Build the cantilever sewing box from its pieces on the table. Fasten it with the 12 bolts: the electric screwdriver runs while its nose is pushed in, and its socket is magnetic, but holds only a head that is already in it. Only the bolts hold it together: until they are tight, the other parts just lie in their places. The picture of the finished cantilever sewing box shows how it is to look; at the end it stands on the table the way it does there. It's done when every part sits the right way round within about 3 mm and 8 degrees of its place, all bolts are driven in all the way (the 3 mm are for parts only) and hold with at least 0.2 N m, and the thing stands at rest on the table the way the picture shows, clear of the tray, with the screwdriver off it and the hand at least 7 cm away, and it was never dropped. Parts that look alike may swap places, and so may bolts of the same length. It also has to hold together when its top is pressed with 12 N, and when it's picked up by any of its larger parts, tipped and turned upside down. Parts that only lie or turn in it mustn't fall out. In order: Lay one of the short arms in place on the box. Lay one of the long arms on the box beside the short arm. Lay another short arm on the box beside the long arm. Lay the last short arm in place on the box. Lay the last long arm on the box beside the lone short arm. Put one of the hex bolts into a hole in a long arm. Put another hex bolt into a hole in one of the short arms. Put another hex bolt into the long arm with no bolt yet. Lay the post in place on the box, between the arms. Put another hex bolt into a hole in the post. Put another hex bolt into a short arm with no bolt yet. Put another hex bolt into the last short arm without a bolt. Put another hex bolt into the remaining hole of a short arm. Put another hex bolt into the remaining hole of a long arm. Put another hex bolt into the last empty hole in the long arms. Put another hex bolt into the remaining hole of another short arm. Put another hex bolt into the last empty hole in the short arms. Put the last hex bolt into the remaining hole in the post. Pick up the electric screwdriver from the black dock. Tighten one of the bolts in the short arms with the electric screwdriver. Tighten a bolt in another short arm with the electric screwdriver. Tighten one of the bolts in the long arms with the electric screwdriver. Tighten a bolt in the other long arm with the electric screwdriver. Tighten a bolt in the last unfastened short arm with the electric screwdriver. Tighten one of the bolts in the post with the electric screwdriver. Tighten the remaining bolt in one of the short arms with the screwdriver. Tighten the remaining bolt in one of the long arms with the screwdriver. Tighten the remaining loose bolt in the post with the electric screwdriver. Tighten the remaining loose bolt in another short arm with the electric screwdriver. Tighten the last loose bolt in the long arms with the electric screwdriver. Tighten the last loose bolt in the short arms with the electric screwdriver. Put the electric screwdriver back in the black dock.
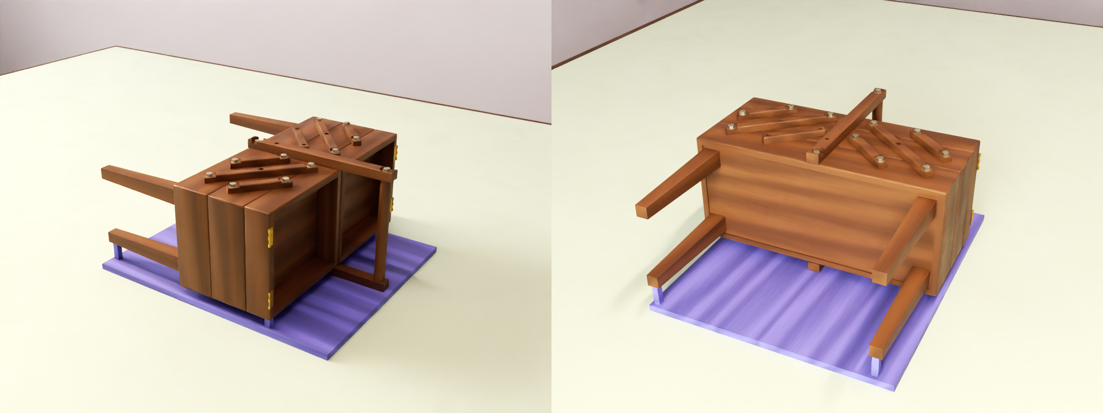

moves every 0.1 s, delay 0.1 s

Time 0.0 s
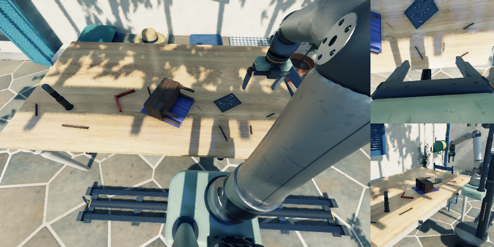C560 R578611359500600500600500496110e547519280

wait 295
R502501500
R505504501500499500500
R509508503499497500500
R515513504498496499500
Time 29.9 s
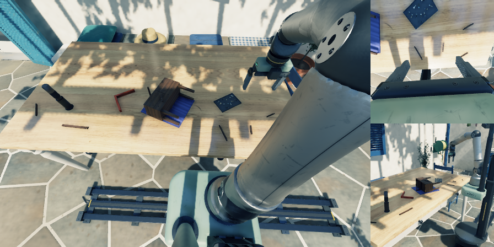C560 R580612359500600500600500498110e547519281

R522519506498495499500
R528525507498493499500
R532529507497492499500
R534530507496491498500
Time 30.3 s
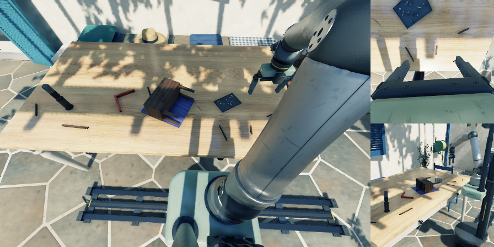C560 R592623362502600496600498509110e553523293

R534531508496490498460
R534531510497491499500
R534530510497491499500
R534530509496491499500
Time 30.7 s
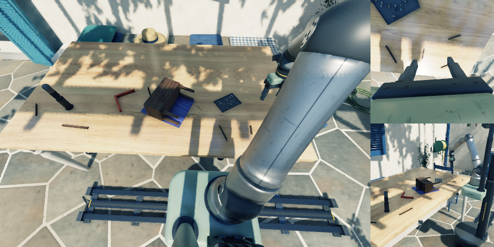C560 R606635366504599491598498521070e560530304

R533531508496491499500
R533532508497491499500
R531530507497492499500
R526529506497493500500
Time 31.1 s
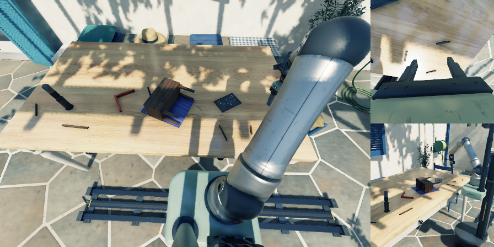C560 R622651370507599484593499536070e572544318

R520526505498495500500
R514522504499497499500
R508516503500498499500
R503510501
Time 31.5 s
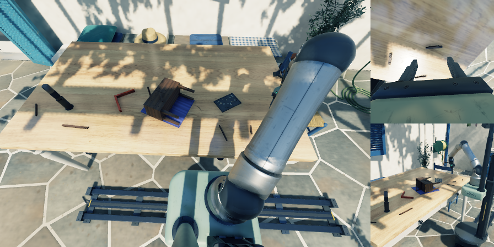C560 R629661372508598482591500542070e578552323

R501505501
hold
hold
hold
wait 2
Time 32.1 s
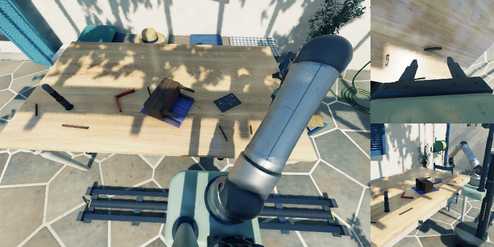C560 R629662372509598483591499542070e578552324

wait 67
R500501500
R500504500
R500507500
R500513501
R501519502
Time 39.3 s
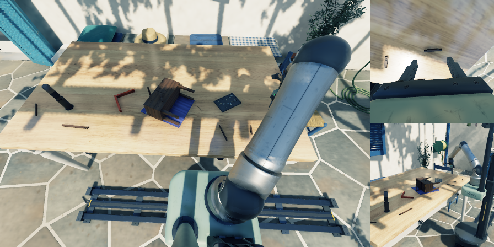C560 R629665372509598483591499542070e579554325

R501523502
R501524501
R501521501
R500517501
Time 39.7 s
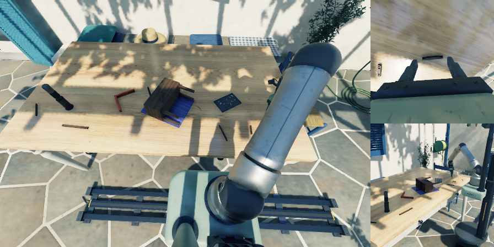C560 R629675373509598483591499542070e581560328

R500513501
R500509501
R500506500500500501500
R500504499
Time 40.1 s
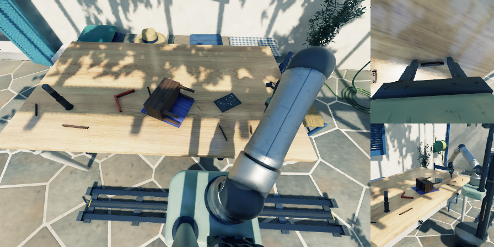C560 R629680373508598483591500542070e582563330

hold
R500502500500500499460
R500502500500500499460
R501502500500500500460
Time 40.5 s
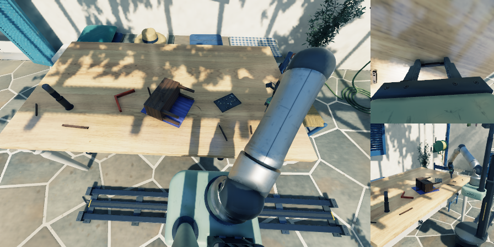C560 R629680373508598483591500542055e582563330

R501502500500500500490
R501502500500500499490
R501502500500500499490
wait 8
Re505500497
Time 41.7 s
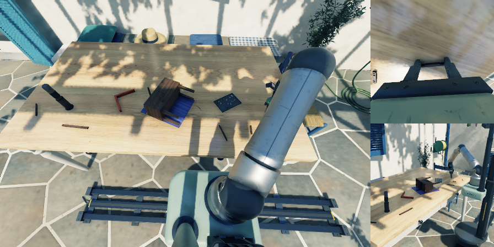C560 R629680373508598483591500542055e582563330

hold
R501501499
R501500499501500500500
R501498499503500501500
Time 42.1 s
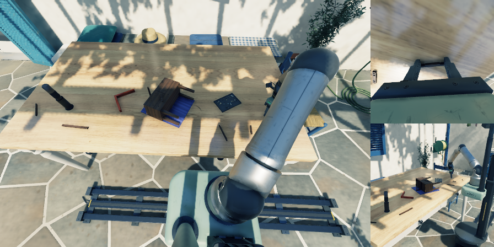C560 R629680373508598483591500542055e584562328

R501496499505500502500
R501495499508500504500
R501495499511500505500
R501497498514500506500
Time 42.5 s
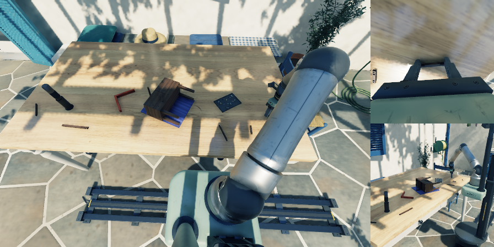C560 R630678373505599490591500542055e586559325

R501497499516500507500
R501497499516501508500
R501497499516501508500
R500498499516500507500
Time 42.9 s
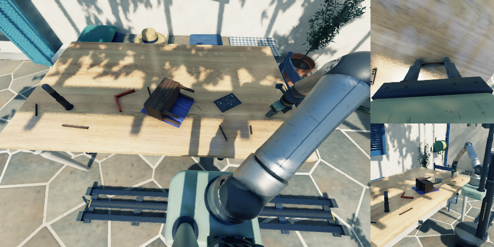C560 R630677372493598516591500542055e599555309

R500499499516500507500
R500500500516500508500
R501500499517500508500
R500500499516500507500
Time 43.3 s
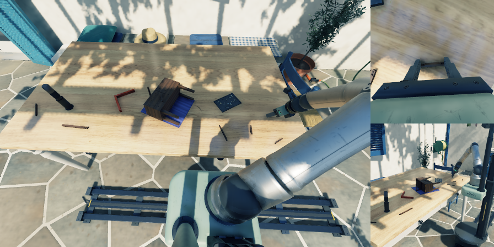C560 R630677372484592536591500542055e609557296

R500500499515500507500
R500501500514500506500
R501501499511500505500
R500500500507500504500
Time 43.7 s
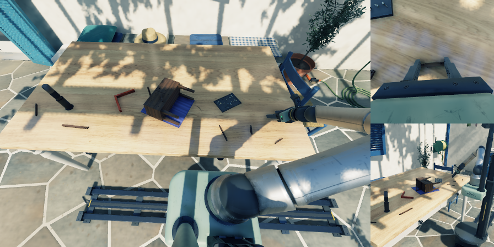C560 R630677371475578557591499541055e624569276

R500500500505500502500
R500500499503500501500
hold
hold
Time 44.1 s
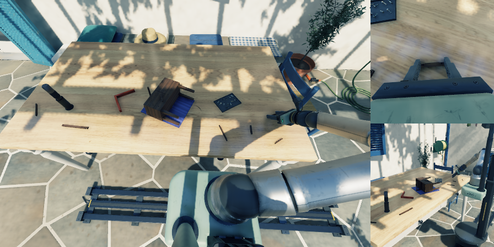C560 R630677371472574562591499541055e626572272

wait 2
R500501500
R500502500
R500503501
R499504501
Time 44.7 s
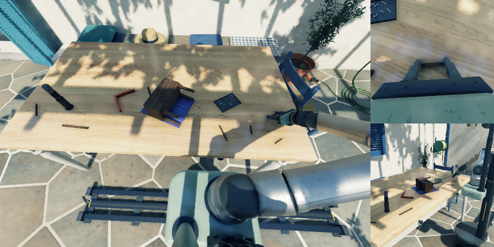C560 R630678371472574562591499541055e627572271

R499504500
R499504500
hold
R499504500499500499515
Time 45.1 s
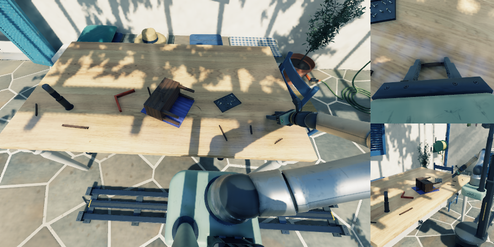C560 R630678371472573562591500541055e627573272

hold
hold
hold
hold
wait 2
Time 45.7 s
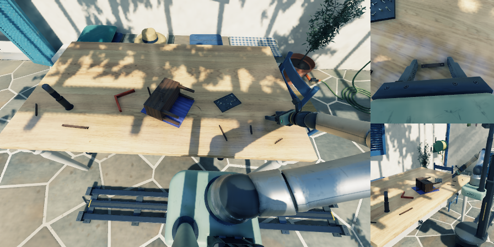C560 R630679371472574561591499541070e627573272

Re503506496
hold
R500502501500500500500
hold
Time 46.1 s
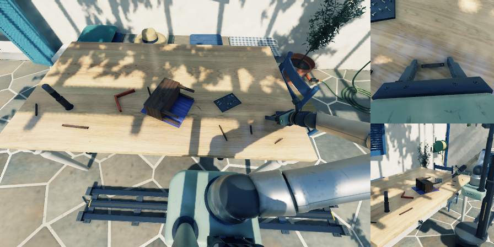C560 R630679371472574561591500542070e627574271

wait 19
R499500500
R499497500500501500500
R499491501498502501500
R501486500496504502500
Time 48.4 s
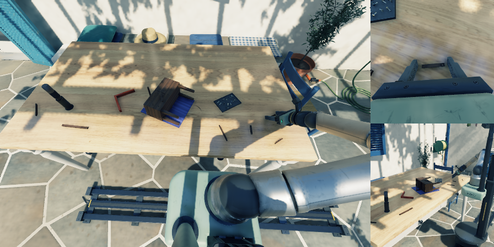C560 R630678371472574561591501541070e626572272

R501482500495506503500
R501479499493508504500
R500478499490510505500
R499478500489512505500
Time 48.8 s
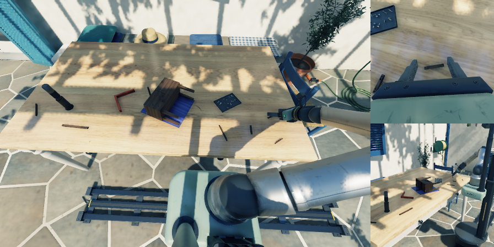C560 R630669371474578557595509530070e619560277

R500479500490513505500
R500481500490513505500
R500483500489513505500
R500485500490513505500
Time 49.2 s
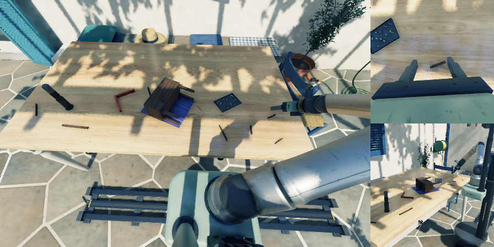C560 R630660370479585548598520509070e607549285

R501487500490513504500
R501489500490514503500
R499491500490514503500
R500494499490514503460
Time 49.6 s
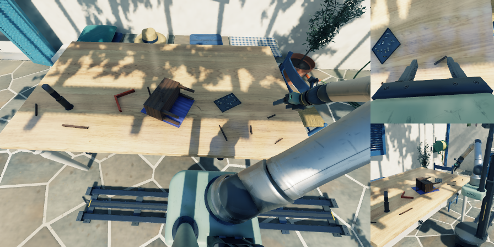C560 R630654370483590539595525484070e598543292

R501498500491514502460
R500502500491514502461
R500504499491515501500
R500506499491515501500
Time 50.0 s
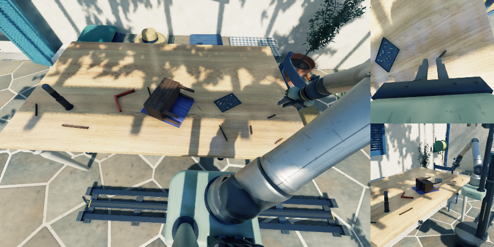C560 R630654370487595530588525460019e592542299

R500509499491515501500
R501513500491515500500
R500515500492515500500
R500517499492515500500
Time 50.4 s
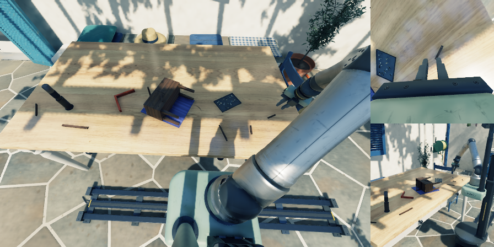C560 R630658370492598519576519437019e588544307

R500519499492516499500
R499520500492516498500
R500520500493515498500
R501521499494514498500
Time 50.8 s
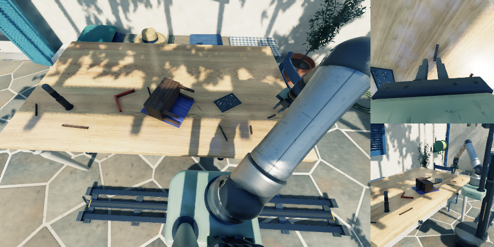C560 R630666369496599510560511421019e585548314

R501518499495512498500
R500514500496509498500
R500509500497506499500
R500505500498503500500
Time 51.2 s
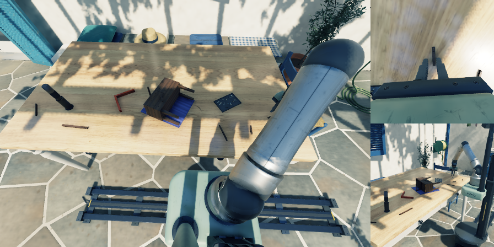C560 R630673369500600503545503411019e583553322

R500503499
hold
hold
hold
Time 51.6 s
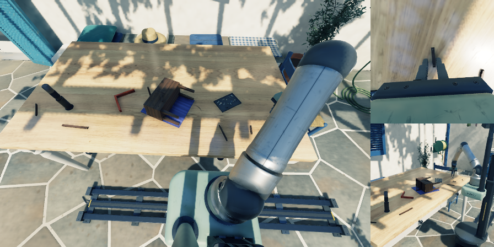C560 R630675369500600501542501409019e582555323

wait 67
R501501499500501499500
R502504499
R501506499
R502508499
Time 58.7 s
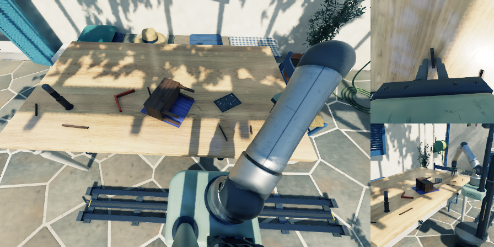C560 R631677369501600501542501409019e583556324

R501508500
R501508500
R500506500
R500503500
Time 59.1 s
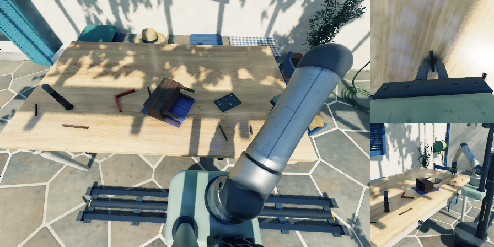C560 R631680368501600501542501409019e584557325

R500501500
R500500500500501500481
hold
R500500500
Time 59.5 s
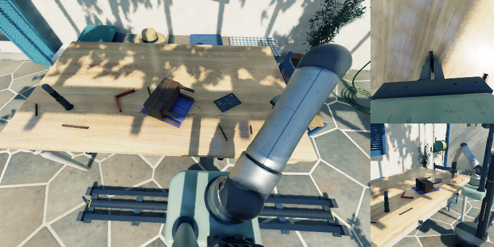C560 R631680368501600501541501409007e584558325

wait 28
R500499500
R500497500
R498495500
R493491501
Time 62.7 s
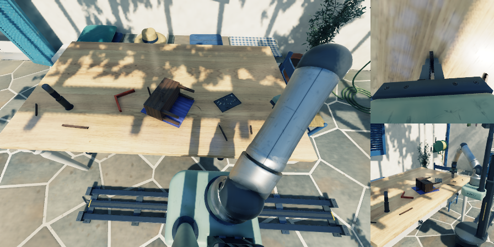C560 R631679368501600501541501409007e584557325

R486488502
R478485503
R470483505499500500500
R462481506
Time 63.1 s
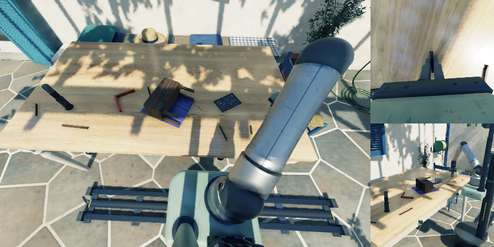C560 R625674369501600501541501409007e579553323

R457482507
R456483507
R455484507
R453483508
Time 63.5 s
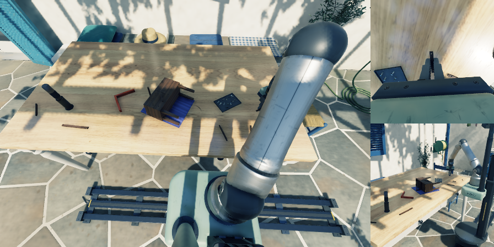C560 R604666373501600501541500409007e563543321

R451482509
R452482509
R453483509
R454484509
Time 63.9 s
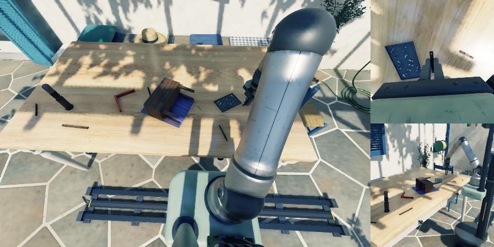C560 R585659376501600501541500409007e553538319

R454486508
R453486508
R451487508
R451488509
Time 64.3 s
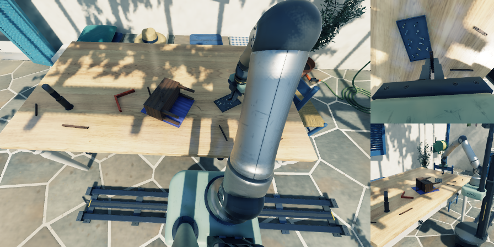C560 R564652380501600501541500409007e543534315

R452489509
R453490509
R453491509
R452493508500501500500
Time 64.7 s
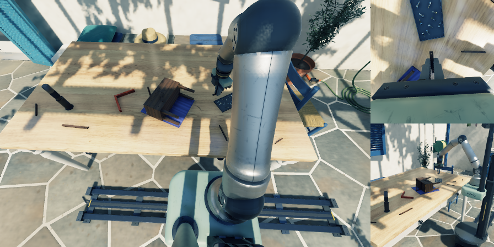C560 R542647384501600501541501409007e533533313

R452494508
R452493508
R451493508
R449495508
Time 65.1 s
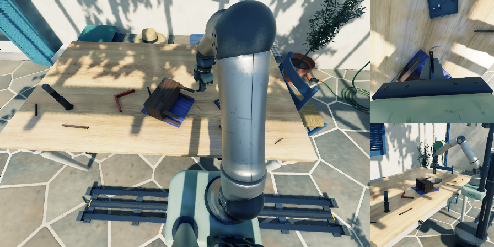C560 R521643387501600501540500408007e525535313

R449496509
R449496509
R451496509
R455499509
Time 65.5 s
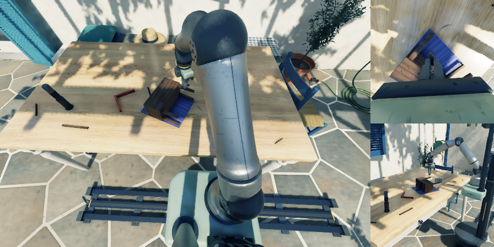C560 R495641392501600501540501408007e513540316

R462502508
R469506505
R477509503
R487511502
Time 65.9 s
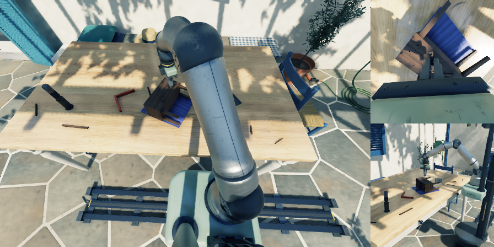C560 R479643394501600501540501408007e506546319

R494511501
R497508501
R499504501
hold
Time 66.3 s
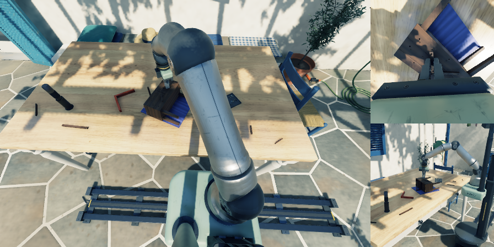C560 R477646395500600501540501408007e505547320

hold
hold
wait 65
R500501500
R501502499
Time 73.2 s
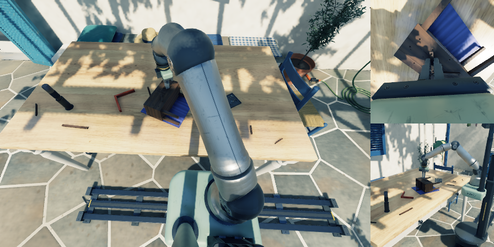C560 R477647395500600501540501408007e505548320

R501503498
R501504499
R501506499
R501507500
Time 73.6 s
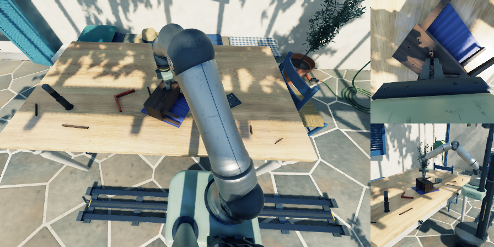C560 R477649394500600501540501408007e505548320

R500505500
R500504500
R500503500
R500502500
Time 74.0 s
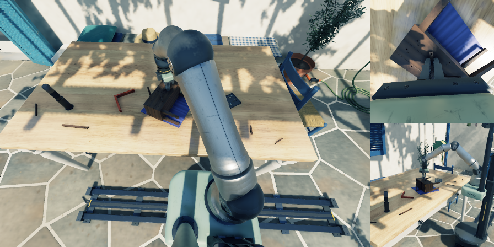C560 R477651395500600501540501408007e504549321

R500502500
hold
R499501500500499500514
R499501499500499500507
R499501499500500500500
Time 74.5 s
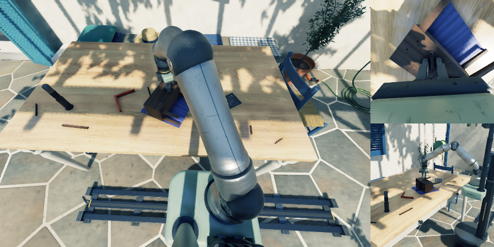C560 R477651395501600501541501409021e504549321

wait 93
R500500500
R500497500
R501494499
R504491497
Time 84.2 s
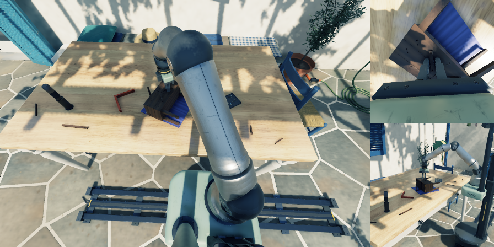C560 R477651394501600501541501409014e504548321

R510489494500500501540
R517488488499501501540
R525488482499501502540
R533490476499501502540
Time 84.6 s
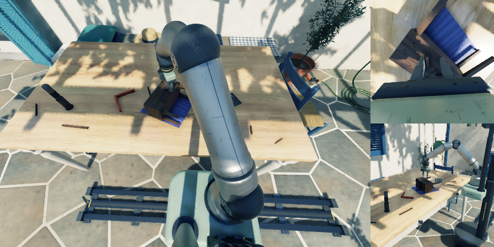C560 R483645390499600501540501408054e510541315

R539492473499501502540
R541495472499501503521
R542497471499502503500
R542498471498502503500
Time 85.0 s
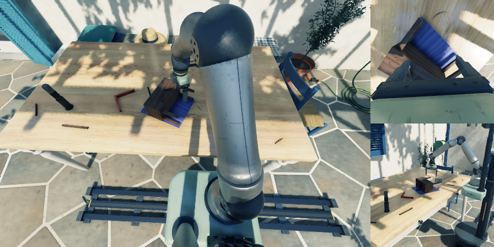C560 R498643380496600500539502408110e518533309

R541500471498501503500
R541503471499501502500
R541505471499501502500
R541507471498501503500
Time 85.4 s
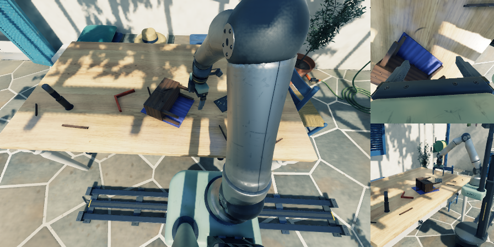C560 R517643367491600499537502407110e528526300

R540510471498501503500
R539513472499502502500
R539515473499502502500
R539516472498501503500
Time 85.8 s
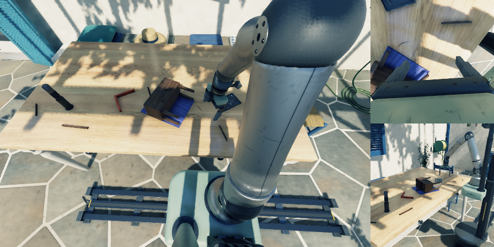C560 R535647354487599497535502406110e536523295

R537517474498501502500
R531519478499501502500
R524520484
R517519489
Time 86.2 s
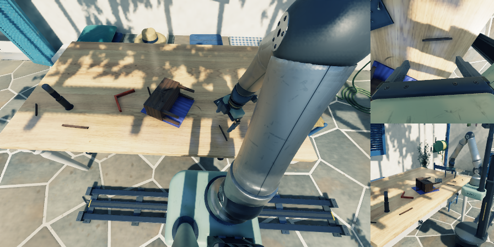C560 R552656342482598495533501406110e545525298

R510515493499500500500
R504510497
R501506499
R500503500
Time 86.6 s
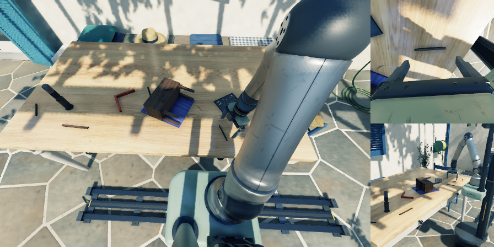C560 R556662339482598495533501406110e547526301

hold
hold
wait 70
R500502500
R500505501
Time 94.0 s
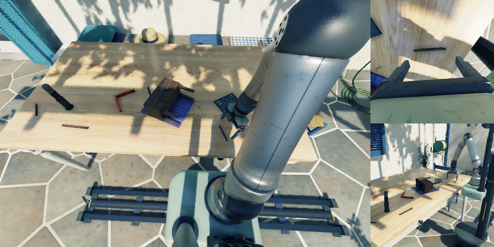C560 R556663339482598495533501406110e547527303

R500510501500501500500
R500516502
R501520503500501500500
R501522503
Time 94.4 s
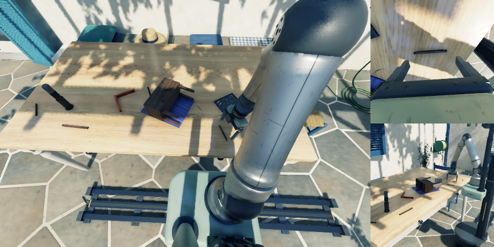C560 R556667340482598495532501405110e548529306

R500521503501501500500
R500518502
R501514501500501500500
R500511500
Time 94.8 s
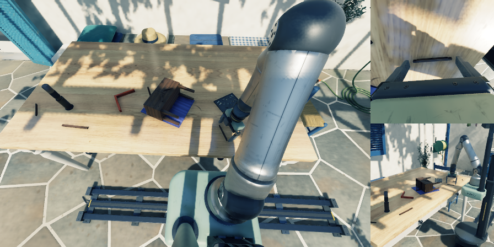C560 R556677341482598495531501405110e552536316

R500507500
R500504500
R500502500
hold
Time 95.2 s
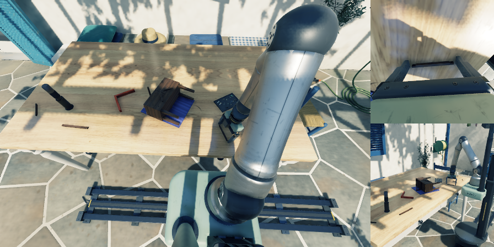C560 R556680341482598495530501405110e553537317

R500502500500500501460
R500501500500500501460
R500502500501500500460
R499502500501500500490
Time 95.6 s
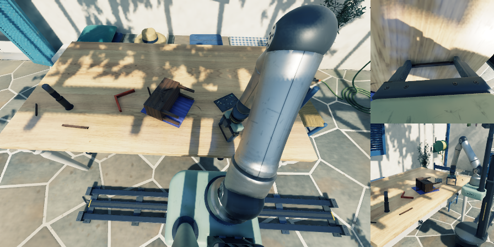C560 R556680341482598495530501405101e553537317

R499502500500500500490
R499502500500500500490
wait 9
R499501500
R499500500
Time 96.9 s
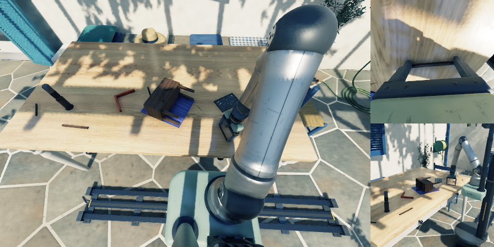C560 R556680341482598495530501405101e553537317

R499499500500500499500
R500498499500501497500
R499496499500503494500
R499495500499504491500
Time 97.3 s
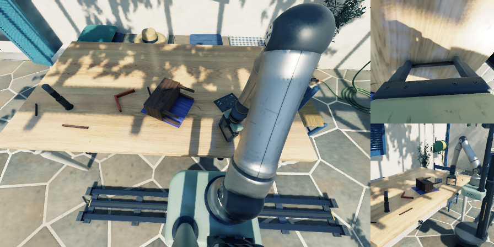C560 R556679341485599495529500404101e551537317

R499496500499505488500
R499497500499505486500
R499497500499506485500
R499498500500507484500
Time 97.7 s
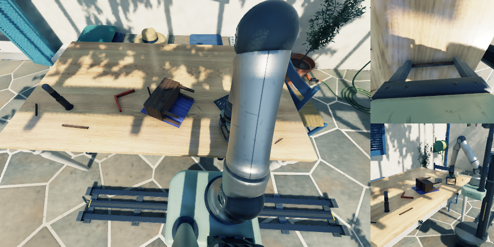C560 R555677341506600494519493402101e531536316

R499498499500506484500
R499498499500506484500
R499498500501506483500
R499499500502506483500
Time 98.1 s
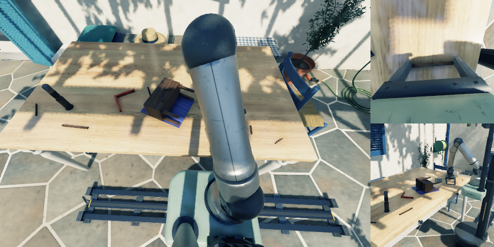C560 R554676341529595493507491401101e506542314

R499500500502506484500
R500500500502506484500
R499500500502505484500
R499501500503505485500
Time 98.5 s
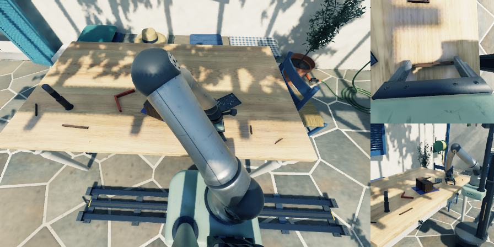C560 R554676341548587493497494400101e487551310

R500501500503505486500
R500500500503503488500
R499501500502502491500
R499501500501502494500
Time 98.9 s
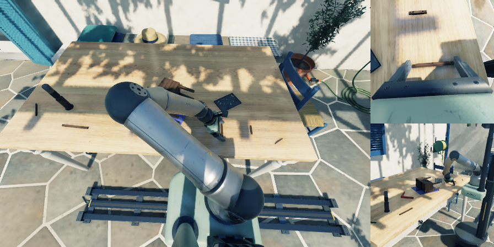C560 R554676341565576493490500401101e467569303

R499501500501501496500
hold
hold
hold
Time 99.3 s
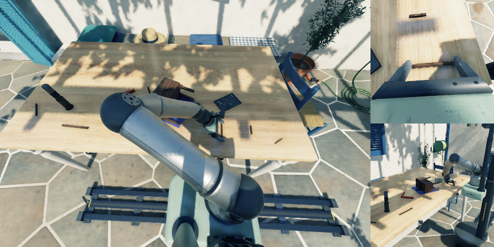C560 R553676341568573493489501401101e464573301

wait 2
R500501500
R500502500
R500503500
R501504500499501500500
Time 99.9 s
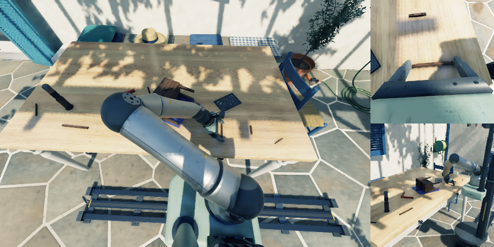C560 R553677341568573493489501401101e464573301

R501504500
hold
R500501500
R500501500500500500514
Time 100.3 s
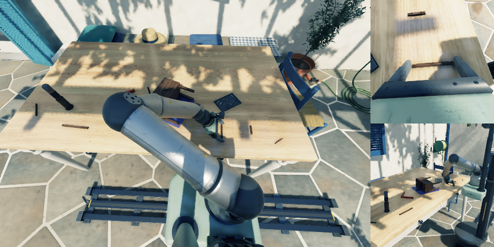C560 R554678341568573492488500401101e464574303

hold
hold
hold
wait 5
Re497504498
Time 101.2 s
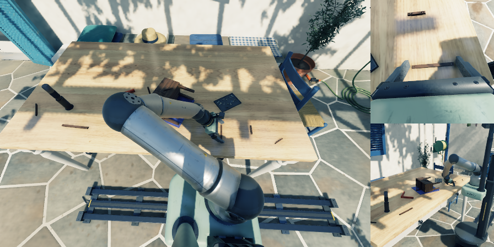C560 R554678341568573492488500401110e464574303

hold
hold
hold
hold
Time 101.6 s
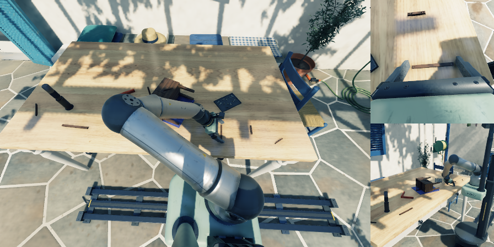C560 R554678341568573492488500401110e463575302

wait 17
R500499500
R500498500
R499495500499499501500
R499490500498497502500
R500485500497495503500
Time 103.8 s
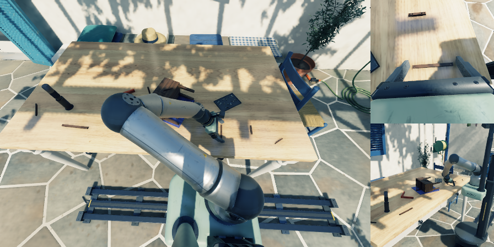C560 R553676341567574493490499400110e465572301

R500481500495493505500
R499479500493491507500
R500478501492490508500
R500478500492488508500
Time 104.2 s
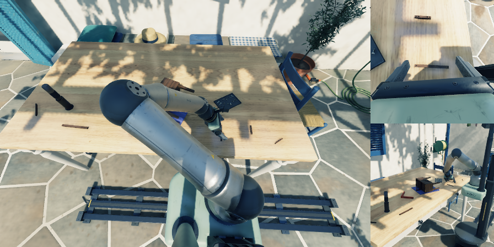C560 R553666341560580494504489401110e473557299

R500480500492487508500
R500481500492487508500
R500483501492487508500
R500485500493487508500
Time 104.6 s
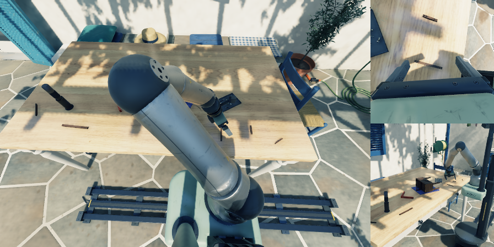C560 R553658341551586495527479406110e486542295

R500488500494487508500
R500490499494486509500
R499493499494486509500
R499495500494486508460
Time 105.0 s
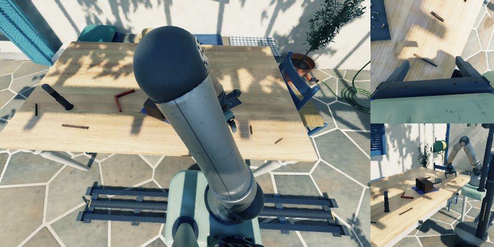C560 R554653341541591496546475415110e497534293

R499498501495485508460
R500501501496485508460
R500504500496486508460
R499507500496485508464
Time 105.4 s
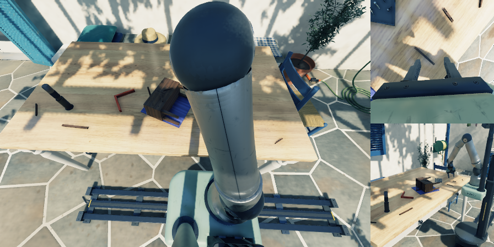C560 R553653341531595497567476430040e510528292

R499510500497485508500
R499512500498485508500
R499515500498485508500
R499517500498485508500
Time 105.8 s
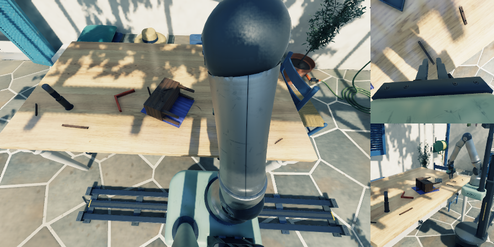C560 R553658341520598499584482449019e519526295

R499519500499484508500
R499520500499484508500
R500521500499485508500
R500519500500487507500
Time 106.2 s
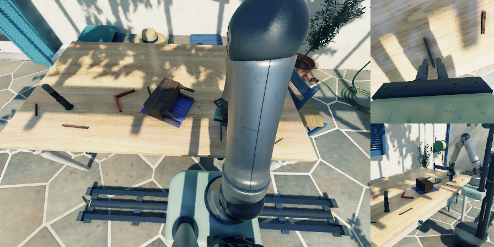C560 R553667341508600500595492471019e529528303

R500516499501489506500
R499512499501491504500
R499508500500494503500
R499505500
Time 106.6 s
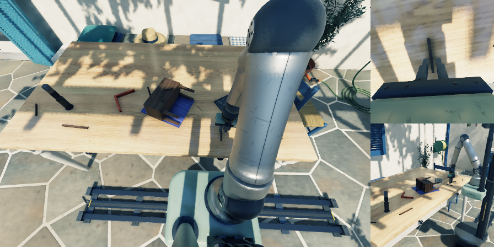C560 R553674341500600501599500487019e540531310

hold
hold
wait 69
R500502500500499500500
R499505500
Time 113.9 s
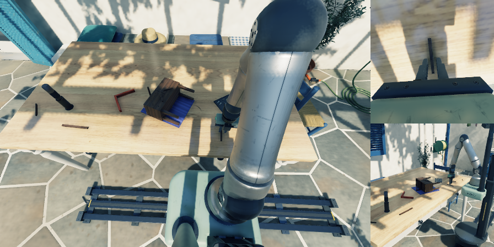C560 R553674341500600501599500488019e541532311

R499508501
R499509501
R500509500
R500507500
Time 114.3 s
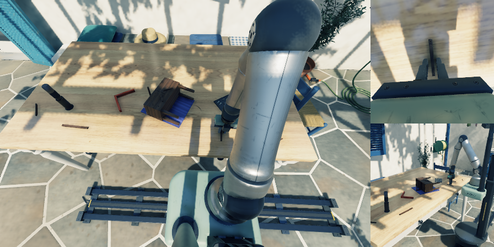C560 R552678342500600501599500488019e542534315

R500505500
R500503500
hold
R500501500500500500481
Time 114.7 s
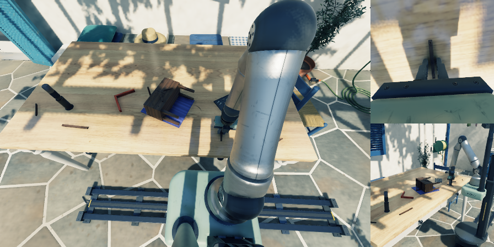C560 R553680341500600501599500488019e543535316

R500500500
hold
hold
hold
hold
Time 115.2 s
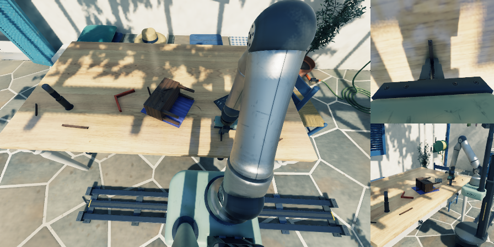C560 R553680341500600501599500488007e543535316

hold
hold
hold
Re505500500
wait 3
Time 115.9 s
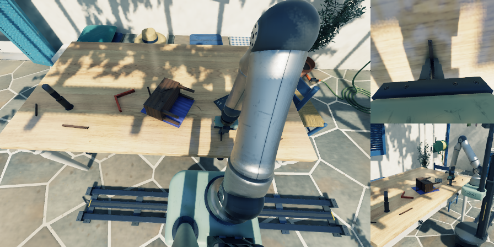C560 R553680342500600501599500488007e544535316

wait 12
R500498500
R499495501
R496490503500501500500
R492486507500503500500
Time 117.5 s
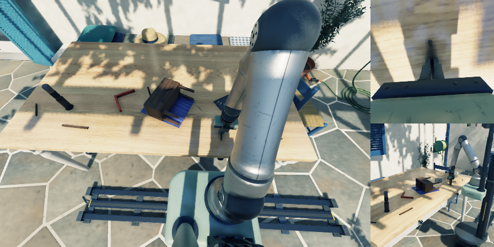C560 R552679342500600501599500488007e543534315

R486481511500505500500
R480478516500508500500
R474476520500510500500
R469475525500512500500
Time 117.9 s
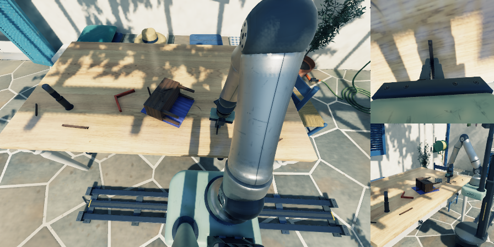C560 R545670348500600501598500478007e536530309

R467475527500513500500
R467476528500513500500
R466478528499513500500
R465479528499514500500
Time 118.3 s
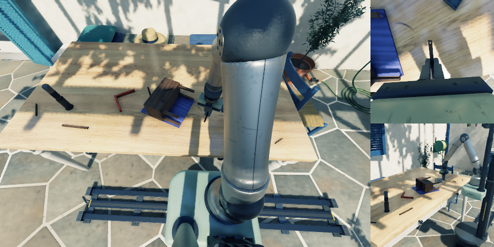C560 R530658360500600501591500459007e526529304

R464480529500514501500
R464480529501514501500
R463482529500514500500
R462484529500514500500
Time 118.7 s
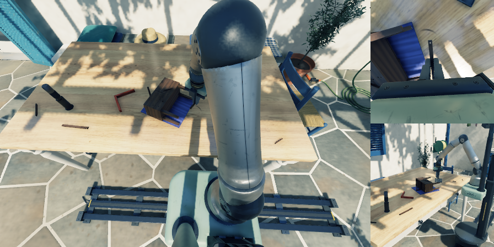C560 R514649372499600500580501440007e518531304

R462487530500515500500
R461489530500515500500
R461492530500515500500
R462493530501515501500
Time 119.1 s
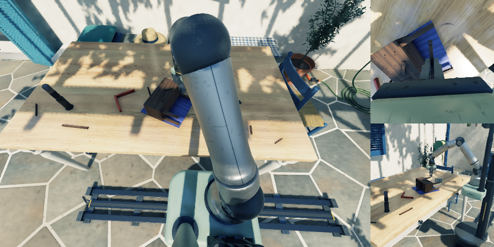C560 R496643385500600500564500423007e508537309

R464496529501514501500
R467499527500513500500
R473504522500510500500
R480508516500508501500
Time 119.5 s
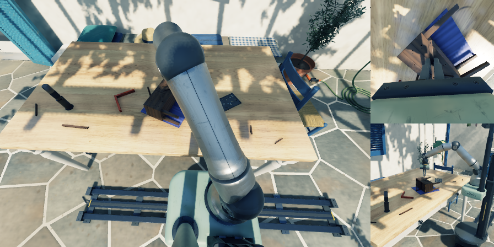C560 R481642397500600500547500412007e499547316

R488511510500505501500
R494511505501502500500
R497508502501501500500
R499506500
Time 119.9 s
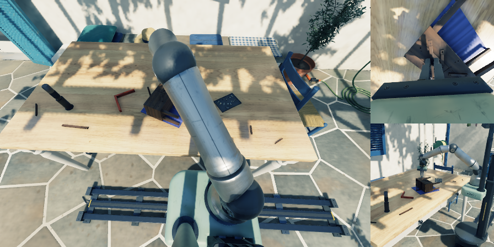C560 R476646401499600501541501409007e496554321

hold
hold
hold
hold
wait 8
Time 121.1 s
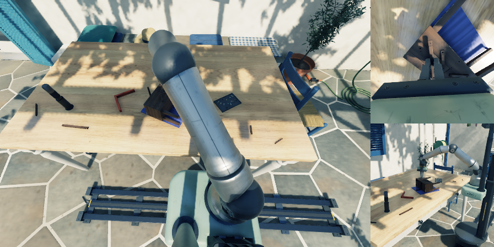C560 R475648401499600501541501409007e495555321

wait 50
R500501499
R500502500
R500504500
R500506500500501499500
R500506500
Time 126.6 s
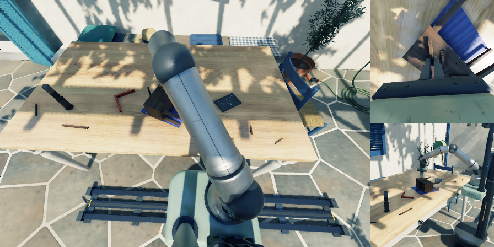C560 R476649401499600501541501409007e495555321

R500505500
R501504500
R500503500
hold
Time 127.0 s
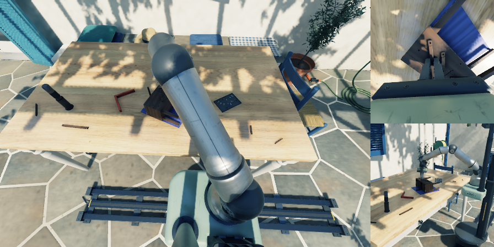C560 R476651401500600501540501408007e495556322

R500501500
R500501500500500500514
R500501500500500500507
hold
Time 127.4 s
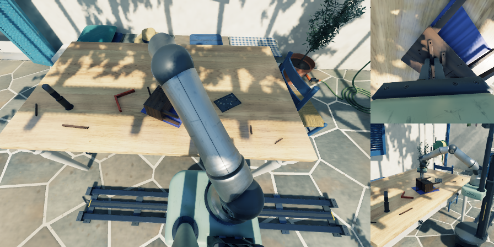C560 R476651401500600501540501408014e495556322

hold
hold
hold
hold
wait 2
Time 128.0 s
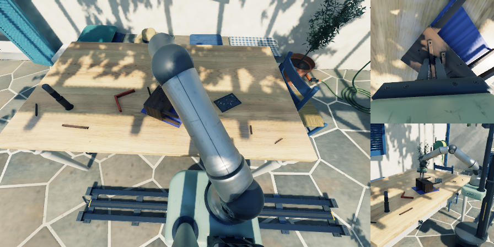C560 R475651401500600501540501408014e494556322

Re506498502
hold
hold
hold
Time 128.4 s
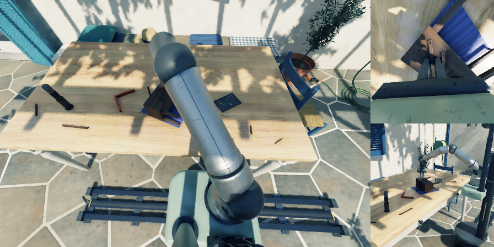C560 R475651401500600501540501408014e496556322

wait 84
R500500500
R500497500
R502494499500499500500
R505491497500498500540
R512490494500496500540
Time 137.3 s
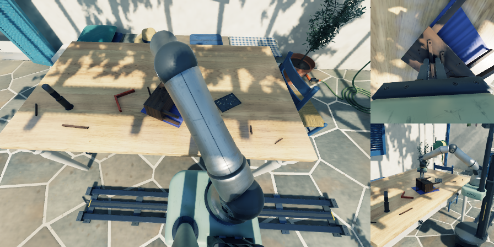C560 R476649401500600501541501409015e496555322

R520489491500494500540
R529490486499491499516
R537492482498487499500
R543494479498486499500
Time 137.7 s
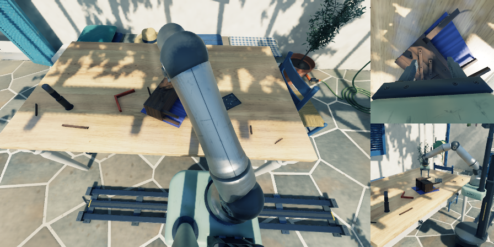C560 R487645396501600500551499414070e501548318

R546495478498486500500
R546496477498485500500
R545497478498484499500
R546497479498485499500
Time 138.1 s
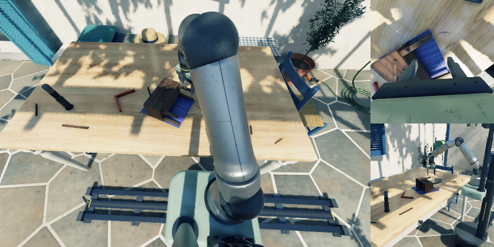C560 R510643385502600497572497431070e515536311

R547497479498485500500
R547497477498485500500
R546498477498485499500
R545499477498485499500
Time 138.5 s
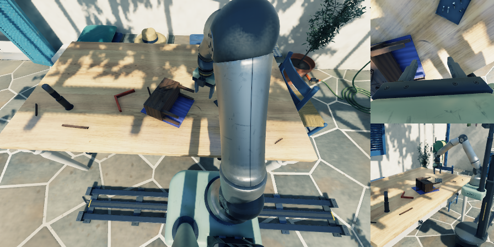C560 R528642376503600495585495447070e523531307

R545500478498485500500
R545502479497485500500
R546503479497485500500
R547504479498485500500
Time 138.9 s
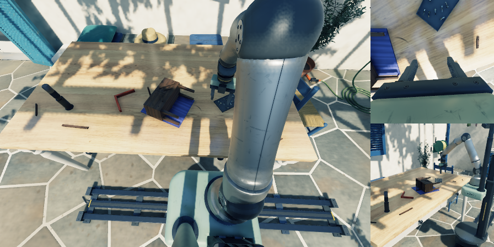C560 R549642367504600493595493469070e532527303

R548504479498485500500
R547505479497485500500
R546505478497485500500
R546505479498485500500
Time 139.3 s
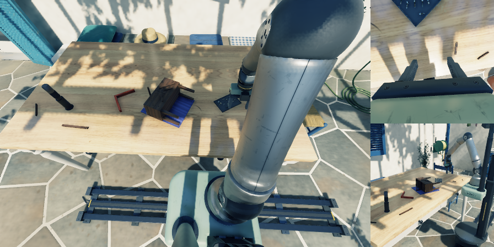C560 R570644357506599490599493492070e541526301

R546508480498485501500
R546509480497485501500
R545509478497485500500
R545509477498485500500
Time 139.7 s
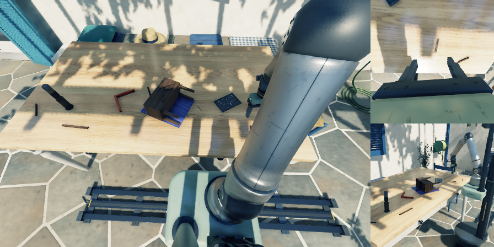C560 R593648347508599488598495519070e551527301

R545509477498485501500
R545511478497486501500
R543511479497486501500
R539513481497487501500
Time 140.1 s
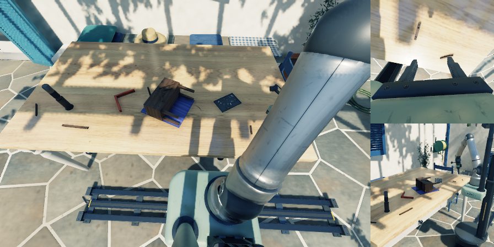C560 R613653337509598485591498540070e562530303

R534515483498489500500e519510508
R526515487499491500500
R518513490499494500500
R511511495499497500500
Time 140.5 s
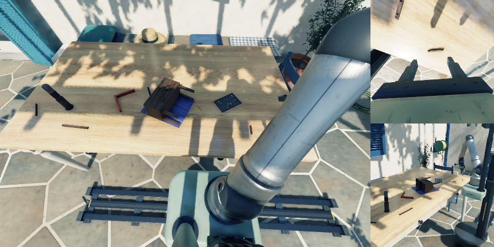C560 R625659331510598484585500553070e570534306

R504509499
R501505500
hold
hold
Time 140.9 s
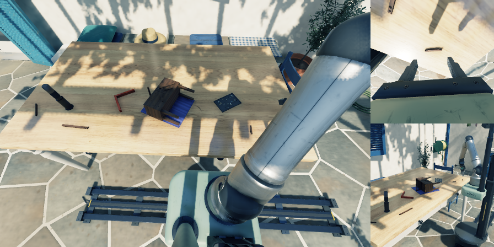C560 R627662331510598484584500554070e572535307

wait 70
R500502500
R501506500
R501511501
R501517501500501500500
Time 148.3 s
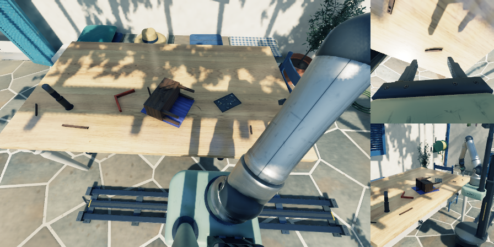C560 R627663331510598483584500553070e572536308

R502522501
R502524501500501500500
R501522501
R500518501501501499500
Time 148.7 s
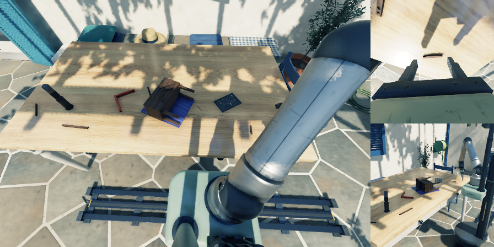C560 R627672331510598483585500552070e576541312

R500514500
R500511500500500500500
R501507500
R500504500
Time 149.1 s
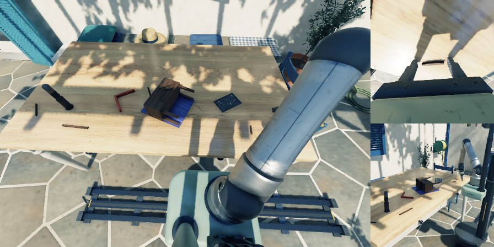C560 R627679331510598484586499552070e579545316

R500502500
R500502500
R500502500500500500460
R500502500500500500460
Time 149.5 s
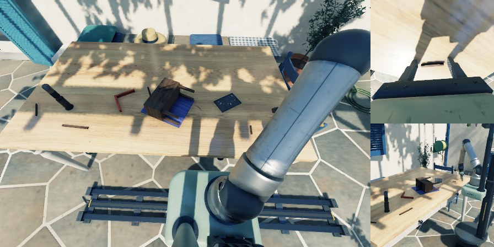C560 R628680331510598483586500552069e579546316

R500502500500500499460
R500502499500500499490
R500502499501500500490
R500502499501500500490
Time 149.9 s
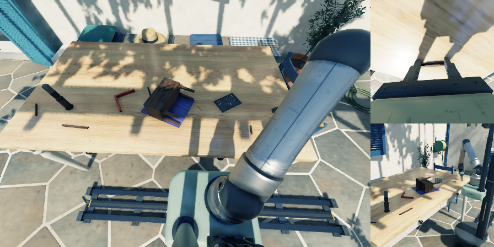C560 R628680331510598484586500552055e580546316

hold
hold
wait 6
Re509500493
hold
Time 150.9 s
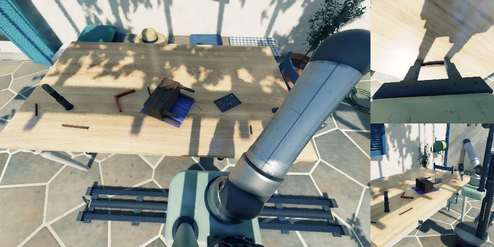C560 R628680331510598484586500552055e580546316

R500501499
R500499499502500501500
R500498499504500503500
R500496499507500505500
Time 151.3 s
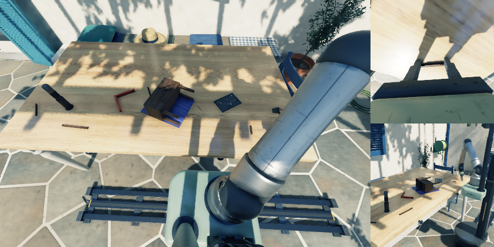C560 R628679331509599486586500551055e584544311

R500495499510500506500
R501495498513500507500
R501496499515500508500
R501497499515500509500
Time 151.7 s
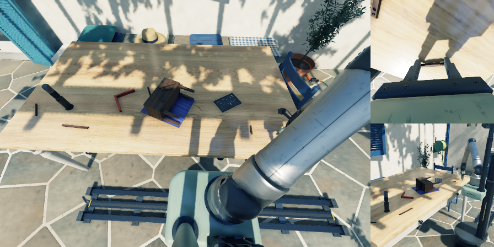C560 R628678330501600499586500552055e590542301

R500497499515500509500
R500498499516500510500
R501499499516500510500
R501499499516500509500
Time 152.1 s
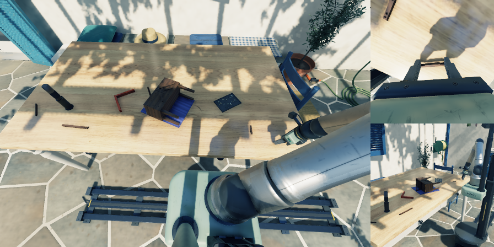C560 R628677330487597522586500551055e604543281

R500499500515501509500
R500500500515501509500
R501501500515500509500
R501500499513500508500
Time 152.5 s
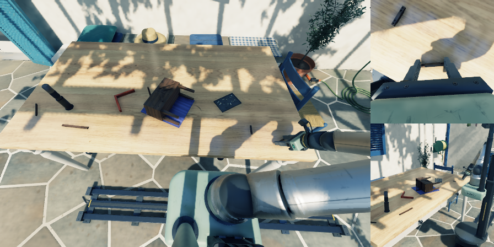C560 R628677329475587543586500551055e615552260

R501500499511500506500
R500501499508500504500
R500501499505500503500
hold
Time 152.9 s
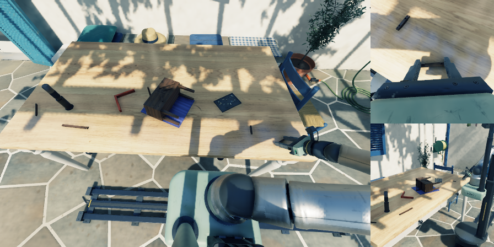C560 R628677329467575557586500551055e621563245

hold
R500500500
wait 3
R500501500
R500503500501500500500
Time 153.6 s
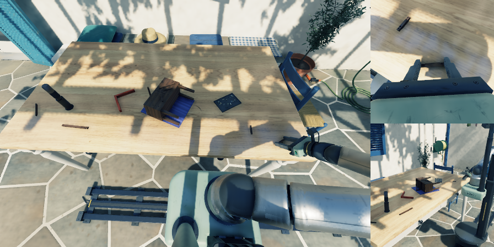C560 R628677329466574557586500551055e621563245

R500504501
R500504501
R500504501
R500504501500500500500
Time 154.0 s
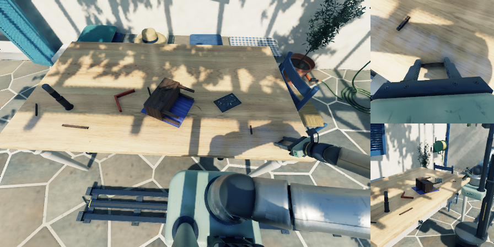C560 R629678329466574558586500551055e622564244

hold
R500504501500500500515
R500503501
hold
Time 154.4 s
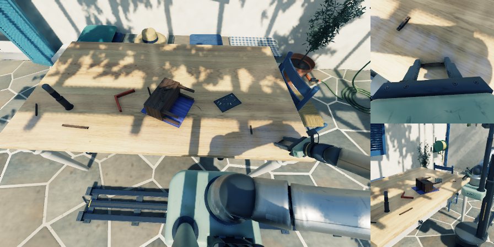C560 R629678329466573559586500551069e622565244

hold
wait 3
R500500500
hold
Re502507489
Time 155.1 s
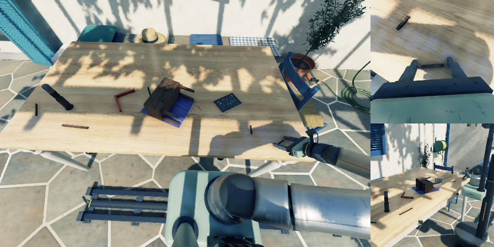C560 R628679329466573558586500551070e622565244

hold
hold
hold
hold
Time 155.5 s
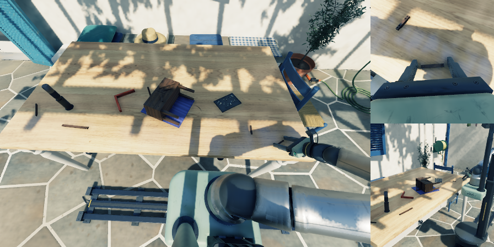C560 R628679329466573559586499551070e623567241

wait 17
R500499500
R500497500
R500493500498502500500
R500488500496504501500
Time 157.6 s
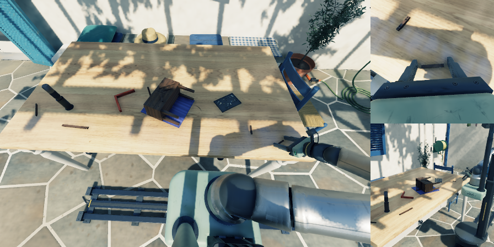C560 R628678329466574558586500551070e623566241

R499484500495505503500
R500480500493507504500
R501478500491510504500
R501477500489511504500
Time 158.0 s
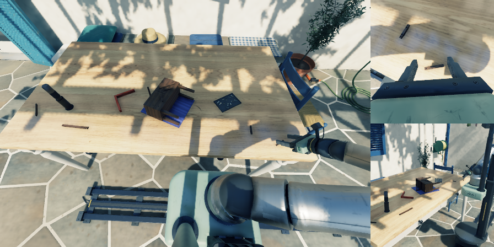C560 R628670329468578555591508541070e617557246

R500478499488512504500
R500480499489513504500
R500482499489513504500
R501484499489513503500
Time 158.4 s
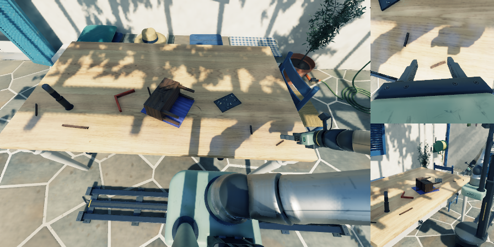C560 R629659328474585545596520517070e604541258

R501486500490513503500
R501489499490514503500
R501492500490514502500
R500494501490514502460
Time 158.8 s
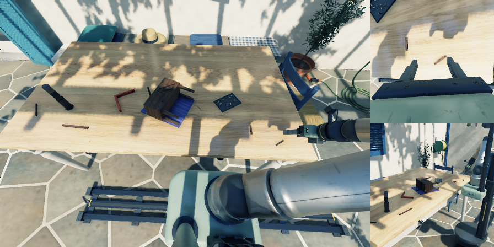C560 R629654328479591537597525493070e595534266

R500497500490514502460
R500500499490514501460
R500503499490515501486
R500506500491515500500
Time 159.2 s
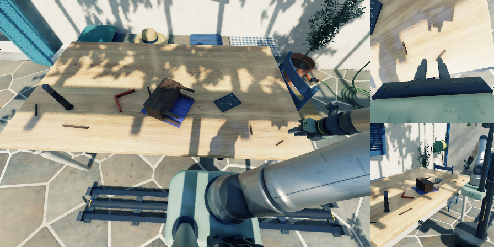C560 R629654327484595527591524467020e590531273

R501509500491515500500
R500511500491515500500
R500513500492515499500
R500515500492515498500
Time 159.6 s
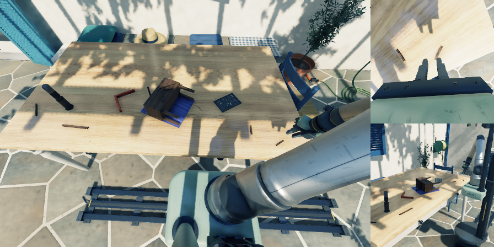C560 R629658327490598518581518444020e588532281

R501518499492515498500
R501520500492516498500
R500521499492516498500
R499521500493514497500
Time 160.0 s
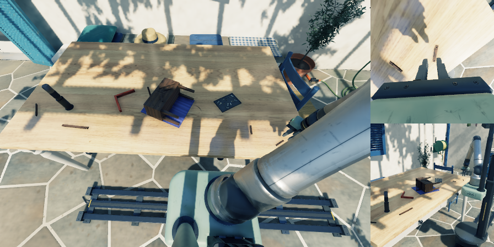C560 R629666327495600509567510427020e588534289

R499518500494512497500
R500515500496510498500
R501511500497507499500
R501506499498505499500
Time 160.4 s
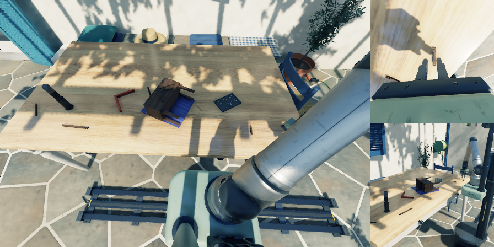C560 R629673327499600501554501416020e587539299

R500503500
R500501500
hold
hold
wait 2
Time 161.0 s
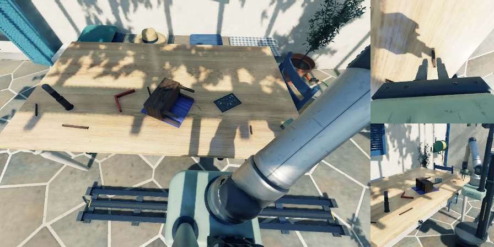C560 R629675327500600500551500414020e587540302

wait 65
R500502499
R500504498
R500507497
R501510497500501499500
R501510498
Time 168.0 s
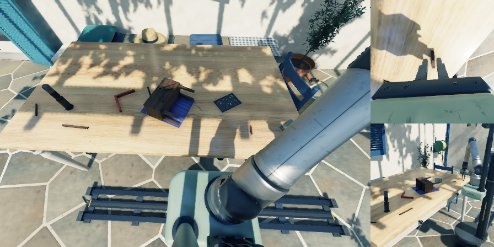C560 R629676326500600500551500414020e588541302

R500508500
R500506500
R500504500
hold
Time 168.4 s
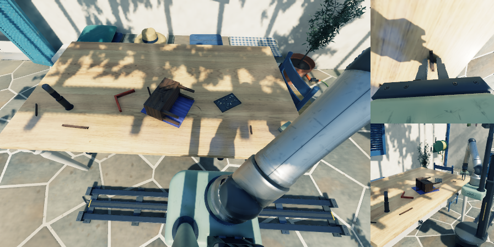C560 R629680326501600500550500414020e590543303

R500501500500500500480
hold
hold
hold
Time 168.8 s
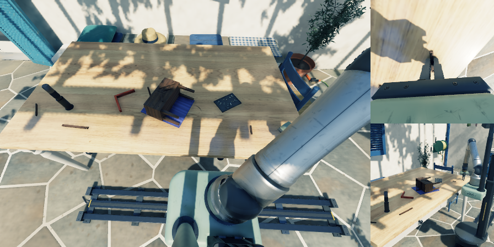C560 R629680326501600500550500414007e590543303

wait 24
R500499500
R499495500
R494491503
R488487507
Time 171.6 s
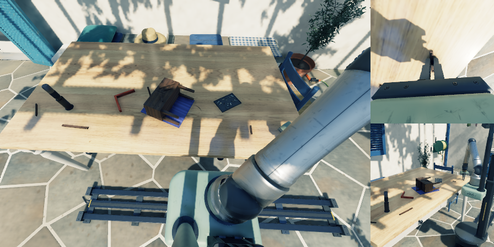C560 R629679326501600500550500414007e588542303

R480485511
R472483515
R465483519500501501500
R460483521
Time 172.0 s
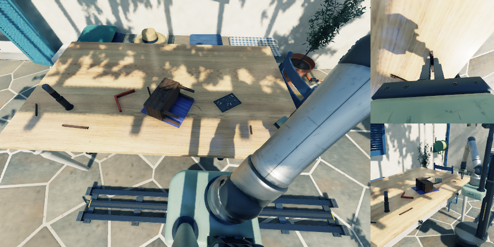C560 R620673331501600500550500414007e581537303

R458482522
R456481522500501500500
R456482523
R457484524
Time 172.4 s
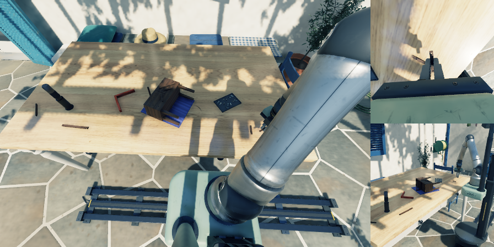C560 R599664342501600501549500413007e563530303

R457485524500501501500
R456485523
R456486524500501500500
R457487525500501500500
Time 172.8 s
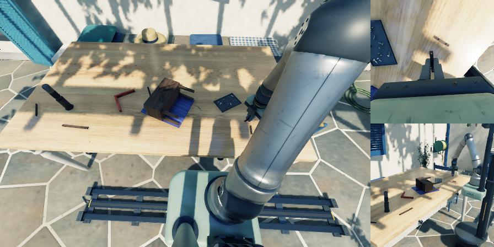C560 R582658351500600501548501412007e554528303

R457488523
R457488522500501501500
R457489523
R456490525500501500500
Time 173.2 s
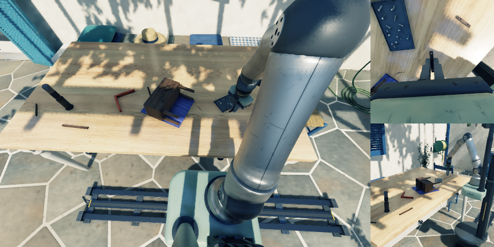C560 R562652361500600501546501411007e545527303

R456490525500501500500
R456490525
R456491524500501501500
R455493522
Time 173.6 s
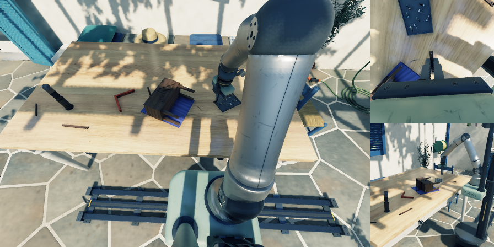C560 R543647373500600500545500411007e537529306

R455495522500501500500
R455495524
R455496525
R455496525501501500500
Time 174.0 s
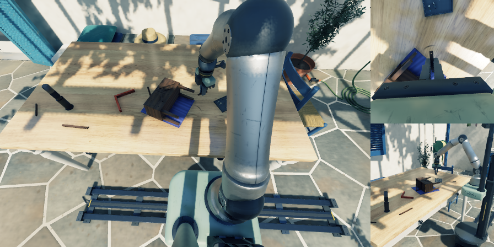C560 R520644384500600500544500410007e526534313

R454497524
R454497524500501501500
R455497524500501501500
R456498524
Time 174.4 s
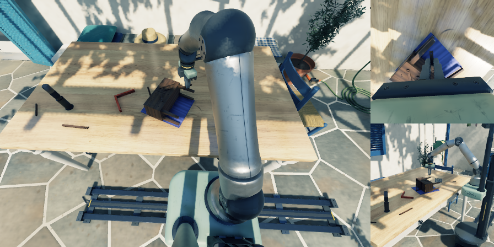C560 R502643394499600500542500409007e519540318

R456499524500501500500
R459501522
R467505517
R476508512501501501500
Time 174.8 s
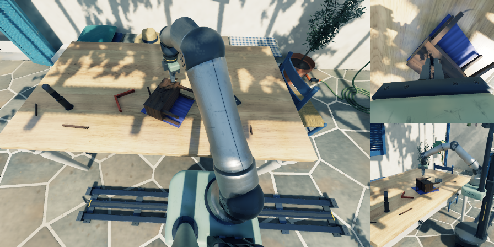C560 R482642404500600500541500409007e510551326

R485511508
R492511504
R497508502
R500505501
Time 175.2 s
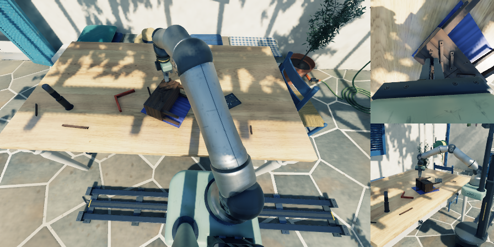C560 R475646408499600500540501408007e506557330

R500502500
hold
R500500500
hold
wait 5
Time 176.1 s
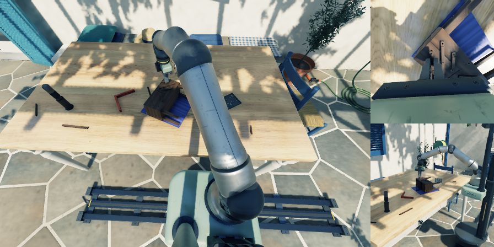C560 R474648408499600501540501409007e506558330

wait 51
R500501500
R501502500500500499500
R501504500
R500505500
R500506500500501499500
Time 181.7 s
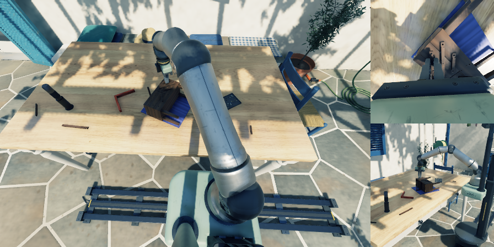C560 R475649408500600501540501409007e505559330

R500505500
R500504500
hold
R500502500
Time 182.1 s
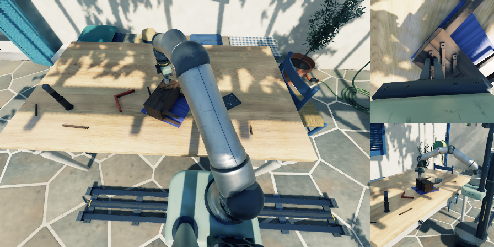C560 R475651408500600501540500408007e505560331

hold
R500501500500500500514
R500501500500500500507
hold
hold
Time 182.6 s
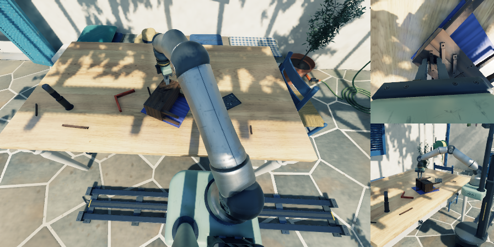C560 R475651408500600501540501408014e505560331

hold
hold
hold
hold
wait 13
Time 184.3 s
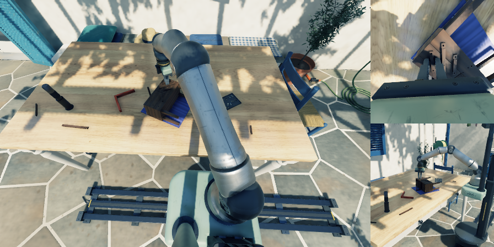C560 R475651408500600501540501408014e505560331

hold
hold
hold
hold
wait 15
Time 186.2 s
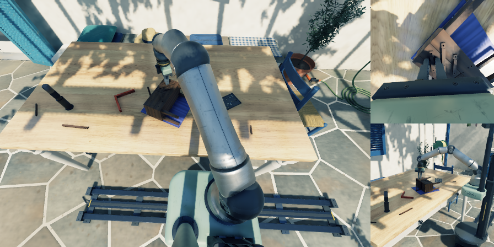C560 R475651408500600501540501408014e505560331

hold
hold
hold
hold
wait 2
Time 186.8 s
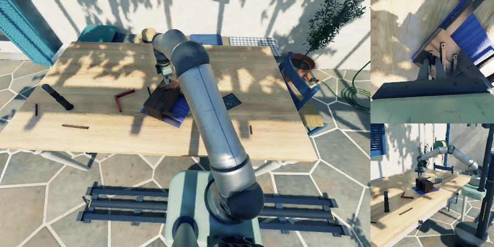C560 R475651408500600501540501408014e505560331

hold
hold
hold
hold
hold
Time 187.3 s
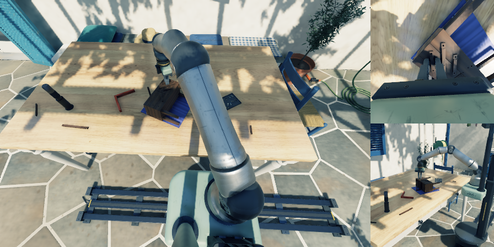C560 R475651408500600501540501408014e505560331

hold
hold
hold
hold
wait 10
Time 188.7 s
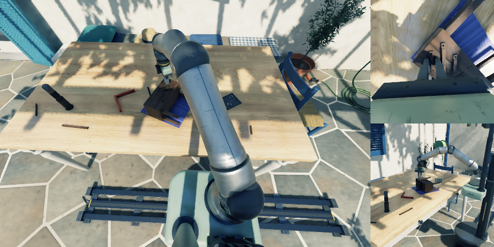C560 R475651408500600501540501408014e505560331

hold
hold
hold
hold
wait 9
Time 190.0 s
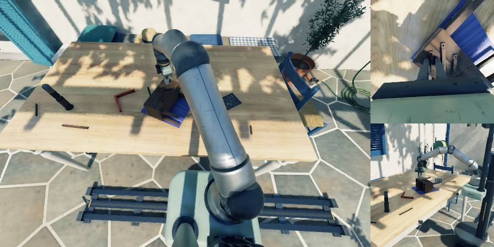C560 R475651408500600501540501408014e505560331

hold
hold
hold
hold
hold
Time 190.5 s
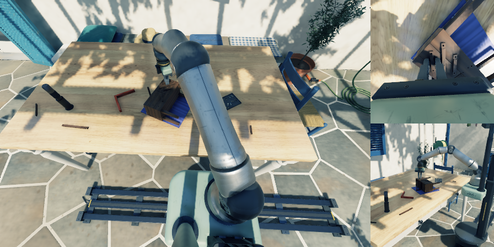C560 R475651408500600501540501408014e505560331

hold
hold
hold
hold
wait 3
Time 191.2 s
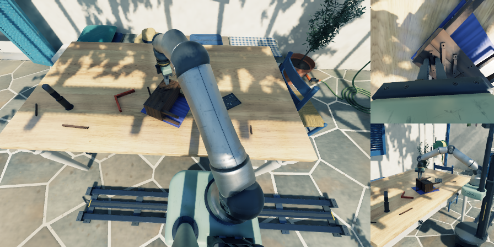C560 R475651408500600501540501408014e505560331

hold
hold
hold
hold
hold
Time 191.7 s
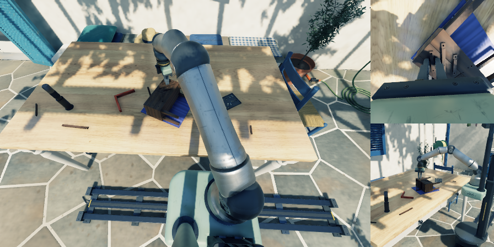C560 R475651408500600501540501408014e505560331

R501499499
R501496499
R503492499
R506490497500501500540
R514489492500502500540
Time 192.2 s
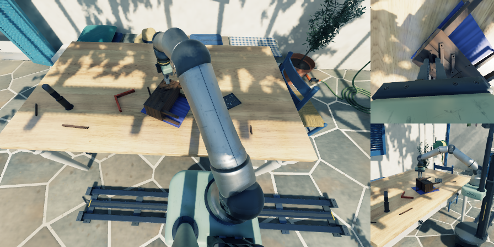C560 R476649407500600501539500408014e505558330

R522489488500503499540
R531490483500504499523
R538492478500505499500
R543493475500505498500
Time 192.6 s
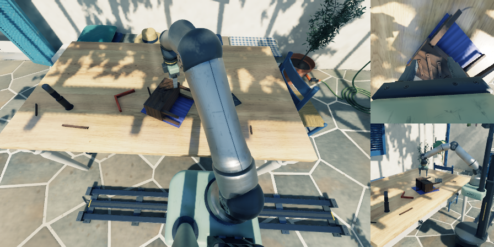C560 R487645401501600501535500406070e510550325

R545494475500506498500
R546494476499506498500
R546495476499506498500
R546498476500506498500
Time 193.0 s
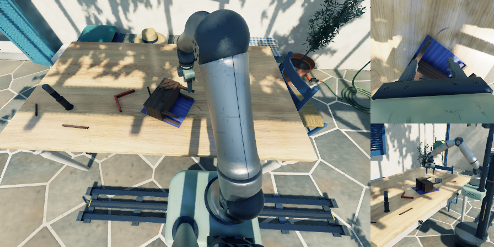C560 R507642390504600501526500403070e518538316

R547499476500506498500
R547501476500506498500
R547503475500506498500
R546504475500505498500
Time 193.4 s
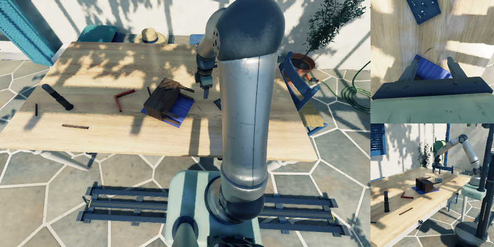C560 R528642379507600501517500401070e525531308

R546505476500505498500
R545507476500506498500
R546508477500506498500
R545509477500506498500
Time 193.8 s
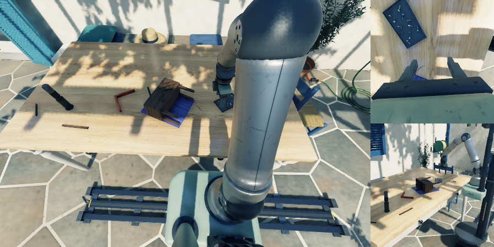C560 R549645368509600501508500400070e532527303

R545509477500506498500
R544510477500506498500
R544512478500506498500
R544514478500505498500
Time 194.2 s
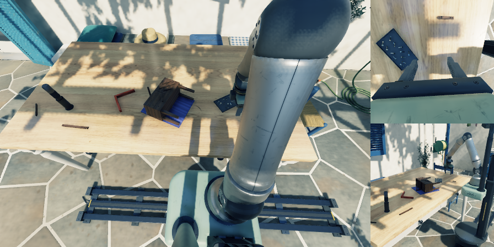C560 R569649358512599500499500400070e538526301

R543514477501505498500
R537515480501505498500
R531517484500504498500
R523518487500503498500
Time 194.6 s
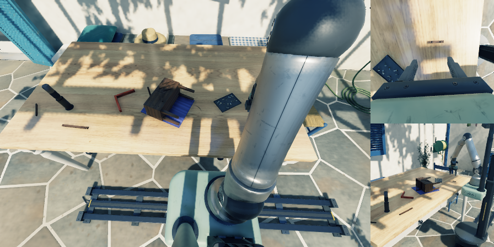C560 R587656349514599500492501400070e544527304

R515515490500502499500
R508511495
R503508499
R500504499
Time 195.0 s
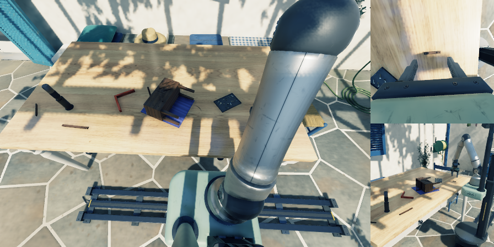C560 R593662345515599499489501401070e549530308

hold
R500500500
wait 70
R500501500
R500504500
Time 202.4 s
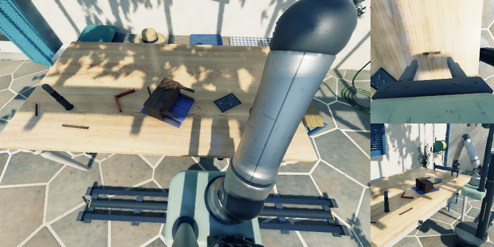C560 R593663345516599499489501401070e549531309

R500508500500501500500
R501514500
R501519500
R501521501501500500500
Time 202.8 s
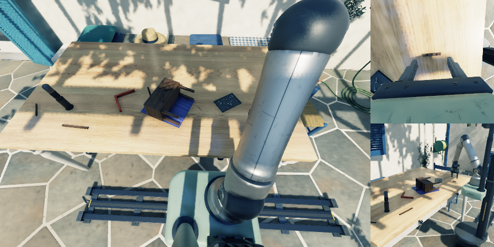C560 R593669345516599499488501401070e551534313

R501522500
R500519500
R500515500500500499500
R500511500
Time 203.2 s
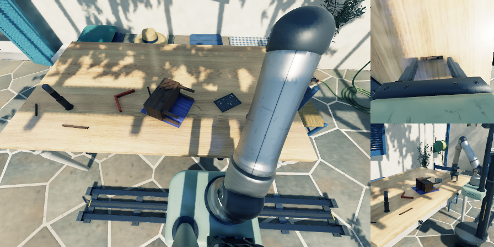C560 R593677345516599500488502401070e553539320

R500508500
R500505500
R500503500
hold
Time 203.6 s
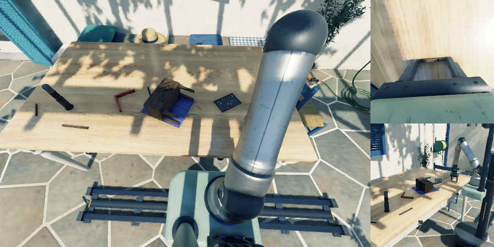C560 R593680345516599500488501401070e554541321

R500501500500500500460
R500501500500500500460
R500501501501500500460
R500501501501500500490
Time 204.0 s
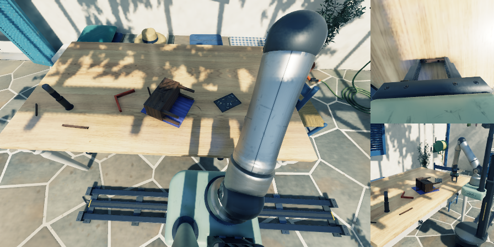C560 R593680345516599499488501401055e554541321

R500501500500500500490
R500501500500500500490
hold
hold
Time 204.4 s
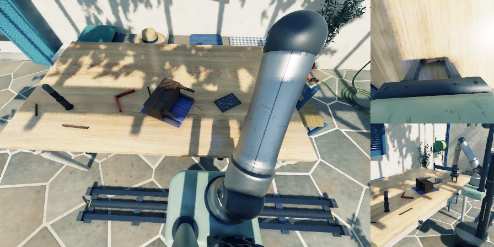C560 R593680345516599499488501401055e554541321

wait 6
Re493502504
hold
R500500501
R500499501501500502500
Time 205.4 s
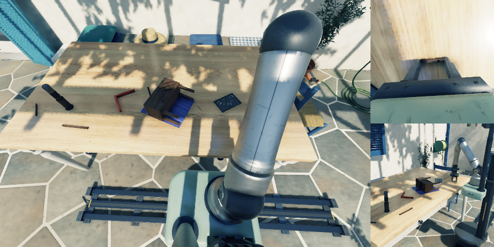C560 R593680345516599499488501401055e553541322

R500497500501500505500
R501496500501500507500
R500496501501500511500
R501496500501500514500
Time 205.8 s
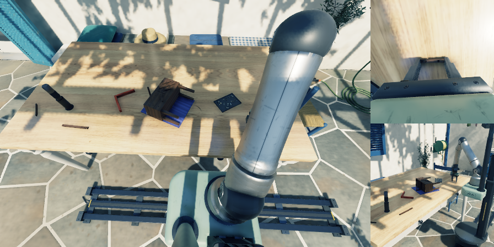C560 R593679345510599501488502401055e558540319

R502496499502500516500
R501497500503501518500
R501498500503500519500
R501498500502500518500
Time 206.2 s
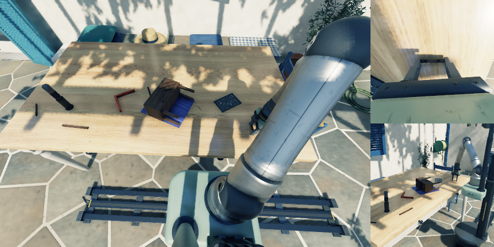C560 R594677345487599503487501401055e574540312

R501498501502500518500
R501498500502500518500
R502499500503500518500
R501499500503500518500
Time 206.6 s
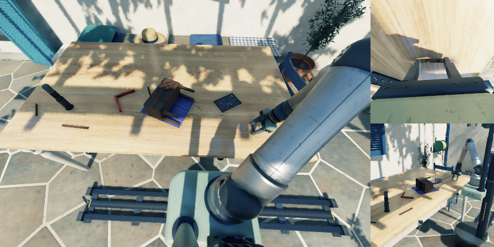C560 R594676345457590506488501401055e592547307

R501499499502500518500
R501500500502500518500
R502501500502500518500
R502501500502500517500
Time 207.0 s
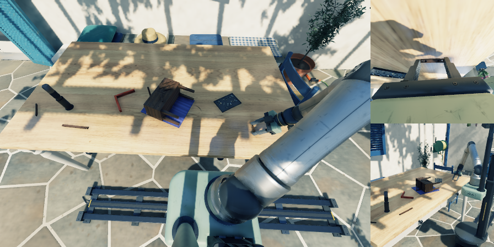C560 R595676345434575509488500401055e604557306

R501501500502501514500
R500501500502501510500
R500500500501500507500
R500500499500500504500
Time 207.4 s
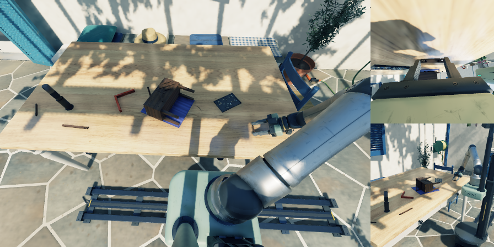C560 R595677345422561511487501401055e609564305

R500501499500500502500
hold
hold
hold
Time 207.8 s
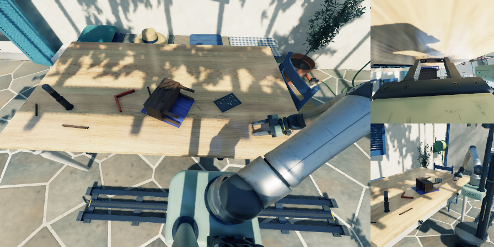C560 R595677345419558511487500401055e611566305

hold
R500501500
R500502500
R500504500
R500505499500499500500
R500504499
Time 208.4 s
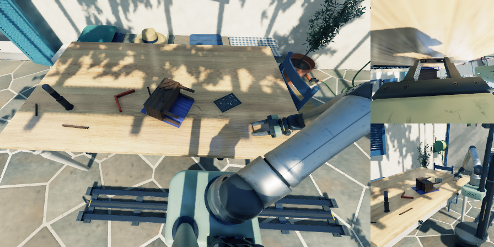C560 R595678345419558511487500401055e611567305

R500503499
hold
R500504499499500499516
R500503499
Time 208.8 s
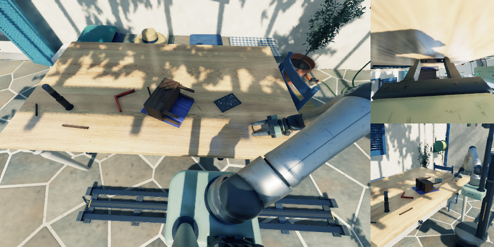C560 R596678345419558511488501401069e612567305

hold
hold
hold
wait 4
Re496500506
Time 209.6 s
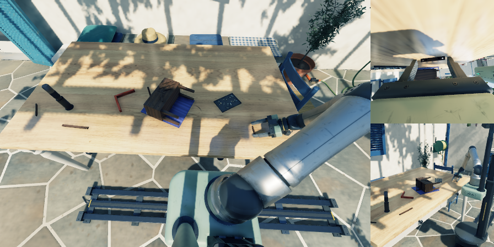C560 R596678345419558511487500401070e611567305

hold
hold
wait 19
R499502499
R499500499
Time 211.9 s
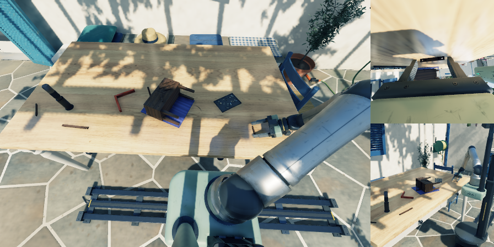C560 R596678345419558511487500401070e610567307

R499499499500500498500
R499497500500500496500
R500495500499500493500
R500495500499500490500
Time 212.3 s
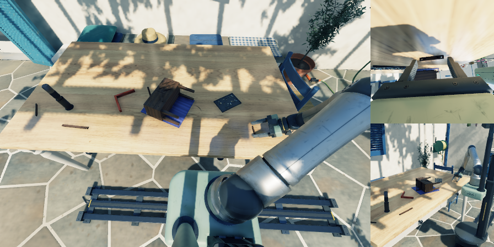C560 R595677345422561510487501401071e609565306

R500495500498500487500
R500497500498500484500
R500499500498499483500
R500500500498499483500
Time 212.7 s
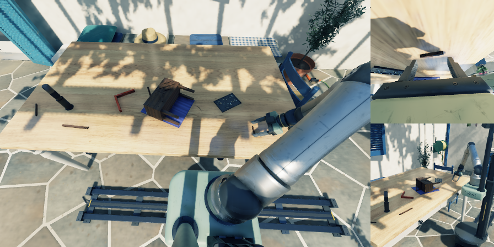C560 R595676345437577509488501401071e601555307

R500500500498500482500
R500500500497500482500
R500500500497500483500
R500500499498500483500
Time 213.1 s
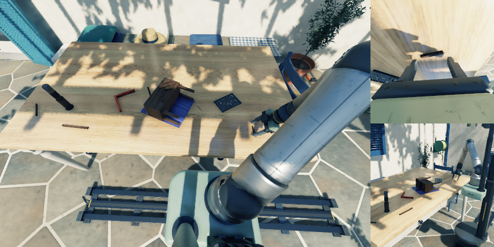C560 R595676345462592505488501401071e586544309

R499499499498500482500
R499499500497500482500
R499500500497500482500
R499500499498500483500
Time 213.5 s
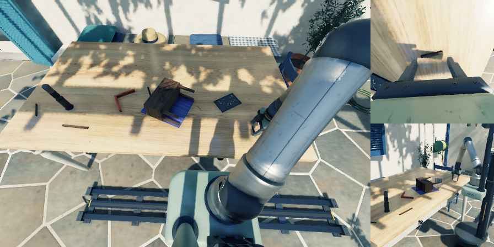C560 R595675345485599502488501401071e575539311

R499500500498500485500
R500499501498500487500
R499499500499500490500
R500500500499500494500
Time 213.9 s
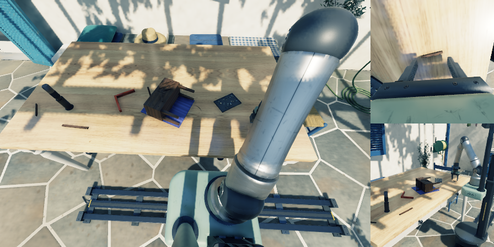C560 R595675345508600500488501401071e558537316

R500500500499500497500
R500500500
hold
hold
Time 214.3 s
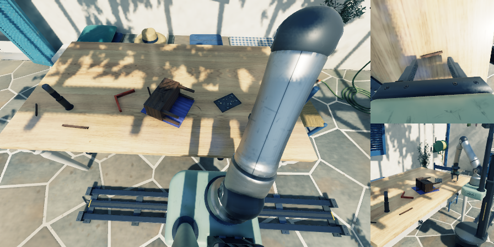C560 R594675345511599500488501401071e555537317

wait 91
R500501500500499500500
R501502499500497500500
R502503499500494500500
R504504499500491500500
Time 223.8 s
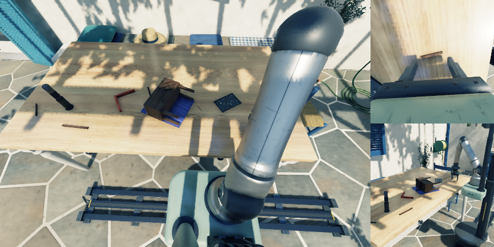C560 R595675345511599500491501400071e556538317

R504505499501491500500
R503506499501492500500
R502507499500495499500
R500508500
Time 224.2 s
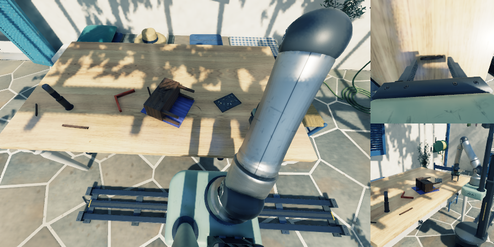C560 R596678344511599502504501400071e560538317

R499506500
R501504500
hold
hold
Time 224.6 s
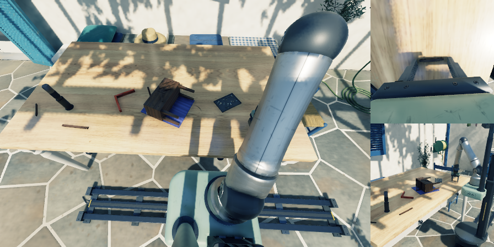C560 R596680344512599502505501400071e561540319

R500502500500500500460
R500501500500500500460
R500501501501500500460
R501501500500500500490
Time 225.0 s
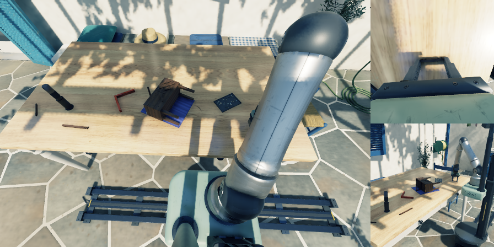C560 R596680344511599502505501400055e561540319

R501502500500500500490
R501501500500500500490
hold
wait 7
Re496501502
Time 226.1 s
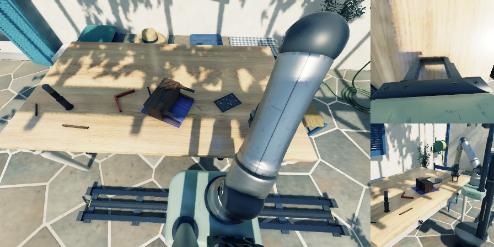C560 R596680344511599501505501400055e561540319

hold
R501500500
R501499500500500502500
R500497500500500505500
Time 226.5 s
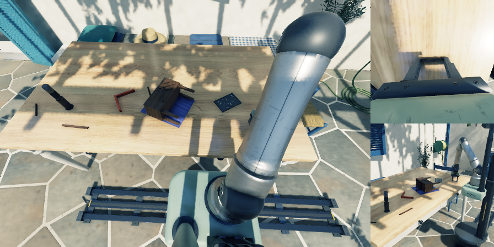C560 R596680344511599501505501400055e560540319

R500495500500500509500
R501495500500500513500
R502495501500500516500
R501496501500500518500
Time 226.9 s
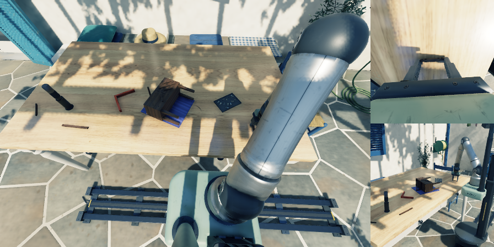C560 R597678344498600501505501400055e568539315

R501496501499500518500
R502497500499500518500
R501498500500500519500
R501498500500500519500
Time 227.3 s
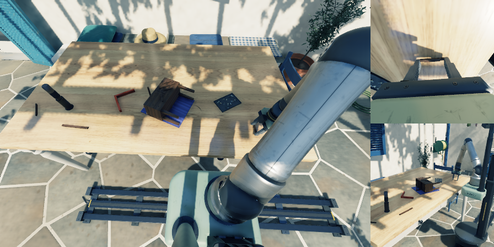C560 R597677344471596499505501400055e582543311

R501499500499500519500
R501500500499500518500
R501500500500500518500
R501501500500500518500
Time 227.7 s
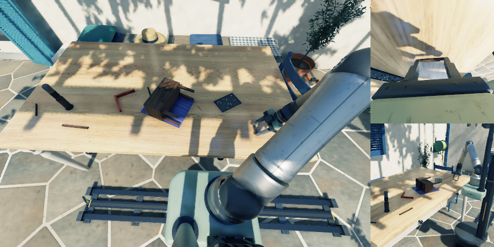C560 R598676344445584498505501400055e594552310

R501502500499500517500
R500501500499500514500
R501501499500500510500
R501501500500501506500
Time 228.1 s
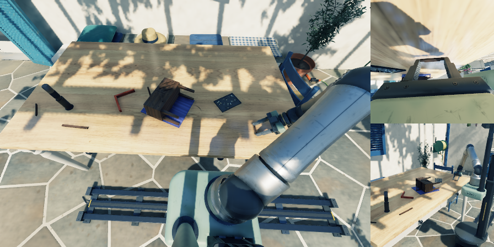C560 R598677344426568497504501400055e604563311

R500501500500501503500
R499500500
hold
hold
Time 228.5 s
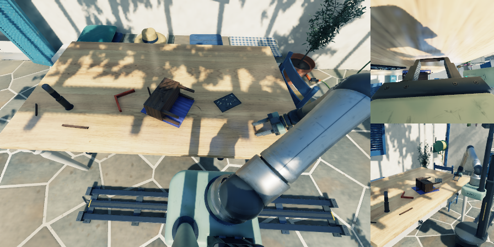C560 R598677344422563498503501400055e607566310

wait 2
R500501500499499501500
R500503500
R500504500
R499504499
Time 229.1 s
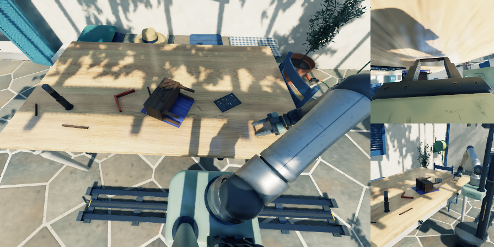C560 R598678344422562497504500400055e607567311

R499504500
R500503500
R500503500499500500500
R500503500499500500515
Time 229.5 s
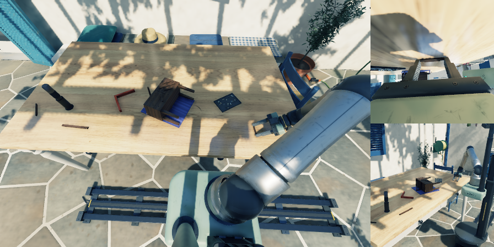C560 R598678344421562497504501400055e607568311

hold
hold
hold
hold
hold
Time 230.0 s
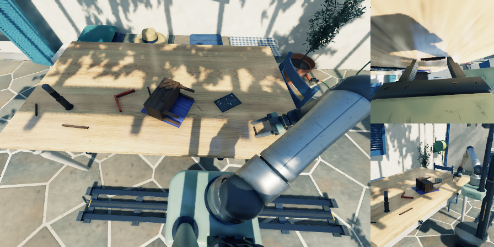C560 R598678344421562497504500400069e607568311

hold
hold
hold
Re496500504
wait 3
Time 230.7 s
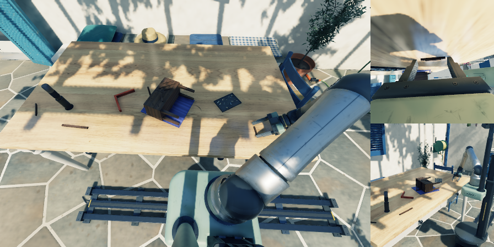C560 R598678344421562497504500400069e606568312

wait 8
R499502498
R499500498
R499498498500499499500
R500495499502498498500
R501492500505496497500
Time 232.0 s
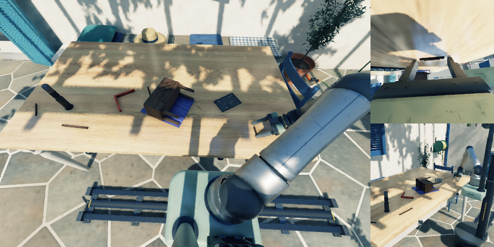C560 R598677344422562496505501400070e606566312

R501490500507494495500
R500489500508493494500
R500489500510491493500
R501491500511490492500
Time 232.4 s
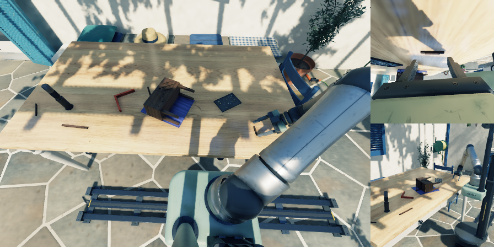C560 R598673344427569497515511402070e602559309

R501491500511489491500
R500492500511488491500
R500493500510488491500
R501494500510488491500
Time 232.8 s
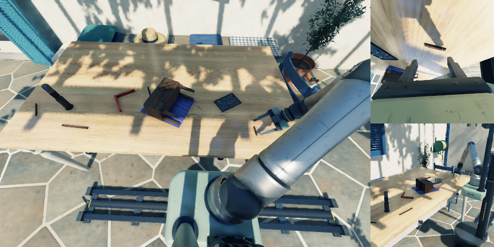C560 R599669344438578497535524409070e597550306

R502495500510487491500
R501496500509487492500
R500497499508487492500
R500498500508487491460
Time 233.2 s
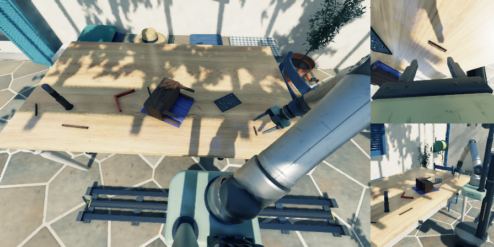C560 R599667344448585498553531421070e594546303

R500499500508486491460
R501500500507486491464
R501501500506486491500
R500503500506485491500
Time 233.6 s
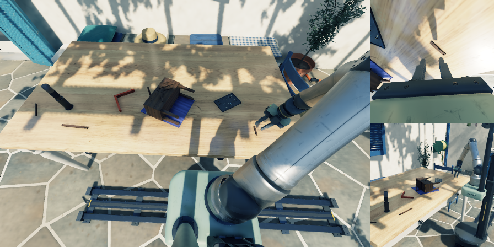C560 R600667344460592499572531438028e589541301

R501504500506485491500
R501504499505485491500
R500505500504485491500
R500506500504485491500
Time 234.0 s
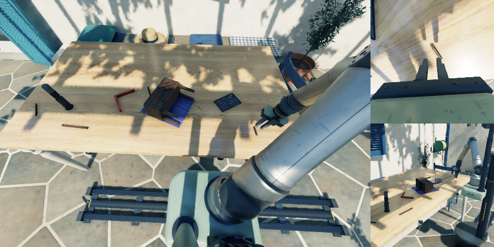C560 R600668344474596499588524459019e585538300

R500507500503485491500
R500507501503485491500
R500508501502485491500
R501508500502486491500
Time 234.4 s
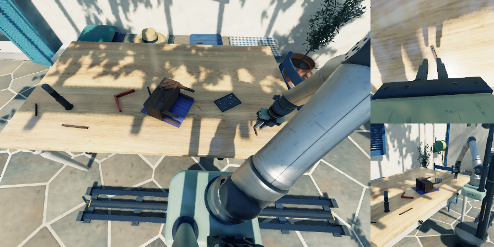C560 R600671344487599500598513483019e582537302

R500507499501488493500
R500505499501491494500
R500504500500494496500
R501502500500496498500
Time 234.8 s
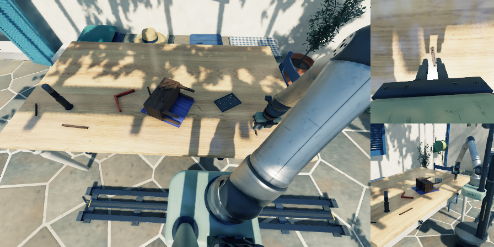C560 R600674345499600501600501502019e578537306

R501501500
hold
hold
hold
hold
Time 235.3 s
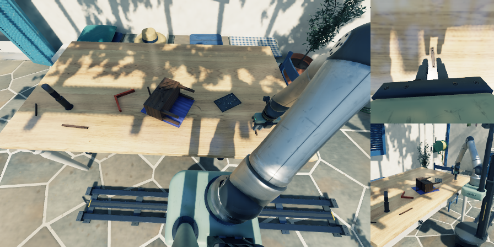C560 R600675345500600501600500505019e578537306

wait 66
R500502500
R500504500
R501506500
R502508500
R501509500
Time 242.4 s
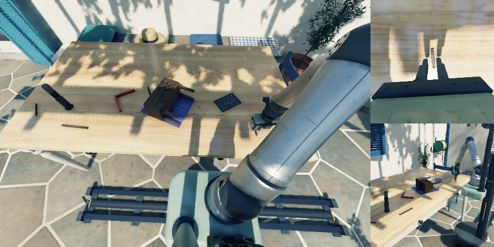C560 R600676345500600501600500505019e578538307

R500508500
R500506500
R501504500
hold
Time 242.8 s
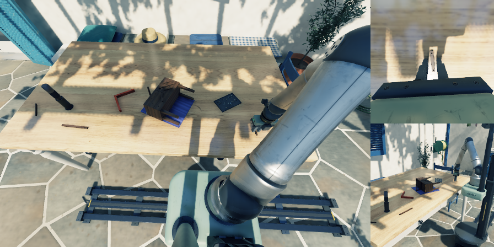C560 R601680345500600501600500505019e580540309

R500501500500499500481
hold
hold
hold
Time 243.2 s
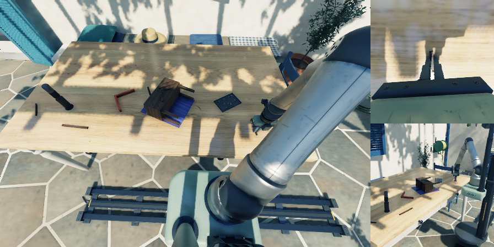C560 R601680345500600501600500506007e580540309

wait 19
R500499500
R499497500
R496493501
R492489502
R483485504
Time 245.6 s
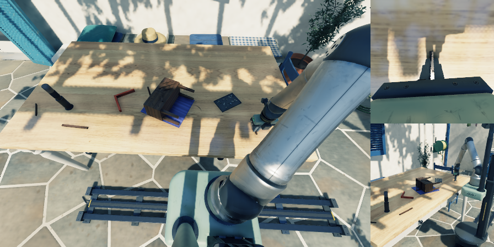C560 R600678345500600501600500506007e579539308

R475482506499499500500
R466481507499498500500
R459480507
R456480508500498500500
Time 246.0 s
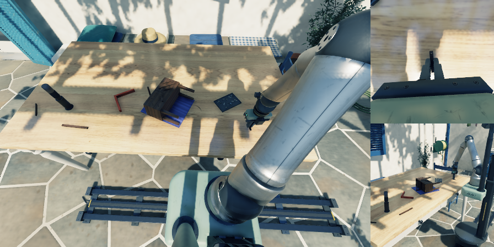C560 R587670348500600500600500507007e570534306

R455481510
R455482511500498501500
R454482510500498501500
R454483510500498500500
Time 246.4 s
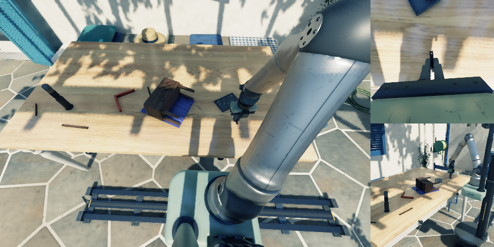C560 R564660353500600500599500511007e555527301

R453484510500498500500
R453484510500498500500
R453485509499497501500
R453486509
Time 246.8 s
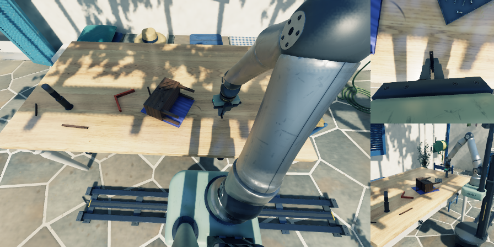C560 R545654356500600500599500514007e547525299

R452487509500498500500
R452488508500498500500
R453489509500498501500
R453490509500498501500
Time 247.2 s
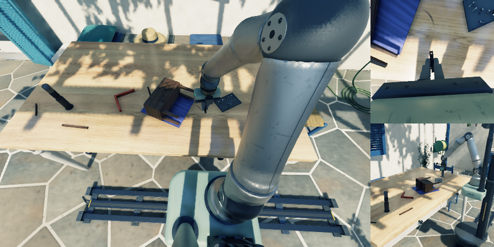C560 R524648360500600500599500517007e540525299

R452491509500498500500
R451491510500497500500
R450492511
R450494511500498501500
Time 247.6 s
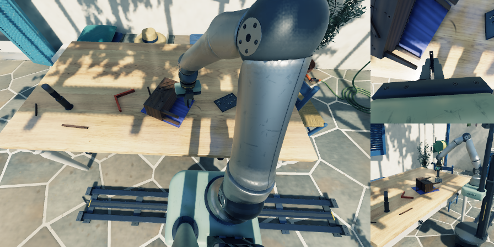C560 R502644365500600500598500520007e533527302

R452495511500498501500
R453495511500498500500
R452496510500497500500
R453497509
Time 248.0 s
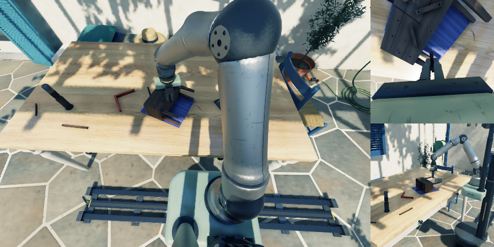C560 R480641369499600499597501523007e524531308

R456499508501498501500
R463503506
R472508505500499500500
R482511504500499500500
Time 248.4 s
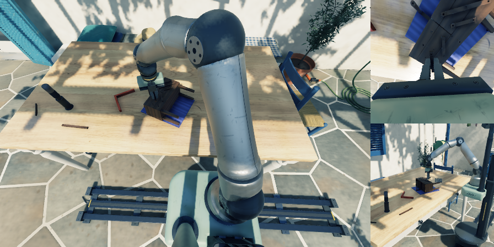C560 R462642372499600500597501526007e515537313

R490512503
R496510501
R498507500
R500504499
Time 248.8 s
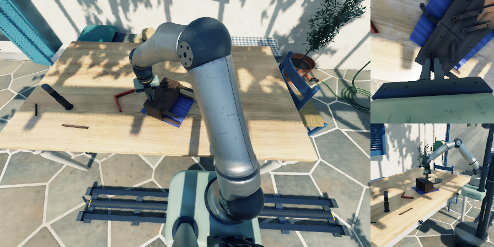C560 R458646373499600500596501526007e511541316

R500501500
hold
R500500500
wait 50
R500501500
R500502500
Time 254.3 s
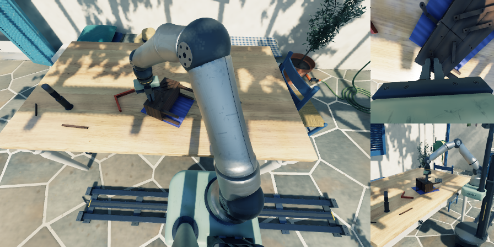C560 R458647373499600500596501526007e511542317

R500503500
R499505500501499500500
R499506500
R500505499
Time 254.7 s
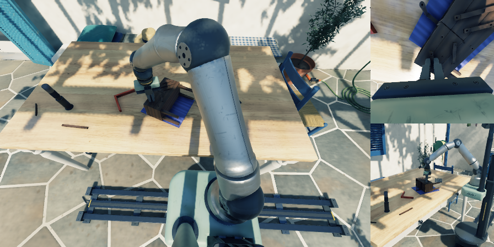C560 R458648373499600500596501527007e510542317

R500504499
R500504500
hold
R500502500
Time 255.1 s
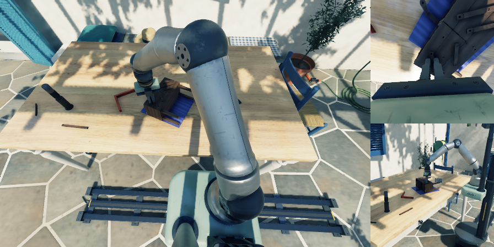C560 R458651373499600501596501527007e510543317

hold
R500501500500500500514
R500501500500500500507
hold
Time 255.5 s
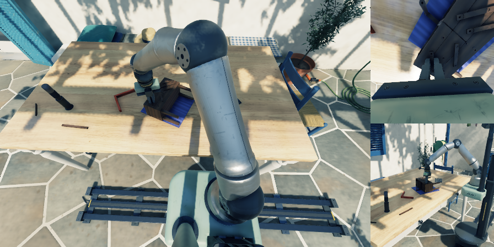C560 R458651373499600501596501527020e510543318

hold
hold
hold
hold
hold
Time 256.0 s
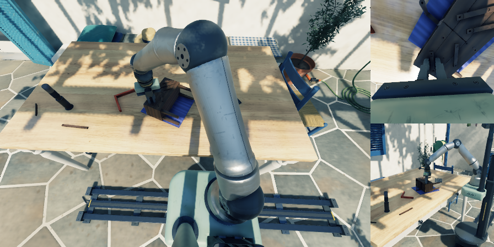C560 R458651373499600501596501527014e510543318

hold
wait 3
Re496498498
hold
hold
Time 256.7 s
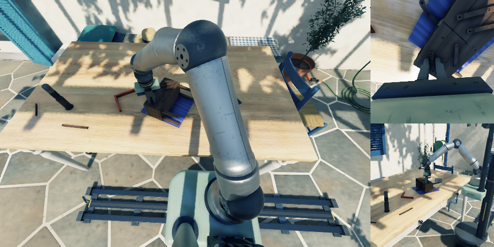C560 R458651373499600501596501527014e509543317

hold
hold
hold
hold
hold
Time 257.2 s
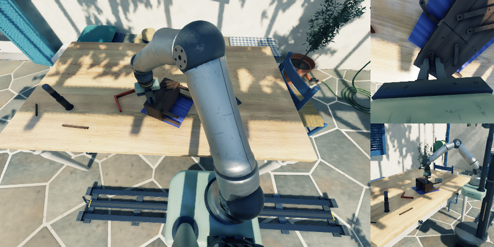C560 R458651373499600501596501527014e508543317

hold
hold
hold
hold
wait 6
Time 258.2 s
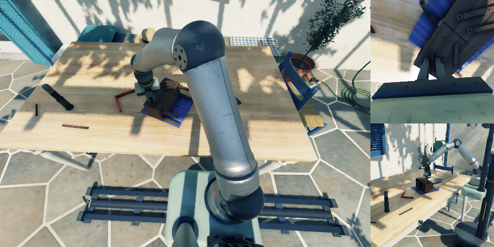C560 R458651373499600501596501527014e508543317

hold
hold
hold
hold
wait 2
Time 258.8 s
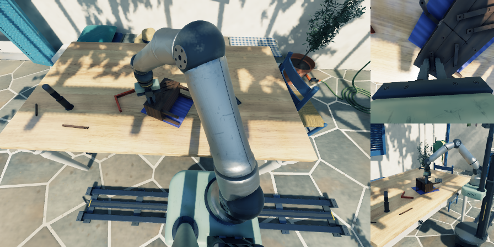C560 R458651373499600501596501527014e508543317

hold
hold
hold
hold
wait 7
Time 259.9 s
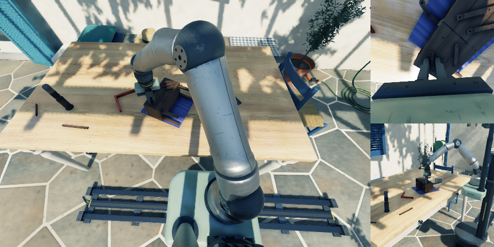C560 R458651373499600501596501527014e508543317

hold
hold
hold
hold
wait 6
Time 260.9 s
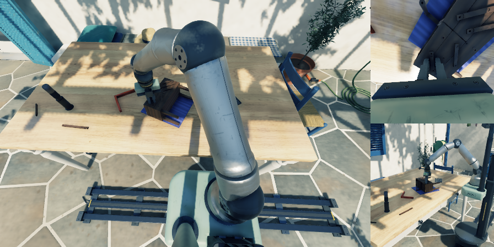C560 R458651373499600501596501527014e508543317

hold
hold
hold
hold
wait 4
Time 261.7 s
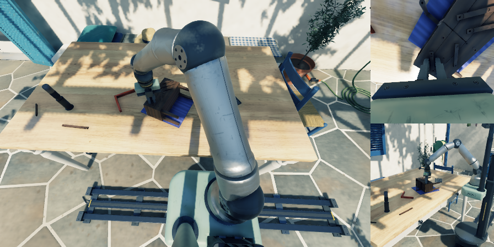C560 R458651373499600501596501527014e508543317

hold
hold
hold
hold
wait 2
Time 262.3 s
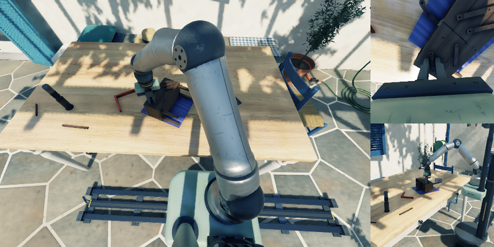C560 R458651373499600501596501527014e508543317

hold
hold
hold
hold
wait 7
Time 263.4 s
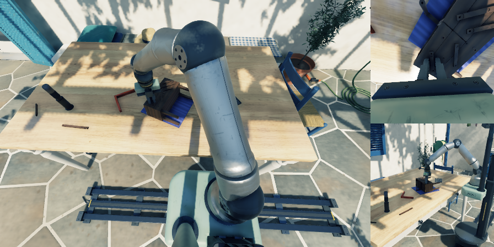C560 R458651373499600501596501527014e508543317

hold
hold
hold
hold
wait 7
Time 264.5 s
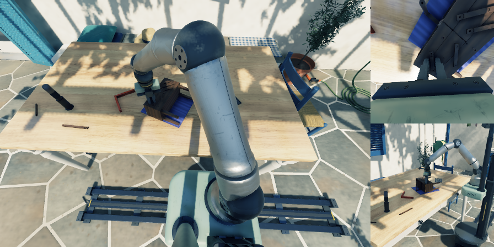C560 R458651373499600501596501527014e508543317

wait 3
R500499500
R500498500
R500494500
R501490500500502500540
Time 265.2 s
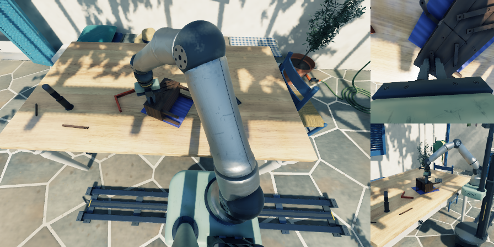C560 R458651373499600501596501527014e509543317

R501488500500505500540
R501488500500507501540
R502488500499510502540
R503489500499514502540
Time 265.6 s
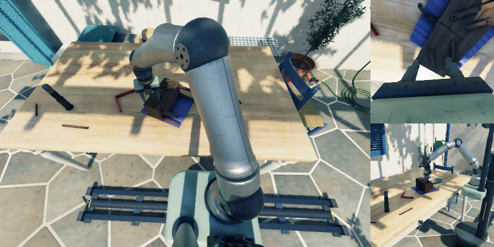C560 R458646373498600501598501521063e510541315

R502490501499516501518
R501490500498516501500
R502491501498517502500
R503491501498517502500
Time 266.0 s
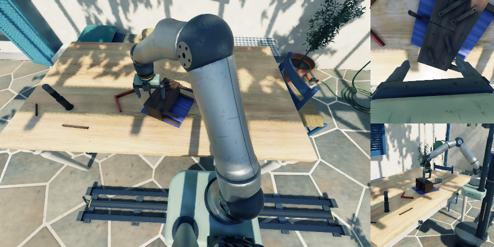C560 R459641373495600499600505495110e511538312

R503492500498517502500
R503492500498517502500
R503491500497517501500
R502491500497517501500
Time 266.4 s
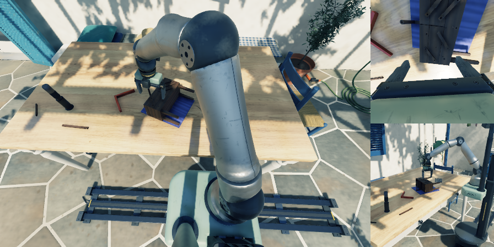C560 R461638373492600498595507471110e512537311

R502491500497516501500
R503491500497516501500
R503491501497517501500
R502491501497517501500
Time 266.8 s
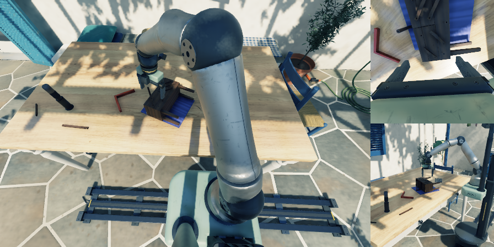C560 R462634373489599495585507447110e513535309

R502491501497517501500
R503491500497517501500
R503491500497516501500
R503492501497515501500
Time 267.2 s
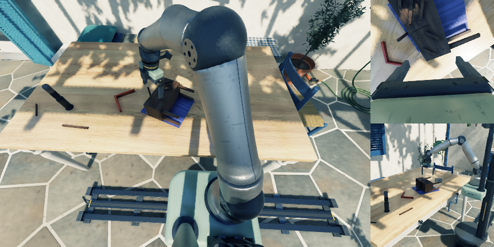C560 R463629373486599494567505426110e513534308

R502493501497514501500
R502494500497511501500
R502496500498508500500
R501498500499505500500
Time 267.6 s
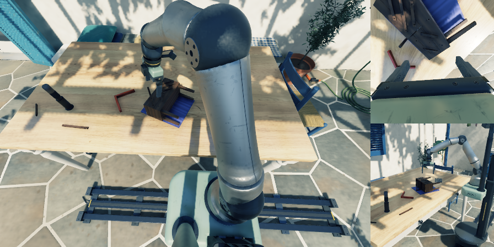C560 R464626373483598493549502413110e514533306

hold
R500500500500501500500
hold
hold
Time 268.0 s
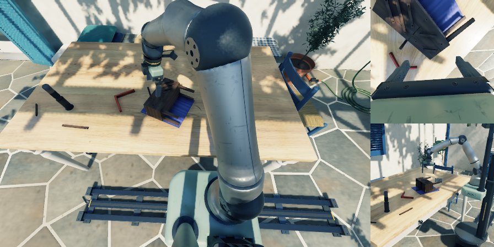C560 R464626373483598493546501411110e514533306

hold
B500501500
B500505500
R500500500 B500511500
B500517500
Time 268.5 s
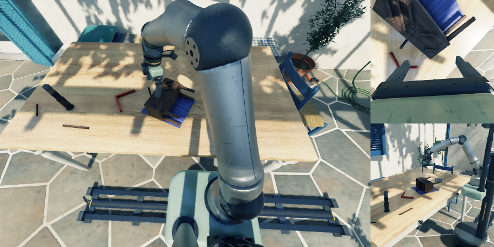C560 R464626373483598493546502411110e514533306

B500523500
B500529500
B500534500
B500539499
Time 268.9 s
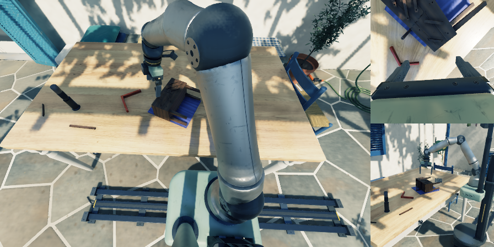C560 R464626373483598493546502411110e516533306

B500544499
B500549500
B500553500
B500556500
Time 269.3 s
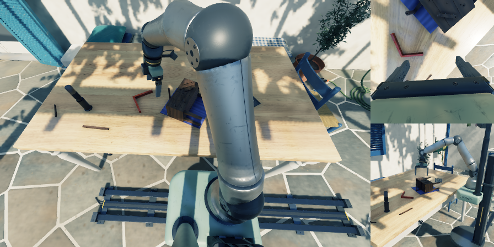C560 R464625373483598493546501411110e517533306

B500560499
B500563499
B500566500
B500568500
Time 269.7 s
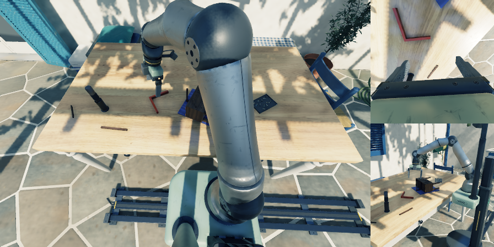C560 R464626373483598493546501411110e518533306

B500570499
B500571499
B500571500
B500571500
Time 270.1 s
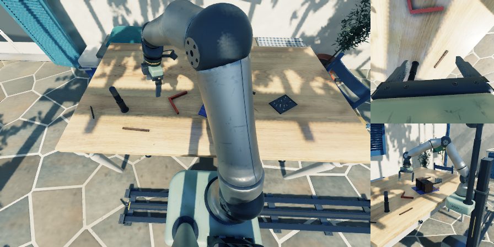C560 R464626373483598493546501411110e518533306

B500571499
B500571499
B500569500
B500567500
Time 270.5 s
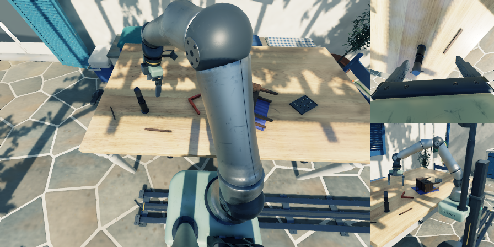C560 R464626373483598493546501411110e518533306

B500565500
B499562499
B499559499
B500555500
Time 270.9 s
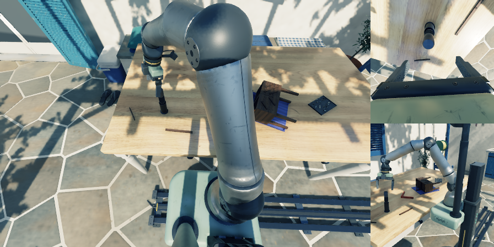C560 R464625373483598493546501411110e514533306

B500551500
B500547500
B500542500
B500537500
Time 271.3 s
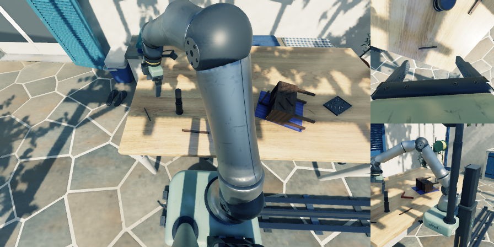C560 R464626373483598493546501411110e517533306

B500532499
B500526499
B500520500
B500515500
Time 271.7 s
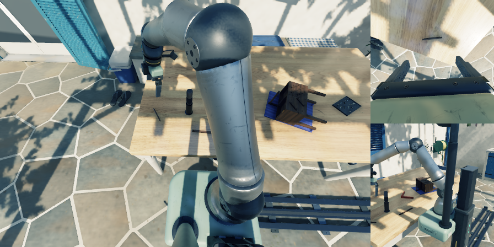C560 R464626373483598493546501411110e516533306

B500509500
hold
hold
hold
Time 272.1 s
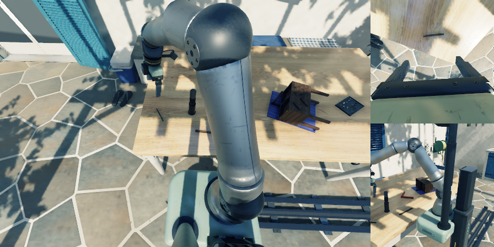C560 R464626373483598493546501411110e514533306

hold
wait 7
R500502500
R500506500
R499514499
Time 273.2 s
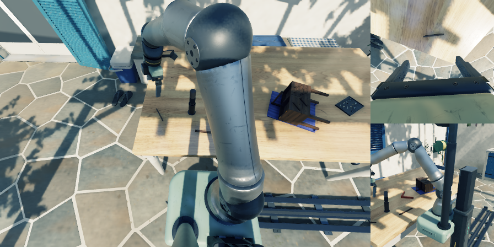C560 R464626373483598493546502411110e514533306

R498523499
R496532499
R496540499
R497545500500499500500
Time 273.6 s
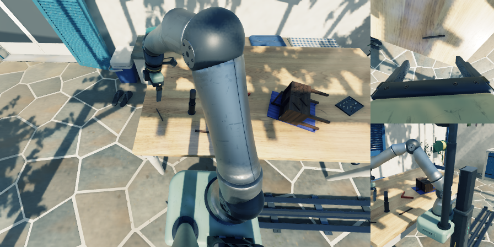C560 R463636373483598493546501411110e512535309

R498545501
R499540500
R500531499
R500522500
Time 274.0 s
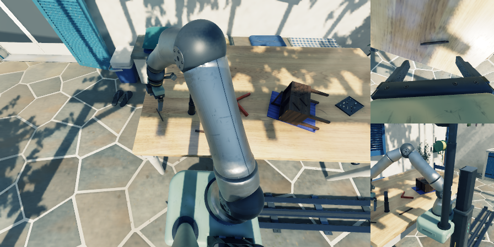C560 R462655373483598492547501412110e508543317

R499515500
R499508499
hold
R500500500
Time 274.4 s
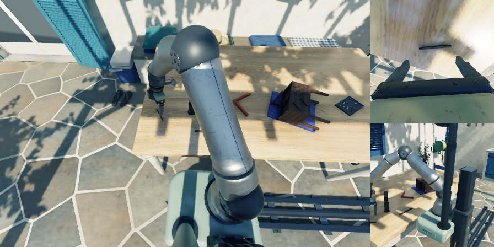C560 R462662372483598492547501412110e507546319

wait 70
R500501500
R501504500
R502508499
R503514499
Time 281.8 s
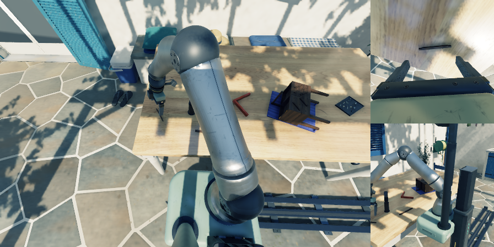C560 R462664372483598492547501412110e507547320

R503519499500499500500
R504522499
R505522498
R504519498
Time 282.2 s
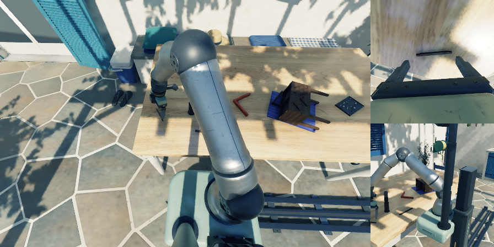C560 R464672372483598492547501412110e506551324

R502517499
R501512500
R501509500
R500505500
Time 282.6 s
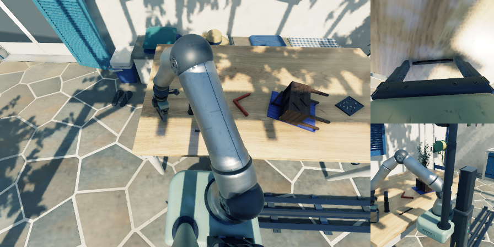C560 R465679372483598492548501412110e505554326

R500503500
hold
R500501500500499500460
R500501500500499500460
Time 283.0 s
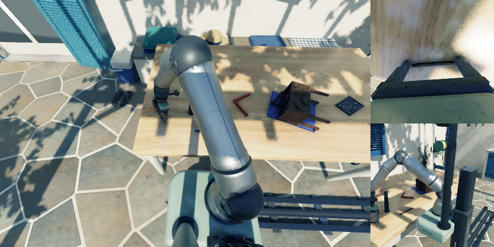C560 R465680372483598492547501412110e505554327

R500501500501500501490
R500501500501500501490
R500501500500500500490
hold
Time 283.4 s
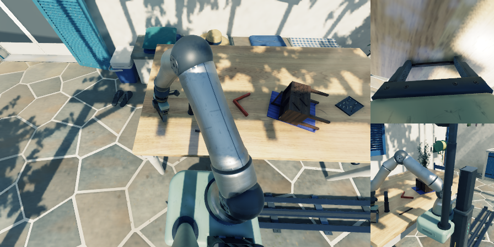C560 R464680372482598492548502412101e505554327

hold
hold
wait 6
Re494500496
hold
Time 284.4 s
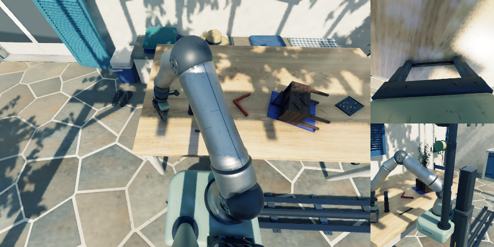C560 R465680372483598492548501412101e505554327

R500500500
R500499500501500499500
R500497500502500496500
R500496500504500494500
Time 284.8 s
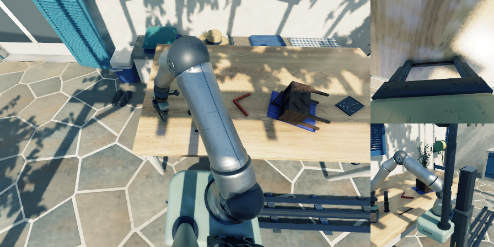C560 R465679371484599493548501412101e502554324

R500495500505500491500
R499495499506500488500
R498496499508500486500
R499497499508500485500
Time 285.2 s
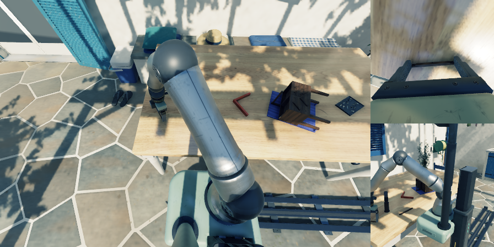C560 R464677371499600501548501412101e491553315

R499497499508500484500
R499497500509500484500
R498499500509500484500
R498500500509500484500
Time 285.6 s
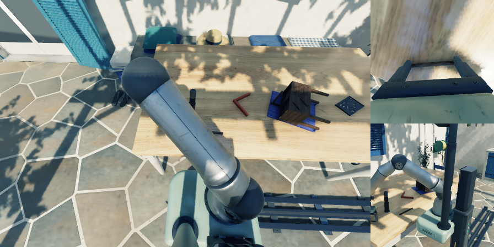C560 R464676371522597514548501412101e476557304

R499500499509500484500
R499500499508500485500
R499500500508500485500
R499501500508500486500
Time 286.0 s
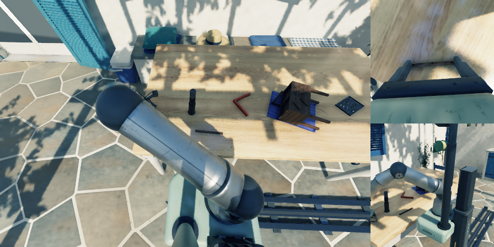C560 R463676371541588524549501413101e467564297

R499501499507500488500
R500501500505500491500
R500501500503500494500
R500501500502500496500
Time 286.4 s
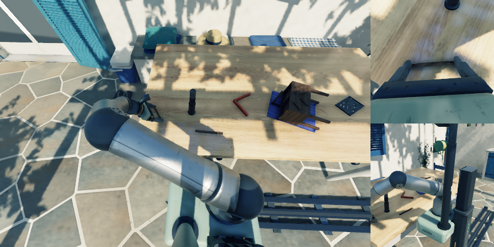C560 R463676371556576533549502413101e458574290

hold
hold
hold
hold
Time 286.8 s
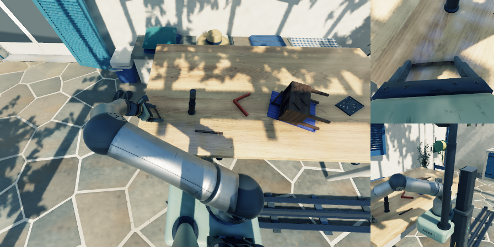C560 R463677370559573534549501413101e457576289

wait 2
R500501500
R500503500
R500505500
R500504499
R500503499
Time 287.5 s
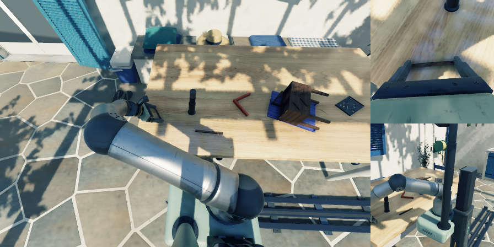C560 R463678370559573534549501413101e457577289

hold
R500501500499500500514
hold
hold
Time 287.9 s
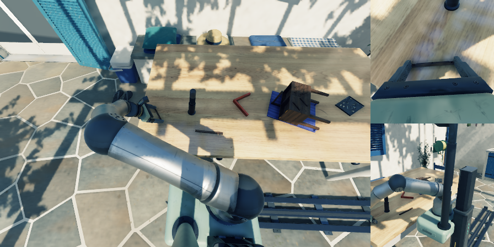C560 R463678370559573533549501413103e457577289

hold
hold
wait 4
Re497503497
hold
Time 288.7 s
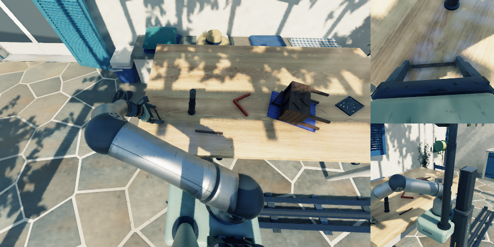C560 R463679370559574533549501413110e457577289

hold
hold
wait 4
R500499500
R500497500
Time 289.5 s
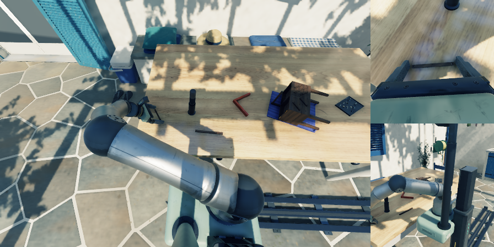C560 R463679370559574533549501413110e456578289

R500494500499499500500
R500490500497497500500
R500486500495495501500
R500481500493493501500
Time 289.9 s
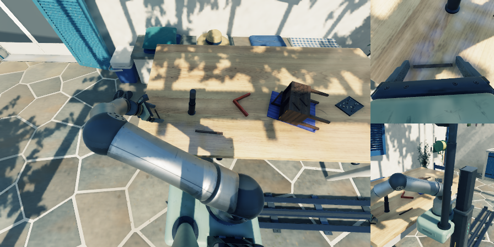C560 R463675370558575533551498414110e457575288

R500478501491491501500
R499477500489489502500
R499478500488488502500
R500479500488487502500
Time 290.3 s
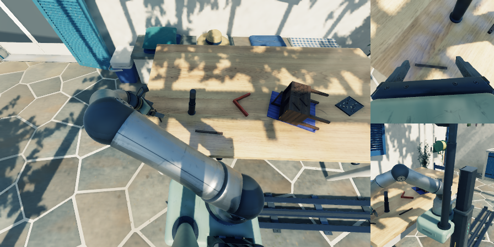C560 R463666370551581530564487424110e464564290

R500481499489487502500
R500483499489487503500
R499485500489487503500
R500487500490487503500
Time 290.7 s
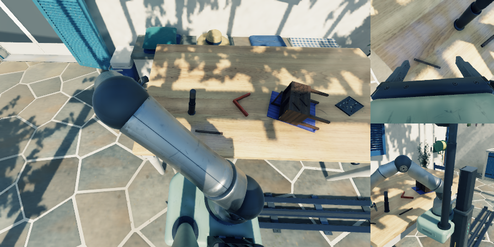C560 R462657370541588524580477445110e475552294

R499490500490486503500
R499493500490486503500
R499496501491486504460
R499498500491486504460
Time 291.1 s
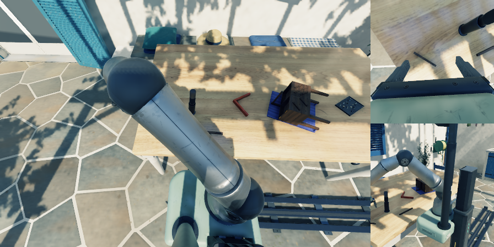C560 R462653371532593519591475467104e483547298

R500501500492485504460
R500504500492485505460
R500507499492485505460
R500511499493485505484
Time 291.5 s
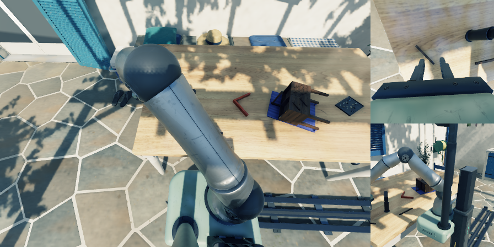C560 R462654371524596514597478489025e488545302

R500513499493485505500
R500515499494485505500
R500517499494485505500
R499519500494485506500
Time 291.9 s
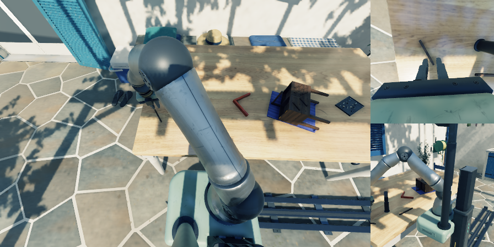C560 R462661370514599509598485515019e493545308

R499520501495485506500
R499520500496485506500
R499518499496486505500
R500516500497489504500
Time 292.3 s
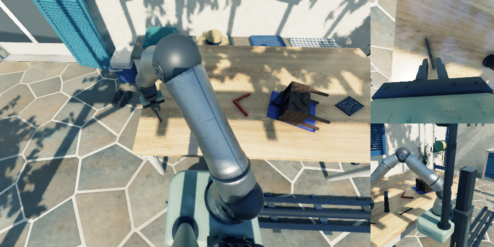C560 R462669371504600504592495538019e498548316

R500512500498492504500
R500508499498495502500
R500505500499498501500
hold
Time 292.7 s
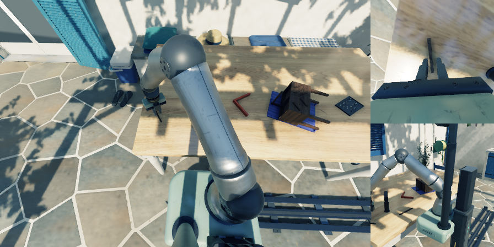C560 R462674371500600500588500548019e501551321

hold
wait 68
R500501500
R499503500500499500500
R499506500
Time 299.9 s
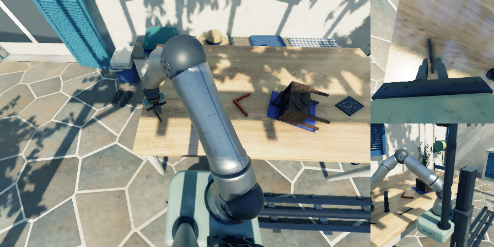C560 R462675371499600501588500548019e501551321

R498509499
R498510499
R499510500
R500508500
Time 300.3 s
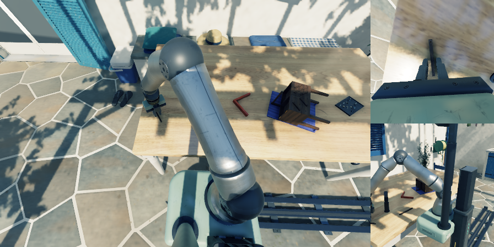C560 R461678370500600500587500548019e499553322

R500505500
hold
hold
R500500500500500500481
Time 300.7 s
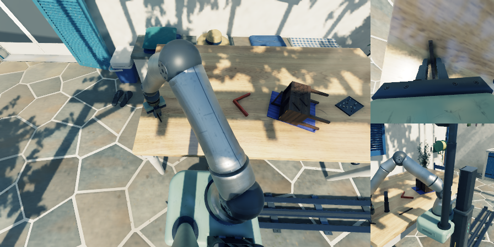C560 R461681370499600501587500548019e499554323

hold
hold
hold
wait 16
R500497500
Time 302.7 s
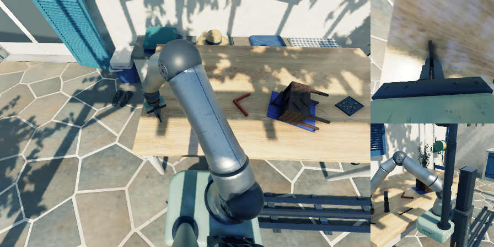C560 R461681370499600501587500548007e499554323

R502493500
R505488500
R509481500500501500500
R513474501
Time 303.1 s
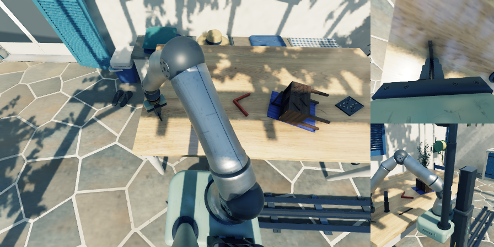C560 R464675370499600501588500548007e501551321

R518468502500502500500
R522463501499502500500
R525460501499502500500
R529461501500503500500
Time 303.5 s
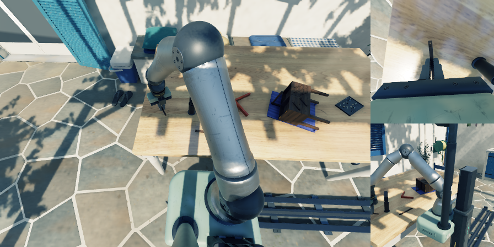C560 R473659371499600500589501545007e511540315

R531462501500503499500
R531464501499503499500
R532465501499503500500
R535466501499503500500
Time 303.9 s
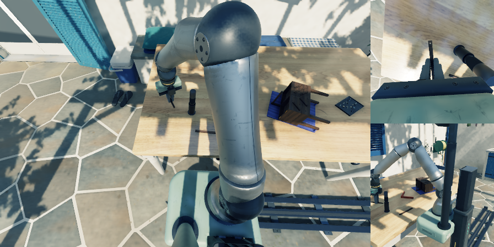C560 R485645371499600500591500542007e518533308

R537468502500503500500
R539472503500503500500
R542475502499504499500
R544480502499504499500
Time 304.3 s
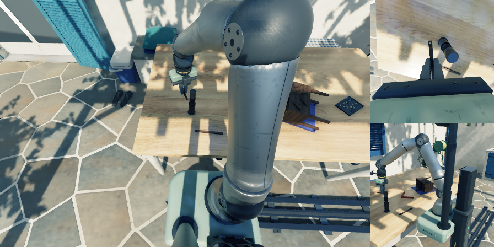C560 R502631372499600500593501537007e527526300

R545486503500504500500
R546492503500504500500
R543495502500504499500
R535498502500503499500
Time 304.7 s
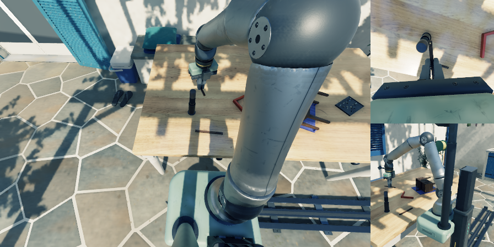C560 R525625373500600500595500530007e535523295

R526500502500502500500
R518501501
R510501500500501500500
hold
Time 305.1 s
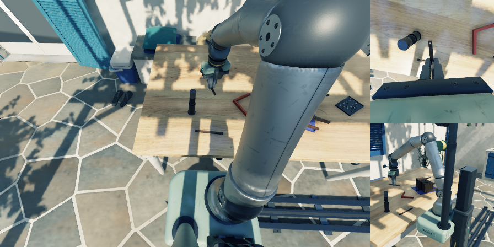C560 R534625374500600500596500528007e538523295

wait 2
R500500500
hold
B500495500
B500487500
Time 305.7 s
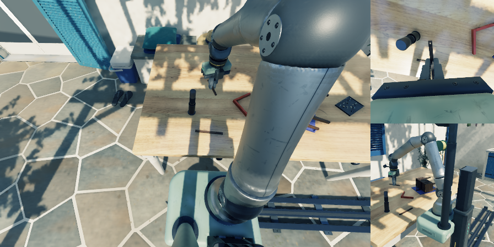C560 R534625374500600500596500528007e538523295

B500478500
B500470500
B500463501
B500456501
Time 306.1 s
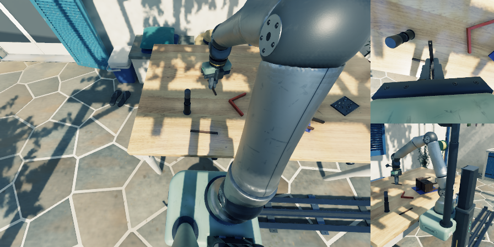C560 R534625374500600500596500528007e540523295

B500449501
B500444501
B501440501
B501437500
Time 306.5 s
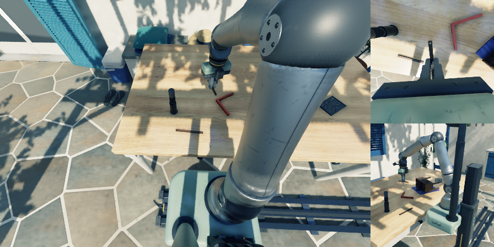C560 R534625374500600500596500528007e538523295

B499434500
B500432501
B501431501
B500432501
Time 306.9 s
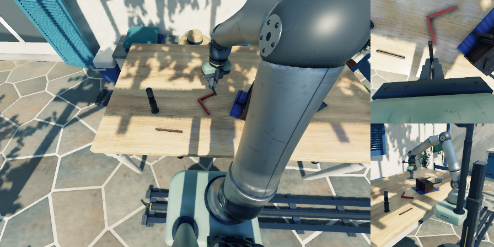C560 R534625374500600500596500528007e542523295

B500434501
B500437501
B500440501
B500445501
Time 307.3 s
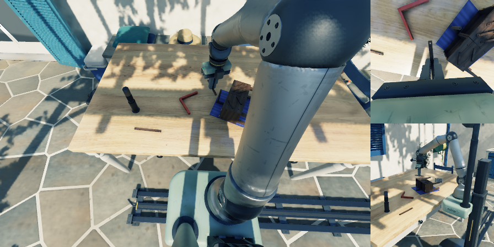C560 R534625374500600500596500528007e538523295

B500451501
B500457500
B500464500
B500471500
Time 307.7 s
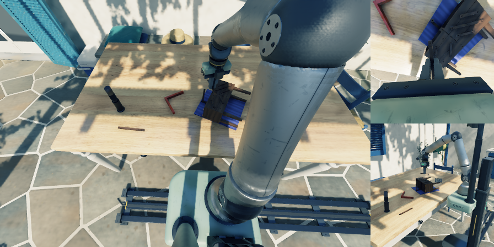C560 R534625374500600500596500528007e539523295

B499479500
B499488500
hold
hold
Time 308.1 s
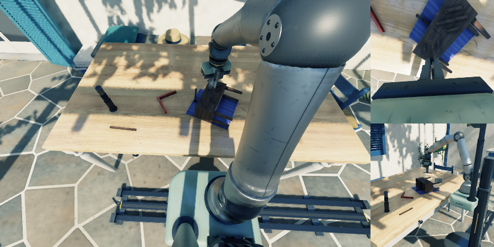C560 R534625374500600500596500528007e537523295

hold
hold
hold
hold
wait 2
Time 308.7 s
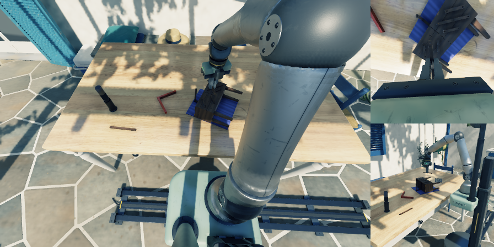C560 R534625374500600500596500528007e538523295

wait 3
R500503500
R500508500
R499516500
R499523500
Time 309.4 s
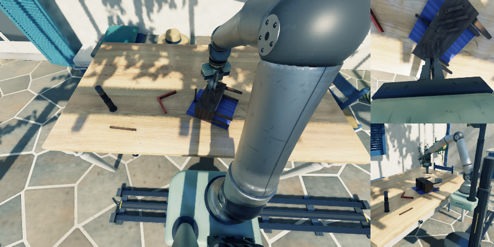C560 R534628374500600500596500528007e538524296

R499529501500501500500
R500533501
R500531500
R500524500
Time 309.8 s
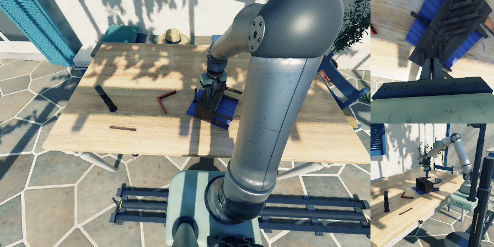C560 R533641374500600499596500527007e537527302

R500517500
R500510500
R500504500
hold
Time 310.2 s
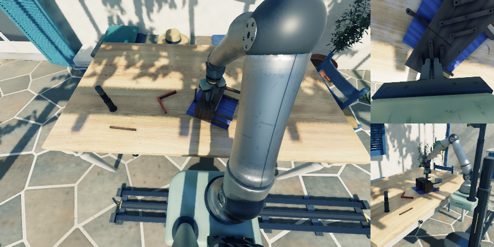C560 R533648374500600500596500527007e537529307

hold
R500500500
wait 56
R499501500
R499502500
R499503500
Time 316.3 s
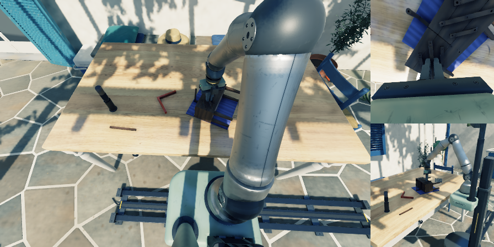C560 R533648374500600500596500527007e537529307

R499504500
R499505500501500500500
R499506500
R500505500
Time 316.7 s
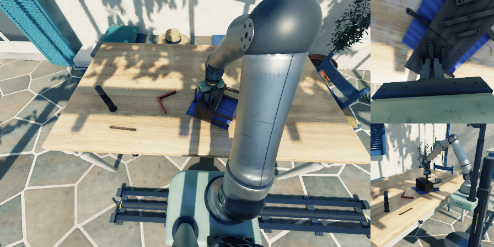C560 R533650374500600500596500527007e536530308

R500504500
R500503500
R500502500
hold
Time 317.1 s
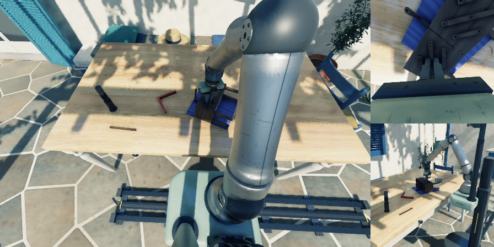C560 R533651374500600500596500527007e536530309

R500502500500500500514
R500502500500500500507
hold
hold
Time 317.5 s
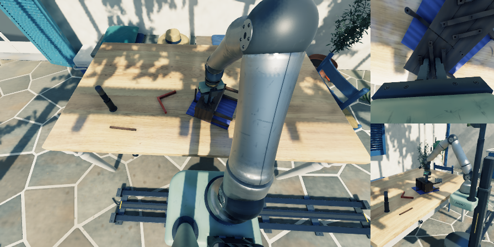C560 R533651374500600500596500527014e536530309

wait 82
R500501500
R500499500
R501497500
R502492500500501500500
R504489501500503499500
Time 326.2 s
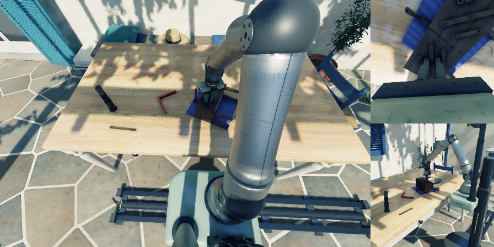C560 R533650374500600500596500527014e536530309

R507487503500506498500
R509485505499509497500
R513485506499513496500
R516486507500516495500
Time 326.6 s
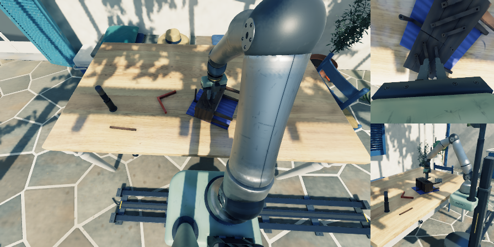C560 R537643376504600499599496513014e536529306

R517487509500517494500
R517488509500517494500
R517489509500517494500
R517490508501517494500
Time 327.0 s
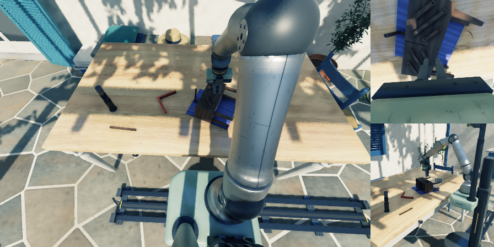C560 R545638380512599497598487487014e534529307

R517492508501517494500
R517492508501517493500
R517494509502517493500
R517495508502516493500
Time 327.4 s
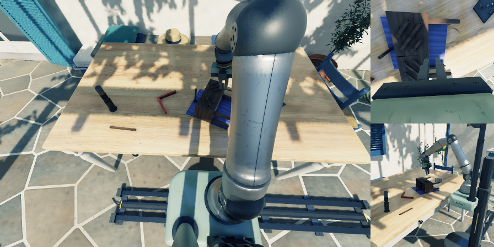C560 R551634383520598495591480464014e532530309

R518496509503516493500
R518497510503517494500
R517499508503517494500
R518500508504516493496
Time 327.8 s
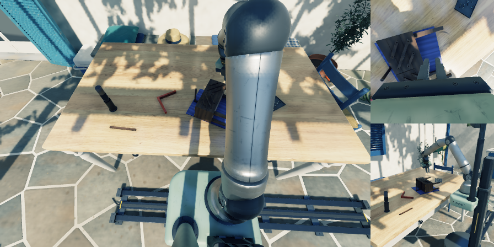C560 R559633387528596493576474441014e530533312

R518502508504516492500
R517504509505516493500
R516506509505516493500
R518507508505516493500
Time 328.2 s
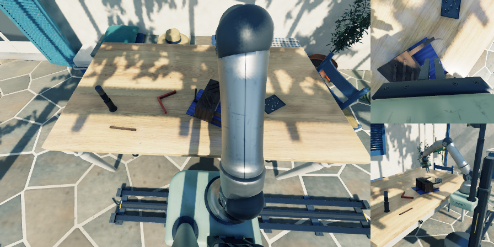C560 R568634391537593491553471420010e527539319

R518508509506515492500
R518508508506515492500
R517510508506515493500
R517512508506515493500
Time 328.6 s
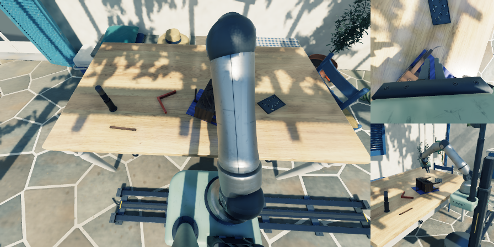C560 R575637394544589490532474409010e525543324

R517513508507515492500
R517515508507515492500
R517515509508514492500
R517516509508514492500
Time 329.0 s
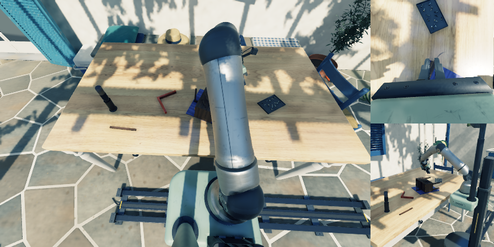C560 R583645398552584488504483401010e521554332

R517516509508514492500
R517516509508513492500
R514514508507511493500
R511512506506509495500
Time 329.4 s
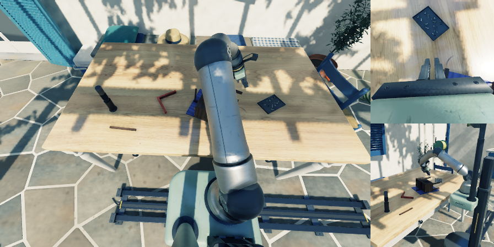C560 R589651402559580486485494401010e520562338

R508509504504506496500
R506505502503503497500
hold
R501500500500500500500
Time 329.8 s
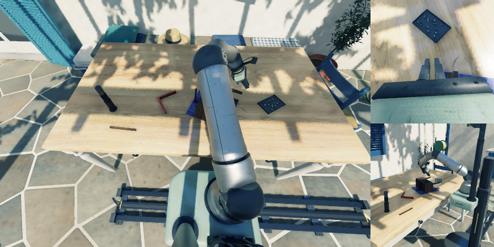C560 R592654403562578486477501403010e519568341

R500500500
hold
hold
B500494500
B500482500
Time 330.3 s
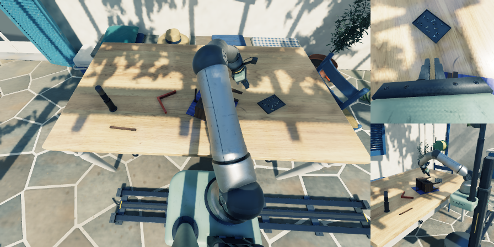C560 R593654403562578486477501403010e520568341

B500468500
B500456500
B500447500
B500442500
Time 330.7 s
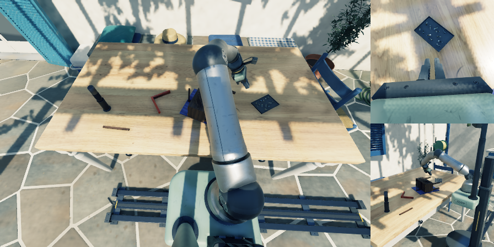C560 R593654403562578486477501403010e523568341

B500442501
B500446501
B500453500
B500464500
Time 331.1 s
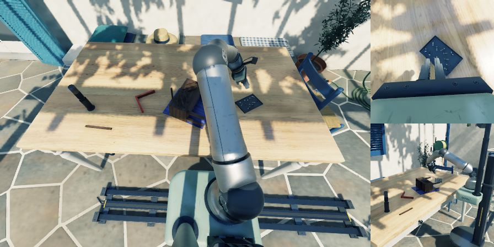C560 R592654403561578486477501403010e522568341

B500477500
hold
hold
hold
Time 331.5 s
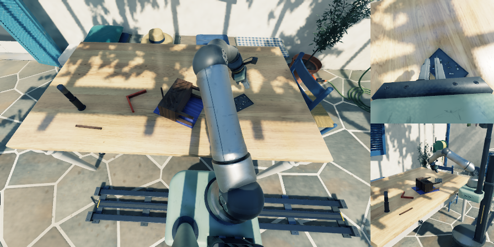C560 R592654403561578486477501403010e519568341

hold
hold
hold
hold
hold
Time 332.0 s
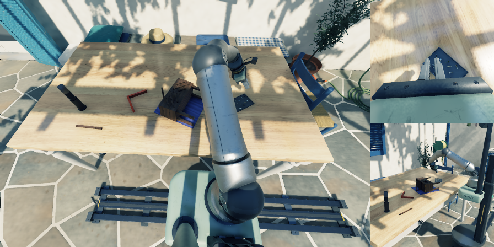C560 R593654403561578486477501403010e519568341

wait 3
R500501500
R499503500
R499506500
R500508500
R500509500
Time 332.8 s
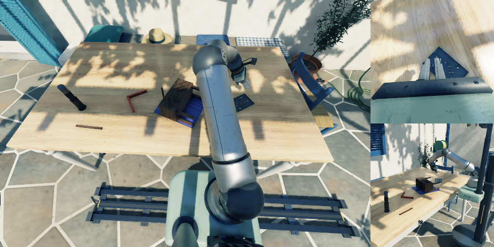C560 R592656403561578486477501403010e519569342

R500509500
R500508500
R500506500
R500504500
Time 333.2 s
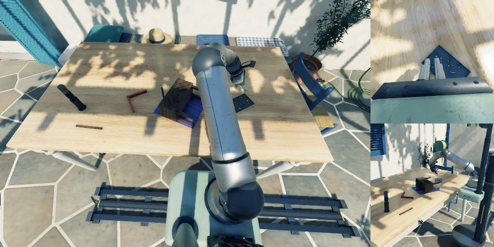C560 R592659403561578486477501403010e519571343

hold
hold
hold
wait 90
R500502500
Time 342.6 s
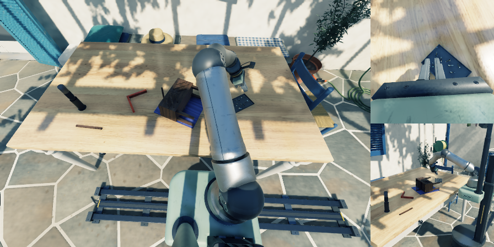C560 R592660403561578486477501403010e519571343

R500506500
R501513501
R502519501
R502522500
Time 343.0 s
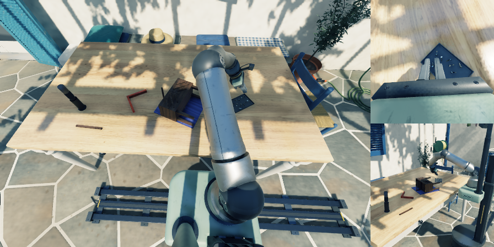C560 R593665403561578486477501403010e519573344

R501523500
R501521500
R501518500
R500514500
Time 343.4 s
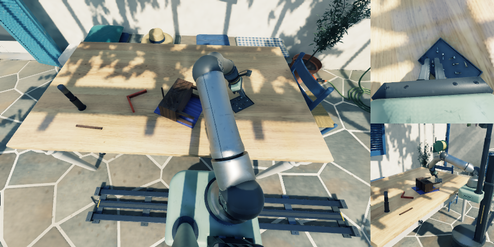C560 R593674403561578486477501403010e520580346

R500510500
R500506500
R500504500
R500502500
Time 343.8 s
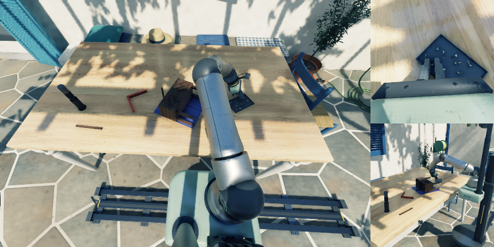C560 R593678403561578486477501403010e520583348

R500501500500500500490
hold
hold
hold
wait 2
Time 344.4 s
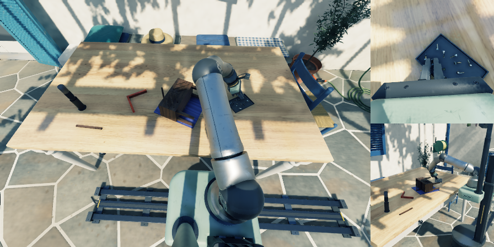C560 R593678403562578486477501403006e520583348

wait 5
Re494504500
hold
hold
hold
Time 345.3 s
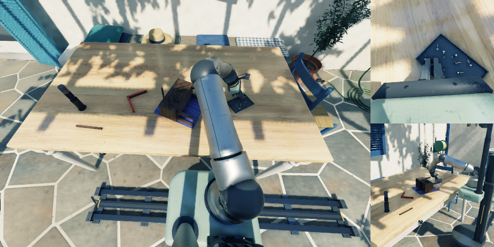C560 R593679404562578486477501403006e518585348

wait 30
R500500500
R500498500
R497494499500499502500
R491489498499499504500
R483484498499499506500
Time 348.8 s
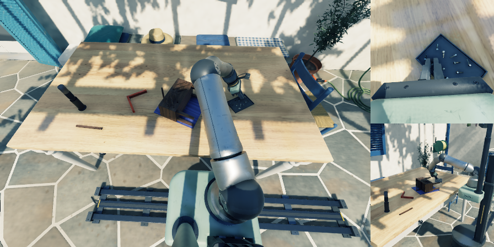C560 R592677403560579486478500403006e518581347

R475480497498499509500
R467477495498498513500
R460476493498498516500
R456475493497497517500
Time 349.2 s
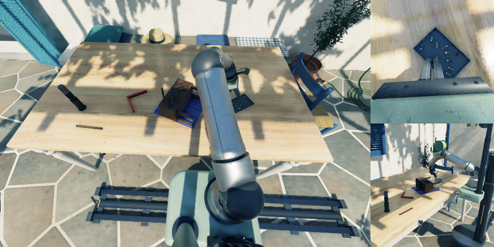C560 R582669402550586486480495402006e519571343

R455476494497497517500
R456478494498497517500
R455479493498497518500
R454480493498497518500
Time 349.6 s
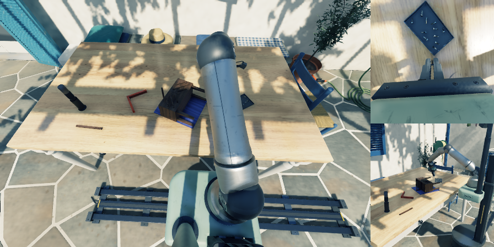C560 R560657398524596485488487402006e523554333

R455482494499496518500
R454483494499496518500
R453485494499497518500
R453487494500497518500
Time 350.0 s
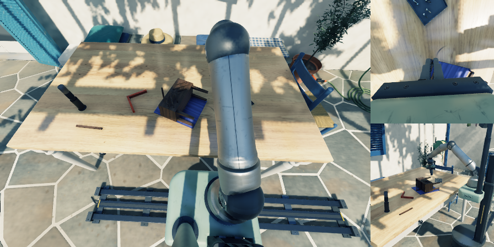C560 R540649395499599484498484401006e526547328

R455488494500496518500
R455489494500496518500
R455491494501497518500
R455492494501497518500
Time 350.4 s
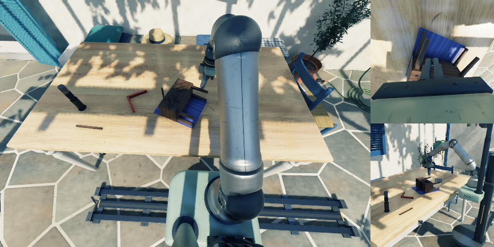C560 R522645393477596483507484401006e529544326

R454492494501497518500
R456494494502497517500
R457496494502497517500
R462499495502498515500
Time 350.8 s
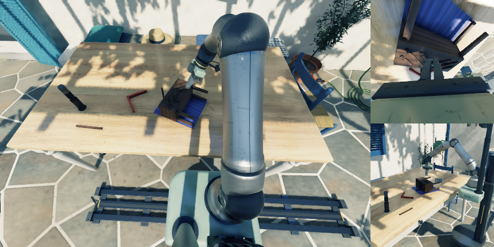C560 R502641390453587484516490402006e531543324

R470504496502498513500
R478507497501499510500
R486509498500500506500
R492508499501499503500
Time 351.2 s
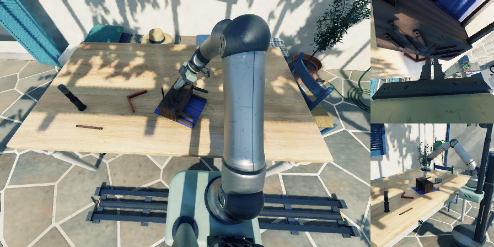C560 R488643388438577484520495402006e532545326

R496506500
R499504500500500500500
hold
hold
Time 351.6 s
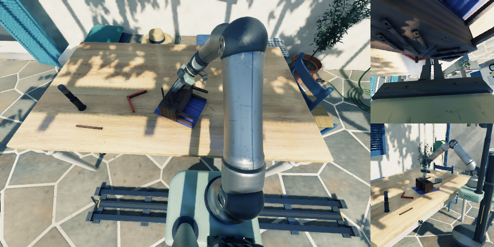C560 R486645388436575484521497402006e533546328

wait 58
R499501500
R498501500
R495501499
R493502497
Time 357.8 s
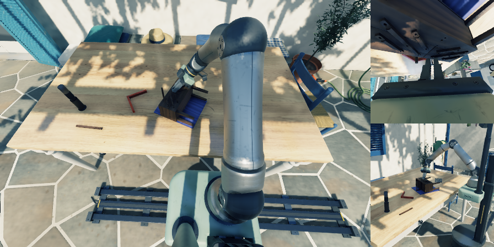C560 R485646388436575484521497402006e532546328

R492503497
R492503498
R494504498
R497504499
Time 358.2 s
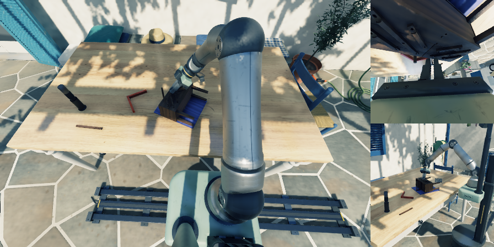C560 R482647387436575484521497402006e531546328

R499504500
R500504500
R500503500
R500503500
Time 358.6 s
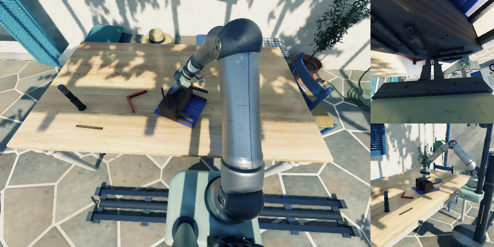C560 R481648386436575484521497402006e531547329

hold
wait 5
R500502499
R500501499
R500500499
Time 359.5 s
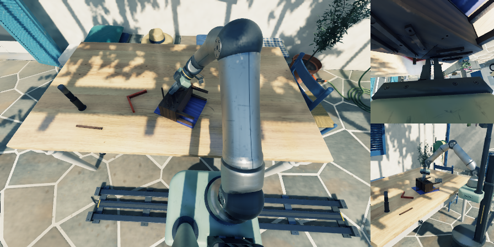C560 R481649386436575484521497402006e531547329

hold
hold
R500501500
R500502500
R500502500
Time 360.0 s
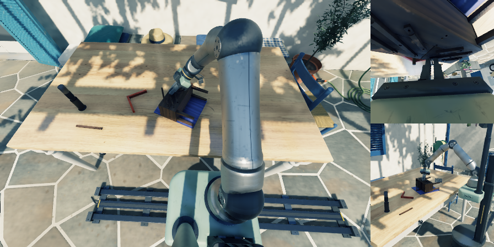C560 R481649386436575484521497402006e531547329

hold
hold
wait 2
Re509501501
hold
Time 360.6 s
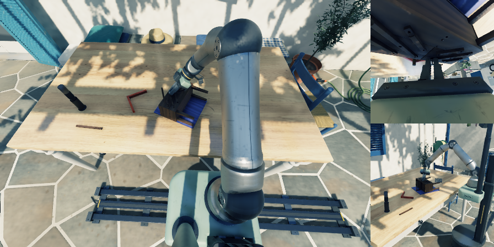C560 R481649386436575484521497402006e532547329

hold
R499501499
R500502500
R500502500
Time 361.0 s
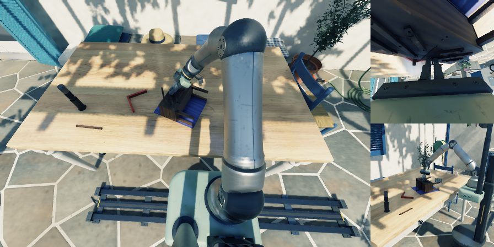C560 R481649386436575484521497402006e533547329

hold
R500501500
hold
R500501500500500500514
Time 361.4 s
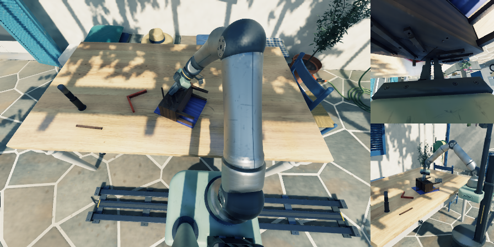C560 R481650386436575484521497402006e533548329

R500500500500500500505
hold
R500500500
hold
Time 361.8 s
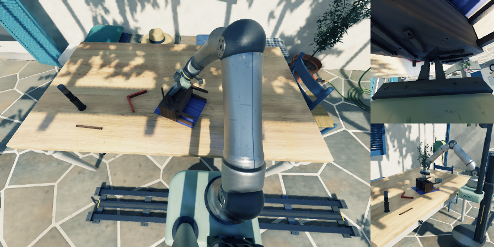C560 R481650386436575484521497402011e533548329

hold
hold
hold
hold
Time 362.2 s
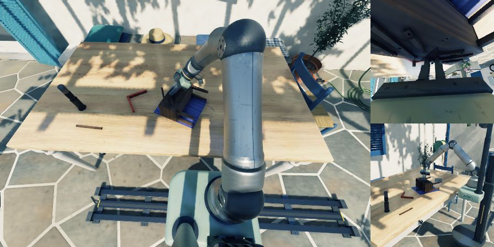C560 R481650386436575484521497402011e533547329

hold
hold
hold
hold
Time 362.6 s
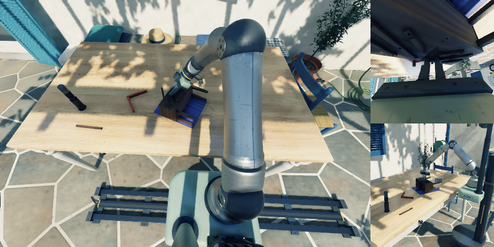C560 R481650386436575484521497402011e533547329

hold
hold
hold
hold
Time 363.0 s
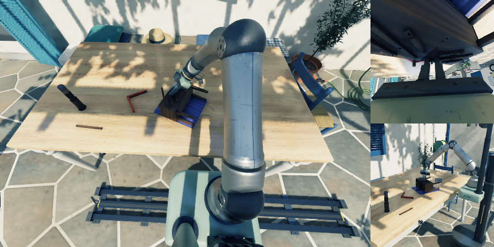C560 R481650386436575484521497402011e533547329

hold
hold
hold
hold
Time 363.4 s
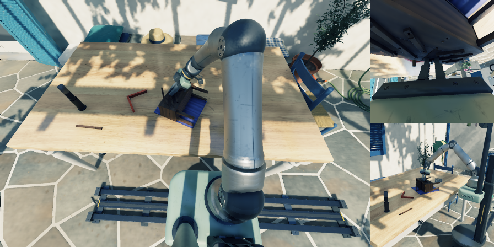C560 R481650386436575484521497402011e533547329

hold
hold
hold
hold
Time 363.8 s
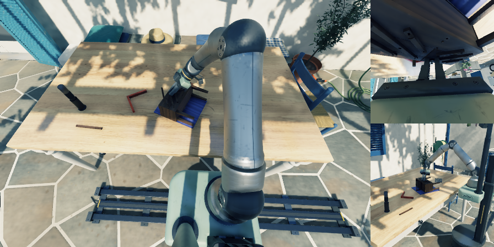C560 R481650386436575484521497402011e533547329

hold
hold
hold
hold
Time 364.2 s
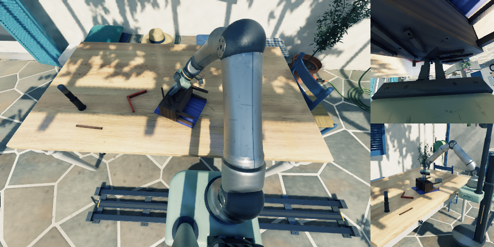C560 R481650386436575484521497402011e533547329

hold
hold
hold
hold
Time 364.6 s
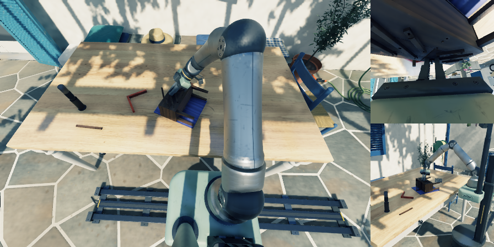C560 R481650386436575484521497402011e533547329

hold
hold
hold
hold
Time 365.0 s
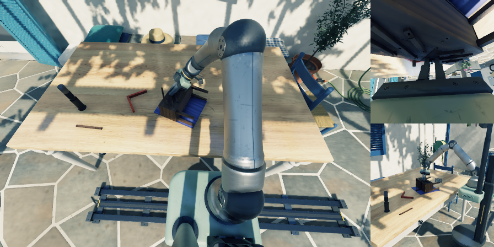C560 R481650386436575484521497402011e533547329

hold
hold
hold
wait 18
R500498500
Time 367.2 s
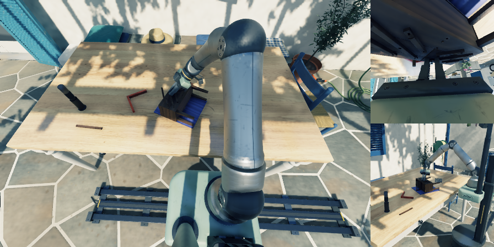C560 R481650386436575484521497402011e533547329

R501494500
R502490500501499500500
R503487500502497500500
R506484500504494501500
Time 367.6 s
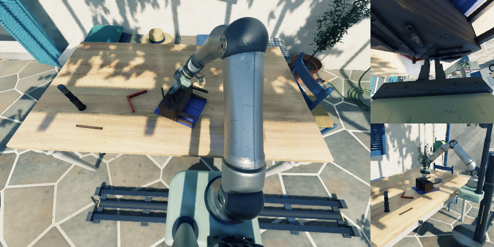C560 R482646386436575484522498403011e533546328

R509482501506492501500
R512482501507489501500
R513483500509487501500
R515484500510486501500
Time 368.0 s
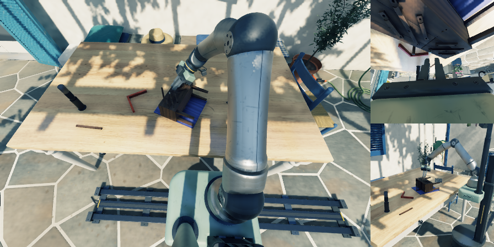C560 R486639386438576482536507407011e535543325

R515484499510485501500
R515485500509485502500
R516485501509485502500
R516485501509484502500
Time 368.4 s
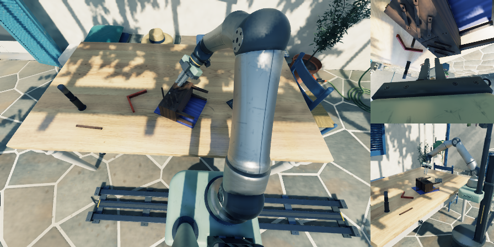C560 R493632386440577480555522420011e538540323

R516486500509484502500
R515486501509485502500
R515486501509485502500
R516487500509484502500
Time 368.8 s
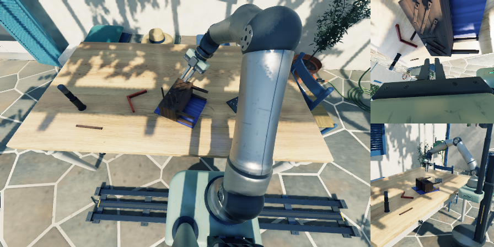C560 R500625387443579477572534439011e542539321

R516487501509485502500
R515488500508485502500
R515489500508484503500
R516490501508484503500
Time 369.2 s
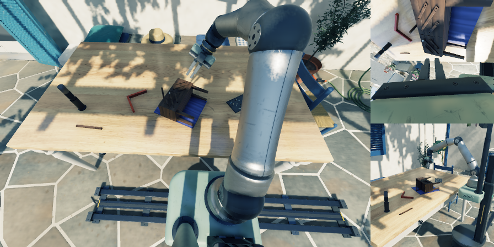C560 R508619387447581474583544467011e546538320

R516491500508484503500
R515492500508484503500
R515493501508485503500
R515494501507485503500
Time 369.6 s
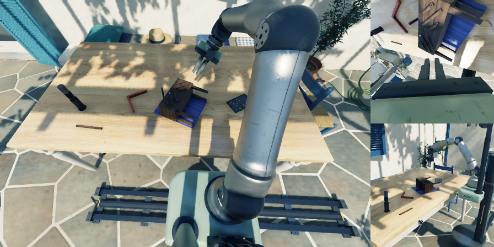C560 R515616388450582472586550491011e548538319

R515495501507484503500
R515497501507484503500
R516498500507484504500
R516499500507484504500
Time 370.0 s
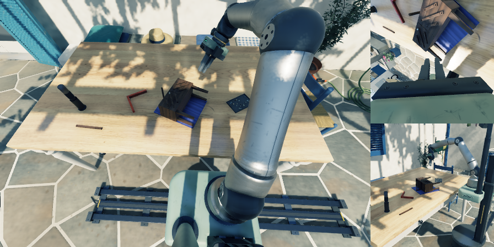C560 R521614388453582469583554517011e551539320

R515499500507484504500
R515500500507484504500
R516501501507484504503
R516502500506484504500
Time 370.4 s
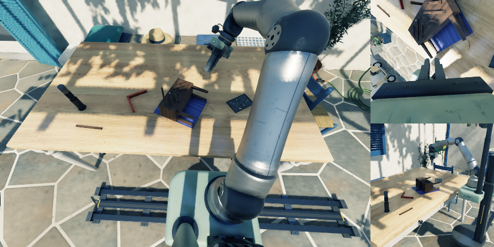C560 R528614388456583466571555543011e555540321

R516503500506484504496
R516504501506483504500
R515505501506483504500
R516507501506484505500
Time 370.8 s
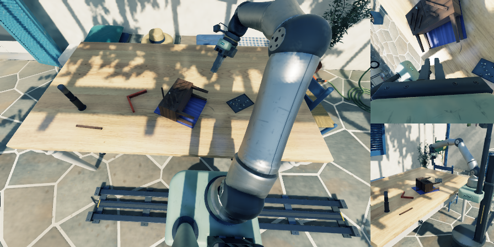C560 R535615389460584463554554565010e558543322

R516508500506484505500
R516508500506484504500
R515509500505484505500
R515511501505484505500
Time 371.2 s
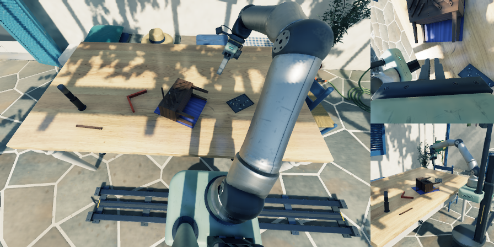C560 R542619389463584461531551580010e562545324

R515513501505484505500
R515513500505484505500
R516514500505484505500
R515515500505483506500
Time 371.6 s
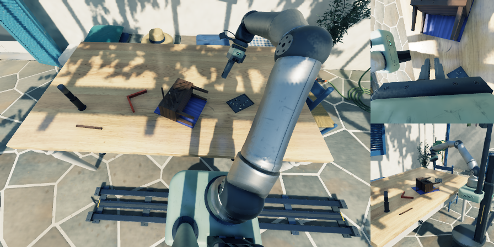C560 R549624389467585458506546589010e566549326

R515516500505483506500
R515516500505484506500
R514517499504484505500
R515518500504484505500
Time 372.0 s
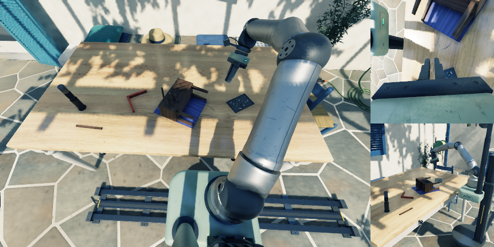C560 R556631390470585456478539590010e571553328

R515519501504484506500
R516519501504484507500
R517520501503484506500
R517521501503484506500
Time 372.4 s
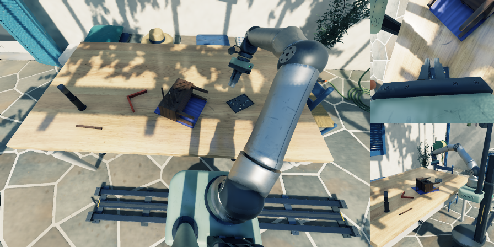C560 R563640390473585454453530583010e575559331

R515521500504483507500
R515521500504483507500
R516522500503484506500
R515524501502484506500
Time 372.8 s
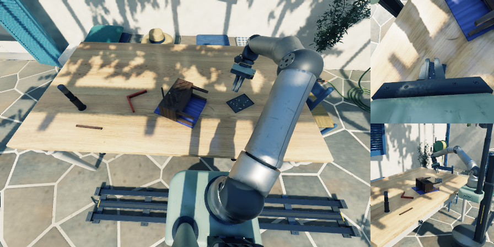C560 R569649390477585452430521569010e579566333

R514524501503484507500
R515523501503484507500
R517523501502484507500
R515523501502486507500
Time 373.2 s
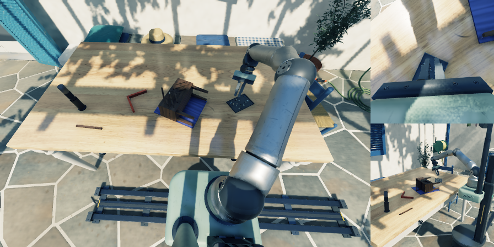C560 R577661390481584449412509547010e584577337

R512522500502488506500
R510519500502490504500
R507515501501493503500
R504510501
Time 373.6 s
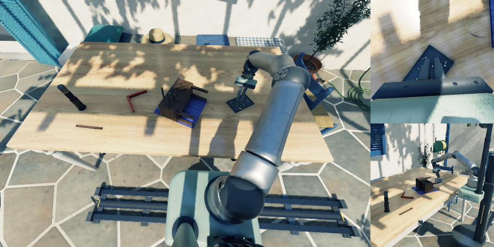C560 R581669390483584448406502533010e586583338

R501506501500499500500
R499503500
hold
hold
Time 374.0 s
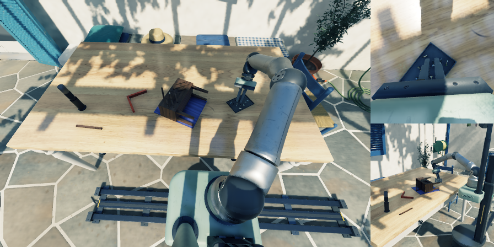C560 R582671390484583447405501532010e586586339

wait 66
R500502500
R500504500500499500500
R500507500
R500510501
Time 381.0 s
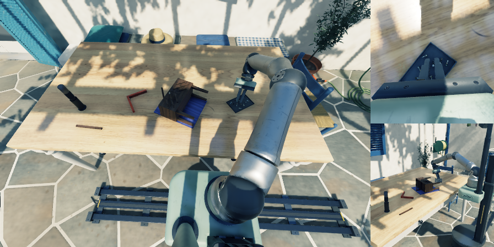C560 R582672390484583447405501531010e586586339

R500511501
R500510500500499500500
R500508500
R500506500
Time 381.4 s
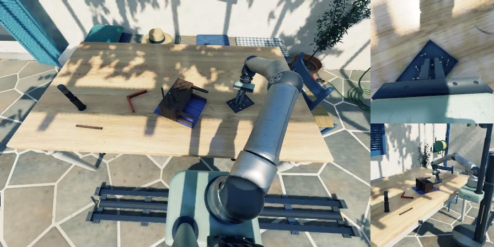C560 R582677391484583447405501530010e585589340

R500504500
R500503500
hold
R500501500501500500490
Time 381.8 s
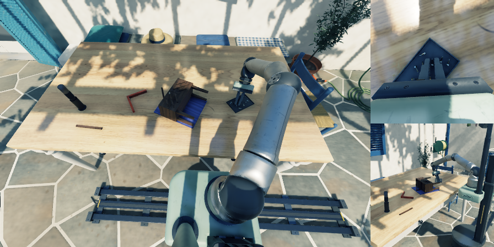C560 R582679391484583447405501530010e585590341

hold
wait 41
R500500500
R500498500
R497494500501500499500
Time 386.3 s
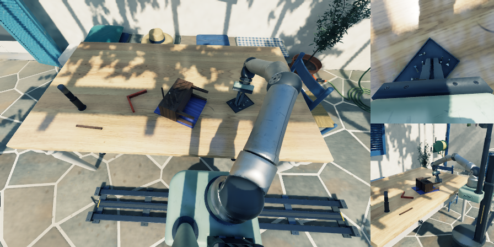C560 R582679391484584448405501530006e585590340

R492489500502501498500
R485484499505501497500
R478479499508501495500e491459489
R471476499510502493500
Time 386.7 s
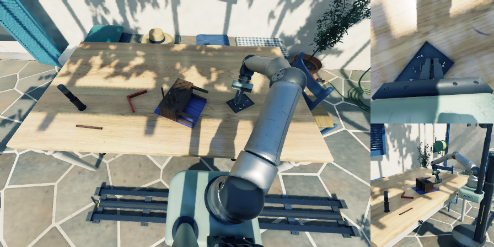C560 R578674390486586451405502531006e585583338

R465476500512503492500
R463476500514503491500
R461476500515503491500
R461477500515503491500
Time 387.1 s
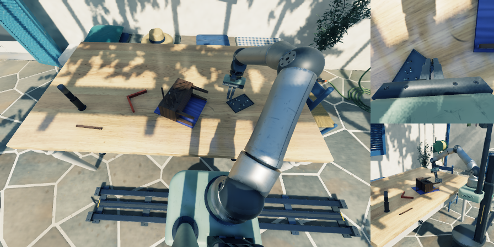C560 R561662390498596472407509536006e574557330

R461478500514503491500
R460479500514503491500
R461481499515503492500
R461483498515503492500
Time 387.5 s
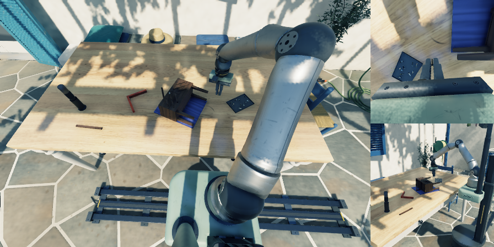C560 R543652390510599494410512543006e559542321

R461485499515503492500
R460487499515502492500
R461488499516502492500
R461489499516503493500
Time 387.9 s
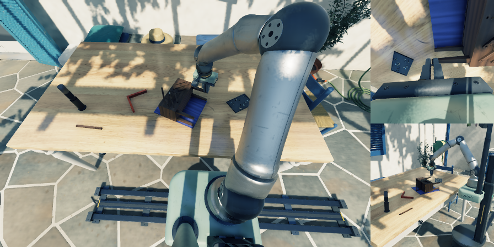C560 R525646390522596517414511549006e543534314

R462491499516503493500
R463492499516503493500
R462492500516503493500
R462494499516503493500
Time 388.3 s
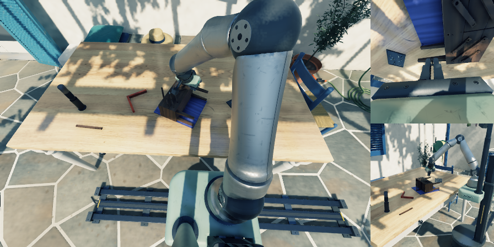C560 R510642389531588536416508554006e531532311

R463497499515503494500
R466499500514502494500
R472503500512501495500
R479506499509501497500
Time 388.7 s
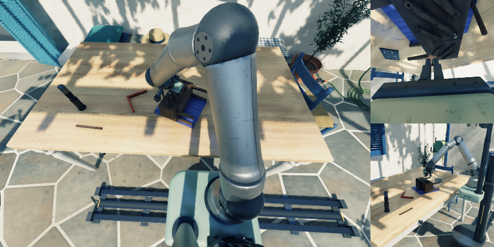C560 R494640389541574553419502559006e516535310

R487508499506501498500
R493508500503500499500
R497507500
R500504499
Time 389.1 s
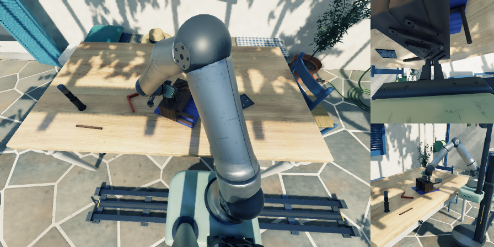C560 R487644388544567560420499560006e509539312

R500502500
R500501500
hold
hold
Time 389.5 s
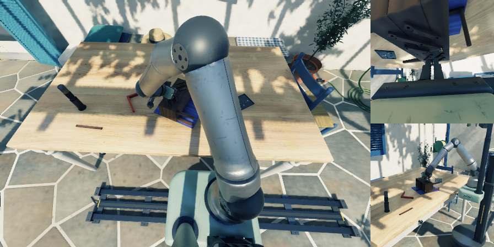C560 R487645388544567560420499559006e508539312

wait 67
R501500501
R502501502
R504502504
R505503506
R506504507
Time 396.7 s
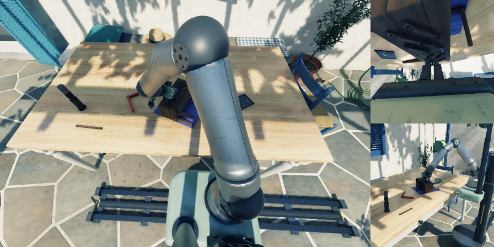C560 R488645390544567560420499560006e509540313

R505504506
R504504504
R503504502
R501504501
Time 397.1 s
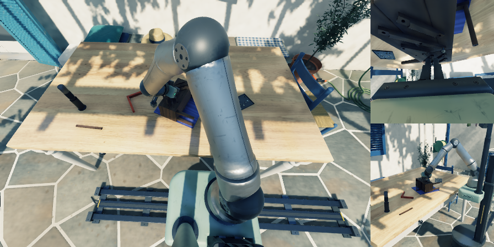C560 R490647392544567560420499559006e509540314

R500504501
R500503500
R500502500
hold
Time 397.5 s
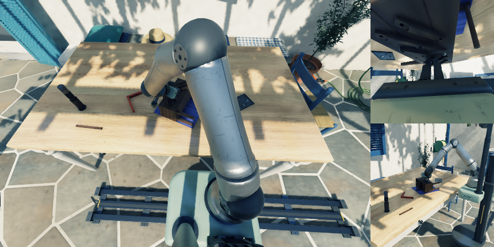C560 R490649392544567560420499559006e509541315

hold
R500500500
hold
Re495500497
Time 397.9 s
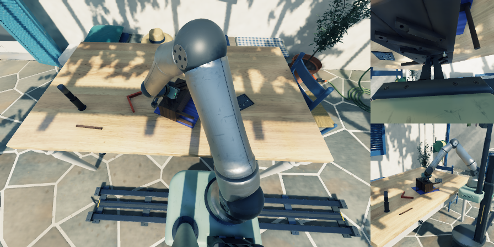C560 R490649392544567560420499559006e509541315

hold
hold
R501501500
R500502500
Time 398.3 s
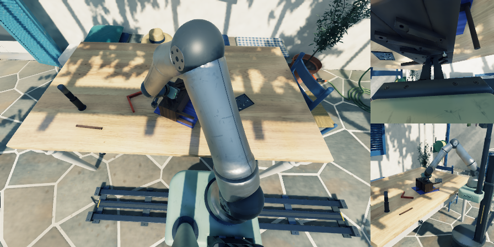C560 R490649392544567560420499559006e507541314

R500502500
hold
R500501500
hold
R500501500500500500515
R500501500500500500505
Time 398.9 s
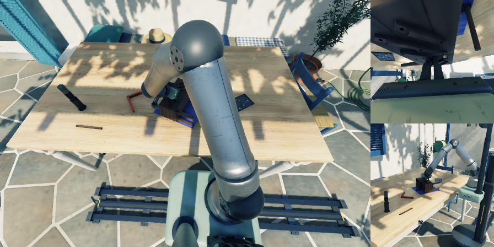C560 R490650392544567560420499559006e507542315

hold
hold
hold
hold
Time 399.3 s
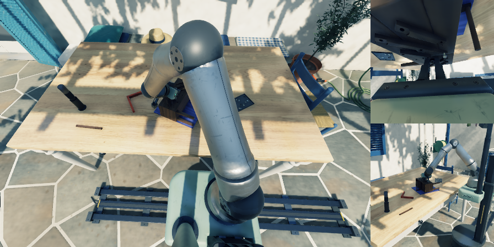C560 R490650392544567560420499560011e507542315

hold
hold
hold
Re495500496
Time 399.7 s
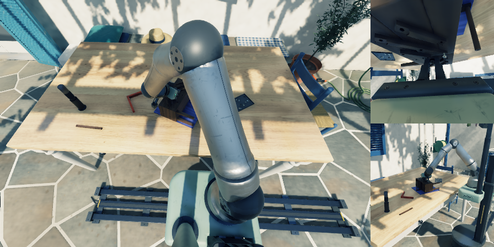C560 R490650392544567560420499560011e507542315

hold
hold
hold
hold
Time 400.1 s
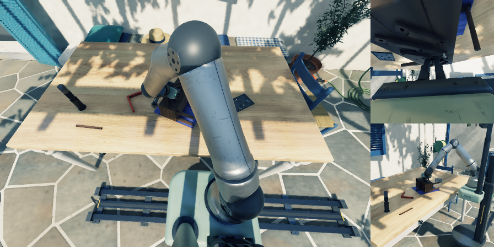C560 R490649392544567560420499559011e506541314

hold
hold
hold
hold
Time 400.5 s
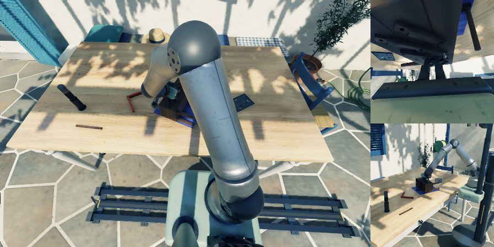C560 R490649392544567560420499559011e506541314

hold
hold
hold
hold
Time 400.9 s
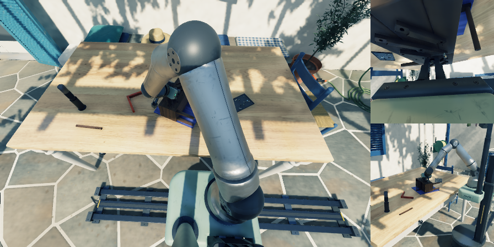C560 R490649392544567560420499559011e506541314

hold
hold
hold
hold
hold
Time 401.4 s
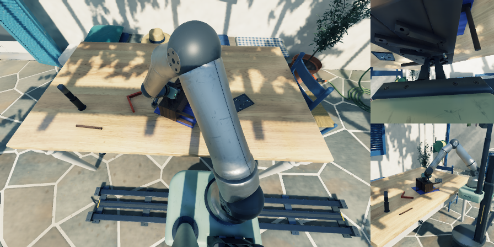C560 R490649392544567560420499559011e506541314

hold
hold
hold
hold
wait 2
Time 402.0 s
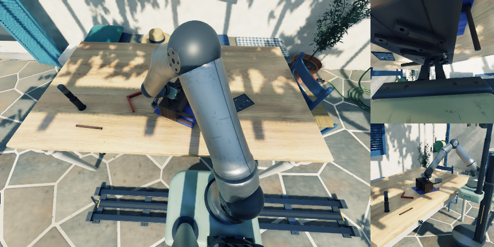C560 R490649392544567560420499559011e506541314

hold
hold
hold
hold
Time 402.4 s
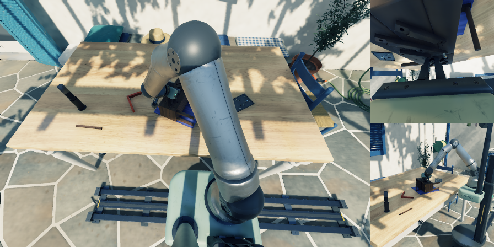C560 R490649392544567560420499559011e506541314

hold
hold
hold
hold
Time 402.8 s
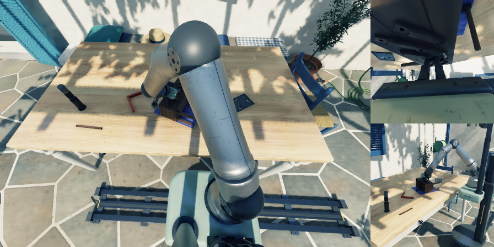C560 R490649392544567560420499559011e506541314

hold
hold
hold
hold
hold
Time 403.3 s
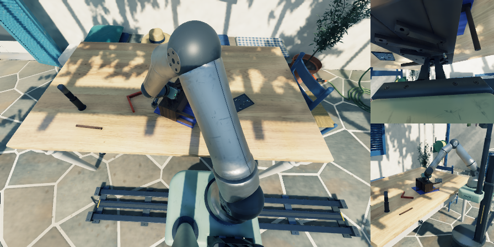C560 R490649392544567560420499559011e506541314

hold
hold
hold
hold
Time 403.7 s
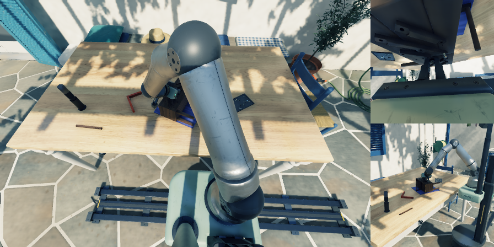C560 R490649392544567560420499559011e506541314

hold
hold
hold
hold
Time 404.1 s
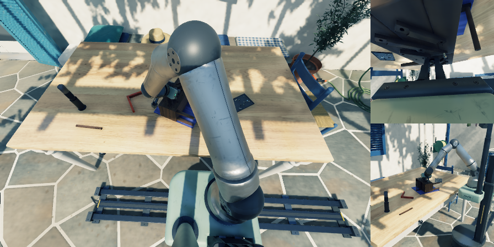C560 R490649392544567560420499559011e506541314

R500500500
R500498500
R501494500
R503490500499500501500
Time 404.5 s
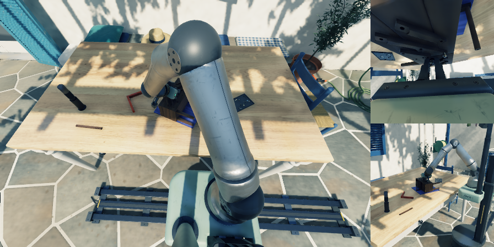C560 R491648392544567560420499559011e506541313

R507486499497500502500
R514482499495501504500
R520480500492501507500
R527481500489500509500
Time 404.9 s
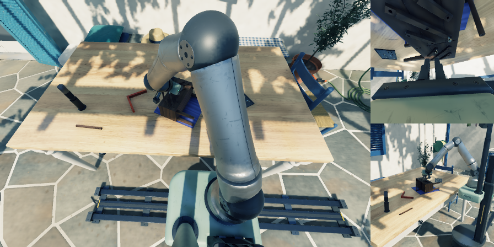C560 R496641392540574554420499560011e515535309

R532483500487500510500
R534486499486500511500
R535488499485500511500
R536490499486500511500
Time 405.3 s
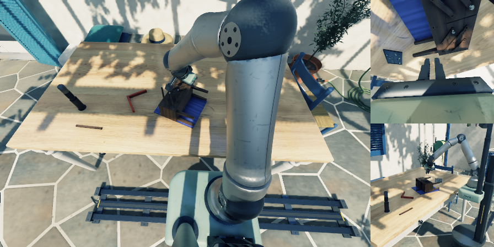C560 R512634392527589537420499560011e531529306

R535494500486500511500
R535498500485500511500
R535501501485500511497
R535505500486500511505
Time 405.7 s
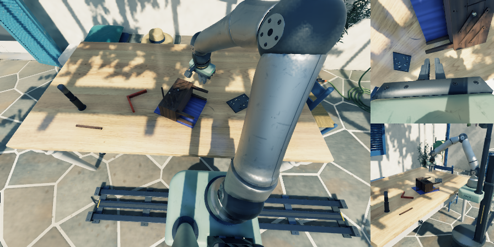C560 R526632392513597519421499561011e542529306

R535510500486500511515
R535515500485500511500
R535518500485500511487
R535520500486500511500
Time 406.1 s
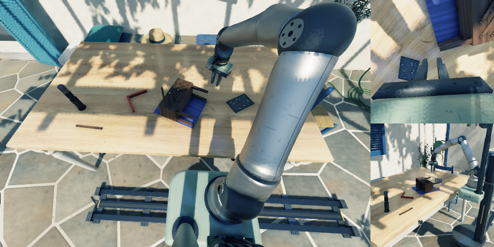C560 R544639392494600493421500561016e560538317

R535524500486500511500
R534528500486500511500
R533530500486501511500
R533532499486501510500
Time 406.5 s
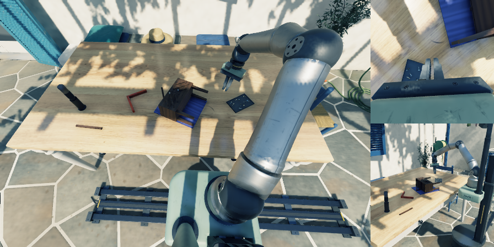C560 R559651392478593472421500562006e574555328

R532533499486500510500
R528533499488500509500
R523531499490500507500
R518526500492500505500
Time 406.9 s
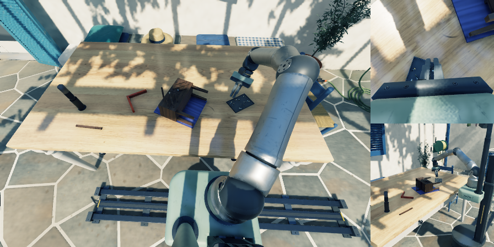C560 R570663391466584457422500562006e582572335

R513519500495500504500
R507512500498500502500
R503506500
R500502500
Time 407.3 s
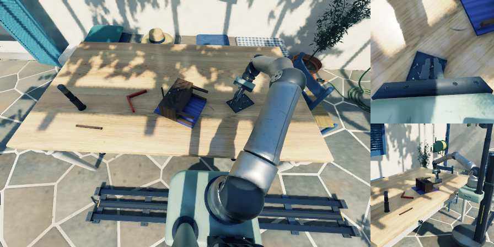C560 R576671391462579451422501562006e585586339

R500501500500500500500
hold
hold
hold
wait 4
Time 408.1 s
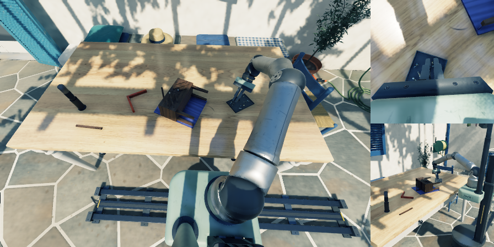C560 R576671391462579451422501562006e585586339

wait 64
R499501499
R498504498
R498508497
R498512496499501500500
R498512497
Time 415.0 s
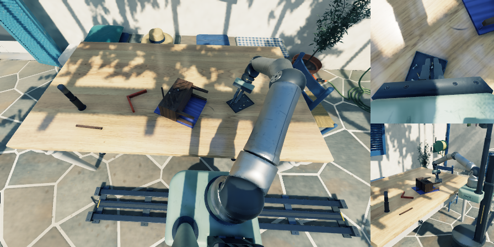C560 R575673391462579451422501562006e585586339

R499510498
R500507499
R500504500
R500502500
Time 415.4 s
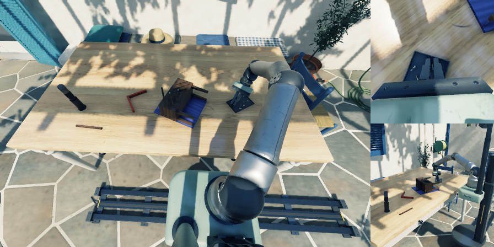C560 R574678390462578451422501563006e586588340

hold
R500500500500500500494
hold
hold
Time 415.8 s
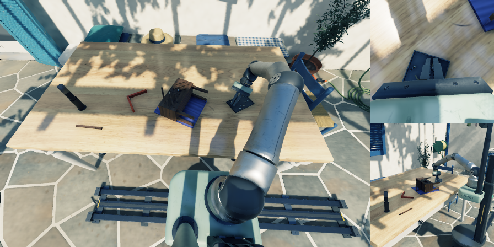C560 R574678390462578451422501563001e586588340

hold
R501500500
R502500499
R503500498
R503500498
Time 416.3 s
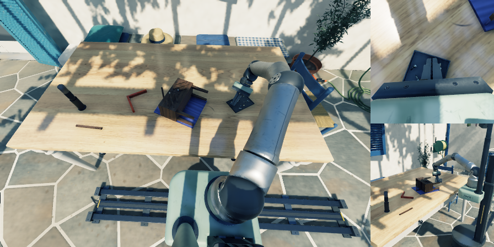C560 R575678389462578451422501563002e586588340

R502500499
hold
R500500500500500500514
R500500500500500500508
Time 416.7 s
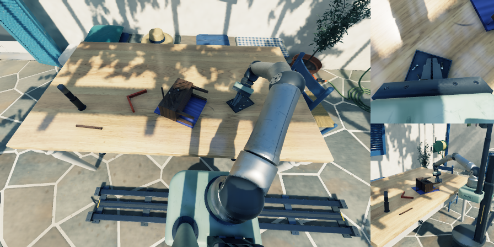C560 R576678389462578451422501563002e586588339

hold
hold
hold
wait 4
Re506503498
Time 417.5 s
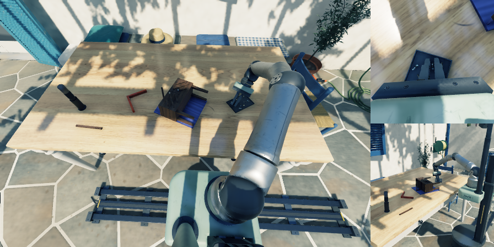C560 R576678389462578451422501563009e586588339

hold
hold
hold
hold
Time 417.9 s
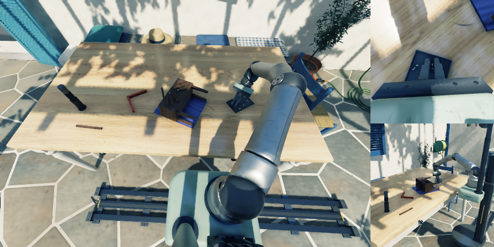C560 R576678389462578451422501563009e588589339

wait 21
R501500500
R502501501
R502501503
R503501504
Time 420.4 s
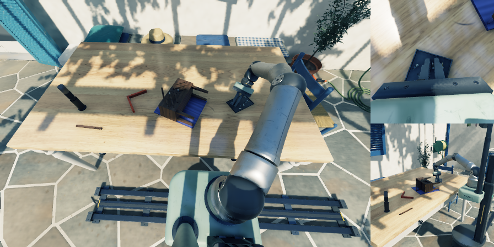C560 R576679389462578451422501563009e588590339

R503501504
R502501503501500500500
hold
R501501500500500500491
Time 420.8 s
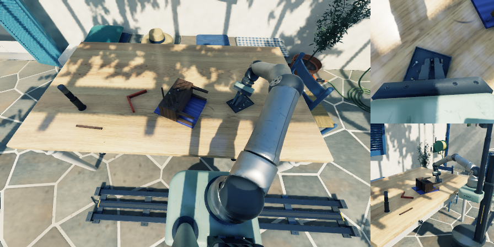C560 R577679391462579452422501563009e588591340

hold
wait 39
R499500500
R499498500
R497492500501500499500
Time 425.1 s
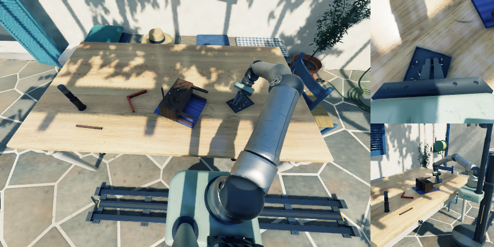C560 R577678391462578451422501563006e588592340

R493484500503500498500
R487477500505500496500
R481473500507500495500
R474469501509500493500
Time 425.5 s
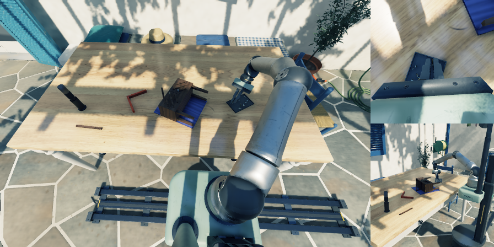C560 R571669391466584457422500563006e586578336

R469466502511500492500
R465465502511500491500
R464466502512500491500
R463467502512500491500
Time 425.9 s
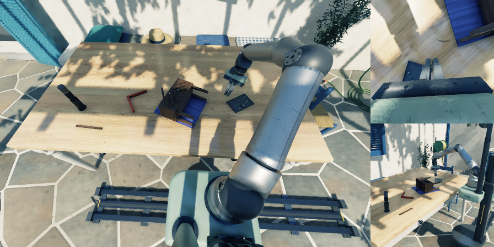C560 R558656391477593471422500563006e579561330

R461467500512500490500
R460470500513500490500
R460472500514500490500
R461476501514500489500
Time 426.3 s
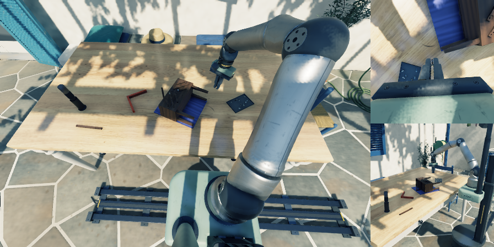C560 R541642392491599490422499563006e565543320

R461481502514500489500
R460485502514500489500
R458489501514500489500
R457494501514500489500
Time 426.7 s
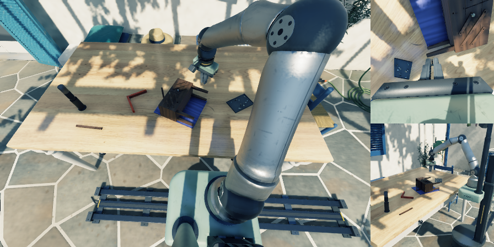C560 R523633392508599512422498562006e549533312

R458499502514500489500
R458503502514500489500
R458507501515500489500
R459510501515500489500
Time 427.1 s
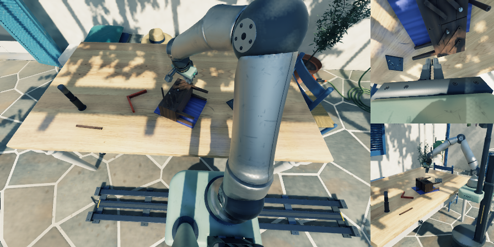C560 R501634393525590536421498562006e529531309

R459512501514501489500
R463514501512501490500
R470515500511500492500
R479515500508500494500
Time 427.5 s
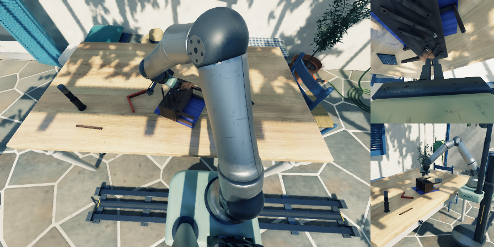C560 R486639393537578550422498562006e515536311

R487514499505500496500
R493511499
R498507499501500499500
R500504500
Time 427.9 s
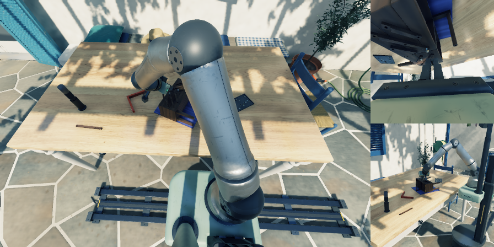C560 R481645393541573555421497562006e506541314

hold
hold
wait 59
R501501501
R501501502
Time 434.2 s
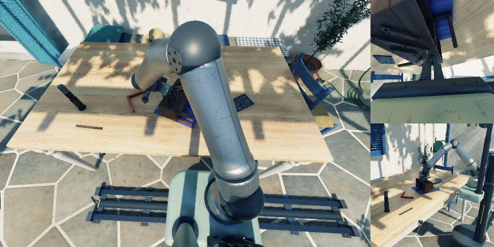C560 R481645393541572555421498562006e506542314

R503502504
R504503506
R505504506
R505504505
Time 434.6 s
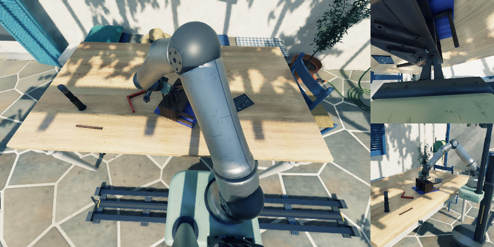C560 R483647395541572555421498562006e506543315

R503504504
R501504503
R501504501
R501504500
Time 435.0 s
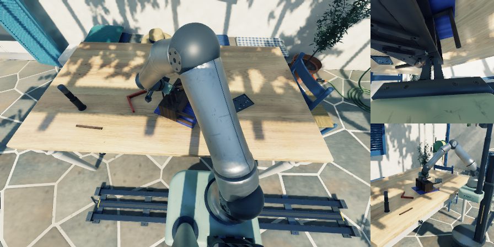C560 R483648396541573555421498562006e506543316

hold
R500502500
hold
hold
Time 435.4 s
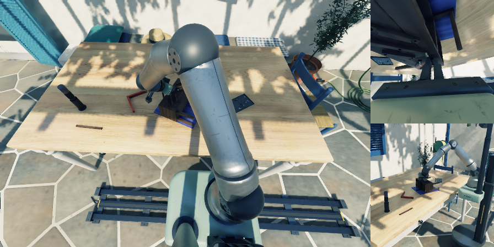C560 R484649396541573555421498562006e506544317

hold
hold
hold
hold
hold
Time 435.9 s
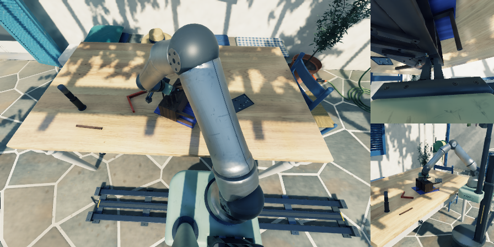C560 R484649396541572555421498562006e506544317

R500501500
hold
R500501500
hold
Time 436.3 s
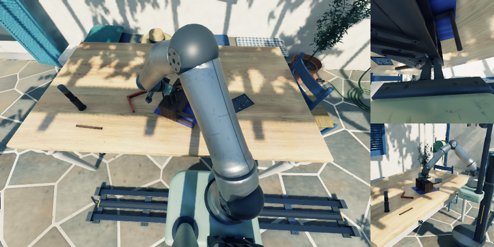C560 R484650396541572555421498562006e506544317

R500501500500500500514
R500500500500500500505
hold
hold
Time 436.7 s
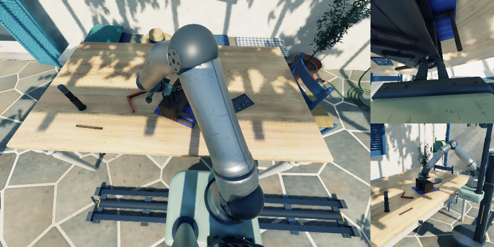C560 R484650396541572555421498562020e506544317

hold
hold
hold
hold
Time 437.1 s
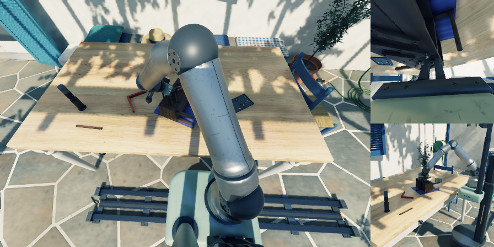C560 R484650396541572555421498562011e506544317

hold
hold
hold
hold
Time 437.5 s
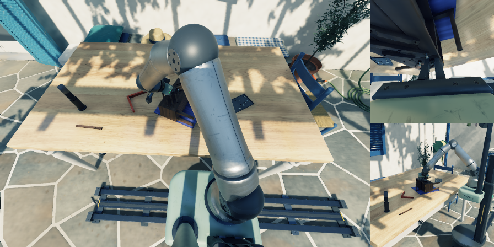C560 R484650396541572555421498562011e506544317

Re495499495
hold
hold
hold
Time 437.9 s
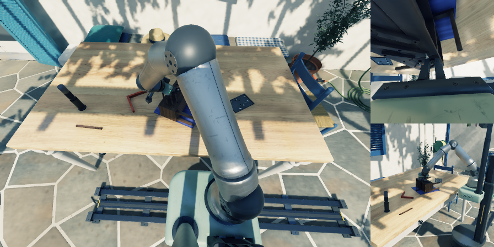C560 R484649396541572555421498562011e504544316

hold
hold
hold
hold
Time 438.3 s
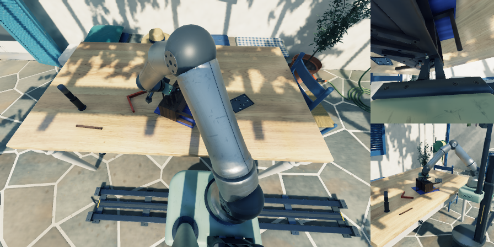C560 R484649396541572555421498562011e504544316

hold
hold
hold
hold
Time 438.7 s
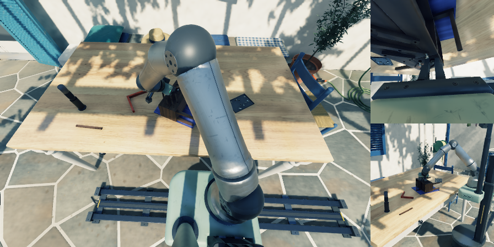C560 R484649396541572555421498562011e504544316

hold
hold
hold
hold
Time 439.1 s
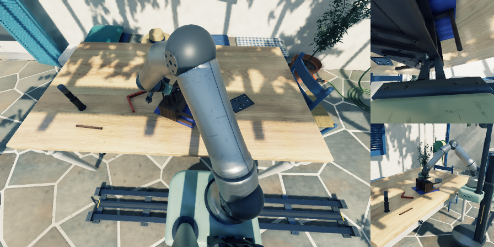C560 R484649396541572555421498562011e504544316

hold
hold
hold
hold
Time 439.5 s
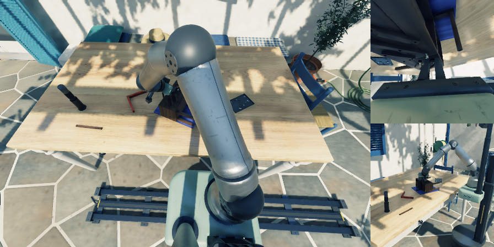C560 R484649396541572555421498562011e504544316

hold
hold
hold
hold
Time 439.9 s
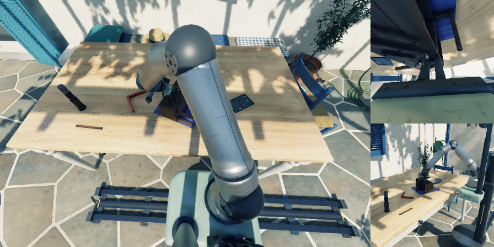C560 R484649396541572555421498562011e504544316

hold
hold
hold
hold
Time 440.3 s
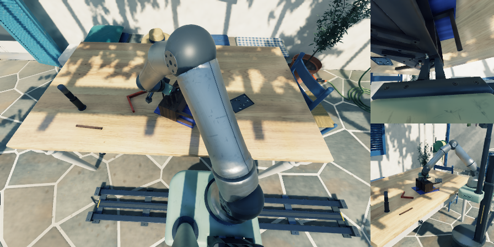C560 R484649396541572555421498562011e504544316

hold
hold
hold
hold
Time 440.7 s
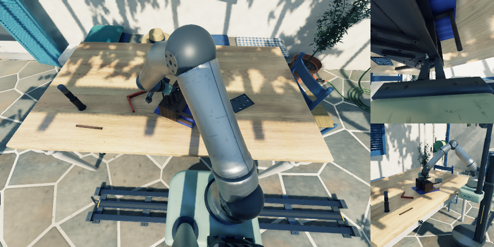C560 R484649396541572555421498562011e504544316

hold
hold
hold
hold
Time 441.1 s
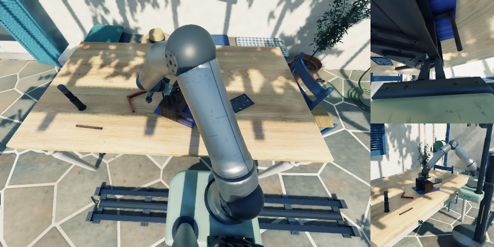C560 R484649396541572555421498562011e504544316

hold
hold
hold
hold
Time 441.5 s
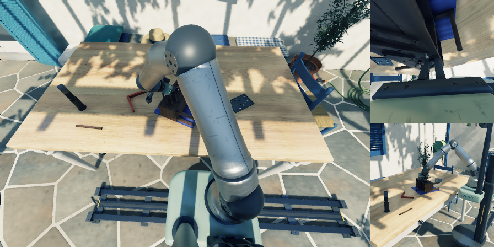C560 R484649396541572555421498562011e504544316

hold
hold
hold
hold
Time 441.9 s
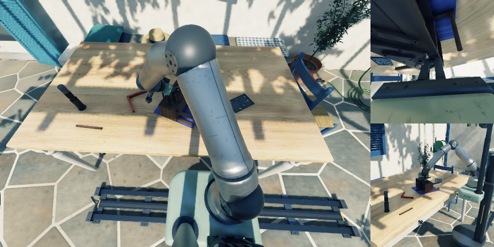C560 R484649396541572555421498562011e504544316

hold
hold
hold
hold
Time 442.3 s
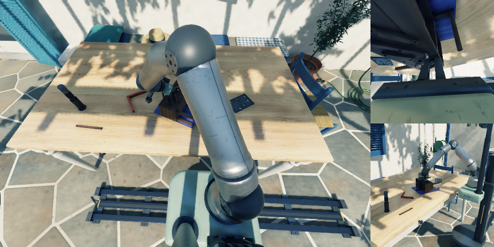C560 R484649396541572555421498562011e504544316

hold
hold
hold
hold
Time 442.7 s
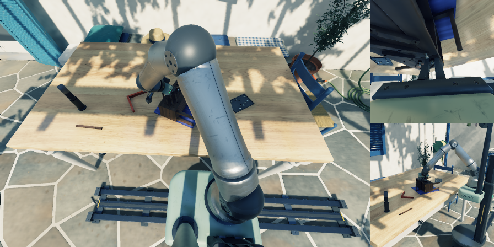C560 R484649396541572555421498562011e504544316

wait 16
R500498500
R500496500
R499492498500500502500
R499489496500501503512
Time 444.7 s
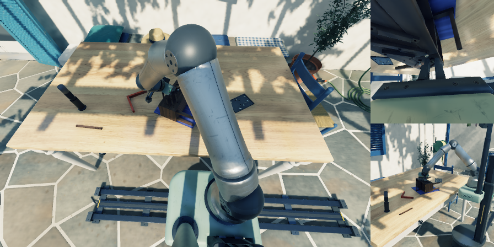C560 R484648396541573555421497562011e505543315

R499485494499502505500
R498482492499503508500
R497482488499504512500
R494483484498505515500
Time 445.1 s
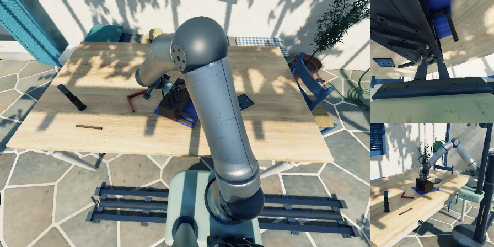C560 R483641393535577553424490564023e511536310

R495485482497506516500
R494487481497506516500
R494488481496507516500
R494490482496507516500
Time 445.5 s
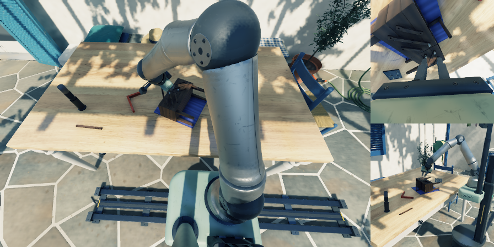C560 R481635386521585548433476570023e517531304

R494492483496507516500
R494492483495507516500
R494494482495507516500
R494496481494507516500
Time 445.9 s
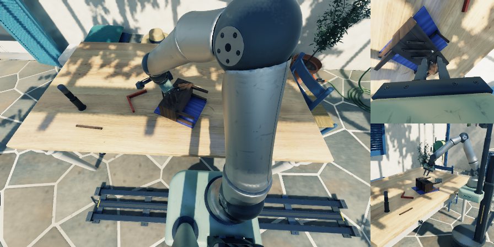C560 R478631378504591541449466579023e525526297

R494498481494507516500
R494501482493508515500
R494504482493508515500
R494507482493507515500
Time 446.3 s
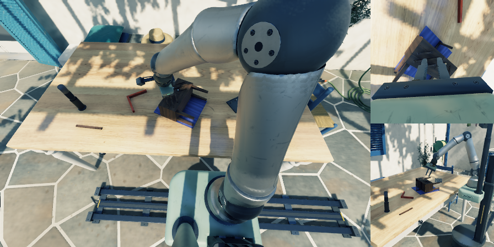C560 R475630369484593532469464588023e532523292

R495509482492507515500
R494511483491507514500
R494514482491507514500
R494516481491507514500
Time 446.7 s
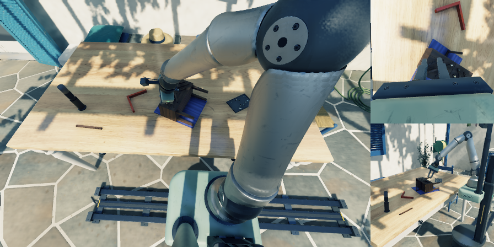C560 R473634362469592525485469594023e537523293

R495517482491507514500
R494518482490506514500
R494519481490506514500
R495519482490506513500
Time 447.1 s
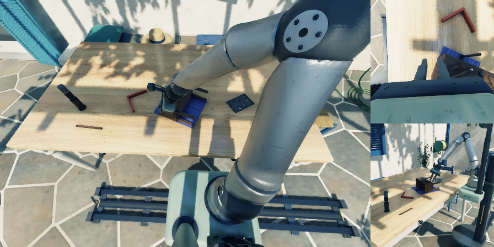C560 R471642354452586517501481598023e548527302

R496517485491505511500
R496515488493504509500
R497510491495502506500
R498506495497501504500
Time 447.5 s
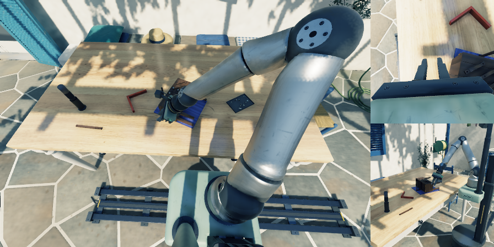C560 R469650346438578510511497599023e564540317

R499503498498501502500
R500501499
hold
hold
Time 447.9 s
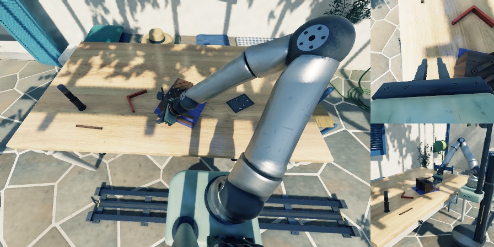C560 R469651345436576509513499599023e565541319

hold
B500502500
B500509500
B500519500
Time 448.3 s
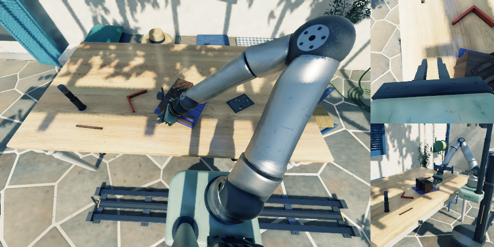C560 R468651345436576509513499599023e565541319

B500529500
B500537500
B500545499
B500552499
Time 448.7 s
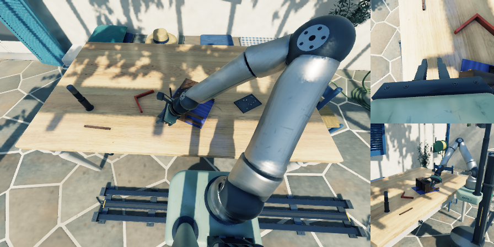C560 R468651345436576509513499599023e565541319

B500558500
B500562500
B500565500
B501566499
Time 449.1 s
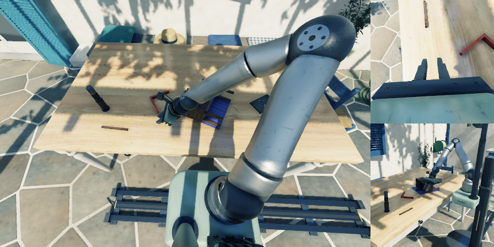C560 R469651345436577509513499599023e569541319

B501566499
B499565500
B500562500
B501558500
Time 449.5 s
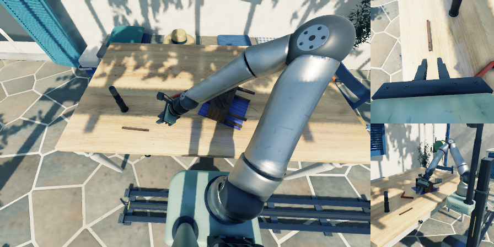C560 R469651346436577509513499599023e565541319

B500553499
B500546499
B500539500
B500530500
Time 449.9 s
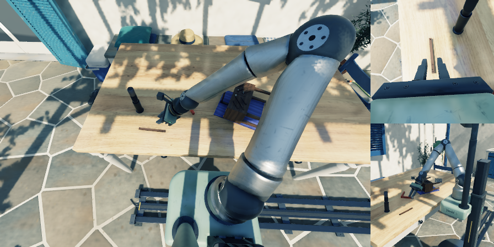C560 R469651345436577509513499599023e565541319

B500521500
B500511500
hold
hold
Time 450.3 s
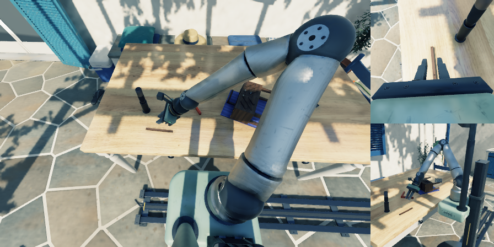C560 R469651345436577509513499599023e566541319

hold
hold
hold
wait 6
R500502500
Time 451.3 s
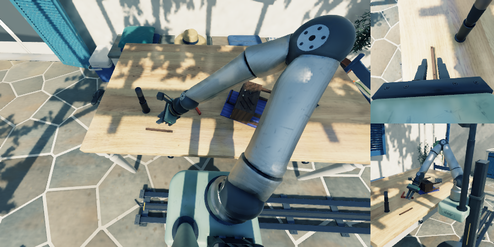C560 R469651345436577509513499599023e565541319

R501506500
R501511500
R501515500
R501516500500499500500
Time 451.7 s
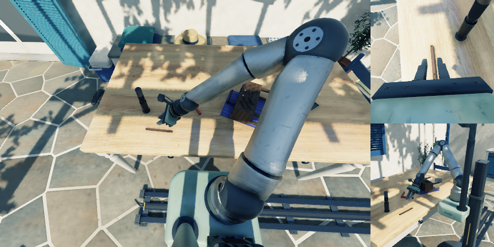C560 R469655345436576509513499599023e566543321

R501515500
R501512500
R500508500
R500504500
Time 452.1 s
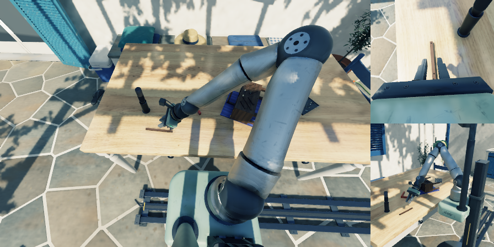C560 R469661345436576508512499599023e566549326

R500502500
hold
hold
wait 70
R500503500
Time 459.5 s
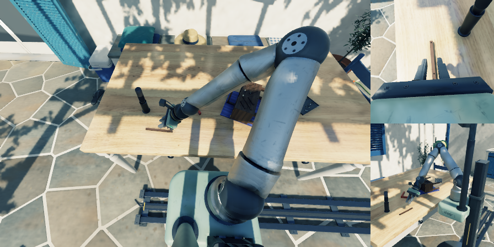C560 R469662345436576508512499599023e566550327

R501507500
R503513500
R504518499
R503521499500499499500
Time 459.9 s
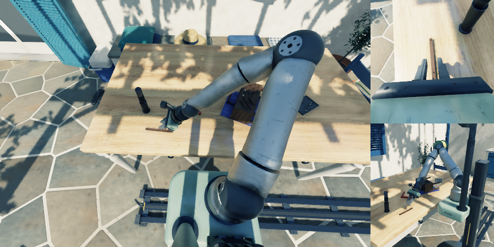C560 R470666345436576508512499599023e567553329

R504522499
R503520499
R503516499
R501512500
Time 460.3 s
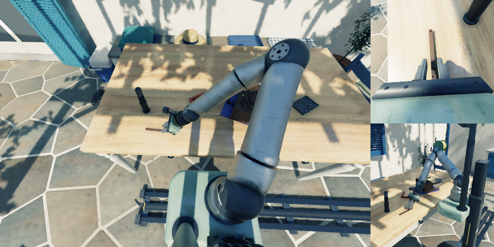C560 R471675345437577507511500599023e567561335

R500509500
R500506500
R500503500
hold
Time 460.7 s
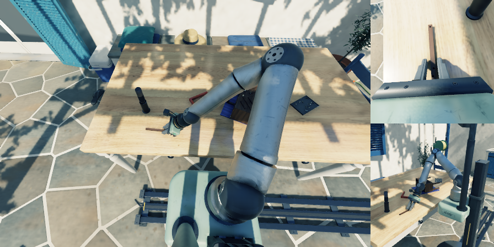C560 R472679345437577507511499599023e568565338

R500501500500500500477
hold
hold
hold
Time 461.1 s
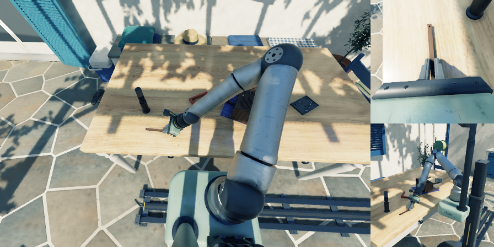C560 R472679345437577507511499599010e568565338

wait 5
Re489491498
hold
R500498500
R501497501
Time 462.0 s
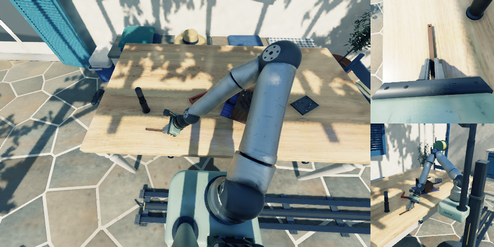C560 R472679345437577507511499599010e565563337

R500494500500500498500
R499490500501499496500
R498486500502498494500
R499485501503498491500
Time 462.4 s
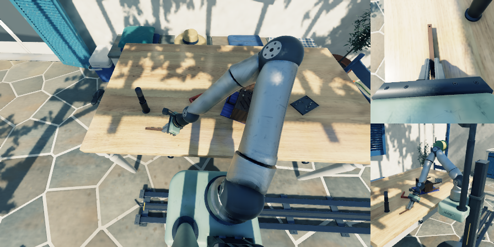C560 R472676345439579508510498599010e562558335

R498485500504498487500
R497485500505497484500
R497486501505497483500
R497486500505497484500
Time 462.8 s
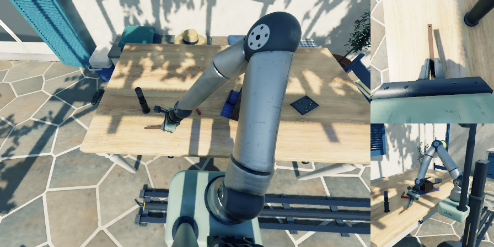C560 R470668345456589511504490599010e535537318

R497486500505496484500
R497486500505496483500e453485459
R497487500504497483500
R498489501504497482500
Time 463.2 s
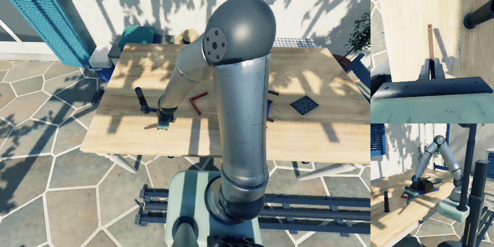C560 R469663345475596515496484599010e519530304

R497490501504496482500
R497490501504496482500
R498491501503496482500
R498493501503496481500
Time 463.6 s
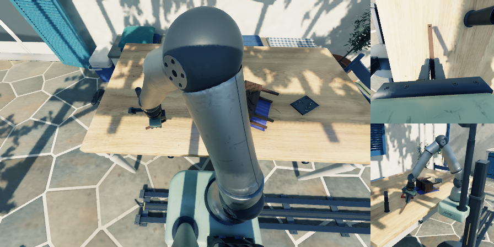C560 R467658345500598520486480597010e506529292

R498494501503496481500
R497494501502496482500
R497495501501496482500
R498497500501497482500
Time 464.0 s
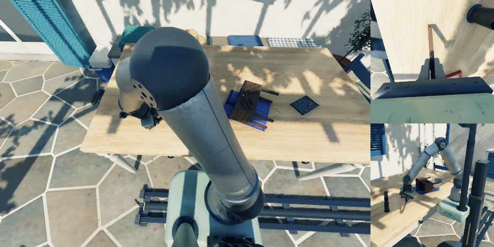C560 R466654345529592525474483595010e493534289

R498497499501497482500
R497497500501497482500
R497498501501497482500
R497499500500497483500
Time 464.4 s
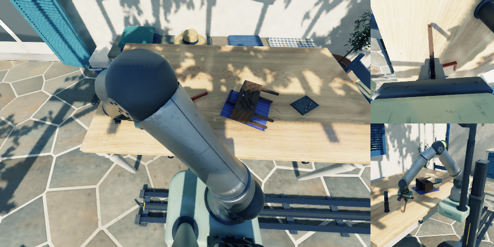C560 R464653345552581528465490593010e483542289

R498499500500497484500
R498499500500498487500
R498500500500499490500
R499500500500499494500
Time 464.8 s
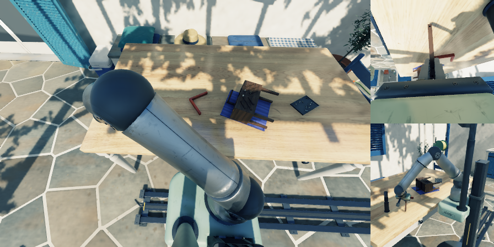C560 R464652345566569530461497592010e476548289

R499500500500499497500
R500500500
hold
hold
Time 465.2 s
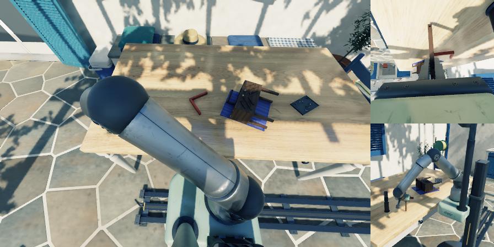C560 R463652345570564531460500592010e474550289

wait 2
R500501500
R500502500
R500504500
R500505500499500499500
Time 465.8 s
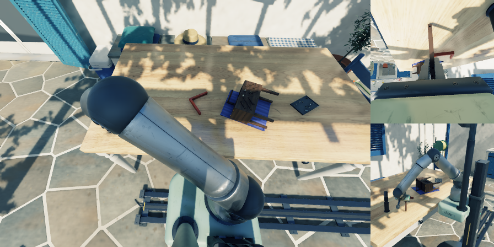C560 R463653345570564531460500592010e474550289

R500504500
R500502500500500500500
R500501500
hold
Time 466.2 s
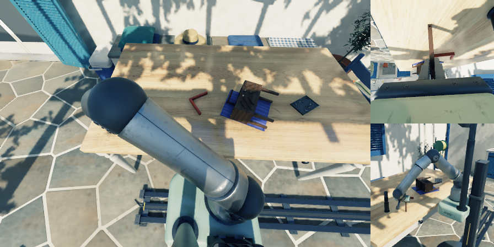C560 R463655346570564531460500592010e473552290

hold
hold
hold
hold
R500501500
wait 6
Re505499509
R500502500
hold
hold
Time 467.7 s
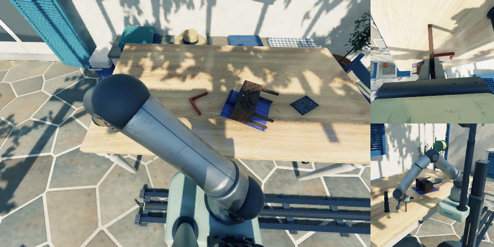C560 R463655345571564531460500592010e474552292

hold
hold
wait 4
R500503500500500501526
hold
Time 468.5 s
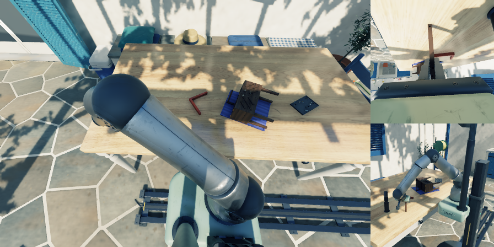C560 R463655346571564531460500592010e474552292

hold
hold
hold
hold
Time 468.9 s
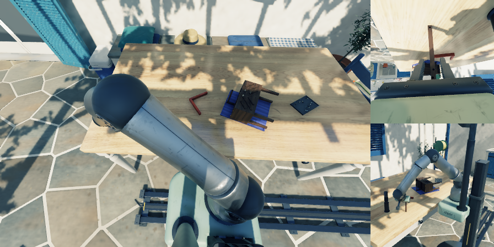C560 R463655345570564531460500592036e474552292

hold
hold
hold
Re504500506
hold
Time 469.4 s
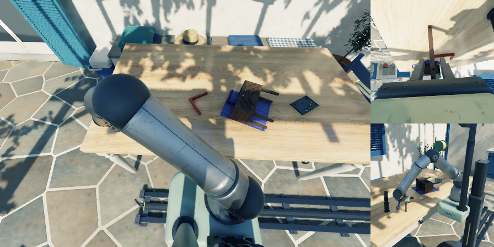C560 R463655345570564531460500592036e474552292

hold
hold
hold
hold
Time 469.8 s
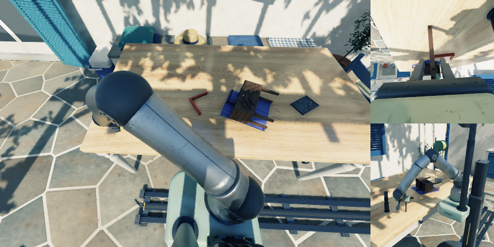C560 R463655345570564531460500592036e475551294

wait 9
R500498500
R499497499
R498494499498500503500
R498489500497500506500
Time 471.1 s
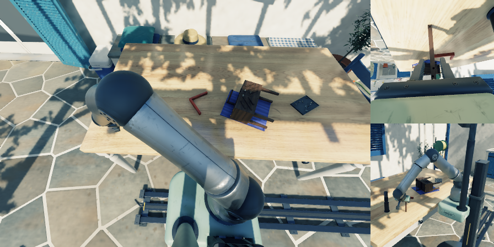C560 R463654345569566530460500592036e477550294

R500483500496500509500
R500479500495500512500
R501477500494500514500
R501477500493500516500
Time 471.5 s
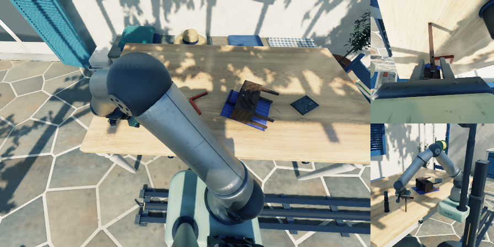C560 R463645345556579525460500592036e488540293

R502477501493500516500
R502478501493500516500
R502481501493500517500
R503483501492500517500
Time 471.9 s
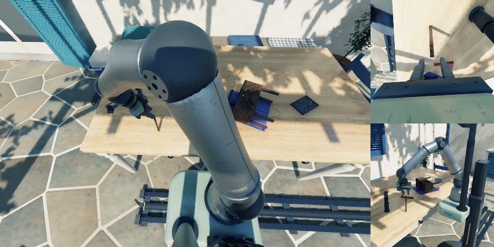C560 R464635345534593516459500591036e504530291

R504485502492500516500
R503488502493500516500
R503491501493500517500
R503493501493500517500
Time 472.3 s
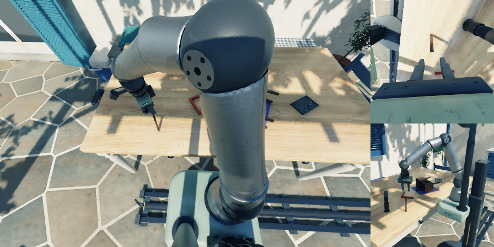C560 R465630346509599505459500591036e516524289

R503496502492500517500
R502498501492500517500
R503502502493501516500
R503504502493501516500
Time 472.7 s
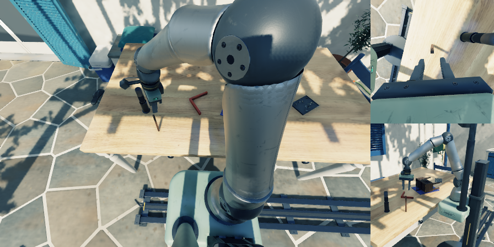C560 R466629347487599495459500591036e522523290

R503507501493500517500
R503509501493500517500
R502511500492500517500
R502514501492500517500
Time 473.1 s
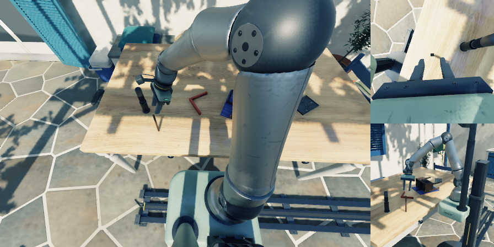C560 R468633347460590483460500592036e529525297

R503516502493500517500
R503518501493499517500
R503519500493499516500
R502518500493500516500e514519532
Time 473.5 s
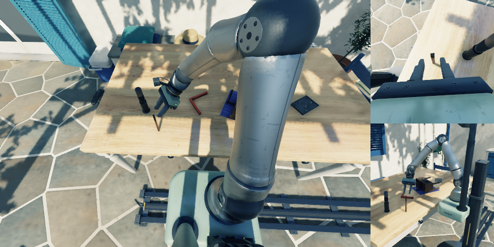C560 R469640348441577474459500591036e534529306

R502516500494500514500
R502514501495500511500
R501509501497500508500
R500505500498500505500
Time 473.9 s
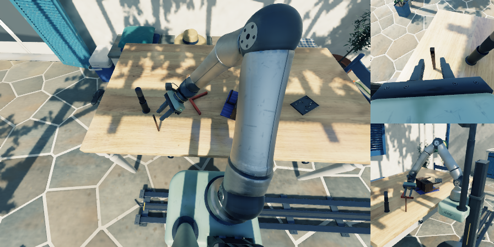C560 R470647348428561468459500591036e540538319

R500503499499500503500
hold
hold
hold
hold
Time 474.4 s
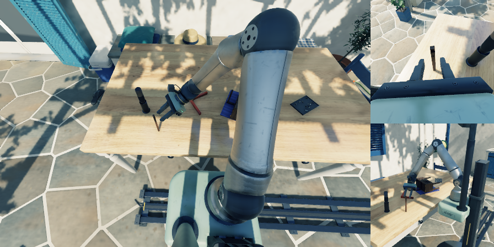C560 R470648348426558467459499591036e542540322

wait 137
R499500500500501500500
R496501499500502499500
R493502498500503499500
R490503497499503500500
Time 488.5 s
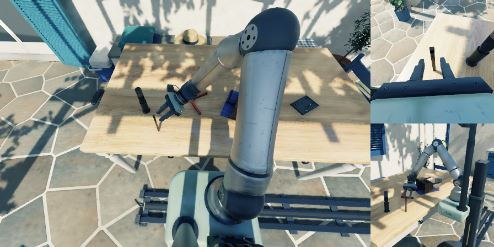C560 R469648347426559469461500592036e542540322

R490504497499502500500
R491504498500501500500
R493503498
R496502499
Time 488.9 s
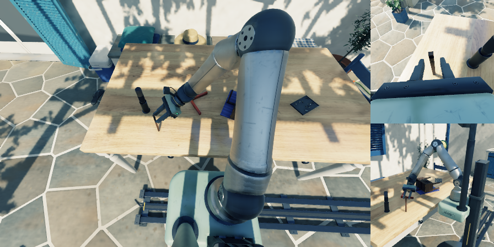C560 R465650346425558470463500593036e541541323

hold
R500500500500500500464
hold
hold
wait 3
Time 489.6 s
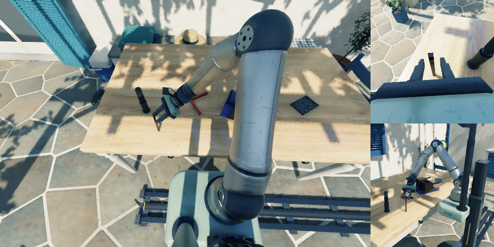C560 R464650346425558470463500593036e541541323

hold
hold
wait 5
Re532511509
hold
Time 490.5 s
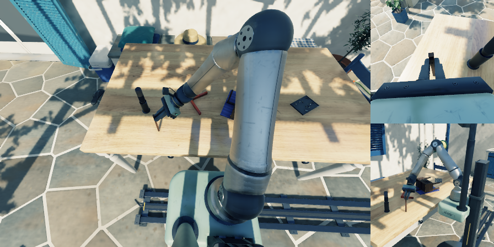C560 R464650346425558470463500593010e541541323

hold
hold
hold
R500500500
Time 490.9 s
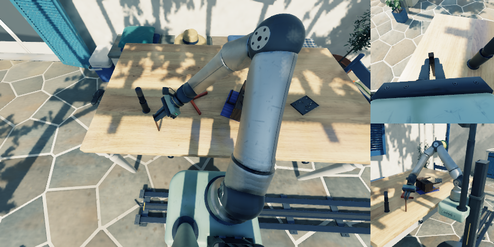C560 R464650346425559470463500593010e549544326

hold
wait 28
R500499500
R500497500
R501493500499501500500
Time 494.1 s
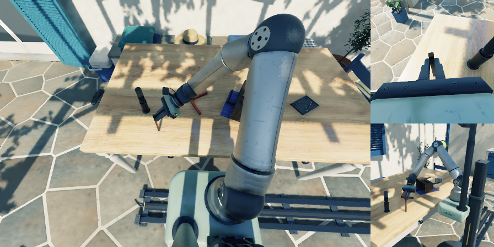C560 R464650346425558470463500593010e549544326

R503489501498502499500
R507485502497503498500
R511482503495506496500
R515480504492508495500
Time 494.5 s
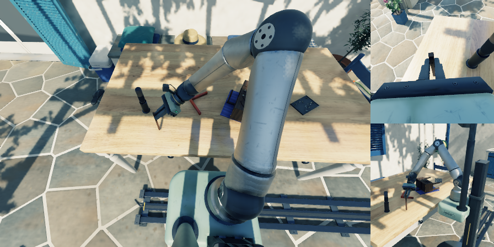C560 R466644347425559471468504594010e548538319

R518479505490510495500
R520479505489511494500
R521478504488512493500
R521478505488512494500
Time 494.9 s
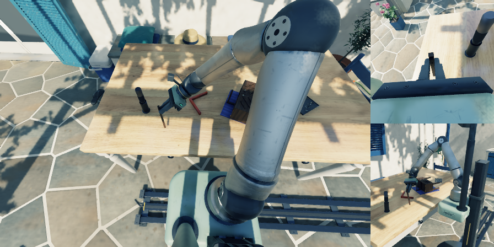C560 R473636349426561474482519597010e548532312

R521479506489512494500
R520479507489512494500
R520479506489512494500
R521480506489513494500
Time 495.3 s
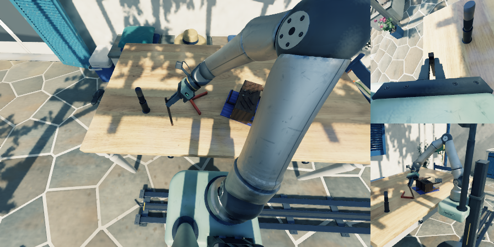C560 R484625351427565478506539592010e547525299

R521481507489513495500
R521483507489513495500
R522484507489513495500
R522484506489513495500
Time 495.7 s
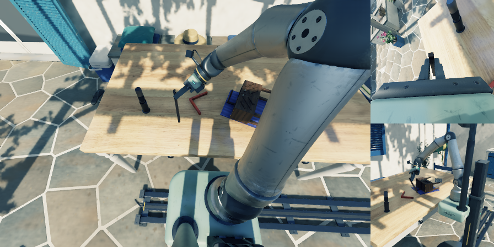C560 R493618354428567481525550583010e547523294

R521484506489513495500
R521485505490513496500
R521486505490513496500
R521487505489514496500
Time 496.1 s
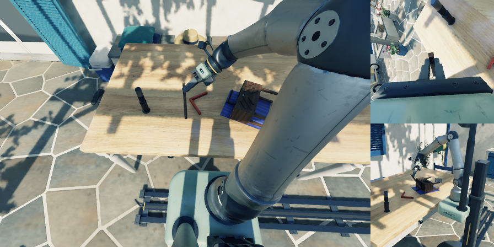C560 R504610357430570485547561564010e547521288

R521489506490514496500
R521490507490514496500
R520491507490514496500
R520492505490514497500
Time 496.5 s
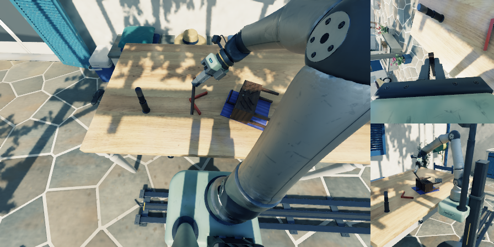C560 R512606359431572489561566544010e547520286

R522492505490514497500
R523494506490514497500
R522495506490514497500
R522496506490514497500
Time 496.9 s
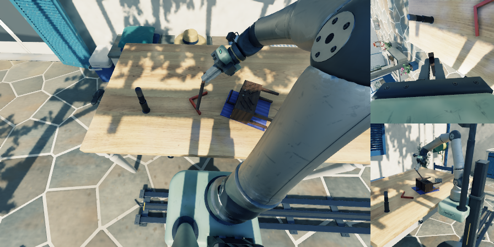C560 R523602361433574493572567515010e549520285

R521497506490514497500
R521498506490515497500
R520500505491515498500
R520501506491515498500
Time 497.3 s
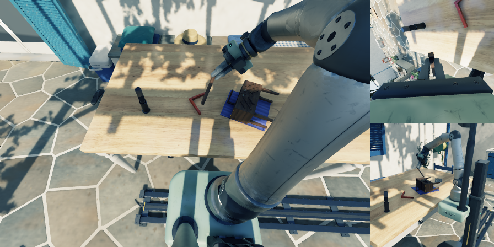C560 R532601364435576496576565491010e550520285

R520502507491515498500
R521503507491515498500
R522505506491515499500
R522506506491515499500
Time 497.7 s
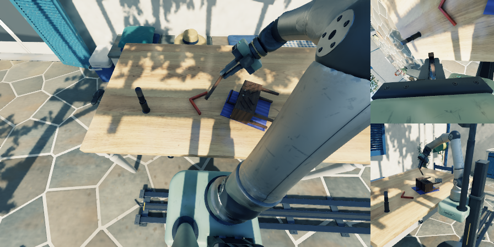C560 R541601366437577501572560465010e552521287

R521508506491515499500
R520509506491515499500
R521509506491516499500
R521510506492516499500
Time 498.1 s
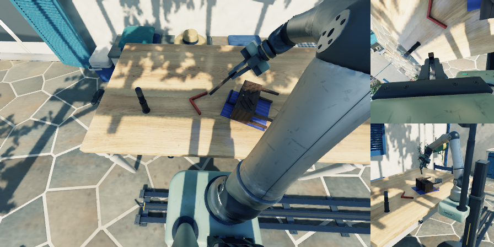C560 R550605369438578505562552441010e554522290

R521512506492516499500
R521513506492515500500
R521514506492515500500
R521514506492516500500
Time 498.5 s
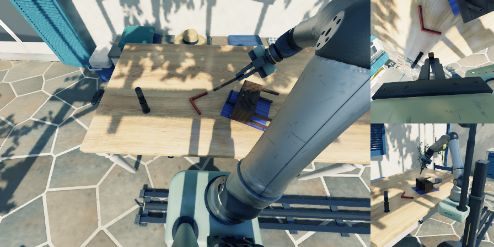C560 R561611372441580510543542420010e558525295

R521515506492516500500
R521516506492516501500
R521517506492516501500
R521517506492516501500
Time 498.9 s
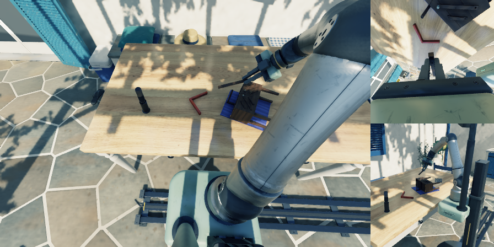C560 R569616374443581514523532408010e561527299

R521518506492516501500
R522519505493516501500
R522519505493516502500
R522519506493516502500
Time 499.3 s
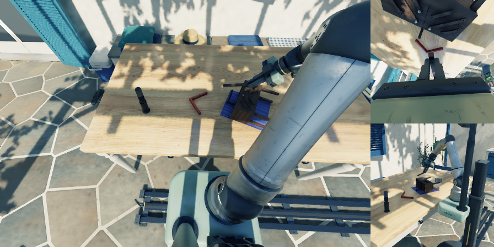C560 R580625377445582518496519402010e566532305

R521520506493516502500
R520520506493516502500
R519521506493515502500
R517522505494513502500
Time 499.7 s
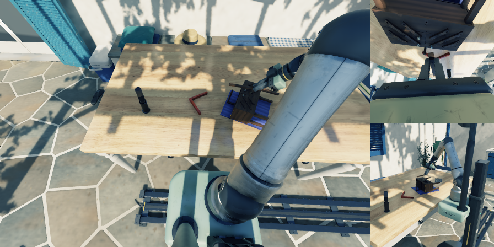C560 R589634379447582522471508405010e571538311

R514521505496510501500
R510520504497507501500
R506518502498505501500
R503514500
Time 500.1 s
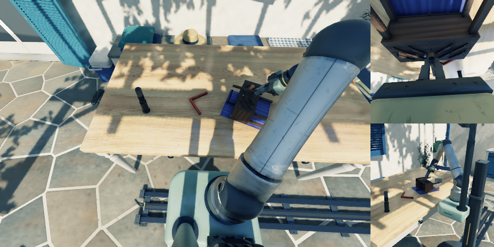C560 R594644381449582525458501409010e574543316

R500508500
R499505500
R499502500
hold
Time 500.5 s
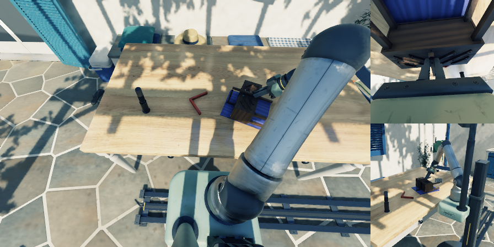C560 R594647381449582525457501410010e575544317

hold
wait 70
R500501500
R500502501
R499503501
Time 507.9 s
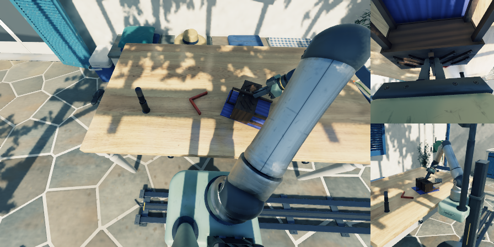C560 R594647381449582525457501410010e575544317

R498505501499500501500
R499505501
R500505501
R500503500
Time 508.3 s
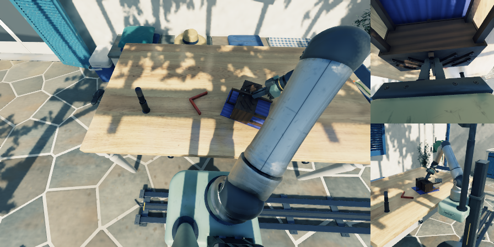C560 R594649382448582524457499410010e575545318

R500502500
R500502500
R500502500500500500514
R500501500500500500507
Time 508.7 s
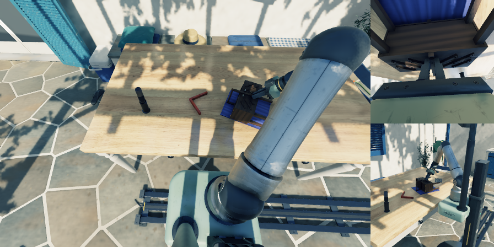C560 R594650382448582524457499410016e576545318

hold
hold
hold
hold
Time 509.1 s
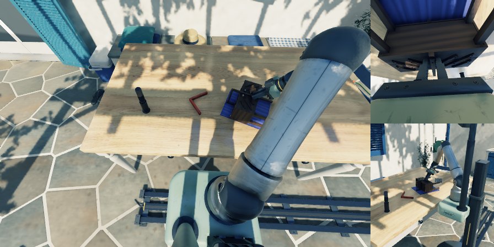C560 R594650382448582524457500410017e576545318

hold
hold
hold
hold
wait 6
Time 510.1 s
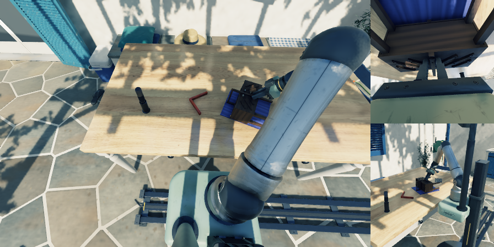C560 R594650382448582524457500410017e576545318

hold
hold
hold
hold
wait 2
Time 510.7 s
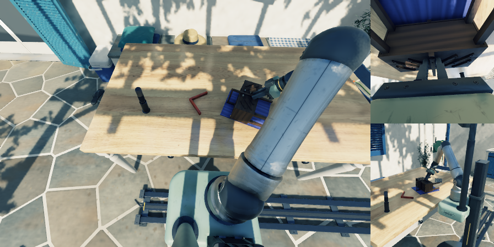C560 R594650382448582524457500410017e576545318

hold
hold
hold
hold
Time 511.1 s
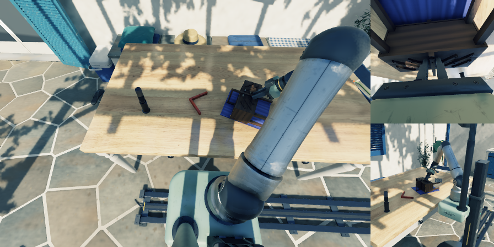C560 R594650382448582524457500410017e576545318

hold
hold
hold
hold
hold
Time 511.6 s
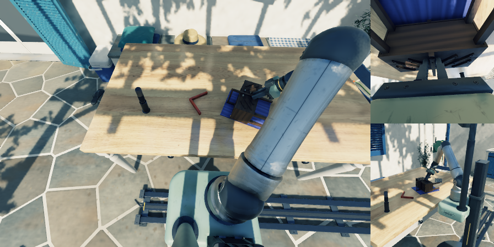C560 R594650382448582524457500410017e576545318

hold
hold
hold
hold
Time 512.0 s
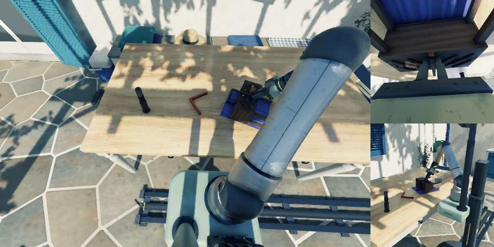C560 R594650382448582524457500410017e576545318

hold
hold
hold
hold
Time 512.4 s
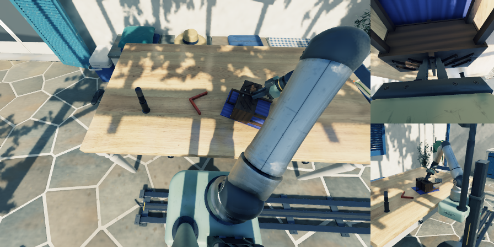C560 R594650382448582524457500410017e576545318

hold
hold
hold
hold
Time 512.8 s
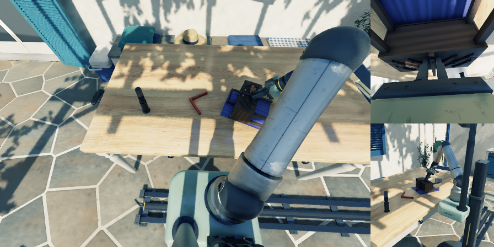C560 R594650382448582524457500410017e576545318

hold
hold
hold
hold
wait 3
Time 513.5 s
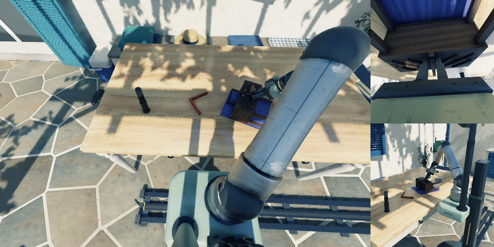C560 R594650382448582524457500410017e576545318

hold
hold
hold
hold
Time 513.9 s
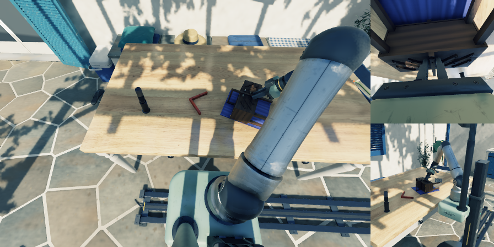C560 R594650382448582524457500410017e576545318

hold
hold
hold
hold
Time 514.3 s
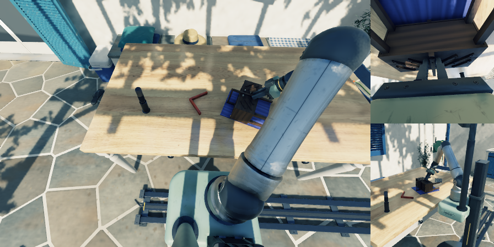C560 R594650382448582524457500410017e576545318

hold
hold
hold
hold
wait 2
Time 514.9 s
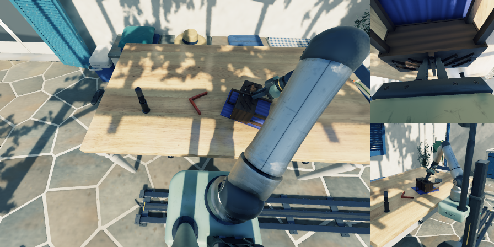C560 R594650382448582524457500410017e576545318

hold
hold
hold
hold
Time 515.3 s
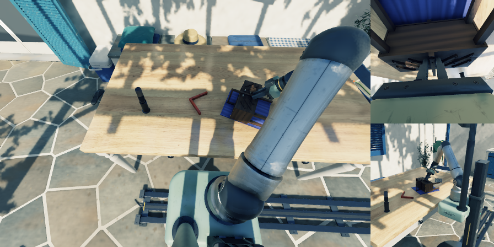C560 R594650382448582524457500410017e576545318

hold
hold
hold
hold
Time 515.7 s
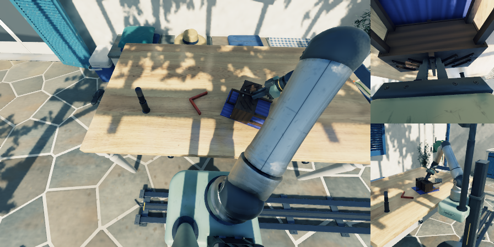C560 R594650382448582524457500410017e576545318

hold
hold
hold
hold
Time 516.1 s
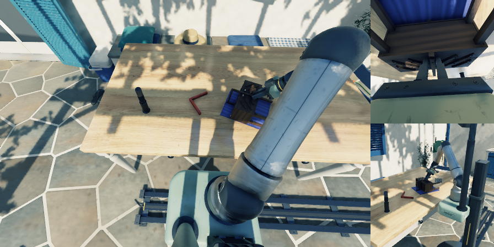C560 R594650382448582524457500410017e576545318

hold
hold
hold
R500499500
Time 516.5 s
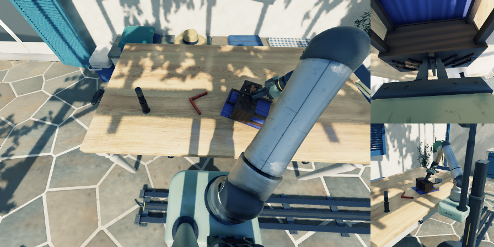C560 R594650382448582524457500410017e576545318

R500496500
R500492501501499499500
R500490501502498498500
R500490501504496497500
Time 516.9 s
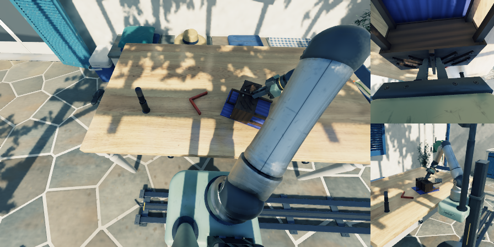C560 R594648382449582525458501409017e575545317

R500492501506493496500
R500495501508491495500
R500497501509490493500
R500498502510489492500
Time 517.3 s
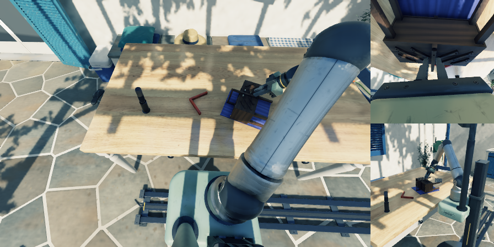C560 R594644382452583528471515405017e574541314

R499498502510489492500
R500498501510489492500
R500498502510488492500
R500499502509488491500
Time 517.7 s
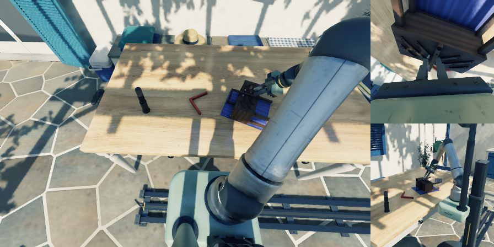C560 R594644383457584532489531405017e573539312

R500499502509488491500
R499498502509488491500
R499499502509489491500
R499498502509489491500
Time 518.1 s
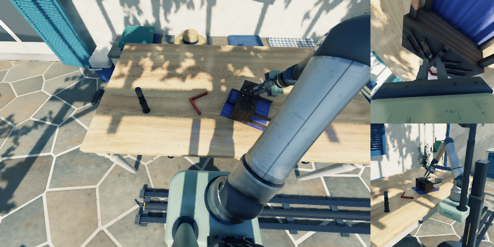C560 R594643384462585537511543411017e572537309

R500498502509488491500
R500499502508488490500
R499499502508488490500
R499498502508488490500
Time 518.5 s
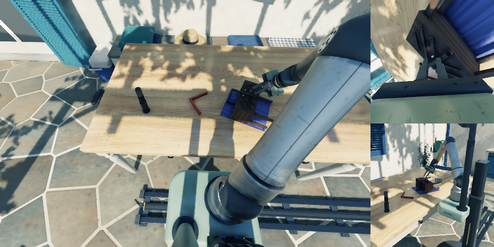C560 R594643385468585541534551421017e572535306

R499498502508489490492
R499499502507489490500
R499499502507488489500
R500499502507488489500
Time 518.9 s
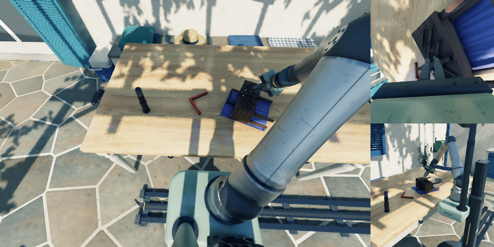C560 R594642386473585546556553436009e572533303

R499499501507488489500
R500499502507489489500
R500499502506489489500
R500498502506488489500
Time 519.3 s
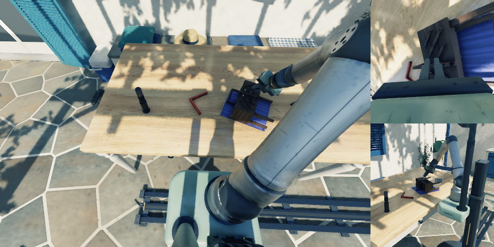C560 R594642387479584551575547453009e572532300

R499498502506488488500
R499498502506489488500
R499498503506489489500
R500499502505489488500
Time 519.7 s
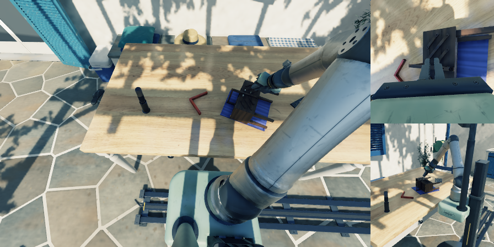C560 R593641388485582555590534474009e573530297

R499499502505489488500
R499498502505489488500
R500499501505489488500
R499499502504489488500
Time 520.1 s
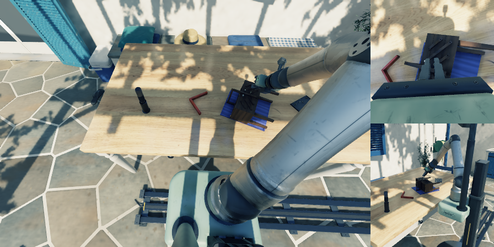C560 R593640389490580559598519490009e574530295

R500499502504490488500
R500499502503492490500
R500499501502494493500
R499499501502496495500
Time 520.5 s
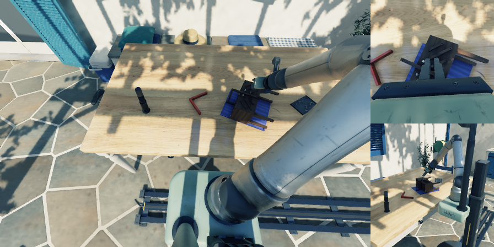C560 R593639390495578562600503505009e577530293

R500500500501498497500
R500500500
hold
hold
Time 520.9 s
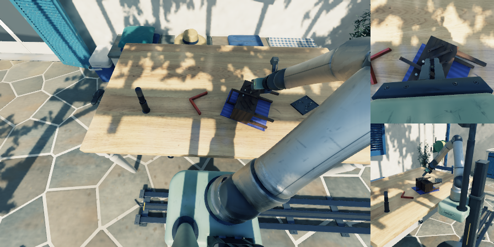C560 R593639390496578562600499508009e578530291

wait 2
B500495500
B500486500
B500476500
B500466500
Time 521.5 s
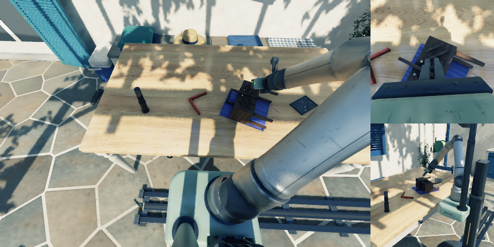C560 R593639390496578563600499508009e580530291

B500458500
B500451500
B500445500
B500440500
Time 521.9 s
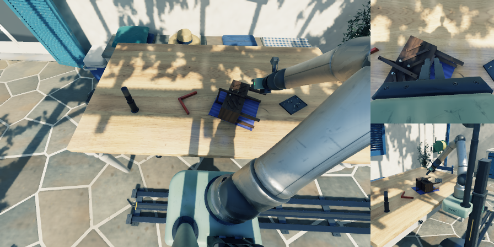C560 R593639390496578562600499508009e582530291

B500436500
B500434500
B500433500
B500434500
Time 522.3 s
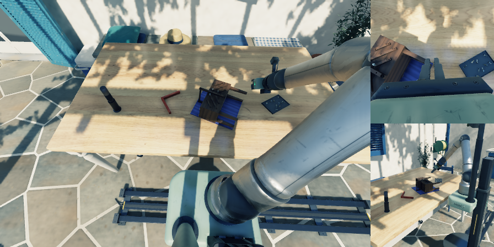C560 R593639390496578562600499508009e578530291

B500437500
B500441499
B500446499
B500452500
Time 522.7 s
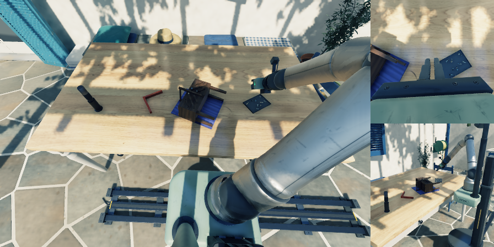C560 R593639390496578562600499508009e578530291

B500459500
B500468500
B500477500
B500487500
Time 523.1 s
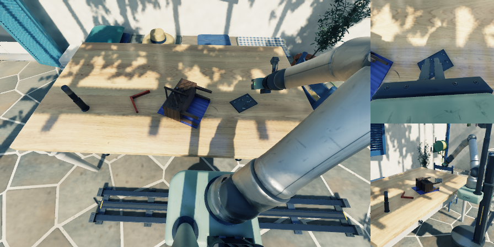C560 R593639390495578562600500508009e579530291

hold
hold
hold
hold
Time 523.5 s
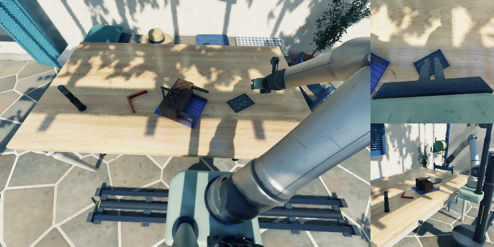C560 R593639390496578563600499508009e579530291

hold
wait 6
R500502500
R500506500
R501514500
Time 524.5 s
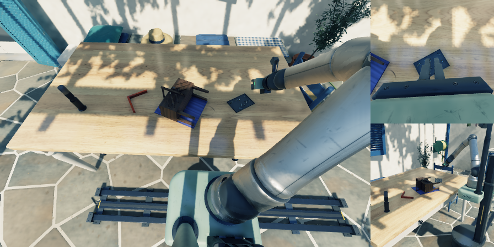C560 R593640390496578562600499508009e580531292

R501521500
R501529501
R501536502
R502540502500499500500
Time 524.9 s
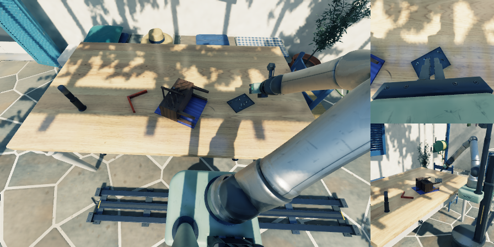C560 R593651391496578562600499508009e597542292

R502539501
R501533500501500500500
R501525499e529535496
R501517499
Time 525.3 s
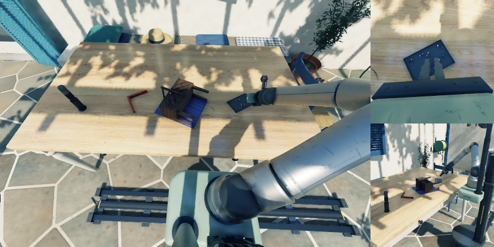C560 R594667391495578563600499508009e613559292

R501510500
R501505500
hold
hold
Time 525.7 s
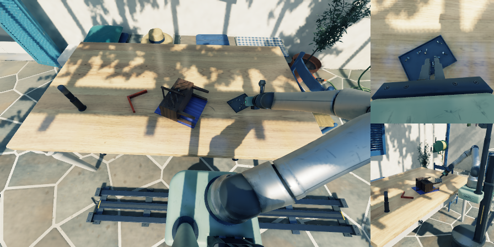C560 R594671391495578563600499508009e616563292

hold
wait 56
R500501500
R500504500
R500507500
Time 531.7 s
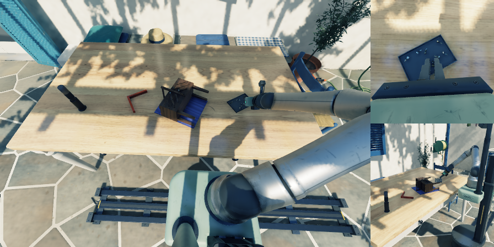C560 R595672391495578563600499508009e616564292

R500509500
R500511500
R500510501
R500508500
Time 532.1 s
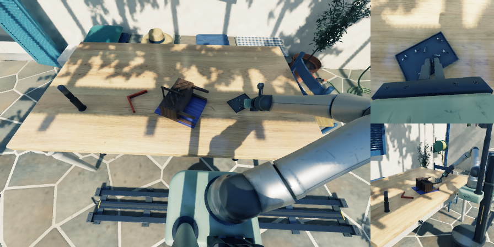C560 R595675391495578563600499508009e618567292

R500507500
R500505500
R500503500
hold
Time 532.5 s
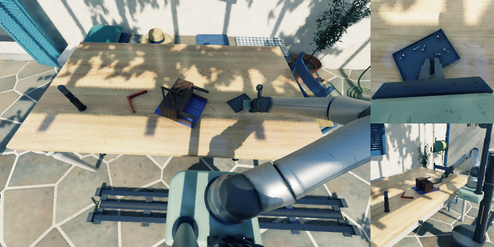C560 R594678391495578563600499508009e620570293

R500501500
R500501500499500500491
hold
hold
hold
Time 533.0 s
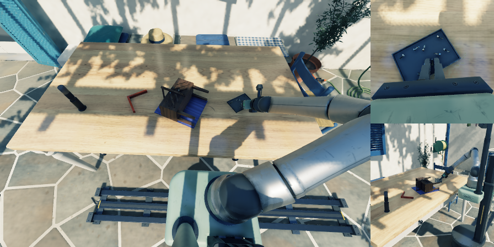C560 R595678391495578562600499508009e619570293

hold
hold
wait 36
R500500500
R500498500
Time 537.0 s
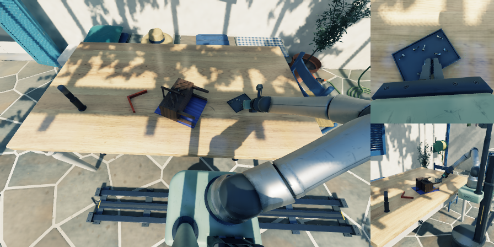C560 R595678391495578562600499508006e619570293

R499494500500498499500
R498489499500496497500
R498484499501495494500
R499481499501493492500
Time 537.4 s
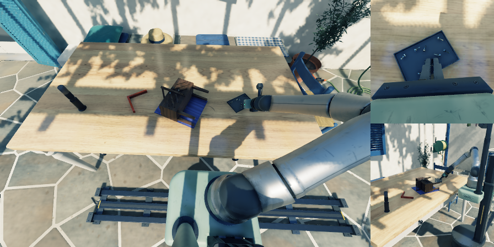C560 R594674391495578562599496512006e616564293

R500479498500490490500
R499478496500488488500
R499477496500488488500
R499476497500488488500
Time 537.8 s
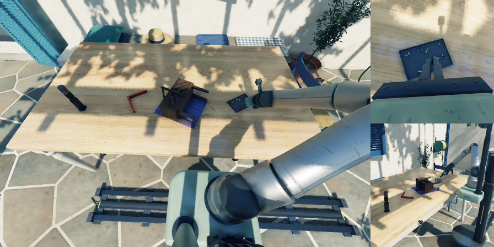C560 R594665390498578563594480528006e606551293

R498476497500488487500
R499477496500488487500
R498478496499487487500
R498480496499487487500
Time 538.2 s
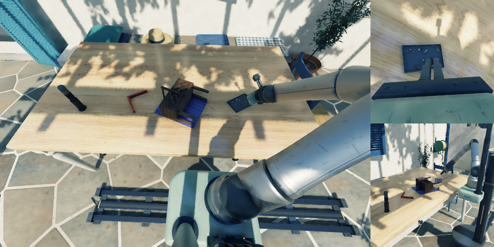C560 R593655388502578563583464542006e597542292

R497481496499488487500
R498481496499488487500
R498481497499487487500
R498482497499487487500
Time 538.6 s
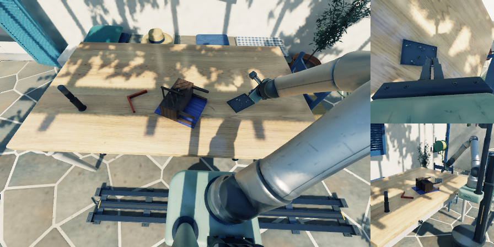C560 R592645387506578562562448559006e583531289

R498483497499488488500
R498484496499488488500
R498485496499488487500
R498485496498488487500
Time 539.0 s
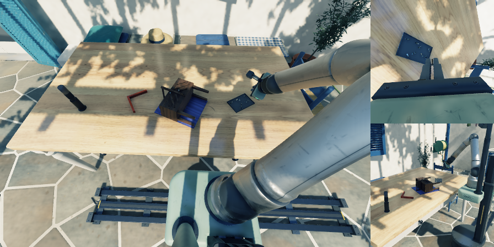C560 R591638385508578562541441569006e576527287

R498486497498487487500
R498487497498487487500
R498488497498488488500
R498490497498488488500
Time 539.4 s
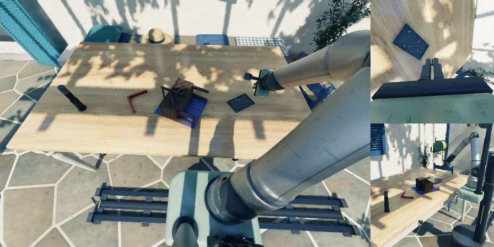C560 R590632384512577562514437576006e567524284

R499491496498488487500
R499491497497488487500
R498492497497488487500
R498493497497488487500
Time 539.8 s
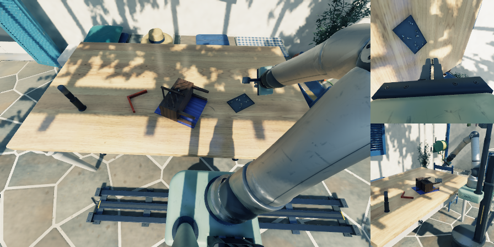C560 R589627382516577562487440579006e561521282

R498494497497488487500
R498495497497488488500
R498496496497488488500
R498496495497488487500
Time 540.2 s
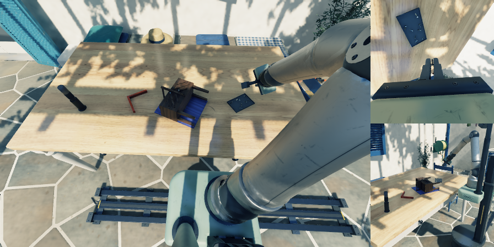C560 R587624381520576561458450576006e554520280

R498497496497488487500
R498497497496488488500
R498498496496488488500
R498499496496488487500
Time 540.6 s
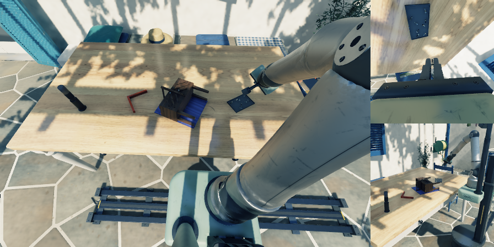C560 R586623379523575562438462569006e551519279

R498500496496488487500
R498500497496488487500
R499500497496488488500
R498500497496489488500
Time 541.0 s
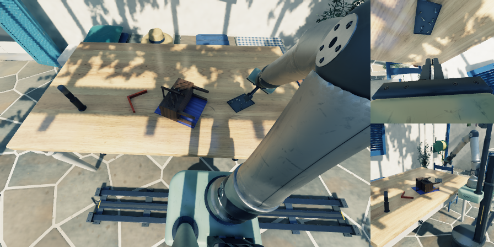C560 R585623378526574562420481557006e545519280

R499501496496490489500
R498501497496491490500
R500500499497494493500
R500500500499496496500
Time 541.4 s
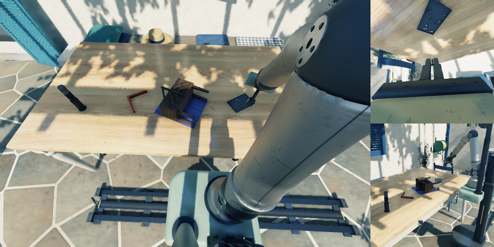C560 R584623376529574561410498544006e541518280

R500501500499498498500
hold
R500500500
hold
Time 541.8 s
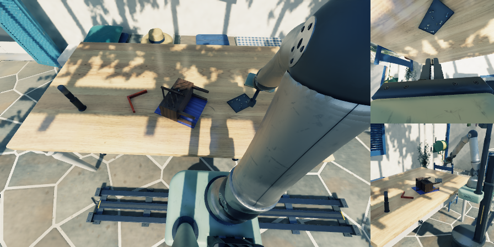C560 R584624376529574561409502541006e540519280

hold
B500502500
B500509500
B500519500
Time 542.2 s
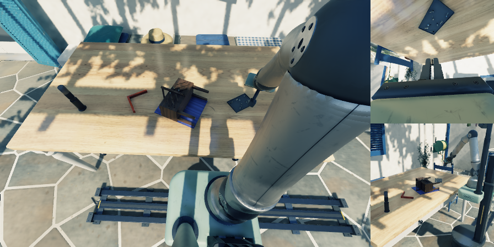C560 R584624376529574561409502541006e540519280

B500530501
B500540501
B500549501
B500555501
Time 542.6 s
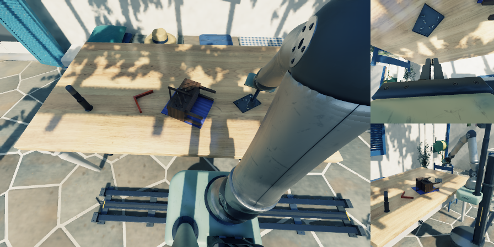C560 R584624376529574561409502541006e540519280

B500560501
B500563501
B500565501
B500565501
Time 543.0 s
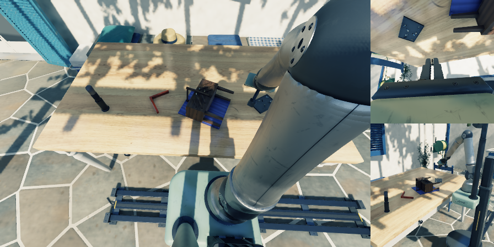C560 R584623376529573561409502541006e536519280

B500563501
B500559501
B501553501
B501546501
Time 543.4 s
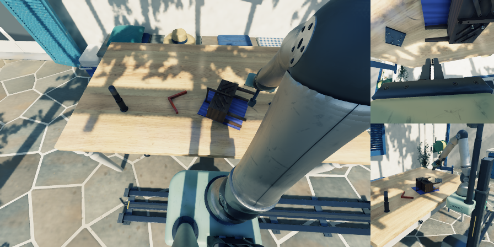C560 R584623376529573561409502541006e540519280

B500538500
B500529500
B500519500
B500509500
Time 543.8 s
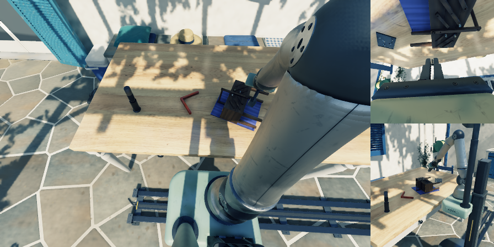C560 R584623376529573561409502541006e540519280

hold
hold
hold
hold
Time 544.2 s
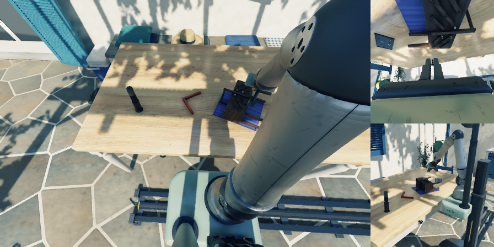C560 R584623376529573561409502541006e540519280

hold
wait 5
R500501500
R500505500
R501511499
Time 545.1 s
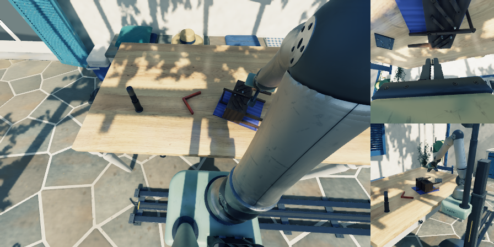C560 R584624376529573561409502541006e540519280

R501519499
R501525499
R501529500
R501529499501501500500e489512532
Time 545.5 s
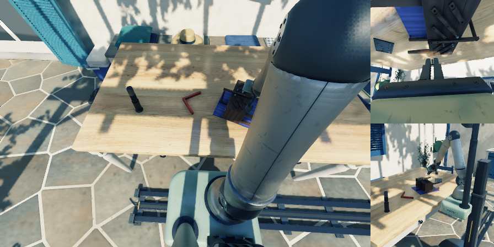C560 R584633376529574561409502541006e538521288

R501525499
R500518500
R500511500
R500505500
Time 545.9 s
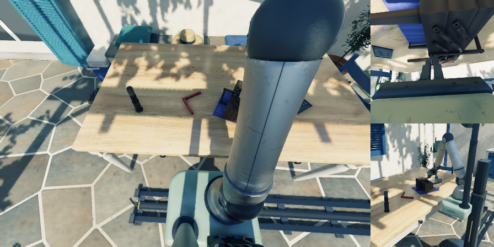C560 R585643375530573561409502542006e535525300

hold
R500500500
hold
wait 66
R501501501
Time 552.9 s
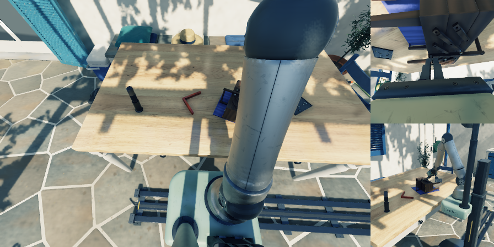C560 R585644376530573561409502542006e535526301

R502502502
R503503504
R504504506
R505505507
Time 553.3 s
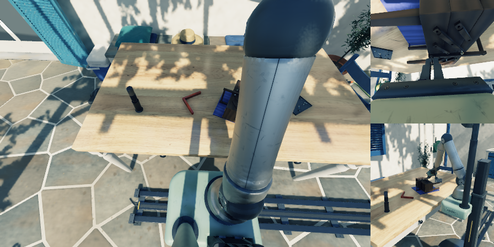C560 R586645377530573561409502542006e535527304

R504505506
R503504504
R502504502
R501504501
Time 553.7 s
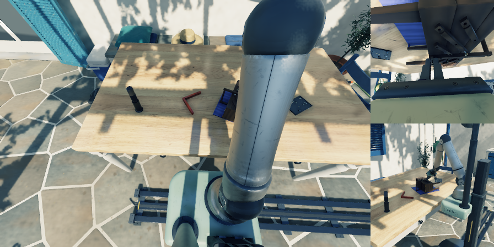C560 R587647379530573561409502542006e536529307

R500504500
R500503500
R500502500
hold
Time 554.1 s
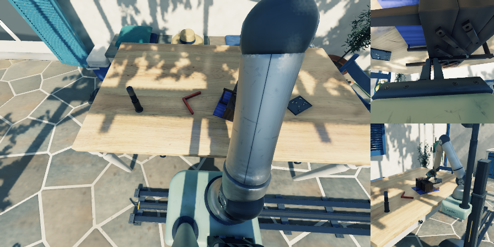C560 R587648379530573561409502542006e536530308

hold
hold
hold
Re487504505
R500500500500500500515
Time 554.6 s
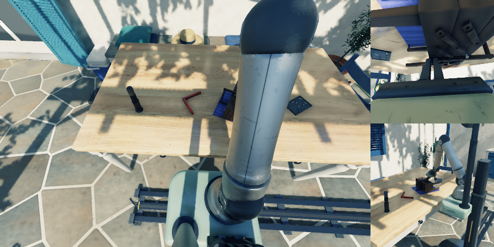C560 R587649379530573561409502542006e536530308

R500500500500500500505
hold
hold
hold
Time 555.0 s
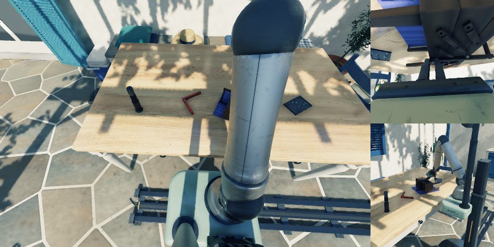C560 R587649379529573561409502542011e533531310

hold
hold
hold
hold
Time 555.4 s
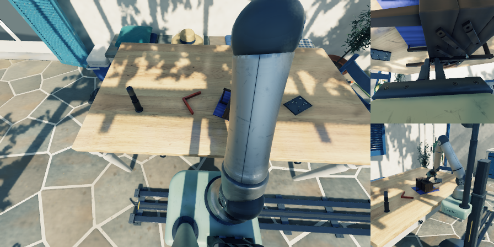C560 R587649379529573561409502542011e533531310

Re495502502
hold
hold
R500500500
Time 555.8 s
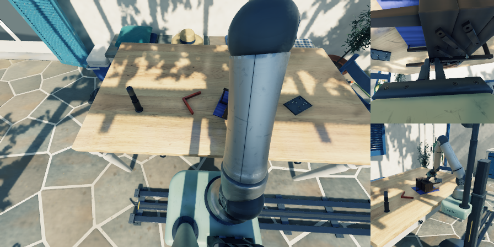C560 R587649379529573561409502542011e531531310

hold
hold
hold
hold
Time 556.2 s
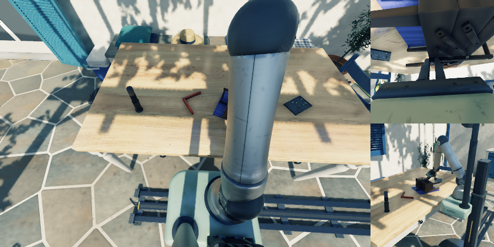C560 R587649379529573561409502542011e531531310

hold
hold
hold
hold
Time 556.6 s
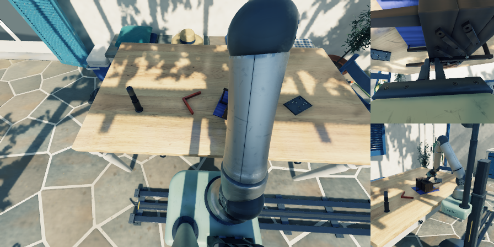C560 R587649379529573561409502542011e531531310

hold
hold
hold
hold
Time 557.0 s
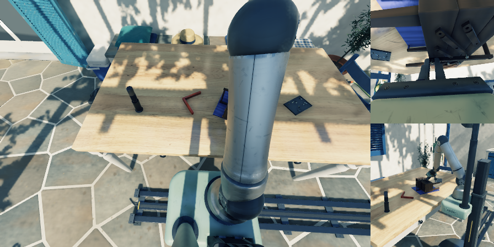C560 R587649379529573561409502542011e531531310

hold
hold
hold
hold
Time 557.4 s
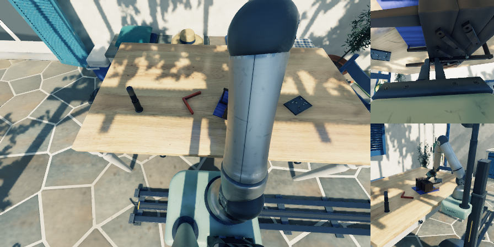C560 R587649379529573561409502542011e531531310

hold
hold
hold
hold
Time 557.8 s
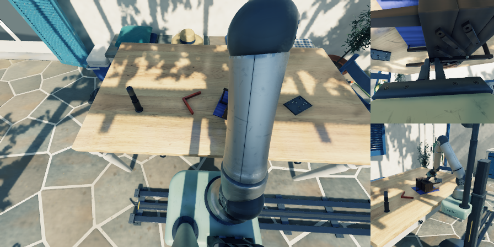C560 R587649379529573561409502542011e531531310

hold
hold
hold
hold
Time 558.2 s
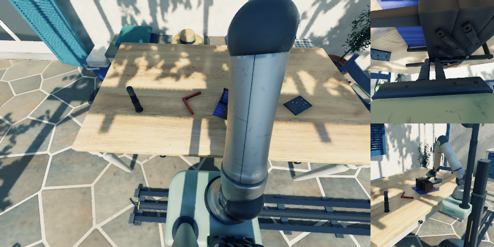C560 R587649379529573561409502542011e531531310

hold
hold
hold
hold
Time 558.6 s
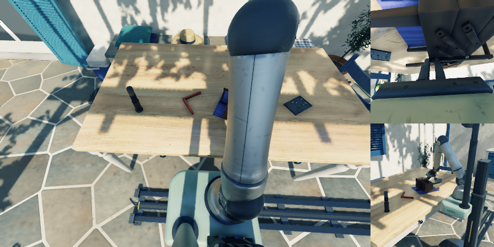C560 R587649379529573561409502542011e531531310

hold
hold
hold
hold
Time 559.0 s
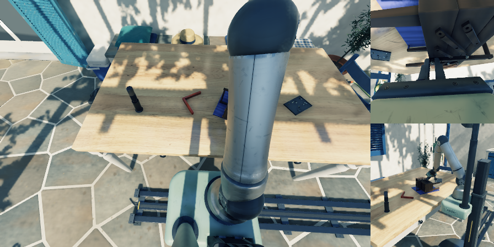C560 R587649379529573561409502542011e531531310

hold
hold
hold
hold
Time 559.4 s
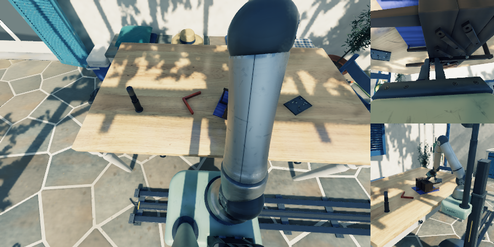C560 R587649379529573561409502542011e531531310

hold
hold
hold
hold
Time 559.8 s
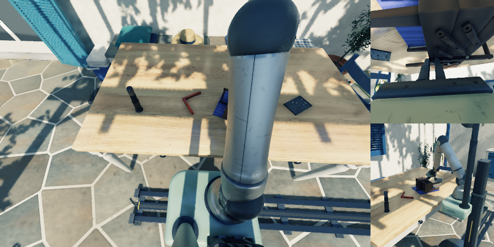C560 R587649379529573561409502542011e531531310

hold
hold
R500498500
R500495500
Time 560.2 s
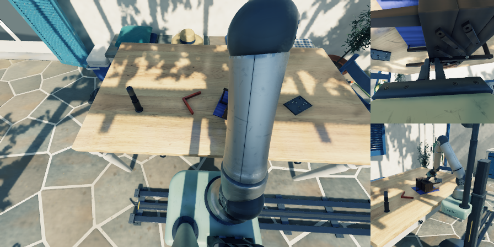C560 R587649379529573561409502542011e531531310

R500493500500501501500
R500491501501502502500
R500490502502504504500
R500491502502507506500
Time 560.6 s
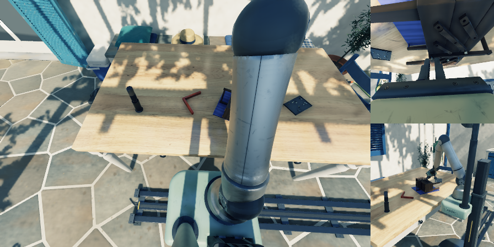C560 R587646379529573561410500543011e532529307

R501493503503509508500
R500496504504511510500
R500498504505512511500
R500499505505512511500
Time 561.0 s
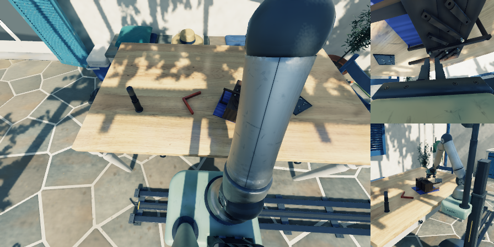C560 R587642381529574561417487555011e536527303

R500499505505513512500
R499499505505513512500
R499499505505512511500
R500499505504512511500
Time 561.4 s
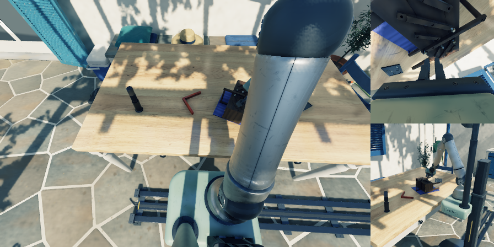C560 R588642383527574561433469568011e540527302

R500499504504513512500
R500499504505513512500
R500499505505513512500
R500499505504513512500
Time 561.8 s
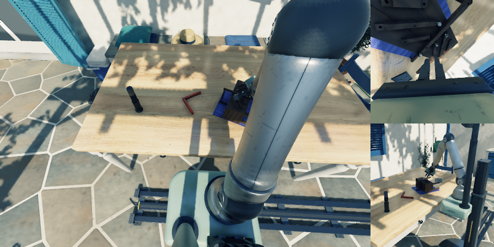C560 R588641385526575561455453576011e544526302

R500499504504513511500
R499499504504513511500
R499499505504512512500
R501499504504513512500
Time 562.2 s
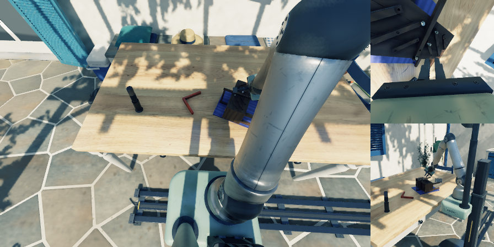C560 R588641387525575561480442579011e547526301

R500499504504513511500
R499499505504513511500
R501500505504513512500
R500500505504513512503
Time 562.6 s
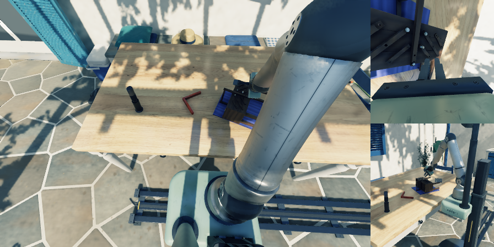C560 R588640389523576561507436577011e551526301

R499499504504513512500
R499499504504512511496
R501499504504513511500
R500499505504513512500
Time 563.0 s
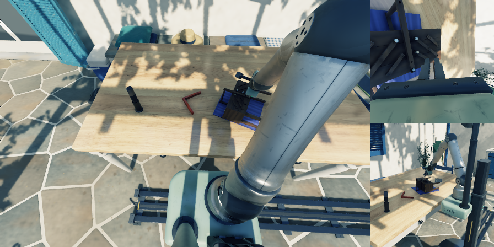C560 R588640391521576561534435568009e554527301

R500499505504513512500
R500499505503513512500
R499499505503513511500
R500499504503513511500
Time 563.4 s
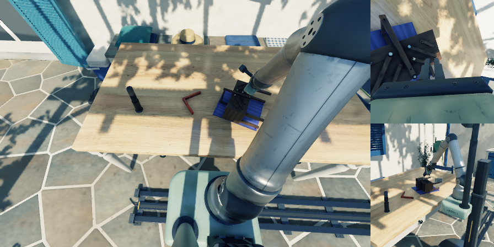C560 R588639393520577561561442553009e557527301

R499499504503513512500
R500499504504513512500
R500500504504513511500
R500500505503513511500
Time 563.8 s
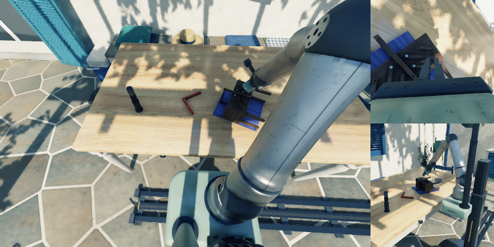C560 R589639395518577562580452536009e559528301

R499499505503513512500
R500499505503513512500
R500499505503513512500
R500499505503513512500
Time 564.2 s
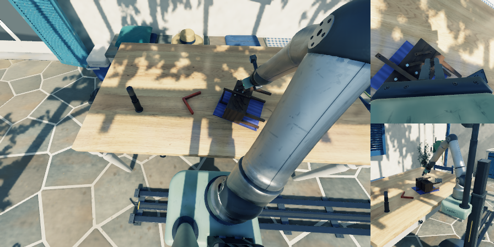C560 R589639397517577561592465519009e561529301

R500499504503513511500
R500499504503513511500
R500499505503513512500
R501499504502512511500
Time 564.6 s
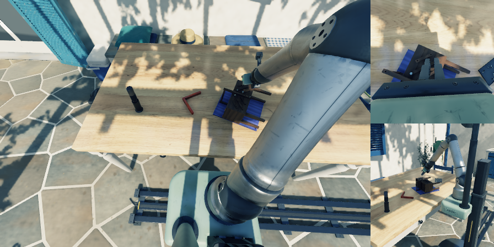C560 R588639399516577562598482498009e562529302

R500499504502510509500
R499499503502509507500
R500499502501506505500
R500500501501503503500
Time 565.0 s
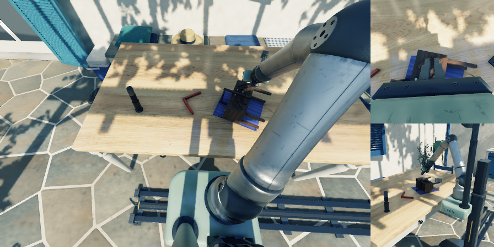C560 R589639400515577562598497481009e563530303

R501500500500502502500
hold
R499500501
hold
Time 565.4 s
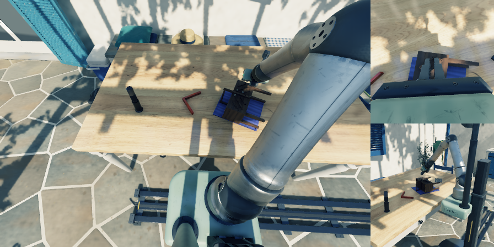C560 R589638401514578561597500478009e563530303

hold
B500496500
B500487500
B500476500
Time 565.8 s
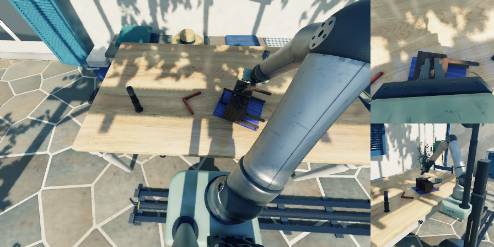C560 R589639401514578561598500478009e564530303

B500466500
B499457500
B499449500
B500443499
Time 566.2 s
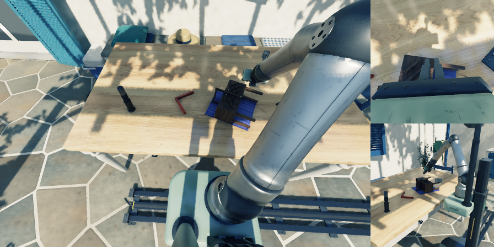C560 R589639401514578561597500478009e563530303

B500439499
B500436500
B499435500
B499436500
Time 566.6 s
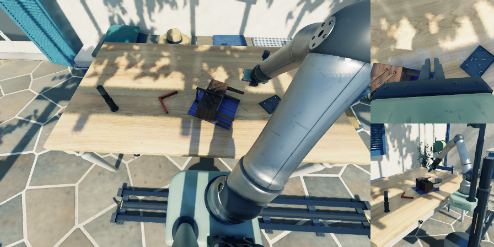C560 R589639401514578561597500478009e563530303

B500438500
B500442500
B500448499
B499456499
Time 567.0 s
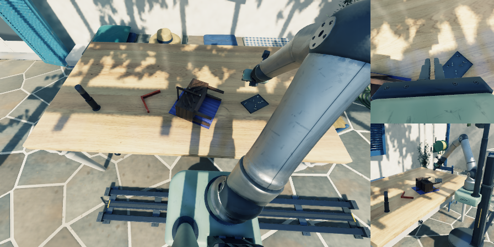C560 R589639401514578561598500478009e563530303

B499465500
B501475500
B500485500
hold
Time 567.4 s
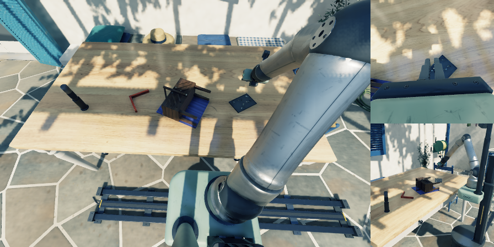C560 R589639401514578561598500478009e563530303

hold
hold
hold
hold
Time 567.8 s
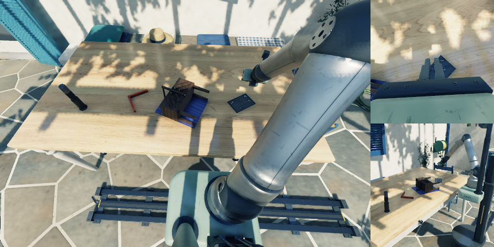C560 R589639401514578561598500478009e563530303

R500500500
hold
hold
hold
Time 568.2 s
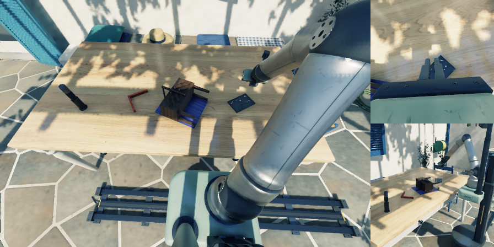C560 R589639401514578561598500478009e563530303

hold
hold
R500502500
R500506500
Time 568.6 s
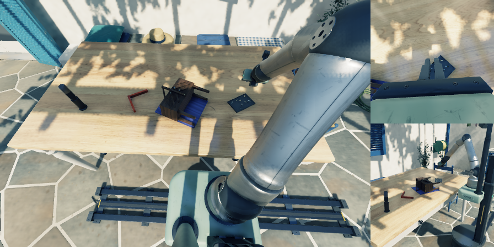C560 R589639401514578561598500478009e563530303

R500513500
R500521500
R501529500
R501536500
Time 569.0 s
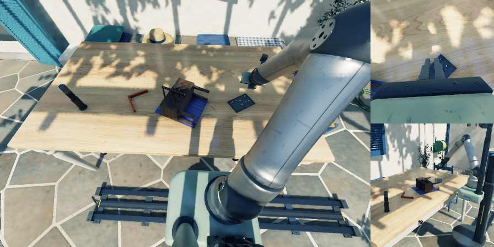C560 R589644401514578561598500478009e566532305

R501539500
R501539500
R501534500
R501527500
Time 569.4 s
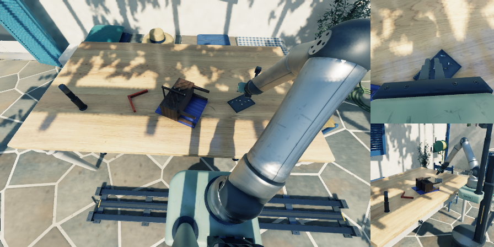C560 R589663401514578561598500478009e577544315

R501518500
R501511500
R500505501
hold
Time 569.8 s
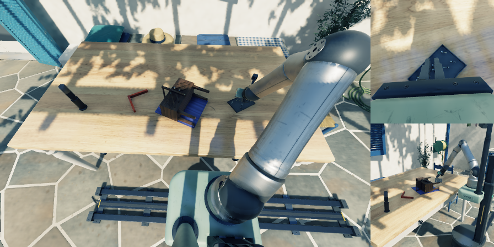C560 R590670401514578561598500478009e580547318

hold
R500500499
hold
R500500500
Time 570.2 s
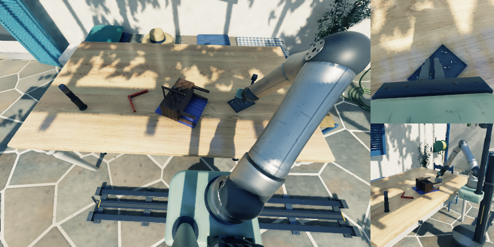C560 R590670401514578561598500478009e580548318

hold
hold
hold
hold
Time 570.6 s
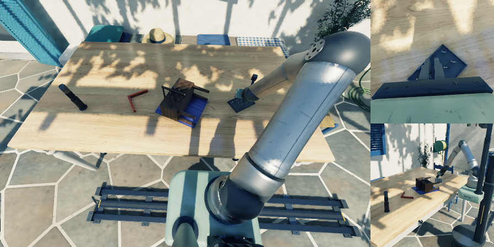C560 R590670401514578561598500478009e580548318

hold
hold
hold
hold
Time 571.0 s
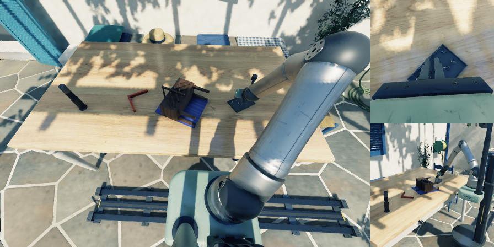C560 R590670401514578561598500478009e580548318

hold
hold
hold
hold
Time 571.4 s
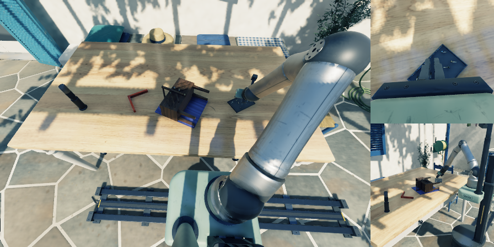C560 R590670401514578561598500478009e580548318

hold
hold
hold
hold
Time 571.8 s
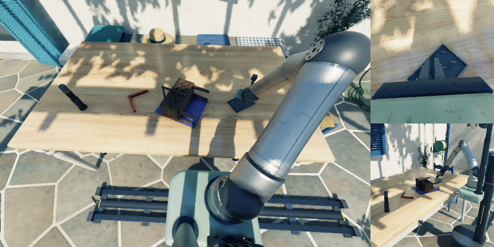C560 R590670401514578561598500478009e580548318

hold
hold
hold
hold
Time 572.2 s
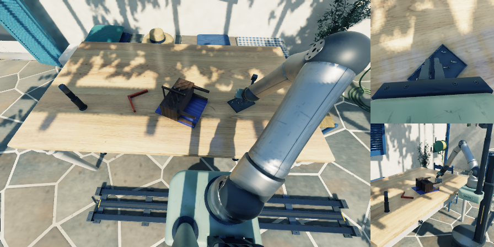C560 R590670401514578561598500478009e580548318

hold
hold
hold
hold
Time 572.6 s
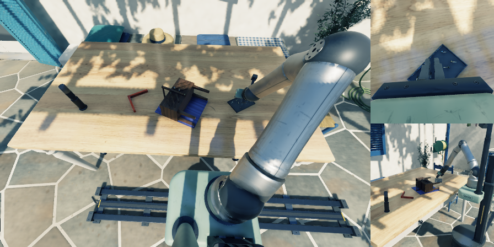C560 R590670401514578561598500478009e580548318

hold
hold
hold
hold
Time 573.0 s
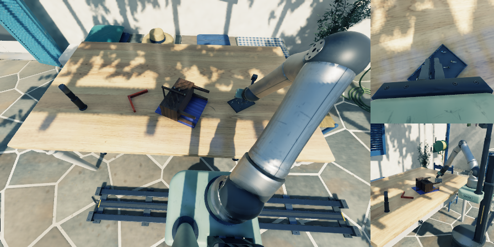C560 R590670401514578561598500478009e580548318

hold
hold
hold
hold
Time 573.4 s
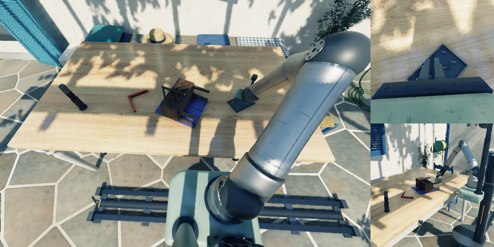C560 R590670401514578561598500478009e580548318

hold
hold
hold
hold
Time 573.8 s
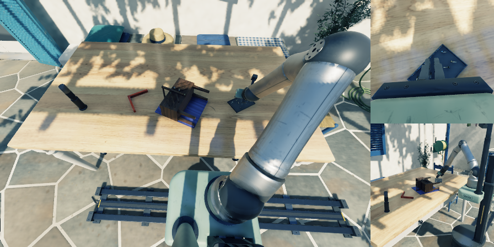C560 R590670401514578561598500478009e580548318

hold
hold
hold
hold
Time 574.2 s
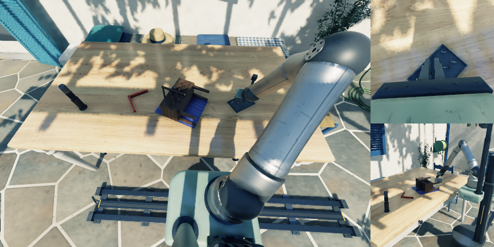C560 R590670401514578561598500478009e580548318

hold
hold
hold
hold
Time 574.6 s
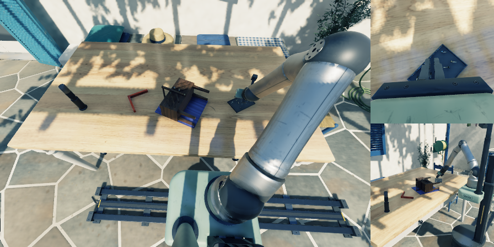C560 R590670401514578561598500478009e580548318

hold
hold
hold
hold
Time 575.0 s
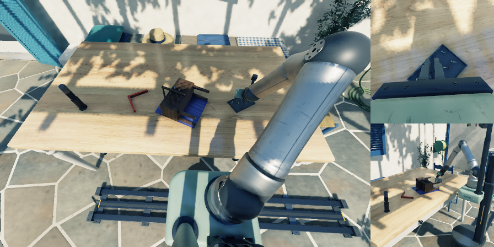C560 R590670401514578561598500478009e580548318

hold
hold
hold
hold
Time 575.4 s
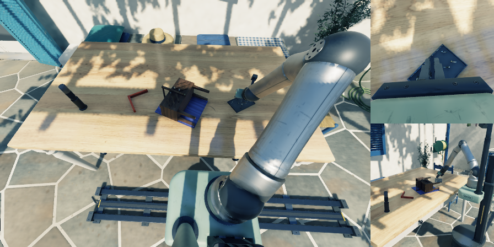C560 R590670401514578561598500478009e580548318

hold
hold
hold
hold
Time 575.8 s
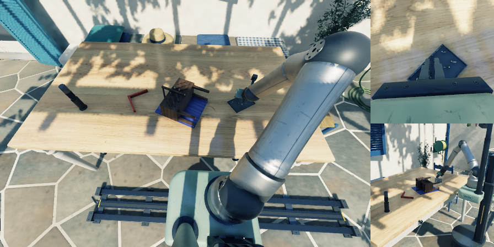C560 R590670401514578561598500478009e580548318

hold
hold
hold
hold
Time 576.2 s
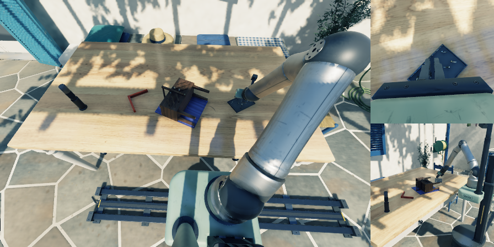C560 R590670401514578561598500478009e580548318

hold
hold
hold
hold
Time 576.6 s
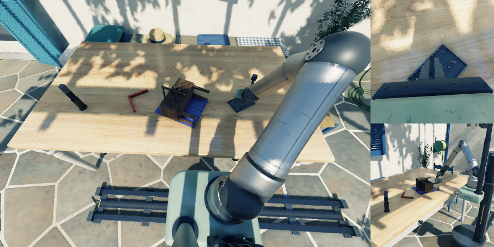C560 R590670401514578561598500478009e580548318

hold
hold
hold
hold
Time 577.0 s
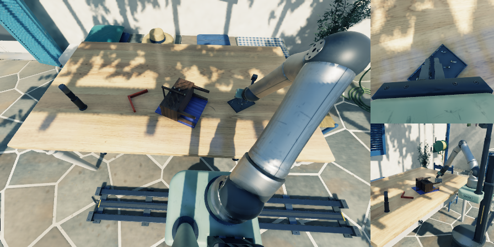C560 R590670401514578561598500478009e580548318

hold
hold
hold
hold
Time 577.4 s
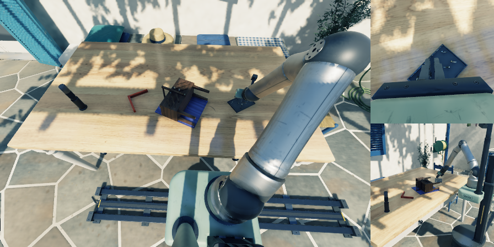C560 R590670401514578561598500478009e580548318

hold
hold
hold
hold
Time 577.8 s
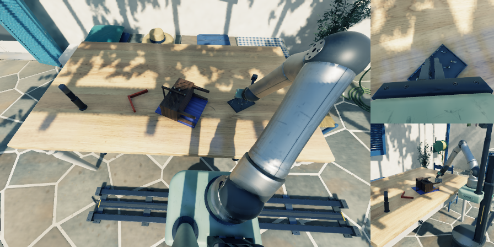C560 R590670401514578561598500478009e580548318

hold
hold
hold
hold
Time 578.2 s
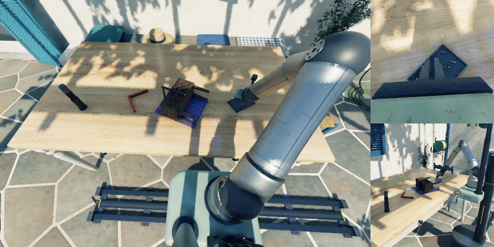C560 R590670401514578561598500478009e580548318

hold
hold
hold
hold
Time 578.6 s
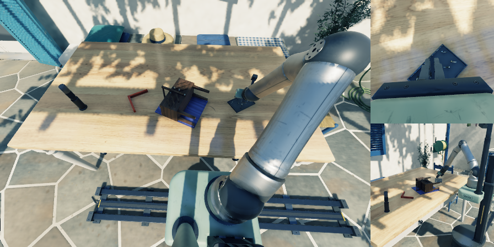C560 R590670401514578561598500478009e580548318

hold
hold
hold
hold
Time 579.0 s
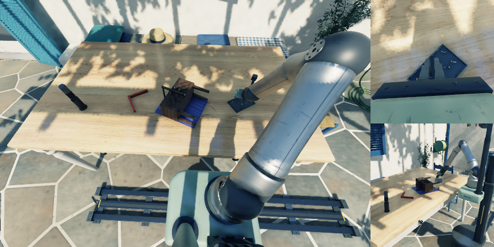C560 R590670401514578561598500478009e580548318

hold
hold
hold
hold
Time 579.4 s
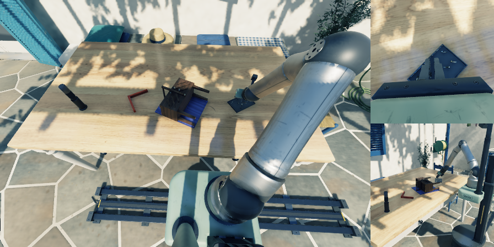C560 R590670401514578561598500478009e580548318

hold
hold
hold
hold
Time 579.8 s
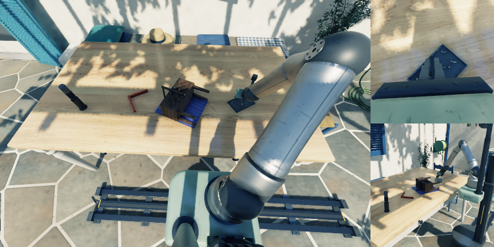C560 R590670401514578561598500478009e580548318

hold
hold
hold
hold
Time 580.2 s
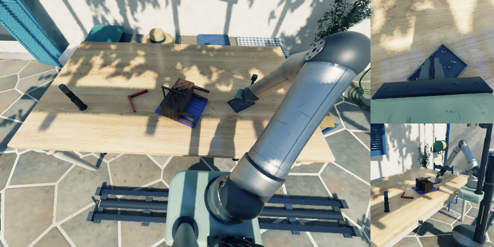C560 R590670401514578561598500478009e580548318

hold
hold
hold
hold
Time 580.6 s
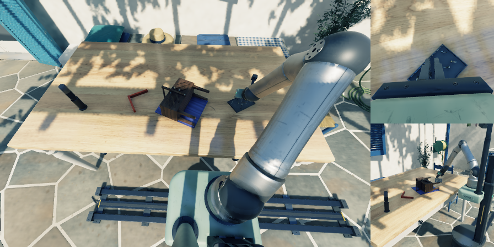C560 R590670401514578561598500478009e580548318

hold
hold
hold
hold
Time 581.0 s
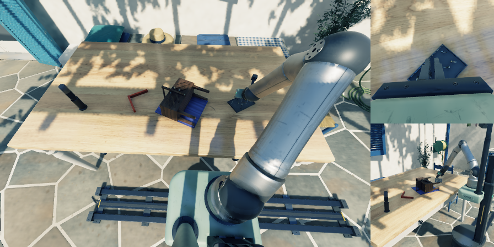C560 R590670401514578561598500478009e580548318

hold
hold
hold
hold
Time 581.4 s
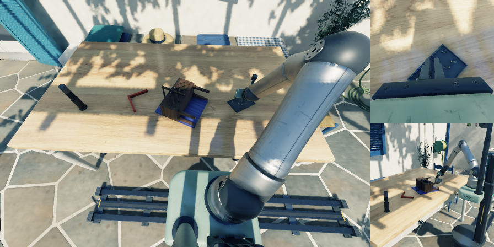C560 R590670401514578561598500478009e580548318

hold
hold
hold
hold
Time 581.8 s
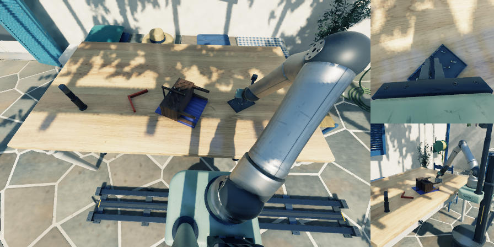C560 R590670401514578561598500478009e580548318

hold
hold
hold
hold
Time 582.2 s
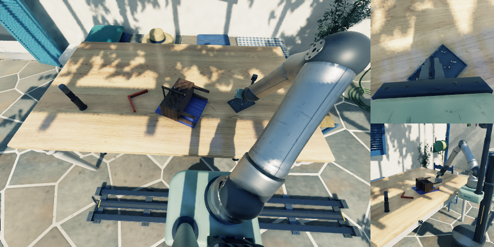C560 R590670401514578561598500478009e580548318

hold
hold
hold
hold
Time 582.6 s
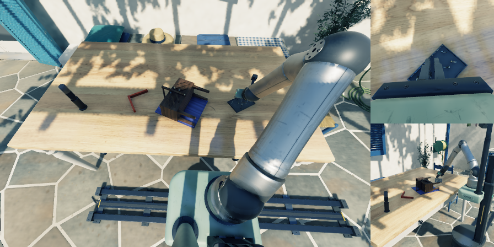C560 R590670401514578561598500478009e580548318

hold
hold
hold
hold
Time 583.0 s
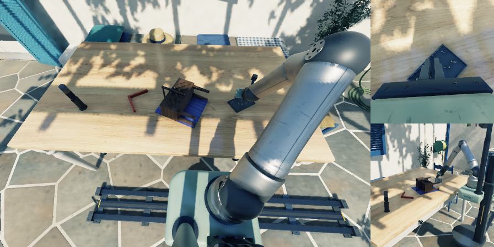C560 R590670401514578561598500478009e580548318

hold
hold
hold
hold
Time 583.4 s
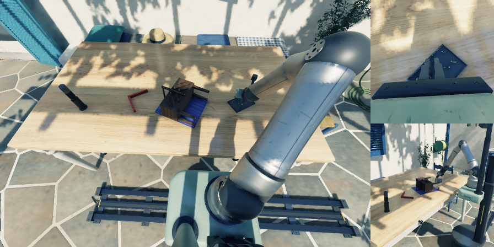C560 R590670401514578561598500478009e580548318

hold
hold
hold
hold
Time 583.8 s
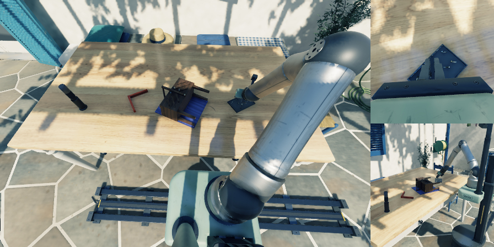C560 R590670401514578561598500478009e580548318

hold
hold
hold
hold
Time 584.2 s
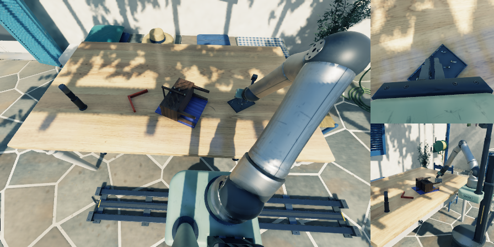C560 R590670401514578561598500478009e580548318

hold
hold
hold
hold
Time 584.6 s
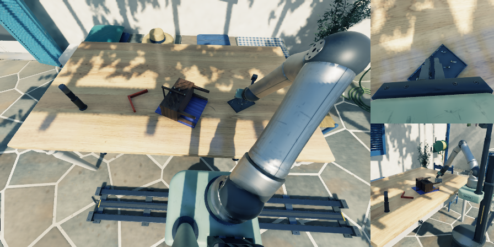C560 R590670401514578561598500478009e580548318

hold
hold
hold
hold
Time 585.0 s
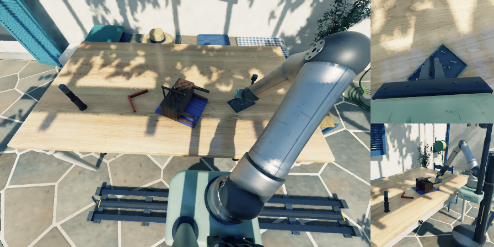C560 R590670401514578561598500478009e580548318

hold
hold
hold
hold
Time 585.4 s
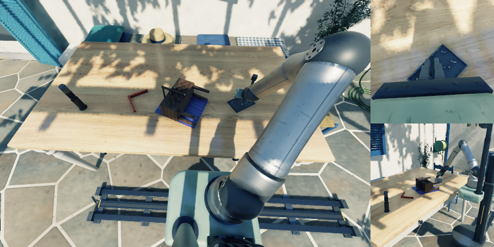C560 R590670401514578561598500478009e580548318

R500501499
R498502496500502500500
R496505492500504500500
R493508488500506500500
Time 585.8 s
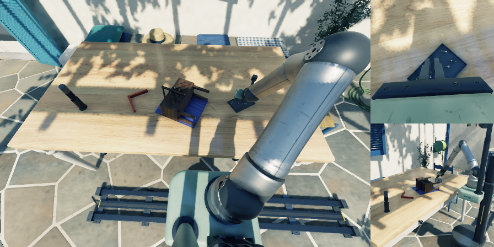C560 R589671400515578561597500477009e579548318

R493510486500508500500
R494510488501507499500
R496510492501505500500
R498509496500502500500
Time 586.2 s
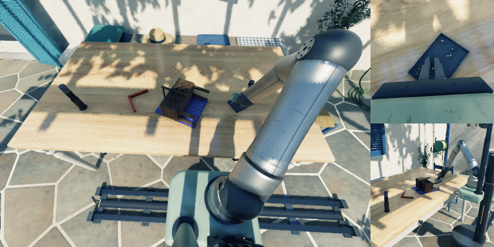C560 R586675394522577560594500466009e576549321

R499506499
R500504500
R501503500
hold
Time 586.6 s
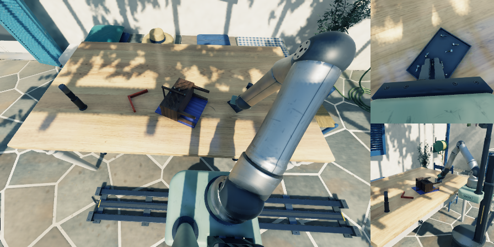C560 R586678394522577560594500465009e576550323

R500500500500500500491
hold
hold
hold
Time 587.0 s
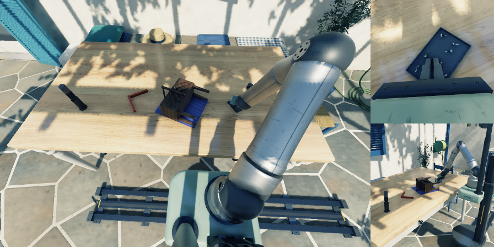C560 R586678394522577560594500465006e577550323

hold
hold
hold
hold
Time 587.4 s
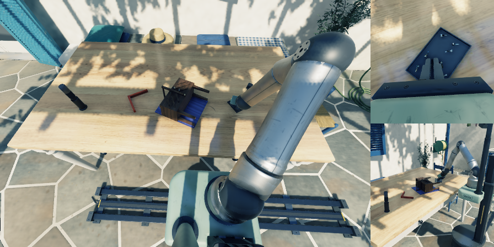C560 R586678394522577560594500465006e577550323

hold
hold
hold
hold
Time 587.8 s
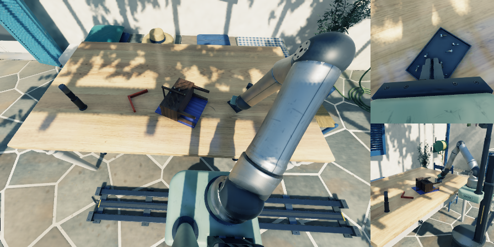C560 R586678394522577560594500465006e577550323

hold
hold
hold
hold
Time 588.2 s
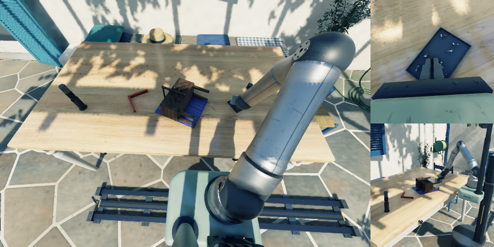C560 R586678394522577560594500465006e577550323

hold
hold
hold
hold
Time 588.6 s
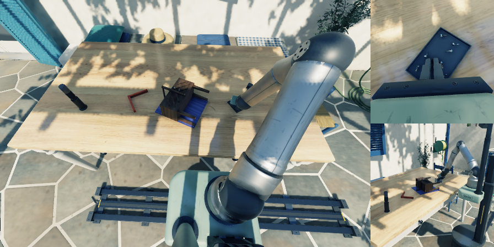C560 R586678394522577560594500465006e577550323

hold
hold
hold
hold
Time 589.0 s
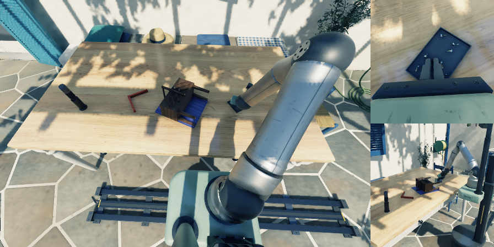C560 R586678394522577560594500465006e577550323

hold
hold
hold
hold
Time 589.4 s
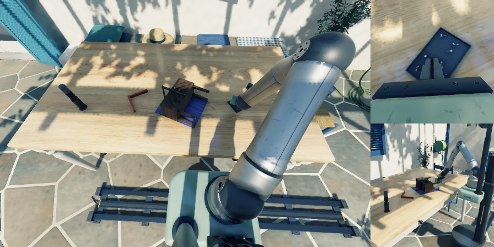C560 R586678394522577560594500465006e577550323

hold
hold
hold
hold
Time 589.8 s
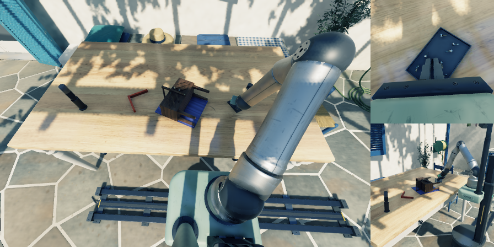C560 R586678394522577560594500465006e577550323

hold
hold
hold
hold
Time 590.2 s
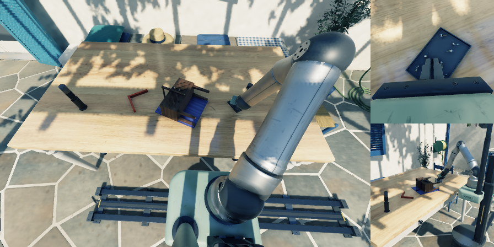C560 R586678394522577560594500465006e577550323

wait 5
R500499500
R499497500
R497493498499501502500
R493489495498502504500
R489485492498502506500
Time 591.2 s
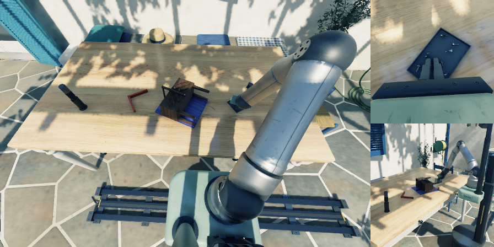C560 R585676393521578559593501464006e575547321

R484481487497504509500
R479478483495505511500
R474475480494506513500
R472475480494507515500
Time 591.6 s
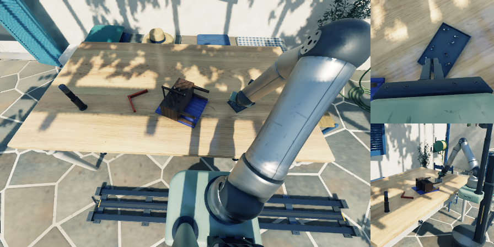C560 R577667386513584553590512458006e568537311

R472476482493507515500
R472477485492507514500
R472478487492508514500
R472480489492508514500
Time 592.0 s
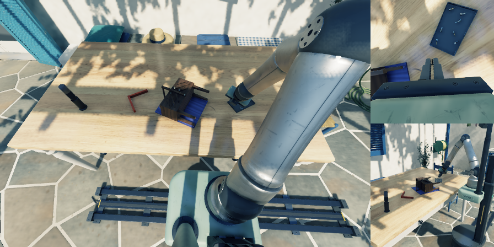C560 R566658379501590545582525448006e558530304

R473482492492508514500
R473483494491508514500
R473484497491507513500
R472486501491507513500
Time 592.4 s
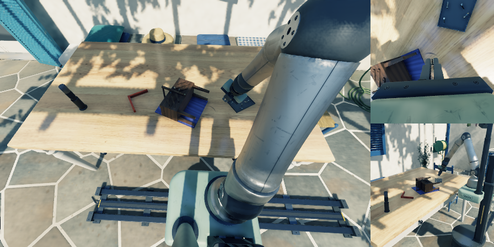C560 R554649375486593534567534434006e547525299

R473488504490508513500
R473490508490508512500
R472491512490508512500
R472492516489508512500
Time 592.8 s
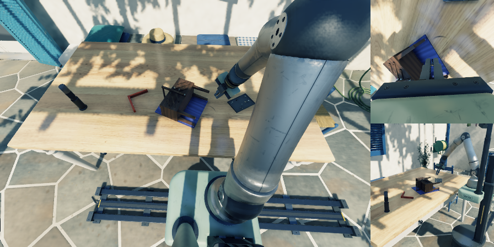C560 R539643378470593521550534421006e543527302

R473493519489507512500
R473495522489507511500
R474497525489508511500
R474498528488508511500
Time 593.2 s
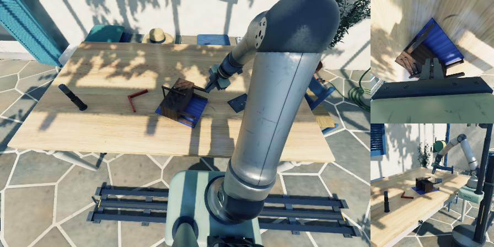C560 R529640385458590511536528411006e542531310

R474498529488507511500
R474499530488507510500
R475501532488507509500
R478504530489506508500
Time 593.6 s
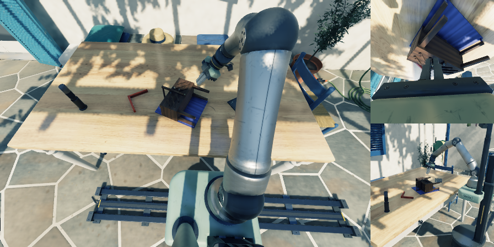C560 R517639398444583500522514404006e541541324

R482507526491504507500
R487509519493503505500
R492510512496503504500
R495508506498502502500
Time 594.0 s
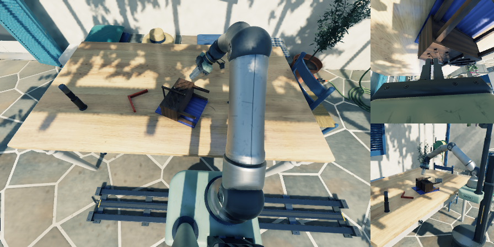C560 R509642409436576492515501401006e541555336

R499506503
R500504501
R500502500
hold
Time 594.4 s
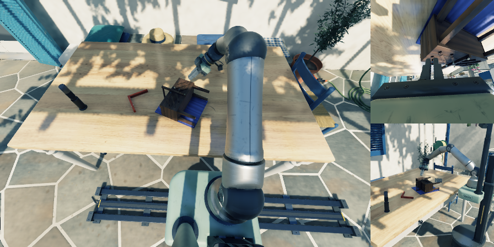C560 R507645411435575491513500401006e541558338

hold
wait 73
R499500499
R497501499
R493502499
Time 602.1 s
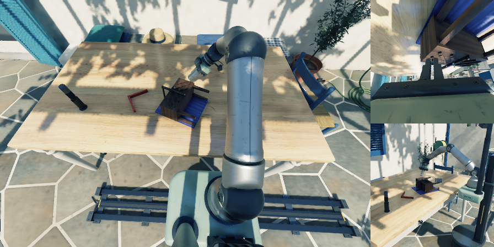C560 R507645411435575491513500401006e541558338

R491502499
R491502498
R492503498
R495504499
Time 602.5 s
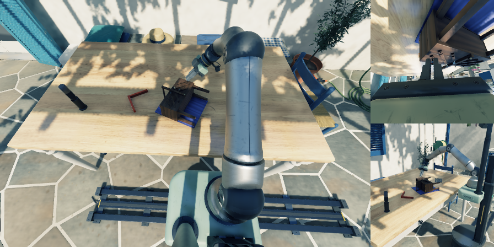C560 R503646410435575491513500401006e539558338

R498504500
R499504500
R499504500
hold
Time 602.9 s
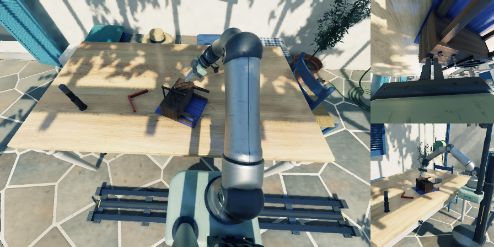C560 R502648410435575491513500401006e539558338

R500501500
hold
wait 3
Re508500500
hold
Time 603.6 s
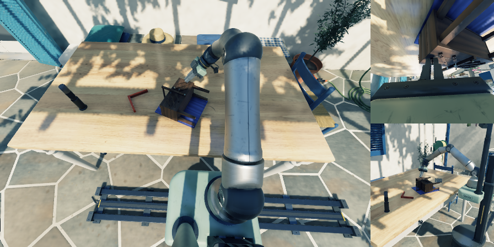C560 R502649410435575491513500401006e539559338

R500501500
hold
R500501500
R500501500
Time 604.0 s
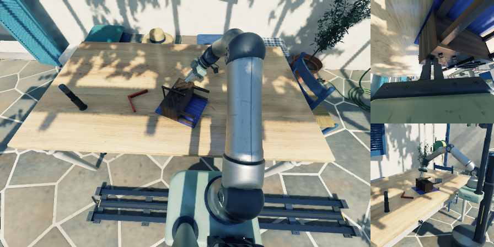C560 R502649410435575491513500401006e541559338

R500502500
hold
hold
R500500500500500500515
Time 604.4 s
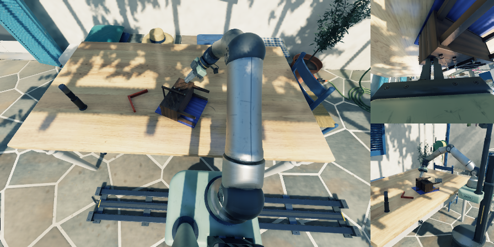C560 R502649410435575491513500401006e541559339

R500500500500500500505
R501501499
hold
hold
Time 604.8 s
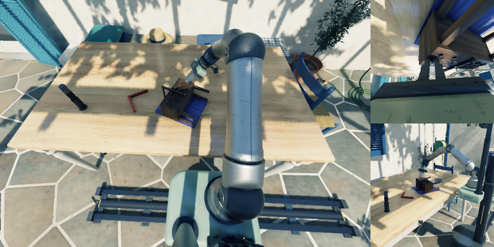C560 R502649410435575491513500401011e541559339

hold
hold
hold
hold
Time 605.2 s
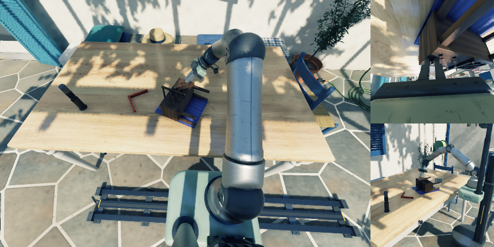C560 R502649410435575491513500401011e541559339

hold
hold
hold
Re505500500
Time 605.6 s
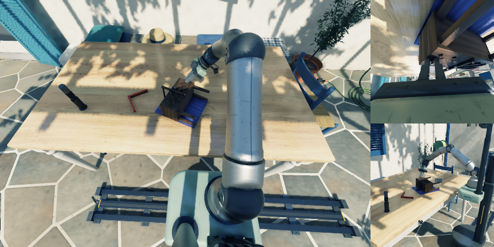C560 R502649410435575491513500401011e541559339

hold
hold
hold
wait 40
R500498500
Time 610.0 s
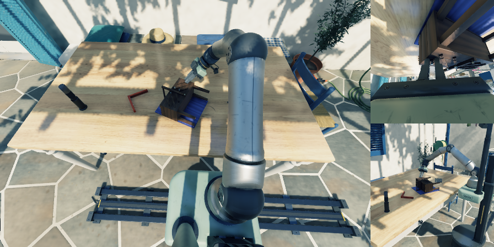C560 R502649410435575491513500401011e542559339

R500496500
R501493498
R503491496499501500500
R506489492496502499500
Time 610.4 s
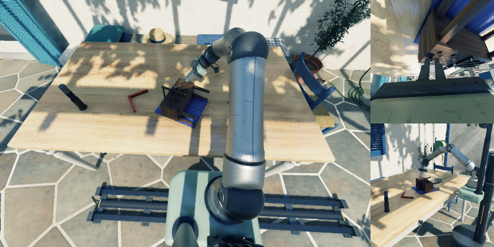C560 R503647409435575491512499401011e542557337

R510489487494504497500
R514490482491506495500
R518492477489508495500
R520495474488509494500
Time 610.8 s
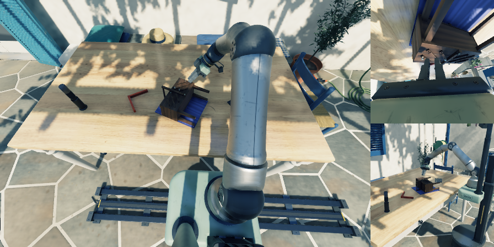C560 R508643403438577488505488401011e542552334

R522497473487510493500
R523498474486510493500
R525498474486510492500
R526498475487510492500
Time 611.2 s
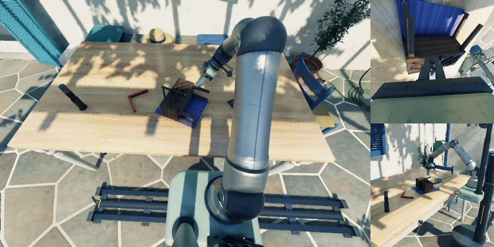C560 R518641391443580482487469406011e542546328

R525500476488510492500
R525501479488510492500
R524501481488510491500
R525501483488510491500
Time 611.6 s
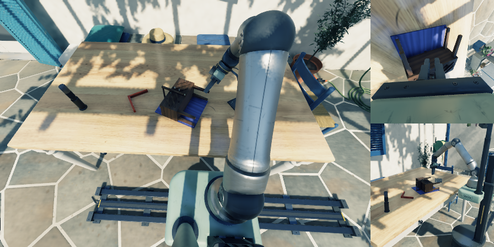C560 R529641381450583475467455417011e542542324

R524502484488511491500
R523503486488511491500
R523504489489510491500
R524506492489510490500
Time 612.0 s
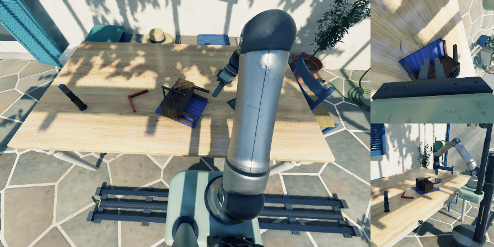C560 R541642374458584467445447435011e542542324

R524507494489511490500
R524508496490511489500
R525509498490511489500
R525510501490511489500
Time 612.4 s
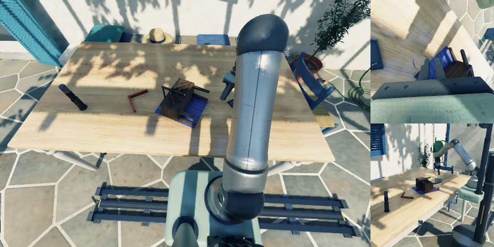C560 R550645372464585461429448452011e542544327

R525512503490510489500
R524512505491510489500
R524512507491511489500
R525512508492511488500
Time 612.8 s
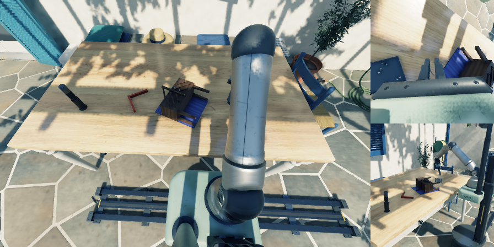C560 R561650374471584454415456473011e542552333

R526514509492510488500
R525515511492510488500
R524516514492511488500
R525516516492511487500
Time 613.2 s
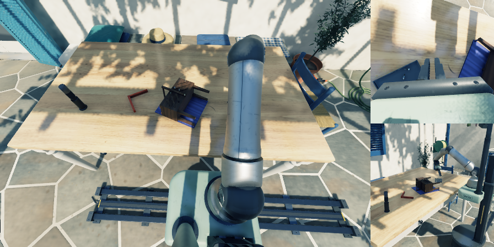C560 R574657380479582447404473495011e545567343

R526517517493510487500
R524517516494509488500
R521518514494509489500
R518517512495508490500
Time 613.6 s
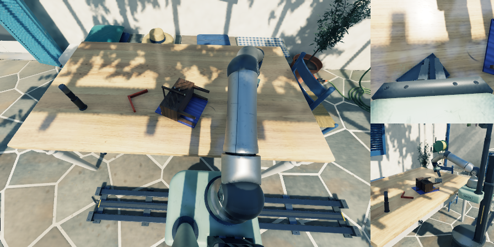C560 R585665387486580441401492512011e551585350

R514515509497505492500
R509511506498503495500
R505509503499502498500
R502505501500501499500
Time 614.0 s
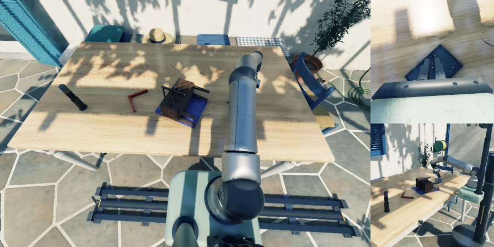C560 R589670390489578439402500518011e554593352

R500502500
hold
hold
hold
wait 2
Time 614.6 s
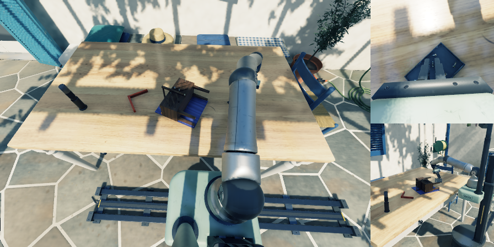C560 R589671390489578439402501518011e555595352

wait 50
R500502500
R500505500
R500508500
R500510500
R501511500
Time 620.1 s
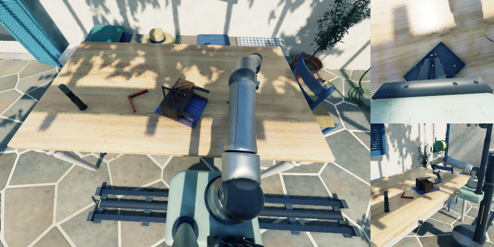C560 R589673390489578439402501518011e555597352

R501510500499500500500
R500508500
R499505500
R500503500
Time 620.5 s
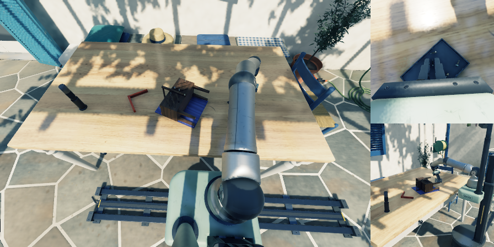C560 R589677390489578438402501519011e556600352

R500503500
hold
R500501500500500500489
hold
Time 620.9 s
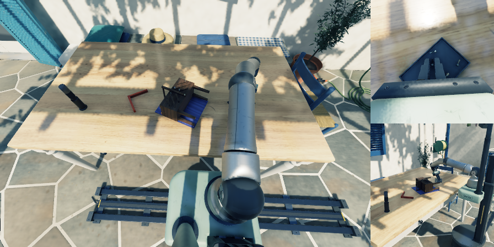C560 R589678390489578438402501518011e556600353

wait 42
R500500500
R499498500
R496494500501499501500
R492491499503498502500
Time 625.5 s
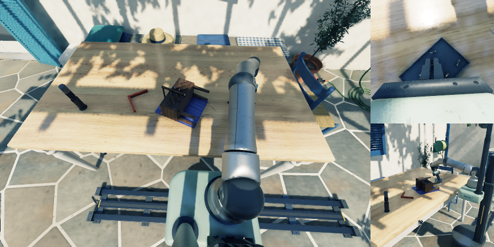C560 R589677390489578438402501518006e555599352

R487487497505497504500
R481482494506496506500e486461493
R475480493508495508500
R471479492510494509500
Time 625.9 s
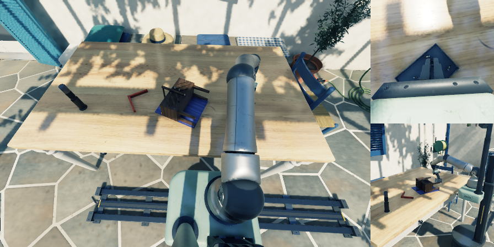C560 R583672388487581443401494514006e551588351

R467479492511493510500
R467479493512492510500
R467480493512492510500
R466481492512492510500
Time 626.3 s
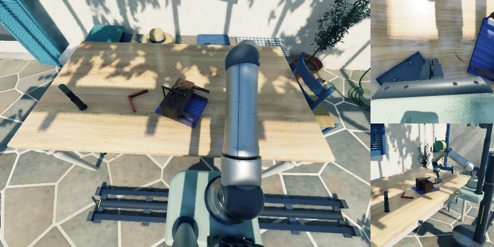C560 R568662384479588457403476498006e542562341

R466483492512492509500
R466483493513492509500
R465484492513492508500
R465486492513492508500
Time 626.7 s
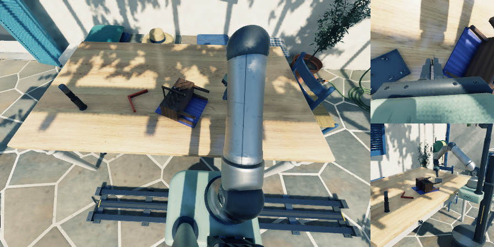C560 R554655381472591470408466483006e539551332

R466487492513492508500
R467487492513492507500
R467487492514491506500
R466487492514491506500
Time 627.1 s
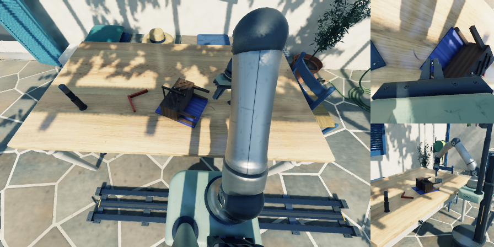C560 R539649377464592485415461464006e537539321

R466489491514492506500
R467491492514492506500
R467492492514492505500
R466492491514492505500
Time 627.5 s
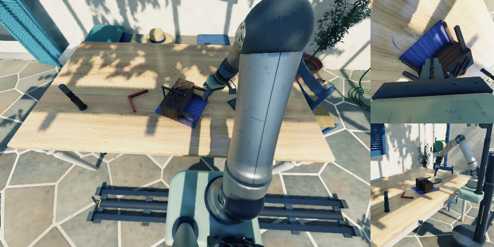C560 R522643373456590501426465442006e536529307

R465492490515492505500
R466494490515492504500
R467495491515492504500
R467496492516492504500
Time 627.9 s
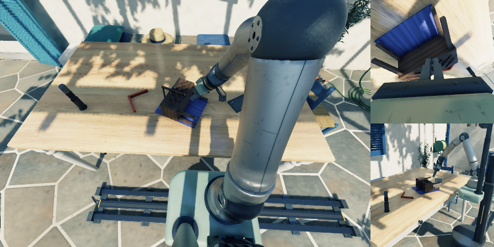C560 R508641369451586514435474428006e536525300

R468498492516493503500
R468498492515494502500
R471500493513494502500
R476503494511495501500
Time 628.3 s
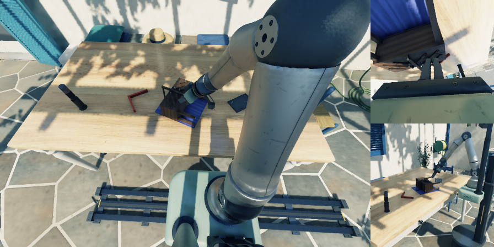C560 R492640365444578529446492416006e536523294

R483506496508496501500
R489507498505498501500
R494507500503499500500
R497506500
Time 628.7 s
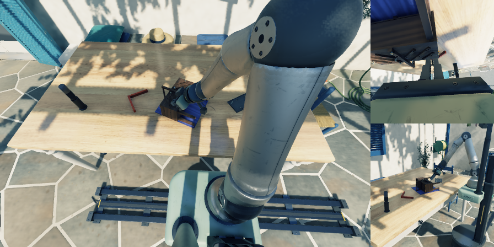C560 R486642363442574534450500414006e535524296

R500504500
hold
hold
R500500500
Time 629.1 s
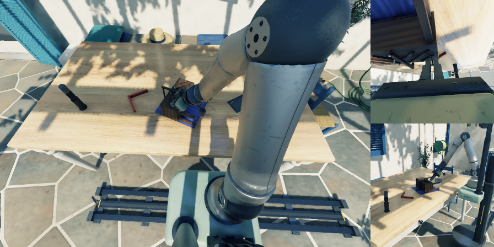C560 R485644363442574534450501413006e534524297

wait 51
R499501501
R497502502
R495503503
R493504504
R493505504
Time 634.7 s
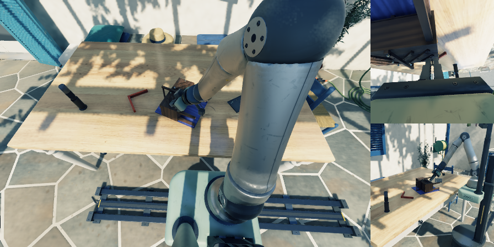C560 R483645364442574534450501413006e533526300

R494505504
R496504503
R498504501
R499504500
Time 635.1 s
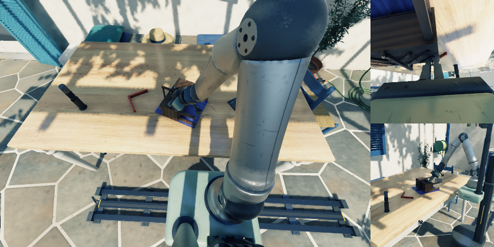C560 R481647366442574534450501413006e532527302

R500504500
R500503500
hold
hold
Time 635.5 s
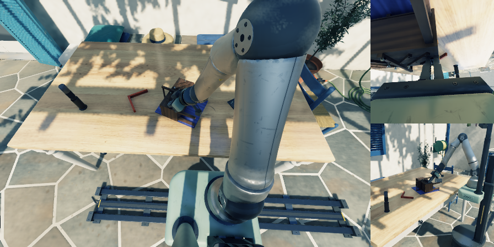C560 R481648366442574534450501413006e532527303

hold
hold
hold
hold
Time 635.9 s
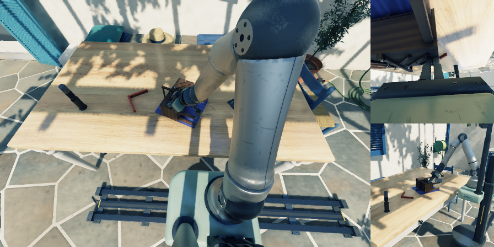C560 R481649366442574534450501413006e532527303

hold
R500501500
hold
R500501500
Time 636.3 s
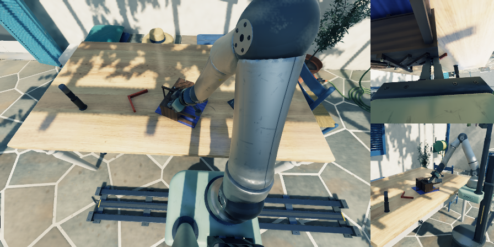C560 R481649366442574534450501413006e532528303

R500502500
hold
hold
R500500500
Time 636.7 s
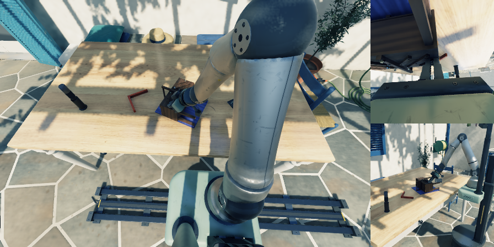C560 R481649366442574534450501413006e532528304

R500500500500500500515
R500500500500500500505
hold
hold
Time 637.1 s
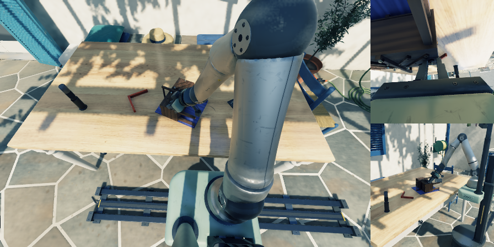C560 R481649366442574534450501413011e532528304

hold
hold
hold
hold
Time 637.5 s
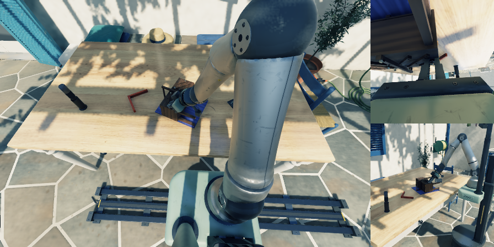C560 R481649366442574534450501413011e532528304

hold
hold
hold
hold
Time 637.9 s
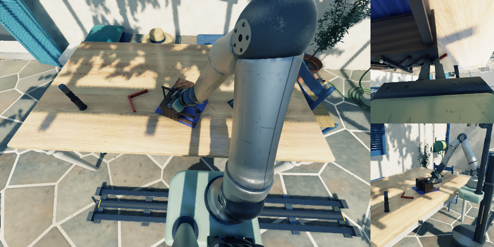C560 R481649366442574534450501413011e532528304

hold
hold
hold
hold
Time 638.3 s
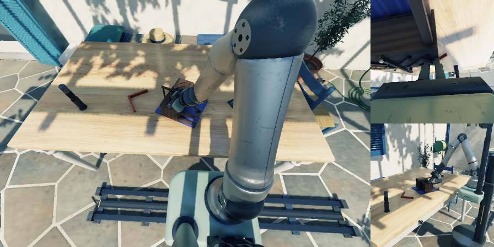C560 R481649366442574534450501413011e532528304

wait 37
R500499500
R500497501
R501495501
R504492501501499499500
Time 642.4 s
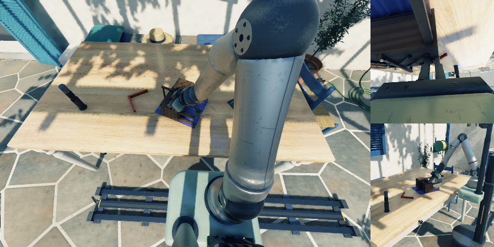C560 R481648366442574534450501413011e532528304

R508490502502498497500
R513489504503498494500
R519491507504496491500
R527494509504494488500
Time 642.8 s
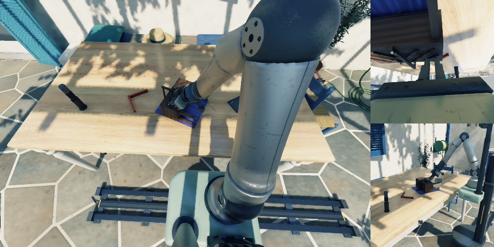C560 R486644367446576536453508412011e533525299

R533498511505494486500
R534499511505493485500
R535500512505492484500
R535502511505492484500
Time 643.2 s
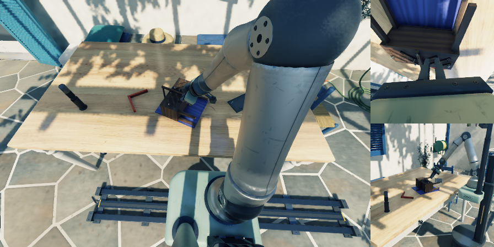C560 R500643372459584537466523409011e535524296

R535503511504493484500
R536503512503493484500
R536504512503492484500
R535504512503491484500
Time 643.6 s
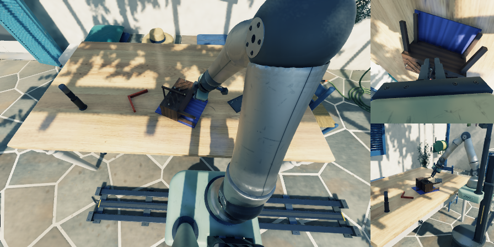C560 R518644378478590538487536408011e533524296

R535505512502492484503
R535507511502492484500
R535508510502492484496
R536509510501492483500
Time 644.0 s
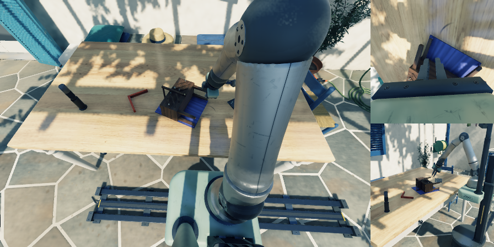C560 R532647383493592539506540408013e531526299

R535511511500491483500
R534512511500491484500
R535512511499492484500
R535512512499492484500
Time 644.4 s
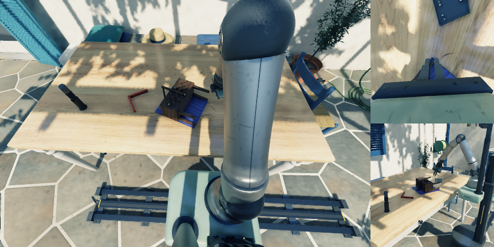C560 R548651387511591540528536411009e527530306

R535514511499492484500
R536515511498492484500
R536516511498492484500
R536516512497493484500
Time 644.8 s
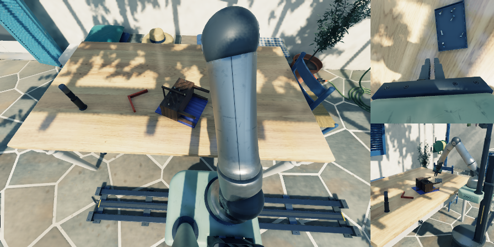C560 R564658393528587540547524415009e521537315

R535517512497493484500
R531518512497493485500
R527518510497495487500
R520515507498496490500
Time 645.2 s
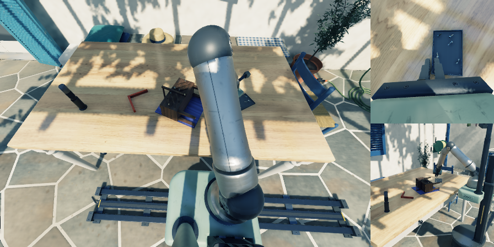C560 R579665398543581540560507420009e515549327

R514511503499497494500
R508507501499499497500
R503505500
R500503500500500499500
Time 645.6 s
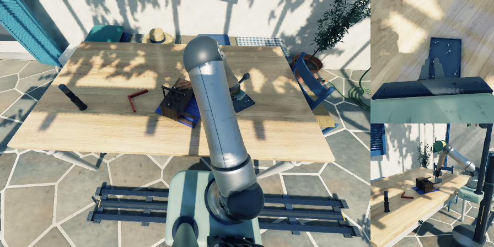C560 R584670400548578539563500422009e513558333

hold
hold
hold
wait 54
R500502500
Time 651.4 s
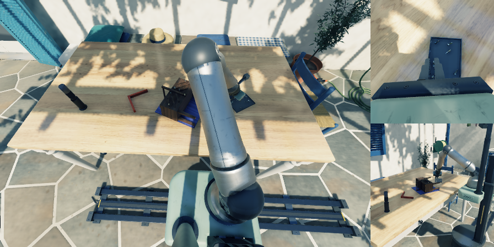C560 R584670400549578539563500422009e512559333

R501507499
R502511499
R502512500501501500500
R501511500
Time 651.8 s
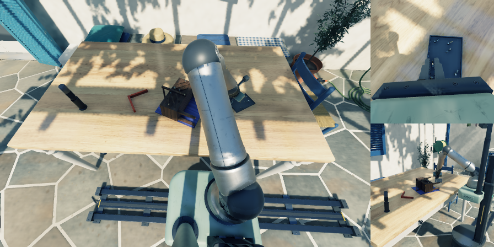C560 R585674399549578539562500422009e512560334

R500509500500499500500
R501506499500497500500
R501503499500494500500
R501501499500490500500
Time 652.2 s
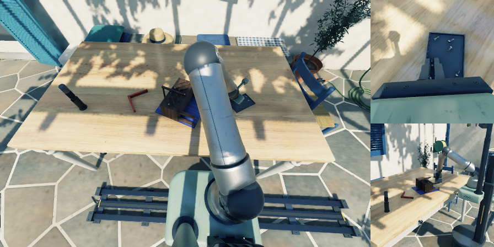C560 R585677399547577542566501425009e514562336

R501500498500488500500
R501500499500489500500
R501500499500492500500
R501500499500495501500
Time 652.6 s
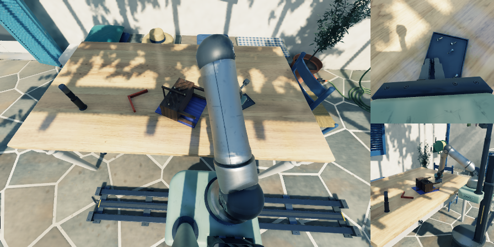C560 R585677399541577549577500436009e523558336

hold
hold
hold
hold
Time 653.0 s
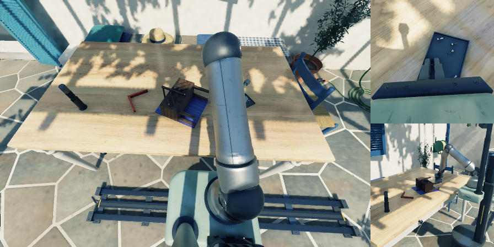C560 R586677399539578550578501437009e525557336

Re504498500
hold
hold
hold
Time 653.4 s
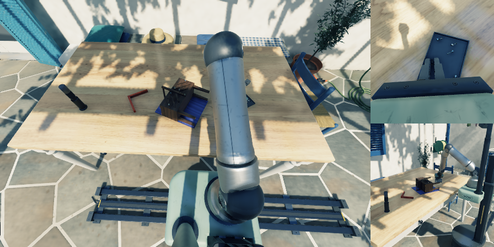C560 R586677399539578550578501437009e526557336

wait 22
R500501501500500499500
R500502501
R500503501
hold
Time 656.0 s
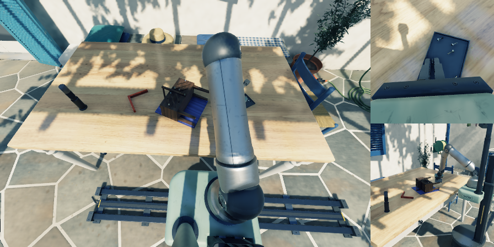C560 R586678399540577550578500437009e525558336

R500501500500500500491
hold
hold
hold
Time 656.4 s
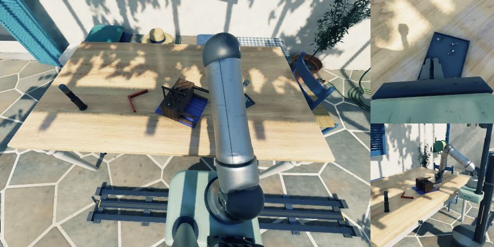C560 R586678399540577550578500437006e525558336

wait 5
Re507498499
hold
hold
hold
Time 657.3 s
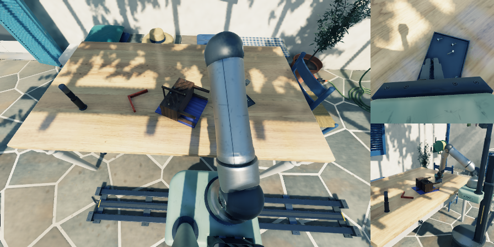C560 R586678399540577550578500437006e526557336

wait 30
R499499500
R498496500
R495491500498500501500
R491487500496500503500
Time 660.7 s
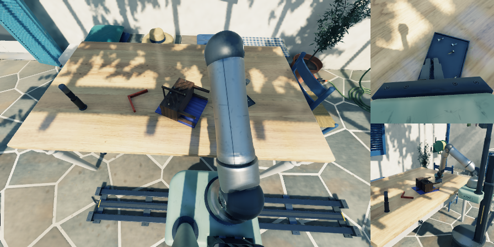C560 R585677399540578549578500437006e526556335

R486483501494499505500
R480480501491499506500
R474477502489499507500
R469476503487499509500
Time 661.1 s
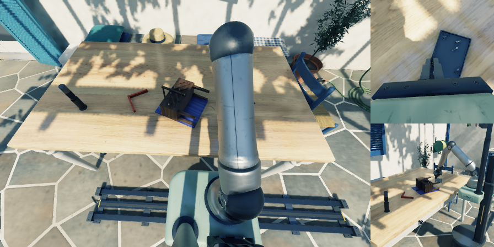C560 R578668399533585540578499438006e528549330

R469476502486499510500
R468477501486499511500
R467478500486498511500
R467479501486498511500
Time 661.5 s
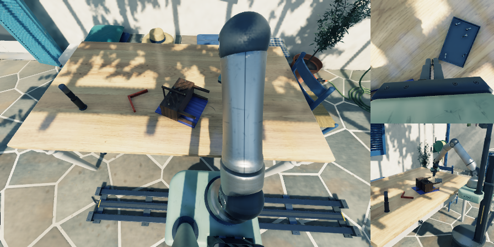C560 R562657400517597520580498440006e532541323

R468481501486499511500
R467483501486499511500
R467485501486498511500
R467486502486498511500
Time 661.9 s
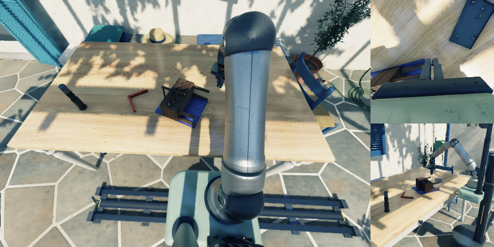C560 R549649400503600501581498442006e533542324

R467488502486499511500
R467489502487499511500
R467491501487498511500
R467493500487498511500
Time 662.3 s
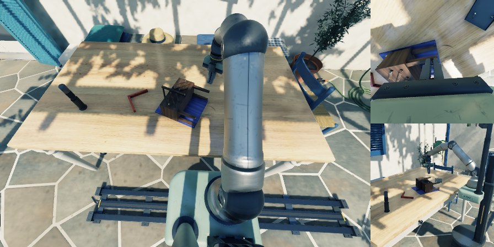C560 R534644401487597481583500444006e534548330

R467495500487499512500
R468496500487499512500
R469497500487499511500
R469498501488499510500
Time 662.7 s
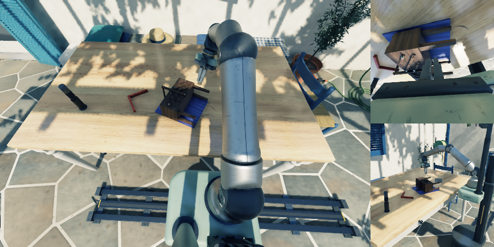C560 R520641401471588461584503446006e535558338

R474501501490499509500
R480505500492499508500
R487507500494500505500
R492508500497500503500
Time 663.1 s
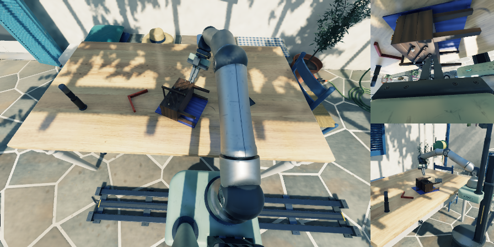C560 R509642401462577449584506446006e535570345

R496506500499500502500
R499505500
hold
hold
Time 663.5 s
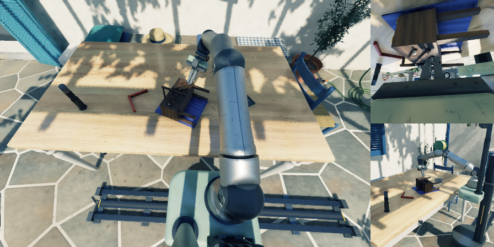C560 R508645401460575447584507446006e535574347

R501500500
hold
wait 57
R499501499
R497501497
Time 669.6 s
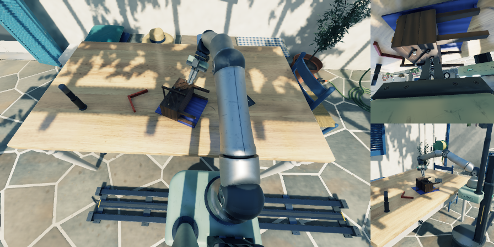C560 R508645401460575447584507446006e535574347

R496501495
R495502494
R495503494
R495503495
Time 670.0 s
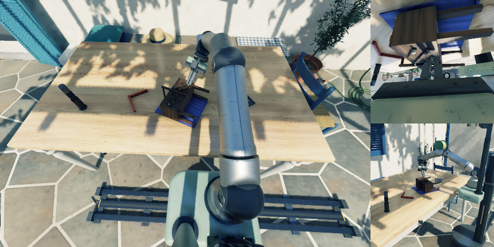C560 R506646399460575447584507446006e534572346

R497503497
R499504499
R500504499
R500504499
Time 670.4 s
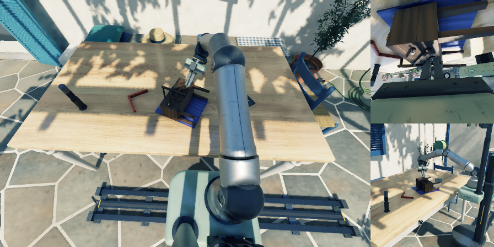C560 R505648398460575447584507446006e534571345

R500503500
hold
hold
hold
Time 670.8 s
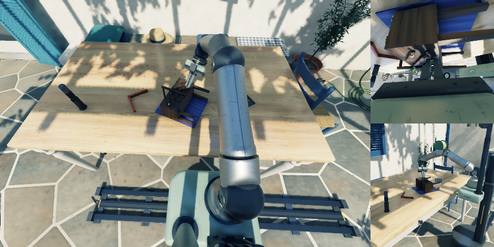C560 R505649397460575447584507446006e534571345

hold
hold
Re504500501
hold
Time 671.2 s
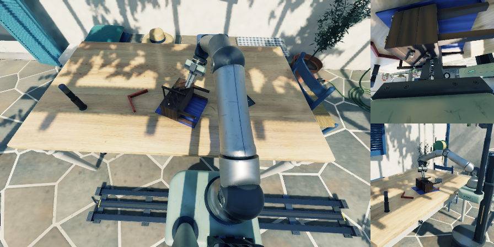C560 R505649397460575447584507446006e534571345

R500501500
hold
R500501500
R500501500
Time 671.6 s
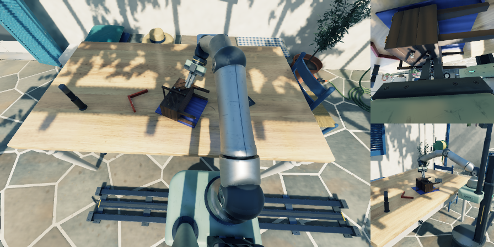C560 R505649397460575447584507446006e535572345

hold
R500500500500500500515
R500500500500500500505
hold
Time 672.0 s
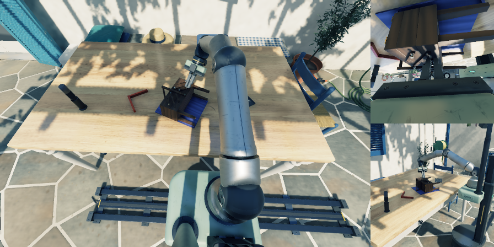C560 R505649397460575447584507446018e535572346

hold
hold
hold
hold
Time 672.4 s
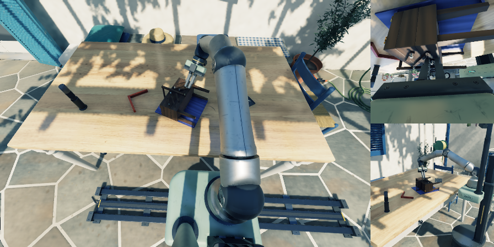C560 R505649397460575447584507446011e535572346

hold
hold
hold
hold
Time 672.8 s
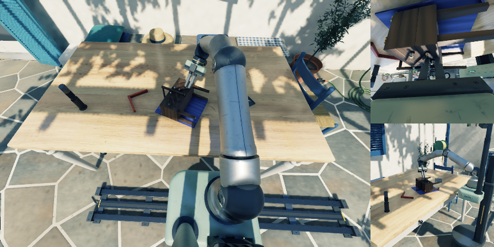C560 R505649397460575447584507446011e535572346

hold
hold
hold
hold
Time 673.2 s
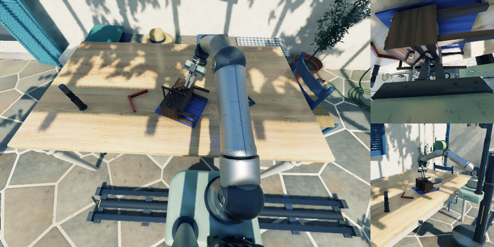C560 R505649397460575447584507446011e535572346

hold
hold
hold
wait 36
R500498500
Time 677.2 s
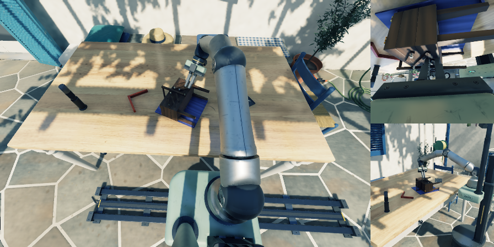C560 R505649397460575447584507446011e535572346

R500496500
R501493498500500499500
R504490496500501498500
R508488490500502495500
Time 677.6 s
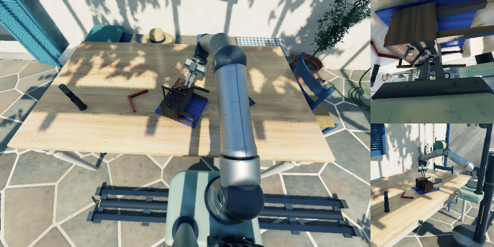C560 R505647397461576447584506446011e534570345

R513489484501503492500
R519490478502504489500
R524492473502505487500
R526495470502506485500e500464473
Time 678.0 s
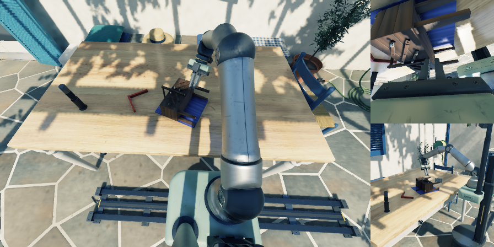C560 R512642389469581451581496441011e534559338

R527497469502507484500
R528497472503507484500
R528498475504507484500
R529499477504507484500
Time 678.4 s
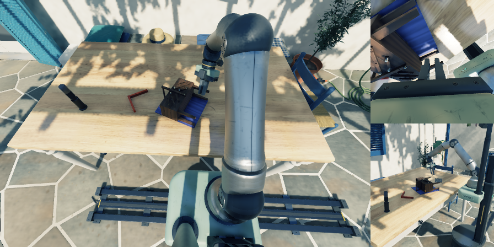C560 R524641376484589458571481432011e533544326

R530500479504508484500
R529502481504508485500
R529503483505508485503
R529505487506508485500
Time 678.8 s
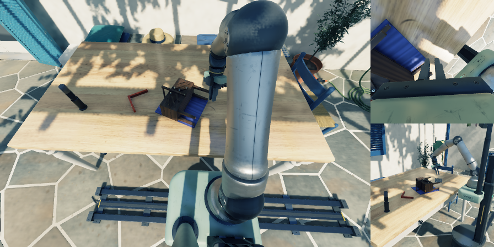C560 R539642366503594466554470421014e531534313

R529507491506507485496
R529509495506508485500
R528510498507508486500
R528511502508508486500
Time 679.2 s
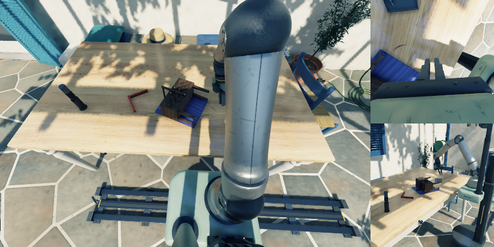C560 R552645363520595474536469412010e528532311

R529513506508508486500
R530515509508507486500
R530516512509507486500
R529517514509508487500
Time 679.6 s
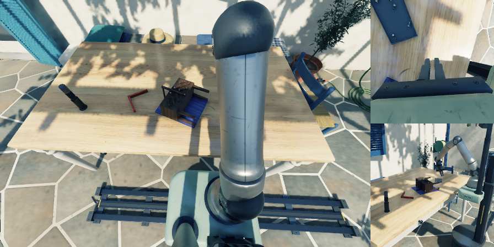C560 R563651366535592482521474406010e525535314

R530519516510508487500
R530520519510507487500
R529521521510507488500
R527522521510506489500
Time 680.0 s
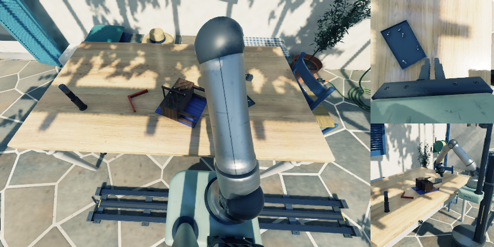C560 R578661375552585491504487401010e517547325

R525521520510505490500
R520518516508504492500
R514516513506503494500
R508512508504502496500
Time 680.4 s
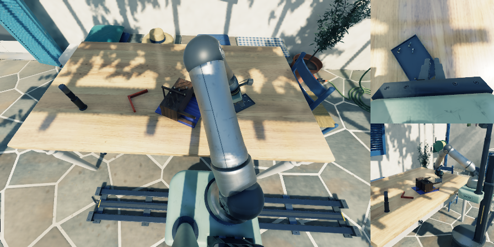C560 R586668381561579496497498400010e513557332

R503507503
R501503500
hold
hold
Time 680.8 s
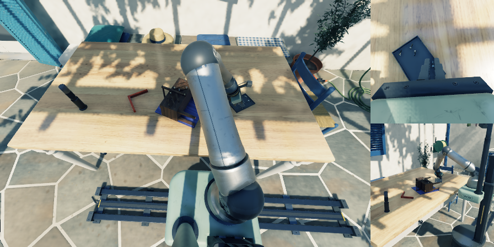C560 R588671383562578498496500400010e511562335

R500500500
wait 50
R500501500
R500504500500500499500
R501507500
R501510500
R501511500501500500500
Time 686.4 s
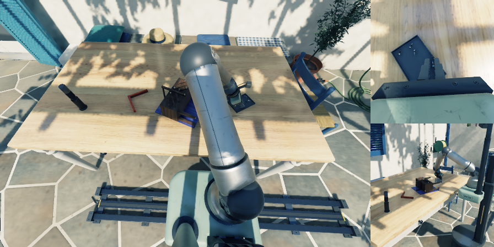C560 R588673383563577498496501400010e510564336

R500509500
R500506500500501500500
R500504501500504500500
R500502501500508500500
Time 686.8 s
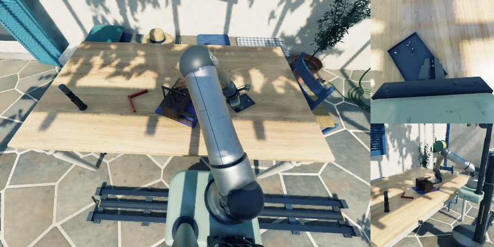C560 R588677383563577498495501400010e510567338

R500501501500510500500
R500501502500510500500
R500500502500511500500
R501500502500510500500
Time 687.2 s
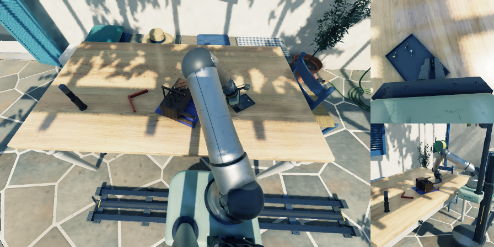C560 R588677384562577488479501402010e512570340

R501500501500508500500
R500500501500506500500
hold
hold
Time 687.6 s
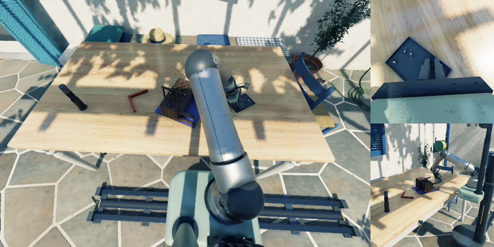C560 R588677384560577481468501405010e514572342

hold
hold
Re487509500
hold
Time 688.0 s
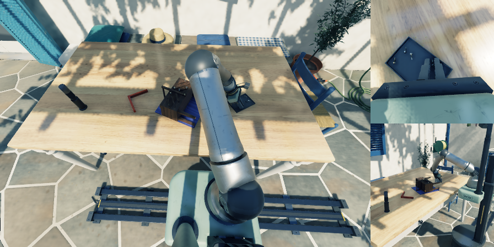C560 R588677384560577481468501405010e514572342

hold
hold
hold
hold
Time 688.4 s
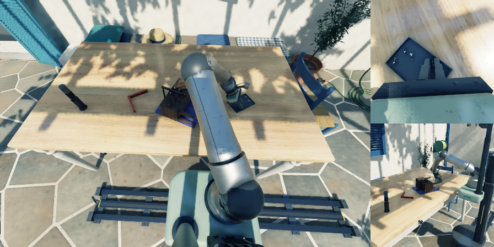C560 R588677384560577481468501405010e511574342

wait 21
R500501500500499500500
R499502499
R499502499500498500500
R499502500
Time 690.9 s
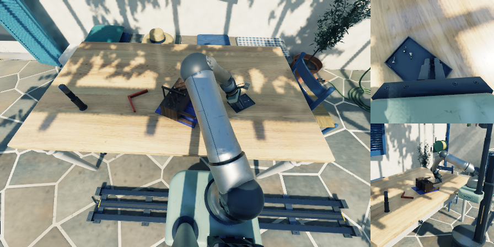C560 R588678384561577482470501405010e510574341

R500501500500499501500
R500501500
R500500500500499500490
hold
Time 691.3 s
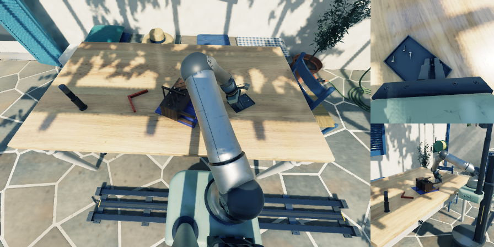C560 R588678384560578483471501404006e510574341

hold
hold
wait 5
Re493506500
R500500500500500500514
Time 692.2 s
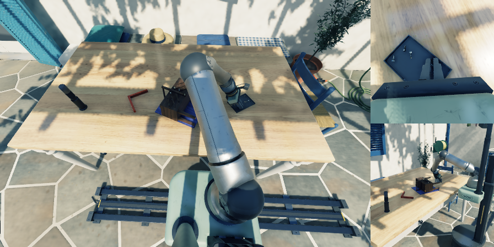C560 R588678384561578483471501404006e510574341

R500500500500500500504
hold
hold
hold
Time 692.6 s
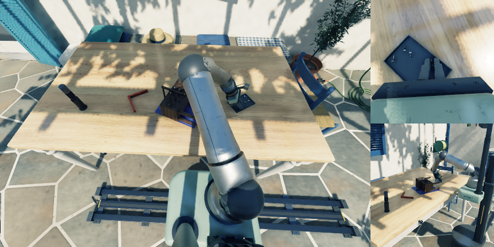C560 R588678384561578483471501404009e508575341

hold
hold
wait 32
R499500499
hold
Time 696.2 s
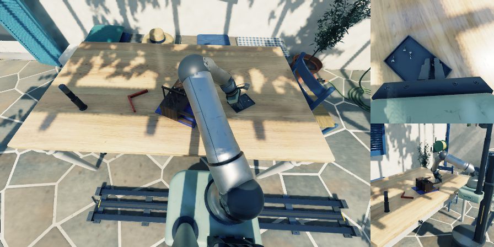C560 R588678384561578483471501404009e508575341

R499501499
R500501499
hold
hold
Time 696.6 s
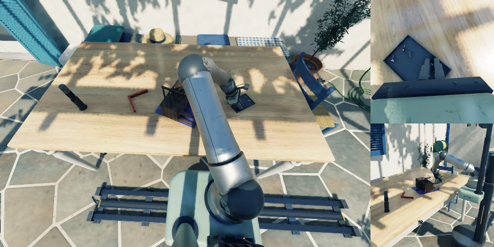C560 R588678384561578483472501404009e508575341

R500501499500500500491
hold
hold
hold
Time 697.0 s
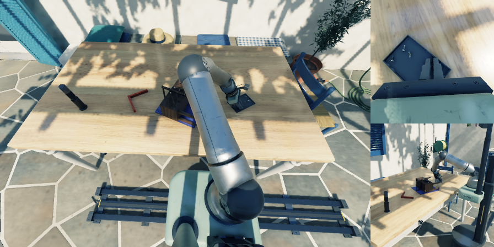C560 R588678384561578483472501404006e508575341

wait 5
Re494507500
hold
hold
hold
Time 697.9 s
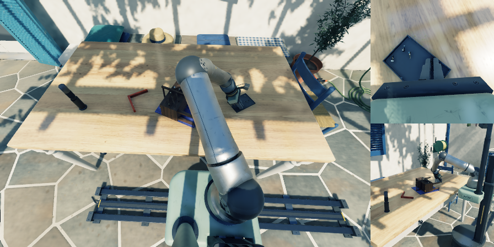C560 R588678383561578483472501404006e506576341

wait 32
R500500500
R499498500
R497494498500500501500
R494489494500500503500
R490485491501500506500
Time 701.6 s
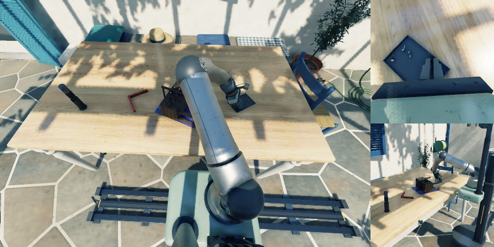C560 R587676383560578483472501404006e506573339

R485480487502501509500
R478476483502501512500
R472473481502500514500
R469471480503500516500
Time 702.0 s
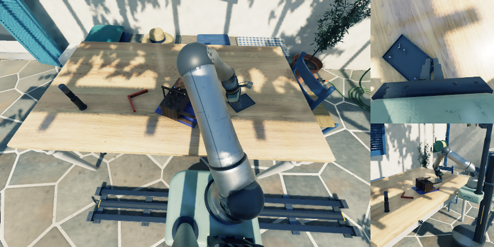C560 R580668377549586485471500404006e509560333

R467472480503501517500
R467473482503501517500
R467475486503500517500
R468476490503500518500
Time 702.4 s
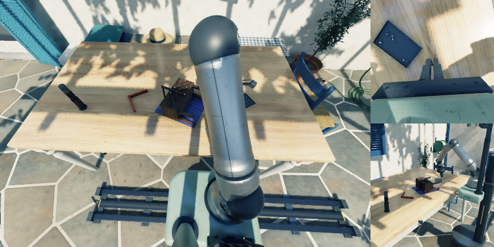C560 R564654368524597490471497404006e519536313

R468478496503500518500
R467480502503500517500
R467483507503500517500
R468486513503500518500
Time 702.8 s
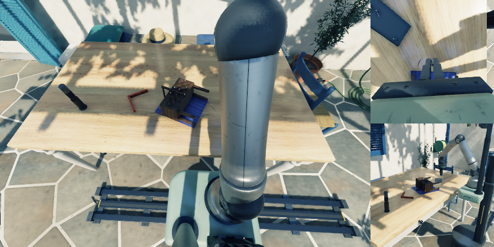C560 R552646366501600495473495404006e526530306

R468489518503501518500
R468491523504501518500
R469493528504500517500
R470495533504500517500
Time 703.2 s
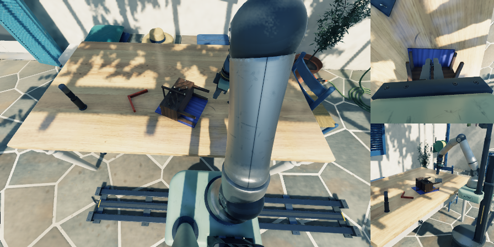C560 R537640374475597499474493404006e531529306

R470498536504500518500
R471500538504500517500
R472502539504501516500
R474505536503501515500
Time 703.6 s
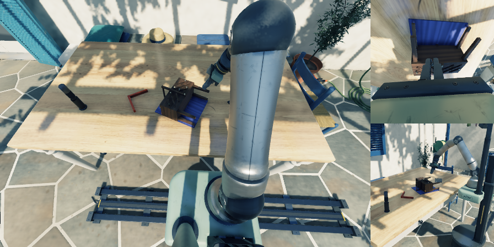C560 R524639389451587504476491403006e534536316

R479508530503500513500
R485509523503500509500
R490509515502501506500
R494509508
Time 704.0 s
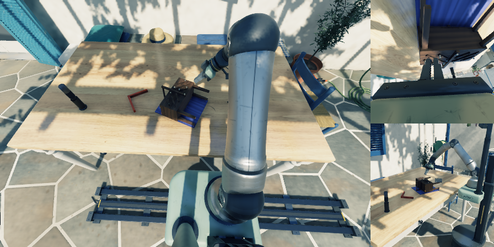C560 R514642403435576508478491403006e537546328

R498508503500500501500
R500504501
hold
R500501500
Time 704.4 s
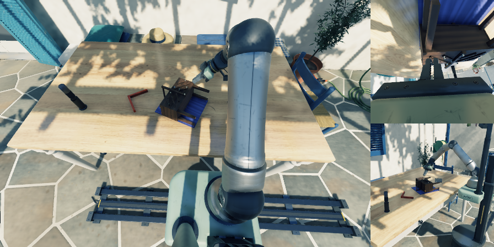C560 R513644404434574508478491403006e537547329

hold
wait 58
R499500500499501500500
R497501501498503500500
R494502501496505501500
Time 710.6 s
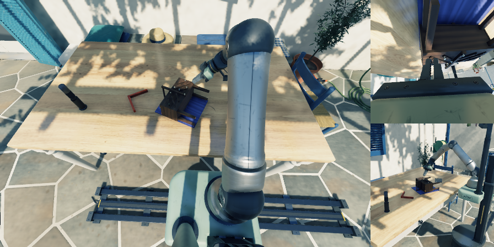C560 R512645404434574508477490403006e537547330

R492503501495506501500
R491503501494507501500
R492503501495506501500
R496504501497504501500
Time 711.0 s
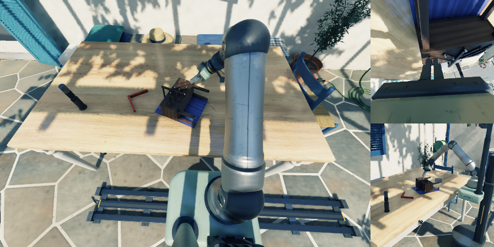C560 R509646405433574509467481408006e535548330

R498504501498502501500
R499504500
R500503500
R500502500
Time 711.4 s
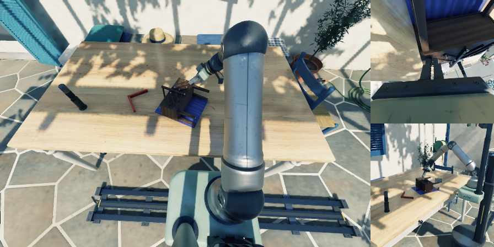C560 R508648405433574509465479409006e535549331

R500502500
hold
hold
hold
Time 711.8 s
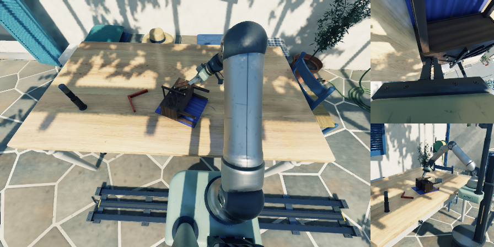C560 R508648405433574509465479408006e535549331

hold
Re512497500
R500500500500500500515
R501499500500500500505
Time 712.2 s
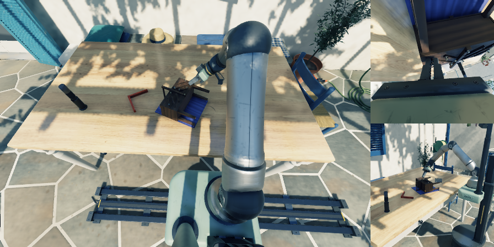C560 R508649405433574509465479408008e538549331

hold
R499501501
hold
hold
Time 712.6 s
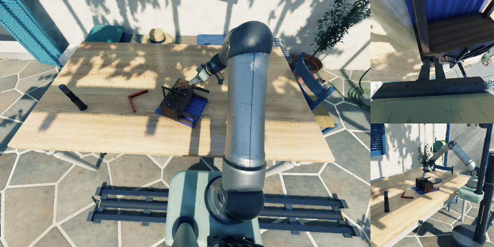C560 R508649405433574509465479408011e538549331

hold
hold
hold
Re504500499
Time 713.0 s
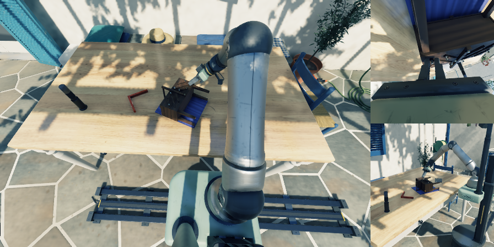C560 R508649405433574509465479408011e538549331

hold
hold
hold
hold
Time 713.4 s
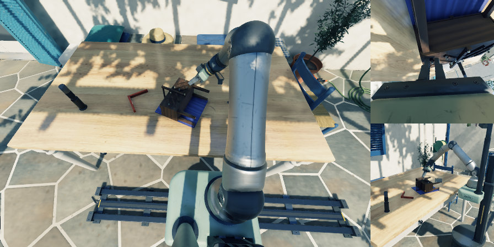C560 R508649405433574509465479408011e539549331

hold
hold
hold
hold
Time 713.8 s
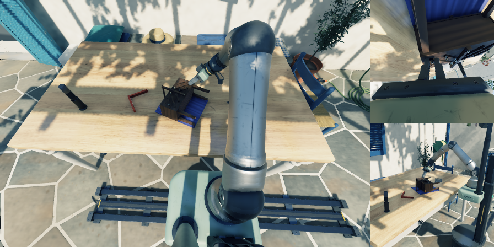C560 R508649405433574509465479408011e539549331

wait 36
R500498500
R501495500
R503491500500500499500
R507488500500500497500
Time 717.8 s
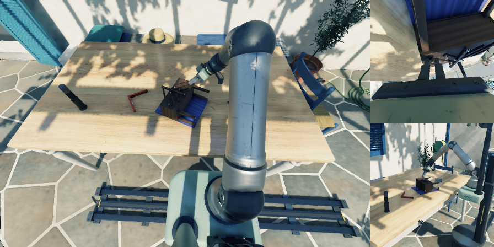C560 R508648405433574509465479408011e539549331

R512485500499500495500
R519483499498499492500
R526482499498499488500
R532483499498499486500
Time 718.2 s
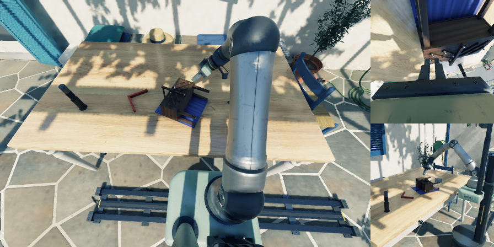C560 R514641405439579507464481409011e538545327

R536484500497498484500
R538486500496498483500
R537489500496498483500
R538492501497498483500
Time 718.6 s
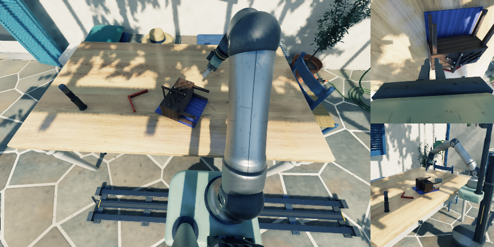C560 R531633405462593502462487408011e535542324

R538497502497498483500
R538501501496498483503
R538506501496498483500
R539508500496498483496
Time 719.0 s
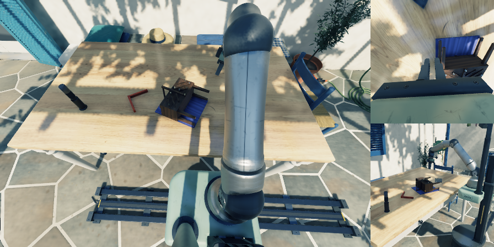C560 R548632405487599496462492408014e533545327

R539512500496498483500
R538516501496498483500
R539522502496498483500
R541526501496498483500
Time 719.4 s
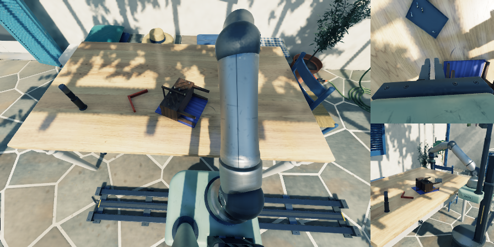C560 R566638406513599490463496407010e530552333

R540529501496498483500
R538531501496498483500
R536534501496498484500
R536535501496498484500
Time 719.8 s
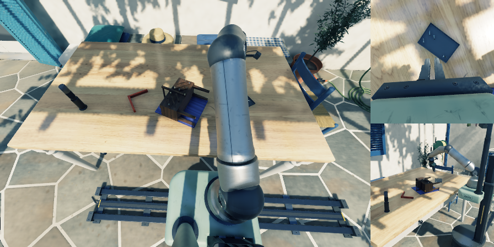C560 R581649406535592485465498406010e528561339

R533534500497499486500
R527531500497499488500
R521525500498499490500
R514520501499499493500
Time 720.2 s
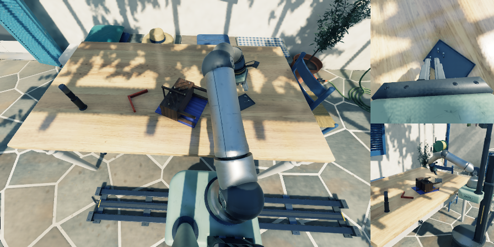C560 R596664406554582481466500406010e527577347

R508513500499499496500
R503508500
hold
R500501499
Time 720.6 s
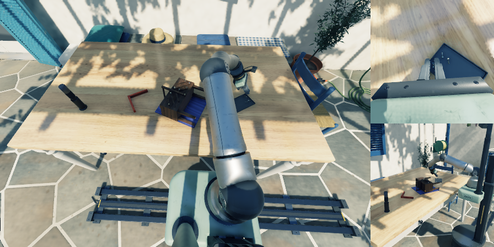C560 R600671407560578480468501405010e526584349

hold
hold
hold
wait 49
R500502501
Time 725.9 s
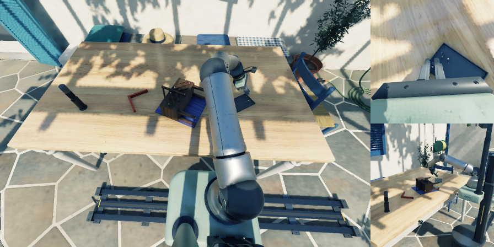C560 R600671406560578480468501405010e526583349

R499506501
R499510500500501500500
R499512500
R499511500
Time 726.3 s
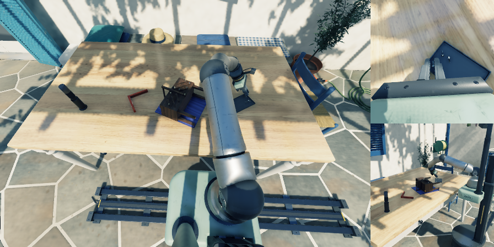C560 R599675407560578480467501406010e526586350

R499508500
R500505500500498500500
R501503499500495500500
R500501498500492500500
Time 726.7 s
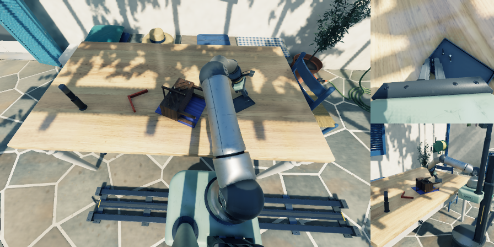C560 R599677406560578482470501404010e526587350

R499500499500490500500
R499500499500489500500
R499500498500489500500
R500499499500491500500
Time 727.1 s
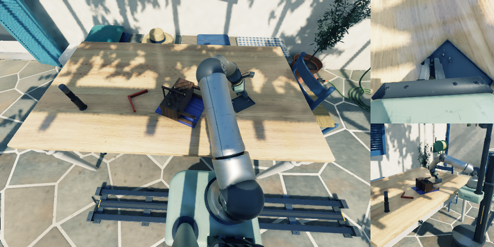C560 R599677406562578491484501401010e523583349

R500499499500493500500
R499500499500495500500
R499500500
hold
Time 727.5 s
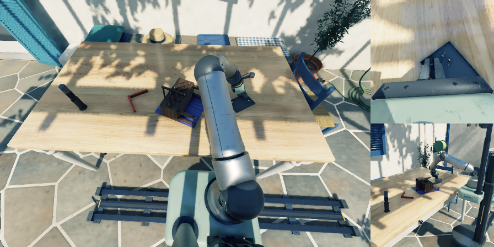C560 R599677405563578497494501400010e521580347

hold
Re496503500
hold
hold
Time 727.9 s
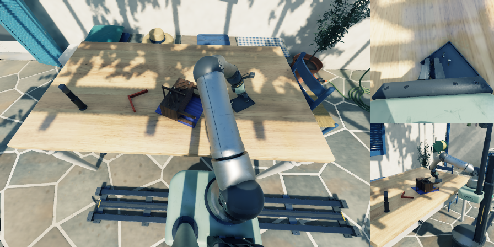C560 R599677405563578497494501400010e521580347

hold
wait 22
R500501500500501500500
R501501500500503500500
R501501500500504500500
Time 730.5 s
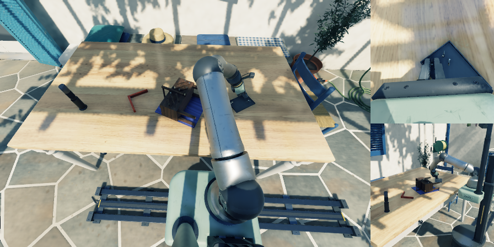C560 R599677405563578496492501400010e520581347

R501502500500504500500
R500502500501504500500
R500501500500503500500
hold
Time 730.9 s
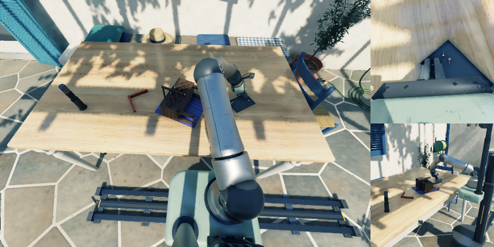C560 R599678405563578492486501401010e521583348

R500501500500500500490
hold
hold
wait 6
Re496504500
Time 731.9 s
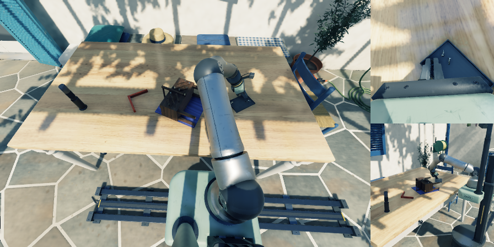C560 R599678405563577492486501401006e521583348

hold
hold
hold
hold
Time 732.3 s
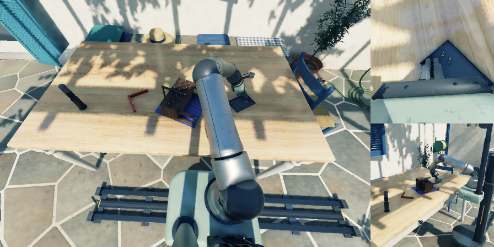C560 R599678405563578492486501401006e520584348

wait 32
R500499501
R500497500
R496492498501500502500
R489488496501500504500
R481483493502501507500
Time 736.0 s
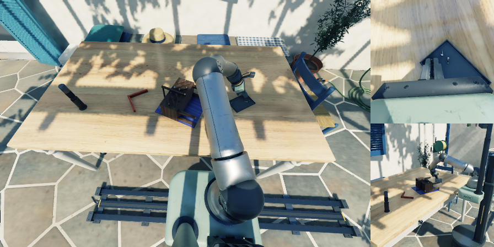C560 R598675405561579493486502401006e520582347

R474480490502501509500
R467477486503501512500
R462477485503501515500
R458477484503502516500
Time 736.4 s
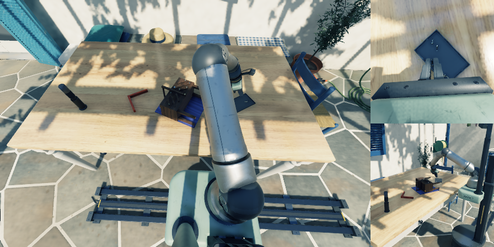C560 R585666400548588496484504401006e519567340

R457476483504502516500
R456476483504501517500
R456477483503501517500
R456480483503502517500
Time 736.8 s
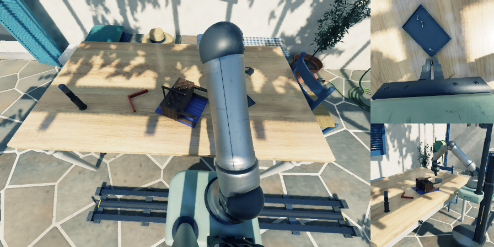C560 R566656392525597501482505402006e522548328

R454482482503502518500
R455483482503501518500
R455484481503501518500
R455486481503502518500
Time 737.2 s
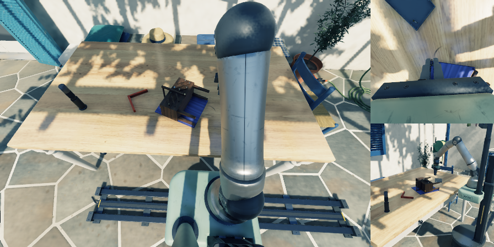C560 R544647383496600506478505403006e528533312

R455488483503502518500
R454489483503501518500
R453490482503501518500
R453492482503501518500
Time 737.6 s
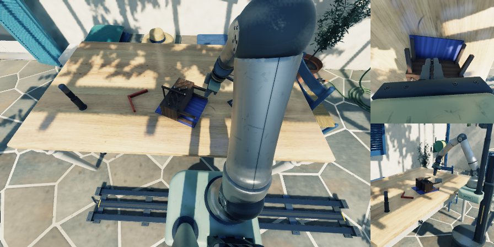C560 R526642376473596511475504403006e532528304

R454494482503501518500
R455495483502501517500
R456496484502501517500
R463500486502501515500
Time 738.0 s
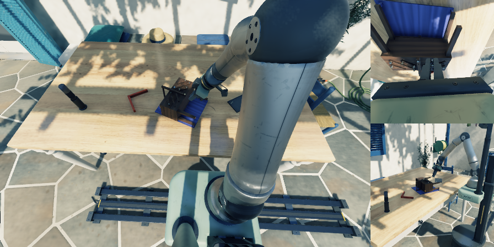C560 R505640368449585515473501404006e535525298

R471504488502501512500
R480507492501501508500
R488508496501501505500
R494507498500500503500
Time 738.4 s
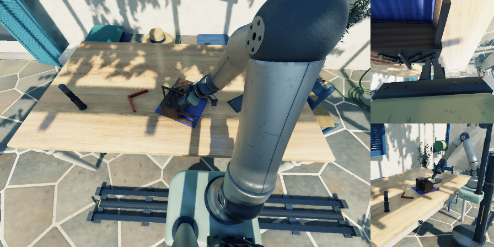C560 R493642363437575518472499404006e535526300

R498505500
R500503500
hold
hold
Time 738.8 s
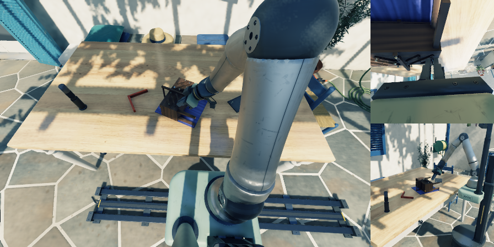C560 R493644363436575517472498404006e535526302

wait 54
R499501501
R498502501
R495503501
R493503502
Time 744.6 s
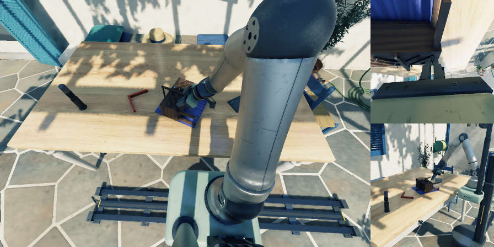C560 R492644363436575517472498404006e535527303

R493504503
R493505502
R495505501
R497505501
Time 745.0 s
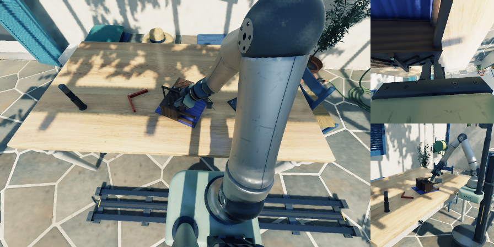C560 R489646364436575517472498404006e534528304

R499504500
R500504500
R500503500
R500504500
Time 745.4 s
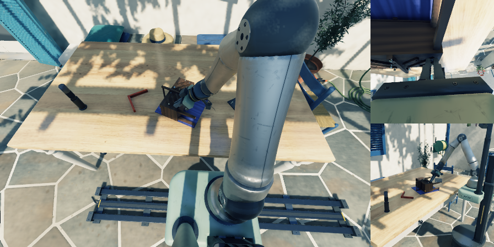C560 R489648364435574517472498404006e534529306

hold
R500504500500500499500
hold
hold
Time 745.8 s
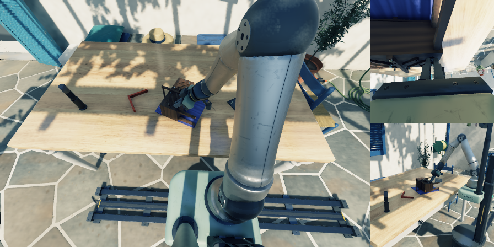C560 R489648365435574518472498404006e534529306

Re505500504
hold
R500503500
R500502499
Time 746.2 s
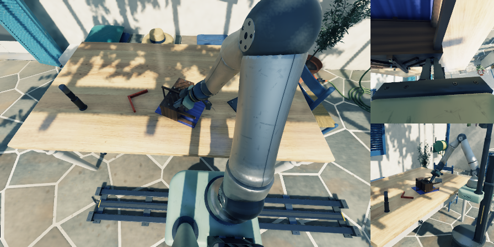C560 R489648364435574518472498404006e535529307

R500501499
hold
hold
R500501500
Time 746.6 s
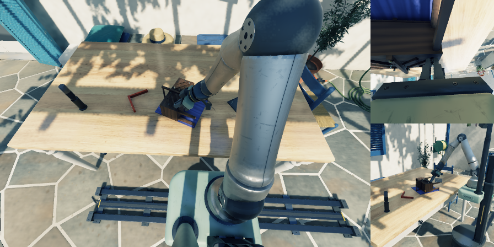C560 R489648364436575517472498404006e535529306

R500502500
R500502500
hold
hold
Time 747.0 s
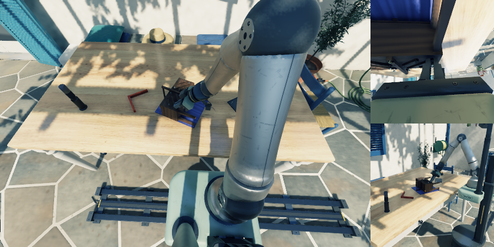C560 R489649364436575517472498404006e535529307

hold
hold
hold
hold
hold
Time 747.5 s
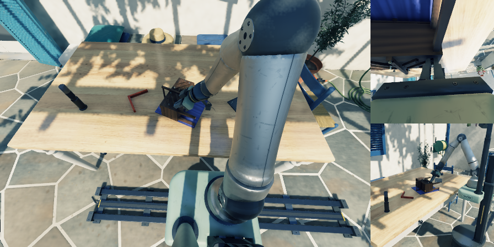C560 R489649364436575517472498404006e535529307

hold
R500501500
hold
hold
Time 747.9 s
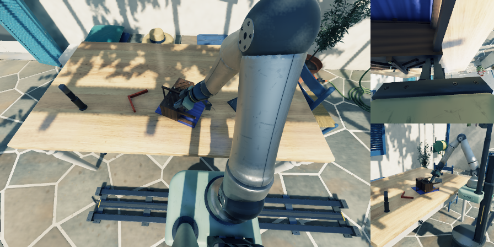C560 R489649364436575517472498404006e535529307

R500500500500500500514
R500500500500500500505
hold
hold
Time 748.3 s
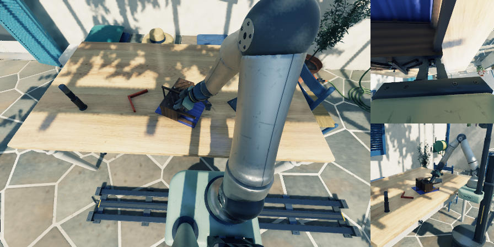C560 R489649364436575517472498404011e535529307

hold
hold
hold
hold
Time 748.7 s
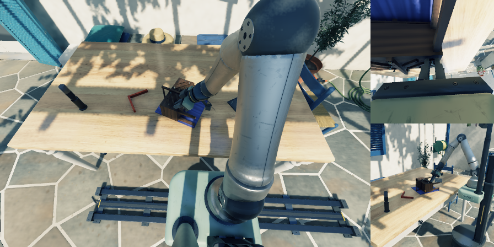C560 R489649364436575517472498404011e535529307

hold
Re507500501
hold
hold
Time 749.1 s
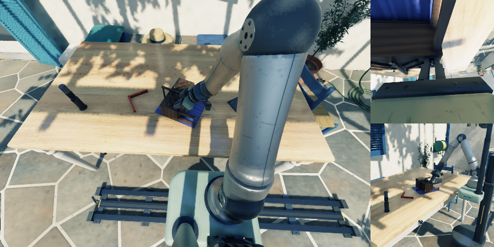C560 R489649364436575517472498404011e537529307

hold
hold
hold
hold
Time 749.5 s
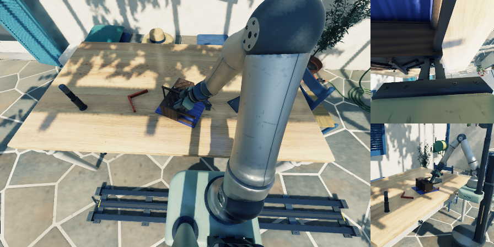C560 R489649364436575517472498404011e537529307

hold
hold
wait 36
R500499500
R500497500
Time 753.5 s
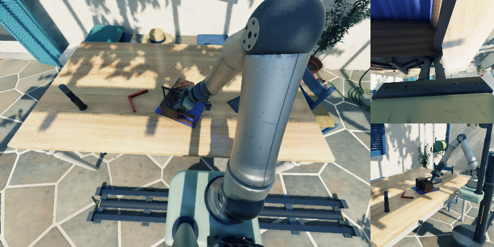C560 R489649364436575517472498404011e537529307

R502494499500500499500
R505491497499500498500
R513488494498500496500
R521487491497500493500
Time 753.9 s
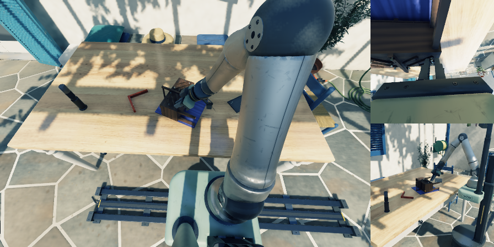C560 R490646363438576517472498404011e537528304

R530489487496501490500
R538492484495501487500
R544495483494500485500
R547497484494500483500
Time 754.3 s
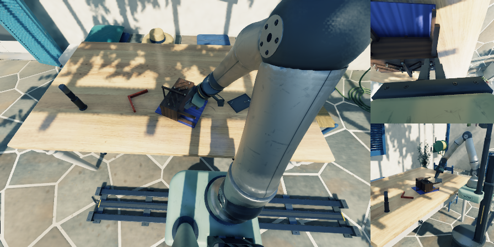C560 R505641357451586512470497405011e537523294

R548499487494501483500
R550501490493501483500
R551503496493501482500
R550506501494501482500
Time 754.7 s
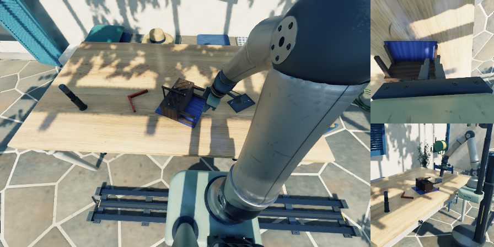C560 R527641352475597504468496405011e538520287

R550508506494500483500
R550510511494500483497
R549512515494501483500
R547514519494501484500
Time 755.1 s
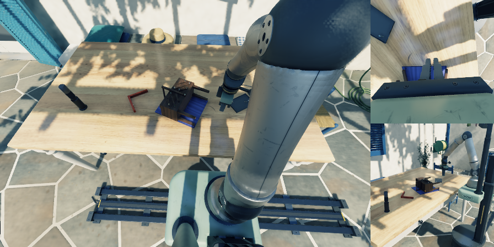C560 R549644356500600496466496406006e537523294

R545515524495501484500
R543516526495501485500
R542517527495500486500
R542519529496500486500
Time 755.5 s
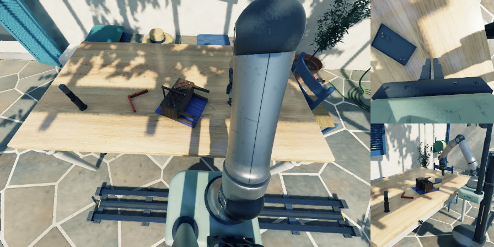C560 R571652368525596487464497407006e533534315

R540520531497500486500
R538520532497500487500
R536520533496500488500
R534519533496500488500
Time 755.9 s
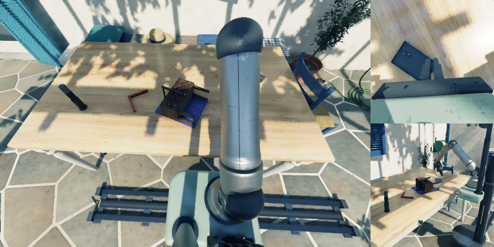C560 R586659380541589482463499407006e531546328

R531519531497500489500
R528520528498500490500
R523519523498500492500
R517516518498500494500
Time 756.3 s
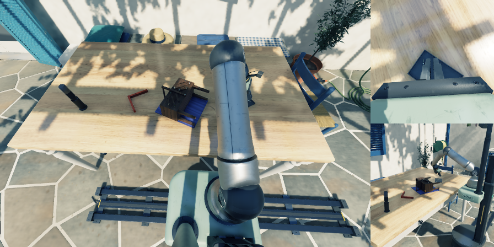C560 R599667393554581478462500408006e531565342

R511511511499500496500
R505508506
R502504502
hold
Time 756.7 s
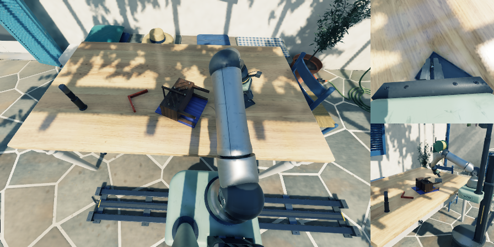C560 R603671397558578476462500408006e533575347

hold
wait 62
R501503500
R502507500500500499500
R504510499
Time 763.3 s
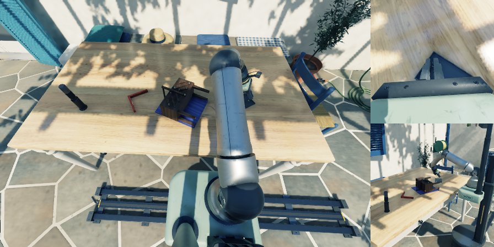C560 R604672397558578476462501408006e533576347

R504512499
R503511499
R501509499501499500500
R501506499
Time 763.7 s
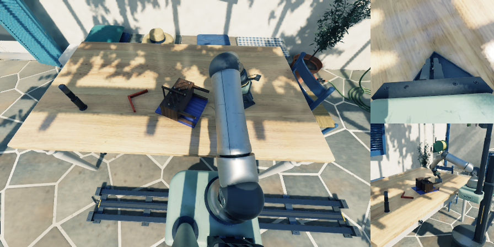C560 R605677397559577477462501407006e533579348

R500503500500500500500
hold
R500501500500500500494
hold
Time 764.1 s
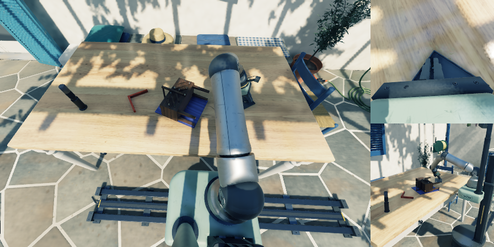C560 R605678397559578477462501407006e533580349

hold
R499501501
R498501503
R498501504
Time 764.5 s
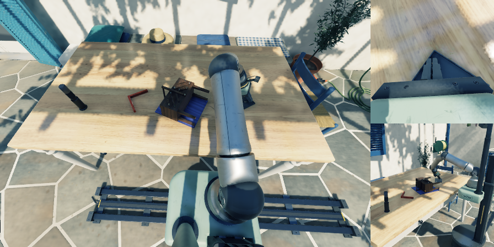C560 R605678397559578477463501407002e533580349

R498501504
hold
R499501501500500500514
R500501501500500500508
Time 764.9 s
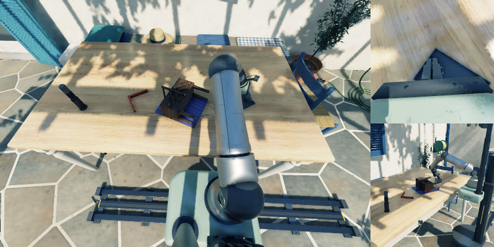C560 R604678399559577477462501407015e533581349

R500501500
hold
hold
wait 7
Re487508501
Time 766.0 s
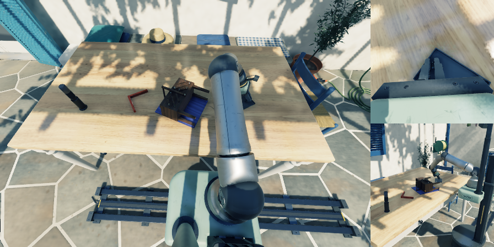C560 R604678399559577477463501407009e533581349

hold
hold
hold
hold
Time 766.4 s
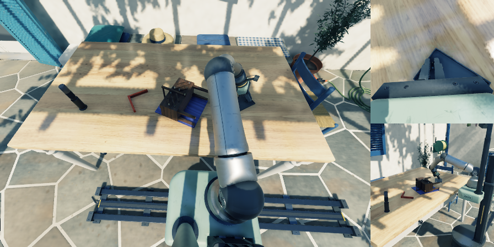C560 R604678399559577477462501407009e530583349

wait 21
R499501501
R498501501
R496501502
R495501502
R495501502
R496502502
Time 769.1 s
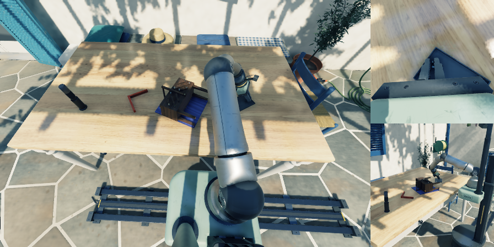C560 R603678399559577477462501407009e529583349

hold
R499502500500501501491
hold
hold
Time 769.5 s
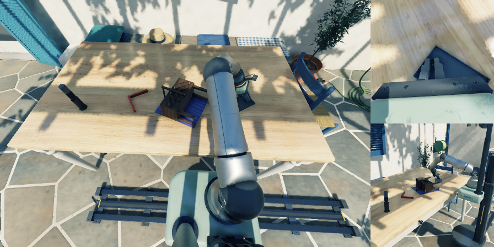C560 R602678399559577477462501407006e529583350

hold
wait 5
Re494504500
hold
hold
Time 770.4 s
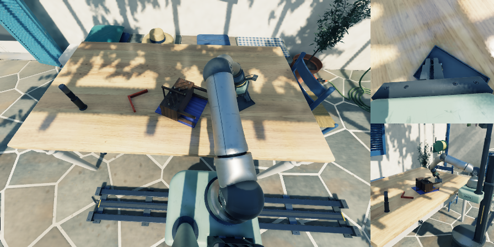C560 R602678399559578477462501408006e528584350

hold
hold
R500501500
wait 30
R500499500500499500500
R498494500
R496488500498497501500
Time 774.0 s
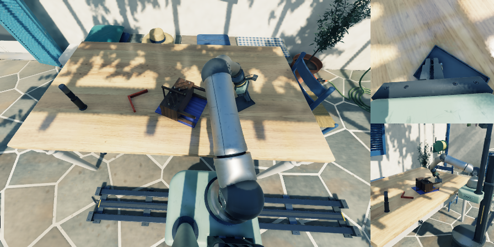C560 R602678399559578477463501407006e527583349

R492482501496494502500
R488476501494492502500
R484472501493490503500
R481471501491488503500
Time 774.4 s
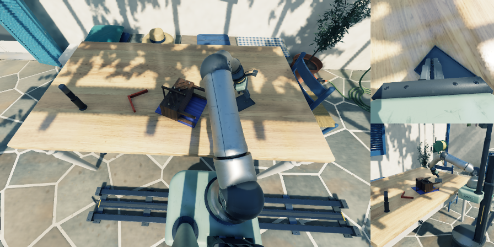C560 R598670400559578478470495405006e526578347

R478470502490486504500
R477470501489485504500
R478470501490485504500
R478471502490486504500
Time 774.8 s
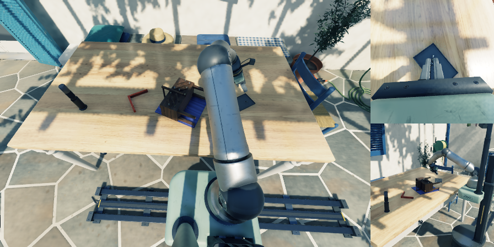C560 R589657400559578479492480402006e522567342

R479471501490486503500
R480473501490486503500
R480473501490486503500
R479474501489486504500
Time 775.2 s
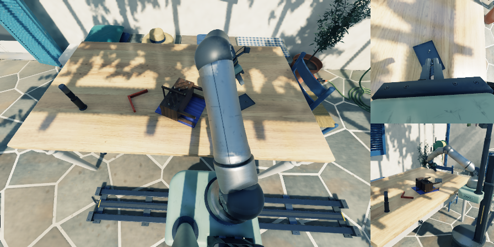C560 R579642401560578480517464409006e520557335

R477475500489485504500
R478477500490485503500
R478478501490486503500
R478479502489486503500
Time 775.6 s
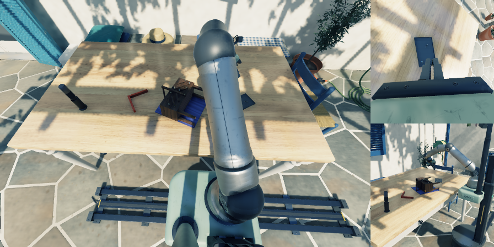C560 R569631401560578482539451422006e519552330

R477480502489486503500
R477482502490486503500
R478484502490485503500
R479485502490485503500
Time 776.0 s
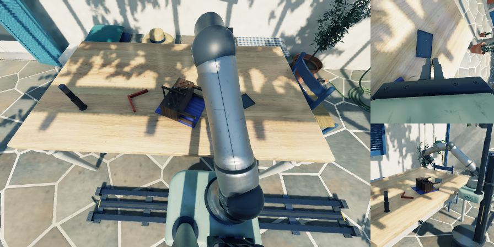C560 R560623402561577482555443439006e518549328

R480486502489486503500
R479487502489486503500
R478489502490486503500
R478491502490486502500
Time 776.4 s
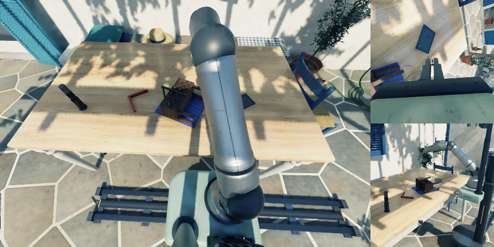C560 R551617403561577483569438463006e516548326

R479493502489486502500
R478495502489485503500
R478497501490485503500
R478498501490486502500
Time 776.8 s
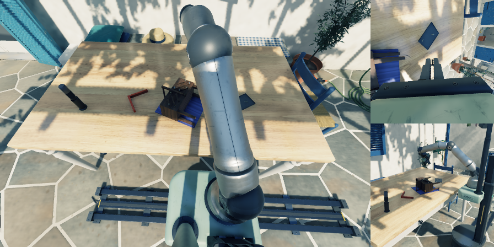C560 R540613404562577485577437494006e514548326

R478499501489486502500
R478501502489486502500
R477502501489486502500
R477504501489485502500
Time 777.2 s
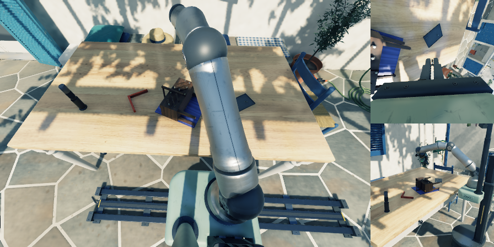C560 R530613405563576486577440521006e511551327

R478504501490485502500
R479506502490486502500
R478507502489486502500
R478509502489486502500
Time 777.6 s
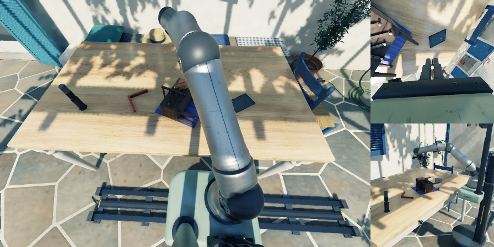C560 R521615405564576488572447545006e509553328

R478511501489486502500
R478513501489486502500
R478513500489485502500
R480513500489485502500
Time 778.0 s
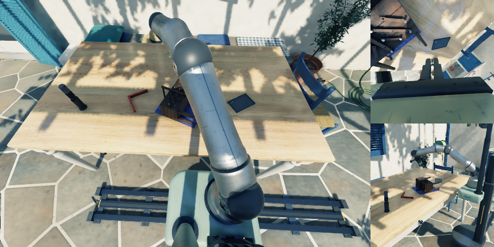C560 R511620406564576488561459568006e505558330

R480514501489486502500
R479516502489486501500
R478516501490486501500
R478516502490486502500
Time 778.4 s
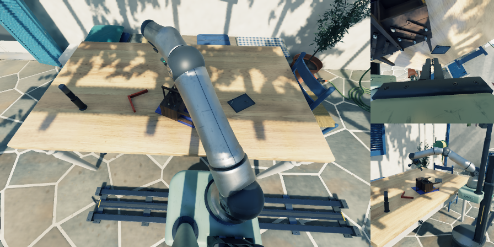C560 R500627406565575490542475587006e500566332

R479517502489486502500
R479519502489486501500
R480519501490487501500
R483519502492489501500
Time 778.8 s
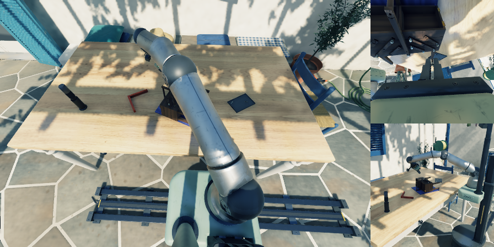C560 R490635407566575492522492597006e496575335

R487519502494491501500
R491517501496494500500
R495514500497497500500
R498509500
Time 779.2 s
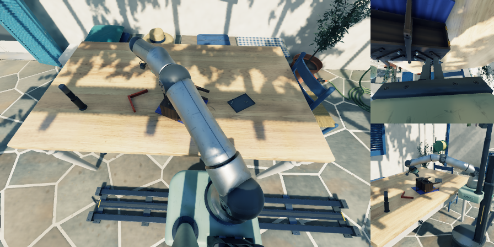C560 R485642408566575493511500599006e494581336

R500506500
hold
hold
hold
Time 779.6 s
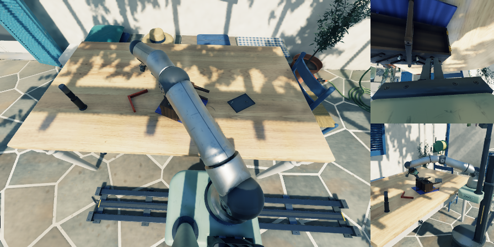C560 R485645408566575492510501599006e493583337

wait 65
R501500500
R503501499
R506501499
R508501499
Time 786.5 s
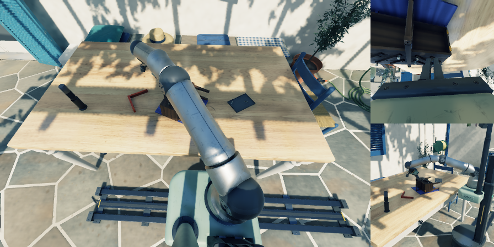C560 R486645408566575492510501599006e494582337

R509503498
R508503498
R505503499
R503504499
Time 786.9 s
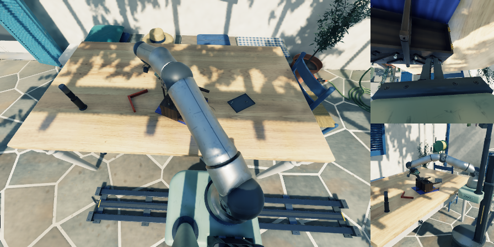C560 R489646407566575492510501599006e495578336

R501504500
R501503500
R500503500
R500502500
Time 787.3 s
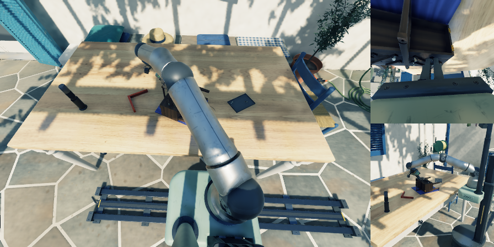C560 R490648407566575492510501599006e496578336

R500502500
hold
hold
hold
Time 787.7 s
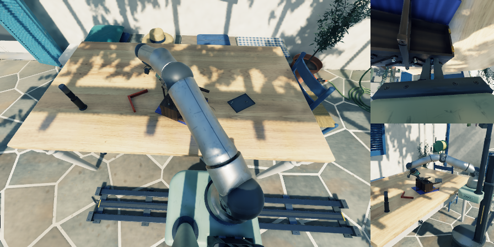C560 R490649407566575492510501599006e496578336

hold
hold
hold
hold
R500501500
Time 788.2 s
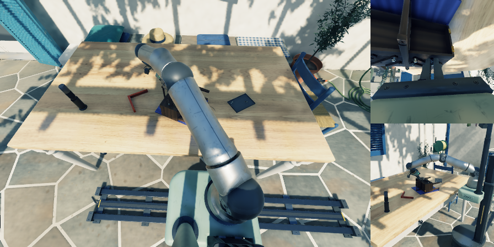C560 R490649407566575492510501599006e496578336

R500502500
hold
R500501500
hold
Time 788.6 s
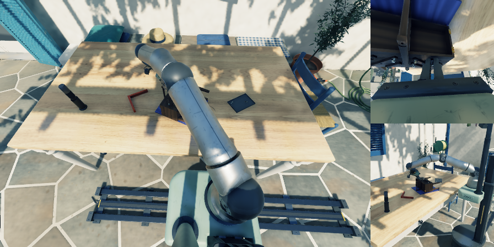C560 R490649407566575492510501599006e496579337

R500501500500500500514
R500500500500500500505
hold
hold
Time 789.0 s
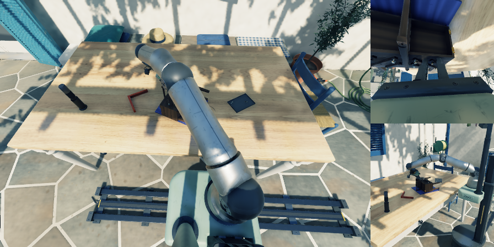C560 R490649407566575492510501599020e496579337

hold
hold
hold
hold
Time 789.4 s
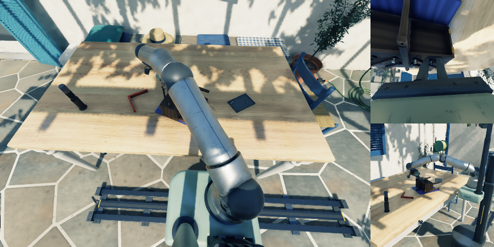C560 R490649407566575492510501599011e496579337

hold
hold
hold
hold
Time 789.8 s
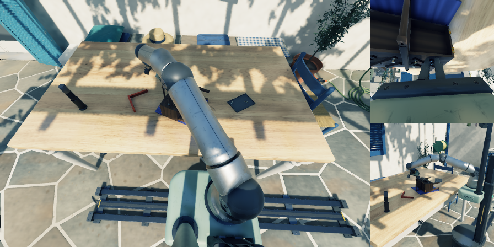C560 R490649407566575492510501599011e496579337

hold
Re496499498
hold
hold
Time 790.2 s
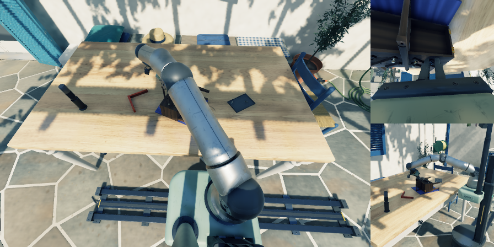C560 R490649407566575492510501599011e495579336

hold
hold
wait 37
R500498500
R500495500
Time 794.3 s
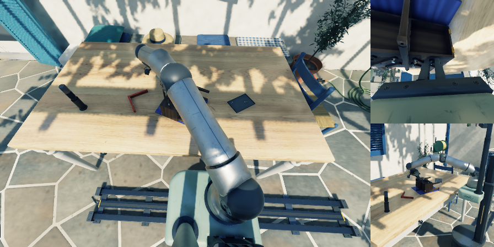C560 R490650407566575492510501599011e495579336

R502492500500500501500
R506489500501500502500
R514484499502500505500
R522481497502501508500
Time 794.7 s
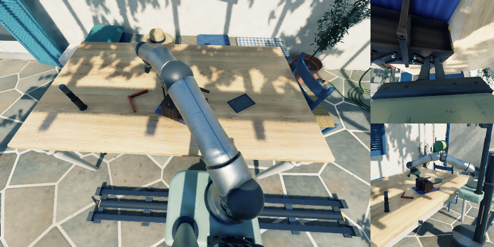C560 R491646407565576493510501599011e496575335

R530482496503501511500
R536484496504501513500
R540485496504502514500
R541487496504502515500
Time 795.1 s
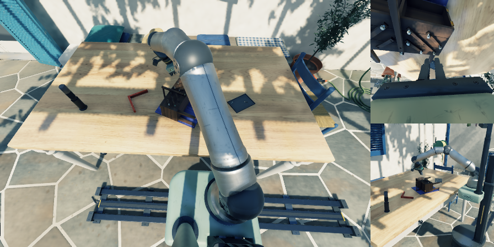C560 R504639405552585496511498599011e509557330

R543489495504502516500
R544489495504502517500
R544493496504502517500
R544498496504502517500
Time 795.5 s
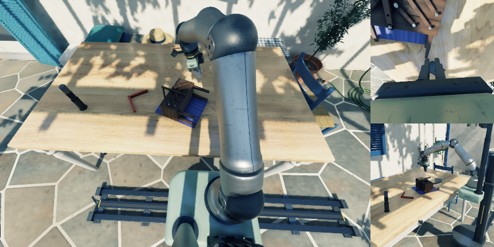C560 R523633404530595501515495599011e527542323

R545502496504501516500
R545505496504502516500
R544509496503502516500
R543513496503502516500
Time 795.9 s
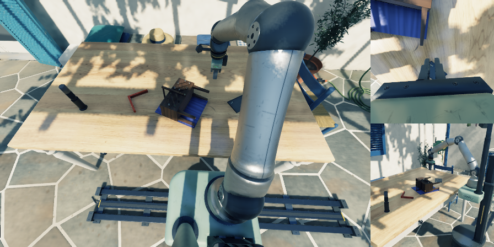C560 R544634402506600506519493598011e545536317

R542517496503502516500
R541519496503502516500
R540522496503501515500
R539524496503501514500
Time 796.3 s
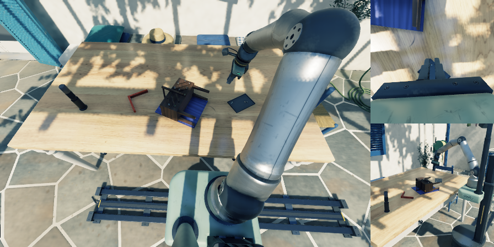C560 R563641400482598511524494597011e564538316

R537525496503502514500
R536526497502502514500
R535528498502501514500
R534529498502501514500
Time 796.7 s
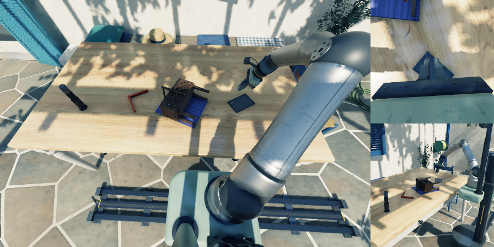C560 R580652398461591515527496596011e583549316

R531529497502502512500
R527527498502501510500
R521523498501501508500
R515518498501501506500
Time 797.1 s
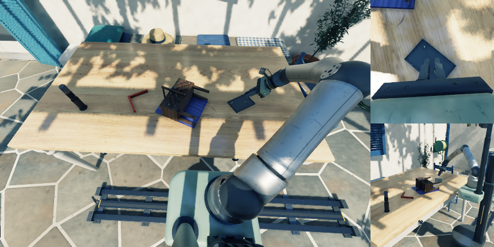C560 R595667397444581518529499596011e603568317

R508512499
R504508499500500501500
hold
hold
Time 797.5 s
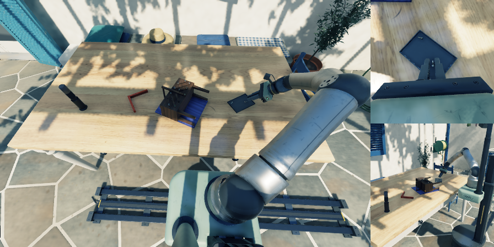C560 R598671396441578519529500596011e605572317

hold
hold
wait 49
R500502500
R499505501
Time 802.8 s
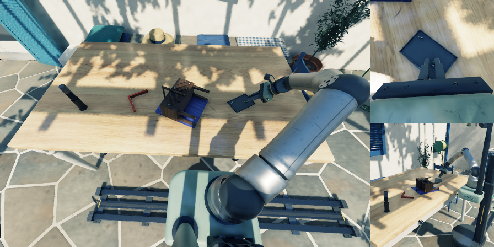C560 R598672396441578519530500596011e605573317

R499508501500499500500
R499511501
R499512501
R499510500
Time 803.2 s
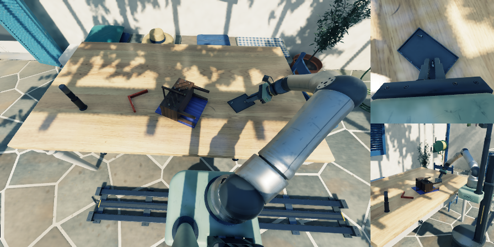C560 R598675397441578518529500596011e606575318

R499507500
R500504500
R500503500
hold
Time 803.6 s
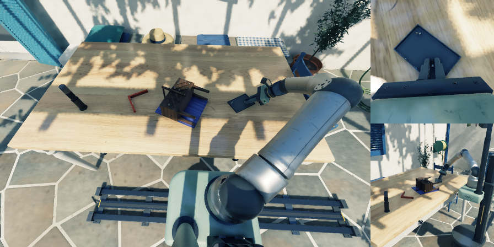C560 R597678397441578518529500596011e606577319

R500501500500500500489
hold
hold
hold
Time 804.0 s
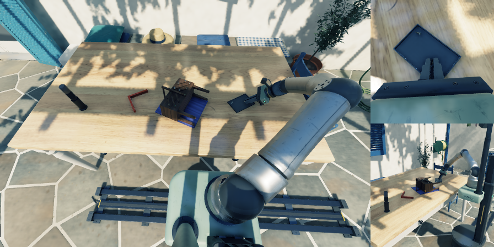C560 R598678397441578518529500596006e606577319

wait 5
Re506505495
hold
hold
hold
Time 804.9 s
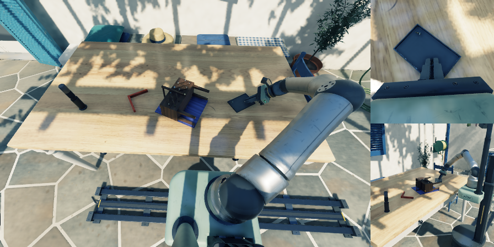C560 R598678397441578518529500596006e608578318

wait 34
R500499500
R499496500
R494490499500499498500
R489484497501499496500
R482478497501499494500
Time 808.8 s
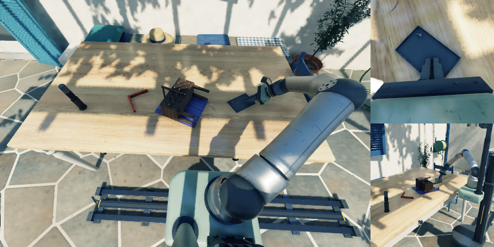C560 R596675396442580518528499596006e606572316

R476474496501498492500
R469471496502497489500
R464470494502497488500
R462470494501497488500
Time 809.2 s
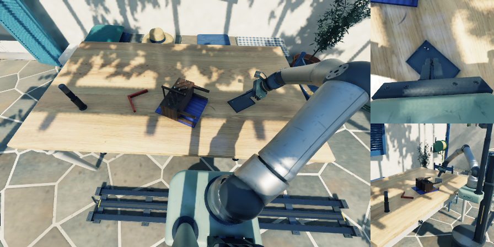C560 R586665395451585519525493597006e598559314

R462471495501496487500
R461472495501496487500
R460472495501497487500
R460474494501497486500
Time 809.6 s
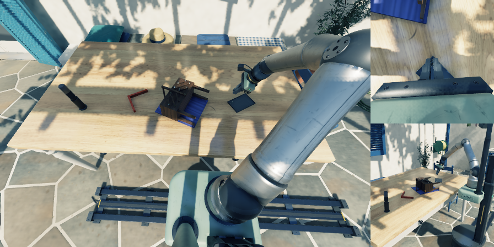C560 R569651393468593519518486597006e579541310

R459475493501496486500
R459478493501496486500
R458480492500496485500
R455483493500496485500
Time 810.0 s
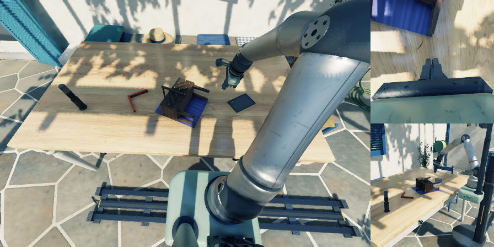C560 R548639389490598520508481598006e553528303

R454485493500496485500
R455488492499495484500
R456491493499495484500
R454495493499496484500
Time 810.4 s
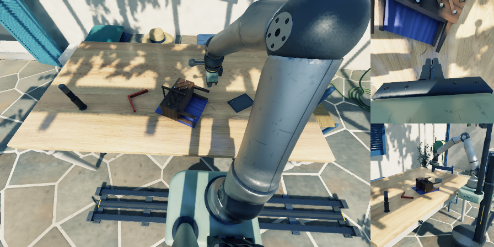C560 R530633386509598520498481598006e541526301

R452497492499496484500
R452501492499496484500
R454504493498496484500
R454506493497496484500
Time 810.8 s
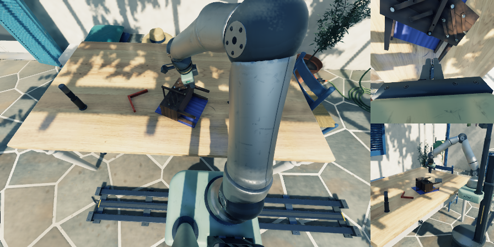C560 R506632383534592519486485598006e523530306

R453507493498496484500
R453509493498496485500
R455511493497497485500
R462513494497498487500
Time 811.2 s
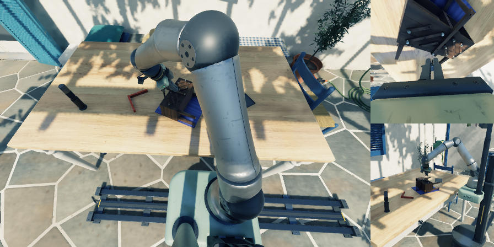C560 R487635380552584519478492597006e509538311

R470515494498498490500
R480514496499498493500
R486513498499498496500
R494510499
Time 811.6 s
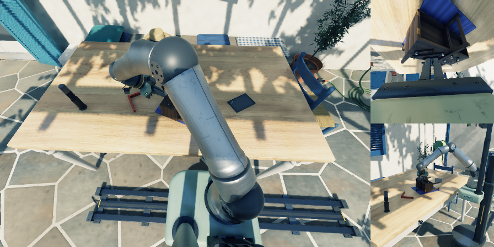C560 R473641377564574518475499597006e495550316

R498507500500500500500
hold
hold
hold
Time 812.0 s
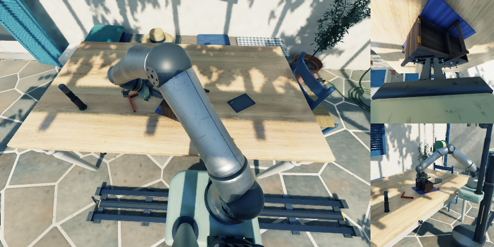C560 R471644377565574518474499597006e493553317

R501500500
hold
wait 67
R501500500
R502501501
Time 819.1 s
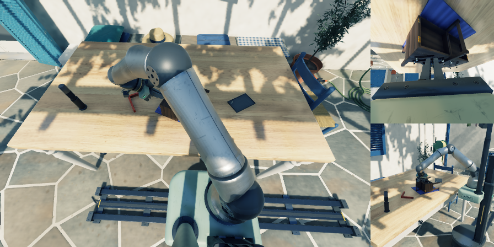C560 R472644377565574518474499597006e493553317

R505502502
R508503502
R509504502
R508504502
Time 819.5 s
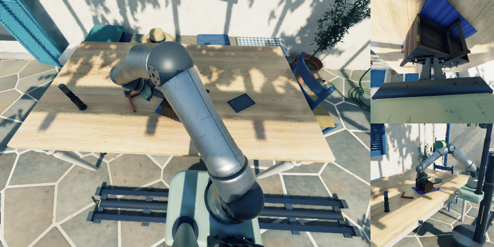C560 R474645378565574518474499597006e494552317

R506504502
R503504502
R501504501
R501504500
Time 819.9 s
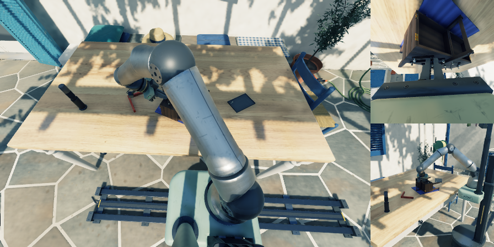C560 R476647379565574518474499597006e495552318

R501503500
R500502500
hold
R500501500
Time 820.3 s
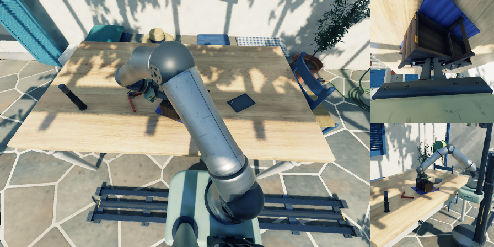C560 R477648379565574518474499597006e495553318

hold
R500500500
Re495499497
hold
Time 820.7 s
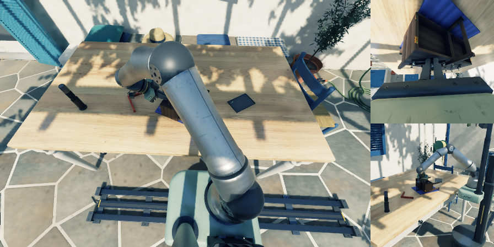C560 R477648379565574518474499597006e494553319

hold
R500501500
R499501500
R498501500
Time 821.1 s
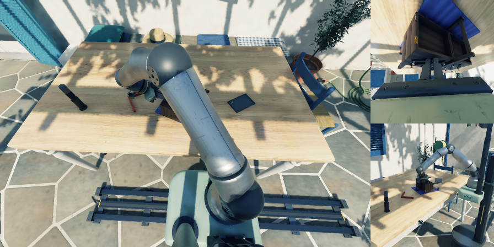C560 R477649379565574518474499597006e493553318

hold
hold
hold
R500501500500500500515
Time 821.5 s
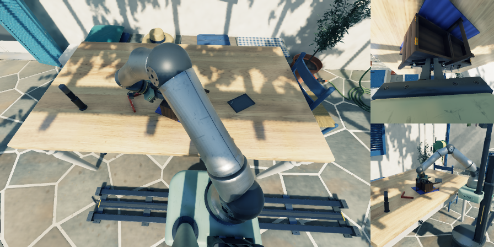C560 R476649379565574518474499597006e493553318

R500500500500500500505
R500500500
hold
hold
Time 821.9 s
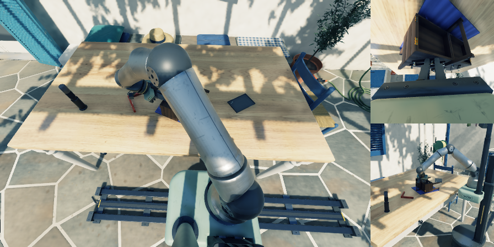C560 R476649379565574518474499597011e493553318

hold
hold
hold
hold
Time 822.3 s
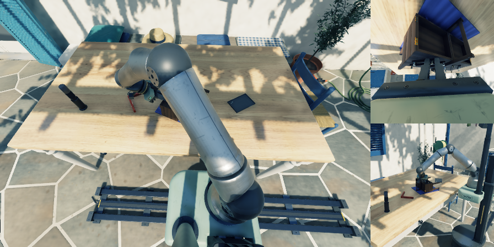C560 R476649379565574518474499597011e493553318

hold
hold
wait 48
R500498500
R500496499
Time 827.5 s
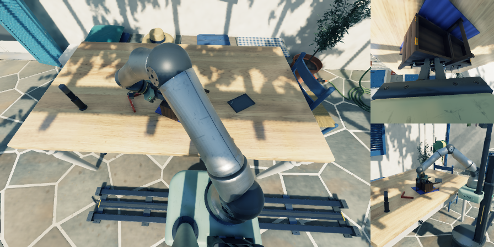C560 R476649379565574518474499597011e493553318

R502492500
R506488501498500501500
R513484503496499504500
R519481504494498507500
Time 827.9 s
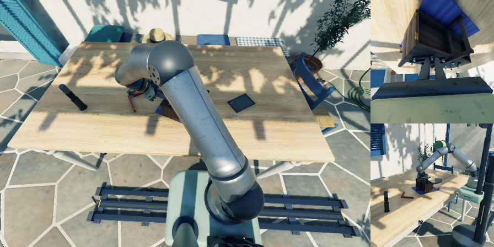C560 R477646379565574517474500597011e495551317

R528481505492498509500
R536483507491497511500
R540485508490496513500
R541486507489496514500
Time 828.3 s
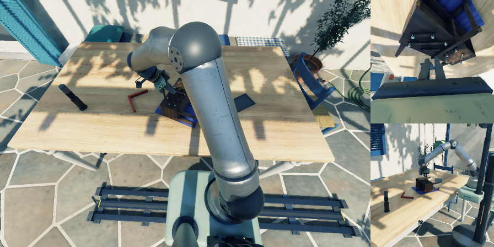C560 R489638381554584511470507595011e509542316

R541489507489496515500
R541493507489496515500
R541497507490496515500
R541500507490495515503
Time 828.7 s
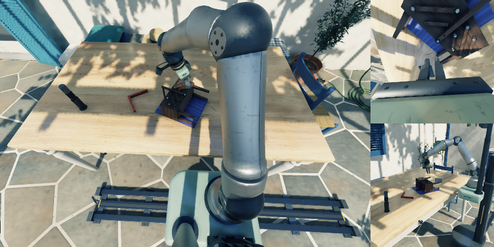C560 R510633385531595497460516590011e531535315

R541503506490495515500
R541506507491495515496
R540510507492495515500
R540513506492496516500
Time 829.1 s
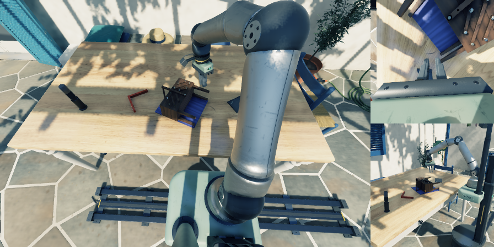C560 R526634387512598486450518585014e543536318

R539518506492496516500
R540523507492495515500
R539527507493495515500
R539529506493496515500
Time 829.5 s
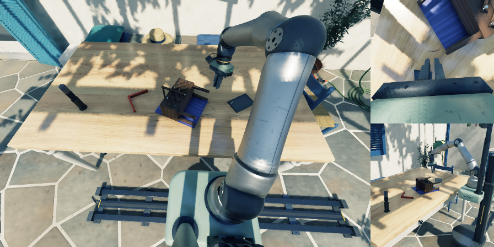C560 R544642390490596473440516579010e559545325

R539531505494496515500
R537532505494496515500
R534531504495497514500
R531531505496498512500
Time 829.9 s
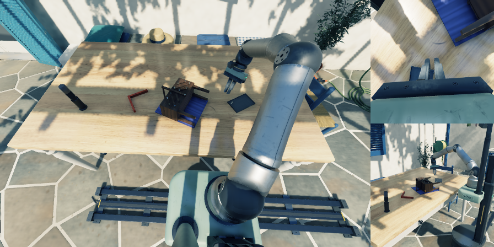C560 R562655393471588462432509573010e576564334

R525528504497498510500
R518524503497498508500
R510516503
R505510502500500501500
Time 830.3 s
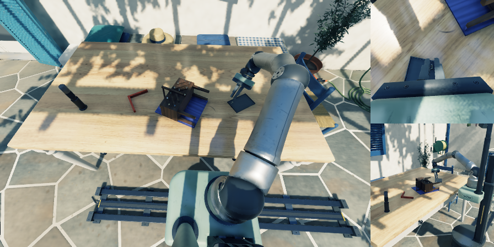C560 R573668394458580456429501570010e584583339

R502505501500500501500
hold
hold
hold
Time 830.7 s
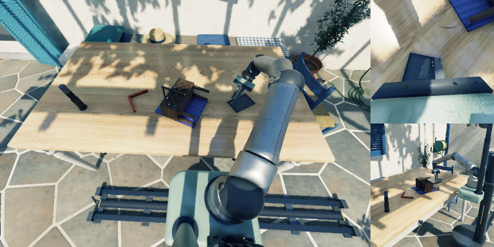C560 R574671395457579456429501570010e585587340

hold
hold
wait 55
R500502500
R500507499
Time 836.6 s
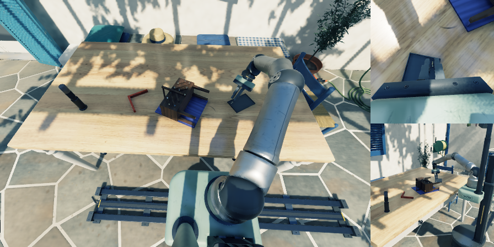C560 R574671395457579456429501570010e585587340

R500510499
R500511499500499500500
R500511500
R500509500499500500500
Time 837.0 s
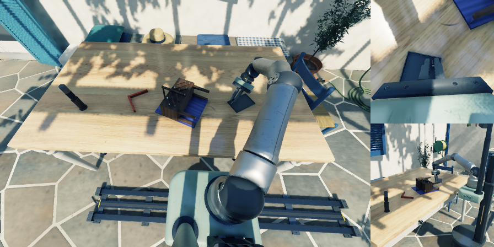C560 R574675395457579455428501570010e585589340

R500506500500503500500
R500503499500506500500
R501501498500509500500
R502500499500510500500
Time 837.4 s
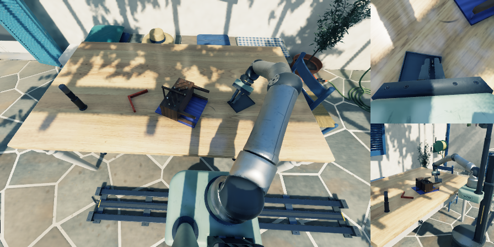C560 R574677394454578458433501574010e586591340

R502500499500510500500
R500500499500509500500
R500500499500507500500
hold
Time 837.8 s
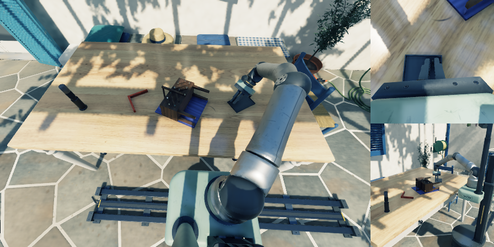C560 R575677394449578465444501583010e589587337

hold
hold
hold
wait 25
R500501501500498500500
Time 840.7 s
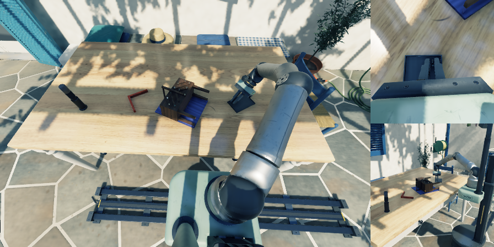C560 R575677394448578466445501584010e590587337

R501501501500497500500
R501502501500497500500
R500502500501497500500
hold
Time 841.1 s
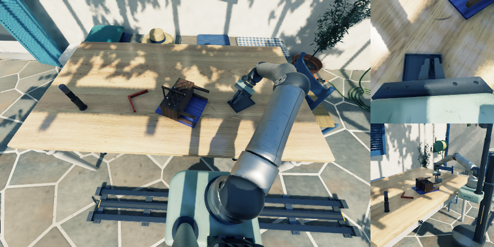C560 R575678394450579464442500581010e589588338

R500500500500500500490
hold
hold
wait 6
Re504503498
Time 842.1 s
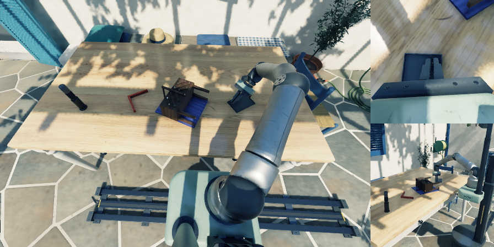C560 R575678394450579464442500581006e589588338

hold
R500500500
hold
hold
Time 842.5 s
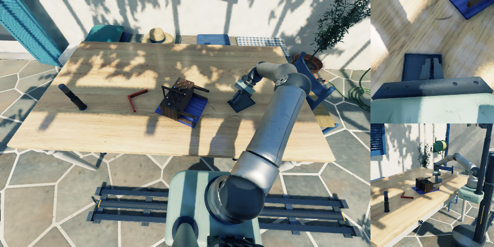C560 R575678394450579464442500581006e590588337

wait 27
R500499500
R499497500
R497494500501500499500
R493489501502499498500
R488482501504499498500
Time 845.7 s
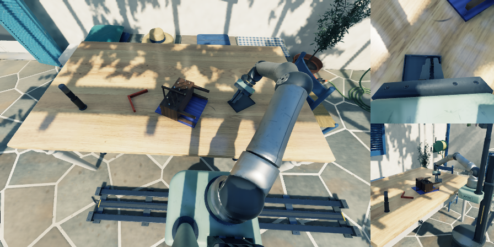C560 R574676394451580464441500581006e590587337

R481475499507498497500
R476471499509498495500
R470469499510497494500
R467468500511496493500
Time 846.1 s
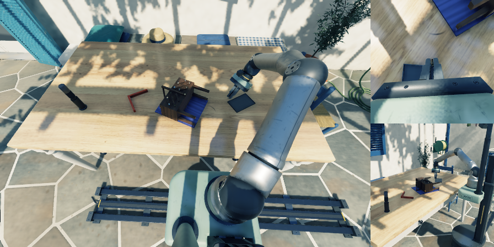C560 R565664394457586473439495579006e587572332

R465467500512496493500
R464468501513497492500
R463470501513496492500
R462472500512496492500
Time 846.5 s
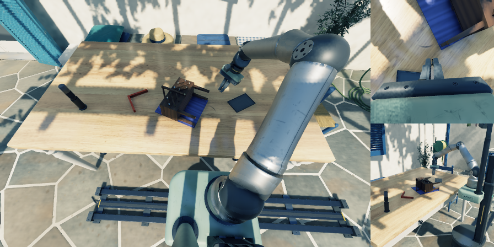C560 R549650395469594488433487573006e577552324

R461474500512496491500
R459475499513495490500
R458478500513495490500
R458481500513495490500
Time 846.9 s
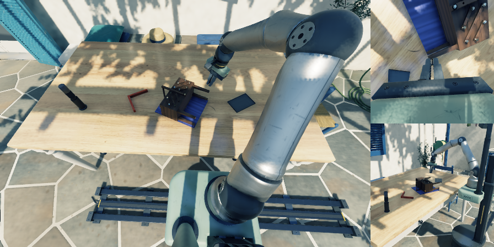C560 R531638394483598505426484565006e563538315

R457484501513495489500
R457487501513495489500
R457492501513495489500
R457496500513496488500
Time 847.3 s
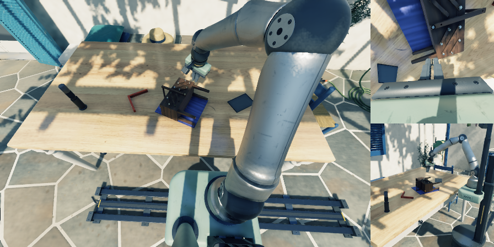C560 R511632394498597524419484556006e547530309

R456499500512496487500
R456502500512495487500
R456506500512495487500
R457508500512496487500
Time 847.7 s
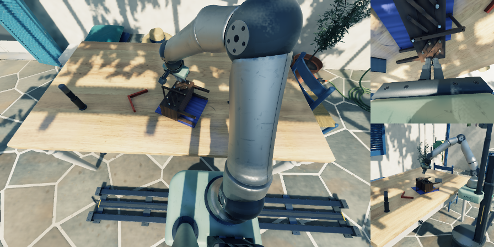C560 R491632394513590542412490547006e530530307

R458510500511496488500
R461511499510497488500
R467514500509498490500
R474516500507498492500
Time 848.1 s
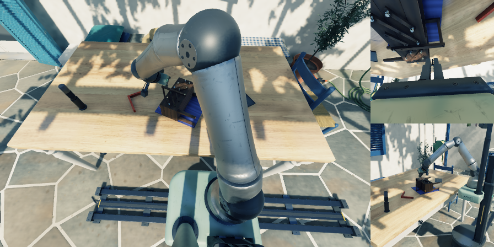C560 R473637394526578557409500542006e512535309

R484515501504498495500
R492511501502499497500
R498508501501500499500
R500505500
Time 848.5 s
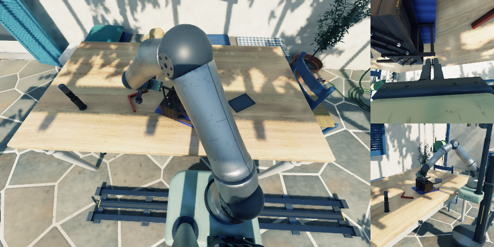C560 R467643394530573562409504540006e502542311

hold
hold
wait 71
R500501501
R501501502
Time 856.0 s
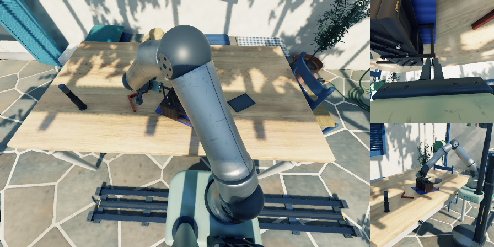C560 R467643394530573562409504540006e501542312

R502502504
R503503506
R503503507
R503503507
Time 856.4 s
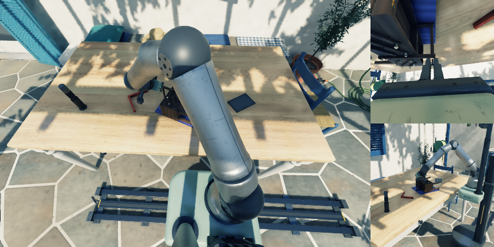C560 R468644396530573562409504540006e501543313

R503504505
R502505503
R501504501
R500503500
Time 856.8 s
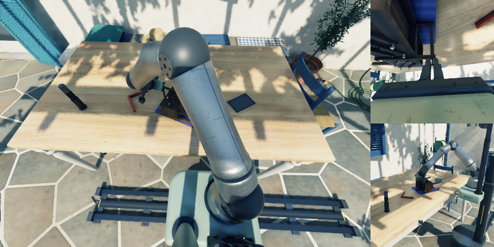C560 R469646398530573562409504540006e501544314

R500503500
hold
R500502500
hold
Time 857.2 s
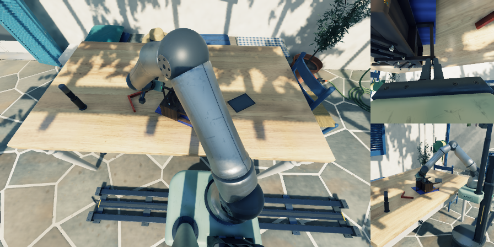C560 R469647398530572562409504540006e501545315

hold
hold
Re496499499
hold
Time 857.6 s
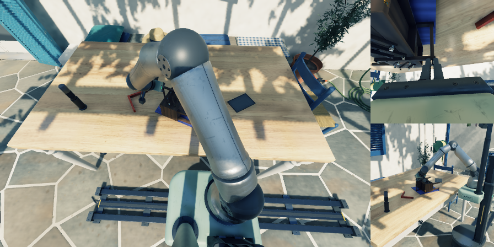C560 R468647398530572562409504540006e501545314

R500501500
R500500500
R500497499
R499494497
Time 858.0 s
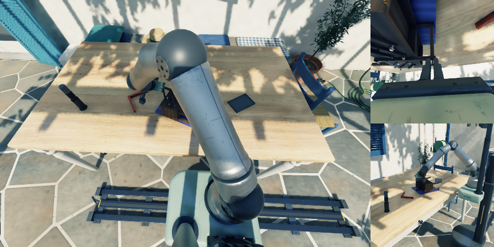C560 R469647398530573562409504540006e500545314

R497493494
R496494492
R496496492
R497498494
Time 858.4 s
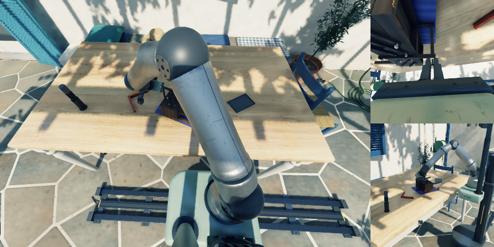C560 R467645395530573562408504540006e500543312

R499499497
hold
hold
hold
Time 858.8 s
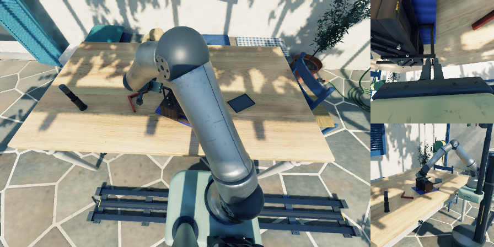C560 R467644394530573562409504540006e500542311

hold
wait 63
R501501502
R502502504
R502502506
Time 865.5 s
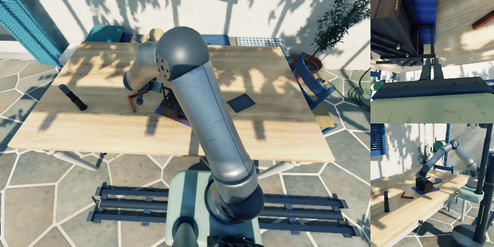C560 R467645395530573562409504540006e500543311

R503503507
R503504507
R502504506
R501503504
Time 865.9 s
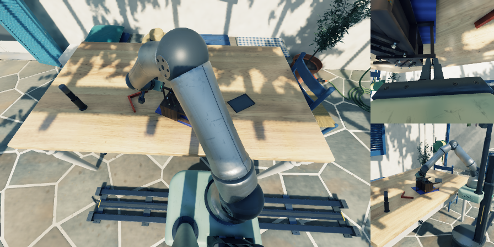C560 R468646398530573562409504540006e500544313

R500503502
R500504500
R500504500
hold
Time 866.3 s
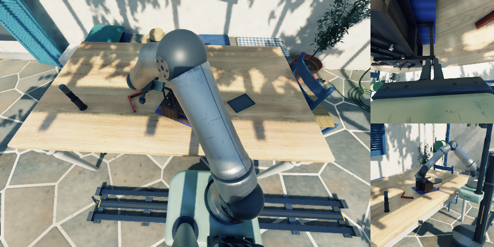C560 R469648398530573562409504540006e500545314

R500501500
hold
hold
hold
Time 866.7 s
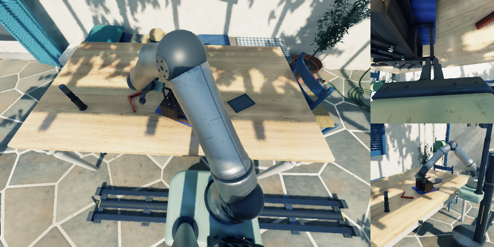C560 R469648398530573562409504540006e500545314

hold
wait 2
R500501500
R500502500
R500502500
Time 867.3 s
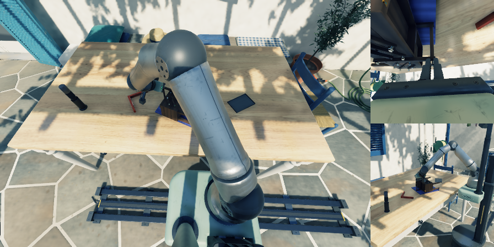C560 R469648398530573562409504540006e500545314

R500502500
hold
hold
R500501500500500500514
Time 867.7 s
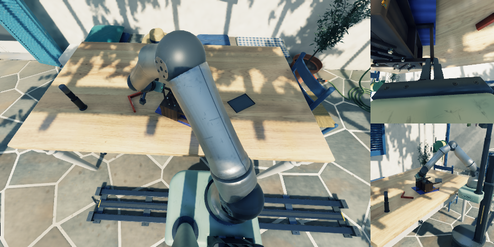C560 R469649398530573562409504540006e499546315

R500501500500500500505
hold
hold
hold
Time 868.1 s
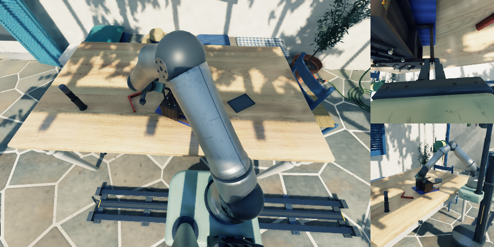C560 R469649398530573562409504540011e499546315

hold
hold
hold
hold
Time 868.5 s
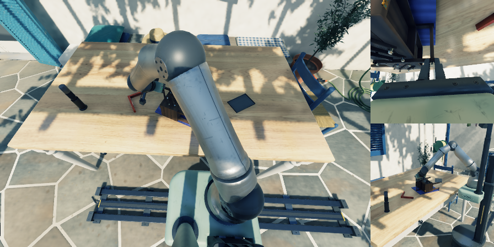C560 R469649398530573562409504540011e499546315

hold
hold
hold
Re496500496
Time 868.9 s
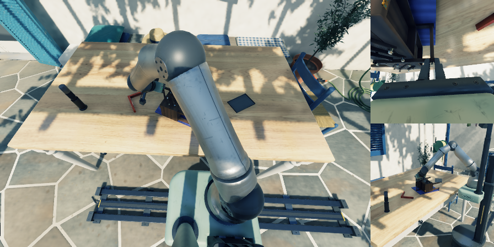C560 R469649398530573562409504540011e499546315

hold
R500500500
hold
hold
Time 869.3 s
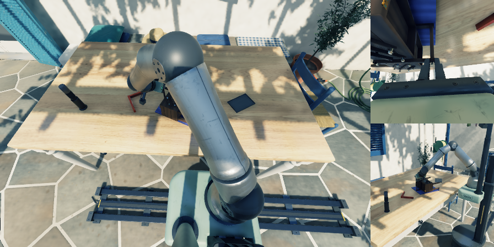C560 R469649398530573562409504540011e498546313

hold
hold
hold
hold
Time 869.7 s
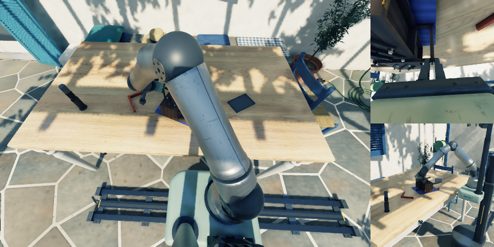C560 R469649398530573562409504540011e498546314

hold
hold
hold
hold
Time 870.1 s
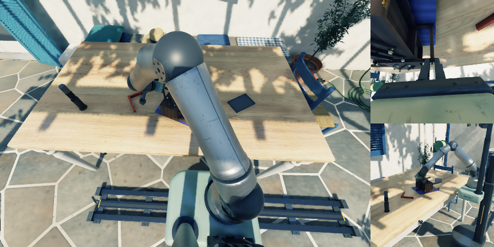C560 R469649398530573562409504540011e498546314

hold
hold
hold
hold
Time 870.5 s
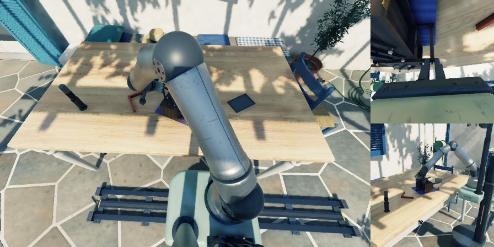C560 R469649398530573562409504540011e498546314

hold
hold
hold
hold
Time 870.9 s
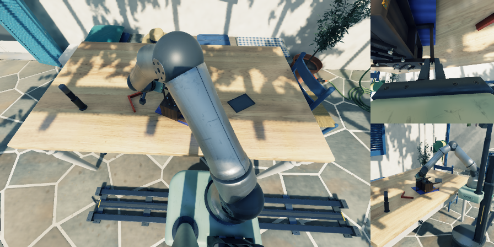C560 R469649398530573562409504540011e498546314

hold
hold
hold
hold
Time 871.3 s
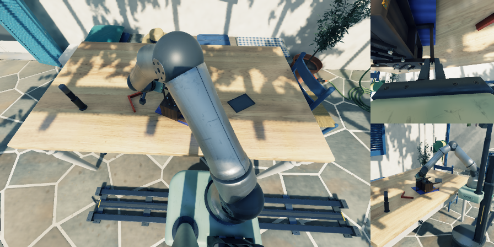C560 R469649398530573562409504540011e498546314

hold
hold
hold
hold
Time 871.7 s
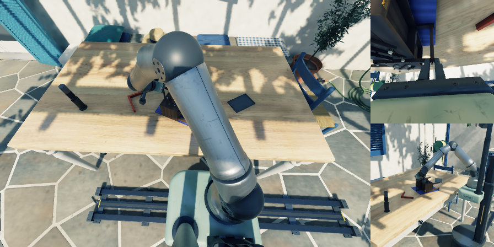C560 R469649398530573562409504540011e498546314

hold
hold
hold
hold
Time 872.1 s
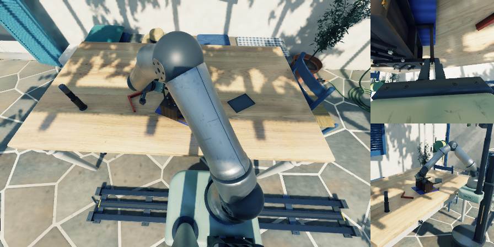C560 R469649398530573562409504540011e498546314

hold
hold
hold
hold
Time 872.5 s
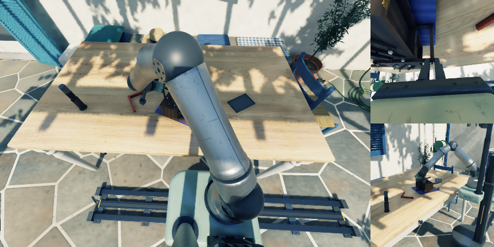C560 R469649398530573562409504540011e498546314

hold
hold
hold
hold
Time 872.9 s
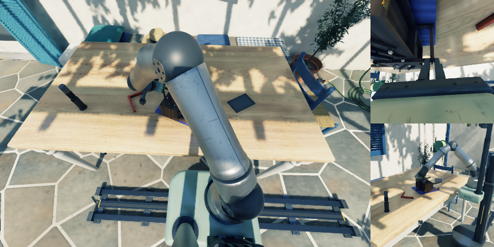C560 R469649398530573562409504540011e498546314

hold
hold
hold
hold
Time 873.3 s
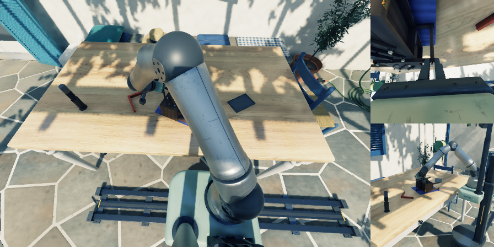C560 R469649398530573562409504540011e498546314

hold
hold
hold
hold
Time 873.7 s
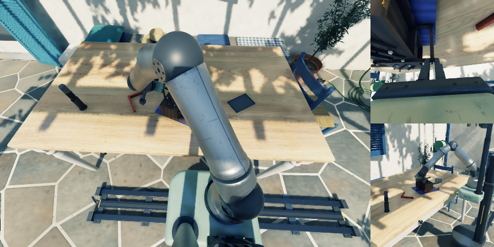C560 R469649398530573562409504540011e498546314

hold
hold
hold
hold
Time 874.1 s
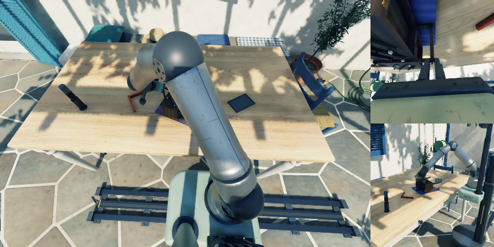C560 R469649398530573562409504540011e498546314

hold
R500498500
R500495500
R500490499
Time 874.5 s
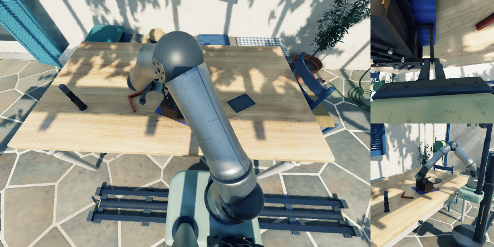C560 R469649398530573562409504540011e498545313

R500484498498500501540
R500476496496500503540
R500470494495501504540
R500465492492502505500
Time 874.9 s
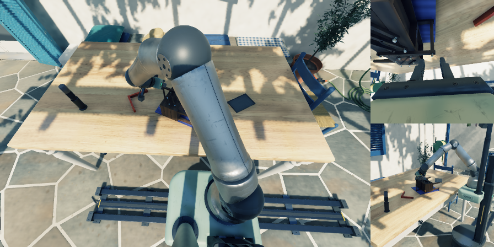C560 R469640397528576559408503540060e504540310

R500462490490502507500
R501462488488503508500
R501466485487503508500
R501473486486503508500
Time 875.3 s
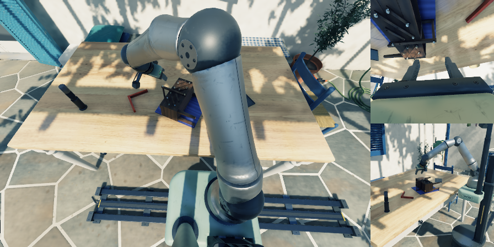C560 R469625393523585547410500543060e513534307

R501481486486503508500
R500491486485504508500
R500499485485504508500
R500506486486503508500
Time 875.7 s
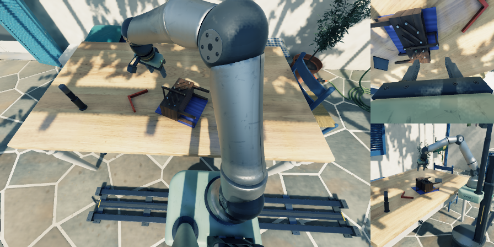C560 R469616386513595527412499548060e520532307

R500511487487503508500
R500514490489503506500
R500513492491502504500
R499509494494501503500
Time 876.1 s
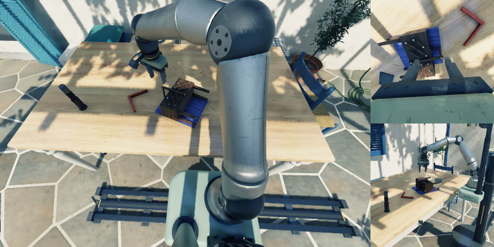C560 R469620381504600508414499552060e524533311

R500505496496501502500
hold
R500501500
hold
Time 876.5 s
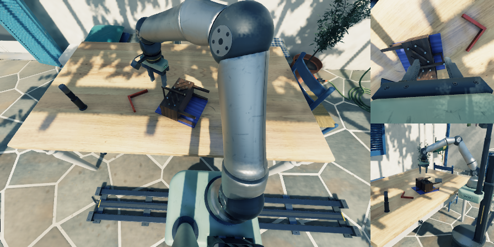C560 R469623379500600501415500553060e525534313

hold
hold
B500503500
B501510500
B501519500
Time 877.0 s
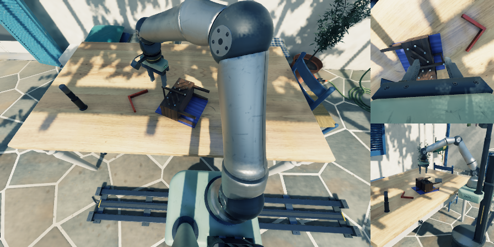C560 R469623379500600501415500553060e524534313

B499527500
B500535500
B501542500
B500548499
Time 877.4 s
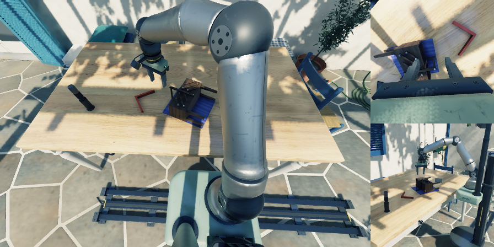C560 R469623379500600501415500553060e527534313

B500554499
B500559500
B500562500
B501565500
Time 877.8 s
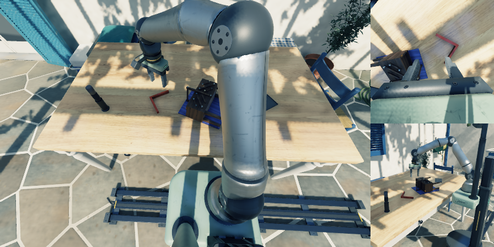C560 R469623379501600501415500553060e528534313

B501567499
B500568499
B500568500
B500567500
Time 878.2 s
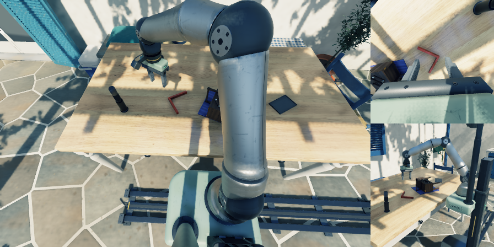C560 R469623379501600501415500553060e528534313

B500565499
B500562499
B500557500
B500552500
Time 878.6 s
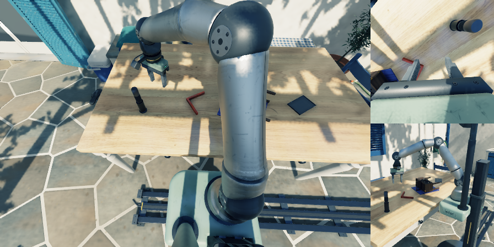C560 R469623379501600501415500553060e528534313

B500547500
B500540500
B500533500
B500525499
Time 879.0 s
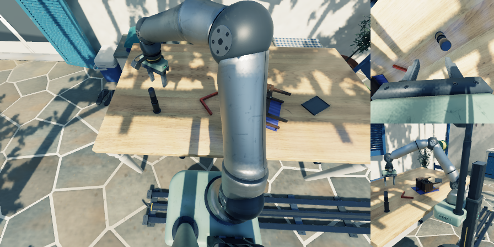C560 R469623379501600501415500553060e527534313

B500517499
B500509500
hold
hold
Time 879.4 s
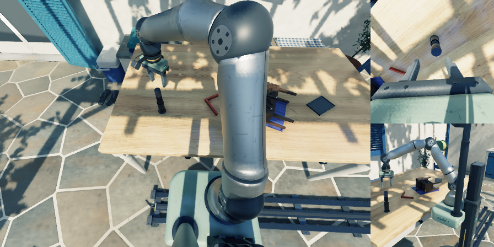C560 R469623379501600501415500553060e525534313

hold
hold
hold
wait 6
R499502500
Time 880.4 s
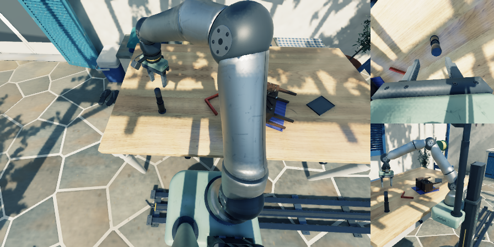C560 R469623379501600501415500553060e525534313

R498505499
R497508499
R496510499
R496510499
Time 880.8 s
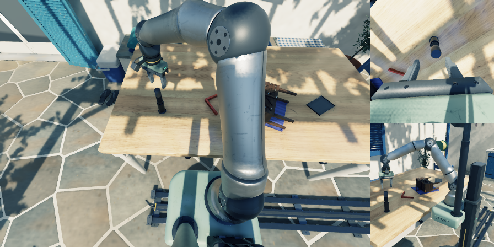C560 R468626379501600501415500553060e524535314

R497509499
R498506500
R499504500
R499502500
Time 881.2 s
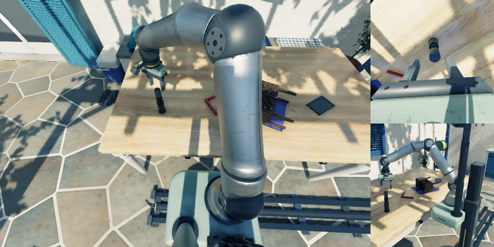C560 R467629378501600501415500553060e523536315

R500501500
hold
hold
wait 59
R499503500
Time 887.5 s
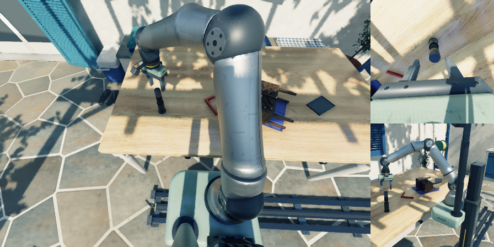C560 R467630378501600501415500553060e523536315

R498506501
R497513502
R497520501
R497527501
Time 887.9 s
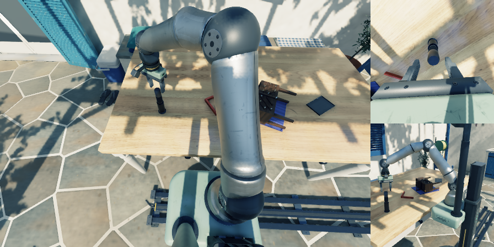C560 R466635379501600501415500553060e522539317

R498531501
R500530501
R501526500
R500519500
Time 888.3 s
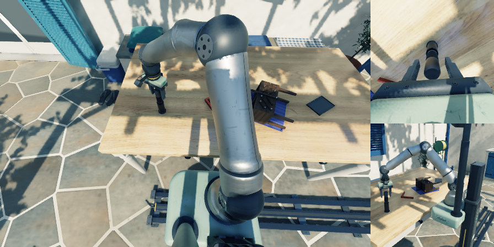C560 R466647379501600501415500553060e520542321

R500514499
R500509500
R500505500
R500503500
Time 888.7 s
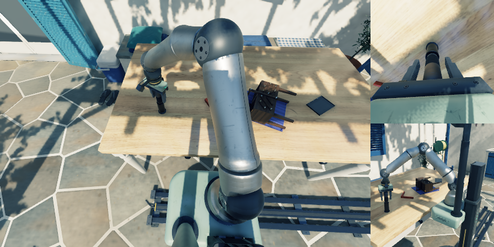C560 R465653379501600501415500553060e519545324

R500501499500500500460
R500500500500500500460
R500500500500500500460
R500500500500500500490
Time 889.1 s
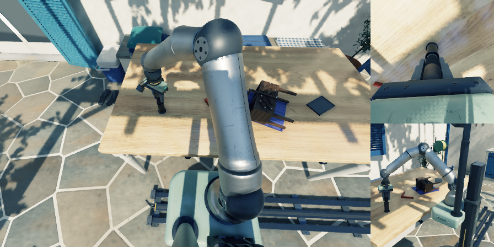C560 R465653379500600501415500553032e519545324

R500500500500500500490
R500500500500500500490
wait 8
Re506503505
hold
hold
hold
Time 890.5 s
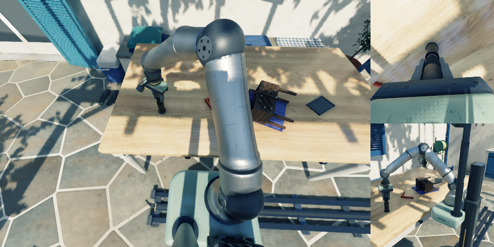C560 R465653379501600501415500553032e520546325

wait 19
R500498500
R500495500
R500489500
R500482500
R500476500
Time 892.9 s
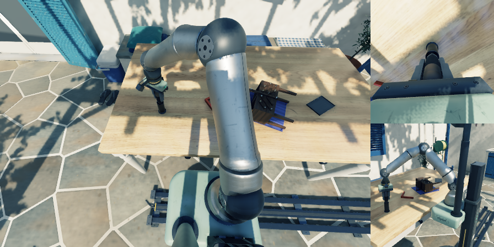C560 R465650379501600501415500553032e521544323

R501470500
R504467500500501500500
R509469501500502500500
R517474501500505500500
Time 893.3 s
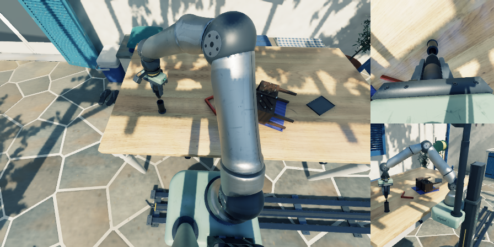C560 R466638379500600501416500554032e523540320

R526479501499508500500
R541484502499511497500
R544489502500513499500
R550491502500515499500
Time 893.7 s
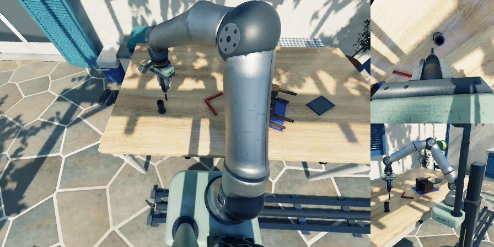C560 R480629380500600501424500565032e532533312

R552491503500515500500
R550492503500515500500
R550493503500515500500
R550493503500515500500
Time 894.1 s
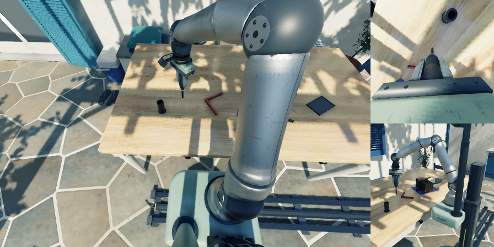C560 R500625381501600501439500579032e538529307

R550493503500515499500
R549492504500515499500
R550492505499515500500
R551492505500515500500
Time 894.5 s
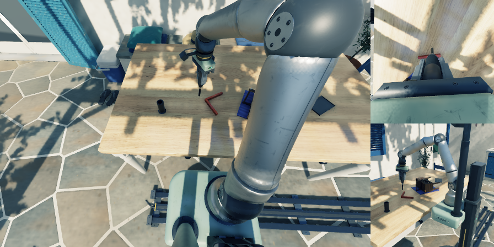C560 R526622383501600500462500592032e545526302

R551493504500515500500
R551493502500516500500
R551494502500516500500
R550494502500515499500
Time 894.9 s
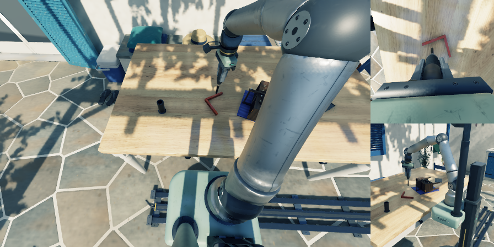C560 R549619384500600500485500599032e551526300

R550495503500515499500
R551494503500515500500
R552493502500515500500
R552493502500515500500
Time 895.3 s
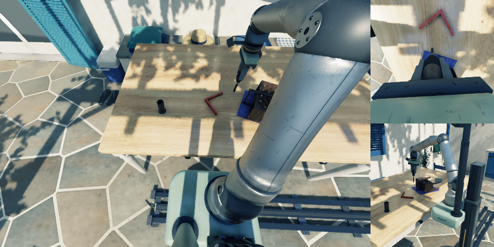C560 R572617386501600500509500600032e557528302

R551493502500515500500
R551492502500515499500
R551492503500515499500
R549493503500515500500
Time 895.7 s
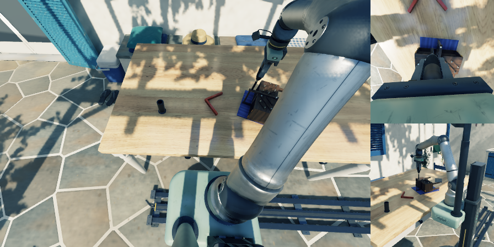C560 R592614386501600499529500596032e562530304

R546495502501514500500
R538498502501511499500
R528500501500508499500
R518502501500506500500
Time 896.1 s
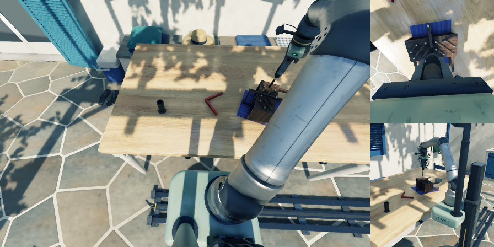C560 R613612387501600500548500588032e570536309

R510503500
R504503500500501500500
hold
hold
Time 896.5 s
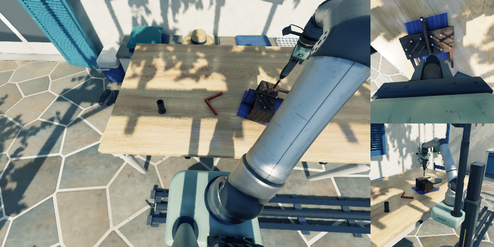C560 R618614387501600500553500585032e573538310

hold
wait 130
R499501500
R498504501
R498508502
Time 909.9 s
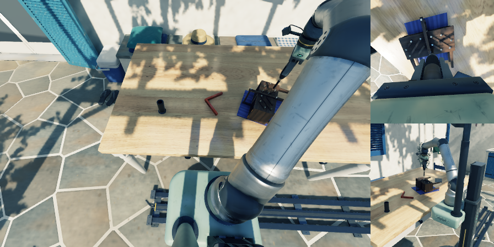C560 R618614387501600500553500585032e573538310

R498513502
R497514502
R498510501
R499505500
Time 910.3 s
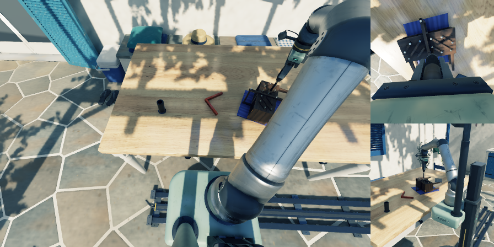C560 R617619388501600500553500585032e573539312

hold
hold
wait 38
R501499500
R501500500
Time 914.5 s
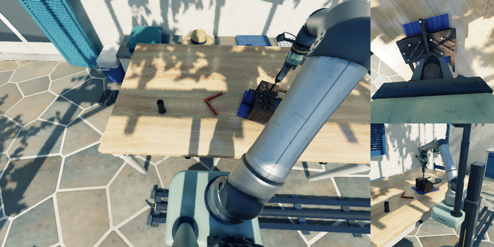C560 R617621389501600500553500585032e573539312

R502501500
hold
R500500500
R500501500
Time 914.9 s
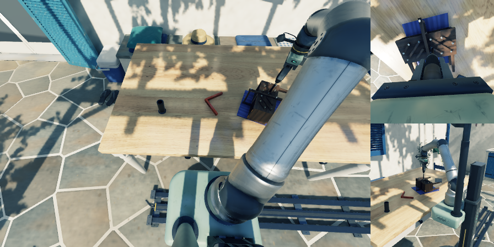C560 R617621389501600500553500585032e573539312

hold
R500500499
R499500499
R500500500
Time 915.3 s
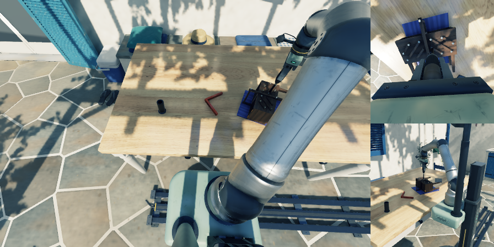C560 R617622388501600500553500585032e573540312

hold
R500501500
hold
R500502500
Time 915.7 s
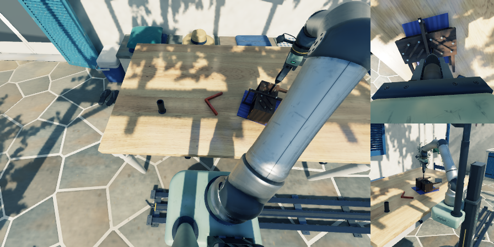C560 R617622389501600500553500585032e573540312

hold
hold
R500499500
hold
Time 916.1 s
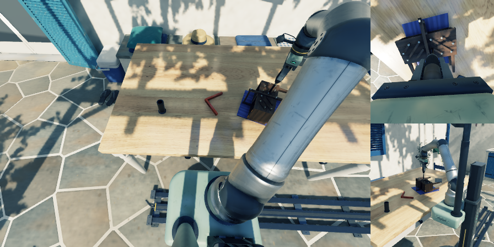C560 R617622389501600500553500585032e573540312

hold
hold
hold
hold
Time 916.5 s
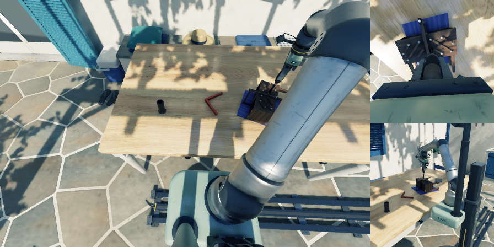C560 R617622389501600500553500585032e573540312

hold
hold
hold
hold
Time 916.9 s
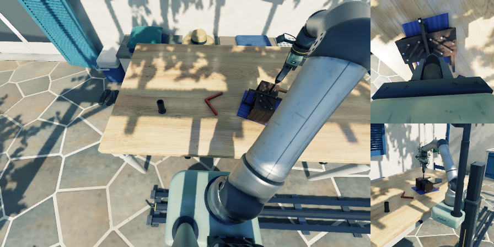C560 R617622389501600500553500585032e573540312

R501500500
R500501500
R499502500
R499503499
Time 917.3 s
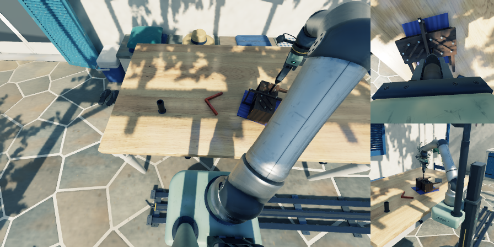C560 R617622389501600500553500585032e573540312

R500504499
R500505499
R500505499
R500505499
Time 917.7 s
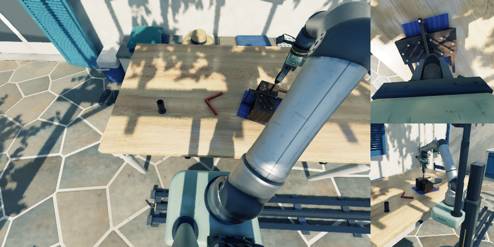C560 R617623389501600500553499585032e573539312

hold
hold
hold
hold
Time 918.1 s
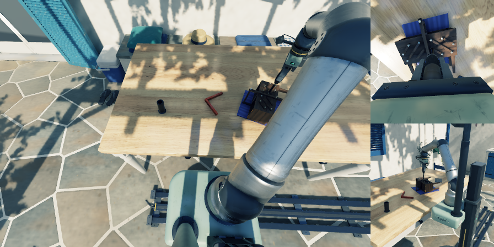C560 R617623389500600500553499585032e574539312

hold
hold
R501501499
R501499499
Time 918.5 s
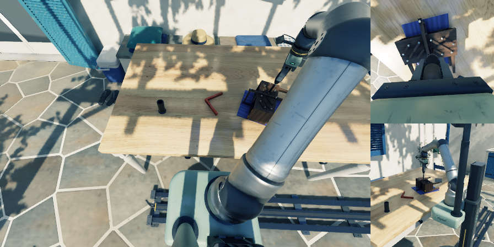C560 R617623389500600500553499585032e574539312

R501499499
R500499499
hold
R500498500
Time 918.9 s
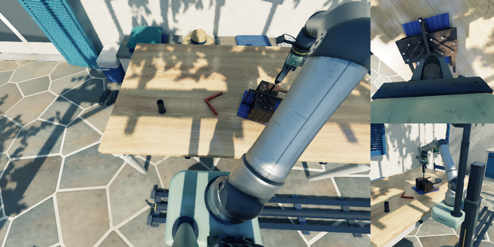C560 R617622388500600499553500585032e573539312

R501499500
R501500500
hold
R500500500
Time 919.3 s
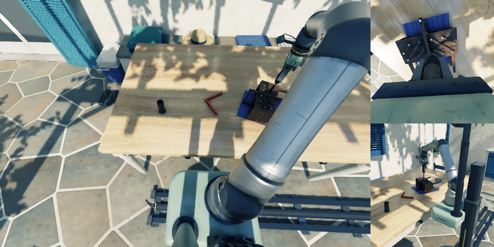C560 R617622388500600500553500585032e574539312

hold
hold
hold
hold
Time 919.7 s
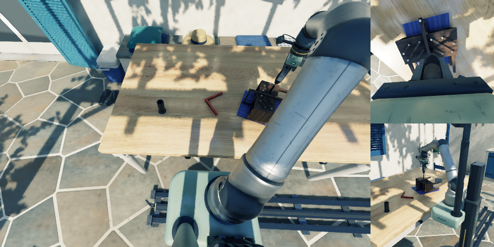C560 R617623388500600500553500585032e573539312

Re504500497
hold
R500500500
R500503500
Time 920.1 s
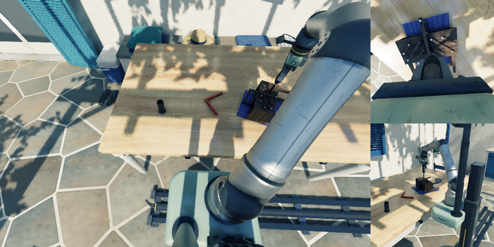C560 R617622388500600500553500585032e575539311

R500505500
R501507500
hold
hold
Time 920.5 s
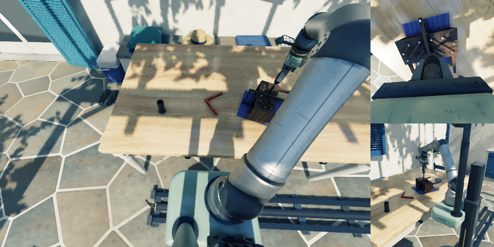C560 R617623388500600500553500585032e575540312

hold
R501505500
hold
R501505500
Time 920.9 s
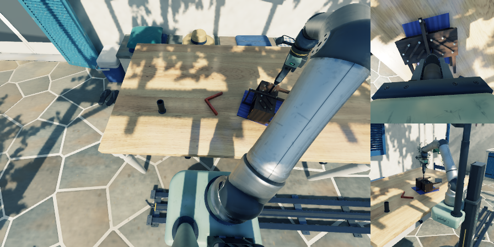C560 R617624388500600500553500585032e575540312

hold
R500505500
hold
R501505500
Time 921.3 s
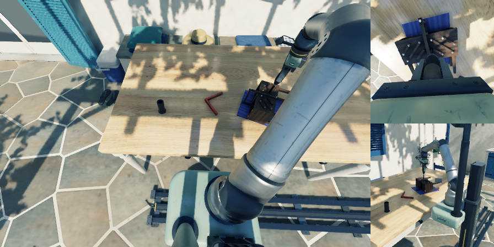C560 R617624388500600500553500585032e575540312

hold
R501506500
hold
hold
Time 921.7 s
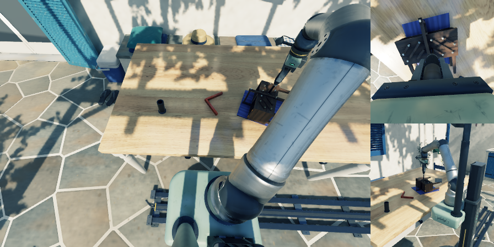C560 R617624388500600500553500585032e575540312

hold
hold
hold
hold
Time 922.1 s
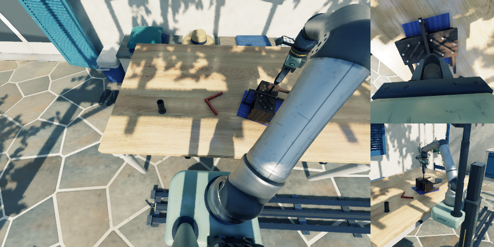C560 R617624388500600500553500585032e575540312

hold
hold
hold
hold
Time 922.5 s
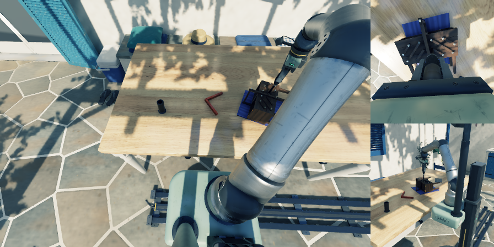C560 R617624388500600500553500585032e575540312

R501505500
hold
hold
R501505500
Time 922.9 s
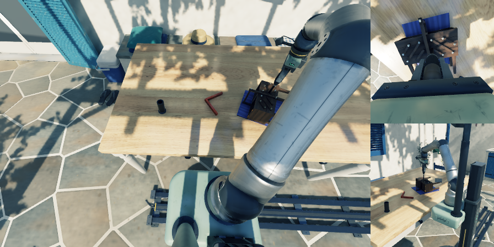C560 R617624388500600500553500585032e575540312

hold
hold
R500505500
hold
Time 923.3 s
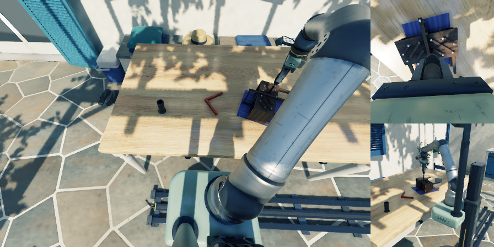C560 R617624388500600500553500585032e575540312

R501505500
hold
R501506500
hold
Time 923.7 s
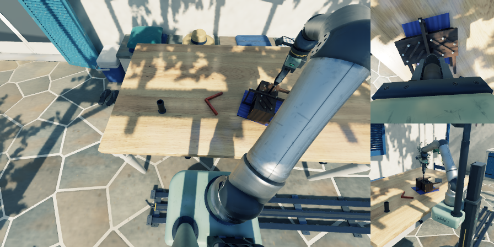C560 R617624388500600500553500585032e575540312

hold
hold
hold
hold
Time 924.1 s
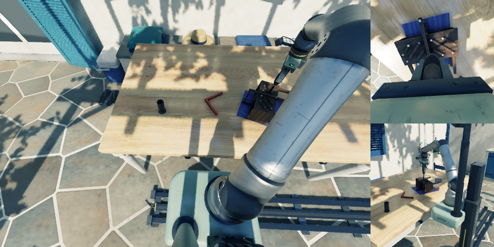C560 R617625388500600500553500585032e575540312

hold
hold
hold
R501506500
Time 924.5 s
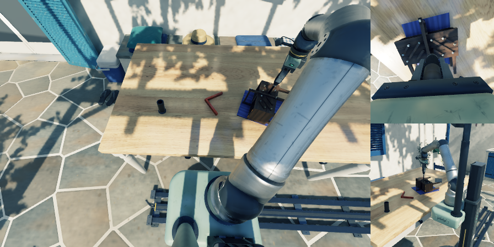C560 R617625388500600500553500585032e575540312

hold
hold
hold
hold
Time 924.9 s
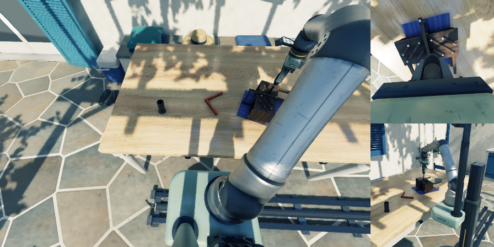C560 R617625388500600500553500585032e575540312

hold
hold
hold
R501506500
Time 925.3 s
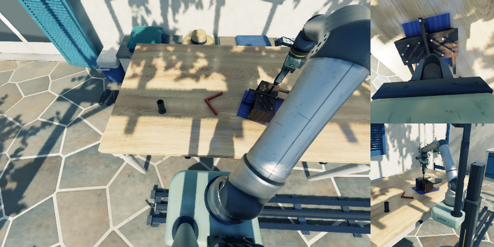C560 R617625388500600500552500585032e575540312

hold
hold
hold
hold
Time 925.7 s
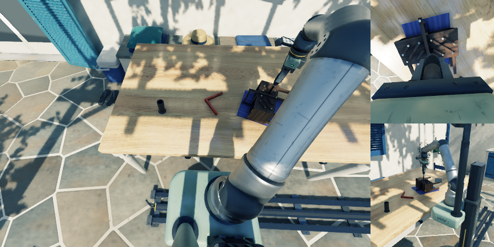C560 R617625388500600500553500585032e575540312

hold
hold
hold
hold
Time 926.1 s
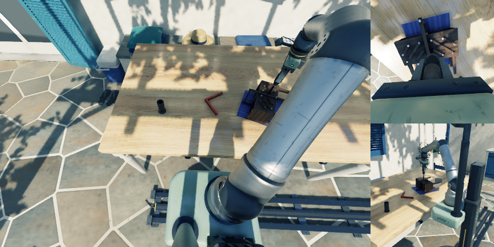C560 R617625388500600500553500585032e575540312

hold
Re505501498
hold
hold
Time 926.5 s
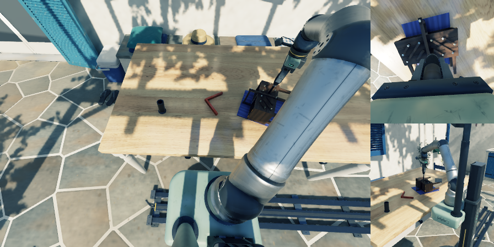C560 R617625388500600500553500585032e576540312

hold
hold
hold
hold
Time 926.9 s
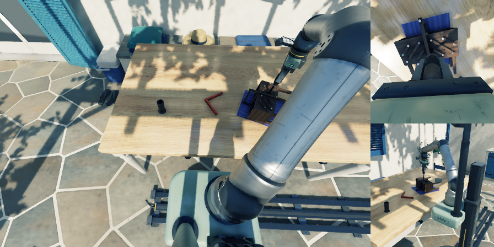C560 R617625388500600500553500585032e576540312

hold
hold
hold
hold
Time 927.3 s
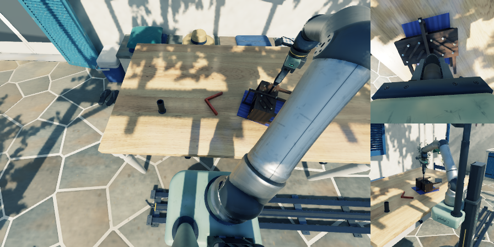C560 R617625388500600500553500585032e576540312

hold
hold
hold
hold
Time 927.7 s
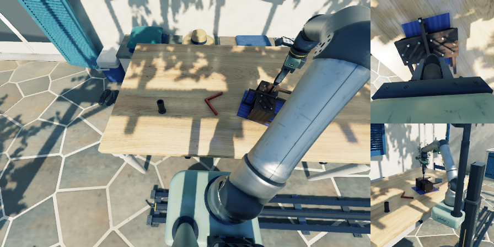C560 R617625388500600500553500585032e576540312

hold
hold
hold
hold
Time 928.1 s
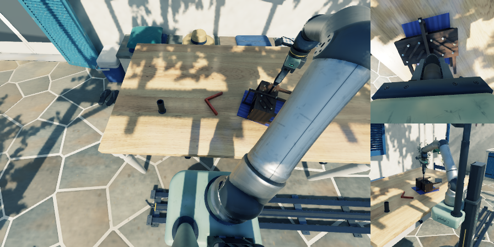C560 R617625388500600500553500585032e576540312

hold
hold
hold
hold
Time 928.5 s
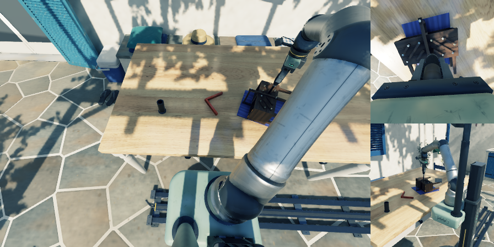C560 R617625388500600500553500585032e576540312

hold
hold
hold
hold
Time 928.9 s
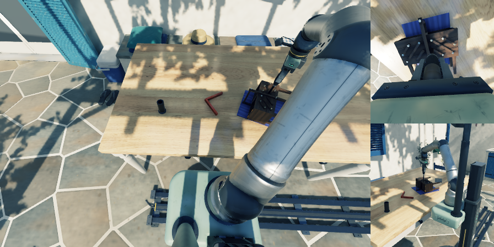C560 R617625388500600500553500585032e576540312

hold
hold
hold
hold
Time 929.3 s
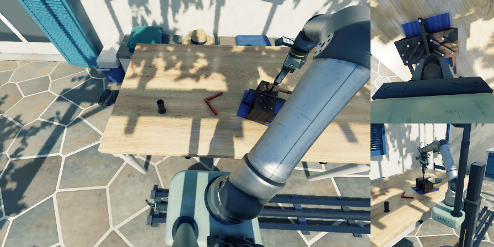C560 R617625388500600500553500585032e576540312

hold
hold
hold
hold
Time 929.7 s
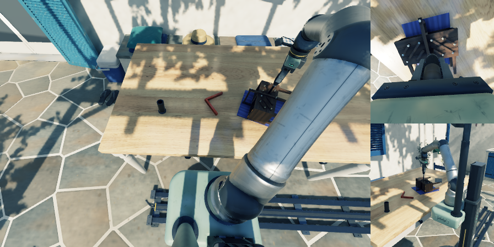C560 R617625388500600500553500585032e576540312

hold
hold
hold
hold
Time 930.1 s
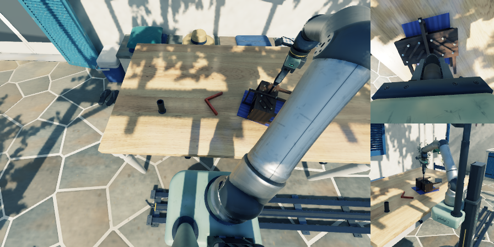C560 R617625388500600500553500585032e576540312

hold
hold
hold
hold
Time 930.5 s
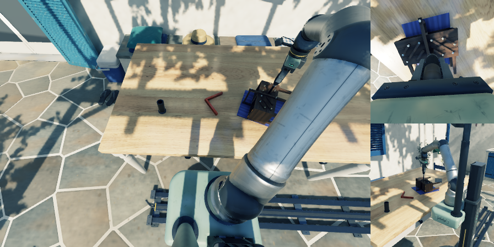C560 R617625388500600500553500585032e576540312

hold
hold
hold
hold
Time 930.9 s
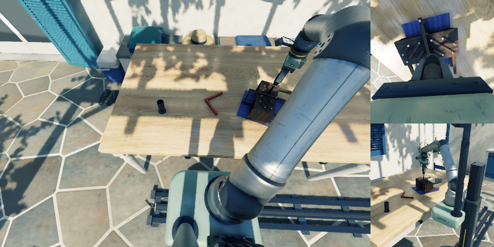C560 R617625388500600500553500585032e576540312

hold
hold
hold
hold
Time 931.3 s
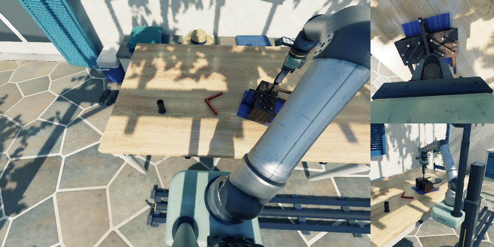C560 R617625388500600500553500585032e576540312

hold
R501505500
R501497500
R501487500
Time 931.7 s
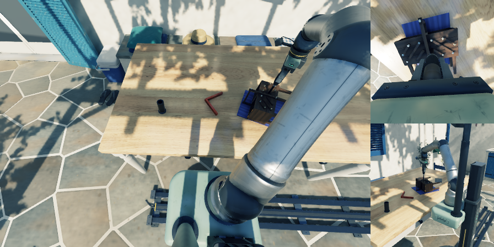C560 R617624388500600500553500585032e576540311

R500486500
R500487500
R499495505
R498498510
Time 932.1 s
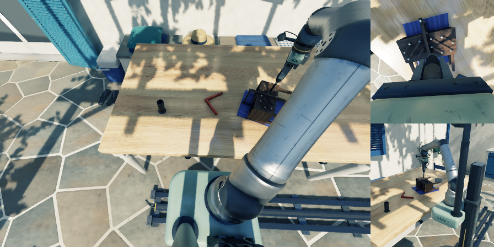C560 R617620389501600500553500585032e575539311

R497499518
R496499524
R496501524
R497502519
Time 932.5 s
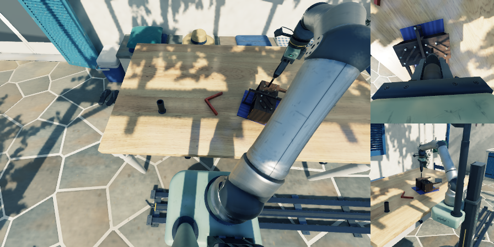C560 R616619397501600499553500585032e576544316

R498502511
R500503504
hold
hold
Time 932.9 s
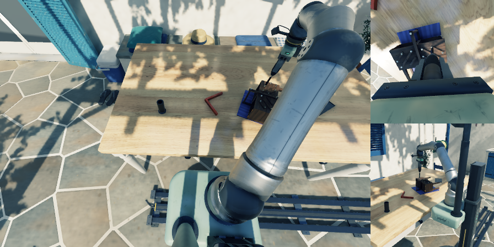C560 R615621401501600500553500585032e577548320

hold
hold
hold
hold
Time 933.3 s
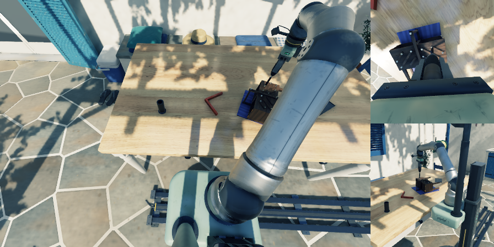C560 R615621401501600500553500585032e577548320

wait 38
R499500500
R499501500
R499502499
R499502499
R500502500
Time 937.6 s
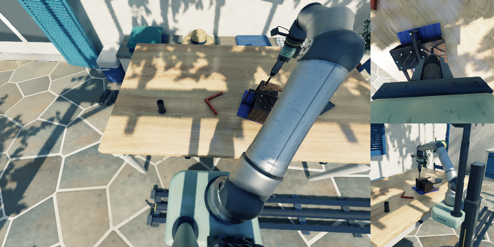C560 R615622401501600500553500585032e576547320

R500501501
R499501501
hold
R499501502
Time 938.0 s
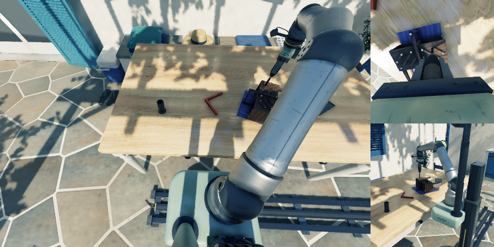C560 R614622401501600499553500585032e576548320

R499502502
R499503502
R499504501
R499505501
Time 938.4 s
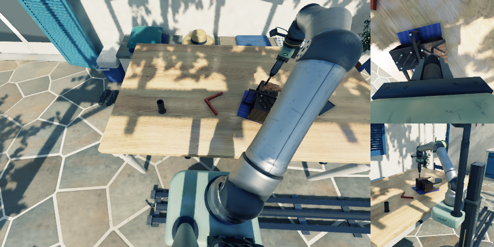C560 R614622402501600499553500585032e576548321

R500503500
hold
hold
hold
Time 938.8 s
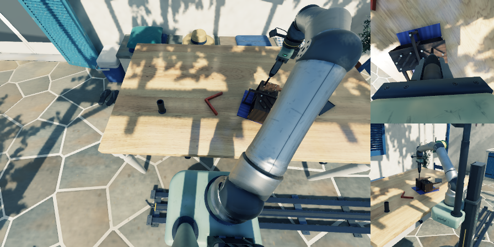C560 R614623402501600500553500585032e576548321

hold
R500502500
R500499500
R500497500
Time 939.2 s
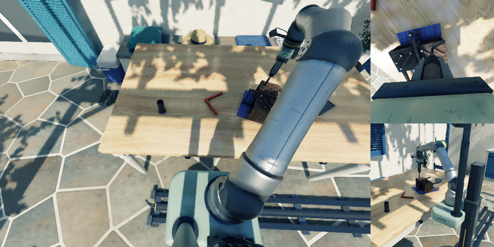C560 R614623402501600500553500585032e576548321

R500497500
R500496500
hold
hold
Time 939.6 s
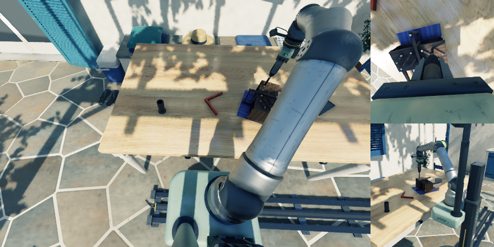C560 R614622402501600500553500585032e576548320

R500500500
R500501500
hold
R500500500
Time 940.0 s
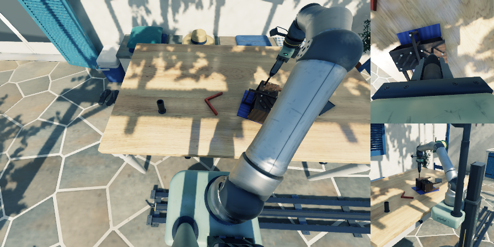C560 R614622402501600500553500585032e576548320

hold
hold
hold
hold
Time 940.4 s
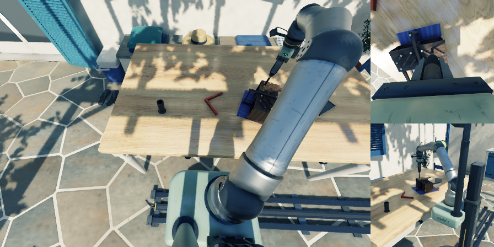C560 R614622402501600500553500585032e576548320

hold
hold
R500500500
R500502499
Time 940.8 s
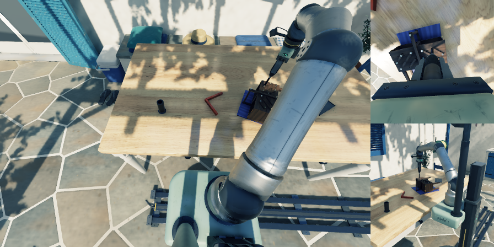C560 R614622402501600500553500585032e576548320

R500504499
R500505499
R500505500
R500505500
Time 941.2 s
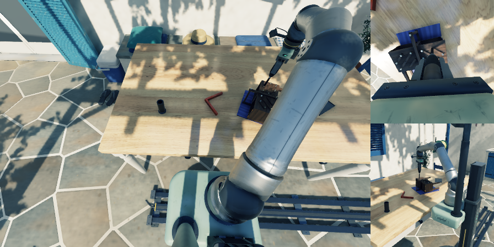C560 R614623402501600500553499585032e576548320

hold
R500505500
R500505500
R500506500
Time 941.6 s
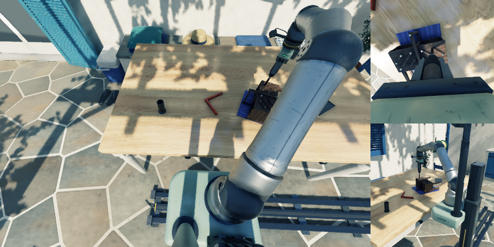C560 R614623402501600500553500585032e577548321

hold
hold
hold
hold
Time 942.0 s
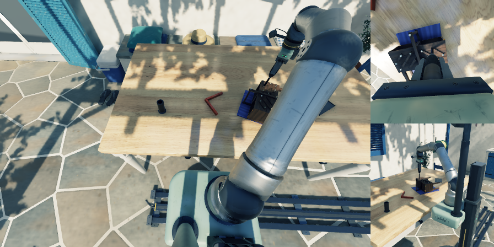C560 R614624402501600500553500585032e577548321

R500506499
hold
R500505500
hold
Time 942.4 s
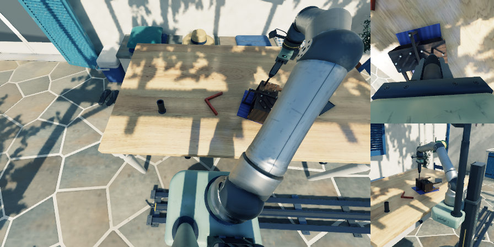C560 R614624402501600500553499585032e577548320

R500506500
hold
hold
R500506500
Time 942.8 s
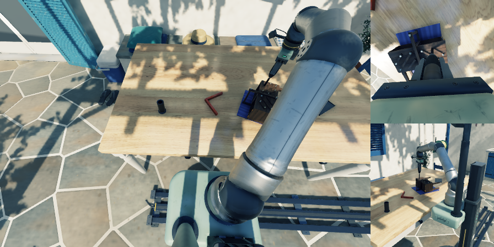C560 R614624402501600500553499585032e577548321

hold
hold
R500506500
hold
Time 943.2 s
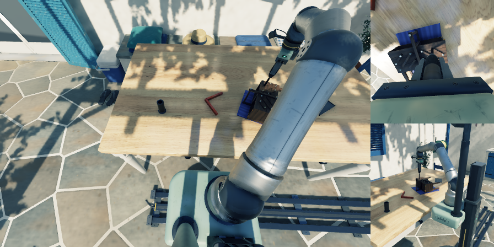C560 R614624402501600500553500585032e577548321

hold
R500506500
hold
hold
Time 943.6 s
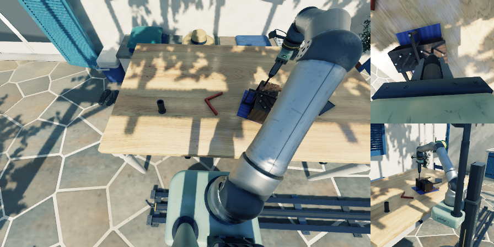C560 R614624402501600500553500585032e577548321

R500506499
hold
R500506500
R500506500
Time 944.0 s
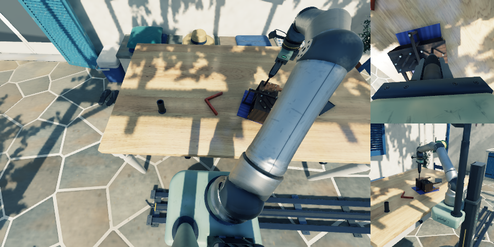C560 R614624402501600500553499585032e577548320

hold
hold
R500506500
hold
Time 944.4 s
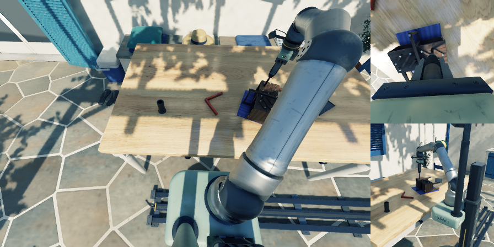C560 R614625402501600500553499585032e577548321

hold
R500506500
hold
hold
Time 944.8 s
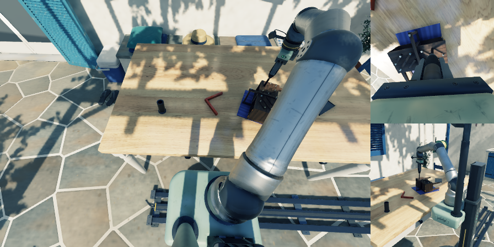C560 R614625402501600500553500585032e577548321

R500506500
hold
hold
R500506499
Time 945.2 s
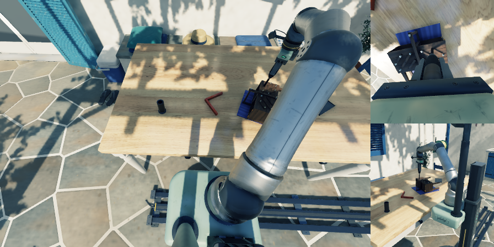C560 R614625402501600500553500585032e577548321

hold
R500506500
R500506500
hold
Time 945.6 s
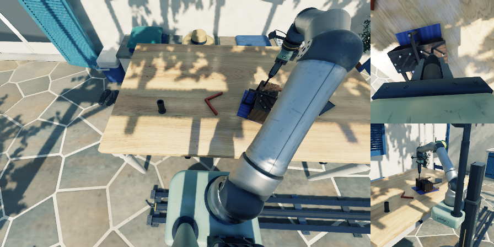C560 R614625402501600500552499585032e577548321

hold
hold
hold
hold
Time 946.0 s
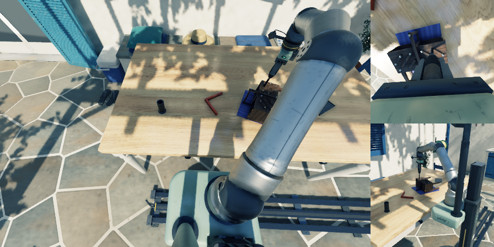C560 R614625402501600500553499585032e577548321

hold
hold
hold
hold
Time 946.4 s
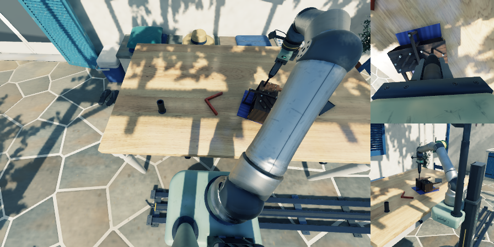C560 R614625402501600500553499585032e577548321

hold
hold
hold
hold
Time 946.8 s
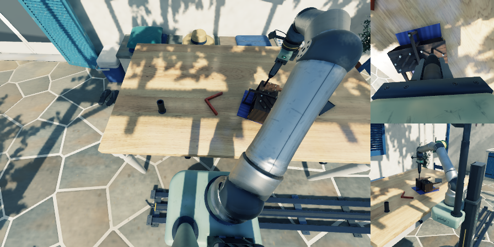C560 R614625402501600500553499585032e577548321

hold
hold
hold
hold
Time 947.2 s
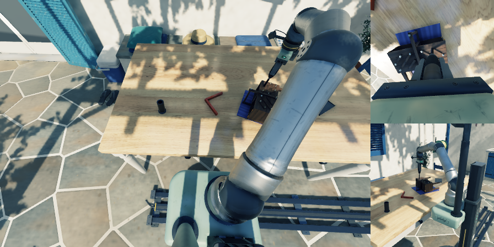C560 R614625402501600500553499585032e577548321

hold
hold
hold
hold
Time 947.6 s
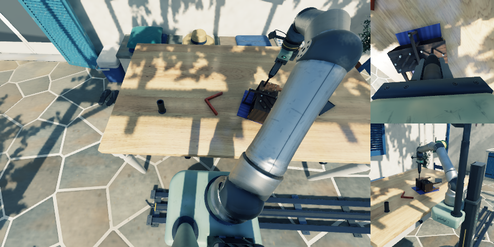C560 R614625402501600500553499585032e577548321

hold
hold
hold
hold
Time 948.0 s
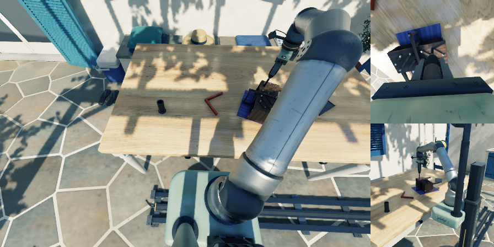C560 R614625402501600500553499585032e577548321

hold
hold
hold
hold
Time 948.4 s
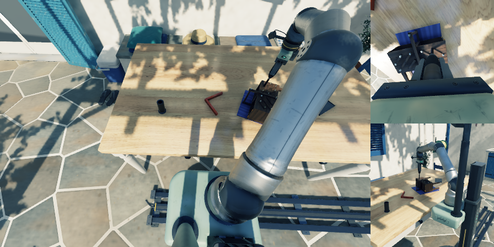C560 R614625402501600500553499585032e577548321

hold
hold
hold
hold
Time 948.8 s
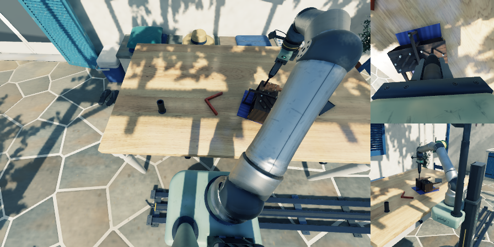C560 R614625402501600500553499585032e577548321

hold
hold
hold
hold
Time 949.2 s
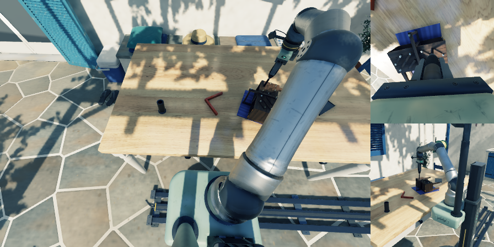C560 R614625402501600500553499585032e577548321

hold
hold
hold
hold
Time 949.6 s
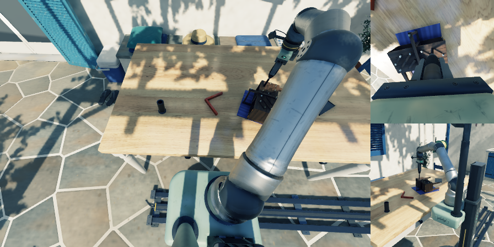C560 R614625402501600500553499585032e577548321

hold
hold
hold
hold
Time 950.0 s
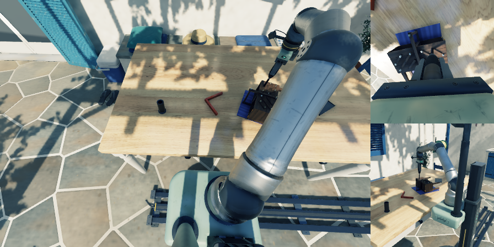C560 R614625402501600500553499585032e577548321

hold
hold
hold
hold
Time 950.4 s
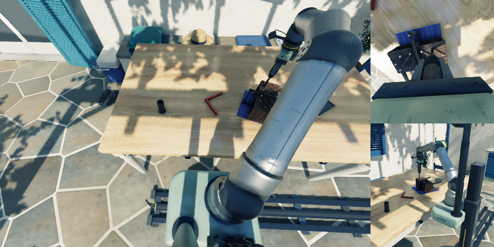C560 R614625402501600500553499585032e577548321

hold
hold
hold
hold
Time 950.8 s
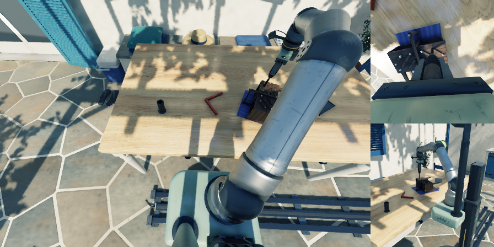C560 R614625402501600500553499585032e577548321

R500505500
R500497500
R500488500
R500486499
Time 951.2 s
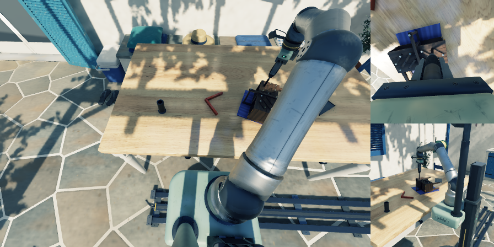C560 R614624402501600500553500585032e577548320

R499487499
R498494495
R495497489
R492498482
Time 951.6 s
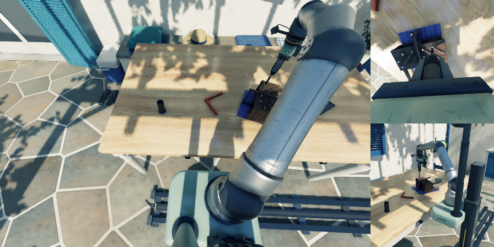C560 R614620400501600500553500585032e576546319

R490500479
R493501484
R497502492
R499503498
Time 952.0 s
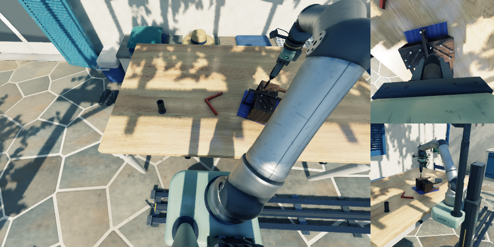C560 R610620393501600500553499585032e573540313

hold
hold
hold
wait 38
R500501500
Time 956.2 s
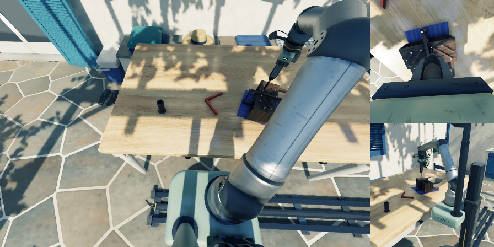C560 R610621392501600500553500585032e573539312

R500503500
R500504500
R500503500
R500503500
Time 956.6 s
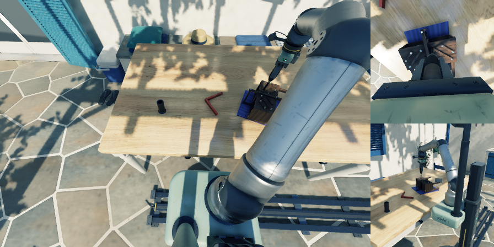C560 R610622392501600500553500585032e573540313

R500504500
R500505500
hold
R500504500
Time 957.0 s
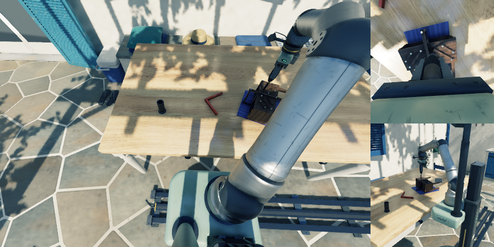C560 R610623393501600500553500585032e573540313

hold
hold
hold
hold
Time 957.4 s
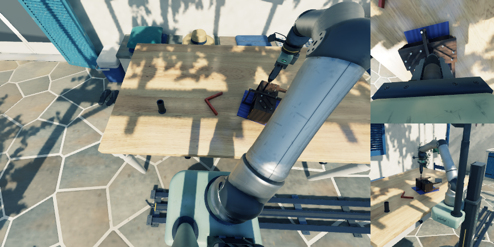C560 R610623393501600500553500585032e573540313

R500502500
R500499500
R500498500
R500498500
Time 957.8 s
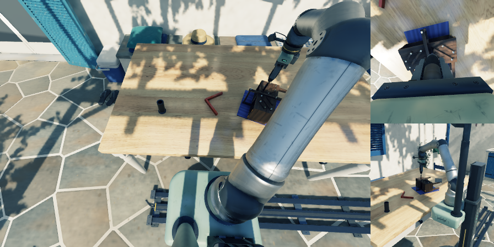C560 R610623392501600500553500585032e573540313

R500497500
R500496500
hold
R500498500
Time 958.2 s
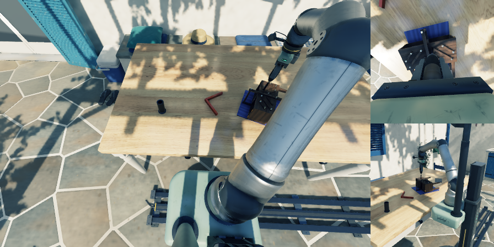C560 R610622392501600500553500585032e573540313

R500501500
R500501500
hold
hold
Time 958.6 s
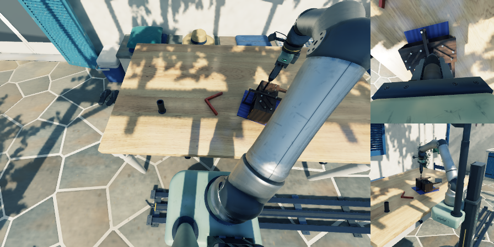C560 R610622392501600500553500585032e573540313

hold
hold
hold
hold
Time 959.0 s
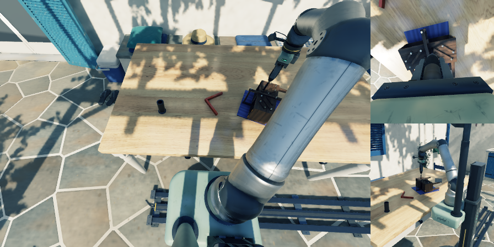C560 R610622392501600500553500585032e573540313

hold
R500501500
R500504500
R500505500
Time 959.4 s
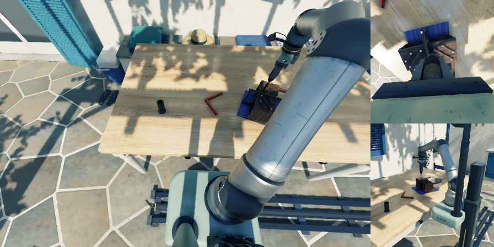C560 R610623392501600500553500585032e573540313

R500507500
hold
hold
hold
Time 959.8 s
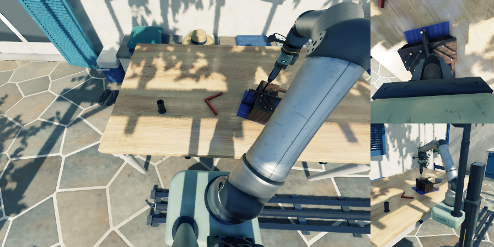C560 R610624393501600500553500585032e573540313

hold
R500505500
hold
hold
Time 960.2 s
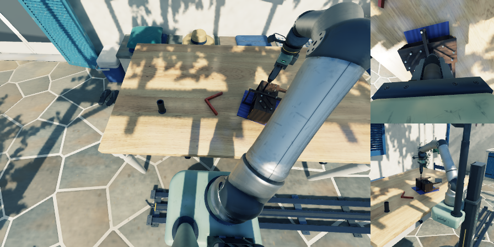C560 R610624393501600500553500585032e573540313

hold
R500505500
hold
hold
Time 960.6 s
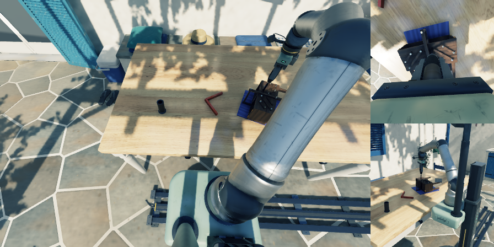C560 R610624393501600500553500585032e573540313

hold
R500505500
hold
hold
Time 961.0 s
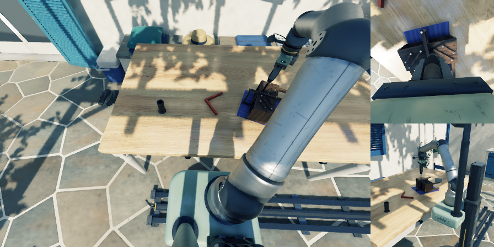C560 R610624393501600500553500585032e573540313

R500505500
hold
hold
R500505500
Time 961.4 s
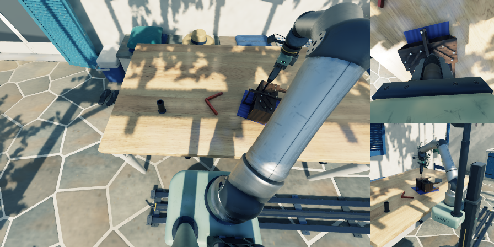C560 R610624393501600500553500585032e573540313

hold
R500506500
hold
R500505500
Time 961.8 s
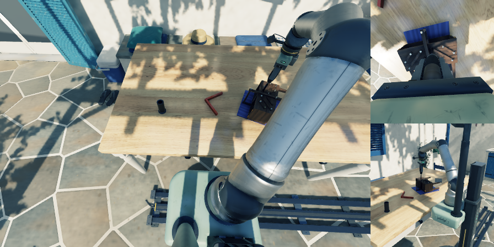C560 R610624393501600500553500585032e573540313

hold
hold
hold
hold
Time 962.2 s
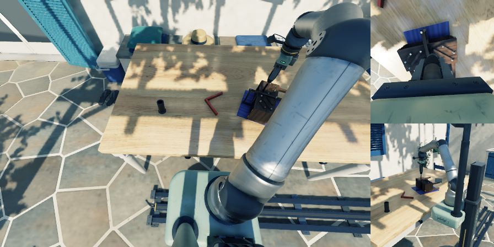C560 R610624393501600500553500585032e573540313

R500505500
hold
hold
hold
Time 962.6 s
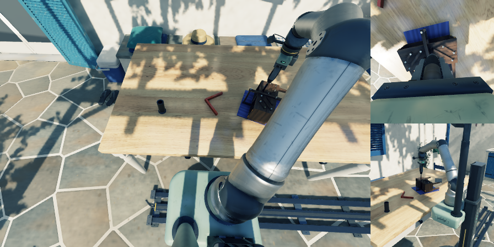C560 R610625393501600500553500585032e573540313

R500505500
hold
hold
R500505500
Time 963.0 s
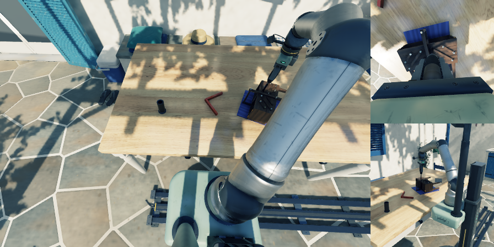C560 R610625393501600500553500585032e573540313

hold
hold
R500506500
hold
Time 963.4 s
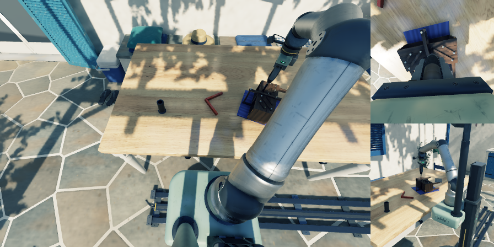C560 R610625393501600500553500585032e573540313

R500505500
hold
hold
hold
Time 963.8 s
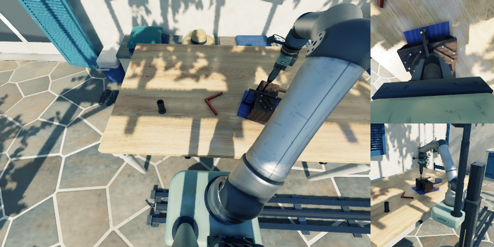C560 R610625393501600500553500585032e574540313

hold
R500506500
hold
hold
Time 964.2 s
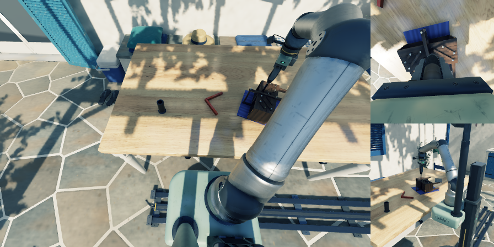C560 R610625393501600500553500585032e574540313

hold
hold
hold
hold
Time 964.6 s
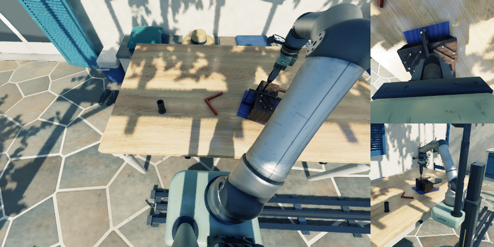C560 R610625393501600500553500585032e574540313

hold
hold
hold
hold
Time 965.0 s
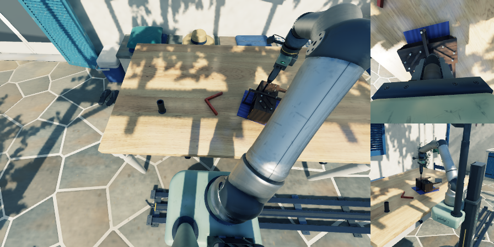C560 R610625393501600500553500585032e574540313

hold
hold
hold
hold
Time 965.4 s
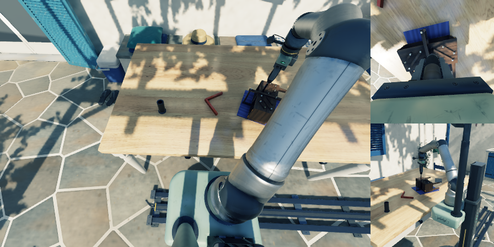C560 R610625393501600500553500585032e574540313

hold
hold
hold
hold
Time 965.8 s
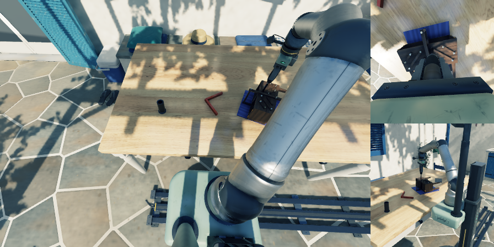C560 R610625393501600500553500585032e574540313

hold
hold
hold
hold
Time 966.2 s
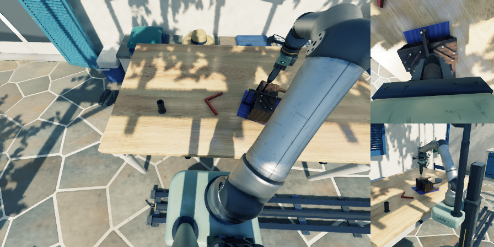C560 R610625393501600500553500585032e574540313

hold
hold
hold
hold
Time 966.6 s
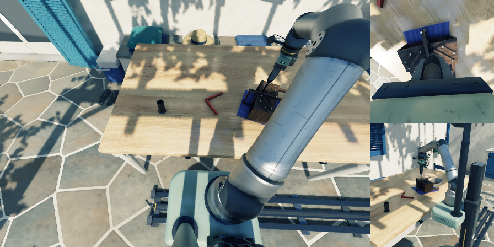C560 R610625393501600500553500585032e574540313

hold
hold
hold
hold
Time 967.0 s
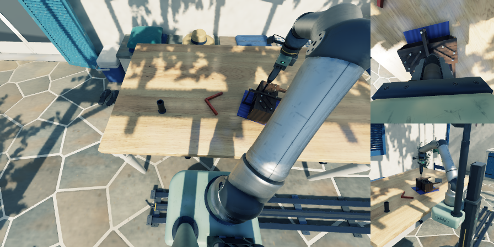C560 R610625393501600500553500585032e574540313

hold
hold
hold
hold
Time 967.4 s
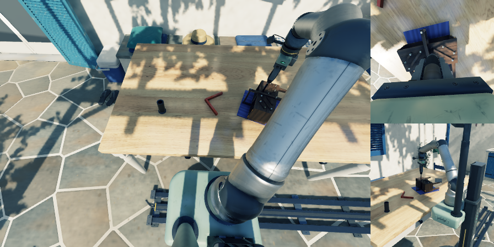C560 R610625393501600500553500585032e574540313

hold
hold
hold
hold
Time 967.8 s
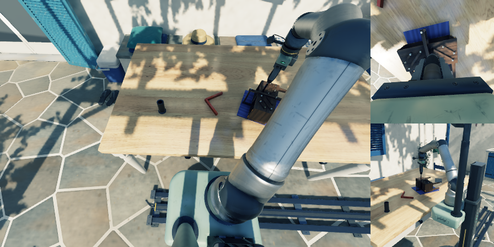C560 R610625393501600500553500585032e574540313

hold
hold
hold
hold
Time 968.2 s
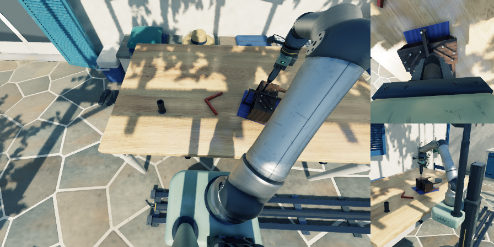C560 R610625393501600500553500585032e574540313

hold
hold
hold
hold
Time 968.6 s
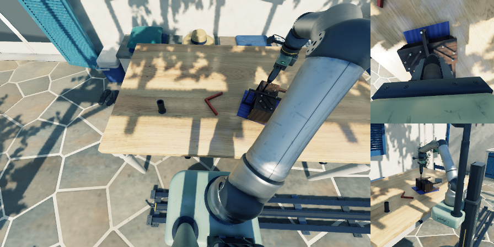C560 R610625393501600500553500585032e573540313

hold
hold
hold
hold
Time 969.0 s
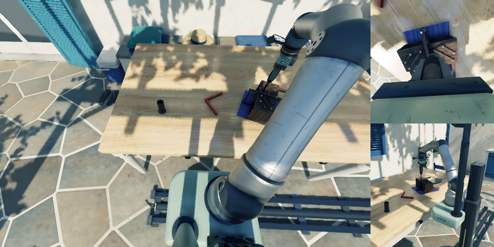C560 R610625393501600500553500585032e574540313

hold
hold
hold
hold
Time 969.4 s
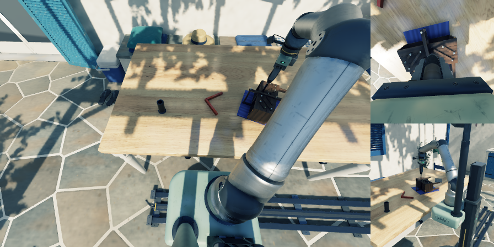C560 R610625393501600500553500585032e574540313

hold
hold
hold
hold
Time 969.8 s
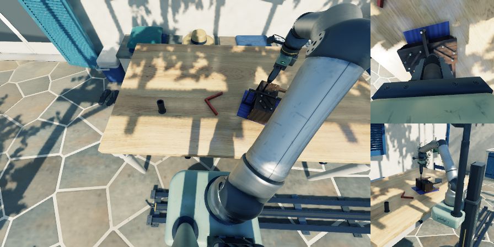C560 R610625393501600500553500585032e573540313

hold
hold
hold
hold
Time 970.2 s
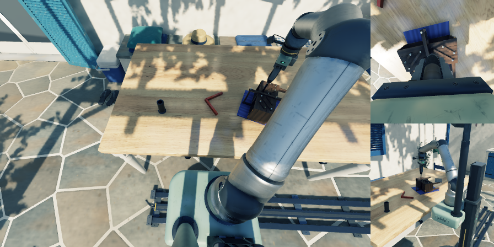C560 R610625393501600500553500585032e573540313

hold
hold
hold
hold
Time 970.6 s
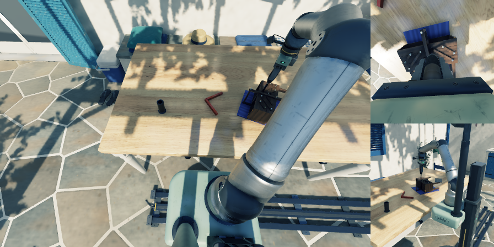C560 R610625393501600500553500585032e574540313

R500502500
R500493500
R500485500
R500486500
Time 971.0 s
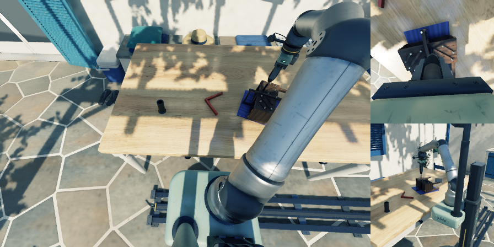C560 R610623392501600500553500585032e573540313

R500490499
R498496496
R495498490
R492498483
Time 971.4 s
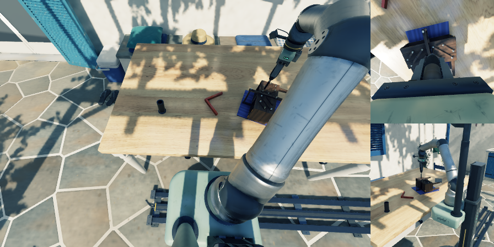C560 R609619390501600500553500585032e572538310

R490498481
R491500483
R494502488
R497502493
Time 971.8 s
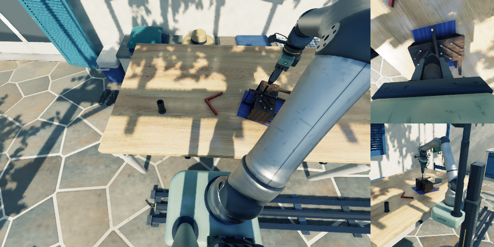C560 R605620384501600500553500585032e569533305

R499502498
hold
hold
hold
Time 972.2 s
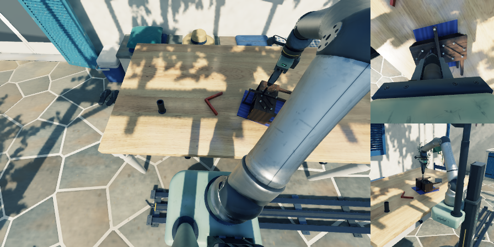C560 R605621383501600500553500585032e569533304

hold
hold
hold
hold
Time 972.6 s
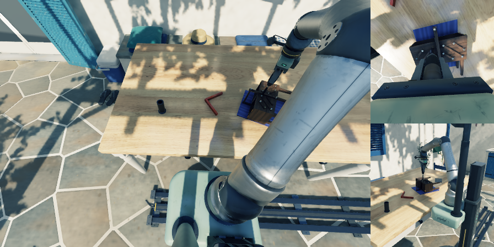C560 R605621383501600500553500585032e569533304

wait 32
R500501499
R500503499
R500504499
R500503499
R500502500
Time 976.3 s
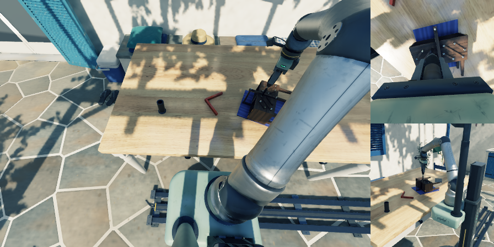C560 R605622382501600500553500585032e569533304

R501501501
R501501501
R500502500
R500503499
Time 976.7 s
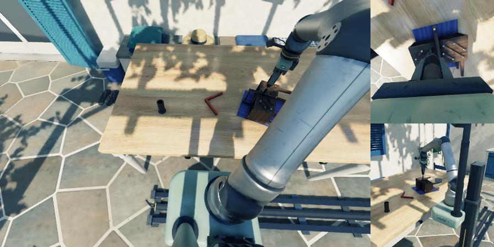C560 R605623383501600500553499585032e569533305

R500504500
R500504500
hold
hold
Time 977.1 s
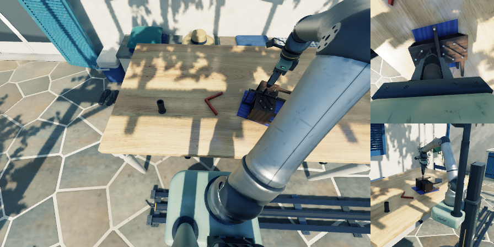C560 R605623383501600500553500585032e569533305

hold
hold
hold
R500501499
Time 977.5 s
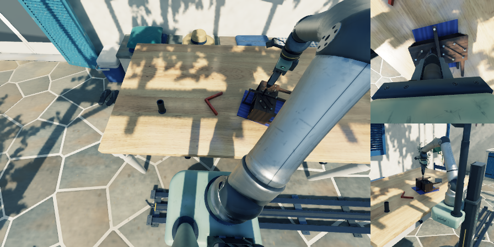C560 R605623383501600500553499585032e569533305

R500498499
R500498500
R500498500
R499497500
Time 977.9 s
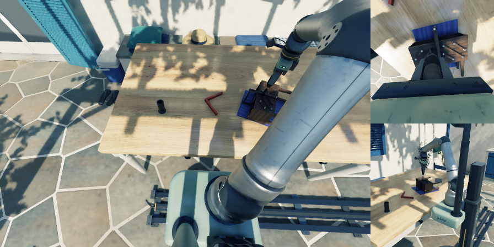C560 R605623382501600500553500585032e569533305

hold
hold
R500499500
hold
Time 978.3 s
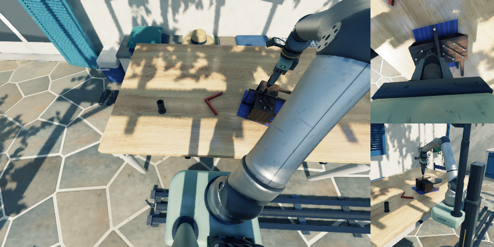C560 R605622383501600500553500585032e569533305

hold
hold
hold
hold
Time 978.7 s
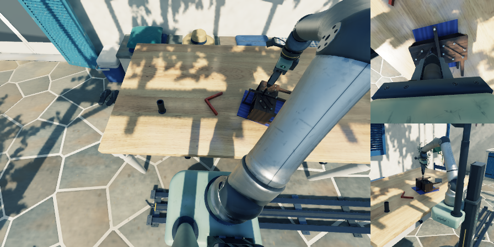C560 R605622383501600500553500585032e569533305

hold
hold
hold
R500500499
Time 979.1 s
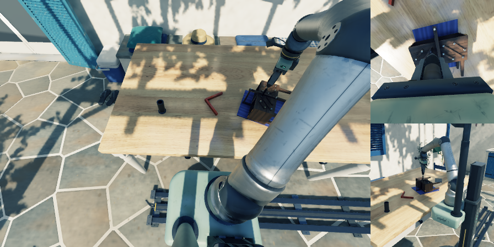C560 R605622383501600500553500585032e569533305

R500502499
R500504500
R500506500
R500506500
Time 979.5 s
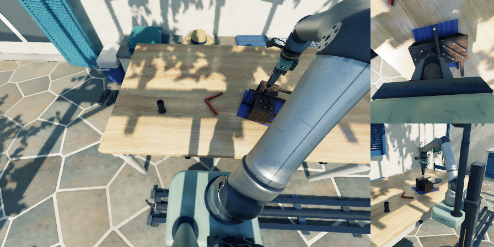C560 R605623383501600500553499585032e569533305

hold
hold
R500505499
hold
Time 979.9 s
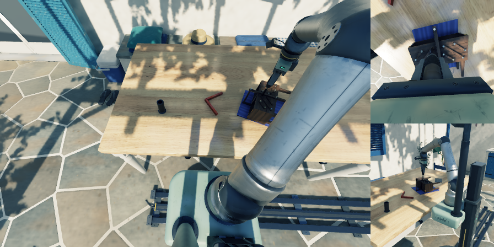C560 R605624383501600500553499585032e569533305

R500505500
hold
hold
R500505499
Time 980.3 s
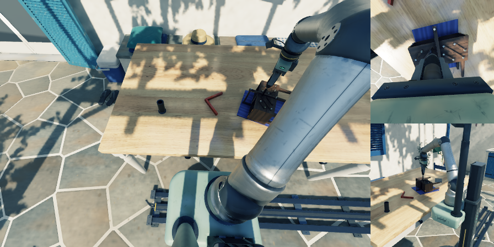C560 R605624383501600500553500585032e569533305

hold
R500505500
hold
R500506500
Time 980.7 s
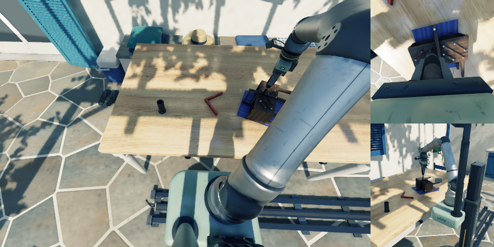C560 R605624383501600500553499585032e570533305

hold
hold
hold
hold
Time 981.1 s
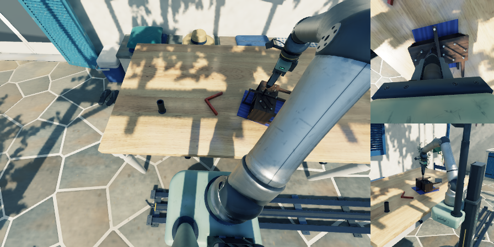C560 R605624383501600500553500585032e570533306

hold
hold
R500506499
hold
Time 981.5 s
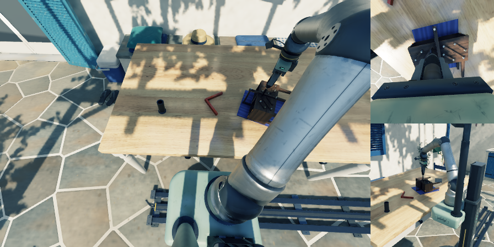C560 R605624383501600500553500585032e570533305

hold
hold
hold
hold
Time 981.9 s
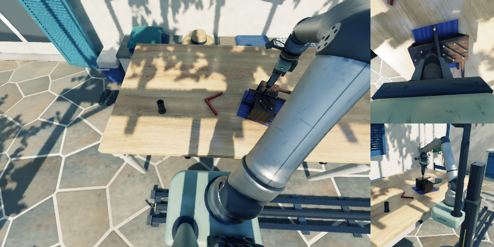C560 R605624383501600500553499585032e570533305

hold
R500506500
hold
hold
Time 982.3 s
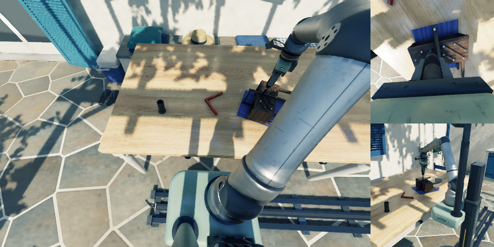C560 R605625383501600500553499585032e570533306

hold
hold
R500506499
hold
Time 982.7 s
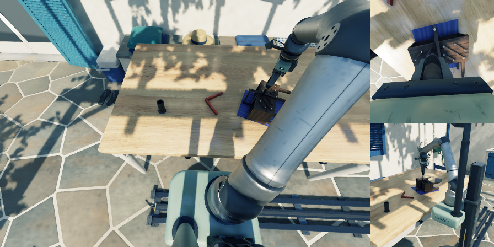C560 R605625383501600500553500585032e570533306

hold
hold
hold
R500506500
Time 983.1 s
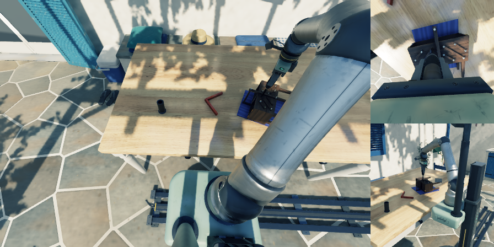C560 R605625383501600500553499585032e570533305

hold
hold
hold
hold
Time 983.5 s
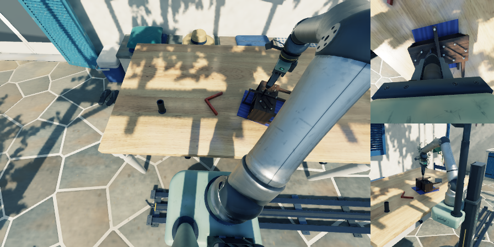C560 R605625383501600500553500585032e570534306

R500506499
hold
hold
hold
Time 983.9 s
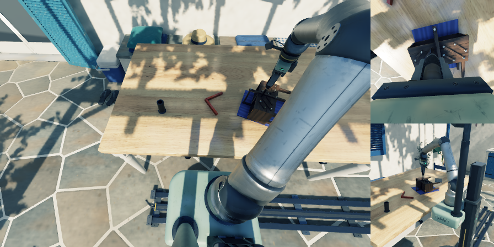C560 R605625383501600500553499585032e570533306

hold
hold
hold
hold
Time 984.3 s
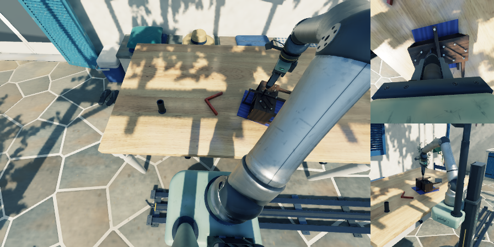C560 R605625383501600500553499585032e570533306

hold
hold
hold
hold
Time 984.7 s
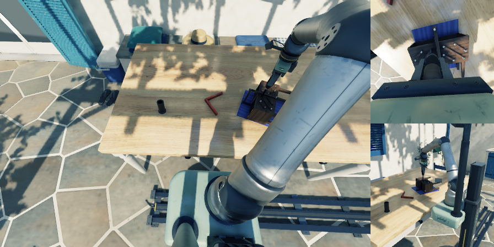C560 R605625383501600500553499585032e570533306

hold
hold
hold
hold
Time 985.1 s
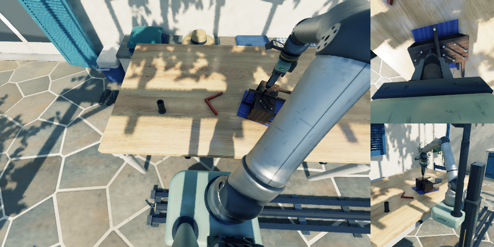C560 R605625383501600500553499585032e570533306

hold
hold
hold
hold
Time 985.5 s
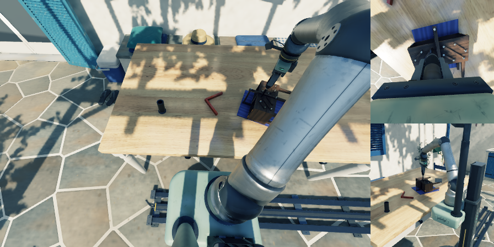C560 R605625383501600500553499585032e570533306

hold
hold
hold
hold
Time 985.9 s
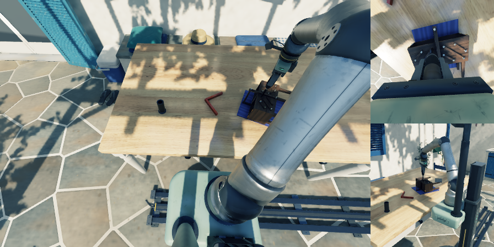C560 R605625383501600500553499585032e570533306

hold
hold
hold
hold
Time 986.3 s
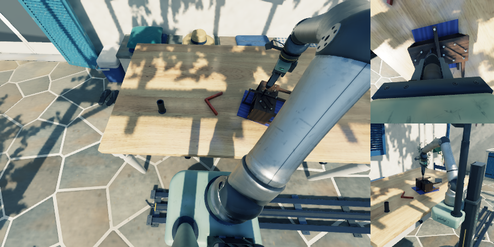C560 R605625383501600500553499585032e570533306

hold
hold
hold
hold
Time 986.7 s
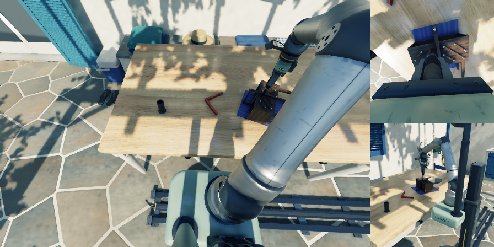C560 R605625383501600500553499585032e570533306

hold
hold
hold
hold
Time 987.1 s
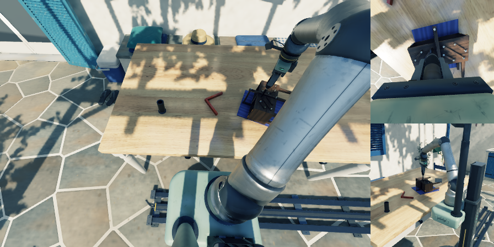C560 R605625383501600500553499585032e570533306

hold
hold
hold
hold
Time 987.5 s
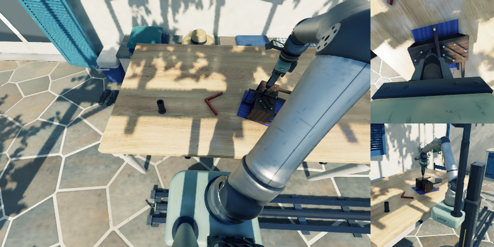C560 R605625383501600500553499585032e570533306

hold
hold
hold
hold
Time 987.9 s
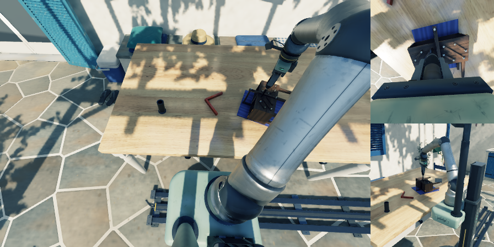C560 R605625383501600500553499585032e570533306

hold
hold
hold
hold
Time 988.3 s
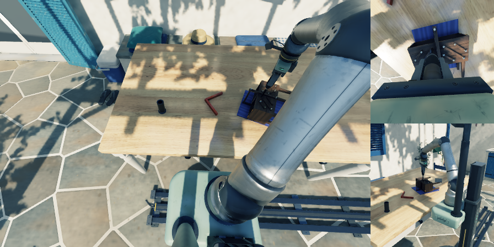C560 R605625383501600500553499585032e570533306

hold
R500505500
R500497500
R500487499
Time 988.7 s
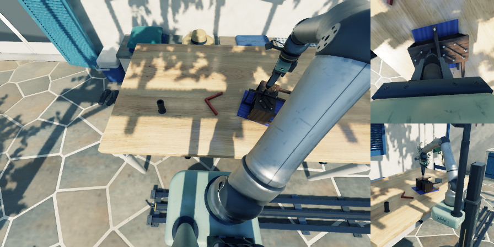C560 R605625383501600500553500585032e570533305

R499486499
R499488499
R498495495
R495498488
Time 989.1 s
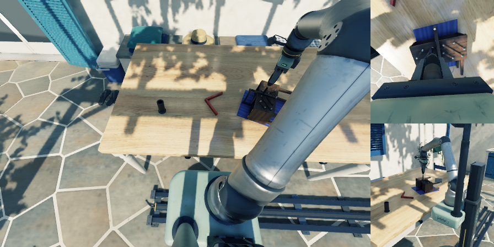C560 R605620382501600500553500585032e568532303

R492499481
R491500479
R493502485
R497503493
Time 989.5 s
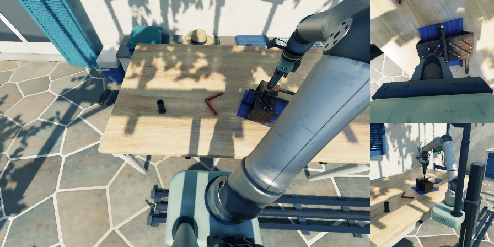C560 R602620375501600500553499585032e566528298

R499502498
hold
hold
hold
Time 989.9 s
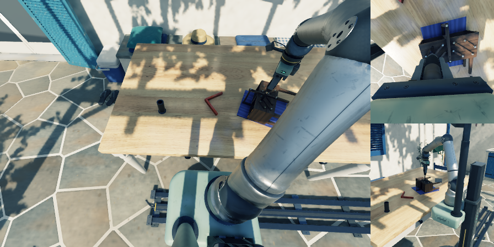C560 R601621373501600500553500585032e565528297

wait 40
R501501500
R501502500
R501503500
R500502500
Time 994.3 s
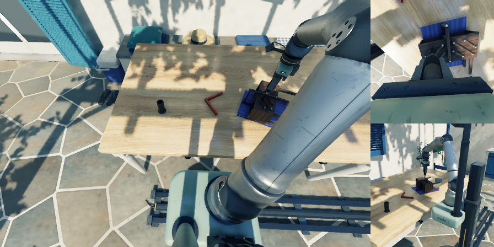C560 R601622373501600500553500585032e565528298

R499501500
R499502501
R499503501
R499504500
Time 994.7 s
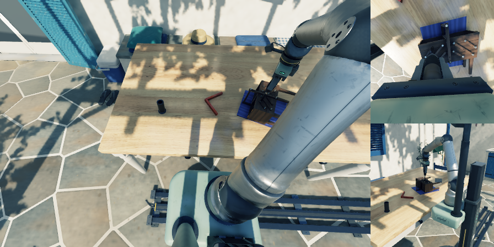C560 R601622373501600500553500585032e565528298

R499505500
R499505500
hold
hold
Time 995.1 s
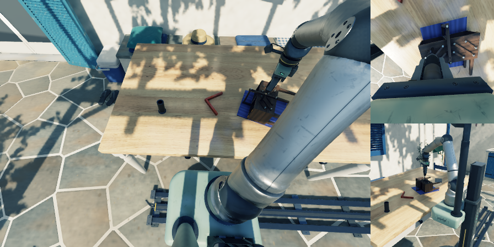C560 R601623373501600500553500585032e565528298

hold
hold
hold
hold
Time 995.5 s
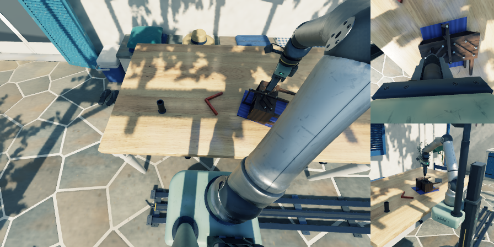C560 R601623373501600500553500585032e566528298

R500500500
R500498500
R500498500
R500497500
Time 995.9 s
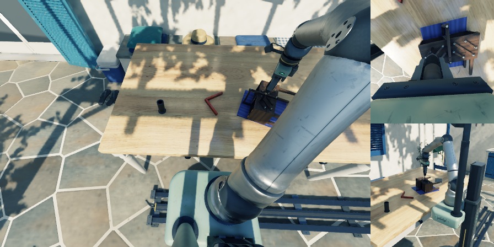C560 R601623373501600500553500585032e565528298

hold
hold
hold
R500499500
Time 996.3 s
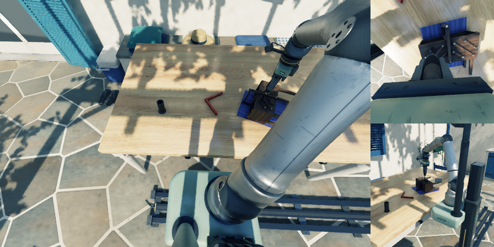C560 R601622373501600500553500585032e565528298

R500500500
hold
hold
hold
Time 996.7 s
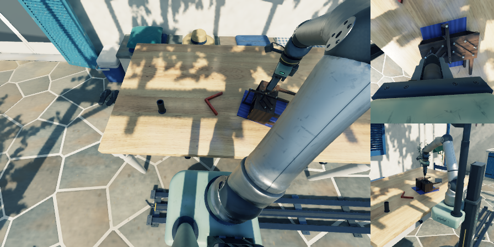C560 R601622373501600500553500585032e565528298

hold
hold
hold
hold
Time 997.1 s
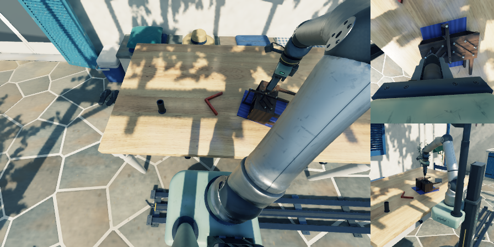C560 R601622373501600500553500585032e565528298

R500500500
R500503500
R500505500
R500507500
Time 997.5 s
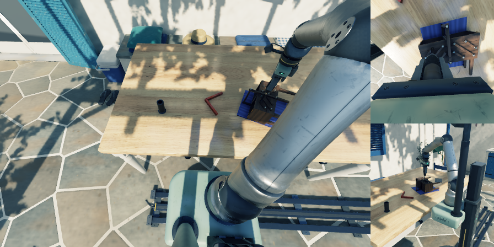C560 R601623374501600500553500585032e566528298

hold
hold
hold
R500505500
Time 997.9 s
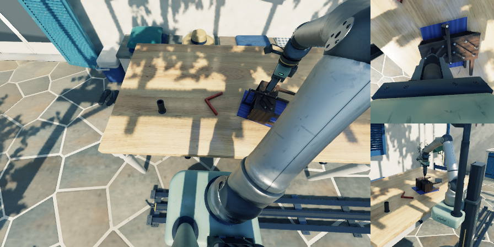C560 R601624374501600500553500585032e566528298

hold
R500505500
hold
R500505500
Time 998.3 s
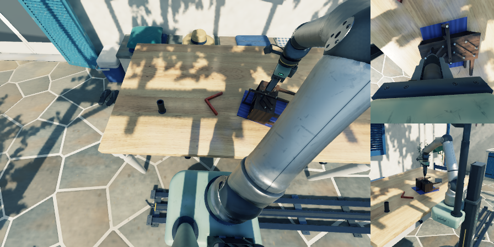C560 R601624374501600500553500585032e566528298

hold
R500505500
hold
R500505500
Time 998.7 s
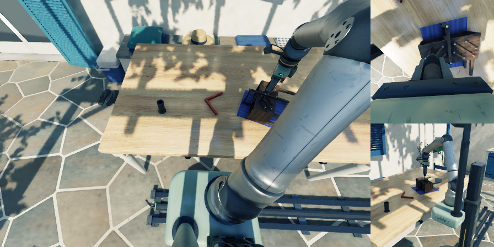C560 R601624374501600500553500585032e566528299

R500506500
hold
R500505500
hold
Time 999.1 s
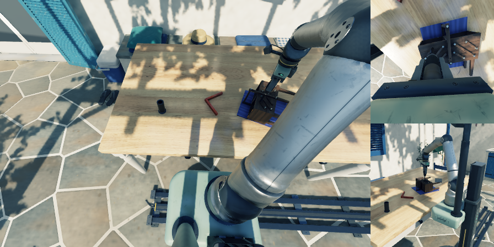C560 R601624374501600500553500585032e566528299

R500505500
hold
R500506500
hold
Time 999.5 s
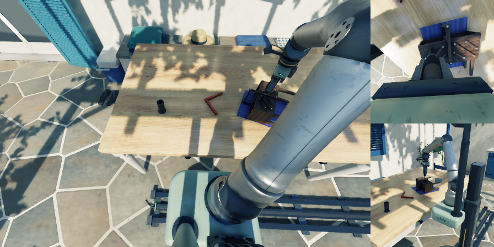C560 R601624374501600500553500585032e566528299

hold
R500505500
hold
R500505500
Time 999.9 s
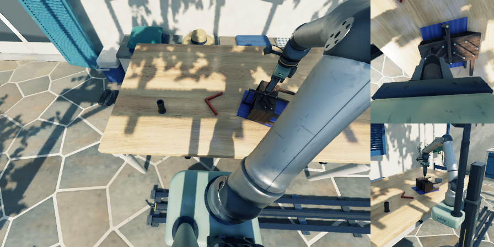C560 R601624374501600500553500585032e566528299

R500506500
hold
hold
hold
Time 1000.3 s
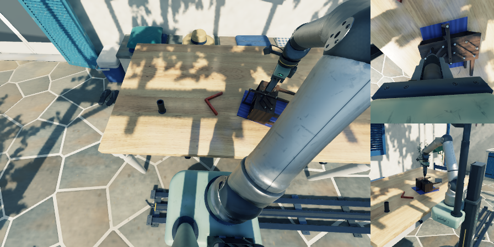C560 R601625374501600500553500585032e566528299

hold
hold
hold
hold
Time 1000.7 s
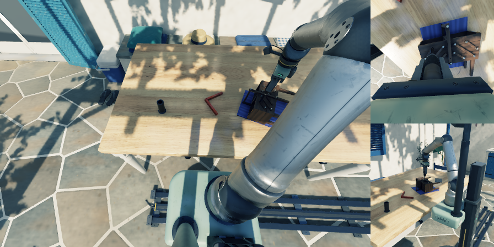C560 R601625374501600500553500585032e566529299

R500506500
hold
hold
hold
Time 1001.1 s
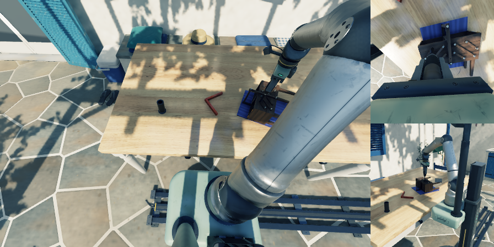C560 R601625374501600500553500585032e566529299

hold
hold
hold
hold
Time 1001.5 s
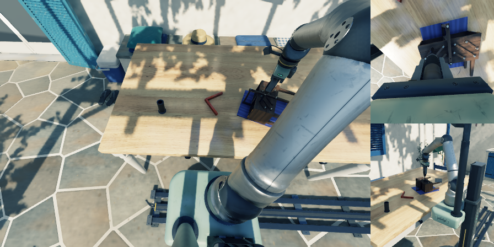C560 R601625374501600500553500585032e566529299

hold
R500506500
hold
hold
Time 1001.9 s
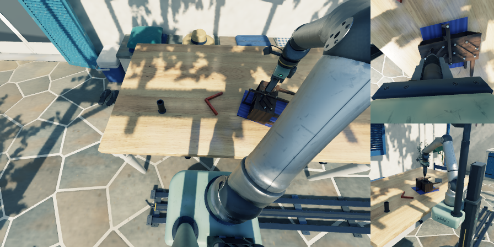C560 R601625374500600500552500585032e566529299

hold
hold
hold
hold
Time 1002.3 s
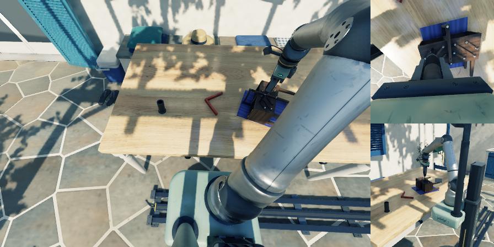C560 R601625374501600500553500585032e566529299

hold
hold
hold
hold
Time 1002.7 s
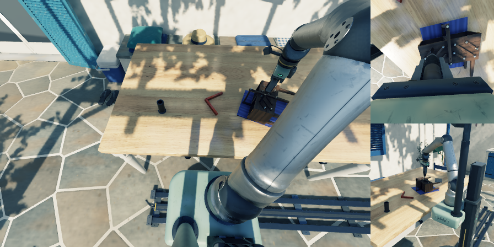C560 R601625374501600500553500585032e566529299

hold
hold
hold
hold
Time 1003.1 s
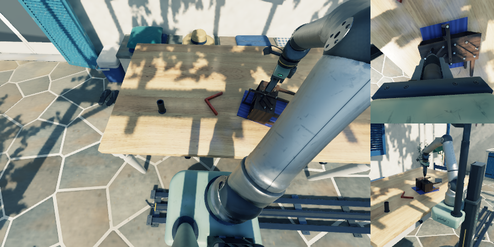C560 R601625374501600500553500585032e566529299

hold
hold
hold
hold
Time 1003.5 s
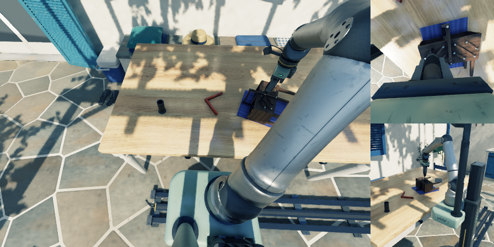C560 R601625374501600500553500585032e566529299

hold
hold
hold
hold
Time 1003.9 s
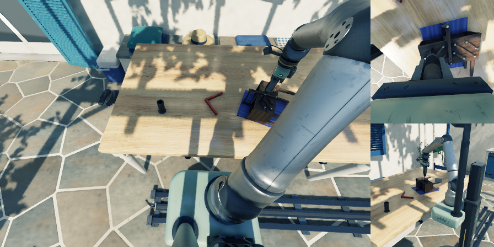C560 R601625374501600500553500585032e566529299

hold
hold
hold
hold
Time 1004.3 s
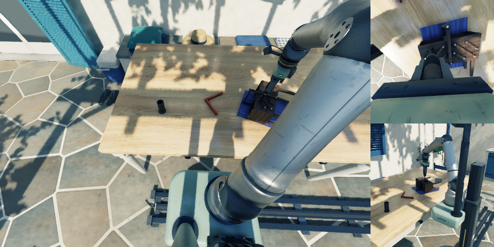C560 R601625374501600500553500585032e566529299

hold
hold
hold
hold
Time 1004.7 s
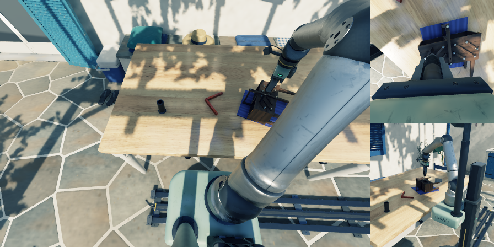C560 R601625374501600500553500585032e566529299

hold
hold
hold
hold
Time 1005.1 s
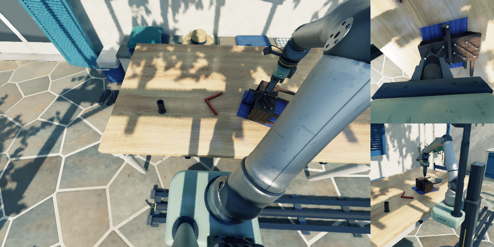C560 R601625374501600500553500585032e566529299

hold
hold
hold
hold
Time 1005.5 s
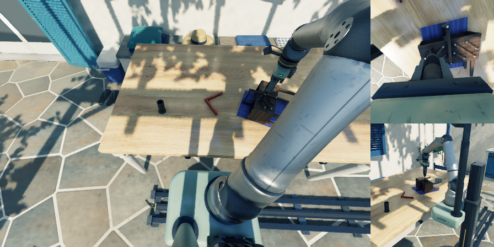C560 R601625374501600500553500585032e566529299

hold
hold
hold
hold
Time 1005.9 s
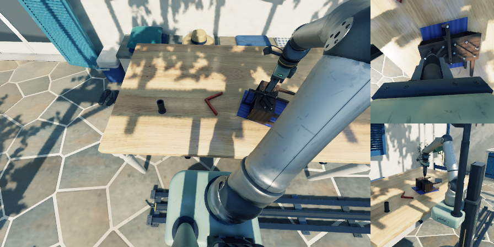C560 R601625374501600500553500585032e566529299

hold
hold
hold
hold
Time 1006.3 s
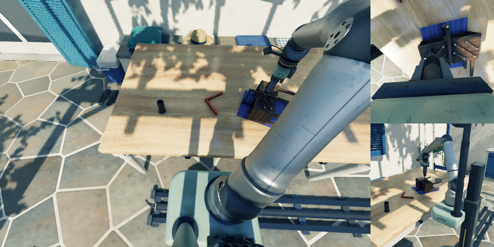C560 R601625374501600500553500585032e566529299

hold
hold
hold
hold
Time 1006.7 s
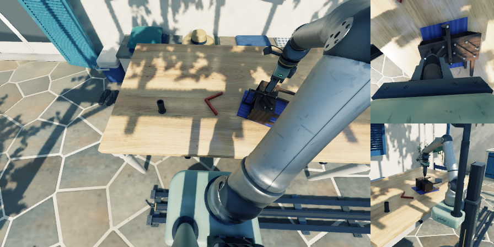C560 R601625374501600500553500585032e566529299

hold
hold
hold
hold
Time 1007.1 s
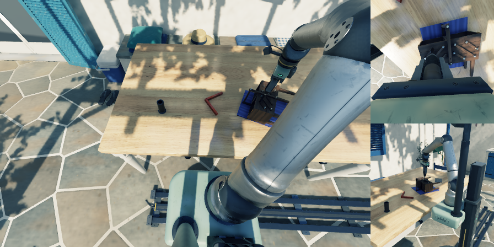C560 R601625374501600500553500585032e566529299

hold
hold
hold
hold
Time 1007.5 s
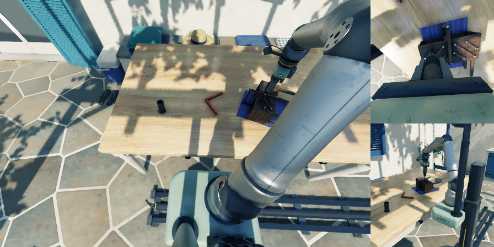C560 R601625374501600500553500585032e566529299

hold
hold
hold
R500500500
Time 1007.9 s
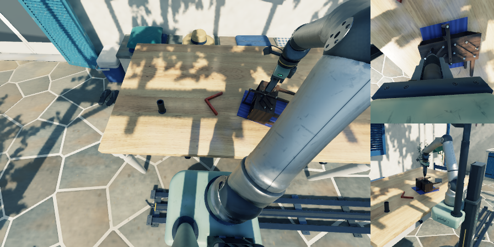C560 R601625374501600500553500585032e566529299

R500490500
R500485500
R500486499
R499492502
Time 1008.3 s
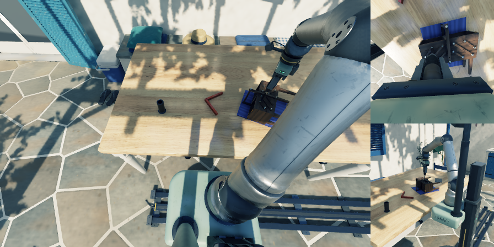C560 R601620373501600500553500585032e565527297

R497497508
R494499516
R492499524
R489498529
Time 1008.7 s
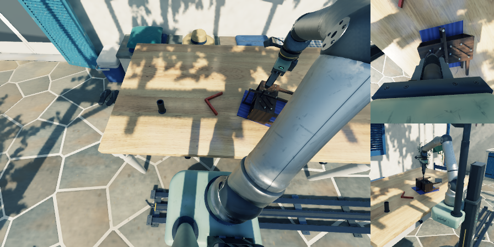C560 R599619378501600500553500585032e565529299

R488498531
R490499528
R492501523
R494502516
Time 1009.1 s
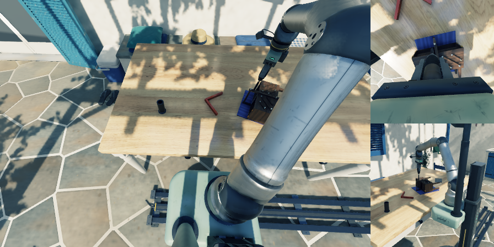C560 R594619391501600500553500585032e566534308

R497503508
R499503502
hold
hold
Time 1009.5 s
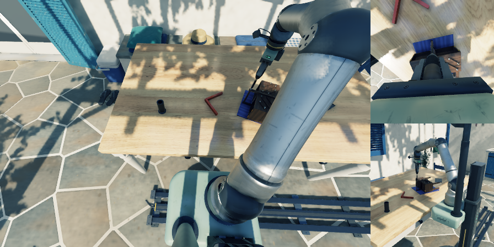C560 R593620394501600500553500585032e566536312

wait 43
R499500499
R499502499
R500502500
R500503500
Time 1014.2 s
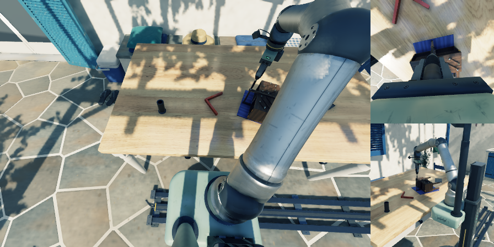C560 R593621394501600500553500585032e566536311

R500503500
R499504501
R499503500
hold
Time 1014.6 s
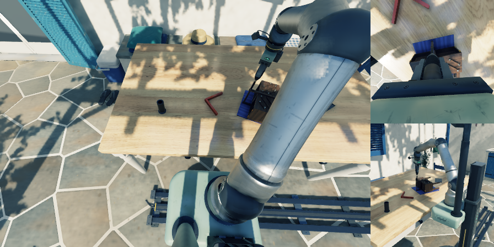C560 R593622394501600500553500585032e566536312

R500503500
hold
hold
hold
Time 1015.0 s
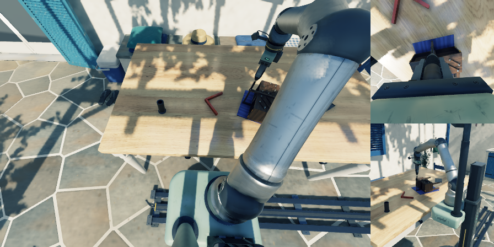C560 R593622394501600500553500585032e566536312

hold
hold
R500501500
R500499500
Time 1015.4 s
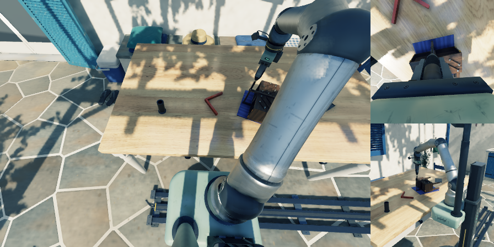C560 R593622394501600500553500585032e566536312

R500498500
R500498500
hold
R500497500
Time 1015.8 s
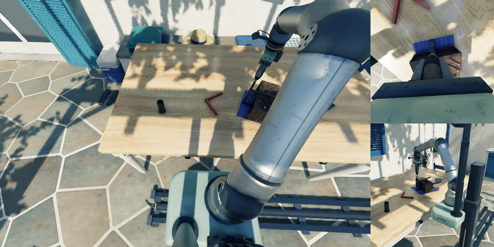C560 R593622394501600500553500585032e566536312

R500498500
R500500500
R500501500
hold
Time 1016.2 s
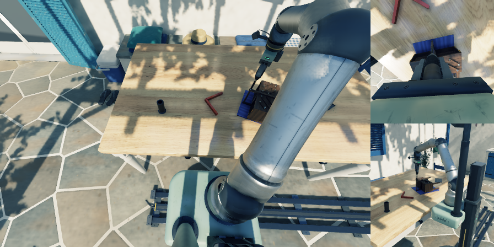C560 R593622394501600500553500585032e566536312

hold
hold
hold
hold
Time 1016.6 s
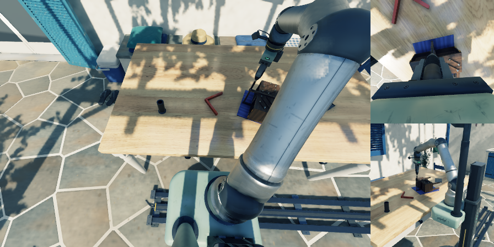C560 R593622394501600500553500585032e566536312

hold
hold
R500500500
R500502500
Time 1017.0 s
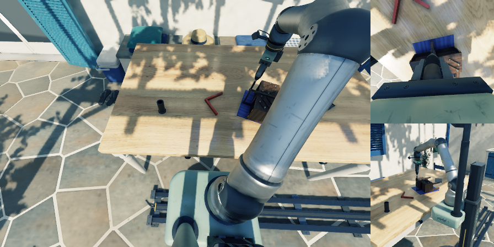C560 R593622394501600500553500585032e566536312

R500505500
R500507500
hold
R500505500
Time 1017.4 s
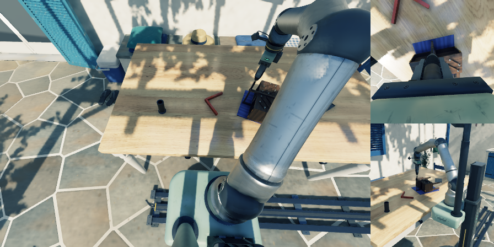C560 R593623395501600500553500585032e566537312

hold
R500505500
R500506500
hold
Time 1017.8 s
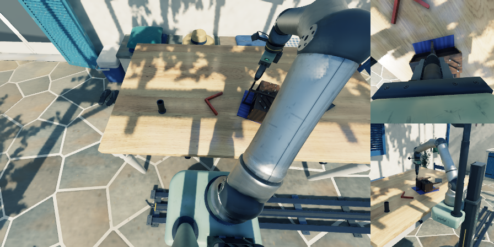C560 R593623395501600500553500585032e566537312

hold
hold
hold
R500506500
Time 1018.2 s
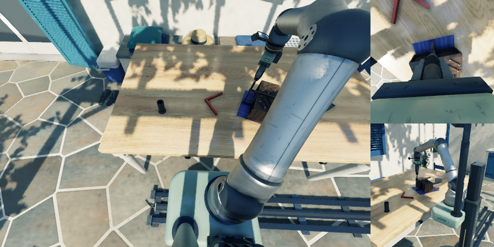C560 R593623395501600500553500585032e566537312

hold
hold
hold
hold
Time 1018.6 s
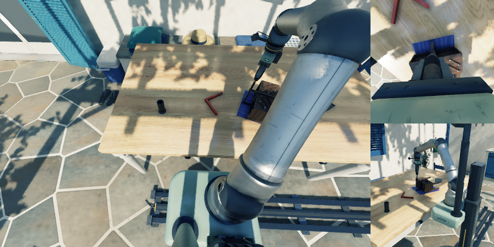C560 R593623395501600500553500585032e566537312

R500506500
hold
hold
hold
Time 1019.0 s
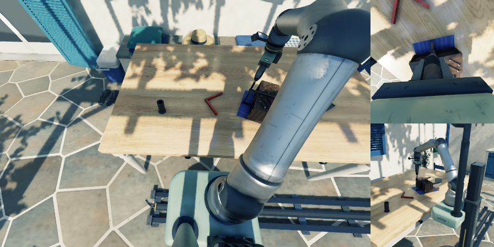C560 R593623395501600500553500585032e566537312

hold
R500506500
hold
hold
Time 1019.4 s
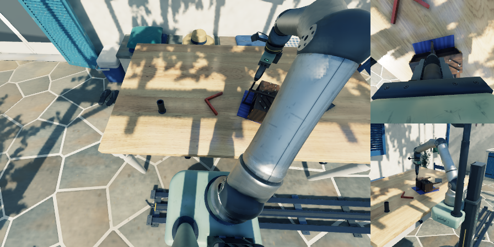C560 R593623395501600500553500585032e566537312

hold
R500506501
hold
R500506500
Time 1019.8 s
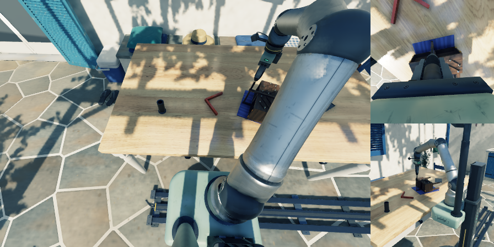C560 R593624395501600500553500585032e566537313

hold
hold
hold
hold
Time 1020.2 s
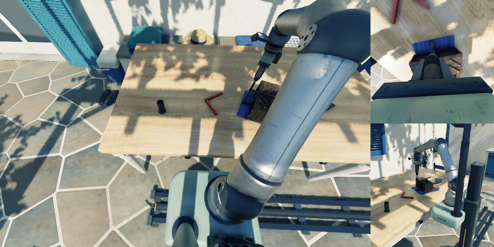C560 R593624395501600500553500585032e566537312

R500506500
hold
hold
hold
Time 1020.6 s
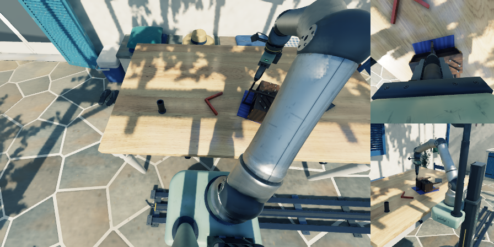C560 R593624395501600500553500585032e566537312

hold
R500506500
hold
hold
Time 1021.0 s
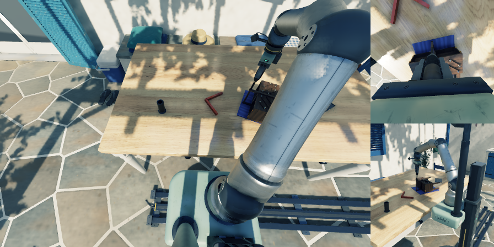C560 R593624395501600500553500585032e566537312

hold
hold
R500506500
hold
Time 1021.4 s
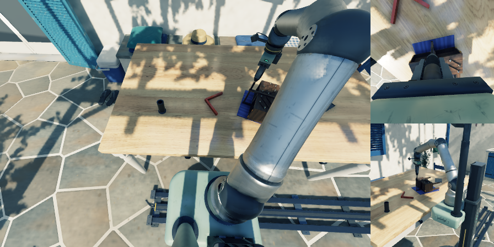C560 R593624395501600500553500585032e566537312

hold
hold
hold
hold
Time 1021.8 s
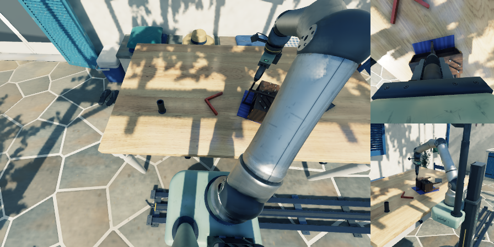C560 R593624395501600500553500585032e566537313

hold
hold
hold
R500506500
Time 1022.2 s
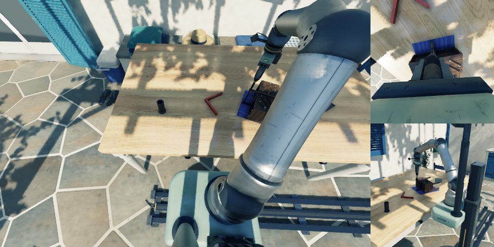C560 R593624395501600500552500585032e566537313

hold
hold
hold
hold
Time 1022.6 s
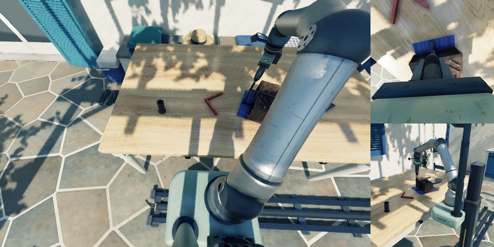C560 R593624395501600500553500585032e566537313

hold
hold
hold
hold
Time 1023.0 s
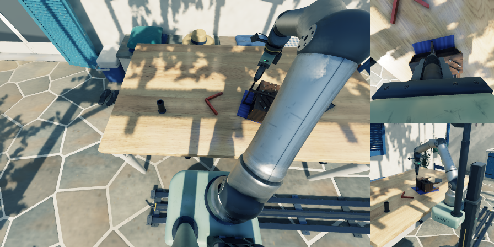C560 R593624395501600500553500585032e566537313

hold
hold
hold
hold
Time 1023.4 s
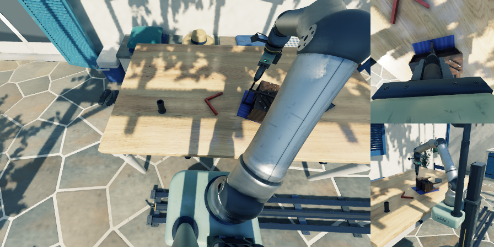C560 R593624395501600500553500585032e566537313

hold
hold
hold
hold
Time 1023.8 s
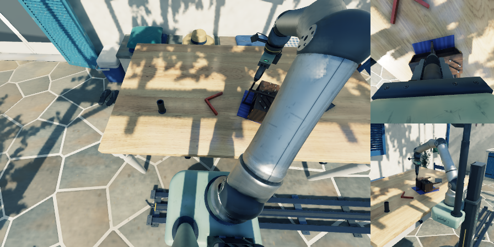C560 R593624395501600500553500585032e566537313

hold
hold
hold
hold
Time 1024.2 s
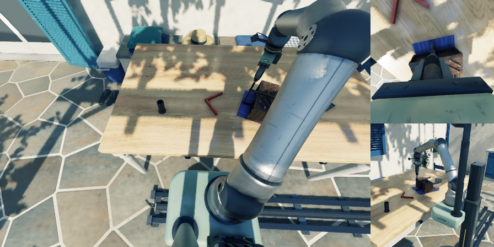C560 R593624395501600500553500585032e566537313

hold
hold
hold
hold
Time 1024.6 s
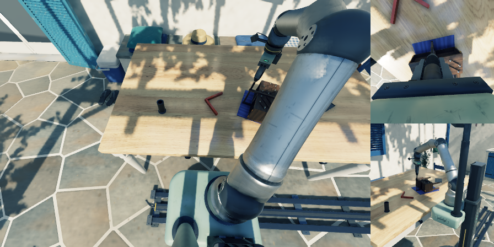C560 R593624395501600500553500585032e566537313

hold
hold
hold
hold
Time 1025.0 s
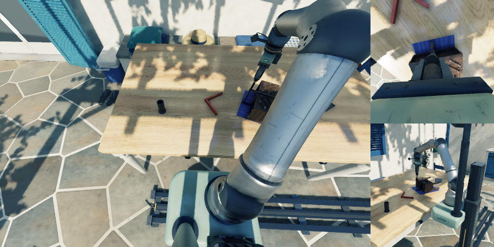C560 R593624395501600500553500585032e566537313

hold
hold
hold
hold
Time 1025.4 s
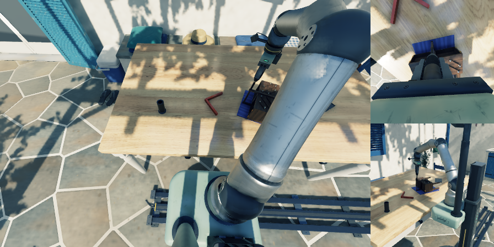C560 R593624395501600500553500585032e566537313

hold
hold
hold
hold
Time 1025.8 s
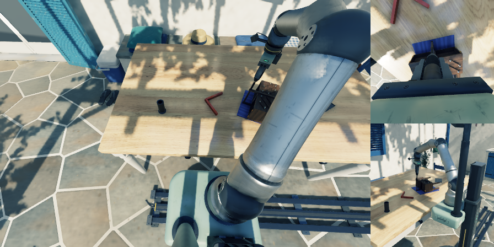C560 R593624395501600500553500585032e566537313

hold
hold
hold
hold
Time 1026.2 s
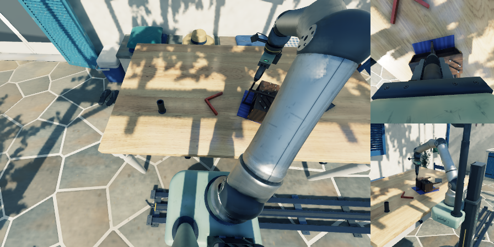C560 R593624395501600500553500585032e566537313

hold
hold
hold
hold
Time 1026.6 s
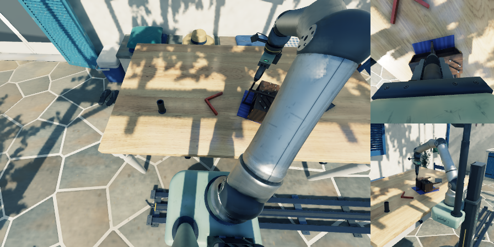C560 R593624395501600500553500585032e566537313

hold
hold
hold
hold
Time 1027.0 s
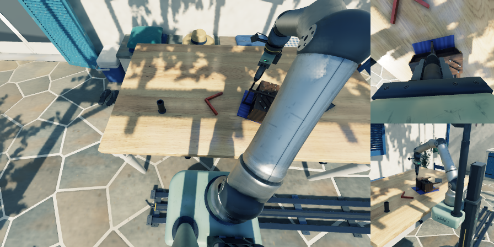C560 R593624395501600500553500585032e566537313

hold
hold
hold
hold
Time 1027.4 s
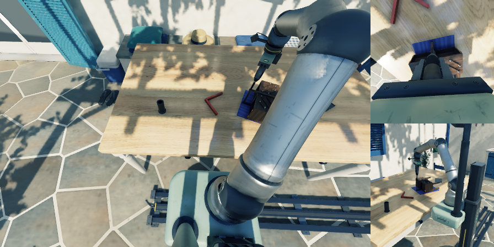C560 R593624395501600500553500585032e566537313

hold
hold
hold
hold
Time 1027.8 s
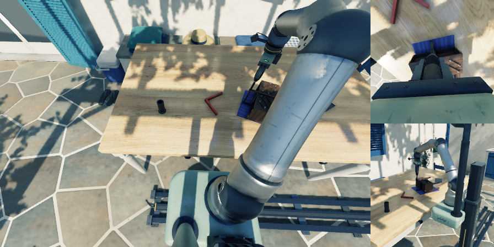C560 R593624395501600500553500585032e566537313

hold
hold
hold
hold
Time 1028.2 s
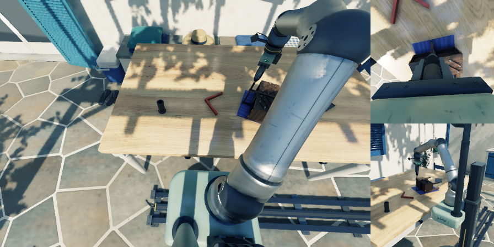C560 R593624395501600500553500585032e566537313

hold
hold
hold
hold
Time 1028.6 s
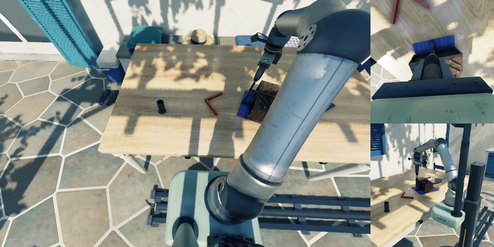C560 R593624395501600500553500585032e566537313

hold
hold
hold
hold
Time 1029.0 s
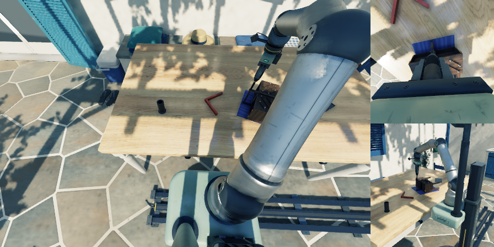C560 R593624395501600500553500585032e566537313

hold
R500504500
R500499500
R498497501499500498500
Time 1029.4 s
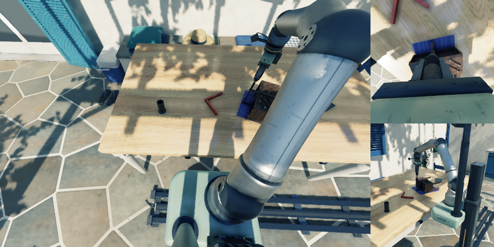C560 R593624394501600500553500585032e566537312

R493499503496500493500
R490500505494500489500
R488501505494500487500
R488502505494500487500
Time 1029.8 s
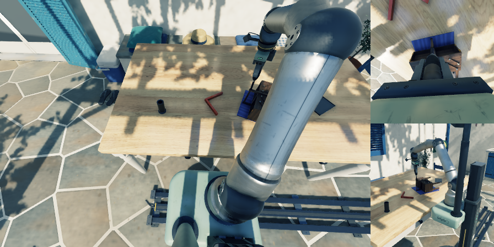C560 R590623396514599493553498585032e562537315

R489503506493500487500
R490503506494500488500
R491503504495500489500
R493501503497500492500
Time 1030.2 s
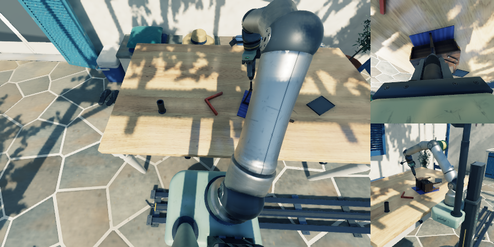C560 R585625398533593484552496585032e553541322

R497497502498500496500
R499494500
R500492500
R500490500501500501500
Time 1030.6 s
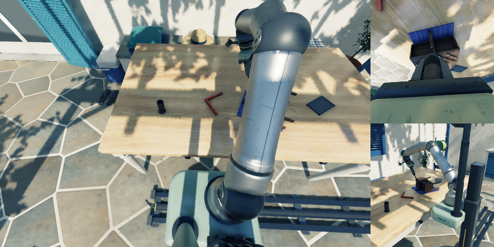C560 R583624399539590481552495585032e550543324

R502489499502500503500
R504492495502500504500
R506499491502500504500
R509503485502500505500
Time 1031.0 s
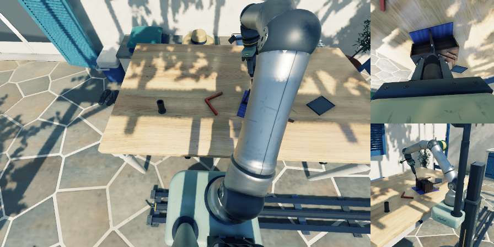C560 R585620397534593484552495585032e552539320

R513502476503499507500
R516501471504499509500
R517500470504500509500
R517501470504500509500
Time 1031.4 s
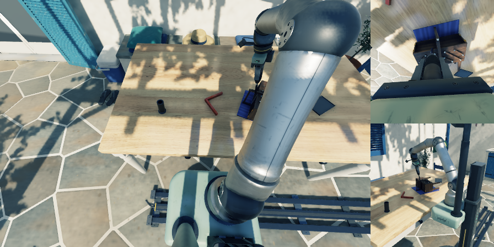C560 R591621387524596489552497585032e556534312

R516501469504500508500
R517501469504500508500
R517501470504499509500
R516502472503499508500
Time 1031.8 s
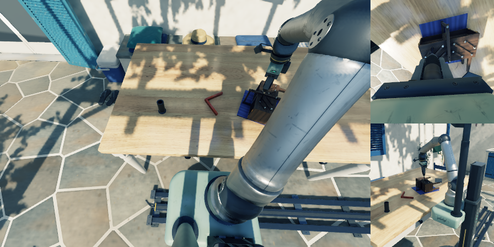C560 R599622373511599495552498586032e560528300

R514505475503500507500
R510506482502500506500
R506505490501500503500
R502507496
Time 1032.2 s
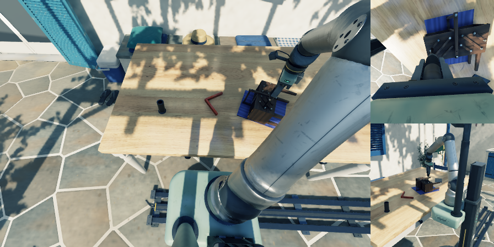C560 R604624364501600501551499586032e564525292

hold
R500504498498500500500
hold
hold
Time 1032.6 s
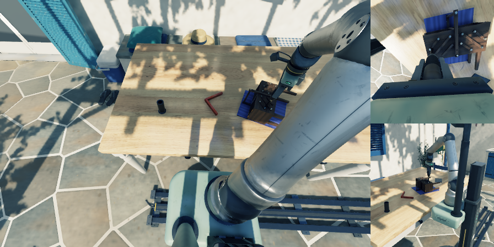C560 R605625363502600501551498586032e564525292

hold
hold
hold
hold
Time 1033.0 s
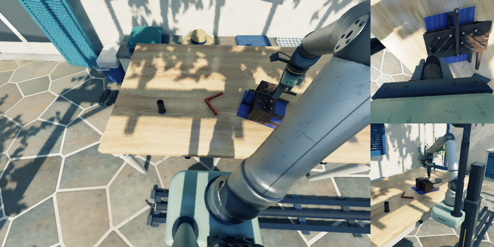C560 R605625363502600500551499586032e564525293

hold
hold
hold
hold
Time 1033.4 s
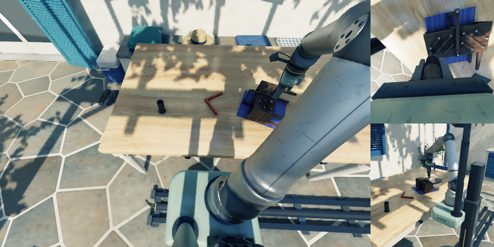C560 R605625363502600500551499586032e564525293

hold
R498503501
hold
hold
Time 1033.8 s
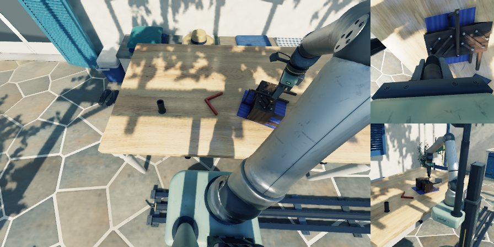C560 R605625363502600500551499586032e564525293

hold
hold
hold
hold
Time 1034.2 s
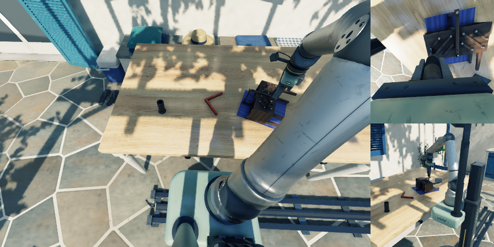C560 R605625363501600500551499586032e564525293

hold
hold
hold
hold
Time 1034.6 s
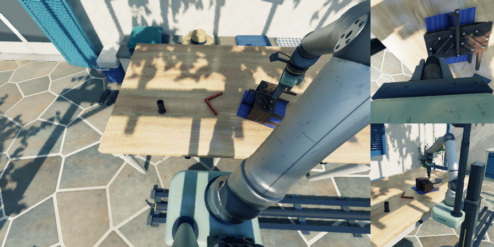C560 R605625363502600500551499586032e564525293

hold
hold
hold
hold
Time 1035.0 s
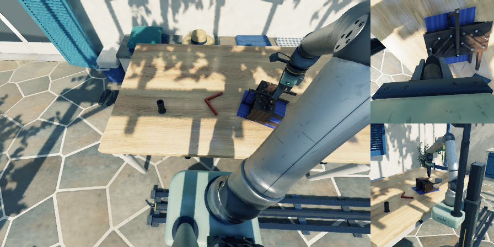C560 R605625363502600500551499586032e564525293

hold
hold
hold
hold
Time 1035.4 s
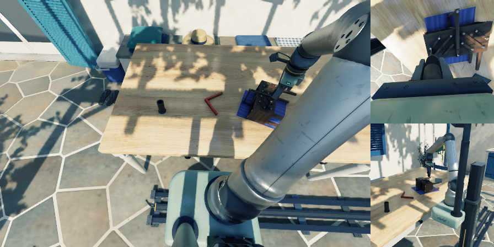C560 R605625363502600500551499586032e564525293

hold
hold
hold
hold
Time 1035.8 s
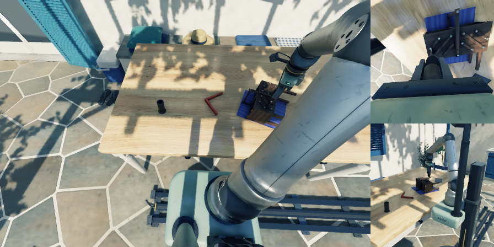C560 R605625363502600500551499586032e564525293

hold
hold
hold
hold
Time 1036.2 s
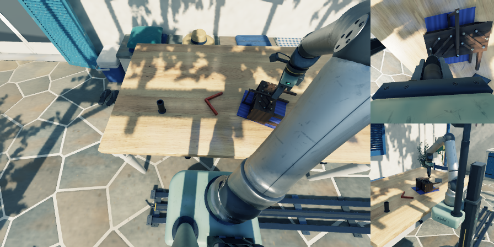C560 R605625363502600500551499586032e564525293

hold
hold
hold
hold
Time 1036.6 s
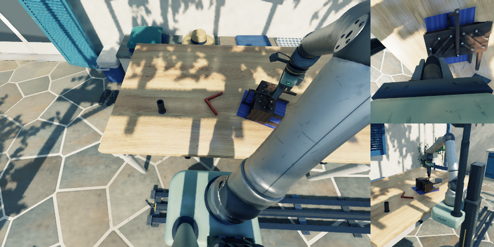C560 R605625363502600500551499586032e564525293

hold
hold
hold
hold
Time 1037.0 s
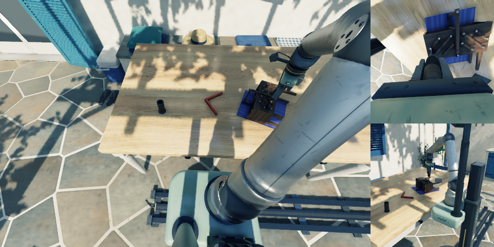C560 R605625363502600500551499586032e564525293

hold
hold
hold
hold
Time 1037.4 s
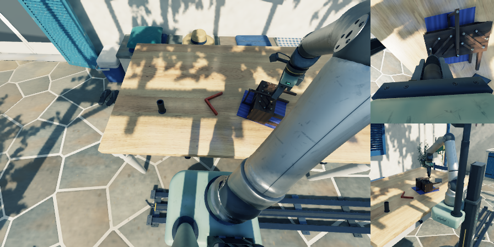C560 R605625363502600500551499586032e564525293

hold
hold
hold
hold
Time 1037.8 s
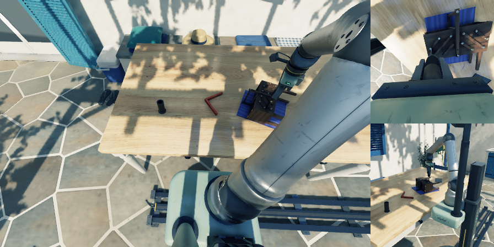C560 R605625363502600500551499586032e564525293

hold
hold
hold
hold
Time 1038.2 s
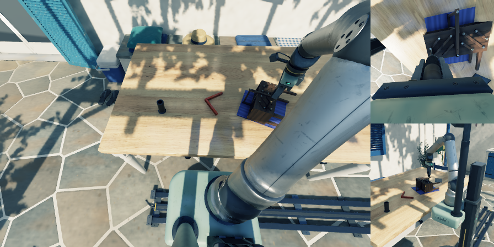C560 R605625363502600500551499586032e564525293

hold
hold
hold
hold
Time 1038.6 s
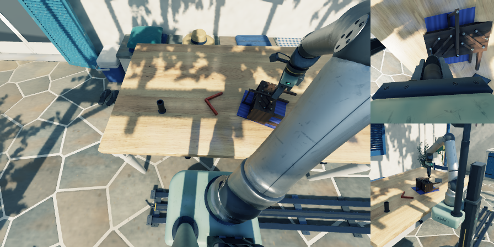C560 R605625363502600500551499586032e564525293

hold
hold
hold
hold
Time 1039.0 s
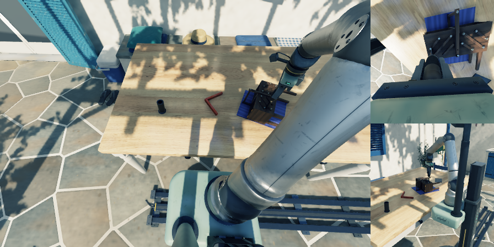C560 R605625363502600500551499586032e564525293

hold
hold
hold
hold
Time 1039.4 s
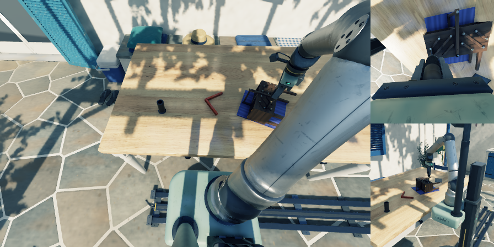C560 R605625363502600500551499586032e564525293

hold
hold
hold
hold
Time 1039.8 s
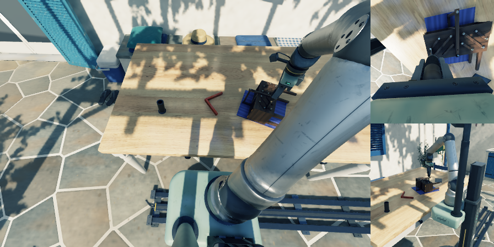C560 R605625363502600500551499586032e564525293

hold
hold
hold
hold
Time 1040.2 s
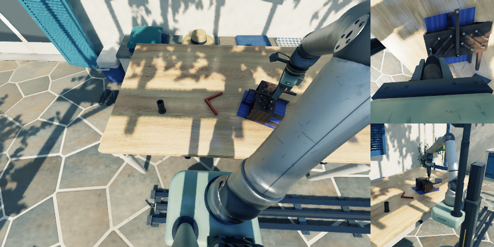C560 R605625363502600500551499586032e564525293

hold
hold
hold
hold
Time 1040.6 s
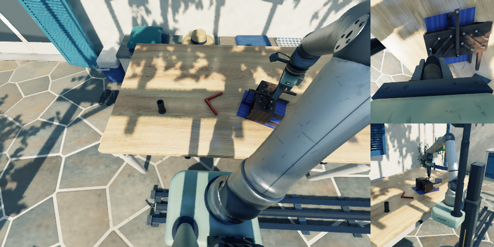C560 R605625363502600500551499586032e564525293

hold
hold
hold
hold
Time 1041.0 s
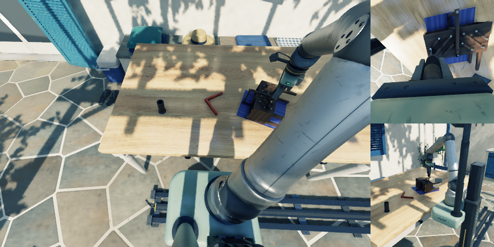C560 R605625363502600500551499586032e564525293

hold
hold
hold
hold
hold
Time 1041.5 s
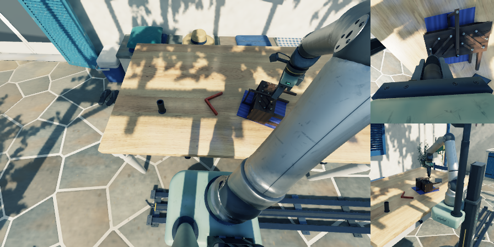C560 R605625363502600500551499586032e564525293

R498501501
R498499501
R498496501
R498492500
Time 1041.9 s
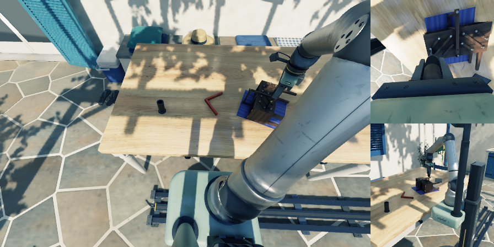C560 R605624363502600500551499586032e563525292

R498491500
R499492500
R500492501
R500492500
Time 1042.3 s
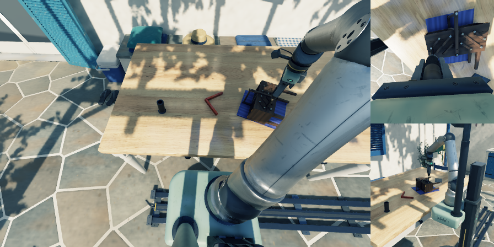C560 R604621363501600500551500586032e563525291

R500493500
R500495500
R500497500
R500498500
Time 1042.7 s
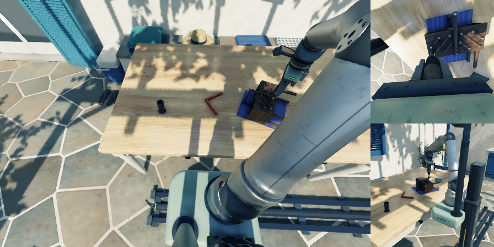C560 R604619363501600500551500586032e562524291

hold
hold
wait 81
R499501500
R496503500
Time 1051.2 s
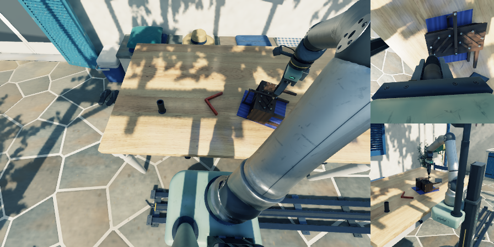C560 R604619363501600500551500586032e562524291

R495504500
R497504500
R499503500
hold
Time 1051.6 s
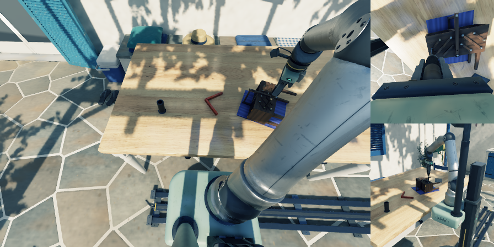C560 R603621363501600500551500586032e562524291

R499500500
hold
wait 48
R501501499
R501503499
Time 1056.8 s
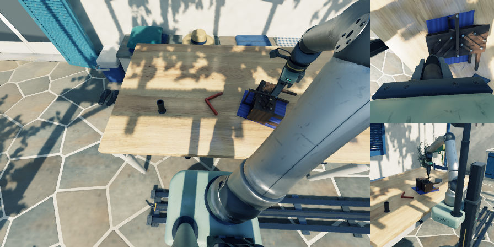C560 R602621363501600500551500586032e562524291

R501505499
R500505500
R500506500
hold
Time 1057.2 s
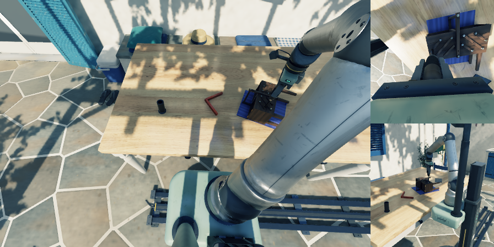C560 R603623363500600500551500586032e563525292

R500503500
R501504500
hold
R500504500
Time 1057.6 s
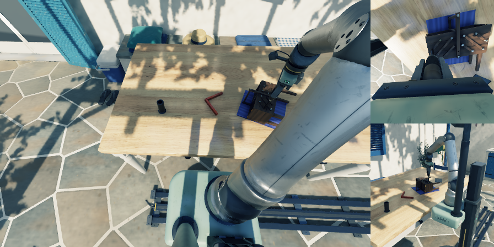C560 R603623363501600500551500586032e563525292

hold
R500504500
hold
R501505500
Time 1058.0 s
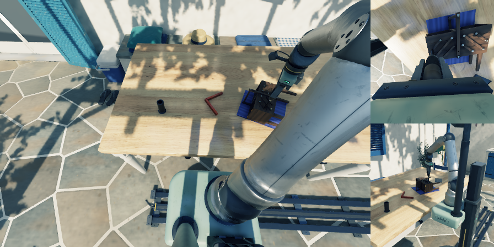C560 R603624363501600500551500586032e563525292

hold
hold
hold
R500504500
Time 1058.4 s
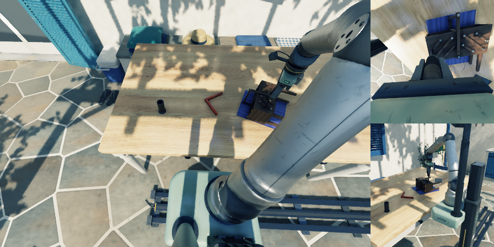C560 R603624363501600500551500586032e563525292

R500505500
hold
hold
hold
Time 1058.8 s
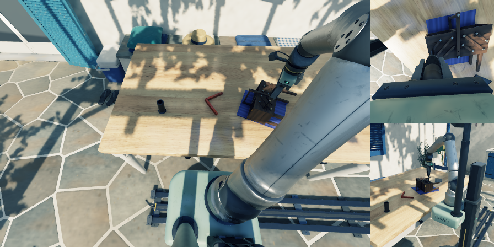C560 R603624363501600500551500586032e563525292

hold
hold
hold
R500505500
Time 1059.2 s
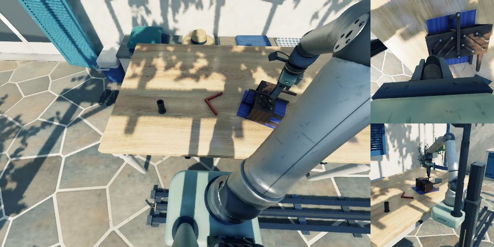C560 R603624363501600500551500586032e563525292

hold
hold
hold
hold
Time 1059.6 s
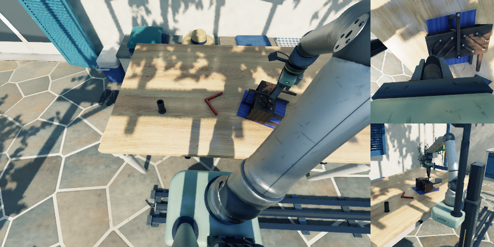C560 R603624363501600500551500586032e563525292

hold
R500505500
hold
hold
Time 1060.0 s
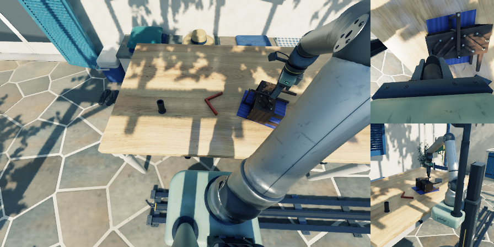C560 R603624363501600500551500586032e563525292

hold
hold
hold
hold
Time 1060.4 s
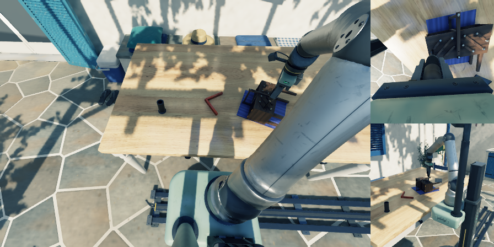C560 R603624363501600500551500586032e563525292

R500505500
hold
hold
hold
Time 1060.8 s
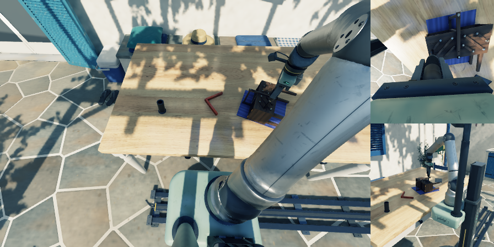C560 R603625363501600500551500586032e563525292

hold
hold
hold
hold
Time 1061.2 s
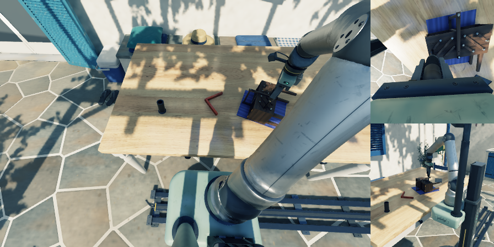C560 R603625363501600500551500586032e563525292

R500505500
hold
hold
hold
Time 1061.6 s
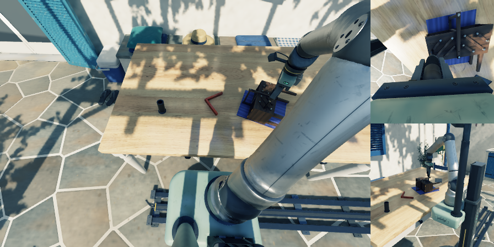C560 R603625363501600500551500586032e563525292

hold
hold
hold
hold
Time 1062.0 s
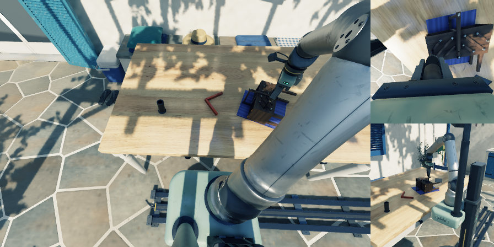C560 R603625363501600500551500586032e563525292

hold
R500505500
hold
hold
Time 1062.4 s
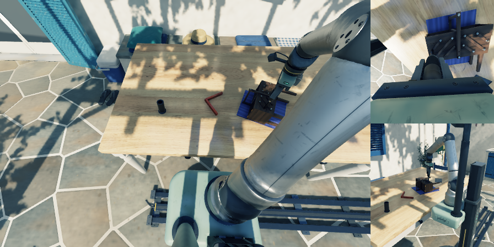C560 R603625363501600500551500586032e563525293

hold
hold
R500505500
hold
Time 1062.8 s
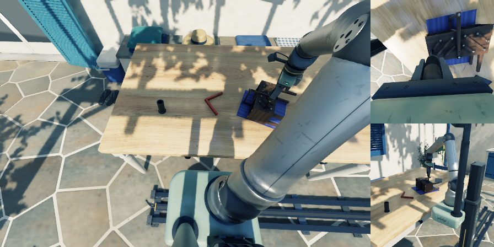C560 R603625363501600500551500586032e563525293

hold
hold
hold
hold
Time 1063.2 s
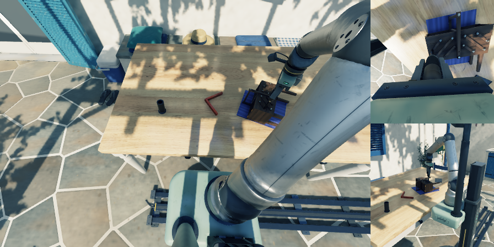C560 R603625363501600500551500586032e563525293

hold
hold
hold
hold
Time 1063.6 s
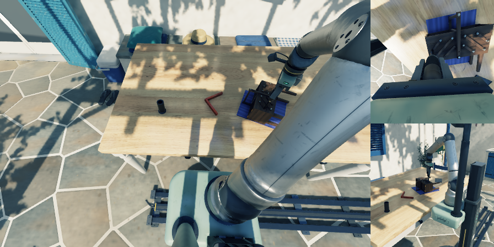C560 R603625363501600500551500586032e563525293

hold
hold
hold
hold
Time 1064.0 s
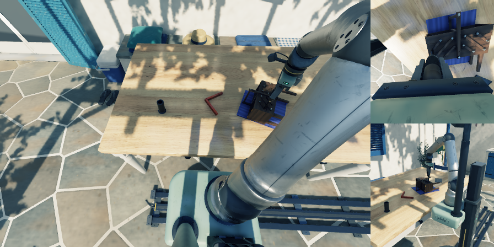C560 R603625363501600500551500586032e563525293

hold
hold
hold
hold
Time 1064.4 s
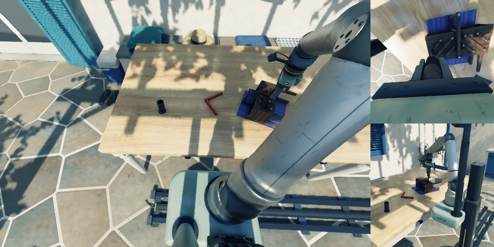C560 R603625363501600500551500586032e563525293

hold
hold
hold
hold
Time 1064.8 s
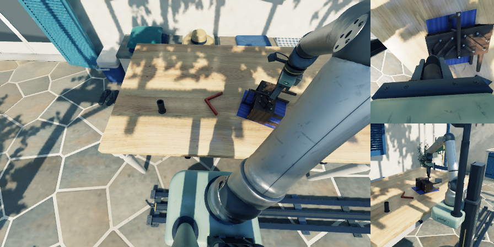C560 R603625363501600500551500586032e563525293

hold
hold
hold
hold
hold
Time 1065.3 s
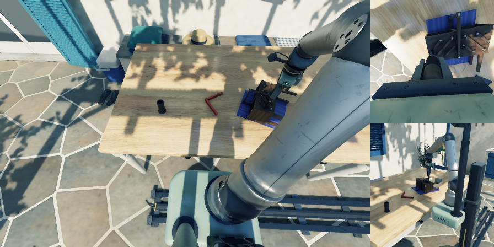C560 R603625363501600500551500586032e563525293

hold
hold
hold
hold
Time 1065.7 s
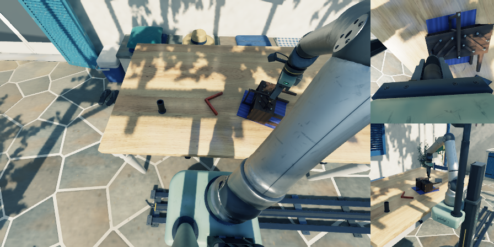C560 R603625363501600500551500586032e563525293

hold
hold
hold
hold
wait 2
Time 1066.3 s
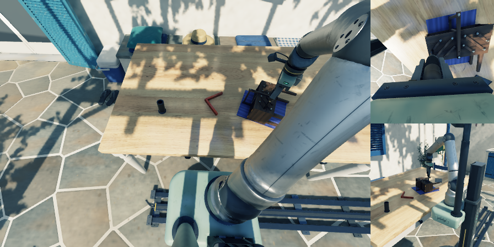C560 R603625363501600500551500586032e563525293

hold
hold
hold
hold
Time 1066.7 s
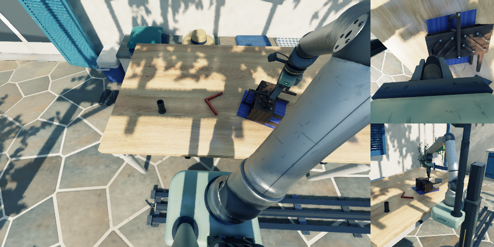C560 R603625363501600500551500586032e563525293

hold
hold
hold
hold
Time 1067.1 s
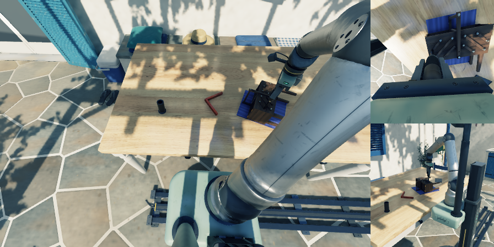C560 R603625363501600500551500586032e563525293

hold
hold
hold
hold
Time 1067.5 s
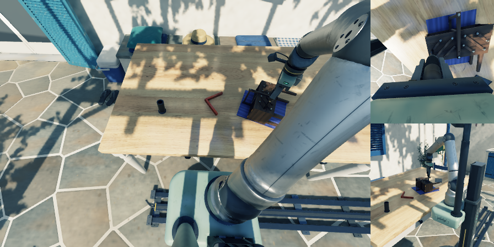C560 R603625363501600500551500586032e563525293

hold
hold
hold
hold
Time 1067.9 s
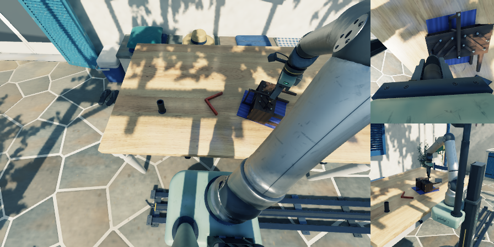C560 R603625363501600500551500586032e563525293

hold
hold
hold
hold
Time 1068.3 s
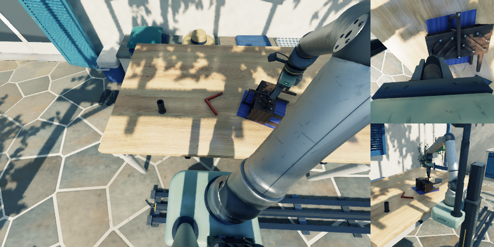C560 R603625363501600500551500586032e563525293

hold
hold
hold
hold
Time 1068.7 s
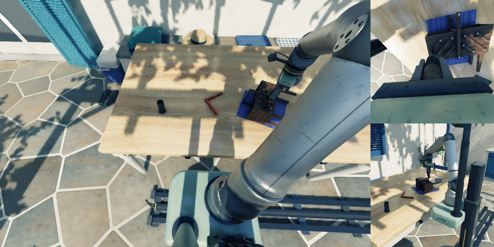C560 R603625363501600500551500586032e563525293

hold
hold
hold
hold
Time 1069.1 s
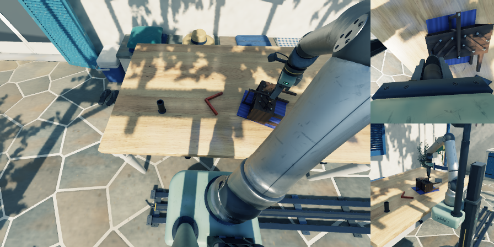C560 R603625363501600500551500586032e563525293

hold
R500504500
R500499500
R499496499501500499500
R497498495505500496500
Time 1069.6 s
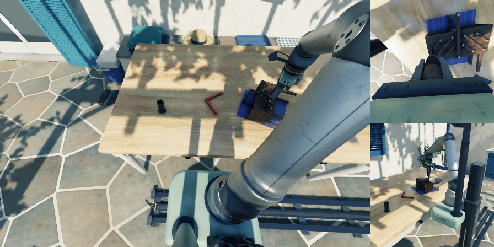C560 R603624363501600500551499586032e563525292

R494499492509500492500
R492499490511500491500
R492500490511500491500
R492500490512500490500
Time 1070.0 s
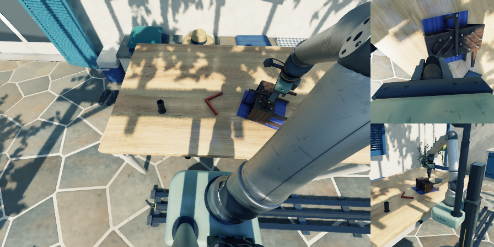C560 R600624359512598515550481584032e556521284

R492500490512500490500
R493500492510500492500
R495499494507500494500
R497496497504500497500
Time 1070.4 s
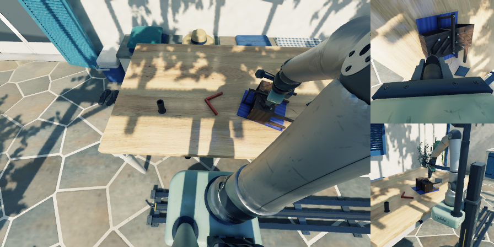C560 R596625355526591532546459579032e548517272

R499495498
R500493499
R500491500
R501490502498500501500
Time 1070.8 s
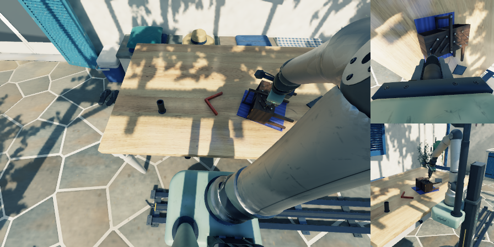C560 R596622355527591533545458579032e546517270

R502491503496500503500
R502494502
hold
hold
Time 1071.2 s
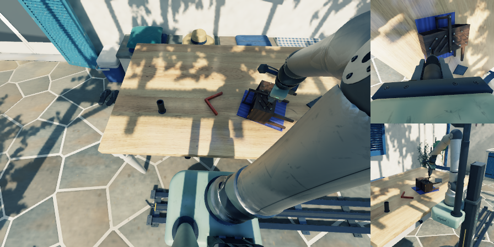C560 R597619356524592530546462580032e547517270

hold
hold
R504499501498500501500
R508499503495500503500
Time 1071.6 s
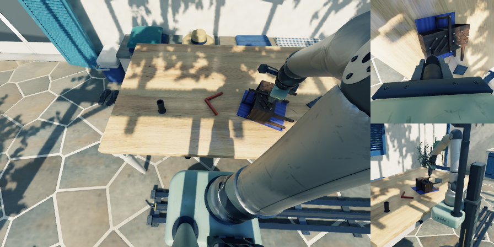C560 R597619356524593528547463580032e547517271

R514500505492500507500
R517499507490500509500
R519499508489500509500e520509531
R519499508489500509500
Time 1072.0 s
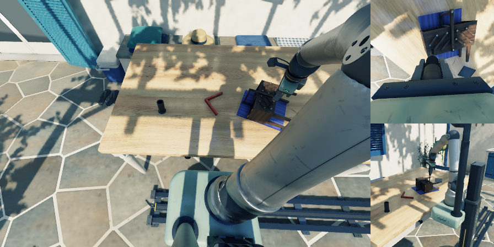C560 R603619358514598516550479584032e553519278

R516500507490500508500
R514502504492500506500
R507503502496500503500
R502503501498500501500
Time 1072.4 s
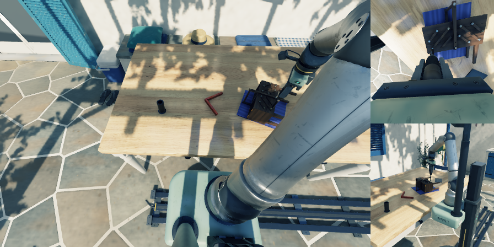C560 R610620361503600502551497586032e561524290

R500501500
hold
hold
hold
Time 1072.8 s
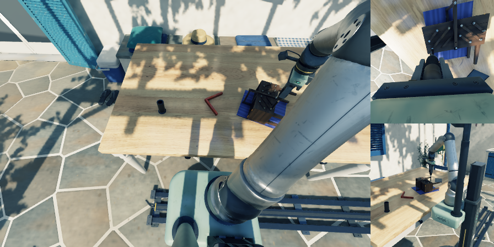C560 R610621361502600501551498586032e562525292

hold
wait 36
R499502500
R499505501
R499506501
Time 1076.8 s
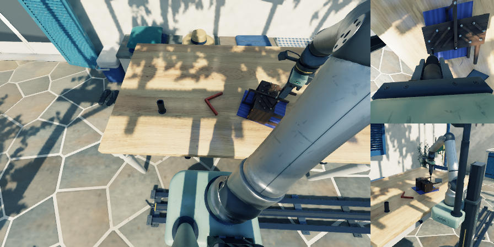C560 R610622361502600501551498586032e562525292

R499506500
hold
hold
R500504500
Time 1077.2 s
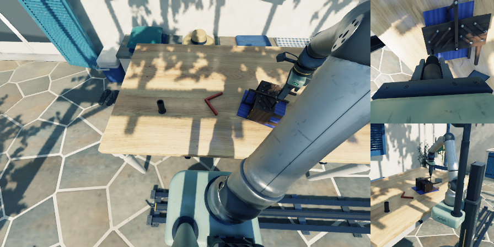C560 R610623361503600501551498586032e563525293

R501505500
hold
hold
R500504499
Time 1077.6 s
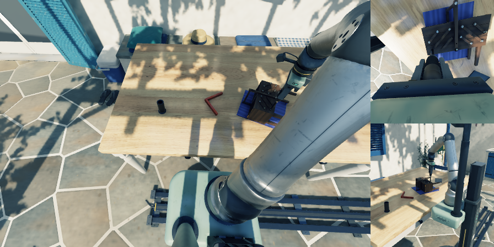C560 R610623361502600501551498586032e563525293

R500505499
hold
hold
R500505500
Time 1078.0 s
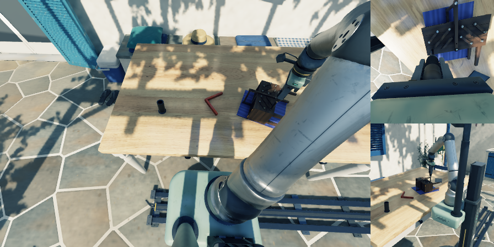C560 R610624361502600502551497586032e563525293

hold
hold
R500505499
hold
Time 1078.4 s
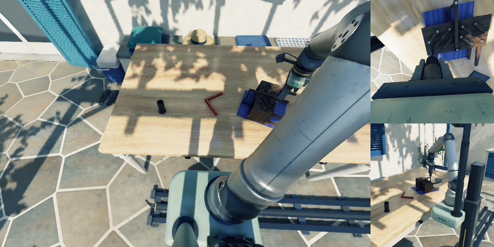C560 R610624361502600501551498586032e563525293

hold
hold
hold
R500505499
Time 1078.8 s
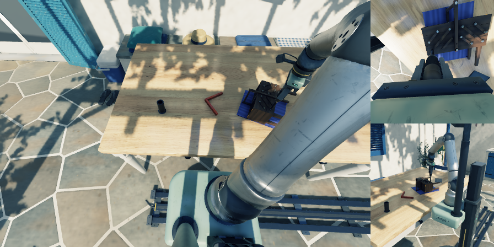C560 R610624361503600502551497586032e563525293

hold
hold
R500505500
hold
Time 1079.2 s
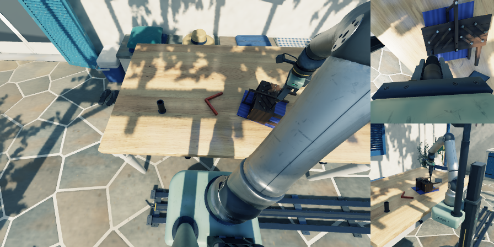C560 R610624361503600502551497586032e563525293

hold
R500505499
hold
R500506499
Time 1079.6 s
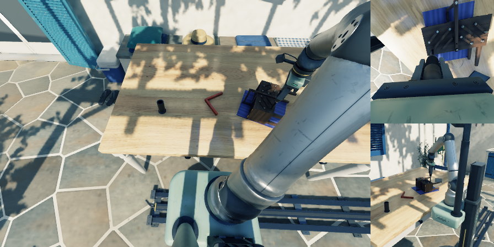C560 R610624361503600502551497586032e563525293

hold
R500505500
hold
hold
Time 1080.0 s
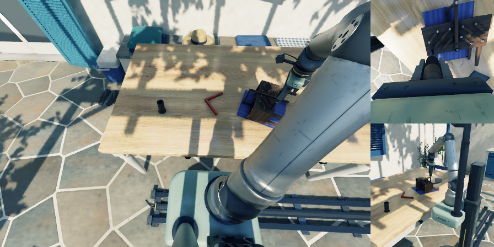C560 R610625361503600501551497586032e563525293

R500505499
hold
hold
hold
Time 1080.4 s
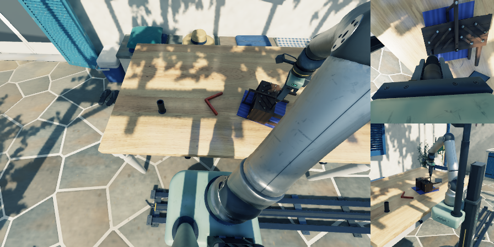C560 R610625361503600502551497586032e563525293

R500505499
R500506499
hold
hold
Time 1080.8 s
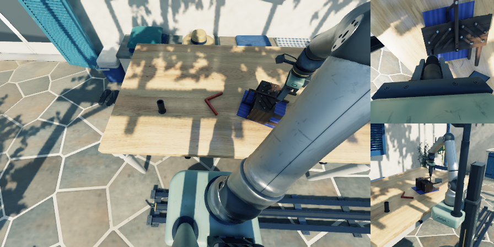C560 R610625361503600502551497586032e563525293

R500505500
hold
hold
R500505499
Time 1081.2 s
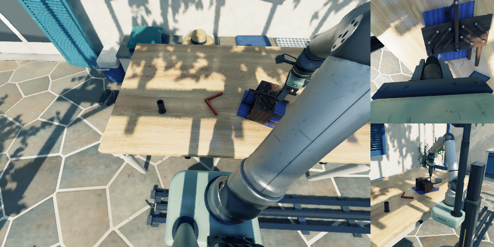C560 R610625361502600501551498586032e563525293

hold
R500506499
hold
hold
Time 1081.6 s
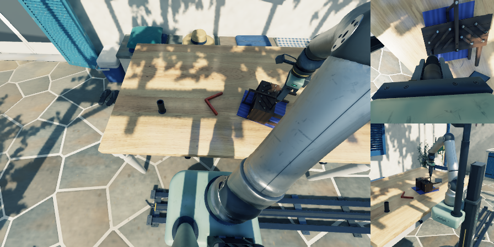C560 R610625361502600502551497586032e563525293

R500505500
hold
hold
R500505499
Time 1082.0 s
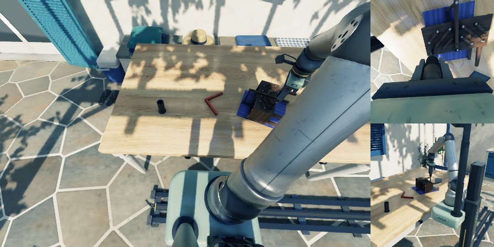C560 R610625361502600501551498586032e563525293

hold
hold
hold
hold
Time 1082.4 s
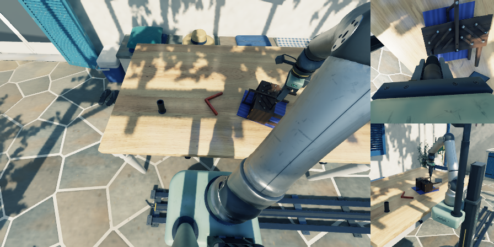C560 R610625361502600502550497586032e563525293

hold
R500506499
hold
hold
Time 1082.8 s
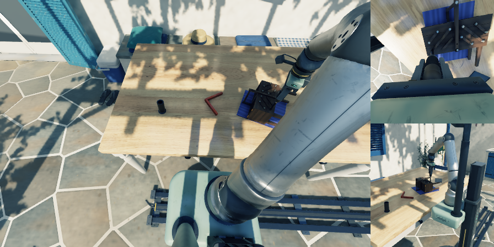C560 R610625361503600502551497586032e563525293

hold
hold
hold
Re505502499
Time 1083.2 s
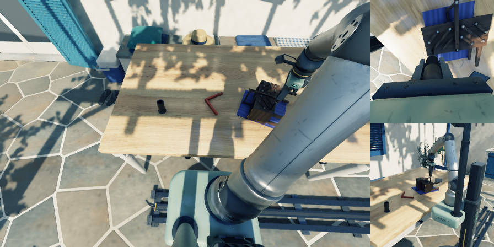C560 R610625361503600502551497586032e563525293

hold
hold
hold
hold
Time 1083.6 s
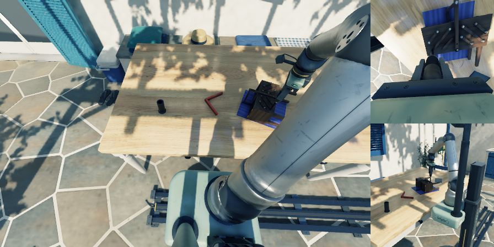C560 R610625361502600502551497586032e564525293

hold
hold
hold
hold
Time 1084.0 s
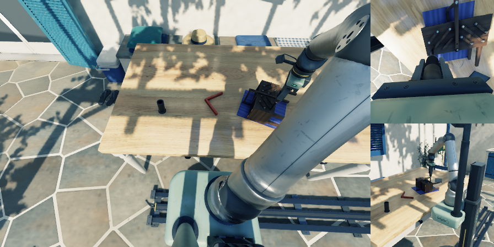C560 R610625361503600502551497586032e564525293

hold
hold
hold
hold
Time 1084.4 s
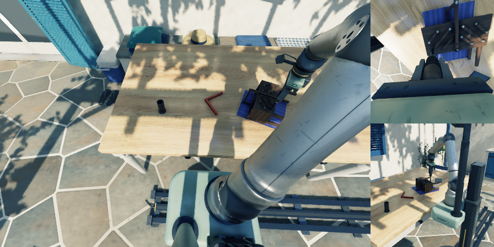C560 R610625361503600502551497586032e564525293

hold
hold
hold
hold
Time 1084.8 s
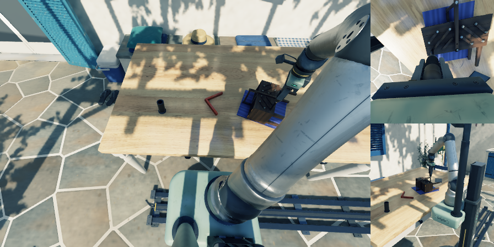C560 R610625361503600502551497586032e564525293

hold
hold
hold
hold
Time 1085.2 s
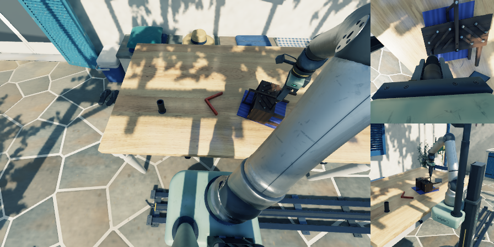C560 R610625361503600502551497586032e564525293

hold
hold
hold
hold
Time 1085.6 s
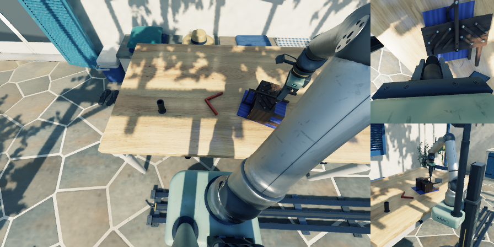C560 R610625361503600502551497586032e564525293

hold
hold
hold
hold
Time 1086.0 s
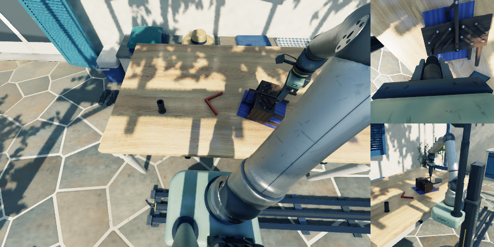C560 R610625361503600502551497586032e564525293

hold
hold
hold
hold
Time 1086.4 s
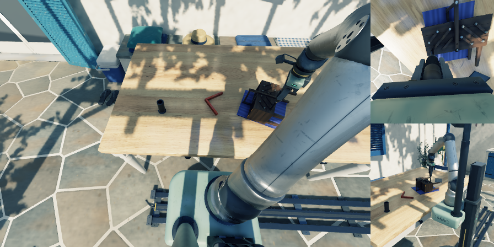C560 R610625361503600502551497586032e564525293

hold
hold
hold
hold
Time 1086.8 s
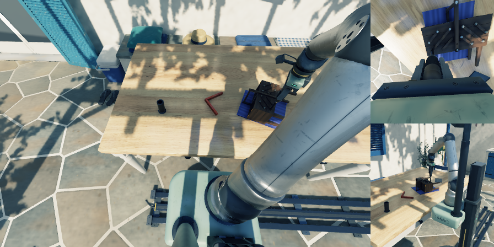C560 R610625361503600502551497586032e564525293

hold
hold
hold
hold
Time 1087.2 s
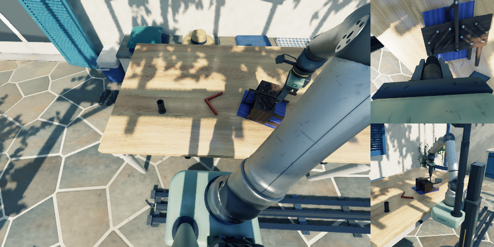C560 R610625361503600502551497586032e564525293

hold
hold
hold
hold
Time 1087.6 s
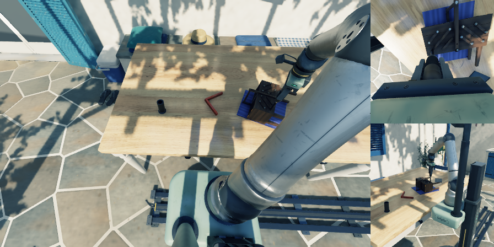C560 R610625361503600502551497586032e564525293

hold
hold
hold
hold
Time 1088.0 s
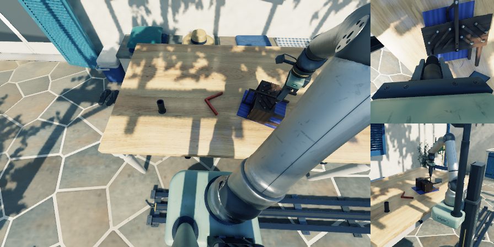C560 R610625361503600502551497586032e564525293

hold
hold
hold
hold
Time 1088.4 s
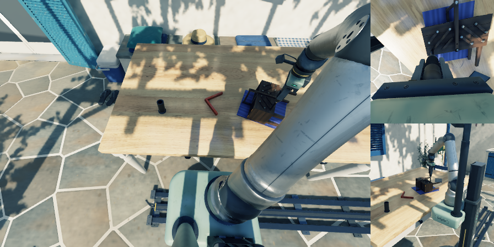C560 R610625361503600502551497586032e564525293

hold
hold
hold
R500505500
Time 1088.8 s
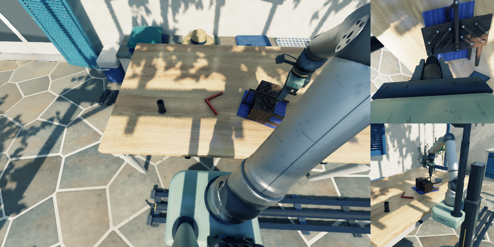C560 R610625361503600502551497586032e564525293

R500501500
R500497499500500500500
R499497496505500498500
R497500491510500496500
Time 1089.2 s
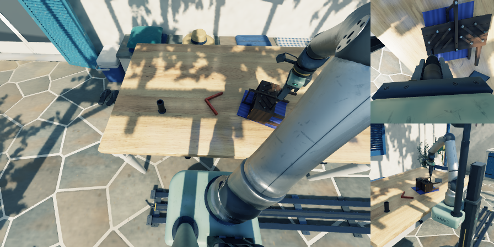C560 R610624361503600503551496586032e564525292

R496500489513500495500
R495500488514500495500
R495501488514500494500
R495501489514500494500
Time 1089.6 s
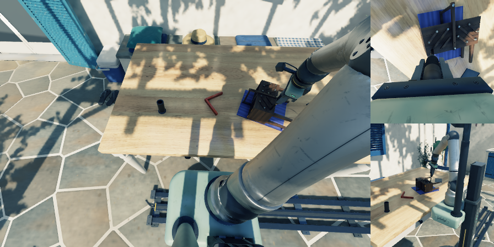C560 R608625355511596526549472582032e556519278

R496501490512500495500
R497500491510500496500
R498499494506500498500
R500496498
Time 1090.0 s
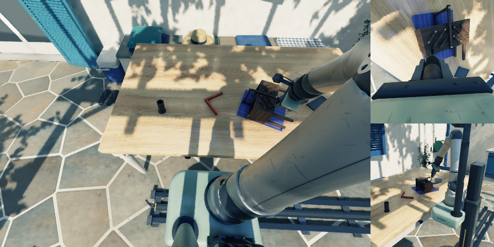C560 R606625351517590540547457577032e551517271

R500493500
R500491500
R500490501498500500500
R501490503496500501500
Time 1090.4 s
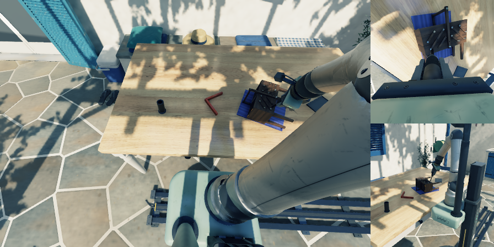C560 R606622351517590540547457577032e550517270

R501493503
hold
hold
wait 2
R502499503498500501500
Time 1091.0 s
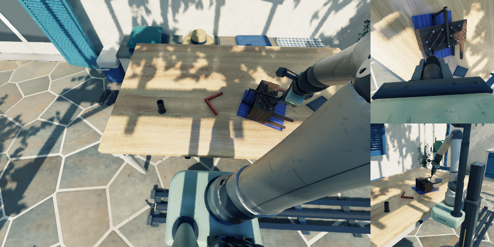C560 R606620352516591537548460578032e550517270

R506499509496500502500
R511500517494500503500
R514500523492501503500
R516499527490501504500
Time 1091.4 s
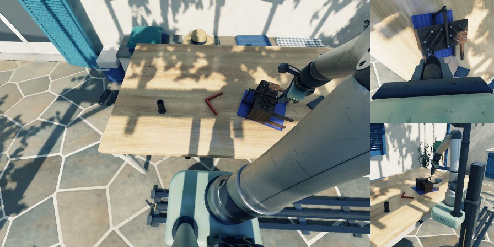C560 R610620358512595530549468581032e557520279

R517499529489500504500
R518500530489500504500
R517499531490500504500
R516499528490500504500e519523539
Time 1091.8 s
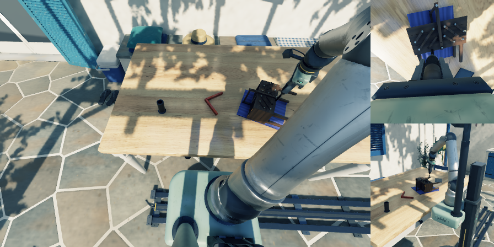C560 R617620369507599515551483584032e565525291

R514501524491500503500
R509502517494500502500
R505503508
R502502503500500500500
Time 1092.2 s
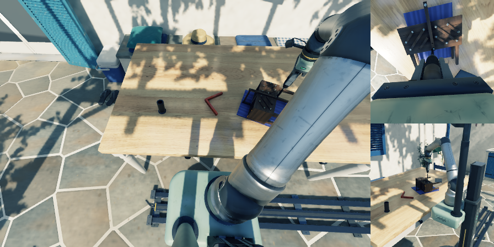C560 R623621380502600501552498585032e573536307

R500501501
hold
hold
hold
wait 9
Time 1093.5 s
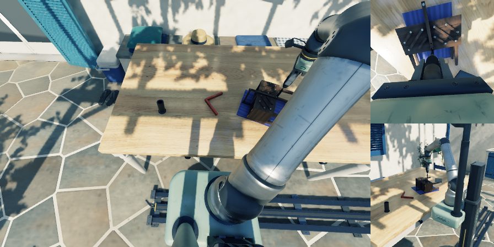C560 R623621380502600501552498586032e573536307

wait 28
R500501500
R500503500
R500505501
R500506501
R500507500
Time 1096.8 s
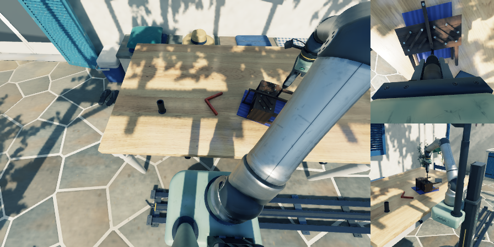C560 R623622381502600501552498585032e574537308

hold
R500505500
hold
R500504500
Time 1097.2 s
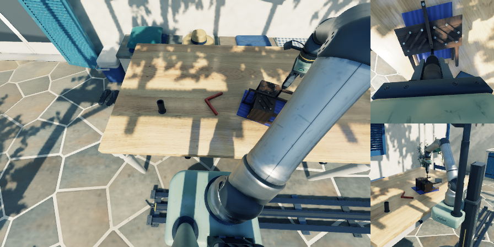C560 R623623381502600502552498586032e574537308

R500505500
hold
R501505500
hold
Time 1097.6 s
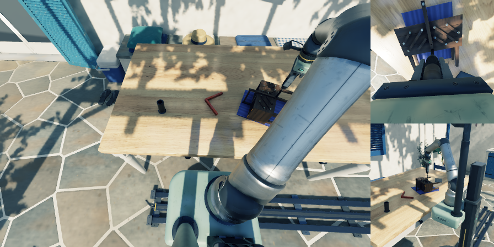C560 R623624381502600501552498586032e574537308

R500505500
R500505500
R500505500
hold
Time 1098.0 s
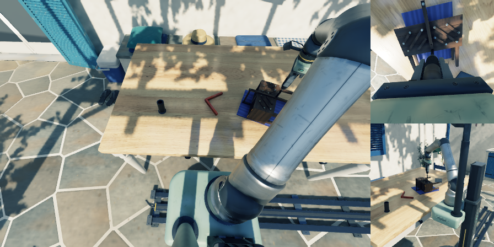C560 R623624381502600502552498586032e574537308

R501506500
hold
hold
hold
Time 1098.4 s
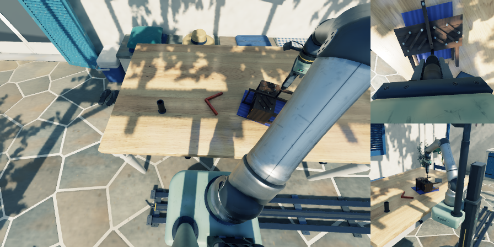C560 R623624381502600501552498586032e574537308

R500506500
hold
hold
hold
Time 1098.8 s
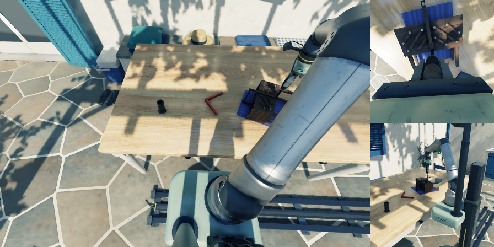C560 R623624381502600502552498586032e574537308

hold
hold
hold
hold
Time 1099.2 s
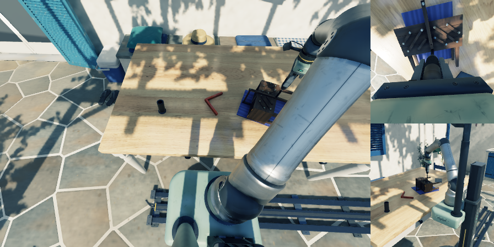C560 R623624381502600501552498586032e574537308

R500506500
hold
hold
hold
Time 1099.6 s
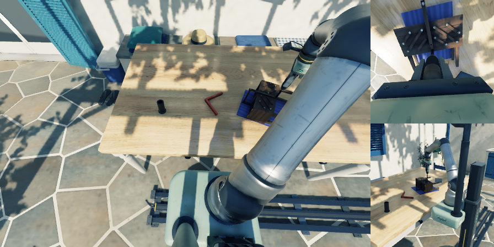C560 R623624381502600502552498586032e574537308

hold
hold
R501506500
hold
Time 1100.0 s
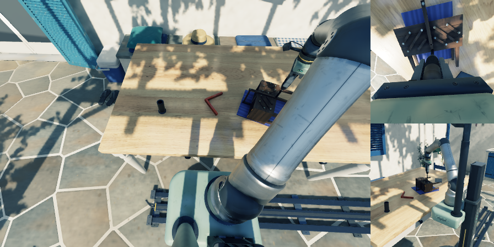C560 R623625381502600502552498586032e574537308

hold
hold
hold
R500506500
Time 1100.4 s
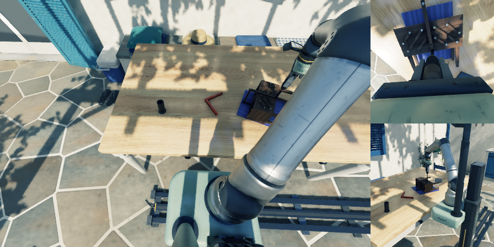C560 R623625381502600502552498586032e574537308

hold
hold
hold
hold
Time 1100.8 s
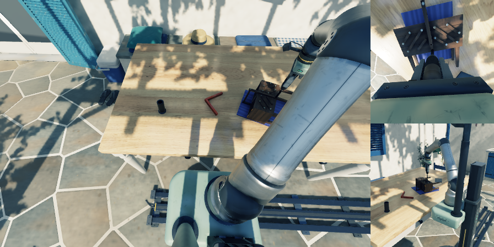C560 R623625381502600502552498586032e574537308

hold
R500506500
hold
hold
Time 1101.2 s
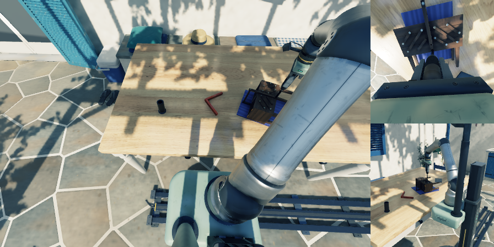C560 R623625381502600502552498586032e574537308

hold
R500506500
hold
hold
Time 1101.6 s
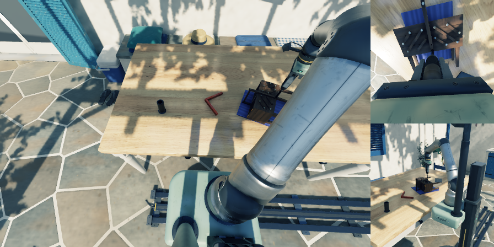C560 R623625381502600502552498586032e574537308

R501506500
hold
R500507500
R500506500
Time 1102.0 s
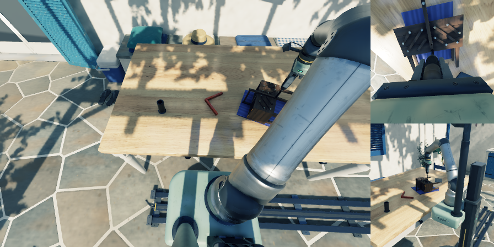C560 R623625381502600502551498586032e574537308

hold
hold
hold
hold
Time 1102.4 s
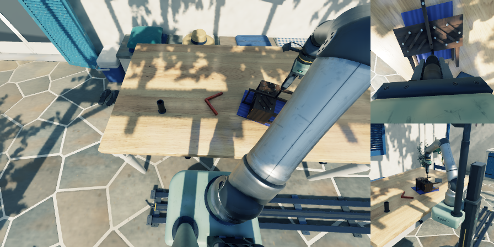C560 R623625381502600502552498586032e574537308

hold
hold
hold
hold
hold
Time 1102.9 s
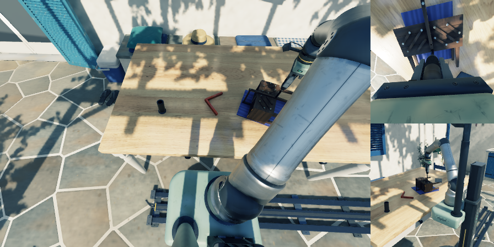C560 R623625381502600502552498586032e574537308

hold
Re512503495
hold
R501507500500500501500
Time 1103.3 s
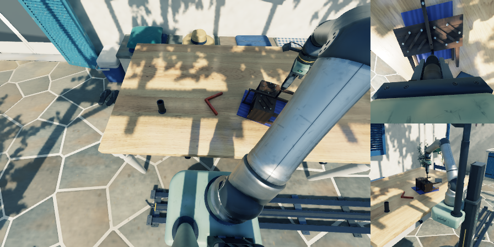C560 R623625381502600501552498586032e577537307

hold
hold
hold
hold
hold
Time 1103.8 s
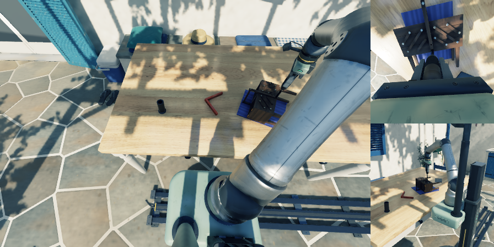C560 R623625381502600501552498586032e577537307

hold
hold
hold
hold
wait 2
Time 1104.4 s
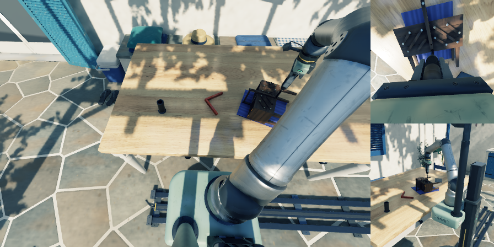C560 R623625381502600501552498586032e577537307

hold
hold
hold
hold
hold
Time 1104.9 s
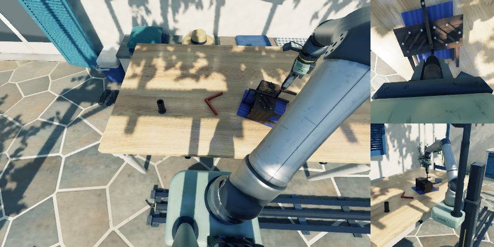C560 R623625381502600501552498586032e577537307

hold
hold
hold
hold
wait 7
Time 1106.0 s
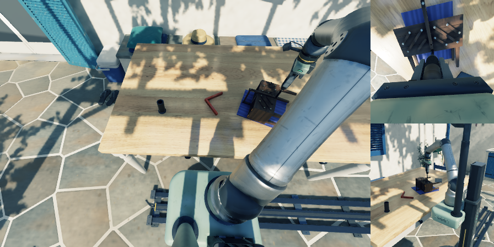C560 R623625381502600501552498586032e577537307

hold
hold
hold
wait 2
R500500500
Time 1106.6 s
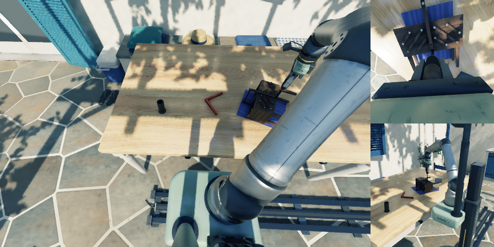C560 R623625381502600501552498586032e577537307

R500490500
R500486500
R500487500
R501492503
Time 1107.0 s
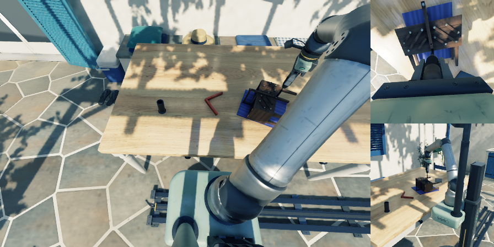C560 R623621381502600501552498586032e576537306

R502497508
R503499516
R505499524
R505500525
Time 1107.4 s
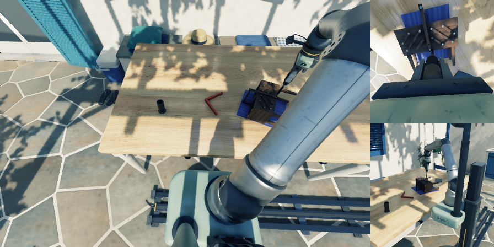C560 R624619386502600501552498586032e578541311

R505502520
R503502513
R501503506
R500502502
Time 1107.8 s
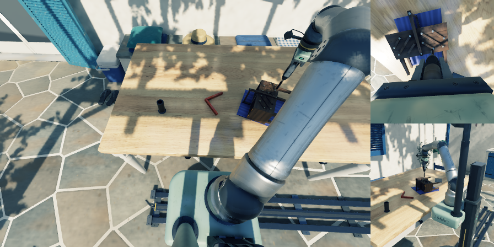C560 R626620393502600501552498586032e580545315

hold
hold
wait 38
R500501499
R500502499
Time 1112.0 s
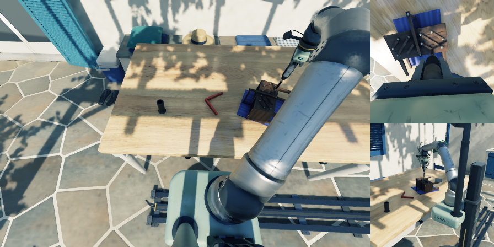C560 R626621394502600501552498586032e580546316

R500502500
R500503500
R500503500
R501505499
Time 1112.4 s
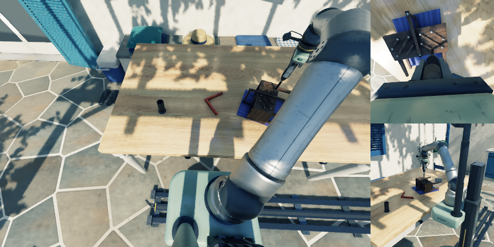C560 R626622394502600501552498586032e580546316

R501506499
R501505499
hold
hold
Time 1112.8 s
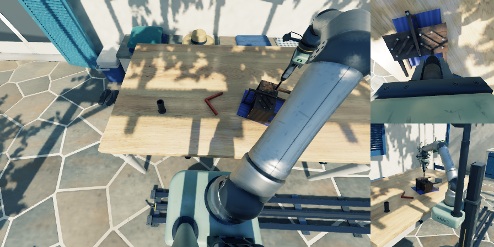C560 R626623394501600502552498586032e581546316

hold
hold
hold
hold
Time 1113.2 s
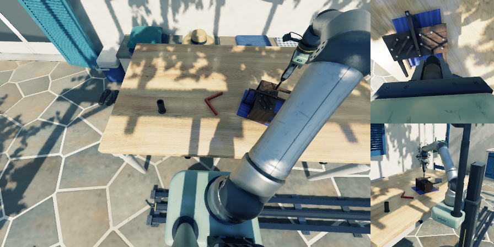C560 R626623394501600502552498586032e581546316

R501502499
R501499499
R501498499
hold
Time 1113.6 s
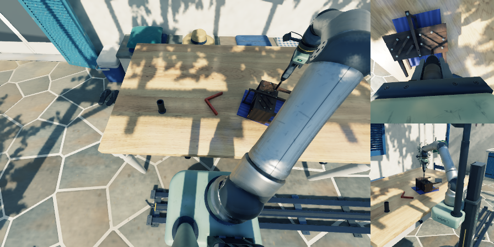C560 R626622394501600502552498586032e581546316

R500498500
hold
hold
R500500499
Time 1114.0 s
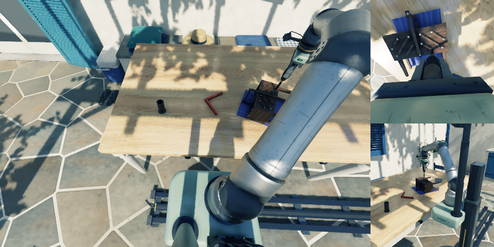C560 R626622394501600501552498586032e580546316

hold
hold
hold
hold
hold
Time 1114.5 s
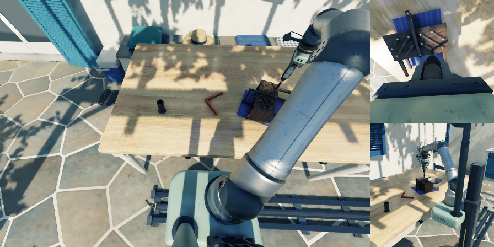C560 R626622394501600502552498586032e580546315

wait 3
R500500500
R501502500
R501505500
R501508500
hold
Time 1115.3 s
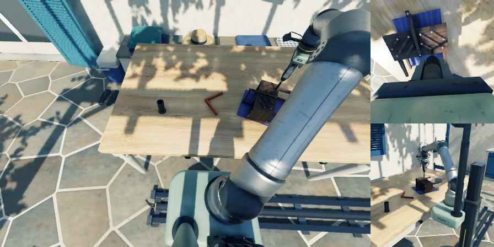C560 R626623394501600501552498586032e581546316

hold
R502505499
hold
R501506499
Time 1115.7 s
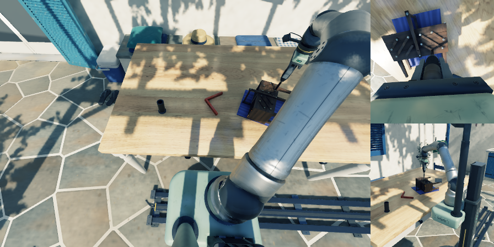C560 R626623394501600502552498586032e581546316

hold
R501506499
hold
R502507500
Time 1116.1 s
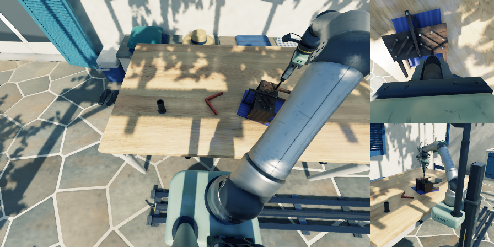C560 R626623394501600502552498586032e581546316

hold
R501507499
hold
hold
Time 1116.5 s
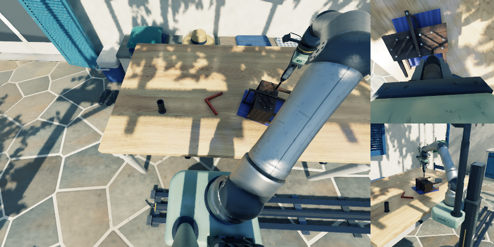C560 R626624394502600502552498586032e581546316

hold
hold
hold
hold
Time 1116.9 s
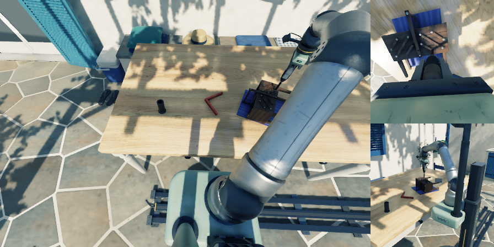C560 R626624394501600502552498586032e581546316

hold
R501507500
hold
hold
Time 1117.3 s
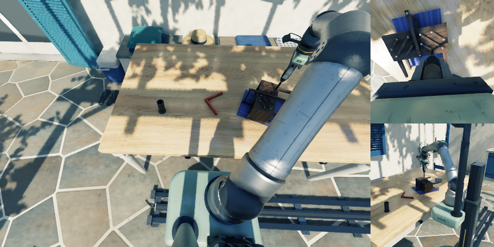C560 R626624394501600502552498586032e581546316

hold
hold
hold
hold
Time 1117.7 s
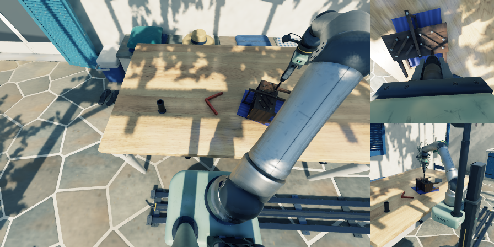C560 R626624394501600502552498586032e581546316

hold
hold
R501507500
hold
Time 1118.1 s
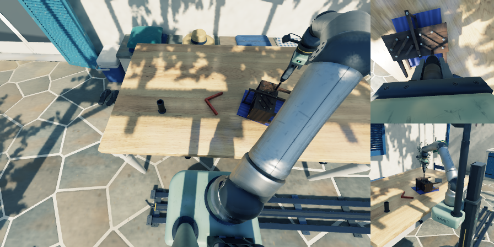C560 R626624394501600501552498586032e581546316

hold
R501506500
hold
hold
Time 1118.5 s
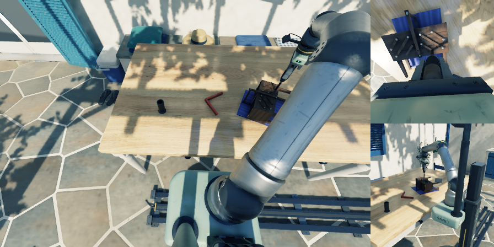C560 R626624394501600502552498586032e581546316

R501506500
R501507500
hold
hold
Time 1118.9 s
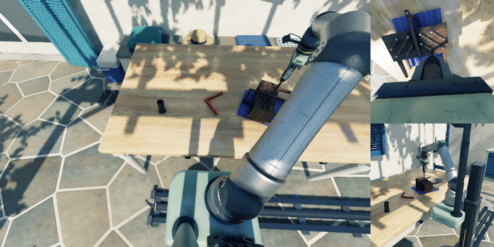C560 R626624394501600502552498586032e581546316

R501506500
hold
hold
hold
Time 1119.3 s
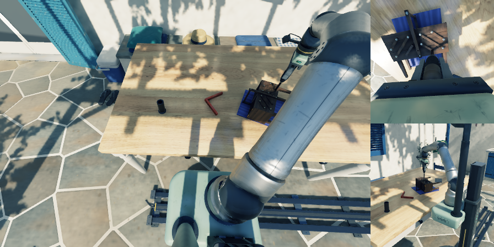C560 R626624394501600501552498586032e581547316

R501506500
hold
hold
R501507500
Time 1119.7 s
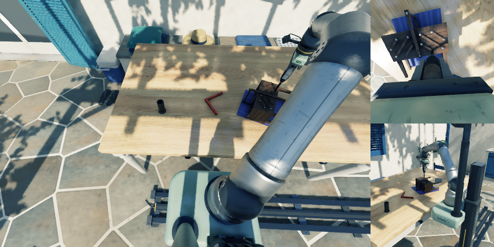C560 R626624394501600502552498586032e581547316

hold
R501506500
hold
hold
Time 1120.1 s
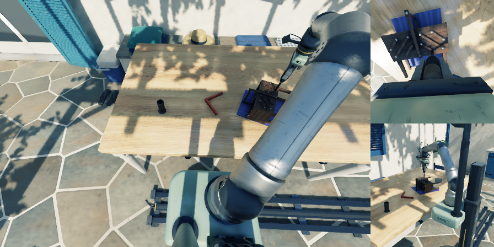C560 R626625394501600501552498586032e581547316

R501507500
hold
hold
hold
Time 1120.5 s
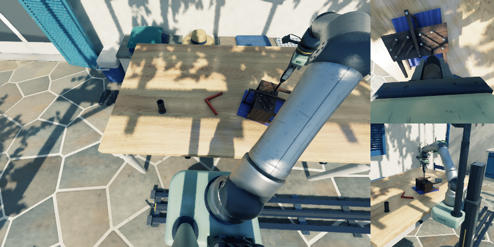C560 R626625394501600502552498586032e581547316

hold
hold
hold
hold
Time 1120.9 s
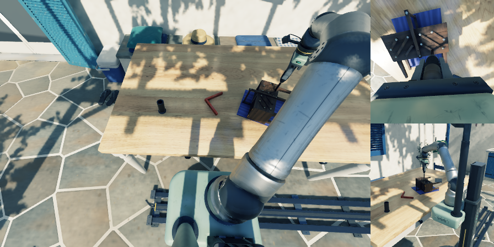C560 R626625394501600501552498586032e581547316

hold
hold
Re504500499
hold
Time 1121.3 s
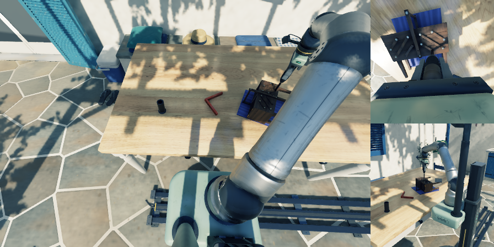C560 R626625394501600501552498586032e581547316

hold
hold
hold
hold
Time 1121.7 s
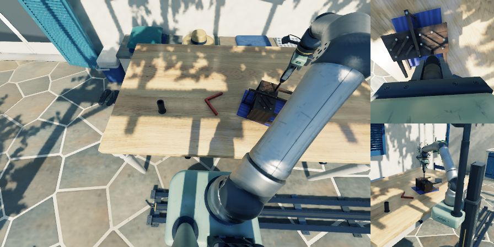C560 R626625394501600501552498586032e582547316

hold
hold
hold
hold
hold
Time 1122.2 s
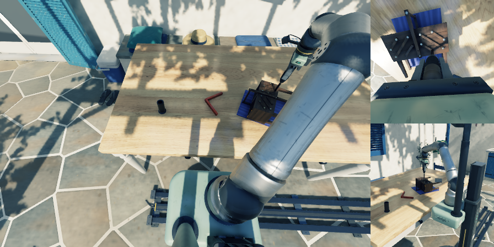C560 R626625394501600501552498586032e582547316

hold
hold
hold
hold
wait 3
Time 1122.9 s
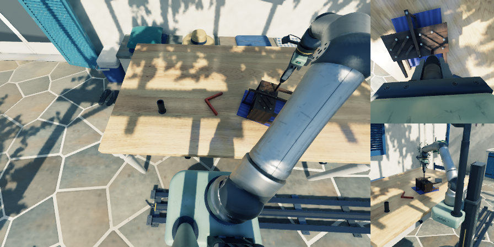C560 R626625394501600501552498586032e582547316

hold
hold
hold
hold
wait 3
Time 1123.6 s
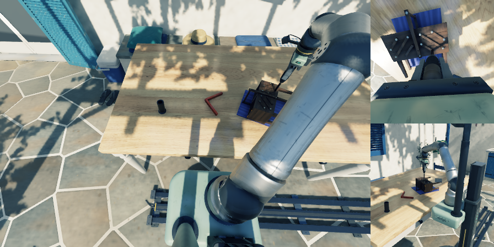C560 R626625394501600501552498586032e582547316

hold
hold
hold
hold
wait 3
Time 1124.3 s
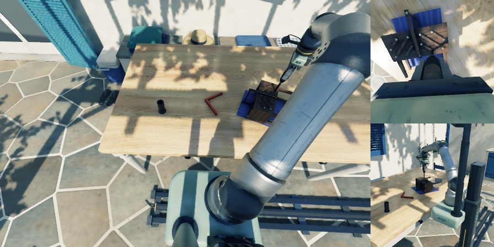C560 R626625394501600501552498586032e582547316

hold
hold
hold
hold
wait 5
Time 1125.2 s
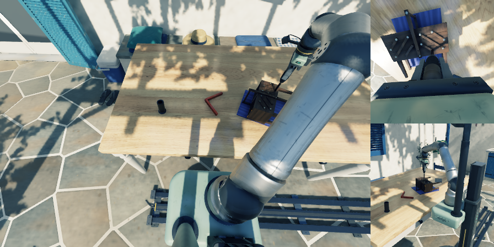C560 R626625394501600501552498586032e582547316

hold
hold
hold
hold
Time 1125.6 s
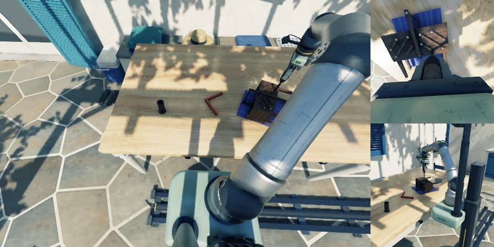C560 R626625394501600501552498586032e582547316

hold
hold
hold
hold
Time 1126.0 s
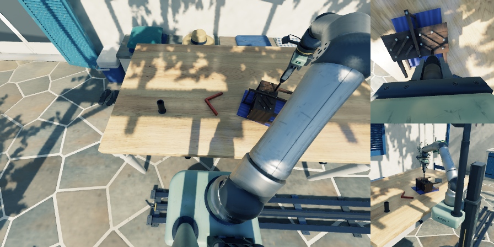C560 R626625394501600501552498586032e582547316

hold
hold
hold
R501500500
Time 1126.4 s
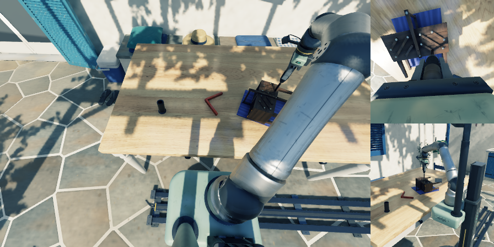C560 R626625394501600501552498586032e582547316

R501490500
R501486500
R500486500
R500491504
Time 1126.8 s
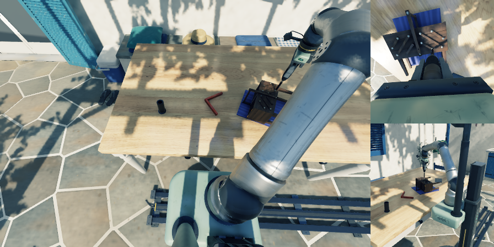C560 R626620393502600501552498586032e581546315

R504496510
R506500515
R508501520
R507502518
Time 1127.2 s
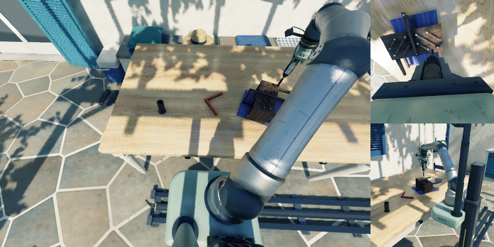C560 R628620399502600501552498586032e583550318

R503503510
R501502503
hold
hold
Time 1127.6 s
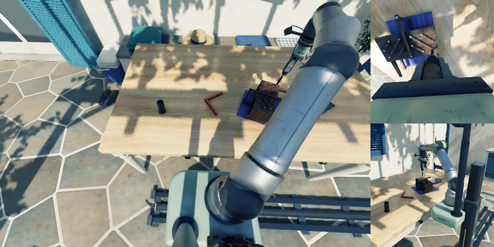C560 R630621403502600501552498586032e584556323

hold
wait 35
R500501500
R500503500
R500504500
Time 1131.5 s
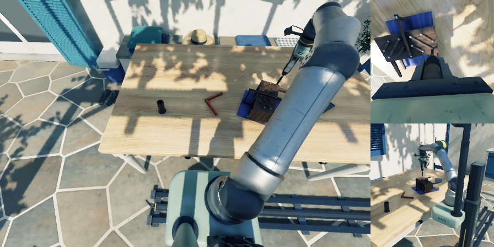C560 R630621403502600501552498586032e584556323

R500503500
R500503500
R500504500
R500504500
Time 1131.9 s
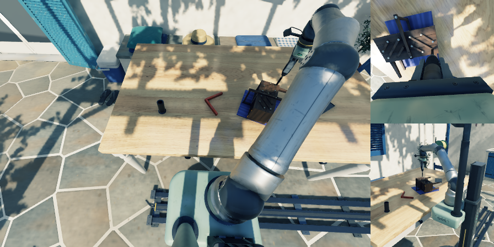C560 R630622403502600501552498586032e584556323

R500504500
R500505500
hold
hold
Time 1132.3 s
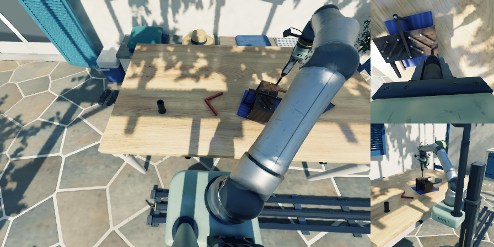C560 R630623403502600502552498586032e584556323

R500504500
hold
R500505500
hold
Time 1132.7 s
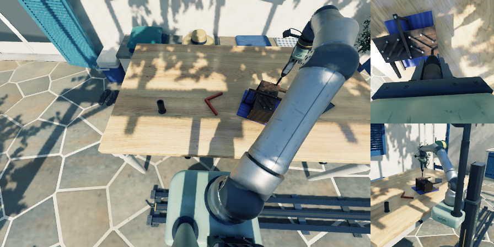C560 R630623403502600501552498586032e584556323

hold
hold
R500505501
hold
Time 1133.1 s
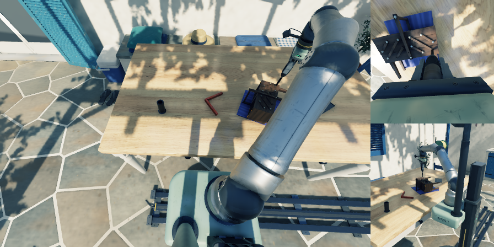C560 R630624403502600501552498586032e584556323

R500505500
R500505500
hold
hold
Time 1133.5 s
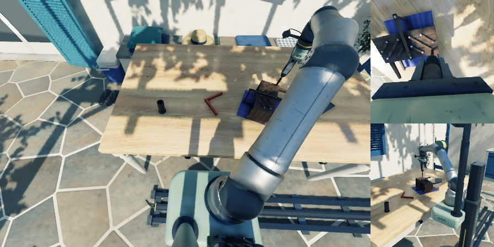C560 R630624403502600501552498586032e585556323

R500505500
R500506500
hold
hold
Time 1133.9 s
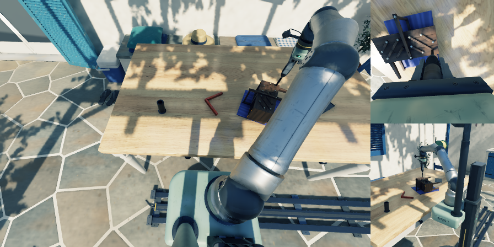C560 R630624403502600501552498586032e585556323

hold
hold
hold
R500506501
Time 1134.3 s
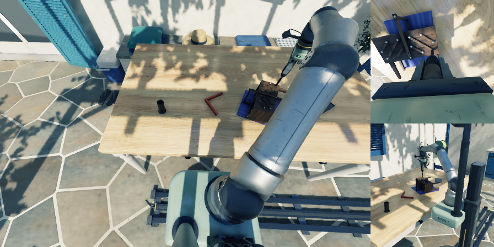C560 R630624403502600501552498586032e585556323

hold
hold
R500505500
hold
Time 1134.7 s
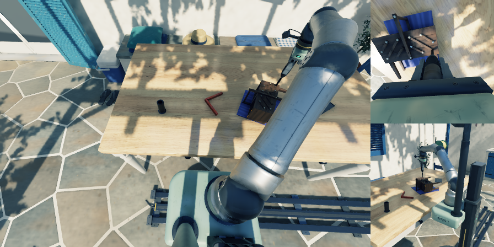C560 R630624403502600501552498586032e585556323

R500506500
hold
hold
hold
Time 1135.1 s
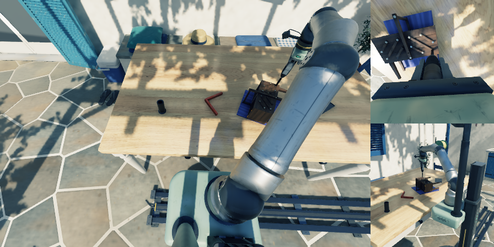C560 R630625403502600501552498586032e585556323

hold
hold
R500506501
hold
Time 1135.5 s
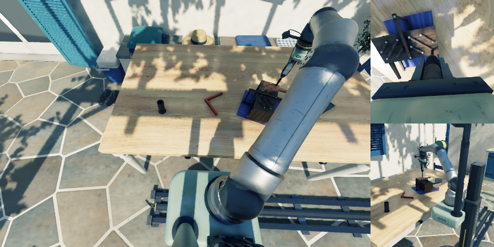C560 R630625403502600501552498586032e585556323

hold
R500506500
hold
hold
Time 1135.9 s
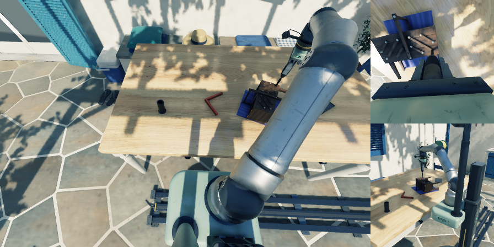C560 R630625403502600501552498586032e585556323

hold
hold
hold
hold
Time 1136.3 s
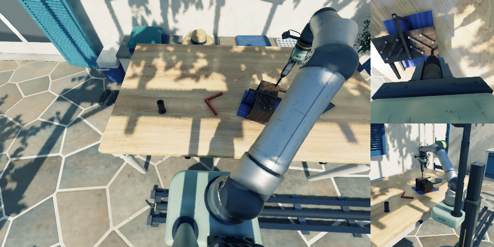C560 R630625403502600501552498586032e585556323

R500506500
hold
hold
R500506501
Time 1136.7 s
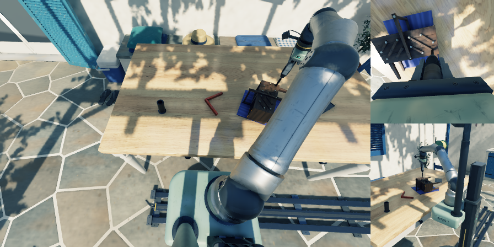C560 R630625403502600501552498586032e585556323

hold
hold
R500506500
hold
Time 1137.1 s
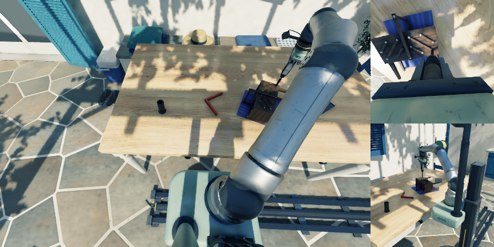C560 R630625403502600501552498586032e585556323

hold
hold
R500506500
hold
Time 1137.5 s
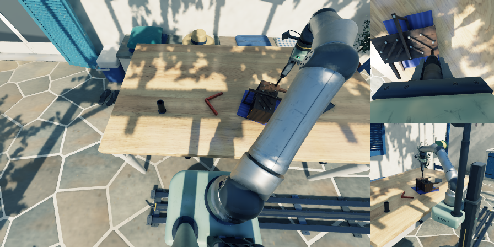C560 R630625403502600501552498586032e585556323

hold
hold
hold
hold
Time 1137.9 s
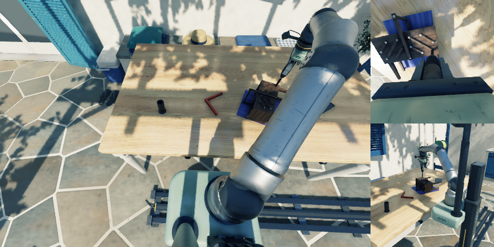C560 R630625403502600501552498586032e585556323

hold
hold
hold
hold
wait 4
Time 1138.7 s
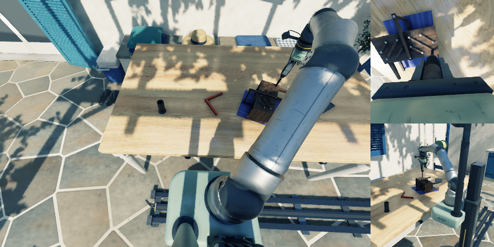C560 R630625403502600501552498586032e585556323

hold
hold
hold
hold
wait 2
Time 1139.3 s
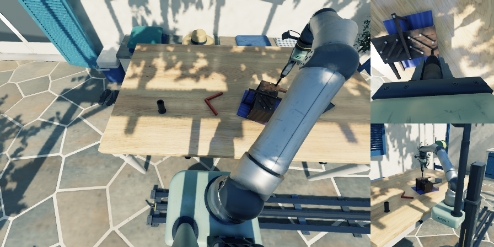C560 R630625403502600501552498586032e585556323

hold
hold
hold
hold
hold
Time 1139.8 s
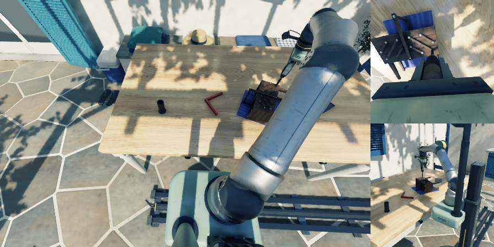C560 R630625403502600501552498586032e585556323

hold
hold
hold
hold
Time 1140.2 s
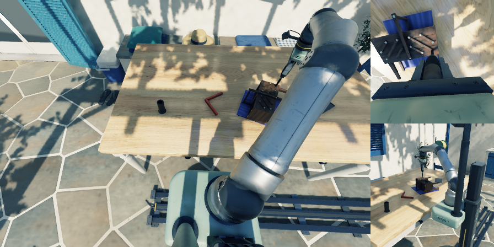C560 R630625403502600501552498586032e585556323

hold
hold
hold
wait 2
R500503500
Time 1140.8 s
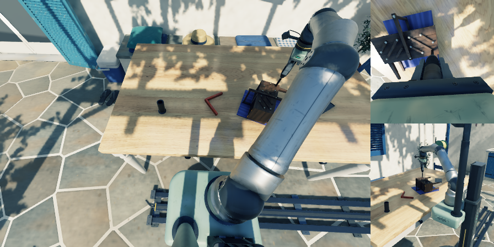C560 R630625403502600501552498586032e585556323

R500498500
R498498497503500498500
R496500493508500495500
R494500490512500493500
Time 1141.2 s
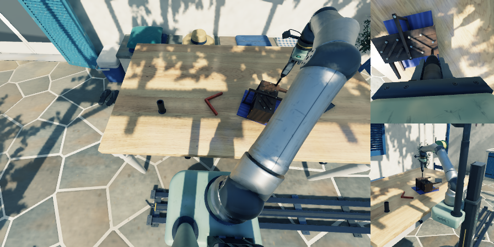C560 R629624401504600505552493585032e582549318

R494501489513500493500
R494502489513500493500
R494502489513500492500
R494502491511500493500
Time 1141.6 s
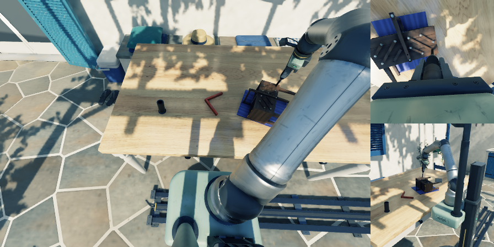C560 R627625397514596523550473582032e577538308

R495501492509500494500
R497499495506500496500
R498496498503500499500
R499494500
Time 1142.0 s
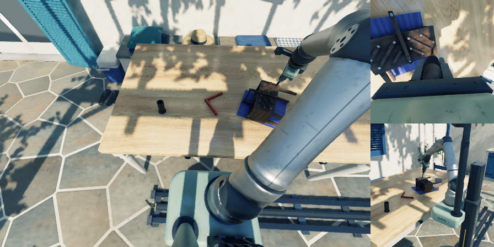C560 R625625394523590537546456577032e572532301

R500491500
R501489501498500501500
R502489502496500502500
R502492503
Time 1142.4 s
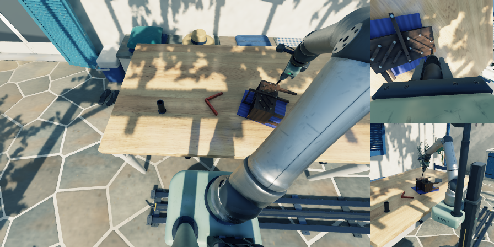C560 R625621394521591536547458578032e572532300

hold
hold
hold
hold
R499499501499500501500
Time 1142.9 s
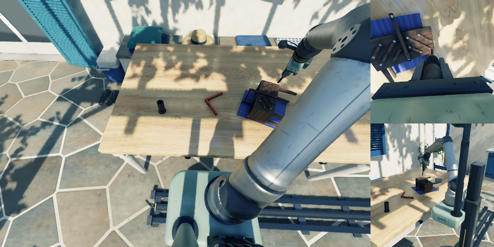C560 R625620394521592535547460578032e572532301

R499499504496500502500
R499499509493500503500
R499499514490500506500
R498499518488500508500
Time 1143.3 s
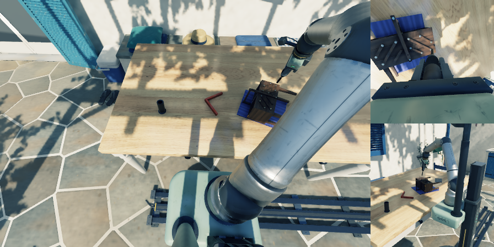C560 R625620398515596525550471582032e575537307

R499499520487499508500
R499499519487499507500
R499501515489500506500
R499502511492500505500
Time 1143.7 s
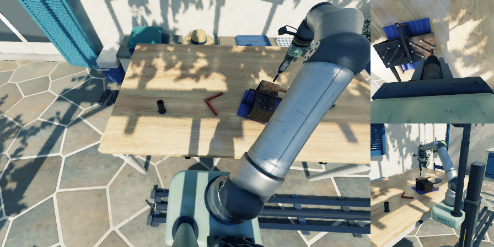C560 R624620405505600507551491586032e580548319

R499502505496500502500
R500503502
R500501500500500500500
R500500500
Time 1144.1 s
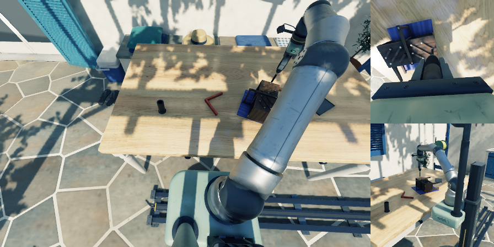C560 R624621408502600502551497586032e582557325

hold
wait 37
R501500501
R501502501
R500503500
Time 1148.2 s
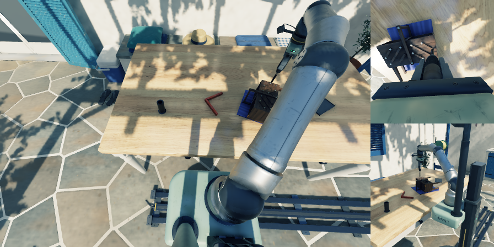C560 R624622408502600501551498586032e582558326

R500502499
hold
R500501500
R500502500500500500500
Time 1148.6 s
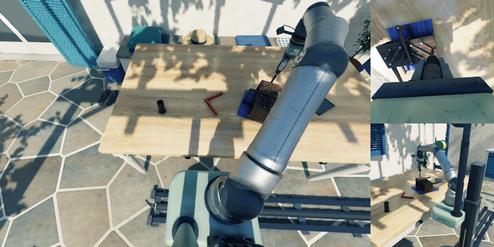C560 R624623407502600501551498586032e582558326

R499503500
R500504500
hold
hold
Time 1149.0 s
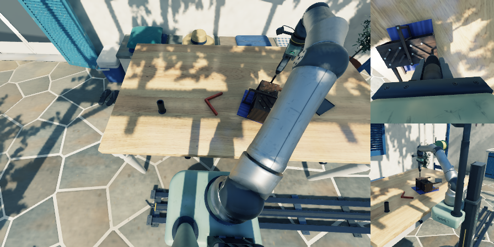C560 R624623407502600501551498586032e582557326

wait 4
R500502500
R500500500
R500499500
R500499500
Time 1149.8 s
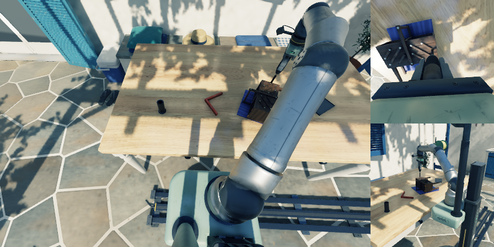C560 R624623407502600501551498586032e582557326

R500498500
hold
hold
hold
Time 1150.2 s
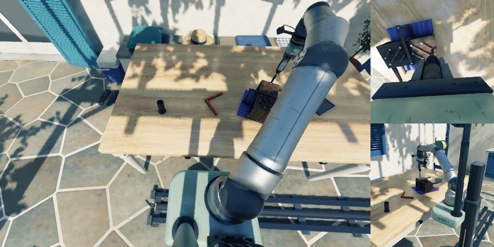C560 R624623407502600501551498586032e582557326

R499500500
hold
hold
R500499500
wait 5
R500501500
R501504500
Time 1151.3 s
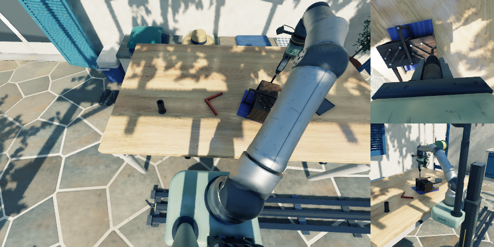C560 R624623407502600501551498586032e582557326

R501506500
R501507500
hold
hold
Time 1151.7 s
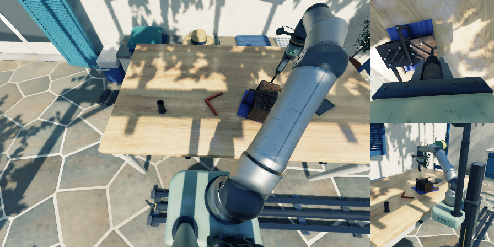C560 R624624408502600501551498586032e582558326

R500506500
hold
hold
hold
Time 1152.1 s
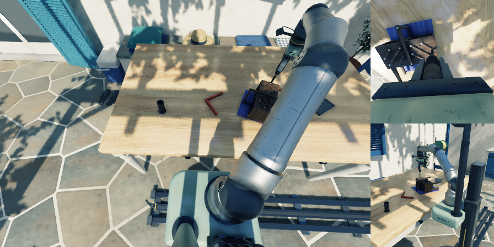C560 R624624408502600501551498586032e582558326

hold
hold
R501506500
hold
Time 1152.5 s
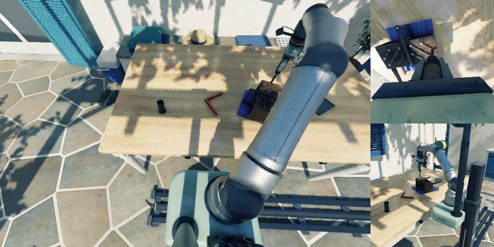C560 R624624408502600502551498586032e582558326

hold
hold
hold
R501506500
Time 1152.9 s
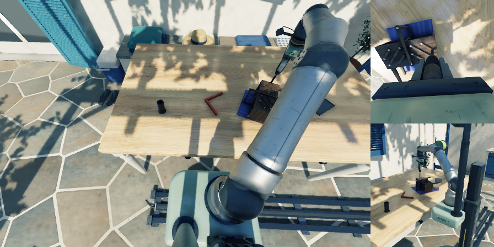C560 R624624408502600502551498586032e582558326

hold
hold
hold
R500506500
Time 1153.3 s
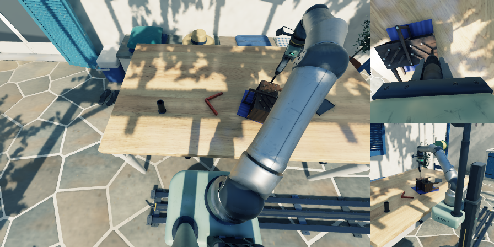C560 R624624408501600502551498586032e583558326

hold
hold
hold
hold
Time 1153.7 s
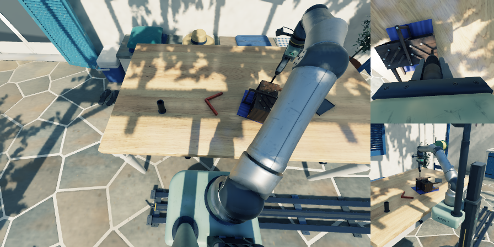C560 R624624408502600502551498586032e582558326

hold
hold
R501506500
hold
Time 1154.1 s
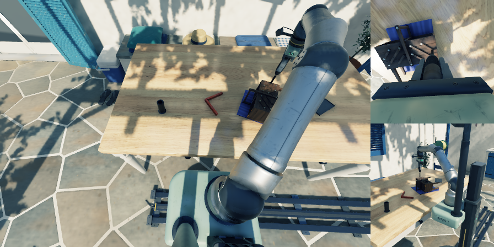C560 R624624408502600502551498586032e582558326

hold
hold
hold
hold
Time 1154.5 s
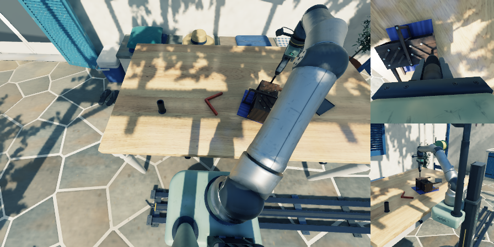C560 R624625408502600501551498586032e583558326

R500506500
hold
hold
hold
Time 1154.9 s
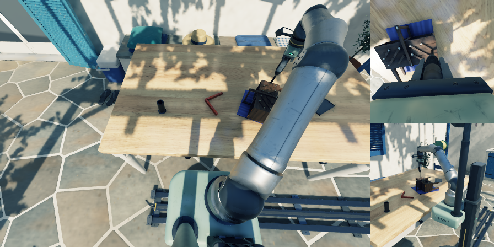C560 R624625408502600502551498586032e582558326

hold
hold
R501506500
hold
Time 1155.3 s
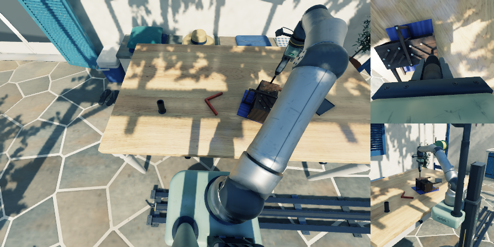C560 R624625408502600502551498586032e582558326

hold
hold
R500506500
hold
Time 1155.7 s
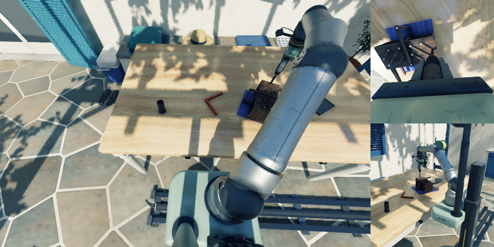C560 R624625408502600501551498586032e583558326

hold
R501506500
hold
R501507500
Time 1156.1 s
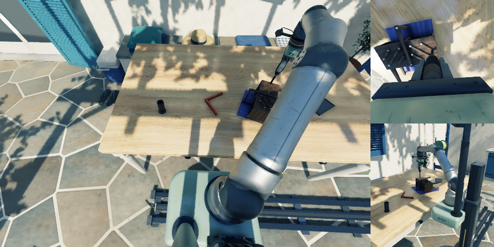C560 R624625408502600502551498586032e583558326

hold
hold
hold
hold
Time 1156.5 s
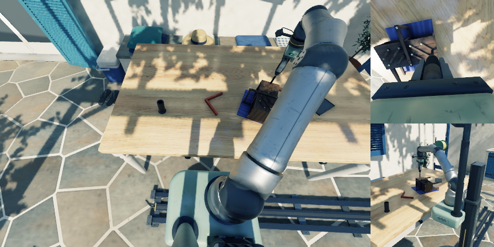C560 R624625408502600501550498586032e583558326

R500506500
hold
R500507500
hold
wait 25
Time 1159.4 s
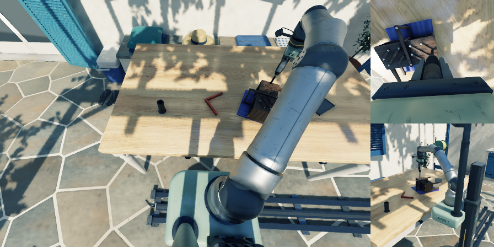C560 R624625408502600502551498586032e582558326

hold
hold
hold
hold
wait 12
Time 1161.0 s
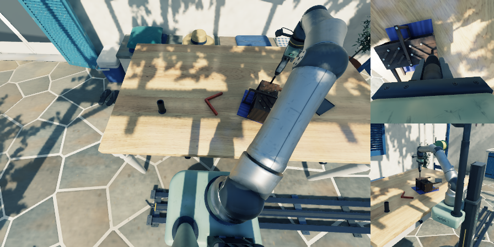C560 R624625408502600502551498586032e582558326

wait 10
R500503500
R500498500
R499498496504500499500
R498500491510500498500
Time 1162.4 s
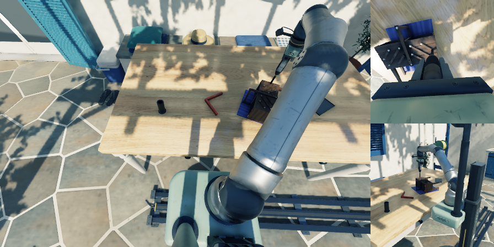C560 R624624408502600501551498586032e582558326

R498500488514500497500
R497501488514500497500
R497502488514500497500
R497502488514500497500
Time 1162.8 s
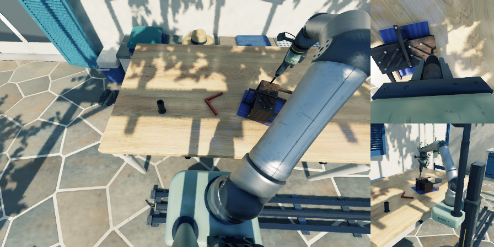C560 R623624403506598521551479584032e580543313

R498502489513500497500
R498501491511500498500
R499498494506500499500
R500496498
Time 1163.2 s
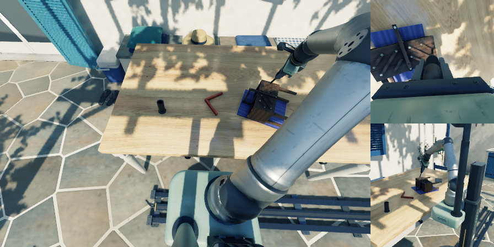C560 R622625397510590542549459577032e578534300

R500494499
R500491500
R501489501499500500500
R501490503496500501500
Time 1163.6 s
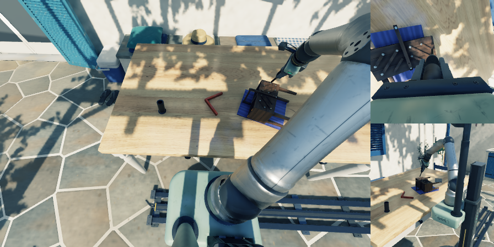C560 R622623397510590542549459577032e577533299

R501493503
R500497501499500500500
hold
hold
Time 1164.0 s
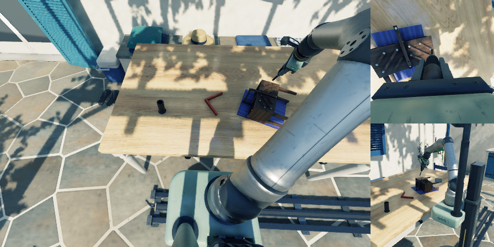C560 R622620398509592538549462578032e577534300

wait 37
R500499500
hold
hold
hold
hold
hold
hold
hold
hold
hold
hold
hold
hold
hold
hold
hold
hold
hold
hold
hold
hold
R499498500
R498496500500501500500
R491495499500503501500
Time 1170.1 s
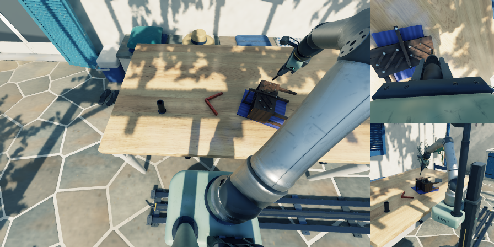C560 R622620398510592538550462578032e577534300

R483495497499504502500
R473495496499507503500
R464497496498510504500
R455499495498512505500
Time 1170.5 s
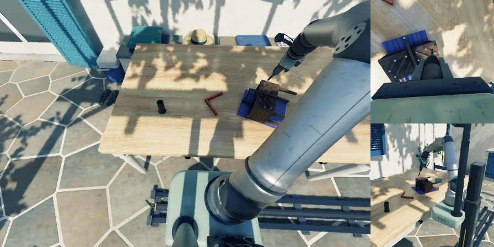C560 R612618397509593537558465574032e572531299

R450501495498513506500
R448501494497514506500
R448500494497514506500
R449500494497514505500
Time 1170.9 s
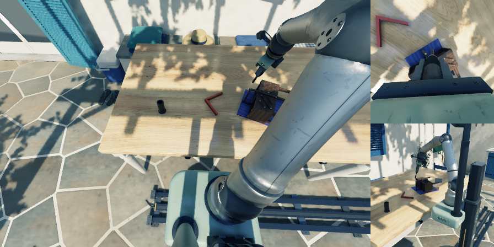C560 R590619394508595531575473561032e561527298

R450499493497514505500
R450500493497514505500
R449501493497514505500
R449501493497514505500
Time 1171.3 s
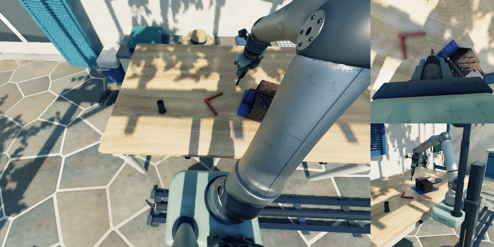C560 R567619391507596526588482544032e551524296

R449501493498515505500
R448501494498515504500
R448500495497514504500
R448500494497514504500
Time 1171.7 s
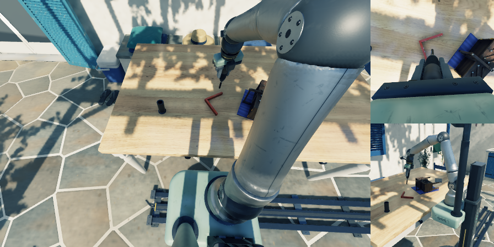C560 R544620388506598521597489523032e543523295

R449500493497515504500
R449501494497515504500
R448502495497515503500
R448502494497515503500
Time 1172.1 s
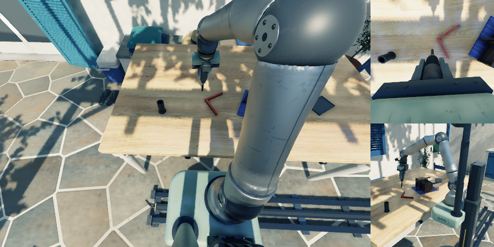C560 R521621385504599515600496501032e536524296

R449501493497514503500
R450501493497514503500
R449501494497515503500
R449501494497515502500
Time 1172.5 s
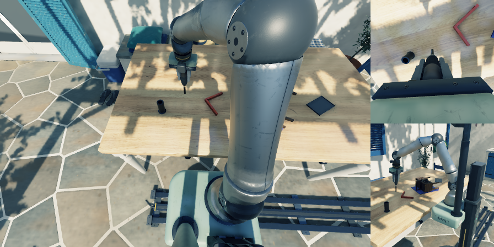C560 R498621382503599510598500478032e529526300

R449501494497515502500
R452503494497514502500
R457505495497512502500
R466505497498509501500
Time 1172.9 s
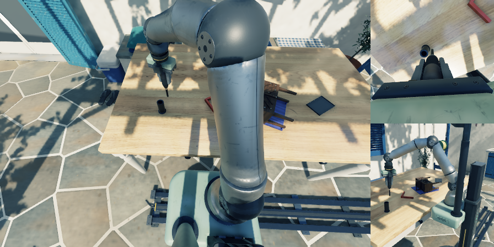C560 R474623379501600504589501455032e517532306

R476505498498507501500
R487505499499504501500
R495505500500502500500
hold
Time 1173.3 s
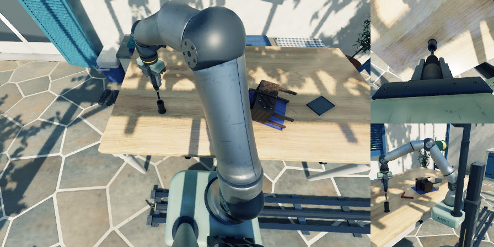C560 R467626379501600502586501449032e513534308

hold
hold
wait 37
R500501499
R500503499
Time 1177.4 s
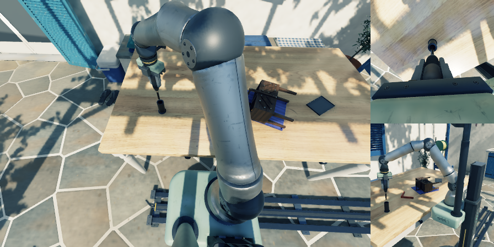C560 R467626379501600503586501449032e513535308

R501508500
R501515501
R501521501
R501525500
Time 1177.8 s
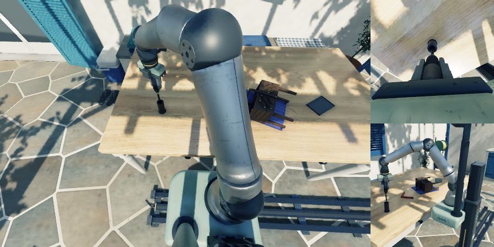C560 R467630379501600503586501449032e512536309

R501527499
R500526500
R500523500
R500519500
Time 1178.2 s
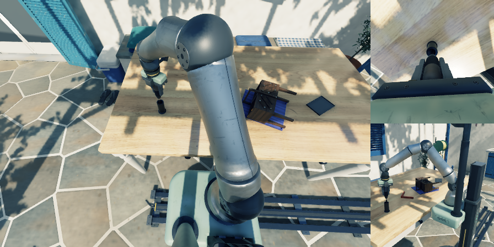C560 R467642379501600502586501449032e510539313

R500515500
R500512500
R500510499
R500508499
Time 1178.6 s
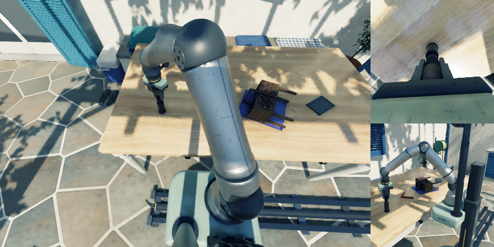C560 R467650379501600503586501449032e508542316

R500505500
R500503500
R500502499
R500501499
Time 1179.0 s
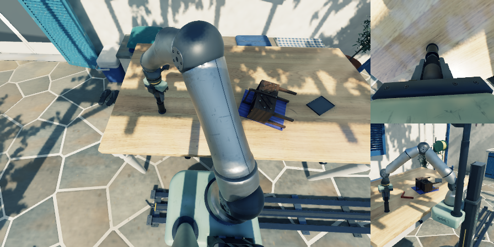C560 R467653379501600503586501449032e508543316

hold
hold
hold
R500501499499500500524
hold
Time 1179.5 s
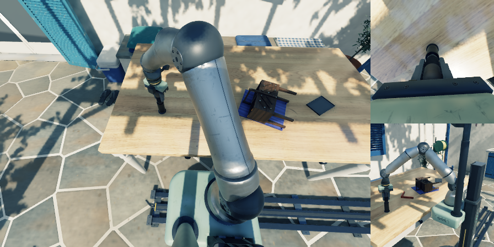C560 R467653379501600503586501449035e508543316

hold
hold
R500500500500500500460
R500496500500500500460
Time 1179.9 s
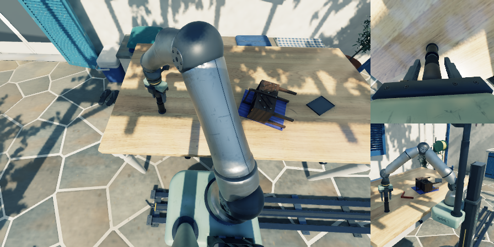C560 R467653379501600502586501449056e508543317

R500491500
R501483500500500500524
R501474500
R500467500
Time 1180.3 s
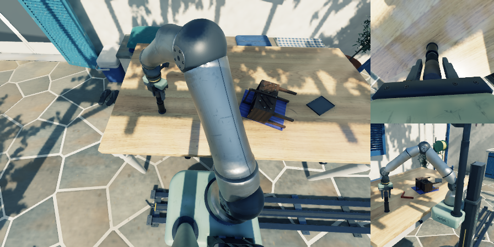C560 R467647379500600502586501449056e509541315

R500462500
R500463500
R501467500
R500476500
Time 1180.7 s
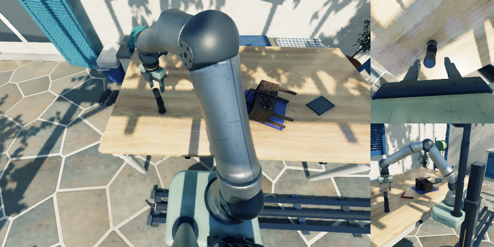C560 R467630379500600503586501449056e512535309

R500485499
R499493500
hold
R500500500
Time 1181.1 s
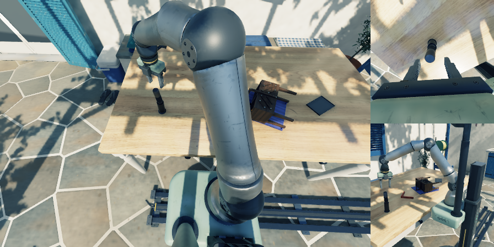C560 R467625379500600502586501449056e513534308

hold
hold
hold
hold
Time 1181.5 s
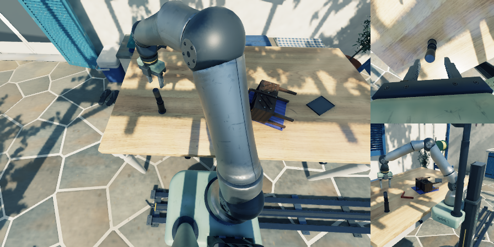C560 R467626379501600502586501449056e513534308

hold
hold
hold
hold
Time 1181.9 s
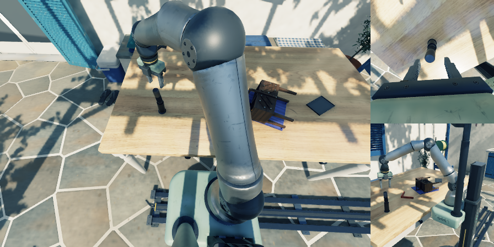C560 R467626379501600502586501449056e513534308

done
